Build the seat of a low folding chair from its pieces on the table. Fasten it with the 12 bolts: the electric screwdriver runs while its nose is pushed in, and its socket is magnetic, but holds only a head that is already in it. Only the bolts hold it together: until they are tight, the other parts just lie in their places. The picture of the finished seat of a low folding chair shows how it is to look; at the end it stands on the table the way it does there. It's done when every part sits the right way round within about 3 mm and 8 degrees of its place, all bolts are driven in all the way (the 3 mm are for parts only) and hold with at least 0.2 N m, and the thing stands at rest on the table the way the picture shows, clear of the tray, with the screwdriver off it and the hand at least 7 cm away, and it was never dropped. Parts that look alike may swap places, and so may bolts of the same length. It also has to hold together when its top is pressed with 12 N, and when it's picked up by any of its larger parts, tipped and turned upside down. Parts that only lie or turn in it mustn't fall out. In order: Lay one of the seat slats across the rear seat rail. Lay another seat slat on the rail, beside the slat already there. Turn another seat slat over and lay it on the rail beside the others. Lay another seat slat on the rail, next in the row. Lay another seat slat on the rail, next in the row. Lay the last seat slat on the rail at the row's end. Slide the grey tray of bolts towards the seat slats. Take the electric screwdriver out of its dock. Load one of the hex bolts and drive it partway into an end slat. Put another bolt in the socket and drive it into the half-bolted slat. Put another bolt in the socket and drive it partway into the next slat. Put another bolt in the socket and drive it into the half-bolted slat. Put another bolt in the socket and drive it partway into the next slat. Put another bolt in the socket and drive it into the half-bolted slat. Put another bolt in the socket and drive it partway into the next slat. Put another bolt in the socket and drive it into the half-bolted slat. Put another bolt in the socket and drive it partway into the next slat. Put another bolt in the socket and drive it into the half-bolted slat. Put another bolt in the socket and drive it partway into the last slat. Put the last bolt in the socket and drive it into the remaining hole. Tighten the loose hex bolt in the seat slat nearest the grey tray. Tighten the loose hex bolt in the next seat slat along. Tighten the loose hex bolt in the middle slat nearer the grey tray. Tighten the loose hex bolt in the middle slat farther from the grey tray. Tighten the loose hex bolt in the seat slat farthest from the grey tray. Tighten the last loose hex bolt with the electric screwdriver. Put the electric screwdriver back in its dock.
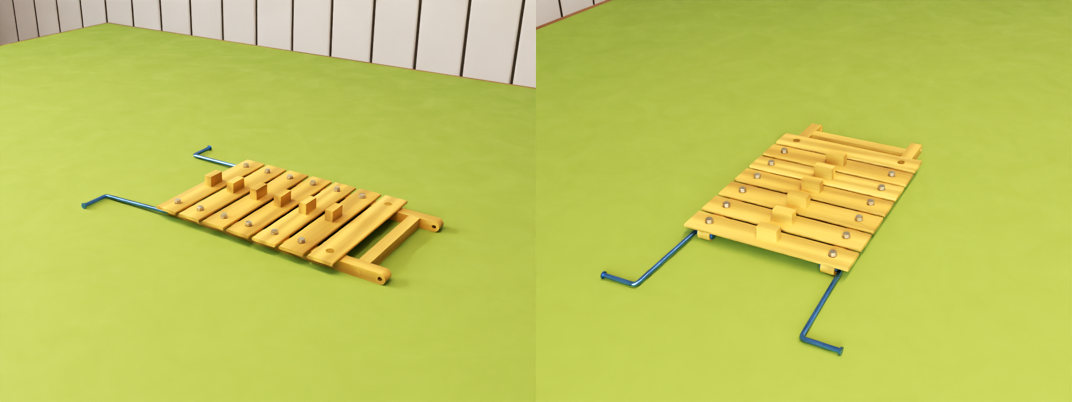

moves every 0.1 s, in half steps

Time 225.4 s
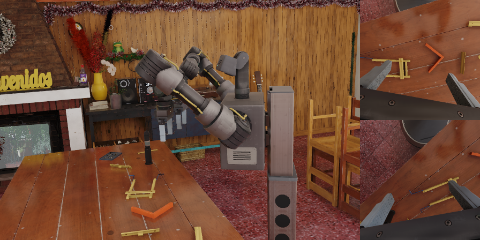C513 R497601684500600500478500403110e519520743 L480599626500600500478500402110e476518564

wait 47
R500498500 L500498500
R500492500 L500492500
R500482500e500482500 L500482500e500482500
R500470500e498468501 L500468500e498468501
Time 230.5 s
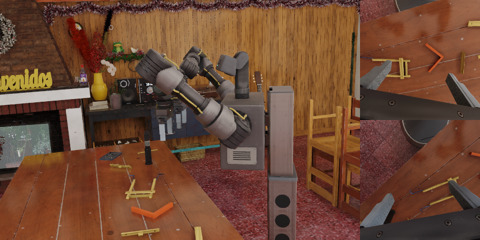C513 R497600685500600500478500402110e519519743 L480598626500600500478500402110e476517563

R502458499e496454500 L502458499e496454501
R502450499e498448501 L502450499e498448501
R500440500e498440501 L500442500e498440501
R500432500e498432501 L500432500e498432501
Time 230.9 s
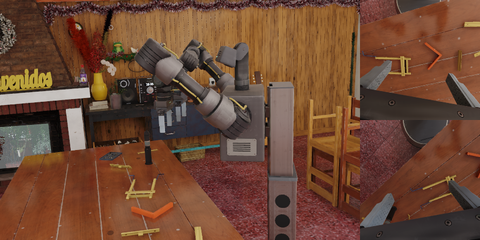C513 R497592684500600500478500403110e520509743 L480590626500600500478500402110e476508563

R500428500e496424501 L500426500e496424501
R500422500e492416501 L502422499e493416503
R500420500e488408502 L500422500e488408502
R502420499e482402505 L500420500e482402505
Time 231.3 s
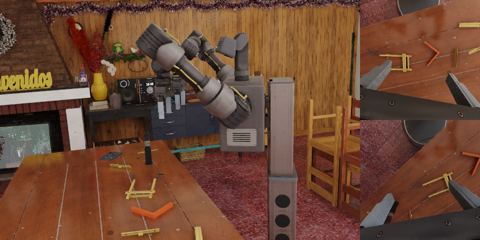C513 R497575684500600500478500402110e522497742 L480573626500600500478500402110e478495563

R500422500e477396507 L500420500e476396505
R501426502e471394509 L502426499e470396505
R501430502e468394510 L499430498e466392507
R501436502e462394512 L499436498e462394506
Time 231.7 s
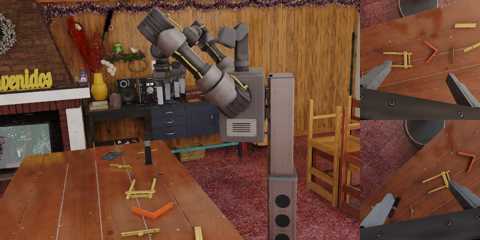C513 R497562684500600501478501403110e524484741 L480560626500600499478499402110e481483563

R501444502e460398513 L499446498e457398506
R501454502e458406514 L500456500e455406506
R500466500e458416514 L500466500e455416506
R500478500e458430514 L500478500e457428506
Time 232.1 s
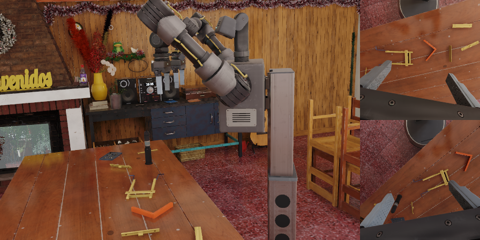C513 R497550684500600501478501403110e524475741 L480548626500600499478499402110e481473563

R501488502e463444514 L499488498e459444505
Re466460513 Le465458505
Re474472510 Le472472504
hold
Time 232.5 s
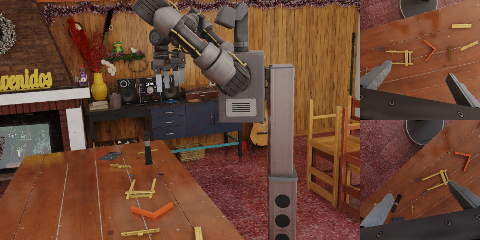C513 R497549684500600500478500403110e520469742 L480547626500600500478500402110e477467563

hold
hold
hold
hold
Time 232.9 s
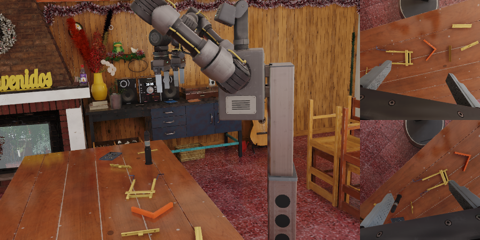C513 R497549685500600500478500403110e519468743 L480547626500600500478500402110e476466564

hold
hold
hold
hold
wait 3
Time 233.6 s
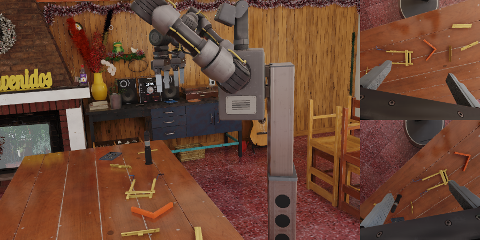C513 R497549685500600500478500403110e519468743 L480547626500600500478500402110e476466564

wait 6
B500500499
R503500501 L501500504 B500500494
R507500508500502500500 L502500510500502500500 B501500485
R513500517500506500500 L502500521500506500500 B501500474
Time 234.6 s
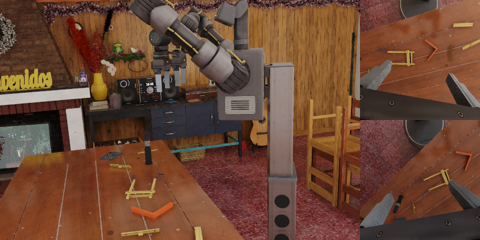C513 R499549687500600500474500403110e522468744 L480547629500600500475500403110e475466566

R516500526500508500500 L501498532500508500500 B502500465
R520500529500510500500 L503500535500510500500 B502500457
R521500528500510500500 L505500535500510500500 B503500448
R521500522500508500500 L505500530500510500500 B503500440
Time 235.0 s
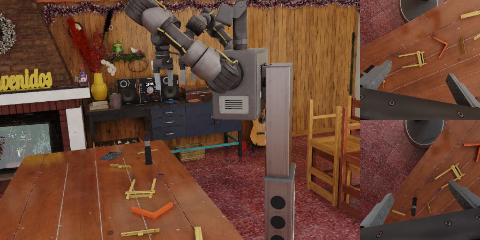C513 R511549702500600500456500410110e539469754 L481547649500600500456500410110e467466585

R522498517500508500500 L506498526500508500500 B503500434
R521498516500508500500 L507500523500506500500 B503500428
R520498514500508500500 L508500521500506500500 B504500423
R519500510 L509500518500506500500 B504500420
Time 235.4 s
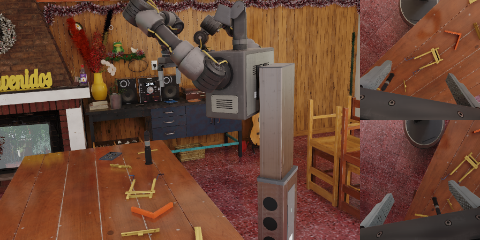C513 R530549717500600500434500425110e569470763 L488547673500600500434500425110e461466613

R514500508500504500500e515494507 L508500514 B504500417
R512500504500504500500 L506500510501504502500 B505500415
R509500501 L504498505 B505500415
B504500416
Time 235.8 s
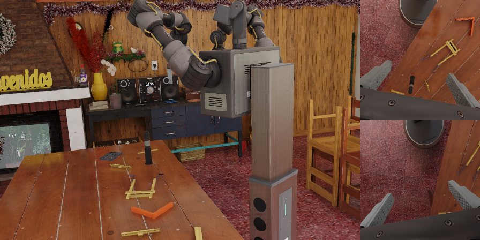C513 R553549727500600500417500445110e602469762 L500547696500600500417500445110e460466644

B504500417
R499498498 B504500420
R495498498500498500500 L496500495500498500500 B504500425
R489498498 L492500490 B504500429
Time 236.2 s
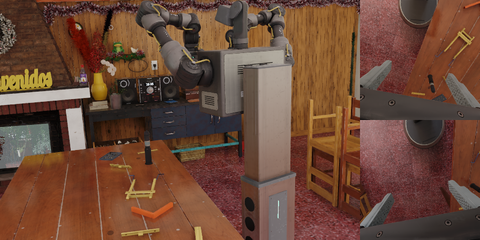C513 R574549730500600500406500465110e630469753 L516547712499600500407499464110e465466671

R482500498500496500500 L487500488500496500500 B503500438
R478500500500494500500 L482498487500494500500 B503500445
R474500499500492500500 L477498485499492498500 B503500452
R474498499500492500500 L477500485499492498500 B502500461
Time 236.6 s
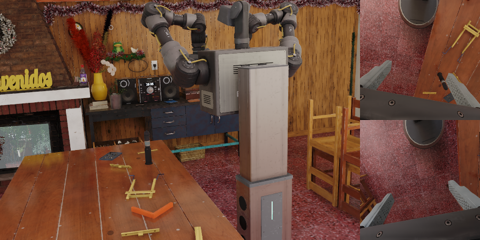C513 R584549730499600500403500476110e645469744 L524547719500600500403500475110e469466688

R471500503500492500500 L475502486500492500500 B501500470
R471500503500492500500 L475500486500492500500 B501500480
R469500503500492500500 L472498483500490500500 B501500490
R467500502500490500500 L470498484500490500500 B503500496
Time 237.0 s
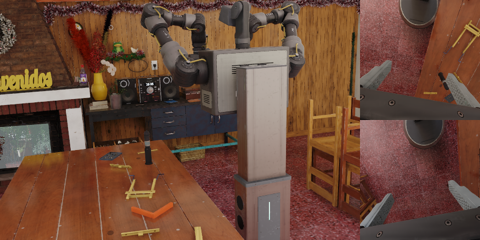C513 R584549731500600500403500475110e646468741 L524547719500600500403500474110e468466693

R468498501500492500500 L473500485500492500500 B509500500
R477500502500494500500 L479500491500494500500 B519500500
R488502507 B529500500
R496504512500498500500 B538500499
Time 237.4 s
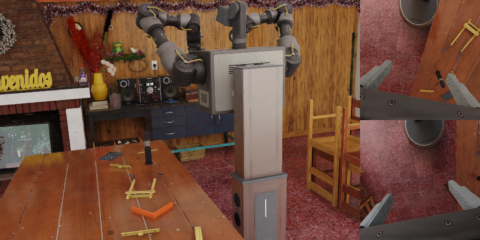C513 R577548738500600500404500471110e639468748 L518546724500600501404500471110e462467697

L500504511 B545500499
L500502506 B553500498
B559500498
B565500498
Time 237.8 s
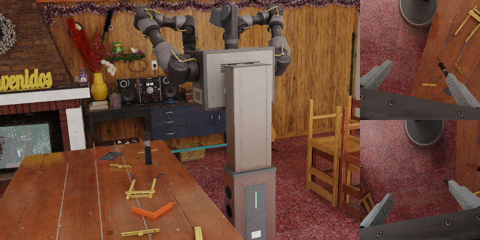C513 R572549758500600500404500471110e633468768 L513547744500600500404500471110e456467718

B568500499
B572500499
B572500499
B572500499
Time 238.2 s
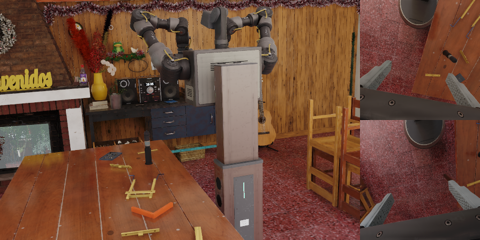C513 R564549787500600500404500472110e625468796 L504547772500600500404500471110e448467746

B571500499
R500498496 B569500499
B564500499
B559500499
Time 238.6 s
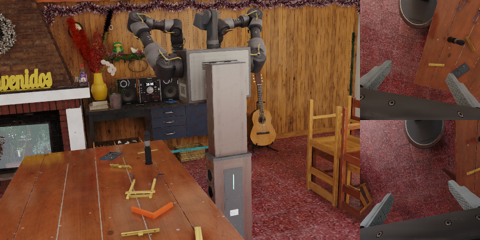C513 R556549814500600500404500472110e617468824 L496547800500600500404500472110e440467774

B551500499
B544500499
B536500499
L502498493 B527500499
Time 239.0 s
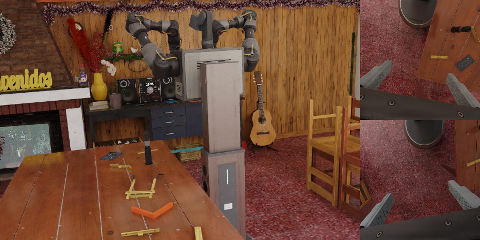C513 R550549833500600500404500472110e612468842 L491547819500600500404500472110e434467793

B517500500
R500498494 L500498494 B508500500
hold
L501498491
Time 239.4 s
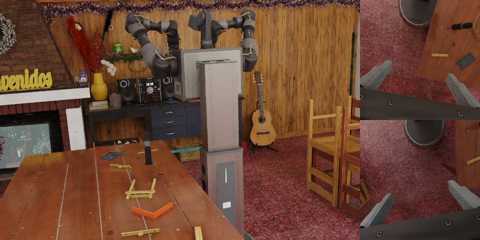C513 R549549837500600500404500472110e611468846 L490547823500600500404500472110e433467797

R500498496
hold
hold
hold
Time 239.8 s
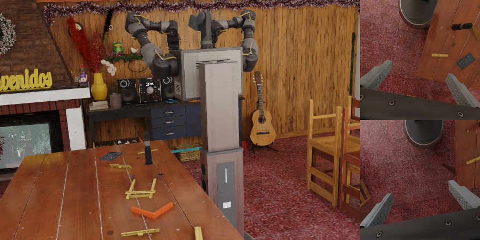C513 R549549836500600500404500472110e611468846 L489547823500600500404500472110e433467797

hold
hold
hold
hold
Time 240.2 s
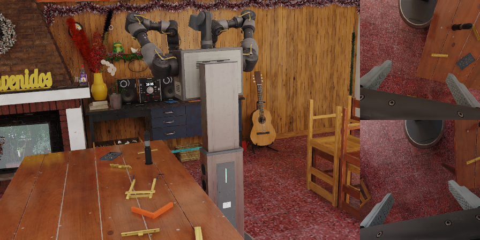C513 R549549836500600500404500472110e611468846 L490547822500600500404500472110e433467797

hold
hold
hold
hold
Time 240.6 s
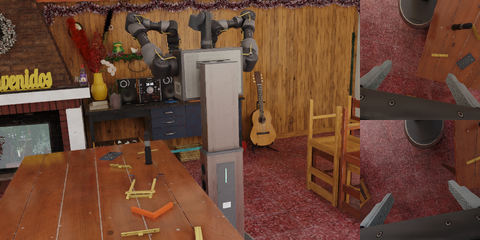C513 R549549836500600500404500472110e611468846 L489547823500600500404500472110e433467797

hold
hold
hold
hold
hold
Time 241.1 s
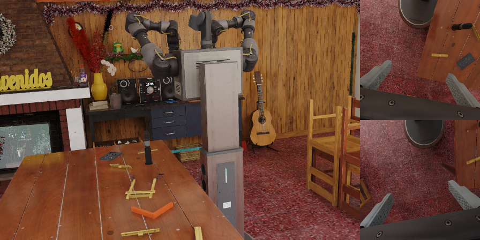C513 R549549836500600500404500472110e611468846 L490547822500600500404500472110e433467797

hold
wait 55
R501506504500504500460 L496508500500498500460
R505528513500512500460 L485530501500490500460e492502497
R509554524500526500460 L473556502500478500460
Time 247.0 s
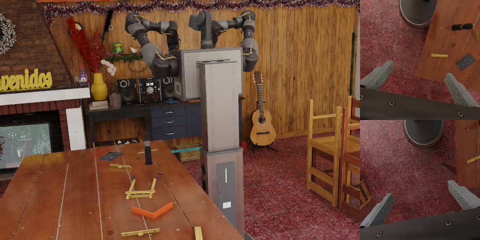C513 R549550837500600500403500474109e611469847 L489548822500600500404500471105e432467797

R512572536500542500460 L465576505500464500460e476532516
R513578540500556500460 L462586506500454500460
R513580540500566500461 L458588508500444500465
R513580534500574500500 L457586506500436500500
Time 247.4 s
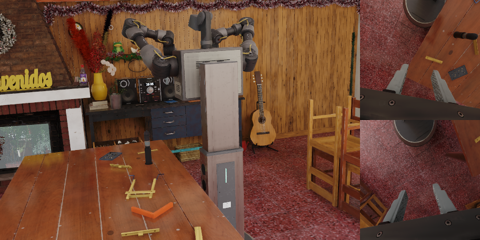C513 R552566844500600500401500510044e611480855 L481565824500600500418499443040e427476801

R512578532500578500500e500556532 L456584504500430500500
R510576531500582500500 L459582505502426499500
R510574531500584500500 L461582504502422499500
R510572532502586499500 L463578504500420500500e473558513
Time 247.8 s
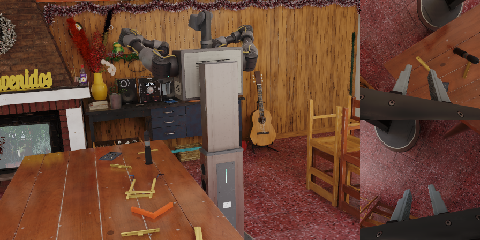C513 R554579850500600499417500556034e611492861 L474580824500600500450500413034e420489806

R513568534503586501500 L464576505500420500500
R515566533501588502500e510550515 L464574505500420500500
R514566531500590500500 L463574504500418500500
R511564528500588500500 L465570503501418502500
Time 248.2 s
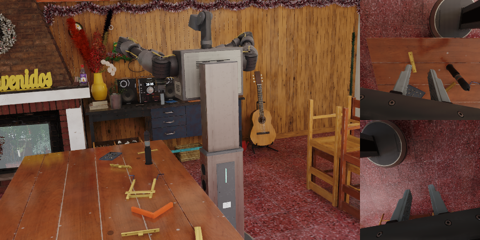C513 R557595857500600500470500596034e612502865 L466597825500600499510499401034e414501807

R510564526500588500500 L463572504501416502500
R513564527502590499500 L465574503503416501500
R515564528502590499500 L465576503502416499500
R514564527502588499500e509548507 L467574502500418500500
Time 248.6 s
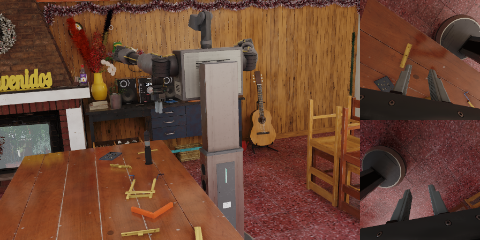C513 R559608863501600500531500595034e614513867 L459612826500600500563500422034e409514807

R511566528501588502500 L465576503500418500500
R510564531501586502500 L465578505500420500500
R510566532500586500500 L462580506500422500500
R513570534500586500500 L462582506501424502500
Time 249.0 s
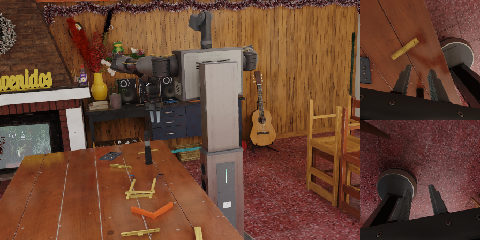C513 R561621869500600499579500561034e615524868 L451628827500600499595499468034e405527804

R511574534502582499500 L462582506503426501500
R514576535502578499500e500556500 L461586504503430501500
R514580535502572499500 L459586505502436499500e488560481
R516582537500568500500 L456586504500442500500
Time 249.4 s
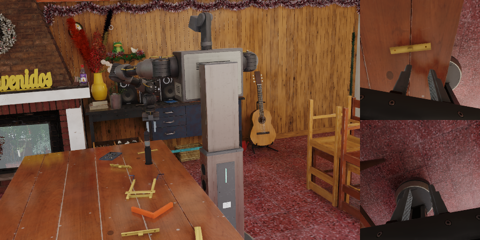C513 R563634875500600500599500517034e615536868 L445643828500600500599500510034e402541801

R511576534500556500500 L458576503500454500500
R510568531501540502500 L466568500500466500500
R507552523503526501500 L473552502503478501500
R506536517502516499500 L479538502503486501500
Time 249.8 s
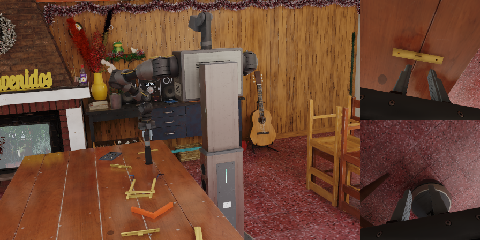C513 R566650882500600499598500480034e614546867 L436658829500600500591500540034e401549798

R503518507502508499500 L489520500
L496506501500498500500
L500500500
hold
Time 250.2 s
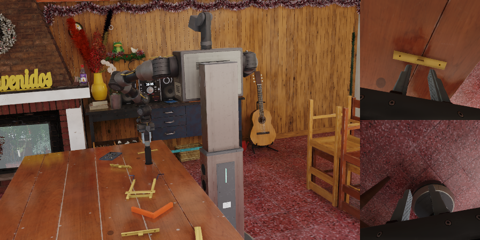C513 R566652883500600500597500476034e613548867 L435661829500600500590500543034e401551797

hold
R500500500
hold
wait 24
L500502500
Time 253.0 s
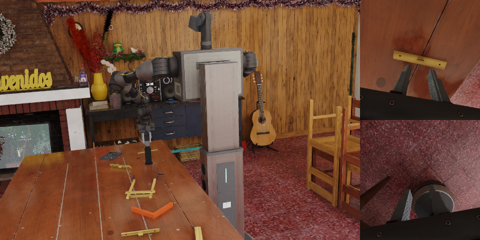C513 R566652883500600500597500476034e613548867 L435661829500600500590500543034e401551797

L501518502
L501536502
L502548499
L500548500
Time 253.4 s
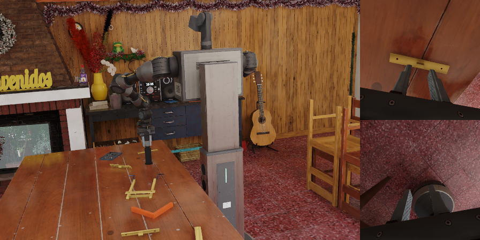C513 R566652883500600500597500476034e613548867 L435668829500600500590500543034e403555798

L500542500
L500536500
L500526500
L501520497
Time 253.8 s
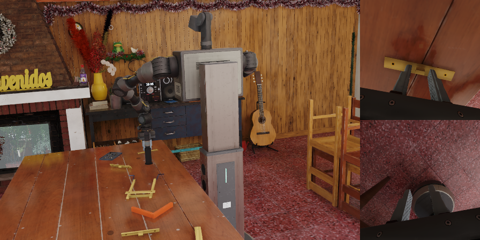C513 R566652883500600500597500476034e613548867 L435675829500600500590500543034e405561798

L500510500
hold
hold
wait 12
L500500500500500500477
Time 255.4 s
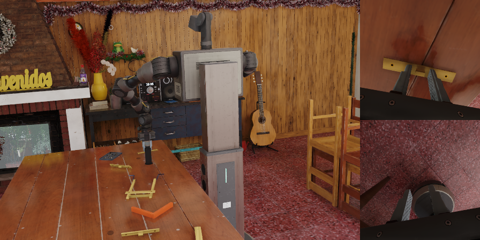C513 R566652883500600500597500476034e613548867 L435676829500600500590500543034e406562798

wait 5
L499500498500500500493
L499500498500500500504
hold
L502500499
hold
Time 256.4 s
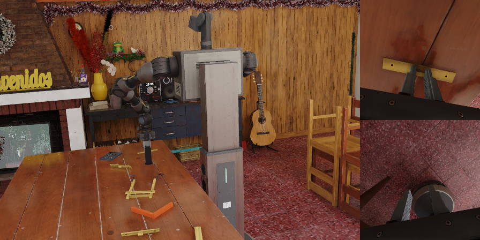C513 R566652883500600500597500476034e613548867 L435676829500600500590500543017e406562798

hold
hold
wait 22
L498484501
L497460499
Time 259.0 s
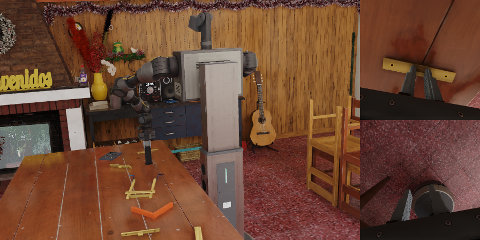C513 R566652883500600500597500476034e613548867 L435674829500600500590500543017e405561798

L485434501500494500500
L468422506500486500500
L445430513500478500500e467444481
L427448517500472500500
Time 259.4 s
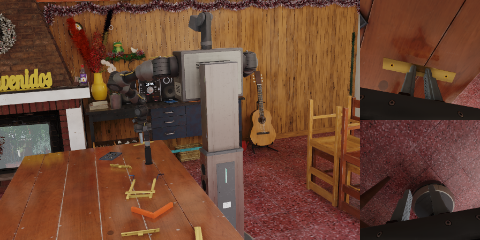C513 R566652883500600500597500476034e613548867 L428660830500600500585500552017e399551795

L417464519499468498500
L413470518499468498500
L418474514500474500500
L425478511499480503500
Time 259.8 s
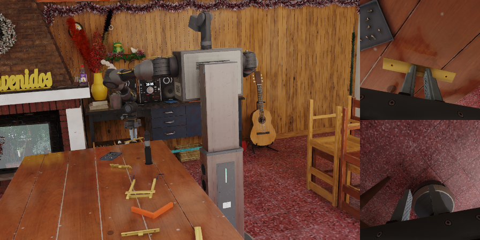C513 R566652883500600500597500476034e613548867 L411655834501600500573499568017e394546789

L442482510501488502500
L454486509500492500500
L472492504500496500500
L486496503
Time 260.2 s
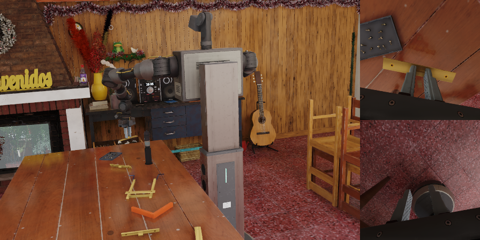C513 R566652883500600500597500476034e613548867 L403652835500600500569500572017e393545788

hold
hold
hold
hold
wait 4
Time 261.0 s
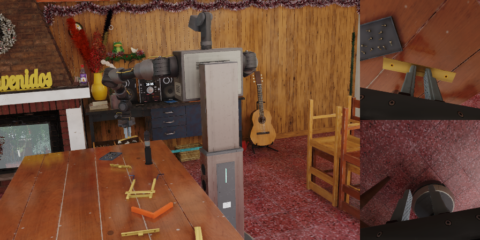C513 R566652883500600500597500476034e613548867 L403652835500600500569500572017e393545788

B497500500
B487500500
B472500500
B458500501
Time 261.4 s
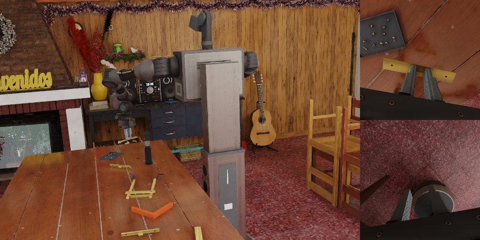C513 R568653877500600499597499476034e615548862 L404653829500600499570500572017e394545783

L502492489 B447500501
R502492489 L503492486 B441500501
B441500501
B444500501
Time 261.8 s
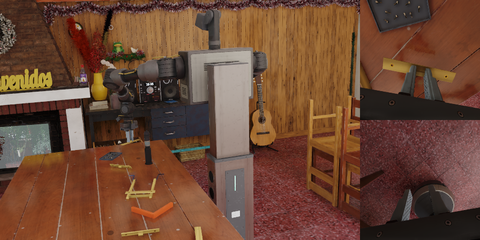C513 R575652852500600501597500477034e621548840 L412652803500600500569500572017e401545760

B453500501
B467500501
R500504504 B482500500
B494500502
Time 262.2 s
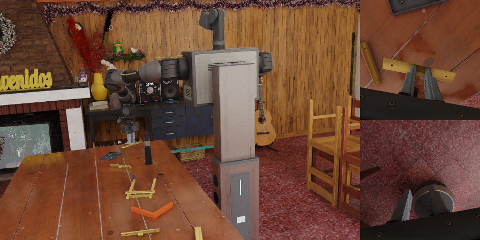C513 R578652841500600501597500477034e625548826 L415652792500600501569500572017e405545745

R494504507 L494504502498498501500 B501500507
R486504508498498501500 L489504494498496501500 B502500514
R474500504500494500500 L483502477500494500500 B502500521
R468496500500492500500 L479500463502494499500 B502500529
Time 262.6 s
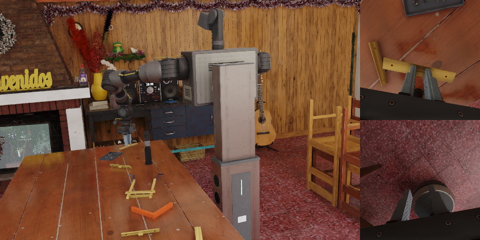C513 R571653844500600500598500482034e619548829 L410652787499600499565501576017e402545739

R461494500500492500500 L478498459502494499500 B503500537
R462498502500494500500 L479500461499492498500 B504500542
R463502504500494500500 L483500466499492498500 B505500549
R468502501500494500500 L486502469500494500500 B505500554
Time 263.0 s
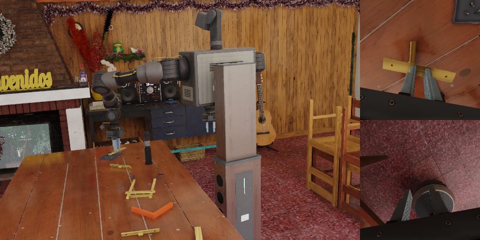C513 R541653846500600500600500501034e595549837 L395652759500600500549500587017e395544715

R470500499500494500500 L487500466500494500500 B505500561
R472498494502494499500 L491500465500494500500 B505500564
R474498493502494499500 L491498465500494500500 B506500570
R474498493500494500500 L495500470500496500500 B506500575
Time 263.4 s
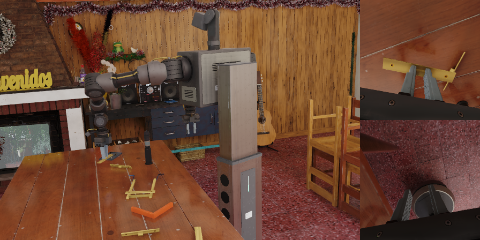C513 R507652841500600500597500524034e563549842 L385652723500600500527500596017e394544681

R476500492500494500500 L496500472500496500500 B507500579
R480500493500496500500 L498500477500496500500e500492483 B507500580
R485500493 L500498478500496500500 B507500584
R489498494500498500500 L502498482500496500500 B507500585
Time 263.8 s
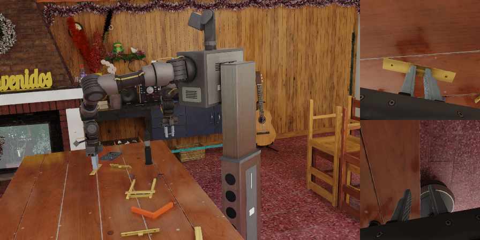C513 R470653827500600500587500549034e524550841 L383652681500600500502500600017e402543643

R491498493 L504498483 B508501588
R491498493500498500500 L504500488 B508501588
R493500494500498500500 L503500490 B508501589
B507501588
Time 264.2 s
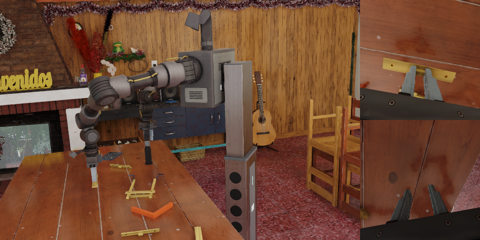C513 R437653803501600500571500570034e486550830 L392652639500600500475500597017e420542608

B507501589
R503498501 L501498502 B507501584
R504500505 L498498507 B508501583
R505500509500502500500 L494500511 B507500580
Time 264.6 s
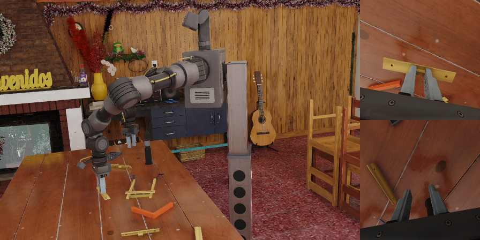C513 R414652775500600500552500585034e455550813 L410652605500600500452500588017e445542581

R507500512 L490500514500502500500 B507500577
R508500514500504500500 L490500512 B506500573
R508498516 L489498515500504500500 B506500568
R509500518500504500500 L487498516500504500500 B505500564
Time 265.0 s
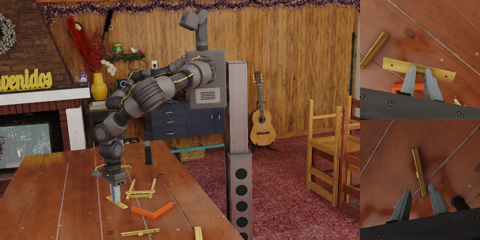C513 R402652753501600500537500593034e432550794 L427652584500600500438500578017e469543565

R507500523501504502500 L482498520498506501500 B505500558
R507500525500506500500 L477500519498506501500 B504500552
R509500529500506500500 L473500523500506500500 B504500545
R508500531500506500500 L473500523500506500500 B504500539
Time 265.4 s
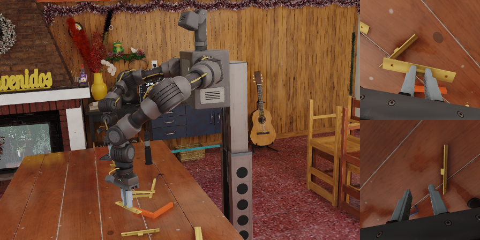C513 R396652736500600501526499597034e418549781 L441652571500600500429500571017e486543558

R508500531498506501500 L473498523500506500500 B503500533
R506500532498506501500 L472498521500506500500 B502500526
R507500534500506500500 L468498523500506500500 B501500519
R507500536500508500500e503492529 L466498524500506500500 B501500511
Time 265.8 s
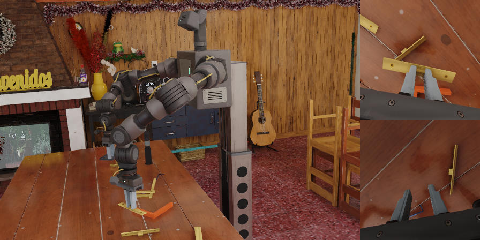C513 R394652730500600500522500598034e412549778 L445652568500600500427500568017e491544557

R506500538500508500500 L465500526500508500500
R505500536500506500500 L467500525500508500500
R504500528500504500500 L474498521
R505500518500504500500 L485498510498502501500
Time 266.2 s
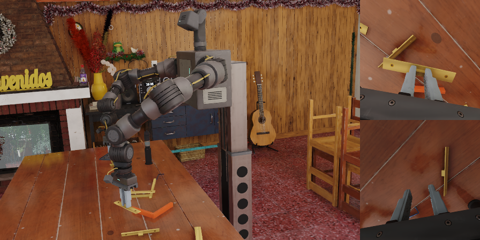C513 R395652736500600500526500597034e412548783 L439652572500600500429500571017e486545560

R503500507 L493500505
hold
hold
hold
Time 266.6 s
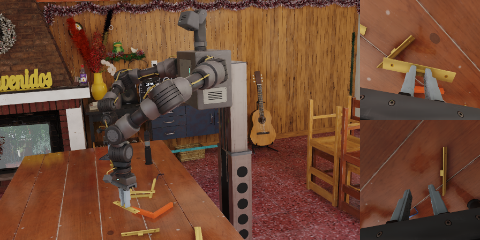C513 R395652737500600500527500596034e413548784 L438652572500600500430500571017e485545561

hold
hold
hold
hold
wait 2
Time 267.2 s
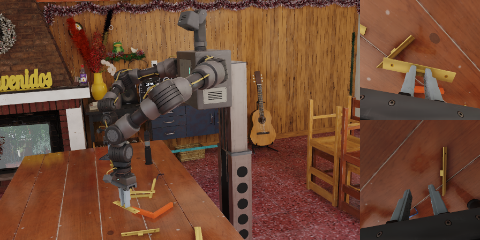C513 R395653737500600500527500596034e413548784 L438652572500600500430500571017e485545561

hold
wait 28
L500500506
L502502533500496500500
L503504565500492500500
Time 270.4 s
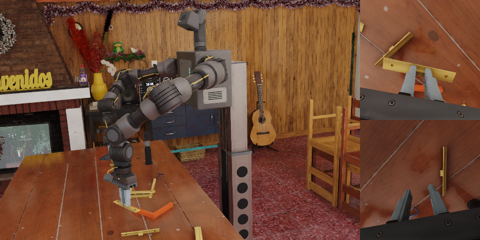C513 R395652737500600500527500596034e413548784 L438652574500600500429500570017e485545561

L505508590500486500500
L503510604500482500500
L504510612500478500500
L504508610502474499500
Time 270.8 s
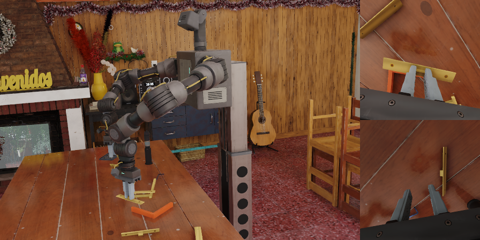C513 R395653737500600500527500596034e413548784 L439654594500600499421500562017e480549566

L503508608502470499500e456520542
L504510610502468499500
L503510608500468500500
L504508612500466500500
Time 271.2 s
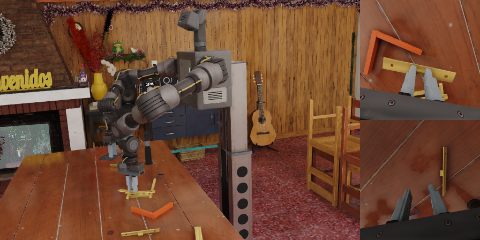C513 R395653737500600500527500596034e413548784 L440656615500600500410500544017e471554575

L505510609500466500500
L505510607500468500500
L504512612502468499500
L504508612500470500500e457526583
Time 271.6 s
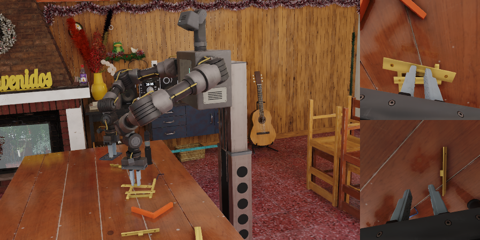C513 R395652737500600500527500596034e413548784 L441658640500600500402500520017e463561588

L506510611500472500500
L505510609500476500500
L505518597500480500500
L504524578500486500500
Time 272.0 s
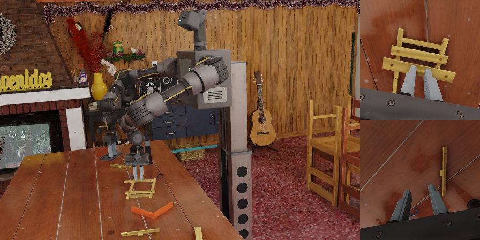C513 R395653737500600500527500596034e413548784 L441661660500600500400500504017e456567605

L503534548500492500500
L502536521
L500524506
L500510500
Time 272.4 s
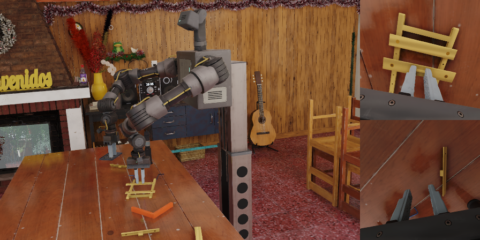C513 R395653737500600500527500596034e413548784 L442667665500600500400500502017e456572612

hold
hold
hold
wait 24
L501504497
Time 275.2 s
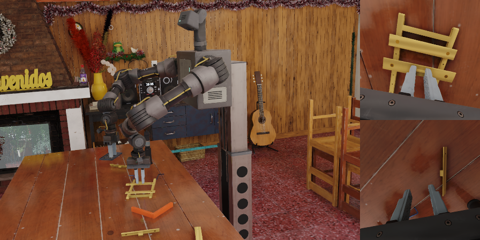C513 R395653737500600500527500596034e413548784 L442667665500600500400500502017e456572612

L501512491
L503520486497500499500
L502522484
L499520487497500499500
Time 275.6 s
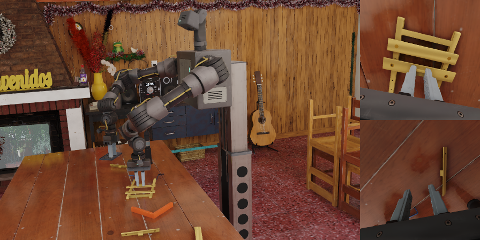C513 R395653737500600500527500596034e413548784 L442670663501600499400501502017e457573612

L498516490
L500514494
L501510497
L501508497
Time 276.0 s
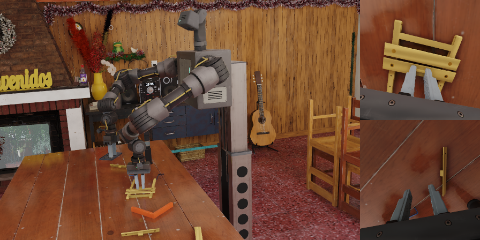C513 R395653737500600500527500596034e413548784 L442673661501600498400501502017e458575612

hold
hold
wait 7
L501500502
hold
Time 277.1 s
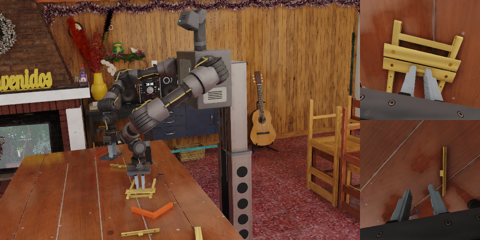C513 R395653737500600500527500596034e413548784 L442673661501600498400501502017e458575611

hold
L502500499500502500500
hold
hold
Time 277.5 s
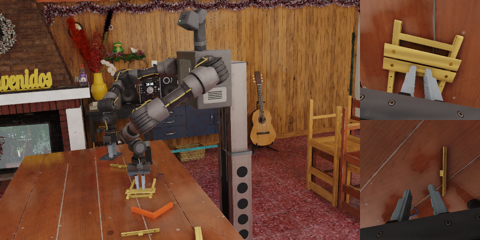C513 R395653737500600500527500596034e413548784 L442673661501600498400501503017e458575611

hold
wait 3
L500500500500500500515
L500500500500500500513
hold
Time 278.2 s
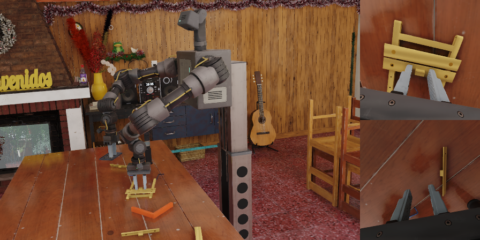C513 R395653737500600500527500596034e413548784 L442673661501600498400501503032e458575611

hold
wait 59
R506498489497494499496 L500488500500498500508
R517492466493480498500 L500462496e489474489
R527486442487460499500 L502444478500492500500
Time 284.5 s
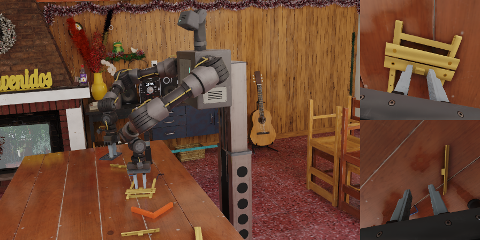C513 R396652734500600498522502598030e413548783 L442671661501600498400501502037e457573611

R533482430480440499500 L507442446500480500500
R535482429477428500500 L512458420500466500500
R533484430472420504500 L513478405500458500500
R531486435469420508500 L515496400500456500500
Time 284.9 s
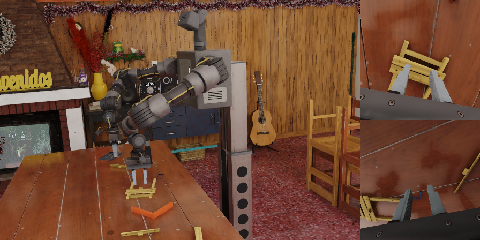C513 R403649721504599484476516596030e412547782 L444662648501600498402500483038e461568597

R528486438468418512500 L515500398500450500500
R527484441467418515500e500494504 L516500402500448500500e553488420
R527484441465418520500 L516498402501444502500
R528482440464420522500 L516498402501442502500
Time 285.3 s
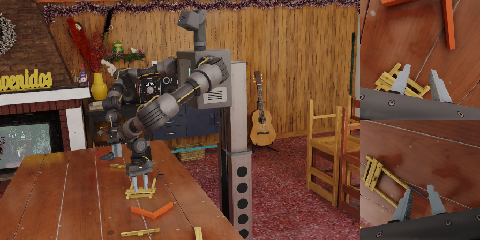C513 R408646710508594468432529568030e412546783 L446662630501600499411500454038e472566580

R528482440463424527500 L515500404500440500500
R528482438463426531500 L514500407500440500500
R529482435463428533500 L511500406501440502500
R529484435465436533500e498506484 L513500405501442502500
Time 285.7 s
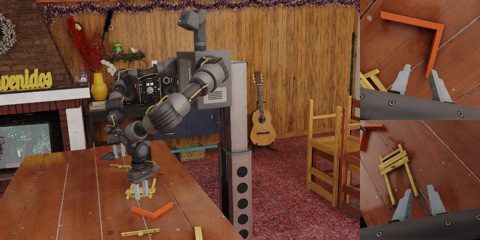C513 R413643698512586451404523517030e412547782 L449662611501600499437500422038e484564568

R529484435468446529500 L516500402500442500500
R527486441475458525500 L516498402500444500500e554480458
R522488451483472517500 L513496401500446500500
R515492466489484511500 L512496401500450500500
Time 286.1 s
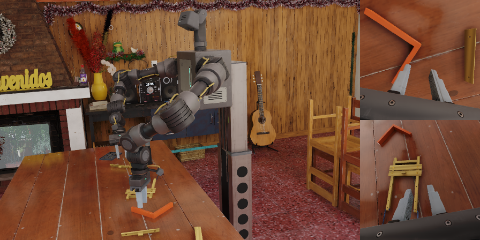C513 R419640684516578439403503478030e412549778 L453661589501600500477500403038e495561560

R507496485 L511498400501454502500
L512500403501462502500
R500500500500500500500 L512500414500470500500
L511500427500478500500
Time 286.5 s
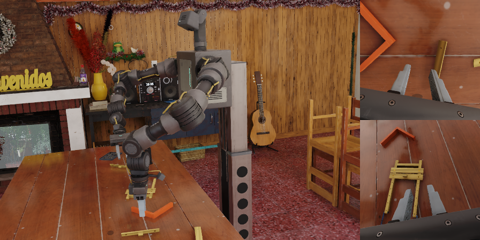C513 R420639682516577438403500475030e412549777 L455661570500600501505501400038e504559555

L508498443498486501500
L507498461
L502498482500498500500
L500500496
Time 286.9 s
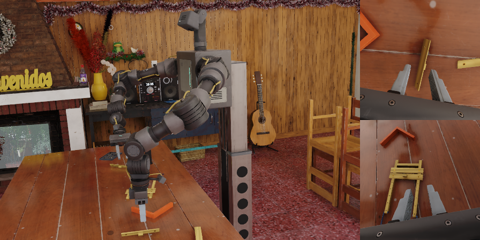C513 R420639682516577438403500475030e412549776 L456661562500600500511500401038e506558554

hold
hold
hold
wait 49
L503504501
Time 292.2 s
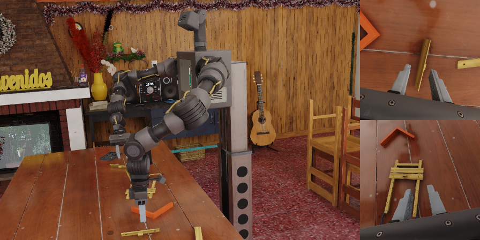C513 R420639682516577438403500475030e412549776 L456661562500600500511500401038e506558554

L511518502500498500500e502502499
L521532505500496500500
L528542506500496500500
L526546505498496501500
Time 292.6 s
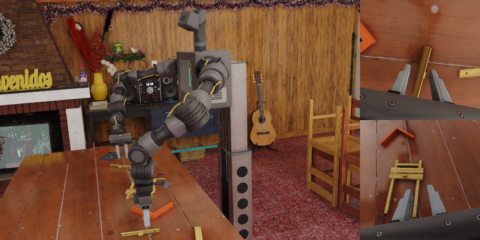C513 R420639682516577438403500475030e412549777 L460668563500600500513500401038e507560554

L519544504
L510536503500498500500
L503526501
L501518502
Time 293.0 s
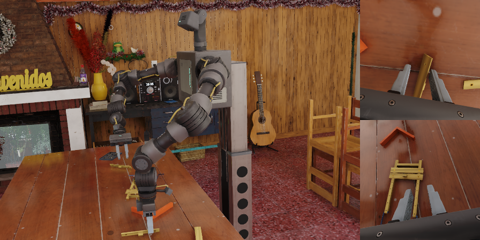C513 R420639682516577438403500475030e412549777 L462675563500600500515500401038e508564555

hold
L502502499
hold
hold
L500500500
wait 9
L500500500500500500462
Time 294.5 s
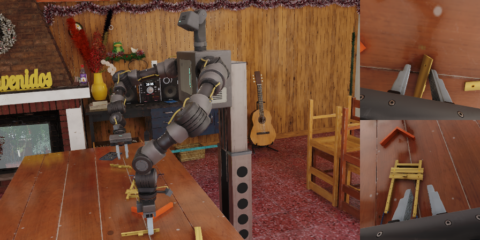C513 R420639682516577438403500475030e412549777 L462675563500600500515500401038e508565556

hold
hold
hold
hold
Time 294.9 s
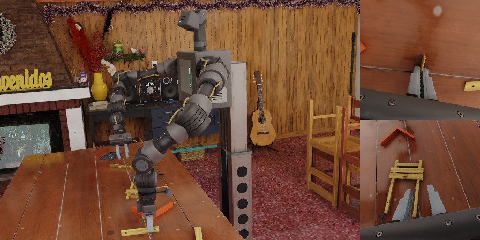C513 R420639682516577438403500475030e412549777 L462675563500600500515500401003e507565556

hold
hold
hold
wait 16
L499482503
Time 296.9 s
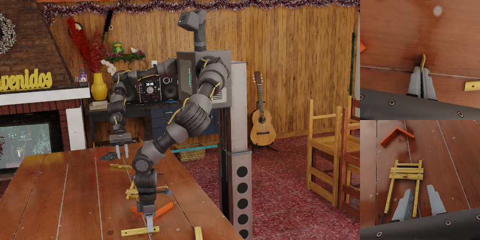C513 R420639682516577438403500475030e412549777 L462675563500600500515500401002e507565556

L498454507500504500500
L490434523505516502500
L478430549510534503500
L469444570513550506500
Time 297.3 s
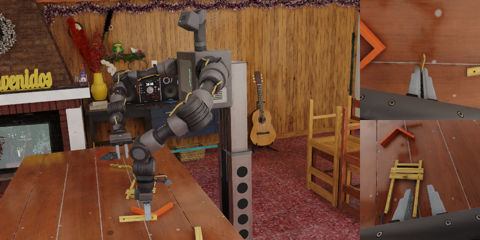C513 R420639682516577438403500475030e412549777 L459663570499600504499504400002e509560553

L463464583515558507500e472484506
L461480588516562509500
L457484589518566513500
L461486588517568517500
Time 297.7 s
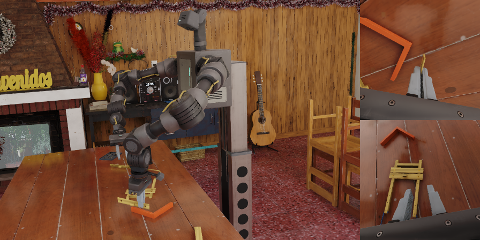C513 R420639682516577438403500475030e412549776 L451659587496599516456513411002e503558555

L461486588516572520500
L464486585515572522500
L464484585516574526500e471500513
L463484583517572528500
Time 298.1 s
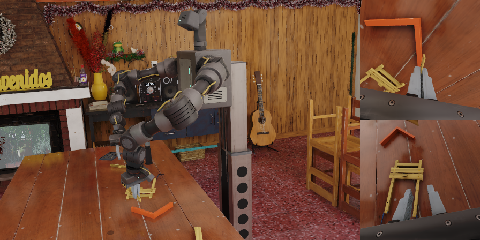C513 R420639682516577438403500475030e412549776 L445656601492596528421512439002e497559558

L463484583517574532500
L462484581515572535500
L462484581514572537500
L462484581513570540500
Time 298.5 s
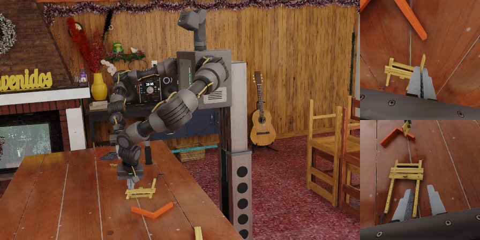C513 R420639682516577438403500475030e412549776 L437653620489589544401492492002e492560561

L463484583512568543500e469504520
L464484580511566545500
L463482583512566547500
L463482583510562550500
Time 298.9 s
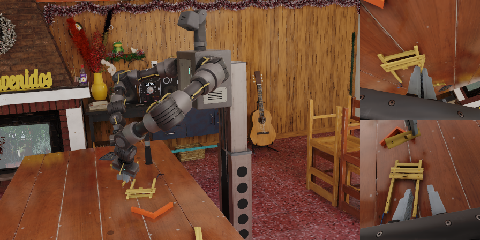C513 R420639682516577438403500475030e412549776 L430650634486582555411465529002e485561566

L462482581510558550500
L461482583509554550500
L462482585508550548500e460508537
L462482592507546547500
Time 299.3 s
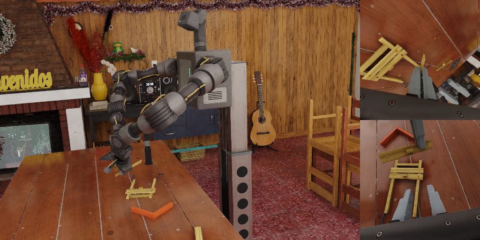C513 R420639682516577438403500475030e412549776 L421646653483572567449435556002e478563572

L459482595506542545500
L460486590504534539500
L465494582503524531500
L473504564503516520500
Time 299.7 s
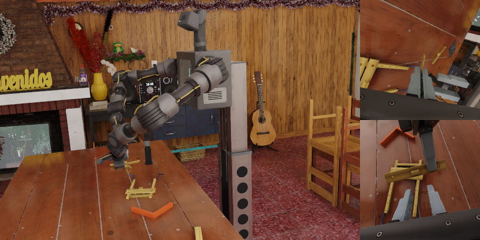C513 R420639682516577438403500475030e412549777 L415644668482566573477425562002e470566582

L482514548502508512500
L490516530
hold
hold
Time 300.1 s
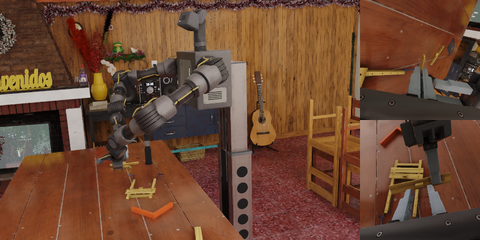C513 R420639682516577438403500475030e412549777 L412646675481564574484423562002e467569588

hold
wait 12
R502500499
R504506494
R506516487498502501500
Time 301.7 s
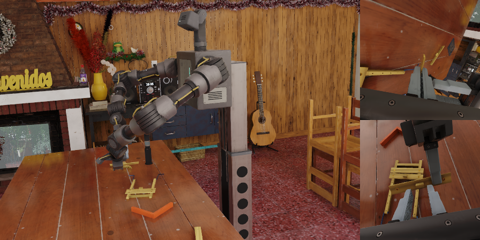C513 R420640682516577438403500475030e412550776 L412646675481564574483423562002e467569588

R508522482
R508522482
R507518485
R504514488
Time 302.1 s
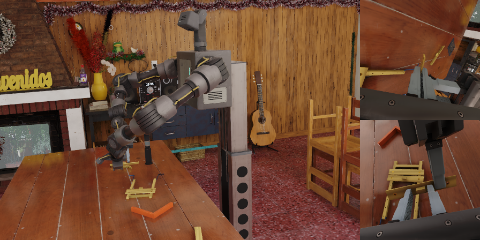C513 R422644678516576437403500476030e412554773 L412646675481564574483423562002e467569588

R502508493
hold
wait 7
R500500500500500500481
hold
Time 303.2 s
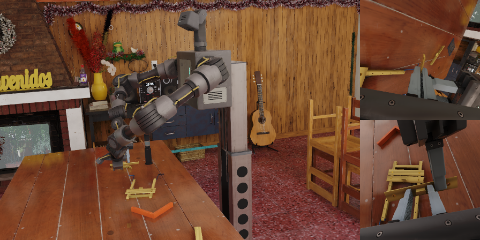C513 R422645678515576437403500476030e412555772 L412646675481564574483423562002e467569588

hold
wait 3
R503500501500500500493
R503500501500500500504
hold
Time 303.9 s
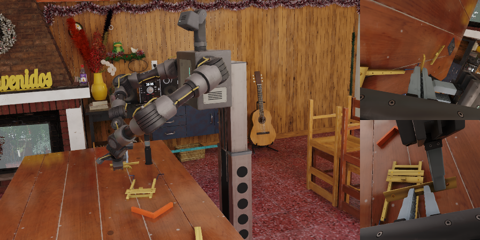C513 R422645678515576437403499476017e412555772 L412646675481564574484423562002e467569588

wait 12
L498500501500500500514
hold
hold
hold
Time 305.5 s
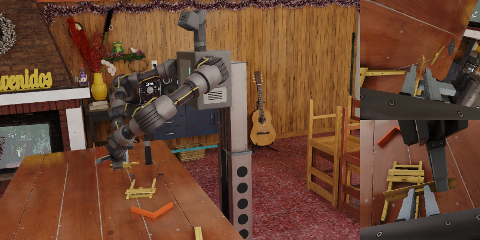C513 R422645678515576437403500476017e413555772 L412646675481564574484423562016e467569588

hold
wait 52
L501498497500500500522
L505486481
L515472460
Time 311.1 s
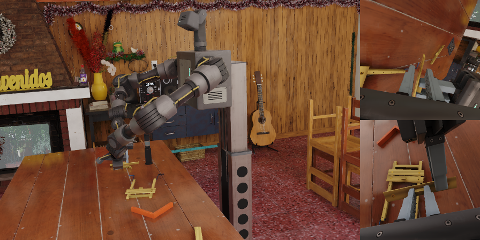C513 R422645678515576437403500476017e412555772 L413645673481564574484423562029e467569587

L528468434497496497500
L545474416496494491500e542462430
L557490408495490487500
R502500499 L563506412492488486500
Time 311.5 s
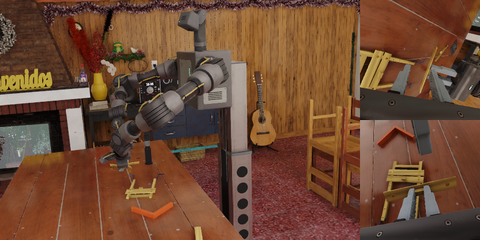C513 R422645678515576437403500476017e412555772 L420641659481567572477426563038e475562574

R513510495509502501500 L563518418491486482500
R529524491517504500500 L561518419490486480500
R542536486530508499500 L561518414490484478500
R546542487540512499500 L563516412488482479500e550474457
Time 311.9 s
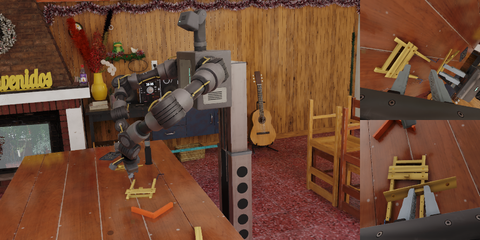C513 R428650676514584448402503480017e412555765 L434645640483575564460435565038e486559564

R544540487550516502500 L565514413487478477500
R541540491553518503500 L565514413485478478500
R538536492552518506500 L563514414485476478500
R538534492550518507500 L560514417485474478500
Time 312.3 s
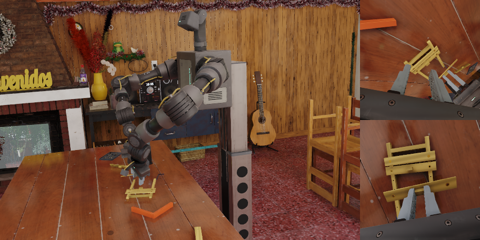C513 R436658674507597478400505493017e415554741 L447647623486583554440449562038e497554556

R536532493543516507500 L561514419484472476500
R533530492534512506500 L560514417483472479500e545476477
R525532493523508504500e541534439 L560514417483472479500
R516534496514504503500e532546471 L562516416481470479500
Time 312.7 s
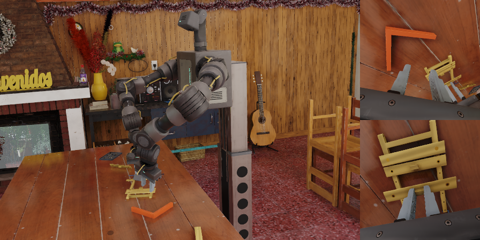C513 R441663672503600498400503501017e424558721 L457650608488589544425463555038e507550551

R507526502 L565518417482470481500
L561516414481470484500
L563516414481470484500
L562514416481470484500
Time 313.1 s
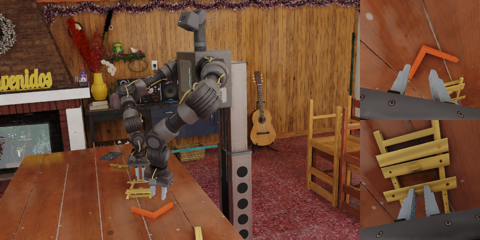C513 R442667672502600500400502502017e427563720 L471653589492596528410481539038e518548548

L565512413482470486500
L565510413482470487500
L563512414483472489500e548484492
L561514414484474491500
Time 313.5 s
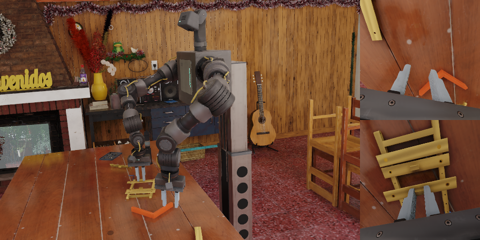C513 R442666672502600500400502502017e427562720 L484656572496599516403493521038e528545546

L561514414485474493500
L561514414485476493500
L563512412487478494500
L563512414487482494500
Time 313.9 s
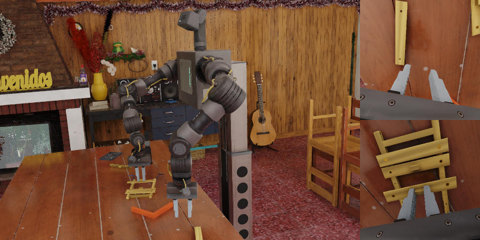C513 R442667672502600500400502502017e427562720 L495658557498600507400498507038e537543545

L561510423490484495500
L552510435492488497500
L541508446494492500500
L532506460496496500500
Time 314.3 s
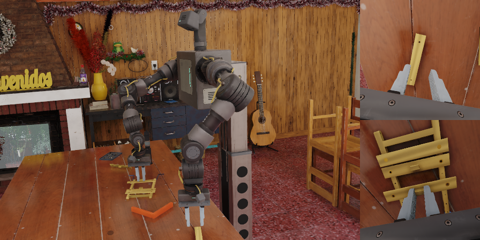C513 R442667672502600500400502502017e427562720 L506661542500600501400500498038e544542545

L519504476
hold
R500500500 L502500499
hold
hold
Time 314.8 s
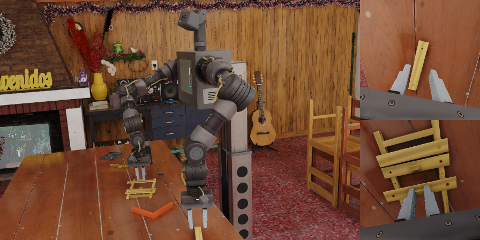C513 R442667672502600500400502502017e427562720 L508661540500600500400500498038e545542545

hold
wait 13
R499502498
R500510494
R501516487499502503500
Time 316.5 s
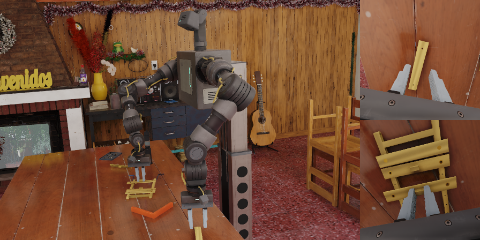C513 R442667672502600500400502502017e427563720 L508661540500600500400500498038e545542545

R501520485498502505500
R501520487
R499518492e511522500
R502516495498500501500
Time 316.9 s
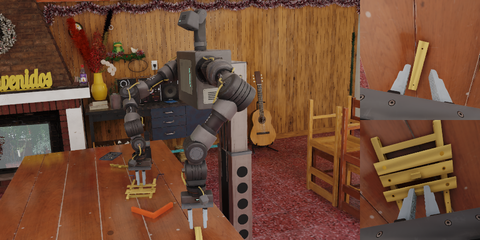C513 R442671669500600499400500503017e430566718 L508661540500600500400500498038e545542545

R499512498e505522509
R500510500
hold
hold
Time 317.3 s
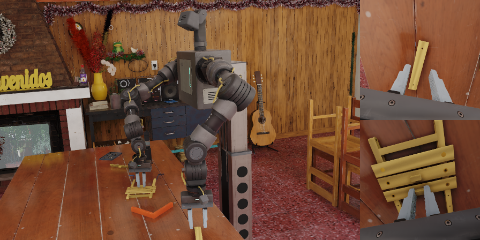C513 R442673669500600499400500503017e431569719 L508661540500600500400500498038e545542545

hold
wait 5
R500500500500500500514
R500500500500500500513
hold
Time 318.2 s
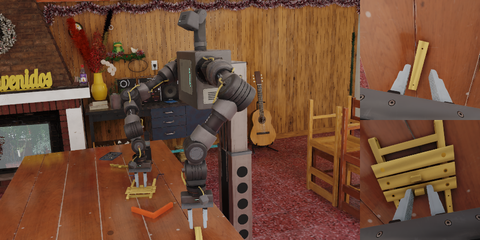C513 R442673669499600499400500503031e431569719 L508661540500600500400500498038e545542545

hold
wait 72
L499502498
L501516491
L502532484
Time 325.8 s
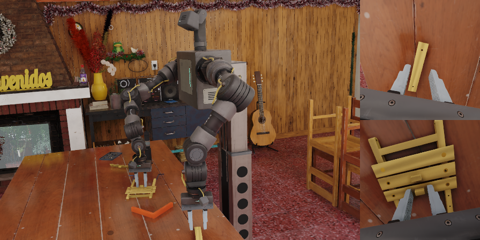C513 R442673669499600499400500503030e431569719 L508663539500600500400500498038e544542545

L503544480
L501546480e465524503
L501542485
L502534493
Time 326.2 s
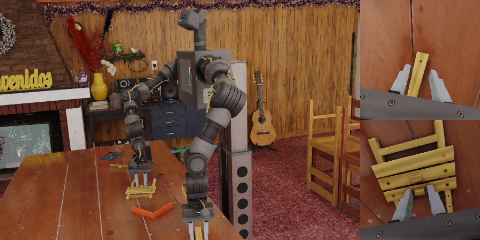C513 R442673669499600499400500503030e431569719 L508672535500600501400500498038e538547546

R501500502 L504526499
L502518499
L498510501
hold
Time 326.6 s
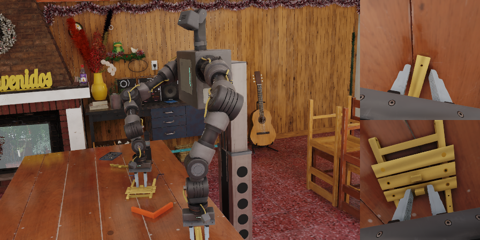C513 R442673669499600499400500503030e431569719 L508675535500600500400500498038e536550546

hold
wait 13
L500500500500500500462
hold
hold
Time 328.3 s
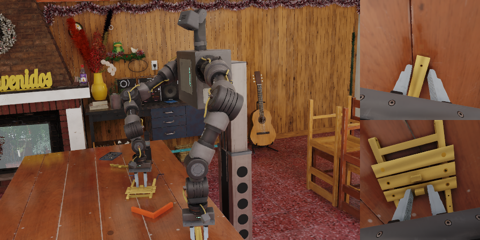C513 R442673669500600499400500503030e431569719 L508675535500600500400500498026e536550547

hold
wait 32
L501498502
R499478503 L499478503
R497450503497500499500 L498448507501498502500
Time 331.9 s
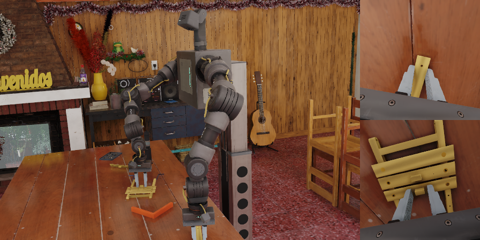C513 R442672669500600499400500503030e431569719 L508674536500600500400500498023e536549546

R494426507486496497500 L489428528505492502500
R494418511469494492500 L480422555511486502500
R489416517455492489500 L466432579518480502500
R486422518448490488500 L460450592522476502500
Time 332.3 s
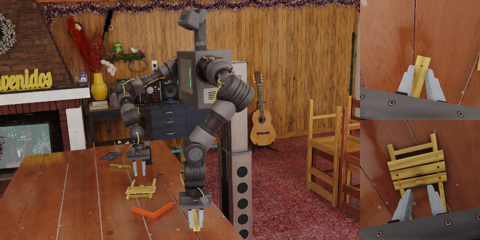C513 R441657670504598481400504499030e419560735 L505660544498600506401499489023e544542545

R484428519444490487500 L457462600524474501500
R484432519440490489500 L455466601527472503500
R486434518438490489500 L454466597530470501500
R486432518438490489500 L455466596532468499500
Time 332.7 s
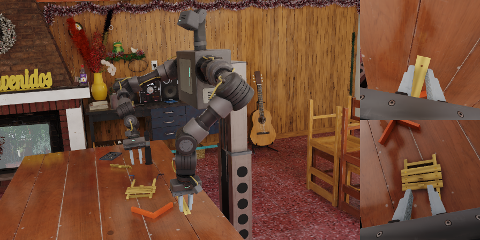C513 R438643674513584447401509490030e414561767 L496653564494597523404501470023e544541545

R487432518438492489500 L457466596533466496500
R486434520437492492500 L457466594535466495500e484498498
R484434521437494492500 L456466592536466495500
R483430522438494494500 L455462590538466492500
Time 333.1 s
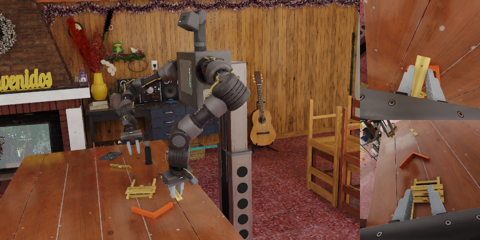C513 R435630678521554419402509481030e421567792 L487646582489590542414513450023e540541545

R481426524438496494500 L457462589541466489500
R481426529438496496500 L461462588541468489500
R481428533445498495500 L460462590542468486500
R479430534454498496500 L458460591543468484500
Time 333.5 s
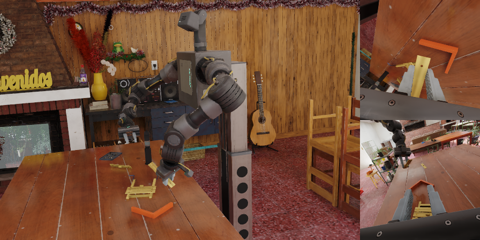C513 R432615683525518405403503476030e429573805 L479638600484577562429535439023e537543545

R482440531467498498500 L456460592542470482500
R483452524476500499500 L455460590542472480500
R491470516487500499500 L456460587543474479500
R498488507493500498500 L457462585543476479500
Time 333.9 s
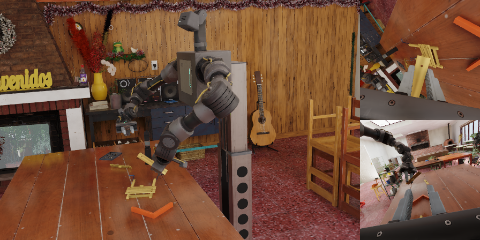C513 R429605688525501403403500475030e432573810 L470631618480559578448561440023e531548546

R501496502 L458462587543478477500e461530511
L458462587542482475500
L459460589542484475500
R500502500 L458462591542486475500
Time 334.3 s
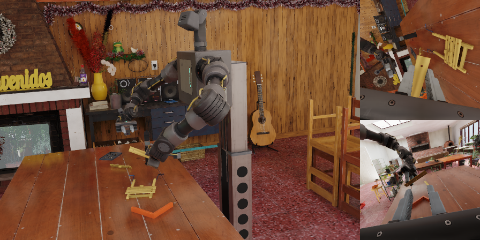C513 R429605688525500403403500475030e432573810 L463624633478541588465581454023e523555549

L460460590538488477500
L460458592538490475500
L459458589534492476500
L457458589533494479500e449548535
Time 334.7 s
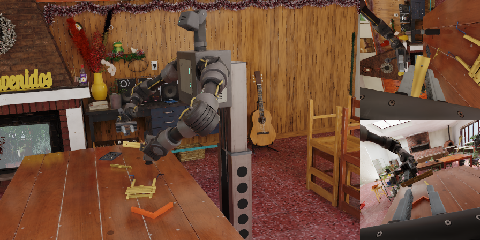C513 R429605688525500403403500475030e432573810 L455616651476521595483595475023e514565554

L455460590530496482500
L457460594526496484500
L461466588520498486500
L467470581515498490500
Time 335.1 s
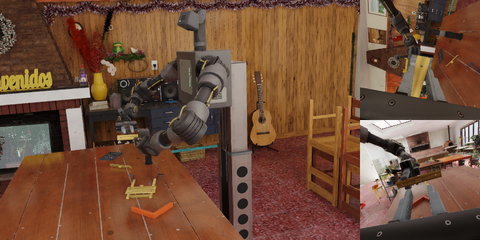C513 R429605688525500403403500475030e432573810 L445607672475504597497600495023e503575562

L474482568510498494500e457528538
L482490554
L491498533
L497500514499500498500
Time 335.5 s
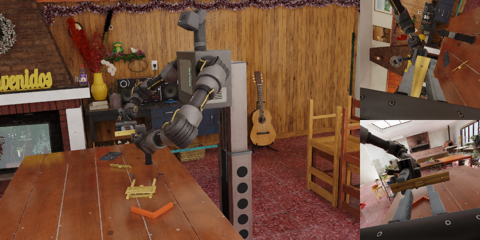C513 R429605688525500403403500475030e432573810 L441605683475500597500600500023e496579569

hold
hold
hold
hold
hold
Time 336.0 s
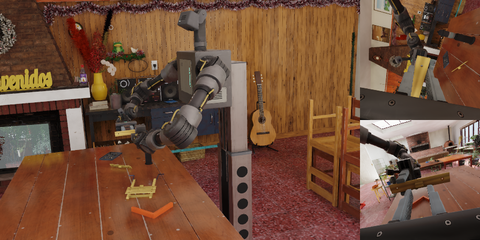C513 R429605688525500403403500475030e432573810 L441605683475500597501600500023e496579569

hold
hold
hold
hold
L501500502
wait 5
R501500497
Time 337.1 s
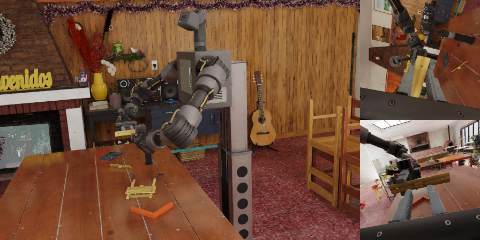C513 R429605688525500403403500475030e432573810 L441605683475500597501600500023e496579569

R505500485497500499500
R507500474495498498500
R509500467492498497500
R508498469
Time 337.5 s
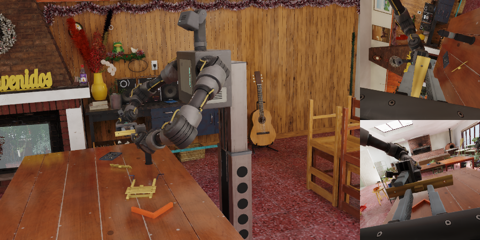C513 R430605684526497404403501474030e432576807 L441605683475500597501600500023e496579569

R507498474
R506498483 L500500500
R505500490
hold
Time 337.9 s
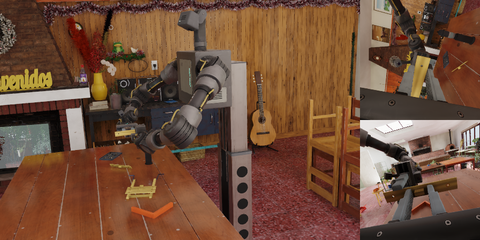C513 R431605680526496404403501474030e431578803 L441605683475500597501600500023e496579569

hold
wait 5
R500500500500500500481
hold
hold
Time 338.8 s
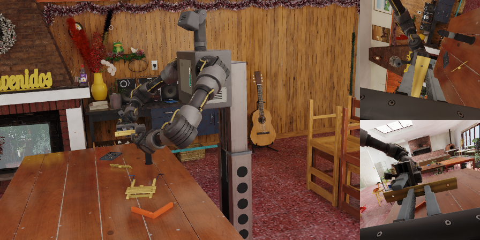C513 R431605680526496404403501474017e431578803 L441605683475500597501600500023e496579569

hold
hold
hold
R500500500500500500493
R500500500500500500504
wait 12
L502500499501500502515
hold
hold
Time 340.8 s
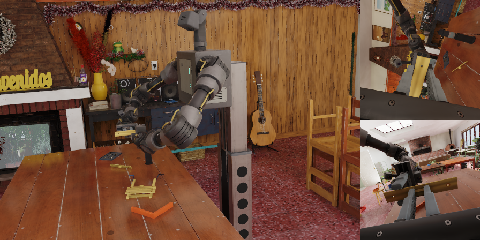C513 R431605680526496404404501474017e431578803 L441605683474500597500600500034e496580569

hold
hold
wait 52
L502500495
L508500469499500498500
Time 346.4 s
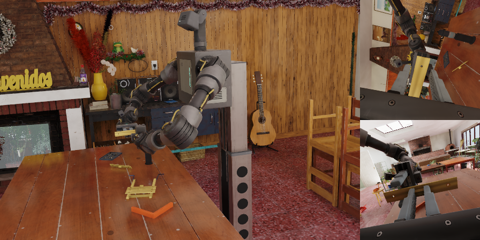C513 R431605680526496404403501474017e431578803 L441605683474500597500600500038e496580569

L516504440
L528512412496500495500
L540518403493502494500
L544522402490500491500e560448449
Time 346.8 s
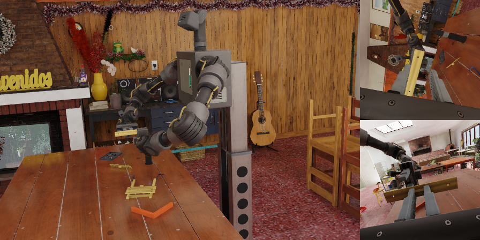C513 R431605680526496404404501474017e431578803 L446607668474503597503600497038e506574560

R502506499503500501500 L545526404488500490500
R507528497511500502500 L545528406487500488500
R512552493524500501500 L547532405484500487500
R517568489539500502500 L546534403483500483500
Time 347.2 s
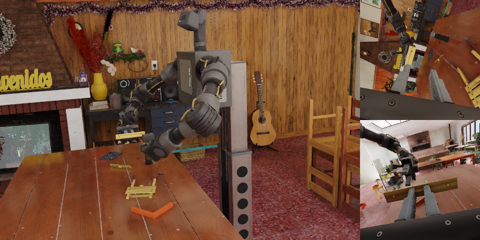C513 R432610679526503404403502474017e430578803 L455612649475514596511599488038e519564552

R517576489551500504500e469466475 L544534402481498484500
R515576490558502506500 L546534403480498482500
R510574494560502507500 L548534407478498481500
R513568499560504507500 L548530407478496481500
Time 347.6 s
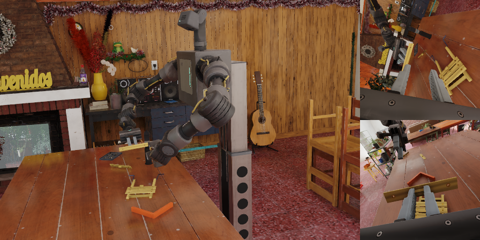C513 R435625677525538411403508477017e424571797 L465619630476530592523594476038e529554548

R513564501563504508500 L549528404478496481500
R516562502563504508500 L550530406477494479500
R513560499561506509500 L549530409475494480500
R513560501561508509500e465460381 L548534407474492478500
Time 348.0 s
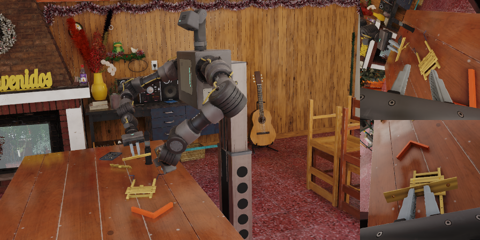C513 R438638678519572434402511484017e417564781 L474625611477547585537585463038e539546546

R511558502559508509500 L548534407475492480500
R510558503562508511500 L549534404472492478500
R510558503560508511500 L547532405472492478500
R510560505559508514500 L545532406473490480500
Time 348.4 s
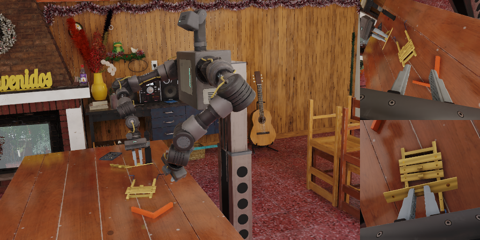C513 R440649678510594467401509494017e414558754 L484632592481565574551571451038e546542545

R512564504556508513500 L547532405471490481500
R515564501549508511500 L549532404471488481500
R517558500538508509500 L548530407471488481500
R513550499524504508500 L549530404472488483500
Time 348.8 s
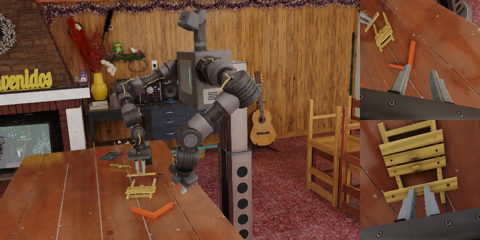C513 R442661678501600499400501501017e422561728 L494638573485579559563554444038e550539546

R507540502512502504500 L547528405472488483500
R501524502 L547528405473486485500
L545528406473486485500
L547530405473486487500
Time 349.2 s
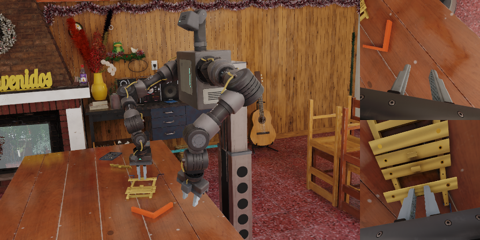C513 R443667678500600505400499502017e426565723 L502643556488589544572538442038e552538546

L545530406473486487500
L546532401474488488500
L547532399474488488500
L548530400475488490500
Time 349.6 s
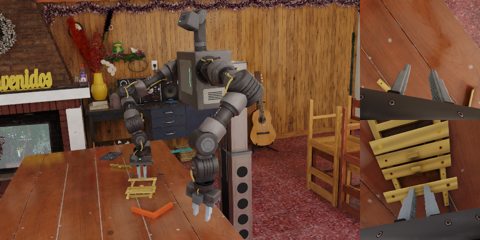C513 R443667678500600505400500502017e426565723 L512650534494596526581520444038e552539546

L548528400477488491500e485508499
L549526400478488493500
L548524400479490495500
L550526406481492495500
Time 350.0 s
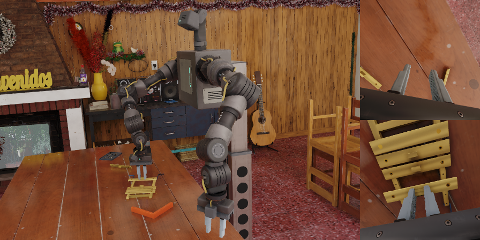C513 R443667678500600505400500502017e426564723 L521654517497599513585509449038e549542546

L546524407483492496500
L543522415488494496500
L536518426490494497500
L525516441493496498500
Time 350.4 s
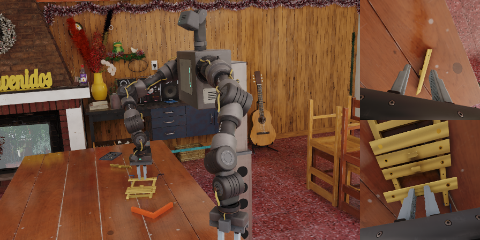C513 R443667678500600505400500502017e426564723 L531660497500600503588502453038e542550547

L518512457e471538507
L510506477497500499500
R501500502
hold
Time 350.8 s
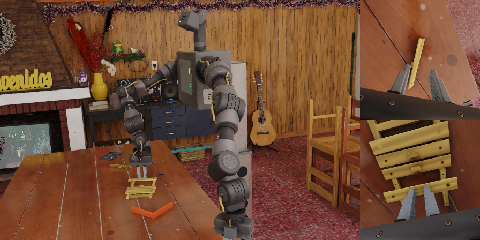C513 R443667678500600505400500502017e426565723 L534661491500600501589500454038e538555547

L500500500498500501500
L500500500
hold
hold
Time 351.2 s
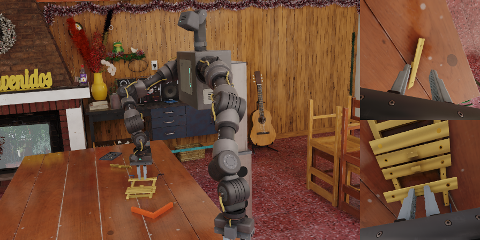C513 R443667679500600505400500502017e426565723 L534661491500600500589500454038e538555547

R500500500
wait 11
R499504498
R500512494
R501520491498500501500
R500524489
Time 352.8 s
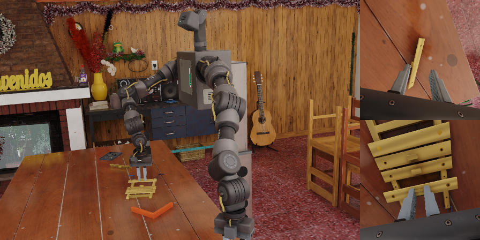C513 R443669677500600504400500502017e427566722 L534661491500600500589500454038e538555547

R498524490
R499518492498500501500
R500514496
R500510500
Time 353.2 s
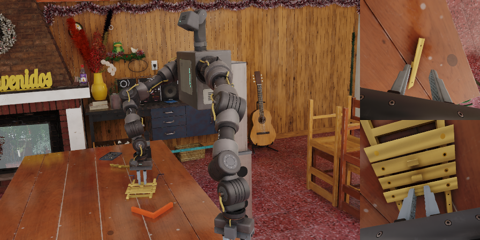C513 R443673676499600503400499502017e429569721 L534661491500600500589500454038e538555547

R500508500
hold
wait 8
R500500500500500500515
R500500500500500500513
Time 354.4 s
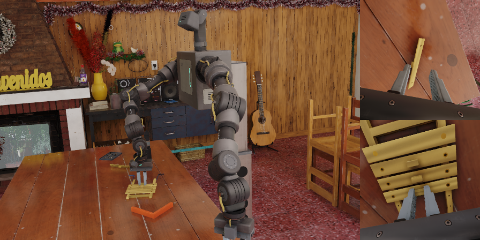C513 R443674676499600503400499502017e429569721 L534661491500600500589500454038e538555547

hold
hold
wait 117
L501500502
L504514509
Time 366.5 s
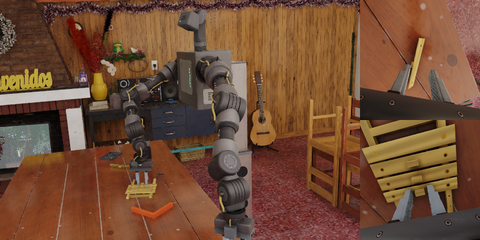C513 R443674676499600503400499502030e429569721 L534661491500600500589500454038e538555547

L508530521
L510544526
L511546524
L507544519
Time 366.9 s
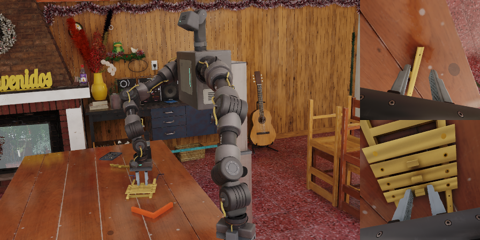C513 R443674676499600503400499502030e429569721 L535669495500600500589500454038e540558548

L505538513
L502528506
L501522502
L500512500
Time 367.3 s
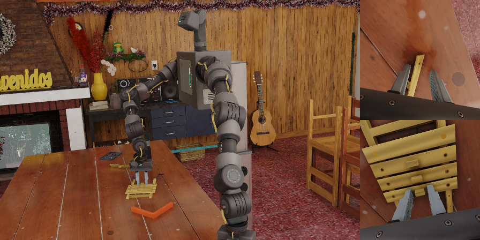C513 R443674676499600503400499502030e429569721 L536674497500600500589500454038e539564550

L501504502500502500500
L500498500
hold
hold
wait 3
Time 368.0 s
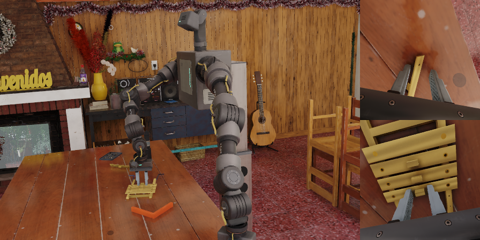C513 R443674676499600503400499502030e429569721 L536676497500600500588500453038e538565551

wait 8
L501500502500500500462
hold
hold
hold
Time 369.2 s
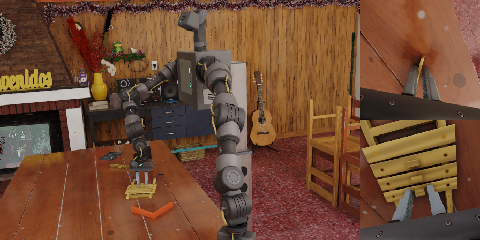C513 R443674676499600503400499502030e429569721 L536676497500600500588500453012e539565551

hold
hold
hold
hold
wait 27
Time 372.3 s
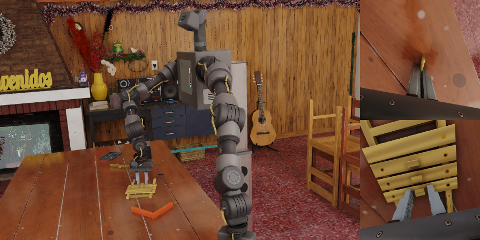C513 R443674676499600503400499502030e429569721 L536676497500600500588500453003e539565551

R499490503 L498486501
R497466503 L497458503
R491444504494498500500 L489434517502500499500
R481432507481494496500 L477430545504504500500
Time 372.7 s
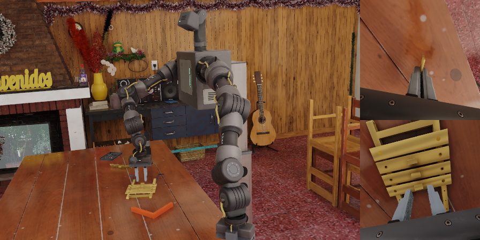C513 R442666676499600501400499501030e426566723 L535667499500600500588500453003e542556548

R472432511467488493500 L460442573508508503500
R463438514460484490500 L450464592510508503500
R459444511453482490500 L442482599510508503500
R459450509451482491500 L442492599511510502500
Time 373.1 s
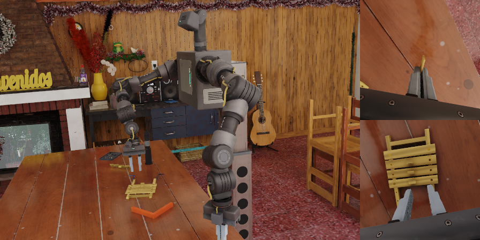C513 R435654678507596474401504490030e416559745 L525661517499600506585504448003e549544546

R455450506450482493500 L444492599512512504500
R455450511453484494500 L445490598513512506500
R454450513455486496500e500494611 L445488598513512506500
R456454515463488497500 L445490596515512505500
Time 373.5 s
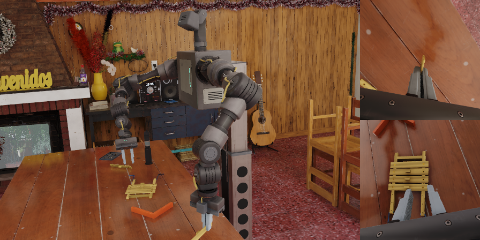C513 R427646680513586450402503480030e413557770 L515659533497599513581510442003e551541546

R460460513472492500500 L441492598515512505500
R468470510481494501500 L440490596515514507500
R477478507489496500500 L440488596515514507500
R487488505 L441488598515516507500
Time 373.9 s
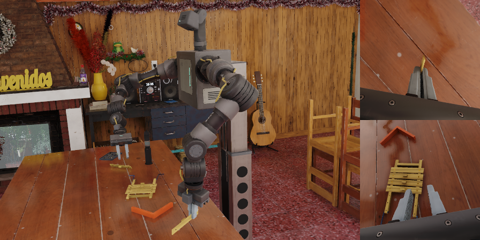C513 R420639682516577439403500475030e414556780 L503657552494597523575519437003e548542546

R496496501 L442492599516516509500
L439492598514514510500e465512498
L444492599516514509500
L442488599517516511500
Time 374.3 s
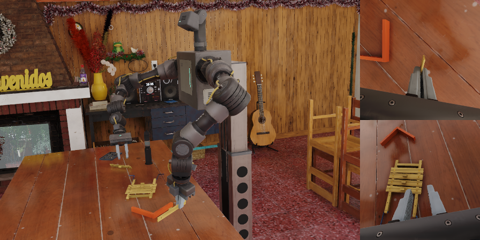C513 R420639682516577438403500474030e414556780 L492655572491594533567530432003e541545545

L447490602517516511500
L446490600515514511500
L446490600515514511500
L444488599516514513500
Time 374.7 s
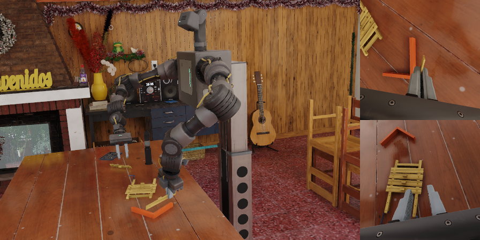C513 R420639682516577438403500475030e414556780 L480653594489588545555544429003e533550546

L445488598516514513500
L443488597516514513500
L445488596513514512500e444526515
L445488596513512512500
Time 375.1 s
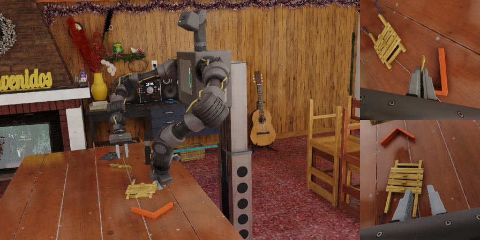C513 R420639682516577438403500475030e414556780 L470651611486583554546554429003e523556549

L445486596514512514500
L447488597513512512500
L445486596511512513500e440530527
L445484596511510513500
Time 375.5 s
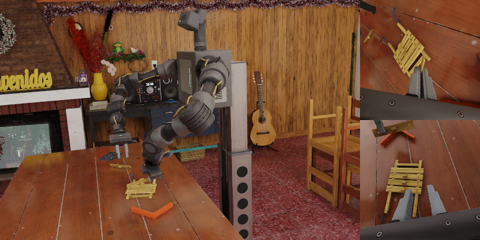C513 R420639682516577438403500475030e414555780 L457648633484576563533564431003e511562554

L444484594511508513500
L445486596511508511500
L443488597511508511500e433530543
L442490595508508510500
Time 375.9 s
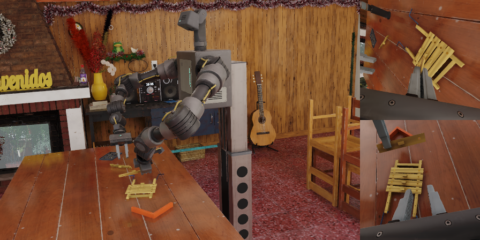C513 R420639682516577438403500475030e414555780 L448646649483570569525571434003e499569561

L442490595508506510500
L442486595507504508500
L450490592505504509500
L456494586505504507500e445520557
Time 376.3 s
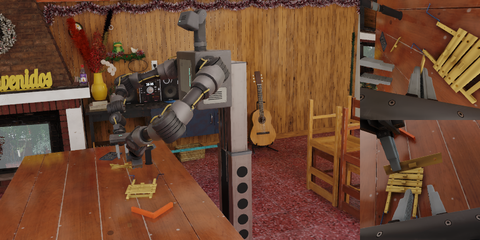C513 R420639682516577438403500475030e414555780 L435644670481566573518576437003e486575572

L469504570
L480514553
L489518534501500502500
L497512514
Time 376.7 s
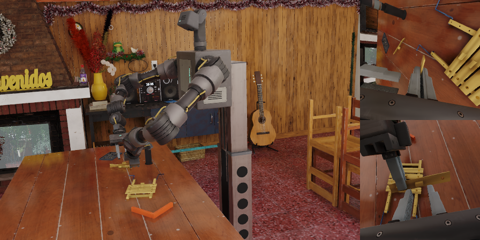C513 R420639682516577438403500475030e414555780 L431646680481565574517576437003e479578581

hold
L502500499
hold
hold
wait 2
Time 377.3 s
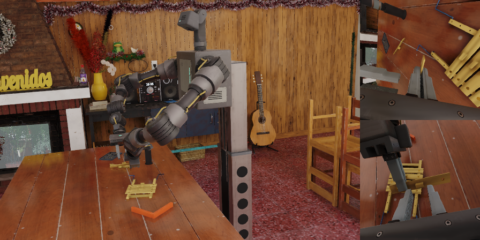C513 R420639682516577438403500475030e414555780 L431647680481564574516577438003e479579581

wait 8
R500502500
R503512492
R505522485
R507526480
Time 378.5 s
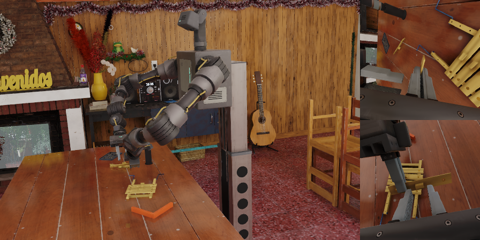C513 R420641681516577438403500474030e414557778 L431647680481564574516576438003e479579581

R507522480
R506518483
R504512488498502501500
R502508493
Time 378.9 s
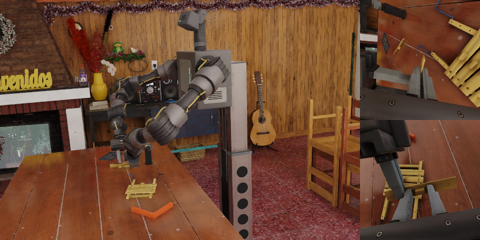C513 R421645677516577438403500474030e414560775 L431647680481564574516577438003e479579581

hold
R500500500
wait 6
R500500500500500500481
hold
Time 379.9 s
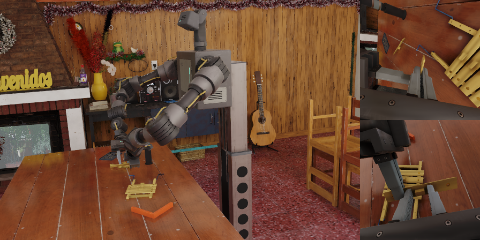C513 R422645677516577438403499475030e415561775 L431647680481564574516577438003e479579581

hold
hold
hold
R502500499500500500493
R500500500500500500504
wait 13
L500500500500500500515
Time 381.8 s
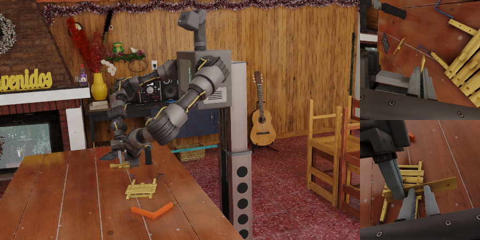C513 R421645677516577438403499475017e415561775 L431647680481564574516577438003e479579581

L500500500500500500514
hold
hold
hold
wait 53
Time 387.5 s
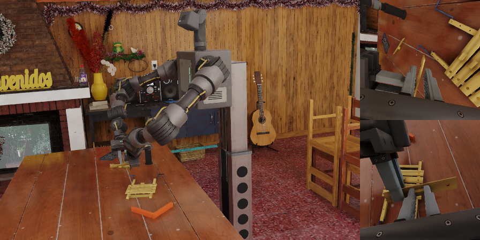C513 R421645677515577438403499475017e415561775 L431647680481564574516576438017e479579581

L503492490500500500518
L509476469
L513468439497500499500
R502498499 L520472413495498498500e535454440
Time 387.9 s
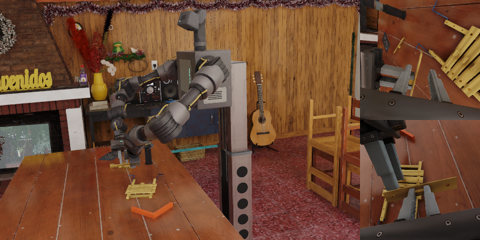C513 R421645677516577438403499475017e415561775 L433642672481565573517576437035e482576577

L523484397492498497500
L526500389490498495500
R508508503504500500500 L525510387489498494500
R522520507513504499500 L524518390486498492500
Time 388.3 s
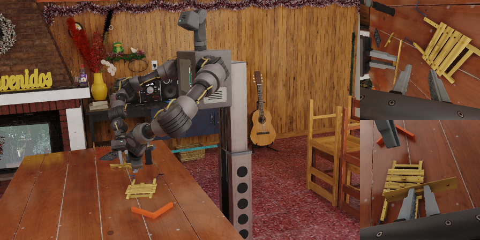C513 R422646677515578439403500475017e415561775 L438642650482571568520571432035e491568565

R538532511525508499500 L522520391485498493500e535464463
R548538514537512501500 L523522393482498492500
R550538517546514502500 L525522392482496492500
R546538519551516504500 L527520391482496492500
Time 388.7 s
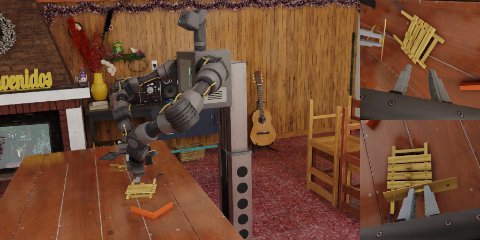C513 R431654681511591459401505484017e414561765 L443647629484579559525561425035e498561558

R543536518552518506500 L528518389479496491500
R541536518550518509500 L530516388477496491500e526468477
R541536518546518508500 L530516388477494491500
R537534518540516508500 L528516389477494491500
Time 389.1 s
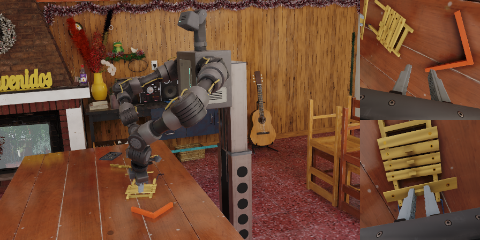C513 R440661684503599489400503498017e417561744 L449650607487588547531548418035e505556554

R529532515528512506500 L525514392477494491500
R519532510517506504500 L525516392477496490500
R508528505 L523516393477496490500e510480492
R501516504503500501500e508504486 L522512395477494491500
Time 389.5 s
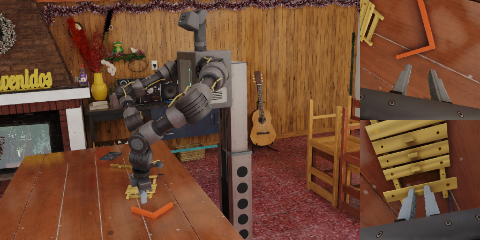C513 R443667686500600500400500502017e421565734 L454653585492594533536533413035e508552551

L523512393478494493500
L526512389478494493500
L529516390478496493500
L529514390480496493500
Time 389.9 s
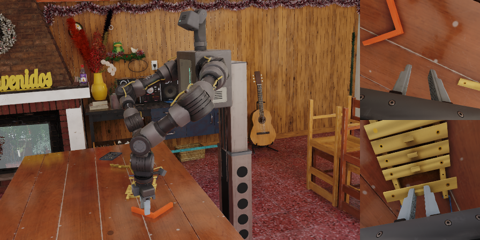C513 R443667686500600500400500502017e422565733 L458655566495598520540521411035e511550550

L529514390481494495500
L528514389483494494500
L528514389483496496500e496498501
L528514389485496495500
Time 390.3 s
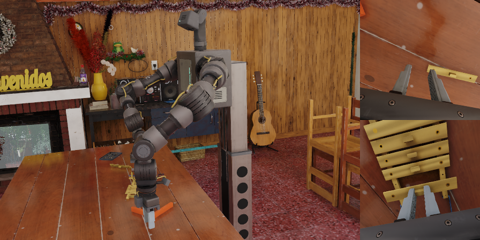C513 R443667686500600500400500502017e422564733 L464658544498600509544509411035e512550550

L526512394486498497500
L522510406489498498500
L518508423491498499500
L513506439
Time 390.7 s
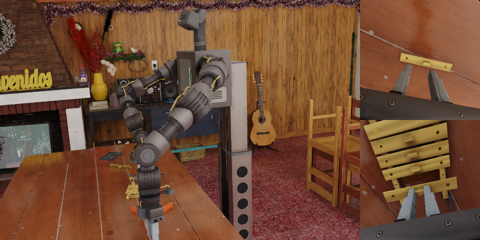C513 R443667686500600500400500502017e422564733 L469660525500600502546501411035e509552551

L508504460
L504502481
hold
hold
hold
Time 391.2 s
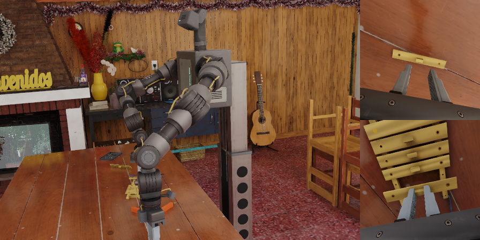C513 R443667686500600500400500502017e422564733 L470661519500600501546501411035e507554552

hold
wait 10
R500502500
R500510496
R500518489
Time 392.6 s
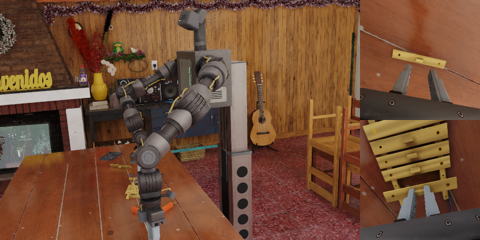C513 R443668685500600500400500502017e422565732 L470661519500600500546500411035e507554552

R499522487498502501500
R498522488
R498520490
R499516492497500499500
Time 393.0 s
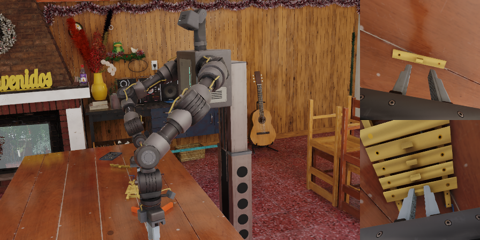C513 R442672683500600499400500503017e424568731 L470661519500600501546500411035e507554552

R501512497
R500508500
hold
hold
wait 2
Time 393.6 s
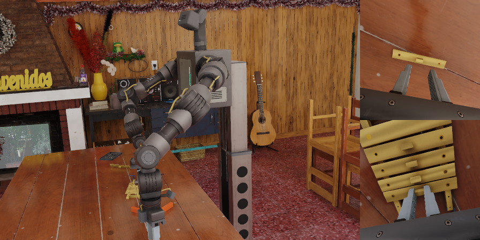C513 R443674682500600498400500503017e425569731 L470661519500600500546500411035e507554552

hold
hold
hold
hold
hold
R501500502
R501500504
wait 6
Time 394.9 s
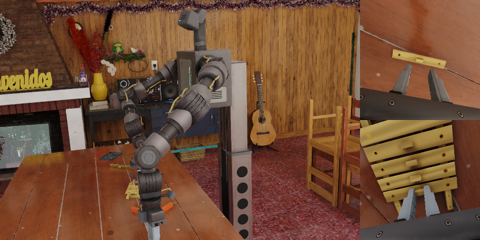C513 R443674683500600498400500503017e424569731 L470661519500600501546500411035e507554552

hold
hold
R500500500500498500514
R500500500500498500513
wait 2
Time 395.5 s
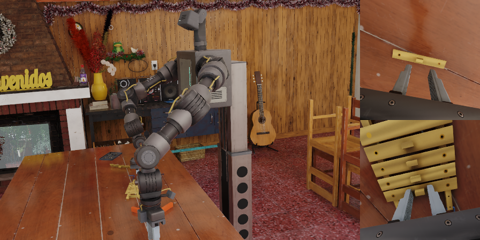C513 R443674683500600498400500502030e425569731 L470661519500600501546500411035e507554552

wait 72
L501510502
L503526501
L503542503
L501550504
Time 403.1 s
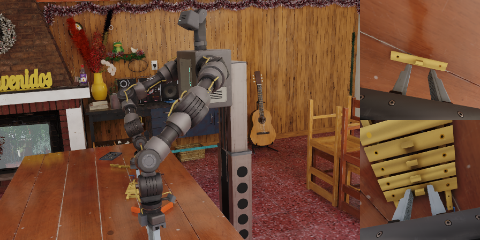C513 R443674683500600498400500502030e425569731 L470666520500600501546501411035e506557554

L499548503
L499540503
L500530500e486524514
L502524499
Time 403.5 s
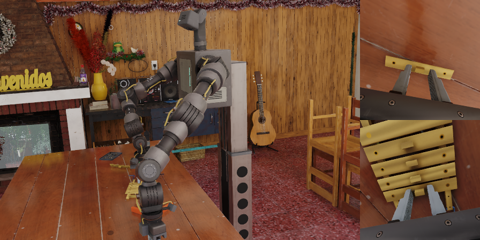C513 R443674683500600498400500502030e424569731 L470674520500600501546501411035e502565558

L499516498498500501500
hold
hold
hold
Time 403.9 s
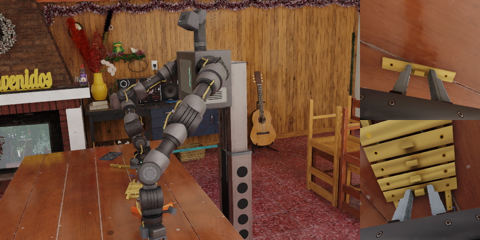C513 R443674683500600498400500502030e424569731 L470676520500600500546500411035e501566559

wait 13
L500500500500500500477
hold
hold
hold
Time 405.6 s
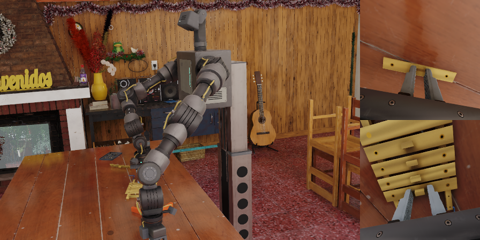C513 R443674683500600498400500502030e424569731 L470676520500600500546500411017e501566559

hold
hold
L501498502500500500493
L501498502500500500504
hold
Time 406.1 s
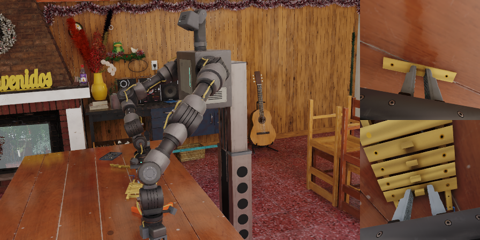C513 R443674683500600498400500502030e424569731 L470676520500600500546500411017e501566559

L500500500
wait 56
R499488503500502500508 L499486503
R497462508500504500500 L500460504500502500500
R487442522500512500500 L496436519500506500500
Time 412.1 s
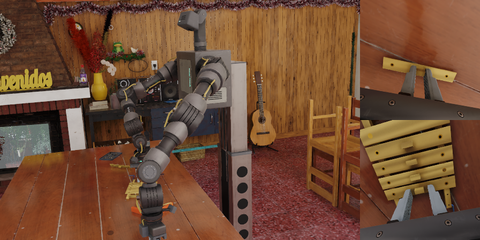C513 R442672683500600498400500503032e423568732 L470675520500600500546500411017e503563557

R471442547502528499500 L494430547500512500500
R456458570502544499500 L490444575500520500500
R448476582502556499500 L485466596501524497500
R447492586499562498500 L481488606501526497500e504480494
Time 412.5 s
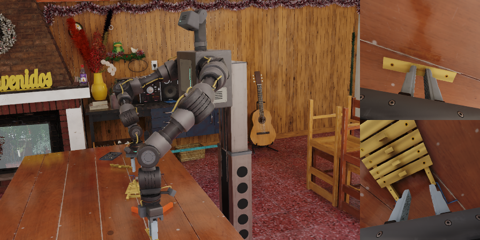C513 R435662695500600499404500529038e417562745 L468662532500600499535499406017e511552550

R449500584499566498500 L480498610502528499500
R450502581502568499500 L483500607500530500500
R451500579502570499500 L486498604500534500500
R453500580502572499500 L486498604502536499500e474500510
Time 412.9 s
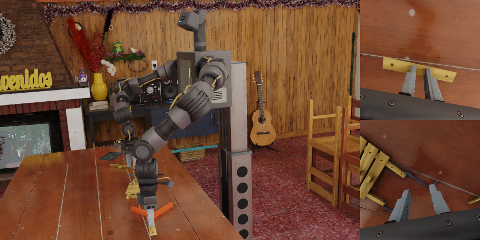C513 R425662711500600499428501569038e414562763 L464662554500600499515499401017e510551551

R454500582502574499500 L485500606502538499500
R453502580502574499500 L483500607502540499500
R452502581500572500500 L483504607500540500500
R453500578500570500500 L484502605500542500500e447510524
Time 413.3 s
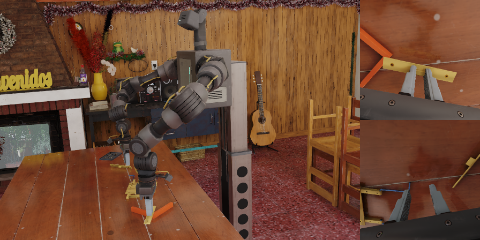C513 R417662725500600500465500594038e416562780 L462662572500600500491500400017e503552554

R452500581500568500500 L487502606502544499500
R450498581500566500500 L485498606502544499500
R447498586502562499500e514486563 L485496606502544499500
R450496581502552499500 L484496605500544500500e431510544
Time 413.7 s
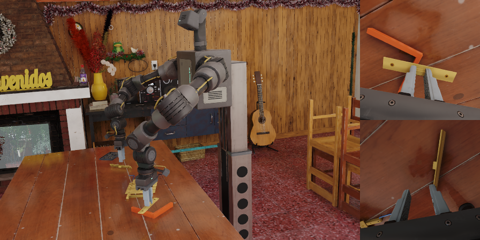C513 R406662743501600500516500599038e419561794 L458662595500600500459500409017e491555560

R452496576500542500500 L484496605500546500500
R460496563501530502500 L485498606500546500500
R469498553501520502500 L484498605500544500500
R479498534500510500500 L484498605500544500500
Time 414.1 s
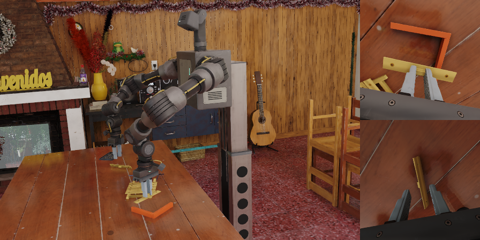C513 R398661755500600500537500593038e421559801 L456661614500600500436500423017e477557571

R490498519500504500500 L484498603500544500500e429510577
L484498605500544500500
R500500500 L483500601500542500500
L482498603502540499500
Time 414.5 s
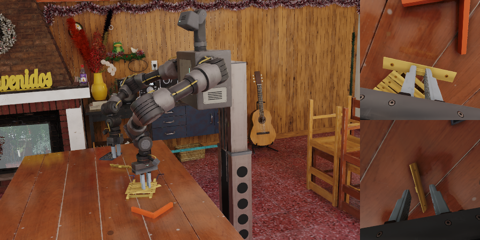C513 R396661758500600500540500592038e421559803 L452661634500600500416500446017e464560586

L484498603500538500500
L484496603500538500500e449502597
L484500605500536500500
L484500603500534500500
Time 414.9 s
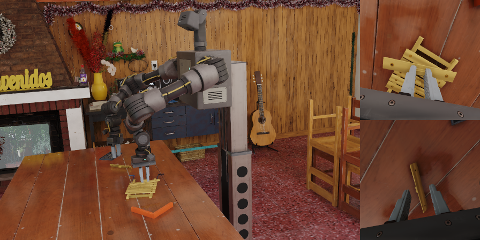C513 R396661758500600500540500592038e421558803 L448661657500600500404500473017e454561605

L485500606500530500500
L483498607500528500500
L486500608500524500500e479500607
L489504600501522502500
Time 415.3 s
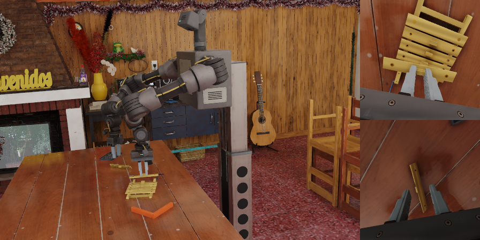C513 R396661758500600500540500592038e421558803 L445661675501600500400501491017e449562625

L491510589501518502500
L493520565500512500500
L495530538500506500500
L497530514
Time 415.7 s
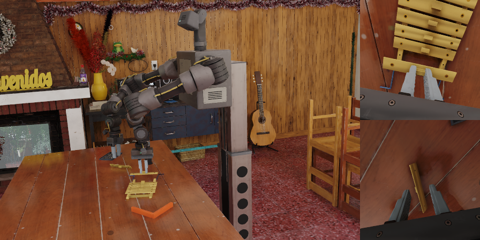C513 R396661758500600500540500592038e421558803 L444664692501600499400501502017e449565640

L499520503
hold
hold
hold
hold
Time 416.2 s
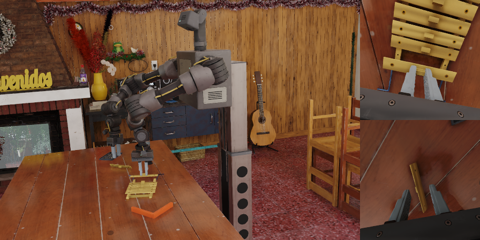C513 R396661758500600500540500592038e421558803 L443667693500600500400500502017e449567641

hold
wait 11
L501504497
L499512492
L499518487
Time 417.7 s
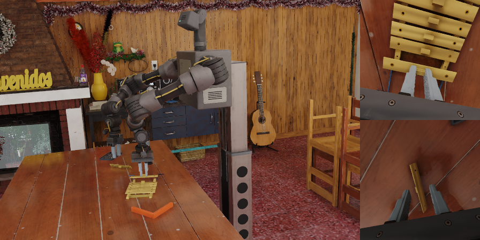C513 R396661758500600500540500592038e421558803 L443669692500600499400500502017e449567641

L499520485498500501500
L500520489
L498518494498500501500
L499514496
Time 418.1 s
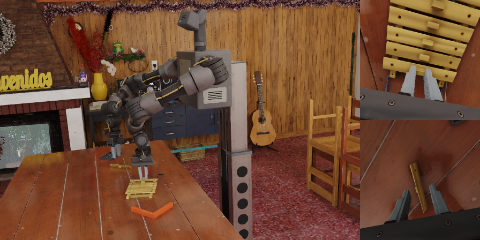C513 R396661758500600500540500592038e421558803 L443672690500600498400500502017e450570640

L499510498
hold
L500504500
hold
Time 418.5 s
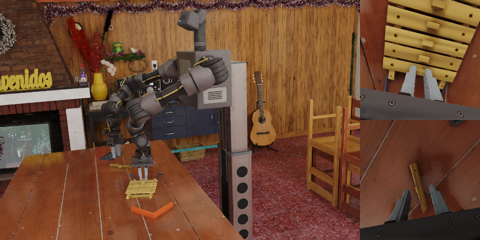C513 R396661758500600500540500592038e421558803 L443674690500600498400500502017e451570641

L500500500
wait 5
L500500500500500500515
L500500500500500500513
hold
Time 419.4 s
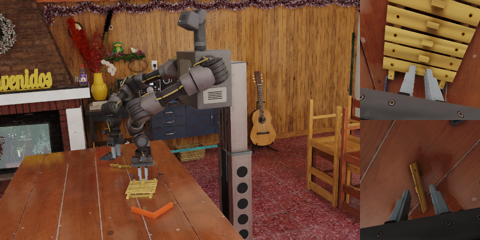C513 R396661758500600500540500592038e421558803 L443674690500600498400500502027e451570641

hold
hold
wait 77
R498506501
R491522504
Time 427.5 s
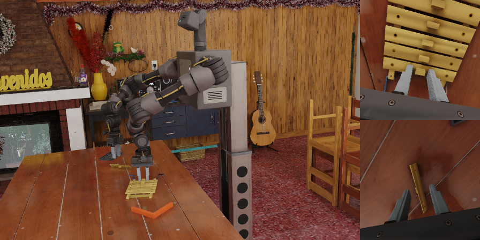C513 R396661758500600500540500592038e421559803 L443674690500600498400500502030e451570641

R485538506
R483546506500498500500
R488546507
R491542505
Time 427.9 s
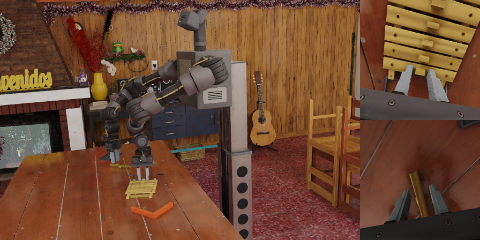C513 R393670760501600500539500592038e422563799 L443674690500600498400500502030e451570641

R497534503
R498524501
R499516498
hold
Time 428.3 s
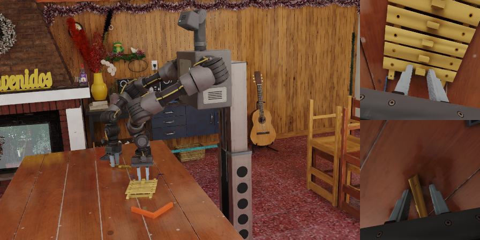C513 R392675760500600500539500592038e422567797 L443674690500600498400500502030e451570641

hold
hold
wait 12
R502500499500500500462
hold
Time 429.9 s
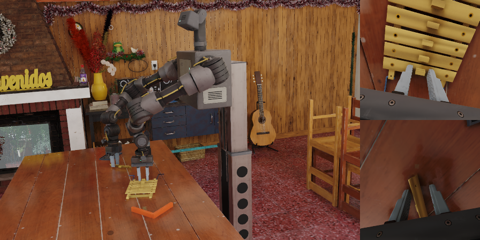C513 R393675760500600500539500592038e422567797 L443674690500600498400500502030e451570641

hold
R500500500
hold
hold
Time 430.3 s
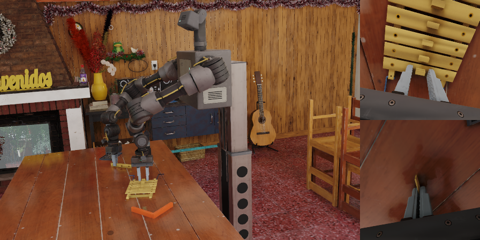C513 R393675760500600500539500592003e422567797 L443674690500600498400500502030e451570641

R500500500
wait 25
R500496500 L502496499
R500476496 L499478498
R500450489498498501500 L496454495502500499500e485466484
R505432468493494498500 L488436490511496502500
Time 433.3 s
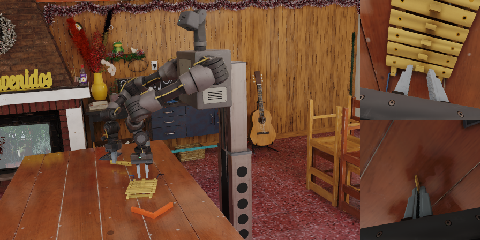C513 R392671759500600500539500592003e422564798 L443670689500600499400500502030e450568639

R512430446485488495500 L478428483526490505500
R519446422478482493500 L470434473537486507500
R522464406474480495500e493488492 L465442464543484507500
R523474397471478496500 L464450462548482507500
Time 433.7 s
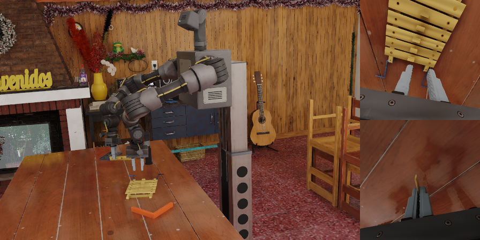C513 R396659743504599485527513595003e420560799 L436655684494597523400496492030e450561617

R523474397466478496500 L462452463550482507500
R522474400464476496500 L460452464547482506500
R524474401463476499500 L459452464546484504500e560502394
R524474401462476502500 L460454464540488504500
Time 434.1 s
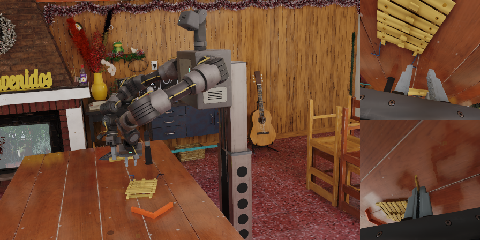C513 R401654723510593463512535593003e420561797 L429646677487585551402497479030e461562592

R523476403462476502500 L467460465533492502500
R521476404463478504500 L474468471522494500500
R521476404463478504500 L478474476515496499500
R521474404464480505500 L486484486
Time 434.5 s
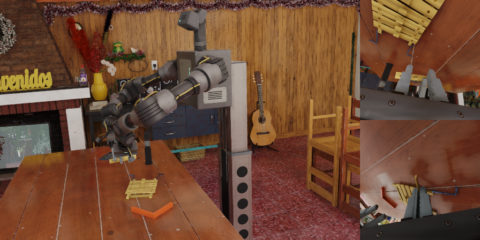C513 R405649704516581443497558582003e420565794 L424639671484577562403500475030e468561582

R521472404466482507500 L493492494503498501500
R524474405469486508500e499520468
R523476403472488506500
R523486410476490505500
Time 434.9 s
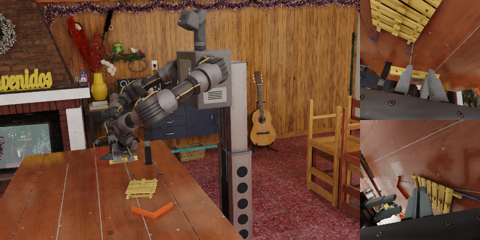C513 R409645687518570431488571569003e420569787 L423639671483577562403500474030e468561581

R519496420482492505500
R516510440
R509514456496498501500
R506514476
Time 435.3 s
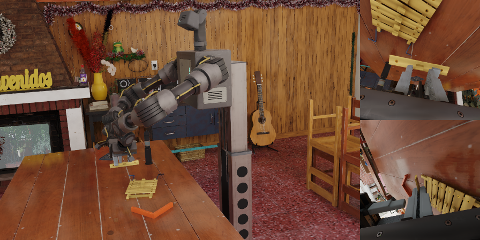C513 R412646673520565426484576562003e421574778 L423639671483577562403500474030e468561581

hold
hold
hold
hold
hold
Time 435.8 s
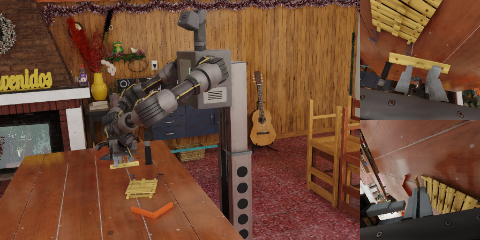C513 R412647673520565426484576563003e421575777 L423639671483577562403500475030e468561581

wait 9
L501502502
L498510507502500499500
L497520514
L496524519
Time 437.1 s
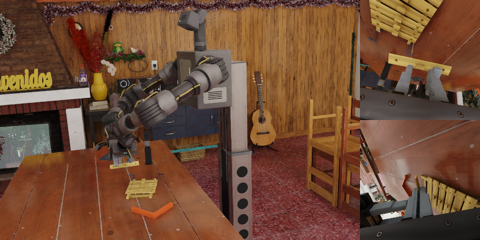C513 R412647673520565426484576563003e421575777 L423641672484576563403500475030e468562582

L495522519
L496518517
L496514512
L498508507
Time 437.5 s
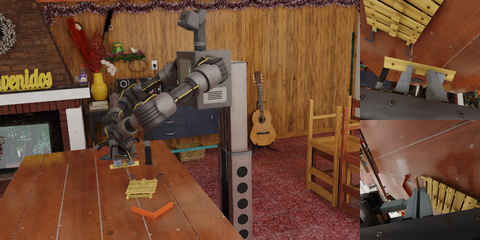C513 R412647673520565426484576563003e421575777 L422645675484576563403500475030e467565586

hold
hold
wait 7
L500500500502498499481
hold
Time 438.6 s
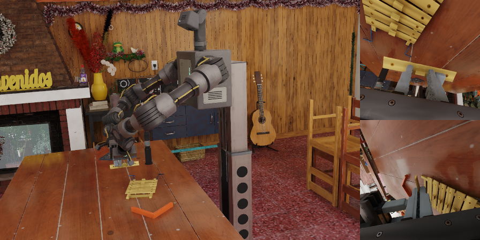C513 R412647673520565426484576563003e421575777 L422645676483576563403501474023e467566586

L500500500500500500500
hold
hold
L502500499500500500493
L502500499500500500504
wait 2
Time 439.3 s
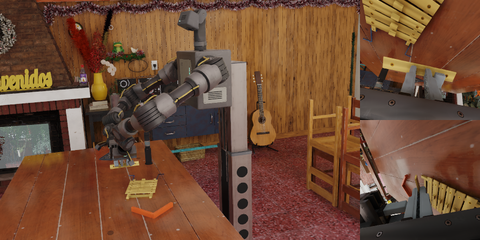C513 R412647673520565426484576563003e421575777 L422645676483576563403501474017e467566586

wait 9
R500500500500500500514
hold
hold
hold
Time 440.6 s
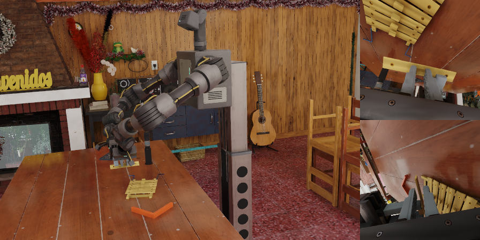C513 R412647673520565426484576563017e421575777 L422645676484576563403501474017e467566586

hold
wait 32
R497492510500500500518
R491478527
R483468550500502506500
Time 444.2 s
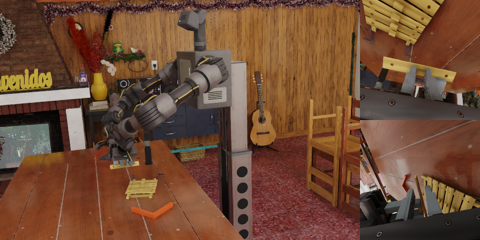C513 R411645675520565426484576563029e421574779 L422645675484576563403501474017e467566586

R474468568503506520500
R465476577508508531500
R459488578511510541500
R458498574513512546500 L507504508496502501500
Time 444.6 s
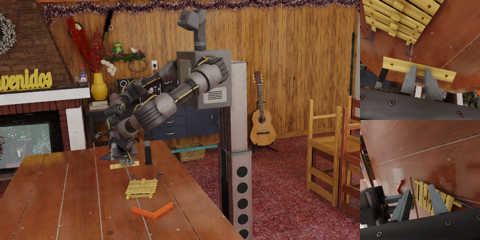C513 R405640689503570429473569567035e422568793 L422645676484576563403501474017e467566586

R457502572517512549500 L519516523487504501500
R458500570519512549500 L533528541476508499500
R459500571521514550500e515490544 L542536553463512497500
R461500571523514549500 L542538554454516498500e434482607
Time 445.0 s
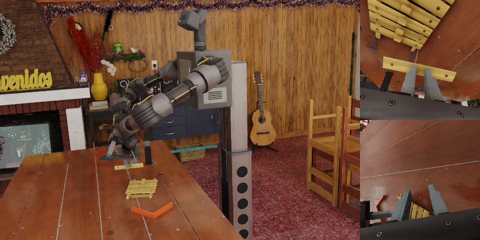C513 R397640703473574439459548577035e425566804 L428650682487584552402498479017e461566595

R459498571525512548500 L543538550449518496500
R457498572526512546500 L542538544447520495500
R458496574527512543500 L545536545448520492500
R459496571525512538500 L545534545451518491500
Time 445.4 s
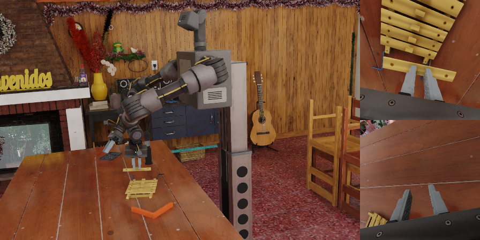C513 R388640717445571455455520587035e429567810 L436658692495597522400496493017e450563622

R463498570522510530500 L543532546459516492500
R468498562517508521500 L536534538470512494500
R476500550512506515500 L521534522481506496500
R482500532 L510530509490502497500
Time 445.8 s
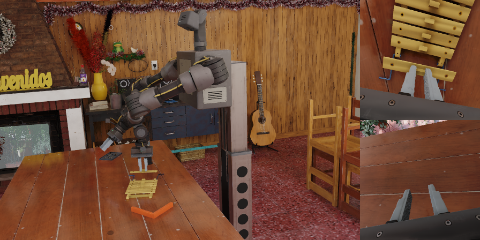C513 R382640730432565467458502591035e432567815 L443664699500600500400500502017e449566646

R490500514504502505500 L503518501
R495500504501500502500
hold
R500500500
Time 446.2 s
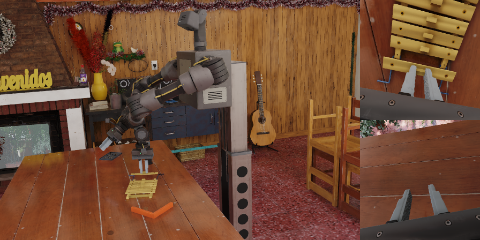C513 R380640732431565468458500591035e433567816 L443667699501600498400501502017e450567649

hold
hold
hold
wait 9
L501504497
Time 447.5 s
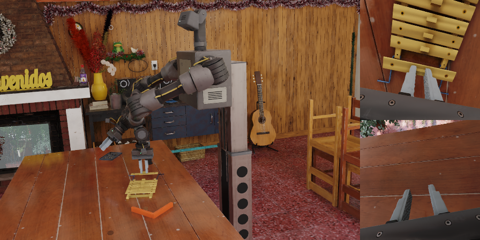C513 R380640732431565468458500591035e433567816 L443667700501600498400501502017e450567649

L499512492
L499518485
L498520484498500501500
L499518487
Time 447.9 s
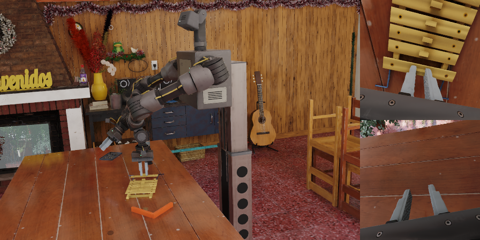C513 R380640732431565468458500591035e433567816 L443670697501600498400501502017e450569647

L500518494
L500514500
L501512502
hold
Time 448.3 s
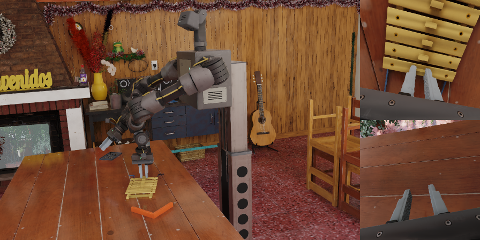C513 R380640732431565468458500591035e433567816 L443673697501600498400501502017e451571648

hold
L499500498
hold
hold
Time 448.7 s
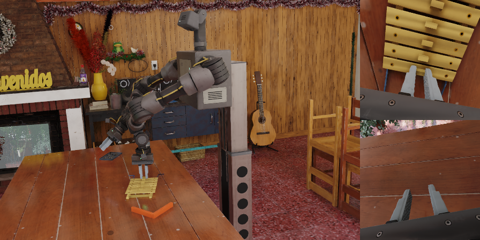C513 R380640732431565468458500591035e433567816 L443673697501600498400501502017e451571648

hold
hold
hold
hold
L500500500500500500514
L500500500500500500513
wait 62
R500500500500500500540 L502500499500500500504
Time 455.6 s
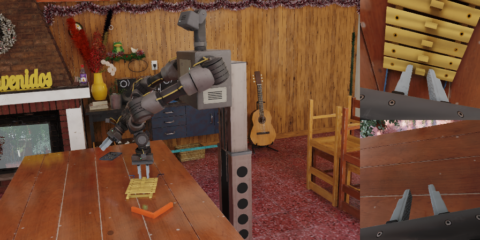C513 R380640732431565468458500591035e433567816 L443673697501600498400501502030e451571648

R498504516504498499540 L501482497
R494510541507496495540 L499454492
R490518568516492492540e506464532 L490438469
R488524586523486487540 L487440439
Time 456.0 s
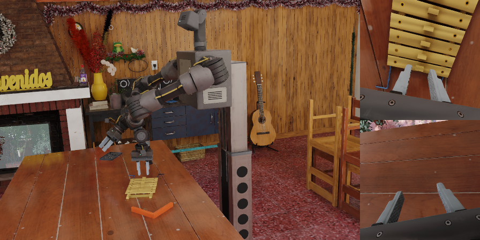C513 R380641737432567469457498590067e434564820 L443668696500600498400500503034e449567644

R487528595529480480536 L483456410
R490528596534476476500 L484474397
R491528595535472474500 L485486392502500499500
R493528593537468473500 L485490394
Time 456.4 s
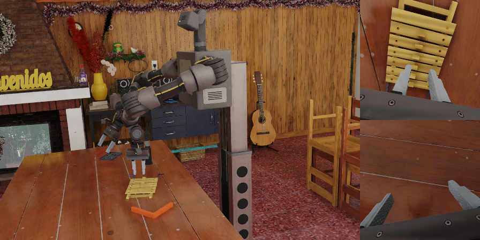C513 R377647755446580475443487581110e434555824 L439660678500600498400500502034e448561625

R491526593534466472500 L483488393
R490524592534466470500e476468481 L485488394e518472407
R493522593530466467500 L483486393
R494520590528466468500 L482486398502500499500
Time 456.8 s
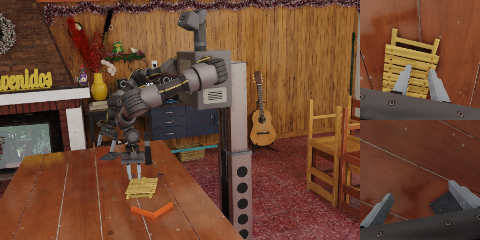C513 R375652776471595486421484559110e430550822 L436657655500600498400500503034e452556607

R495522592525466469500 L483488395
R490524596521468471500 L485488392
R488524592516472475500 L485488392501500502500e534472427
R489522583512478480500 L482486391
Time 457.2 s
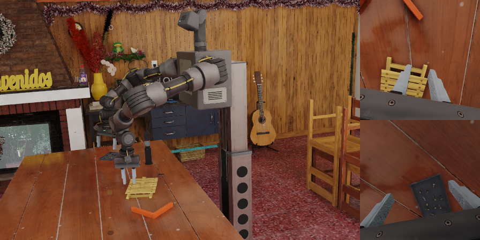C513 R374656793490599495409493541110e425549814 L433655636501600499400501503034e458551591

R492518569510484486500 L481488400
R494514556507490491500 L485492410
R494508534 L487492426
L489492442
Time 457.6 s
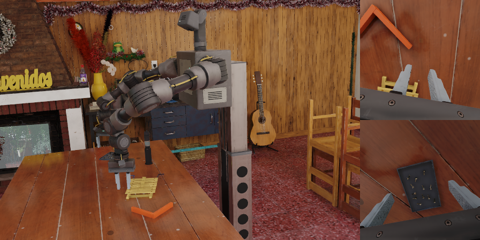C513 R372660806500600500405500531110e422553808 L429653615500600500400500502034e464547581

R499502503500500500500 L493494466
L496498484500500500500
L499500496
hold
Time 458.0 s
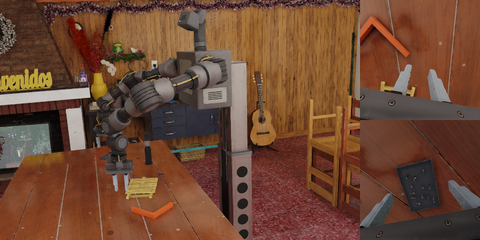C513 R372660806500600500405500531110e422553807 L428652611500600500400500502034e466546579

hold
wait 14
R501504502
R505518509
R511532517
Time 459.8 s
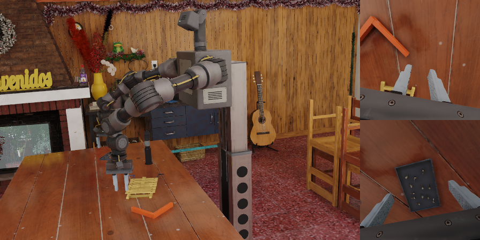C513 R372661807500600500405500531110e422554807 L428652611500600500400500502034e466547579

R515544522500498500500
R513548523
R511546517
R509540512
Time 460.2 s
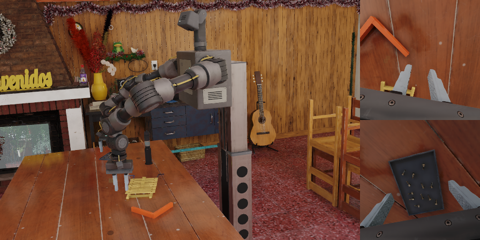C513 R374669811500600500405500530110e424561805 L428652611500600500400500502034e466547579

R504532505
R502526506
R501520502
R503514501
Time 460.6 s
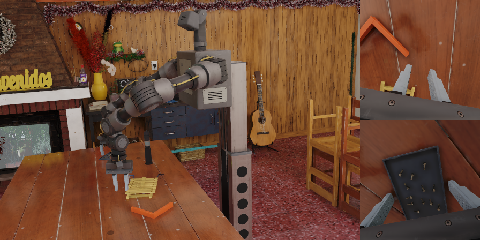C513 R375676812500600500405500530110e424567802 L428652611500600500400500502034e466547579

R502508499
hold
R500500500
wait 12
R500500500500500500460
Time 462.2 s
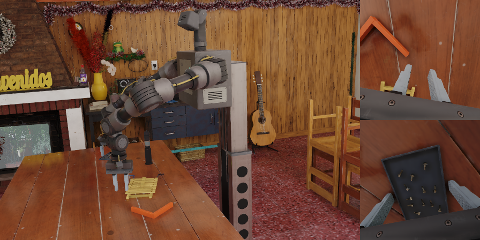C513 R375677812500600500405500530110e424568801 L428652611500600500400500502034e466547579

R500500500500500500460
R500500500500500500460
R500500500500500500460
R500500500500500500490
R500500500500500500490
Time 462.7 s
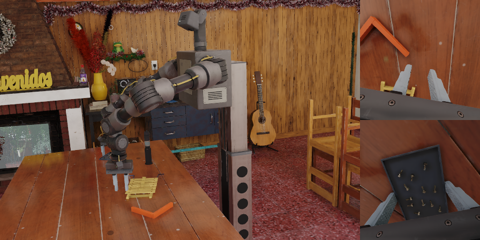C513 R375677812500600500405500530096e424568801 L428652611500600500400500502034e466547579

R500500500500500500490
hold
hold
hold
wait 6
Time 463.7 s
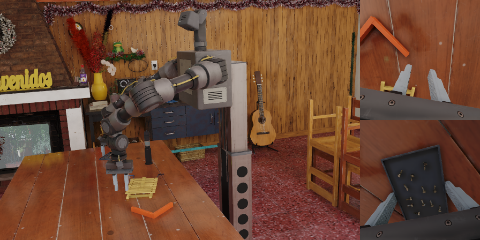C513 R376677812500600500405500530096e424568801 L428652611500600500400500502034e466547579

hold
hold
R500498500500500500500
hold
hold
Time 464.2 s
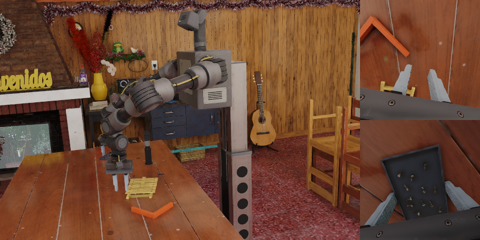C513 R376677812500600500405500530096e424568801 L428652611500600500400500502034e466547579

hold
hold
hold
hold
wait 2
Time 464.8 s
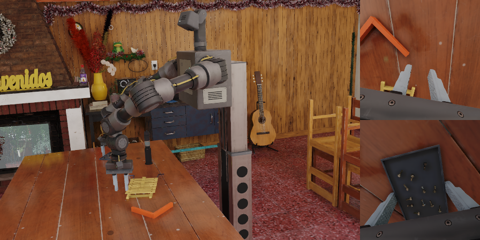C513 R376677812500600500405500530096e424568801 L428652611500600500400500502034e466547579

hold
hold
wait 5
R498498501
hold
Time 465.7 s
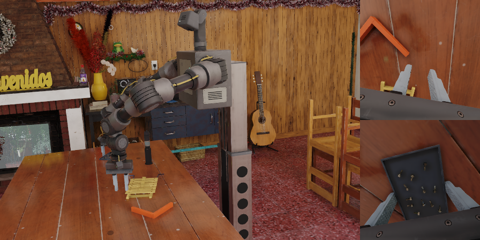C513 R376677812500600500405500530096e424568801 L428652611500600500400500502034e466547579

hold
hold
hold
hold
hold
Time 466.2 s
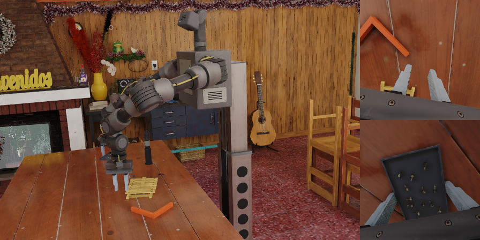C513 R376677812500600500405500530096e424568801 L428652611500600500400500502034e466547579

hold
hold
hold
hold
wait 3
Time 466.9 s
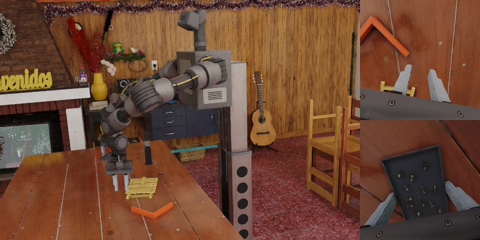C513 R376677812500600500405500530096e424568801 L428652611500600500400500502034e466547579

hold
hold
hold
hold
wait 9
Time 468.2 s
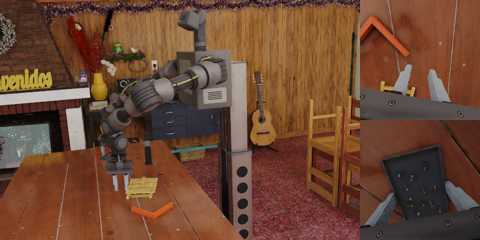C513 R375677812500600500405500530096e424568801 L428652611500600500400500502034e466547579

hold
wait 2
R501490497
R501482491
R504480477500498500500
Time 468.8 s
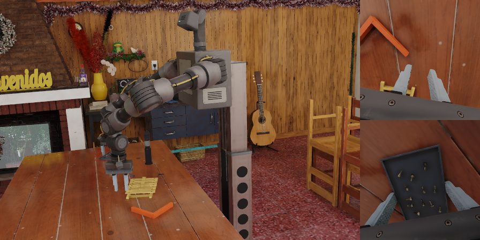C513 R375676811500600500405500530096e424566802 L428652611500600500400500502034e466547579

R508484460500496500500
R514482447500494500500
R515486443500492500500
R515488443498492501500
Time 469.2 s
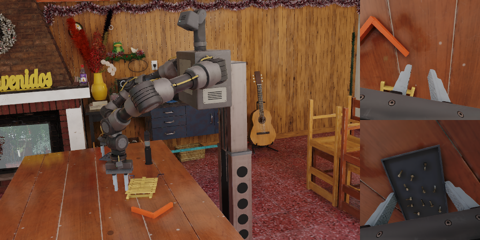C513 R378675801500600501403500525096e424562805 L428652611500600500400500502034e466546579

R517494444500492500500
R517494444500490500500
R516494440500488500500
R516494440498488501500
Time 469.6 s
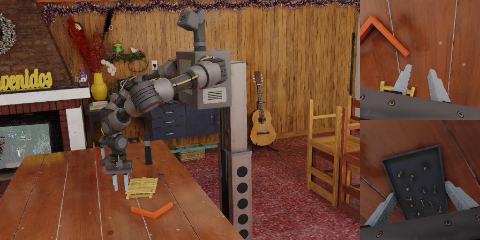C513 R381675792500600501402500519096e423561804 L428652611500600500400500502034e466547579

R518494440498490501500
R518494442500490500500
R516494442500488500500
R516492442500488500500
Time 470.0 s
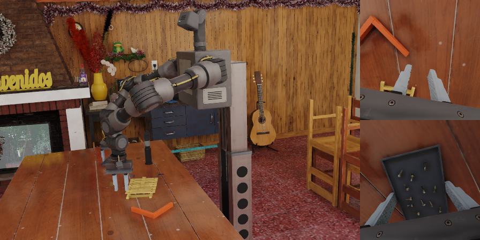C513 R384675779500600500401500511096e421560801 L428652611500600500400500502034e466547579

R518492442499488498500
R518490442500488500500
R516492442500490500500
R516492442500490500500
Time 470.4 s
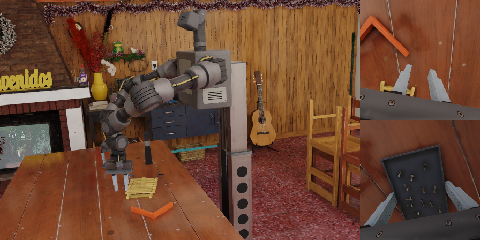C513 R387675768500600500400500504096e420560797 L428652611500600500400500502034e466547579

R516492440500490500500
R515492443500492500500
R513492446500494500500
R511492455500496500500
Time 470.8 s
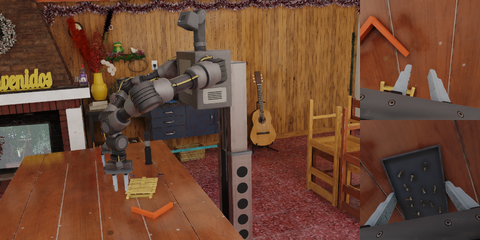C513 R390674757500600501400500498096e418561791 L428652611500600500400500502034e466547579

R509494462
R507496474498498501500
R506500483
R503502492500498500500
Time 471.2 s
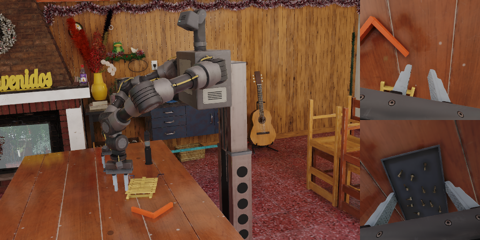C513 R391675752500600500400500497096e417562787 L428652611500600500400500502034e466547579

R502502495
hold
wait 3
R500494500
hold
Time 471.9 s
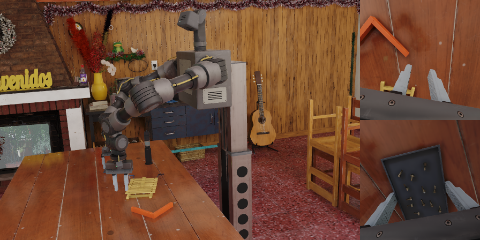C513 R391676752500600500400500496096e417563786 L428652611500600500400500502034e466547579

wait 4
R502494499
R502496499
hold
R502496499
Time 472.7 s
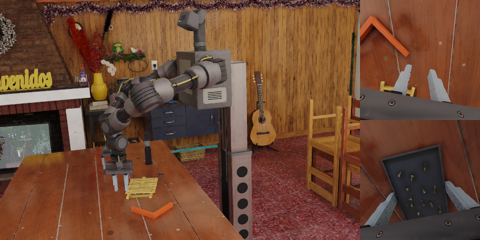C513 R391677752500600500400500496096e417563786 L428652611500600500400500502034e466547579

R502496499
R502496499
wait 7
R502494499
hold
hold
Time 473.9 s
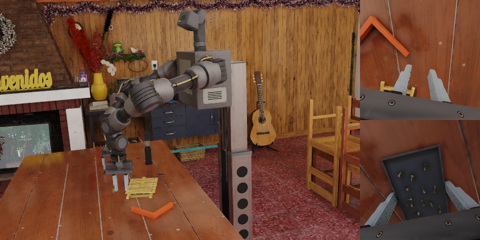C513 R391677752500600500400500496096e417564786 L428652611500600500400500502034e466547579

R502496499
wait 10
R502500499500500500514
hold
hold
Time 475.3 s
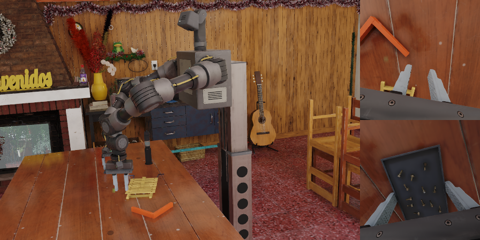C513 R391677752500600500400500496097e418564786 L428652611500600500400500502034e466547579

hold
hold
hold
R500496500
R500484500
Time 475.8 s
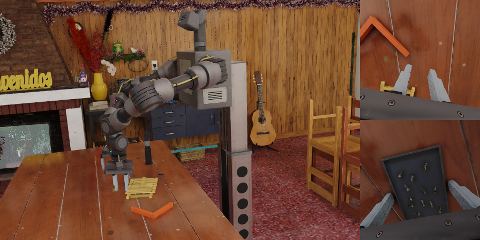C513 R392677751500600500400500496110e417564786 L428652611500600500400500502034e466547579

R500470500
R500460500
R500464500
R500478500
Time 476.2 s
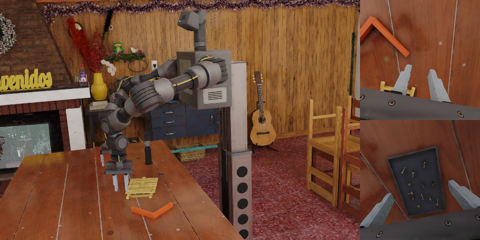C513 R391670751500600500400500496110e417559789 L428652611500600500400500502034e466547579

hold
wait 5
R500498500
hold
hold
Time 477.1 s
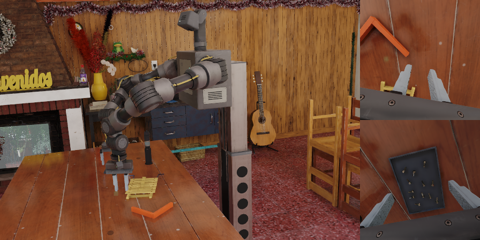C513 R392670751500600500400500496110e416558789 L428652611500600500400500502034e466547579

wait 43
R500494500e497488499 L500492500e498488501
R500478500e497474499 L500478500e498472501
R500460500e499458498 L500460500e498456501
R503448501e502448499 L503450501e500448500
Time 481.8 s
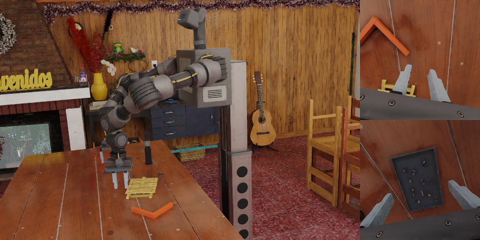C513 R391665751500600500400500496110e416554789 L428648611500600500400500502034e465542579

R503450501e501448497 L503450501e501450502
R500458500 L501458502
R500476500e502476499 L500476500
R500492500
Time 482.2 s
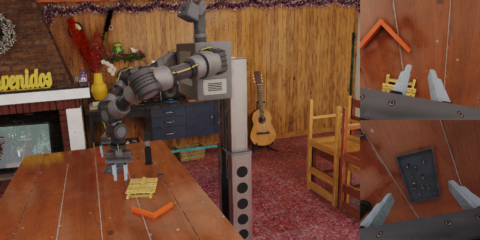C513 R392657751500600500400500496110e416546789 L429640611500600500400500502034e465534579

hold
hold
hold
hold
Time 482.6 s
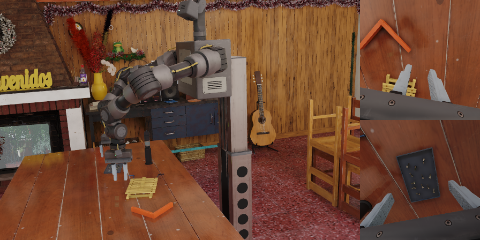C513 R392657751500600500400500496110e416546789 L428640611500600500400500502034e465533579

L500498500
hold
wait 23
R500498504 L500494500500500500528
R493494522 L503472501
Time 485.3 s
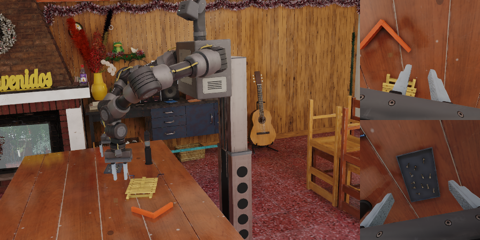C513 R392657751500600500400500496110e416546789 L428640611500600500400500502035e465533579

R487490545 L504444505
R481486567 L504426526500496500500
R479482579 L501424553500492500500
R480482576 L499444582500490500500
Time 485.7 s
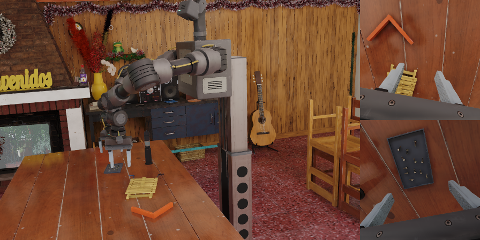C513 R388654765500600500400500496110e418543796 L429625618499600500400499499062e465526578

R483486568 L495470598499488498500
R487492554 L494486607501488497500e451498568
R490494540501500502500 L495488609502486499500
R496496523 L497486608500486500500
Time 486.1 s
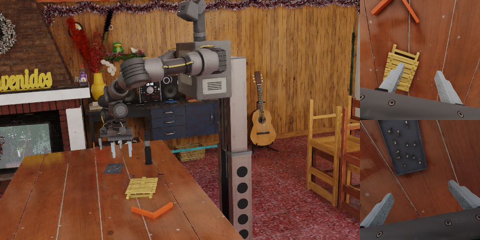C513 R385653774500600500400500496110e420541803 L428622636500600500400500491062e456525590

L499488610500486500500
R501498502 L500492607500488500500
L498494606500488500500
L494494607500488500500e469502593
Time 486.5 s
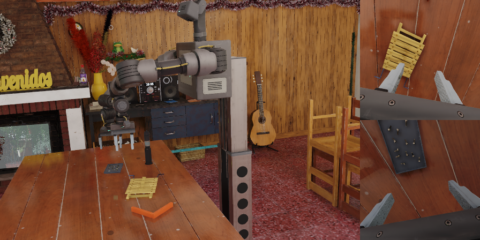C513 R385652775499600500400499496110e420540804 L427620660500600500402500481062e448526607

L494492607500488500500
L496492600500490500500e476482595
L501494585
L498492567500496500500e490484564
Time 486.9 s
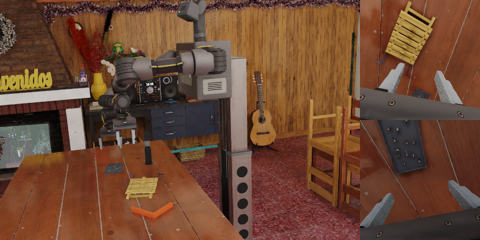C513 R385653776500600500400500496110e420541804 L426619677500600499403500476062e443525625

L498490550
L499496524
hold
L500500500
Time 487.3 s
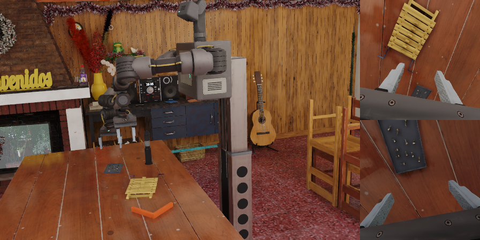C513 R385652775499600500400499496110e420540804 L426618683500600500403500475062e443524631

hold
hold
hold
hold
hold
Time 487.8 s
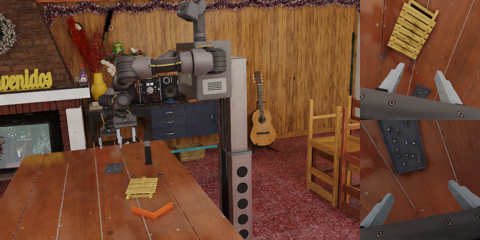C513 R385652775500600500400500496110e420540804 L426618684500600500403500475062e443524631

hold
hold
R501500502 B500500497
R506500510500502500500 L498500507500502500500 B500500488
R513500527500506500500 L497500520500506500500 B500500476
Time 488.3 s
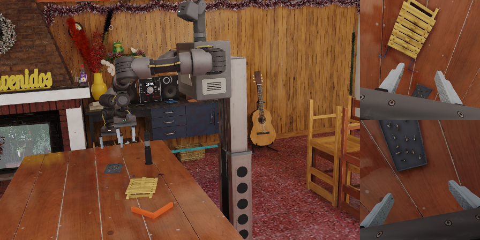C513 R387652779500600501400500499110e421540806 L425618686500600500403500477062e442524633

R522500547500510500500 L495500538500508500500 B500500463
R530500557500510500500 L496498546500510500500 B500500453
R536500559500510500500 L497498548500512500500 B500500443
R535500551498510501500 L499498543501512502500 B500500435
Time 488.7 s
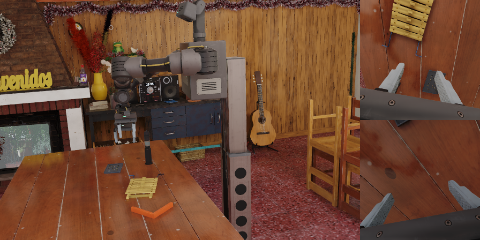C513 R403652806500600501401500517110e440539828 L424618707501600500400501496062e434524653

R534498543498510501500 L503500535501510502500 B500500428
R532498533500508500500 L505500530500508500500 B500500423
R529498525500506500500 L505500524500506500500 B500500419
R522500519500504500500 L507498519 B500500419
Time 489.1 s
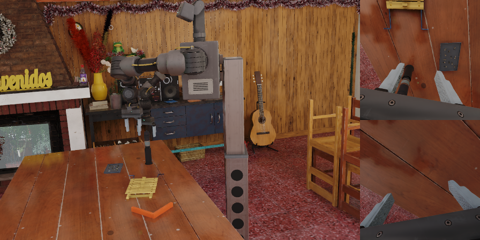C513 R435652838500600500410500543110e476538851 L428618738500600500403500523062e427524683

R515500511500504500500 L504500511500502500500 B500500419
B500500422
R495498493500500500500 L497500493 B500500428
R482498487500496500500 L494498485501496502500 B500500434
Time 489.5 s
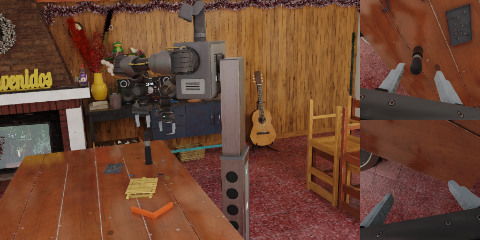C513 R473652861500600500424500566110e512538862 L440618766500600500412501547062e425524710

R471498485500494500500 L490498478 B500500441
R464498484502494499500 L484500476500494500500 B500500450
R455500483502492499500 L481500473500492500500 B500500461
R447500480500490500500 L477500468500490500500 B500500474
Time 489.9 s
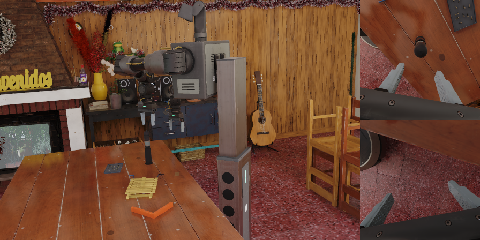C513 R486652866500600501430499572110e529539863 L446618774500600500416500555062e424524723

R438498477500488500500 L475500462502488499500e470494466 B500500485
R435498476500488500500 L472500459501488497500
R440498478500490500500 L475500462499490498500
R457502482500494500500 L482504470500492500500
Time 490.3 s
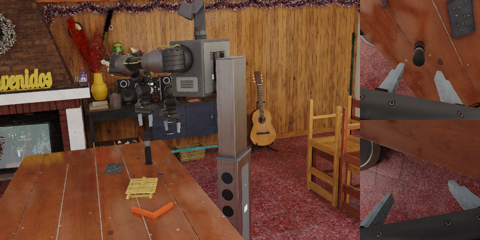C513 R479652863500600500427500568110e523540859 L442618769500600500414500550062e418524720

R473498491500496500500 L490498485
hold
R500500500 L502498499
hold
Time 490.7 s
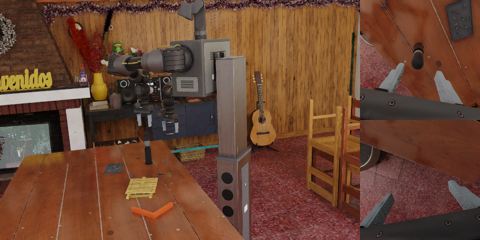C513 R475652862500600500426500567110e519540858 L441618767500600500413500549062e417524717

L499500498
hold
hold
hold
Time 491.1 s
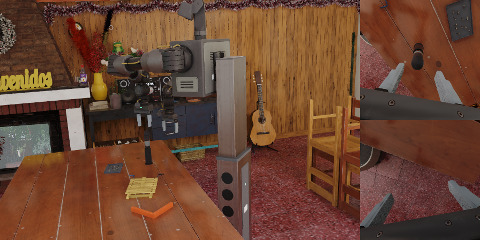C513 R475652861500600500426500567110e519540858 L441618767500600500413500549062e417524717

hold
hold
hold
hold
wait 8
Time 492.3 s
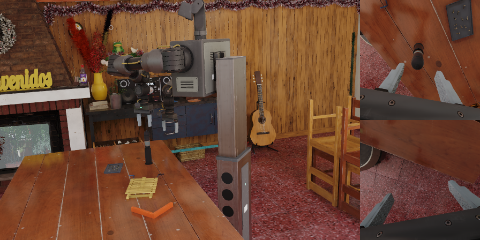C513 R475652861500600500426500567110e519540858 L441618767500600500413500549062e417524717

L502510499
L506526500
L509546501
L509560501
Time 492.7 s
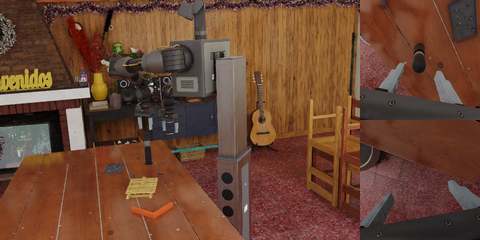C513 R475652861500600500426500567110e519540858 L442624767500600500413500549062e418527718

L504566500
L502566499
L502558499
L501552497
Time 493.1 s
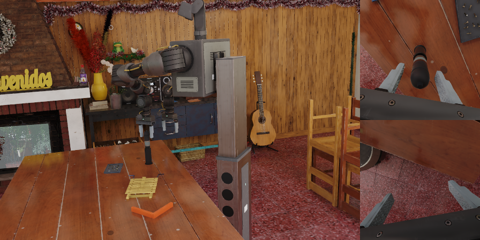C513 R475652862500600500426500567110e519540858 L443637767500600500413500549062e420537719

L502540499
L500530500
L500520500
hold
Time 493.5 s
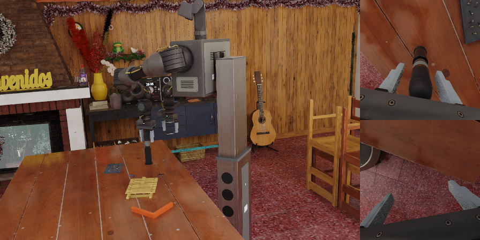C513 R475652862500600500426500567110e519540858 L443642767500600500413500549062e422541719

hold
L500498500
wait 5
L500500500500500500460
L500500500500500500460
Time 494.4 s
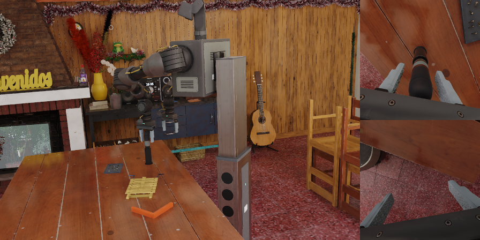C513 R475652861500600500426500567110e519540858 L443642767500600500413500549057e422542719

L500500500500500500460
L500500500500500500460
L501500497500500500490
L501500497500500500490
L501500497500500500490
hold
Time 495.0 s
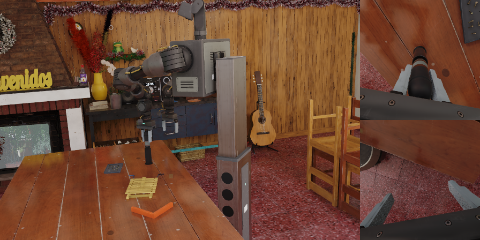C513 R475652862500600500426500567110e519540858 L443642767500600501413499549033e422542719

hold
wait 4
L502500499497500499500
hold
hold
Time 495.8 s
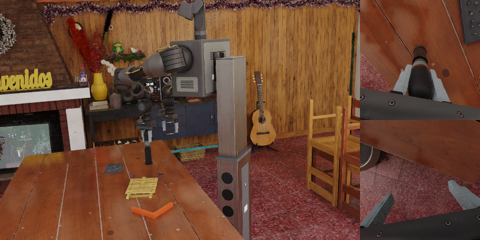C513 R475652862500600500426500567110e519540858 L443642767500600500413500549033e422542720

hold
hold
L501500497
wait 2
L501488497
L502468499e493472503
L502442499
L500422500
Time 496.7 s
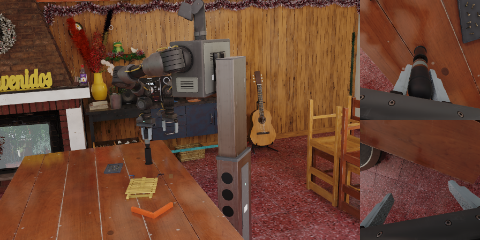C513 R475652862500600500426500567110e519540858 L443637767500600500413500549033e421537720

L499414498
L499416498
L500424500
L501436502
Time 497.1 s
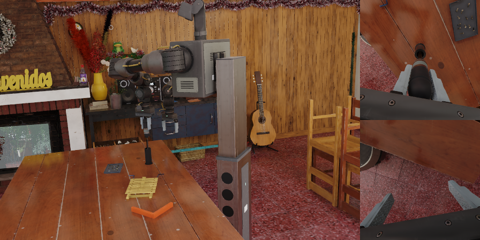C513 R475652862500600500426500567110e519540858 L443621767500600500413500549033e418527718

L501448502
L500460500e498460501
L500474500
L500486500
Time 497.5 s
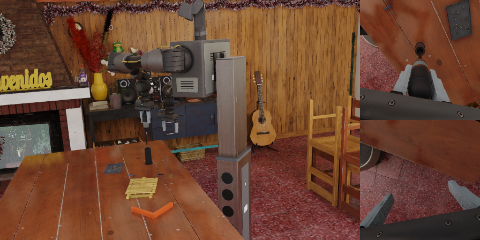C513 R475652862500600500426500567110e519540858 L443613767500600500413500549033e417519718

hold
hold
hold
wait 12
R499500498 L499498498 B500500503
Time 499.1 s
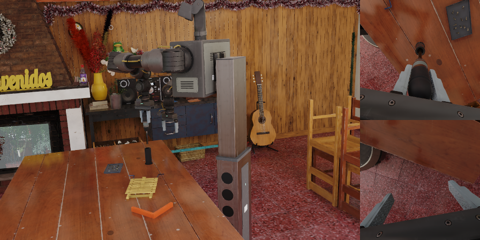C513 R475652862500600500426500567110e519540858 L443613767500600500413500549033e417519718

R490500495500498500500 L497498493500498500500 B500500511
R472498487500494500500 L489498483500494500500 B500500524
R451498478500492500500 L482498469500492500500e479494474 B500500537
R438498468500490500500e445504469 L475498456502490499500 B500500549
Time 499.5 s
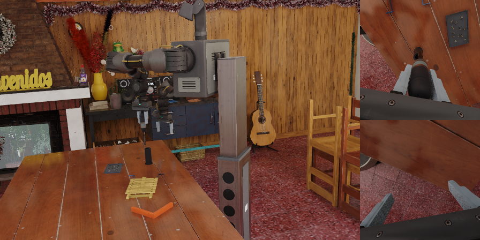C513 R465652858500600500421500561110e507541854 L439612762500600499409500542033e415519708

R436498462502488499500 L475498452502488499500 B500500560
R443492462502488499500 L482496458500488500500 B500500567
R458502463500490500500 L491502460500490500500 B500500574
R468498472500492500500 L495496470500492500500 B500500577
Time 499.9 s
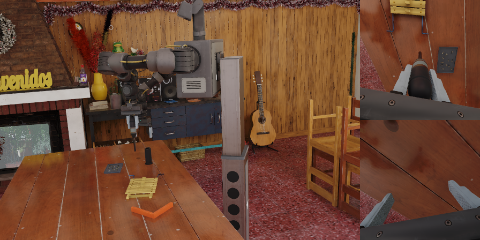C513 R425652830500600500407500537110e470542837 L427613730500600500401500515033e414518677

R476498477501494502500 L498496477 B500500580
R485498482 L501498485500496500500 B500500580
R494498490500498500500 B500500579
R502500499500500500500 L502498499500500500500 B500500574
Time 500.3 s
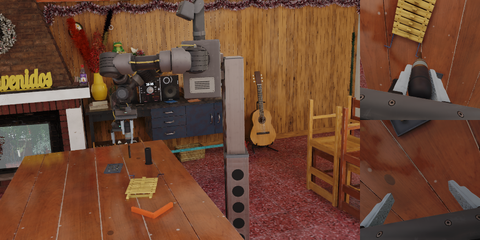C513 R399652801500600500401500515110e440542814 L425613704500600500400500492033e423519646

R509500512500502500500 L502496510 B500500567
R517500528500504500500 L500496522498506501500 B500500557
R521500539500506500500 L498496533498508501500 B500500548
R524500551500510500500 L495498538500510500500 B500500536
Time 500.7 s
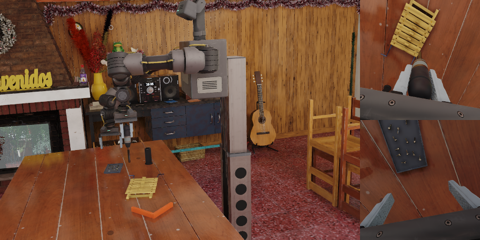C513 R385652775500600500400500497110e424542800 L427613685500600500403500475033e435518631

R526500556498512501500 L495498543500510500500 B500500524
R529500564498512501500 L494498545500510500500
R531500563500512500500 L493496548500512500500
R528500558500510500500 L495496543500510500500
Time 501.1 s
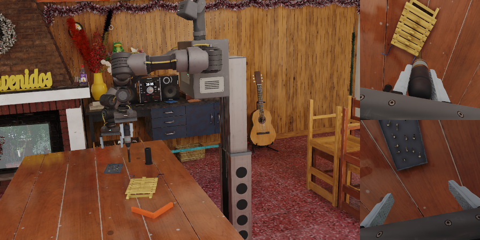C513 R387652780500600500400500500110e424540806 L426613688500600500402500478033e438519635

R521500537500506500500 L496498529501506502500
R510498515 L498498511501504502500
R503498503 L501498502
L501498497
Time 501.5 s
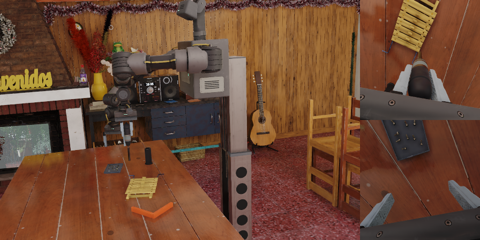C513 R390652785500600500400500503110e427540811 L426612693500600500402500482033e438519638

hold
hold
hold
hold
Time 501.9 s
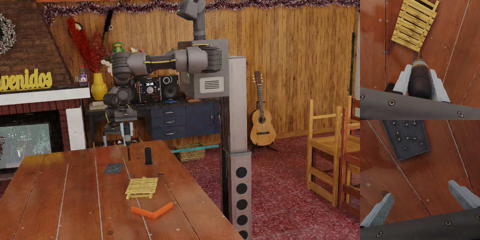C513 R390652786500600500400500503110e427540811 L426613693500600500402500482033e438519638

hold
hold
hold
hold
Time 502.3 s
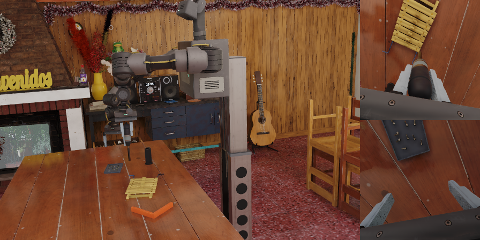C513 R390652786500600500400500503110e427540811 L426613692500600500402500482033e438519638

hold
hold
hold
hold
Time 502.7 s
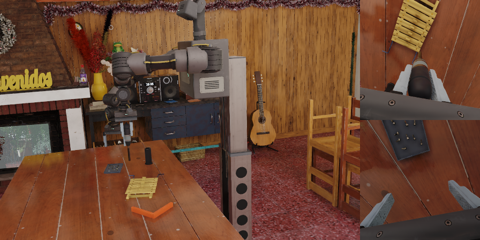C513 R390652786500600500400500503110e427540811 L426613693500600500402500482033e438519638

hold
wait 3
R503502490500508500460 L508496493
R507508467500526500460 L524494480
R512512446500548500460 L544492464e502490461
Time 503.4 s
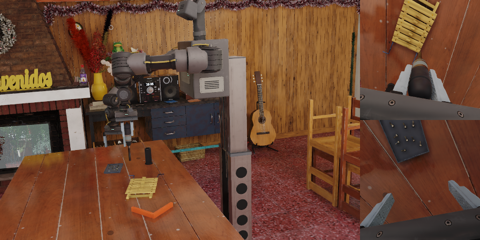C513 R391653784500600500401500510103e427541810 L428612691500600500402500482033e438519636

R515514432500570500460e496530472 L561492451e503474456
R515512432500586500460 L564494448
R515516434500596500460 L559506454
R511508440500600500460 L542512469
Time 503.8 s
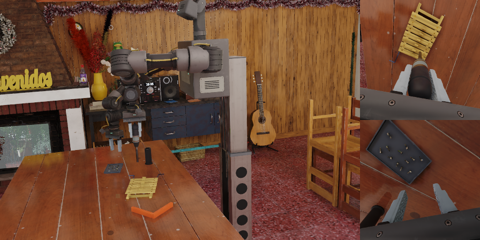C513 R393656770500600500420500561046e426547805 L439612682499600500402499482033e438516627

R513514439500600500466 L525528482e502518489
R512512442500594500500e499534468 L512528491
R510512443500582500500 L503516497
R512512446500568500500
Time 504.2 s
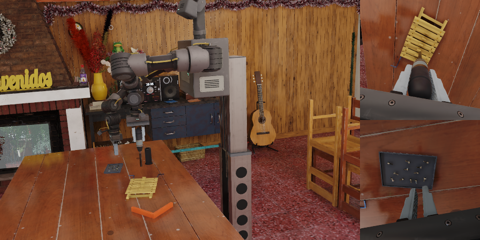C513 R396659759501600500472500596012e426554798 L443617679500600500402500482033e439520626

R509504451500548500500 L498494501
R509506462500530500500
R505504479
R503502492500504500500
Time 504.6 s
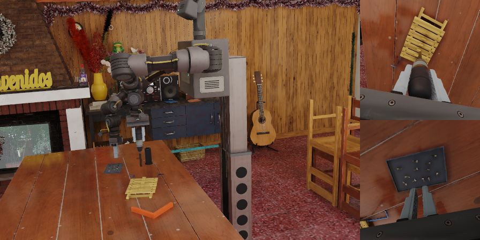C513 R397659751500600500496500600012e426558794 L442617679500600500402500482033e439520626

hold
hold
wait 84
R501500502500500500503
R502516516500506500500
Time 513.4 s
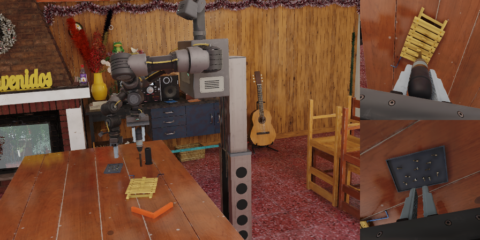C513 R397660751500600500496500600012e426558794 L442617679500600500402500482033e439520626

R507536534500514500500
R508548544500520500495
R508548544500522500500
R506540538501520502500
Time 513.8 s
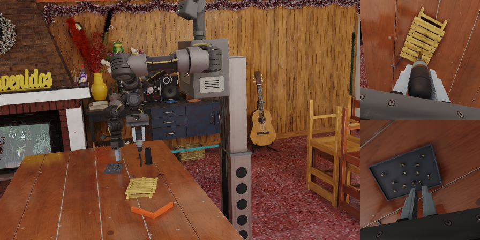C513 R398668758501600500508500600009e429562796 L442617679500600500402500482033e439520626

R508534531501514502500
R503518518
hold
hold
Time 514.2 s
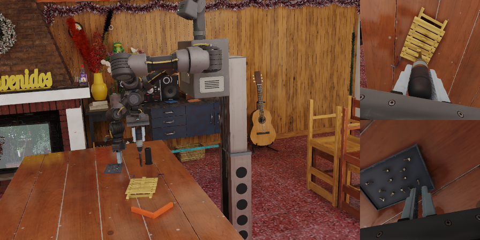C513 R399672763500600500514500599009e431564798 L442617679500600500402500482033e439520626

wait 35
R500502500
R499504498500502500500
R497506499
R496506500500504500500
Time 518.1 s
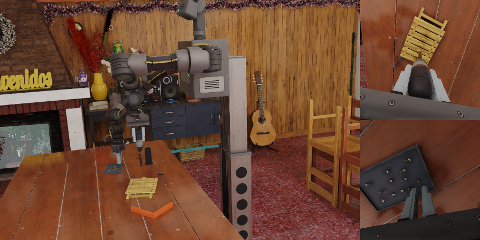C513 R399673763500600500515500599009e431565797 L442617679500600500402500482033e439520626

R494506502500504500500
R496506500500504500500
R497506499
R498506501
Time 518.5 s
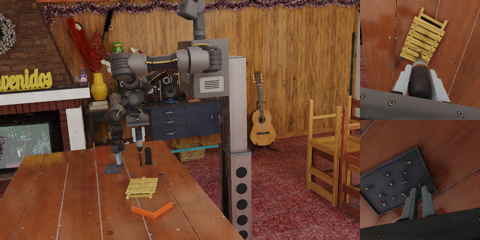C513 R398674763500600500517500599009e431566796 L442617679500600500402500482033e439520626

R499506503
R500506500
R502506499
R500506500
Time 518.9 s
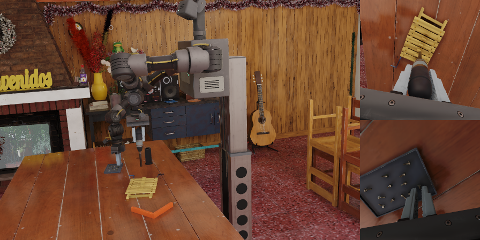C513 R398675763500600500517500599009e432566795 L442617679500600500402500482033e439520626

R501506502
R502504499
R502504499
hold
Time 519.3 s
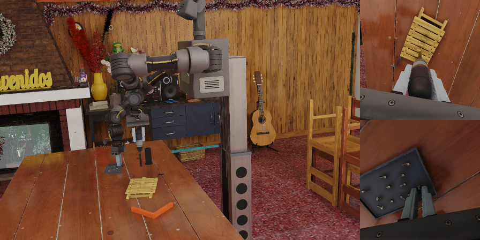C513 R398677763500600500517500599009e432567795 L442617679500600500402500482033e439520626

R500502500
hold
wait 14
R500502500500500500491
hold
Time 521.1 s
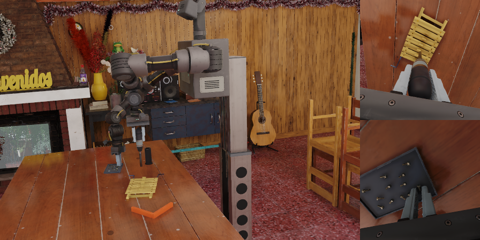C513 R398676763500600500517500599006e432567794 L442617679500600500402500482033e439520626

hold
hold
hold
hold
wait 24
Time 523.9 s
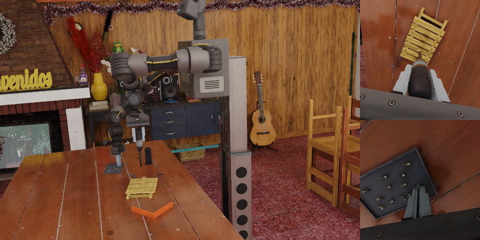C513 R398677763500600500517500599002e432567794 L442617679500600500402500482033e439520626

hold
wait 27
R502496499
R503470492498498501500
R504446477494496502500
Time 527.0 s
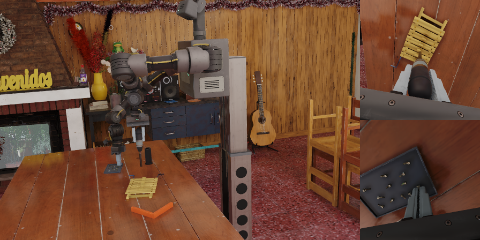C513 R398675762500600500517500599002e432566796 L442617679500600500402500482033e439520626

R510442447486486508500
R520458417476476511500
R526478400472468517500
R525490398469464520500
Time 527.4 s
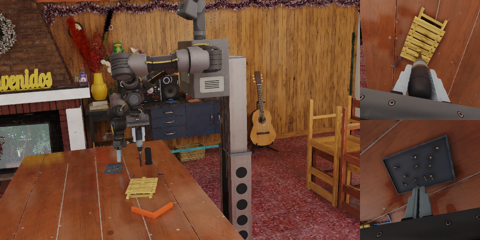C513 R401666751495599489505511599002e432563802 L442617679500600500402500482033e439520626

R526496400467462525500
R526498405466462528500e522522519
R528498410465462533500
R532496415465460537500
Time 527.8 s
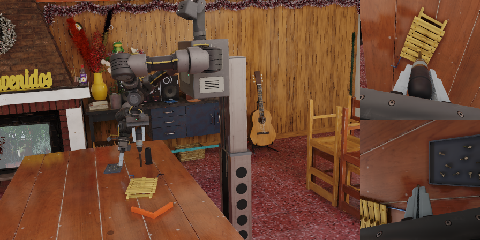C513 R406665729483591462473532591002e436568805 L442617679500600500402500482033e439520626

R538494421466460541500
R544492425468462544500
R549492428468466546500
R553490432469468548500
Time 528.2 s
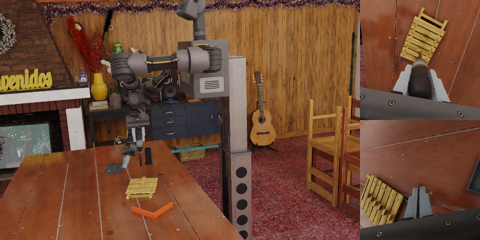C513 R415664714472574438441537571002e444576807 L442617679500600500402500482033e439520626

R560490434470472550500
R566490436471474552500
R570490437473478553500
R571490439477482552500
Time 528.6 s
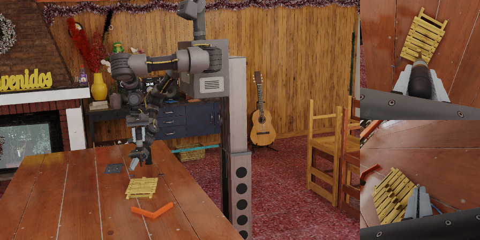C513 R427662701465550421419525552002e454587804 L442617679500600500402500482033e439520626

R574490437478484549500
R573490438480488544500e550556447
R560490439484492536500
R544490440489496528500
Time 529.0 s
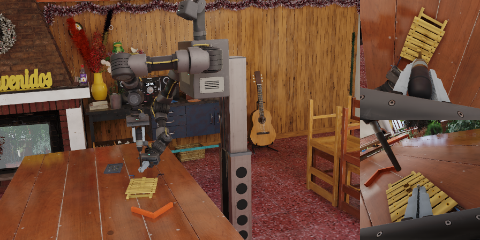C513 R441660689461527412410506542002e464598794 L442617679500600500402500482033e439520626

R519492448493498515500
R501494457
R494498474
hold
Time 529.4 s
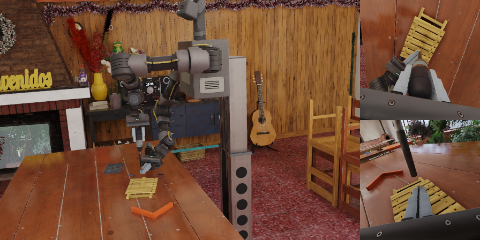C513 R442659680460521411409501541002e466601787 L442617679500600500402500482033e439520626

R500500500501500502500
hold
hold
hold
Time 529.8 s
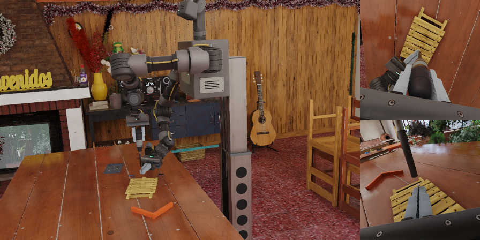C513 R442659680460521411409500541002e467601787 L442617679500600500402500482033e439520626

hold
hold
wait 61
L500498500500510500500
L501500502500534500500e498490507
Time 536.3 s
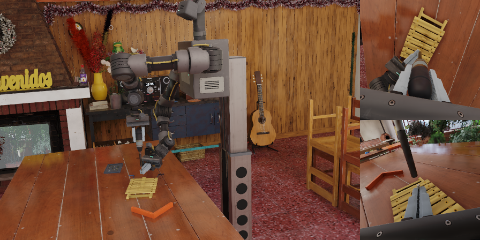C513 R442659680460521411409500541002e467601787 L442617679500600500401500484033e439520626

L501500502500560500500
L503500501500582500500
L503498501500594500500
L502500499500600500500e498480511
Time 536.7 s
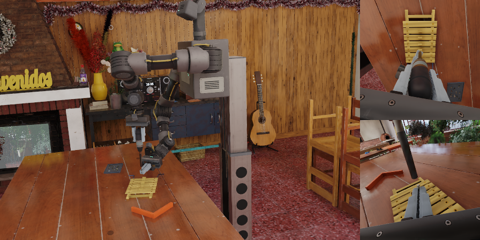C513 R442659680460521411409500541002e466601787 L443617680500600500406500534033e438518627

Re497498499 L500500500500600500500
L498498501501600502500
L503500501500600500500e501484513
Re499498503 L501496502500602500500
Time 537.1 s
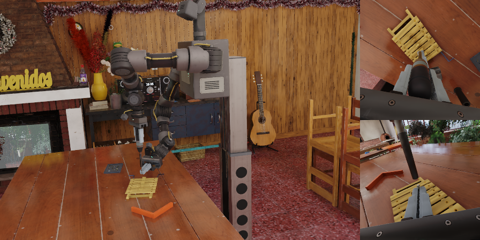C513 R442659680460521411409500541002e466602787 L443618680500600500441500581033e438514629

L503500501500596500500
L501498502501586502500
L500502500500572500500
R500500500 L501500502500558500500
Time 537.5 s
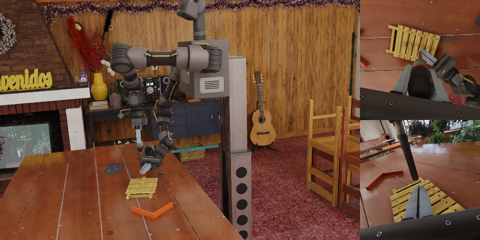C513 R442659680460521411409500541002e466601787 L443618680500600500506500600033e438512631

L501500502500540500500
L500500500500522500500
hold
hold
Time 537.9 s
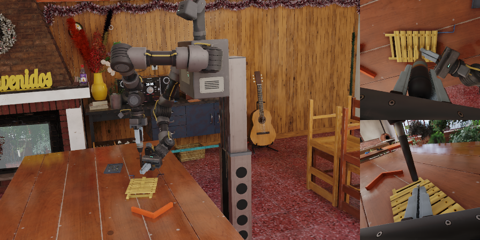C513 R442659680460521411409500541002e466601787 L443618680500600500525500597033e438511632

hold
hold
hold
hold
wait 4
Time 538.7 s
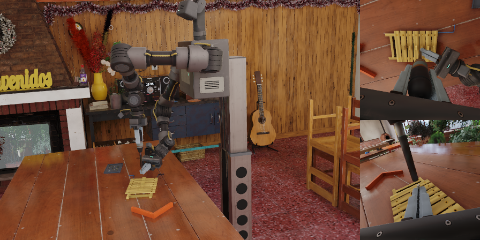C513 R442659680460521411409500541002e466601787 L443618680500600500525500597033e438511632

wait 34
L501500502
L499506503
L499508503
R500498500 L498508501
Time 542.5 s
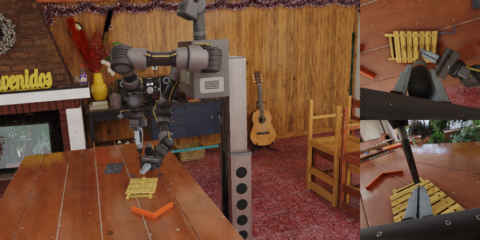C513 R442659680460521411409500541002e466601787 L442619680500600500525500597033e438512632

L500506500
L502504499
L503502501
L503502501
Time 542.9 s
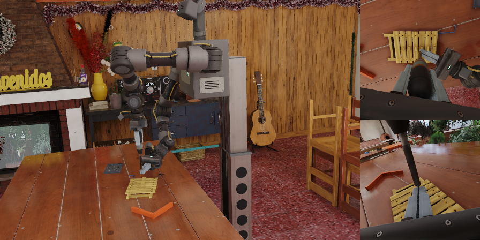C513 R442659680460521411409500541002e466601787 L443621680500600500525500597033e438513632

hold
L498500501
L497498499
L499498496
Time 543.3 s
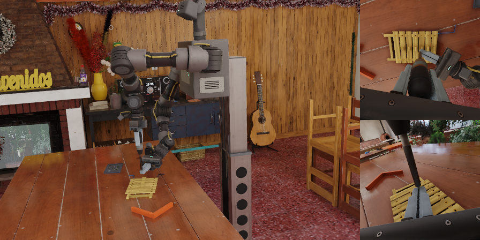C513 R442659680460521411409500541002e466601787 L442621680500600500525500597033e438514633

hold
L504498499
L504498500
L505498502
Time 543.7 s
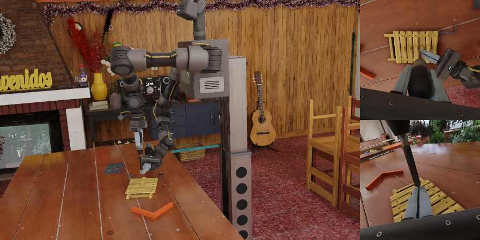C513 R442659680460521411409500541002e466601787 L443621680500600500525500597033e438514632

L501500504
L500500504
L496500501
L497500497
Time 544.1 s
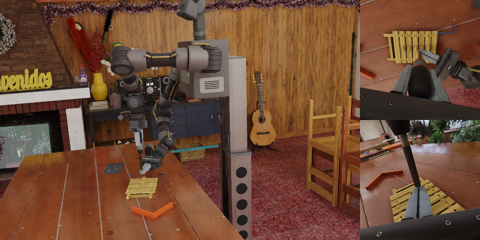C513 R442659680460521411409500541002e466601787 L442621681500600500525500597033e438514633

hold
L502500495500498500500e500494500
L504500499500470500500
L503500501498434501500
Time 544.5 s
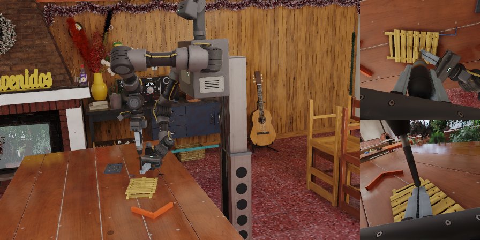C513 R442659680460521411409500541002e466601787 L442621680500600500518500598033e438514632

L501500504500410500500
L501498502500404500500
L500498500500402500500e501516491
Re498502501 L500498500500402500500
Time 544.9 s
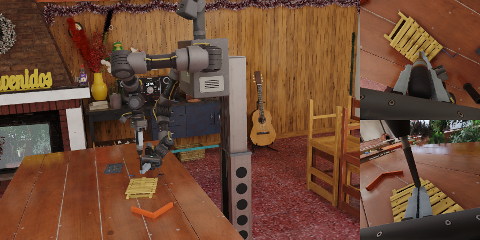C513 R442658680460521411409500541002e467600786 L442621680500600500449500586033e438518631

L501498502502404499500e501514491
L503500501500402500500
L499494503500404500500
L500498500500402500500
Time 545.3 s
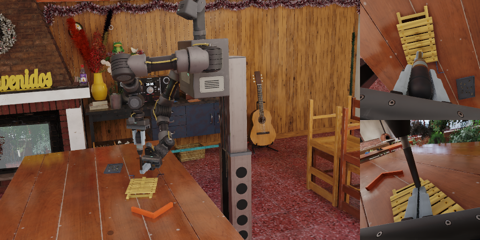C513 R442658680460521411409500541002e466601787 L442621681500600499407500536033e438521629

L502496499502402499500e501514491
Re499504503 L502498499502406499500
L500498500500440500500
L500496500499484498500
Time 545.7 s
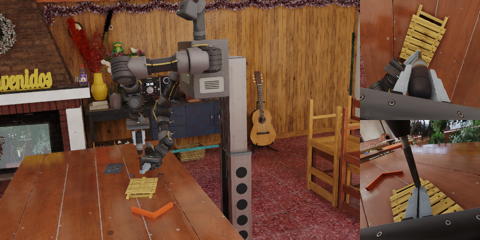C513 R442658680460521411409500541001e466601787 L442621680500600500401500487033e438523627

L503500501499508498500
hold
L502496499
R500500500
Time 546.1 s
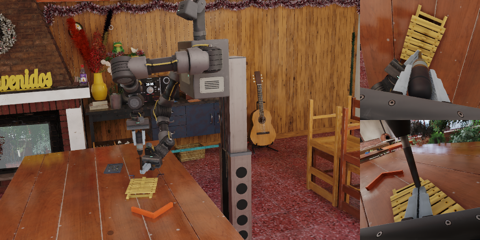C513 R442659680460521411409500541001e466601787 L442621680500600500400500490033e438523628

hold
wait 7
R500498500
R500498500500500500519 L501500502
hold
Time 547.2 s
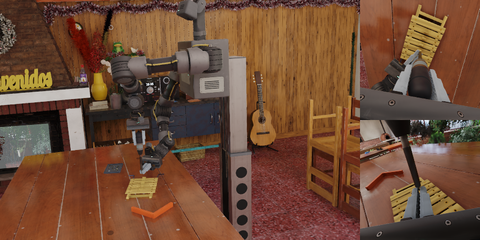C513 R442658680460521411409500541011e466601787 L442622681500600500400500490033e438523627

hold
R502500499
hold
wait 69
R500504500 L500494500
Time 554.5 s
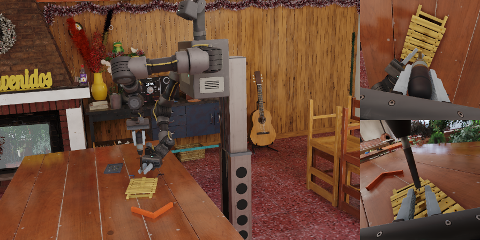C513 R442659680460521411409500541020e466601787 L442622681500600500400500490033e438524628

R500508500 L500490500
R502514499 L500486500501498502500
R501518497502498499480 L499486496
R500518483507492497500 L491488486500498500500
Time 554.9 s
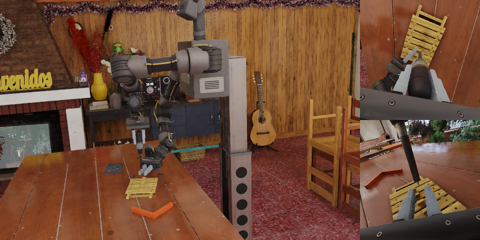C513 R443661680460521411409500541020e467602786 L442620681500600500401500489033e438522627

R498516467514484497500 L481496473499496498500
R498512449521474494500 L469510458500496500500
R501510442529466493500 L462522446500496500500
R499506441531462492500 L456528442500494500500
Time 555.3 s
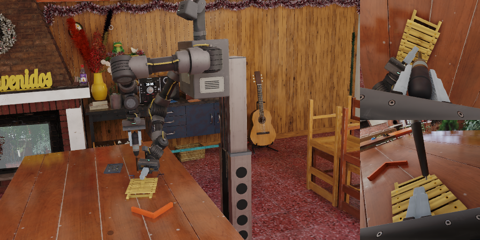C513 R442664671475534409403499526000e457597780 L437621673500600500401500487033e440523620

R501506446529464493500 L459532443500492500500
R498506456526470494500 L465534449
R499508464518478495500 L474536461501496502500
R500512477510486498500 L483534477501496502500
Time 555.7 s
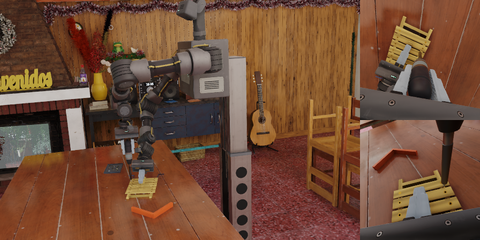C513 R442665662495550413400500506000e445589770 L430628663500600500401500483033e442527613

R501514487506492498500 L492532490
R502510495 L496526500498498501500
L501520502
hold
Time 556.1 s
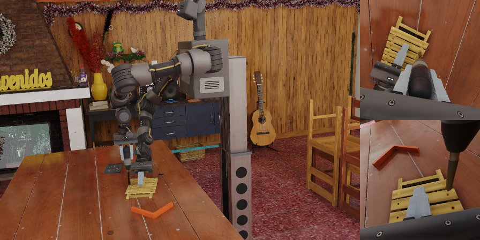C513 R442667660498552415400500502000e445589766 L428635662500600500402500481033e442532613

hold
hold
L500498500
hold
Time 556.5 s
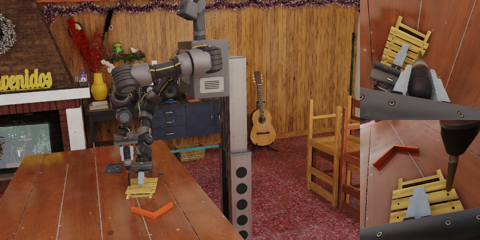C513 R442667660498552415400500502000e445589766 L429635662500600500402500482033e442532613

L501498502
hold
hold
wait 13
L500500500
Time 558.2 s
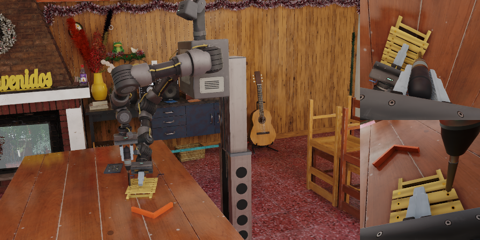C513 R442667660498552414400500502000e445589766 L429635662500600500402500482033e442532613

L500502500
L500504500
L500506500
L500506500
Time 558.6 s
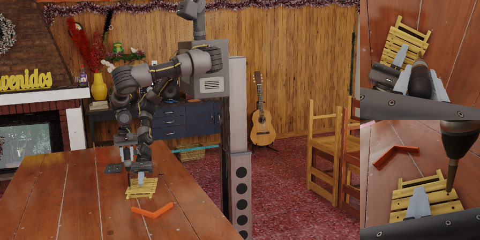C513 R442667660498552414400500502000e445589766 L428636662500600500402500481033e442533614

L500506500
L500504500
L501504502
L503504501
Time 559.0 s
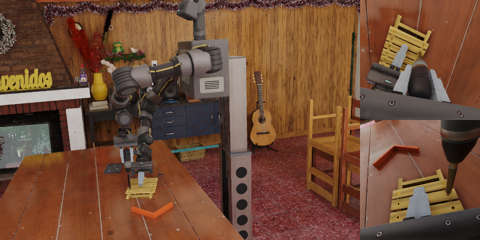C513 R442667660498552415400500502000e445589766 L428638662500600500402500482033e442534614

L502504499
hold
hold
hold
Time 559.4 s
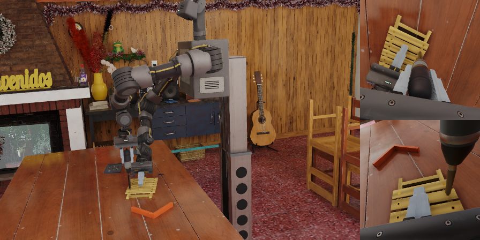C513 R442667660498552414400500502000e445589766 L429638662500600500402500482033e443535614

hold
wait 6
L500500500
L500502500
L500504500
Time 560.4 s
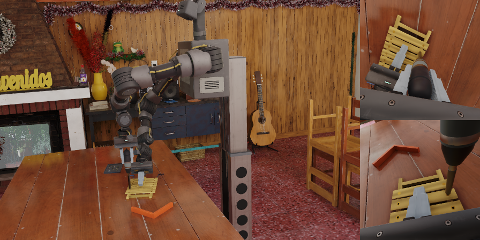C513 R442667660498552414400500502000e445589766 L428639662500600500402500482033e443535614

L499504498
L502502499
hold
L504498500
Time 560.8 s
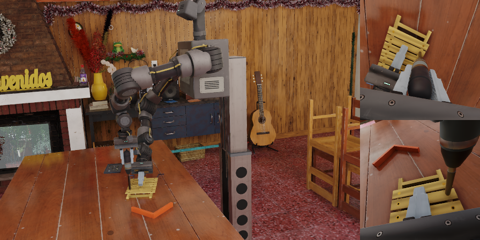C513 R442667660498552414400500502000e445589766 L428639662500600500402500481033e443535614

L503498503
L501498504
L497498503
Le499494503
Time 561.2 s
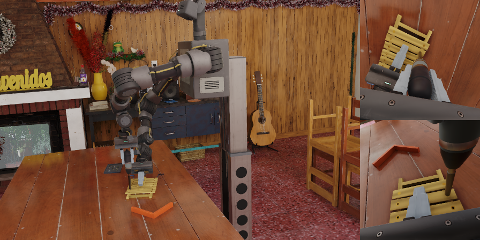C513 R442667660498552414400500502000e445589766 L429639662500600500402500482033e443535614

L497498499
L499498496
L500500496
L501502497
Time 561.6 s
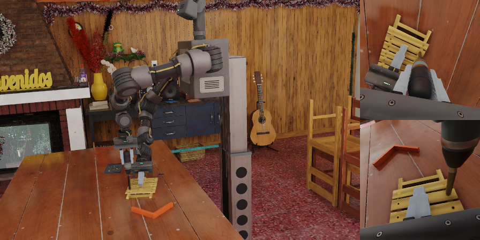C513 R442667660498552414400500502000e445589766 L428639662500600500402500482033e443535614

L504504500500500500500
L503506501
L503508501
R500502500
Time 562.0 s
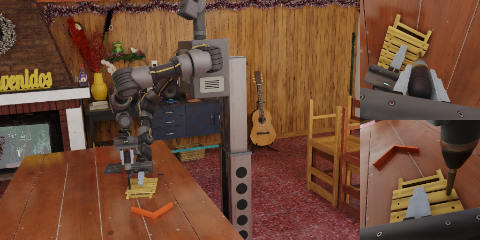C513 R442667660498552414400500502000e445589766 L428640662500600500402500481033e443535614

R500506500
R502508499
R502508499
R500506500 L501506502
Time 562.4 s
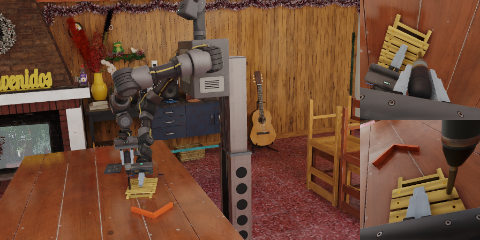C513 R442669660498552414400500502000e446589766 L428640662500600500402500481033e443536614

R498506501
R498506501
R500506500 L502506499
hold
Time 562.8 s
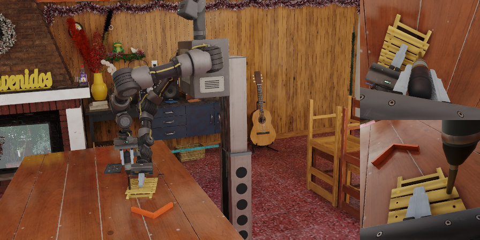C513 R442669660498551414400500502000e446590765 L428640662500600499402500481033e443536615

hold
L503506501
hold
hold
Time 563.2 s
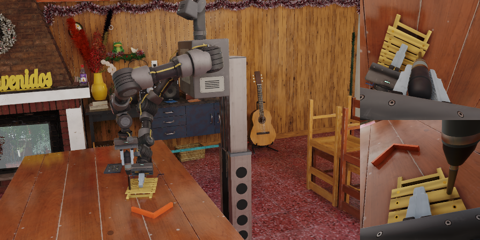C513 R442669660498551414400500502000e447590765 L428640662499600500402499481033e443536614

hold
L502506499
hold
L502502499
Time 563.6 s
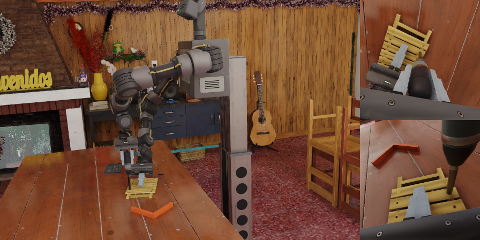C513 R442669660498551414400500502000e447590765 L428640662499600500402499481033e443536614

L502498499
L500496500
hold
hold
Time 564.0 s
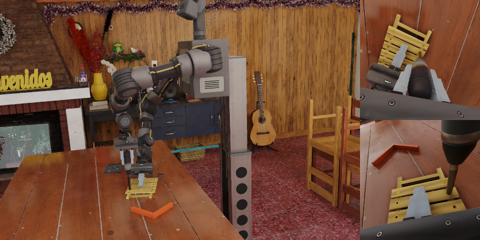C513 R442669660498551414400500502000e446590765 L428640662500600500402500481033e443536614

L503498501
hold
hold
R501506502
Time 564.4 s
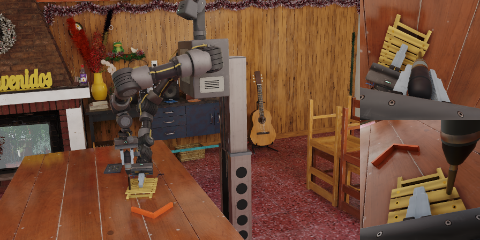C513 R442669660498551414400500502000e446590765 L429640662499600500402499481033e443536614

hold
hold
hold
R501508502
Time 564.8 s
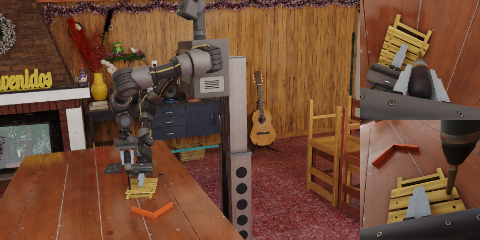C513 R442669660498551414400500502000e447590765 L429640662499600500402499481033e443536614

R501510502
hold
R501510504
L500498500501500497500
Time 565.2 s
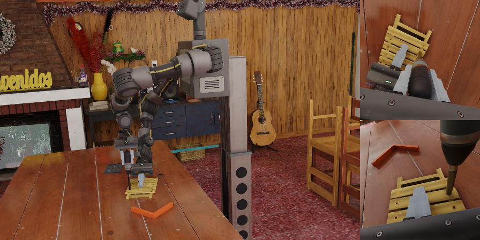C513 R442669660498551414400500502000e447590765 L429640662499600500402499481033e443536614

hold
hold
hold
hold
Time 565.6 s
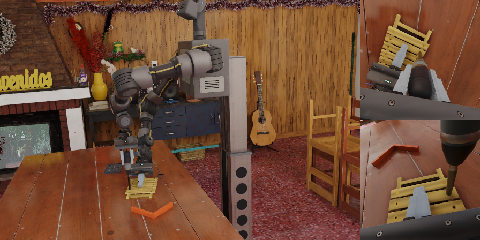C513 R442669660498551414400500502000e447590765 L428640662500600500402500481033e443536614

hold
hold
hold
hold
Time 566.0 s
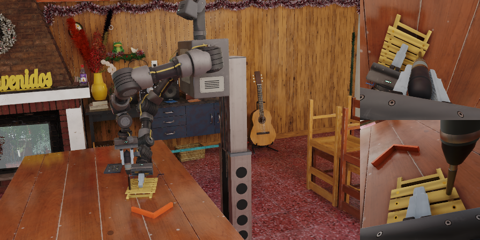C513 R442669660498550414400500502000e447590765 L428640662500600500402500481033e443536614

hold
hold
hold
hold
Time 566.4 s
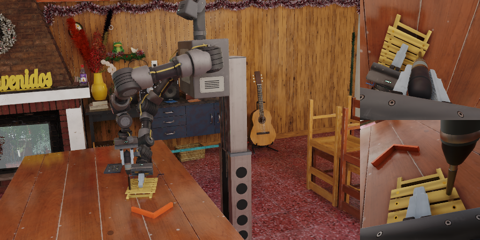C513 R442669660498550414400500502000e447590765 L429640662500600500402500481033e443536614

hold
hold
hold
hold
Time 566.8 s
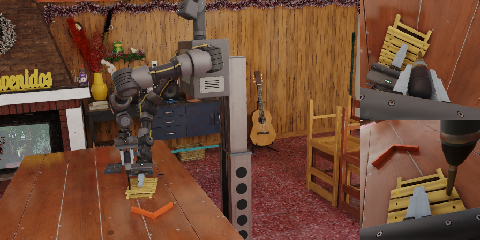C513 R442669660498551414400500502000e447590765 L429640662500600500402500481033e443536614

hold
hold
hold
hold
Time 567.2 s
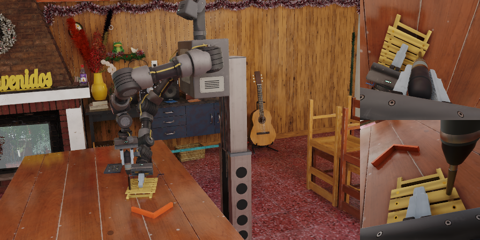C513 R442669660498550414400500502000e447590765 L429640662500600500402500482033e443536614

hold
hold
hold
hold
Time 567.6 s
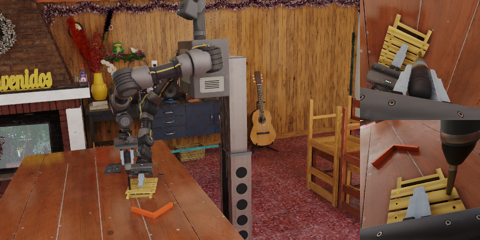C513 R442669660498550414400500502000e447590765 L429640662500600500402500482033e443536614

hold
hold
hold
hold
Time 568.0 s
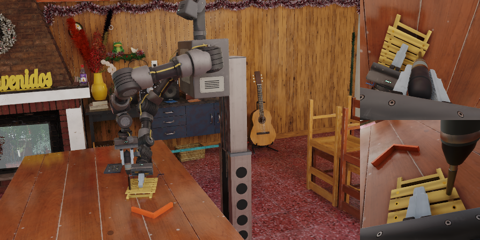C513 R442669660498551414400500502000e447590765 L429640662500600500402500481033e443536614

hold
hold
hold
hold
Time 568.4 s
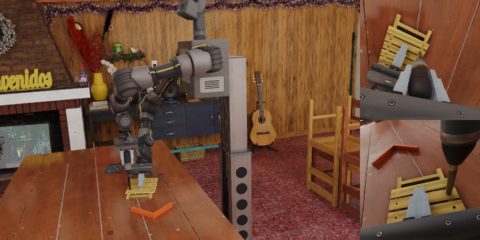C513 R442669660498550414400500502000e447590765 L429640662500600500402500481033e443536614

hold
hold
hold
hold
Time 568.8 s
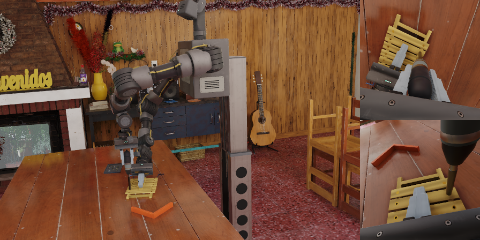C513 R442669660498551414400500502000e447590765 L429640662500600500402500482033e443536614

hold
hold
hold
hold
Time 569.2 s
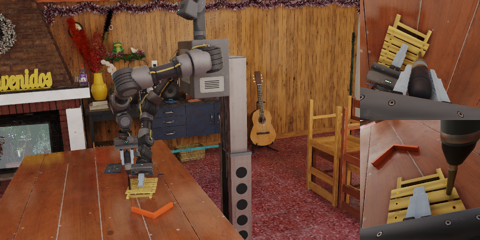C513 R442669660498551414400500502000e447590765 L429640662500600500402500482033e443536614

hold
hold
hold
hold
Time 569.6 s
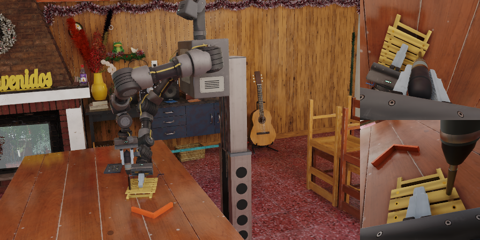C513 R442669660498550414400500502000e447590765 L429640662500600500402500481033e443536614

hold
hold
hold
hold
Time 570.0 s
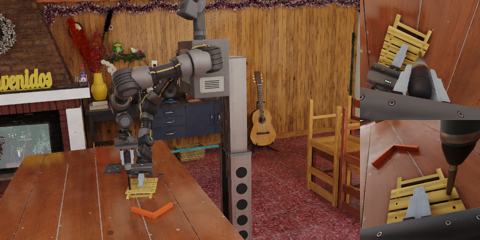C513 R442669660498550414400500502000e447590765 L429640662500600500402500482033e443536614

hold
hold
hold
hold
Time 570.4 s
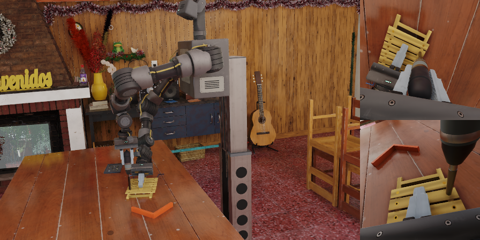C513 R442669660498550414400500502000e447590765 L429640662500600500402500481033e443536614

hold
hold
hold
hold
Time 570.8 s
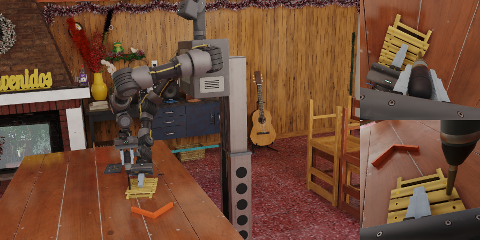C513 R442669660498551414400500502000e447590765 L429640662500600500402500482033e443536614

hold
L502496499
L504476499499510498500
L506454493499524498500
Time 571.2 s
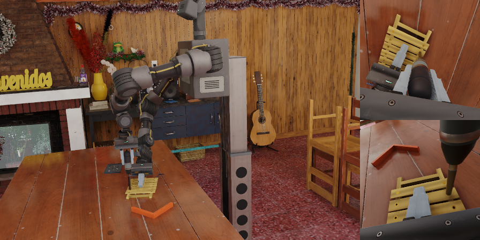C513 R442669660498550414400500502000e447590765 L429640662499600500402499482033e443535614

L511436483499546498500e497438480
L515436471500562500500
L517442461500572500500
L518450457500580500500e511440462
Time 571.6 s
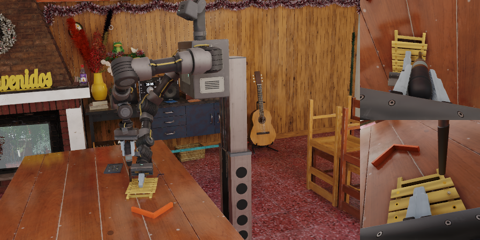C513 R442669660498550414400500502000e446591765 L431627657500600500402500522033e443523608

L521460466499586498500
R500506504504500499514 L520466484499592498500
R496484512505500496512 L520474512500596500500e497464514
R489456521507498491500e462460530 L520482535500594500500
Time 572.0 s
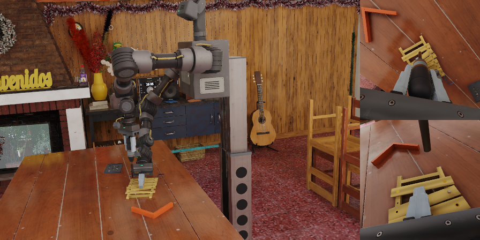C513 R442669660499552415400501502000e445590766 L435620653500600500433500574033e444514606

R477452545513496478500 L519488555500590500500
R466472569520496462500 L518490564500584500500
R459494584527498453500 L518496570500580500500
R457500583533502451500 L516494571500574500500
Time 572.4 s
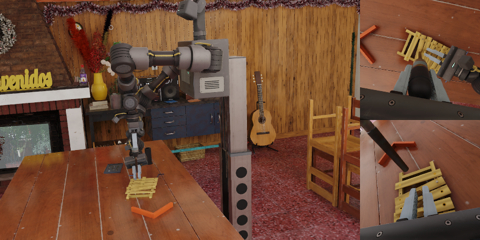C513 R436663672512561421402522502012e436579774 L439619665500600500486500599033e440511617

R455504584539510451500 L517496566500560500500
R454504582543520451500 L514494559500546500500
R455504579547530456500 L512494549502530499500e494492552
R457504578551538459500 L511494539502520499500
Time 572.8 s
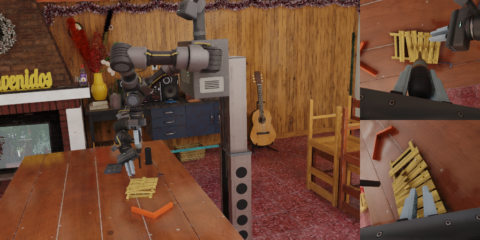C513 R427663688525574438416548524012e429569775 L442618677500600499521500598033e438510630

R456506577552548463500 L507498523
R456508577552558467500
R452506572548566473500e485486516 L500498500
R454506571545570477500
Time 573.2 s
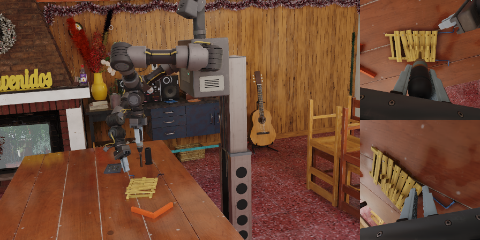C513 R418664703523587456445549567012e426564776 L443618680500600500524500597033e438510632

R457504568542574482500
R459500565539578485500
R462504564536582488500
R462504564532584490500
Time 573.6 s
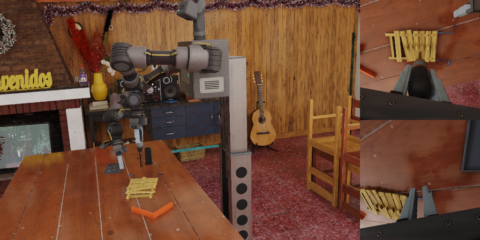C513 R410665716514594470494531595012e426564780 L443618680500600500524500597033e438510632

R460504564529588491500
R458502563528588494500
R458502563526588494500
R458500563524588495500
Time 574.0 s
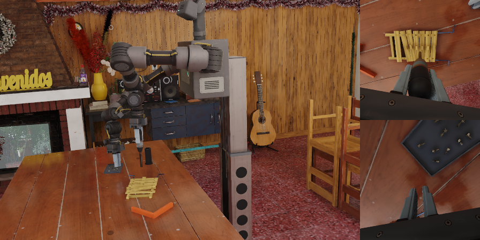C513 R402665729505599483552512585012e427565784 L443618680500600500524500597033e438510632

R456498568523586498500
R456498568521584498500
R460508564517576500500
R468522555515564499500
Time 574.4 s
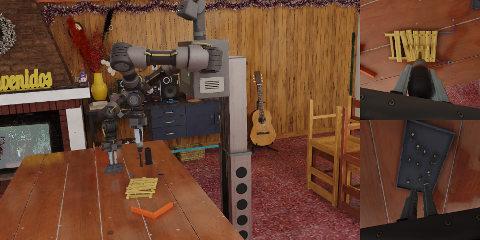C513 R393666742500600496590502544012e428566784 L443618680500600500524500597033e438510632

R479534536508540499500
R487538516504520500500
R495526504
hold
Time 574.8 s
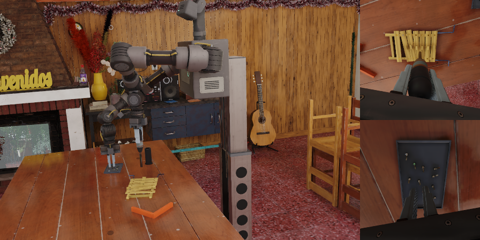C513 R390672747501600500596499526012e429569779 L443618680500600500524500597033e438510632

hold
hold
R501500502
hold
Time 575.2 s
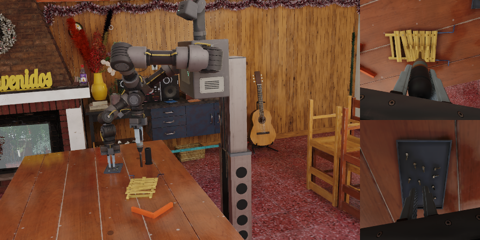C513 R390672747500600500596500527012e429569779 L443618680500600500524500597033e438510632

hold
hold
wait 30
R501504502500502500500
R501508504
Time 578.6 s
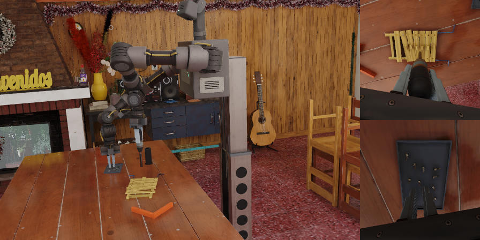C513 R390673747500600500597500526012e429569779 L443618680500600500524500597033e438510632

R502510506500502500500
R500508504
R499506503
R500504500
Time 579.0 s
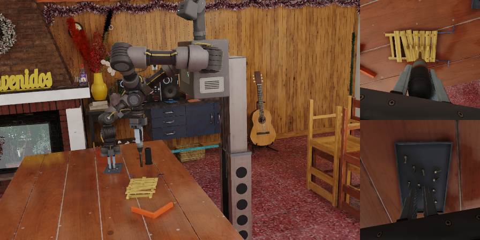C513 R390675748500600500597500525012e429570779 L443618680500600500524500597033e438510632

R502504499
R502504499
R500506500
R500506500
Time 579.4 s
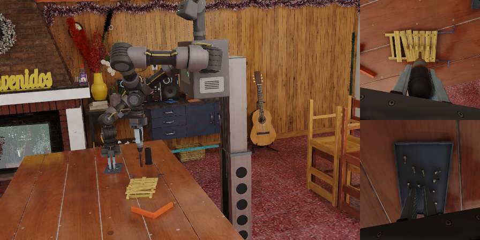C513 R390676748500600500597500525012e430571778 L443618680500600500524500597033e438510632

R502506499
R502504499
R502504499
R500504500
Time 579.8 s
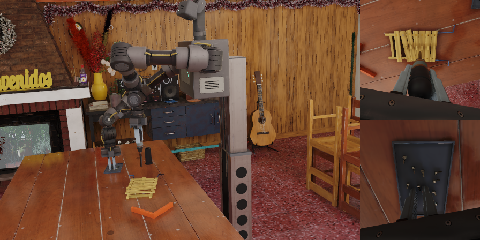C513 R390677748500600500597500525012e430571777 L443618680500600500524500597033e438510632

hold
hold
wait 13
R500502500500500500488
hold
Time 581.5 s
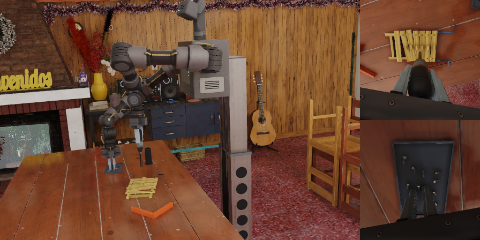C513 R390677748500600500597500525012e430571777 L443618680500600500524500597033e438510632

hold
hold
hold
hold
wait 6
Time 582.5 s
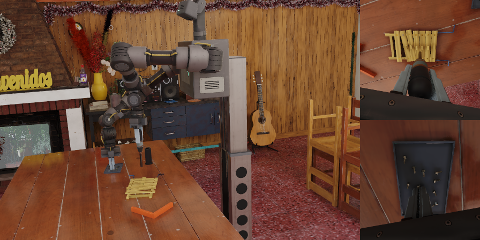C513 R390677748500600500597500525002e430571777 L443618680500600500524500597033e438510632

hold
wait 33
R502498499
R507474495498498501500
R512450487496492501500
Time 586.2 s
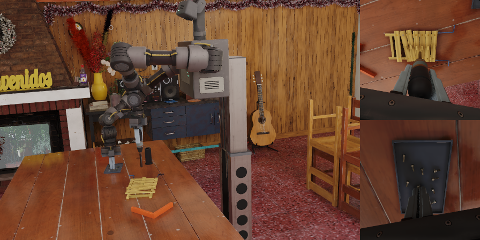C513 R391674747500600499596500526002e430571779 L443618680500600500524500597033e438510632

R526444468488474507500e497474570
R543458451479456512500
R556478440473442519500
R557490437473438523500
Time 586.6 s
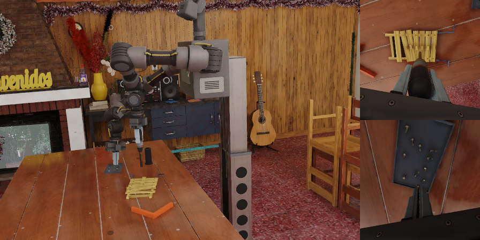C513 R399666737492599485583515553002e431567793 L443618680500600500524500597033e438510632

R555496436472436528500
R553496437474436532500
R551498442474434538500
R549496445475434542500
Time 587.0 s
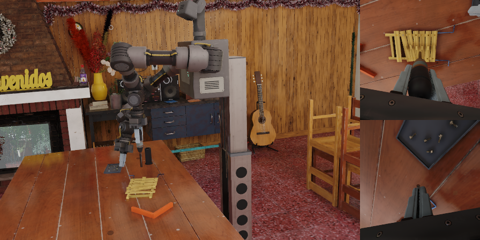C513 R409666725483591463547541578002e437570803 L443618680500600500524500597033e438510632

R544496447477438547500
R544494447479440551500
R545494449480442555500e532524516
R544492447482444558500
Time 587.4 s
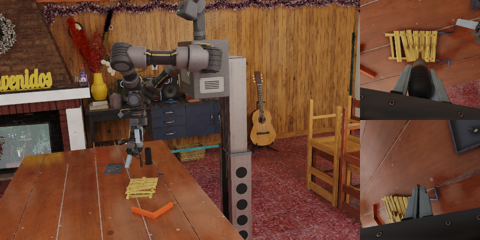C513 R418664715474577442497559581002e443574808 L443618680500600500524500597033e438510632

R546492446483446562500
R548492447485450566500
R546492448486456570500
R548492447487460571500
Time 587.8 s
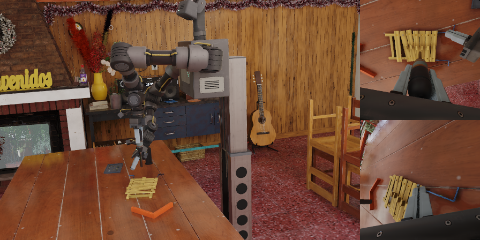C513 R427663705466557425446553565002e449582806 L443618680500600500524500597033e438510632

R549490445489464571500
R553490441491468572500
R556490438492474569500e539554445
R557490437493478565500
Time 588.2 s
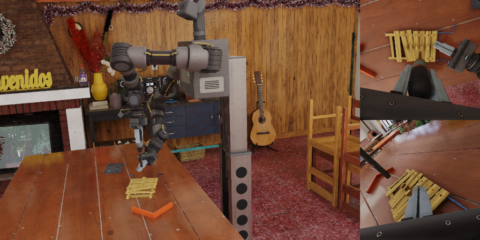C513 R438661693461535415415523548002e457592798 L443618680500600500524500597033e438510632

R549490436494484556500
R534490438496490545500
R513492444498494529500
R496494456499498513500
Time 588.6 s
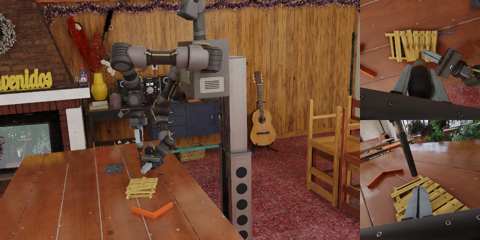C513 R443659682460522411409500541002e463599787 L443618680500600500524500597033e438510632

R493496475
R496498491
hold
hold
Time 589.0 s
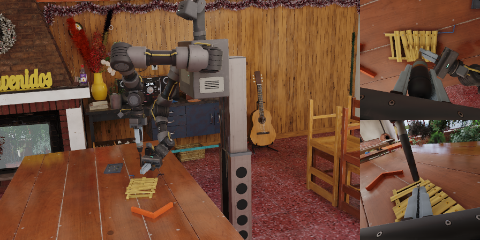C513 R442659679460521411409500541002e463600784 L443618680500600500524500597033e438510632

hold
hold
hold
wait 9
L500500500
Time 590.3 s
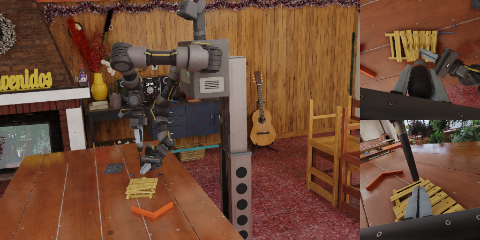C513 R442659679460521411409500541002e463600784 L443618680500600500524500597033e438510632

L500508500
L500514500
L500514500
L500508500
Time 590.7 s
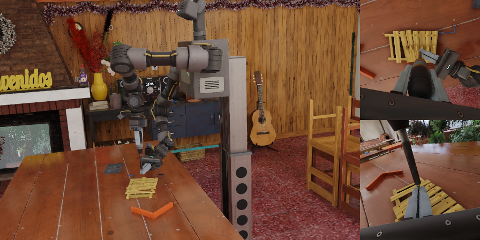C513 R442659679460521411409500541002e463600784 L442620680500600500524500597033e438512632

L502506499
L502506499
L502504499
L502502499
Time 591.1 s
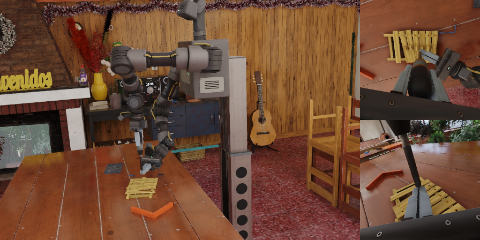C513 R443659680460522411409500541002e463600784 L443621680500600500524500597033e438514632

L499502498
hold
L499502496498500501500
hold
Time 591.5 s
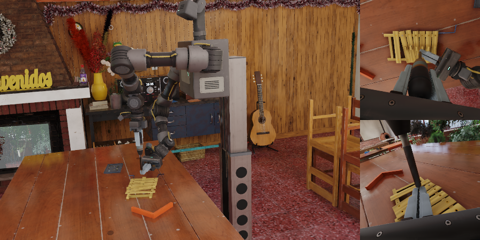C513 R442659679460522411409500541002e463600784 L442622680500600500524500597033e438514632

L501502497
L504502499
hold
L503502501
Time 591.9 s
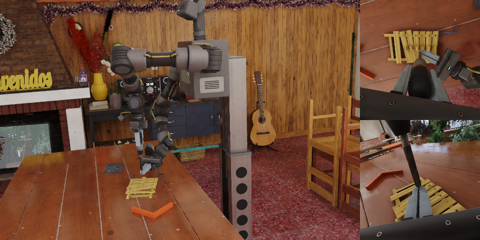C513 R443659679460522411409500541002e463600784 L443622680500600500524500597033e438514632

L501502502
L499502503
L498502501
L497502497
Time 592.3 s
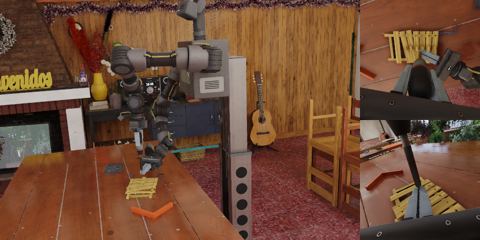C513 R442659679460522411409500541002e463600784 L442622680500600499524501597033e438514633

L499504496
L502504495501492502500
L504504499501460502500
L503502501500426500500e500514496
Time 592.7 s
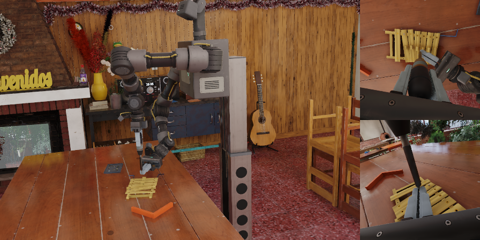C513 R442659679460522411409500541002e463600784 L443622680500600500508500600033e438514631

L501502502499406498500
L501502502500402500500
L501502502500402500500
L500502500500402500500e501520491
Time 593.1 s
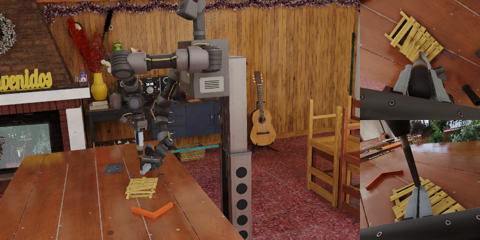C513 R442659680460522411409500541002e463600784 L443622680500600499453500588033e438518630

L500502500500400500500
L503502501500400500500
L503502501500400500500e501520491
Re494502500 L501502502502402499500
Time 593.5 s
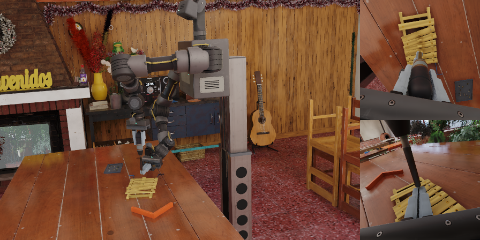C513 R443659679460522411409500541001e463600784 L443622680500600499405500532033e438521628

L500502500502402499500
L498500501500412500500
L503504501500454500500
L503502501500492500500
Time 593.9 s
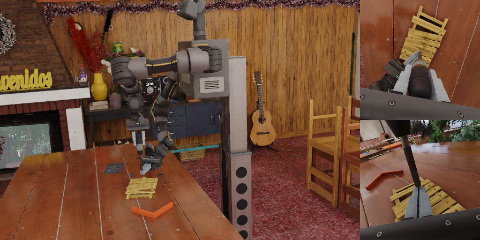C513 R442659679460522411409500541001e462600784 L442622680500600499401500486033e439524627

L502502499502510499500
L500500500
hold
L500500500500500500500
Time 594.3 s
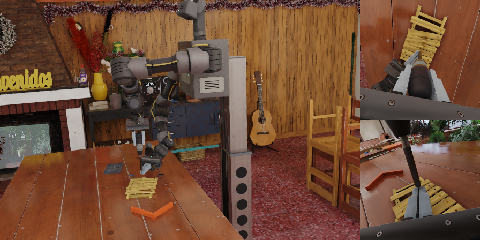C513 R442659679460522411409500541002e462600784 L442622680500600500400500490033e439524627

hold
hold
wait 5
L503500501
hold
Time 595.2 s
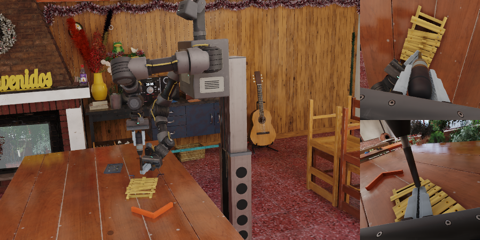C513 R442659679460522411409500541002e462600784 L442622680500600500401500490033e439524627

L501500502
hold
L498498501
L499498498
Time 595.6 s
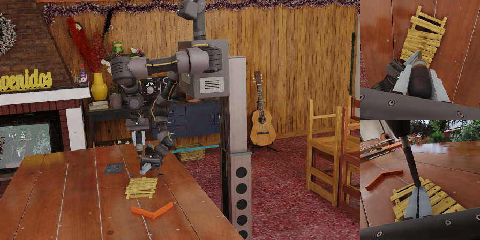C513 R442659679460522411409500541002e462600784 L442622680500600499400500490033e439524627

hold
L503500497
L504500500
L503500503
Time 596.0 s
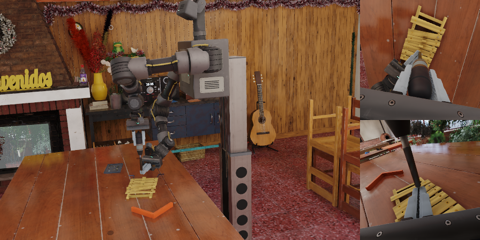C513 R442659679460521411409500541002e462600784 L442622679500600500401500490033e439524626

L502498506
L498498505
L499498503502520499500
L500498500502552499500
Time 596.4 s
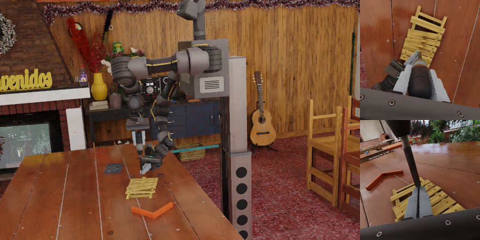C513 R442659680459521411409500541002e462600784 L442622680500600499400500491033e438524627

L502498499502576499500e498482505
Re500500500 L502498499500586500500
L501498502500588500500
L501496502500586500500
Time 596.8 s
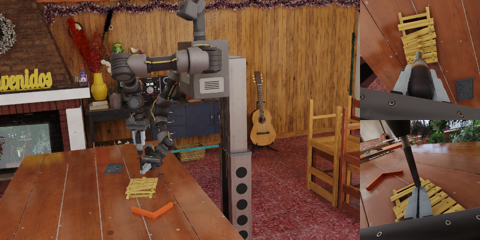C513 R442658680460521411409500541002e462600784 L442621680500600499412500548033e438520629

L503502501502584499500
L502498499502586499500
L500498500502588499500
L500498500502586499500e499482509
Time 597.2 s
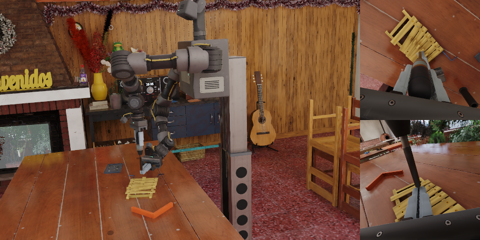C513 R442659679460521411409500541002e462600784 L443622680500600499454501589033e438518630

Re498500501 L501500502500558500500
L502500499500518500500
L502502499500492500500
hold
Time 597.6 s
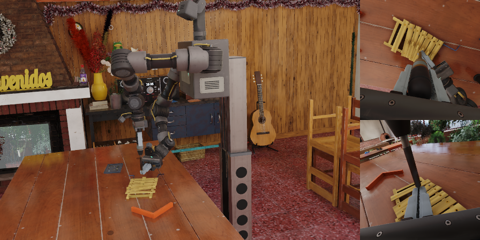C513 R443659680460522411409500541002e462600784 L443622680500600499475501597033e438517631

hold
L502498499
hold
hold
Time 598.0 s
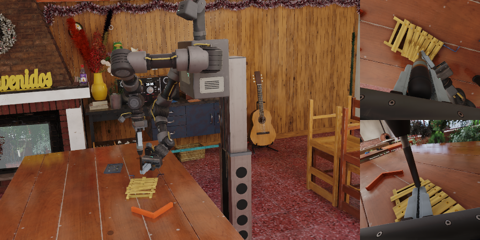C513 R442659679460521411409500541002e462600784 L443622680500600499473501596033e438517631

hold
hold
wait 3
L501494502502510499500
L500488500502528499500
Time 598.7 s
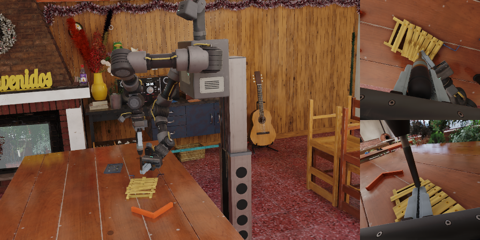C513 R442659679460521411409500541002e462600784 L443621680500600500477500597033e438516631

L500484500500546500500
L501486497500558500500e501474508
L502490499500558500500
L502492499500548500500
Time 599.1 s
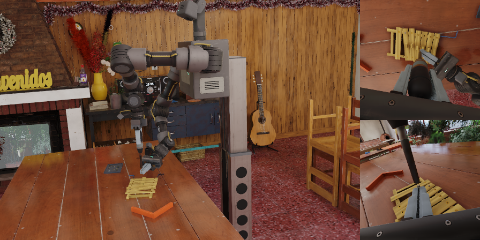C513 R442659679460521411409500541002e462600784 L443619680500600500514500599033e438512632

L500494500500534500500
L499496498
hold
hold
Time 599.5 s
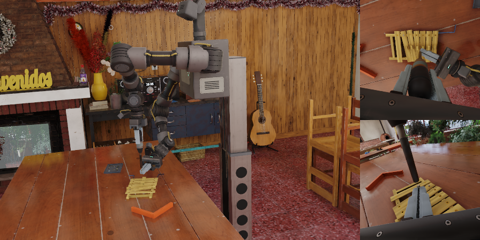C513 R442659679460521411409500541002e462600784 L443619680500600500525500597033e438511632

hold
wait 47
R501500508
R503502531502500495500
R498506556503502486500
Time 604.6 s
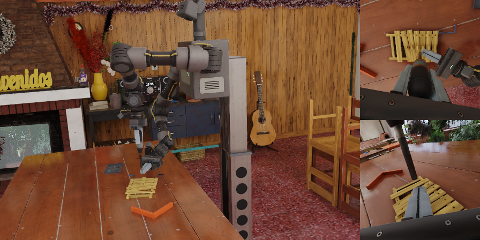C513 R443659682460522411409501541002e462599786 L443619679500600500524500597033e438511632

R474506572507506474500
R451508574511510462500
R441508570516514451500
R445510564516516447500
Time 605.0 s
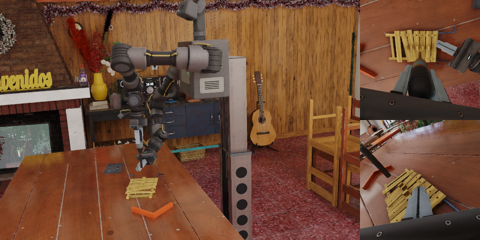C513 R435661696461538416414519548002e456591799 L443619680500600500524500597033e438511632

R446510561519520443500
R449510562521524443500e451434534
R450510560522530445500
R451512562524534446500
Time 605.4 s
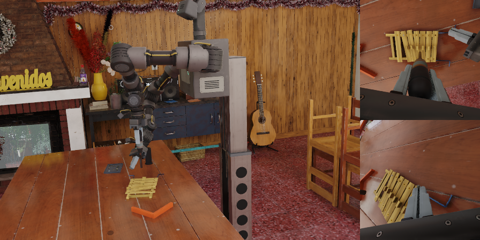C513 R424663709468564430439543567002e447579806 L443619680500600500524500597033e438511632

R453514561525536448500
R451510562526538450500
R452510559526542451500
R452508559530544454500
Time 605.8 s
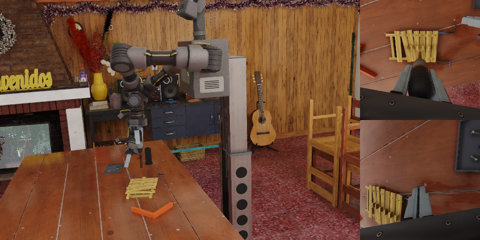C513 R414665722477584451476544587002e439570807 L443619680500600500524500597033e438511632

R453508556531546458500
R451506557533546462500e457470454
R451506562531548464500
R450506564531546469500
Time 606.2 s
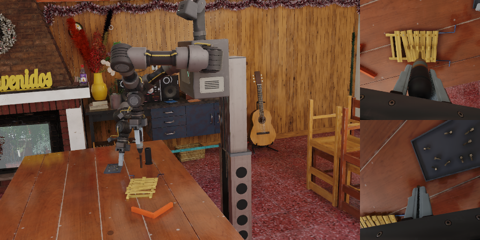C513 R404666734489596475515526595002e432564800 L443619679500600500524500597033e438511632

R447504568532546473500
R444504566530542478500
R447510559526536484500
R460522545521526488500
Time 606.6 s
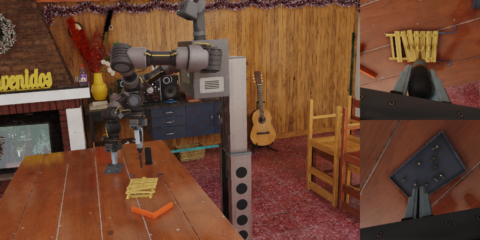C513 R394668746499600495542505590002e427562789 L443619680500600500524500597033e438511632

R476532526513516495500
R489534511
R498524505503502501500
hold
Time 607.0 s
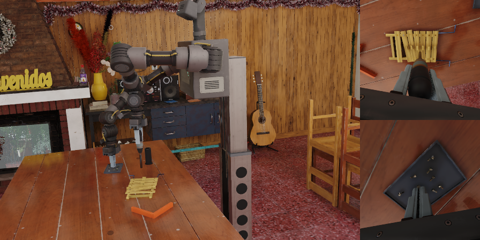C513 R391673749500600500547500588002e427565781 L443619679500600500524500597033e438511632

hold
hold
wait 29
R502502499
R502504499
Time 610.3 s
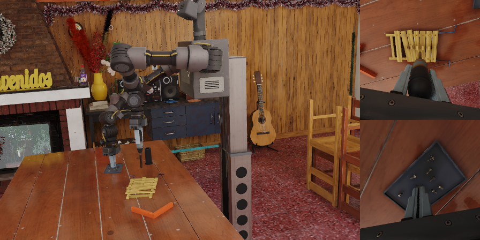C513 R392674749500600500547500588002e427565781 L443619680500600500524500597033e438511632

R502508499
R500510500
R500510500
R500506500
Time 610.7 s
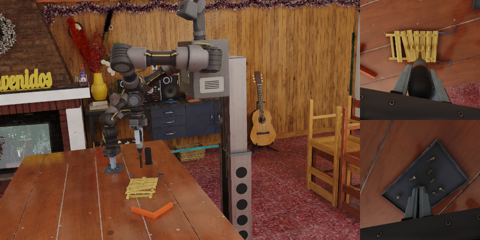C513 R392676749500600500547500588002e428567780 L443619680500600500524500597033e438511632

R499504498
hold
R500500500
hold
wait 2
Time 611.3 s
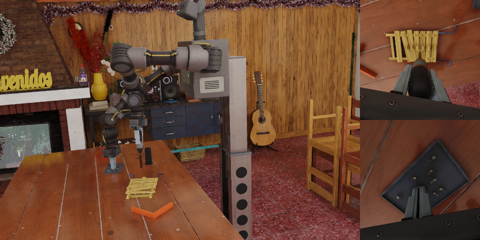C513 R391676749500600500547500588002e428567779 L443619680500600500524500597033e438511632

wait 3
R500500500500500500514
R500500500500500500510
hold
hold
R502496499
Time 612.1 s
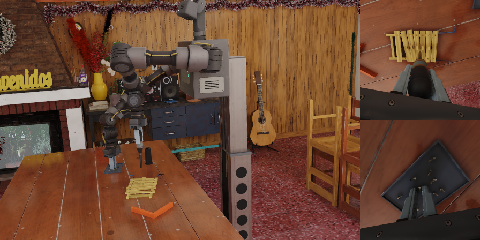C513 R391676749500600500547500588012e428567779 L443619680500600500524500597033e438511632

R500492500
R500486500
R500484500
R502484499
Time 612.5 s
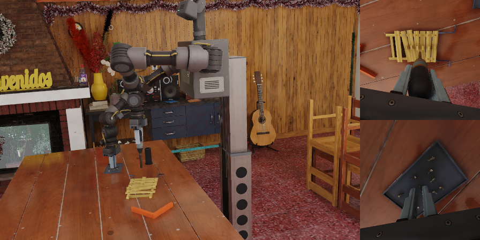C513 R391674749500600500547500588012e427566781 L443619680500600500524500597033e438511632

R502488499
R502492499
R501496502
hold
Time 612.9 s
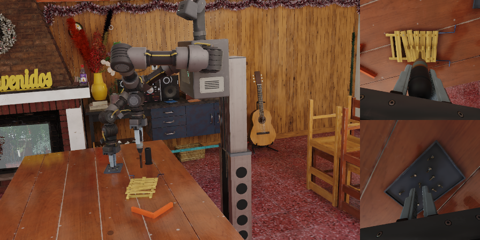C513 R391672749500600500547500588012e427565782 L443619680500600500524500597033e438511632

hold
hold
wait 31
R502504499500504500500
R502508499500508500500
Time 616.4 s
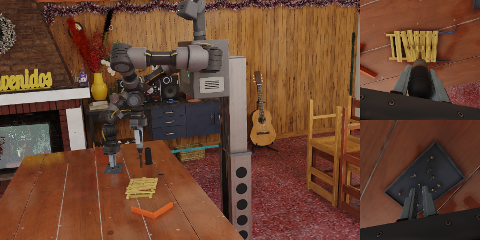C513 R392672749500600500548500588012e427565782 L443619680500600500524500597033e438511632

R504510499500510500500
R503508497500508500500
R503508497500506500500
R501506497
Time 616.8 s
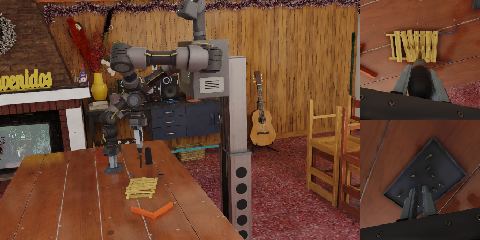C513 R392674749500600500553500585012e428566781 L443619680500600500524500597033e438511632

R500506500
R500506500
R500506500
R502504499
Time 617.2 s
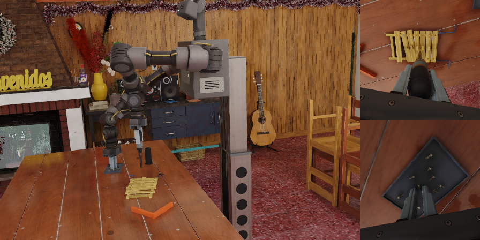C513 R392675748500600500553500585012e428567780 L443619680500600500524500597033e438511632

R503504501
R503506501
hold
R500504500
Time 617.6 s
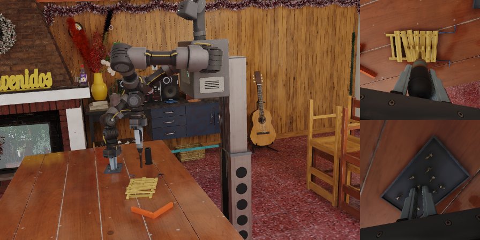C513 R392676748500600500553500585012e428568779 L443619680500600500524500597033e438511632

hold
hold
hold
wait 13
R500502500500500500488
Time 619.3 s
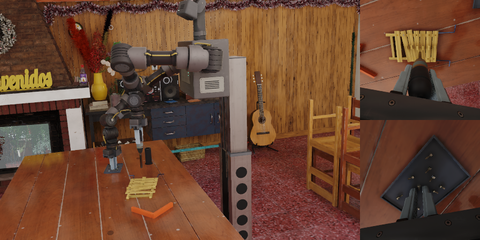C513 R392677748500600500553500585012e428568779 L443619680500600500524500597033e438511632

hold
hold
hold
hold
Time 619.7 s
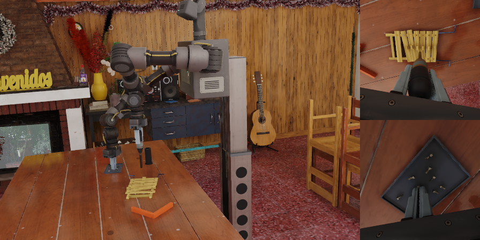C513 R392677748500600500553500585002e428568779 L443619680500600500524500597033e438511632

hold
hold
hold
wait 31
R502498499
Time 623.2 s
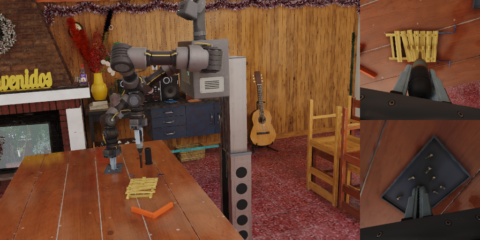C513 R392677748500600500553500585002e428568779 L443619680500600500524500597033e438511632

R507474495498498501500
R512450487496494501500
R528444466488480507500e494466562
R545456444477466513500
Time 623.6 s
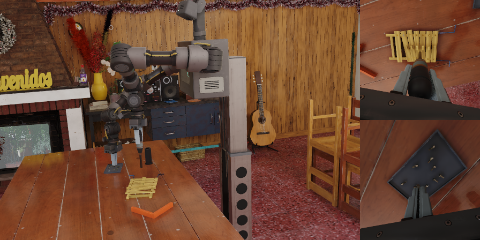C513 R396668744497600495545506589002e427564786 L443619680500600500524500597033e438511632

R559476435470456518500
R559488430468452523500
R557496431468452527500
R555498432467450532500
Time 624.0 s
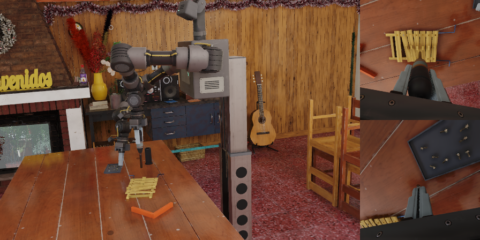C513 R407666731487595472512530595002e431564799 L443619680500600500524500597033e438511632

R554496434467450536500
R553494437468450540500
R549492438470452544500
R547494439471454547500
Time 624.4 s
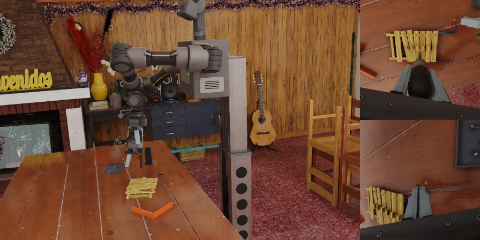C513 R417665718477582447471546584002e439570806 L443619680500600500524500597033e438511632

R545494440473458553500
R545492440474460555500e541548495
R547490439475462559500
R550490440476466561500
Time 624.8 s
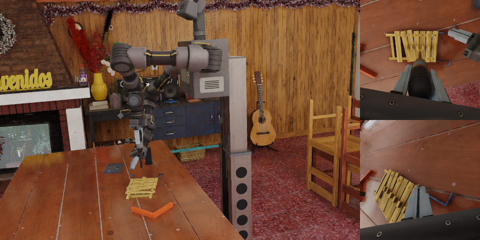C513 R426663706468560427434541563002e446579806 L443619680500600500524500597033e438511632

R557490437479470562500
R559488435481474561500
R562488433482478558500
R560490434483484556500
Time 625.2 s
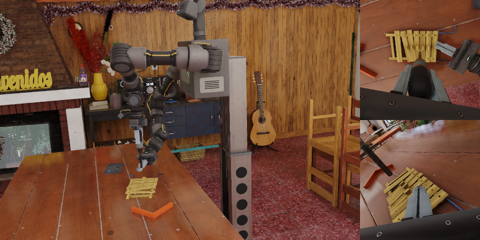C513 R437661695462539416414520547002e456591798 L443619680500600500524500597033e438511632

R548490435486488546500
R533492434490492536500e531540435
R513492444495496521500
R500492455497498510500
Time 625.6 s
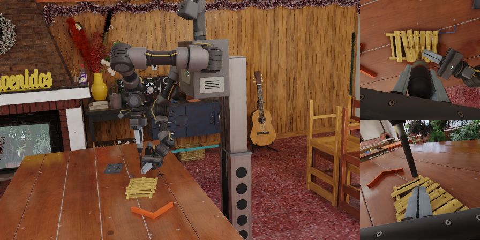C513 R443659682460522411409500541002e463599786 L443619679500600500524500597033e438511632

R494494474
hold
hold
hold
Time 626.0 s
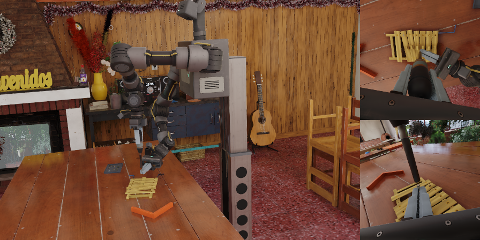C513 R443658679460521411409500541002e462600784 L443619680500600500524500597033e438511632

hold
hold
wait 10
L502500499
L503504501
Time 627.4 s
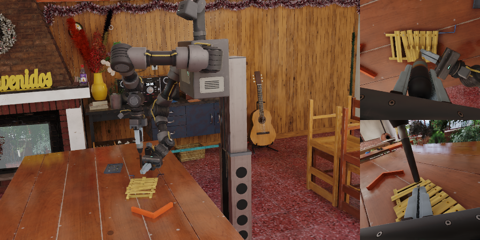C513 R443659679460521411409500541002e462600784 L443619680500600500524500597033e438511632

L504506500
L503508501
L502508499
L500506500
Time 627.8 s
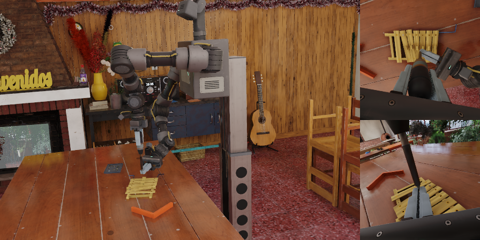C513 R443659679460521411409500541002e462600784 L443621680500600500524500597033e438513632

L502504499
L503502501
L501502502
hold
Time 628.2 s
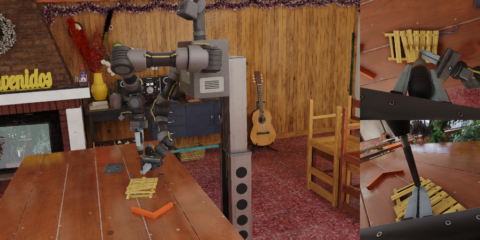C513 R443659680460522411409500541002e462600784 L443621680500600499524500597033e438514633

L498500501
L499500498
hold
L501502497
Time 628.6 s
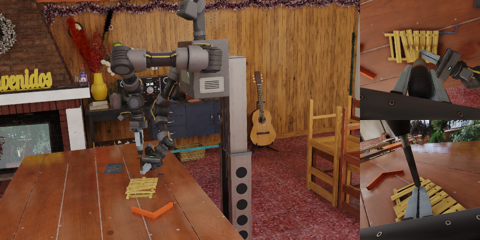C513 R443659679460522411409500541002e462600784 L443621680500600500524500597033e438514632

L504502500
L503502503
hold
L500500504
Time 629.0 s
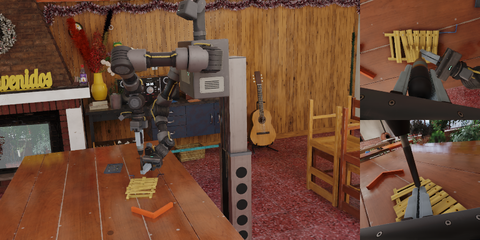C513 R443659680460522411409500541002e462600784 L443622680500600499524501597033e438514633

hold
L498500501
hold
L499500498
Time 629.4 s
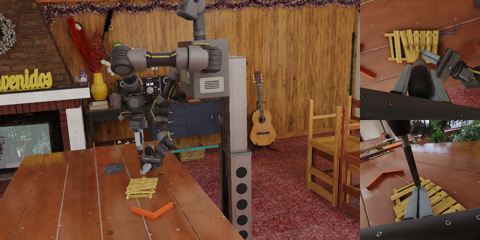C513 R443659680460522411409500541002e462600784 L443621680501600499524501597033e438514633

L501502497501484502500
L502500499501448502500
L503500501501418502500e499514492
Re499500498 L501500502500404500500
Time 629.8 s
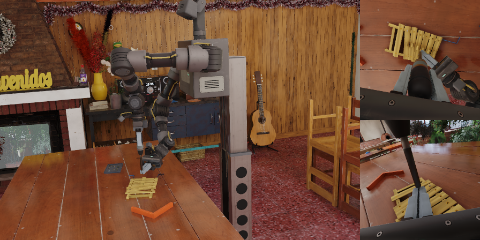C513 R443658679460521411409500541001e463599784 L443622680500600499495501600033e438516632

L501500502500402500500
L501502502502402499500e501520487
Re499500503 L498494501503404501500
L500498500500402500500
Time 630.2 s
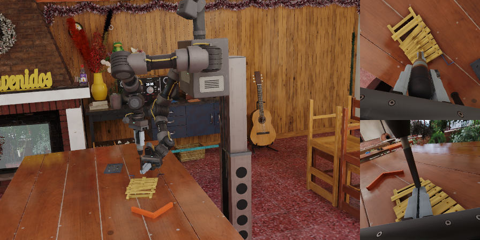C513 R443659679460521411409500541002e462599784 L443622680500600500428500570033e438519629

L503500501500402500500
L499498503500402500500e501514491
L500500500500404500500
L500498500500402500500
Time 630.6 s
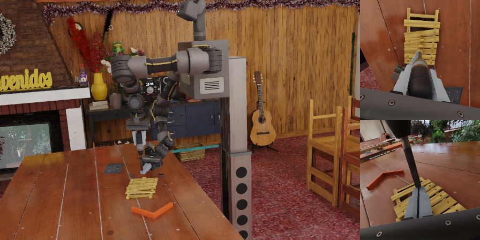C513 R443659679460521411409500541001e462600784 L443622680500600499402500519033e438523628

L500498500500424500500
L500500500502468499500
L502500499502502499500
R500498500 L502498499
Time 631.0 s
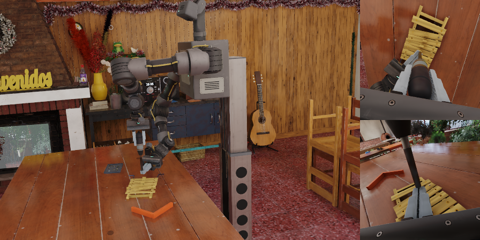C513 R443659679460522411409500541001e462600784 L443622680500600500401500489033e439525626

L501496502
L501496502
hold
hold
hold
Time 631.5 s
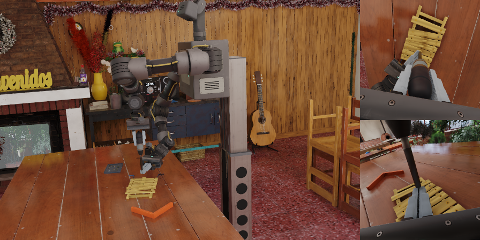C513 R443658680460521411409500541001e462600784 L443622680500600500401500490033e439524627

hold
hold
hold
hold
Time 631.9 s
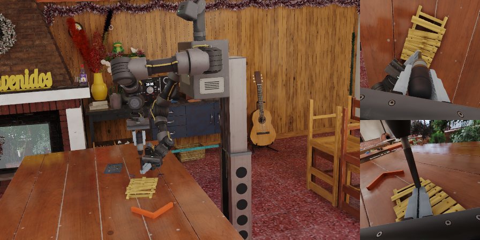C513 R443658680460521411409500541001e462600784 L443622680500600500401500490033e439524627

L502498499500512500500
L503498501500544500500e498486507
Re504498494 L503498501500572500500
L501498502499584498500
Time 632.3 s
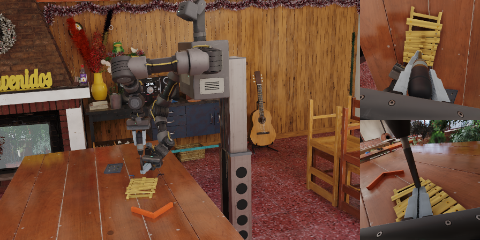C513 R443659680460521411409500541002e462600784 L443622680500600500401500516033e438523628

L500498500501584497500
L502500499502586499500
L502500499500586500500
L502500499500586500500e499482513
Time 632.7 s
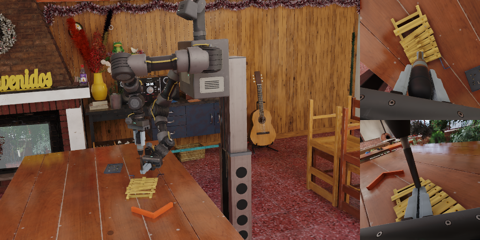C513 R443659679460522411409500541002e462599784 L443622680500600500427500568033e438520629

L503500501500586500500
L502498499500586500500
L502500499500570500500
L499500498500530500500
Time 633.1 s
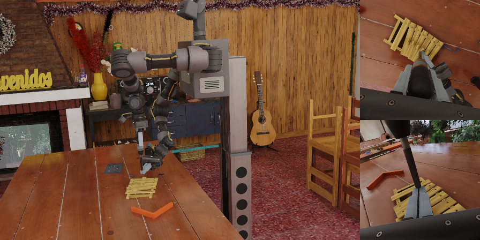C513 R443658680460521411409500541001e462599784 L443622680500600500469500595033e438517631

L499500498500498500500
L500500500
hold
hold
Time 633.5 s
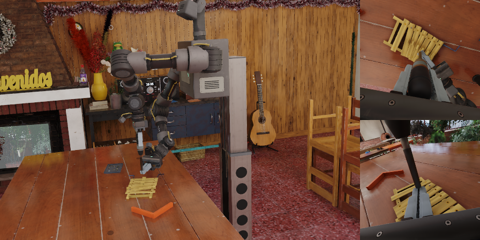C513 R443659679460522411409500541002e462599784 L443622680500600500473500596033e438517631

hold
hold
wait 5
L500498500500502500500
L500492500500518500500
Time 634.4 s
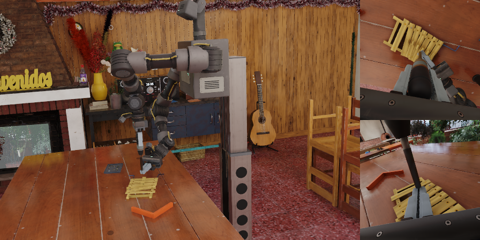C513 R443658680460521411409500541002e462599784 L443622680500600500474500597033e438517631

L500484500500536500500
L500484500500552500500e501472508
Re502502499 L500484500500560500500
L500488500500556500500
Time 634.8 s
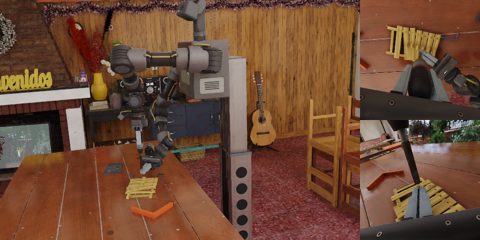C513 R443659680460521411409500541002e462600784 L443620680500600500504500600033e438513632

L500488500500544500500
L502494499500524500500
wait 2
L500498500500500500500
hold
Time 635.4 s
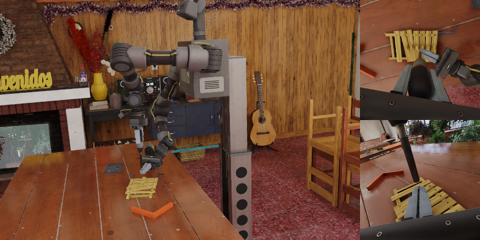C513 R443658680460521411409500541002e462599784 L443618680500600500525500597033e438511632

hold
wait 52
R501500504
R501502525501502497500
R501504553505502492500
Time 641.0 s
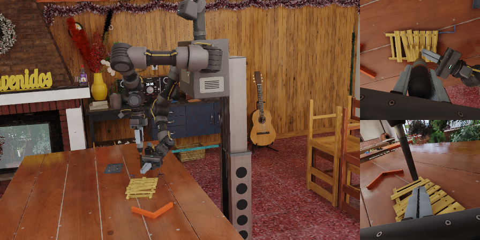C513 R443659681460522411409500541002e462599785 L443618680500600500525500597033e438511632

R479508574510504481500
R453512580516506468500
R433514577521510460500
R432514573525512454500e435428555
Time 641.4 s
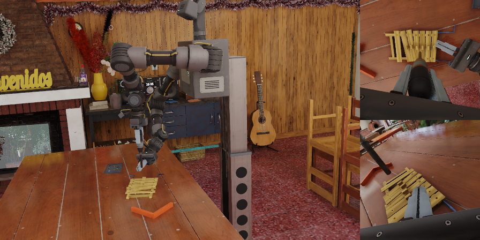C513 R434661698462541417413515547002e456591798 L443618680500600500525500597033e438511632

R437514569527516453500
R442514567529520453500
R446514566531524452500
R448512565533526451500
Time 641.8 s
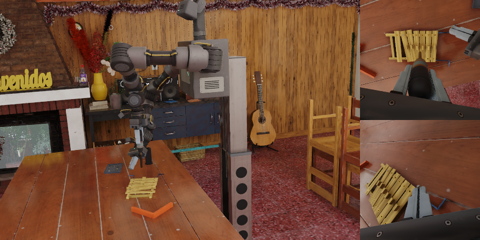C513 R422664711469567433429531563002e445577806 L443618680500600500525500597033e438511632

R448512567533528453500
R445510568537530456500
R443510569537532458500e447444473
R443508569539534462500
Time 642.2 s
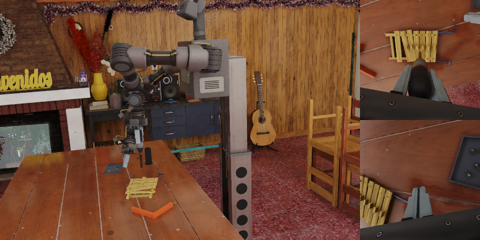C513 R411666725480588456454531583002e435566805 L443618680500600500525500597033e438511632

R444510573538536464500
R444508573539536468500
R442506573539534472500
R440506572538532475500
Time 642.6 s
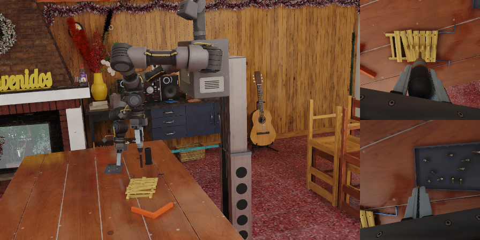C513 R402667738491598480478517596002e428560795 L443618680500600500525500597033e438511632

R444512566531528480500
R451518555527524486500
R469528537518516491500
R483534517
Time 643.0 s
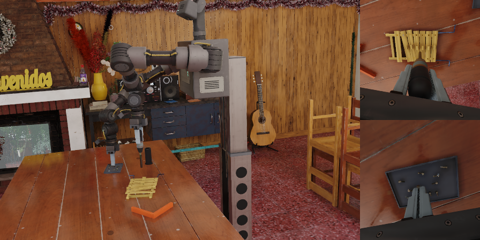C513 R392671749501600500496500600002e425561783 L443618680500600500525500597033e438511632

R498528505
R500514500501500502500
hold
hold
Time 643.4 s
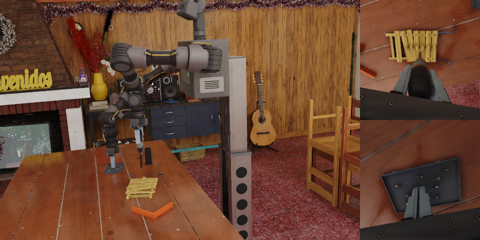C513 R391674750500600500496500600002e426563780 L443618680500600500525500597033e438511632

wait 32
R501500502
R501502502
R501506502
R503508501
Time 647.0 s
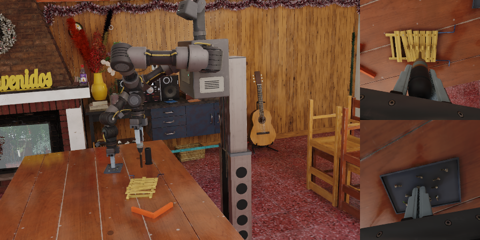C513 R391675750500600500496500600002e426563779 L443618680500600500525500597033e438511632

R503508501
R501506502
R500504500
hold
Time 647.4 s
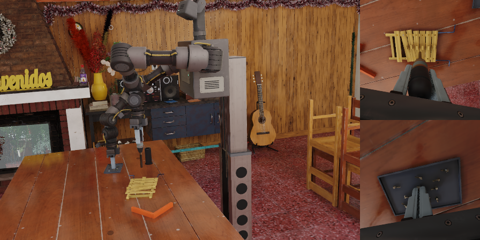C513 R391676750500600500496500600002e426564779 L443618680500600500525500597033e438511632

hold
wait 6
R500500500500500500514
R500500500500500500510
hold
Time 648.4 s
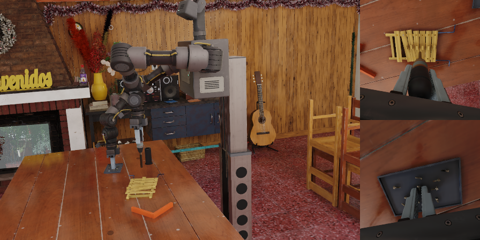C513 R391676750500600500496500600009e426564779 L443618680500600500525500597033e438511632

hold
R502496499
R502490499
R500486500
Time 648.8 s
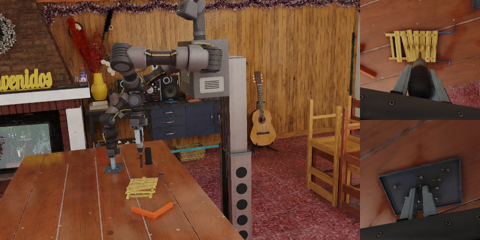C513 R392676750500600500496500600012e426564779 L443618680500600500525500597033e438511632

R501484502
R503486501
R500488500
R500492500
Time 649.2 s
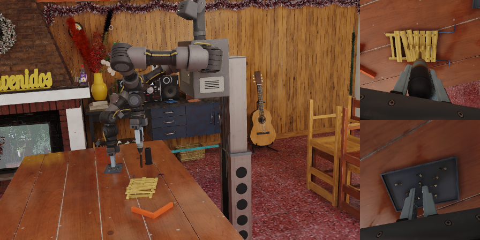C513 R392673750500600500496500600012e425562781 L443618680500600500525500597033e438511632

hold
hold
hold
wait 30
R502500499500504500500
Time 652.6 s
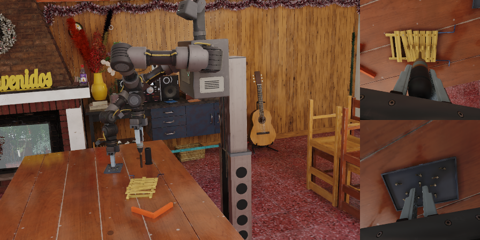C513 R392672750500600500496500600012e425562781 L443618680500600500525500597033e438511632

R502504499500512500500
R502508499500520500500
R502510499500522500500
R502508499500518500500
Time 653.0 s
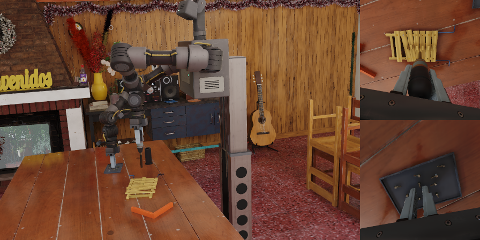C513 R392674750500600500509500600012e426563781 L443618680500600500525500597033e438511632

R503506501
R501506502
R498506501
R500506500
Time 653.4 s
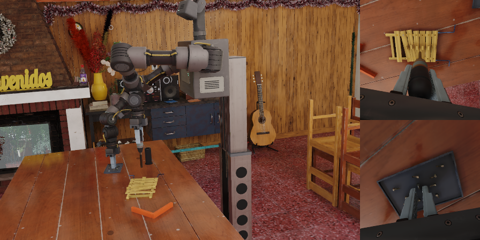C513 R392675750500600500511500599012e427565780 L443618680500600500525500597033e438511632

R499504498
R500506500
R500506500
hold
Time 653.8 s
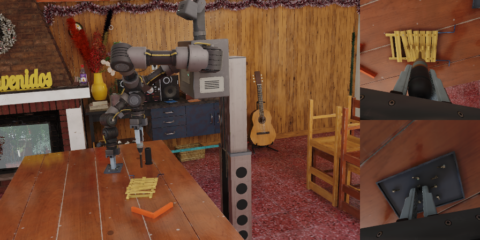C513 R392676750500600500511500599012e427565779 L443618680500600500525500597033e438511632

R502504499
R500504500
hold
hold
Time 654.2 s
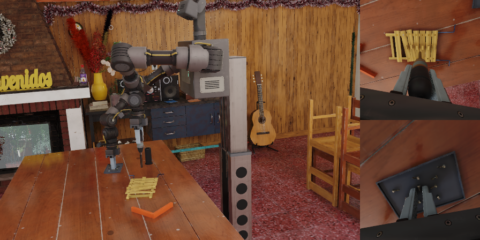C513 R392677750500600500511500599012e427566779 L443618680500600500525500597033e438511632

hold
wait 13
R500504500500500500488
hold
hold
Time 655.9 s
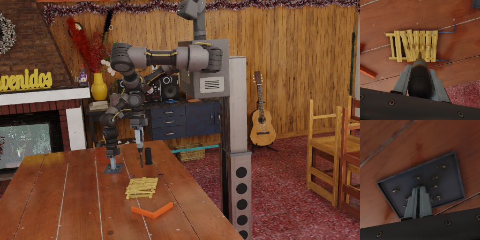C513 R392676750500600500511500599002e427566779 L443618680500600500525500597033e438511632

hold
hold
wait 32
R502498499
R504476494500496500500
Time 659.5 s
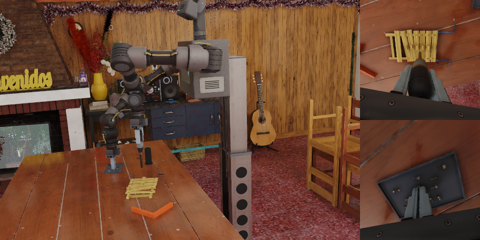C513 R392676750500600500511500599002e427566779 L443618680500600500525500597033e438511632

R507450485496490501500
R515442460487474505500
R530456437478456509500
R538476419471444513500e500484539
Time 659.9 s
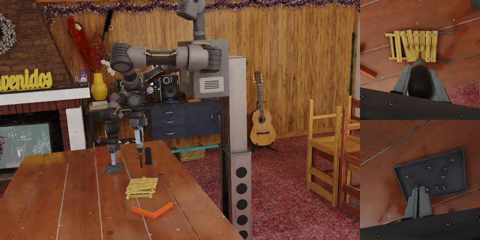C513 R394667743497600493495507600002e425560787 L443618680500600500525500597033e438511632

R540490414467442515500
R538496415463442516500
R538494419461442517500
R542494424460444519500
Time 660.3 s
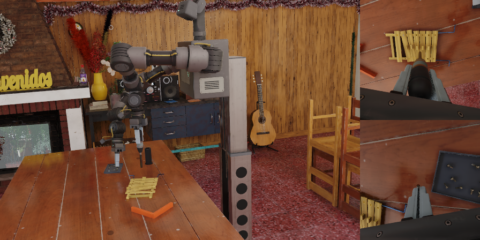C513 R402666727495595468455526586002e427560792 L443618680500600500525500597033e438511632

R548494424457446523500
R550496429454452526500
R553496432455458528500
R557494435455464532500
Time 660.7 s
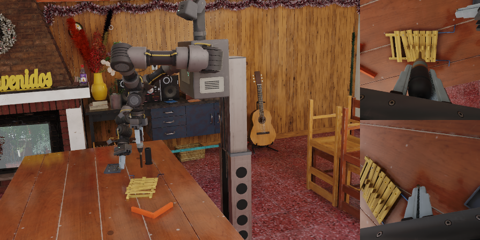C513 R412665712496581441426537556002e431566797 L443618680500600500525500597033e438511632

R561492436453472535500
R565492441455482539500
R568490444456490541500
R571488449459498544500
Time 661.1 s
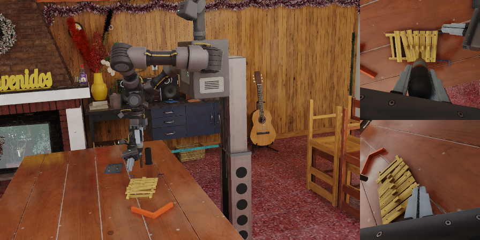C513 R424663700489558419410529533002e441578800 L443618680500600500525500597033e438511632

R570488454463504544500
R570490454469512542500
R569492452473516540500e586578463
R559492447479518536500
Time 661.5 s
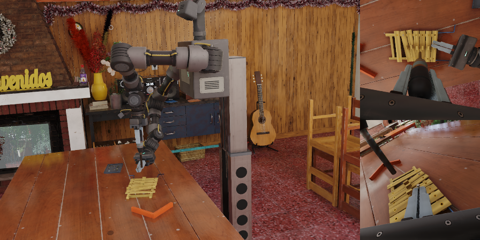C513 R438661691471533410406510534002e457592797 L443618680500600500525500597033e438511632

R546492446485516529500
R519492450489512517500
R503494456495506508500
R494496472
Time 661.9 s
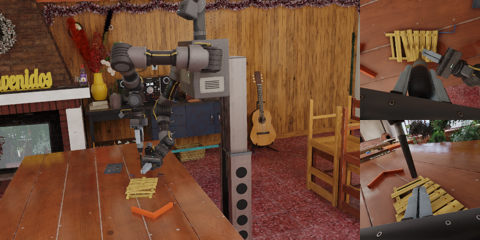C513 R443659681460521411409500541002e466601787 L443618680500600500525500597033e438511632

hold
hold
hold
hold
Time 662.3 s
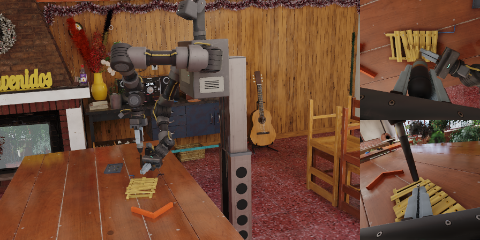C513 R443659680460521411409500541002e466601786 L443618680500600500525500597033e438511632

hold
hold
hold
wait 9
L500500500
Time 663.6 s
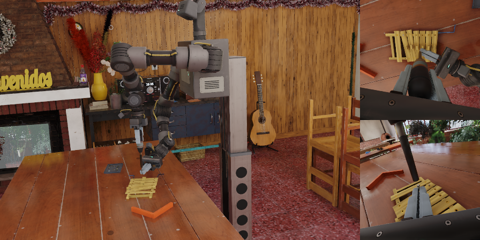C513 R443659680460521411409500541002e466601786 L443618680500600500525500597033e438511632

L499506503
L499512503
L501512502
L502508499
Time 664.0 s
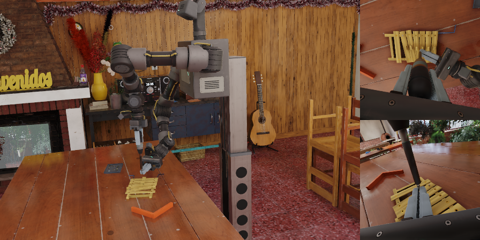C513 R443659680460521411409500541002e466601786 L443620680500600500525500597033e438513633

R500498500 L502506499
L502504499
L502504499
R500498500
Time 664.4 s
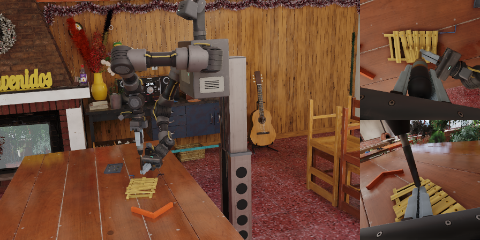C513 R443659680460522411409500541002e466601786 L443621680500600500525500597033e438514633

L500502500
hold
L499502498
hold
L501502497
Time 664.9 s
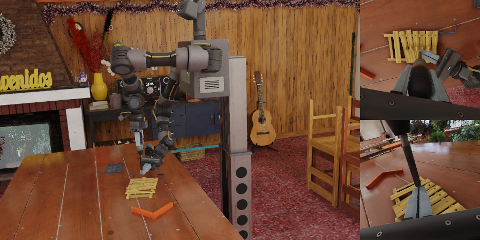C513 R443659680460522411409500541002e466601786 L443622680500600500525500597033e438514633

L504502499
hold
L503504501
L499504503
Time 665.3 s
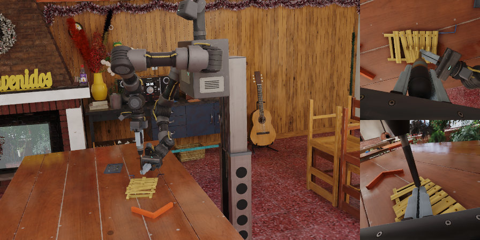C513 R443659680460522411409500541002e466601786 L443622680500600500525500597033e438514633

hold
L498502501
L497502499
L499502496
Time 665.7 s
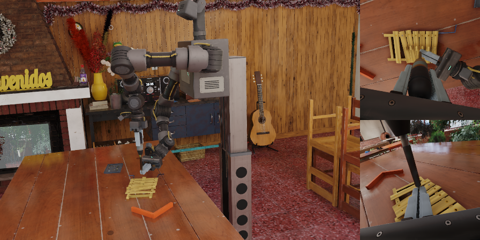C513 R443659680460522411409500541002e466601786 L443622680500600500525500597033e438514633

L500504496500492500500
L502504499500460500500
L503502501498426501500
L501502504498406501500
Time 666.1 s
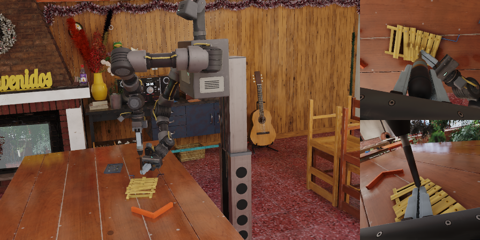C513 R443659680460522411409500541002e466601786 L443622680500600499493501600033e438515632

L501502502500400500500e501520491
Re500502500 L501502502502400499500
L502500499502402499500
L503502501500404500500e501520491
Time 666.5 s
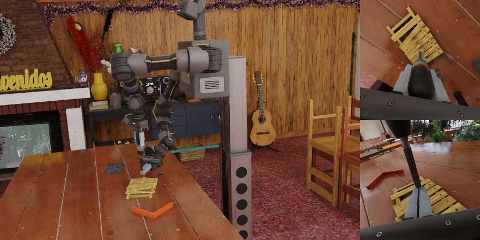C513 R443659680460522411409500541002e466601786 L443622680500600499432500573033e438520630

L501496502500404500500
L501500502500402500500
L503500501502400499500e502518489
L500500500502402499500
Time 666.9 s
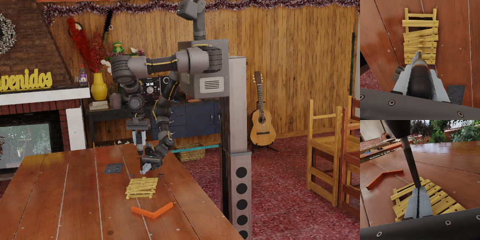C513 R443659680460522411409500541001e466601787 L443622680500600499401500515033e438523628

L500500500502414499500
L500502500500454500500
L500502500500494500500
L500500500
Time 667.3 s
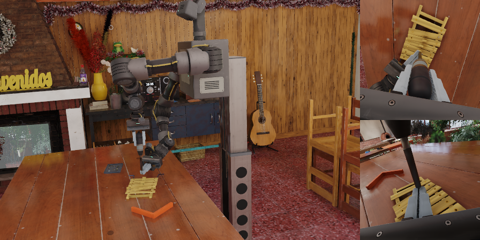C513 R443659680460522411409500541001e465601787 L443622680500600500401500489033e439525627

hold
hold
hold
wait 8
L502500499500516500500
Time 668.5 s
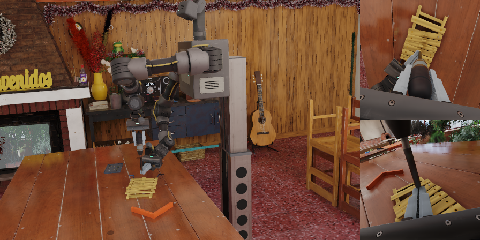C513 R443659680460522411409500541002e465601787 L443622680500600500401500490033e439525627

L502500499500546500500
L503500501500572500500e498484507
L501500502500584500500
L501500502500586500500
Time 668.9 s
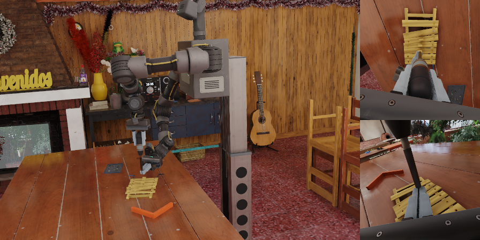C513 R443659680460522411409500541001e466601786 L443622680500600500405500531033e438523628

L501500502500586500500
L502498499500588500500e499482509
Re498502501 L502498499502586499500
L502498499502586499500
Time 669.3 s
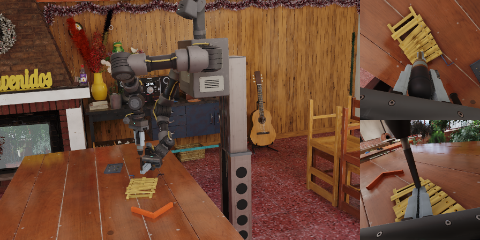C513 R442659680460521411409500541002e466600786 L443622680500600500438500579033e438519630

L502500499500586500500e498482511
L498498501500568500500
L500500500500528500500
L503502501500498500500
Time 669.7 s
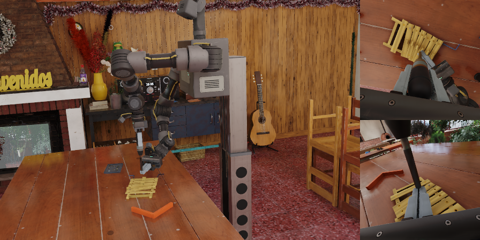C513 R443659680460522411409500541001e466600786 L443622680500600500477500597033e438517631

L502500499500490500500
hold
hold
hold
hold
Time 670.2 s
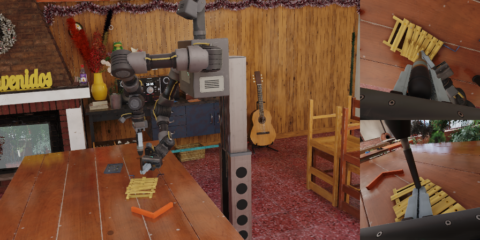C513 R443659680460522411409500541001e466600786 L443622680500600500473500596033e438517631

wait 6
L502498499
L500496500
hold
hold
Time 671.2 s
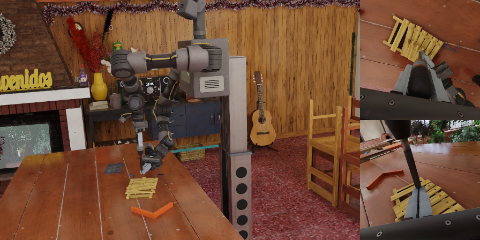C513 R443659680460521411409500541002e466600786 L443622680500600500473500596033e438517631

hold
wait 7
L503496501
hold
hold
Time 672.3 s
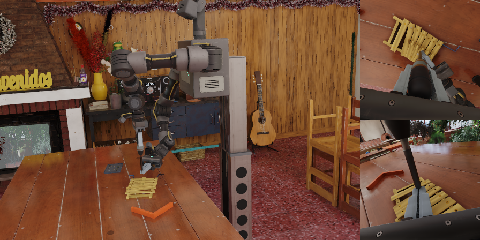C513 R443659680460521411409500541002e466600786 L443622680500600500473500596033e438517631

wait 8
L500498500
R499500498500500500518
hold
hold
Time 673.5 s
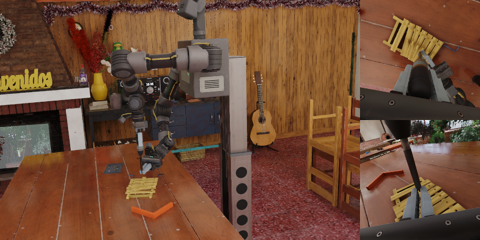C513 R443659680460521411409500541006e466600786 L443622680500600500473500596033e438517631

hold
hold
hold
hold
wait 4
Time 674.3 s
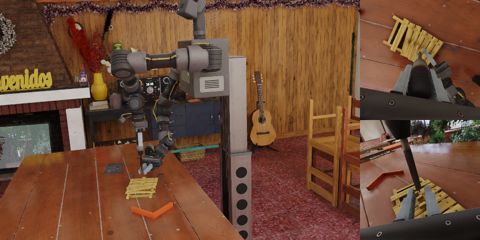C513 R442659680460521411409500541020e466600786 L443622680500600500473500596033e438517631

hold
hold
hold
hold
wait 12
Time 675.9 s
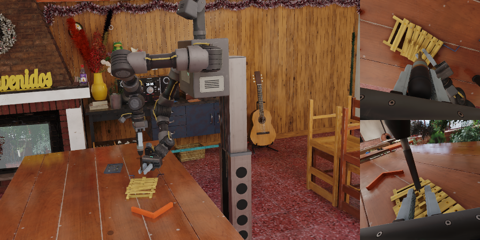C513 R442659680460521411409500541020e466600786 L443622680500600500473500596033e438517631

hold
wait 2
R500504500 L500496500
R500508500 L501492502500498500500
R500512500 L501486502500484500500
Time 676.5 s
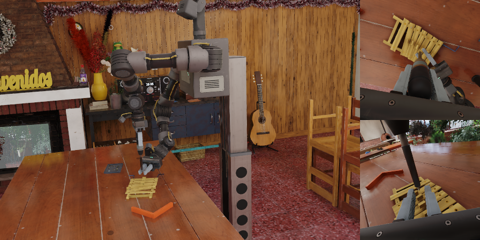C513 R442659680460521411409500541020e466601785 L443622680500600500472500596033e438517631

R501516497502500499480 L501484497500470500500
R501518485506494500500 L511482483500462500500
R501518470514486497500 L522482468500460500500
R497514454522474496500 L533488453500450500500e507494457
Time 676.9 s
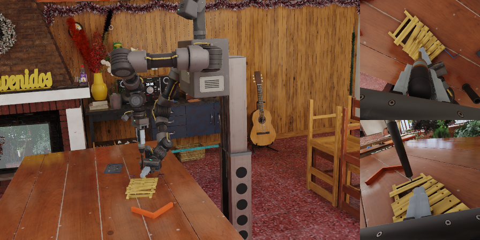C513 R442663676466527410406499535000e465600782 L446618677500600500448500585033e438516627

R500508444529466493500e416460470 L538496443500438500500
R499506442531464492500 L541500439500426500500
R501508446531464492500 L540504442499418498500e512512446
R499504453526468494500 L532510454499414498500
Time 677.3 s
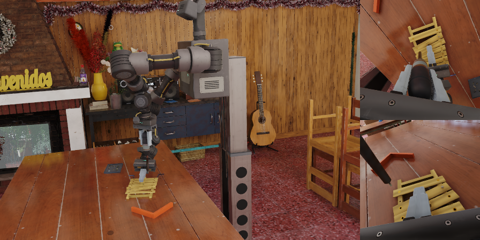C513 R442665665489546412401498512000e449592775 L453619665500600500412500548033e440517616

R501506463518476495500 L529526463499412498500
R502512478511486496500 L519542478500418500500
R501516487 L508552488498428501500e505550492
R500512496502498499500 L503552497498446501500
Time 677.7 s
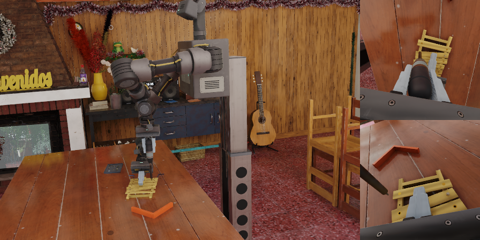C513 R442667660497552415400500503000e445588767 L456628661500600500400500496033e442526611

R500506500 L500542500500464500500
L501532502500478500500
L500524500500488500500
L503512501500494500500
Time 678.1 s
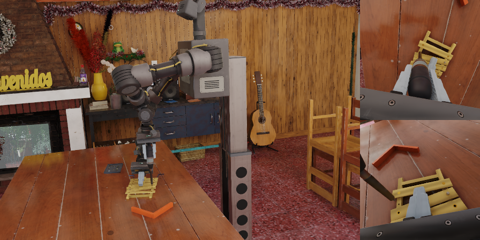C513 R442668660498552414400500503000e445589766 L456634661500600500402500482033e443533611

hold
L501498502
hold
L500498500
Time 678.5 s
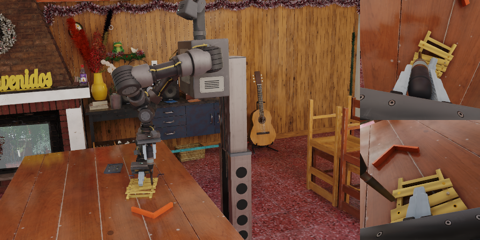C513 R442667660498552414400500503000e445589766 L456634661500600500402500481033e443533611

hold
hold
hold
hold
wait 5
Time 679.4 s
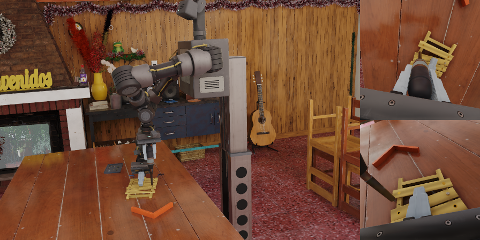C513 R442667660498552414400500503000e445589766 L456634661500600500402500482033e443533611

hold
hold
hold
hold
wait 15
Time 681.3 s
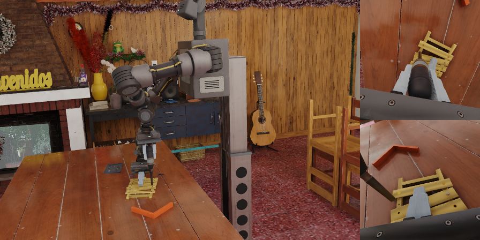C513 R442667660498552414400500503000e445589766 L456634661500600500402500482033e443533611

hold
hold
hold
hold
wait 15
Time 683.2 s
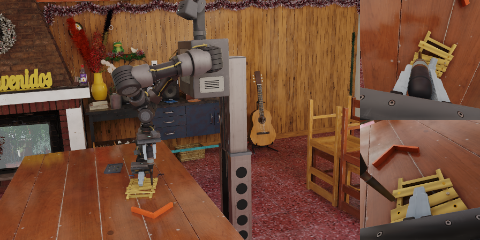C513 R442667660498552414400500503000e445589766 L456634661500600500402500482033e443533611

hold
hold
hold
hold
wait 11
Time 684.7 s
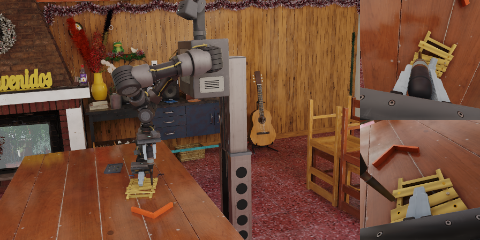C513 R442667660498552414400500503000e445589766 L456634661500600500402500482033e443533611

hold
hold
hold
hold
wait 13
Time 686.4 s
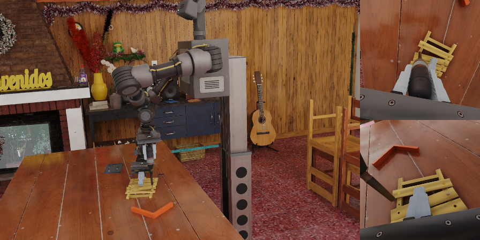C513 R442667660498552414400500503000e445589766 L456634661500600500402500482033e443533611

hold
hold
hold
hold
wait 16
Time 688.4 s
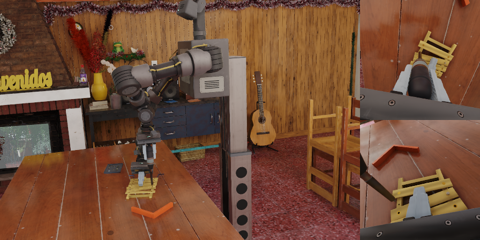C513 R442667660498552414400500503000e445589766 L456634661500600500402500482033e443533611

hold
hold
hold
hold
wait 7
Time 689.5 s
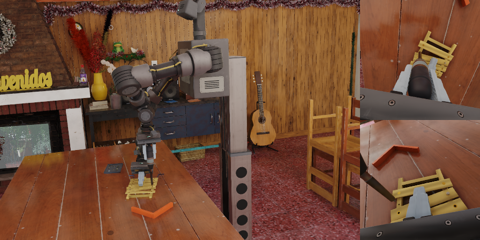C513 R442667660498552414400500503000e445589766 L456634661500600500402500482033e443533611

hold
hold
hold
hold
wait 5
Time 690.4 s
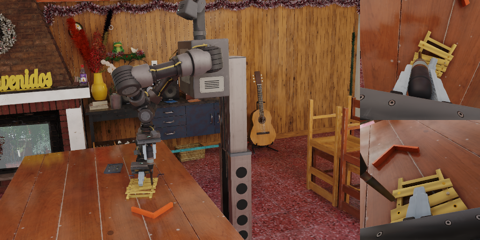C513 R442667660498552414400500503000e445589766 L456634661500600500402500482033e443533611

hold
hold
hold
hold
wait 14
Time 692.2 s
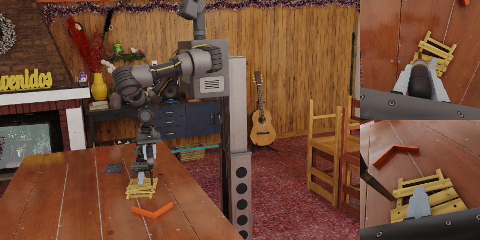C513 R442667660498552414400500503000e445589766 L456634661500600500402500482033e443533611

hold
hold
hold
hold
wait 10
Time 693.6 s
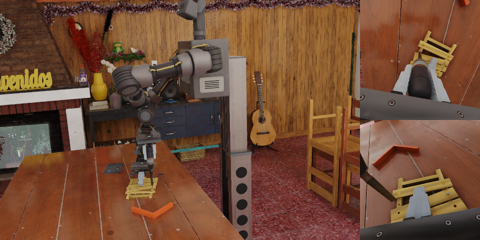C513 R442667660498552414400500503000e445589766 L456634661500600500402500482033e443533611

hold
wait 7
L500498506
L501498513
L498498518
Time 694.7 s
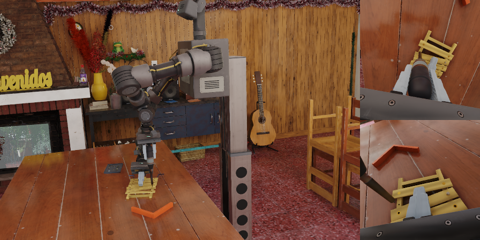C513 R442667660498552414400500503000e445589766 L456634662500600500402500481033e443533612

L499498520
L498498518
L499498515
L499498509
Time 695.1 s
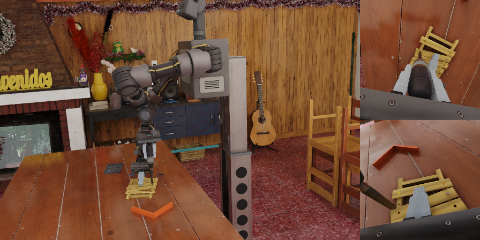C513 R442667660498552414400500503000e445589766 L456635665500600499402500482033e442534615

L500498504
hold
hold
hold
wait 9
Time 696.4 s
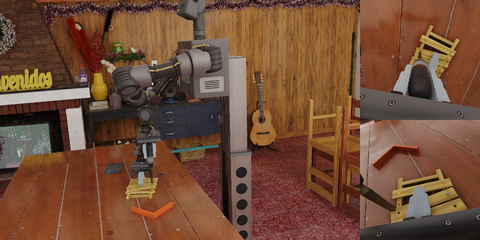C513 R442667660498552414400500503000e445589766 L456635666500600500402500482033e442534616

hold
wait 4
L500500500
L499504503
L499506503
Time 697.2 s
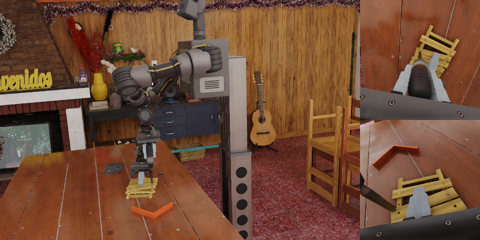C513 R442667660498552414400500503000e445589766 L456635666500600500402500482033e442534616

L499506503e500502504
L500506500
L500506500
R502500499 L502506499
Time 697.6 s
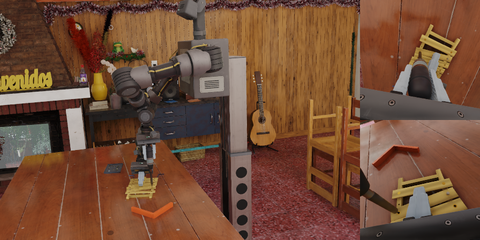C513 R442667660498552414400500503000e445589766 L456637666500600500402500481033e442535616

L502506499
L502504499
L500504500
hold
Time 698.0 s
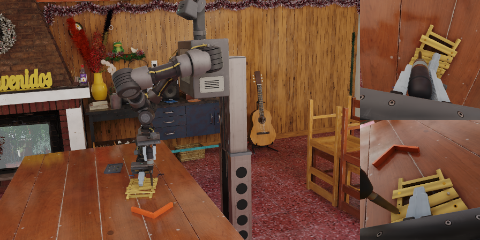C513 R442668660498552414400500503000e445589766 L456638666500600500402500482033e442536616

hold
hold
hold
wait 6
L502498499
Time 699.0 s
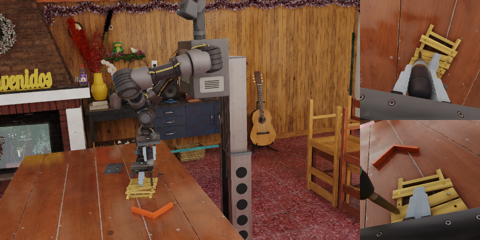C513 R442668660498552414400500503000e445589766 L456638666500600500402500482033e442537616

L501498497
L500498496
L500498494
L500498494
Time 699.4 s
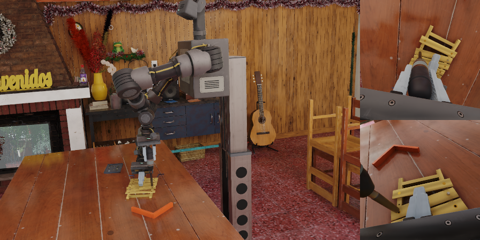C513 R442668660498552414400500503000e445589766 L456638665500600500402500482033e442537616

L502498493
L502500493
L502500493
L502500493
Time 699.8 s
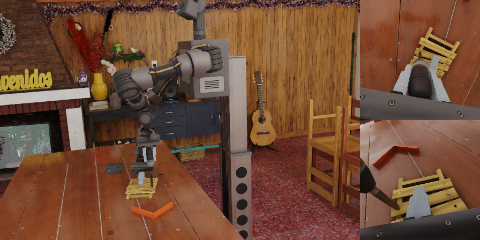C513 R442668660498552414400500503000e445589766 L456638664500600500402500481033e443537614

L502498493
L502498493
L500496494
L500496494
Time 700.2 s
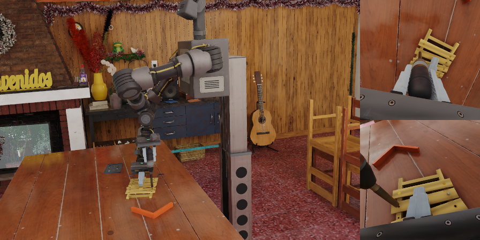C513 R442668660498552414400500503000e445589766 L456638663500600500402500482033e443537613

L500498494
hold
L502498495
L500494496
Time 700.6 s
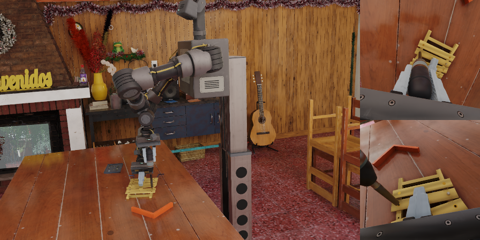C513 R442668660498552414400500503000e445589766 L456638662500600500402500482033e444536612

L501492497
L500488500
L500488500
L500488500
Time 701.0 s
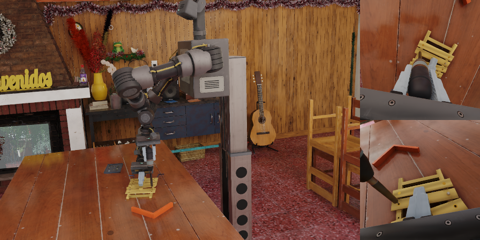C513 R442668660498552414400500503000e445589766 L456637661500600500402500481033e444535611

L502488499
L500490500
L500492500e497490503
hold
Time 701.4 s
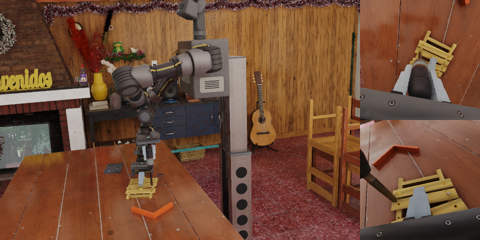C513 R442668660498552414400500503000e445589766 L456635661500600500402500482033e443534611

L501496502
hold
hold
hold
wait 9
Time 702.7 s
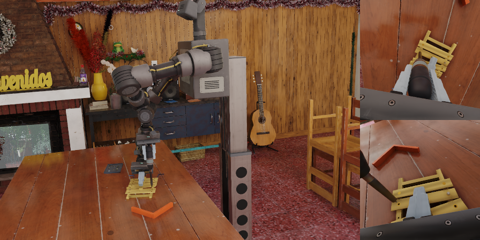C513 R442668660498552414400500503000e445589766 L456635661500600500402500482033e443533612

hold
hold
hold
hold
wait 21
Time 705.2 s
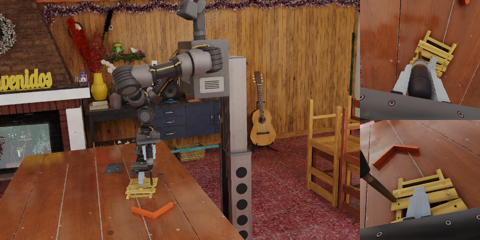C513 R442668660498552414400500503000e445589766 L456635661500600500402500482033e443533612

hold
hold
hold
hold
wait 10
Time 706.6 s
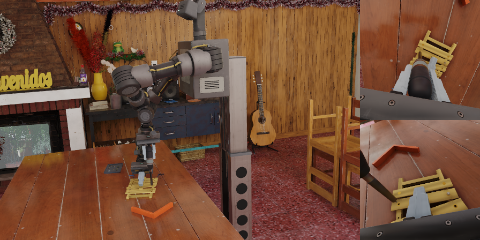C513 R442668660498552414400500503000e445589766 L456635661500600500402500482033e443533612

hold
hold
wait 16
L500500500
L501504502
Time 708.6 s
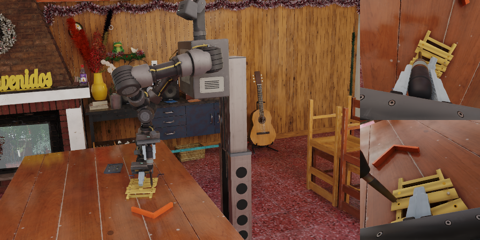C513 R442668660498552414400500503000e445589766 L456635661500600500402500482033e443533612

L501506502
L500506500
L500506500
L500506500
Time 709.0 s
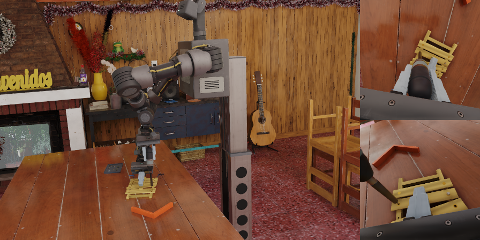C513 R442668660498552414400500503000e445589766 L456636662500600500402500482033e443535612

L501504502
L500502500
L502502499
L502504499
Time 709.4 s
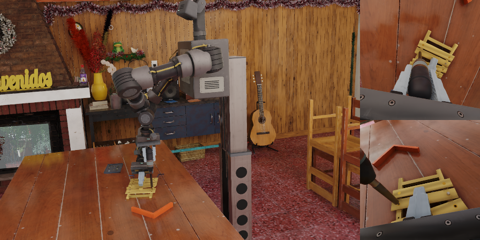C513 R442668660498552414400500503000e445589766 L456638662500600500402500482033e443536612

hold
hold
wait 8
L500500500
L500502500
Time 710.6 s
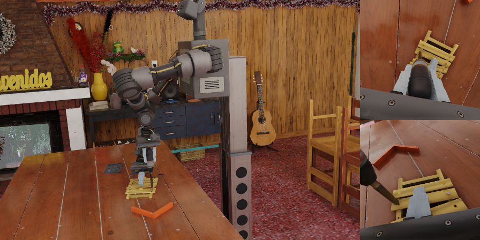C513 R442668660498552414400500503000e445589766 L456638662500600500402500482033e444536612

L502504499
L504502499
L504500499
L503498501
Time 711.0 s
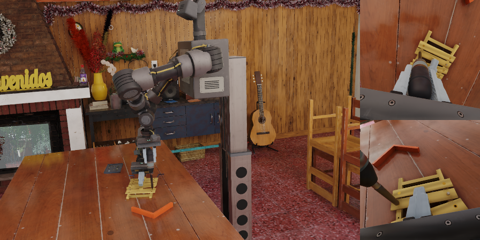C513 R442668660498552414400500503000e445589766 L456639661500600500402500481033e444537611

hold
L500500504
L497500503
L496500501
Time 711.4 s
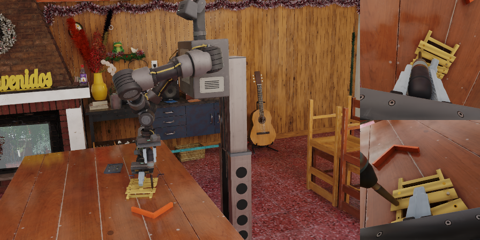C513 R442667660498552414400500503000e445589766 L456639662500600499402500482033e444537612

L497500497
L500500494
hold
L504502499
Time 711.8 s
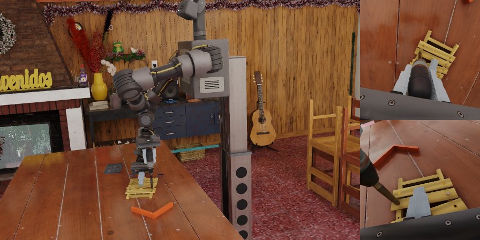C513 R442668660498552414400500503000e445589766 L456639661500600500402500481033e444537611

L503502501
L503506501
L503508501
L502508499
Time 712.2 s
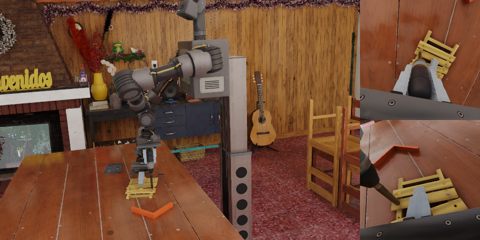C513 R442667660498552414400500503000e445589766 L456640661500600500402500481033e444538612

R500502500 L502508499
R500504500
R500506500
R497506499
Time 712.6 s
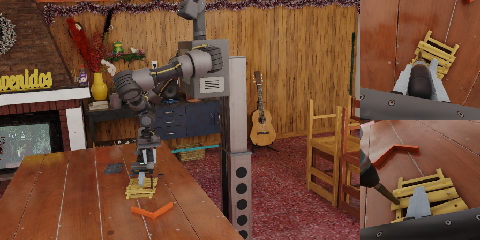C513 R443668660498552414400500503000e445589766 L456640661500600500402500481033e444538612

R497506499 L500504500
R498506501
R500506500 L500506500
R500506500
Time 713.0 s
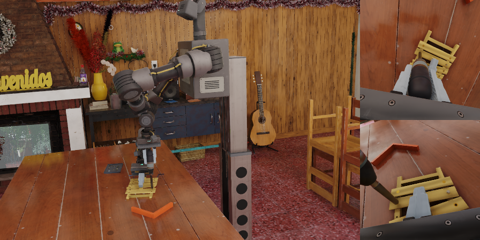C513 R442669660498552414400500503000e446590765 L456640662500600499402500482033e444538612

R500506500
R499508503
L499506498
hold
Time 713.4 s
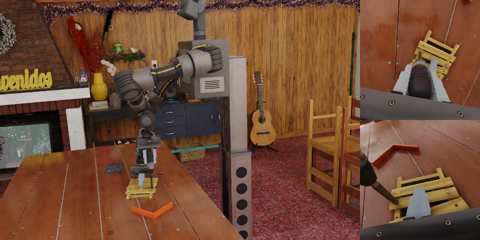C513 R442669660498551414400500503000e446590765 L456640662500600499402500482033e444538612

hold
hold
R499508503
hold
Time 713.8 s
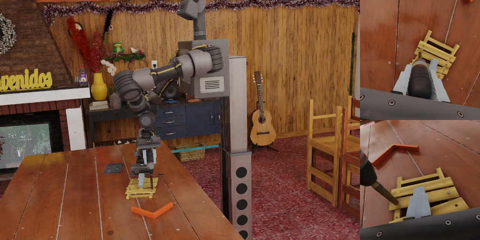C513 R442669660498551414400500503000e446590765 L456641661500600500402500482033e444538611

L500506500
hold
hold
hold
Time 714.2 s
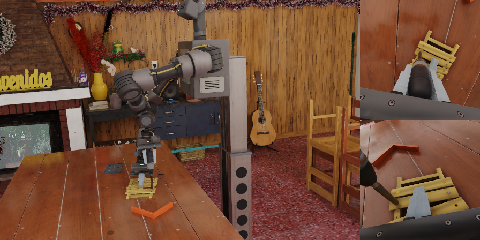C513 R442669660498551414400500503000e446590765 L456641662500600499402500482033e444538612

L502506499
hold
hold
hold
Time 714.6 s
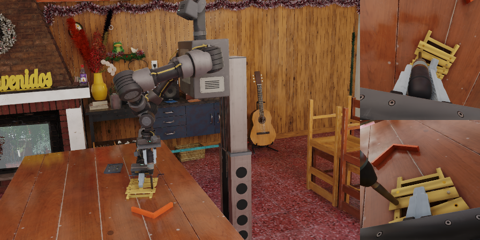C513 R442669660498551414400500503000e446590765 L456641662500600499402500482033e444538612

hold
hold
L502506499
hold
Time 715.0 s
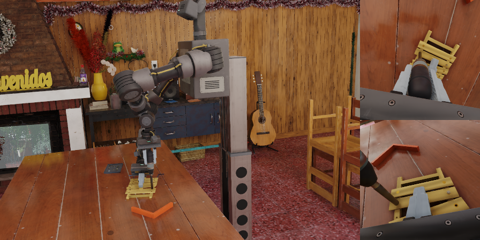C513 R442669660498551414400500503000e446590765 L456641662500600499402500482033e444539612

hold
hold
L500508500
hold
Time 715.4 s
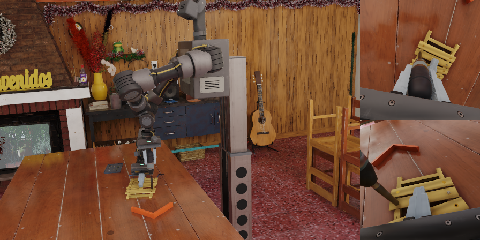C513 R442669660498551414400500503000e446590765 L456641662500600499402499482033e444539612

hold
hold
L502506499502500499500
hold
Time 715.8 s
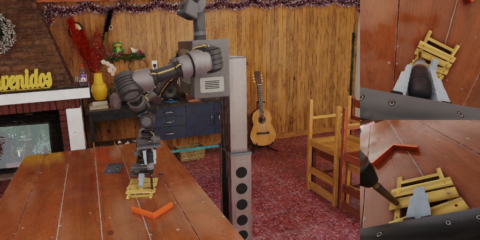C513 R442669660498551414400500503000e446590765 L456641662500600499402500480033e444539612

L500506500
L500506500
hold
hold
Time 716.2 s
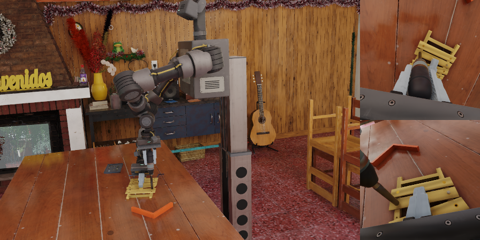C513 R442669660498551414400500503000e446590765 L456641661500600500402500482033e444539611

hold
hold
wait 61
L500502500500502500500
L499484498500512500500
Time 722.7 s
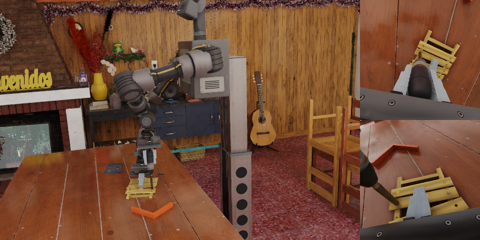C513 R442669660498551414400500503000e446590765 L456641662500600500402500482033e444539611

L495462493500524500500e492460497
L490442480502542499500
L486432469500558500500
L481436460499572498500
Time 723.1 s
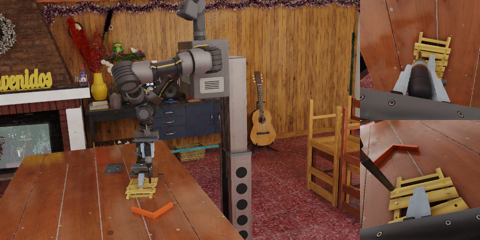C513 R442669660498551414400500503000e446590765 L454630657500600500401500514033e444529608

L477446457499578498500e509434462
Re500498494 L473454468500586500500
R500504504504500499514 L473460485500592500500
R495482510505502496510 L474468510500598500500
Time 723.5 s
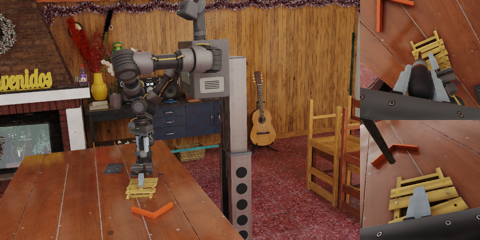C513 R442669660498552414400501503005e446590765 L449621652500600500427500568033e445517602

R491460521505504492500 L478478532500598500500
R474456544509514477500 L484486553501590502500e480480555
R463474570515524462500e469464565 L485490568501586502500
R456492586518534452500 L487492573500580500500
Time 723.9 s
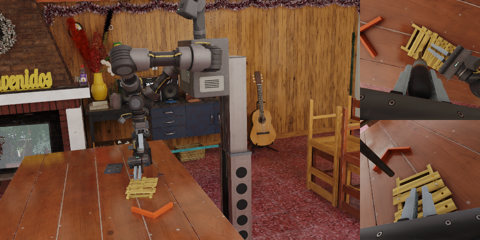C513 R437663670498559419403518515010e440583774 L446619662500600500480500598033e442513612

R456500586521540449500 L487494573500572500500
R454500582522544446500 L486492570501560502500
R456502577524548444500 L490498564501546502500
R460504573524552446500 L493498550500532500500
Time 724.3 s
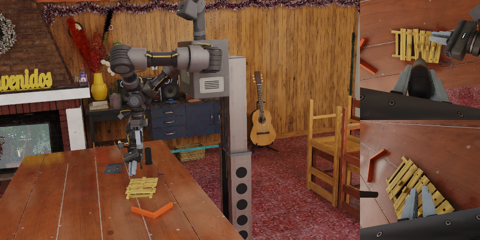C513 R428663686498571430425546548010e437578786 L443618676500600500518500598033e439512625

R460504573527556447500 L493496539500520500500
R460506573528560449500 L495496521500510500500
R460504569526562451500
R462504568525564454500e490480512 L500498500
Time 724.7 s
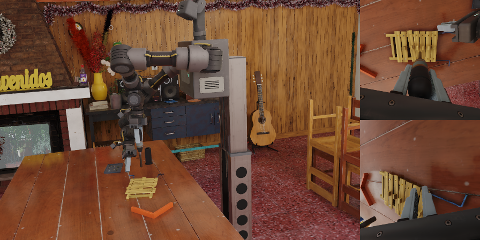C513 R420664701498583444469553579010e435574791 L443618680500600500525500597033e438512631

R463504570527566458500
R462506574527570460500
R463506572527572464500
R461504571528574466500
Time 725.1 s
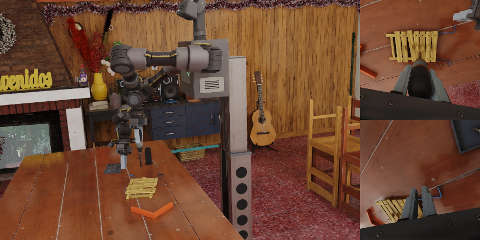C513 R412665715499592461524538589010e434572793 L443618680500600500525500597033e438512631

R459502571527572470500
R459500571527572475500
R460502573526572479500
R460500573526572484500
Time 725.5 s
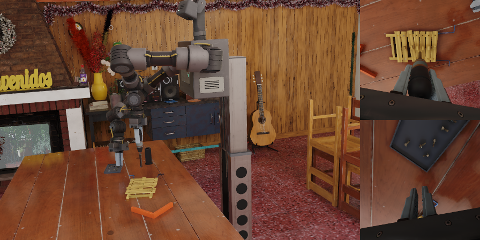C513 R405665728500597476565519574010e433570792 L443618680500600500525500597033e438512631

R456502577527572486500
R455500584524568489500
R454502586523562493500
R460510580520552497500
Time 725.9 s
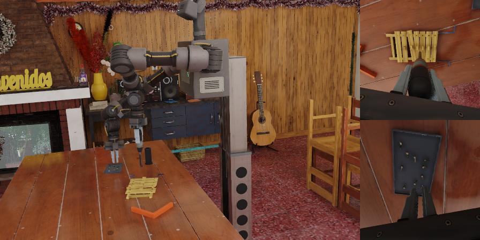C513 R396665744500600492593503537010e431568791 L443618680500600500525500597033e438512631

R468520562516540498500
R482532541510526498500
R493536520504512500500
R498526507
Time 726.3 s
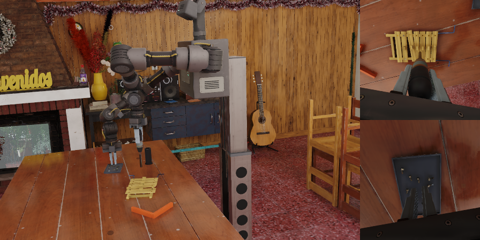C513 R392671754501600500598499518010e431570787 L442618680500600500525500597033e438512631

hold
hold
R502500499
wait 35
R500500500
R501502502
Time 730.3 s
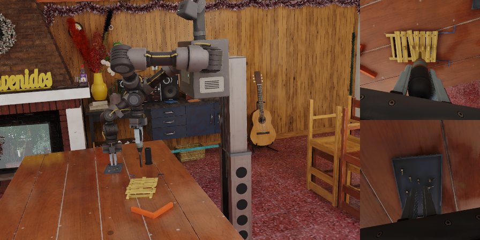C513 R392672753500600500598500518010e432571787 L443618680500600500525500597033e438512631

R499506503
R500508504
R501508502
R501506504
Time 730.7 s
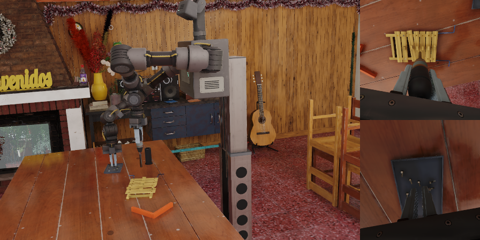C513 R391673754500600500598500518010e432571786 L443618680500600500525500597033e438512631

R501506504
R501506504
R501506502
R500504500
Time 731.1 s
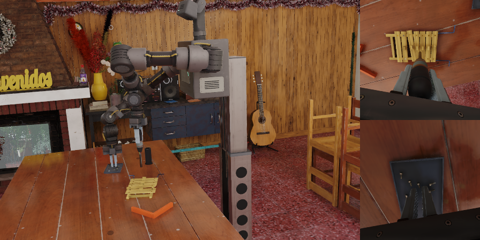C513 R391675755500600500598500518010e432572786 L443618680500600500525500597033e438512631

R500504500
R500504500
R500506500
R500504500
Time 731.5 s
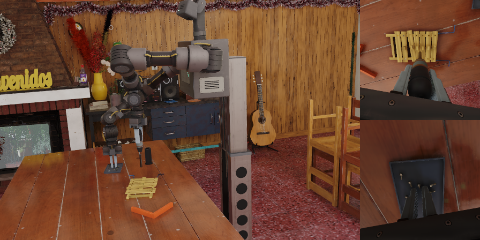C513 R391676755500600500598500518010e432572785 L443618680500600500525500597033e438512631

R502504499
R500504500
R500504500
R499502498
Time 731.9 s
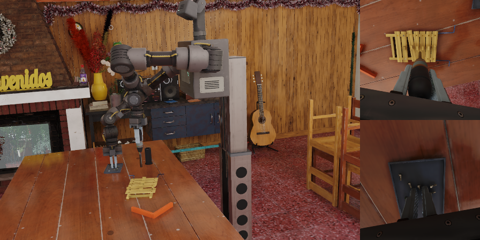C513 R391677755500600500598500518010e432573784 L443618680500600500525500597033e438512631

hold
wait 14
R500502500500500500490
hold
hold
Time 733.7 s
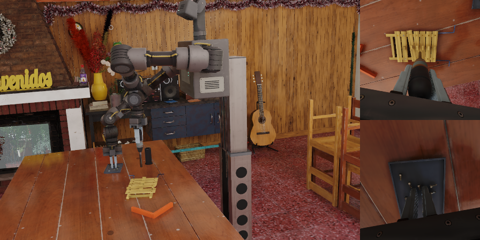C513 R391677755500600500598500518010e432573784 L443618680500600500525500597033e438512631

R502502499
hold
hold
hold
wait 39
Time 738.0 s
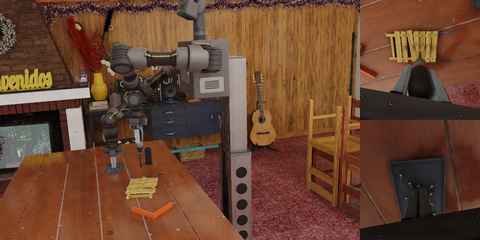C513 R391677755500600500598500518002e432573784 L443618680500600500525500597033e438512631

R503488497500498500500
R508462493498496501500
R516446479493484505500e497474555
R536450459484464508500
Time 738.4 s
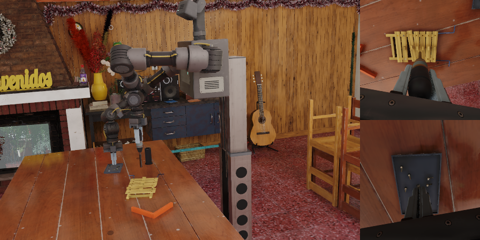C513 R393670752498600497597503525002e432570790 L442618680500600500525500597033e438512631

R552468439475448514500
R555484432473440519500
R553494431471436526500
R552496429471432530500
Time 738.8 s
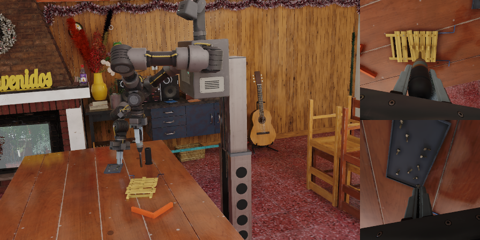C513 R404666738489597477577523560002e436570802 L443618680500600500525500597033e438512631

R550496434473432536500
R546494435475434540500
R545494440477434545500
R545492440478436549500
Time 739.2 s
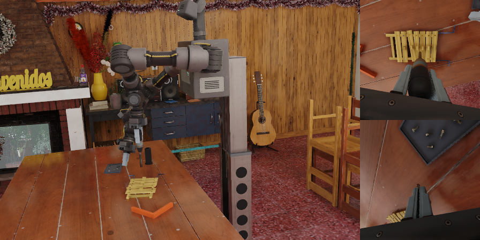C513 R412665727481588457541547579002e443573809 L443618680500600500525500597033e438512631

R544492440480438555500
R542492441482442558500
R542494443483444562500e530530501
R544494442484448564500
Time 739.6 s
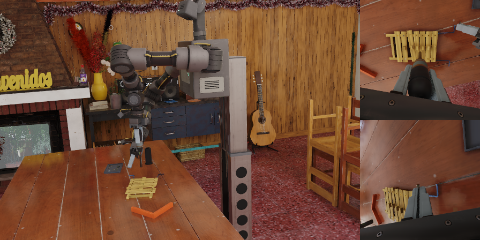C513 R422664714471571435480562576002e449578812 L443618680500600500525500597033e438512631

R544492442487452567500
R548492441489454571500
R548492441489460573500
R549490438489466573500
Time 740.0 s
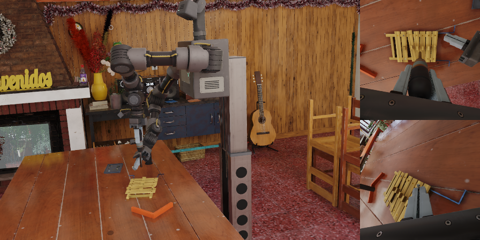C513 R431662703464549421433546558002e456586807 L443618680500600500525500597033e438512631

R554490434490470570500
R558490433492474569500
R553490432495480564500
R542490430497488553500
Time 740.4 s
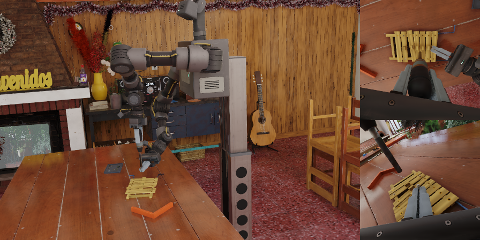C513 R441660690461528412411512544002e463597797 L443618680500600500525500597033e438512631

R526490432497492537500
R506494444497496520500e503516445
R494496462499498509500
R491498482
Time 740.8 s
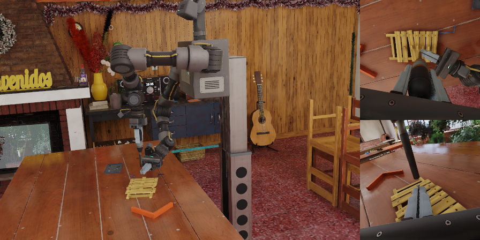C513 R443659679460521411409500541002e465601786 L443618680500600500525500597033e438512631

hold
hold
hold
hold
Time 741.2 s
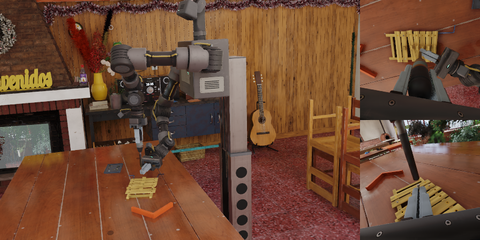C513 R442659679460521411409500541002e465601786 L443618680500600500525500597033e438512631

hold
hold
hold
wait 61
L502500499
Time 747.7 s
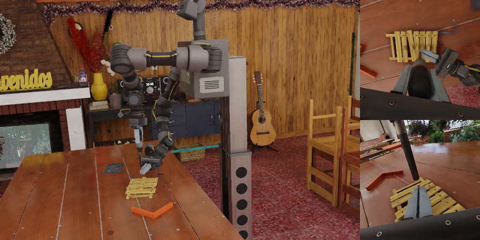C513 R442659679460521411409500541002e465601786 L443618680500600500525500597033e438512631

L499506498e500500504
Re501500502 L499510498
L500510500
L502508499
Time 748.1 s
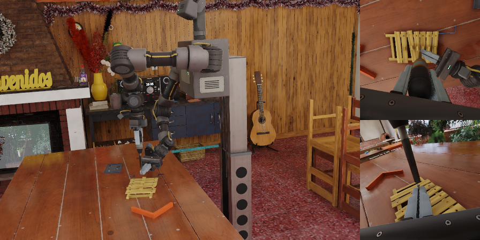C513 R443659679460522411409500541002e465601786 L442620679500600500525500597033e438513631

L500504500
L500504500
L501504502
L501502502
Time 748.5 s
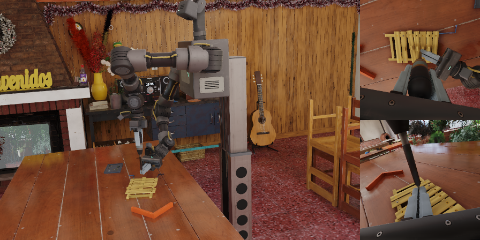C513 R442659679460521411409500541002e465601786 L442621679500600500525500597033e438514631

hold
hold
L499498498
L501498497
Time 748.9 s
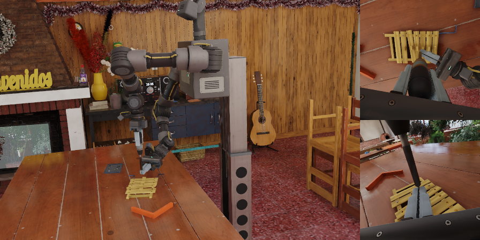C513 R442659679460522411409500541002e465601786 L442621679500600500525500597033e438515631

L503500497
hold
L503500501
hold
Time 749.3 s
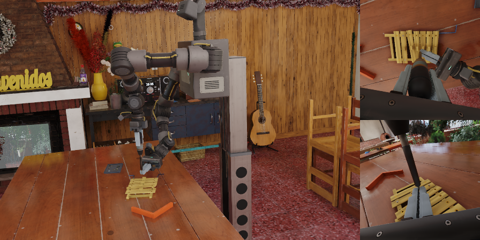C513 R443659679460522411409500541002e465601786 L443621679500600500525500597033e438515631

L500498504
L499500503
L497500499
R502498499
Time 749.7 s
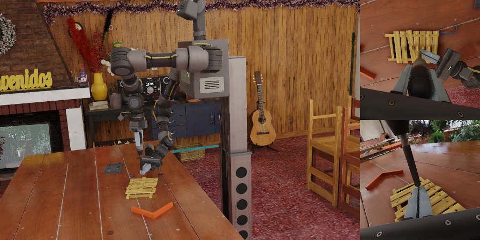C513 R442659680460522411409500541002e465601786 L443621680500600500525500597033e438515631

L500500496
L501500497501484502500
L502498499499448503500
L501498502498418501500e499512498
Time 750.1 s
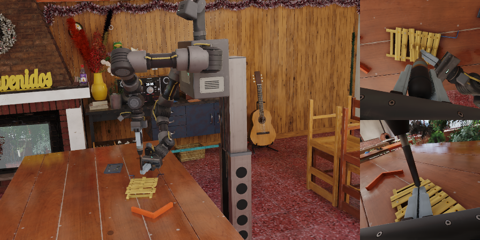C513 R443659679460522411409500541001e465601786 L443621679500600500503500600033e438516630

Re500500500 L501500502498406501500
L500500500500402500500
L500500500500402500500e501518491
L500498500500404500500
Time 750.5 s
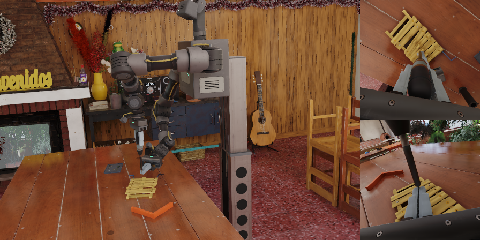C513 R442659679460522411409500541002e465601786 L443621679500600500441500580033e438519628

L500500500500404500500
L501500502500402500500
L500498500500402500500e500514496
Re499504503 L500498500500402500500
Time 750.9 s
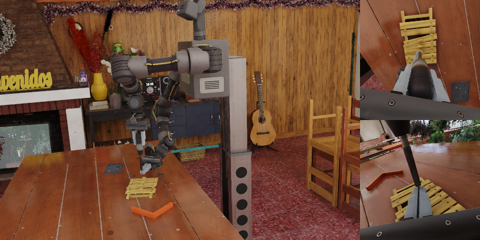C513 R443659679460522411409500541001e465601786 L443622680500600500403500526033e438523627

L500498500500404500500
L500496500500424500500
L503502501500468500500
L500500500500502500500
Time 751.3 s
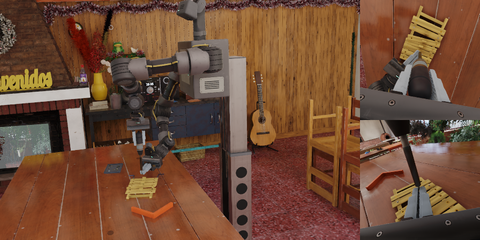C513 R443659679460522411409500541002e465601786 L443622680500600500401500487033e439525626

L501498502
hold
hold
hold
hold
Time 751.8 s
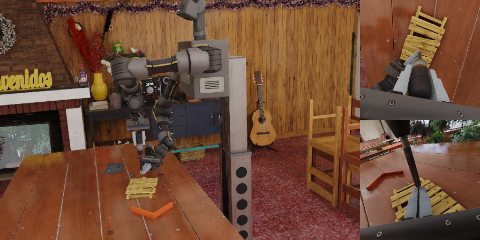C513 R443659679460521411409500541002e465601786 L443622680500600500401500490033e439525626

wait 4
R500500500
hold
hold
R500500500500500500518 L500498500
hold
hold
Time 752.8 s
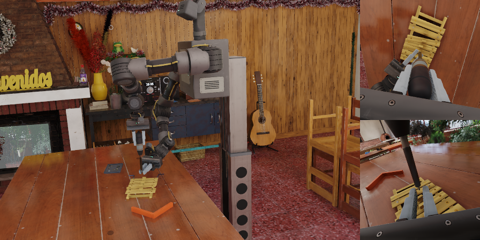C513 R442659679460521411409500541019e465601786 L442622680500600500401500490033e439525626

hold
hold
hold
hold
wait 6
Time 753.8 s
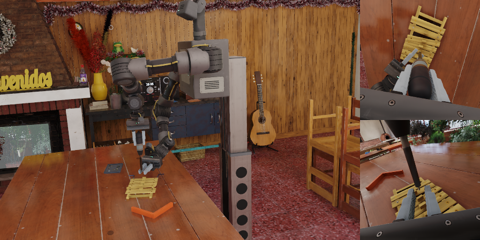C513 R443659679460521411409500541020e465601786 L442622680500600500401500490033e439525626

hold
hold
hold
hold
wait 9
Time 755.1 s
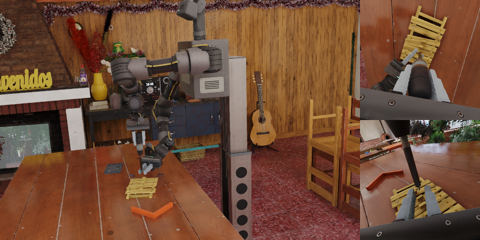C513 R443659679460521411409500541020e465601786 L442622680500600500401500490033e439525626

hold
hold
hold
hold
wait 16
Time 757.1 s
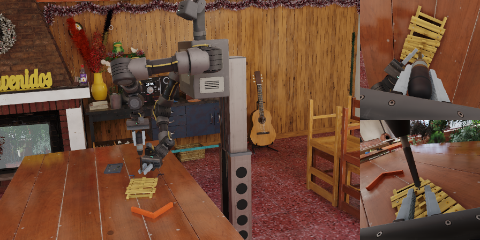C513 R443659679460521411409500541020e465601786 L442622680500600500401500490033e439525626

hold
hold
hold
hold
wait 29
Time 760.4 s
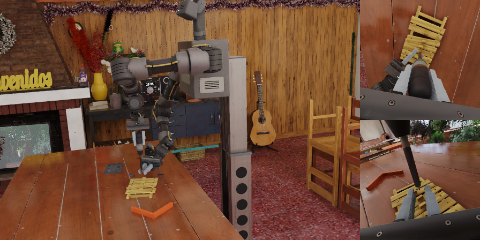C513 R443659679460521411409500541020e465601786 L442622680500600500401500490033e439525626

hold
hold
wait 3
R500502500
R500504500 L501494502
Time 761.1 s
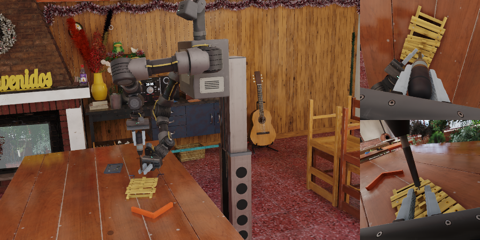C513 R442659679460521411409500541020e465601786 L442622680500600500401500490033e439525626

R500510500 L501490502
R500516500500500500480 L500484500
R502518493504494500500 L509488495500498500500
R500516483512486498500 L521496488500496500500
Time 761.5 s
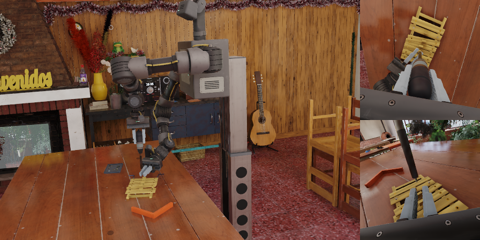C513 R443662679462523410408500539005e466602784 L443620679500600500401500489033e439524626

R500512472520476497500 L535512480500494500500
R500512466528468494500 L545528472500494500500
R499508464531464492500 L547540471499492498500
R500506466531464492500 L544544475499492498500
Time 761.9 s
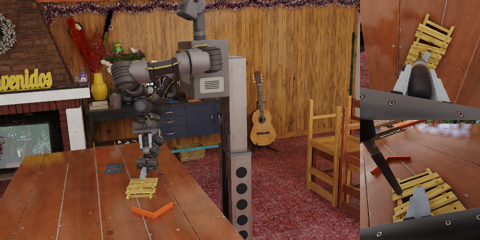C513 R442664672482540410402498519000e453595781 L452626674500600500401500484033e440529622

R501506470526468494500 L530542484
R501508476519474495500 L520538490500496500500
R502510482514482497500 L509530495
R500514489507490497500 L503524497
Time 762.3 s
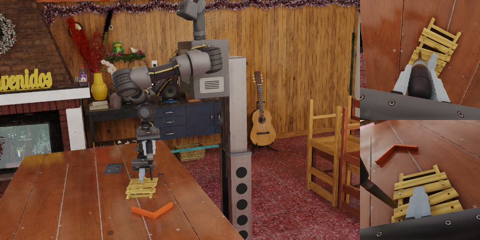C513 R443666668497551414400500503000e443587774 L455633672500600500402500482033e441536621

R500514496 L500516500e503508501
L500506500
hold
hold
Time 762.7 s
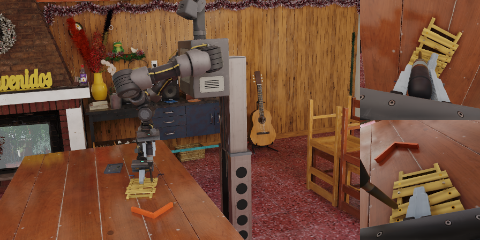C513 R442667667498552414400500502000e444587772 L455635672500600500402500482033e442537621

hold
hold
hold
hold
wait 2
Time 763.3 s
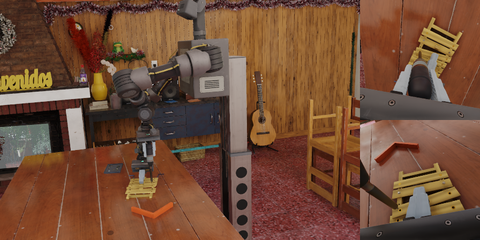C513 R442667667498552414400500502000e444587772 L455635672500600500402500482033e442537620

hold
hold
hold
hold
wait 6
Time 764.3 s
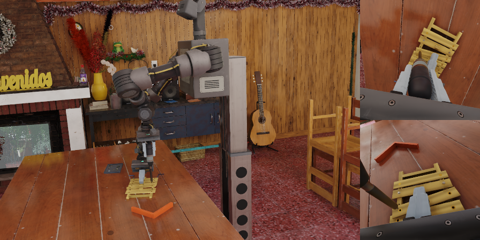C513 R442667667498552414400500502000e444587772 L455635672500600500402500482033e442537621

hold
hold
hold
hold
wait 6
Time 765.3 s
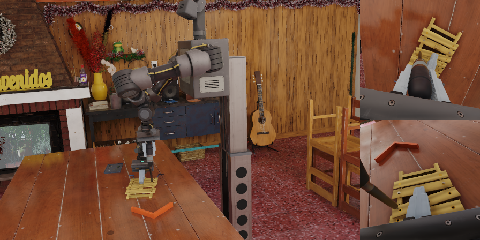C513 R442667667498552414400500502000e444587772 L455635672500600500402500482033e442537621

hold
hold
hold
hold
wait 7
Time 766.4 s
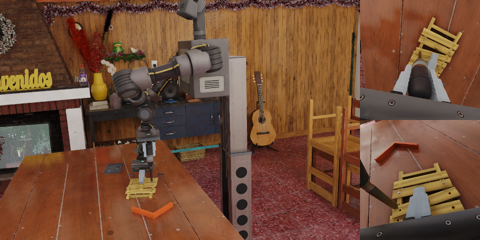C513 R442667667498552414400500502000e444587772 L455635672500600500402500482033e442537621

hold
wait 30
L500500500
L500502500
L500506500
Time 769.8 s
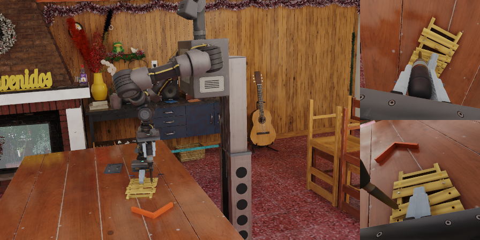C513 R442667667498552414400500502000e444587772 L455635672500600500402500482033e442538620

L501506502
L503506501
L500506500
L500506500
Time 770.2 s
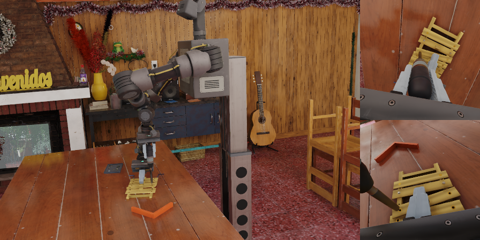C513 R442667667498552414400500502000e444587772 L455637672500600500402500482033e442539621

L499504498
L500504500
L500504500
hold
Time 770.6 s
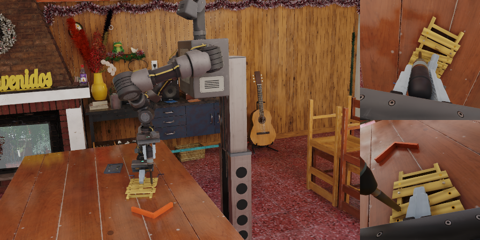C513 R442667667498552414400500502000e444587772 L455638672500600500402500482033e442540621

hold
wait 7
L502498499
L501498497
L500500496
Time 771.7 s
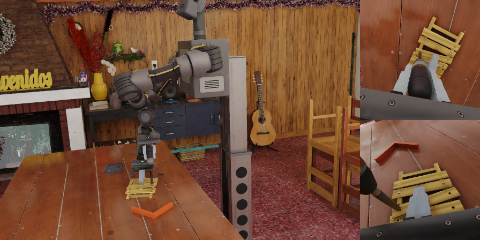C513 R442667667498552414400500502000e444587772 L455638672500600500402500482033e442540620

L502500495
L502500495
L504498494
L502498493
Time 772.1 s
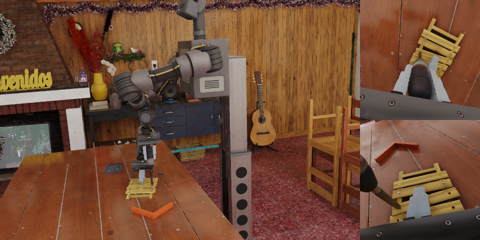C513 R442667667498552414400500502000e444587772 L455638671500600500402500482033e442540619

L502498495
L502498495
L504498494
L503498492
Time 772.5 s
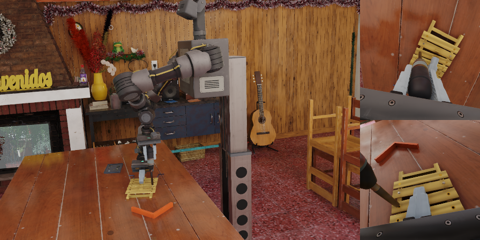C513 R442667667498552414400500502000e444587772 L456638670500600500402500482033e443540618

L502500493
L502500495
L502498495
hold
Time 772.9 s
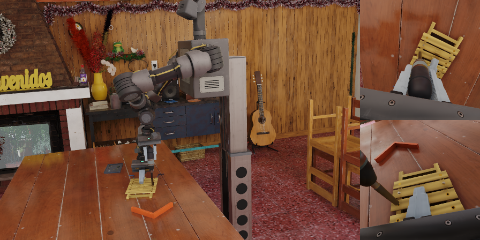C513 R442667667498552414400500502000e444587772 L456639669500600500402500482033e443540617

L501492497
L500488500
L501486502
L499488503
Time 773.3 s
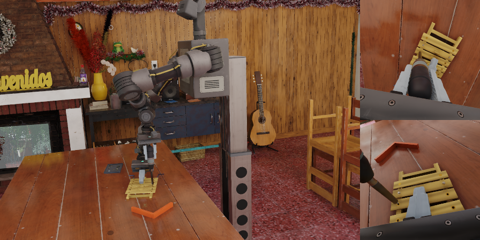C513 R442667667498552414400500502000e444587772 L456637669500600500402500482033e443539617

L501488502
L500490500
L500492500
L500494500
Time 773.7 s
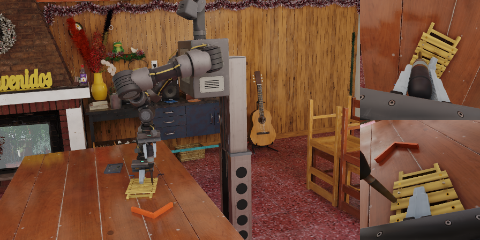C513 R442667667498552414400500502000e444587772 L456635669500600500402500482033e443538617

hold
hold
hold
hold
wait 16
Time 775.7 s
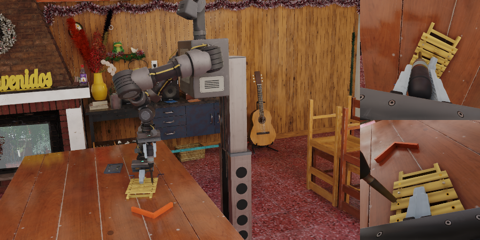C513 R442667667498552414400500502000e444587772 L456635669500600500402500482033e443538617

hold
hold
hold
hold
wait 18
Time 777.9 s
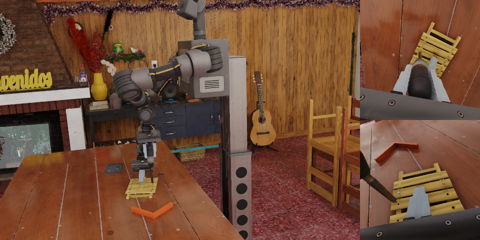C513 R442667667498552414400500502000e444587772 L456635669500600500402500482033e443538617

hold
hold
hold
hold
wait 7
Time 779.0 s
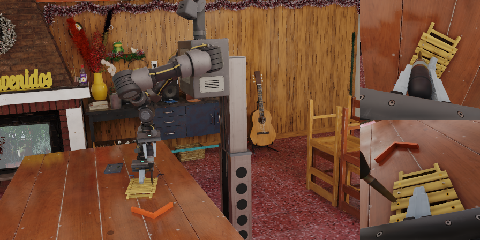C513 R442667667498552414400500502000e444587772 L456635669500600500402500482033e443538617

hold
hold
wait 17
L502498499
L502502499
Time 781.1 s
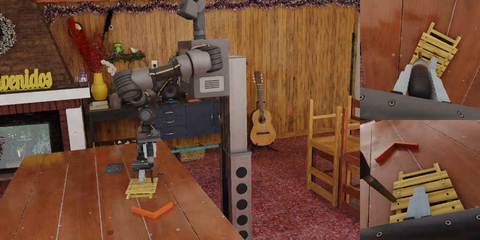C513 R442667667498552414400500502000e444587772 L456635669500600500402500482033e443538617

L501504497
L501508497
L502508499
L500508500
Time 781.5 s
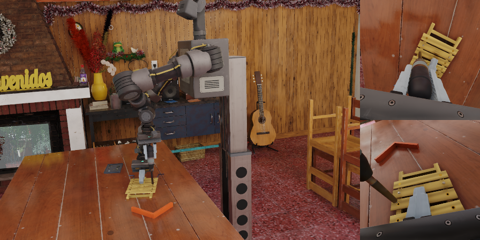C513 R442667667498552414400500502000e444587772 L456637668500600500402500482033e443539616

L498504501
L498504501
L500504500
L500504500
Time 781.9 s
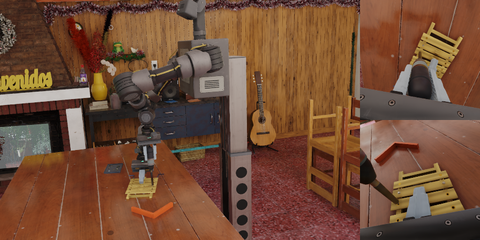C513 R442667667498552414400500502000e444587772 L456638668500600500402500482033e443540616

L500502500
hold
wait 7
L502498499
L502500499
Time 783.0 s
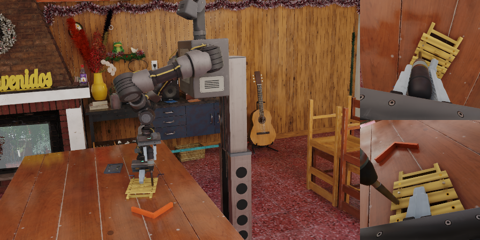C513 R442667667498552414400500502000e444587772 L456639668500600500402500482033e443541616

L502502499
L499504498e498498501
hold
L502500499
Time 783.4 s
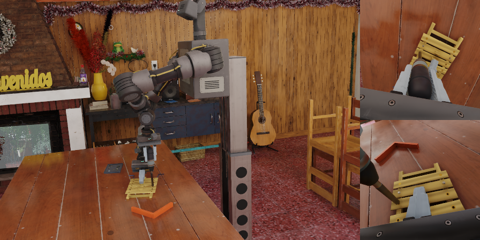C513 R442667667498552414400500502000e444587772 L456639668500600500402500482033e443541616

L504500500
L503500503
hold
L500500504
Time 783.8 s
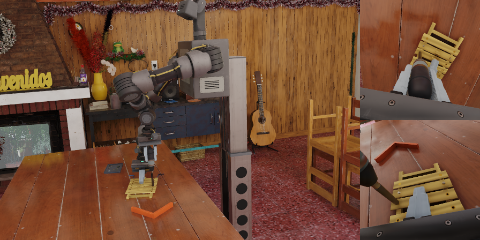C513 R442667667498552414400500502000e444587772 L457639668500600499402500482033e443541617

L499502503
L498502501
hold
L499500496
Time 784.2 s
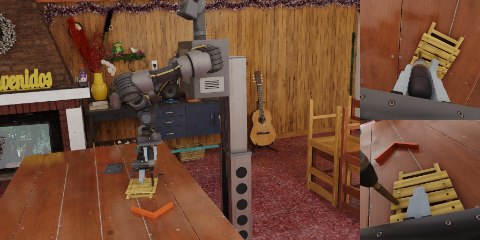C513 R442667667498552414400500502000e444587772 L456639669501600500402500482033e443541617

L499502496
L501504497
L502508499
L503510501
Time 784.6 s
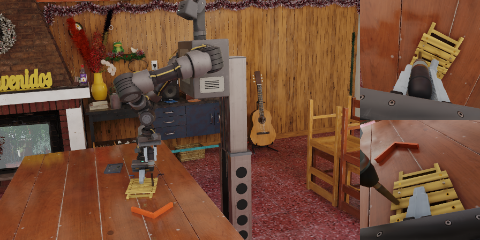C513 R442667667498552414400500502000e444587772 L456640668500600500402500482033e443541617

L501510502
R500504500
R500506500 L502506499
R500508500
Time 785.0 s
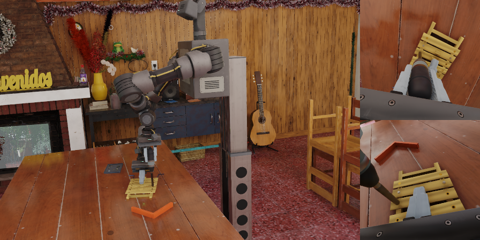C513 R442668667498552414400500502000e444588772 L456640669500600500402500482033e443542617

R500506500 L502506499
R500506500
R500506500
R500508500 L502508499
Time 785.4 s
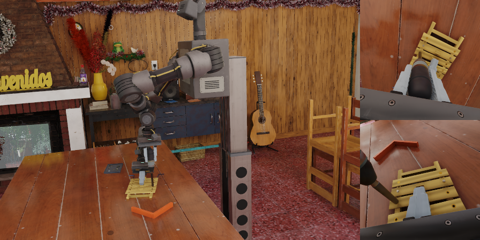C513 R442669667498551414400500502000e445588771 L456640669500600500402500482033e443542617

R500506500
R500508500
R500510500 L501506497
hold
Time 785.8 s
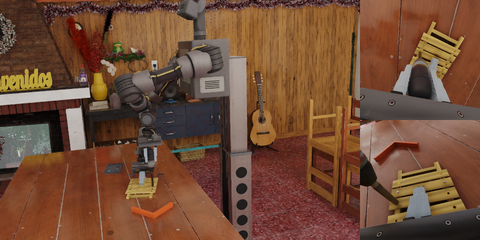C513 R443669667498550414400500502000e445589771 L456641669500600500402499482033e443542617

R499510503
hold
hold
hold
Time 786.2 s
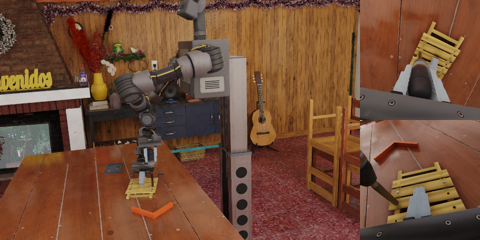C513 R442669667498550414400500502000e445589771 L456641669500600500402500482033e443542617

hold
L502502499
L502498499
L499498498
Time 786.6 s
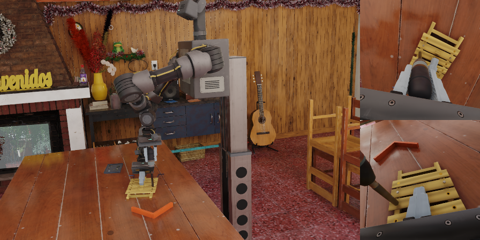C513 R442669667498550414400500502000e445589771 L456640669499600500402499482033e443542617

L499500498
hold
hold
hold
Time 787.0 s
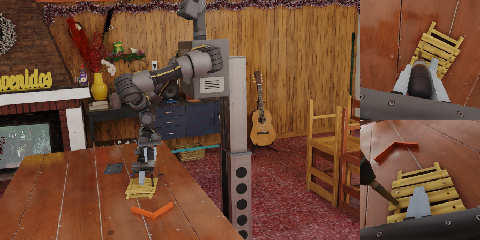C513 R442669667498550414400500502000e445589771 L456640668500600500402500482033e443541617

hold
hold
hold
hold
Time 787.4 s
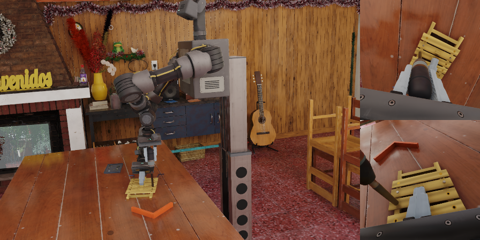C513 R442669667498550414400500502000e445589771 L456640668500600500402500482033e443541617

hold
hold
hold
hold
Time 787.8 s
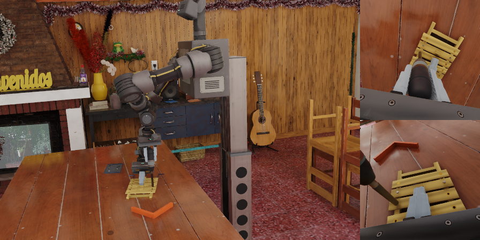C513 R442669667498550414400500502000e445589771 L456640668500600500402500482033e443541617

hold
hold
hold
hold
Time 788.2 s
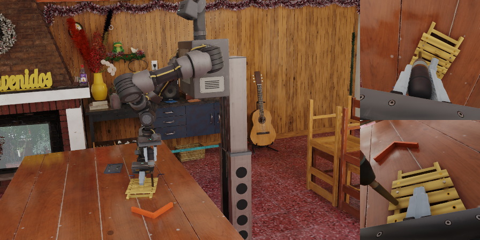C513 R442669667498550414400500502000e445589771 L456640668500600500402500482033e443541617

hold
hold
hold
hold
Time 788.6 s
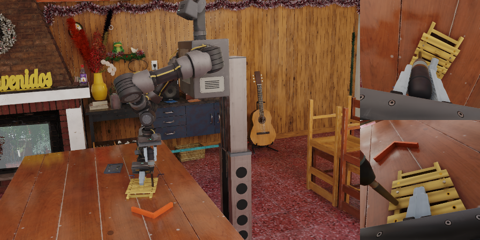C513 R442669667498550414400500502000e445589771 L456640668500600500402500482033e443541617

hold
hold
hold
hold
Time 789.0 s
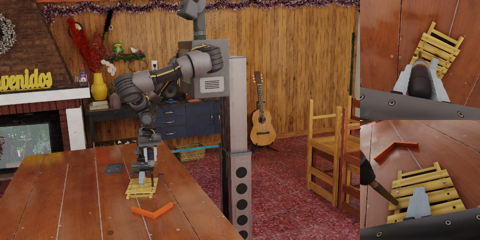C513 R442669667498550414400500502000e445589771 L456640668500600500402500482033e443541617

hold
hold
hold
hold
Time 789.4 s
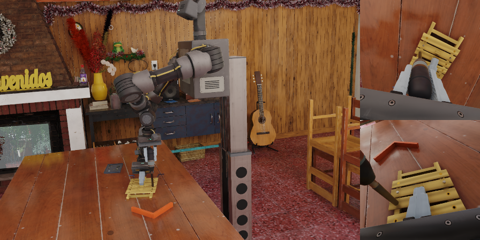C513 R442669667498550414400500502000e445589771 L456640668500600500402500482033e443541617

hold
hold
hold
hold
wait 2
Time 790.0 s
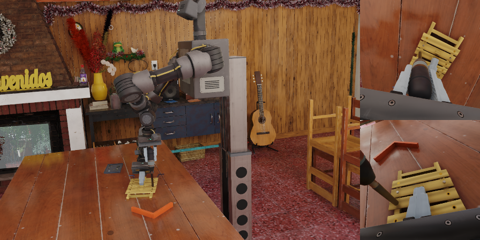C513 R442669667498550414400500502000e445589771 L456640668500600500402500482033e443541617

hold
hold
hold
hold
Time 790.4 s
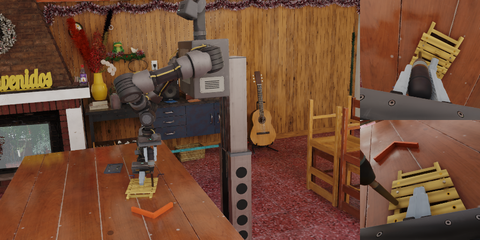C513 R442669667498550414400500502000e445589771 L456640668500600500402500482033e443541617

hold
hold
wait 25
L502500499
L500486500500516500500
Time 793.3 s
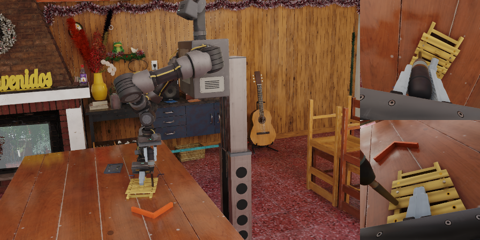C513 R442669667498550414400500502000e445589771 L456640668500600500402500482033e443541617

L500470500500536500500
L495454504499560498500
L492454507500576500500e486448514
L488458509500586500500
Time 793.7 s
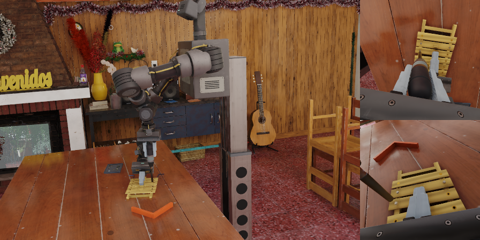C513 R442669667498550414400500502000e445589771 L456633669500600500402500518033e441534618

L484466508500590500500
L481468512500592500500
R500508504504500500514 L482474513500592500500e492462518
R497486510505502496509e486482509 L480476516500592500500
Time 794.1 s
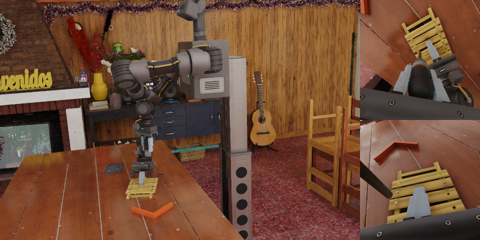C513 R442669667498551414400500502000e445589771 L453627671500600500431500572033e440527621

R491464521507504491500 L479476517500592500500
R472456539510516477500 L474474523500590500500
R457474561515526460500 L474476523500588500500
R449488575519536450500 L475476525500578500500
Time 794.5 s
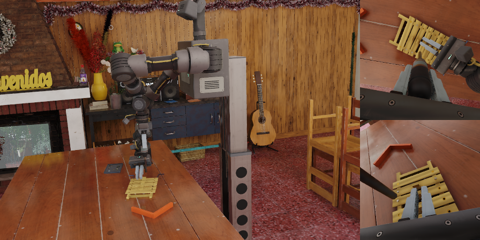C513 R438663674498557418402515513008e439582779 L448622675500600500486500599033e439520625

R449498579522540445500 L475476525501564502500
R453502578524546444500 L478478521501546502500
R458504574524550444500 L482482515500532500500e498476518
R458504570525556443500e489474532 L488488509500518500500
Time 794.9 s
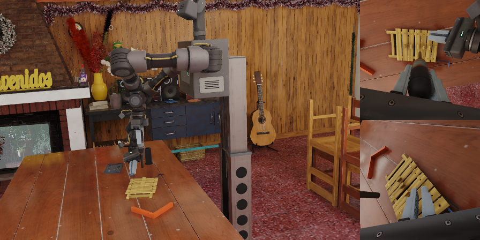C513 R428663690498569428422544545008e437576789 L444618679500600500521500598033e438515629

R456504568525558443500
R460508569527562447500
R459504565526564451500
R463506566527568453500
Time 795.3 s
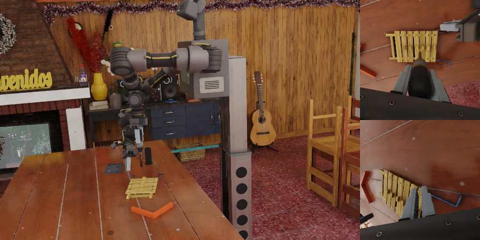C513 R420664703499582442468554577008e435572794 L443618680500600500525500597033e438514629

R463504566526570456500
R462504568527574458500
R459502567528574461500
R457502568528576466500
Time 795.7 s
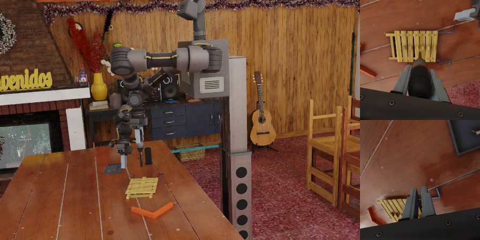C513 R413665715499590456517543588008e434570795 L443618680500600500524500597033e438514629

R457502566527576470500
R455502567526576473500e485488484
R450500566526576477500
R448500567525576482500
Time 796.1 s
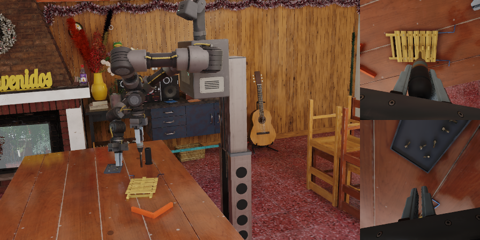C513 R403665730500597476571517568008e431568793 L443618680500600500524500597033e438515629

R448502571527576486500
R445502575525572488500
R444502573522566491500
R443510552519556495500
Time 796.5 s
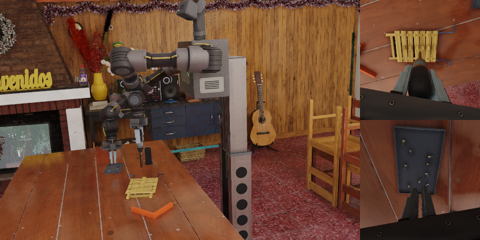C513 R392665744500600492596502526008e429567788 L443618680500600500524500597033e438515629

R445522525516542498500
R462532506511526500500
R481536501
R496526501503502501500
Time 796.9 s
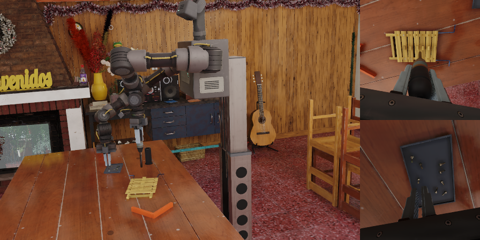C513 R384671747501600500600499506008e428568774 L443618679500600500524500597033e438515629

R500512500501500502500
hold
hold
hold
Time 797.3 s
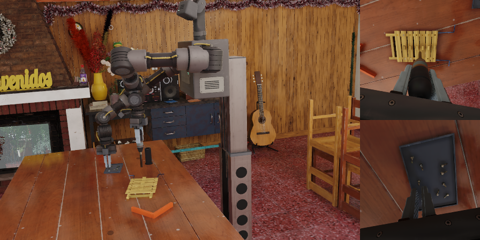C513 R384672748500600500600500505008e428569773 L443618680500600500524500597033e438515629

hold
hold
hold
hold
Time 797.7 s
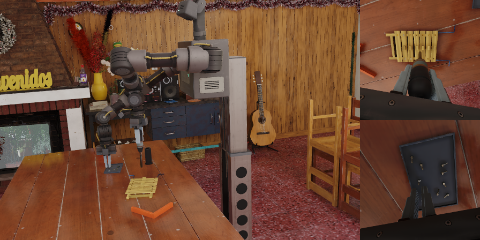C513 R384672747500600500600500505008e428569773 L443618680500600500524500597033e438515629

hold
hold
hold
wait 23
R501502502500502500500
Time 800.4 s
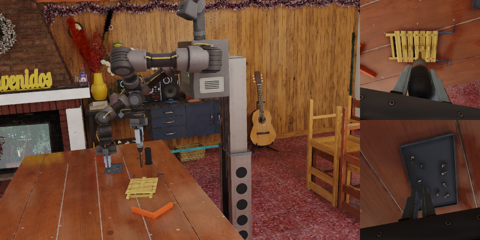C513 R384673747500600500600500505008e428569773 L443618680500600500524500597033e438515629

R501506504
R501508504500502500500
R501508502500502500500
R500508500
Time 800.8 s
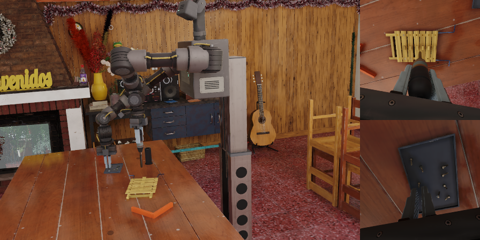C513 R384674748500600500600500504008e429570772 L443618680500600500524500597033e438515629

R500508500
R500506500
R500504500
R502504499
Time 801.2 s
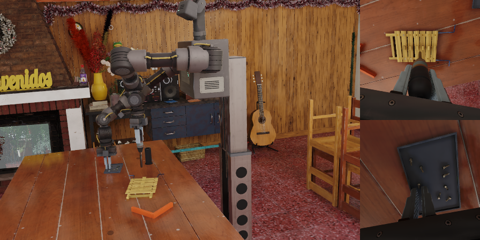C513 R384675748500600500600500504008e429570770 L443618680500600500524500597033e438515629

R502506499
R500506500
R500504500
R500504500
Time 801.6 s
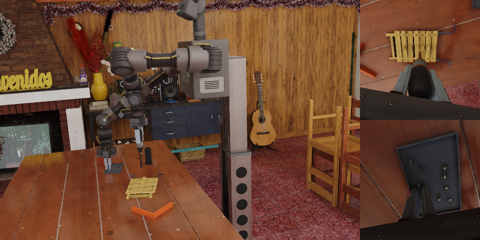C513 R384676748500600500600500504008e429571768 L443618680500600500524500597033e438515629

hold
hold
hold
hold
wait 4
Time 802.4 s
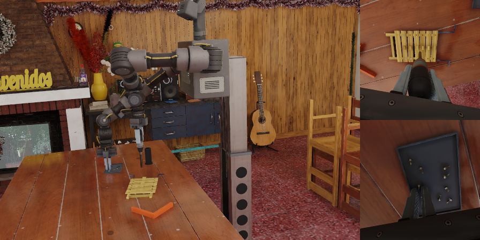C513 R384677748500600500600500504008e429571768 L443618680500600500524500597033e438515629

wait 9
R500504500500500500492
hold
hold
hold
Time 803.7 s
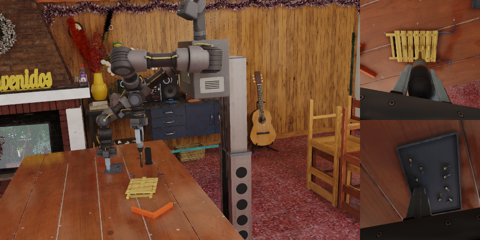C513 R384677748500600500600500504000e429571768 L443618680500600500524500597033e438515629

hold
R500500500
hold
hold
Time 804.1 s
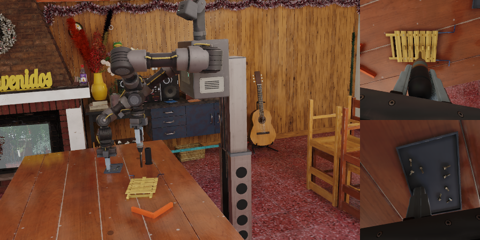C513 R384677748500600500600500504000e429571768 L443618680500600500524500597033e438515629

hold
hold
hold
hold
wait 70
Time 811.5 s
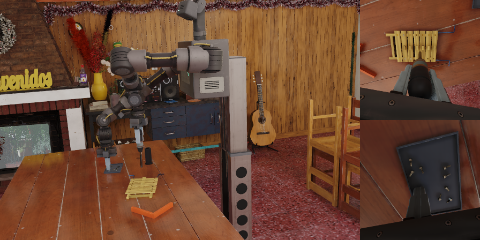C513 R384677748500600500600500504000e429571768 L443618680500600500524500597033e438515629

hold
hold
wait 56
R501492504500496500500
R505476509500488500500
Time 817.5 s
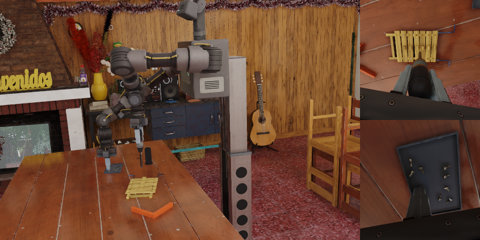C513 R384676748500600500600500504000e429571769 L443618680500600500524500597033e438515629

R509470518500476500500
R514478527500466500500
R516494530500464500514
R515500528500470500512
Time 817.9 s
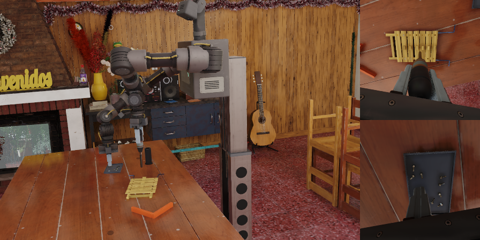C513 R386672752500600500598500521000e429568780 L443618680500600500524500597033e438515629

R512502521500480500500
hold
hold
hold
hold
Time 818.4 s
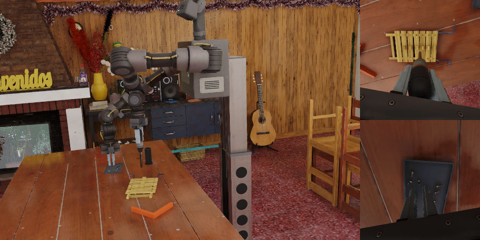C513 R388672755500600500595500533012e429568784 L443618680500600500524500597033e438515629

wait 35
R501504502
R500506504
R500508506500502500500
R500508504
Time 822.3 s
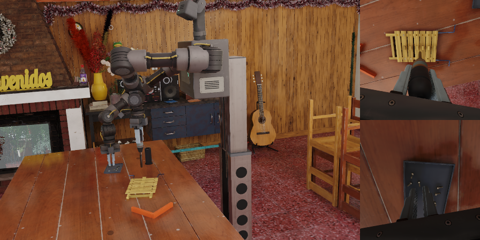C513 R388673756500600500595500532012e429569783 L443618680500600500524500597033e438515629

R501508502
R500506500
R502504499
R500506500
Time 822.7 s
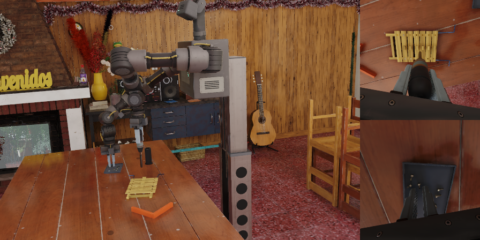C513 R388675756500600500595500532012e430569782 L443618680500600500524500597033e438515629

R500506500
R500504500
R500504500
R500504500
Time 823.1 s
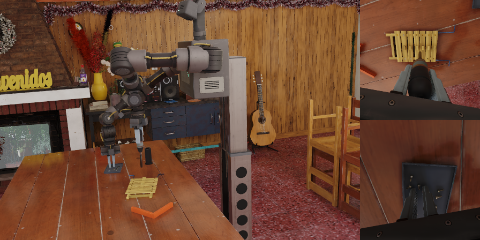C513 R388676756500600500595500532012e430570781 L443618680500600500524500597033e438515629

R502504499
hold
hold
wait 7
R500502500
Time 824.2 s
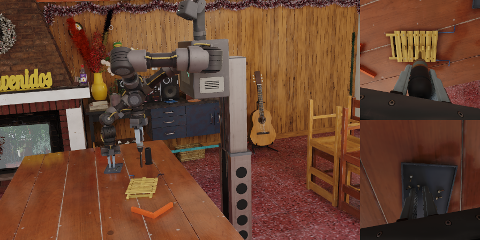C513 R388677756500600500595500532012e430570781 L443618680500600500524500597033e438515629

hold
R500504500
hold
hold
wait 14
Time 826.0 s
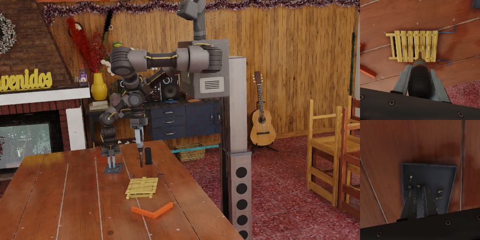C513 R388677756500600500595500532012e430570781 L443618680500600500524500597033e438515629

R500504500500500500488
hold
hold
hold
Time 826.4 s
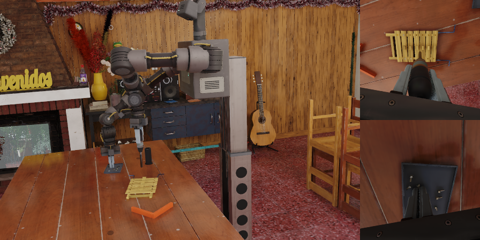C513 R388677756500600500595500532002e430570781 L443618680500600500524500597033e438515629

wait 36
R502500499
R507478495500498500500
R513452489496492501500
R526442468488476507500
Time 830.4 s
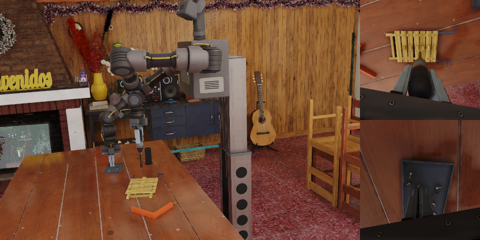C513 R388674755500600500595500533002e430568786 L443618680500600500524500597033e438515629

R546456448479458512500
R559476430474446516500
R560488428472440521500
R558494427471438526500
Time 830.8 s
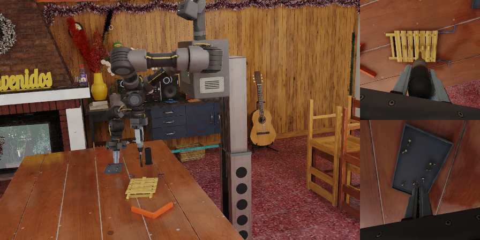C513 R398666743492598483578517561002e434567800 L443618680500600500524500597033e438515629

R556496429472436532500
R552496433473436536500
R549494436475438540500e531512535
R549494438477438545500
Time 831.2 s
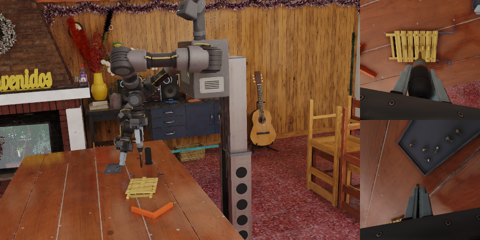C513 R409665730482590461539543581002e440570808 L443618680500600500524500597033e438515629

R549496438479440551500
R549498438480442555500
R547494437480444559500
R545492438482448560500
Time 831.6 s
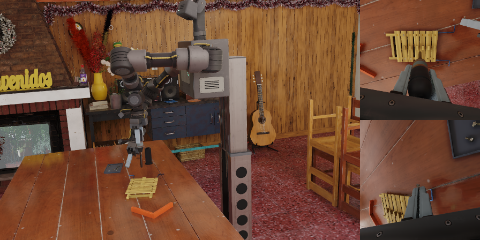C513 R418664718473575440487559580002e447575811 L443618680500600500524500597033e438515629

R547494439484450564500
R547492439485456568500
R551492438486460570500
R553490437488466569500
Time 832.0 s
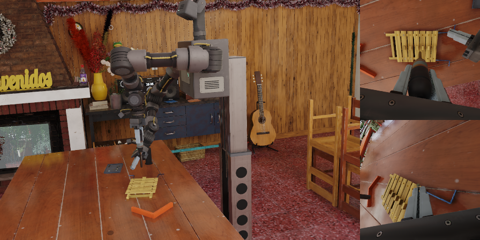C513 R427662706465554424440550562002e453584807 L443618680500600500524500597033e438515629

R557490435490468570500e533552451
R560490432492474567500
R561490430492480563500
R552492429493486554500
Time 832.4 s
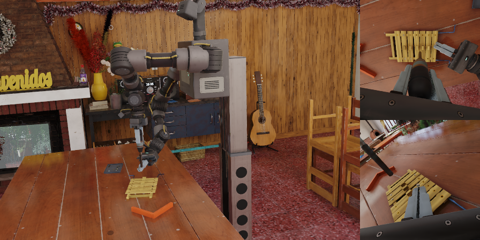C513 R439661693461533414413519546002e461595797 L443618680500600500524500597033e438515629

R537490430494488545500
R515490443497494527500
R502494454499498513500
R494496472
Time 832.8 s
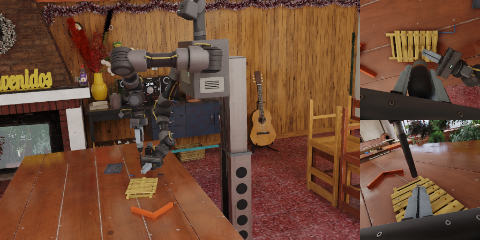C513 R443659681460521411409500541002e465601786 L443618680500600500524500597033e438515629

hold
hold
hold
hold
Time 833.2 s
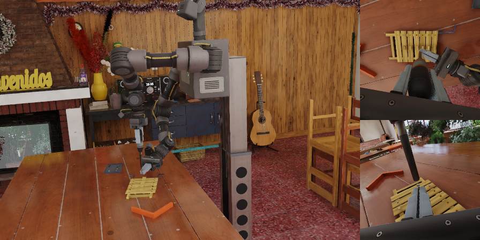C513 R443659679459521411409500541002e465601785 L443618680500600500524500597033e438515629

hold
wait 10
L502502499
L503508497
L503510497
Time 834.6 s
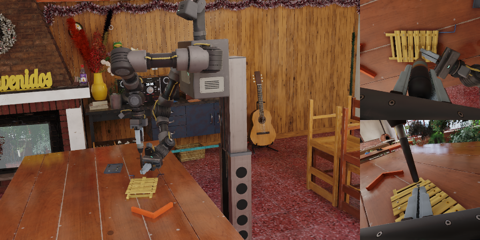C513 R443659679460521411409500541002e465601785 L443619679500600500524500597033e438515629

L502508499
L501506502
L501504502
L501502502
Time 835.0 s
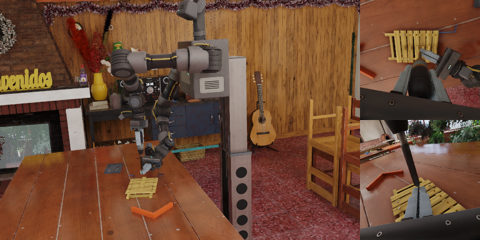C513 R443659679460521411409500541002e465601785 L443621680500600500524500597033e438517629

L501502502
L500502500
L497500499
hold
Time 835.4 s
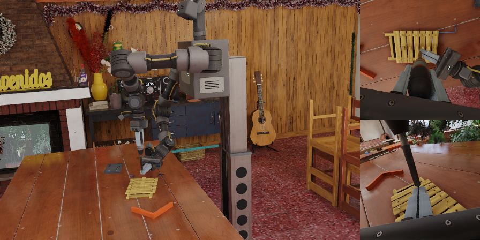C513 R443659679460521411409500541002e465601785 L443621680500600500524500597033e438517630

L501498497
L503498497
hold
L504500500
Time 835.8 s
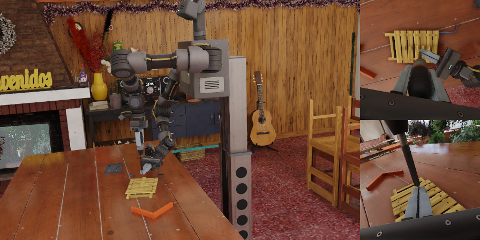C513 R443659679460521411409500541002e465601785 L443621679500600500524500597033e438517629

L503500503
L502500506
L497500503
L496500500
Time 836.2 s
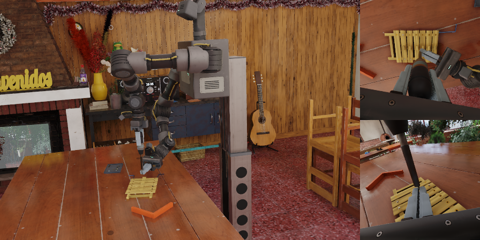C513 R443659679459521411409500541002e465601785 L443621680500600500524500597033e438517630

hold
L499500496
L502500495500494500500
L503500497500464500500
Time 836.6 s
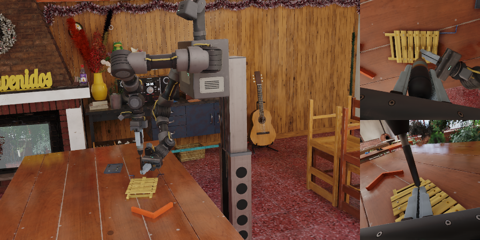C513 R443659679460521411409500541002e465601785 L443621679500600500523500597033e438517629

L503500501500428500500
L501500504500408500500
L501498502499402498500e500514500
L501498502499402498500
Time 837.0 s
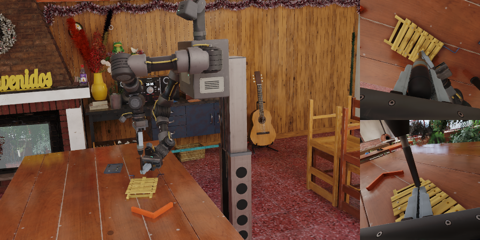C513 R443659679460521411409500541002e465601785 L443621679500600500461500592033e438521628

L501498502499402498500
L500498500500402500500
L500496500500402500500
L502498499499404498500e502512493
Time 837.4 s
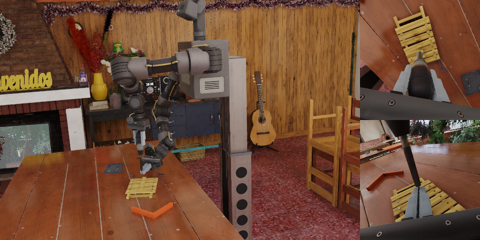C513 R443659679460521411409500541002e465601785 L443621680500600500416500555033e439524626

L502498499499404498500
L500498500499404498500
R500500500500500500500 L500498500499410498500e499502498
Re495498498 Le497482508
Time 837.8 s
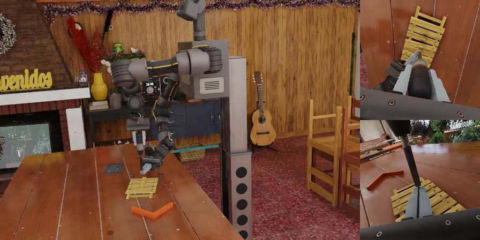C513 R443659679460521411409500541001e465601786 L443622680500600500401500488033e439527625

L502498499500490500500
L503496501500510500500
hold
L503498501499502498500
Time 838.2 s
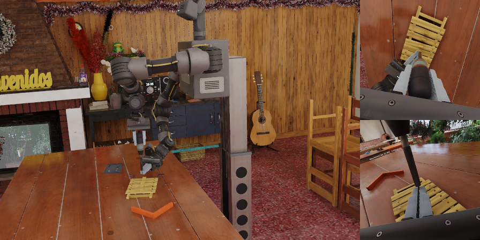C513 R443659679460521411409500541002e464601785 L443621680499600500400499490033e439525626

hold
hold
hold
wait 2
L502498499
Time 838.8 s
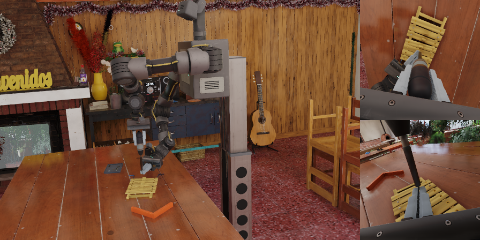C513 R443659679460521411409500541002e464601785 L443621680500600499400499490033e439524627

hold
hold
R500500500500500500518
hold
hold
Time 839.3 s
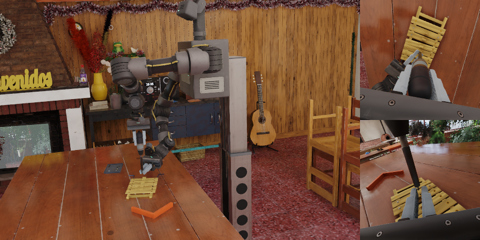C513 R443659679460521411409500541016e464601785 L443621680500600500400500490033e439525626

hold
hold
hold
hold
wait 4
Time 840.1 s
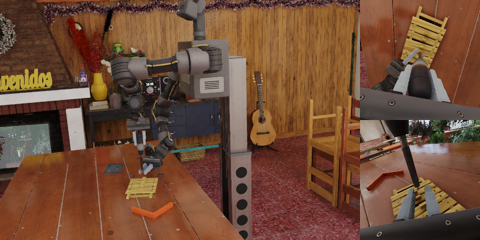C513 R443659679460521411409500541020e464601785 L443621680500600500400500490033e439525626

hold
hold
hold
hold
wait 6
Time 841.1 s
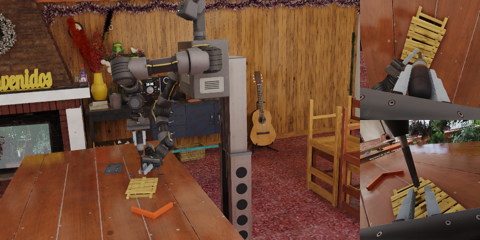C513 R443659679460521411409500541020e464601785 L443621680500600500400500490033e439525626

hold
hold
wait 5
R500504500 L502494499
R500510500 L502490499
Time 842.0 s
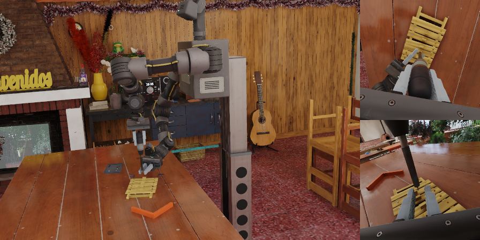C513 R443659679460521411409500541020e464601785 L443621680500600500400500490033e439524626

R500514500 L500486500500498500500
R501516497502498499480 L497486497
R499520485511494496500 L485492489500496500500e500488489
R500520472521486494500e460480485 L470504477
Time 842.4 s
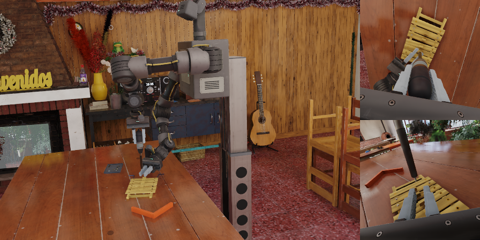C513 R443662678461523411408500540009e464601783 L442619679500600500401500489033e439523625

R498514460531478490500 L452518465500494500500
R498508456536474488500 L443530458500494500500
R499510460534476489500 L449544462501492502500
R500508466527482492500 L458548469501492502500
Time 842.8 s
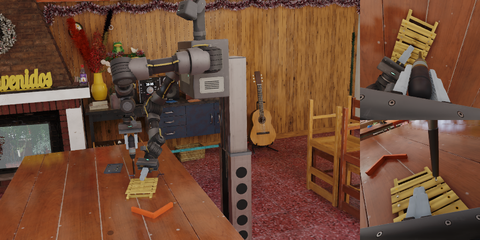C513 R442665670477544413403499525000e451593778 L432625672501600500401501485033e440525620

R500514478517488494500 L475544480
R502516489 L488538490500496500500
L497530497
R500504500 L500522500
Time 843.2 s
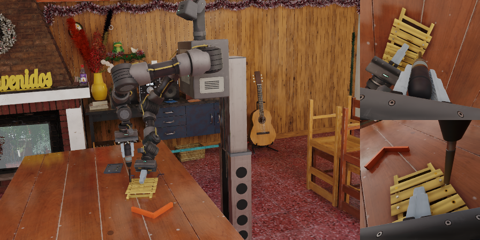C513 R442667667483551416402500520000e448591774 L429634669501600500402501481033e441532619

hold
L500502500
hold
hold
hold
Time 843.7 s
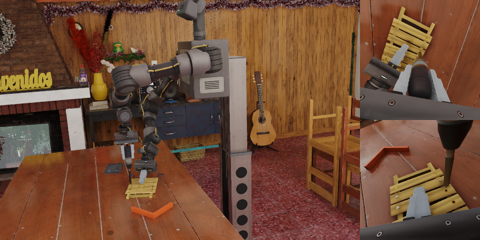C513 R442668667483551416402500520000e448592774 L429635669500600500402500481033e441533619

hold
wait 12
L501500502
L501502502
L501504504
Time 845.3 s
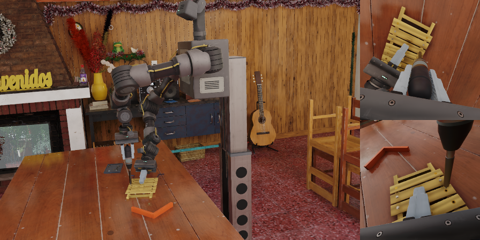C513 R442668667483551416402500520000e448592774 L429635669500600500402500481033e441533619

L503506501
L503508501
L500506500
L500504500
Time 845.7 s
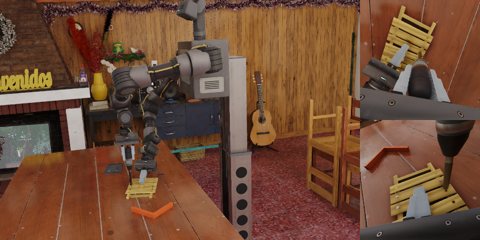C513 R442668667483551416402500520000e448592774 L429637669500600500402500481033e441534620

L500504500
L502504499
L500502500
L502502499
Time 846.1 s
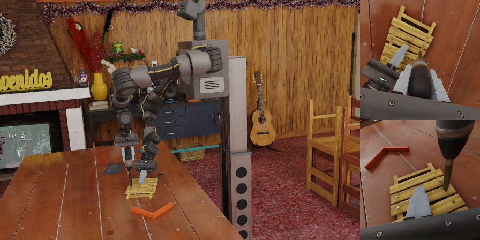C513 R442667667483551416402500520000e448591774 L429638669500600500402500481033e441535620

hold
hold
L500502500
hold
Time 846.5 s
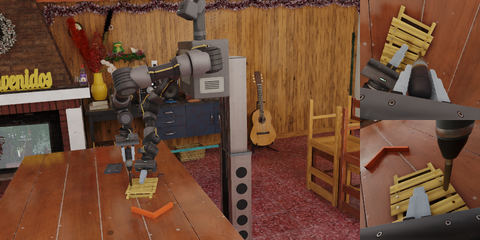C513 R442668667483551416402500520000e448592774 L429638669500600500402500481033e441535620

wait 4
L500500500
L500498500
L500496500
hold
hold
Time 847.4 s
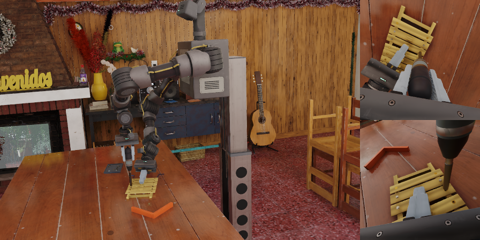C513 R442668667483551416402500520000e448592774 L429638669500600500402500481033e441535620

L500498500
L500502500
L500504500
hold
hold
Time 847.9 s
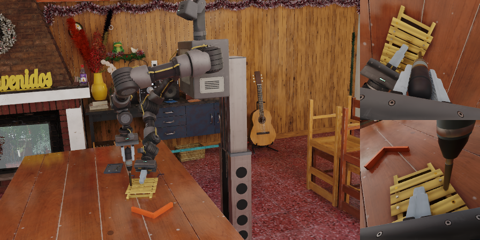C513 R442667667483551416402500520000e448591774 L429638669500600500402500481033e441535620

hold
hold
hold
hold
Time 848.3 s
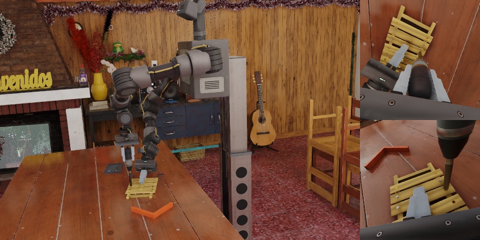C513 R442668667483551416402500520000e448592774 L429638669500600500402500481033e441535620

hold
hold
hold
hold
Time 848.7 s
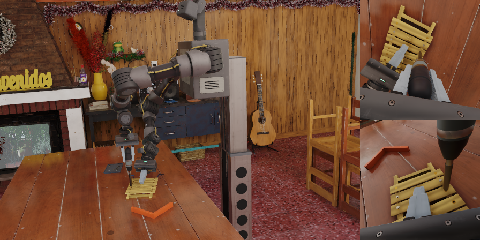C513 R442668667483551416402500520000e448592774 L429639669500600500402500482033e441535620

hold
L501494502
L501490502
hold
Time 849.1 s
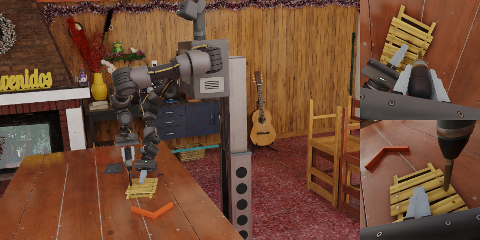C513 R442667667483551416402500520000e448592774 L429638669500600500402500481033e441535620

hold
L500500500
L500502500
L501502502
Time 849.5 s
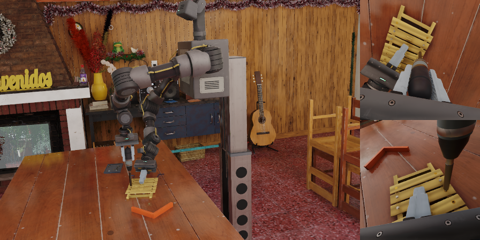C513 R442668667483551416402500520000e448592774 L429638669500600500402500481033e441535620

L501502502
hold
hold
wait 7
L500500500
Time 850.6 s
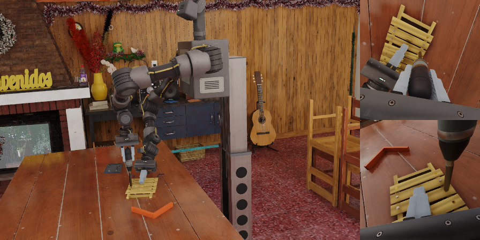C513 R442668667483551416402500520000e448592774 L429639669500600500402500481033e441536620

L499502498e500496504
L499504498
L499502498
L501502497
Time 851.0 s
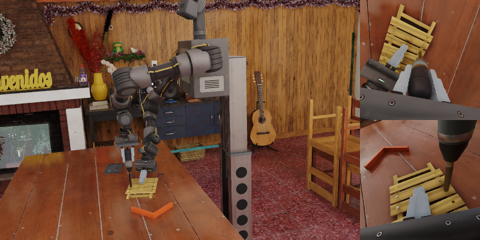C513 R442668667483551416402500520000e449591773 L429639669500600500402500482033e441535621

L503502497
L504502499
L504502500
L501502502
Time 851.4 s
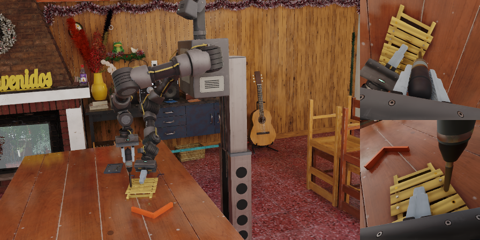C513 R442668667483551416402500520000e449591773 L429639669500600500402500481033e441535620

hold
L499502503
L498502501
L497502499
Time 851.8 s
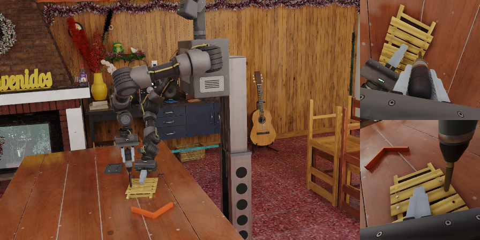C513 R442668667483551416402500520000e448591773 L429639669500600500402500482033e441535621

L499502496
L501504497
L504506499
L504508499
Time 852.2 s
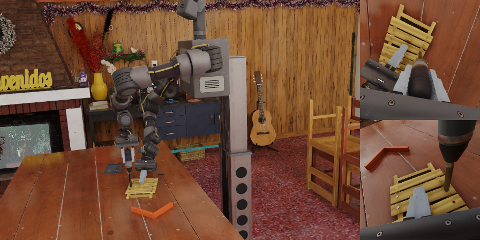C513 R442667667483551416402500520000e448591773 L429640669500600500402500481033e441536620

L502510499
R500502500 L502510499
R500504500
R500506500
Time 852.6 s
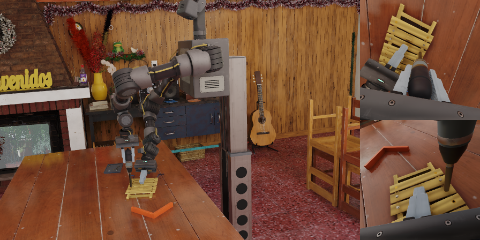C513 R442668667483551416402500520000e449591773 L429640669500600501402500481033e441536620

R500506500
R500508500
R500508500 L501508497
R500508500
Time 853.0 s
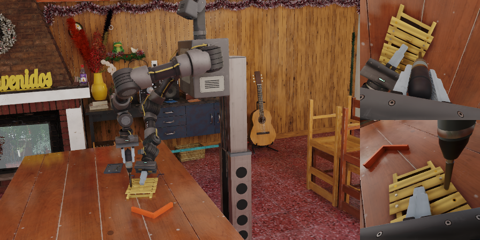C513 R443669667483551416402500520000e449592773 L429640669500600500402500481033e441536620

R500506500
R498508501 L502508499
hold
R498510501
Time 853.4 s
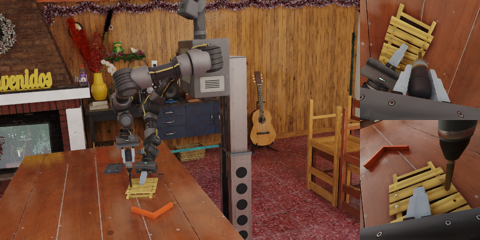C513 R443669667483550415402500520000e450592772 L429640670500600500402500481033e441536621

hold
hold
R499510503504500500500
hold
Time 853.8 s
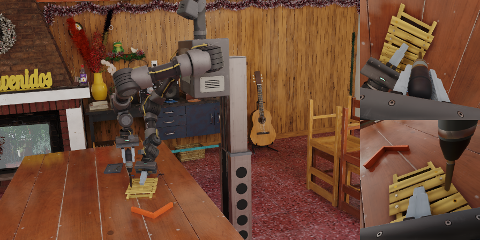C513 R443669667483550415402500520000e450592772 L429640669500600500402500481033e441536620

L499510496498500501500
hold
hold
hold
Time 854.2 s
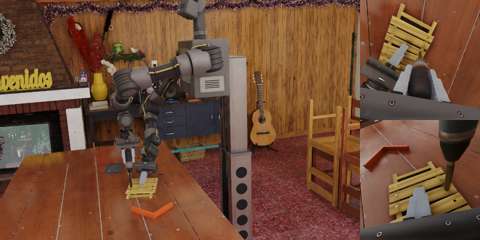C513 R443669667483550415402500520000e450592772 L429641670501600501402501480033e441537621

hold
R499500496500500500500 L499500498
hold
hold
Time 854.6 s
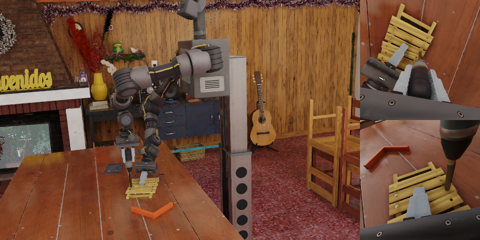C513 R443669667483550415402500520000e450592772 L429640669500600500402500481033e441536621

hold
hold
hold
hold
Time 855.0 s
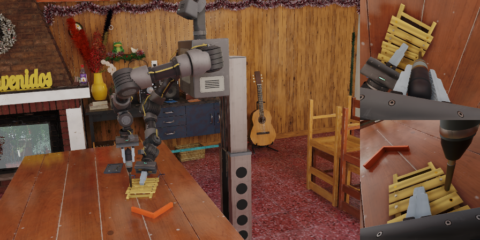C513 R443669667483550415402500520000e450592772 L429640670500600500402500481033e441536621

L499504498
hold
hold
L501504497
L501506497
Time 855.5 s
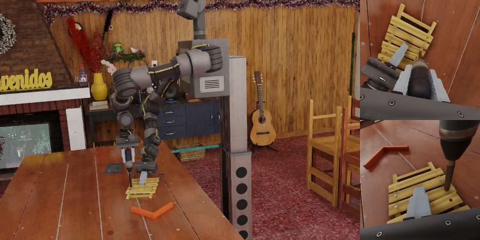C513 R442669667483550415402500520000e450592772 L429640669500600500402500481033e441536621

hold
hold
hold
hold
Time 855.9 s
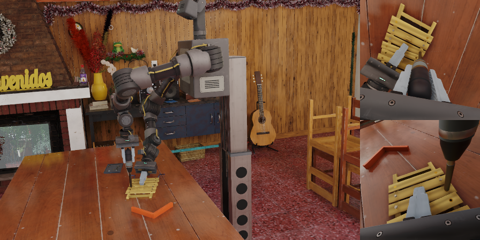C513 R442669667483550415402500520000e450592772 L429640669500600500402500481033e441536621

hold
hold
hold
hold
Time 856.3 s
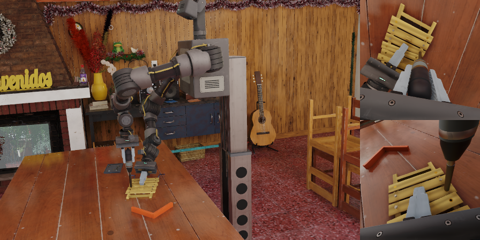C513 R442669667483550415402500520000e450592772 L429640669500600500402500481033e441536621

hold
hold
hold
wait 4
L499506498
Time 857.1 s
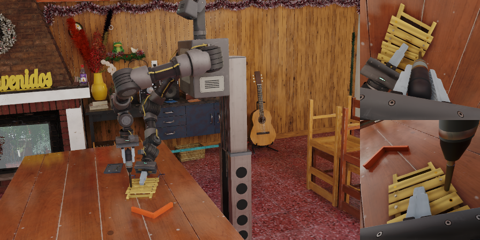C513 R442669667483550415402500520000e450592772 L429640669500600500402500481033e441536621

hold
hold
hold
hold
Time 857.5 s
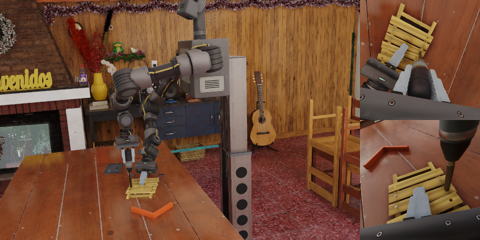C513 R442669667483550415402500520000e450592772 L429641669500600500402500481033e441537621

hold
hold
hold
hold
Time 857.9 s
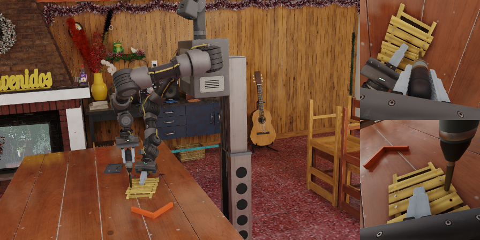C513 R442669667483550415402500520000e450592772 L429641669500600500402500481033e441537621

hold
hold
hold
hold
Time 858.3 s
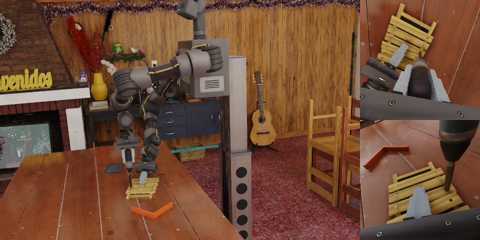C513 R442669667483550415402500520000e450592772 L429641669500600500402500481033e441537621

hold
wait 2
L499506498
hold
hold
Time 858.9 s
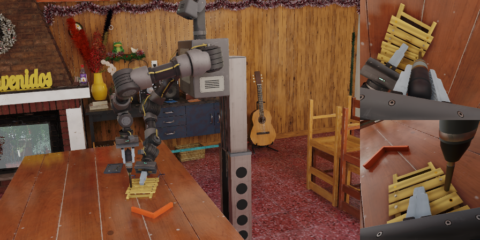C513 R442669667483550415402500520000e450592772 L429641669500600500402500481033e441537621

hold
hold
hold
hold
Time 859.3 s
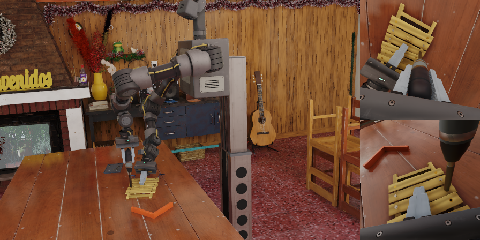C513 R442669667483550415402500520000e450592772 L429641669500600500402500481033e441537621

hold
hold
hold
hold
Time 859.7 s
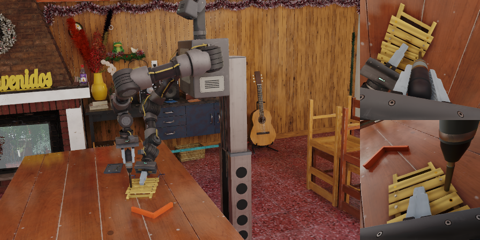C513 R442669667483550415402500520000e450592772 L429641669500600500402500481033e441537621

hold
hold
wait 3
L499506498
hold
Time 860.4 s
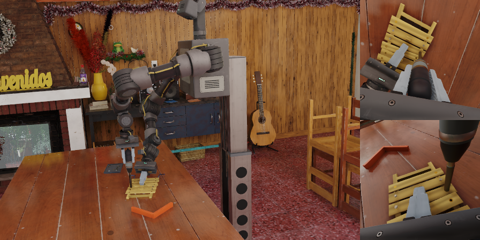C513 R442669667483550415402500520000e450592772 L429641669500600500402500481033e441537621

hold
hold
hold
hold
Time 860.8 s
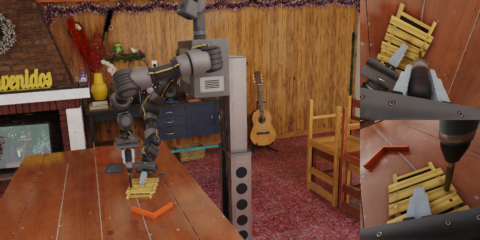C513 R442669667483550415402500520000e450592772 L429641669500600500402500481033e441537621

hold
hold
hold
hold
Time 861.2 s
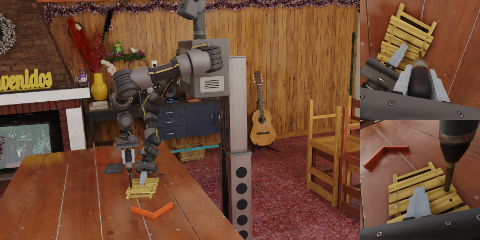C513 R442669667483550415402500520000e450592772 L429641669500600500402500481033e441537621

hold
hold
hold
hold
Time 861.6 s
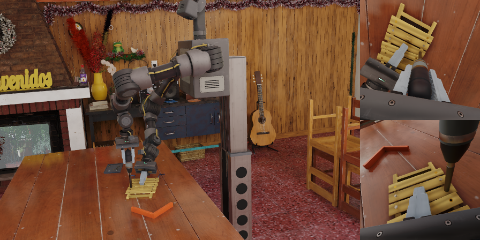C513 R442669667483550415402500520000e450592772 L429641669500600500402500481033e441537621

hold
hold
hold
L499506498
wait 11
R500502500
R500504500
R500508500
hold
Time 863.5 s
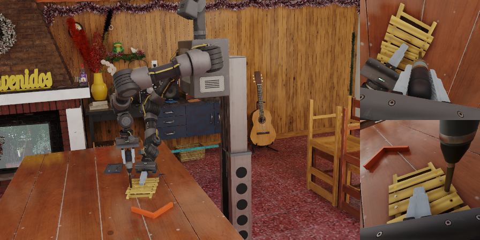C513 R442669667482549415402500520000e450592772 L429641669500600500402500481033e442537621

L499504498
hold
hold
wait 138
L499492498500512500500
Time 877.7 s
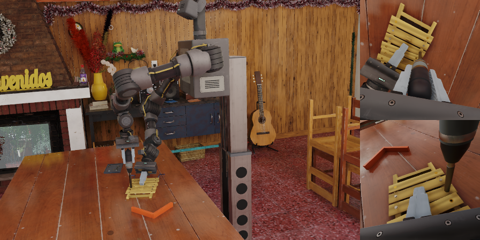C513 R442669667482549415402500520000e450593772 L429641669500600500402500481033e441537621

L500474500500530500500
L503460501500556500500
L507452506497574499500
R501508504 L510458509498586501500e490446514
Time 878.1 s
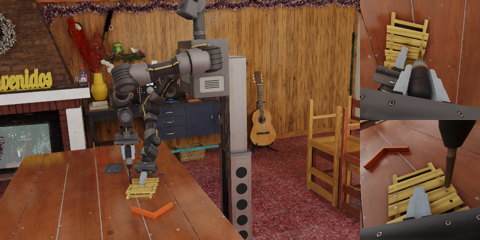C513 R442669666482549415402500520000e450593772 L430635670500600500401500514033e440531621

L511464513500590500500
L513468512500592500500
R501508502504500499514 L518470513499594498500
R498490507504500494509 L520472514500592500500e495456521
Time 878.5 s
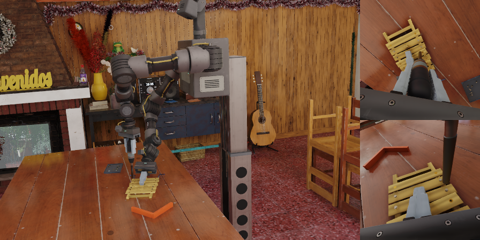C513 R442669667482549415402500520000e451592772 L432629672500600500423500564033e439522624

R494464513505500490500e468474527 L524472517500592500500
R481454529505500474500 L527472520500592500500
R471470547510502453500 L530474523499590498500e498464529
R462486562517506438500 L528472523500580500500
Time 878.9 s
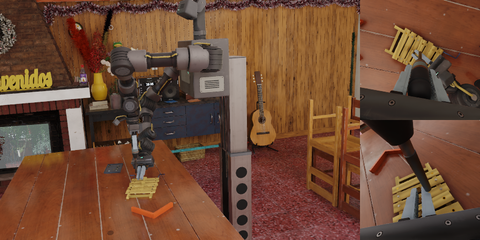C513 R439663672491555417403515521008e443585779 L437623676500600500483500599033e438514629

R461500566523512431500 L528476522500568500500
R461504566529520431500 L522476519500550500500
R464506563534530431500 L520480514500534500500
R463506561540540436500e473458495 L514486508500520500500
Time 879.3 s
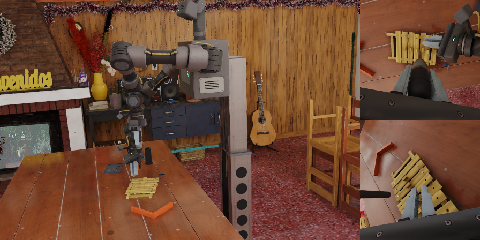C513 R432663685509569428423551539008e435576783 L442619680500600500521500598033e438509634

R463506561541548439500 L506494504
R461504560543556445500 L501498502
R463504559543562449500
R463502555543568456500
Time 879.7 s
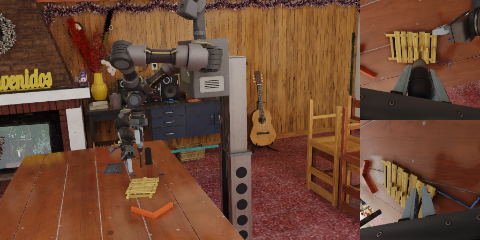C513 R424664696515582445466557575008e431571783 L443618680500600500524500597033e438508635

R464504552541574461500
R465504548538580466500
R465504548535584469500
R467502547533584475500
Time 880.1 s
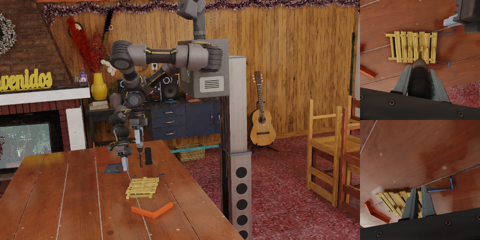C513 R418665705512590459516539590008e431570783 L443618680500600500524500597033e438508634

R467502549532588477500
R469502548529590480500e501500497
R470502546527590481500
R466502545526592484500
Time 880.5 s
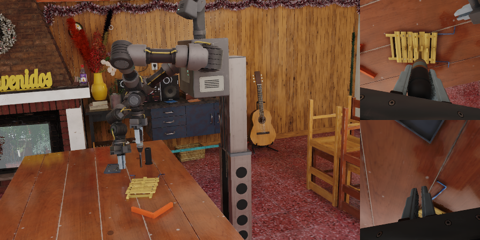C513 R411665715505596473570516569008e431570783 L443618680500600500524500597033e438508634

R466502545523594487500
R465500548522594490500
R468500551520594490500
R466500551521592492500
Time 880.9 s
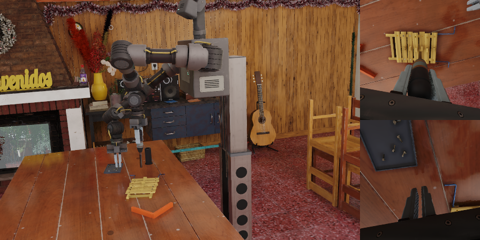C513 R403665725501599488600500505008e432572782 L443618680500600500524500597033e438508635

R465502554519592493500
R463508548518586495500
R471518541514574497500
R481530529510552498500
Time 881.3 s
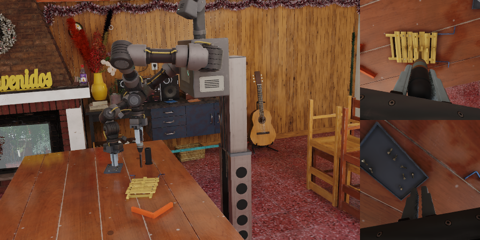C513 R397666734501600498589498454008e432573778 L443618680500600500524500597033e438508635

R491536516506528500500
R497530508502510499500
hold
hold
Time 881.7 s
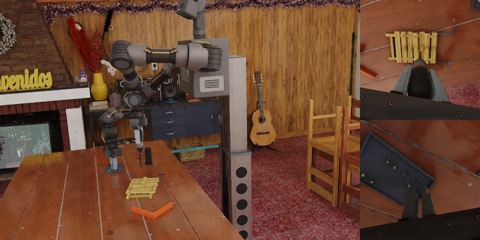C513 R395672737502600501579499439008e433574774 L443618680500600500524500597033e438508635

R500500500
hold
hold
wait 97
R503502501501504502500
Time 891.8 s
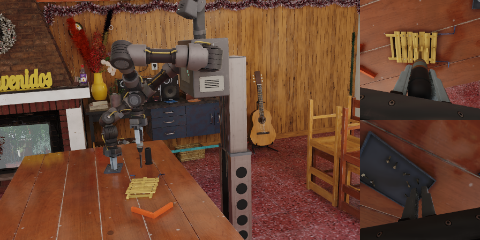C513 R395672737502600501579499439008e433574774 L443618680500600500524500597033e438508635

R504506505501508502500
R505508507500512500500
R502508506498510501500
R501508504498508501500
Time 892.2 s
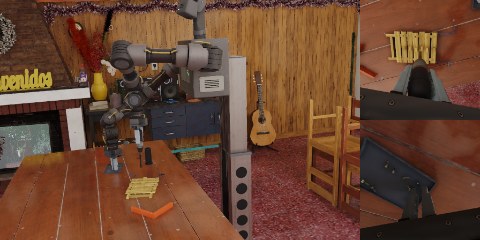C513 R396674738501600501575500434008e434576775 L443618680500600500524500597033e438508635

hold
R503506501
R502506499
R502506499
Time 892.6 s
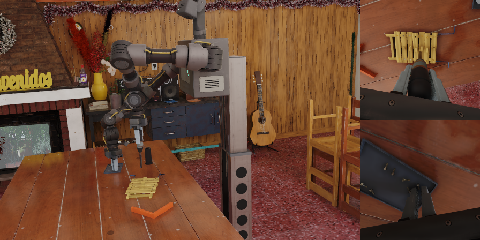C513 R396675739501600500574499433008e434576775 L443618680500600500524500597033e438508635

R500504500
R501504502
R501506502
hold
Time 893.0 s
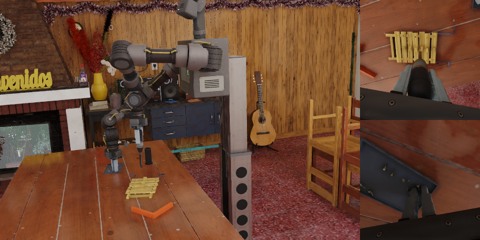C513 R396676739501600500574499433008e435577775 L443618680500600500524500597033e438508635

R502504499
hold
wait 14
R500502500500500500492
hold
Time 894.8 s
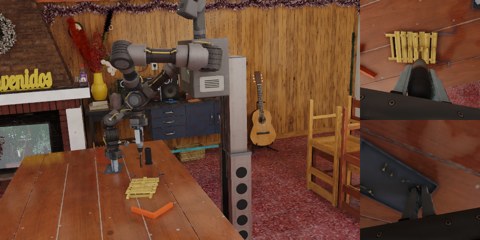C513 R396676739501600500574500433003e435577775 L443618680500600500524500597033e438508635

hold
R502502499
hold
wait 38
R502500499
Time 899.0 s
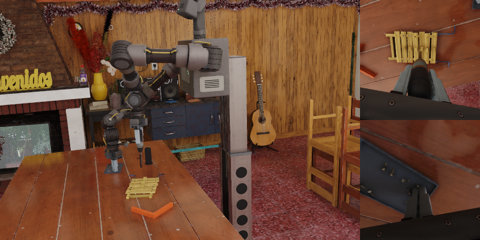C513 R396676739501600500574500433002e435577775 L443618680500600500524500597033e438508635

R503476501500496500500
R505450507498492501500
R516444524491472505500e502480594
R535458540483450511500
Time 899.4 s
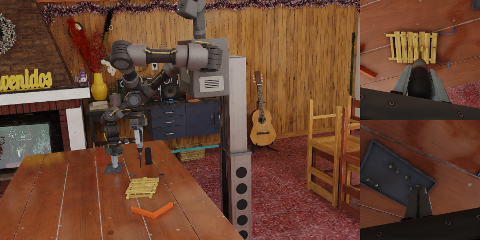C513 R396670739500600500577500436002e434575783 L443618680500600500524500597033e438508634

R549478539478432515500
R554488522476424520500
R553496493478420526500
R550496468477420530500
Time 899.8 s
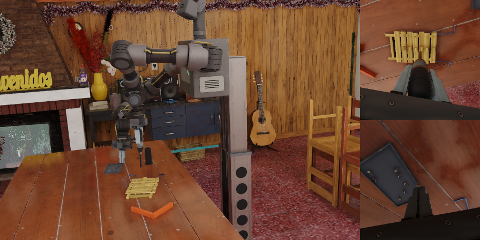C513 R406666745492598484597504476002e442573806 L443618680500600500524501597033e438508634

R545496451481422533500
R543498449482424537500
R542498452482424543500
R541498456484426547500e531506531
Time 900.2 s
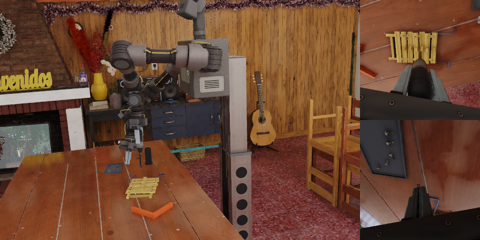C513 R415666735483591462590530532002e448574814 L443618680500600500524500597033e438508634

R541496456486428553500
R540496455489430556500
R540494453491432559500
R536492450491436561500
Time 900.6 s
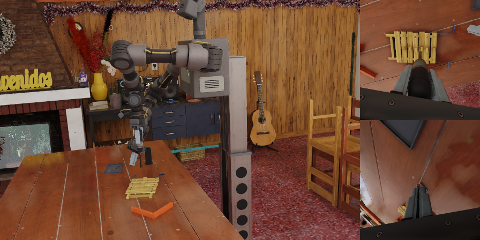C513 R423665726474579445548560564002e454577818 L443618680500600500524500597033e438508634

R535492450493440565500
R533494447494442569500
R532494445496446572500
R532492443496450574500e515534471
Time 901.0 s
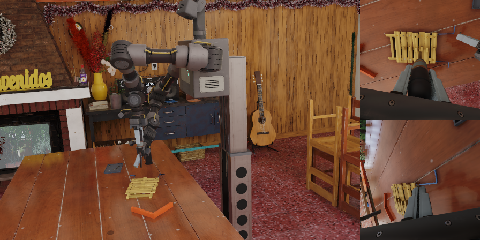C513 R430663716467563430490572569002e459582816 L443618680500600500524500597033e438508634

R533492440499452575500
R528490440499458575500
R531490437500462577500
R536490437501466577500
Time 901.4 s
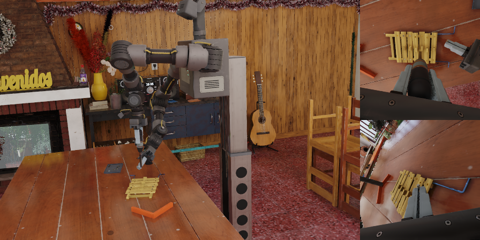C513 R435662705463546419442557559002e462590808 L443618680500600500524500597033e438508634

R537490430503472576500
R536492426502476572500
R528492423503482563500
R516492425502488551500
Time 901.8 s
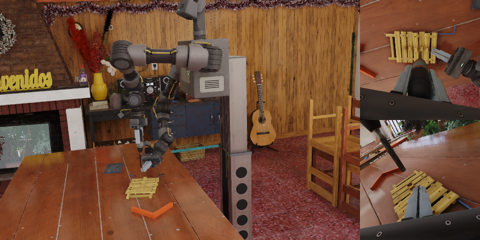C513 R443660690460526412411513544002e466598795 L443618680500600500524500597033e438508634

R504492437501494532500
R497494452501496515500
R492496473
R496498489
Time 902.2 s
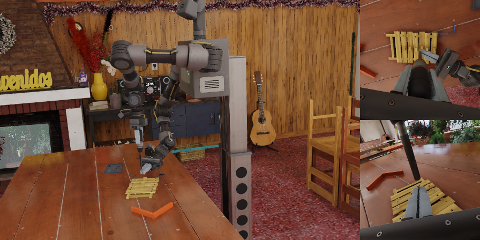C513 R443659679460521411409500541002e467601786 L443618680500600500524500597033e438508634

hold
hold
hold
hold
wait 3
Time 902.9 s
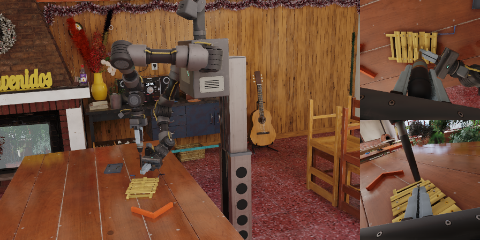C513 R443659679460521411409500541002e467601786 L443618680500600500524500597033e438508634

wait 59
L502500499
L503504497
L502508495
L500508496
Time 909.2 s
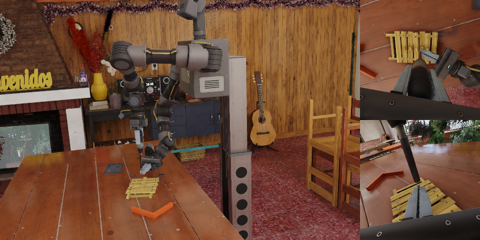C513 R443659679460521411409500541002e467601786 L443619680500600500524500597033e438509634

L499508498
L500506500
L503504501
L503502501
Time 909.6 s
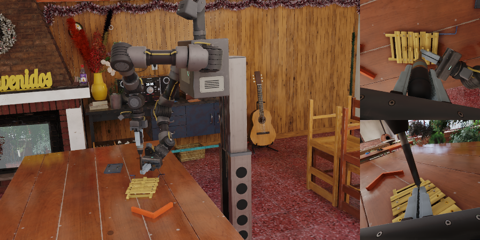C513 R443659679460521411409500541002e467601786 L443621679500600500524500597033e438511634

hold
L500500500
hold
L499498498
hold
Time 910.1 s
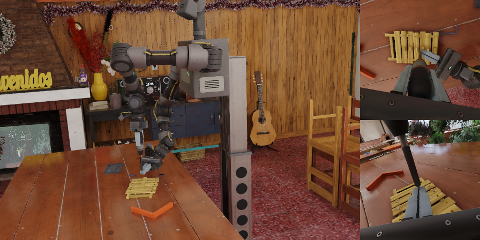C513 R443659679460521411409500541002e467601786 L443622679500600500524500597033e438511634

L501498497
L504500499
L504498500
hold
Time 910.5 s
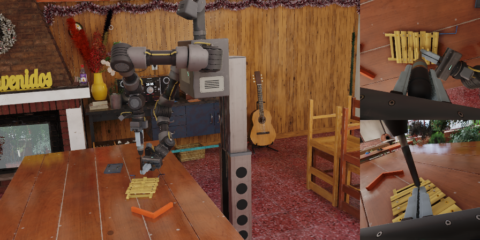C513 R443659679460521411409500541002e467601786 L443622679500600500524500597033e438511634

L500498504
L497498503
L494500502
L497498497
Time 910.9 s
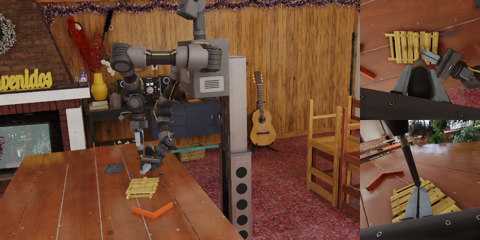C513 R442659679460521411409500541002e467601786 L443621680500600499524501597033e438511634

L500498496
L502498495500484500500e500496496
L502498499500450500500
L501498504500418500500
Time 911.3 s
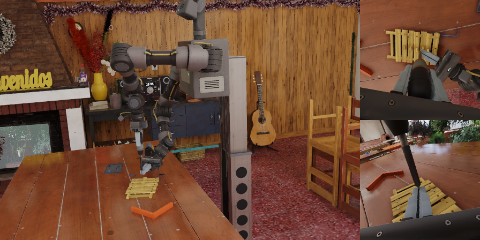C513 R443659679460521411409500541002e466601786 L443621679500600500511500599033e438511633

L501498504500404500500e499516492
Re498496494 L501498502500402500500
L500498500500404500500
L502502499500404500500e501520491
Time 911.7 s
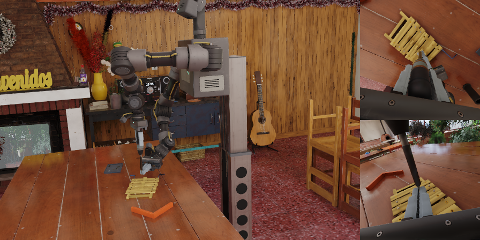C513 R443659679460521411409500541002e466601785 L443622679500600500447500585033e438515631

Re498500501 L498496501500404500500
L500498500500402500500
L500500500500404500500
L500498500500404500500e500514494
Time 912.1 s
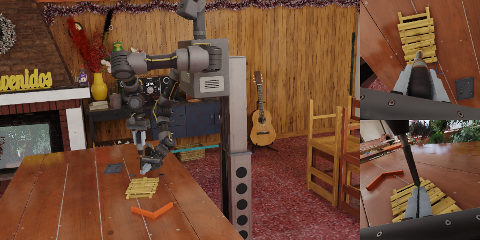C513 R443659679460521411409500541002e466601785 L443621679500600500406500534033e438519628

Re502500499 L500500500500404500500
R500498500 L500500500500424500500
L501498502500466500500
L503502501500502500500
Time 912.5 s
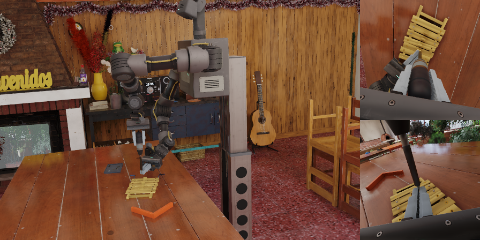C513 R443659679460521411409500541002e466600785 L443622680500600500401500486033e438521628

R500498500498500501500
hold
R500498500 L502498499
hold
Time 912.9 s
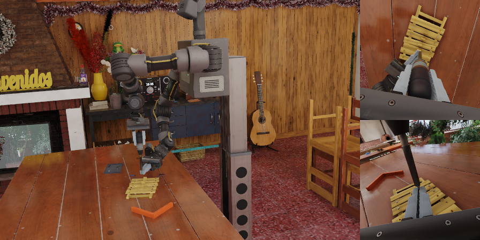C513 R442659679460520411409500541002e466601785 L443621680499600500400500490033e438521628

hold
hold
L500500500
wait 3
L502500499500506500500
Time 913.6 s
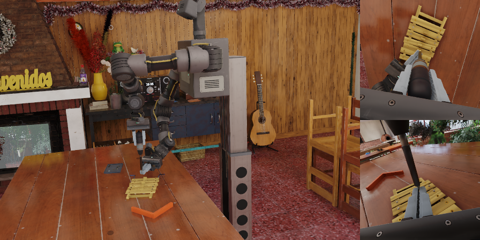C513 R442659679460520411409500541002e466601785 L443621680500600500400500490033e438521628

L503500501500532500500
L503500501500564500500
L503500501499582498500
L503500501499586498500
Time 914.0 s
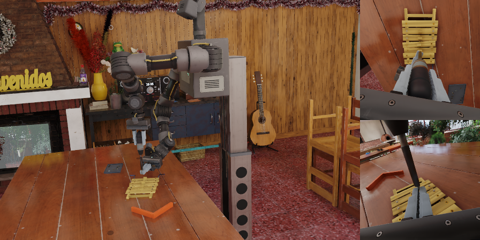C513 R443659679460521411409500541002e466601785 L443621680500600500403500526033e438519629

L502500499500586500500e499482513
L500500500500586500500
L500498500500588500500
L500500500500586500500
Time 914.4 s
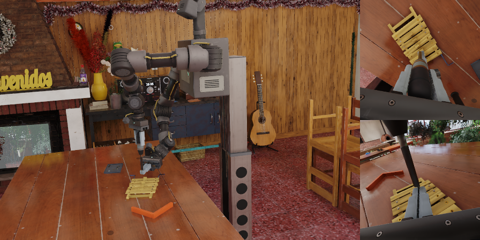C513 R442659679460520411409500541002e467600785 L443621680501600500440500580033e438516631

L499500498501586502500e500482511
L499500498501578502500
L500500500
L501500502500506500500
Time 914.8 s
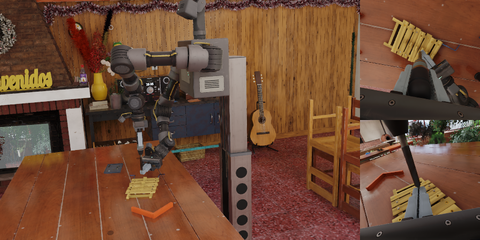C513 R443659679460520411409500541001e466601785 L443622680500600500478500597033e438513632

L503500501500490500500
L502500499
hold
hold
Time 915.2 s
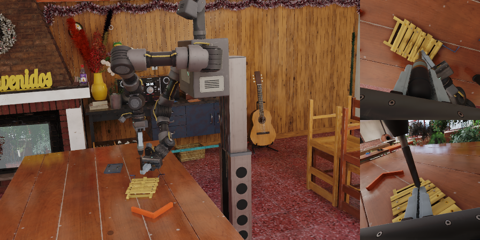C513 R443659679460520411409500541002e466601785 L443622680500600500473500596033e438514632

hold
hold
hold
hold
hold
hold
hold
L502498499
L502496499
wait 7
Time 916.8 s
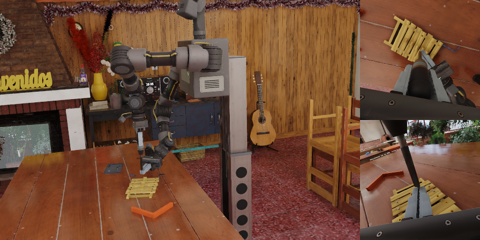C513 R442659679460520411409500541002e466601785 L443621679500600500473500596033e438513632

hold
hold
hold
L500496500500498500500
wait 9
L500496500500504500500
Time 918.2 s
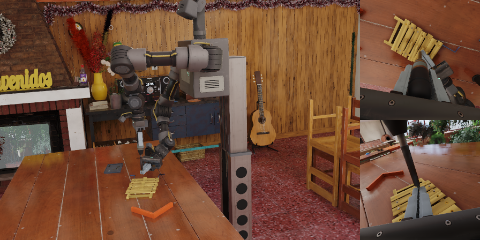C513 R443659679460520411409500541002e466601785 L443621679500600500473500596033e438513632

L500490500500518500500
L500484500500536500500
L500486500500552500500
L500490500500560500500e501478508
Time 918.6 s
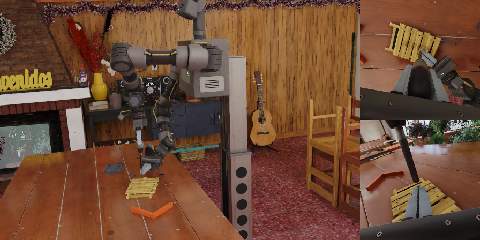C513 R443659679460520411409500541002e466601785 L443619679500600500499500600033e438511632

L500492500500554500500
L500492500500544500500
L501496497500524500500
L499498498500510500500
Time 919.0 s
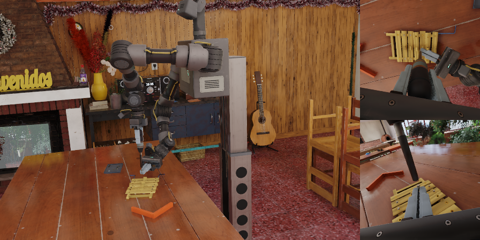C513 R443659679460520411409500541002e466601785 L443618679500600500524500597033e438508634

L500498500
hold
hold
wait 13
L500502500
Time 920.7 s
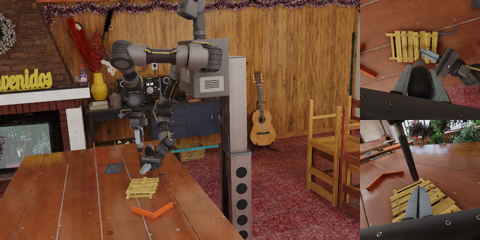C513 R443659679460520411409500541002e466601785 L443618679500600500525500597033e438508634

L500508500
L500510500
L500508500
L501506502
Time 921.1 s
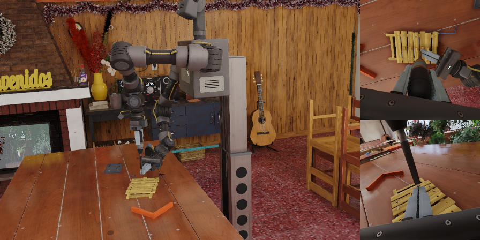C513 R443659679460520411409500541002e466601785 L443620679500600500525500597033e438510634

L503504501
L502502499
L501502497
hold
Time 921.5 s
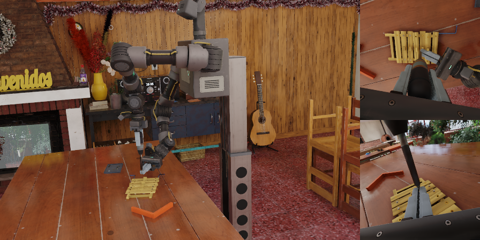C513 R443659679460520411409500541002e466601785 L443621679500600500525500597033e438511634

L503500501
hold
L501498504
hold
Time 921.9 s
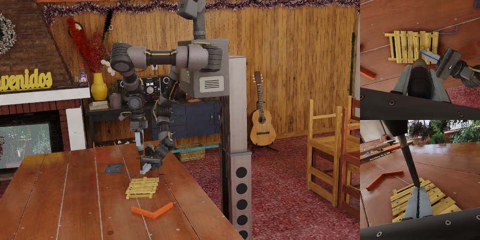C513 R443659679460520411409500541002e466601785 L443622679500600500525500597033e438511634

L498498501
hold
L499498496
L502498495
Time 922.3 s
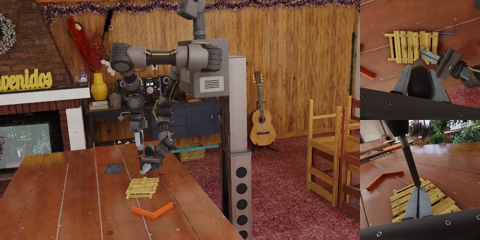C513 R442659679460520411409500541002e466601785 L443622679500600500525500597033e438511634

L505498496
L504498500
L502498506
hold
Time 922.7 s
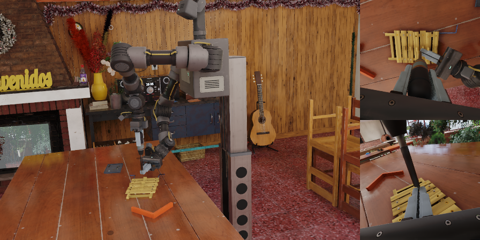C513 R443659679460520411409500541002e466601785 L443621679500600500525500597033e438511634

L498500505500496500500
L498498501500466500500
L499498498500432500500e500510489
L501498497500410500500
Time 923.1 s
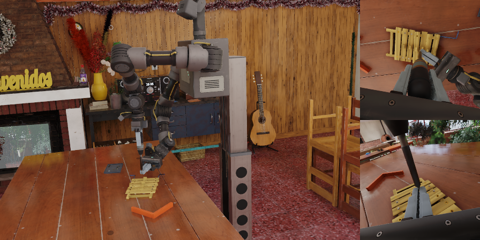C513 R442659679460520411409500541002e466601785 L443621680500600500511500599033e438512633

L502500499500402500500e500516489
L501500502500402500500
L501500502500402500500
L501498502500404500500e501518491
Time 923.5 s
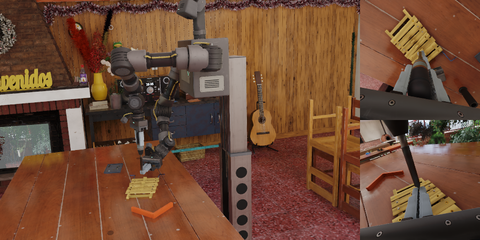C513 R443659679460520411409500541002e466600785 L443622680500600500447500585033e438516631

Re498502501 L500498500500404500500
L498498501500402500500e502514493
Re496508506 L500502500500402500500
L496496501500404500500
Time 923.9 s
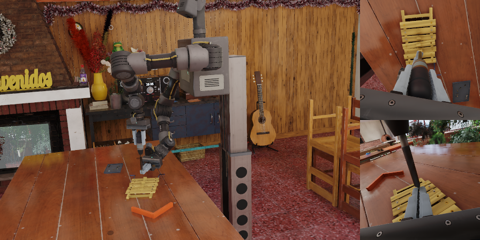C513 R442658679460520411409500541002e467599784 L443621680500600500404500527033e438519629

L502502499500408500500e502520493
L498496501500444500500
L500500500500488500500
hold
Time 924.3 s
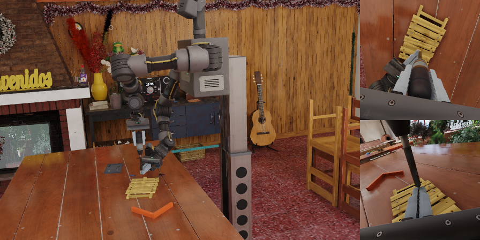C513 R442659679460520411409500541002e467600785 L442622680500600500401500486033e438522628

L503498501500508500500
hold
hold
L500496500
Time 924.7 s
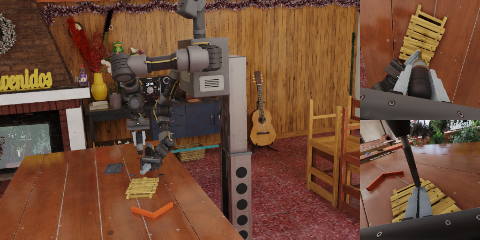C513 R443659679460520411409500541002e467600785 L443622680500600500400500490033e438521628

hold
hold
hold
hold
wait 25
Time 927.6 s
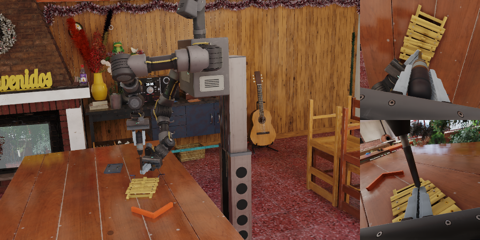C513 R442659679460520411409500541002e467600785 L443622680500600500400500490033e438521628

hold
hold
L502496499
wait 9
L500498500500508500500
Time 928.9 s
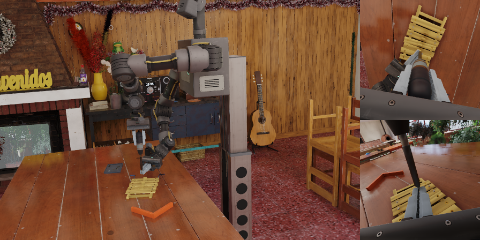C513 R442659679460520411409500541002e467600785 L443621680500600500400500491033e438521628

L501502502500538500500
L503504501500568500500
L503502501500584500500
L502500499500586500500e498482511
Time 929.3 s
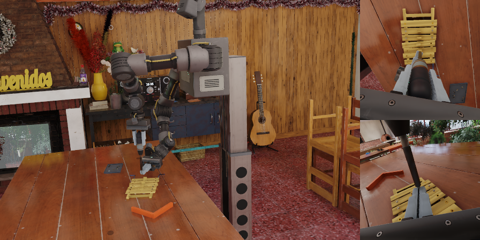C513 R443659679460520411409500541001e467600785 L443622680500600500406500535033e438520629

L502500499500584500500
L502500499500586500500
L502498499500588500500
L502500499500588500500e499482513
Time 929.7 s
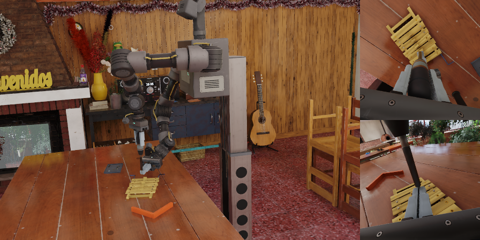C513 R443659679460521411409500541001e466601785 L443622680500600500442500582033e438517630

L502500499500586500500
L502500499500574500500
L502504499500536500500
L500502500500500500500
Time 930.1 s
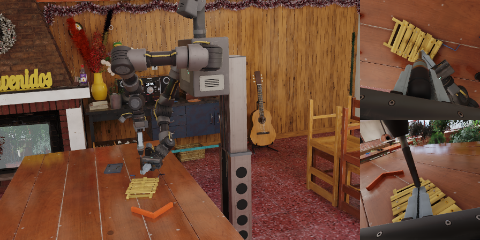C513 R443659679460521411409500541002e467600784 L443622680500600500478500598033e438514632

L500502500500488500500
L500500500
hold
hold
hold
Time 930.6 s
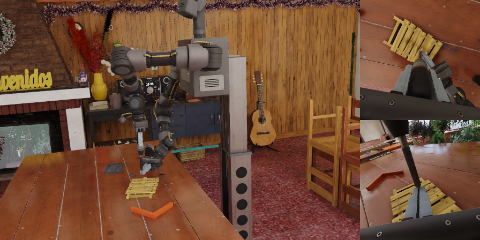C513 R442659679460521411409500541002e467600784 L443622680500600500473500596033e438514632

hold
hold
L502500499
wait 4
L500498500
hold
L500496500
hold
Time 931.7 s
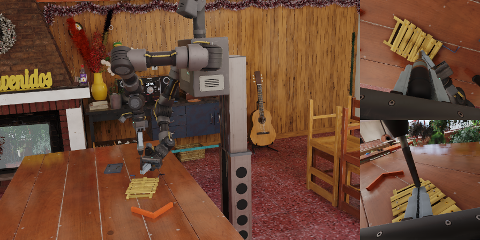C513 R442659679460520411409500541002e467600784 L443622680499600500473500596033e438514632

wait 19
L502496499
hold
hold
hold
hold
hold
hold
hold
hold
hold
hold
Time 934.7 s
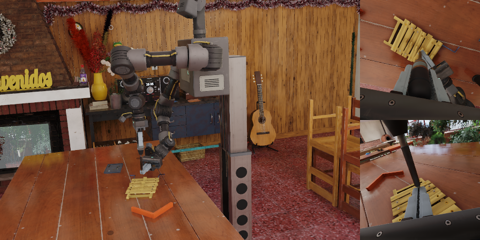C513 R443659679460520411409500541002e467600784 L443621680500600500473500596033e438514632

L500492500500512500500
L499486498500530500500
L499484498500546500500e500474506
Re498502501 L500488500500558500500
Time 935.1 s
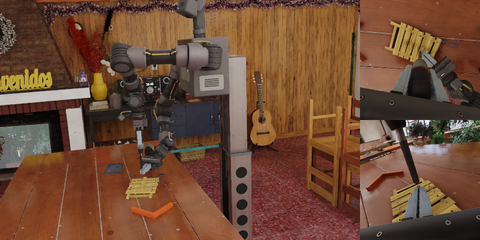C513 R442659679460520411409500541002e467600784 L443619679500600500494500600033e438511632

L500490500500558500500
L502492499500550500500
L498490501500532500500
L500496500
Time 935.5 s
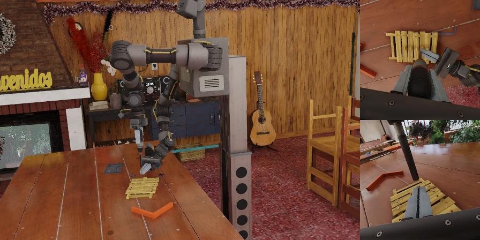C513 R442659679460520411409500541002e467600785 L443618679500600500524500597033e438508633

hold
hold
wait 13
L500502500
L500506500
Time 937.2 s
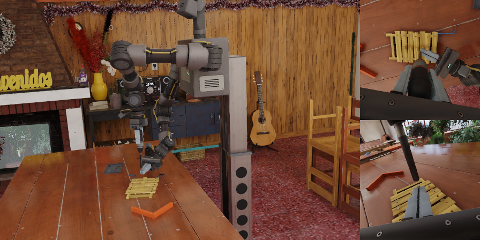C513 R443659679460520411409500541002e467600785 L443618679500600500524500597033e438509633

L500510500
L500508500
L500508500
L501506502
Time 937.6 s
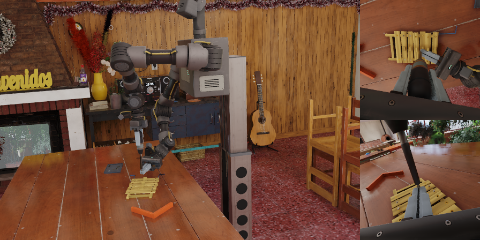C513 R442659679460520411409500541002e467600785 L443621679500600500524500597033e438510634

L501504502
L501502502
L500500500
L499500498
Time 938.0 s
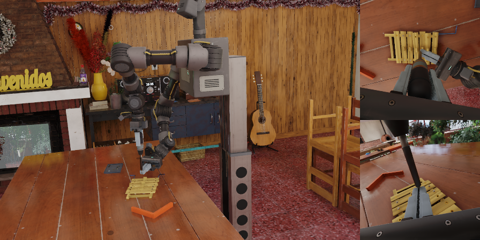C513 R442659679460520411409500541002e467600785 L443622679500600500524500597033e438511634

hold
L501500497
L504498499
L504498500
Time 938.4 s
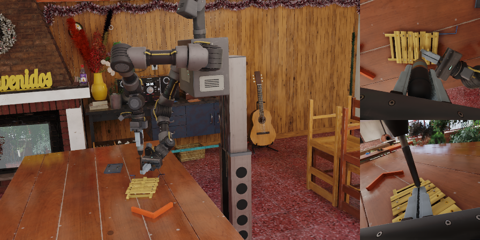C513 R443659679460520411409500541002e467600785 L443622679500600500524500597033e438511633

L503498503
L502498506
L500500504
L496500501
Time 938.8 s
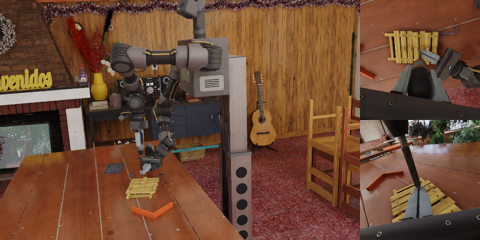C513 R443659679460520411409500541002e467600785 L443622680500600499524501597033e438512634

L497500497
L499500496
L502500495
L505498496
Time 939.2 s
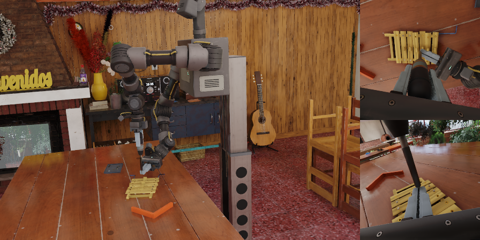C513 R442659679460520411409500541002e467600785 L443622679500600500524500597033e438512633

L504498499500474500500e501500502
L501498502499438498500
L500498504499412498500
L499498503497404499500
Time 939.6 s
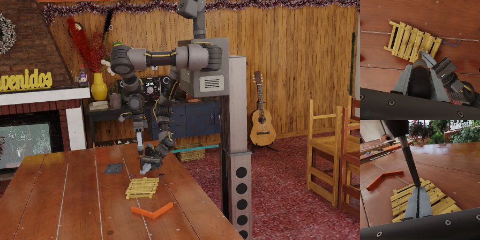C513 R443659679460520411409500541002e467600785 L443622680500600500482500598033e438513632

L500500500500404500500e500518494
Re504500499 L500500500500402500500
L500498500500402500500
L501500502499404498500
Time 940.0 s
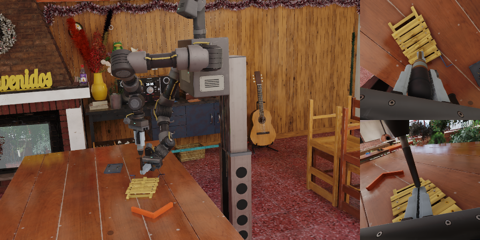C513 R443659679460520411409500541002e467600785 L443622680500600500425500566033e438517630

L498498501500404500500e501516491
L498500501500402500500
L500500500500402500500
L500500500500404500500
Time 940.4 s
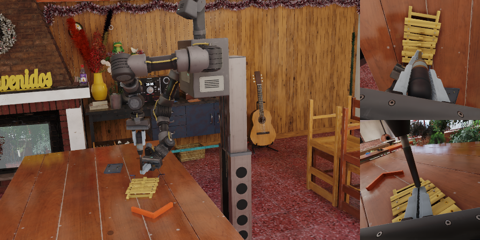C513 R442659679460521411409500541002e467600785 L443622680500600500400500505033e438521628

L500500500500438500500
L500500500500482500500e501500502
L502500499500506500500
hold
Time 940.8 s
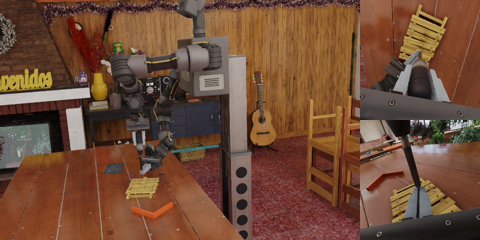C513 R442659679460520411409500541002e467599784 L443622680500600500401500489033e439522627

L503500501
hold
hold
hold
hold
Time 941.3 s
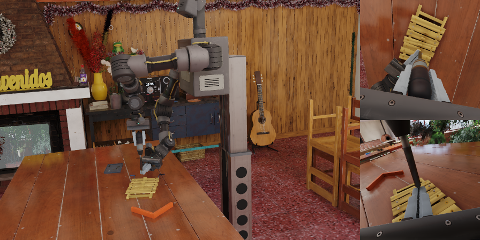C513 R443659679460520411409500541002e467600784 L443622680500600500401500490033e438522628

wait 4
L500500500499502498500
L502500499500524500500
L503500501500556500500
L503500501500580500500
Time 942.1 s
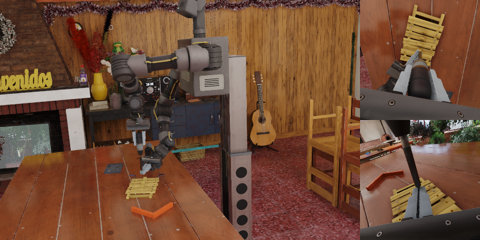C513 R443659679460520411409500541002e467600784 L443622680500600500400500506033e438521628

L503498501499586498500e497480514
L502498499500586500500
L502498499500586500500
L502496499500586500500e499480509
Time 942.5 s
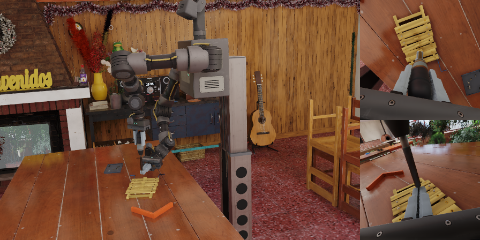C513 R442659679460520411409500541002e466601785 L443622680500600500421500561033e438518630

Re504494494 L502500499499586498500
L502498499500586500500
L502496499500584500500
L502500499500556500500
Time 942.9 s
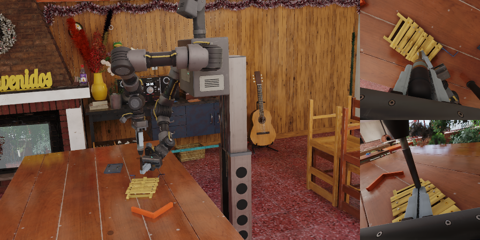C513 R442659679460520411409500541001e467600785 L443622680499600500468500595033e438515632

L500498500499516498500
L500498500499492498500
hold
L502496499
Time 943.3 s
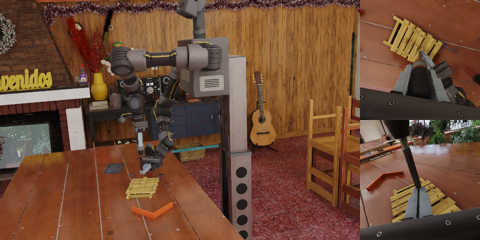C513 R442659679460520411409500541002e467600785 L443622680500600500473500596033e438515633

L502496499500498500500
hold
hold
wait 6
L500498500
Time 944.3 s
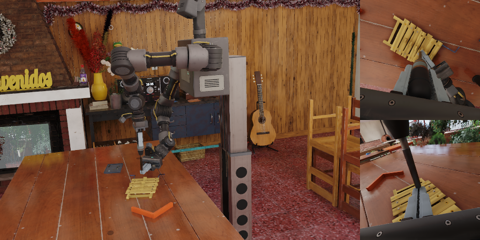C513 R443659679460520411409500541002e467600785 L443622680500600500473500596033e438515632

R500500500500500500518 L502500499
hold
hold
hold
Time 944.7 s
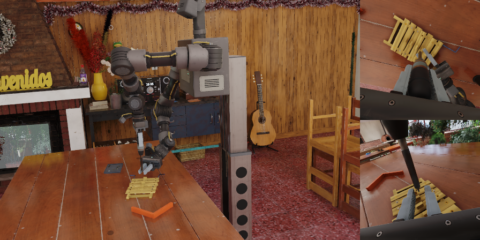C513 R442659679460520411409500541020e467600785 L443622680500600500473500596033e438515632

hold
hold
hold
hold
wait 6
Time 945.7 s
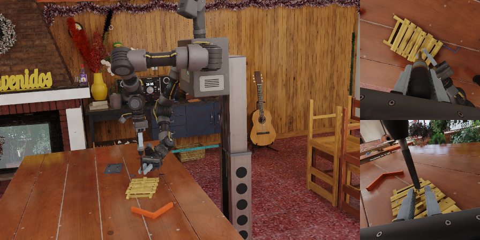C513 R442659679460520411409500541020e467600785 L443622680500600500473500596033e438515632

hold
hold
hold
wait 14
R502502499 L500496500
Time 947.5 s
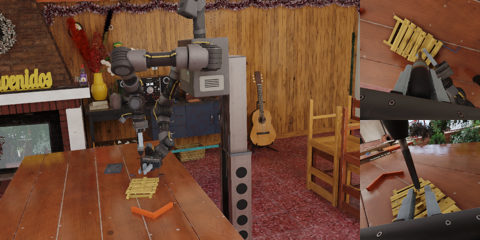C513 R442659679460520411409500541020e467600785 L443622680500600500473500596033e438515632

R502506499 L500492500
R502512499 L500488500500488500500
R500518500502500499480 L500484500500470500500
R503520497510490498500 L490488497500456500500
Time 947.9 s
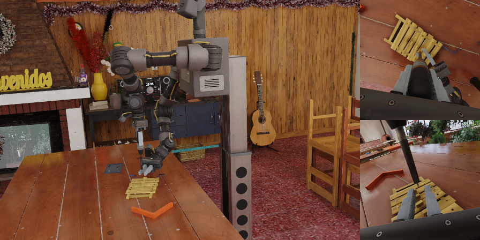C513 R443660679460520411409500541020e468601783 L443621680500600500468500595033e438514632

R503518490520478497500 L481496495500448500500e501500487
R502514484529466493500 L468510489500434500500
R503512480535460491500 L460520485500418500500
R504508481533462492500 L460524485500408500500
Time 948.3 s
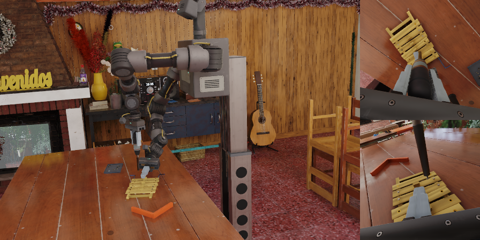C513 R443664677478537410403498523000e455594784 L438622678500600500428501569033e438517629

R506508487529466493500 L465526486501404502500e502536484
R507512491519476495500 L470528490501408502500
R505514496512486498500 L478532493500414500500
R504512499506492498500 L483532496500428500500
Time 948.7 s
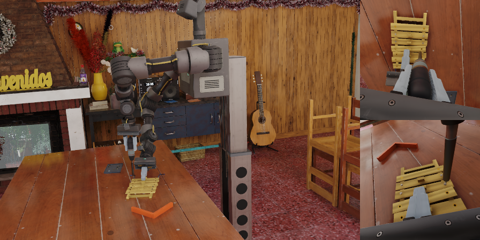C513 R444666674495550414400500506000e445587780 L431628676500600500401500513033e439525626

L490530497500444500500
L495526498500462500500
L500522500500476500500
L501512502
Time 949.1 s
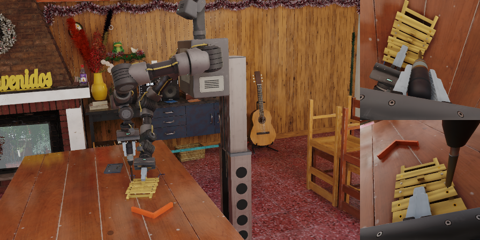C513 R444667674497551414400500504000e445587779 L430634675500600500401500483033e440532625

hold
L501498502
L503498501500500500500
hold
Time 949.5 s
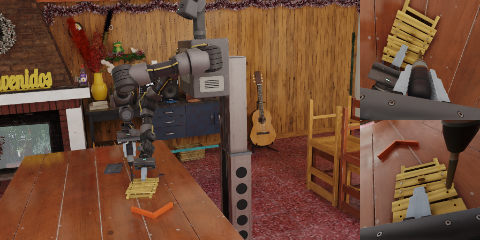C513 R444667674497551414400500504000e445587779 L430635676500600500402500482033e440532625

hold
hold
L500498500
hold
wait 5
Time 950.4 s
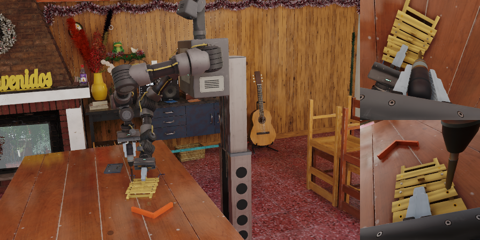C513 R444667674497551414400500504000e445587779 L430635676500600500402500482033e440533625

hold
hold
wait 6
L500500500
L499504498
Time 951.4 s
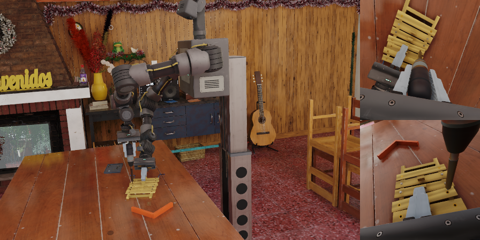C513 R444667674497551414400500504000e445587779 L430635675500600500402500482033e440533625

L500506500
L502506499
L501506502e500500506
L500506500
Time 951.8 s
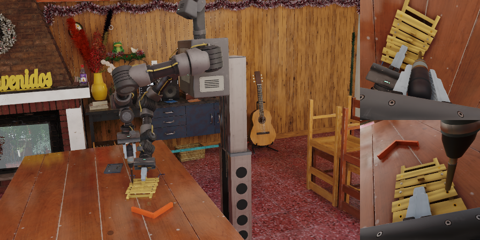C513 R444667674497551414400500504000e445587779 L430637675500600500402500482033e440534626

L500504500
L502504499
L500502500
L500502500
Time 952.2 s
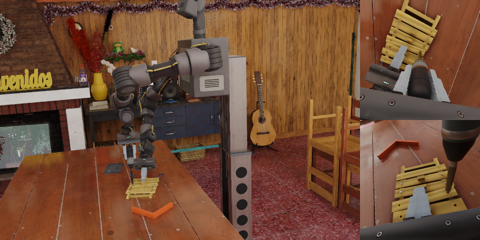C513 R444667674497551414400500504000e445586778 L430638675500600500402500482033e440534626

R500500500
L502500499
hold
hold
hold
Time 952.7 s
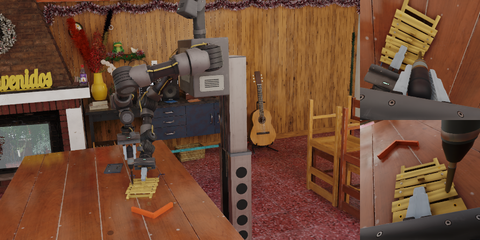C513 R444667674497551414400500504000e445586778 L430638675500600500402500482033e440534626

hold
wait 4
L499498503
L499500503
L500502504
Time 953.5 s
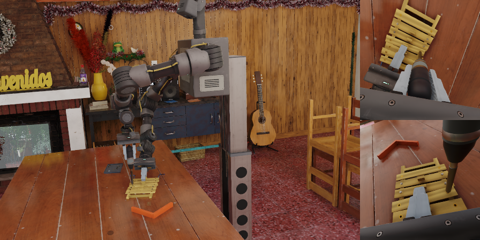C513 R444667674497551414400500504000e445586778 L430638675500600500402500482033e440535626

L499502503
L497500503
hold
L497498503
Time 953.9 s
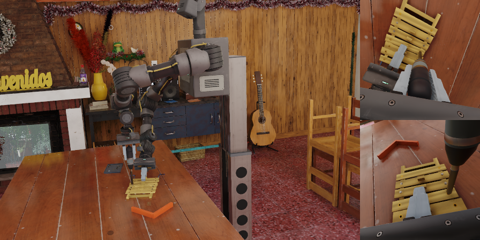C513 R444667674497551414400500504000e445586778 L429639676500600500402500482033e440535627

hold
hold
hold
R500500500 L500500500
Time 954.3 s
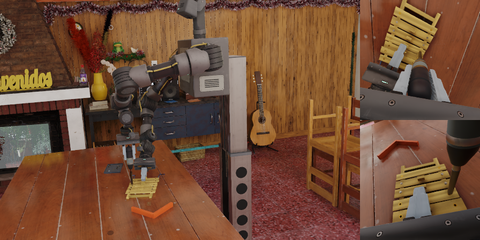C513 R444667674497551414400500504000e445586778 L429639676500600500402500482033e440535627

R500502500 L500502500
R498502501
R498502501 L499500503
R498502501
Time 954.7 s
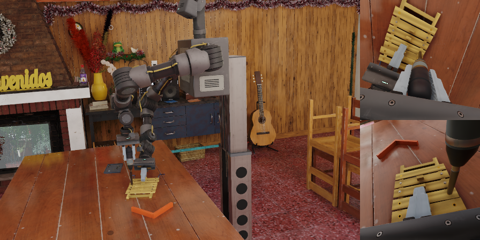C513 R444667675497551414400500504000e445587778 L429639677500600500402500482033e440536628

R498504501 L500498500
L503498497
R498502501 L505498496
R498502501
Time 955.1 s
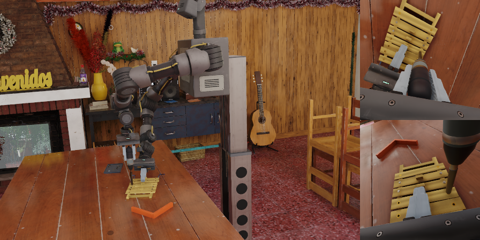C513 R443668675497551414400500504000e445587778 L429640676500600500402500482033e440536627

L503498501
R500502500
L500500504
L498500501
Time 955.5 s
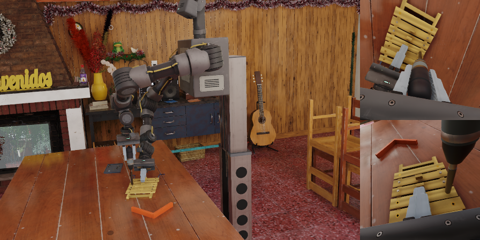C513 R443668675497551414400500504000e446587778 L429640677500600500402500482033e440536628

hold
L499498498
hold
hold
hold
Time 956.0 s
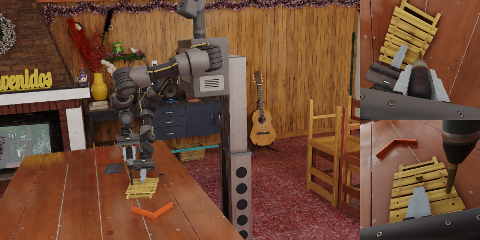C513 R443669675497551414400500504000e446587778 L429640676500600500402500482033e440536627

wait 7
L502500499
L502504499
L502506499
L500508500
L500508500
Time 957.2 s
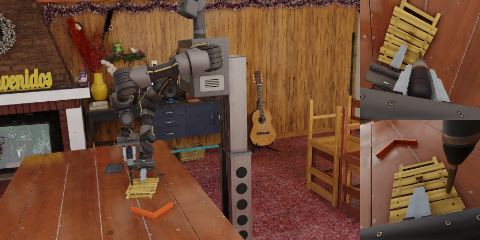C513 R443668675497551414400500504000e446587778 L429640676500600500402500482033e440536628

hold
R500502500
R500504500
R500506500 L502506499
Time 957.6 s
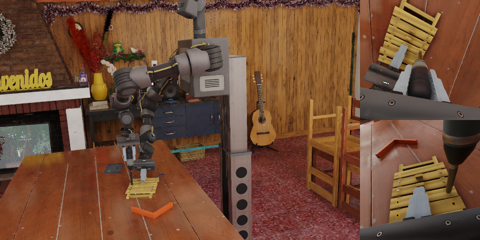C513 R443669675497551414400500504000e446587778 L429640676500600500402500482033e440536628

R500506500
R500506500
R500508500
hold
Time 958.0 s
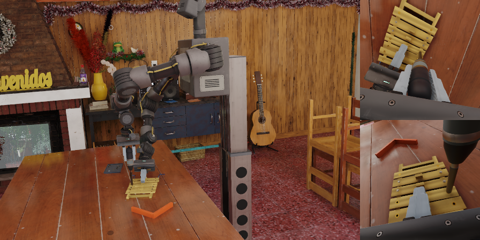C513 R443669674497550414400500504000e446588777 L429640676500600500402500482033e440536628

hold
L500508500
hold
hold
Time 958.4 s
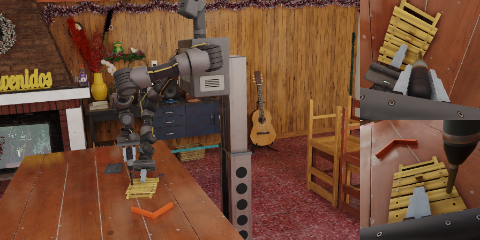C513 R443669674496550413400500504000e446588777 L429641676500600500402500482033e440537628

L502506499
hold
hold
L501502497
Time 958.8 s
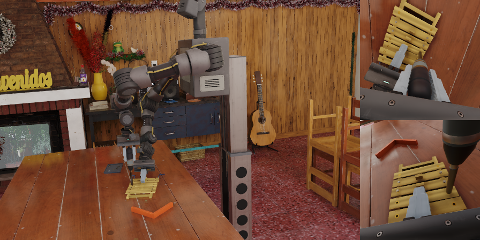C513 R443669674496550413400500504000e446588777 L429641676500600500402500482033e440537628

L501498497
L502498499
hold
hold
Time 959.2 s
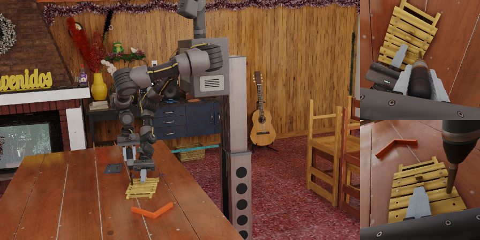C513 R443669674496550413400500504000e446588777 L429640676500600500402500482033e440536627

hold
hold
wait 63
L501486497499510498500
L502464493499526498500
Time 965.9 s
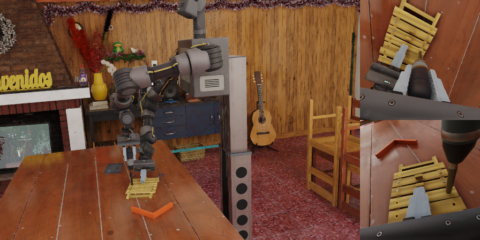C513 R443669674496550413400500504000e446588777 L429640676499600500402499482033e440536627

L505446485499548498500e492442486
L509440477500570500500
L514446469500584500500
L516452464500590500500e499438470
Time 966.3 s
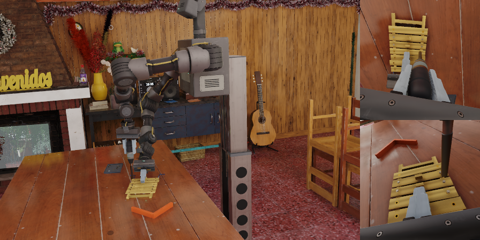C513 R443669674496550413400500504000e447588777 L431629672500600500404500527033e439524623

Re499500498 L516460464500592500500
R501506504502500499514 L516464468500596500500
R497490508504500500509 L517466483500598500500
R494464511504500500500 L524474495499600498500
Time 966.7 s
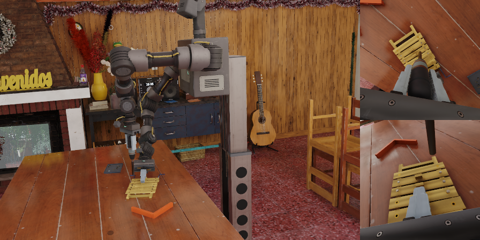C513 R443669675497551414400500504000e446587777 L435622666500600500439500580033e440514619

R475454529510502498500 L525478516500600500500
R454466552518502495500 L526484535500596500500
R437486571526504494500 L527490548500584500500e493500539
R433496577529504493500 L526490552500566500500
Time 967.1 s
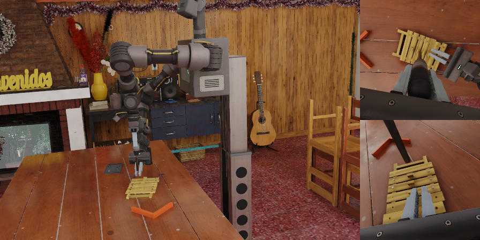C513 R437662682496558418400501505008e438577785 L439619670500600500493500600033e439510625

R438504577533504492500 L522494545500546500500
R434506579538504492500 L518494540500532500500
R440506579538504494500 L512496525500516500500
R440506579540506493500
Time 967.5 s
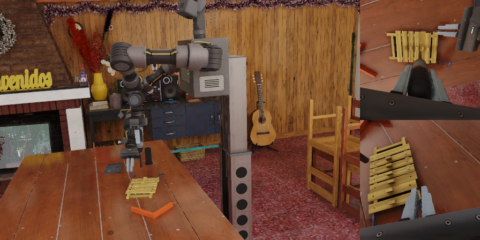C513 R424663697497575434401504509008e430566789 L443618679500600500523500597033e438510632

R439506581540508493500e464442484
R439506577540508493500
R441506576541506495500
R443508575541506495500
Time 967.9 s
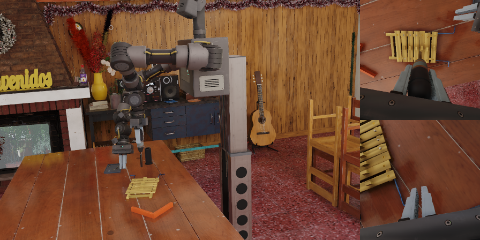C513 R411664715498591459401505516008e424556786 L443618680500600500524500597033e438510632

R440506579541508495500
R438506579539508496500
R436502578535506497500
R436502578532506499500
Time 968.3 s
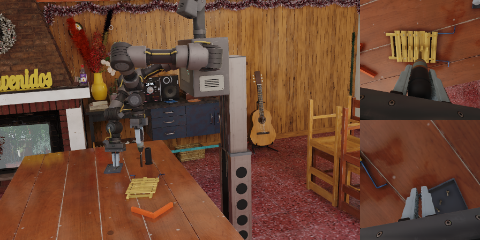C513 R398665731499599484402503522008e420551778 L443618680500600500524500597033e438510632

R443508569527506498500
R452520555521504498500
R467530536513502499500e512536463
R484536521507500502500
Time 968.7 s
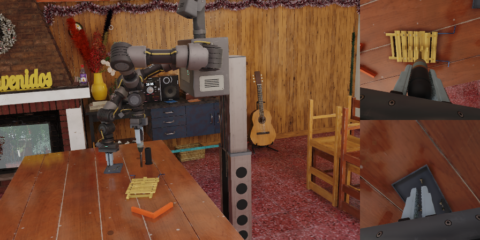C513 R388668742500600498403501525008e421553771 L443618680500600500524500597033e438510632

R497530508
R499514503
R500502500500500500500
R500500500 L500498500500502500500
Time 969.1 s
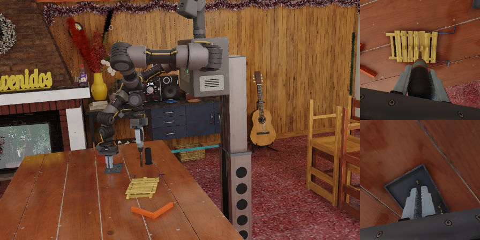C513 R388672743499600499403500525008e423557768 L443618680500600500524500597033e438510632

hold
hold
hold
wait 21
R501502497500502500500
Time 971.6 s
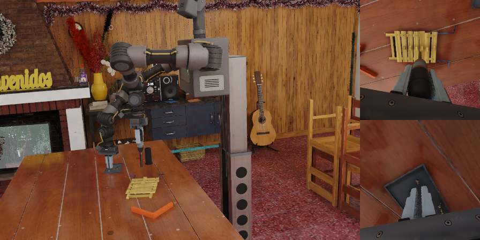C513 R388672743500600499403500525008e423557768 L443618680500600500525500597033e438510632

R500506496
R500510494500502500500
R499510496500502500500
R499508496
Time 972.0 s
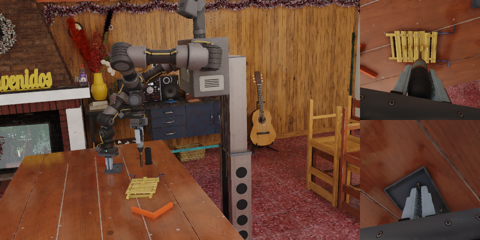C513 R388674742500600499404500527008e424559766 L443618680500600500525500597033e438510632

R499506498
R502504499
R503504501
R503506501
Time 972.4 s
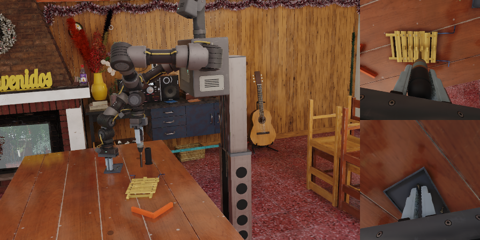C513 R388675742500600499404500527008e424560765 L443618680500600500525500597033e438510632

R502506499
R500504500
R500504500
R500504500
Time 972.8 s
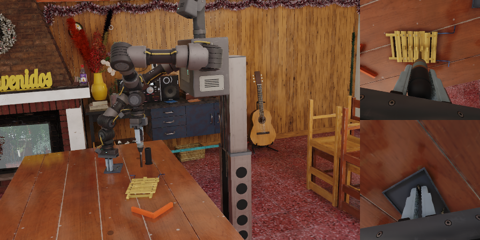C513 R388676742500600499404500527008e425561764 L443618680500600500525500597033e438510632

R500504500
hold
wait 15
R500502500500500500492
hold
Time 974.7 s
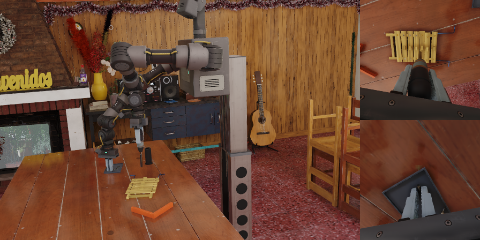C513 R388676742500600500404500527008e425562764 L443618680500600500525500597033e438510632

hold
hold
hold
hold
hold
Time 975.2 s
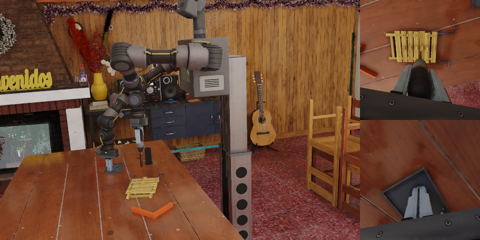C513 R388676742500600500404500527002e425562764 L443618680500600500525500597033e438510632

hold
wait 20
R502486499
R503458501
R514442491493502505500
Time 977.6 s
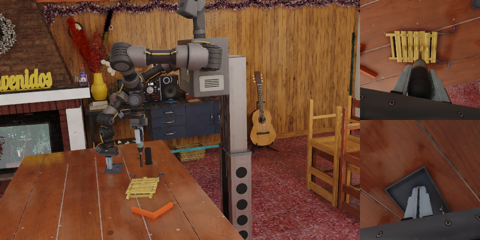C513 R388673742500600500404500527002e423558767 L443618680500600500525500597033e438510632

R541450467482504509500
R564470443470504511500 L503498501
R570486432463504514500
R570494430459504516500
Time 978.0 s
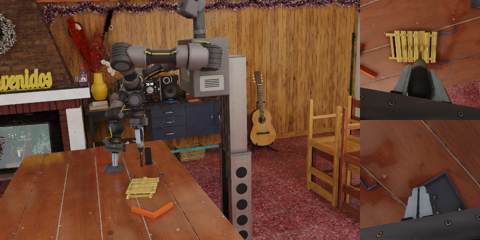C513 R400666731490598480405497530002e422553784 L443618680500600500525500597033e438510632

R569496429455504517500
R567496429451504519500
R567496434450504519500
R566496436450506519500
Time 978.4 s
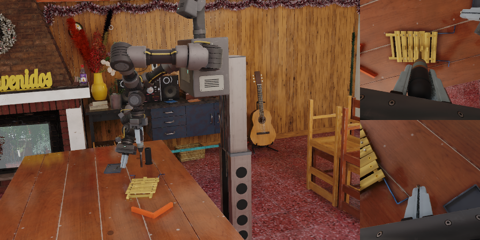C513 R412665718478585451406495534002e430562797 L443618680500600500525500597033e438510632

R564494437450506519500
R563492435450504519500
R563490435450504519500
R564488437450504519500
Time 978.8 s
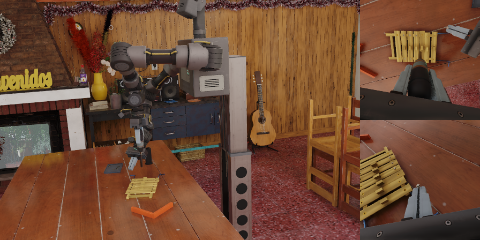C513 R423664707469565431408496538002e443576802 L443618680500600500525500597033e438510632

R566488436451504519500
R570488437453502518500
R573488434457502516500
R568488431463502514500
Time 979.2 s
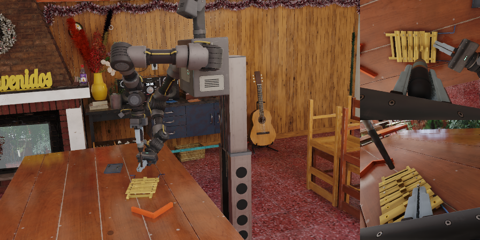C513 R438661692461533414409499541002e457591796 L443618680500600500525500597033e438510632

R553486432470502511500
R530488439479500508500
R508490448
R495494464
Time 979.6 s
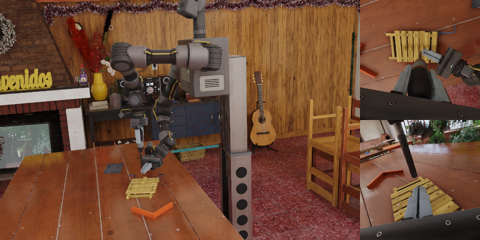C513 R443658681460521411409500541002e466599786 L443618680500600500525500597033e438510632

R495498481500500500500
hold
hold
hold
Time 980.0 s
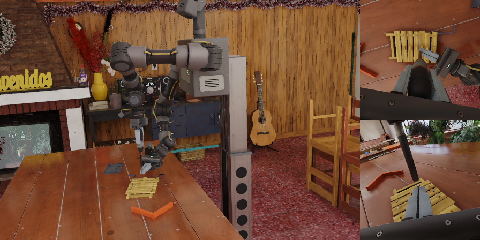C513 R443658680460521411409500541002e466599784 L443618680500600500525500597033e438510632

hold
hold
hold
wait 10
L500500500
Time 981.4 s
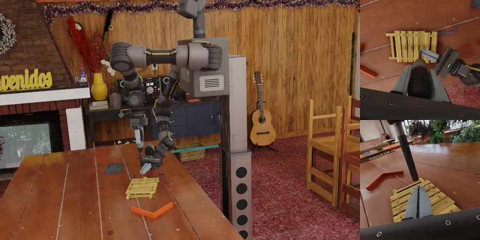C513 R443658680460521411409500541002e466599784 L443618680500600500525500597033e438510632

L500506500
L500510500
L500510500
R500498500 L500506500
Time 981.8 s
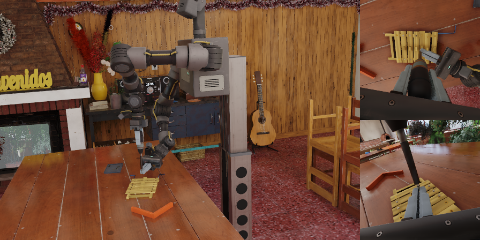C513 R443658680460521411409500541002e466599784 L443620680500600500525500597033e438512632

L501506502
hold
L503502501
L500500500
hold
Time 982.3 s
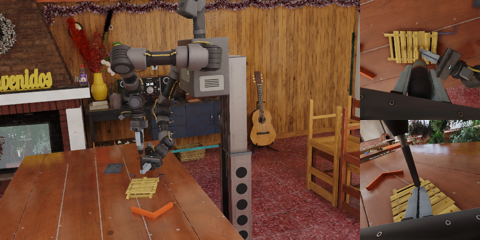C513 R443658680460521411409500541002e465599785 L443621680500600500525500597033e438513633

L497500499
L499500496
hold
L503500497
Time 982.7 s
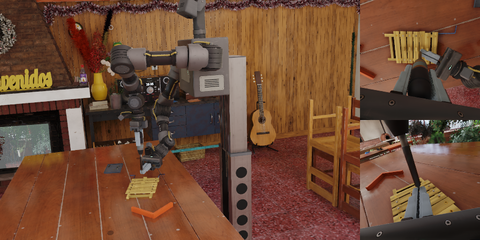C513 R442658680460521411409500541002e465599784 L443621680500600500525500597033e438513632

L504500499
R500498500498500501500 L504500500
L501500504
L500500504
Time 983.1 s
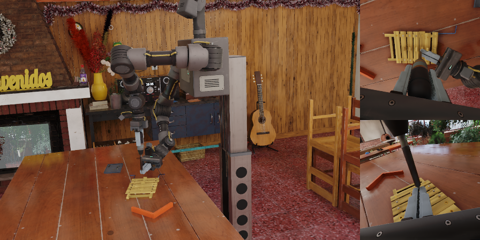C513 R443659680460521411409500541002e466599784 L443621680500600500525500597033e438513632

L497500503
R500498500 L497500499
L499500496
R502498499 L500500494
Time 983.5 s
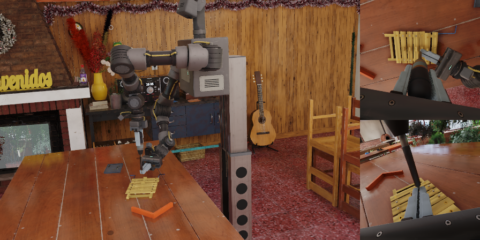C513 R442658680460521411409500541002e466599784 L443621680500600500525500597033e438513632

L503500497500480500500
L503500501498444501500
L501500504498414501500
L500500504500404500500e500518496
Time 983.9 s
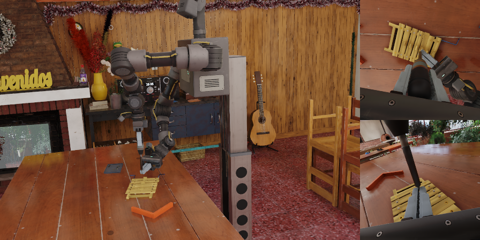C513 R443658680460521411409500541002e466599784 L443621680500600500485500599033e438515631

Re493498498 L499500503500402500500
L501500502500402500500
L501500502500402500500
L499496503500402500500e501514491
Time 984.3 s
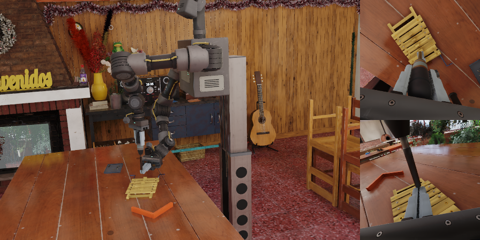C513 R443658680460520411409500541002e465599784 L443621680500600500426500568033e438519629

L501498502500404500500
L501498502500404500500
L500496500502404499500e503514490
L500498500502404499500
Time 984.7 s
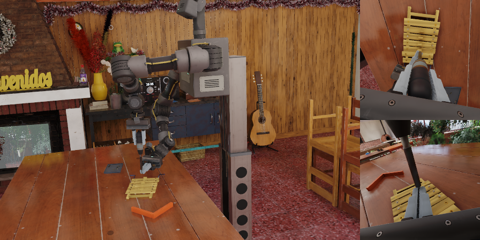C513 R443658680460520411409500541001e465599784 L443621680500600500400500508033e438523628

L500498500500430500500
L500500500499472498500
L500498500499504498500
hold
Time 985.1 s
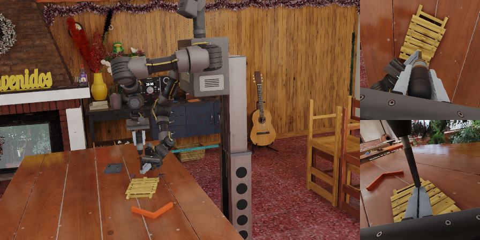C513 R443658680460520411409500541001e465599784 L443622680500600500401500490033e439524627

L503496501
hold
hold
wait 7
L500498500
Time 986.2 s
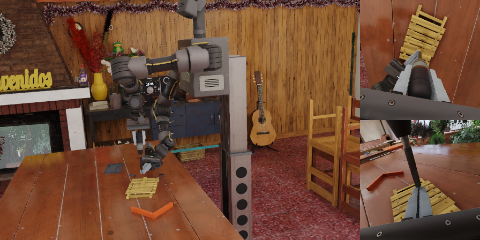C513 R443658680460520411409500541002e465599784 L443621680500600500400500490033e439524627

R500500500502500499518
hold
R499500498500500500500 L502498499
hold
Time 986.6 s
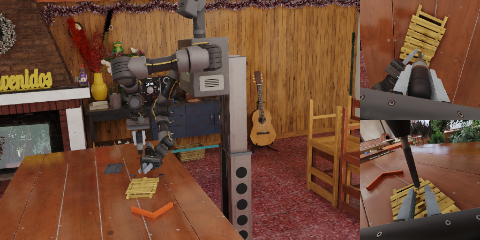C513 R443658680460521411409500541019e465599784 L443621680500600500400500490033e439524627

hold
hold
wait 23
R500502500 L500496500
R500506500 L500494500
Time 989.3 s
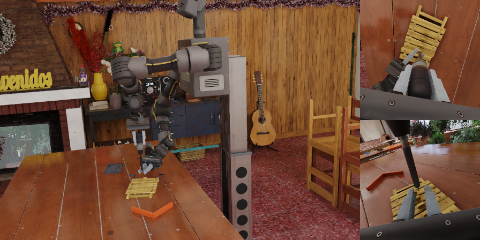C513 R442659679460521411409500541020e465599784 L443621680500600500400500490033e439524627

R502512499 L500490500
R502518499500500500480 L502486499501498502500
R502520495507492497500 L511490496501496502500
R501520491519480495500 L524498491500496500500
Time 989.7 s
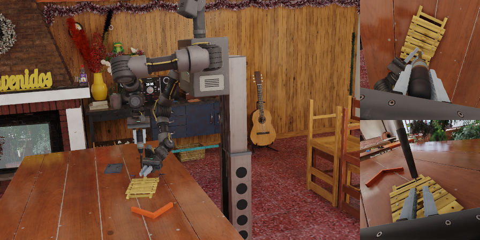C513 R443662679461522410408500540013e466600782 L443620680500600500401500489033e439523627

R499514485529468493500 L542514486500496500500
R500512483536460493500 L553530482499494498500
R502510482533460492500 L553542482499492498500e504538494
R503510486529464493500 L546546485500492500500
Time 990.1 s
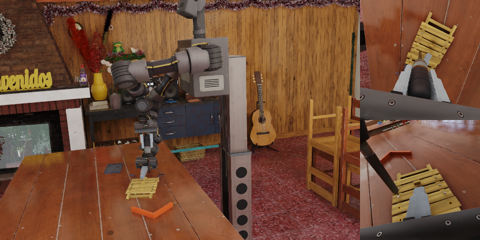C513 R443665676487544411401499514000e450590781 L453626676500600499401500484033e439528625

R503514492521474494500 L531544490500494500500
R500516496512484498500 L519536495
R502516499506492498500 L508530499500498500500
L504522500
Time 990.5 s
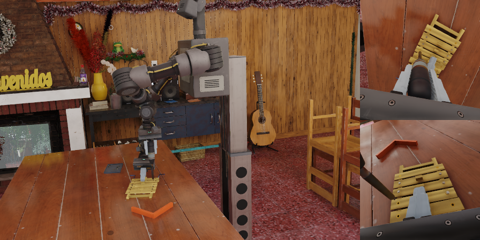C513 R443667675497551414400500504000e443586777 L457634676500600500402500482033e441536625

R500500500 L502514499
L500506500
L500500500
hold
hold
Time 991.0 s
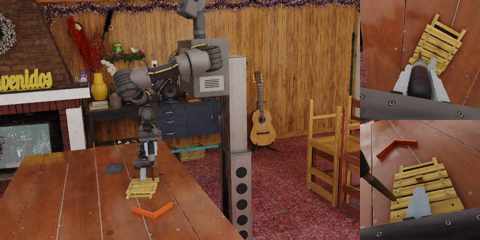C513 R443667675497551414400500504000e443585777 L457635676500600500402500482033e441537625

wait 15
L500500500
L502504499
L501506497
L502506499
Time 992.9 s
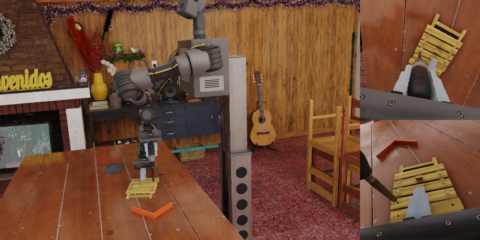C513 R443667675497551414400500504000e443585777 L457636675500600500402500482033e441538624

L500506500
L500506500
L500504500
L500504500
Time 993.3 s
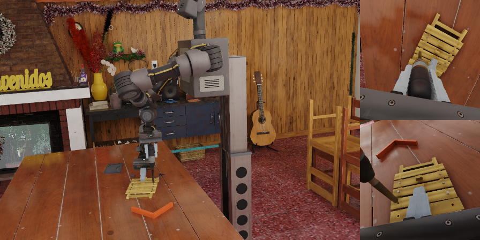C513 R443667675497551414400500504000e443585777 L457638675500600500402500482033e442539624

L501504502
L500504500
hold
hold
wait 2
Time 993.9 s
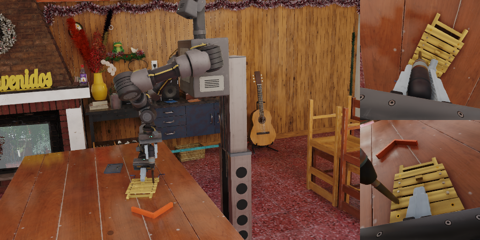C513 R443667675497551414400500504000e443585777 L457639675500600500402500482033e442540624

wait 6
L500500500
R501502497 L500502500
R501504497 L499502498
R501504497 L501502497
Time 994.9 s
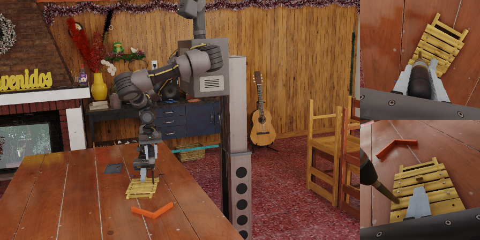C513 R443668674497551414400500504000e444586777 L457639675500600500402500482033e442541624

R500504500
R502504499 L504500499
L503498501
L503498503
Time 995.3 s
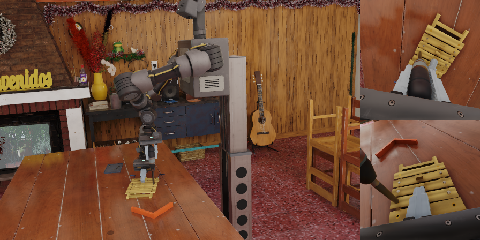C513 R443669674497551414400500504000e444586776 L457640675500600500402500482033e442541624

L501498504
L500498504
L496498501
L497498499
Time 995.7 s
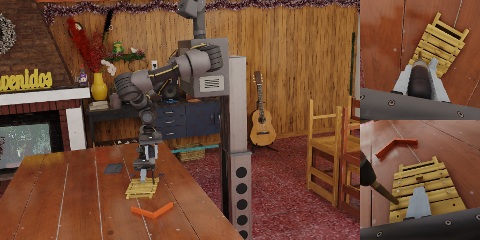C513 R443669674497551414400500504000e444586776 L457640676500600500402500482033e442541625

L499498496
L500498496
L501498497
L503498501
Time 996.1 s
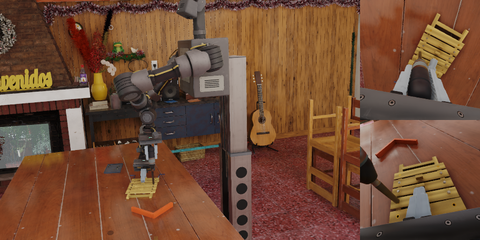C513 R443669674497551414400500504000e444586776 L457640675500600500402500482033e442541624

hold
hold
hold
hold
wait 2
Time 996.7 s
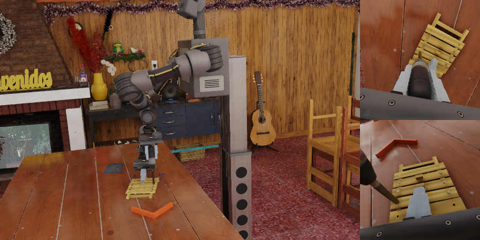C513 R443669674497551414400500504000e444586776 L457640675500600500402500482033e442541624

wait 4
L499502498
L499506498
L499508498
L500508500
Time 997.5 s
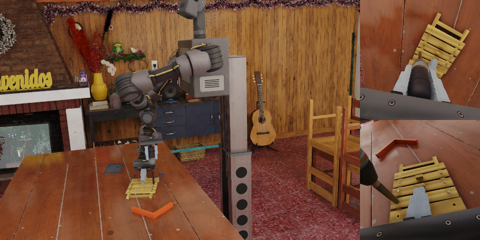C513 R443669674497551414400500504000e444586776 L457640675500600500402500482033e442542624

hold
L500506500
R497502499
hold
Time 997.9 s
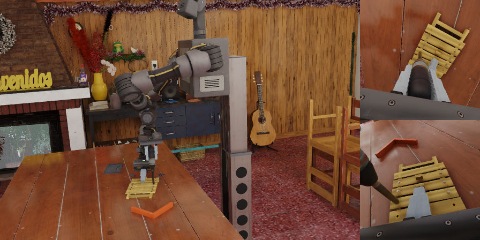C513 R443669674497551414400500504000e444586776 L457640675500600500402500482033e442542624

R497504499
hold
R500504500 L502506499
R500504500
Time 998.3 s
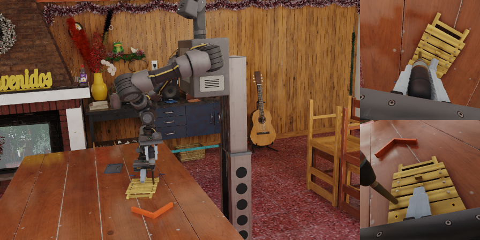C513 R443669674497551414400500504000e444586776 L457640675500600500402500482033e442542624

R500506500
Le501498502
hold
hold
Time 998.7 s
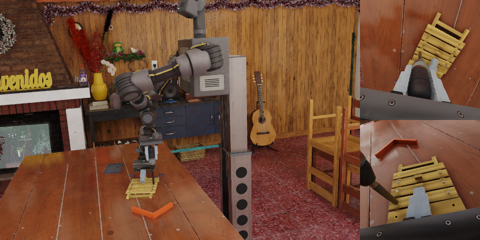C513 R443669674497551414400500504000e445586775 L457640675500600500402500482033e442541625

L500508500
hold
hold
hold
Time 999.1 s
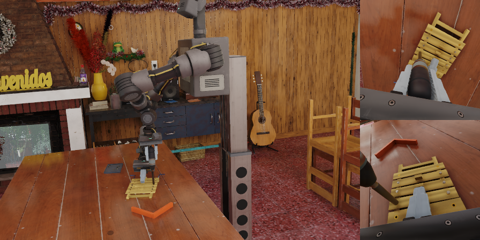C513 R443669674497551414400500504000e445586775 L457641675500600500402500482033e442542625

hold
hold
hold
hold
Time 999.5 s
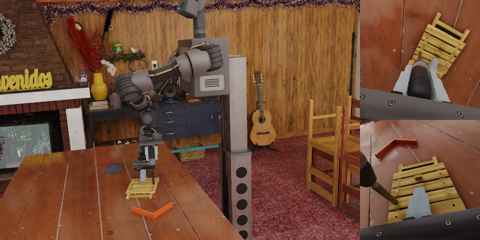C513 R443669674497551414400500504000e445586775 L457641675500600500402500482033e442542625

hold
hold
L499506498
hold
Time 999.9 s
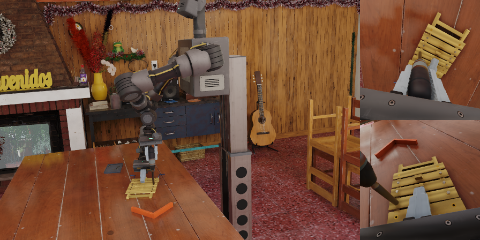C513 R443669674497551414400500504000e445586775 L457641675500600500402500482033e442542625

L500506500
hold
hold
L502506499
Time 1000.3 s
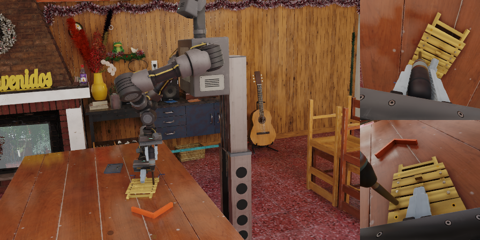C513 R443669674497551414400500504000e445586775 L457641676500600499402500482033e442542625

hold
hold
hold
L500506500
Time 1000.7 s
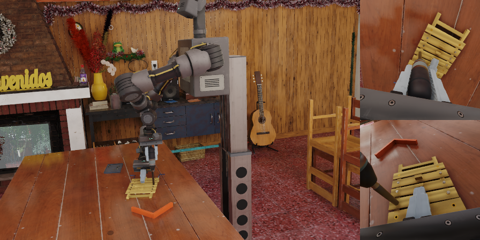C513 R443669674497551414400500504000e445586775 L457641675499600500402499482033e442542625

hold
hold
hold
L499506498
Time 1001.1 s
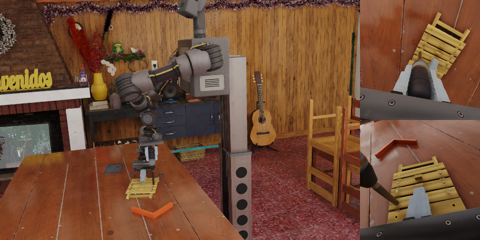C513 R443669674497551414400500504000e445586775 L457641675500600500402500482033e442542625

hold
hold
hold
hold
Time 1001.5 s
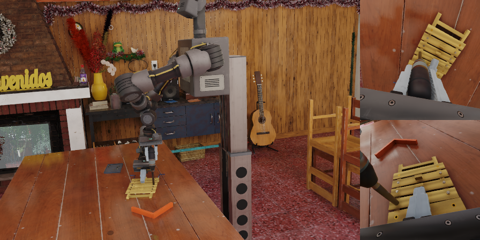C513 R443669674497551414400500504000e445586775 L457641675500600500402500481033e442542624

hold
hold
hold
hold
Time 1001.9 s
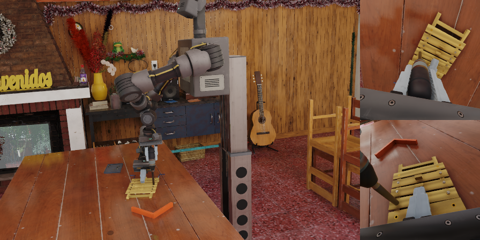C513 R443669674497551414400500504000e445586775 L457641675500600500402500482033e442542624

hold
hold
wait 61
L499490498500510500500
L498468494500524500500
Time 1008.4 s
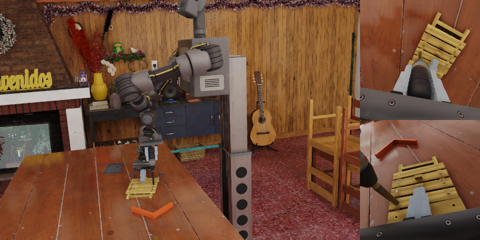C513 R443669674497551414400500504000e445586775 L457641675500600500401500484033e442541624

L493450488500548500500
L488440481500570500500
L485442472500584500500e491430478
L483448466500590500500
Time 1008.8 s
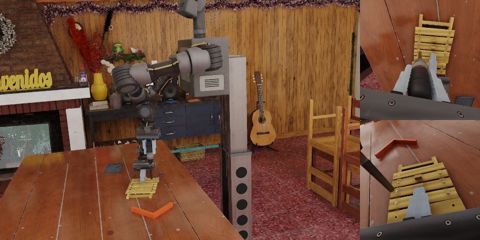C513 R443669674497551414400500504000e445586775 L455630672500600500403500526033e440531621

L480456465500592500500
R501506502502500499514 L477460468499596498500
R498488507503500497509 L476466481500598500500e501454487
R495462515505498492500e467464521 L475470497500602500500
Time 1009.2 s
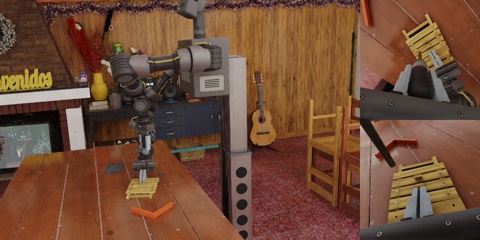C513 R443669674497551414400501504010e444586776 L451623666500600500438500579033e441520616

R482452532511496479500 L477476517500602500500
R471464554520494462500 L476478537500596500500
R465492571530498450500 L479490546500582500500
R458498576537504445500 L479488551501568502500
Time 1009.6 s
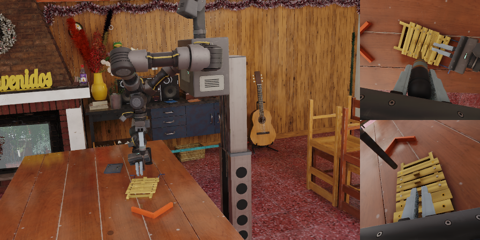C513 R438662683511560421402522503008e434574782 L446619671501600500499500600033e439515622

R456504577546514446500 L482492548501548502500
R458504574551524448500 L486494542500532500500
R458504570551534455500 L493496526500516500500
R458504570553546458500
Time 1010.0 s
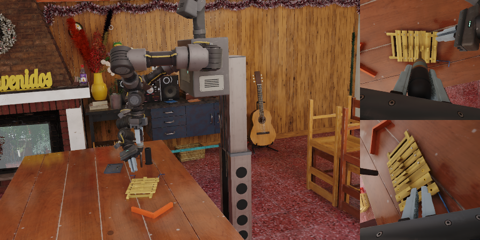C513 R430663698524576440418549529008e427564782 L443618680500600500524500597033e438514630

R458506570553556465500 L500498500
R457506566551564470500
R458508563548572475500
R460508558546578480500
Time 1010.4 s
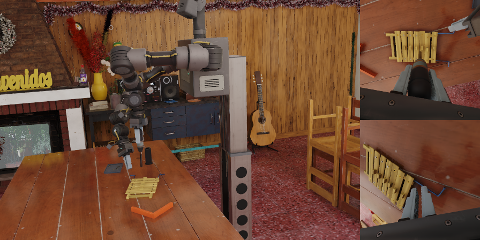C513 R421664711521588458451546574008e425560783 L443618680500600500524500597033e438514630

R462506557541582484500e498494507
R461504555537586486500
R461502555534588489500
R463504555531590490500
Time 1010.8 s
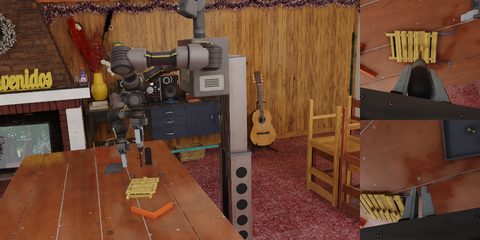C513 R414665722510596474506526596008e426559785 L443618680500600500524500597033e438514630

R463502555529592493500
R462502557528594494500
R462502557525590497500
R463502559523590498500 L500498500
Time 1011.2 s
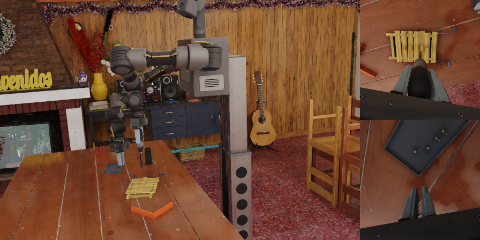C513 R407665732503599486558509581008e427561787 L443618680500600500524500597033e438514630

R465508554521582498500
R471518547516574498500e501512485
R480530531513552499500
R486536518506530500500
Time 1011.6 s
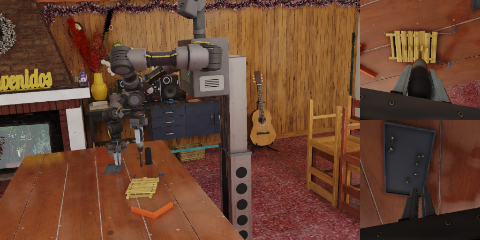C513 R400668743500600499593500537008e428564785 L443618680500600500524500597033e438514630

R494530507
hold
hold
hold
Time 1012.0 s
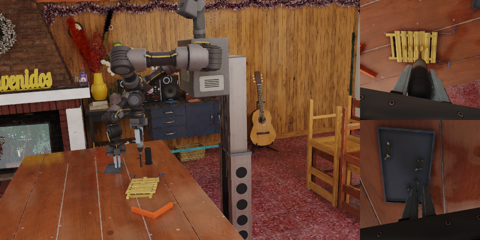C513 R399672744500600500594500533008e429566782 L443618680500600500524500597033e438514630

hold
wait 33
R499502503500498500500
R498506505500492500500
R497508508500490500500
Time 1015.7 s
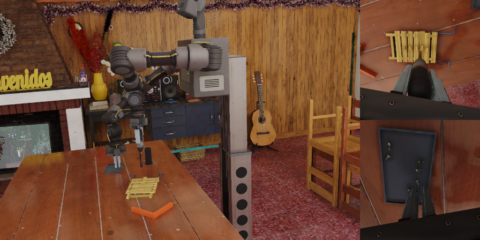C513 R399673744500600500594500535008e429566782 L443618680500600500524500597033e438514630

R497510508500490500500
R498508505
R499508503
R500506500
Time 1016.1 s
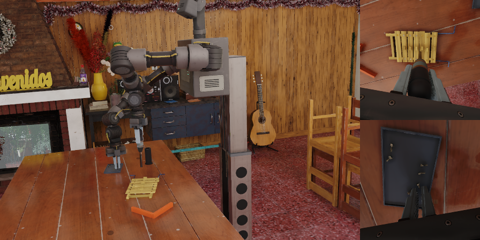C513 R398675745500600500592500539008e429567781 L443618680500600500524500597033e438514630

R500506500
R502504499
R502504499
R502504499
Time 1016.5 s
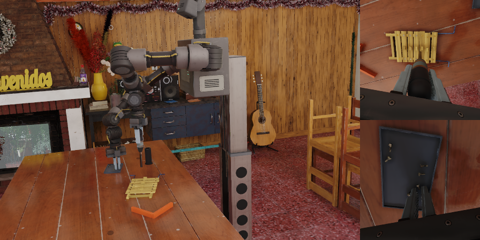C513 R398676745500600500592500539008e429567781 L443618680500600500524500597033e438514630

R500504500
R501504502
hold
R500502500
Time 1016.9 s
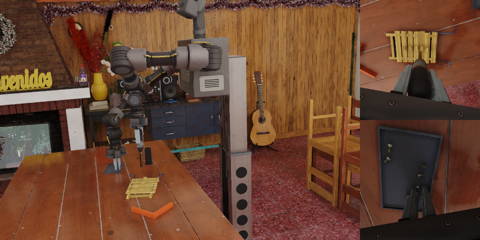C513 R398676745500600500592500539008e429568780 L443618680500600500524500597033e438514630

hold
hold
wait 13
R502500499500500500492
hold
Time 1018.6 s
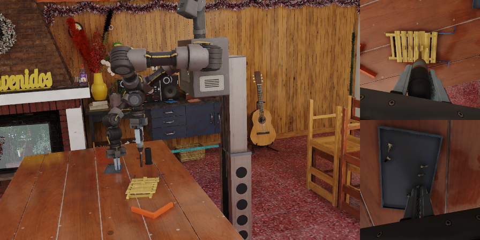C513 R398676745500600500592500539003e429568780 L443618680500600500524500597033e438514630

hold
hold
hold
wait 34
R501486497500498500500
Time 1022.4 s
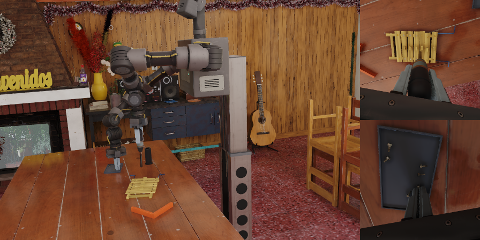C513 R398676745500600500592499539002e429568780 L443618680500600500524500597033e438514630

R506462493499492503500
R516448479493476505500
R529452465484452508500
R540470453476432511500
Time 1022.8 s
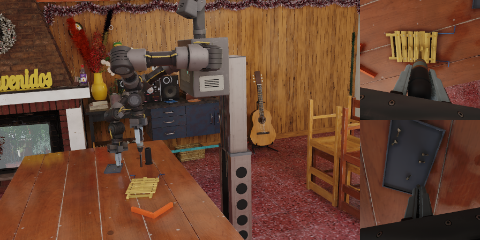C513 R401669741497600496584505553002e428563788 L443618680500600500524500597033e438514630

R544484447472424515500
R545494444470422518500
R544498447469424520500e511498534
R542496448468424523500
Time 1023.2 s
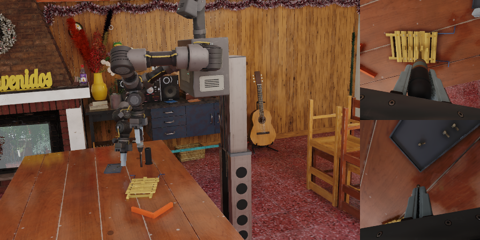C513 R410666731494596474545526586002e430562796 L443618680500600500524500597033e438514630

R541494446467426525500
R543494445466428530500
R543494445464432535500
R542494448464436540500
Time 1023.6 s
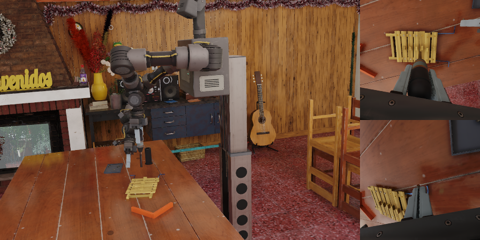C513 R419665719495585448486551585002e433564801 L443618680500600500524500597033e438514630

R542492448463440544500
R542492448463446548500
R542492448462454551500
R543492445464462557500
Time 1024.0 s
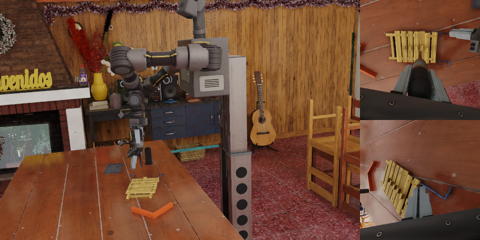C513 R428663708492567426442557558002e438570803 L443618680500600500524500597033e438514630

R543492445463470561500
R545490444467478564500e546562480
R543492445470486567500
R544490442474494568500
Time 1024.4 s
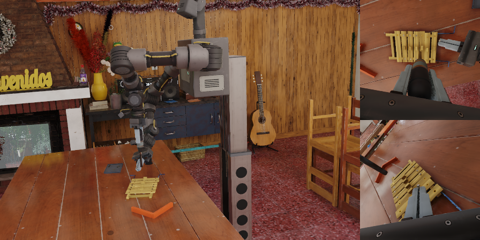C513 R435662699482547413416539539002e447581800 L443618680500600500524500597033e438514630

R546490442480502565500
R542488437484508560500
R531490437489512549500
R516492440492510535500
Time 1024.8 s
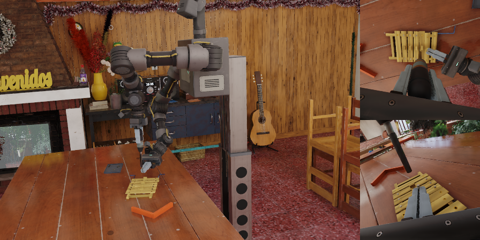C513 R443660685463524410408505539002e460595790 L443618680500600500524500597033e438514630

R500492449496508519500
R490494463498504507500
hold
hold
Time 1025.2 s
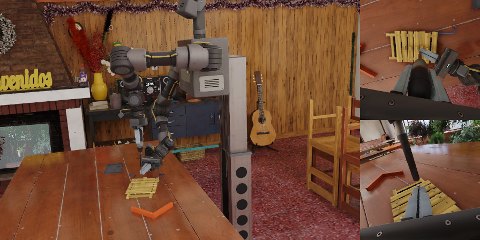C513 R442659679460521411409500541002e464599782 L443618680500600500524500597033e438514630

hold
hold
hold
hold
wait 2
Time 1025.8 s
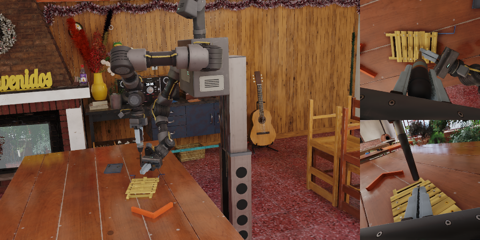C513 R442659679460521411409500541002e464599783 L443618680500600500524500597033e438514630

hold
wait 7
L500502500
L501508497e499500503
Re497498497 L501512497
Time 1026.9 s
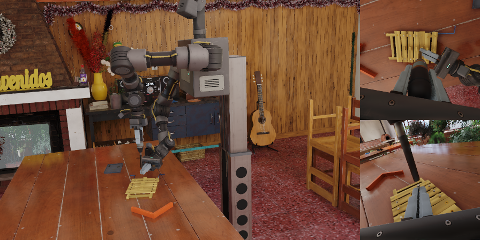C513 R442659679460521411409500541002e464598782 L443619679500600500524500597033e438514630

L501510497
R502500499 L502508499
L500502500
L502504499
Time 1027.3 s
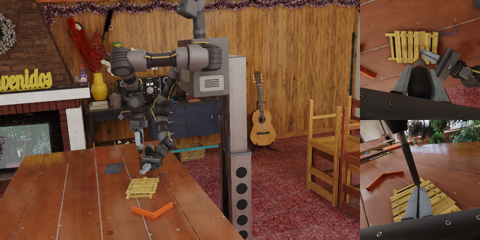C513 R442659679460521411409500541002e463599782 L443621679500600500524500597033e438515630

L503504501
L500502500
L498500501
hold
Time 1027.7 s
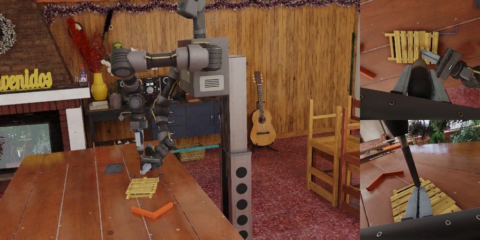C513 R443659679460521411409500541002e463599782 L443622679500600500524500597033e438516630

L497498499
L499498498
L501498497
L504500499
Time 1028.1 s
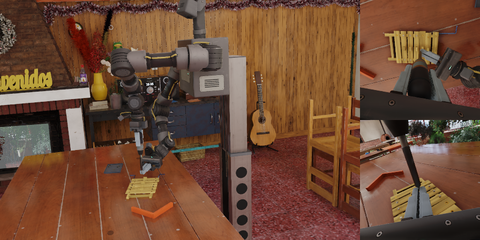C513 R443659679460521411409500541002e463599782 L443622679500600500524500597033e438516630

L503500503
hold
L500498504
L496498501
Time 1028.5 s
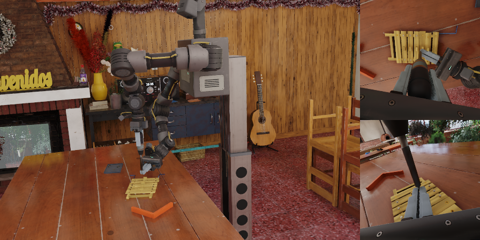C513 R443659679460521411409500541002e463599782 L443622679500600500524500597033e438516631

L497500499
L499500496
L502500495
L503500497501480502500
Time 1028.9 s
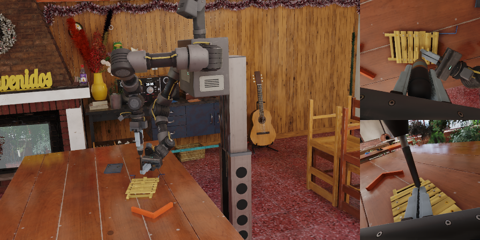C513 R442659679460521411409500541002e463599782 L443622679501600500524500597033e438516630

L503500501498446501500
L501500504498416501500e500514500
L500498504500406500500
L499498503500402500500
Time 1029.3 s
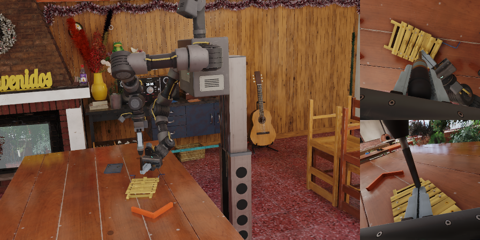C513 R443659679460521411409500541002e463598782 L443622679500600500477500597033e438519629

L501498502500402500500
L501498502500402500500e502514495
Re498502501 L499496503500404500500
L499496503500402500500
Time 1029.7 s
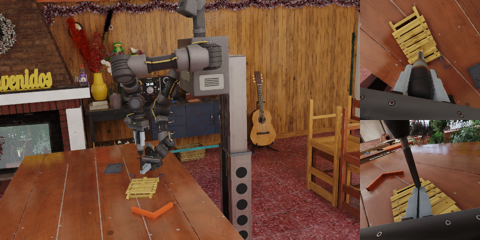C513 R443658679460521411409500541001e464598782 L443622680500600500422500562033e439522628

L499498503500402500500e501516491
L498496501502402499500
L500498500502404499500
L500498500502428499500
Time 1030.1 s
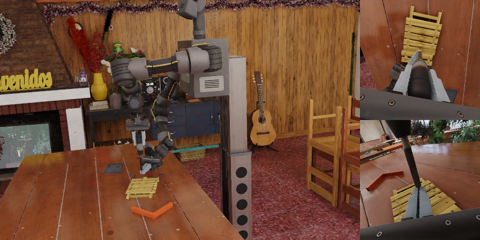C513 R443659679460521411409500541002e463599783 L442622680500600500400500500033e439526626

L500498500500472500500
L501498502500504500500
hold
L500496500
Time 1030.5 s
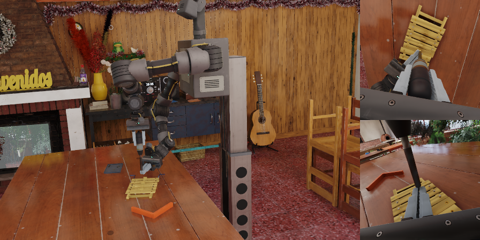C513 R443659679460521411409500541002e463599783 L442622680500600500401500490033e439527626

hold
hold
hold
R500500500
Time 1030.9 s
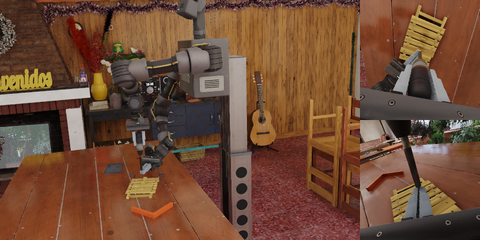C513 R443658679460521411409500541002e463599782 L442622680500600500400500490033e439527625

hold
hold
hold
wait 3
R501500502500500500518 L501500502
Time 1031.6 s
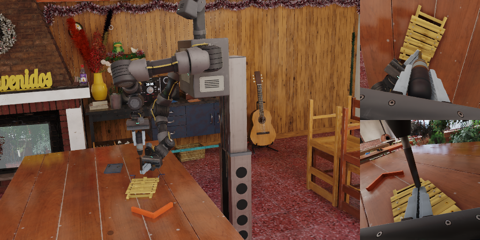C513 R442658679460521411409500541002e463599782 L442622680500600500400500490033e439527625

hold
hold
hold
hold
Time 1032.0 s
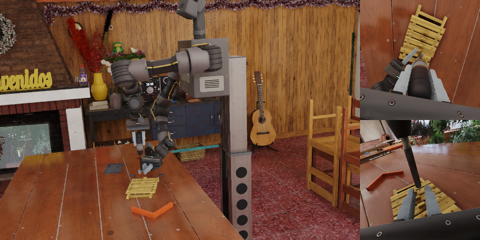C513 R443659679460521411409500541020e463599783 L442622680500600500400500490033e439527626

hold
hold
hold
hold
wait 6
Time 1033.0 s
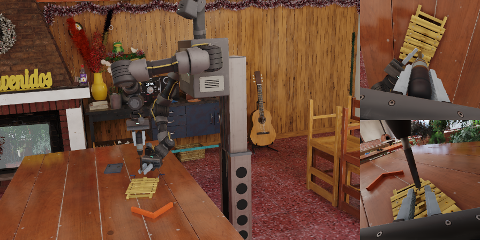C513 R443659679460521411409500541020e463599783 L442622680500600500400500490033e439527626

hold
hold
hold
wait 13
R500502500 L502496499
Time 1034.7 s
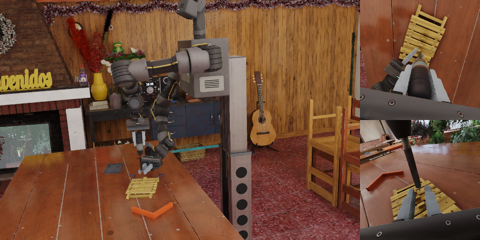C513 R443659679460521411409500541020e463599783 L442622680500600500400500490033e439527626

R500506500 L500492500
R502512499 L500488500500498500500
R502516499500500500480 L500486500
R502518499510494498500 L490492502500498500500
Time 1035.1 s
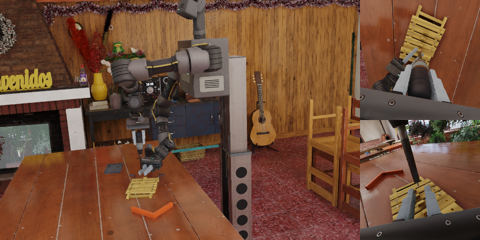C513 R443661679460521411409500541020e464600782 L442620680500600500401500489033e439526625

R500518500521486494500 L477500507500496500500
R497516503531480490500 L459516511500494500500e499504515
R498514507534478487500 L447530514500494500500
R499512509532480490500 L449542511500492500500
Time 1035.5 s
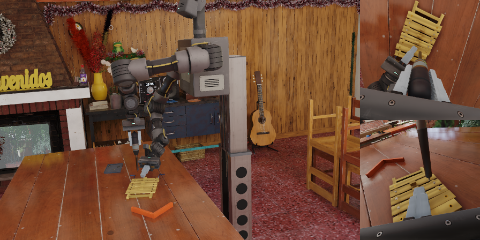C513 R442664680471538412405499531000e454592783 L435623682500600500401500486033e439527628

R503514507529482491500 L460548507501492502500
R503514503519486493500 L474542506501494502500
R503514501509492496500 L488534502
R504512500 L494526502500498500500
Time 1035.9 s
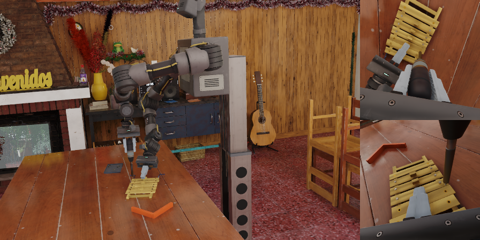C513 R443666681481551416402500522000e447587783 L429631683500600500402500482033e440533631

L499520503
L501512502
hold
hold
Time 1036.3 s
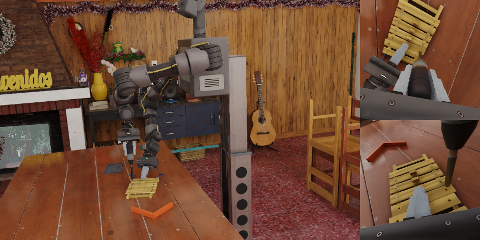C513 R443668681482551416402500521000e447587782 L429635683500600500402500482033e440536632

hold
hold
hold
hold
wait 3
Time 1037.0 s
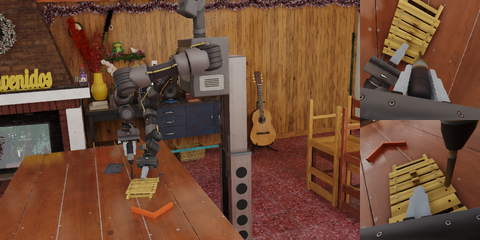C513 R443667681482551416402500521000e447587782 L429635683500600500402500482033e440536632

hold
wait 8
L500500500
L500502500
L502504499
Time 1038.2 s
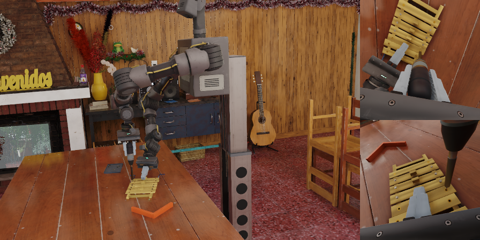C513 R443667681482551416402500521000e447587782 L429636683500600500402500482033e440536632

L502506499
L499506498
L499506498
L500504500
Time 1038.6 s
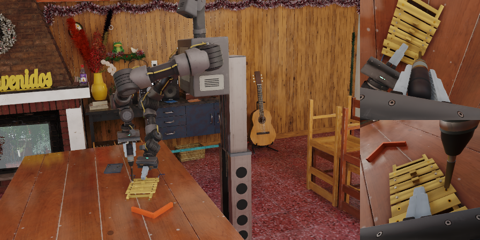C513 R443667681482551416402500521000e447587782 L429637683500600500402500482033e440537632

L502504499
L500504500
L500504500
hold
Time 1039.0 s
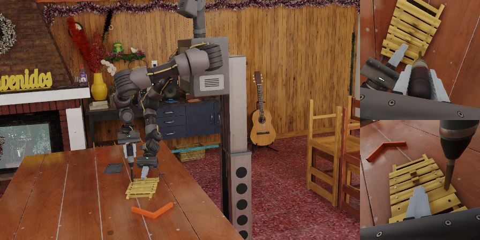C513 R443667681482551416402500521000e447587782 L429638683500600500402500482033e440538632

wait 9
L501498502
hold
L503498503
L503498503
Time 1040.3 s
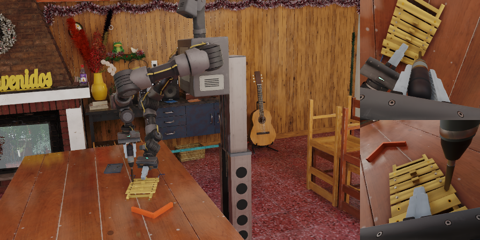C513 R443667681482551416402500521000e447587782 L429638683500600500402500482033e440538632

hold
hold
R500500500 L500502500
R500502500
R503502501 L503504501
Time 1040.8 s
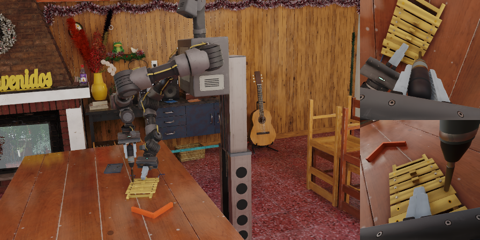C513 R443668681482551416402500521000e447587782 L429639684500600500402500482033e441539633

R503502501
R503504501 L500500500
R501504502 L497498499
L497500497
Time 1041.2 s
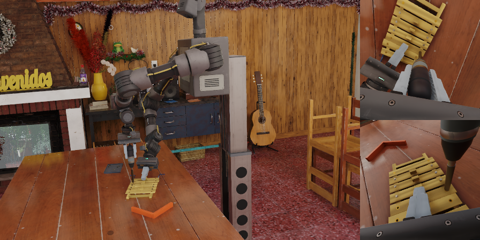C513 R443668681482551416402500521000e448588782 L429639684500600500402500482033e441539633

L499500496
L501500497
L504500499
L504498500
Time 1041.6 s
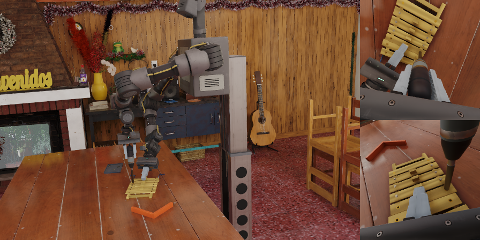C513 R443668681482551416402500521000e448588782 L429640683500600500402500482033e441539632

hold
L503498501
L501498502
hold
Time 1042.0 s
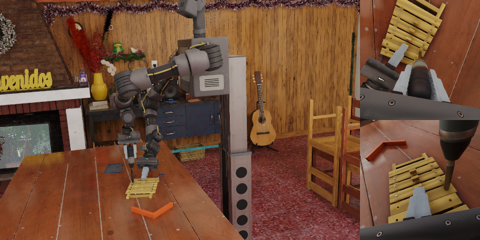C513 R443668681482551416402500521000e448588782 L430640683500600500402500482033e441539632

L500496500
hold
hold
hold
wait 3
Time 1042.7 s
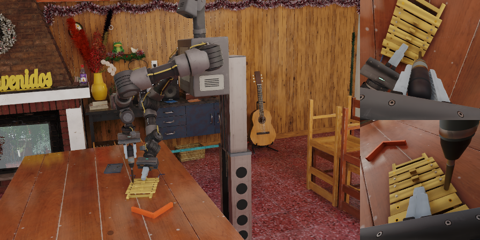C513 R443668681482551416402500521000e448588782 L429639683500600500402500482033e441539633

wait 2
L500500500
L500502500
L502506499
L502506499
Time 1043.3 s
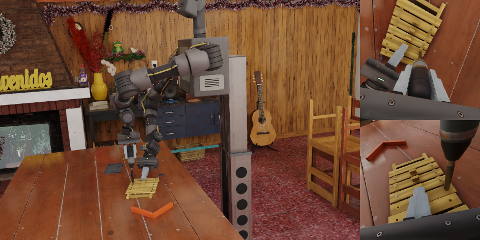C513 R443668681482551416402500521000e448587782 L429640683500600500402500482033e441539633

L502508499
hold
R500500500
R500502500 L502506499
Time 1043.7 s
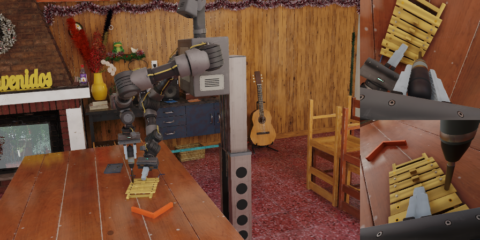C513 R443668681482551416402500521000e448588782 L429640683500600500402500482033e441540633

R500504500
R500504500
R500504500
R500506500 L500506500
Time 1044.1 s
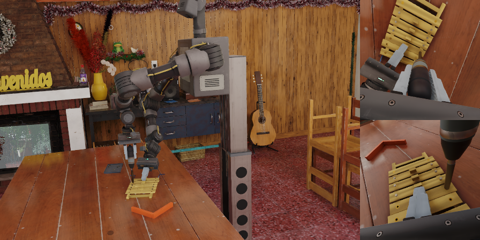C513 R443669681482551416402500521000e448588782 L429640683500600500402500482033e441540633

R500506500
R501508502
hold
hold
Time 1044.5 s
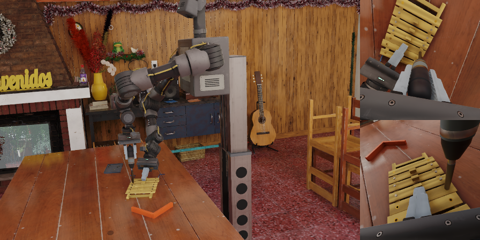C513 R443669681481550416402500521000e449588782 L429640684500600500402500482033e441540633

hold
hold
L502506499
hold
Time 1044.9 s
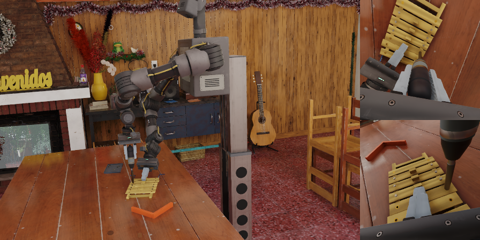C513 R443669681481550416402500521000e449588782 L430641684500600500402500482033e441540633

hold
L499500498
L500498500e496492501
L500498500
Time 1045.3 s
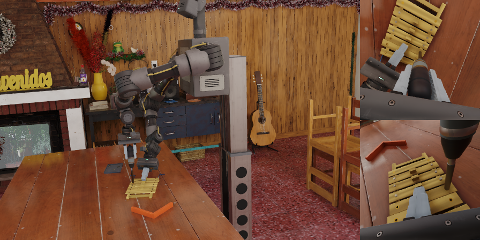C513 R443669681481550415402500521000e449589782 L429640683500600500402500482033e441539633

hold
hold
hold
hold
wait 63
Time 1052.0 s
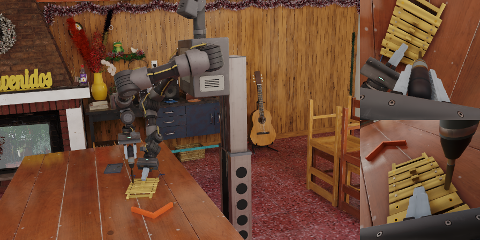C513 R443669681481550416402500521000e448589782 L430640683500600500402500482033e440539633

L499494498500504500500
L500474496500520500500
L501454491500540500500
L504442481500562500500
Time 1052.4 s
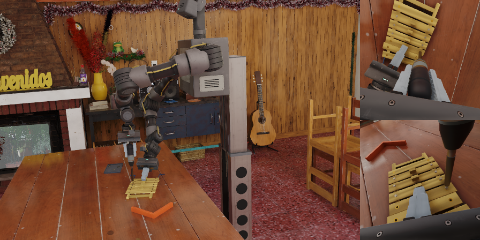C513 R443669681482550415402500521000e448589782 L430636683500600500400500495033e440535632

L507446474499578498500
L508452465499588498500e494438474
L507460463500592500500
L507466463500594500500
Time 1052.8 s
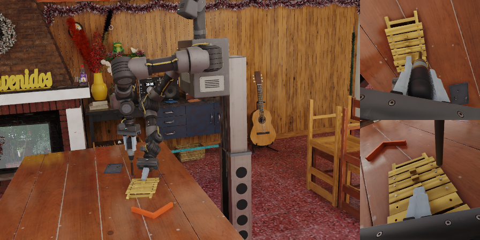C513 R443669681481550415402500521000e448589782 L431627678500600500410500543033e439523627

R500498504504500499514 L511468468500594500500e502450478
R493474509506500498512 L517472476500596500500
R475456518509502496500 L521476488500598500500
R449462539517502494500 L529480502500598500500e499464513
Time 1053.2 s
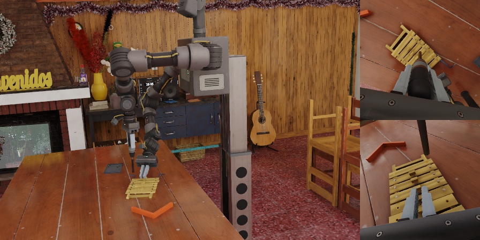C513 R442665683482553417402500522012e445584784 L434621671500600500462500592033e439515623

R427482556524502491500e437436531 L531480518500590500500
R415496563530504489500 L531484531500574500500
R417506564535506486500 L533492537499558498500
R417502564539506485500 L525488533500540500500
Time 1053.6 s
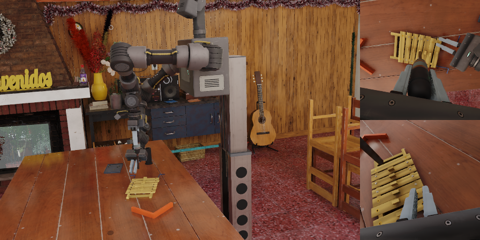C513 R426663694484569429403503525012e434572789 L440618677500600500514500599033e438510629

R425506567541506484500 L522494524500524500500
R430506570543508484500 L512496510
R435506576544508485500
R439504581546508485500
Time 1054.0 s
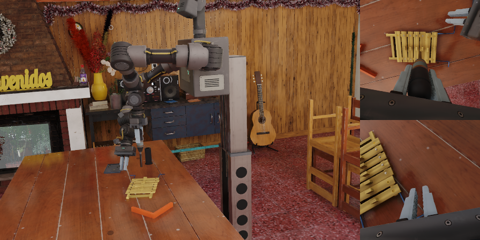C513 R414664706488585449405505530012e426560786 L443618680500600500525500597033e438510632

R444504590544508485500
R451502596544510487500
R460502603541508489500
R463502604537508490500
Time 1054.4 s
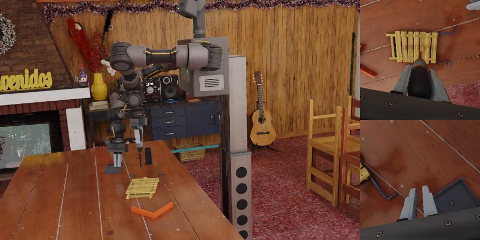C513 R402665726495598479408503538012e422552781 L443618679500600500524500597033e438510632

R465508605533506492500e495494491
R472516590528506494500 Le500494504
R479526568519504495500e504518483
R489536538512502498500
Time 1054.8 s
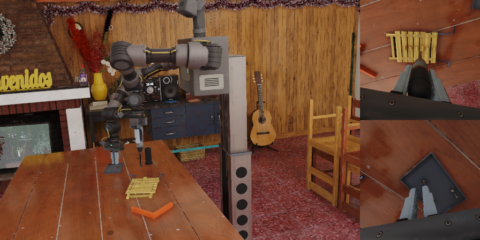C513 R396667743499600496409501542012e421552779 L443618680500600500524500597033e438509633

R498538516
R499522503 L500496500
hold
hold
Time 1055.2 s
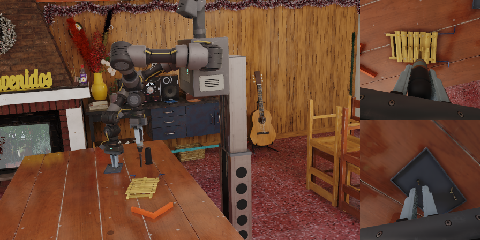C513 R395672746500600500409500542012e423556777 L443618680500600500524500597033e438509633

hold
hold
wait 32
R499502498500502500500
R499506496500504500500
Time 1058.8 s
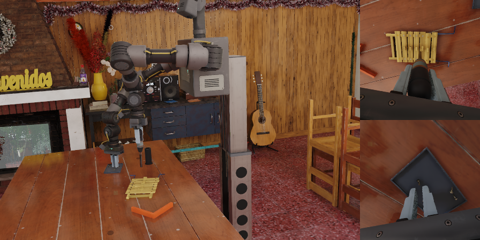C513 R395673746499600500410500543012e423556776 L443618680500600500524500597033e438509633

R498508494
R498508494500504500500
R499506496
R499506498
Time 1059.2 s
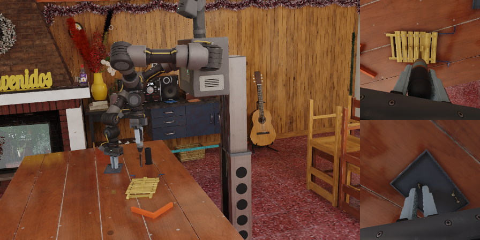C513 R395674746500600500411500545012e423558775 L443618680500600500524500597033e438509633

R500504500
R500504500
R501504502
R501506502
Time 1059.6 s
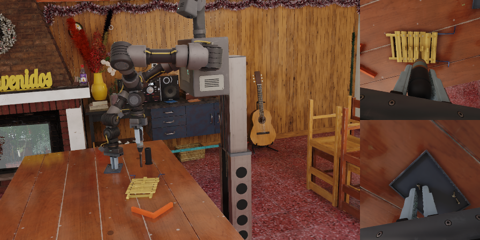C513 R394675745500600500411500545012e424558774 L443618680500600500524500597033e438509633

R503506501
R502506499
R500504500
R500504500
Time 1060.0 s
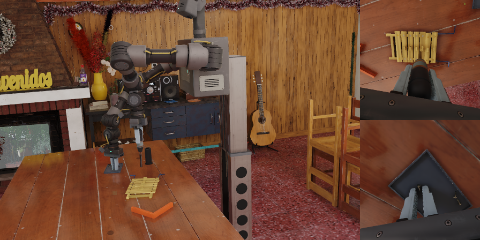C513 R395676746500600500411500545012e424559773 L443618680500600500524500597033e438509633

hold
hold
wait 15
R500502500500500500488
hold
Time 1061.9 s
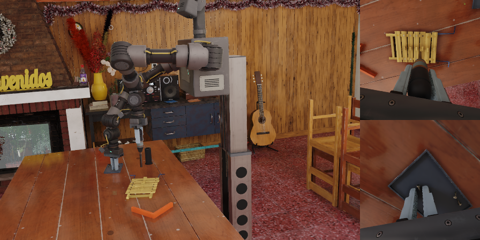C513 R395676746500600500411500545012e424560773 L443618680500600500524500597033e438509633

hold
hold
hold
hold
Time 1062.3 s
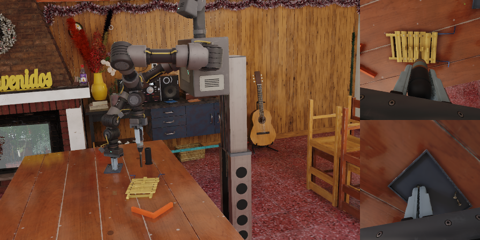C513 R395676745500600500411500545002e424560773 L443618680500600500524500597033e438509633

hold
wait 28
R504488499
R507464495498500501500
R517448478491500504500
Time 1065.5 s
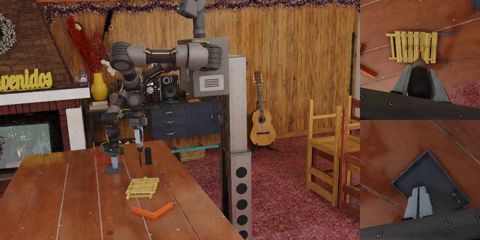C513 R395674745499600500411499545002e423557775 L443618680500600500524500597033e438509633

R538452453479498508500
R556468434469498514500
R561482425461498517500
R561490425458500518500
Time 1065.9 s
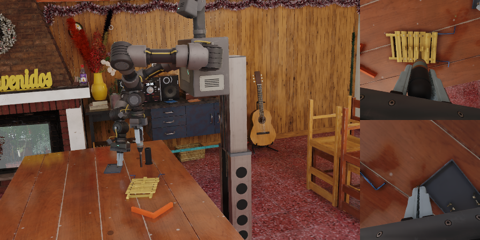C513 R406667732490597478410500544002e424554788 L443618680500600500524500597033e438509633

R556494429456498519500
R555494432454498520500
R557494431453498522500
R554492434451500523500
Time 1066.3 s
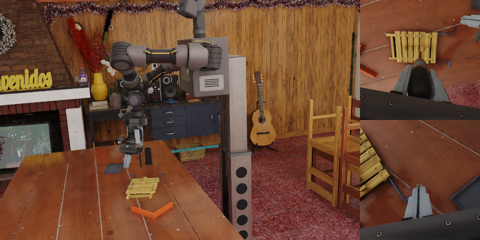C513 R415665720480587454410501543002e432562799 L443618680500600500524500597033e438509633

R552490435451500523500
R551490438451500523500
R554488434452498525500e559576497
R558488433454498524500
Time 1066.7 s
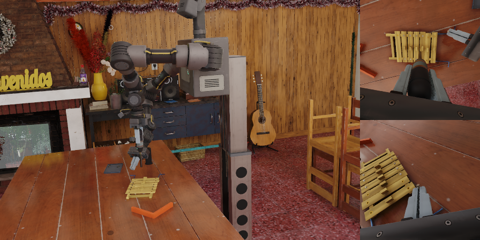C513 R427663706468560427409501541002e443576802 L443618680500600500524500597033e438509633

R560486432455500523500
R562488433457500521500
R566490432458500520500
R557488431466500517500
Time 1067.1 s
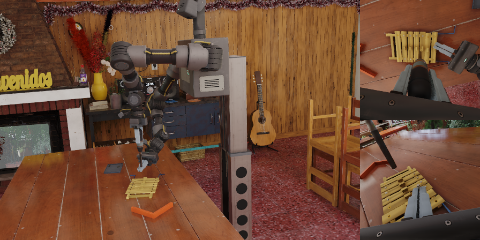C513 R439661693462533414409501541002e456591795 L443618680500600500524500597033e438509632

R543488432473500514500
R521490438483500511500
R504494449491500505500
R497496465
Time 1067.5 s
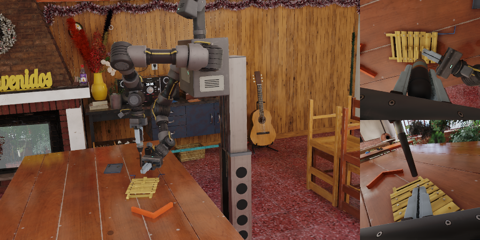C513 R443659682460521411409500541002e464599785 L443618679500600500524500597033e438509632

R495498482
hold
hold
hold
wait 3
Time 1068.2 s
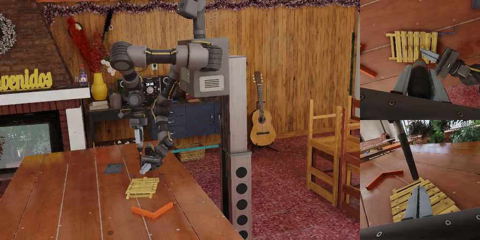C513 R442659680460521411409500541002e464599784 L443618680500600500524500597033e438509632

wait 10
L501504502
L501510502
L501512502
R500498500 L500508500
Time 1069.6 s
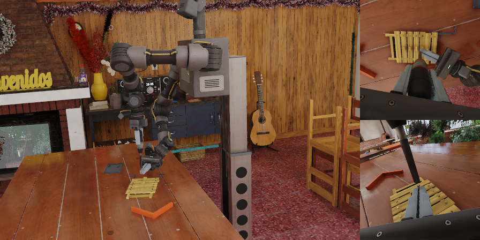C513 R442659680460521411409500541002e464599784 L443619680500600500524500597033e438511633

L500506500
L502504499
L502504499
hold
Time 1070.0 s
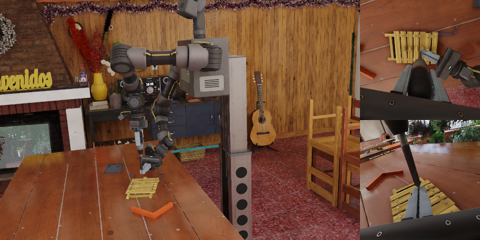C513 R442659680460521411409500541002e463599784 L443621680500600500524500597033e438512633

L498502501
hold
hold
L501498497
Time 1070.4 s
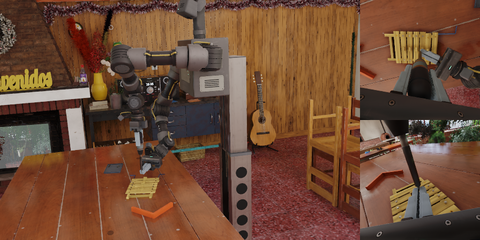C513 R442659680460522411409500541002e463599784 L443621680500600500524500597033e438513633

hold
L504500499
hold
L503500503
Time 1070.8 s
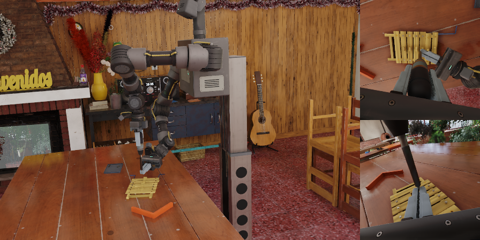C513 R442659680460522411409500541002e463599784 L443622679500600500524500597033e438513633

R501498502498500501500 L501500504
L499500503
R500498500 L497500499
L497500497
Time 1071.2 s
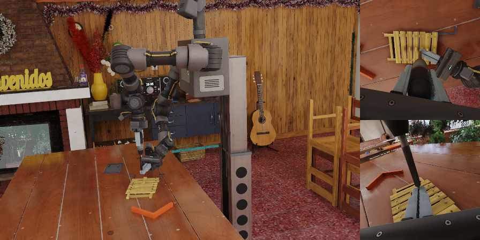C513 R442659680460521411409500541002e464599784 L443622680500600500524500597033e438513633

L499500496
L500500496500494500500
L502500499498464501500e500504500
Re499498496 L503500503498430501500
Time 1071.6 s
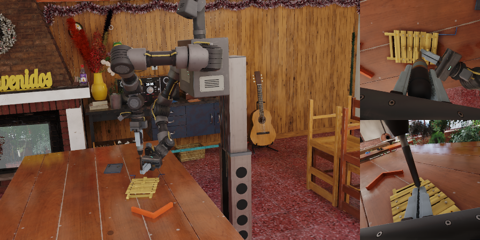C513 R442659680460521411409500541002e463599784 L443622679500600501516499599033e438513632

L501500504498408501500
L501500502500404500500
L500502500500402500500e500520489
L500498500500402500500
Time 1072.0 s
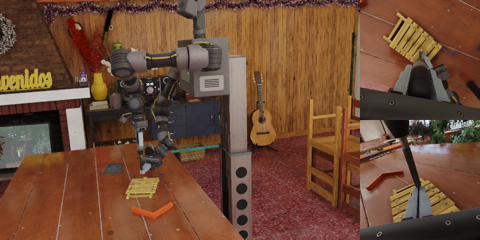C513 R442658680460521411409500541002e463598783 L443622680500600500461500592033e438517631

L500498500500404500500
L501498502500402500500
L498498501500402500500e502514493
L498498501499404498500
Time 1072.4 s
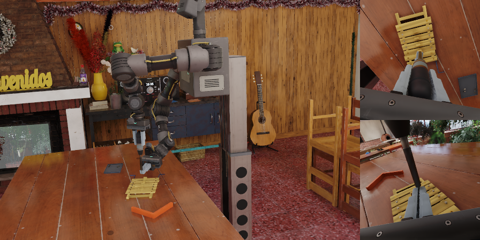C513 R442658680460521411409500541002e464598783 L443622680500600500412500548033e438521628

L498498501499404498500
L500498500500410500500
L500498500
L500498500500492500500
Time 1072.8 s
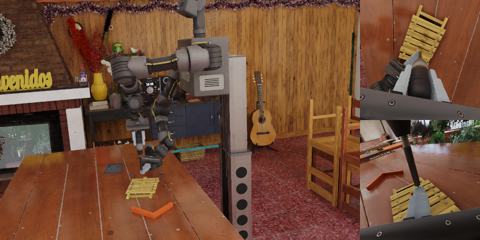C513 R442659680460521411409500541000e464598783 L442622680500600500401500486033e439524627

hold
R500500500 L500498500500500500500
hold
hold
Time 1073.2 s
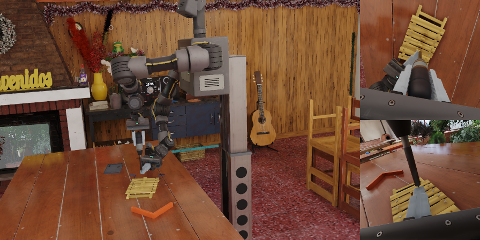C513 R442659680460521411409500541000e464598783 L442622680500600499401500487033e439524627

hold
hold
hold
hold
hold
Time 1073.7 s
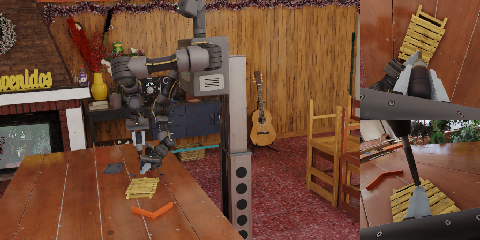C513 R442659680460521411409500541000e464598783 L442622680500600499401500487033e439524627

hold
hold
R500498500500500500520
hold
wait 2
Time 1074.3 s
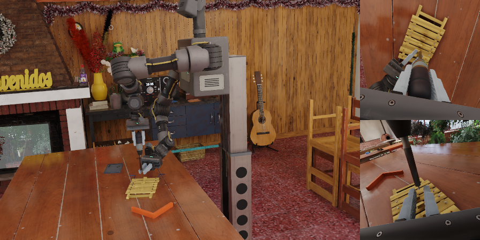C513 R442659680460521411409500541020e464598783 L442622680500600499401500487033e439524627

hold
hold
hold
hold
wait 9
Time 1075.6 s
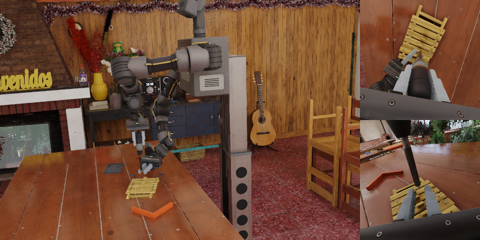C513 R442659680460521411409500541020e464598783 L442622680500600499401500487033e439524627

hold
hold
hold
hold
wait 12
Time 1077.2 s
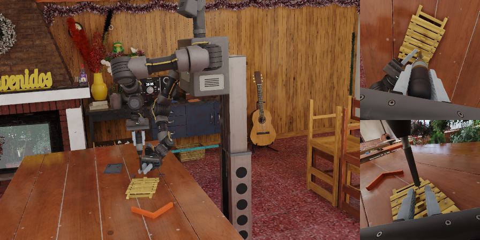C513 R442659680460521411409500541020e464598783 L442622680500600499401500487033e439524627

hold
hold
hold
hold
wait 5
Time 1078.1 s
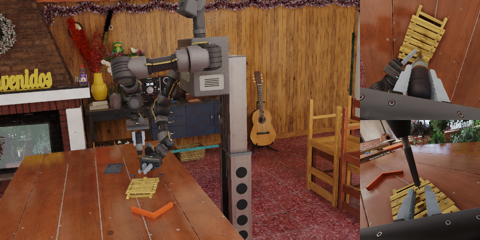C513 R442659680460521411409500541020e464598783 L442622680500600499401500487033e439524627

hold
hold
hold
hold
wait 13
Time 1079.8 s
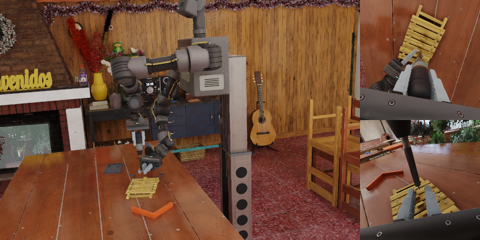C513 R442659680460521411409500541020e464598783 L442622680500600499401500487033e439524627

hold
hold
hold
hold
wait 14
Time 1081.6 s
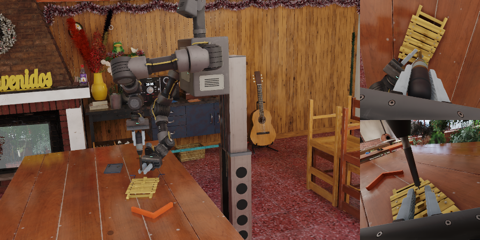C513 R442659680460521411409500541020e464598783 L442622680500600499401500487033e439524627

hold
hold
hold
hold
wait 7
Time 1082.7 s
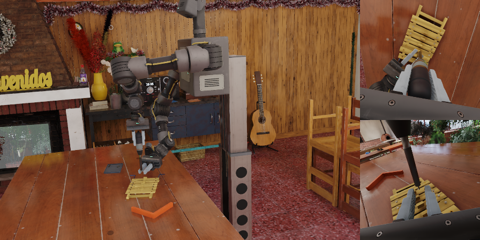C513 R442659680460521411409500541020e464598783 L442622680500600499401500487033e439524627

hold
hold
hold
hold
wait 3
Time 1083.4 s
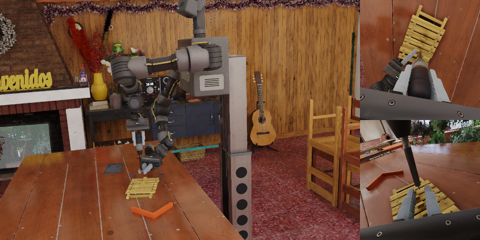C513 R442659680460521411409500541020e464598783 L442622680500600499401500487033e439524627

hold
hold
hold
hold
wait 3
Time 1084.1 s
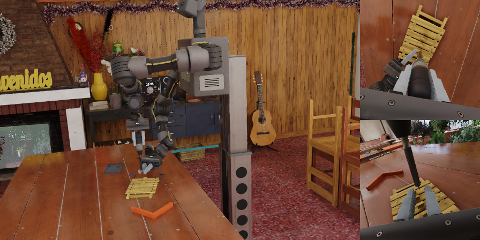C513 R442659680460521411409500541020e464598783 L442622680500600499401500487033e439524627

hold
hold
hold
hold
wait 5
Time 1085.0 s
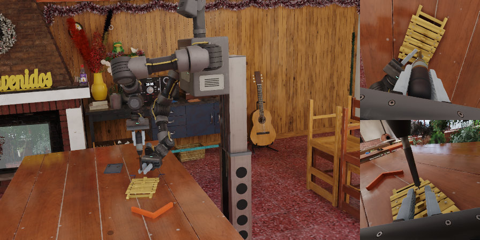C513 R442659680460521411409500541020e464598783 L442622680500600499401500487033e439524627

hold
hold
hold
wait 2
R503502501
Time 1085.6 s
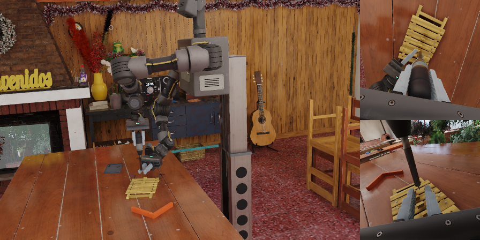C513 R442659680460521411409500541020e464598783 L442622680500600499401500487033e439524627

R502506499 L500494500
R500510500 L503490501
R500514500 L503486501500498500500
R502518499504498499480 L505486502
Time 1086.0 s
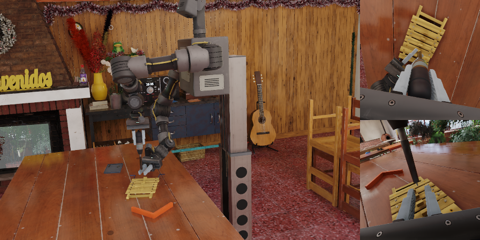C513 R442660680460521411409500541020e465599782 L442621680500600499401500487033e439523627

R504518499513492495500 L519492504500498500500
R503516501525486493500 L534502506500498500500
R500514506532480490500 L550520507500496500500
R503512507534478489500 L559534508500496500500
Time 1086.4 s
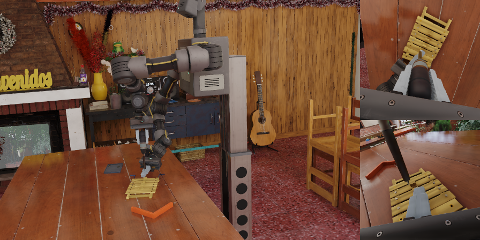C513 R443664680469535412406499533000e458594783 L448621681500600499401500485033e439525629

R503512507530480489500 L555544509502496499500
R504512505524484491500 L543546507502496499500
R504514505515490494500 L527542503500496500500
R503514501507494497500 L513536501
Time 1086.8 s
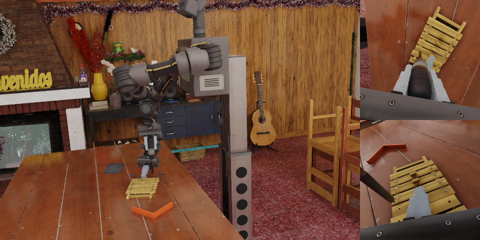C513 R443666681480551416403500523000e448587784 L457630682500600500402500482033e440534631

L504526500500498500500
L503518501
hold
R500500500 L500502500
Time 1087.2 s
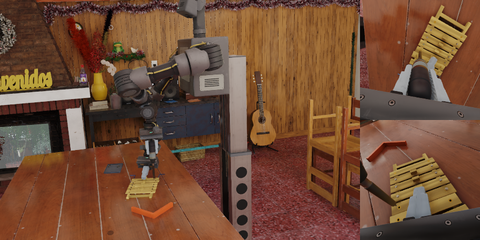C513 R444667681482552416402500521000e448587783 L457635682500600500402500481033e441538631

hold
hold
hold
hold
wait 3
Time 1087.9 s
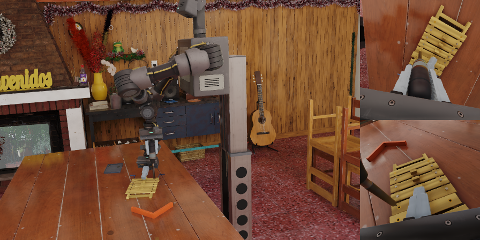C513 R444667681482552416402500521000e448587783 L457635682500600500402500481033e441538631

hold
hold
hold
hold
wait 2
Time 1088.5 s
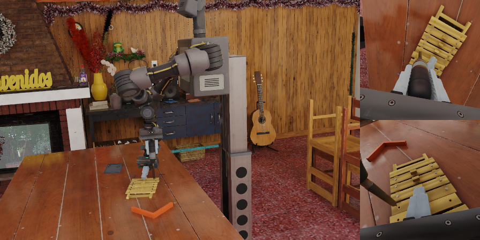C513 R444667681482552416402500521000e448587783 L457635682500600500402500481033e441538631

hold
hold
hold
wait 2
L502502499
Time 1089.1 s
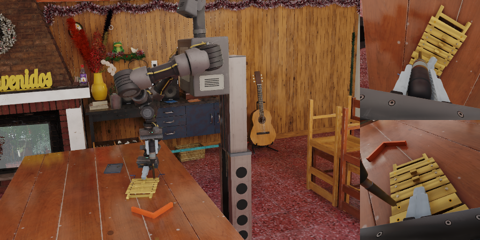C513 R444667681482552416402500521000e448587783 L457635682500600500402500481033e441538631

L500504500e500498504
L501508502
L501506502
L501506502
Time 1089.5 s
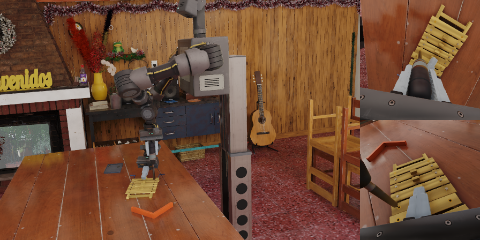C513 R444667681482552416402500521000e448587783 L457637683500600500402500481033e441539632

L500506500
L500506500
L500504500
L500502500
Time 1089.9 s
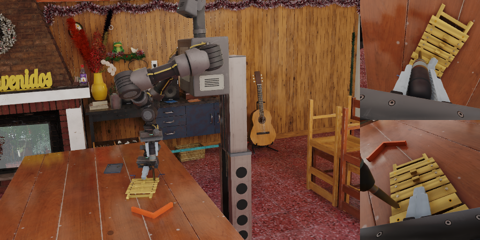C513 R444667681482552416402500521000e448587783 L457638683500600500402500481033e441540632

L500502500
hold
hold
hold
L500498500
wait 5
L502500499
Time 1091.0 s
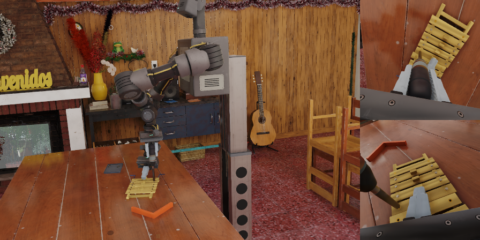C513 R444667681482552416402500521000e448587783 L457639683500600500402500481033e441540632

R500502500 L501502497
L503502497
R502502499 L503502497
R502502499
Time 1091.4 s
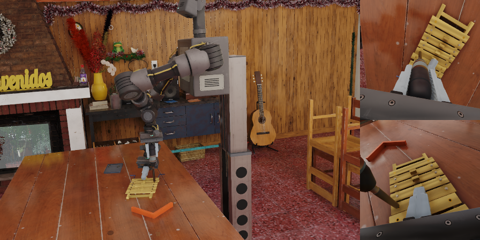C513 R443668681482552416402500521000e448587783 L457639682500600500402500481033e441541631

R502504499 L503500501
L501498504
L500498504
L497498503
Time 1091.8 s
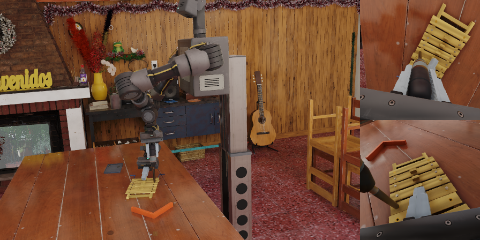C513 R444668681482552416402500521000e449588783 L458639683500600500402500481033e441541632

L496498500
L499498496
hold
L503500497
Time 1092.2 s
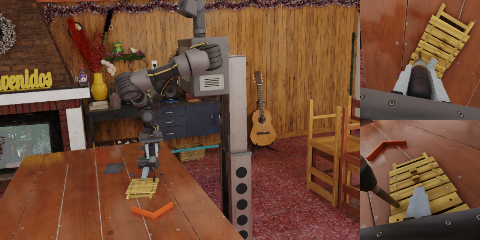C513 R444668681482552416402500521000e449588783 L457639682500600500402500481033e441541631

hold
hold
hold
L501498502
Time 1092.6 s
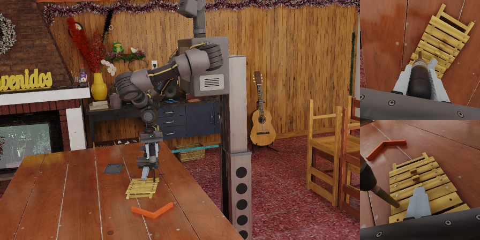C513 R444668681482551416402500521000e449588783 L457640682500600500402500481033e441541631

hold
hold
L500498500
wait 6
L500500500
L500504500
L499506498
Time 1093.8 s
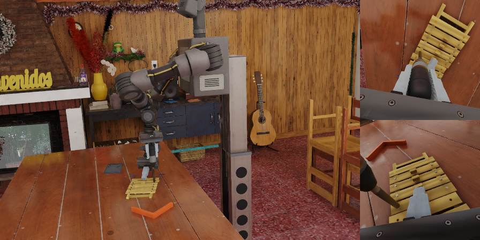C513 R444668681482552416402500521000e449588783 L457640682500600500402500481033e441541631

L500508500
L500510500
hold
hold
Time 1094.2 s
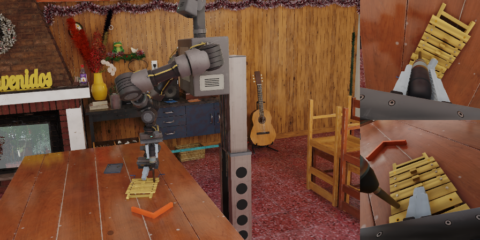C513 R444668681482551416402500521000e449588783 L457640682500600500402500481033e442542632

R497502499
R497504499
R497506499
R497506499
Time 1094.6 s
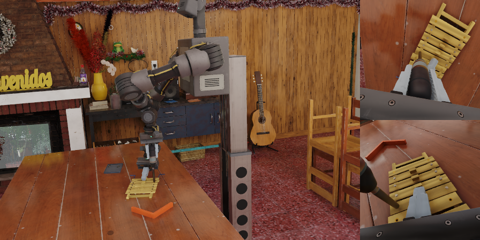C513 R443669681482551416402500521000e449588782 L457640682500600500402500481033e442542631

R498506501
R500506500
R501508502
R501510502
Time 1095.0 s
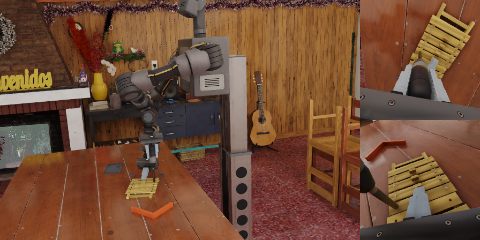C513 R443669681482551416402500521000e449588782 L457640682500600500402500481033e442542631

L501508497
hold
hold
L500506500
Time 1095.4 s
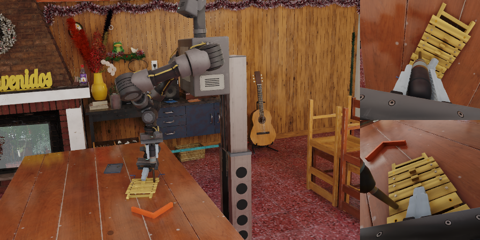C513 R443669681481550416402500522000e450589782 L457641682499600500402499481033e442542631

hold
hold
hold
hold
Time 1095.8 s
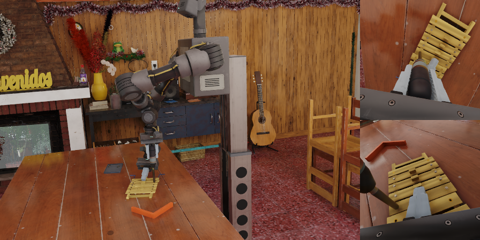C513 R443669681481550416402500522000e450589782 L457641682499600500402499481033e442542632

hold
hold
hold
hold
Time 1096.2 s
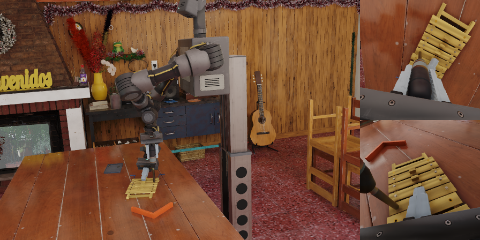C513 R443669681481550416402500522000e450589782 L457641682499600500402499481033e442542632

hold
L500508500
hold
hold
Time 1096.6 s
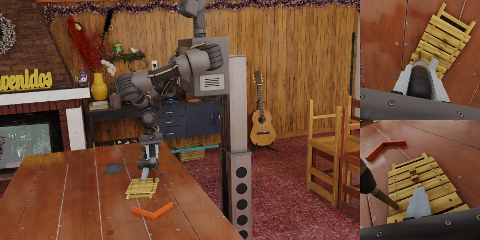C513 R443669681481550416402500522000e450589782 L457641682499600500402499481033e442542632

L502506499
hold
hold
L500506500
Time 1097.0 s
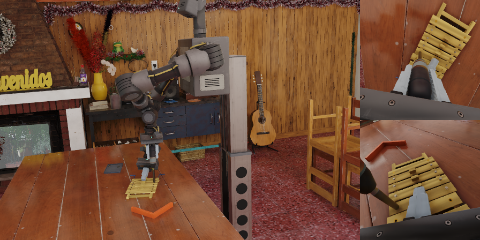C513 R443669681481550416402500522000e450589782 L457641682499600500402499481033e442543632

hold
hold
L500506500
hold
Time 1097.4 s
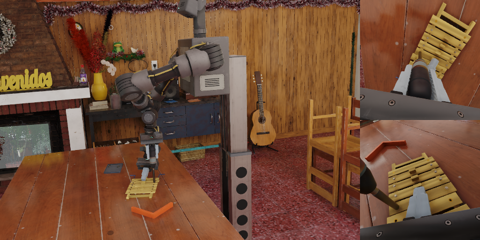C513 R443669681481550416402500522000e450589782 L457641682499600500402499481033e442543632

L499508498
hold
hold
hold
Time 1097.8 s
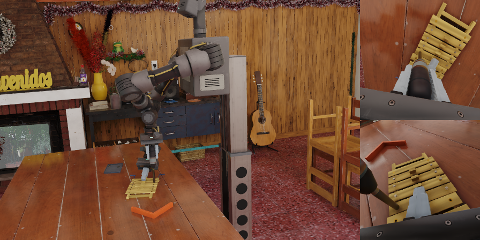C513 R443669681481550416402500522000e450589782 L457641682499600500402499481033e442543631

hold
L500506500
hold
hold
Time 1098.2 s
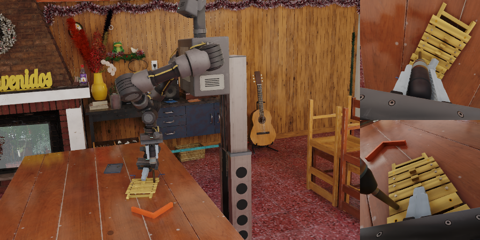C513 R443669681481550416402500522000e450589782 L457641682499600500402499481033e442543632

hold
hold
hold
hold
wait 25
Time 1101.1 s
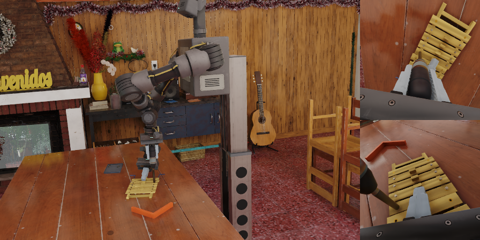C513 R443669681481550416402500522000e450589782 L457641682499600500402499481033e442543632

hold
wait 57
L499490496500510500500
L498470494500526500500
L491454488500550500500e487450494
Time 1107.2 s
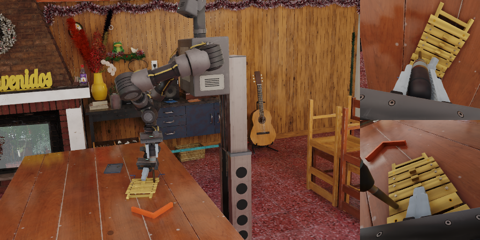C513 R443669681482550416402500522000e450589782 L457639682499600500401499489033e441541631

L487446483499570498500
L482452475499584498500
L478458470500588500500e494442474
L476464466500590500500
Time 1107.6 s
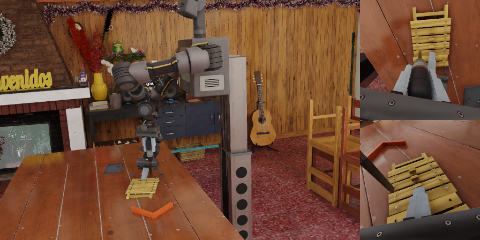C513 R443669681482550416402500521000e449589782 L454630678500600500409500541033e439529628

L475466467500592500500
R498490507504502499500 L476468471500594500500
R495466515507504495500 L474468478500596500500e500450483
R478454536510508486500 L475472490500596500500
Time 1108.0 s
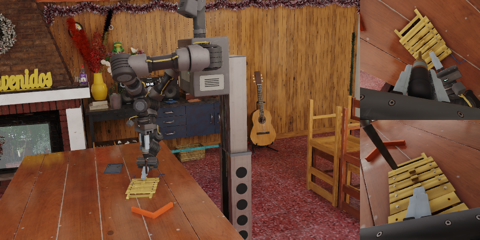C513 R443667682481552417403501523000e448587784 L449623672500600500451500587033e439520622

R462468564515516471500e455444556 L474474504500598500500
R451490585520524462500 L479478519500588500500
R448500588522528457500 L478480532500574500500
R450506588524534457500 L482486537500552500500e496478540
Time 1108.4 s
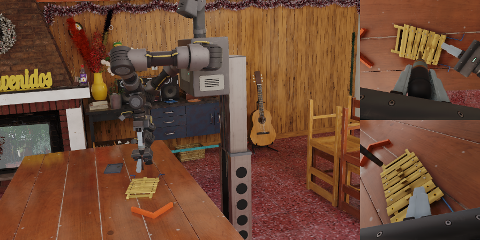C513 R436663694483563425408516535000e440576795 L445619673500600500503500600033e439513626

R453508584526538456500e474450532 L488492535500534500500
R459506582528542455500 L493494522501518502500
R457500578529544457500 L497494510
R460506580532548460500
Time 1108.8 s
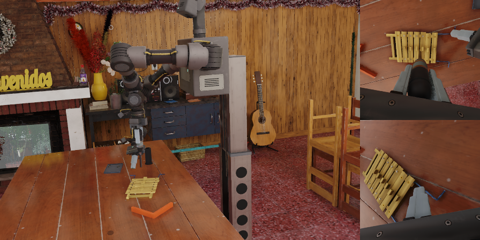C513 R426664713487582444432534565000e436567801 L443618679500600500524500597033e438511631

R455504579533548464500 L501498497500500500500
R456506581532550466500 L500498500
R457506583533552468500
R455504584533554475500
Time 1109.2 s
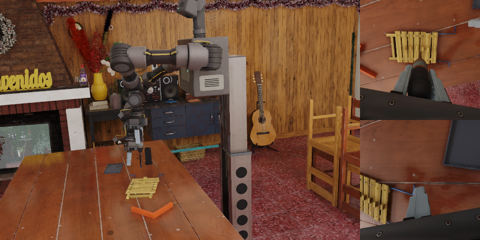C513 R417665729492594466466529589000e432561801 L443618679500600500524500597033e438511631

R455502584534552476500e476476477
R453502584531550482500
R450500588530548484500
R454508582528540489500
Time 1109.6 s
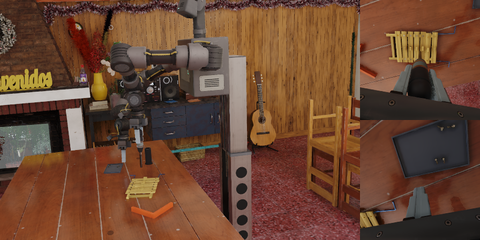C513 R409665744497599486499514599000e428557798 L443618679500600500524500597033e438511631

R459518571523532493500
R472532549516522496500
R485540527
R497532508
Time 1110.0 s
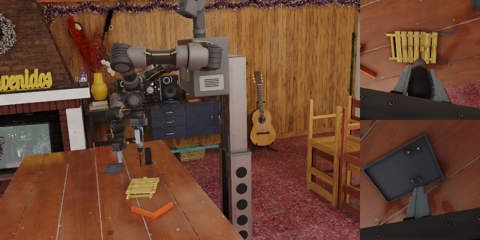C513 R401670756500600500519500598000e428559793 L443618679500600500524500597033e438511631

hold
hold
hold
R500500500
hold
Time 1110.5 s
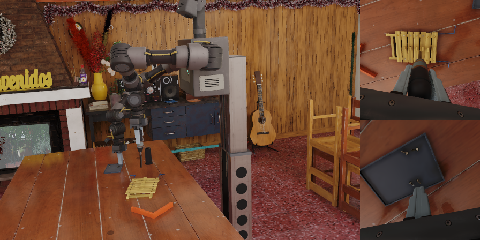C513 R401672757500600500519500598000e428561792 L443618679500600500524500597033e438511631

hold
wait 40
R500502500
R498506501500498500500
R496510501
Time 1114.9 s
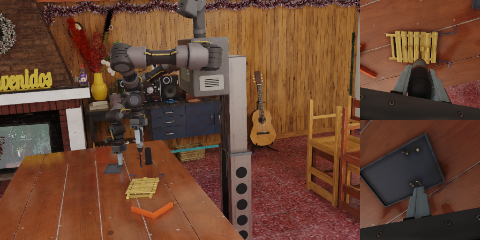C513 R401673757500600500519500598000e428561792 L443618679500600500524500597033e438511631

R496510501500498500500
R498510501
R501508502
R501506502
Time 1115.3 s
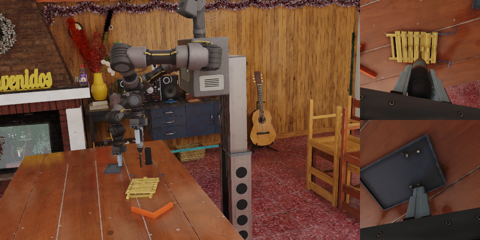C513 R400675757500600500518500598000e429562791 L443618679500600500524500597033e438511631

R498504501
R494502500
R490500502
R487498501
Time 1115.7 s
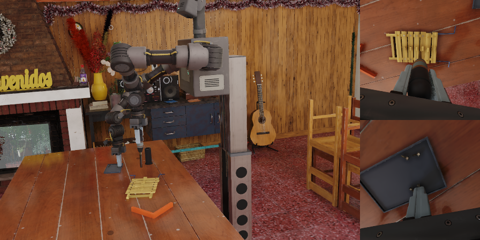C513 R399675757500600500518500598000e429563790 L443618679500600500524500597033e438511631

R487498501
R488498502
R486500503
R488500502
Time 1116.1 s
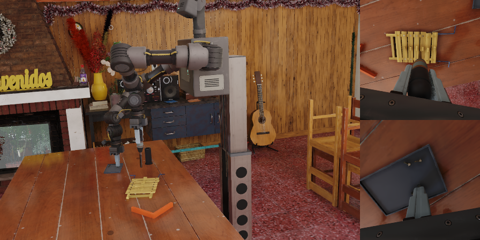C513 R396675757500600500518500598000e428562788 L443618679500600500524500597033e438511631

R488500502
R488500502
R488498502
R492498501
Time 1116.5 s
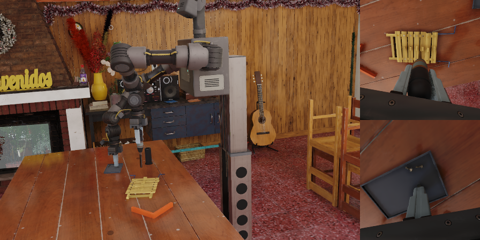C513 R394675758500600500518500598000e428562786 L443618679500600500524500597033e438511631

R494500502
R494498502
R498488501500502500500
R502482499500506500514
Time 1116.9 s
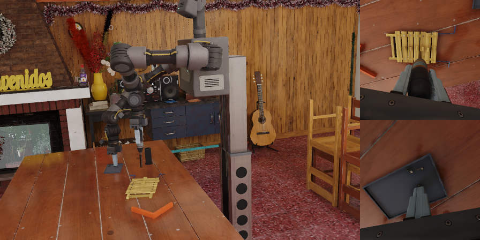C513 R393674758500600500519500598000e427562786 L443618679500600500524500597033e438511631

R508484499500510500512
R508490499500510500500
R506494498500508500500
hold
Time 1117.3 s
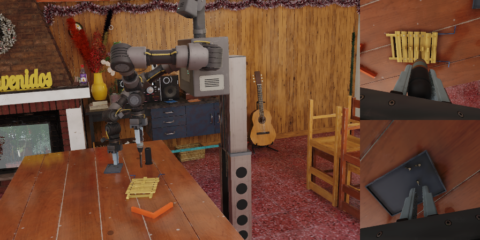C513 R395672758500600500525500597012e427561789 L443618679500600500524500597033e438511631

hold
hold
hold
hold
hold
R500500500
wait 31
R500500500500500500497
R501502502500490500506
R499506503500474500500
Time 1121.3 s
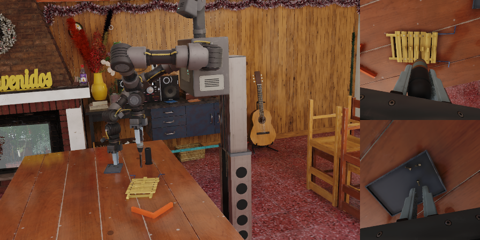C513 R394672758500600500524500597012e427561788 L443618679500600500524500597033e438511631

R499508503500464500500
R497508503500462500500
R499508503500472500500
R498508501
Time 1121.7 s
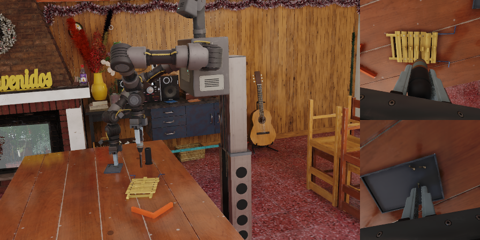C513 R394674759500600500499500600008e427561787 L443618679500600500524500597033e438511631

R499506498
R502506499
hold
R503504501
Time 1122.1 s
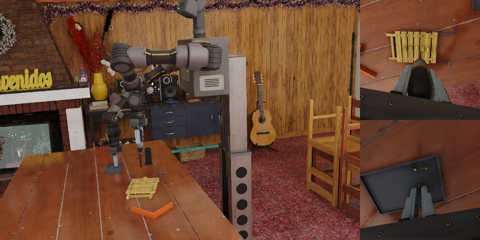C513 R394675758500600500498500600008e427562786 L443618679500600500524500597033e438511631

R500504500
R500506500
R500506500
R501504502
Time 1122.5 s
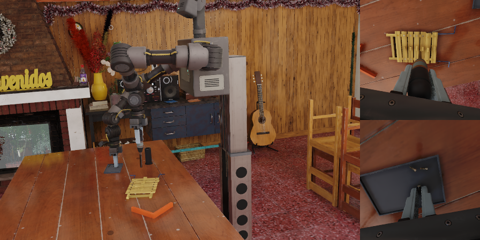C513 R394676758501600500498500600008e427562785 L443618679500600500524500597033e438511631

hold
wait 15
R503504501500500500492
hold
hold
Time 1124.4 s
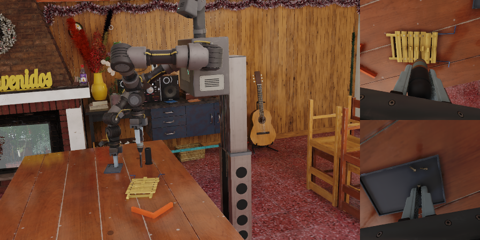C513 R394677759500600500498500600002e427562785 L443618679500600500524500597033e438511631

hold
hold
hold
hold
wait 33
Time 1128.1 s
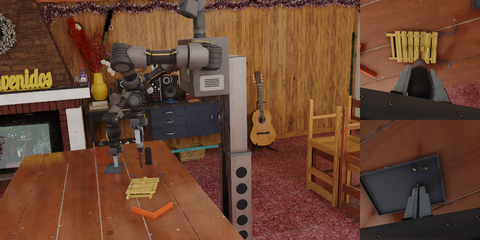C513 R394677758500600500498500600002e427562785 L443618679500600500524500597033e438511631

R501490497500498500500
R503462490498496501500
R508444471493486503500
R520450445484468508500e491460538
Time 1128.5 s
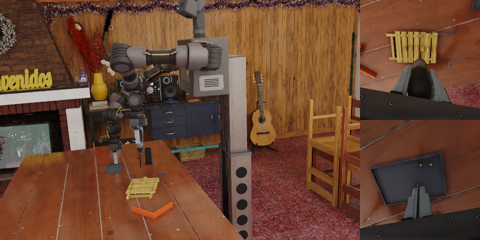C513 R395669755499600497492503600002e426558790 L443618679500600500524500597033e438511631

R529468420475452512500
R533484406469446514500
R533494406466446513500
R534498410463444516500
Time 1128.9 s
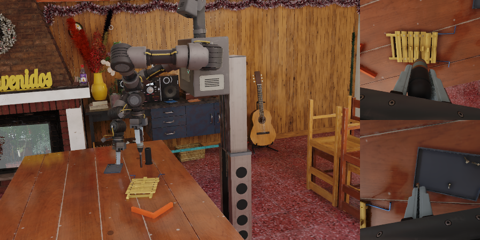C513 R402666737495597475456520587002e426556794 L443618679500600500524500597033e438511631

R534496414460446518500
R539494417458448520500
R541492418457454523500
R544492419454458526500
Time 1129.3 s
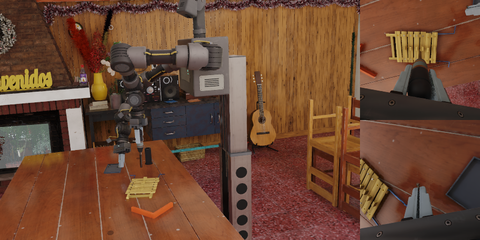C513 R409665721495585448426532560002e429560797 L443618679500600500524500597033e438511631

R548494424452464527500
R554494428454470531500
R562492431453480533500
R569490433454488537500
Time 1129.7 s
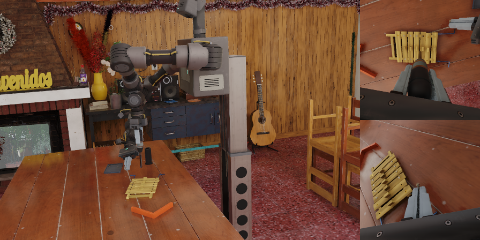C513 R418664708493567426412531537002e437569799 L443618679500600500524500597033e438511631

R570490437457496538500
R571490439462504540500e572580485
R570490441466512539500
R570490443469516537500
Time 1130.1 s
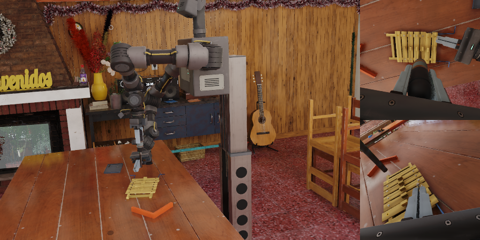C513 R434661694476539411406514532002e450584797 L443618679500600500524500597033e438511631

R568490442475518535500
R553490443482518531500
R534492444487516522500
R510492449492510512500
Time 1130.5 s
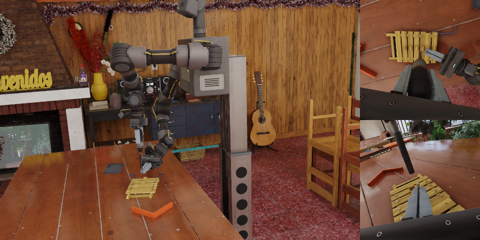C513 R443660683461522411409501541002e465597788 L443618679500600500524500597033e438511631

R498494460
R494496479
hold
hold
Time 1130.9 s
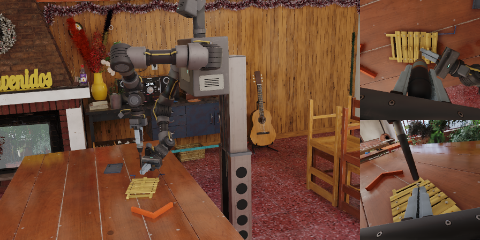C513 R442659679460521411409501542002e467599784 L443618679500600500524500597033e438511631

hold
hold
hold
hold
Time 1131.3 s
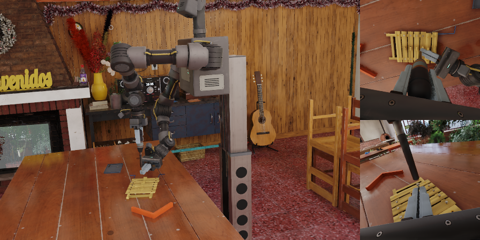C513 R442659679460521411409501541002e466599784 L443618679500600500524500597033e438511631

hold
hold
hold
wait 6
L500500500
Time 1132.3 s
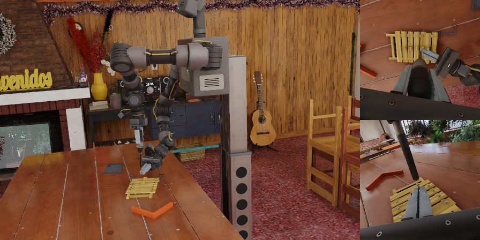C513 R442659679460521411409501541002e466599784 L443618679500600500524500597033e438511631

L499506498
L500508500
L500508500
L503506501
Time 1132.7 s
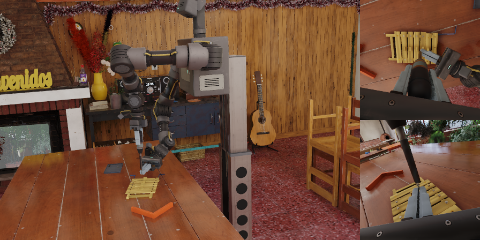C513 R442659679460521411409501541002e466599784 L443620679500600500524500597033e438512631

L503506501
hold
L501502502
hold
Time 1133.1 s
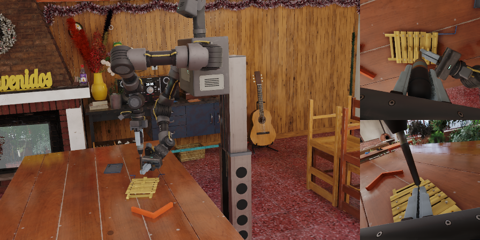C513 R442659679460521411409501541002e466599784 L443621679500600500524500597033e438513632

L500500500
L499500498
L499500496
hold
L503500497
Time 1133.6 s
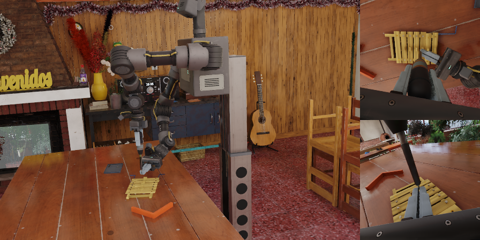C513 R442659679460522411409501541002e466599784 L443621679500600500524500597033e438514631

L504500500
L503500503
L502498506
R500498500 L498500505
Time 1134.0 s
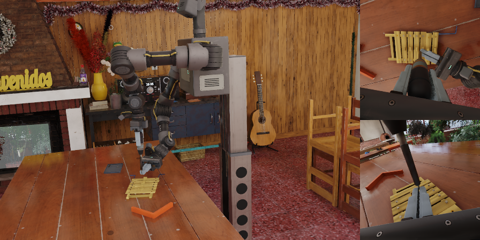C513 R442659679460522411409501541002e466599784 L443621679500600500524501597033e438514632

hold
L497500499
L499500496
L500500494
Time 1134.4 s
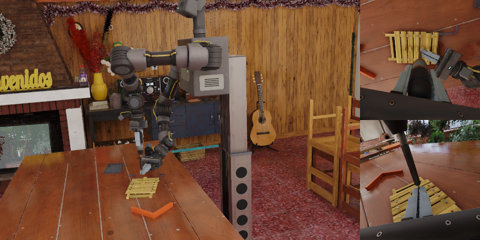C513 R442659680460522411409501542002e466599784 L443621680500600499524501597033e438514632

L500502496500478500500
R500498500499500503500 L503500501500442500500
L501500504500412500500
L501500504500404500500
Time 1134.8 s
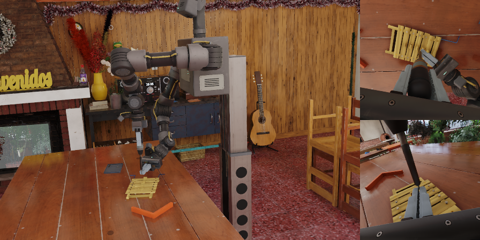C513 R442659679460521411409500541002e467599784 L443621679500600500492500600033e438516630

L501500502500402500500e501518491
L500500500500402500500
L500500500500402500500
L501500502500402500500
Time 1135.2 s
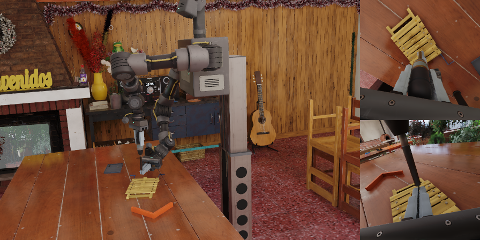C513 R442659679459521411409500541002e466600784 L443621680500600500438500578033e438520628

L499498503500404500500e502514495
Re497496497 L499498503500402500500
L498498501499402498500
L498498501500402500500
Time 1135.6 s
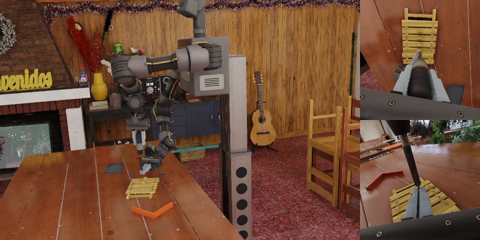C513 R442659679460521411409500541002e466599783 L443622680500600500401500515033e439524627

R500498500 L498496501500432500500
L501500502500478500500
L503498501500506500500e499494503
hold
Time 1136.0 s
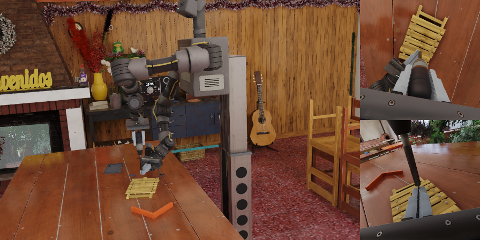C513 R442659679459521411409500542002e466599783 L442622680500600500401500489033e439526626

L501496502
hold
hold
hold
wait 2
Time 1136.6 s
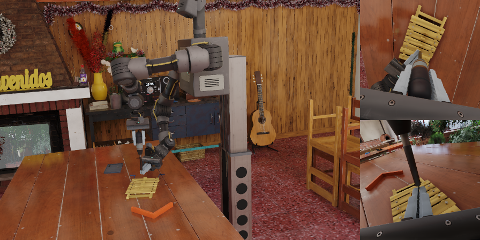C513 R442659679459521411409500542002e466599784 L442621680500600499401500490033e439525627

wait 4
R500498500 L500498500
R500498500500500500518
hold
hold
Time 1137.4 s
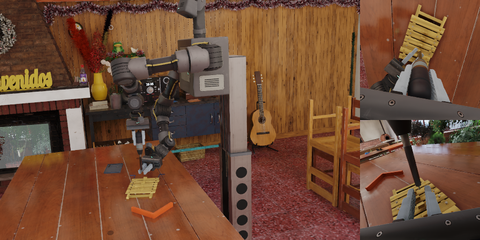C513 R442659679459521411409500542020e466599784 L442621680500600500401500490033e439525627

hold
hold
hold
hold
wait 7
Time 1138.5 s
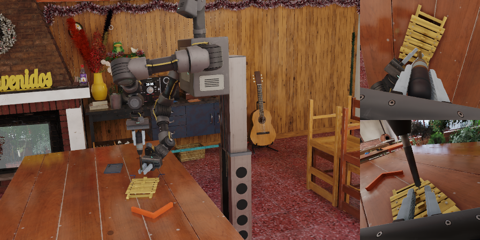C513 R442659679459521411409500542020e466599784 L442621680500600500401500490033e439525627

hold
hold
hold
hold
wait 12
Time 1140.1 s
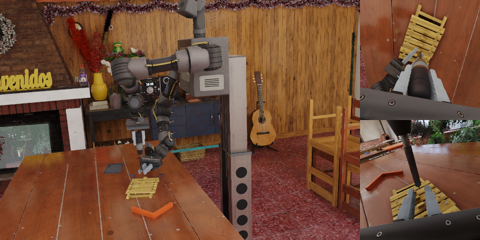C513 R442659679459521411409500542020e466599784 L442621680500600500401500490033e439525627

R500504500 L500496500
R501510502 L502492499
R502516499 L502486499
R503518501504496499480 L499486503500498500500
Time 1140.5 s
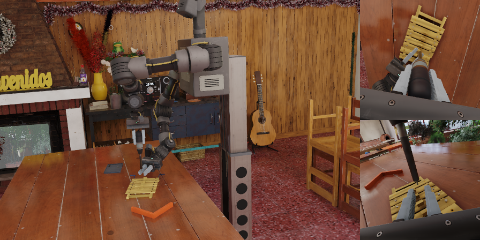C513 R442660680459521411409500542020e467600783 L442620680500600500401500490033e439524626

R505518507514486497500 L487494511500496500500
R506516517524474495500 L474506523500496500500
R507514525533464492500 L460522537500494500500
R509512529535458491500 L454536543500492500500
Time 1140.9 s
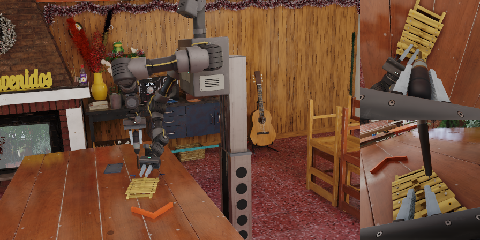C513 R444664683477537410403498524013e458594786 L437622685500600500401500486033e438525630

R509510529533460492500 L459546539501492502500
R507510525525468493500 L468548529501494502500
R508514514515480494500 L482542515501496502500
R505516509507490497500 L494534507500496500500e504520516
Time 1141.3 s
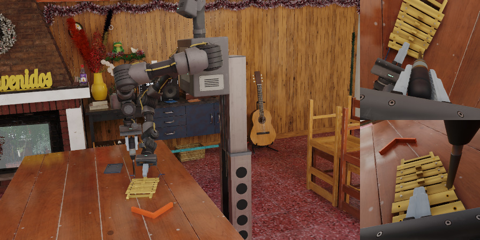C513 R445667687495551414400500506000e445584788 L431632690500600500402500482033e439532638

R503510503504496499500 L499526503
L500518500
hold
L500500500
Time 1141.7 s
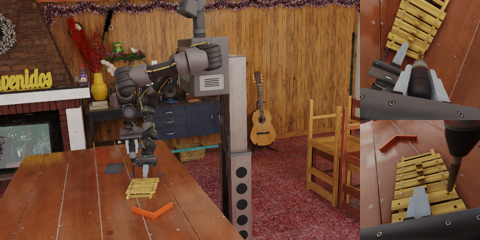C513 R445667687496552414400500505000e445583787 L431635690500600500402500481033e440535639

R502500499
hold
hold
hold
hold
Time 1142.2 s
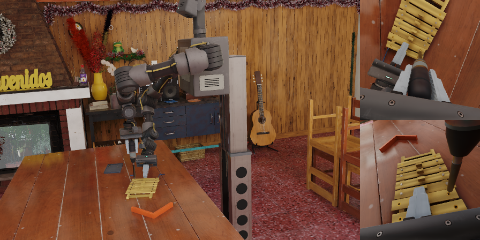C513 R445667687496552414400500505000e445583787 L431635690500600500402500481033e440535639

R500500500
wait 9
L500500500
L502504499
L502506499
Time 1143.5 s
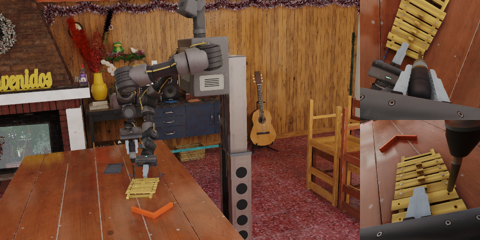C513 R445667687496552414400500505000e445583787 L431636690500600500402500481033e440535639

L502506499
L499506498
L502506499
L502504499
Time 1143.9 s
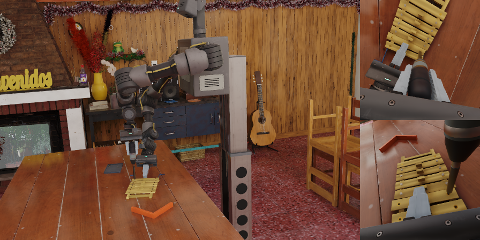C513 R445667687496552414400500505000e445583787 L431637690500600500402500481033e440536639

L502504499
L499504498
L499504498
L500502500
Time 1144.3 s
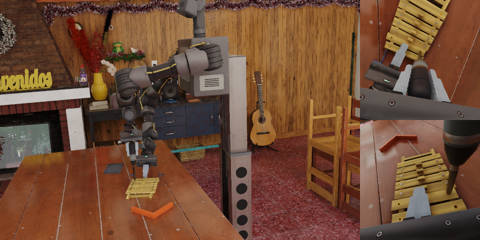C513 R445667687496552414400500505000e445583787 L431638690500600500402500482033e440537639

hold
hold
hold
hold
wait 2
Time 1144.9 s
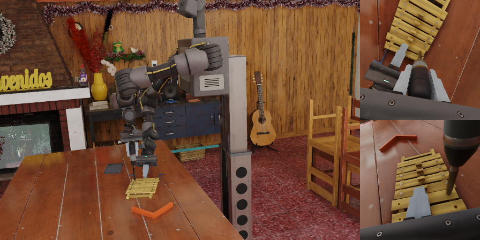C513 R445667687496552414400500505000e445583787 L431639690500600500402500481033e440538639

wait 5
L500498500
L498498501
hold
L496498501
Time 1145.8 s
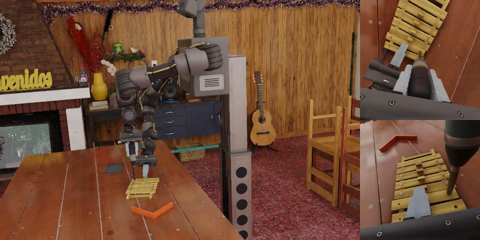C513 R445667687496552414400500505000e445583787 L431639690500600500402500481033e440537639

L496498501
L496498501
L496498501
hold
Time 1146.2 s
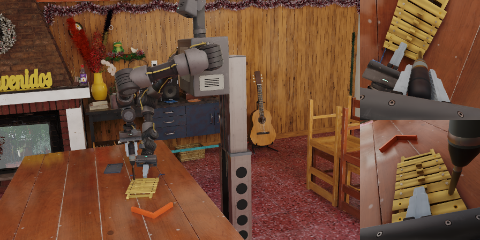C513 R445667687496552414400500505000e445583787 L430639690500600500402500481033e440537640

hold
hold
R498500501 L500500500
R498502501 L500502500
R496502501
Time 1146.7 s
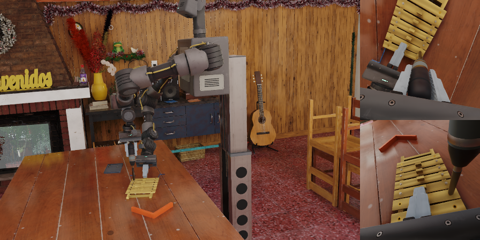C513 R445668687496552414400500505000e445583787 L430639690500600500402500481033e440538640

R498502501 L500502500
R498502501
R498504501 L501500497
R497504503
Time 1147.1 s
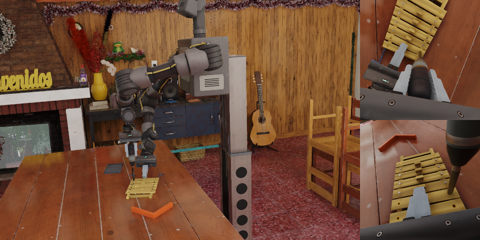C513 R444668688496552414400500505000e445584787 L430639690500600500402500482033e440538640

L504500499
hold
L503500503
L501500504
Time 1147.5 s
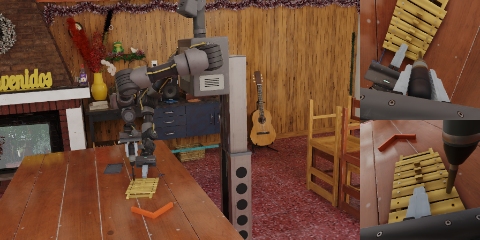C513 R444669688496552414400500505000e445584787 L430639690500600500402500481033e440538640

L499500503
hold
L497500499
L499500498
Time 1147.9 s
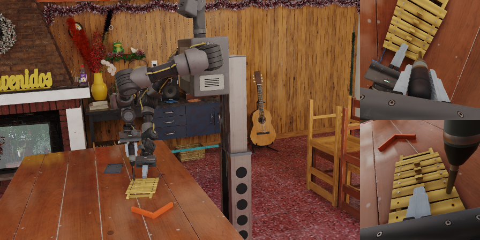C513 R444669688496552414400500505000e445584787 L430639691500600500402500482033e440538640

hold
L501498497
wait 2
R500500500
hold
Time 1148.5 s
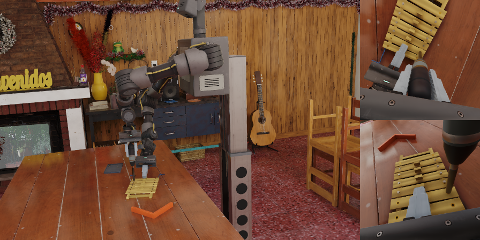C513 R444669688496552414400500505000e445584787 L430639690500600500402500481033e440538640

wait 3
L500500500
L501502502
L501506502
L501508502
L501510502
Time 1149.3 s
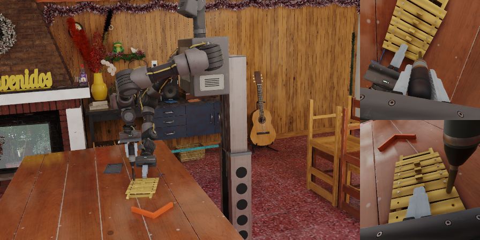C513 R444669688496552414400500505000e445584787 L430640690500600499402500481033e440538640

hold
hold
R498502501
hold
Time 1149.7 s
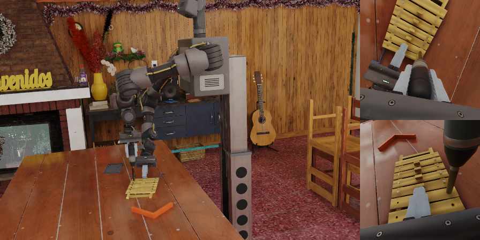C513 R444669688496552414400500505000e445584787 L430640691500600500402500481033e440539640

R497504499
R499504498
R499506498 L500506500
R500506500
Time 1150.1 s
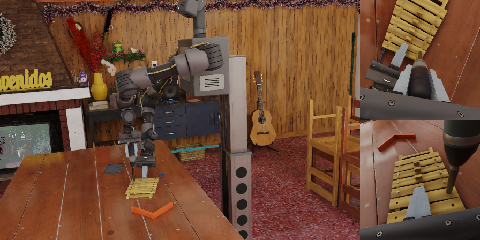C513 R444669688496551414400500505000e446584787 L430640691500600500402500481033e440539640

R500508500
hold
R501508502 L500508500
hold
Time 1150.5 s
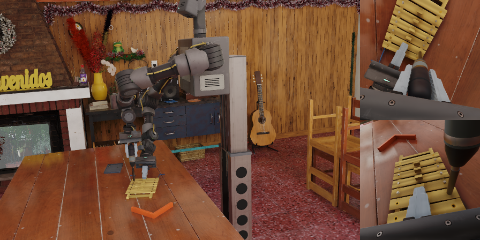C513 R444669687496551414400500505000e446585786 L430640691500600500402500481033e440539641

hold
L502506499
hold
hold
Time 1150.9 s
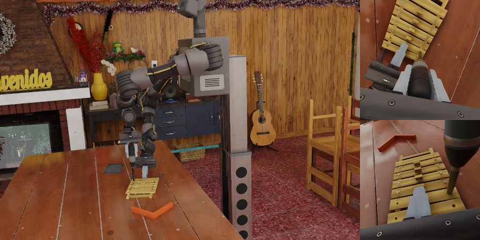C513 R444669687496551414400500505000e446585786 L430641691500600500402500481033e440539641

L499502498
L499498498
L499498498
hold
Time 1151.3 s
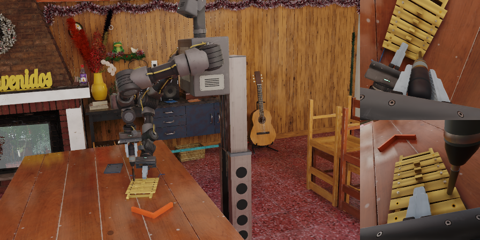C513 R444669687496550414400500505000e446585786 L430640691500600500402500482033e440539640

hold
hold
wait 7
L500500500500500500500
hold
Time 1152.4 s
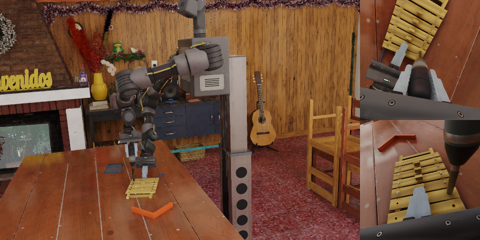C513 R444669687496551414400500505000e446585786 L430640691500600500402500481033e440539640

hold
hold
hold
hold
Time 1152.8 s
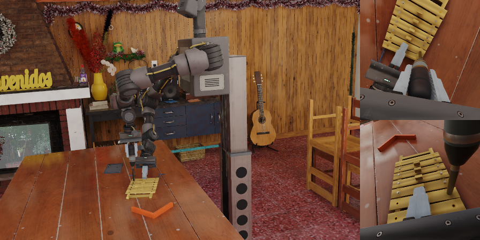C513 R444669687496550414400500505000e446585786 L430640691500600500402500481033e440539640

hold
hold
hold
hold
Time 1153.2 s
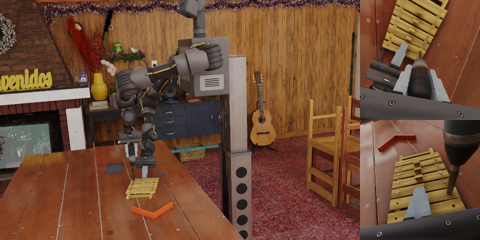C513 R444669687496550414400500505000e446585786 L430640691500600500402500481033e440539640

hold
hold
hold
hold
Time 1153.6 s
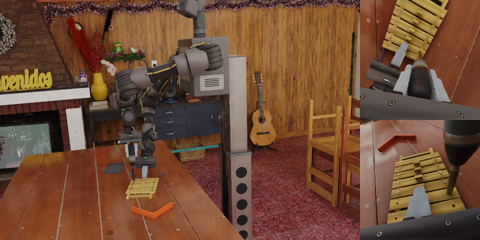C513 R444669687496551414400500505000e446585786 L430640691500600500402500481033e440539640

hold
hold
hold
hold
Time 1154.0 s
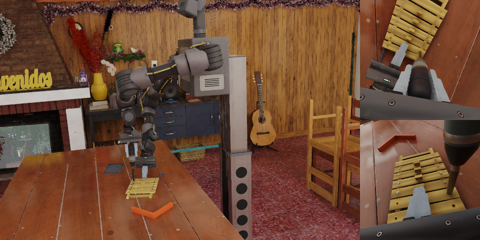C513 R444669687496551414400500505000e446585786 L430640691500600500402500481033e440539640

hold
hold
hold
hold
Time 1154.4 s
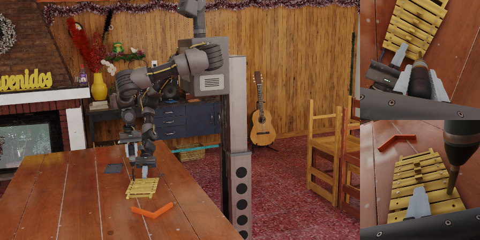C513 R444669687496550414400500505000e446585786 L430640691500600500402500481033e440539640

hold
hold
hold
hold
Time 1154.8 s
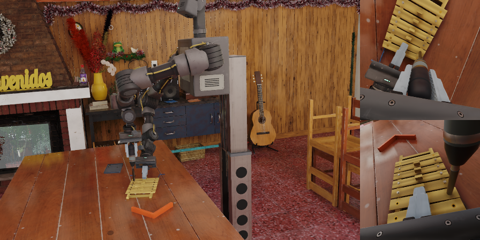C513 R444669687496550414400500505000e446585786 L430640691500600500402500481033e440539640

hold
hold
hold
hold
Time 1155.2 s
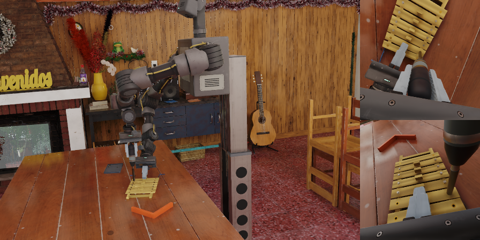C513 R444669687496550414400500505000e446585787 L430640691500600500402500481033e440539640

hold
hold
hold
hold
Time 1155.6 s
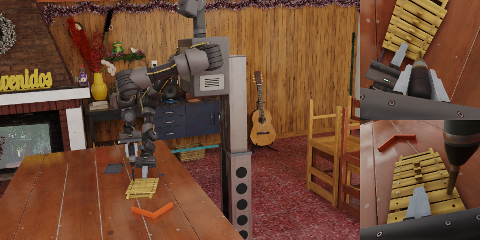C513 R444669687496551414400500505000e446585786 L430640691500600500402500481033e440539640

hold
hold
hold
hold
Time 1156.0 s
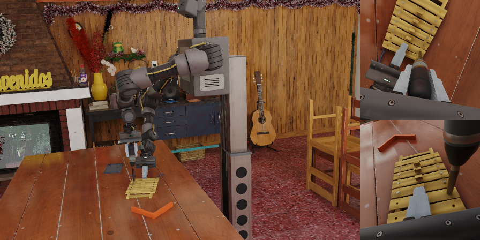C513 R444669687496550414400500505000e446585786 L430640691500600500402500481033e440539640

hold
hold
hold
hold
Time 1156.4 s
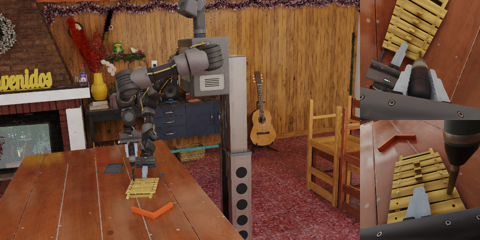C513 R444669687496550414400500505000e446585786 L430640691500600500402500481033e440539640

hold
hold
hold
hold
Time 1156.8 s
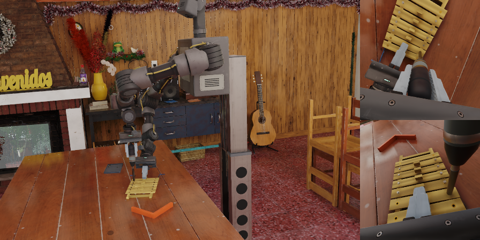C513 R444669687496550414400500505000e446585787 L430640691500600500402500481033e440539640

hold
hold
hold
hold
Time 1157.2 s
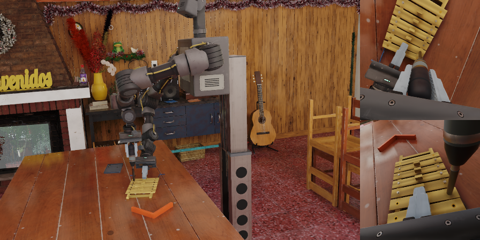C513 R444669687496550414400500505000e446585786 L430640691500600500402500481033e440539640

hold
hold
hold
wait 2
L499494498500506500500
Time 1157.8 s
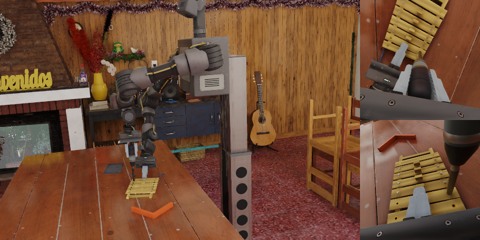C513 R444669687496550414400500505000e446585786 L430640691500600500402500481033e440539640

L500474496500520500500
L501454491500540500500e490452491
L504446483500562500500
L510452475500578500500
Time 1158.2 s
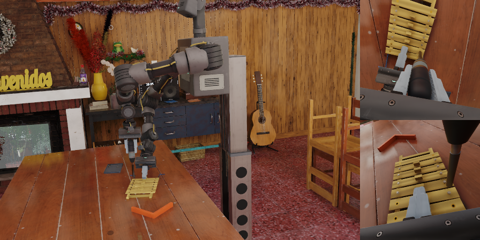C513 R444669687496551414400500505000e446584786 L430633689499600500400499507033e439531638

L511460466499586498500
L511466462499590498500e494444474
L512470459500592500500
R500498504504500500514 L515472460500592500500
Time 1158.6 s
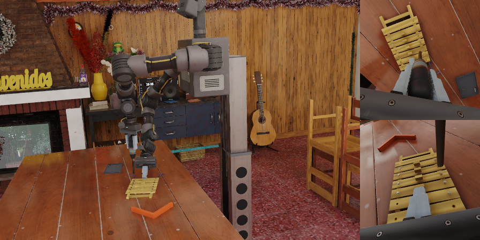C513 R444669687496550414400500505000e446585787 L432627683500600500417500556033e438521633

R495476510506500498512 L514470463500594500500e501450476
R484458519507504491500e471456526 L516474470499592498500
R466460545514512482500 L523476481500596500500
R456482568523520472500 L528482494500592500500e502482493
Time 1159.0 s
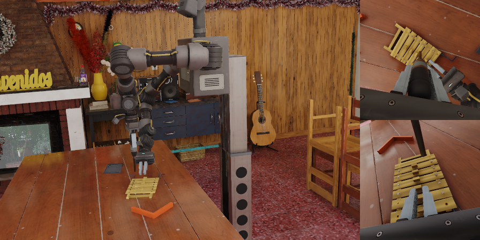C513 R442664690496554416400504507012e441578792 L435622676500600500467500594033e438513629

R446492578529526465500 L527478509500580500500
R450502577531530463500 L526484518500560500500
R450506577533534462500 L526488522500542500500
R456506575535538463500 L522492519500524500500
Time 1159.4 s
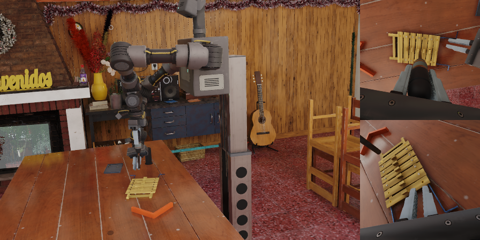C513 R431663707497572431408526531012e436568799 L441618678500600500520500598033e438510631

R454504571536542465500 L512496510500510500500
R454504571537544467500
R452506572538546470500
R452506570539546472500 L500498500
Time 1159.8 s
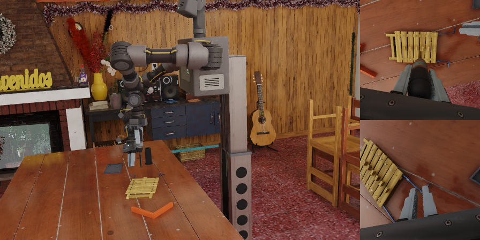C513 R422664721497587451430533563012e432561801 L443618679500600500524500597033e438509633

R454506571538548477500e475472480
R457504572537550479500
R456504575537550484500
R452502576535548486500
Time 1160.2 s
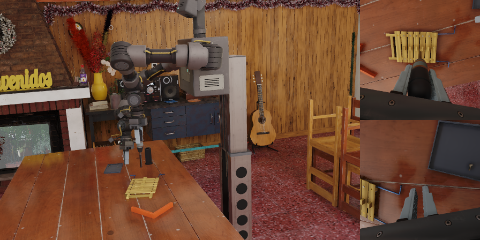C513 R414665734498596472456524586012e428556797 L443618680500600500524500597033e438509633

R449500579532544490500
R450504577529540493500
R455516567526534496500
R468528546518524497500
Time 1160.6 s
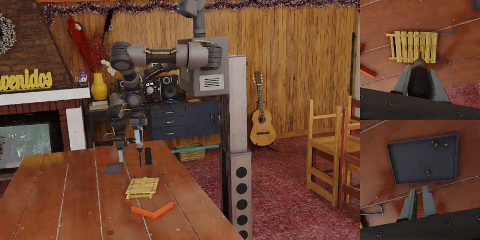C513 R403666751500600496488504599012e426555793 L443618680500600500524500597033e438509633

R484536525510514498500
R494532513
R501520502
hold
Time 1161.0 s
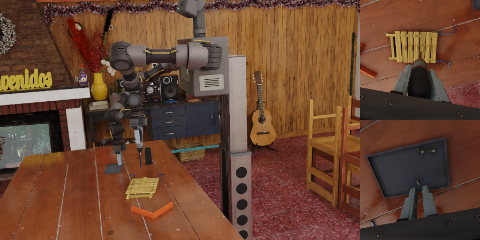C513 R401672754501600500494500600012e427559789 L443618680500600500524500597033e438509633

hold
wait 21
R500500500500500500497
R498504501
R498508501500500500506
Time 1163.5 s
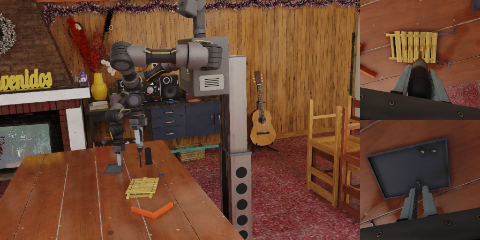C513 R400672754500600500494500600012e427559789 L443618680500600500524500597033e438509633

R496510501
R496508501
R499508503
R500506500
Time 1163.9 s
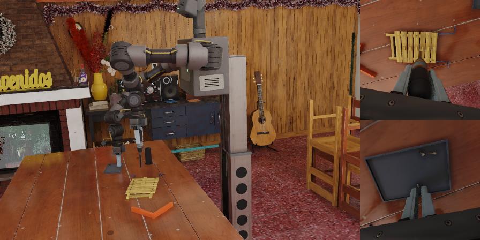C513 R400674754500600500494500600008e427560787 L443618680500600500524500597033e438509633

R500506500
R500504500
R503506501
R502504499
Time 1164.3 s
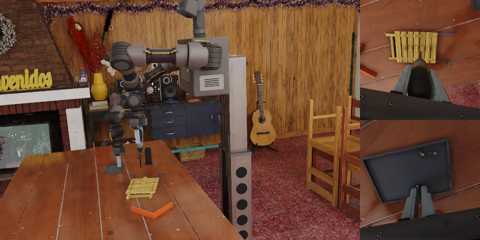C513 R400675755500600500494500600008e427561787 L443618680500600500524500597033e438509633

R502504499
R502504499
R502504499
R500504500
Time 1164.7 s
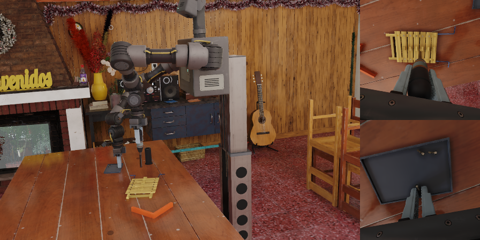C513 R400676755500600500494500600008e428562786 L443618680500600500524500597033e438509633

hold
hold
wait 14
R500500500500500500492
hold
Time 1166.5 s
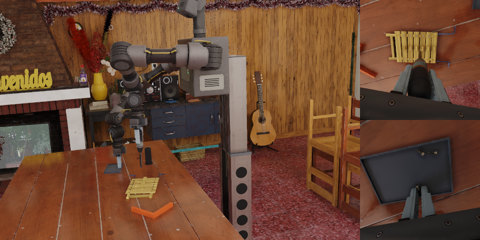C513 R400676754500600500494500600008e428562786 L443618680500600500524500597033e438509633

hold
hold
hold
hold
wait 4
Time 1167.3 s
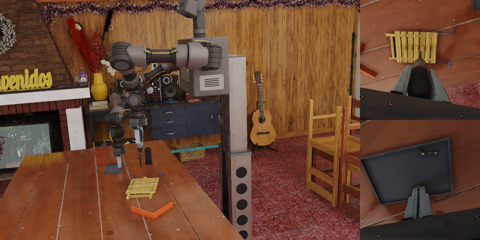C513 R400676755500600500494500600002e428562786 L443618680500600500524500597033e438509633

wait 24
R503486497500498500500
R507460491499496503500
R520446473491490505500
R538452449478482510500e500468556
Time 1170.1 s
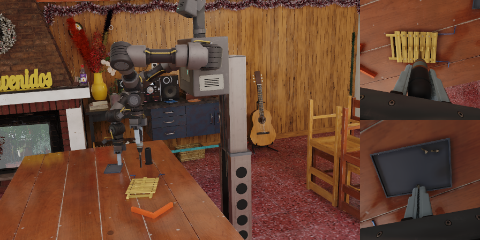C513 R401672753499600499492501600002e427558791 L443618680500600500524500597033e438509633

R551470427470474516500
R557482418463468521500
R556490417462466525500
R552494418460464530500
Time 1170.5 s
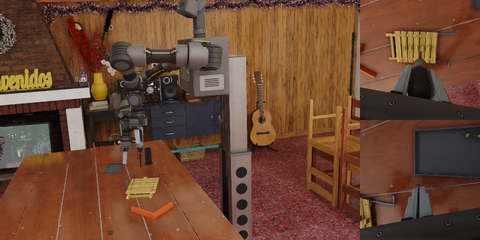C513 R412666737488596475469520593002e430558801 L443618680500600500524500597033e438509633

R548494419462464534500
R547494422460464537500
R547492422462466540500
R545490427461468545500
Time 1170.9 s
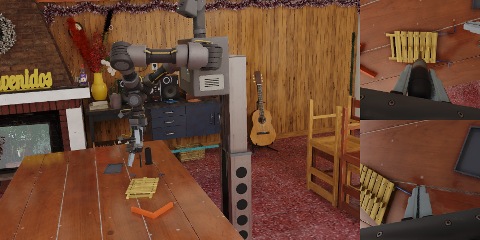C513 R421665721477582448442532575002e438566806 L443618680500600500524500597033e438509633

R547490426462472547500
R548492428465474548500e550570481
R551492425466476551500
R551488425468478551500
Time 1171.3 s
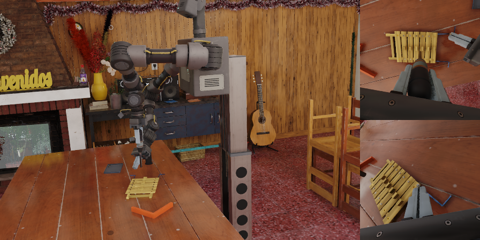C513 R429663709468561428423527558002e447579803 L443618680500600500524500597033e438509633

R555488421470482550500
R560488421473486547500
R557490420478490543500
R541490422481494535500
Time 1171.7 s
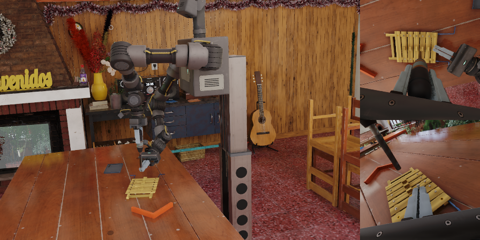C513 R440661694462534414411510544002e459593792 L443618680500600500524500597033e438509633

R522490428488496524500e529536431
R504494443494498511500
R492496462498500505500
R494498483
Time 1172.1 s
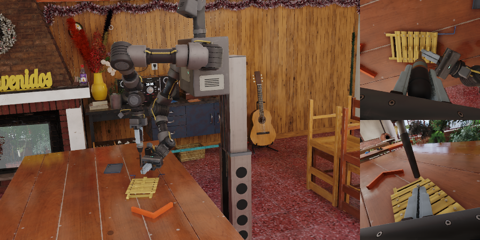C513 R443659680460521411409500541002e463598781 L443618679500600500524500597033e438509633

R499498496500500500500
hold
hold
R502500499
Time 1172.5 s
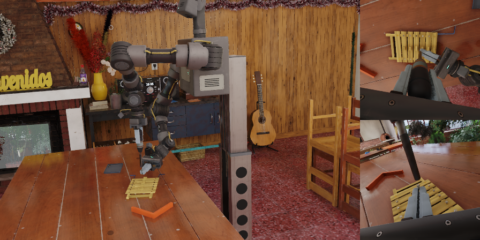C513 R443659679460521411409500541002e463598781 L443618680500600500524500597033e438509633

hold
hold
hold
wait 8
L502500499
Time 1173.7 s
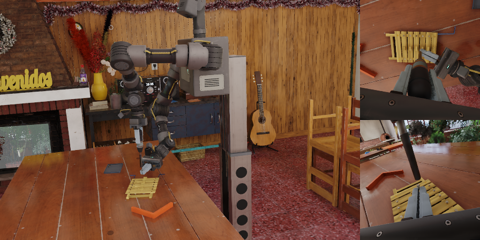C513 R443659679460521411409500541002e463598781 L443618680500600500524500597033e438509633

L503506497500502500500
L505512496
L503512497
L502508499
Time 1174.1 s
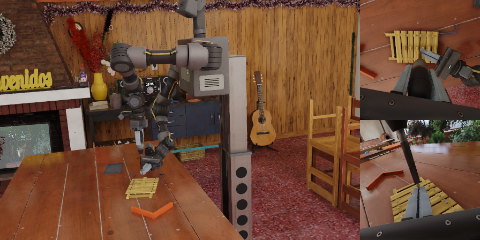C513 R443659679460521411409500541002e463598781 L443620679500600500525500597033e438511632

L500504500
L501504502
hold
L503502501
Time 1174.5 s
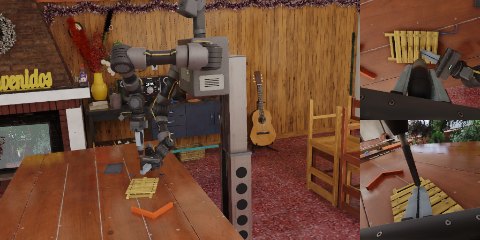C513 R443659679460521411409500541002e463598781 L443621679500600500525500597033e438512633

R500498500 L500500500
hold
L499500498
L500500496
L503502497
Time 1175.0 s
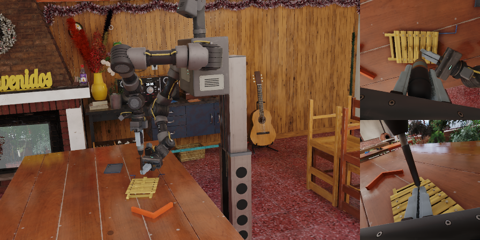C513 R443659679460522411409500541002e462598781 L443621679500600500525500597033e438512632

hold
L504502500
L503500503
L501500504
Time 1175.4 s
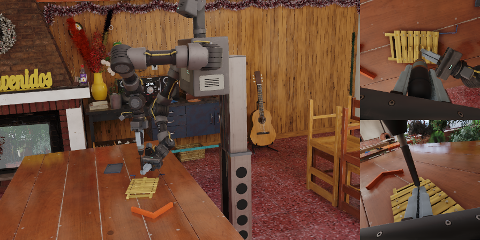C513 R443659679460522411409500541002e462598781 L444622679500600500525500597033e438512633

L497500503
L496502500
L497502497
L500502496
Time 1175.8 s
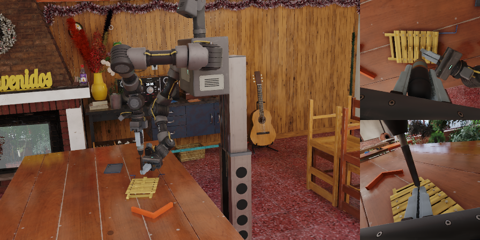C513 R443659679460522411409500541002e462598781 L443622679501600500525500597033e438512632

L503502497501486502500
L504502500500452500500
L501500504500420500500
L501502504498404501500
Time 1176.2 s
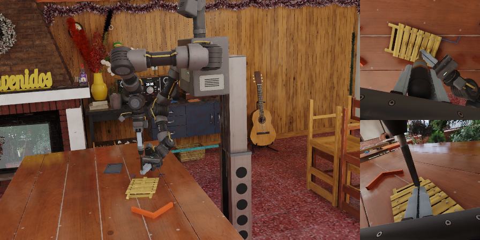C513 R443659679460522411409500541002e462598781 L444621679500600500489500599033e438514631

L499502503500402500500
L499502503500402500500e502518493
Re499500498 L498500501500400500500
L500500500500402500500
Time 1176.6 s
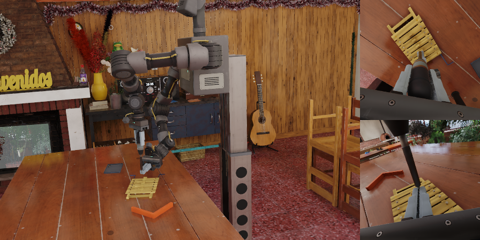C513 R443659679460521411409500541002e463597780 L443622680500600500429500570033e438518629

L500502500500402500500
L498496501500404500500e502514495
L498500501499404498500
L500498500499404498500
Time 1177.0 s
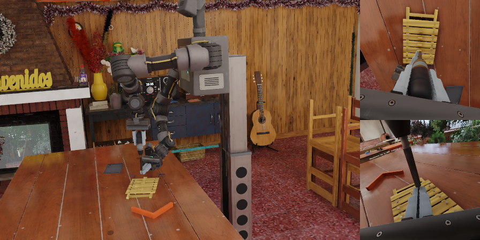C513 R443659679460521411409500541002e463597780 L443622680500600500401500512033e439522627

L500500500500420500500
L500500500500462500500e498504501
Re497506503 L501500502500498500500
L499498503499510498500
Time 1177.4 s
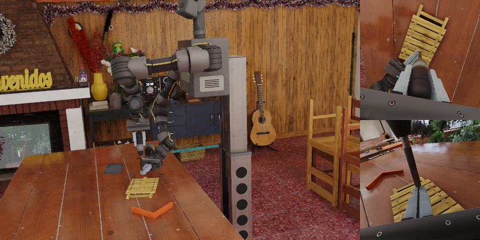C513 R443659679460521411409500541002e462598781 L443622680500600500401500489033e439524627

L501494502
hold
hold
L500498500
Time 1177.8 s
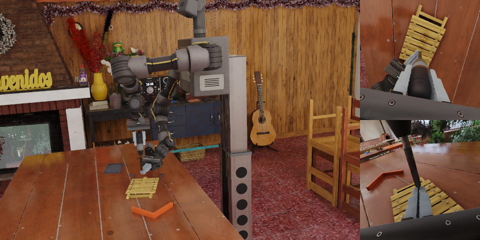C513 R443659679460521411409500541002e462598781 L443622680500600500401500490033e439523627

hold
hold
hold
hold
hold
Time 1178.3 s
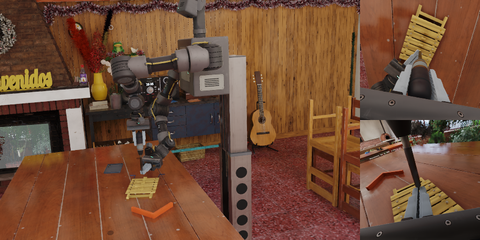C513 R443659679460521411409500541002e462597781 L443622680500600500401500490033e439523627

hold
R500500500500500500518
hold
hold
hold
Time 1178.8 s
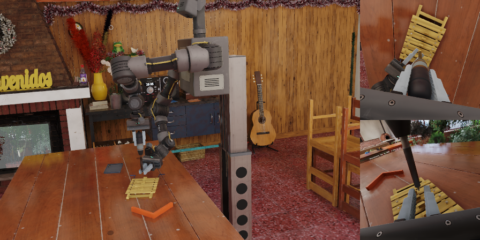C513 R443659679460521411409500541020e462597781 L443622680500600500401500490033e439523627

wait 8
R500500500
hold
hold
hold
hold
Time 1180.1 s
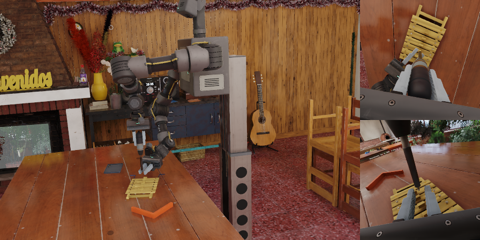C513 R443659679460521411409500541020e462598781 L443622680500600500401500490033e439523627

hold
hold
hold
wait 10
R500502500 L500496500
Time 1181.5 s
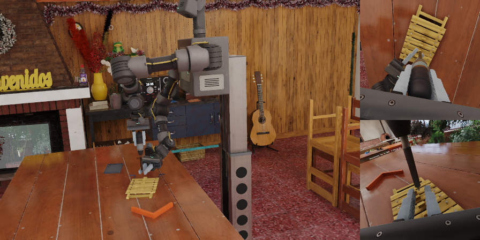C513 R443659679460521411409500541020e462598781 L443622680500600500401500490033e439523627

R502506499 L500494500
R502510499 L500490500
R502514499500500500480 L500486500
R500518506506500498500 L508488505501498502500
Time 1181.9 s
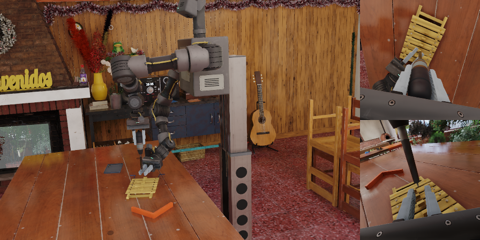C513 R443660679460521411409500541020e464598780 L443621680500600500401500490033e439522627

R502520516516498492500 L522494513500496500500
R501518525525498488500 L541508523500496500500
R503514531533496485500 L555524531500494500500
R503510531534496487500 L559536531500492500500
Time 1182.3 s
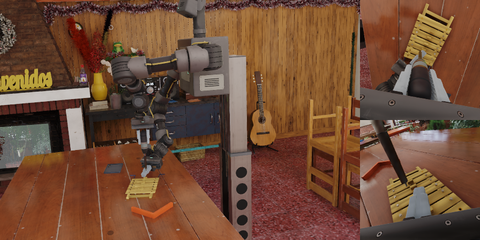C513 R443664683463537415408500540000e458594784 L449622684500600500401500487033e438525631

R503508529530496489500 L552544529500492500500
R505512519520498490500 L536544521500494500500
R502514510 L522542513500496500500
R501512504504500499500 L510534503
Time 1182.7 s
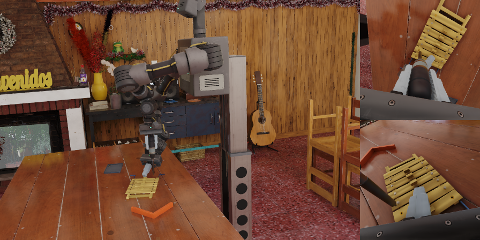C513 R444667688467551421408500539000e453590788 L457631688500600500402500482033e439535637

L504526500
R500502500 L503516501
L500506500500498500500
hold
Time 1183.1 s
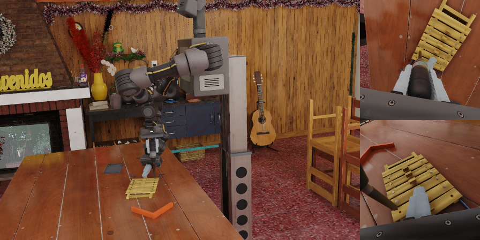C513 R444668688467552421408500539000e453590787 L458635689500600500402500482033e440538638

hold
hold
hold
hold
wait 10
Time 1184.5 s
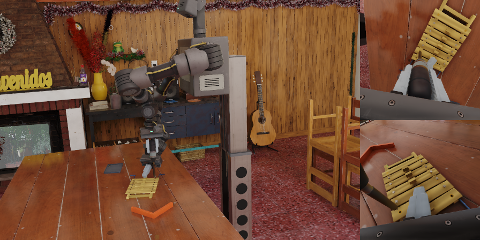C513 R444667688467552421408500539000e453590787 L458635688500600500402500481033e440538638

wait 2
L501500504
L501504504
L501506504
L501508502
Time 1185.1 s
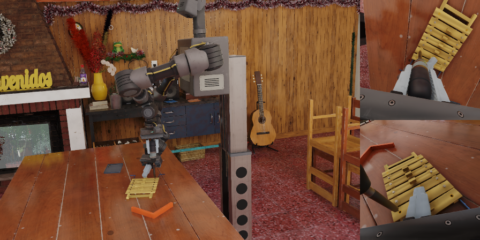C513 R444667688467552421408500539000e453590787 L458636689500600500402500481033e440539638

L501506502
L500506500
L500504500
L500506500
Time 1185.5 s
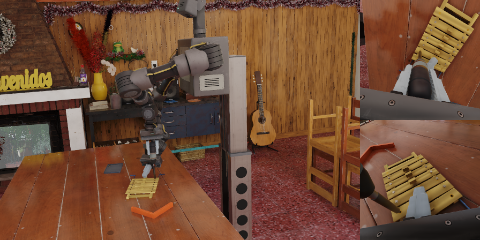C513 R444667688467552421408500539000e453590787 L458638689500600500402500481033e441540638

L498504501
L498502501
L500500500
hold
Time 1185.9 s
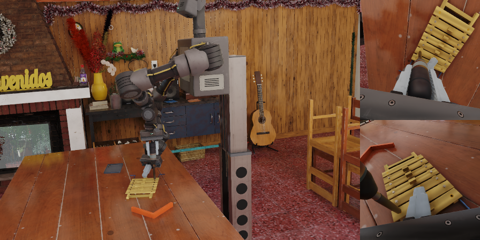C513 R444667688467552421408500539000e453590787 L457639689500600500402500481033e441541638

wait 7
L501500502
R500502500 L503502501
L503502503
R501504502 L503502501
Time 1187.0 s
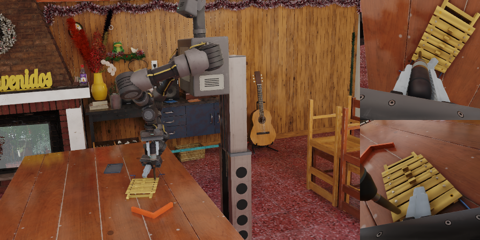C513 R444668688467552421408500539000e453590787 L458639689500600500402500481033e441541639

L501500502
R501504502 L498500501
L497498499
hold
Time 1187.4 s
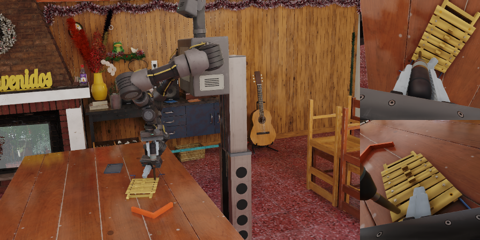C513 R444668688467552421408500539000e453590787 L458639690500600500402500481033e441542639

L500498496
Le498494501
L504498499
L504498500
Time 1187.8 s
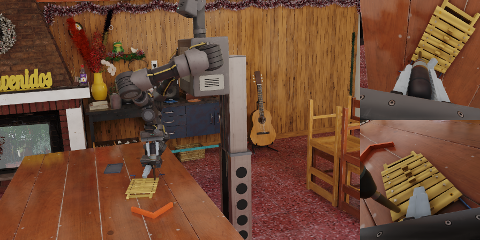C513 R444669688467552421408500539000e453590787 L458639689500600500402500481033e441541639

L503498501
L501498502
hold
L497498499
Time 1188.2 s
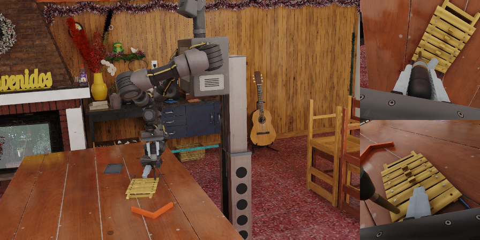C513 R444668688467552421408500539000e453590787 L458639689500600500402500481033e441541639

hold
hold
hold
hold
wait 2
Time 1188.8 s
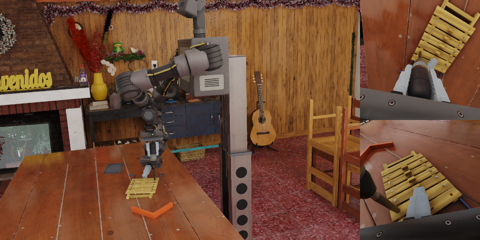C513 R444668688467552421408500539000e453590787 L458639689500600500402500481033e441541639

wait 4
L501500502
L503504501
L502506499
L502506499
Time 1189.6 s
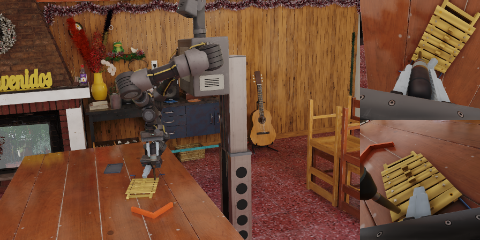C513 R444668688467552421408500539000e453590787 L458640689499600500402499481033e441541639

L502508499
hold
R500502500
R500504500
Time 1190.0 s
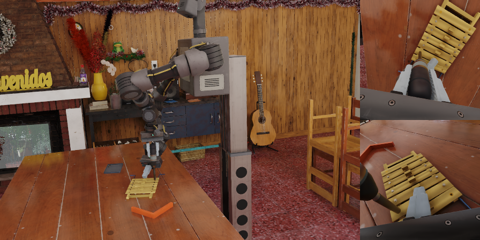C513 R444669688467552421408500539000e453590787 L458640689499600500402499481033e441542639

R500504500
R498504501
R498506501 L499506498
R500506500
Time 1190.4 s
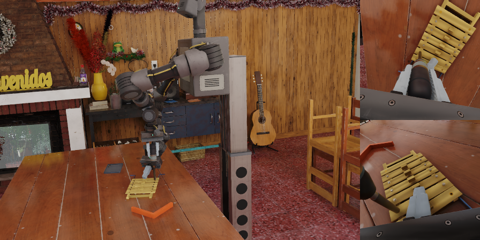C513 R443669688467551421408500539000e454591787 L458640689499600500402499481033e441542639

R500508500 L502506499
L502506499
hold
L500506500
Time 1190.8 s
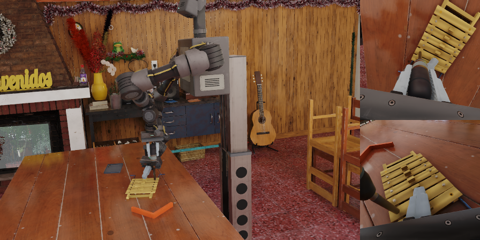C513 R443669688466551421408500539000e454591787 L458640689499600500402499481033e441542639

hold
hold
hold
hold
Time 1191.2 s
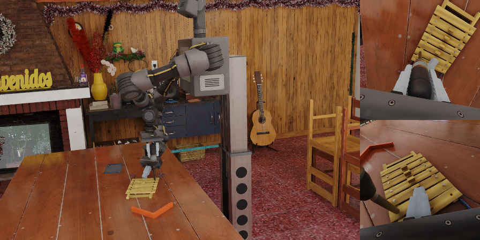C513 R443669688466551421408500539000e454591787 L458641690499600500402499481033e441542639

hold
L502506499
hold
hold
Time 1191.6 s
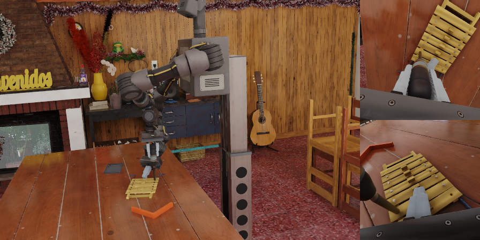C513 R443669688466551421408500539000e454591787 L458641689499600500402499481033e441542639

L502506499
hold
hold
L499506498
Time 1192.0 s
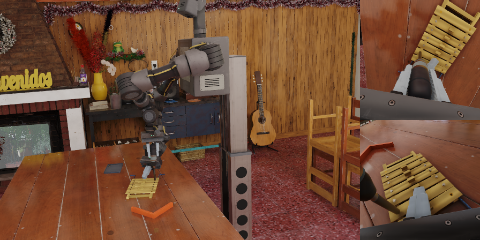C513 R443669688466551421408500539000e454591787 L458641689499600500402499481033e441542639

hold
hold
L502508499
hold
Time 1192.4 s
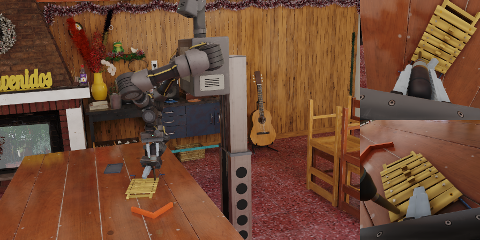C513 R443669688466551421408500539000e454591787 L458641689499600500402499481033e441542639

hold
hold
hold
hold
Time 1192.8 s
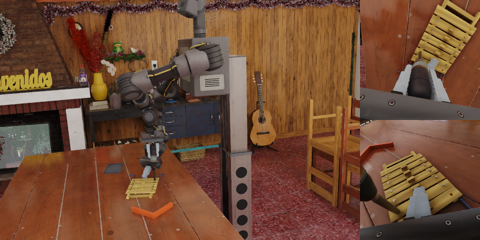C513 R443669688466551421408500539000e454591787 L458641689499600500402499481033e441543639

hold
L500506500
hold
hold
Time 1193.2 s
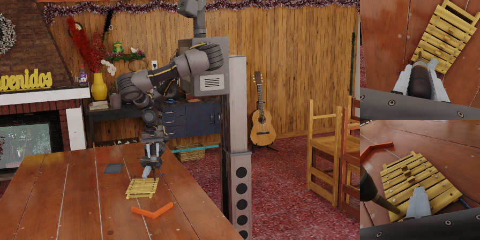C513 R443669688466551421408500539000e454591787 L458641689499600500402499481033e441543639

hold
hold
hold
hold
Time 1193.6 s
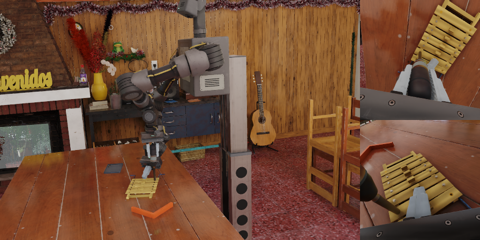C513 R443669688466551421408500539000e454591787 L458641689499600500402499480033e441543639

hold
hold
hold
hold
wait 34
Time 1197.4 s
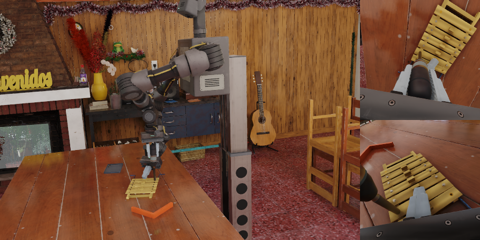C513 R443669688466551421408500539000e454591787 L458641689499600500402499481033e441543639

hold
hold
hold
hold
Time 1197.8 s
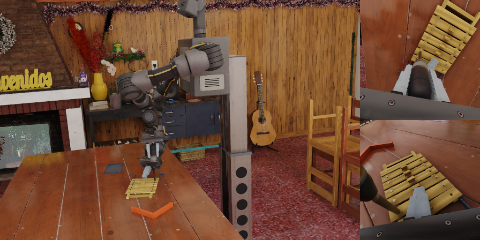C513 R443669688466551421408500539000e454591787 L458641689499600500402499481033e441543639

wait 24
L499500498502506499500
L499482496502520499500
L497464493500538500500
L491450486500560500500e487444494
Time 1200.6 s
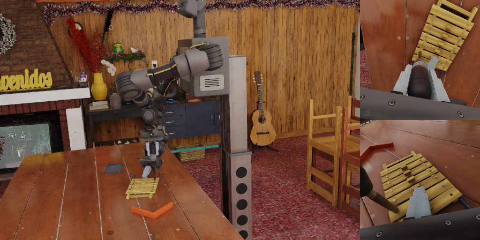C513 R443669688466551421408500539000e454591787 L458639689500600500401500490033e441539638

L484448480499576498500
L479456474499588498500
R503510501 L478464470500592500500e493446477
L476470464500592500500
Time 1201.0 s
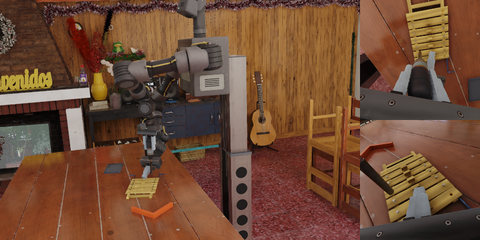C513 R443669688466551421408500539000e454591787 L454629684500600500413500549033e438528635

R503500503 L474472465500590500500
R504476509502498495500 L474472465500592500500e498452473
R500452522500498489500e465464537 L475472467500592500500
R499442548500500478500 L475470473500592500500
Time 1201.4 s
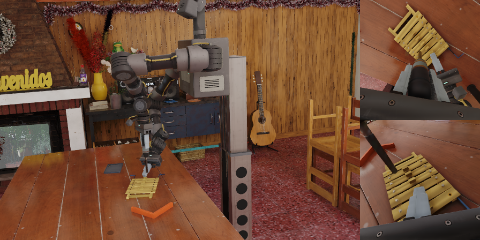C513 R444667689468552421408501538000e450588791 L450625678500600500451500587033e438519629

R499448571500502466500 L475470486500590500500
R501462587501504457500 L480476499500580500500
R499468592500508451500 L481476512501566502500
R500472594503512447500 L485482523500546500500
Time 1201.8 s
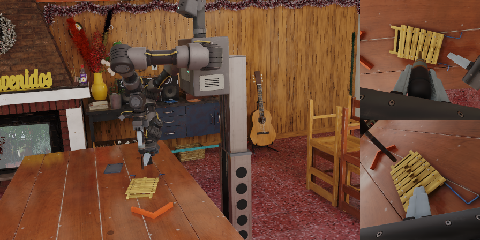C513 R443656705481559422413526541000e445574806 L445619676500600500512500599033e438512628

R502474594506516444500e481422569 L490488525500528500500
R503474591510520443500 L496494517500512500500
R499476588514524441500
R499476586516530440500
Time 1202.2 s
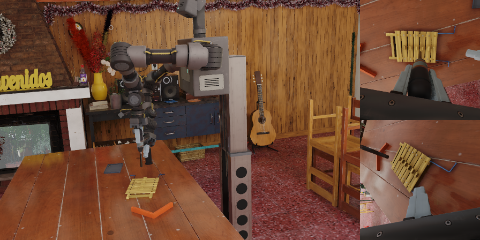C513 R444651724495569427435553554000e442560819 L443618680500600500524500597033e438510632

R497478582518536442500 L502500499500500500500
R496480585523544442500
R491482583525550443500e500444532
R483486579528558444500
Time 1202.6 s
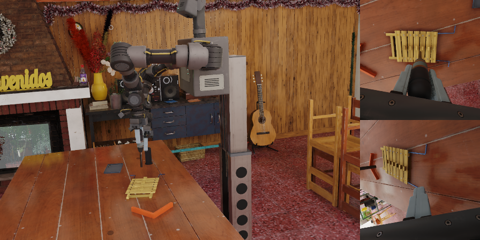C513 R443647740504578438477561575000e443548828 L443618680500600500524500597033e438510632

R475490569529564446500
R469494559528570451500
R464498552528576455500
R461502545527578460500e490482495
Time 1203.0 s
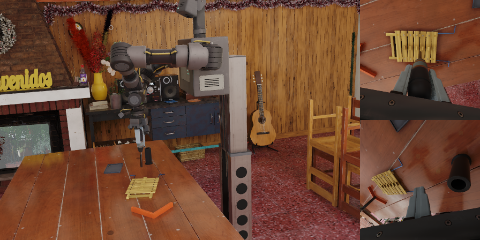C513 R438645751506586449527548584000e443542831 L443618679500600500524500597033e438510632

R457506540529582463500
R452506531526584467500
R449510524525586469500
R446514516522586474500
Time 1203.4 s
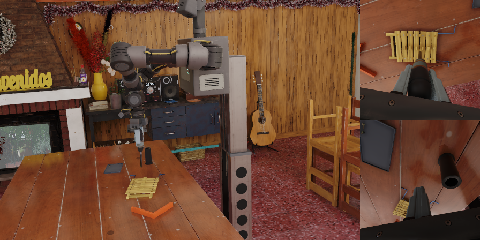C513 R428647759503593464582518554000e441540829 L443618680500600500524500597033e438510632

R442518511521586477500e469508463
R438522505520586480500
R432524500519586482500
R432526496518586485500
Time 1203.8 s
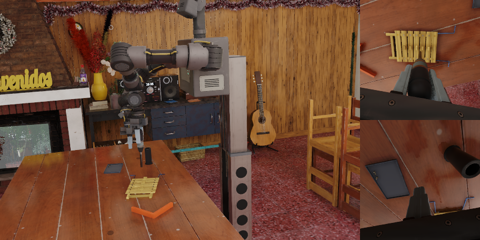C513 R417650761500597475600502507000e435543821 L443618680500600500524500597033e438510632

R432528496516586485500
R431526494515584488500
R430526495514580491500e472524432
R427528494514580491500
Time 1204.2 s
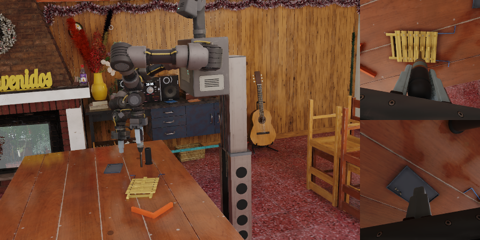C513 R402656760498599487583494445000e429549809 L443618680500600500524500597033e438510632

R422528493514578492500
R420530492512574493500
R420532492511566496500
R433542493509556496500
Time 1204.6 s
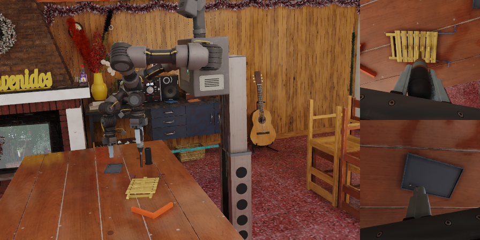C513 R386662759500600496546497411000e425555790 L443618679500600500524500597033e438510632

R450546491507542497500
R472548494506526500500
R485538495
R496524500501502502500
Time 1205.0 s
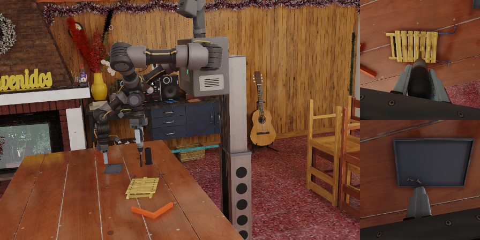C513 R379671757501600500526500403000e426564768 L443618679500600500524500597033e438510632

hold
hold
hold
hold
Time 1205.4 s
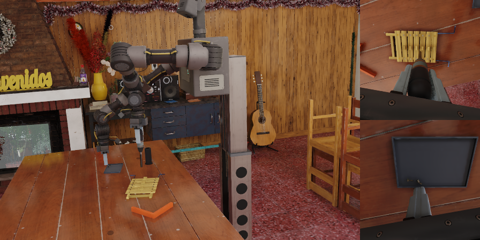C513 R379672757500600500526500403000e427565765 L443618680500600500524500597033e438510632

hold
hold
hold
hold
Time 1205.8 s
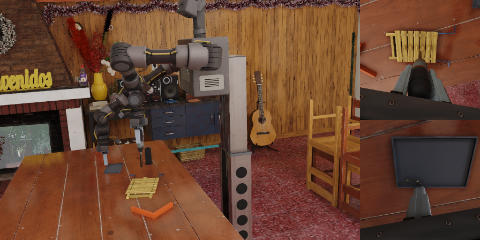C513 R379672757500600500526500403000e427565765 L443618679500600500524500597033e438510632

hold
hold
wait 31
R502504499500498500500
R503508501
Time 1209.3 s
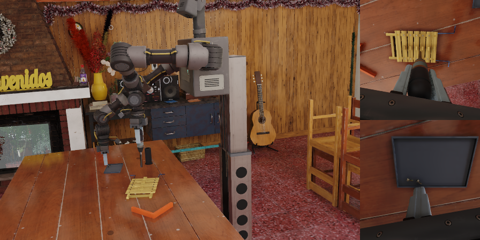C513 R379672757500600500527500404000e427565765 L443618680500600500524500597033e438510632

R504512500500498500500
R501510502e507508485
R500508500
R500504500
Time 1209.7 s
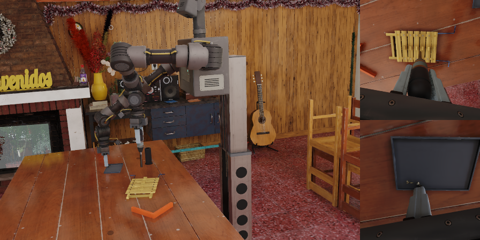C513 R379675757500600500527500404000e429567762 L443618679500600500524500597033e438510632

R503504501
R505502502e500502506
R510502503501500502500e502504516
R512502504
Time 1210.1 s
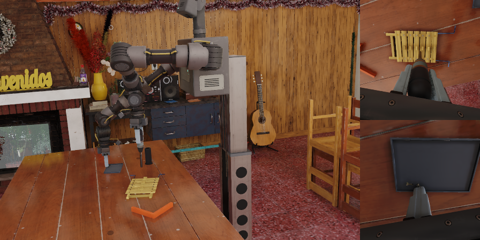C513 R380675757500600500527500404000e429568763 L443618679500600500524500597033e438510632

R519504504e506512543
R517500504e513518551
R517500506499500498500e515520550
R514500510
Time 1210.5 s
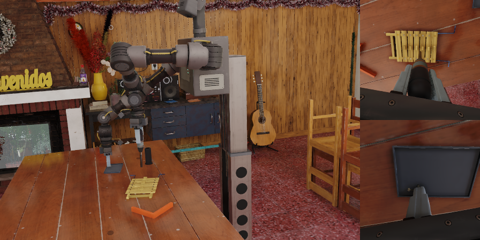C513 R383675758500600500527500404000e431570772 L443618679500600500524500597033e438510632

R513500506
R515498505
R514498503
R514500503
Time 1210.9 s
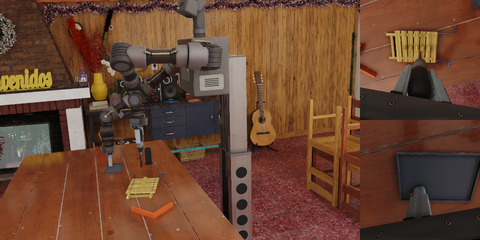C513 R385675760500600500528500404000e433572779 L443618679500600500524500597033e438510632

R513500501
R511500502
R509500501
R509498501
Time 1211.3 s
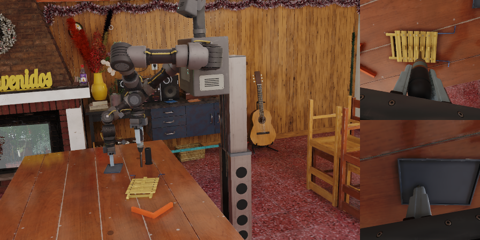C513 R388675760500600500528500404000e434572783 L443618680500600500524500597033e438510632

R504490500
R500482500500500500514
R493482498500500500509
R490490497
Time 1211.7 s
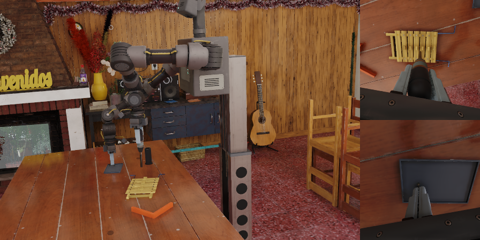C513 R388673760500600500528500404007e434572785 L443618680500600500524500597033e438510632

R492496497
hold
hold
hold
hold
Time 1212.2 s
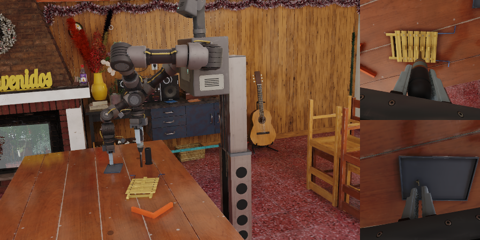C513 R387672760500600500528500404008e433571784 L443618680500600500524500597033e438510632

hold
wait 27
R500500500500498500500
R502502499500494500500
R504506500500490500500
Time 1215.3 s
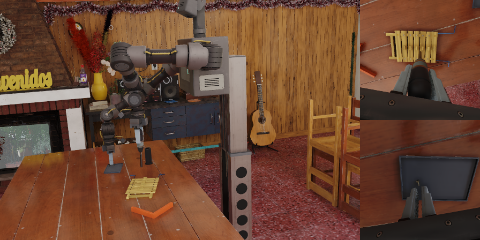C513 R387673760500600500529500404008e433571784 L443618680500600500524500597033e438510632

R505508502500488500500
R503508503500488500500
R503506501
R503506501
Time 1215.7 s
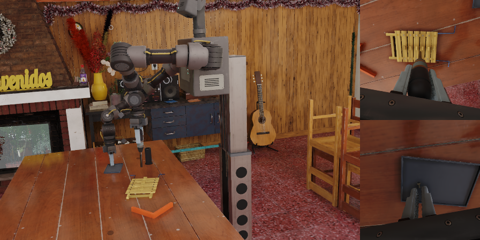C513 R387674760500600500536500407008e433572783 L443618680500600500524500597033e438510632

R502506499
R500506500
R499506498
R500506500
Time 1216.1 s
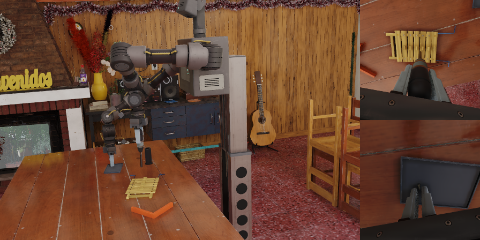C513 R388675760500600500536500407008e434572782 L443618679500600500524500597033e438510632

R500504500
R500504500
R500504500
R500504500
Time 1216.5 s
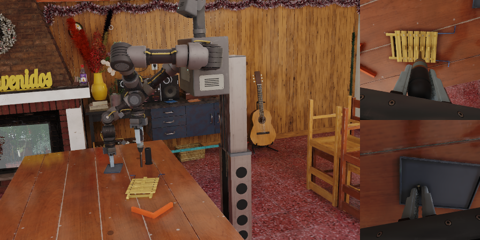C513 R387676760500600500536500407008e434572781 L443618680500600500524500597033e438510632

hold
hold
hold
hold
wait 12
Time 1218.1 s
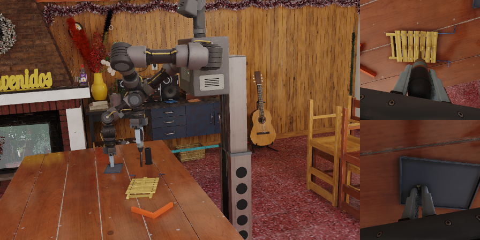C513 R387677760500600500536500407008e434572781 L443618679500600500524500597033e438510632

hold
R500502500500500500492
hold
hold
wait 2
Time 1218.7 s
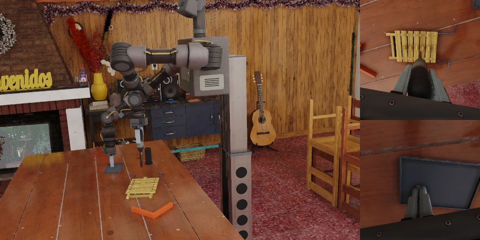C513 R387677760500600500536500407002e433572780 L443618679500600500524500597033e438510632

hold
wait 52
R504484499500498500500
R507458497498494501500
R522444491493478505500
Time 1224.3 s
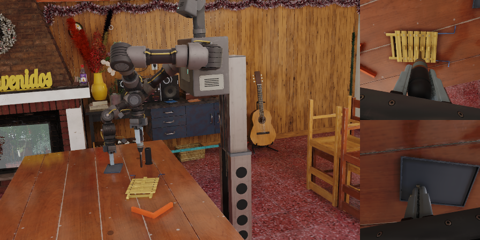C513 R388672759499600499539500408002e434572785 L443618679500600500524500597033e438510632

R548452480486454508500
R569472467481434512500
R572488459479424517500
R566496455480420520500
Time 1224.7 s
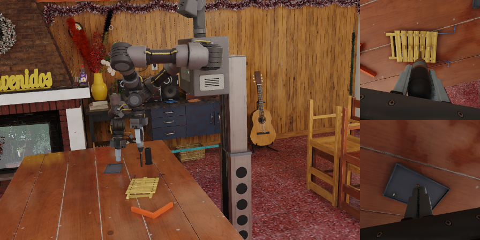C513 R398666754494599488570496429002e440571803 L443618680500600500524500597033e438510632

R558498450480418527500
R548498447482418531500
R546498446483418534500
R539496446483418539500
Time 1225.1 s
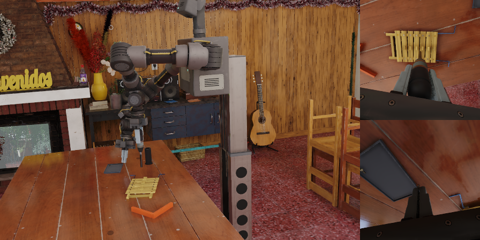C513 R410666743486594469598509483002e447572812 L443618680500600500524500597033e438510632

R540496448485420544500
R538496449486422548500
R539496451490424551500
R538496449491426555500e519510510
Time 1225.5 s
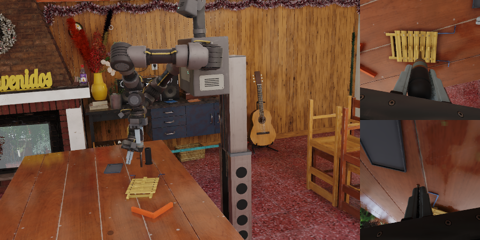C513 R417665733478584451585541533002e452574817 L443618680500600500524500597033e438510632

R538498449493428560500
R535496450494432562500
R534496449497434565500
R533494447499436569500
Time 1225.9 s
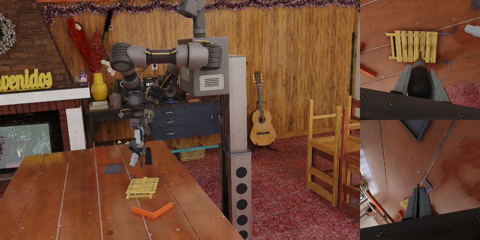C513 R423664724472573438546567559002e456577817 L443618680500600500524500597033e438510632

R532492445499440571500
R531492445500444573500
R530490444500448577500
R532492443502452578500e512534463
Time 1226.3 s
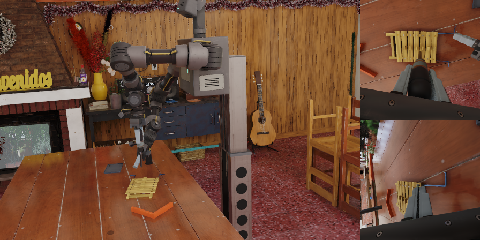C513 R430663712466555424476573564002e459583813 L443618679500600500524500597033e438510632

R533492440502456578500
R533492440505460580500
R535492440505464581500
R538490436505470581500
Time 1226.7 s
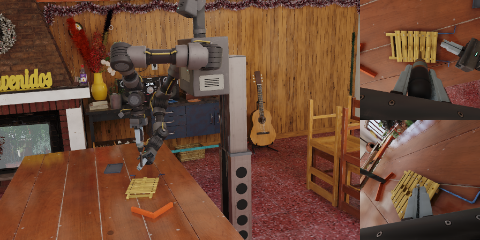C513 R437661700462538416427544552002e462590804 L443618680500600500524500597033e438510632

R543488432506474577500
R541490429505480569500
R530492427505484558500
R514494435504490539500
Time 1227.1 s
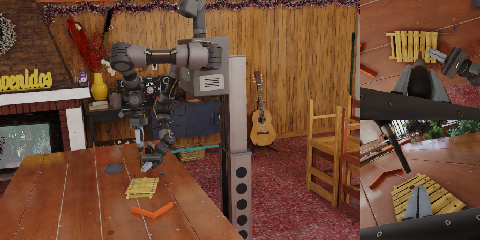C513 R443659686460523411409505542002e466597791 L443618680500600500524500597033e438510632

R497494448502496521500
R492496467
R494498485
hold
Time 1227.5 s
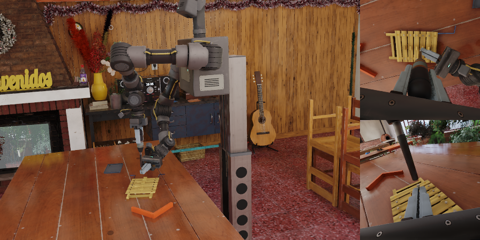C513 R442659680460521411409500541002e467599784 L443618679500600500524500597033e438510632

hold
hold
hold
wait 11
L500500500
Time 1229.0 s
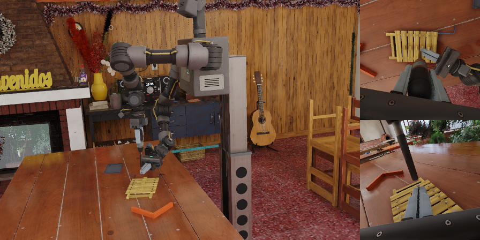C513 R442659680460521411409500541002e467599784 L443618679500600500524500597033e438510632

L500504500
L501510502
L501510502
L501508502
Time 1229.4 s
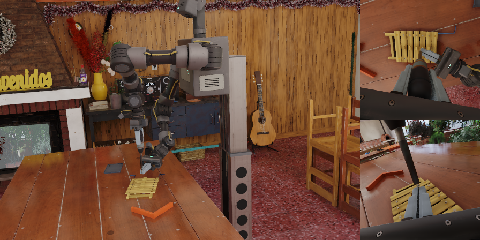C513 R442659680460521411409500541002e467599784 L443620680500600500524500597033e438512632

L500504500
L500504500
hold
L500500500
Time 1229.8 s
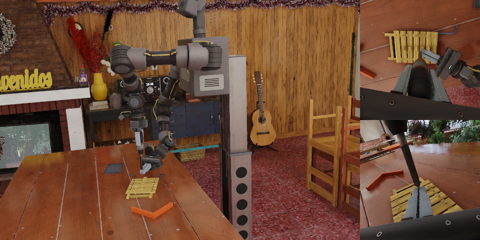C513 R442659680460521411409500541002e467599784 L443621680500600500524500597033e438513632

L498500501
hold
L499498498
L501498497
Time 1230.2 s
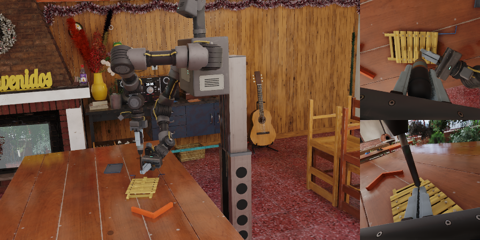C513 R442659680460521411409500541002e467599784 L443621680500600500524500597033e438513632

hold
L504500499
L503500501e500496506
Re492498497 L503500503
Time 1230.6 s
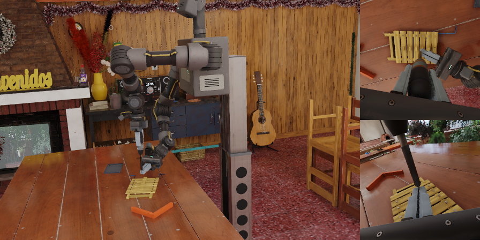C513 R443659680460521411409500541002e466599785 L443621680500600500524500597033e438513632

L500500504
hold
L497500499
L498498494
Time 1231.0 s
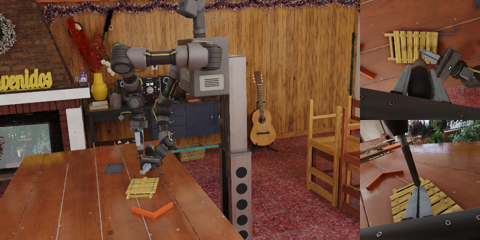C513 R442659680460521411409500541002e466599784 L443621680500600499524500597033e438513633

L500500494
L500500496501484502500
L501500502498450501500
L500498504498418501500
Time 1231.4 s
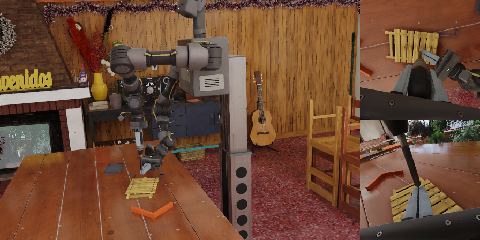C513 R442659680460521411409500541002e466599784 L443621679500600501511499599033e438513631

L501500504498404501500
L501500502500402500500e501518491
L501500502500404500500
L500498500500402500500
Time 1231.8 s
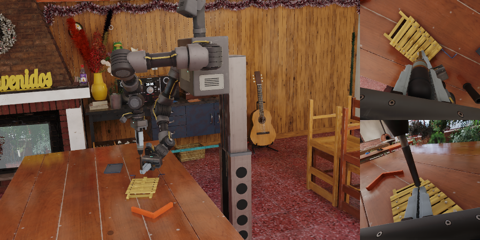C513 R442659680460521411409500541002e466598783 L443621680500600500455500589033e438517630

L501498502500402500500
L498496501500402500500e502514493
L499498503500404500500
L499498503500404500500
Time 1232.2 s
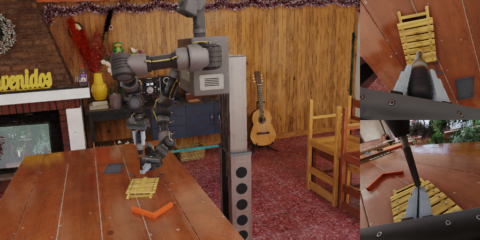C513 R442658680460521411409500541002e466598783 L443622680500600500406500535033e438521628

L498498501500402500500
L497498499500422500500e500510496
L500500500500466500500
L500498500500502500500
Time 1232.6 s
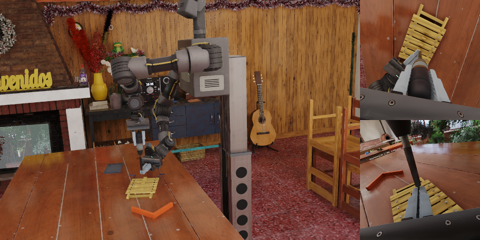C513 R442659680460521411409500541002e465600784 L442622680500600500401500486033e439524627

hold
hold
L502498499
hold
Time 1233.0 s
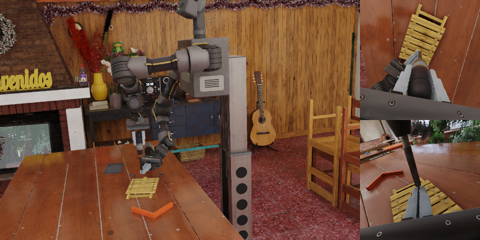C513 R442659680460521411409500541002e465599784 L442622680500600500401500490033e439524627

hold
hold
hold
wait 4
R500500500500500500518
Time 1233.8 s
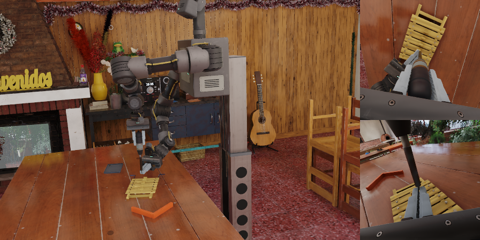C513 R442659680460521411409500541002e465599784 L442622680500600500401500490033e439524627

hold
hold
hold
hold
hold
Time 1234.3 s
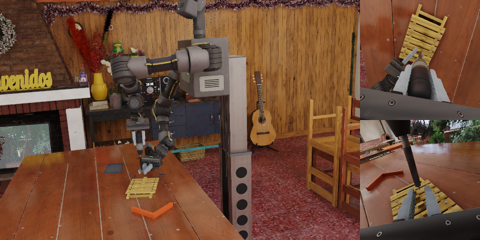C513 R442659680460521411409500541020e465599784 L442622680500600500401500490033e439524627

hold
hold
hold
hold
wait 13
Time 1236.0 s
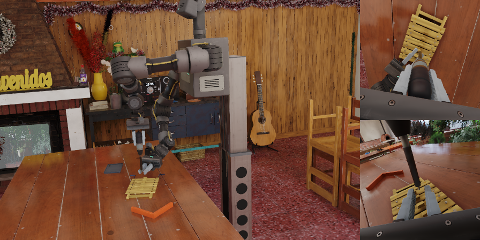C513 R442659680460521411409500541020e465599784 L442622680500600500401500490033e439524627

hold
hold
hold
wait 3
R502502499
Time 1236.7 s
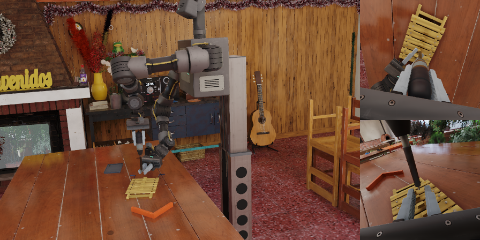C513 R442659680460521411409500541020e465599784 L442622680500600500401500490033e439524627

R502506499 L501494502
R502510499 L501490502
R500514500 L500486500
R500518506504500499480 L497486503500498500500
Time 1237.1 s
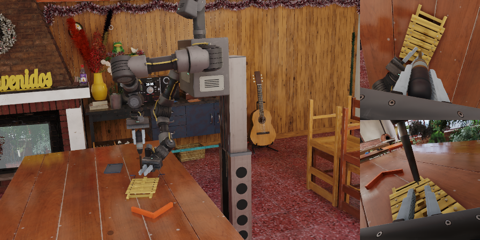C513 R443661680460521411409500541020e466600783 L442620681500600500401500490033e439523627

R502518521513498495500 L489490515
R502518540524498491500 L479502529500496500500
R504514554534496487500 L469516542500496500500
R507512557535496485500 L464526550500494500500
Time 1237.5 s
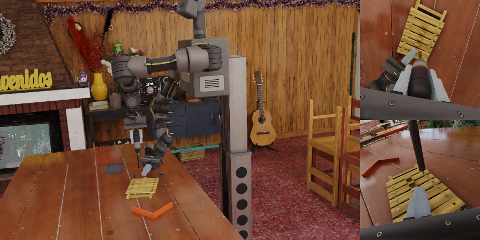C513 R443664686462535414408500540000e462596790 L439621685500600500401500487033e438523632

R505508552529496487500 L461530554500494500500
R506510538522498490500 L467534547501494502500
R504514522513498495500 L475536535501494502500
R502514510 L484536525
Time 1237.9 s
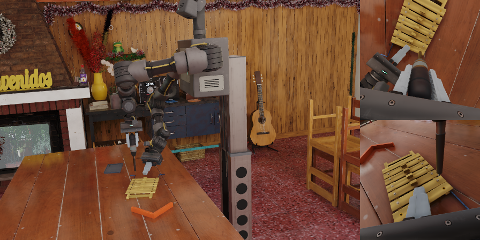C513 R444667695467552421408500538000e456591796 L431629695500600500401500483033e438529642

R501508504 L491532516500496500500
L497528508
R500500500 L499524503
L500516500
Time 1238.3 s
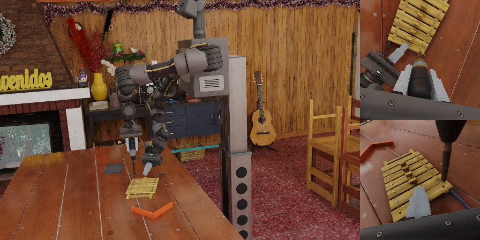C513 R444667695467552421408500538000e457591796 L430634697500600500402500482033e439534645

hold
L500500500
hold
hold
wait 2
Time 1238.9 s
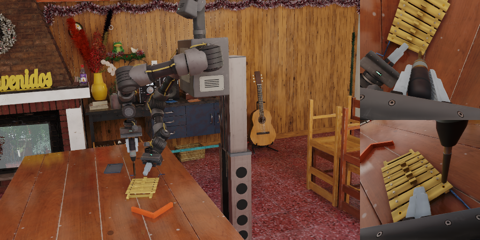C513 R444667695467552421408500538000e457591796 L430635697500600500402500482033e440535645

hold
hold
hold
hold
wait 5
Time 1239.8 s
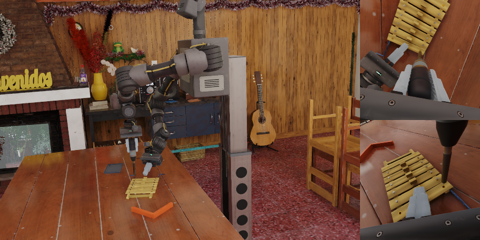C513 R444667695467552421408500538000e457591796 L430635697500600500402500482033e440535645

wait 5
L500500500
L500502500
L500504500
L500506500
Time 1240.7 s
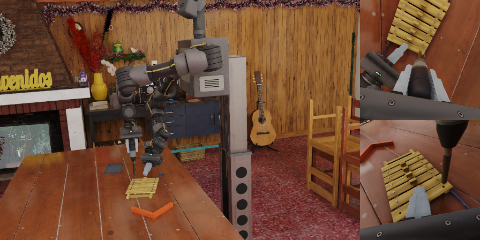C513 R444667695467552421408500538000e457591796 L430636697500600500402500482033e440535646

L500506500
L502506499
L502506499e500498504
L502506499
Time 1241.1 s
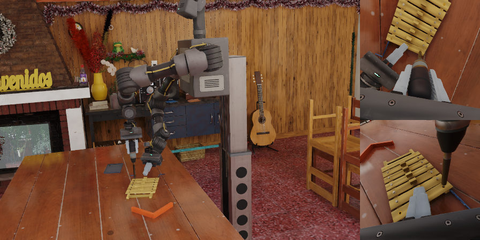C513 R444667695467552421408500538000e457591796 L430638697500600500402500482033e440536646

hold
L500502500
hold
hold
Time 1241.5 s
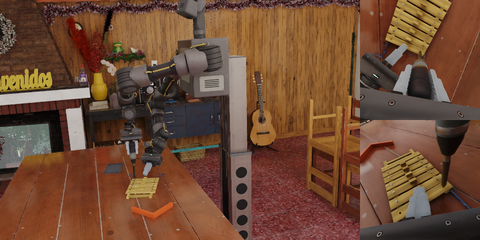C513 R444667695467552421408500538000e457591796 L430638697500600500402500482033e440536646

hold
hold
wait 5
L501498502
hold
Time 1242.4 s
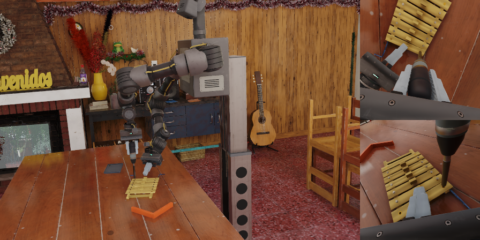C513 R444667695467552421408500538000e457591796 L430638697500600500402500482033e440536646

L501498504
L501498504
L501498504
hold
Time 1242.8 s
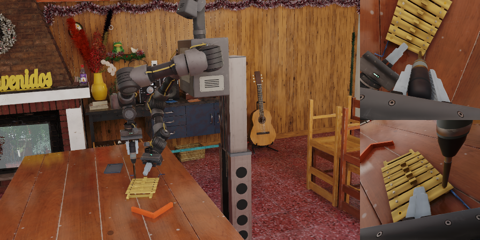C513 R444667695467552421408500538000e457591796 L430639698500600500402500482033e440537647

hold
R500502500 L500500500
L500502500
R501504502 L501504502
R501504502
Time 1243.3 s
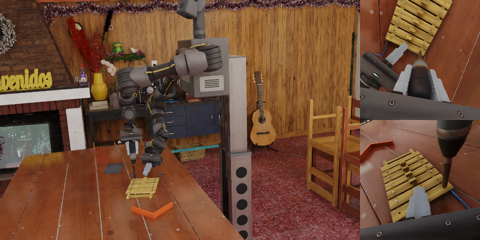C513 R444668695467552421408500538000e457591796 L430639698500600500402500482033e440537647

R501504502 L500500500
L499498496
hold
R500500500 L501498497
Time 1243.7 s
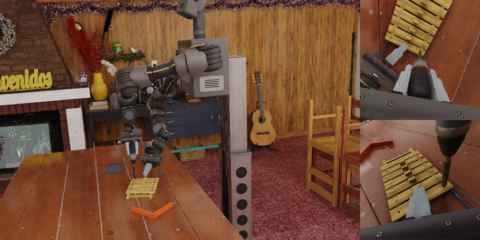C513 R444668695467552421408500538000e457591796 L430639697500600500402500482033e440537647

L504498499
L504498500
L503498503
L500498504
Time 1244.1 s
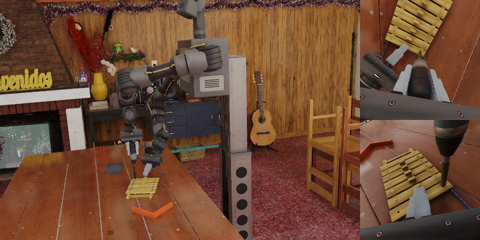C513 R444668695467552421408500538000e457591796 L431639698500600500402500482033e440537647

hold
L496498500
hold
L499498496
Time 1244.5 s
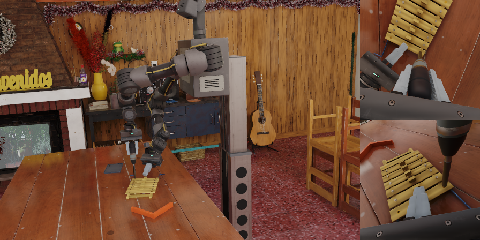C513 R444668695467552421408500538000e457591796 L430639698500600500402500482033e440537647

hold
hold
hold
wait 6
L502502499
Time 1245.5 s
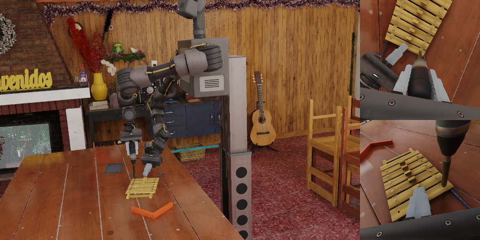C513 R444668695467552421408500538000e457591796 L430640697500600500402500482033e440537647

L504504499
L504506499
L504508499500500500500
hold
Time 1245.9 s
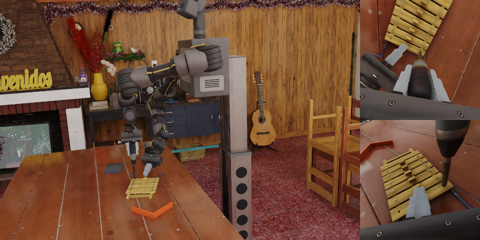C513 R444668695467552421408500538000e457591796 L430640697499600500402499482033e440538647

hold
R500502500 L502506499
R501504502
R501504502
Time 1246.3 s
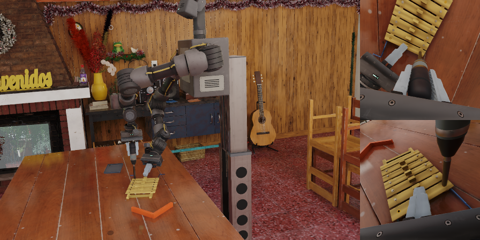C513 R444669695467551421408500538000e457591796 L430640697499600500402499482033e440538647

R500504500
R498506501 L502506499
R499506498
R500508500
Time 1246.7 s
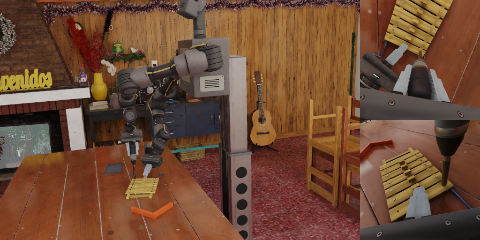C513 R444669695467551421408500538000e457592796 L430640698499600500402499482033e440538647

L502506499
hold
hold
L500508500
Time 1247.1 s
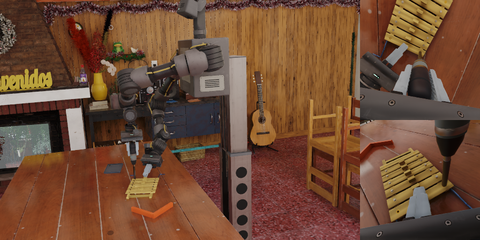C513 R444669695467551420408500538000e458592796 L430640698499600500402499482033e440538647

R501508502
hold
hold
L502502499
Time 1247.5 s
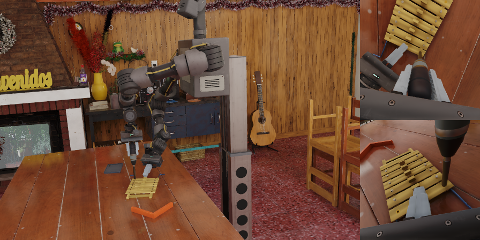C513 R444669695467550420408500538000e458592796 L430641698499600500402499482033e440538648

L502498499
L502498499
hold
hold
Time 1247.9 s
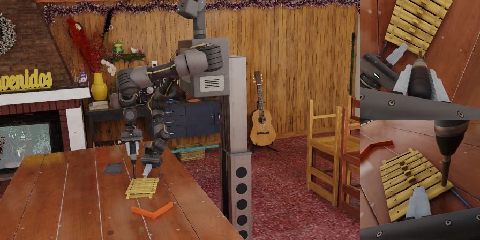C513 R444669695467550420408500538000e458592796 L430640698499600500402499482033e440538647

hold
hold
hold
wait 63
L500498500499502498500
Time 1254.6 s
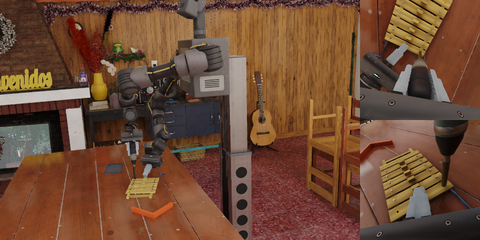C513 R444669695467550420408500538000e458592796 L431640698499600500402499482033e440538647

L499480498499514498500
L499458492499532498500
L499444481499556498500
L499450470500574500500e489436476
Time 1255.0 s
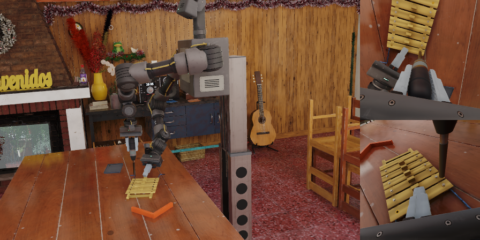C513 R444669695467550420408500538000e458592796 L431633695500600500400500509033e439532645

L499458460500586500500
L501464452500590500500
L504468454500592500500
R501504502503500497500 L504468455500594500500e497444471
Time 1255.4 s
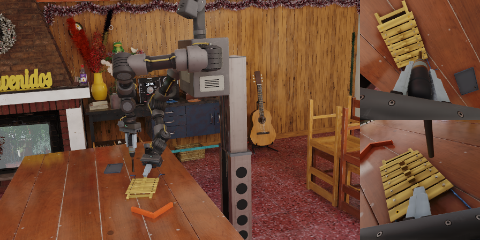C513 R444669695467551420408500538000e458592796 L431626687499600500424499565033e438521639

R497482508504502494500e483484513 L506470459500596500500
R489458517502506489500 L511474462499596498500
R467454538503516473500 L520478469499596498500e502476471
R449470556503526458500e464444552 L527476477500592500500
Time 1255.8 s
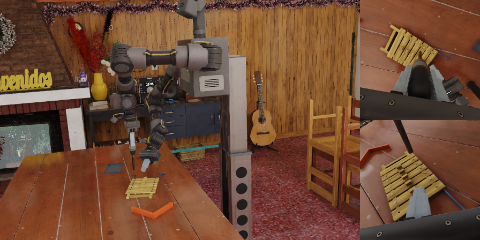C513 R441664699468555423410507543000e454586801 L433622680500600500471500596033e438512634

R435490566505536447500 L536480488500582500500
R436504567508540441500 L542486497500566500500
R433502566508546441500 L537484507500546500500
R437506565509550441500 L533492509500530500500
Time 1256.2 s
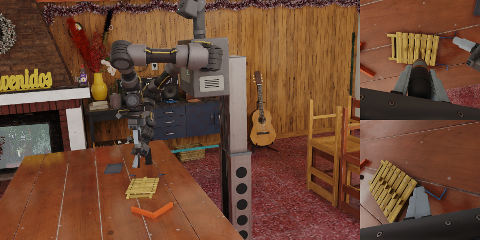C513 R428663712472569434433535565000e447576809 L440618679500600500518500598033e438508633

R442508561509556441500 L522494507
R446508559512558442500 L509496501500504500500
R447508559513562446500
R445506557515564449500
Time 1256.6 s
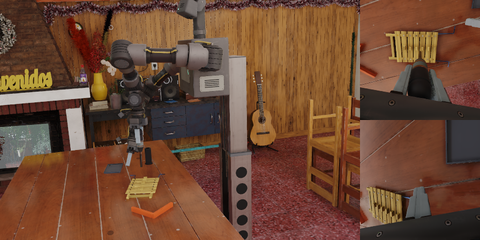C513 R417664724479583449480547586000e443570811 L443618680500600500525500597033e438508634

R447504559516566453500e469474482 L500500500
R446502561520570456500
R448502561521570460500
R448504561521570464500
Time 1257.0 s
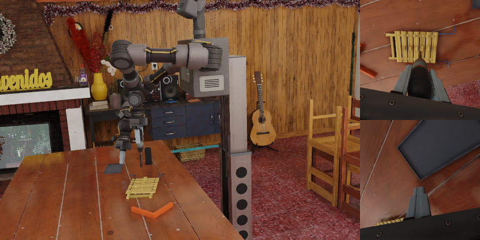C513 R405665738487595471541532585000e437566807 L443618680500600500524500597033e438508634

R447504559520570469500
R445504564523570472500
R440500566523568476500
R436500567523564481500
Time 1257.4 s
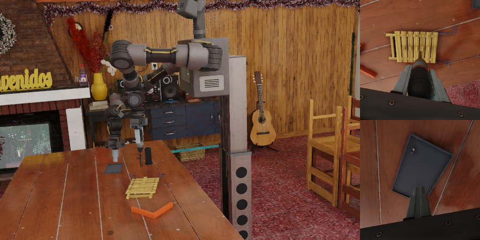C513 R394665751496599489580510559000e432564798 L443618680500600500524500597033e438508634

R442510561520554486500
R452520548518542491500
R470532533511526496500
R485534516506512500500
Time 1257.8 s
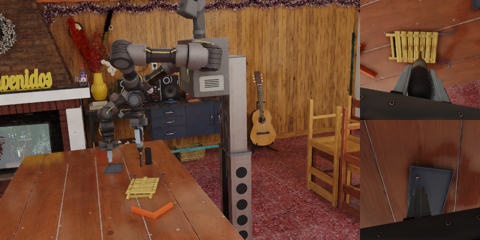C513 R385670759501600499593500537000e429565786 L443618680500600500524500597033e438508634

R496526506
hold
hold
hold
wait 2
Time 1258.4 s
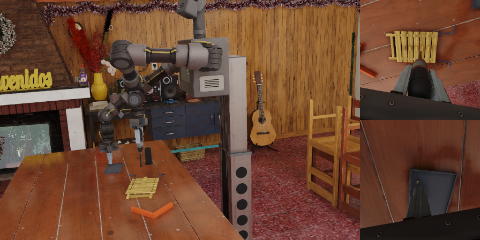C513 R385672760500600500593500536000e429567783 L443618680500600500524500597033e438508634

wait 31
R500500504
R495502510
R494504517
R491504521
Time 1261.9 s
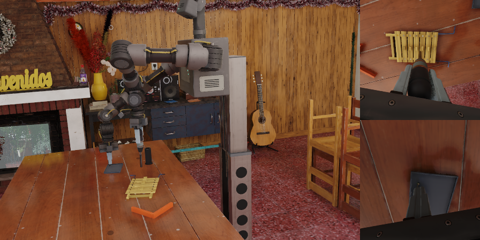C513 R384672761500600500593500536000e429567782 L443618680500600500524500597033e438508634

R490502525500498500500
R488502524
R490502523
R492504518
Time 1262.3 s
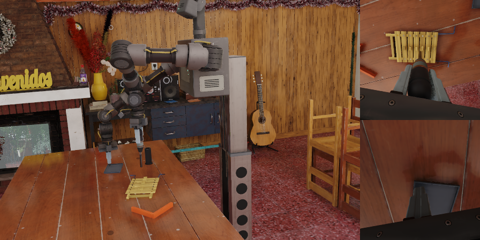C513 R382673766500600500593500537000e429567781 L443618680500600500524500597033e438508634

R496506512
R499510503500498500500
R500510500
R500508500
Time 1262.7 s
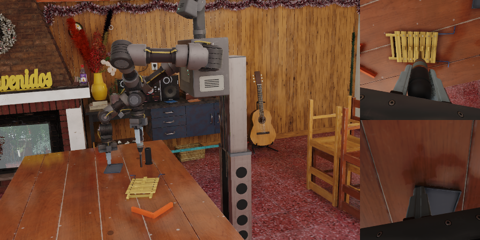C513 R382675767500600500592500538000e429568777 L443618680500600500524500597033e438508634

R501504497
R503502492
R505500490
R505498490
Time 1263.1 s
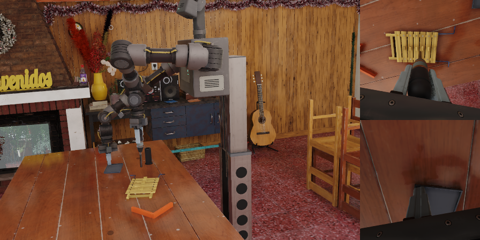C513 R382675767500600500592500538000e429568777 L443618680500600500524500597033e438508634

R504498488
R506498487
R506500487
R505498490
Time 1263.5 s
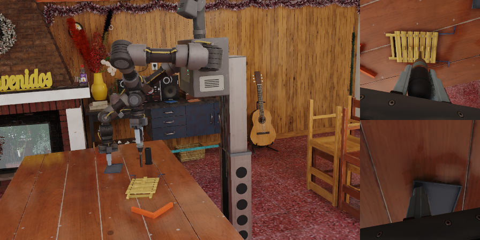C513 R383675764500600500592500538000e429568778 L443618680500600500524500597033e438508634

R503498490
R503498492
R502492493500508500500
R502482493500518500514
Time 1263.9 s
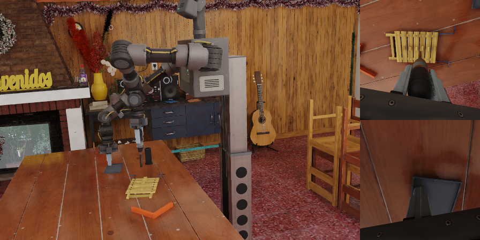C513 R383675762500600500593500537000e429568778 L443618680500600500524500597033e438508634

R501482487500538500510
R504490477500558500500
R506498472500562500500
R505498474500554500500
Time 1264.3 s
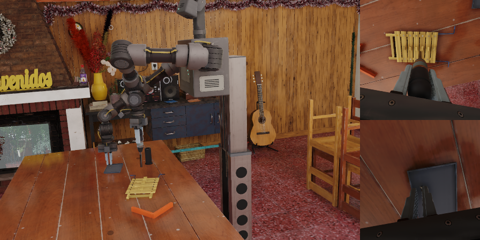C513 R384672758500600500600500504010e430568780 L443618680500600500524500597033e438508634

R503498480500538500500
R502498484499526498500
R501500491500514500500
R501500497500506500500
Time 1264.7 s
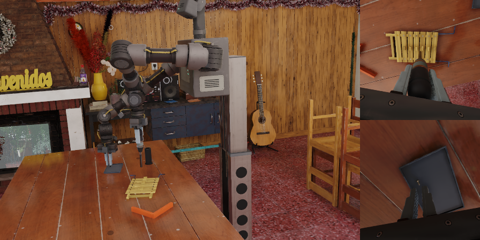C513 R384672755500600500599500484010e430569778 L443618680500600500524500597033e438508634

hold
hold
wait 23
R500502500500498500500
R501504502500494500500
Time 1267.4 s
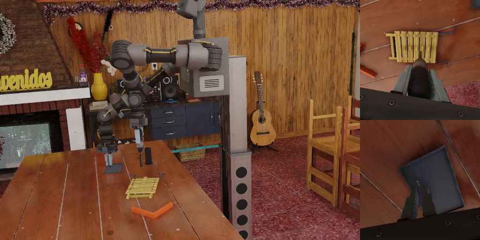C513 R384672755500600500599500483010e430569778 L443618680500600500524500597033e438508634

R501506504500492500500
R500506504500492500500
R500508504500492500500
R499506503
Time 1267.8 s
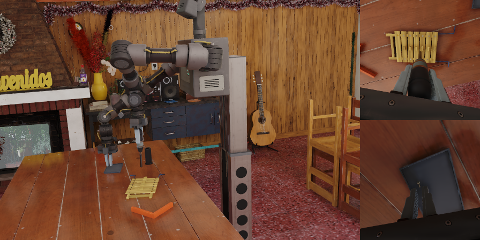C513 R384674756500600500599500489010e430570776 L443618680500600500524500597033e438508634

R501506502
R501506502
R501506502
R500504500
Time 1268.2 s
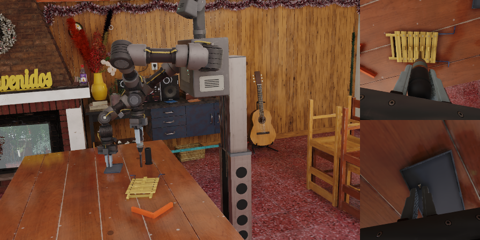C513 R384675757500600500599500489010e430570775 L443618680500600500524500597033e438508634

R501504497
R502504499
R502504499
R500504500
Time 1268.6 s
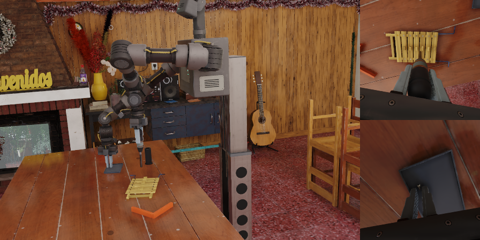C513 R384676756500600500599500489010e430571774 L443618680500600500524500597033e438508634

R500504500
R500504500
hold
hold
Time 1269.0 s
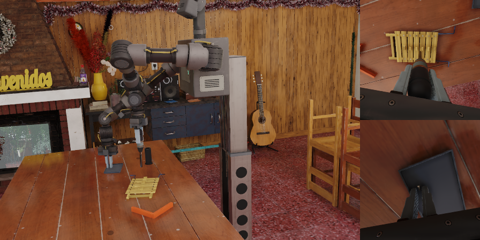C513 R384677756500600500599500489010e430571772 L443618680500600500524500597033e438508634

hold
hold
hold
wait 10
R502502499500500500490
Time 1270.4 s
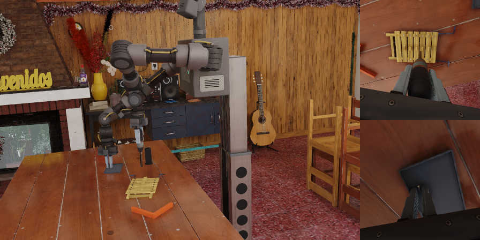C513 R384677756500600500599500489010e430571772 L443618680500600500524500597033e438508634

hold
hold
hold
hold
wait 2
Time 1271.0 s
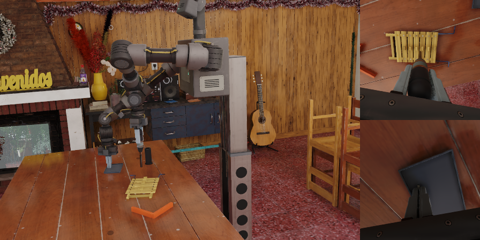C513 R384677756500600500599500489001e431571773 L443618680500600500524500597033e438508634

hold
hold
hold
hold
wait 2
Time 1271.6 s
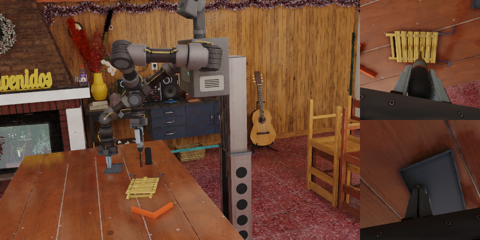C513 R384677756500600500599500489001e431571773 L443618680500600500524500597033e438508634

hold
hold
hold
hold
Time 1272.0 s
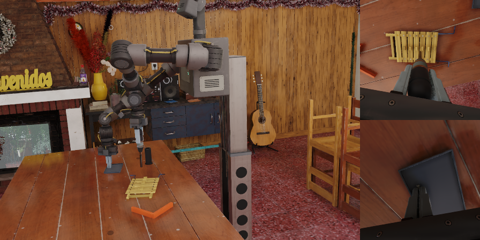C513 R384677756500600500599500489001e431571773 L443618680500600500524500597033e438508634

hold
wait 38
R500500500
R506480498500498500500
R512452498498496501500
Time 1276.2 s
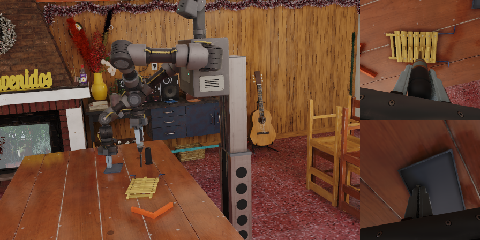C513 R385676756500600500599500490002e430571775 L443618680500600500524500597033e438508634

R534446493491486505500
R555458487484476508500
R573476478480464514500
R577486466476456522500
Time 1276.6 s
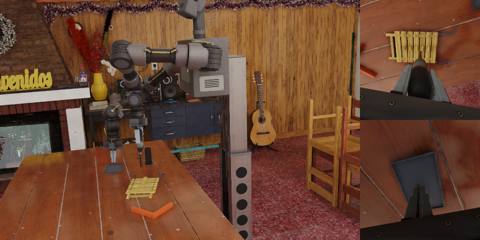C513 R392668754496600494600504501002e436570797 L443618680500600500524500597033e438508634

R580494457477448528500
R572496449479444534500
R561496442481442539500
R556496438484440542500
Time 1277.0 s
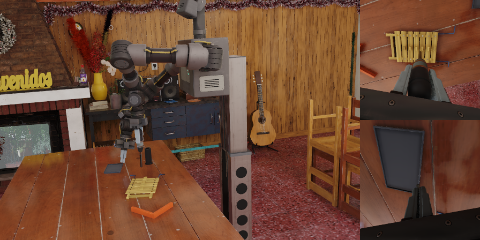C513 R407666744480594474588529537002e447573813 L443618680500600500524500597033e438508634

R551496438488440547500
R549496438492440552500
R547496439495438555500
R545494440498438561500
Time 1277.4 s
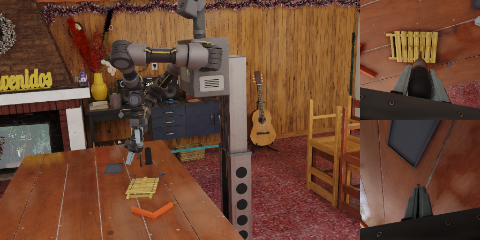C513 R416665733467585459558553562002e455577818 L443618680500600500524500597033e438508634

R544494440500440562500
R544494442503442563500
R541492439505444564500
R538492438507446568500
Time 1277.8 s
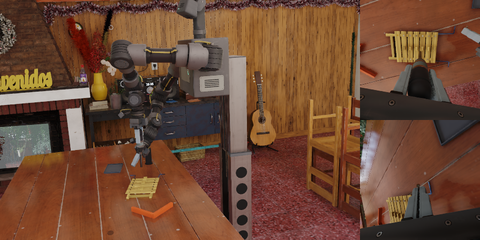C513 R425664722455569443504565576002e461583815 L443618680500600500524500597033e438508634

R536492433505448569500
R536494433507450568500
R536492431507452568500
R539490429507456568500
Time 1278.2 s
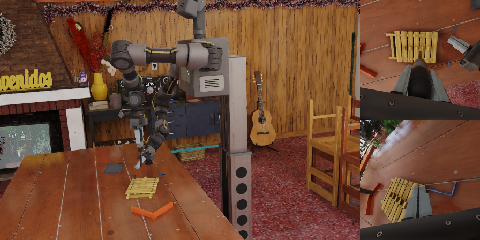C513 R432662709451549428449550570002e465591807 L443618680500600500524500597033e438508634

R540490427503458565500
R547490420503462563500
R544490419502466557500
R535490423501474547500e500522432
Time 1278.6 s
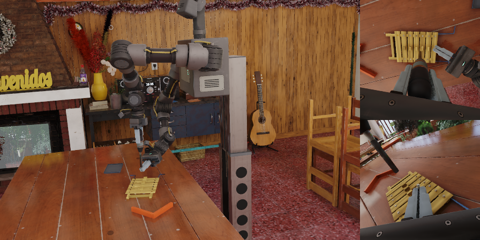C513 R441660692456528415414514549002e467597795 L443618680500600500524500597033e438508634

R519490431500480534500
R503492441499490520500
R493496460500496506500
hold
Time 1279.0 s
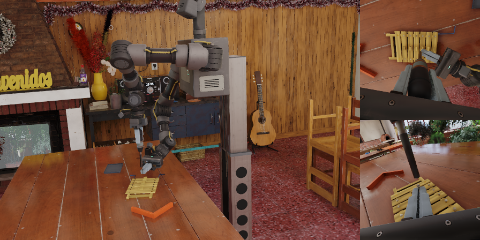C513 R443659681460521411409500541002e466600785 L443618680500600500524500597033e438508634

hold
R501500502500500500500
hold
hold
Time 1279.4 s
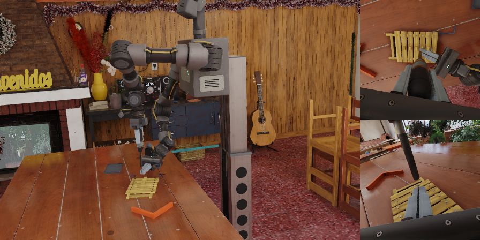C513 R443659680460521411409500541002e465599784 L443618680500600500524500597033e438508634

hold
hold
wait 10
L500504500
L500510500
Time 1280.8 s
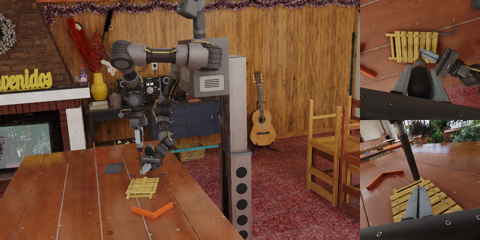C513 R443659680460521411409500541002e466599784 L443619680500600500524500597033e438508634

L502512499
R500498500 L502508499
L502506499
L502504499
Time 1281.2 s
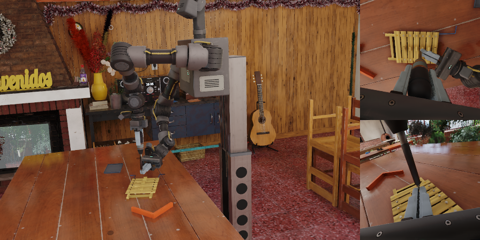C513 R443659680460521411409500541002e465599785 L443621679500600500524500597033e438510634

L503502501
L501502502
L499500503
L497500499
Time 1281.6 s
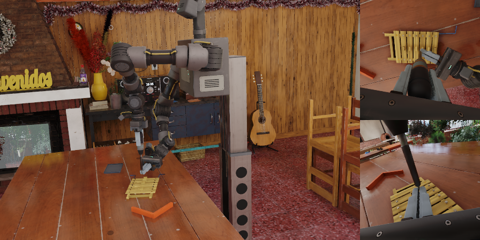C513 R443659680460521411409500541002e465599785 L443621680500600500524500597033e438511634

hold
L500500496
L503500497
L504500499
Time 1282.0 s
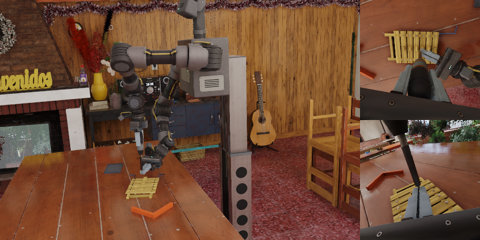C513 R443659679460522411409500541002e465599784 L443621679500600501524499597033e438511633

L503498503
Le501494513
L500500504
L497500503
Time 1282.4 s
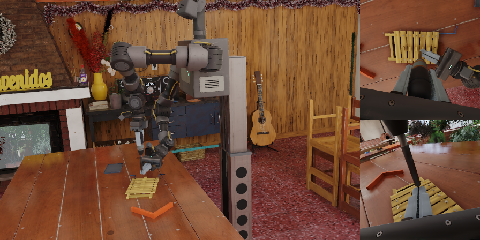C513 R443659680460521411409500541002e465600785 L443621680500600500525500597033e438510635

L496500500
R501498497 L499500496
L500500494
L502500495501490502500e499522481
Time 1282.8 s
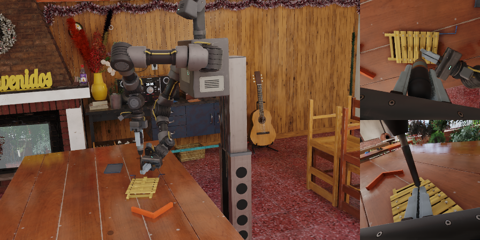C513 R443659679460522411409500541002e465600785 L443621679500600500524500597033e438510634

Re503498497 L502500499500456500500
L501500504500424500500
L500502504500406500500
L498498505498404501500
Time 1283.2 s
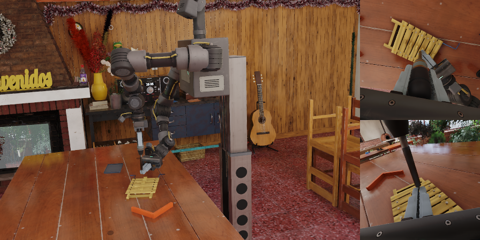C513 R443659679460521411409500541002e465600785 L443622680500600500474500597033e438516631

L500500504500402500500
L501498502500402500500
L500498500501402502500e502516493
L498498501500402500500
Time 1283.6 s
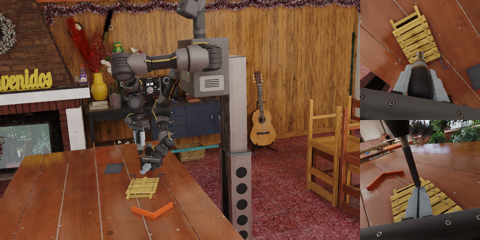C513 R443659679460521411409500541001e465599784 L443622680500600500425500566033e438520629

L498498501500402500500
L498498501500402500500
L498498501501402502500e502514493
L498498501500418500500
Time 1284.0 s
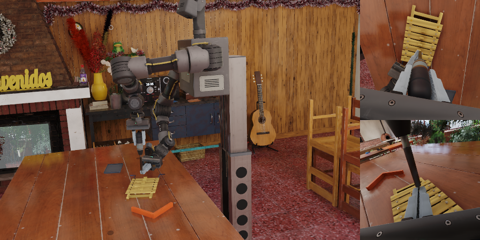C513 R443659679460521411409500541002e466599784 L443622680500600500400500505033e439524627

L500498500500460500500
L500498500500496500500
L503498501501510502500
hold
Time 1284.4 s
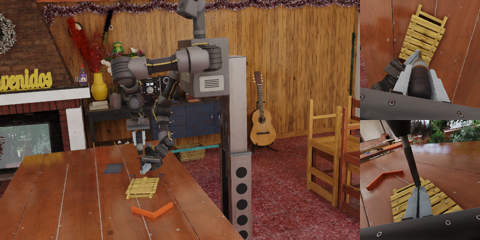C513 R443659680460521411409500541002e465600785 L443622680500600500401500489033e439524627

L500496500500502500500
hold
L500498500
hold
hold
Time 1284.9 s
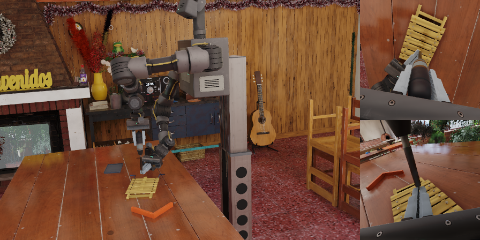C513 R443659679460521411409500541002e465600785 L443622680500600500400500490033e439524627

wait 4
L500498500
R500500500500500500518 L500500500
hold
hold
hold
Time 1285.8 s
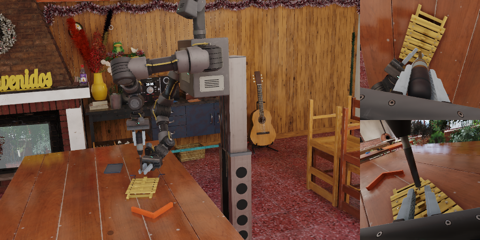C513 R443659679460521411409500541020e465600785 L443622680500600500400500490033e439524627

hold
hold
hold
hold
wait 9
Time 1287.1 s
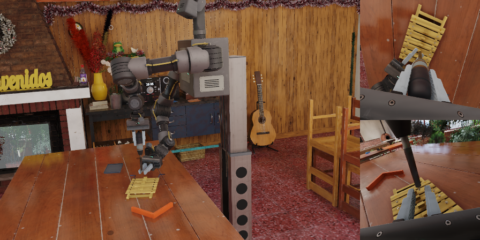C513 R443659679460521411409500541020e465600785 L443622680500600500400500490033e439524627

hold
hold
hold
hold
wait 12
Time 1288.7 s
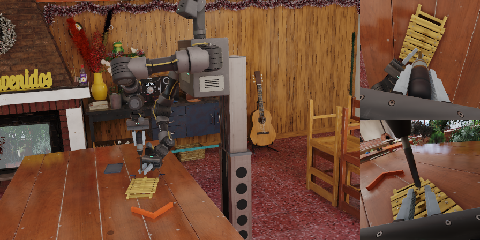C513 R443659679460521411409500541020e465600785 L443622680500600500400500490033e439524627

R500502500 L500494500
R500508500 L500492500
R500514500 L500488500500498500500
R501518502502500499480 L503486503
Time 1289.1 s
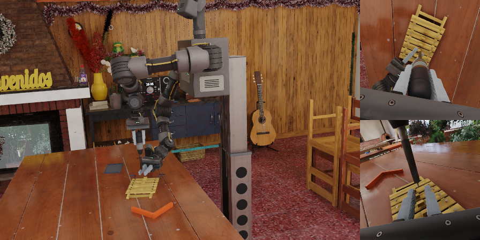C513 R443661679460521411409500541020e466600784 L442621680500600500401500490033e439524627

R501518515509500496500 L512488510500498500500
R502518533519498493500 L524494523500498500500
R503516552528498489500 L536508538500496500500
R506512560535496485500 L544520547500494500500
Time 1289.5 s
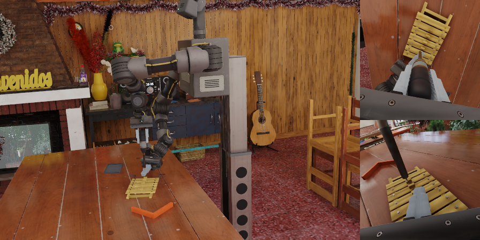C513 R443664686462536415408500540000e463597789 L447621685500600500401500487033e438524631

R507508557533496485500 L550528552500494500500
R505506547525496488500 L549528550500494500500
R505514530515498494500 L541532540500494500500e506532554
R503516518507500497500 L531538531
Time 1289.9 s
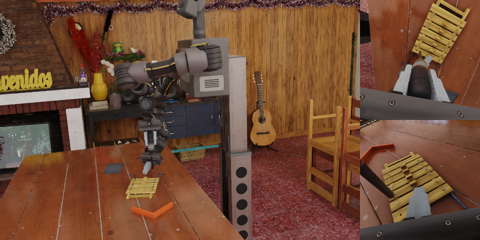C513 R444666695466550420408500539000e457591797 L455626694500600500401500484033e439531642

R503514507504500499500 L520538520500496500500
L512534510
L505526502
L502520499
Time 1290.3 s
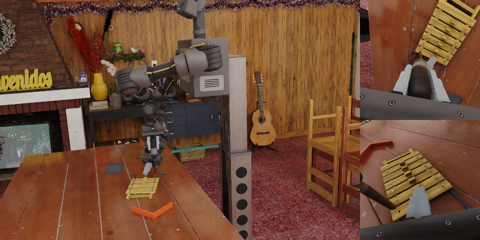C513 R444667696467552421408500539000e457591797 L458634696500600500402500482033e440538646

L500510500
hold
hold
hold
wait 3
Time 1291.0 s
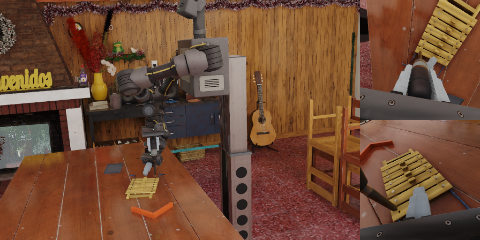C513 R444667696467552421408500539000e457591797 L458635696500600500402500482033e440539646

hold
hold
hold
hold
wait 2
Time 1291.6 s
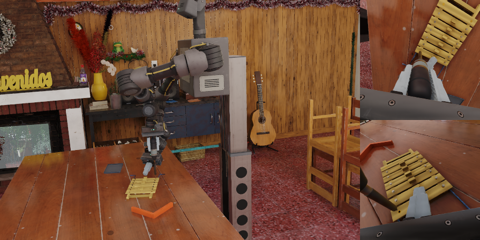C513 R444667696467552421408500539000e457591797 L458635696500600500402500482033e440539646

hold
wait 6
L500500500
L500504500
L500506500
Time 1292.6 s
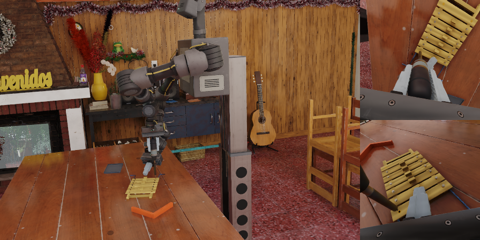C513 R444667696467552421408500539000e457591797 L458636696500600500402500482033e441539646

L502506499
L502506499
L502506499500498500500
L498506501
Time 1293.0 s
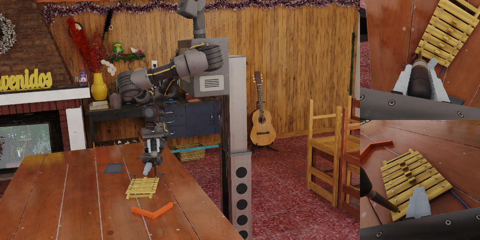C513 R444667696467552421408500539000e457591797 L458637696500600500402500481033e441540646

L498504501
L498504501
L500504500
hold
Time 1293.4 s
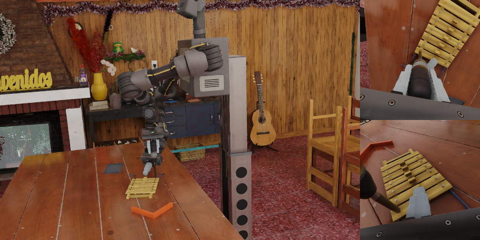C513 R444667696467552421408500539000e457591797 L458639697500600500402500481033e441541646

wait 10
R501502497 L501500497
L500502496
R501504497 L500504496
R500504500 L501502497
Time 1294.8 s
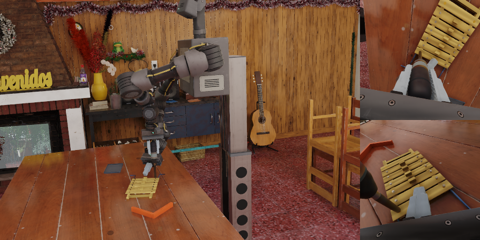C513 R444668695467552421408500539000e457591797 L458639696500600500402500481033e441542645

R502504499 L503500501
L503498503
L501498504
R500500500 L499500503
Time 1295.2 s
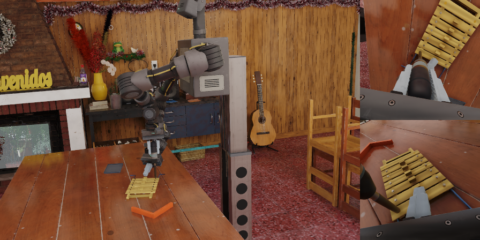C513 R444668695467552421408500539000e458591796 L458639696500600500402500481033e441542646

L496500501
L497500499
L499500496
hold
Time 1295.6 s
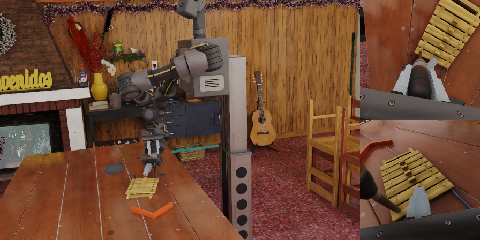C513 R444669695467552421408500539000e458591796 L458640696500600500402500481033e441542645

L500498496500500500500
L501498497
hold
L501498502
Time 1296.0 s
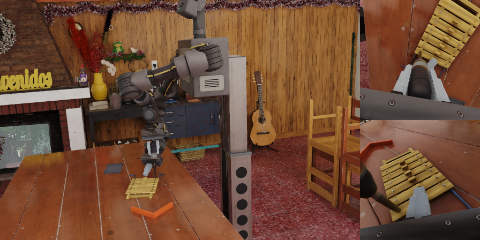C513 R444668695467552421408500539000e458591796 L458640696500600501402500481033e441542644

hold
hold
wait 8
L502502499
L501504497
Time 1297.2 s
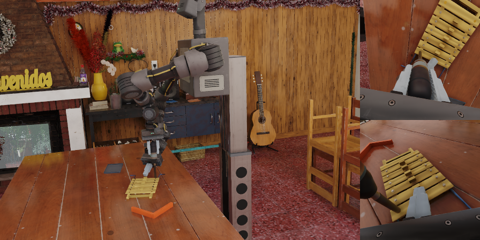C513 R444668695467552421408500539000e458591796 L458640696500600500402500481033e441542645

L501506497
L501508497
L501508497
hold
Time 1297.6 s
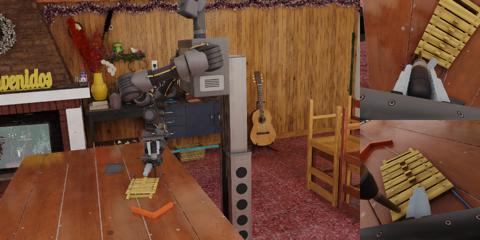C513 R444668695467552421408500539000e458591796 L458640696500600500402500481033e441543645

R500502500
R497504499
R497504499 L502506499
R497504499
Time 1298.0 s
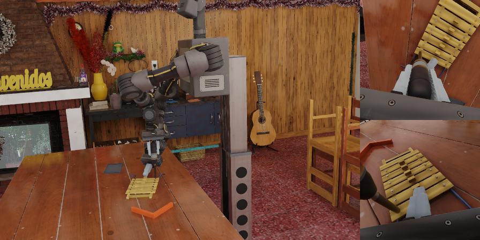C513 R444669695467552421408500539000e458591796 L458640696499600500402500481033e441543645

R499504498
R502504499 L501506497
R502506499
R500508500
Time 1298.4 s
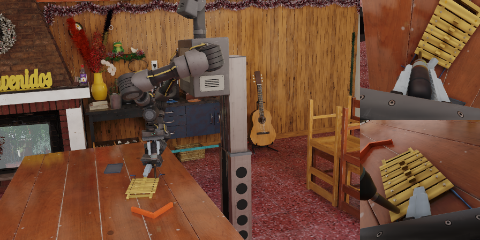C513 R444669695467551421408500539000e458592795 L458640696499600500402499481033e442543645

R500508500
L500506500
hold
L501506497
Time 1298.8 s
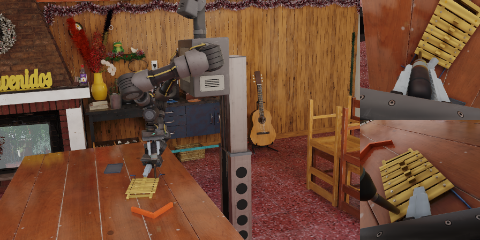C513 R444669695466551421408500539000e458592795 L458641696499600500402499481033e442543645

L501506497
hold
hold
hold
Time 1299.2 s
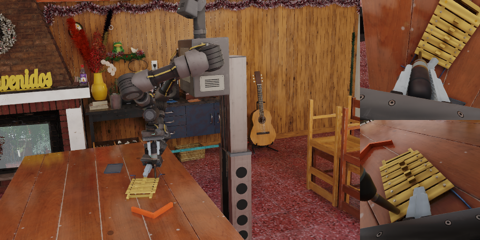C513 R444669695466551421408500539000e458592795 L458641696499600500402499481033e442543645

hold
hold
hold
L499506498
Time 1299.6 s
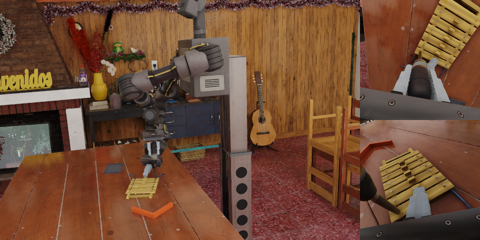C513 R444669695466551421408500539000e458592795 L458641696499600500402499481033e442543645

hold
hold
L501506497
hold
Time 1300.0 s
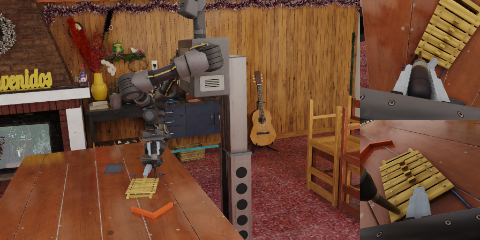C513 R444669695466551421408500539000e458592795 L458641696499600500402499481033e442544645

hold
L499506498
Le500498504
hold
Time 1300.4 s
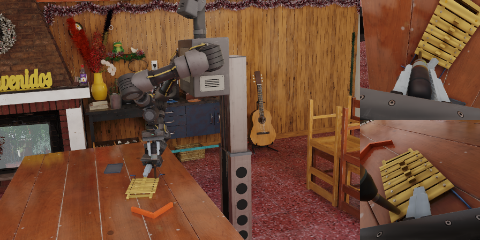C513 R444669695466551421408500539000e458592795 L458641696499600500402499481033e442543645

hold
L501506497
hold
hold
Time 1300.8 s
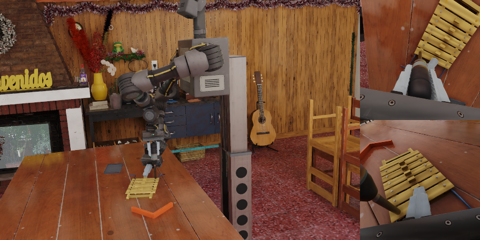C513 R444669695466551421408500539000e458592795 L458641696499600500402499481033e442543645

hold
L499508498
hold
L501506497
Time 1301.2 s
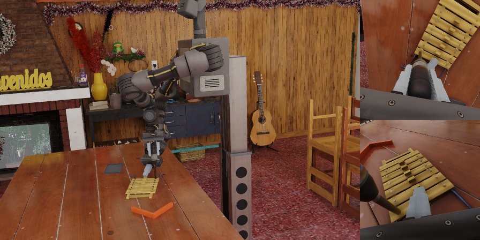C513 R444669695466551421408500539000e458592795 L458642696499600500402499481033e442543645

hold
hold
hold
hold
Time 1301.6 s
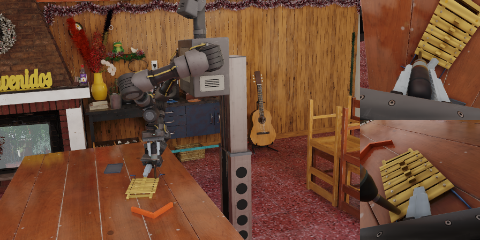C513 R444669695467551421408500539000e458592795 L458641696499600501402499481033e442543645

hold
hold
hold
hold
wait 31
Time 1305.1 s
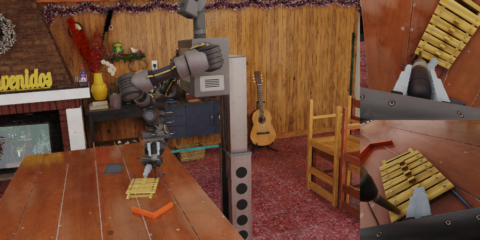C513 R444669695467551421408500539000e458592795 L458641696499600501402499481033e442543645

hold
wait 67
L499504498
L499486498
L499462496
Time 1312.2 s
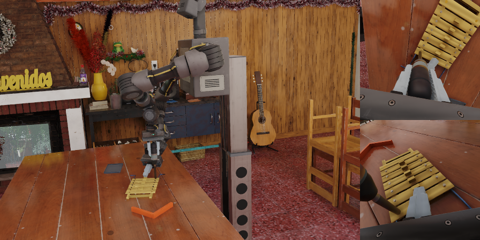C513 R444669695467551421408500539000e458592795 L458640696499600500402499481033e441543645

L499442496
L496430500
L481440495
L459456488
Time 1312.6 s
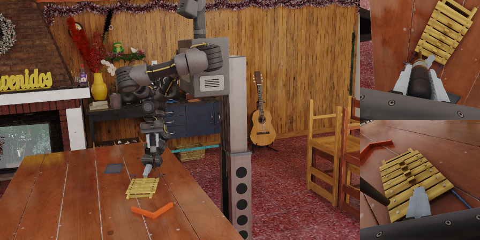C513 R444669695467551421408500539000e458592795 L458630696500600500402500481033e439534644

R501500502 L443478479e494466472
R501490502 L434490478
R501486502 L432498483
R501488502 L431498499
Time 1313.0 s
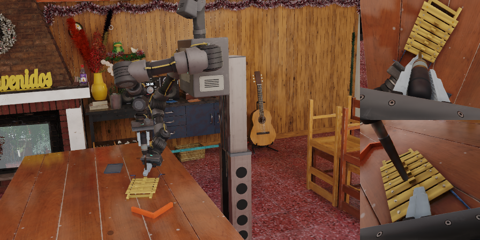C513 R444668695467552421408500539000e457591797 L445626692500600500402500481033e438529638

L435500516
L441504529
L451518529
L464532522
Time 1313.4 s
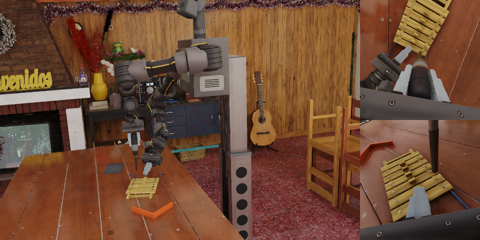C513 R444667695467552421408500539000e457591797 L433628696500600500402500481033e438529643

L479538512
L493536505
L500528500
L504522499
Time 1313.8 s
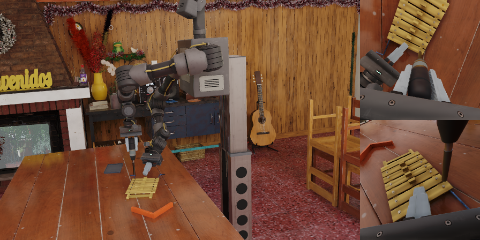C513 R444667695467552421408500539000e457591797 L430635697500600500402500481033e440535646

L502512499
hold
hold
hold
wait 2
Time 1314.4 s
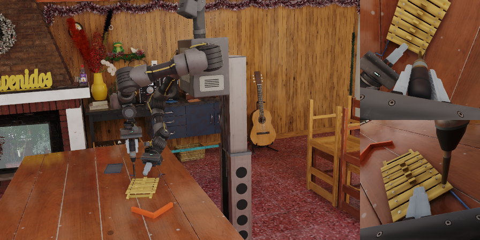C513 R444667695467552421408500539000e457591797 L430637697500600500402500481033e440536646

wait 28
R500502500 L501502502
R500506500 L501504502
R500508500 L501508502
R500506500 L501508502
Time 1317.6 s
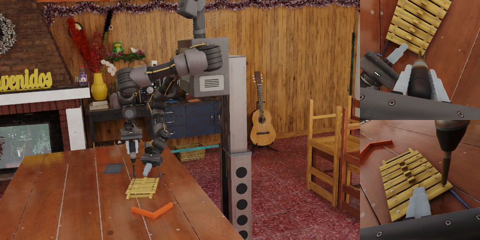C513 R444668695467552421408500539000e458591796 L430638698500600500402500481033e440537646

R502506499 L501508502
R502506499 L500508500
R502506499 L502508499e500500504
R500506500 L504508499
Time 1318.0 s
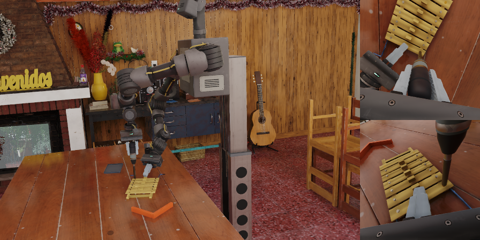C513 R444669695467551421408500539000e458592796 L430640698500600500402500481033e440538647

R500506500 L503510501
R500508500 L502512499
L502512499
L501510497
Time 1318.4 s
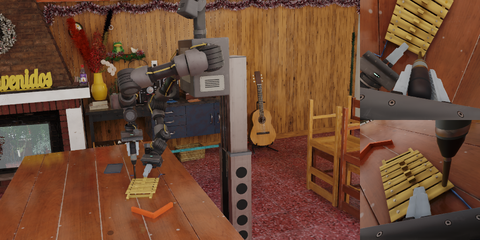C513 R444669695466551421408500539000e458592796 L431640698499600499402499481033e440538648

hold
hold
hold
hold
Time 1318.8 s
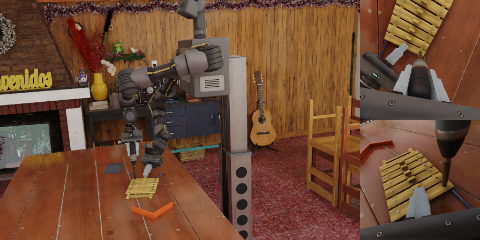C513 R444669695466551421408500539000e458592796 L431641698499600500402499481033e440538648

hold
hold
hold
L501506497
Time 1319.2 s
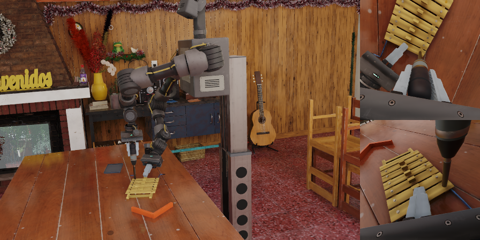C513 R444669695466551421408500539000e458592796 L431641698499600500402499481033e440538648

hold
L502508499
hold
hold
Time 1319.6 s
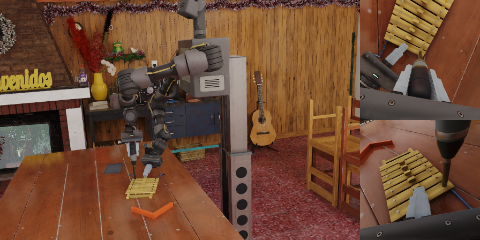C513 R444669695466551421408500539000e458592796 L431641698499600500402499481033e440539648

hold
hold
hold
L501508497
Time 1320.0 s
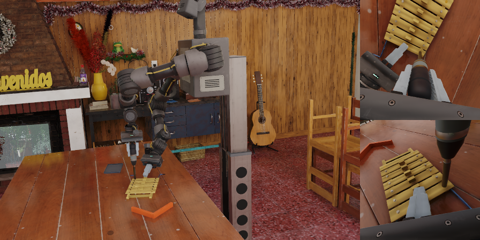C513 R444669695466551421408500539000e458592796 L431641698499600500402499481033e440539648

hold
hold
hold
L502506499
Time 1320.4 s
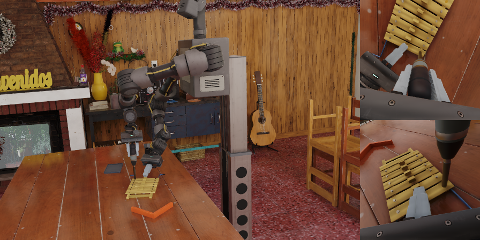C513 R444669695466551421408500539000e458592796 L430641697499600500402499481033e440539647

hold
hold
hold
hold
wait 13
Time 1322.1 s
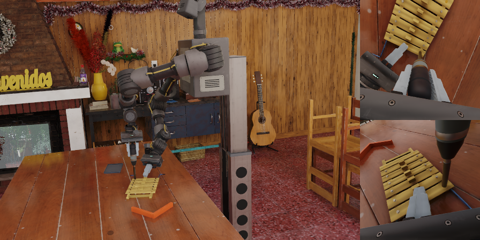C513 R444669695467551421408500539000e458592796 L431641698499600500402499481033e441539647

hold
hold
hold
hold
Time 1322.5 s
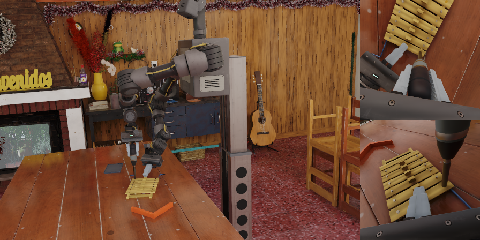C513 R444669695467551421408500539000e458592796 L431641698499600500402499481033e441539647

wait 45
R499508503
hold
hold
R501508502
hold
L502502499
L502492499
L501484497
L499476498
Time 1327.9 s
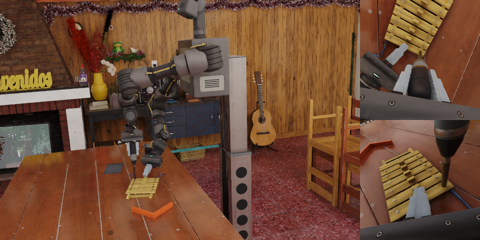C513 R444669695467551421408500539000e458592796 L431641698499600500402499481033e440538647

L499472492
L497478486
R501504502 L498488477
R501494502 L496494474
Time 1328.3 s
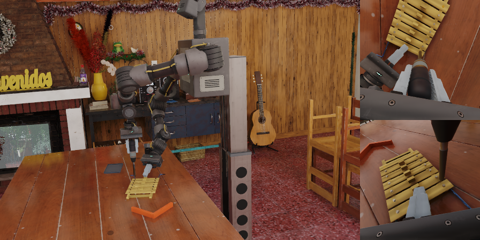C513 R444669695467551421408500539000e458592796 L430636695500600500402500481033e439535644

R501486497 L497498475
R501484485e488494492 L497500482
R501490476 L499502487
R499496470
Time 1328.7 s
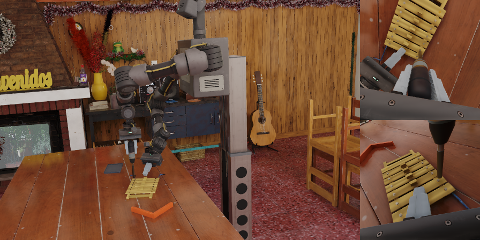C513 R444667693467552421408500539000e456591795 L430636691500600500402500481033e439535640

R500500472
R500502478 L500498500
R499504487
R500502494
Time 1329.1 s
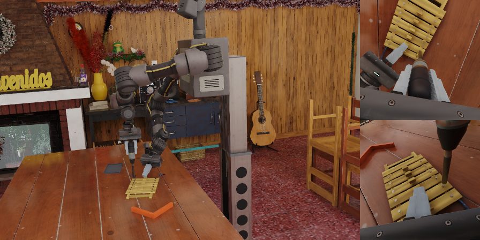C513 R444667689467552421408500539000e456592791 L430636691500600500402500481033e439535640

hold
hold
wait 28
R500502500 L500500500
R500504500 L501502502
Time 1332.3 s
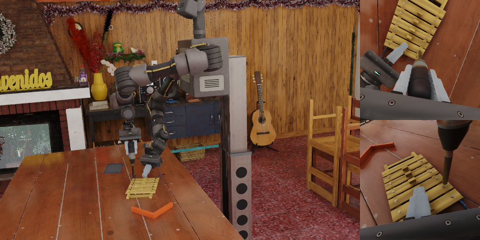C513 R444668688467552421408500539000e456592791 L430637691500600500402500481033e439535640

R502506499 L503506501
R502506499 L502508499
R502506499 L501510497
R501506502 L500510500
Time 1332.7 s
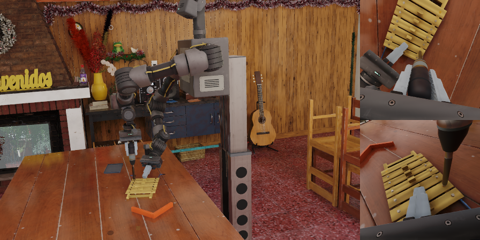C513 R444669688467552421408500539000e457593790 L430638691500600500402500481033e440536640

R501506502 L502510499
R501506502 L502508499
L504508499
R501508502 L502512499
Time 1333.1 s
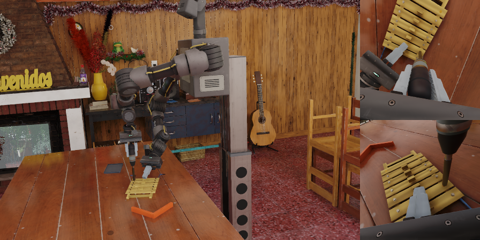C513 R444669688467551421408500539000e457593790 L430640691499600500402499481033e440538640

R500508500 L501512497
L499512498
hold
hold
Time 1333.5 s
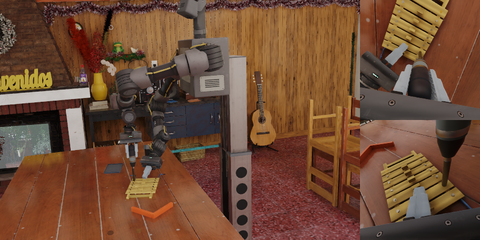C513 R444669688467551421408500539000e458593790 L430641691500600500402500481033e440538641

hold
L500506500
hold
hold
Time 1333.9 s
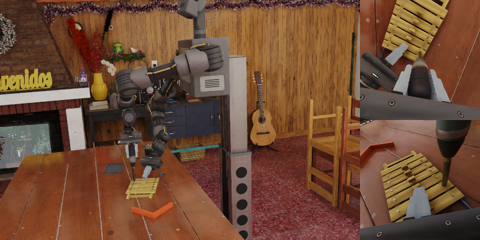C513 R444669688467551421408500539000e458593790 L430641691500600500402499481033e440538641

hold
L499508498
hold
hold
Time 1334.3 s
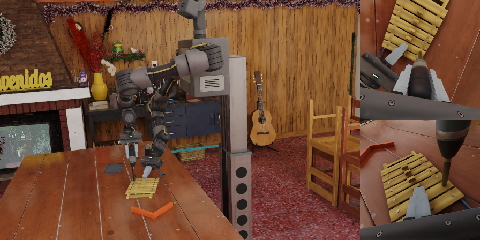C513 R444669688467551421408500539000e458593790 L430641691500600500402500481033e440539641

hold
hold
hold
L502508499
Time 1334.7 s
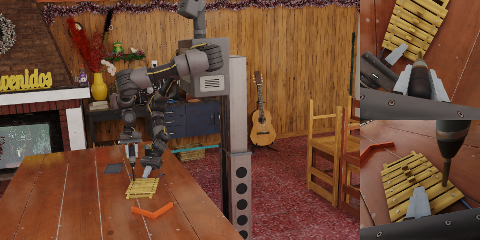C513 R444669688467551421408500539000e458593790 L430641691500600500402500481033e440539641

hold
hold
hold
hold
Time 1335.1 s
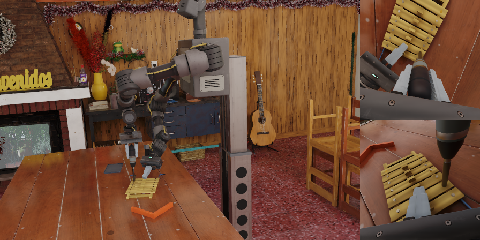C513 R444669688467551421408500539000e458593790 L430641691499600500402499481033e440539641

hold
hold
hold
hold
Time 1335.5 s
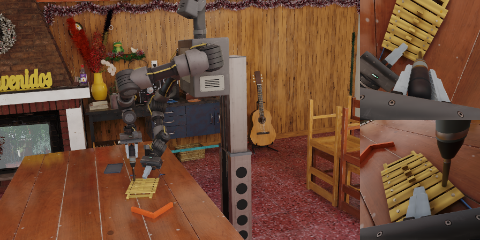C513 R444669688467551421408500539000e458593790 L430641691499600500402499481033e440539641

hold
hold
hold
hold
L500508500
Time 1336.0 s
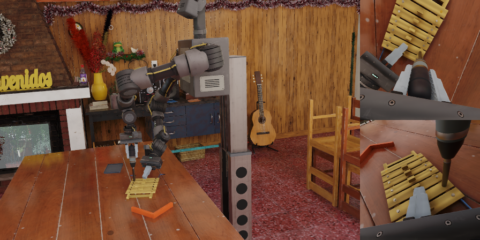C513 R444669688467551421408500539000e458593790 L430641691499600500402499481033e440539641

hold
hold
L502508499
hold
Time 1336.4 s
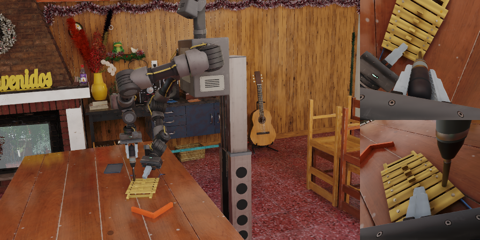C513 R444669688467551421408500539000e458593790 L430642691499600500402499481033e440539641

hold
hold
hold
hold
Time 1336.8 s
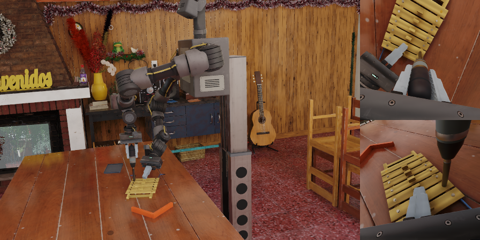C513 R444669688467551421408500539000e458593790 L430642691499600500402499481033e440539641

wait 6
L500500500
L500492500
L499482498e497482497
L501476497
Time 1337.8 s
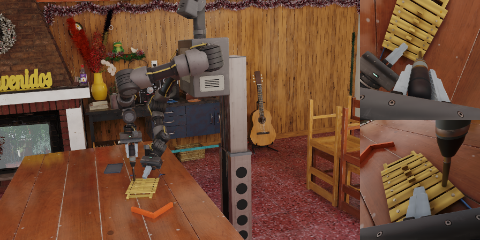C513 R444669688467551421408500539000e458593790 L430640691499600500402499481033e440538641

L499472492
L499482481
R503500501 L498490473
R502492499 L497494469
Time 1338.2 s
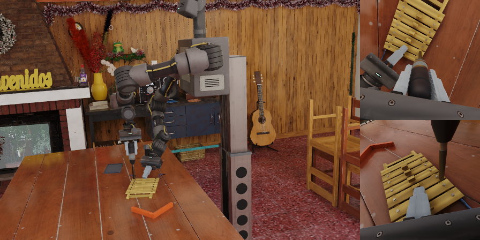C513 R444669688467551421408500539000e458593790 L430637688500600500402500481033e439535637

R501486491 L497498475
R499484481 L497500482
R499490475 L501502491
R498494473
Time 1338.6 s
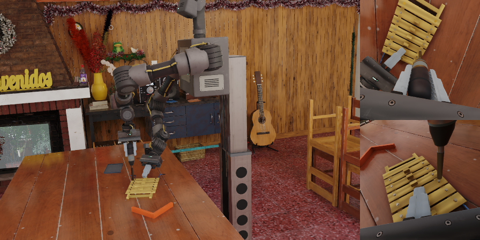C513 R444667685467552421408500539000e456592789 L430637684500600500402500481033e440534634

R499500475
R498502479
R499504487
L500498500
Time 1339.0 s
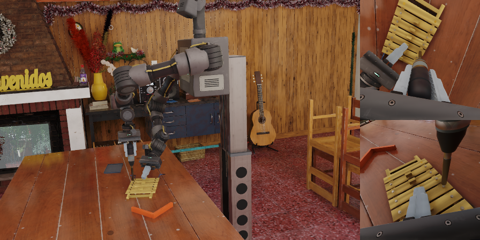C513 R443667681467552421408500539000e456593785 L430637684500600500402500481033e440534634

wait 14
R500500500
hold
hold
hold
hold
hold
hold
hold
hold
hold
hold
hold
hold
R500502500 L500500500
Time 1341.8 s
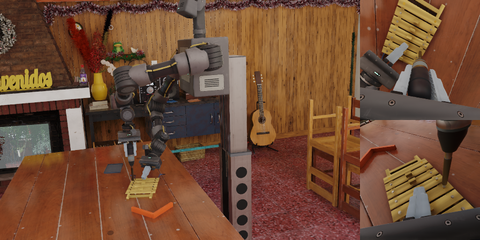C513 R443667681467552421408500539000e457593785 L430637684500600500402500481033e440534634

R500504500 L500502500
R500506500 L500506500
R500506500 L500506500
R500506500 L502508499
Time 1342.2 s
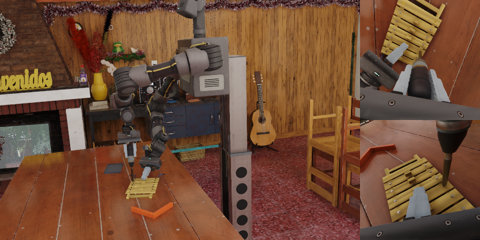C513 R443668681467552421408500539000e457594785 L429638684500600500402500481033e440535634

R500506500 L503508501
R500508500 L503508501
R500508500 L502508499
R502508499 L502508499
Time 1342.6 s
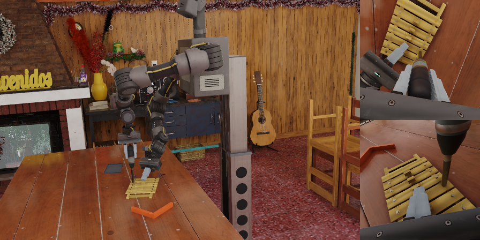C513 R443669681467551421408500539000e457594784 L430640684500600500402500481033e440537634

L502512499
L500514500
R501508502 L499512498
hold
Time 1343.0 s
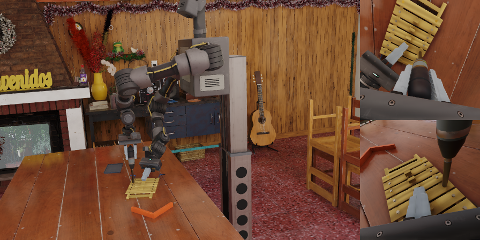C513 R443669681467551421408500539000e458594784 L430641684500600500402500481033e440538634

L502508499
hold
hold
hold
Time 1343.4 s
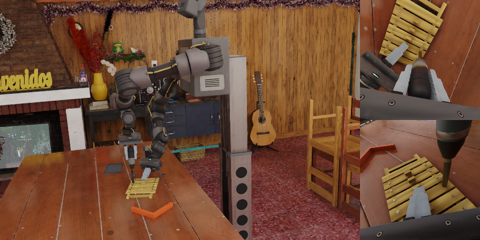C513 R443669681466551421408500539000e458595784 L430641684499600500402499481033e440538634

hold
hold
hold
L500508500
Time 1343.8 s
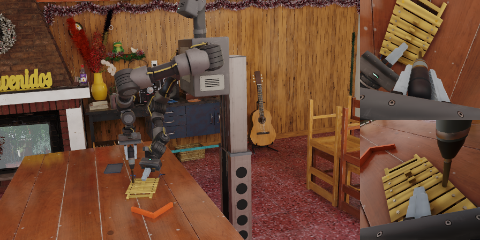C513 R443669681466551421408500539000e458595784 L430641684499600500402499481033e440538634

hold
hold
hold
hold
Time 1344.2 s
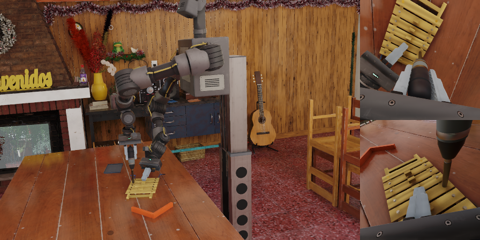C513 R443669681466551421408500539000e458595784 L430641684500600500402500481033e440538634

hold
hold
hold
hold
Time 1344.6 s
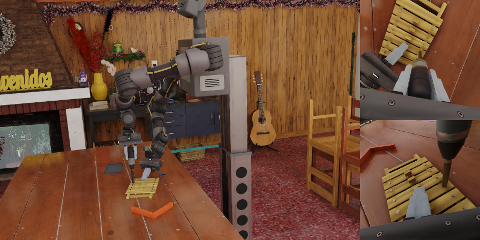C513 R443669681466551421408500539000e458595784 L430641684500600500402499481033e440538634

hold
hold
hold
hold
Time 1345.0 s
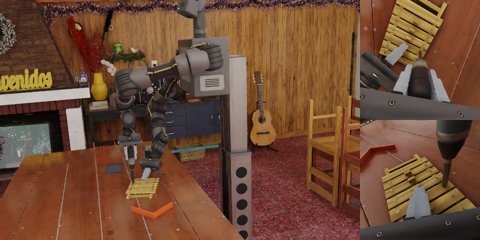C513 R443669681467551421408500539000e458595784 L430641684500600500402500481033e440538634

hold
hold
hold
hold
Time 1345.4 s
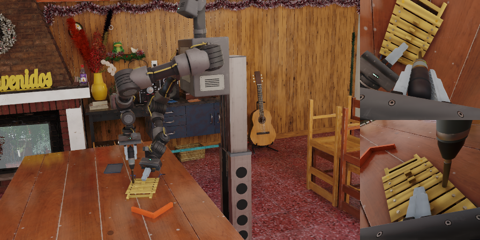C513 R443669681467551421408500539000e458595784 L430642684500600500402500481033e440538634

hold
L500508500
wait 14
L500502500
L502494499
L502484499
L500478500
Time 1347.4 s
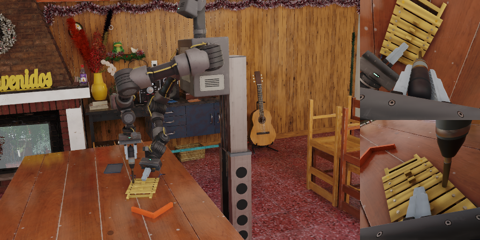C513 R443669681467551421408500539000e458595784 L430640684499600500402499481033e440537634

L500472494e493474494
L500478483
R501504504 L501488474
R501494504 L497494471
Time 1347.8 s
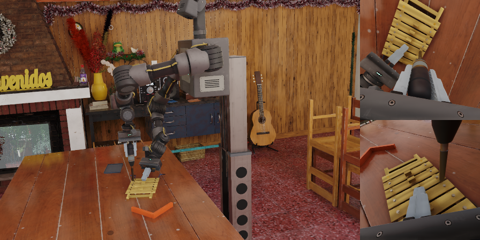C513 R443669681467551421408500539000e457595785 L430637682500600500402500481033e439534631

R500488496 L496500474
R499484485 L498502479
R500490477 L499502487
R500496472
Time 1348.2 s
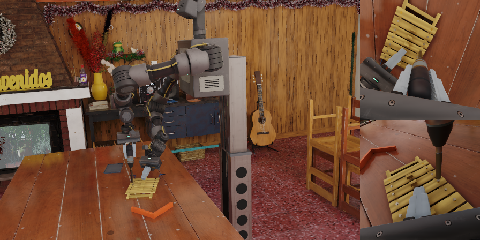C513 R443667679467552421408500539000e456594784 L430637677500600500402500481033e440533627

R500500472
R500502478
R499504487
hold
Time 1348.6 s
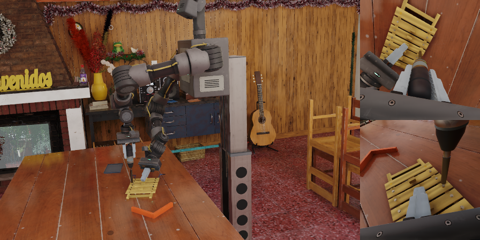C513 R443668674467552421408500539000e456595780 L429637677500600500402500481033e440534627

hold
R500500500
hold
L502498499
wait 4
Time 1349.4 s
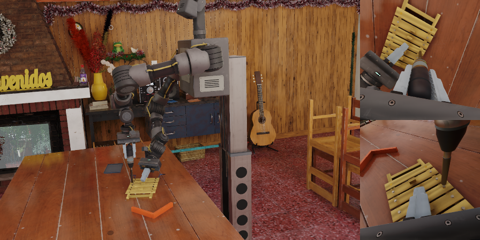C513 R443668674467552421408500539000e456595780 L430637677500600500402500481033e440534627

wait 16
R500502500 L498500501
R501504502 L498502501
R501506502 L498504501
R501506502 L498506501
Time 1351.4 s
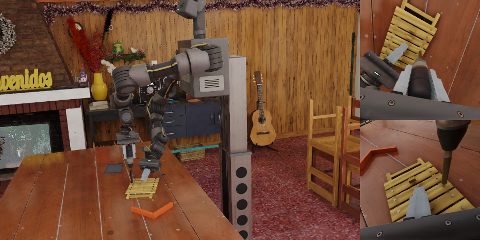C513 R443668674467552421408500539000e457596780 L429638677500600500402500481033e440534627

R500506500 L500508500
R500506500 L500510500
R500506500 L500508500
R502506499 L501508502
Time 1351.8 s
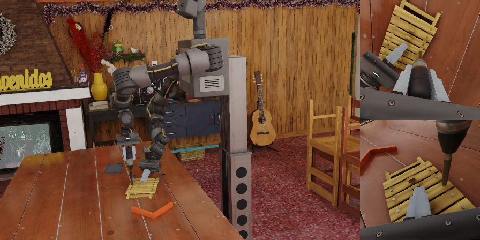C513 R443669674467552421408500539000e457596779 L429639677500600500402500481033e440535628

R503508501 L503508501
L502512499
R499510503 L502512499
L502512499
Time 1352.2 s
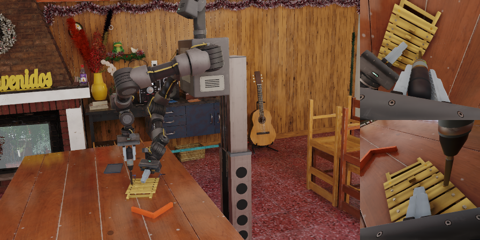C513 R443669674467551421408500539000e458596779 L429640677499600500402499481033e440536628

hold
L500510496
hold
hold
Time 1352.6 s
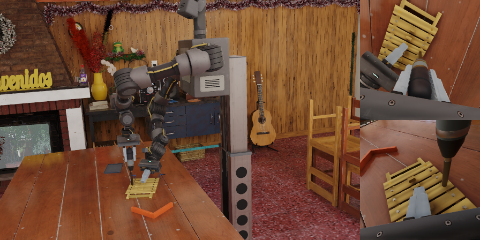C513 R443669674467551420408500539000e458596779 L429641677500600500402500481033e440537628

L500508500
hold
hold
hold
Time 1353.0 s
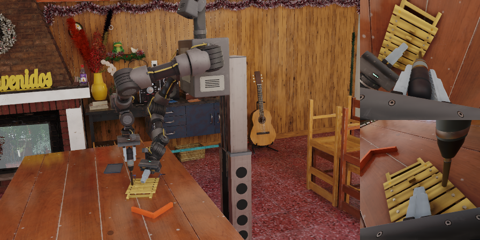C513 R443669674466551420408500539000e458596779 L429641677500600500402500481033e440537628

hold
hold
hold
hold
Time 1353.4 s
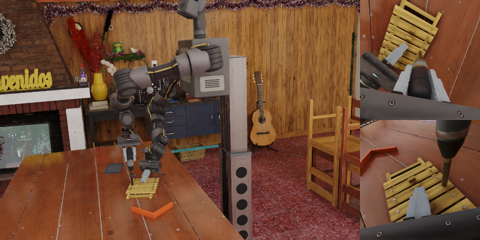C513 R443669674467551420408500539000e458596779 L429641677500600500402500481033e440537628

hold
L500508500
hold
hold
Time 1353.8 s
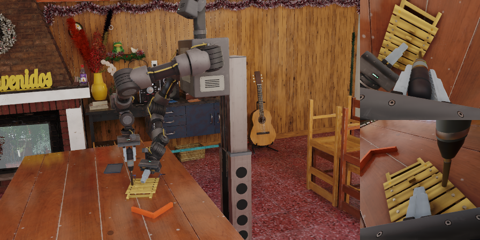C513 R443669674467551420408500539000e458596779 L429641677500600500402500481033e440537628

hold
hold
hold
hold
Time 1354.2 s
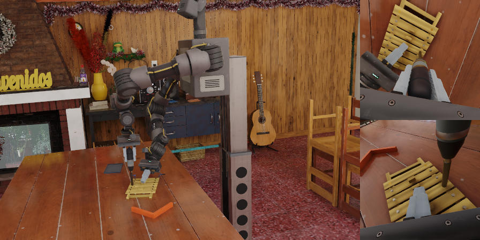C513 R443669674467551420408500539000e458596779 L429641677500600500402500481033e440537628

hold
hold
hold
hold
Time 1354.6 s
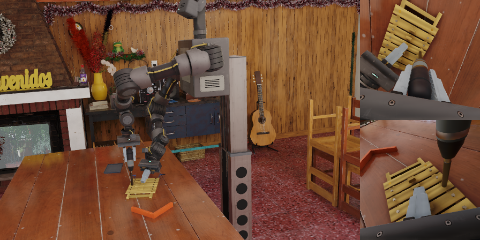C513 R443669674467551420408500539000e458596779 L429641677500600500402500480033e440537628

hold
hold
L500508500
hold
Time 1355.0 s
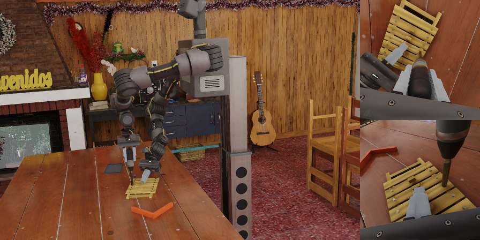C513 R443669674467551420408500539000e458596779 L429641677500600500402500481033e440537628

hold
L500508500
hold
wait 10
L498500501
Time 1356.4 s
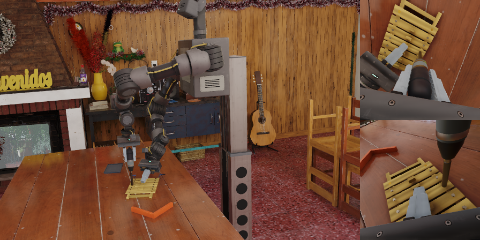C513 R443669674467551421408500539000e458596779 L429642677500600500402500481033e440537628

L498490501
L497480499
L499474498
L500472489
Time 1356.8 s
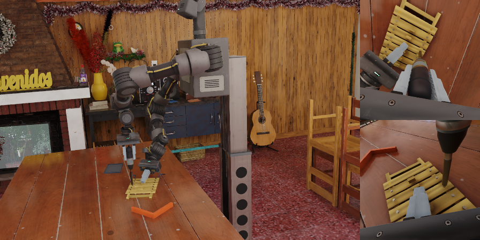C513 R443669674467551420408500539000e458596779 L429638677500600500402500481033e440535627

L500482478e499480481
R501502504 L499492470
R503494501 L496496467
R499488492e487492494 L498500467
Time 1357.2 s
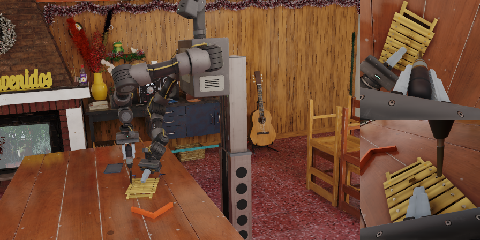C513 R443669674467552421408500539000e457596779 L429636672500600500402500481033e440532623

R498486477 L499500468
R499490470 L500500468
R500496468 L499498470
R500498468 L499498475
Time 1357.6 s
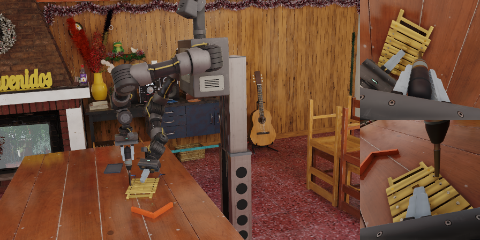C513 R443667669467552421408500539000e456595775 L429636665500600500402500481033e441532617

R499500468 L499502481
R497500471
R498500473
R500500477 L500498500
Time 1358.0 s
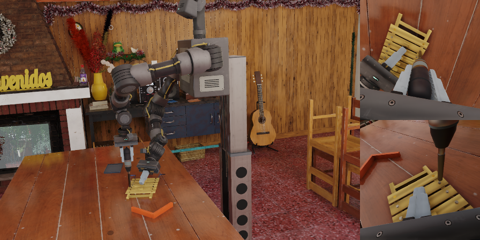C513 R442667663467552421408500539000e456596770 L429637663500600500402500481033e442532615

R501502480
R502504489
hold
hold
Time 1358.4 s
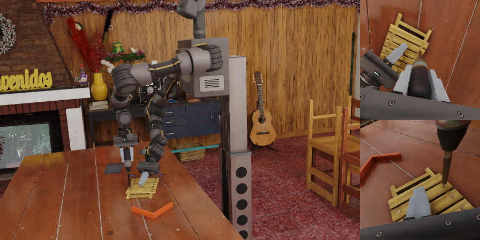C513 R442668660467552421408500539000e457596767 L428637663500600500402500481033e442532615

hold
hold
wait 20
R500502500 L501502502
R502504499 L501504504
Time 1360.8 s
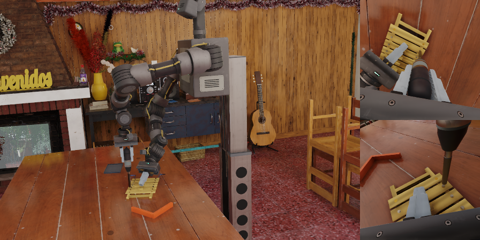C513 R442668661467552421408500539000e457596767 L429637663500600500402500481033e442532615

R501506497 L501506502
R499506498 L500506500
R500506500 L499508498
R500506500 L502508499
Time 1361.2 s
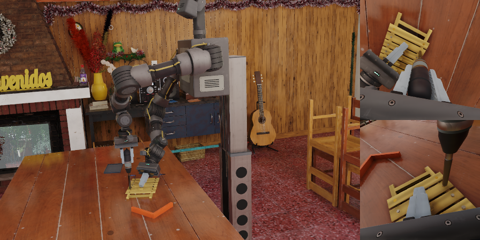C513 R442669660467552421408500539000e458597766 L428639663500600500402500481033e442534616

R500506500 L502508499
R500504500 L503510501
R501506502 L502512499
R500508500 L502514499
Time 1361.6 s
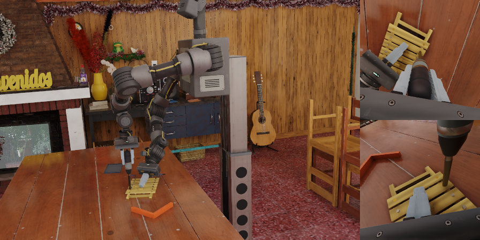C513 R442669660467551421408500539000e458597766 L429640663500600500402500481033e442535616

L502512499
L501510497
L499510498
hold
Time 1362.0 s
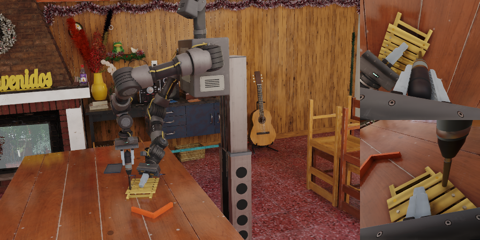C513 R442669660467551421408500539000e458597766 L429641663499600499402499481033e442535616

L500508500
hold
hold
hold
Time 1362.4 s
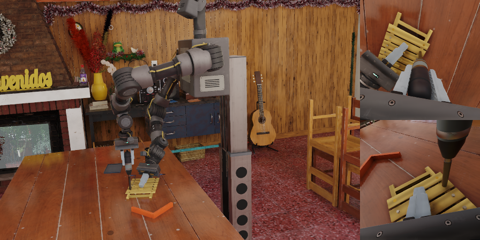C513 R442669660467551421408500539000e458597766 L429641663500600500402499481033e442535616

hold
hold
hold
hold
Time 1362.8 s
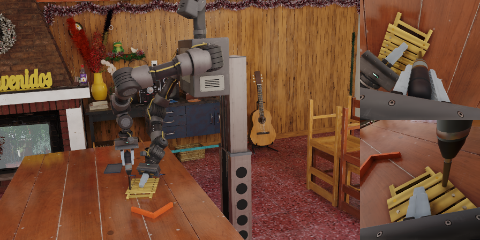C513 R442669660467551421408500539000e458597766 L429641663500600500402500481033e442535616

hold
L500508500
hold
hold
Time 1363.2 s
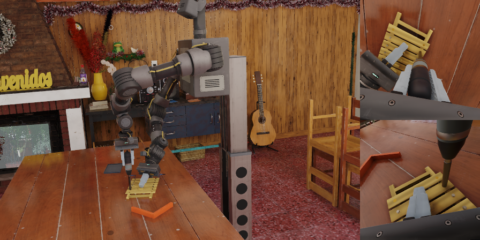C513 R442669660467551421408500539000e458597766 L429641663500600500402500481033e442536616

hold
hold
hold
hold
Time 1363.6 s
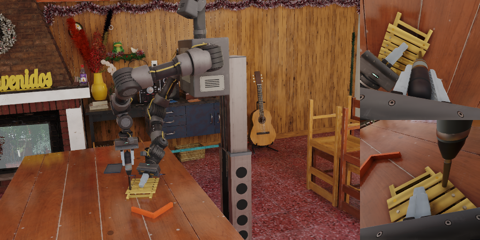C513 R442669660467551421408500539000e458597766 L429641663500600500402500481033e442536616

hold
hold
hold
hold
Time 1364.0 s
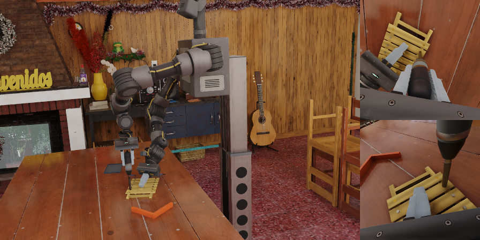C513 R442669660467551421408500539000e458597766 L429642663500600500402500481033e442536616

hold
hold
hold
L500508500
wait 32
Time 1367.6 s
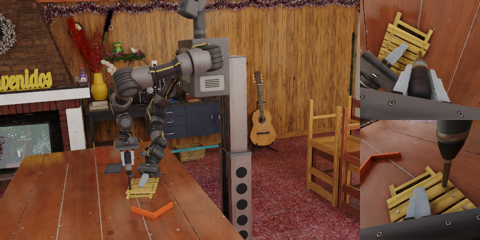C513 R442669660467551421408500539000e458597766 L429642663500600500402500481033e442536616

hold
hold
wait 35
L500494500
L500472500e496474495
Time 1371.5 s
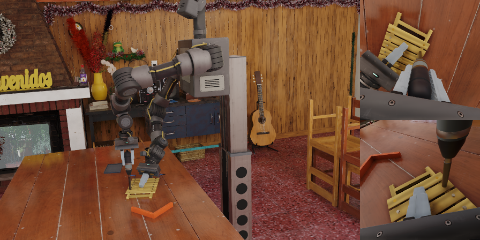C513 R442669660467551421408500539000e458597766 L429640663500600500402500481033e442535616

L502450499
L502434499
L513438495
L532448488
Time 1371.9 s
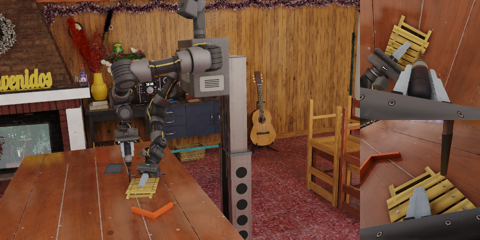C513 R442669660467551421408500539000e458597766 L431629662500600500402500481033e442527613

R501502502 L552468484
R501494502 L563486485e507490478
R500488506 L568496498
R502484516 L568498515
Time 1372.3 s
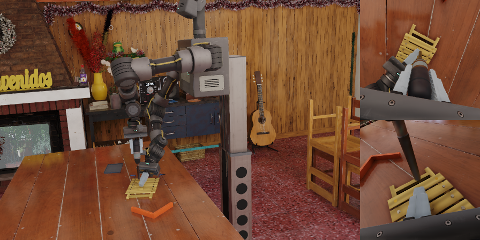C513 R442668661467552421408500539000e457596767 L443626660500600500402500481033e443525609

R502490527 L567500530
R501496532 L565504535
R502500527 L555514532
R503504520 L543530524e494532534
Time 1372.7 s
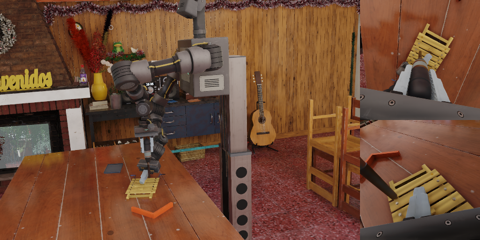C513 R443667666467552421408500539000e456596772 L454628667500600500402500481033e442528614

R502504510 L529538515
L514536508
R498498501 L501528504
L500526500
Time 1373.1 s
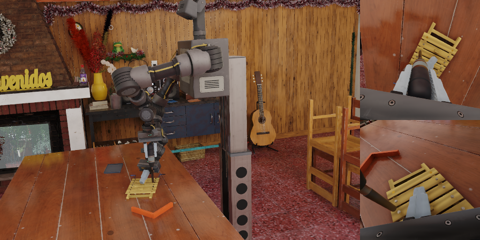C513 R443667667467552421408500539000e456596774 L457635668500600500402500481033e442535618

L499516498
hold
L500500500
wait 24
R500502500
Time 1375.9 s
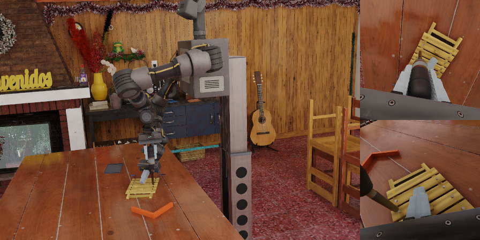C513 R443667667467552421408500539000e456596774 L457637668500600500402500481033e442537618

R500504500 L499500503
R500506500 L499504503
R500506500e503496492 L499506503
R500504500 L500506500
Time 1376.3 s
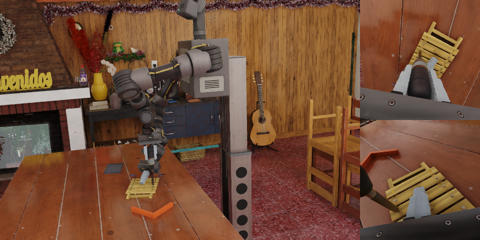C513 R443668667467552421408500539000e456597773 L457638669500600500402500481033e442538618

R500504500 L500506500
R500508500 L502510499
R500506500 L500510500
R500504500 L500510500
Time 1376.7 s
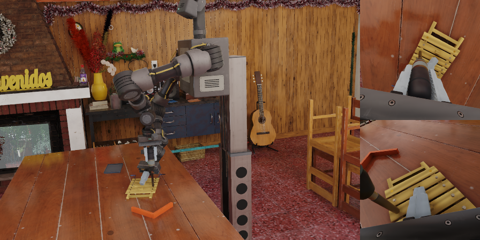C513 R443669667467552421408500539000e457596772 L457640669500600500402500481033e443539618

R501508502 L500510500
L500512500
R501508502
L499508498
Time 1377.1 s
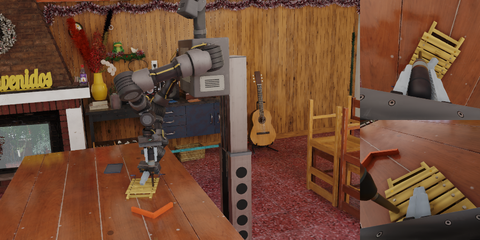C513 R443669667467551421408500539000e457597772 L457641669500600500402500481033e443540618

L499508498
hold
hold
L500506500
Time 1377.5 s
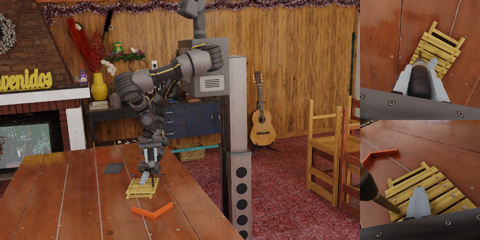C513 R443669667467551421408500539000e457597772 L457641669500600500402500481033e443540618

hold
hold
hold
hold
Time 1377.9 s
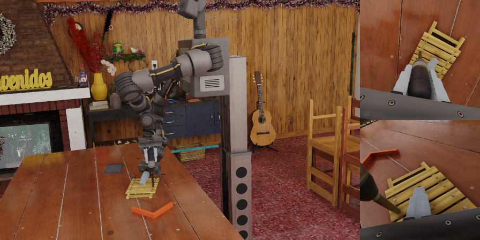C513 R443669667467551421408500539000e457597772 L457641669500600500402500481033e443540618

hold
L500506500
hold
hold
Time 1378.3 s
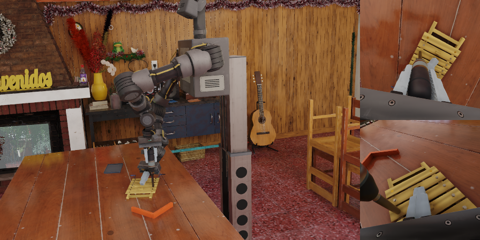C513 R443669667467551421408500539000e457597772 L457641669500600500402500481033e443540618

hold
hold
L499506498
hold
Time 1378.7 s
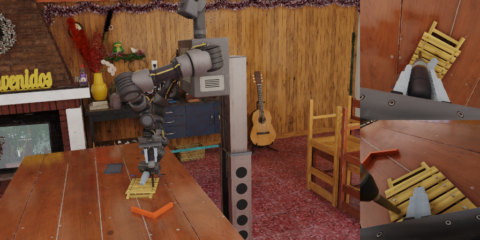C513 R443669667467551421408500539000e457597772 L457641669500600500402500481033e443540618

hold
hold
hold
L500506500500502500500
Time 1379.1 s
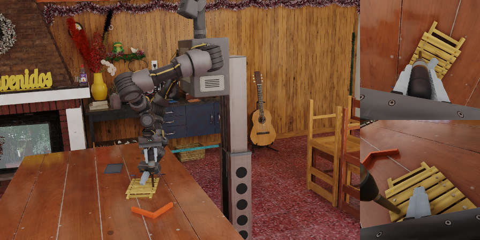C513 R443669667467551421408500539000e457597772 L457641669500600500402500481033e443541618

hold
hold
hold
hold
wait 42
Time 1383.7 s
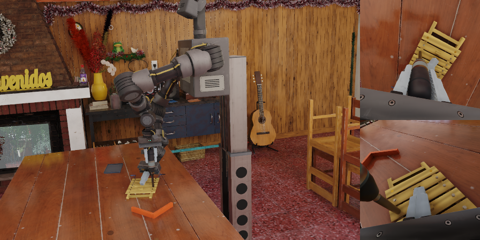C513 R443669667467551421408500539000e457597772 L457641669500600500402500482033e443541618

hold
hold
hold
hold
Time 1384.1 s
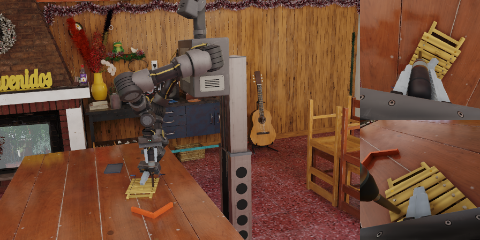C513 R443669667467551421408500539000e457597772 L457641669500600500402500482033e443541618

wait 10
L499498498
L497476497
L491454493
L477434485e491438482
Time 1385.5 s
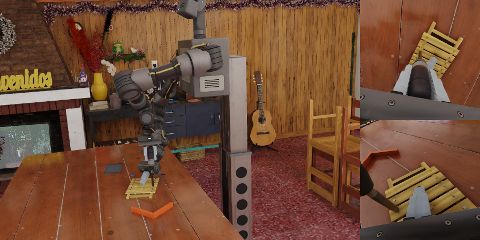C513 R443669667467551421408500539000e457597772 L456637668500600500402500482033e443537617

L465428477
L454432468
L448436464
L454432468502500499500
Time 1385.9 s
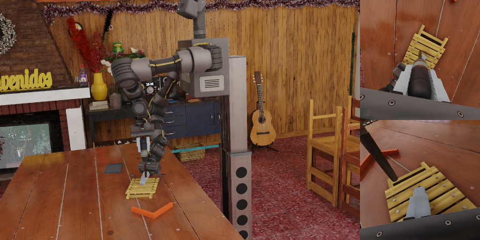C513 R443669667467551421408500539000e457597772 L449625664500600500402500482033e442524610

R501500504502500499530 L462432485e505436479
R502476510 L465446520
R506450521 L462466553
R512438547 L461484573
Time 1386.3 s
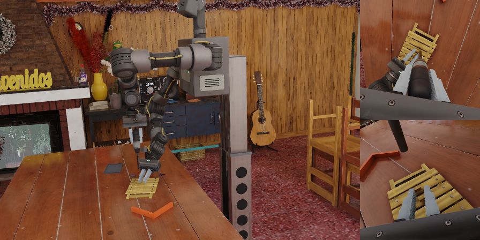C513 R443665668467552421408500539025e456594775 L440613664500600501402501482033e442515611

R522446573 L459494578501500502500
R525458589 L459498582
R529468592 L462498579e487502578
R529474592e506480590 L464500569
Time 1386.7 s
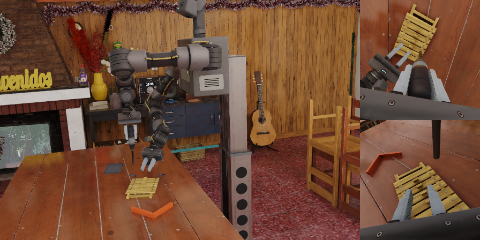C513 R447656682467552421408500539030e455589792 L433613678500600501402500482033e438515626

R529478592 L469500559e494500562
R527482582e509490580 L477502545
R522478569 L479494534
R520490552 L491502516
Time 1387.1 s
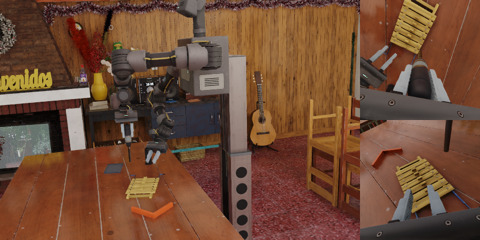C513 R452652699467552421408500539030e457585807 L427613689500600501402500482033e438517636

R512488538
R507496519
hold
hold
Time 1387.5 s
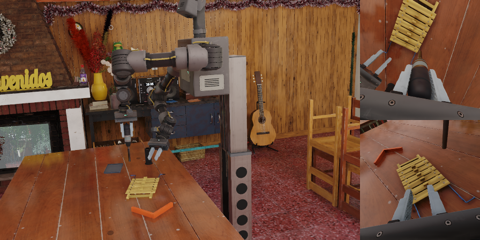C513 R454650706467552421408500539030e458583812 L426613691500600501402500482033e438516637

R500500500
hold
hold
hold
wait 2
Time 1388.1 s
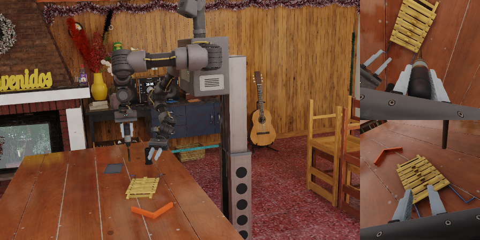C513 R454650706467552421408500539030e459583812 L426613691500600501402500482033e438516637

R501500502 L500498504 B500500494
R502500510500504500500 L499498513500502500500 B500500483
R502500523500508500500 L498498529500508500500e501494530 B500500468
R502500533500510500500e516504520 L499498543500510500500 B500500456
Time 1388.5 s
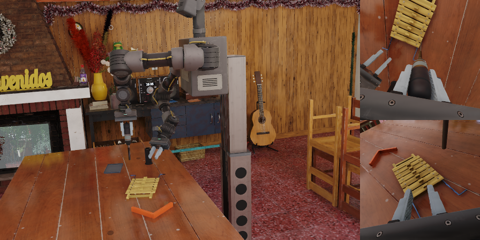C513 R454650711462552424411500545030e465583817 L425613698500600502401500488033e435516644

R504500537500510500500 L500496551500512500500e503496548 B500500446
R507502534500510500500e519510523 L503498548500512500500 B500500437
R504496528500510500500 L501494540501510502500e508492542 B500500430
R510504522500510500500e520512514 L507502529500508500500 B500500424
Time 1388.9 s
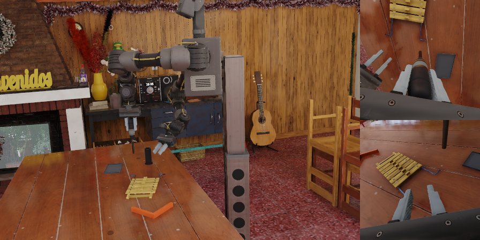C513 R458651732445552435424500565030e489583831 L427614726501600501401500513033e427517671

R506496517 L506494528501506502500 B500500421
R509504514500506500500 L509500518500506500500 B500500421
L502494512 B500500422
R503500501 B500500425
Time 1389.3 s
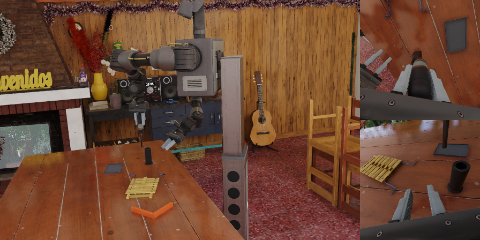C513 R469650754428552454447500585030e522583839 L437613758501600501409500542033e424517701

R498498494501498502500 L499498492500498500500 B499500430
R494498490501496502500 L494498485500496500500e495492491 B499500438
R490500485500494500500 L490498478500494500500 B500500447
R485500482500492500500 L483498472500492500500 B500500458
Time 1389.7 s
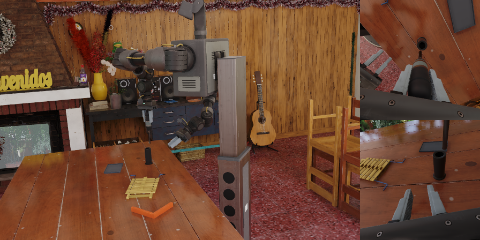C513 R477650764422551465460500591030e545584840 L447613772501600501416500554033e424516720

R480500480500490500500 L475498467500490500500 B500500471
R475500475500490500500 L470498462500488500500 B500500483
R476500471500488500500 L472498459500488500500
R479500472500488500500 L476498460500490500500
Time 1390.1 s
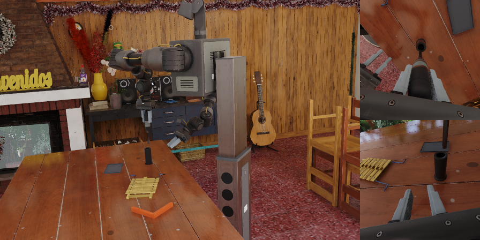C513 R475650762422551463457500590030e548584839 L444613769501600501414500552033e419516721

R484500480500492500500 L482498470500492500500
R491500488499496498500 L491498482
L498498494500498500500
R500498500500498500500
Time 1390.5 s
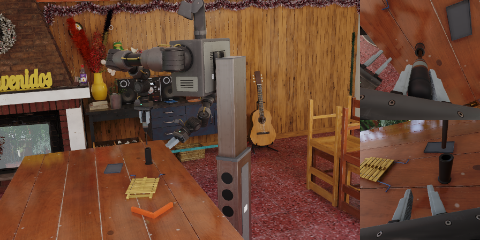C513 R473650760424552461454500589030e545584839 L442613766501600501413500549033e416516717

L500498500
hold
hold
hold
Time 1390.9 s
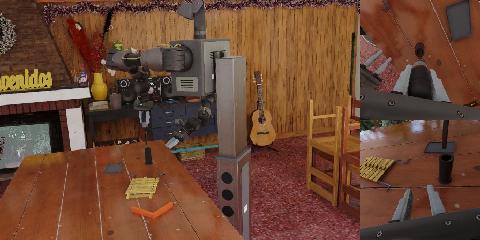C513 R473650759424551460454500589030e544584839 L442613766501600501413500549033e416516717

hold
hold
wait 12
L504502505
L506504510
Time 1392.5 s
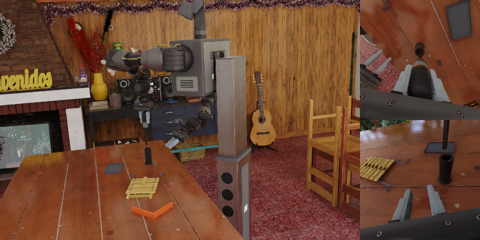C513 R473650759424551460454500589030e545584839 L442613766501600501413500549033e416516717

L508504510
hold
hold
L499498498
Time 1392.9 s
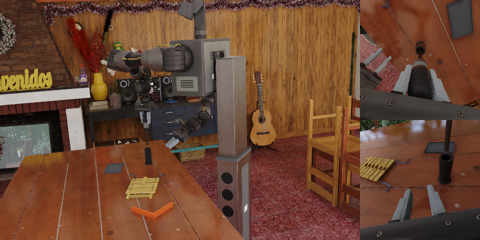C513 R473650760424551460454500589030e544584839 L443614767501600501413500549033e417517719

hold
hold
hold
hold
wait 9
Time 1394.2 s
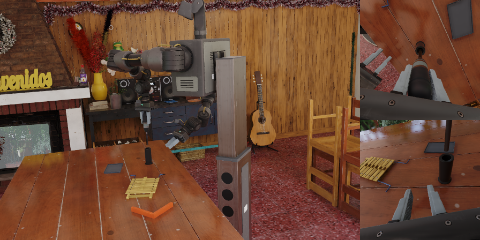C513 R473650759424551460454500589030e544584839 L443614767501600501413500549033e417517718

L500508500
L499522498
L499540498
L497550499
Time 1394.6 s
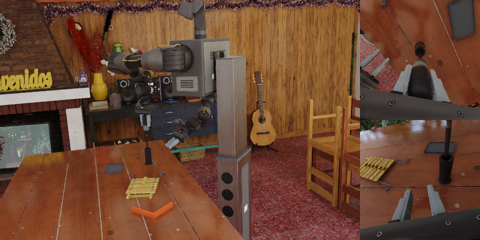C513 R473650759424551460454500589030e544584839 L443618767501600501413500549033e417520719

L498558501
L499556503
L500556500
L502554499
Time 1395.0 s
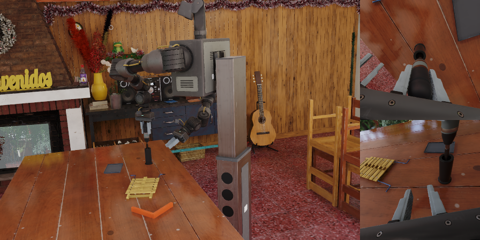C513 R473650760424551460454500589030e544584839 L442631767501600501413500549033e419529720

L501548497
L501538497e508524503
L501524497
L502510499
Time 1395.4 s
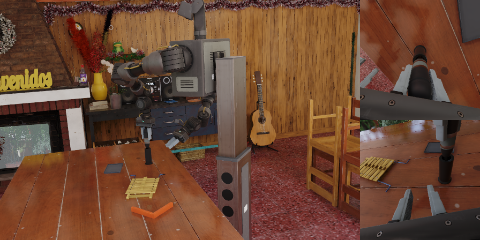C513 R473650759424552460454500589030e545584839 L442639767501600501413500549033e421535720

hold
L500498500
hold
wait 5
L502502499
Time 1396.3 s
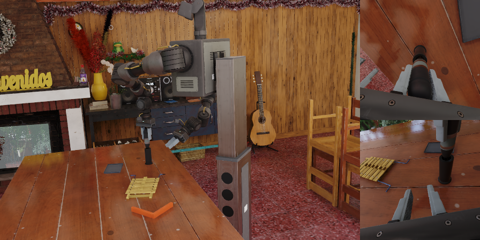C513 R473650759424551460454500589030e545584839 L442639767501600501413500549033e421535720

L502504499
L500506500
L500506500
L500508500
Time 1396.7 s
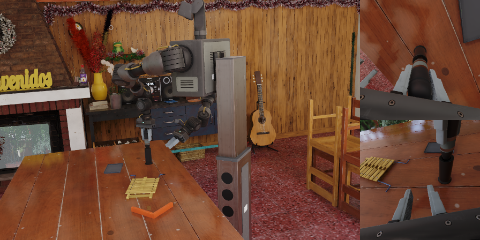C513 R473650759424551460454500589030e545584839 L443640767501600501413500549033e421536720

L502508499
L500508500
L500508500
L500506500
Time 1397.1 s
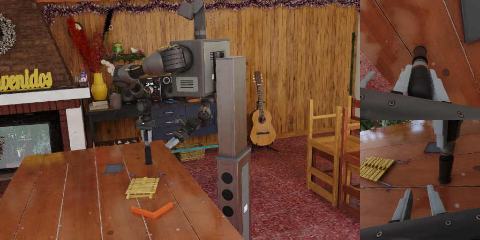C513 R473650759424551460454500589030e545584839 L443642767501600501413500549033e422538720

L502504499
hold
hold
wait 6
L500504500500500500529
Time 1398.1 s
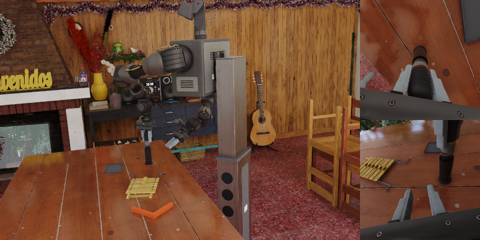C513 R473650759424551460454500589030e545584839 L443642767500600501413500549033e422538721

hold
hold
L500500500
hold
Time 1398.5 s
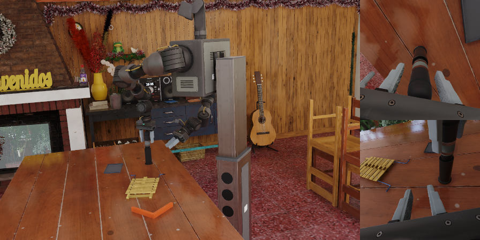C513 R473650759424551460454500589030e545584839 L443643767500600501413500549062e422539721

hold
L500494500
L500474500
L500450500
L498426501e483444496
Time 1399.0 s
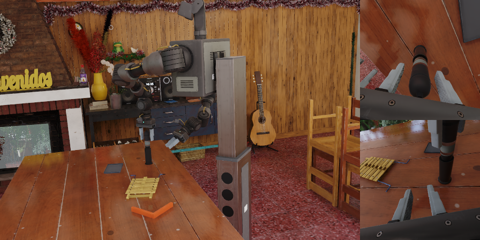C513 R473650760424551460454500589030e545584839 L443638767500600501413500549062e421535720

L498414501
L498418501
L503430501
L503444501
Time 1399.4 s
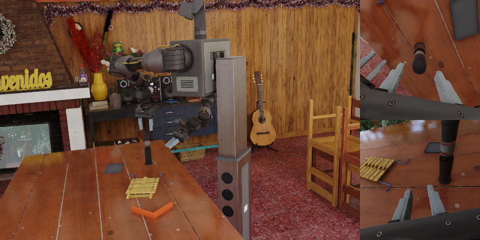C513 R473650759424551460454500589030e545584839 L443623767500600502413499549062e418524719

L503456501
L502474499
hold
hold
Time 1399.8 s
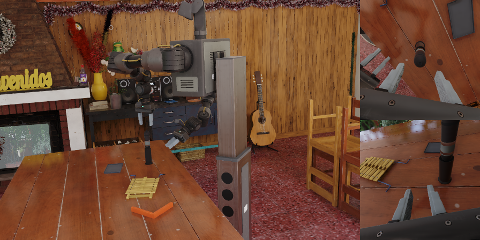C513 R473650759424551460454500589030e545584839 L443617768500600501413499549062e417520719

hold
hold
hold
hold
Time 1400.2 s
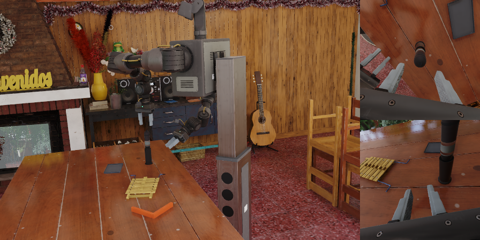C513 R473650759424551460454500589030e545584839 L443617768500600501413500549062e417520719

hold
hold
hold
hold
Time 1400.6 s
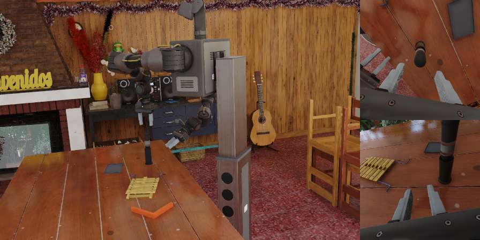C513 R473650759424551460454500589030e545584839 L443617768500600501413500549062e417520719

done
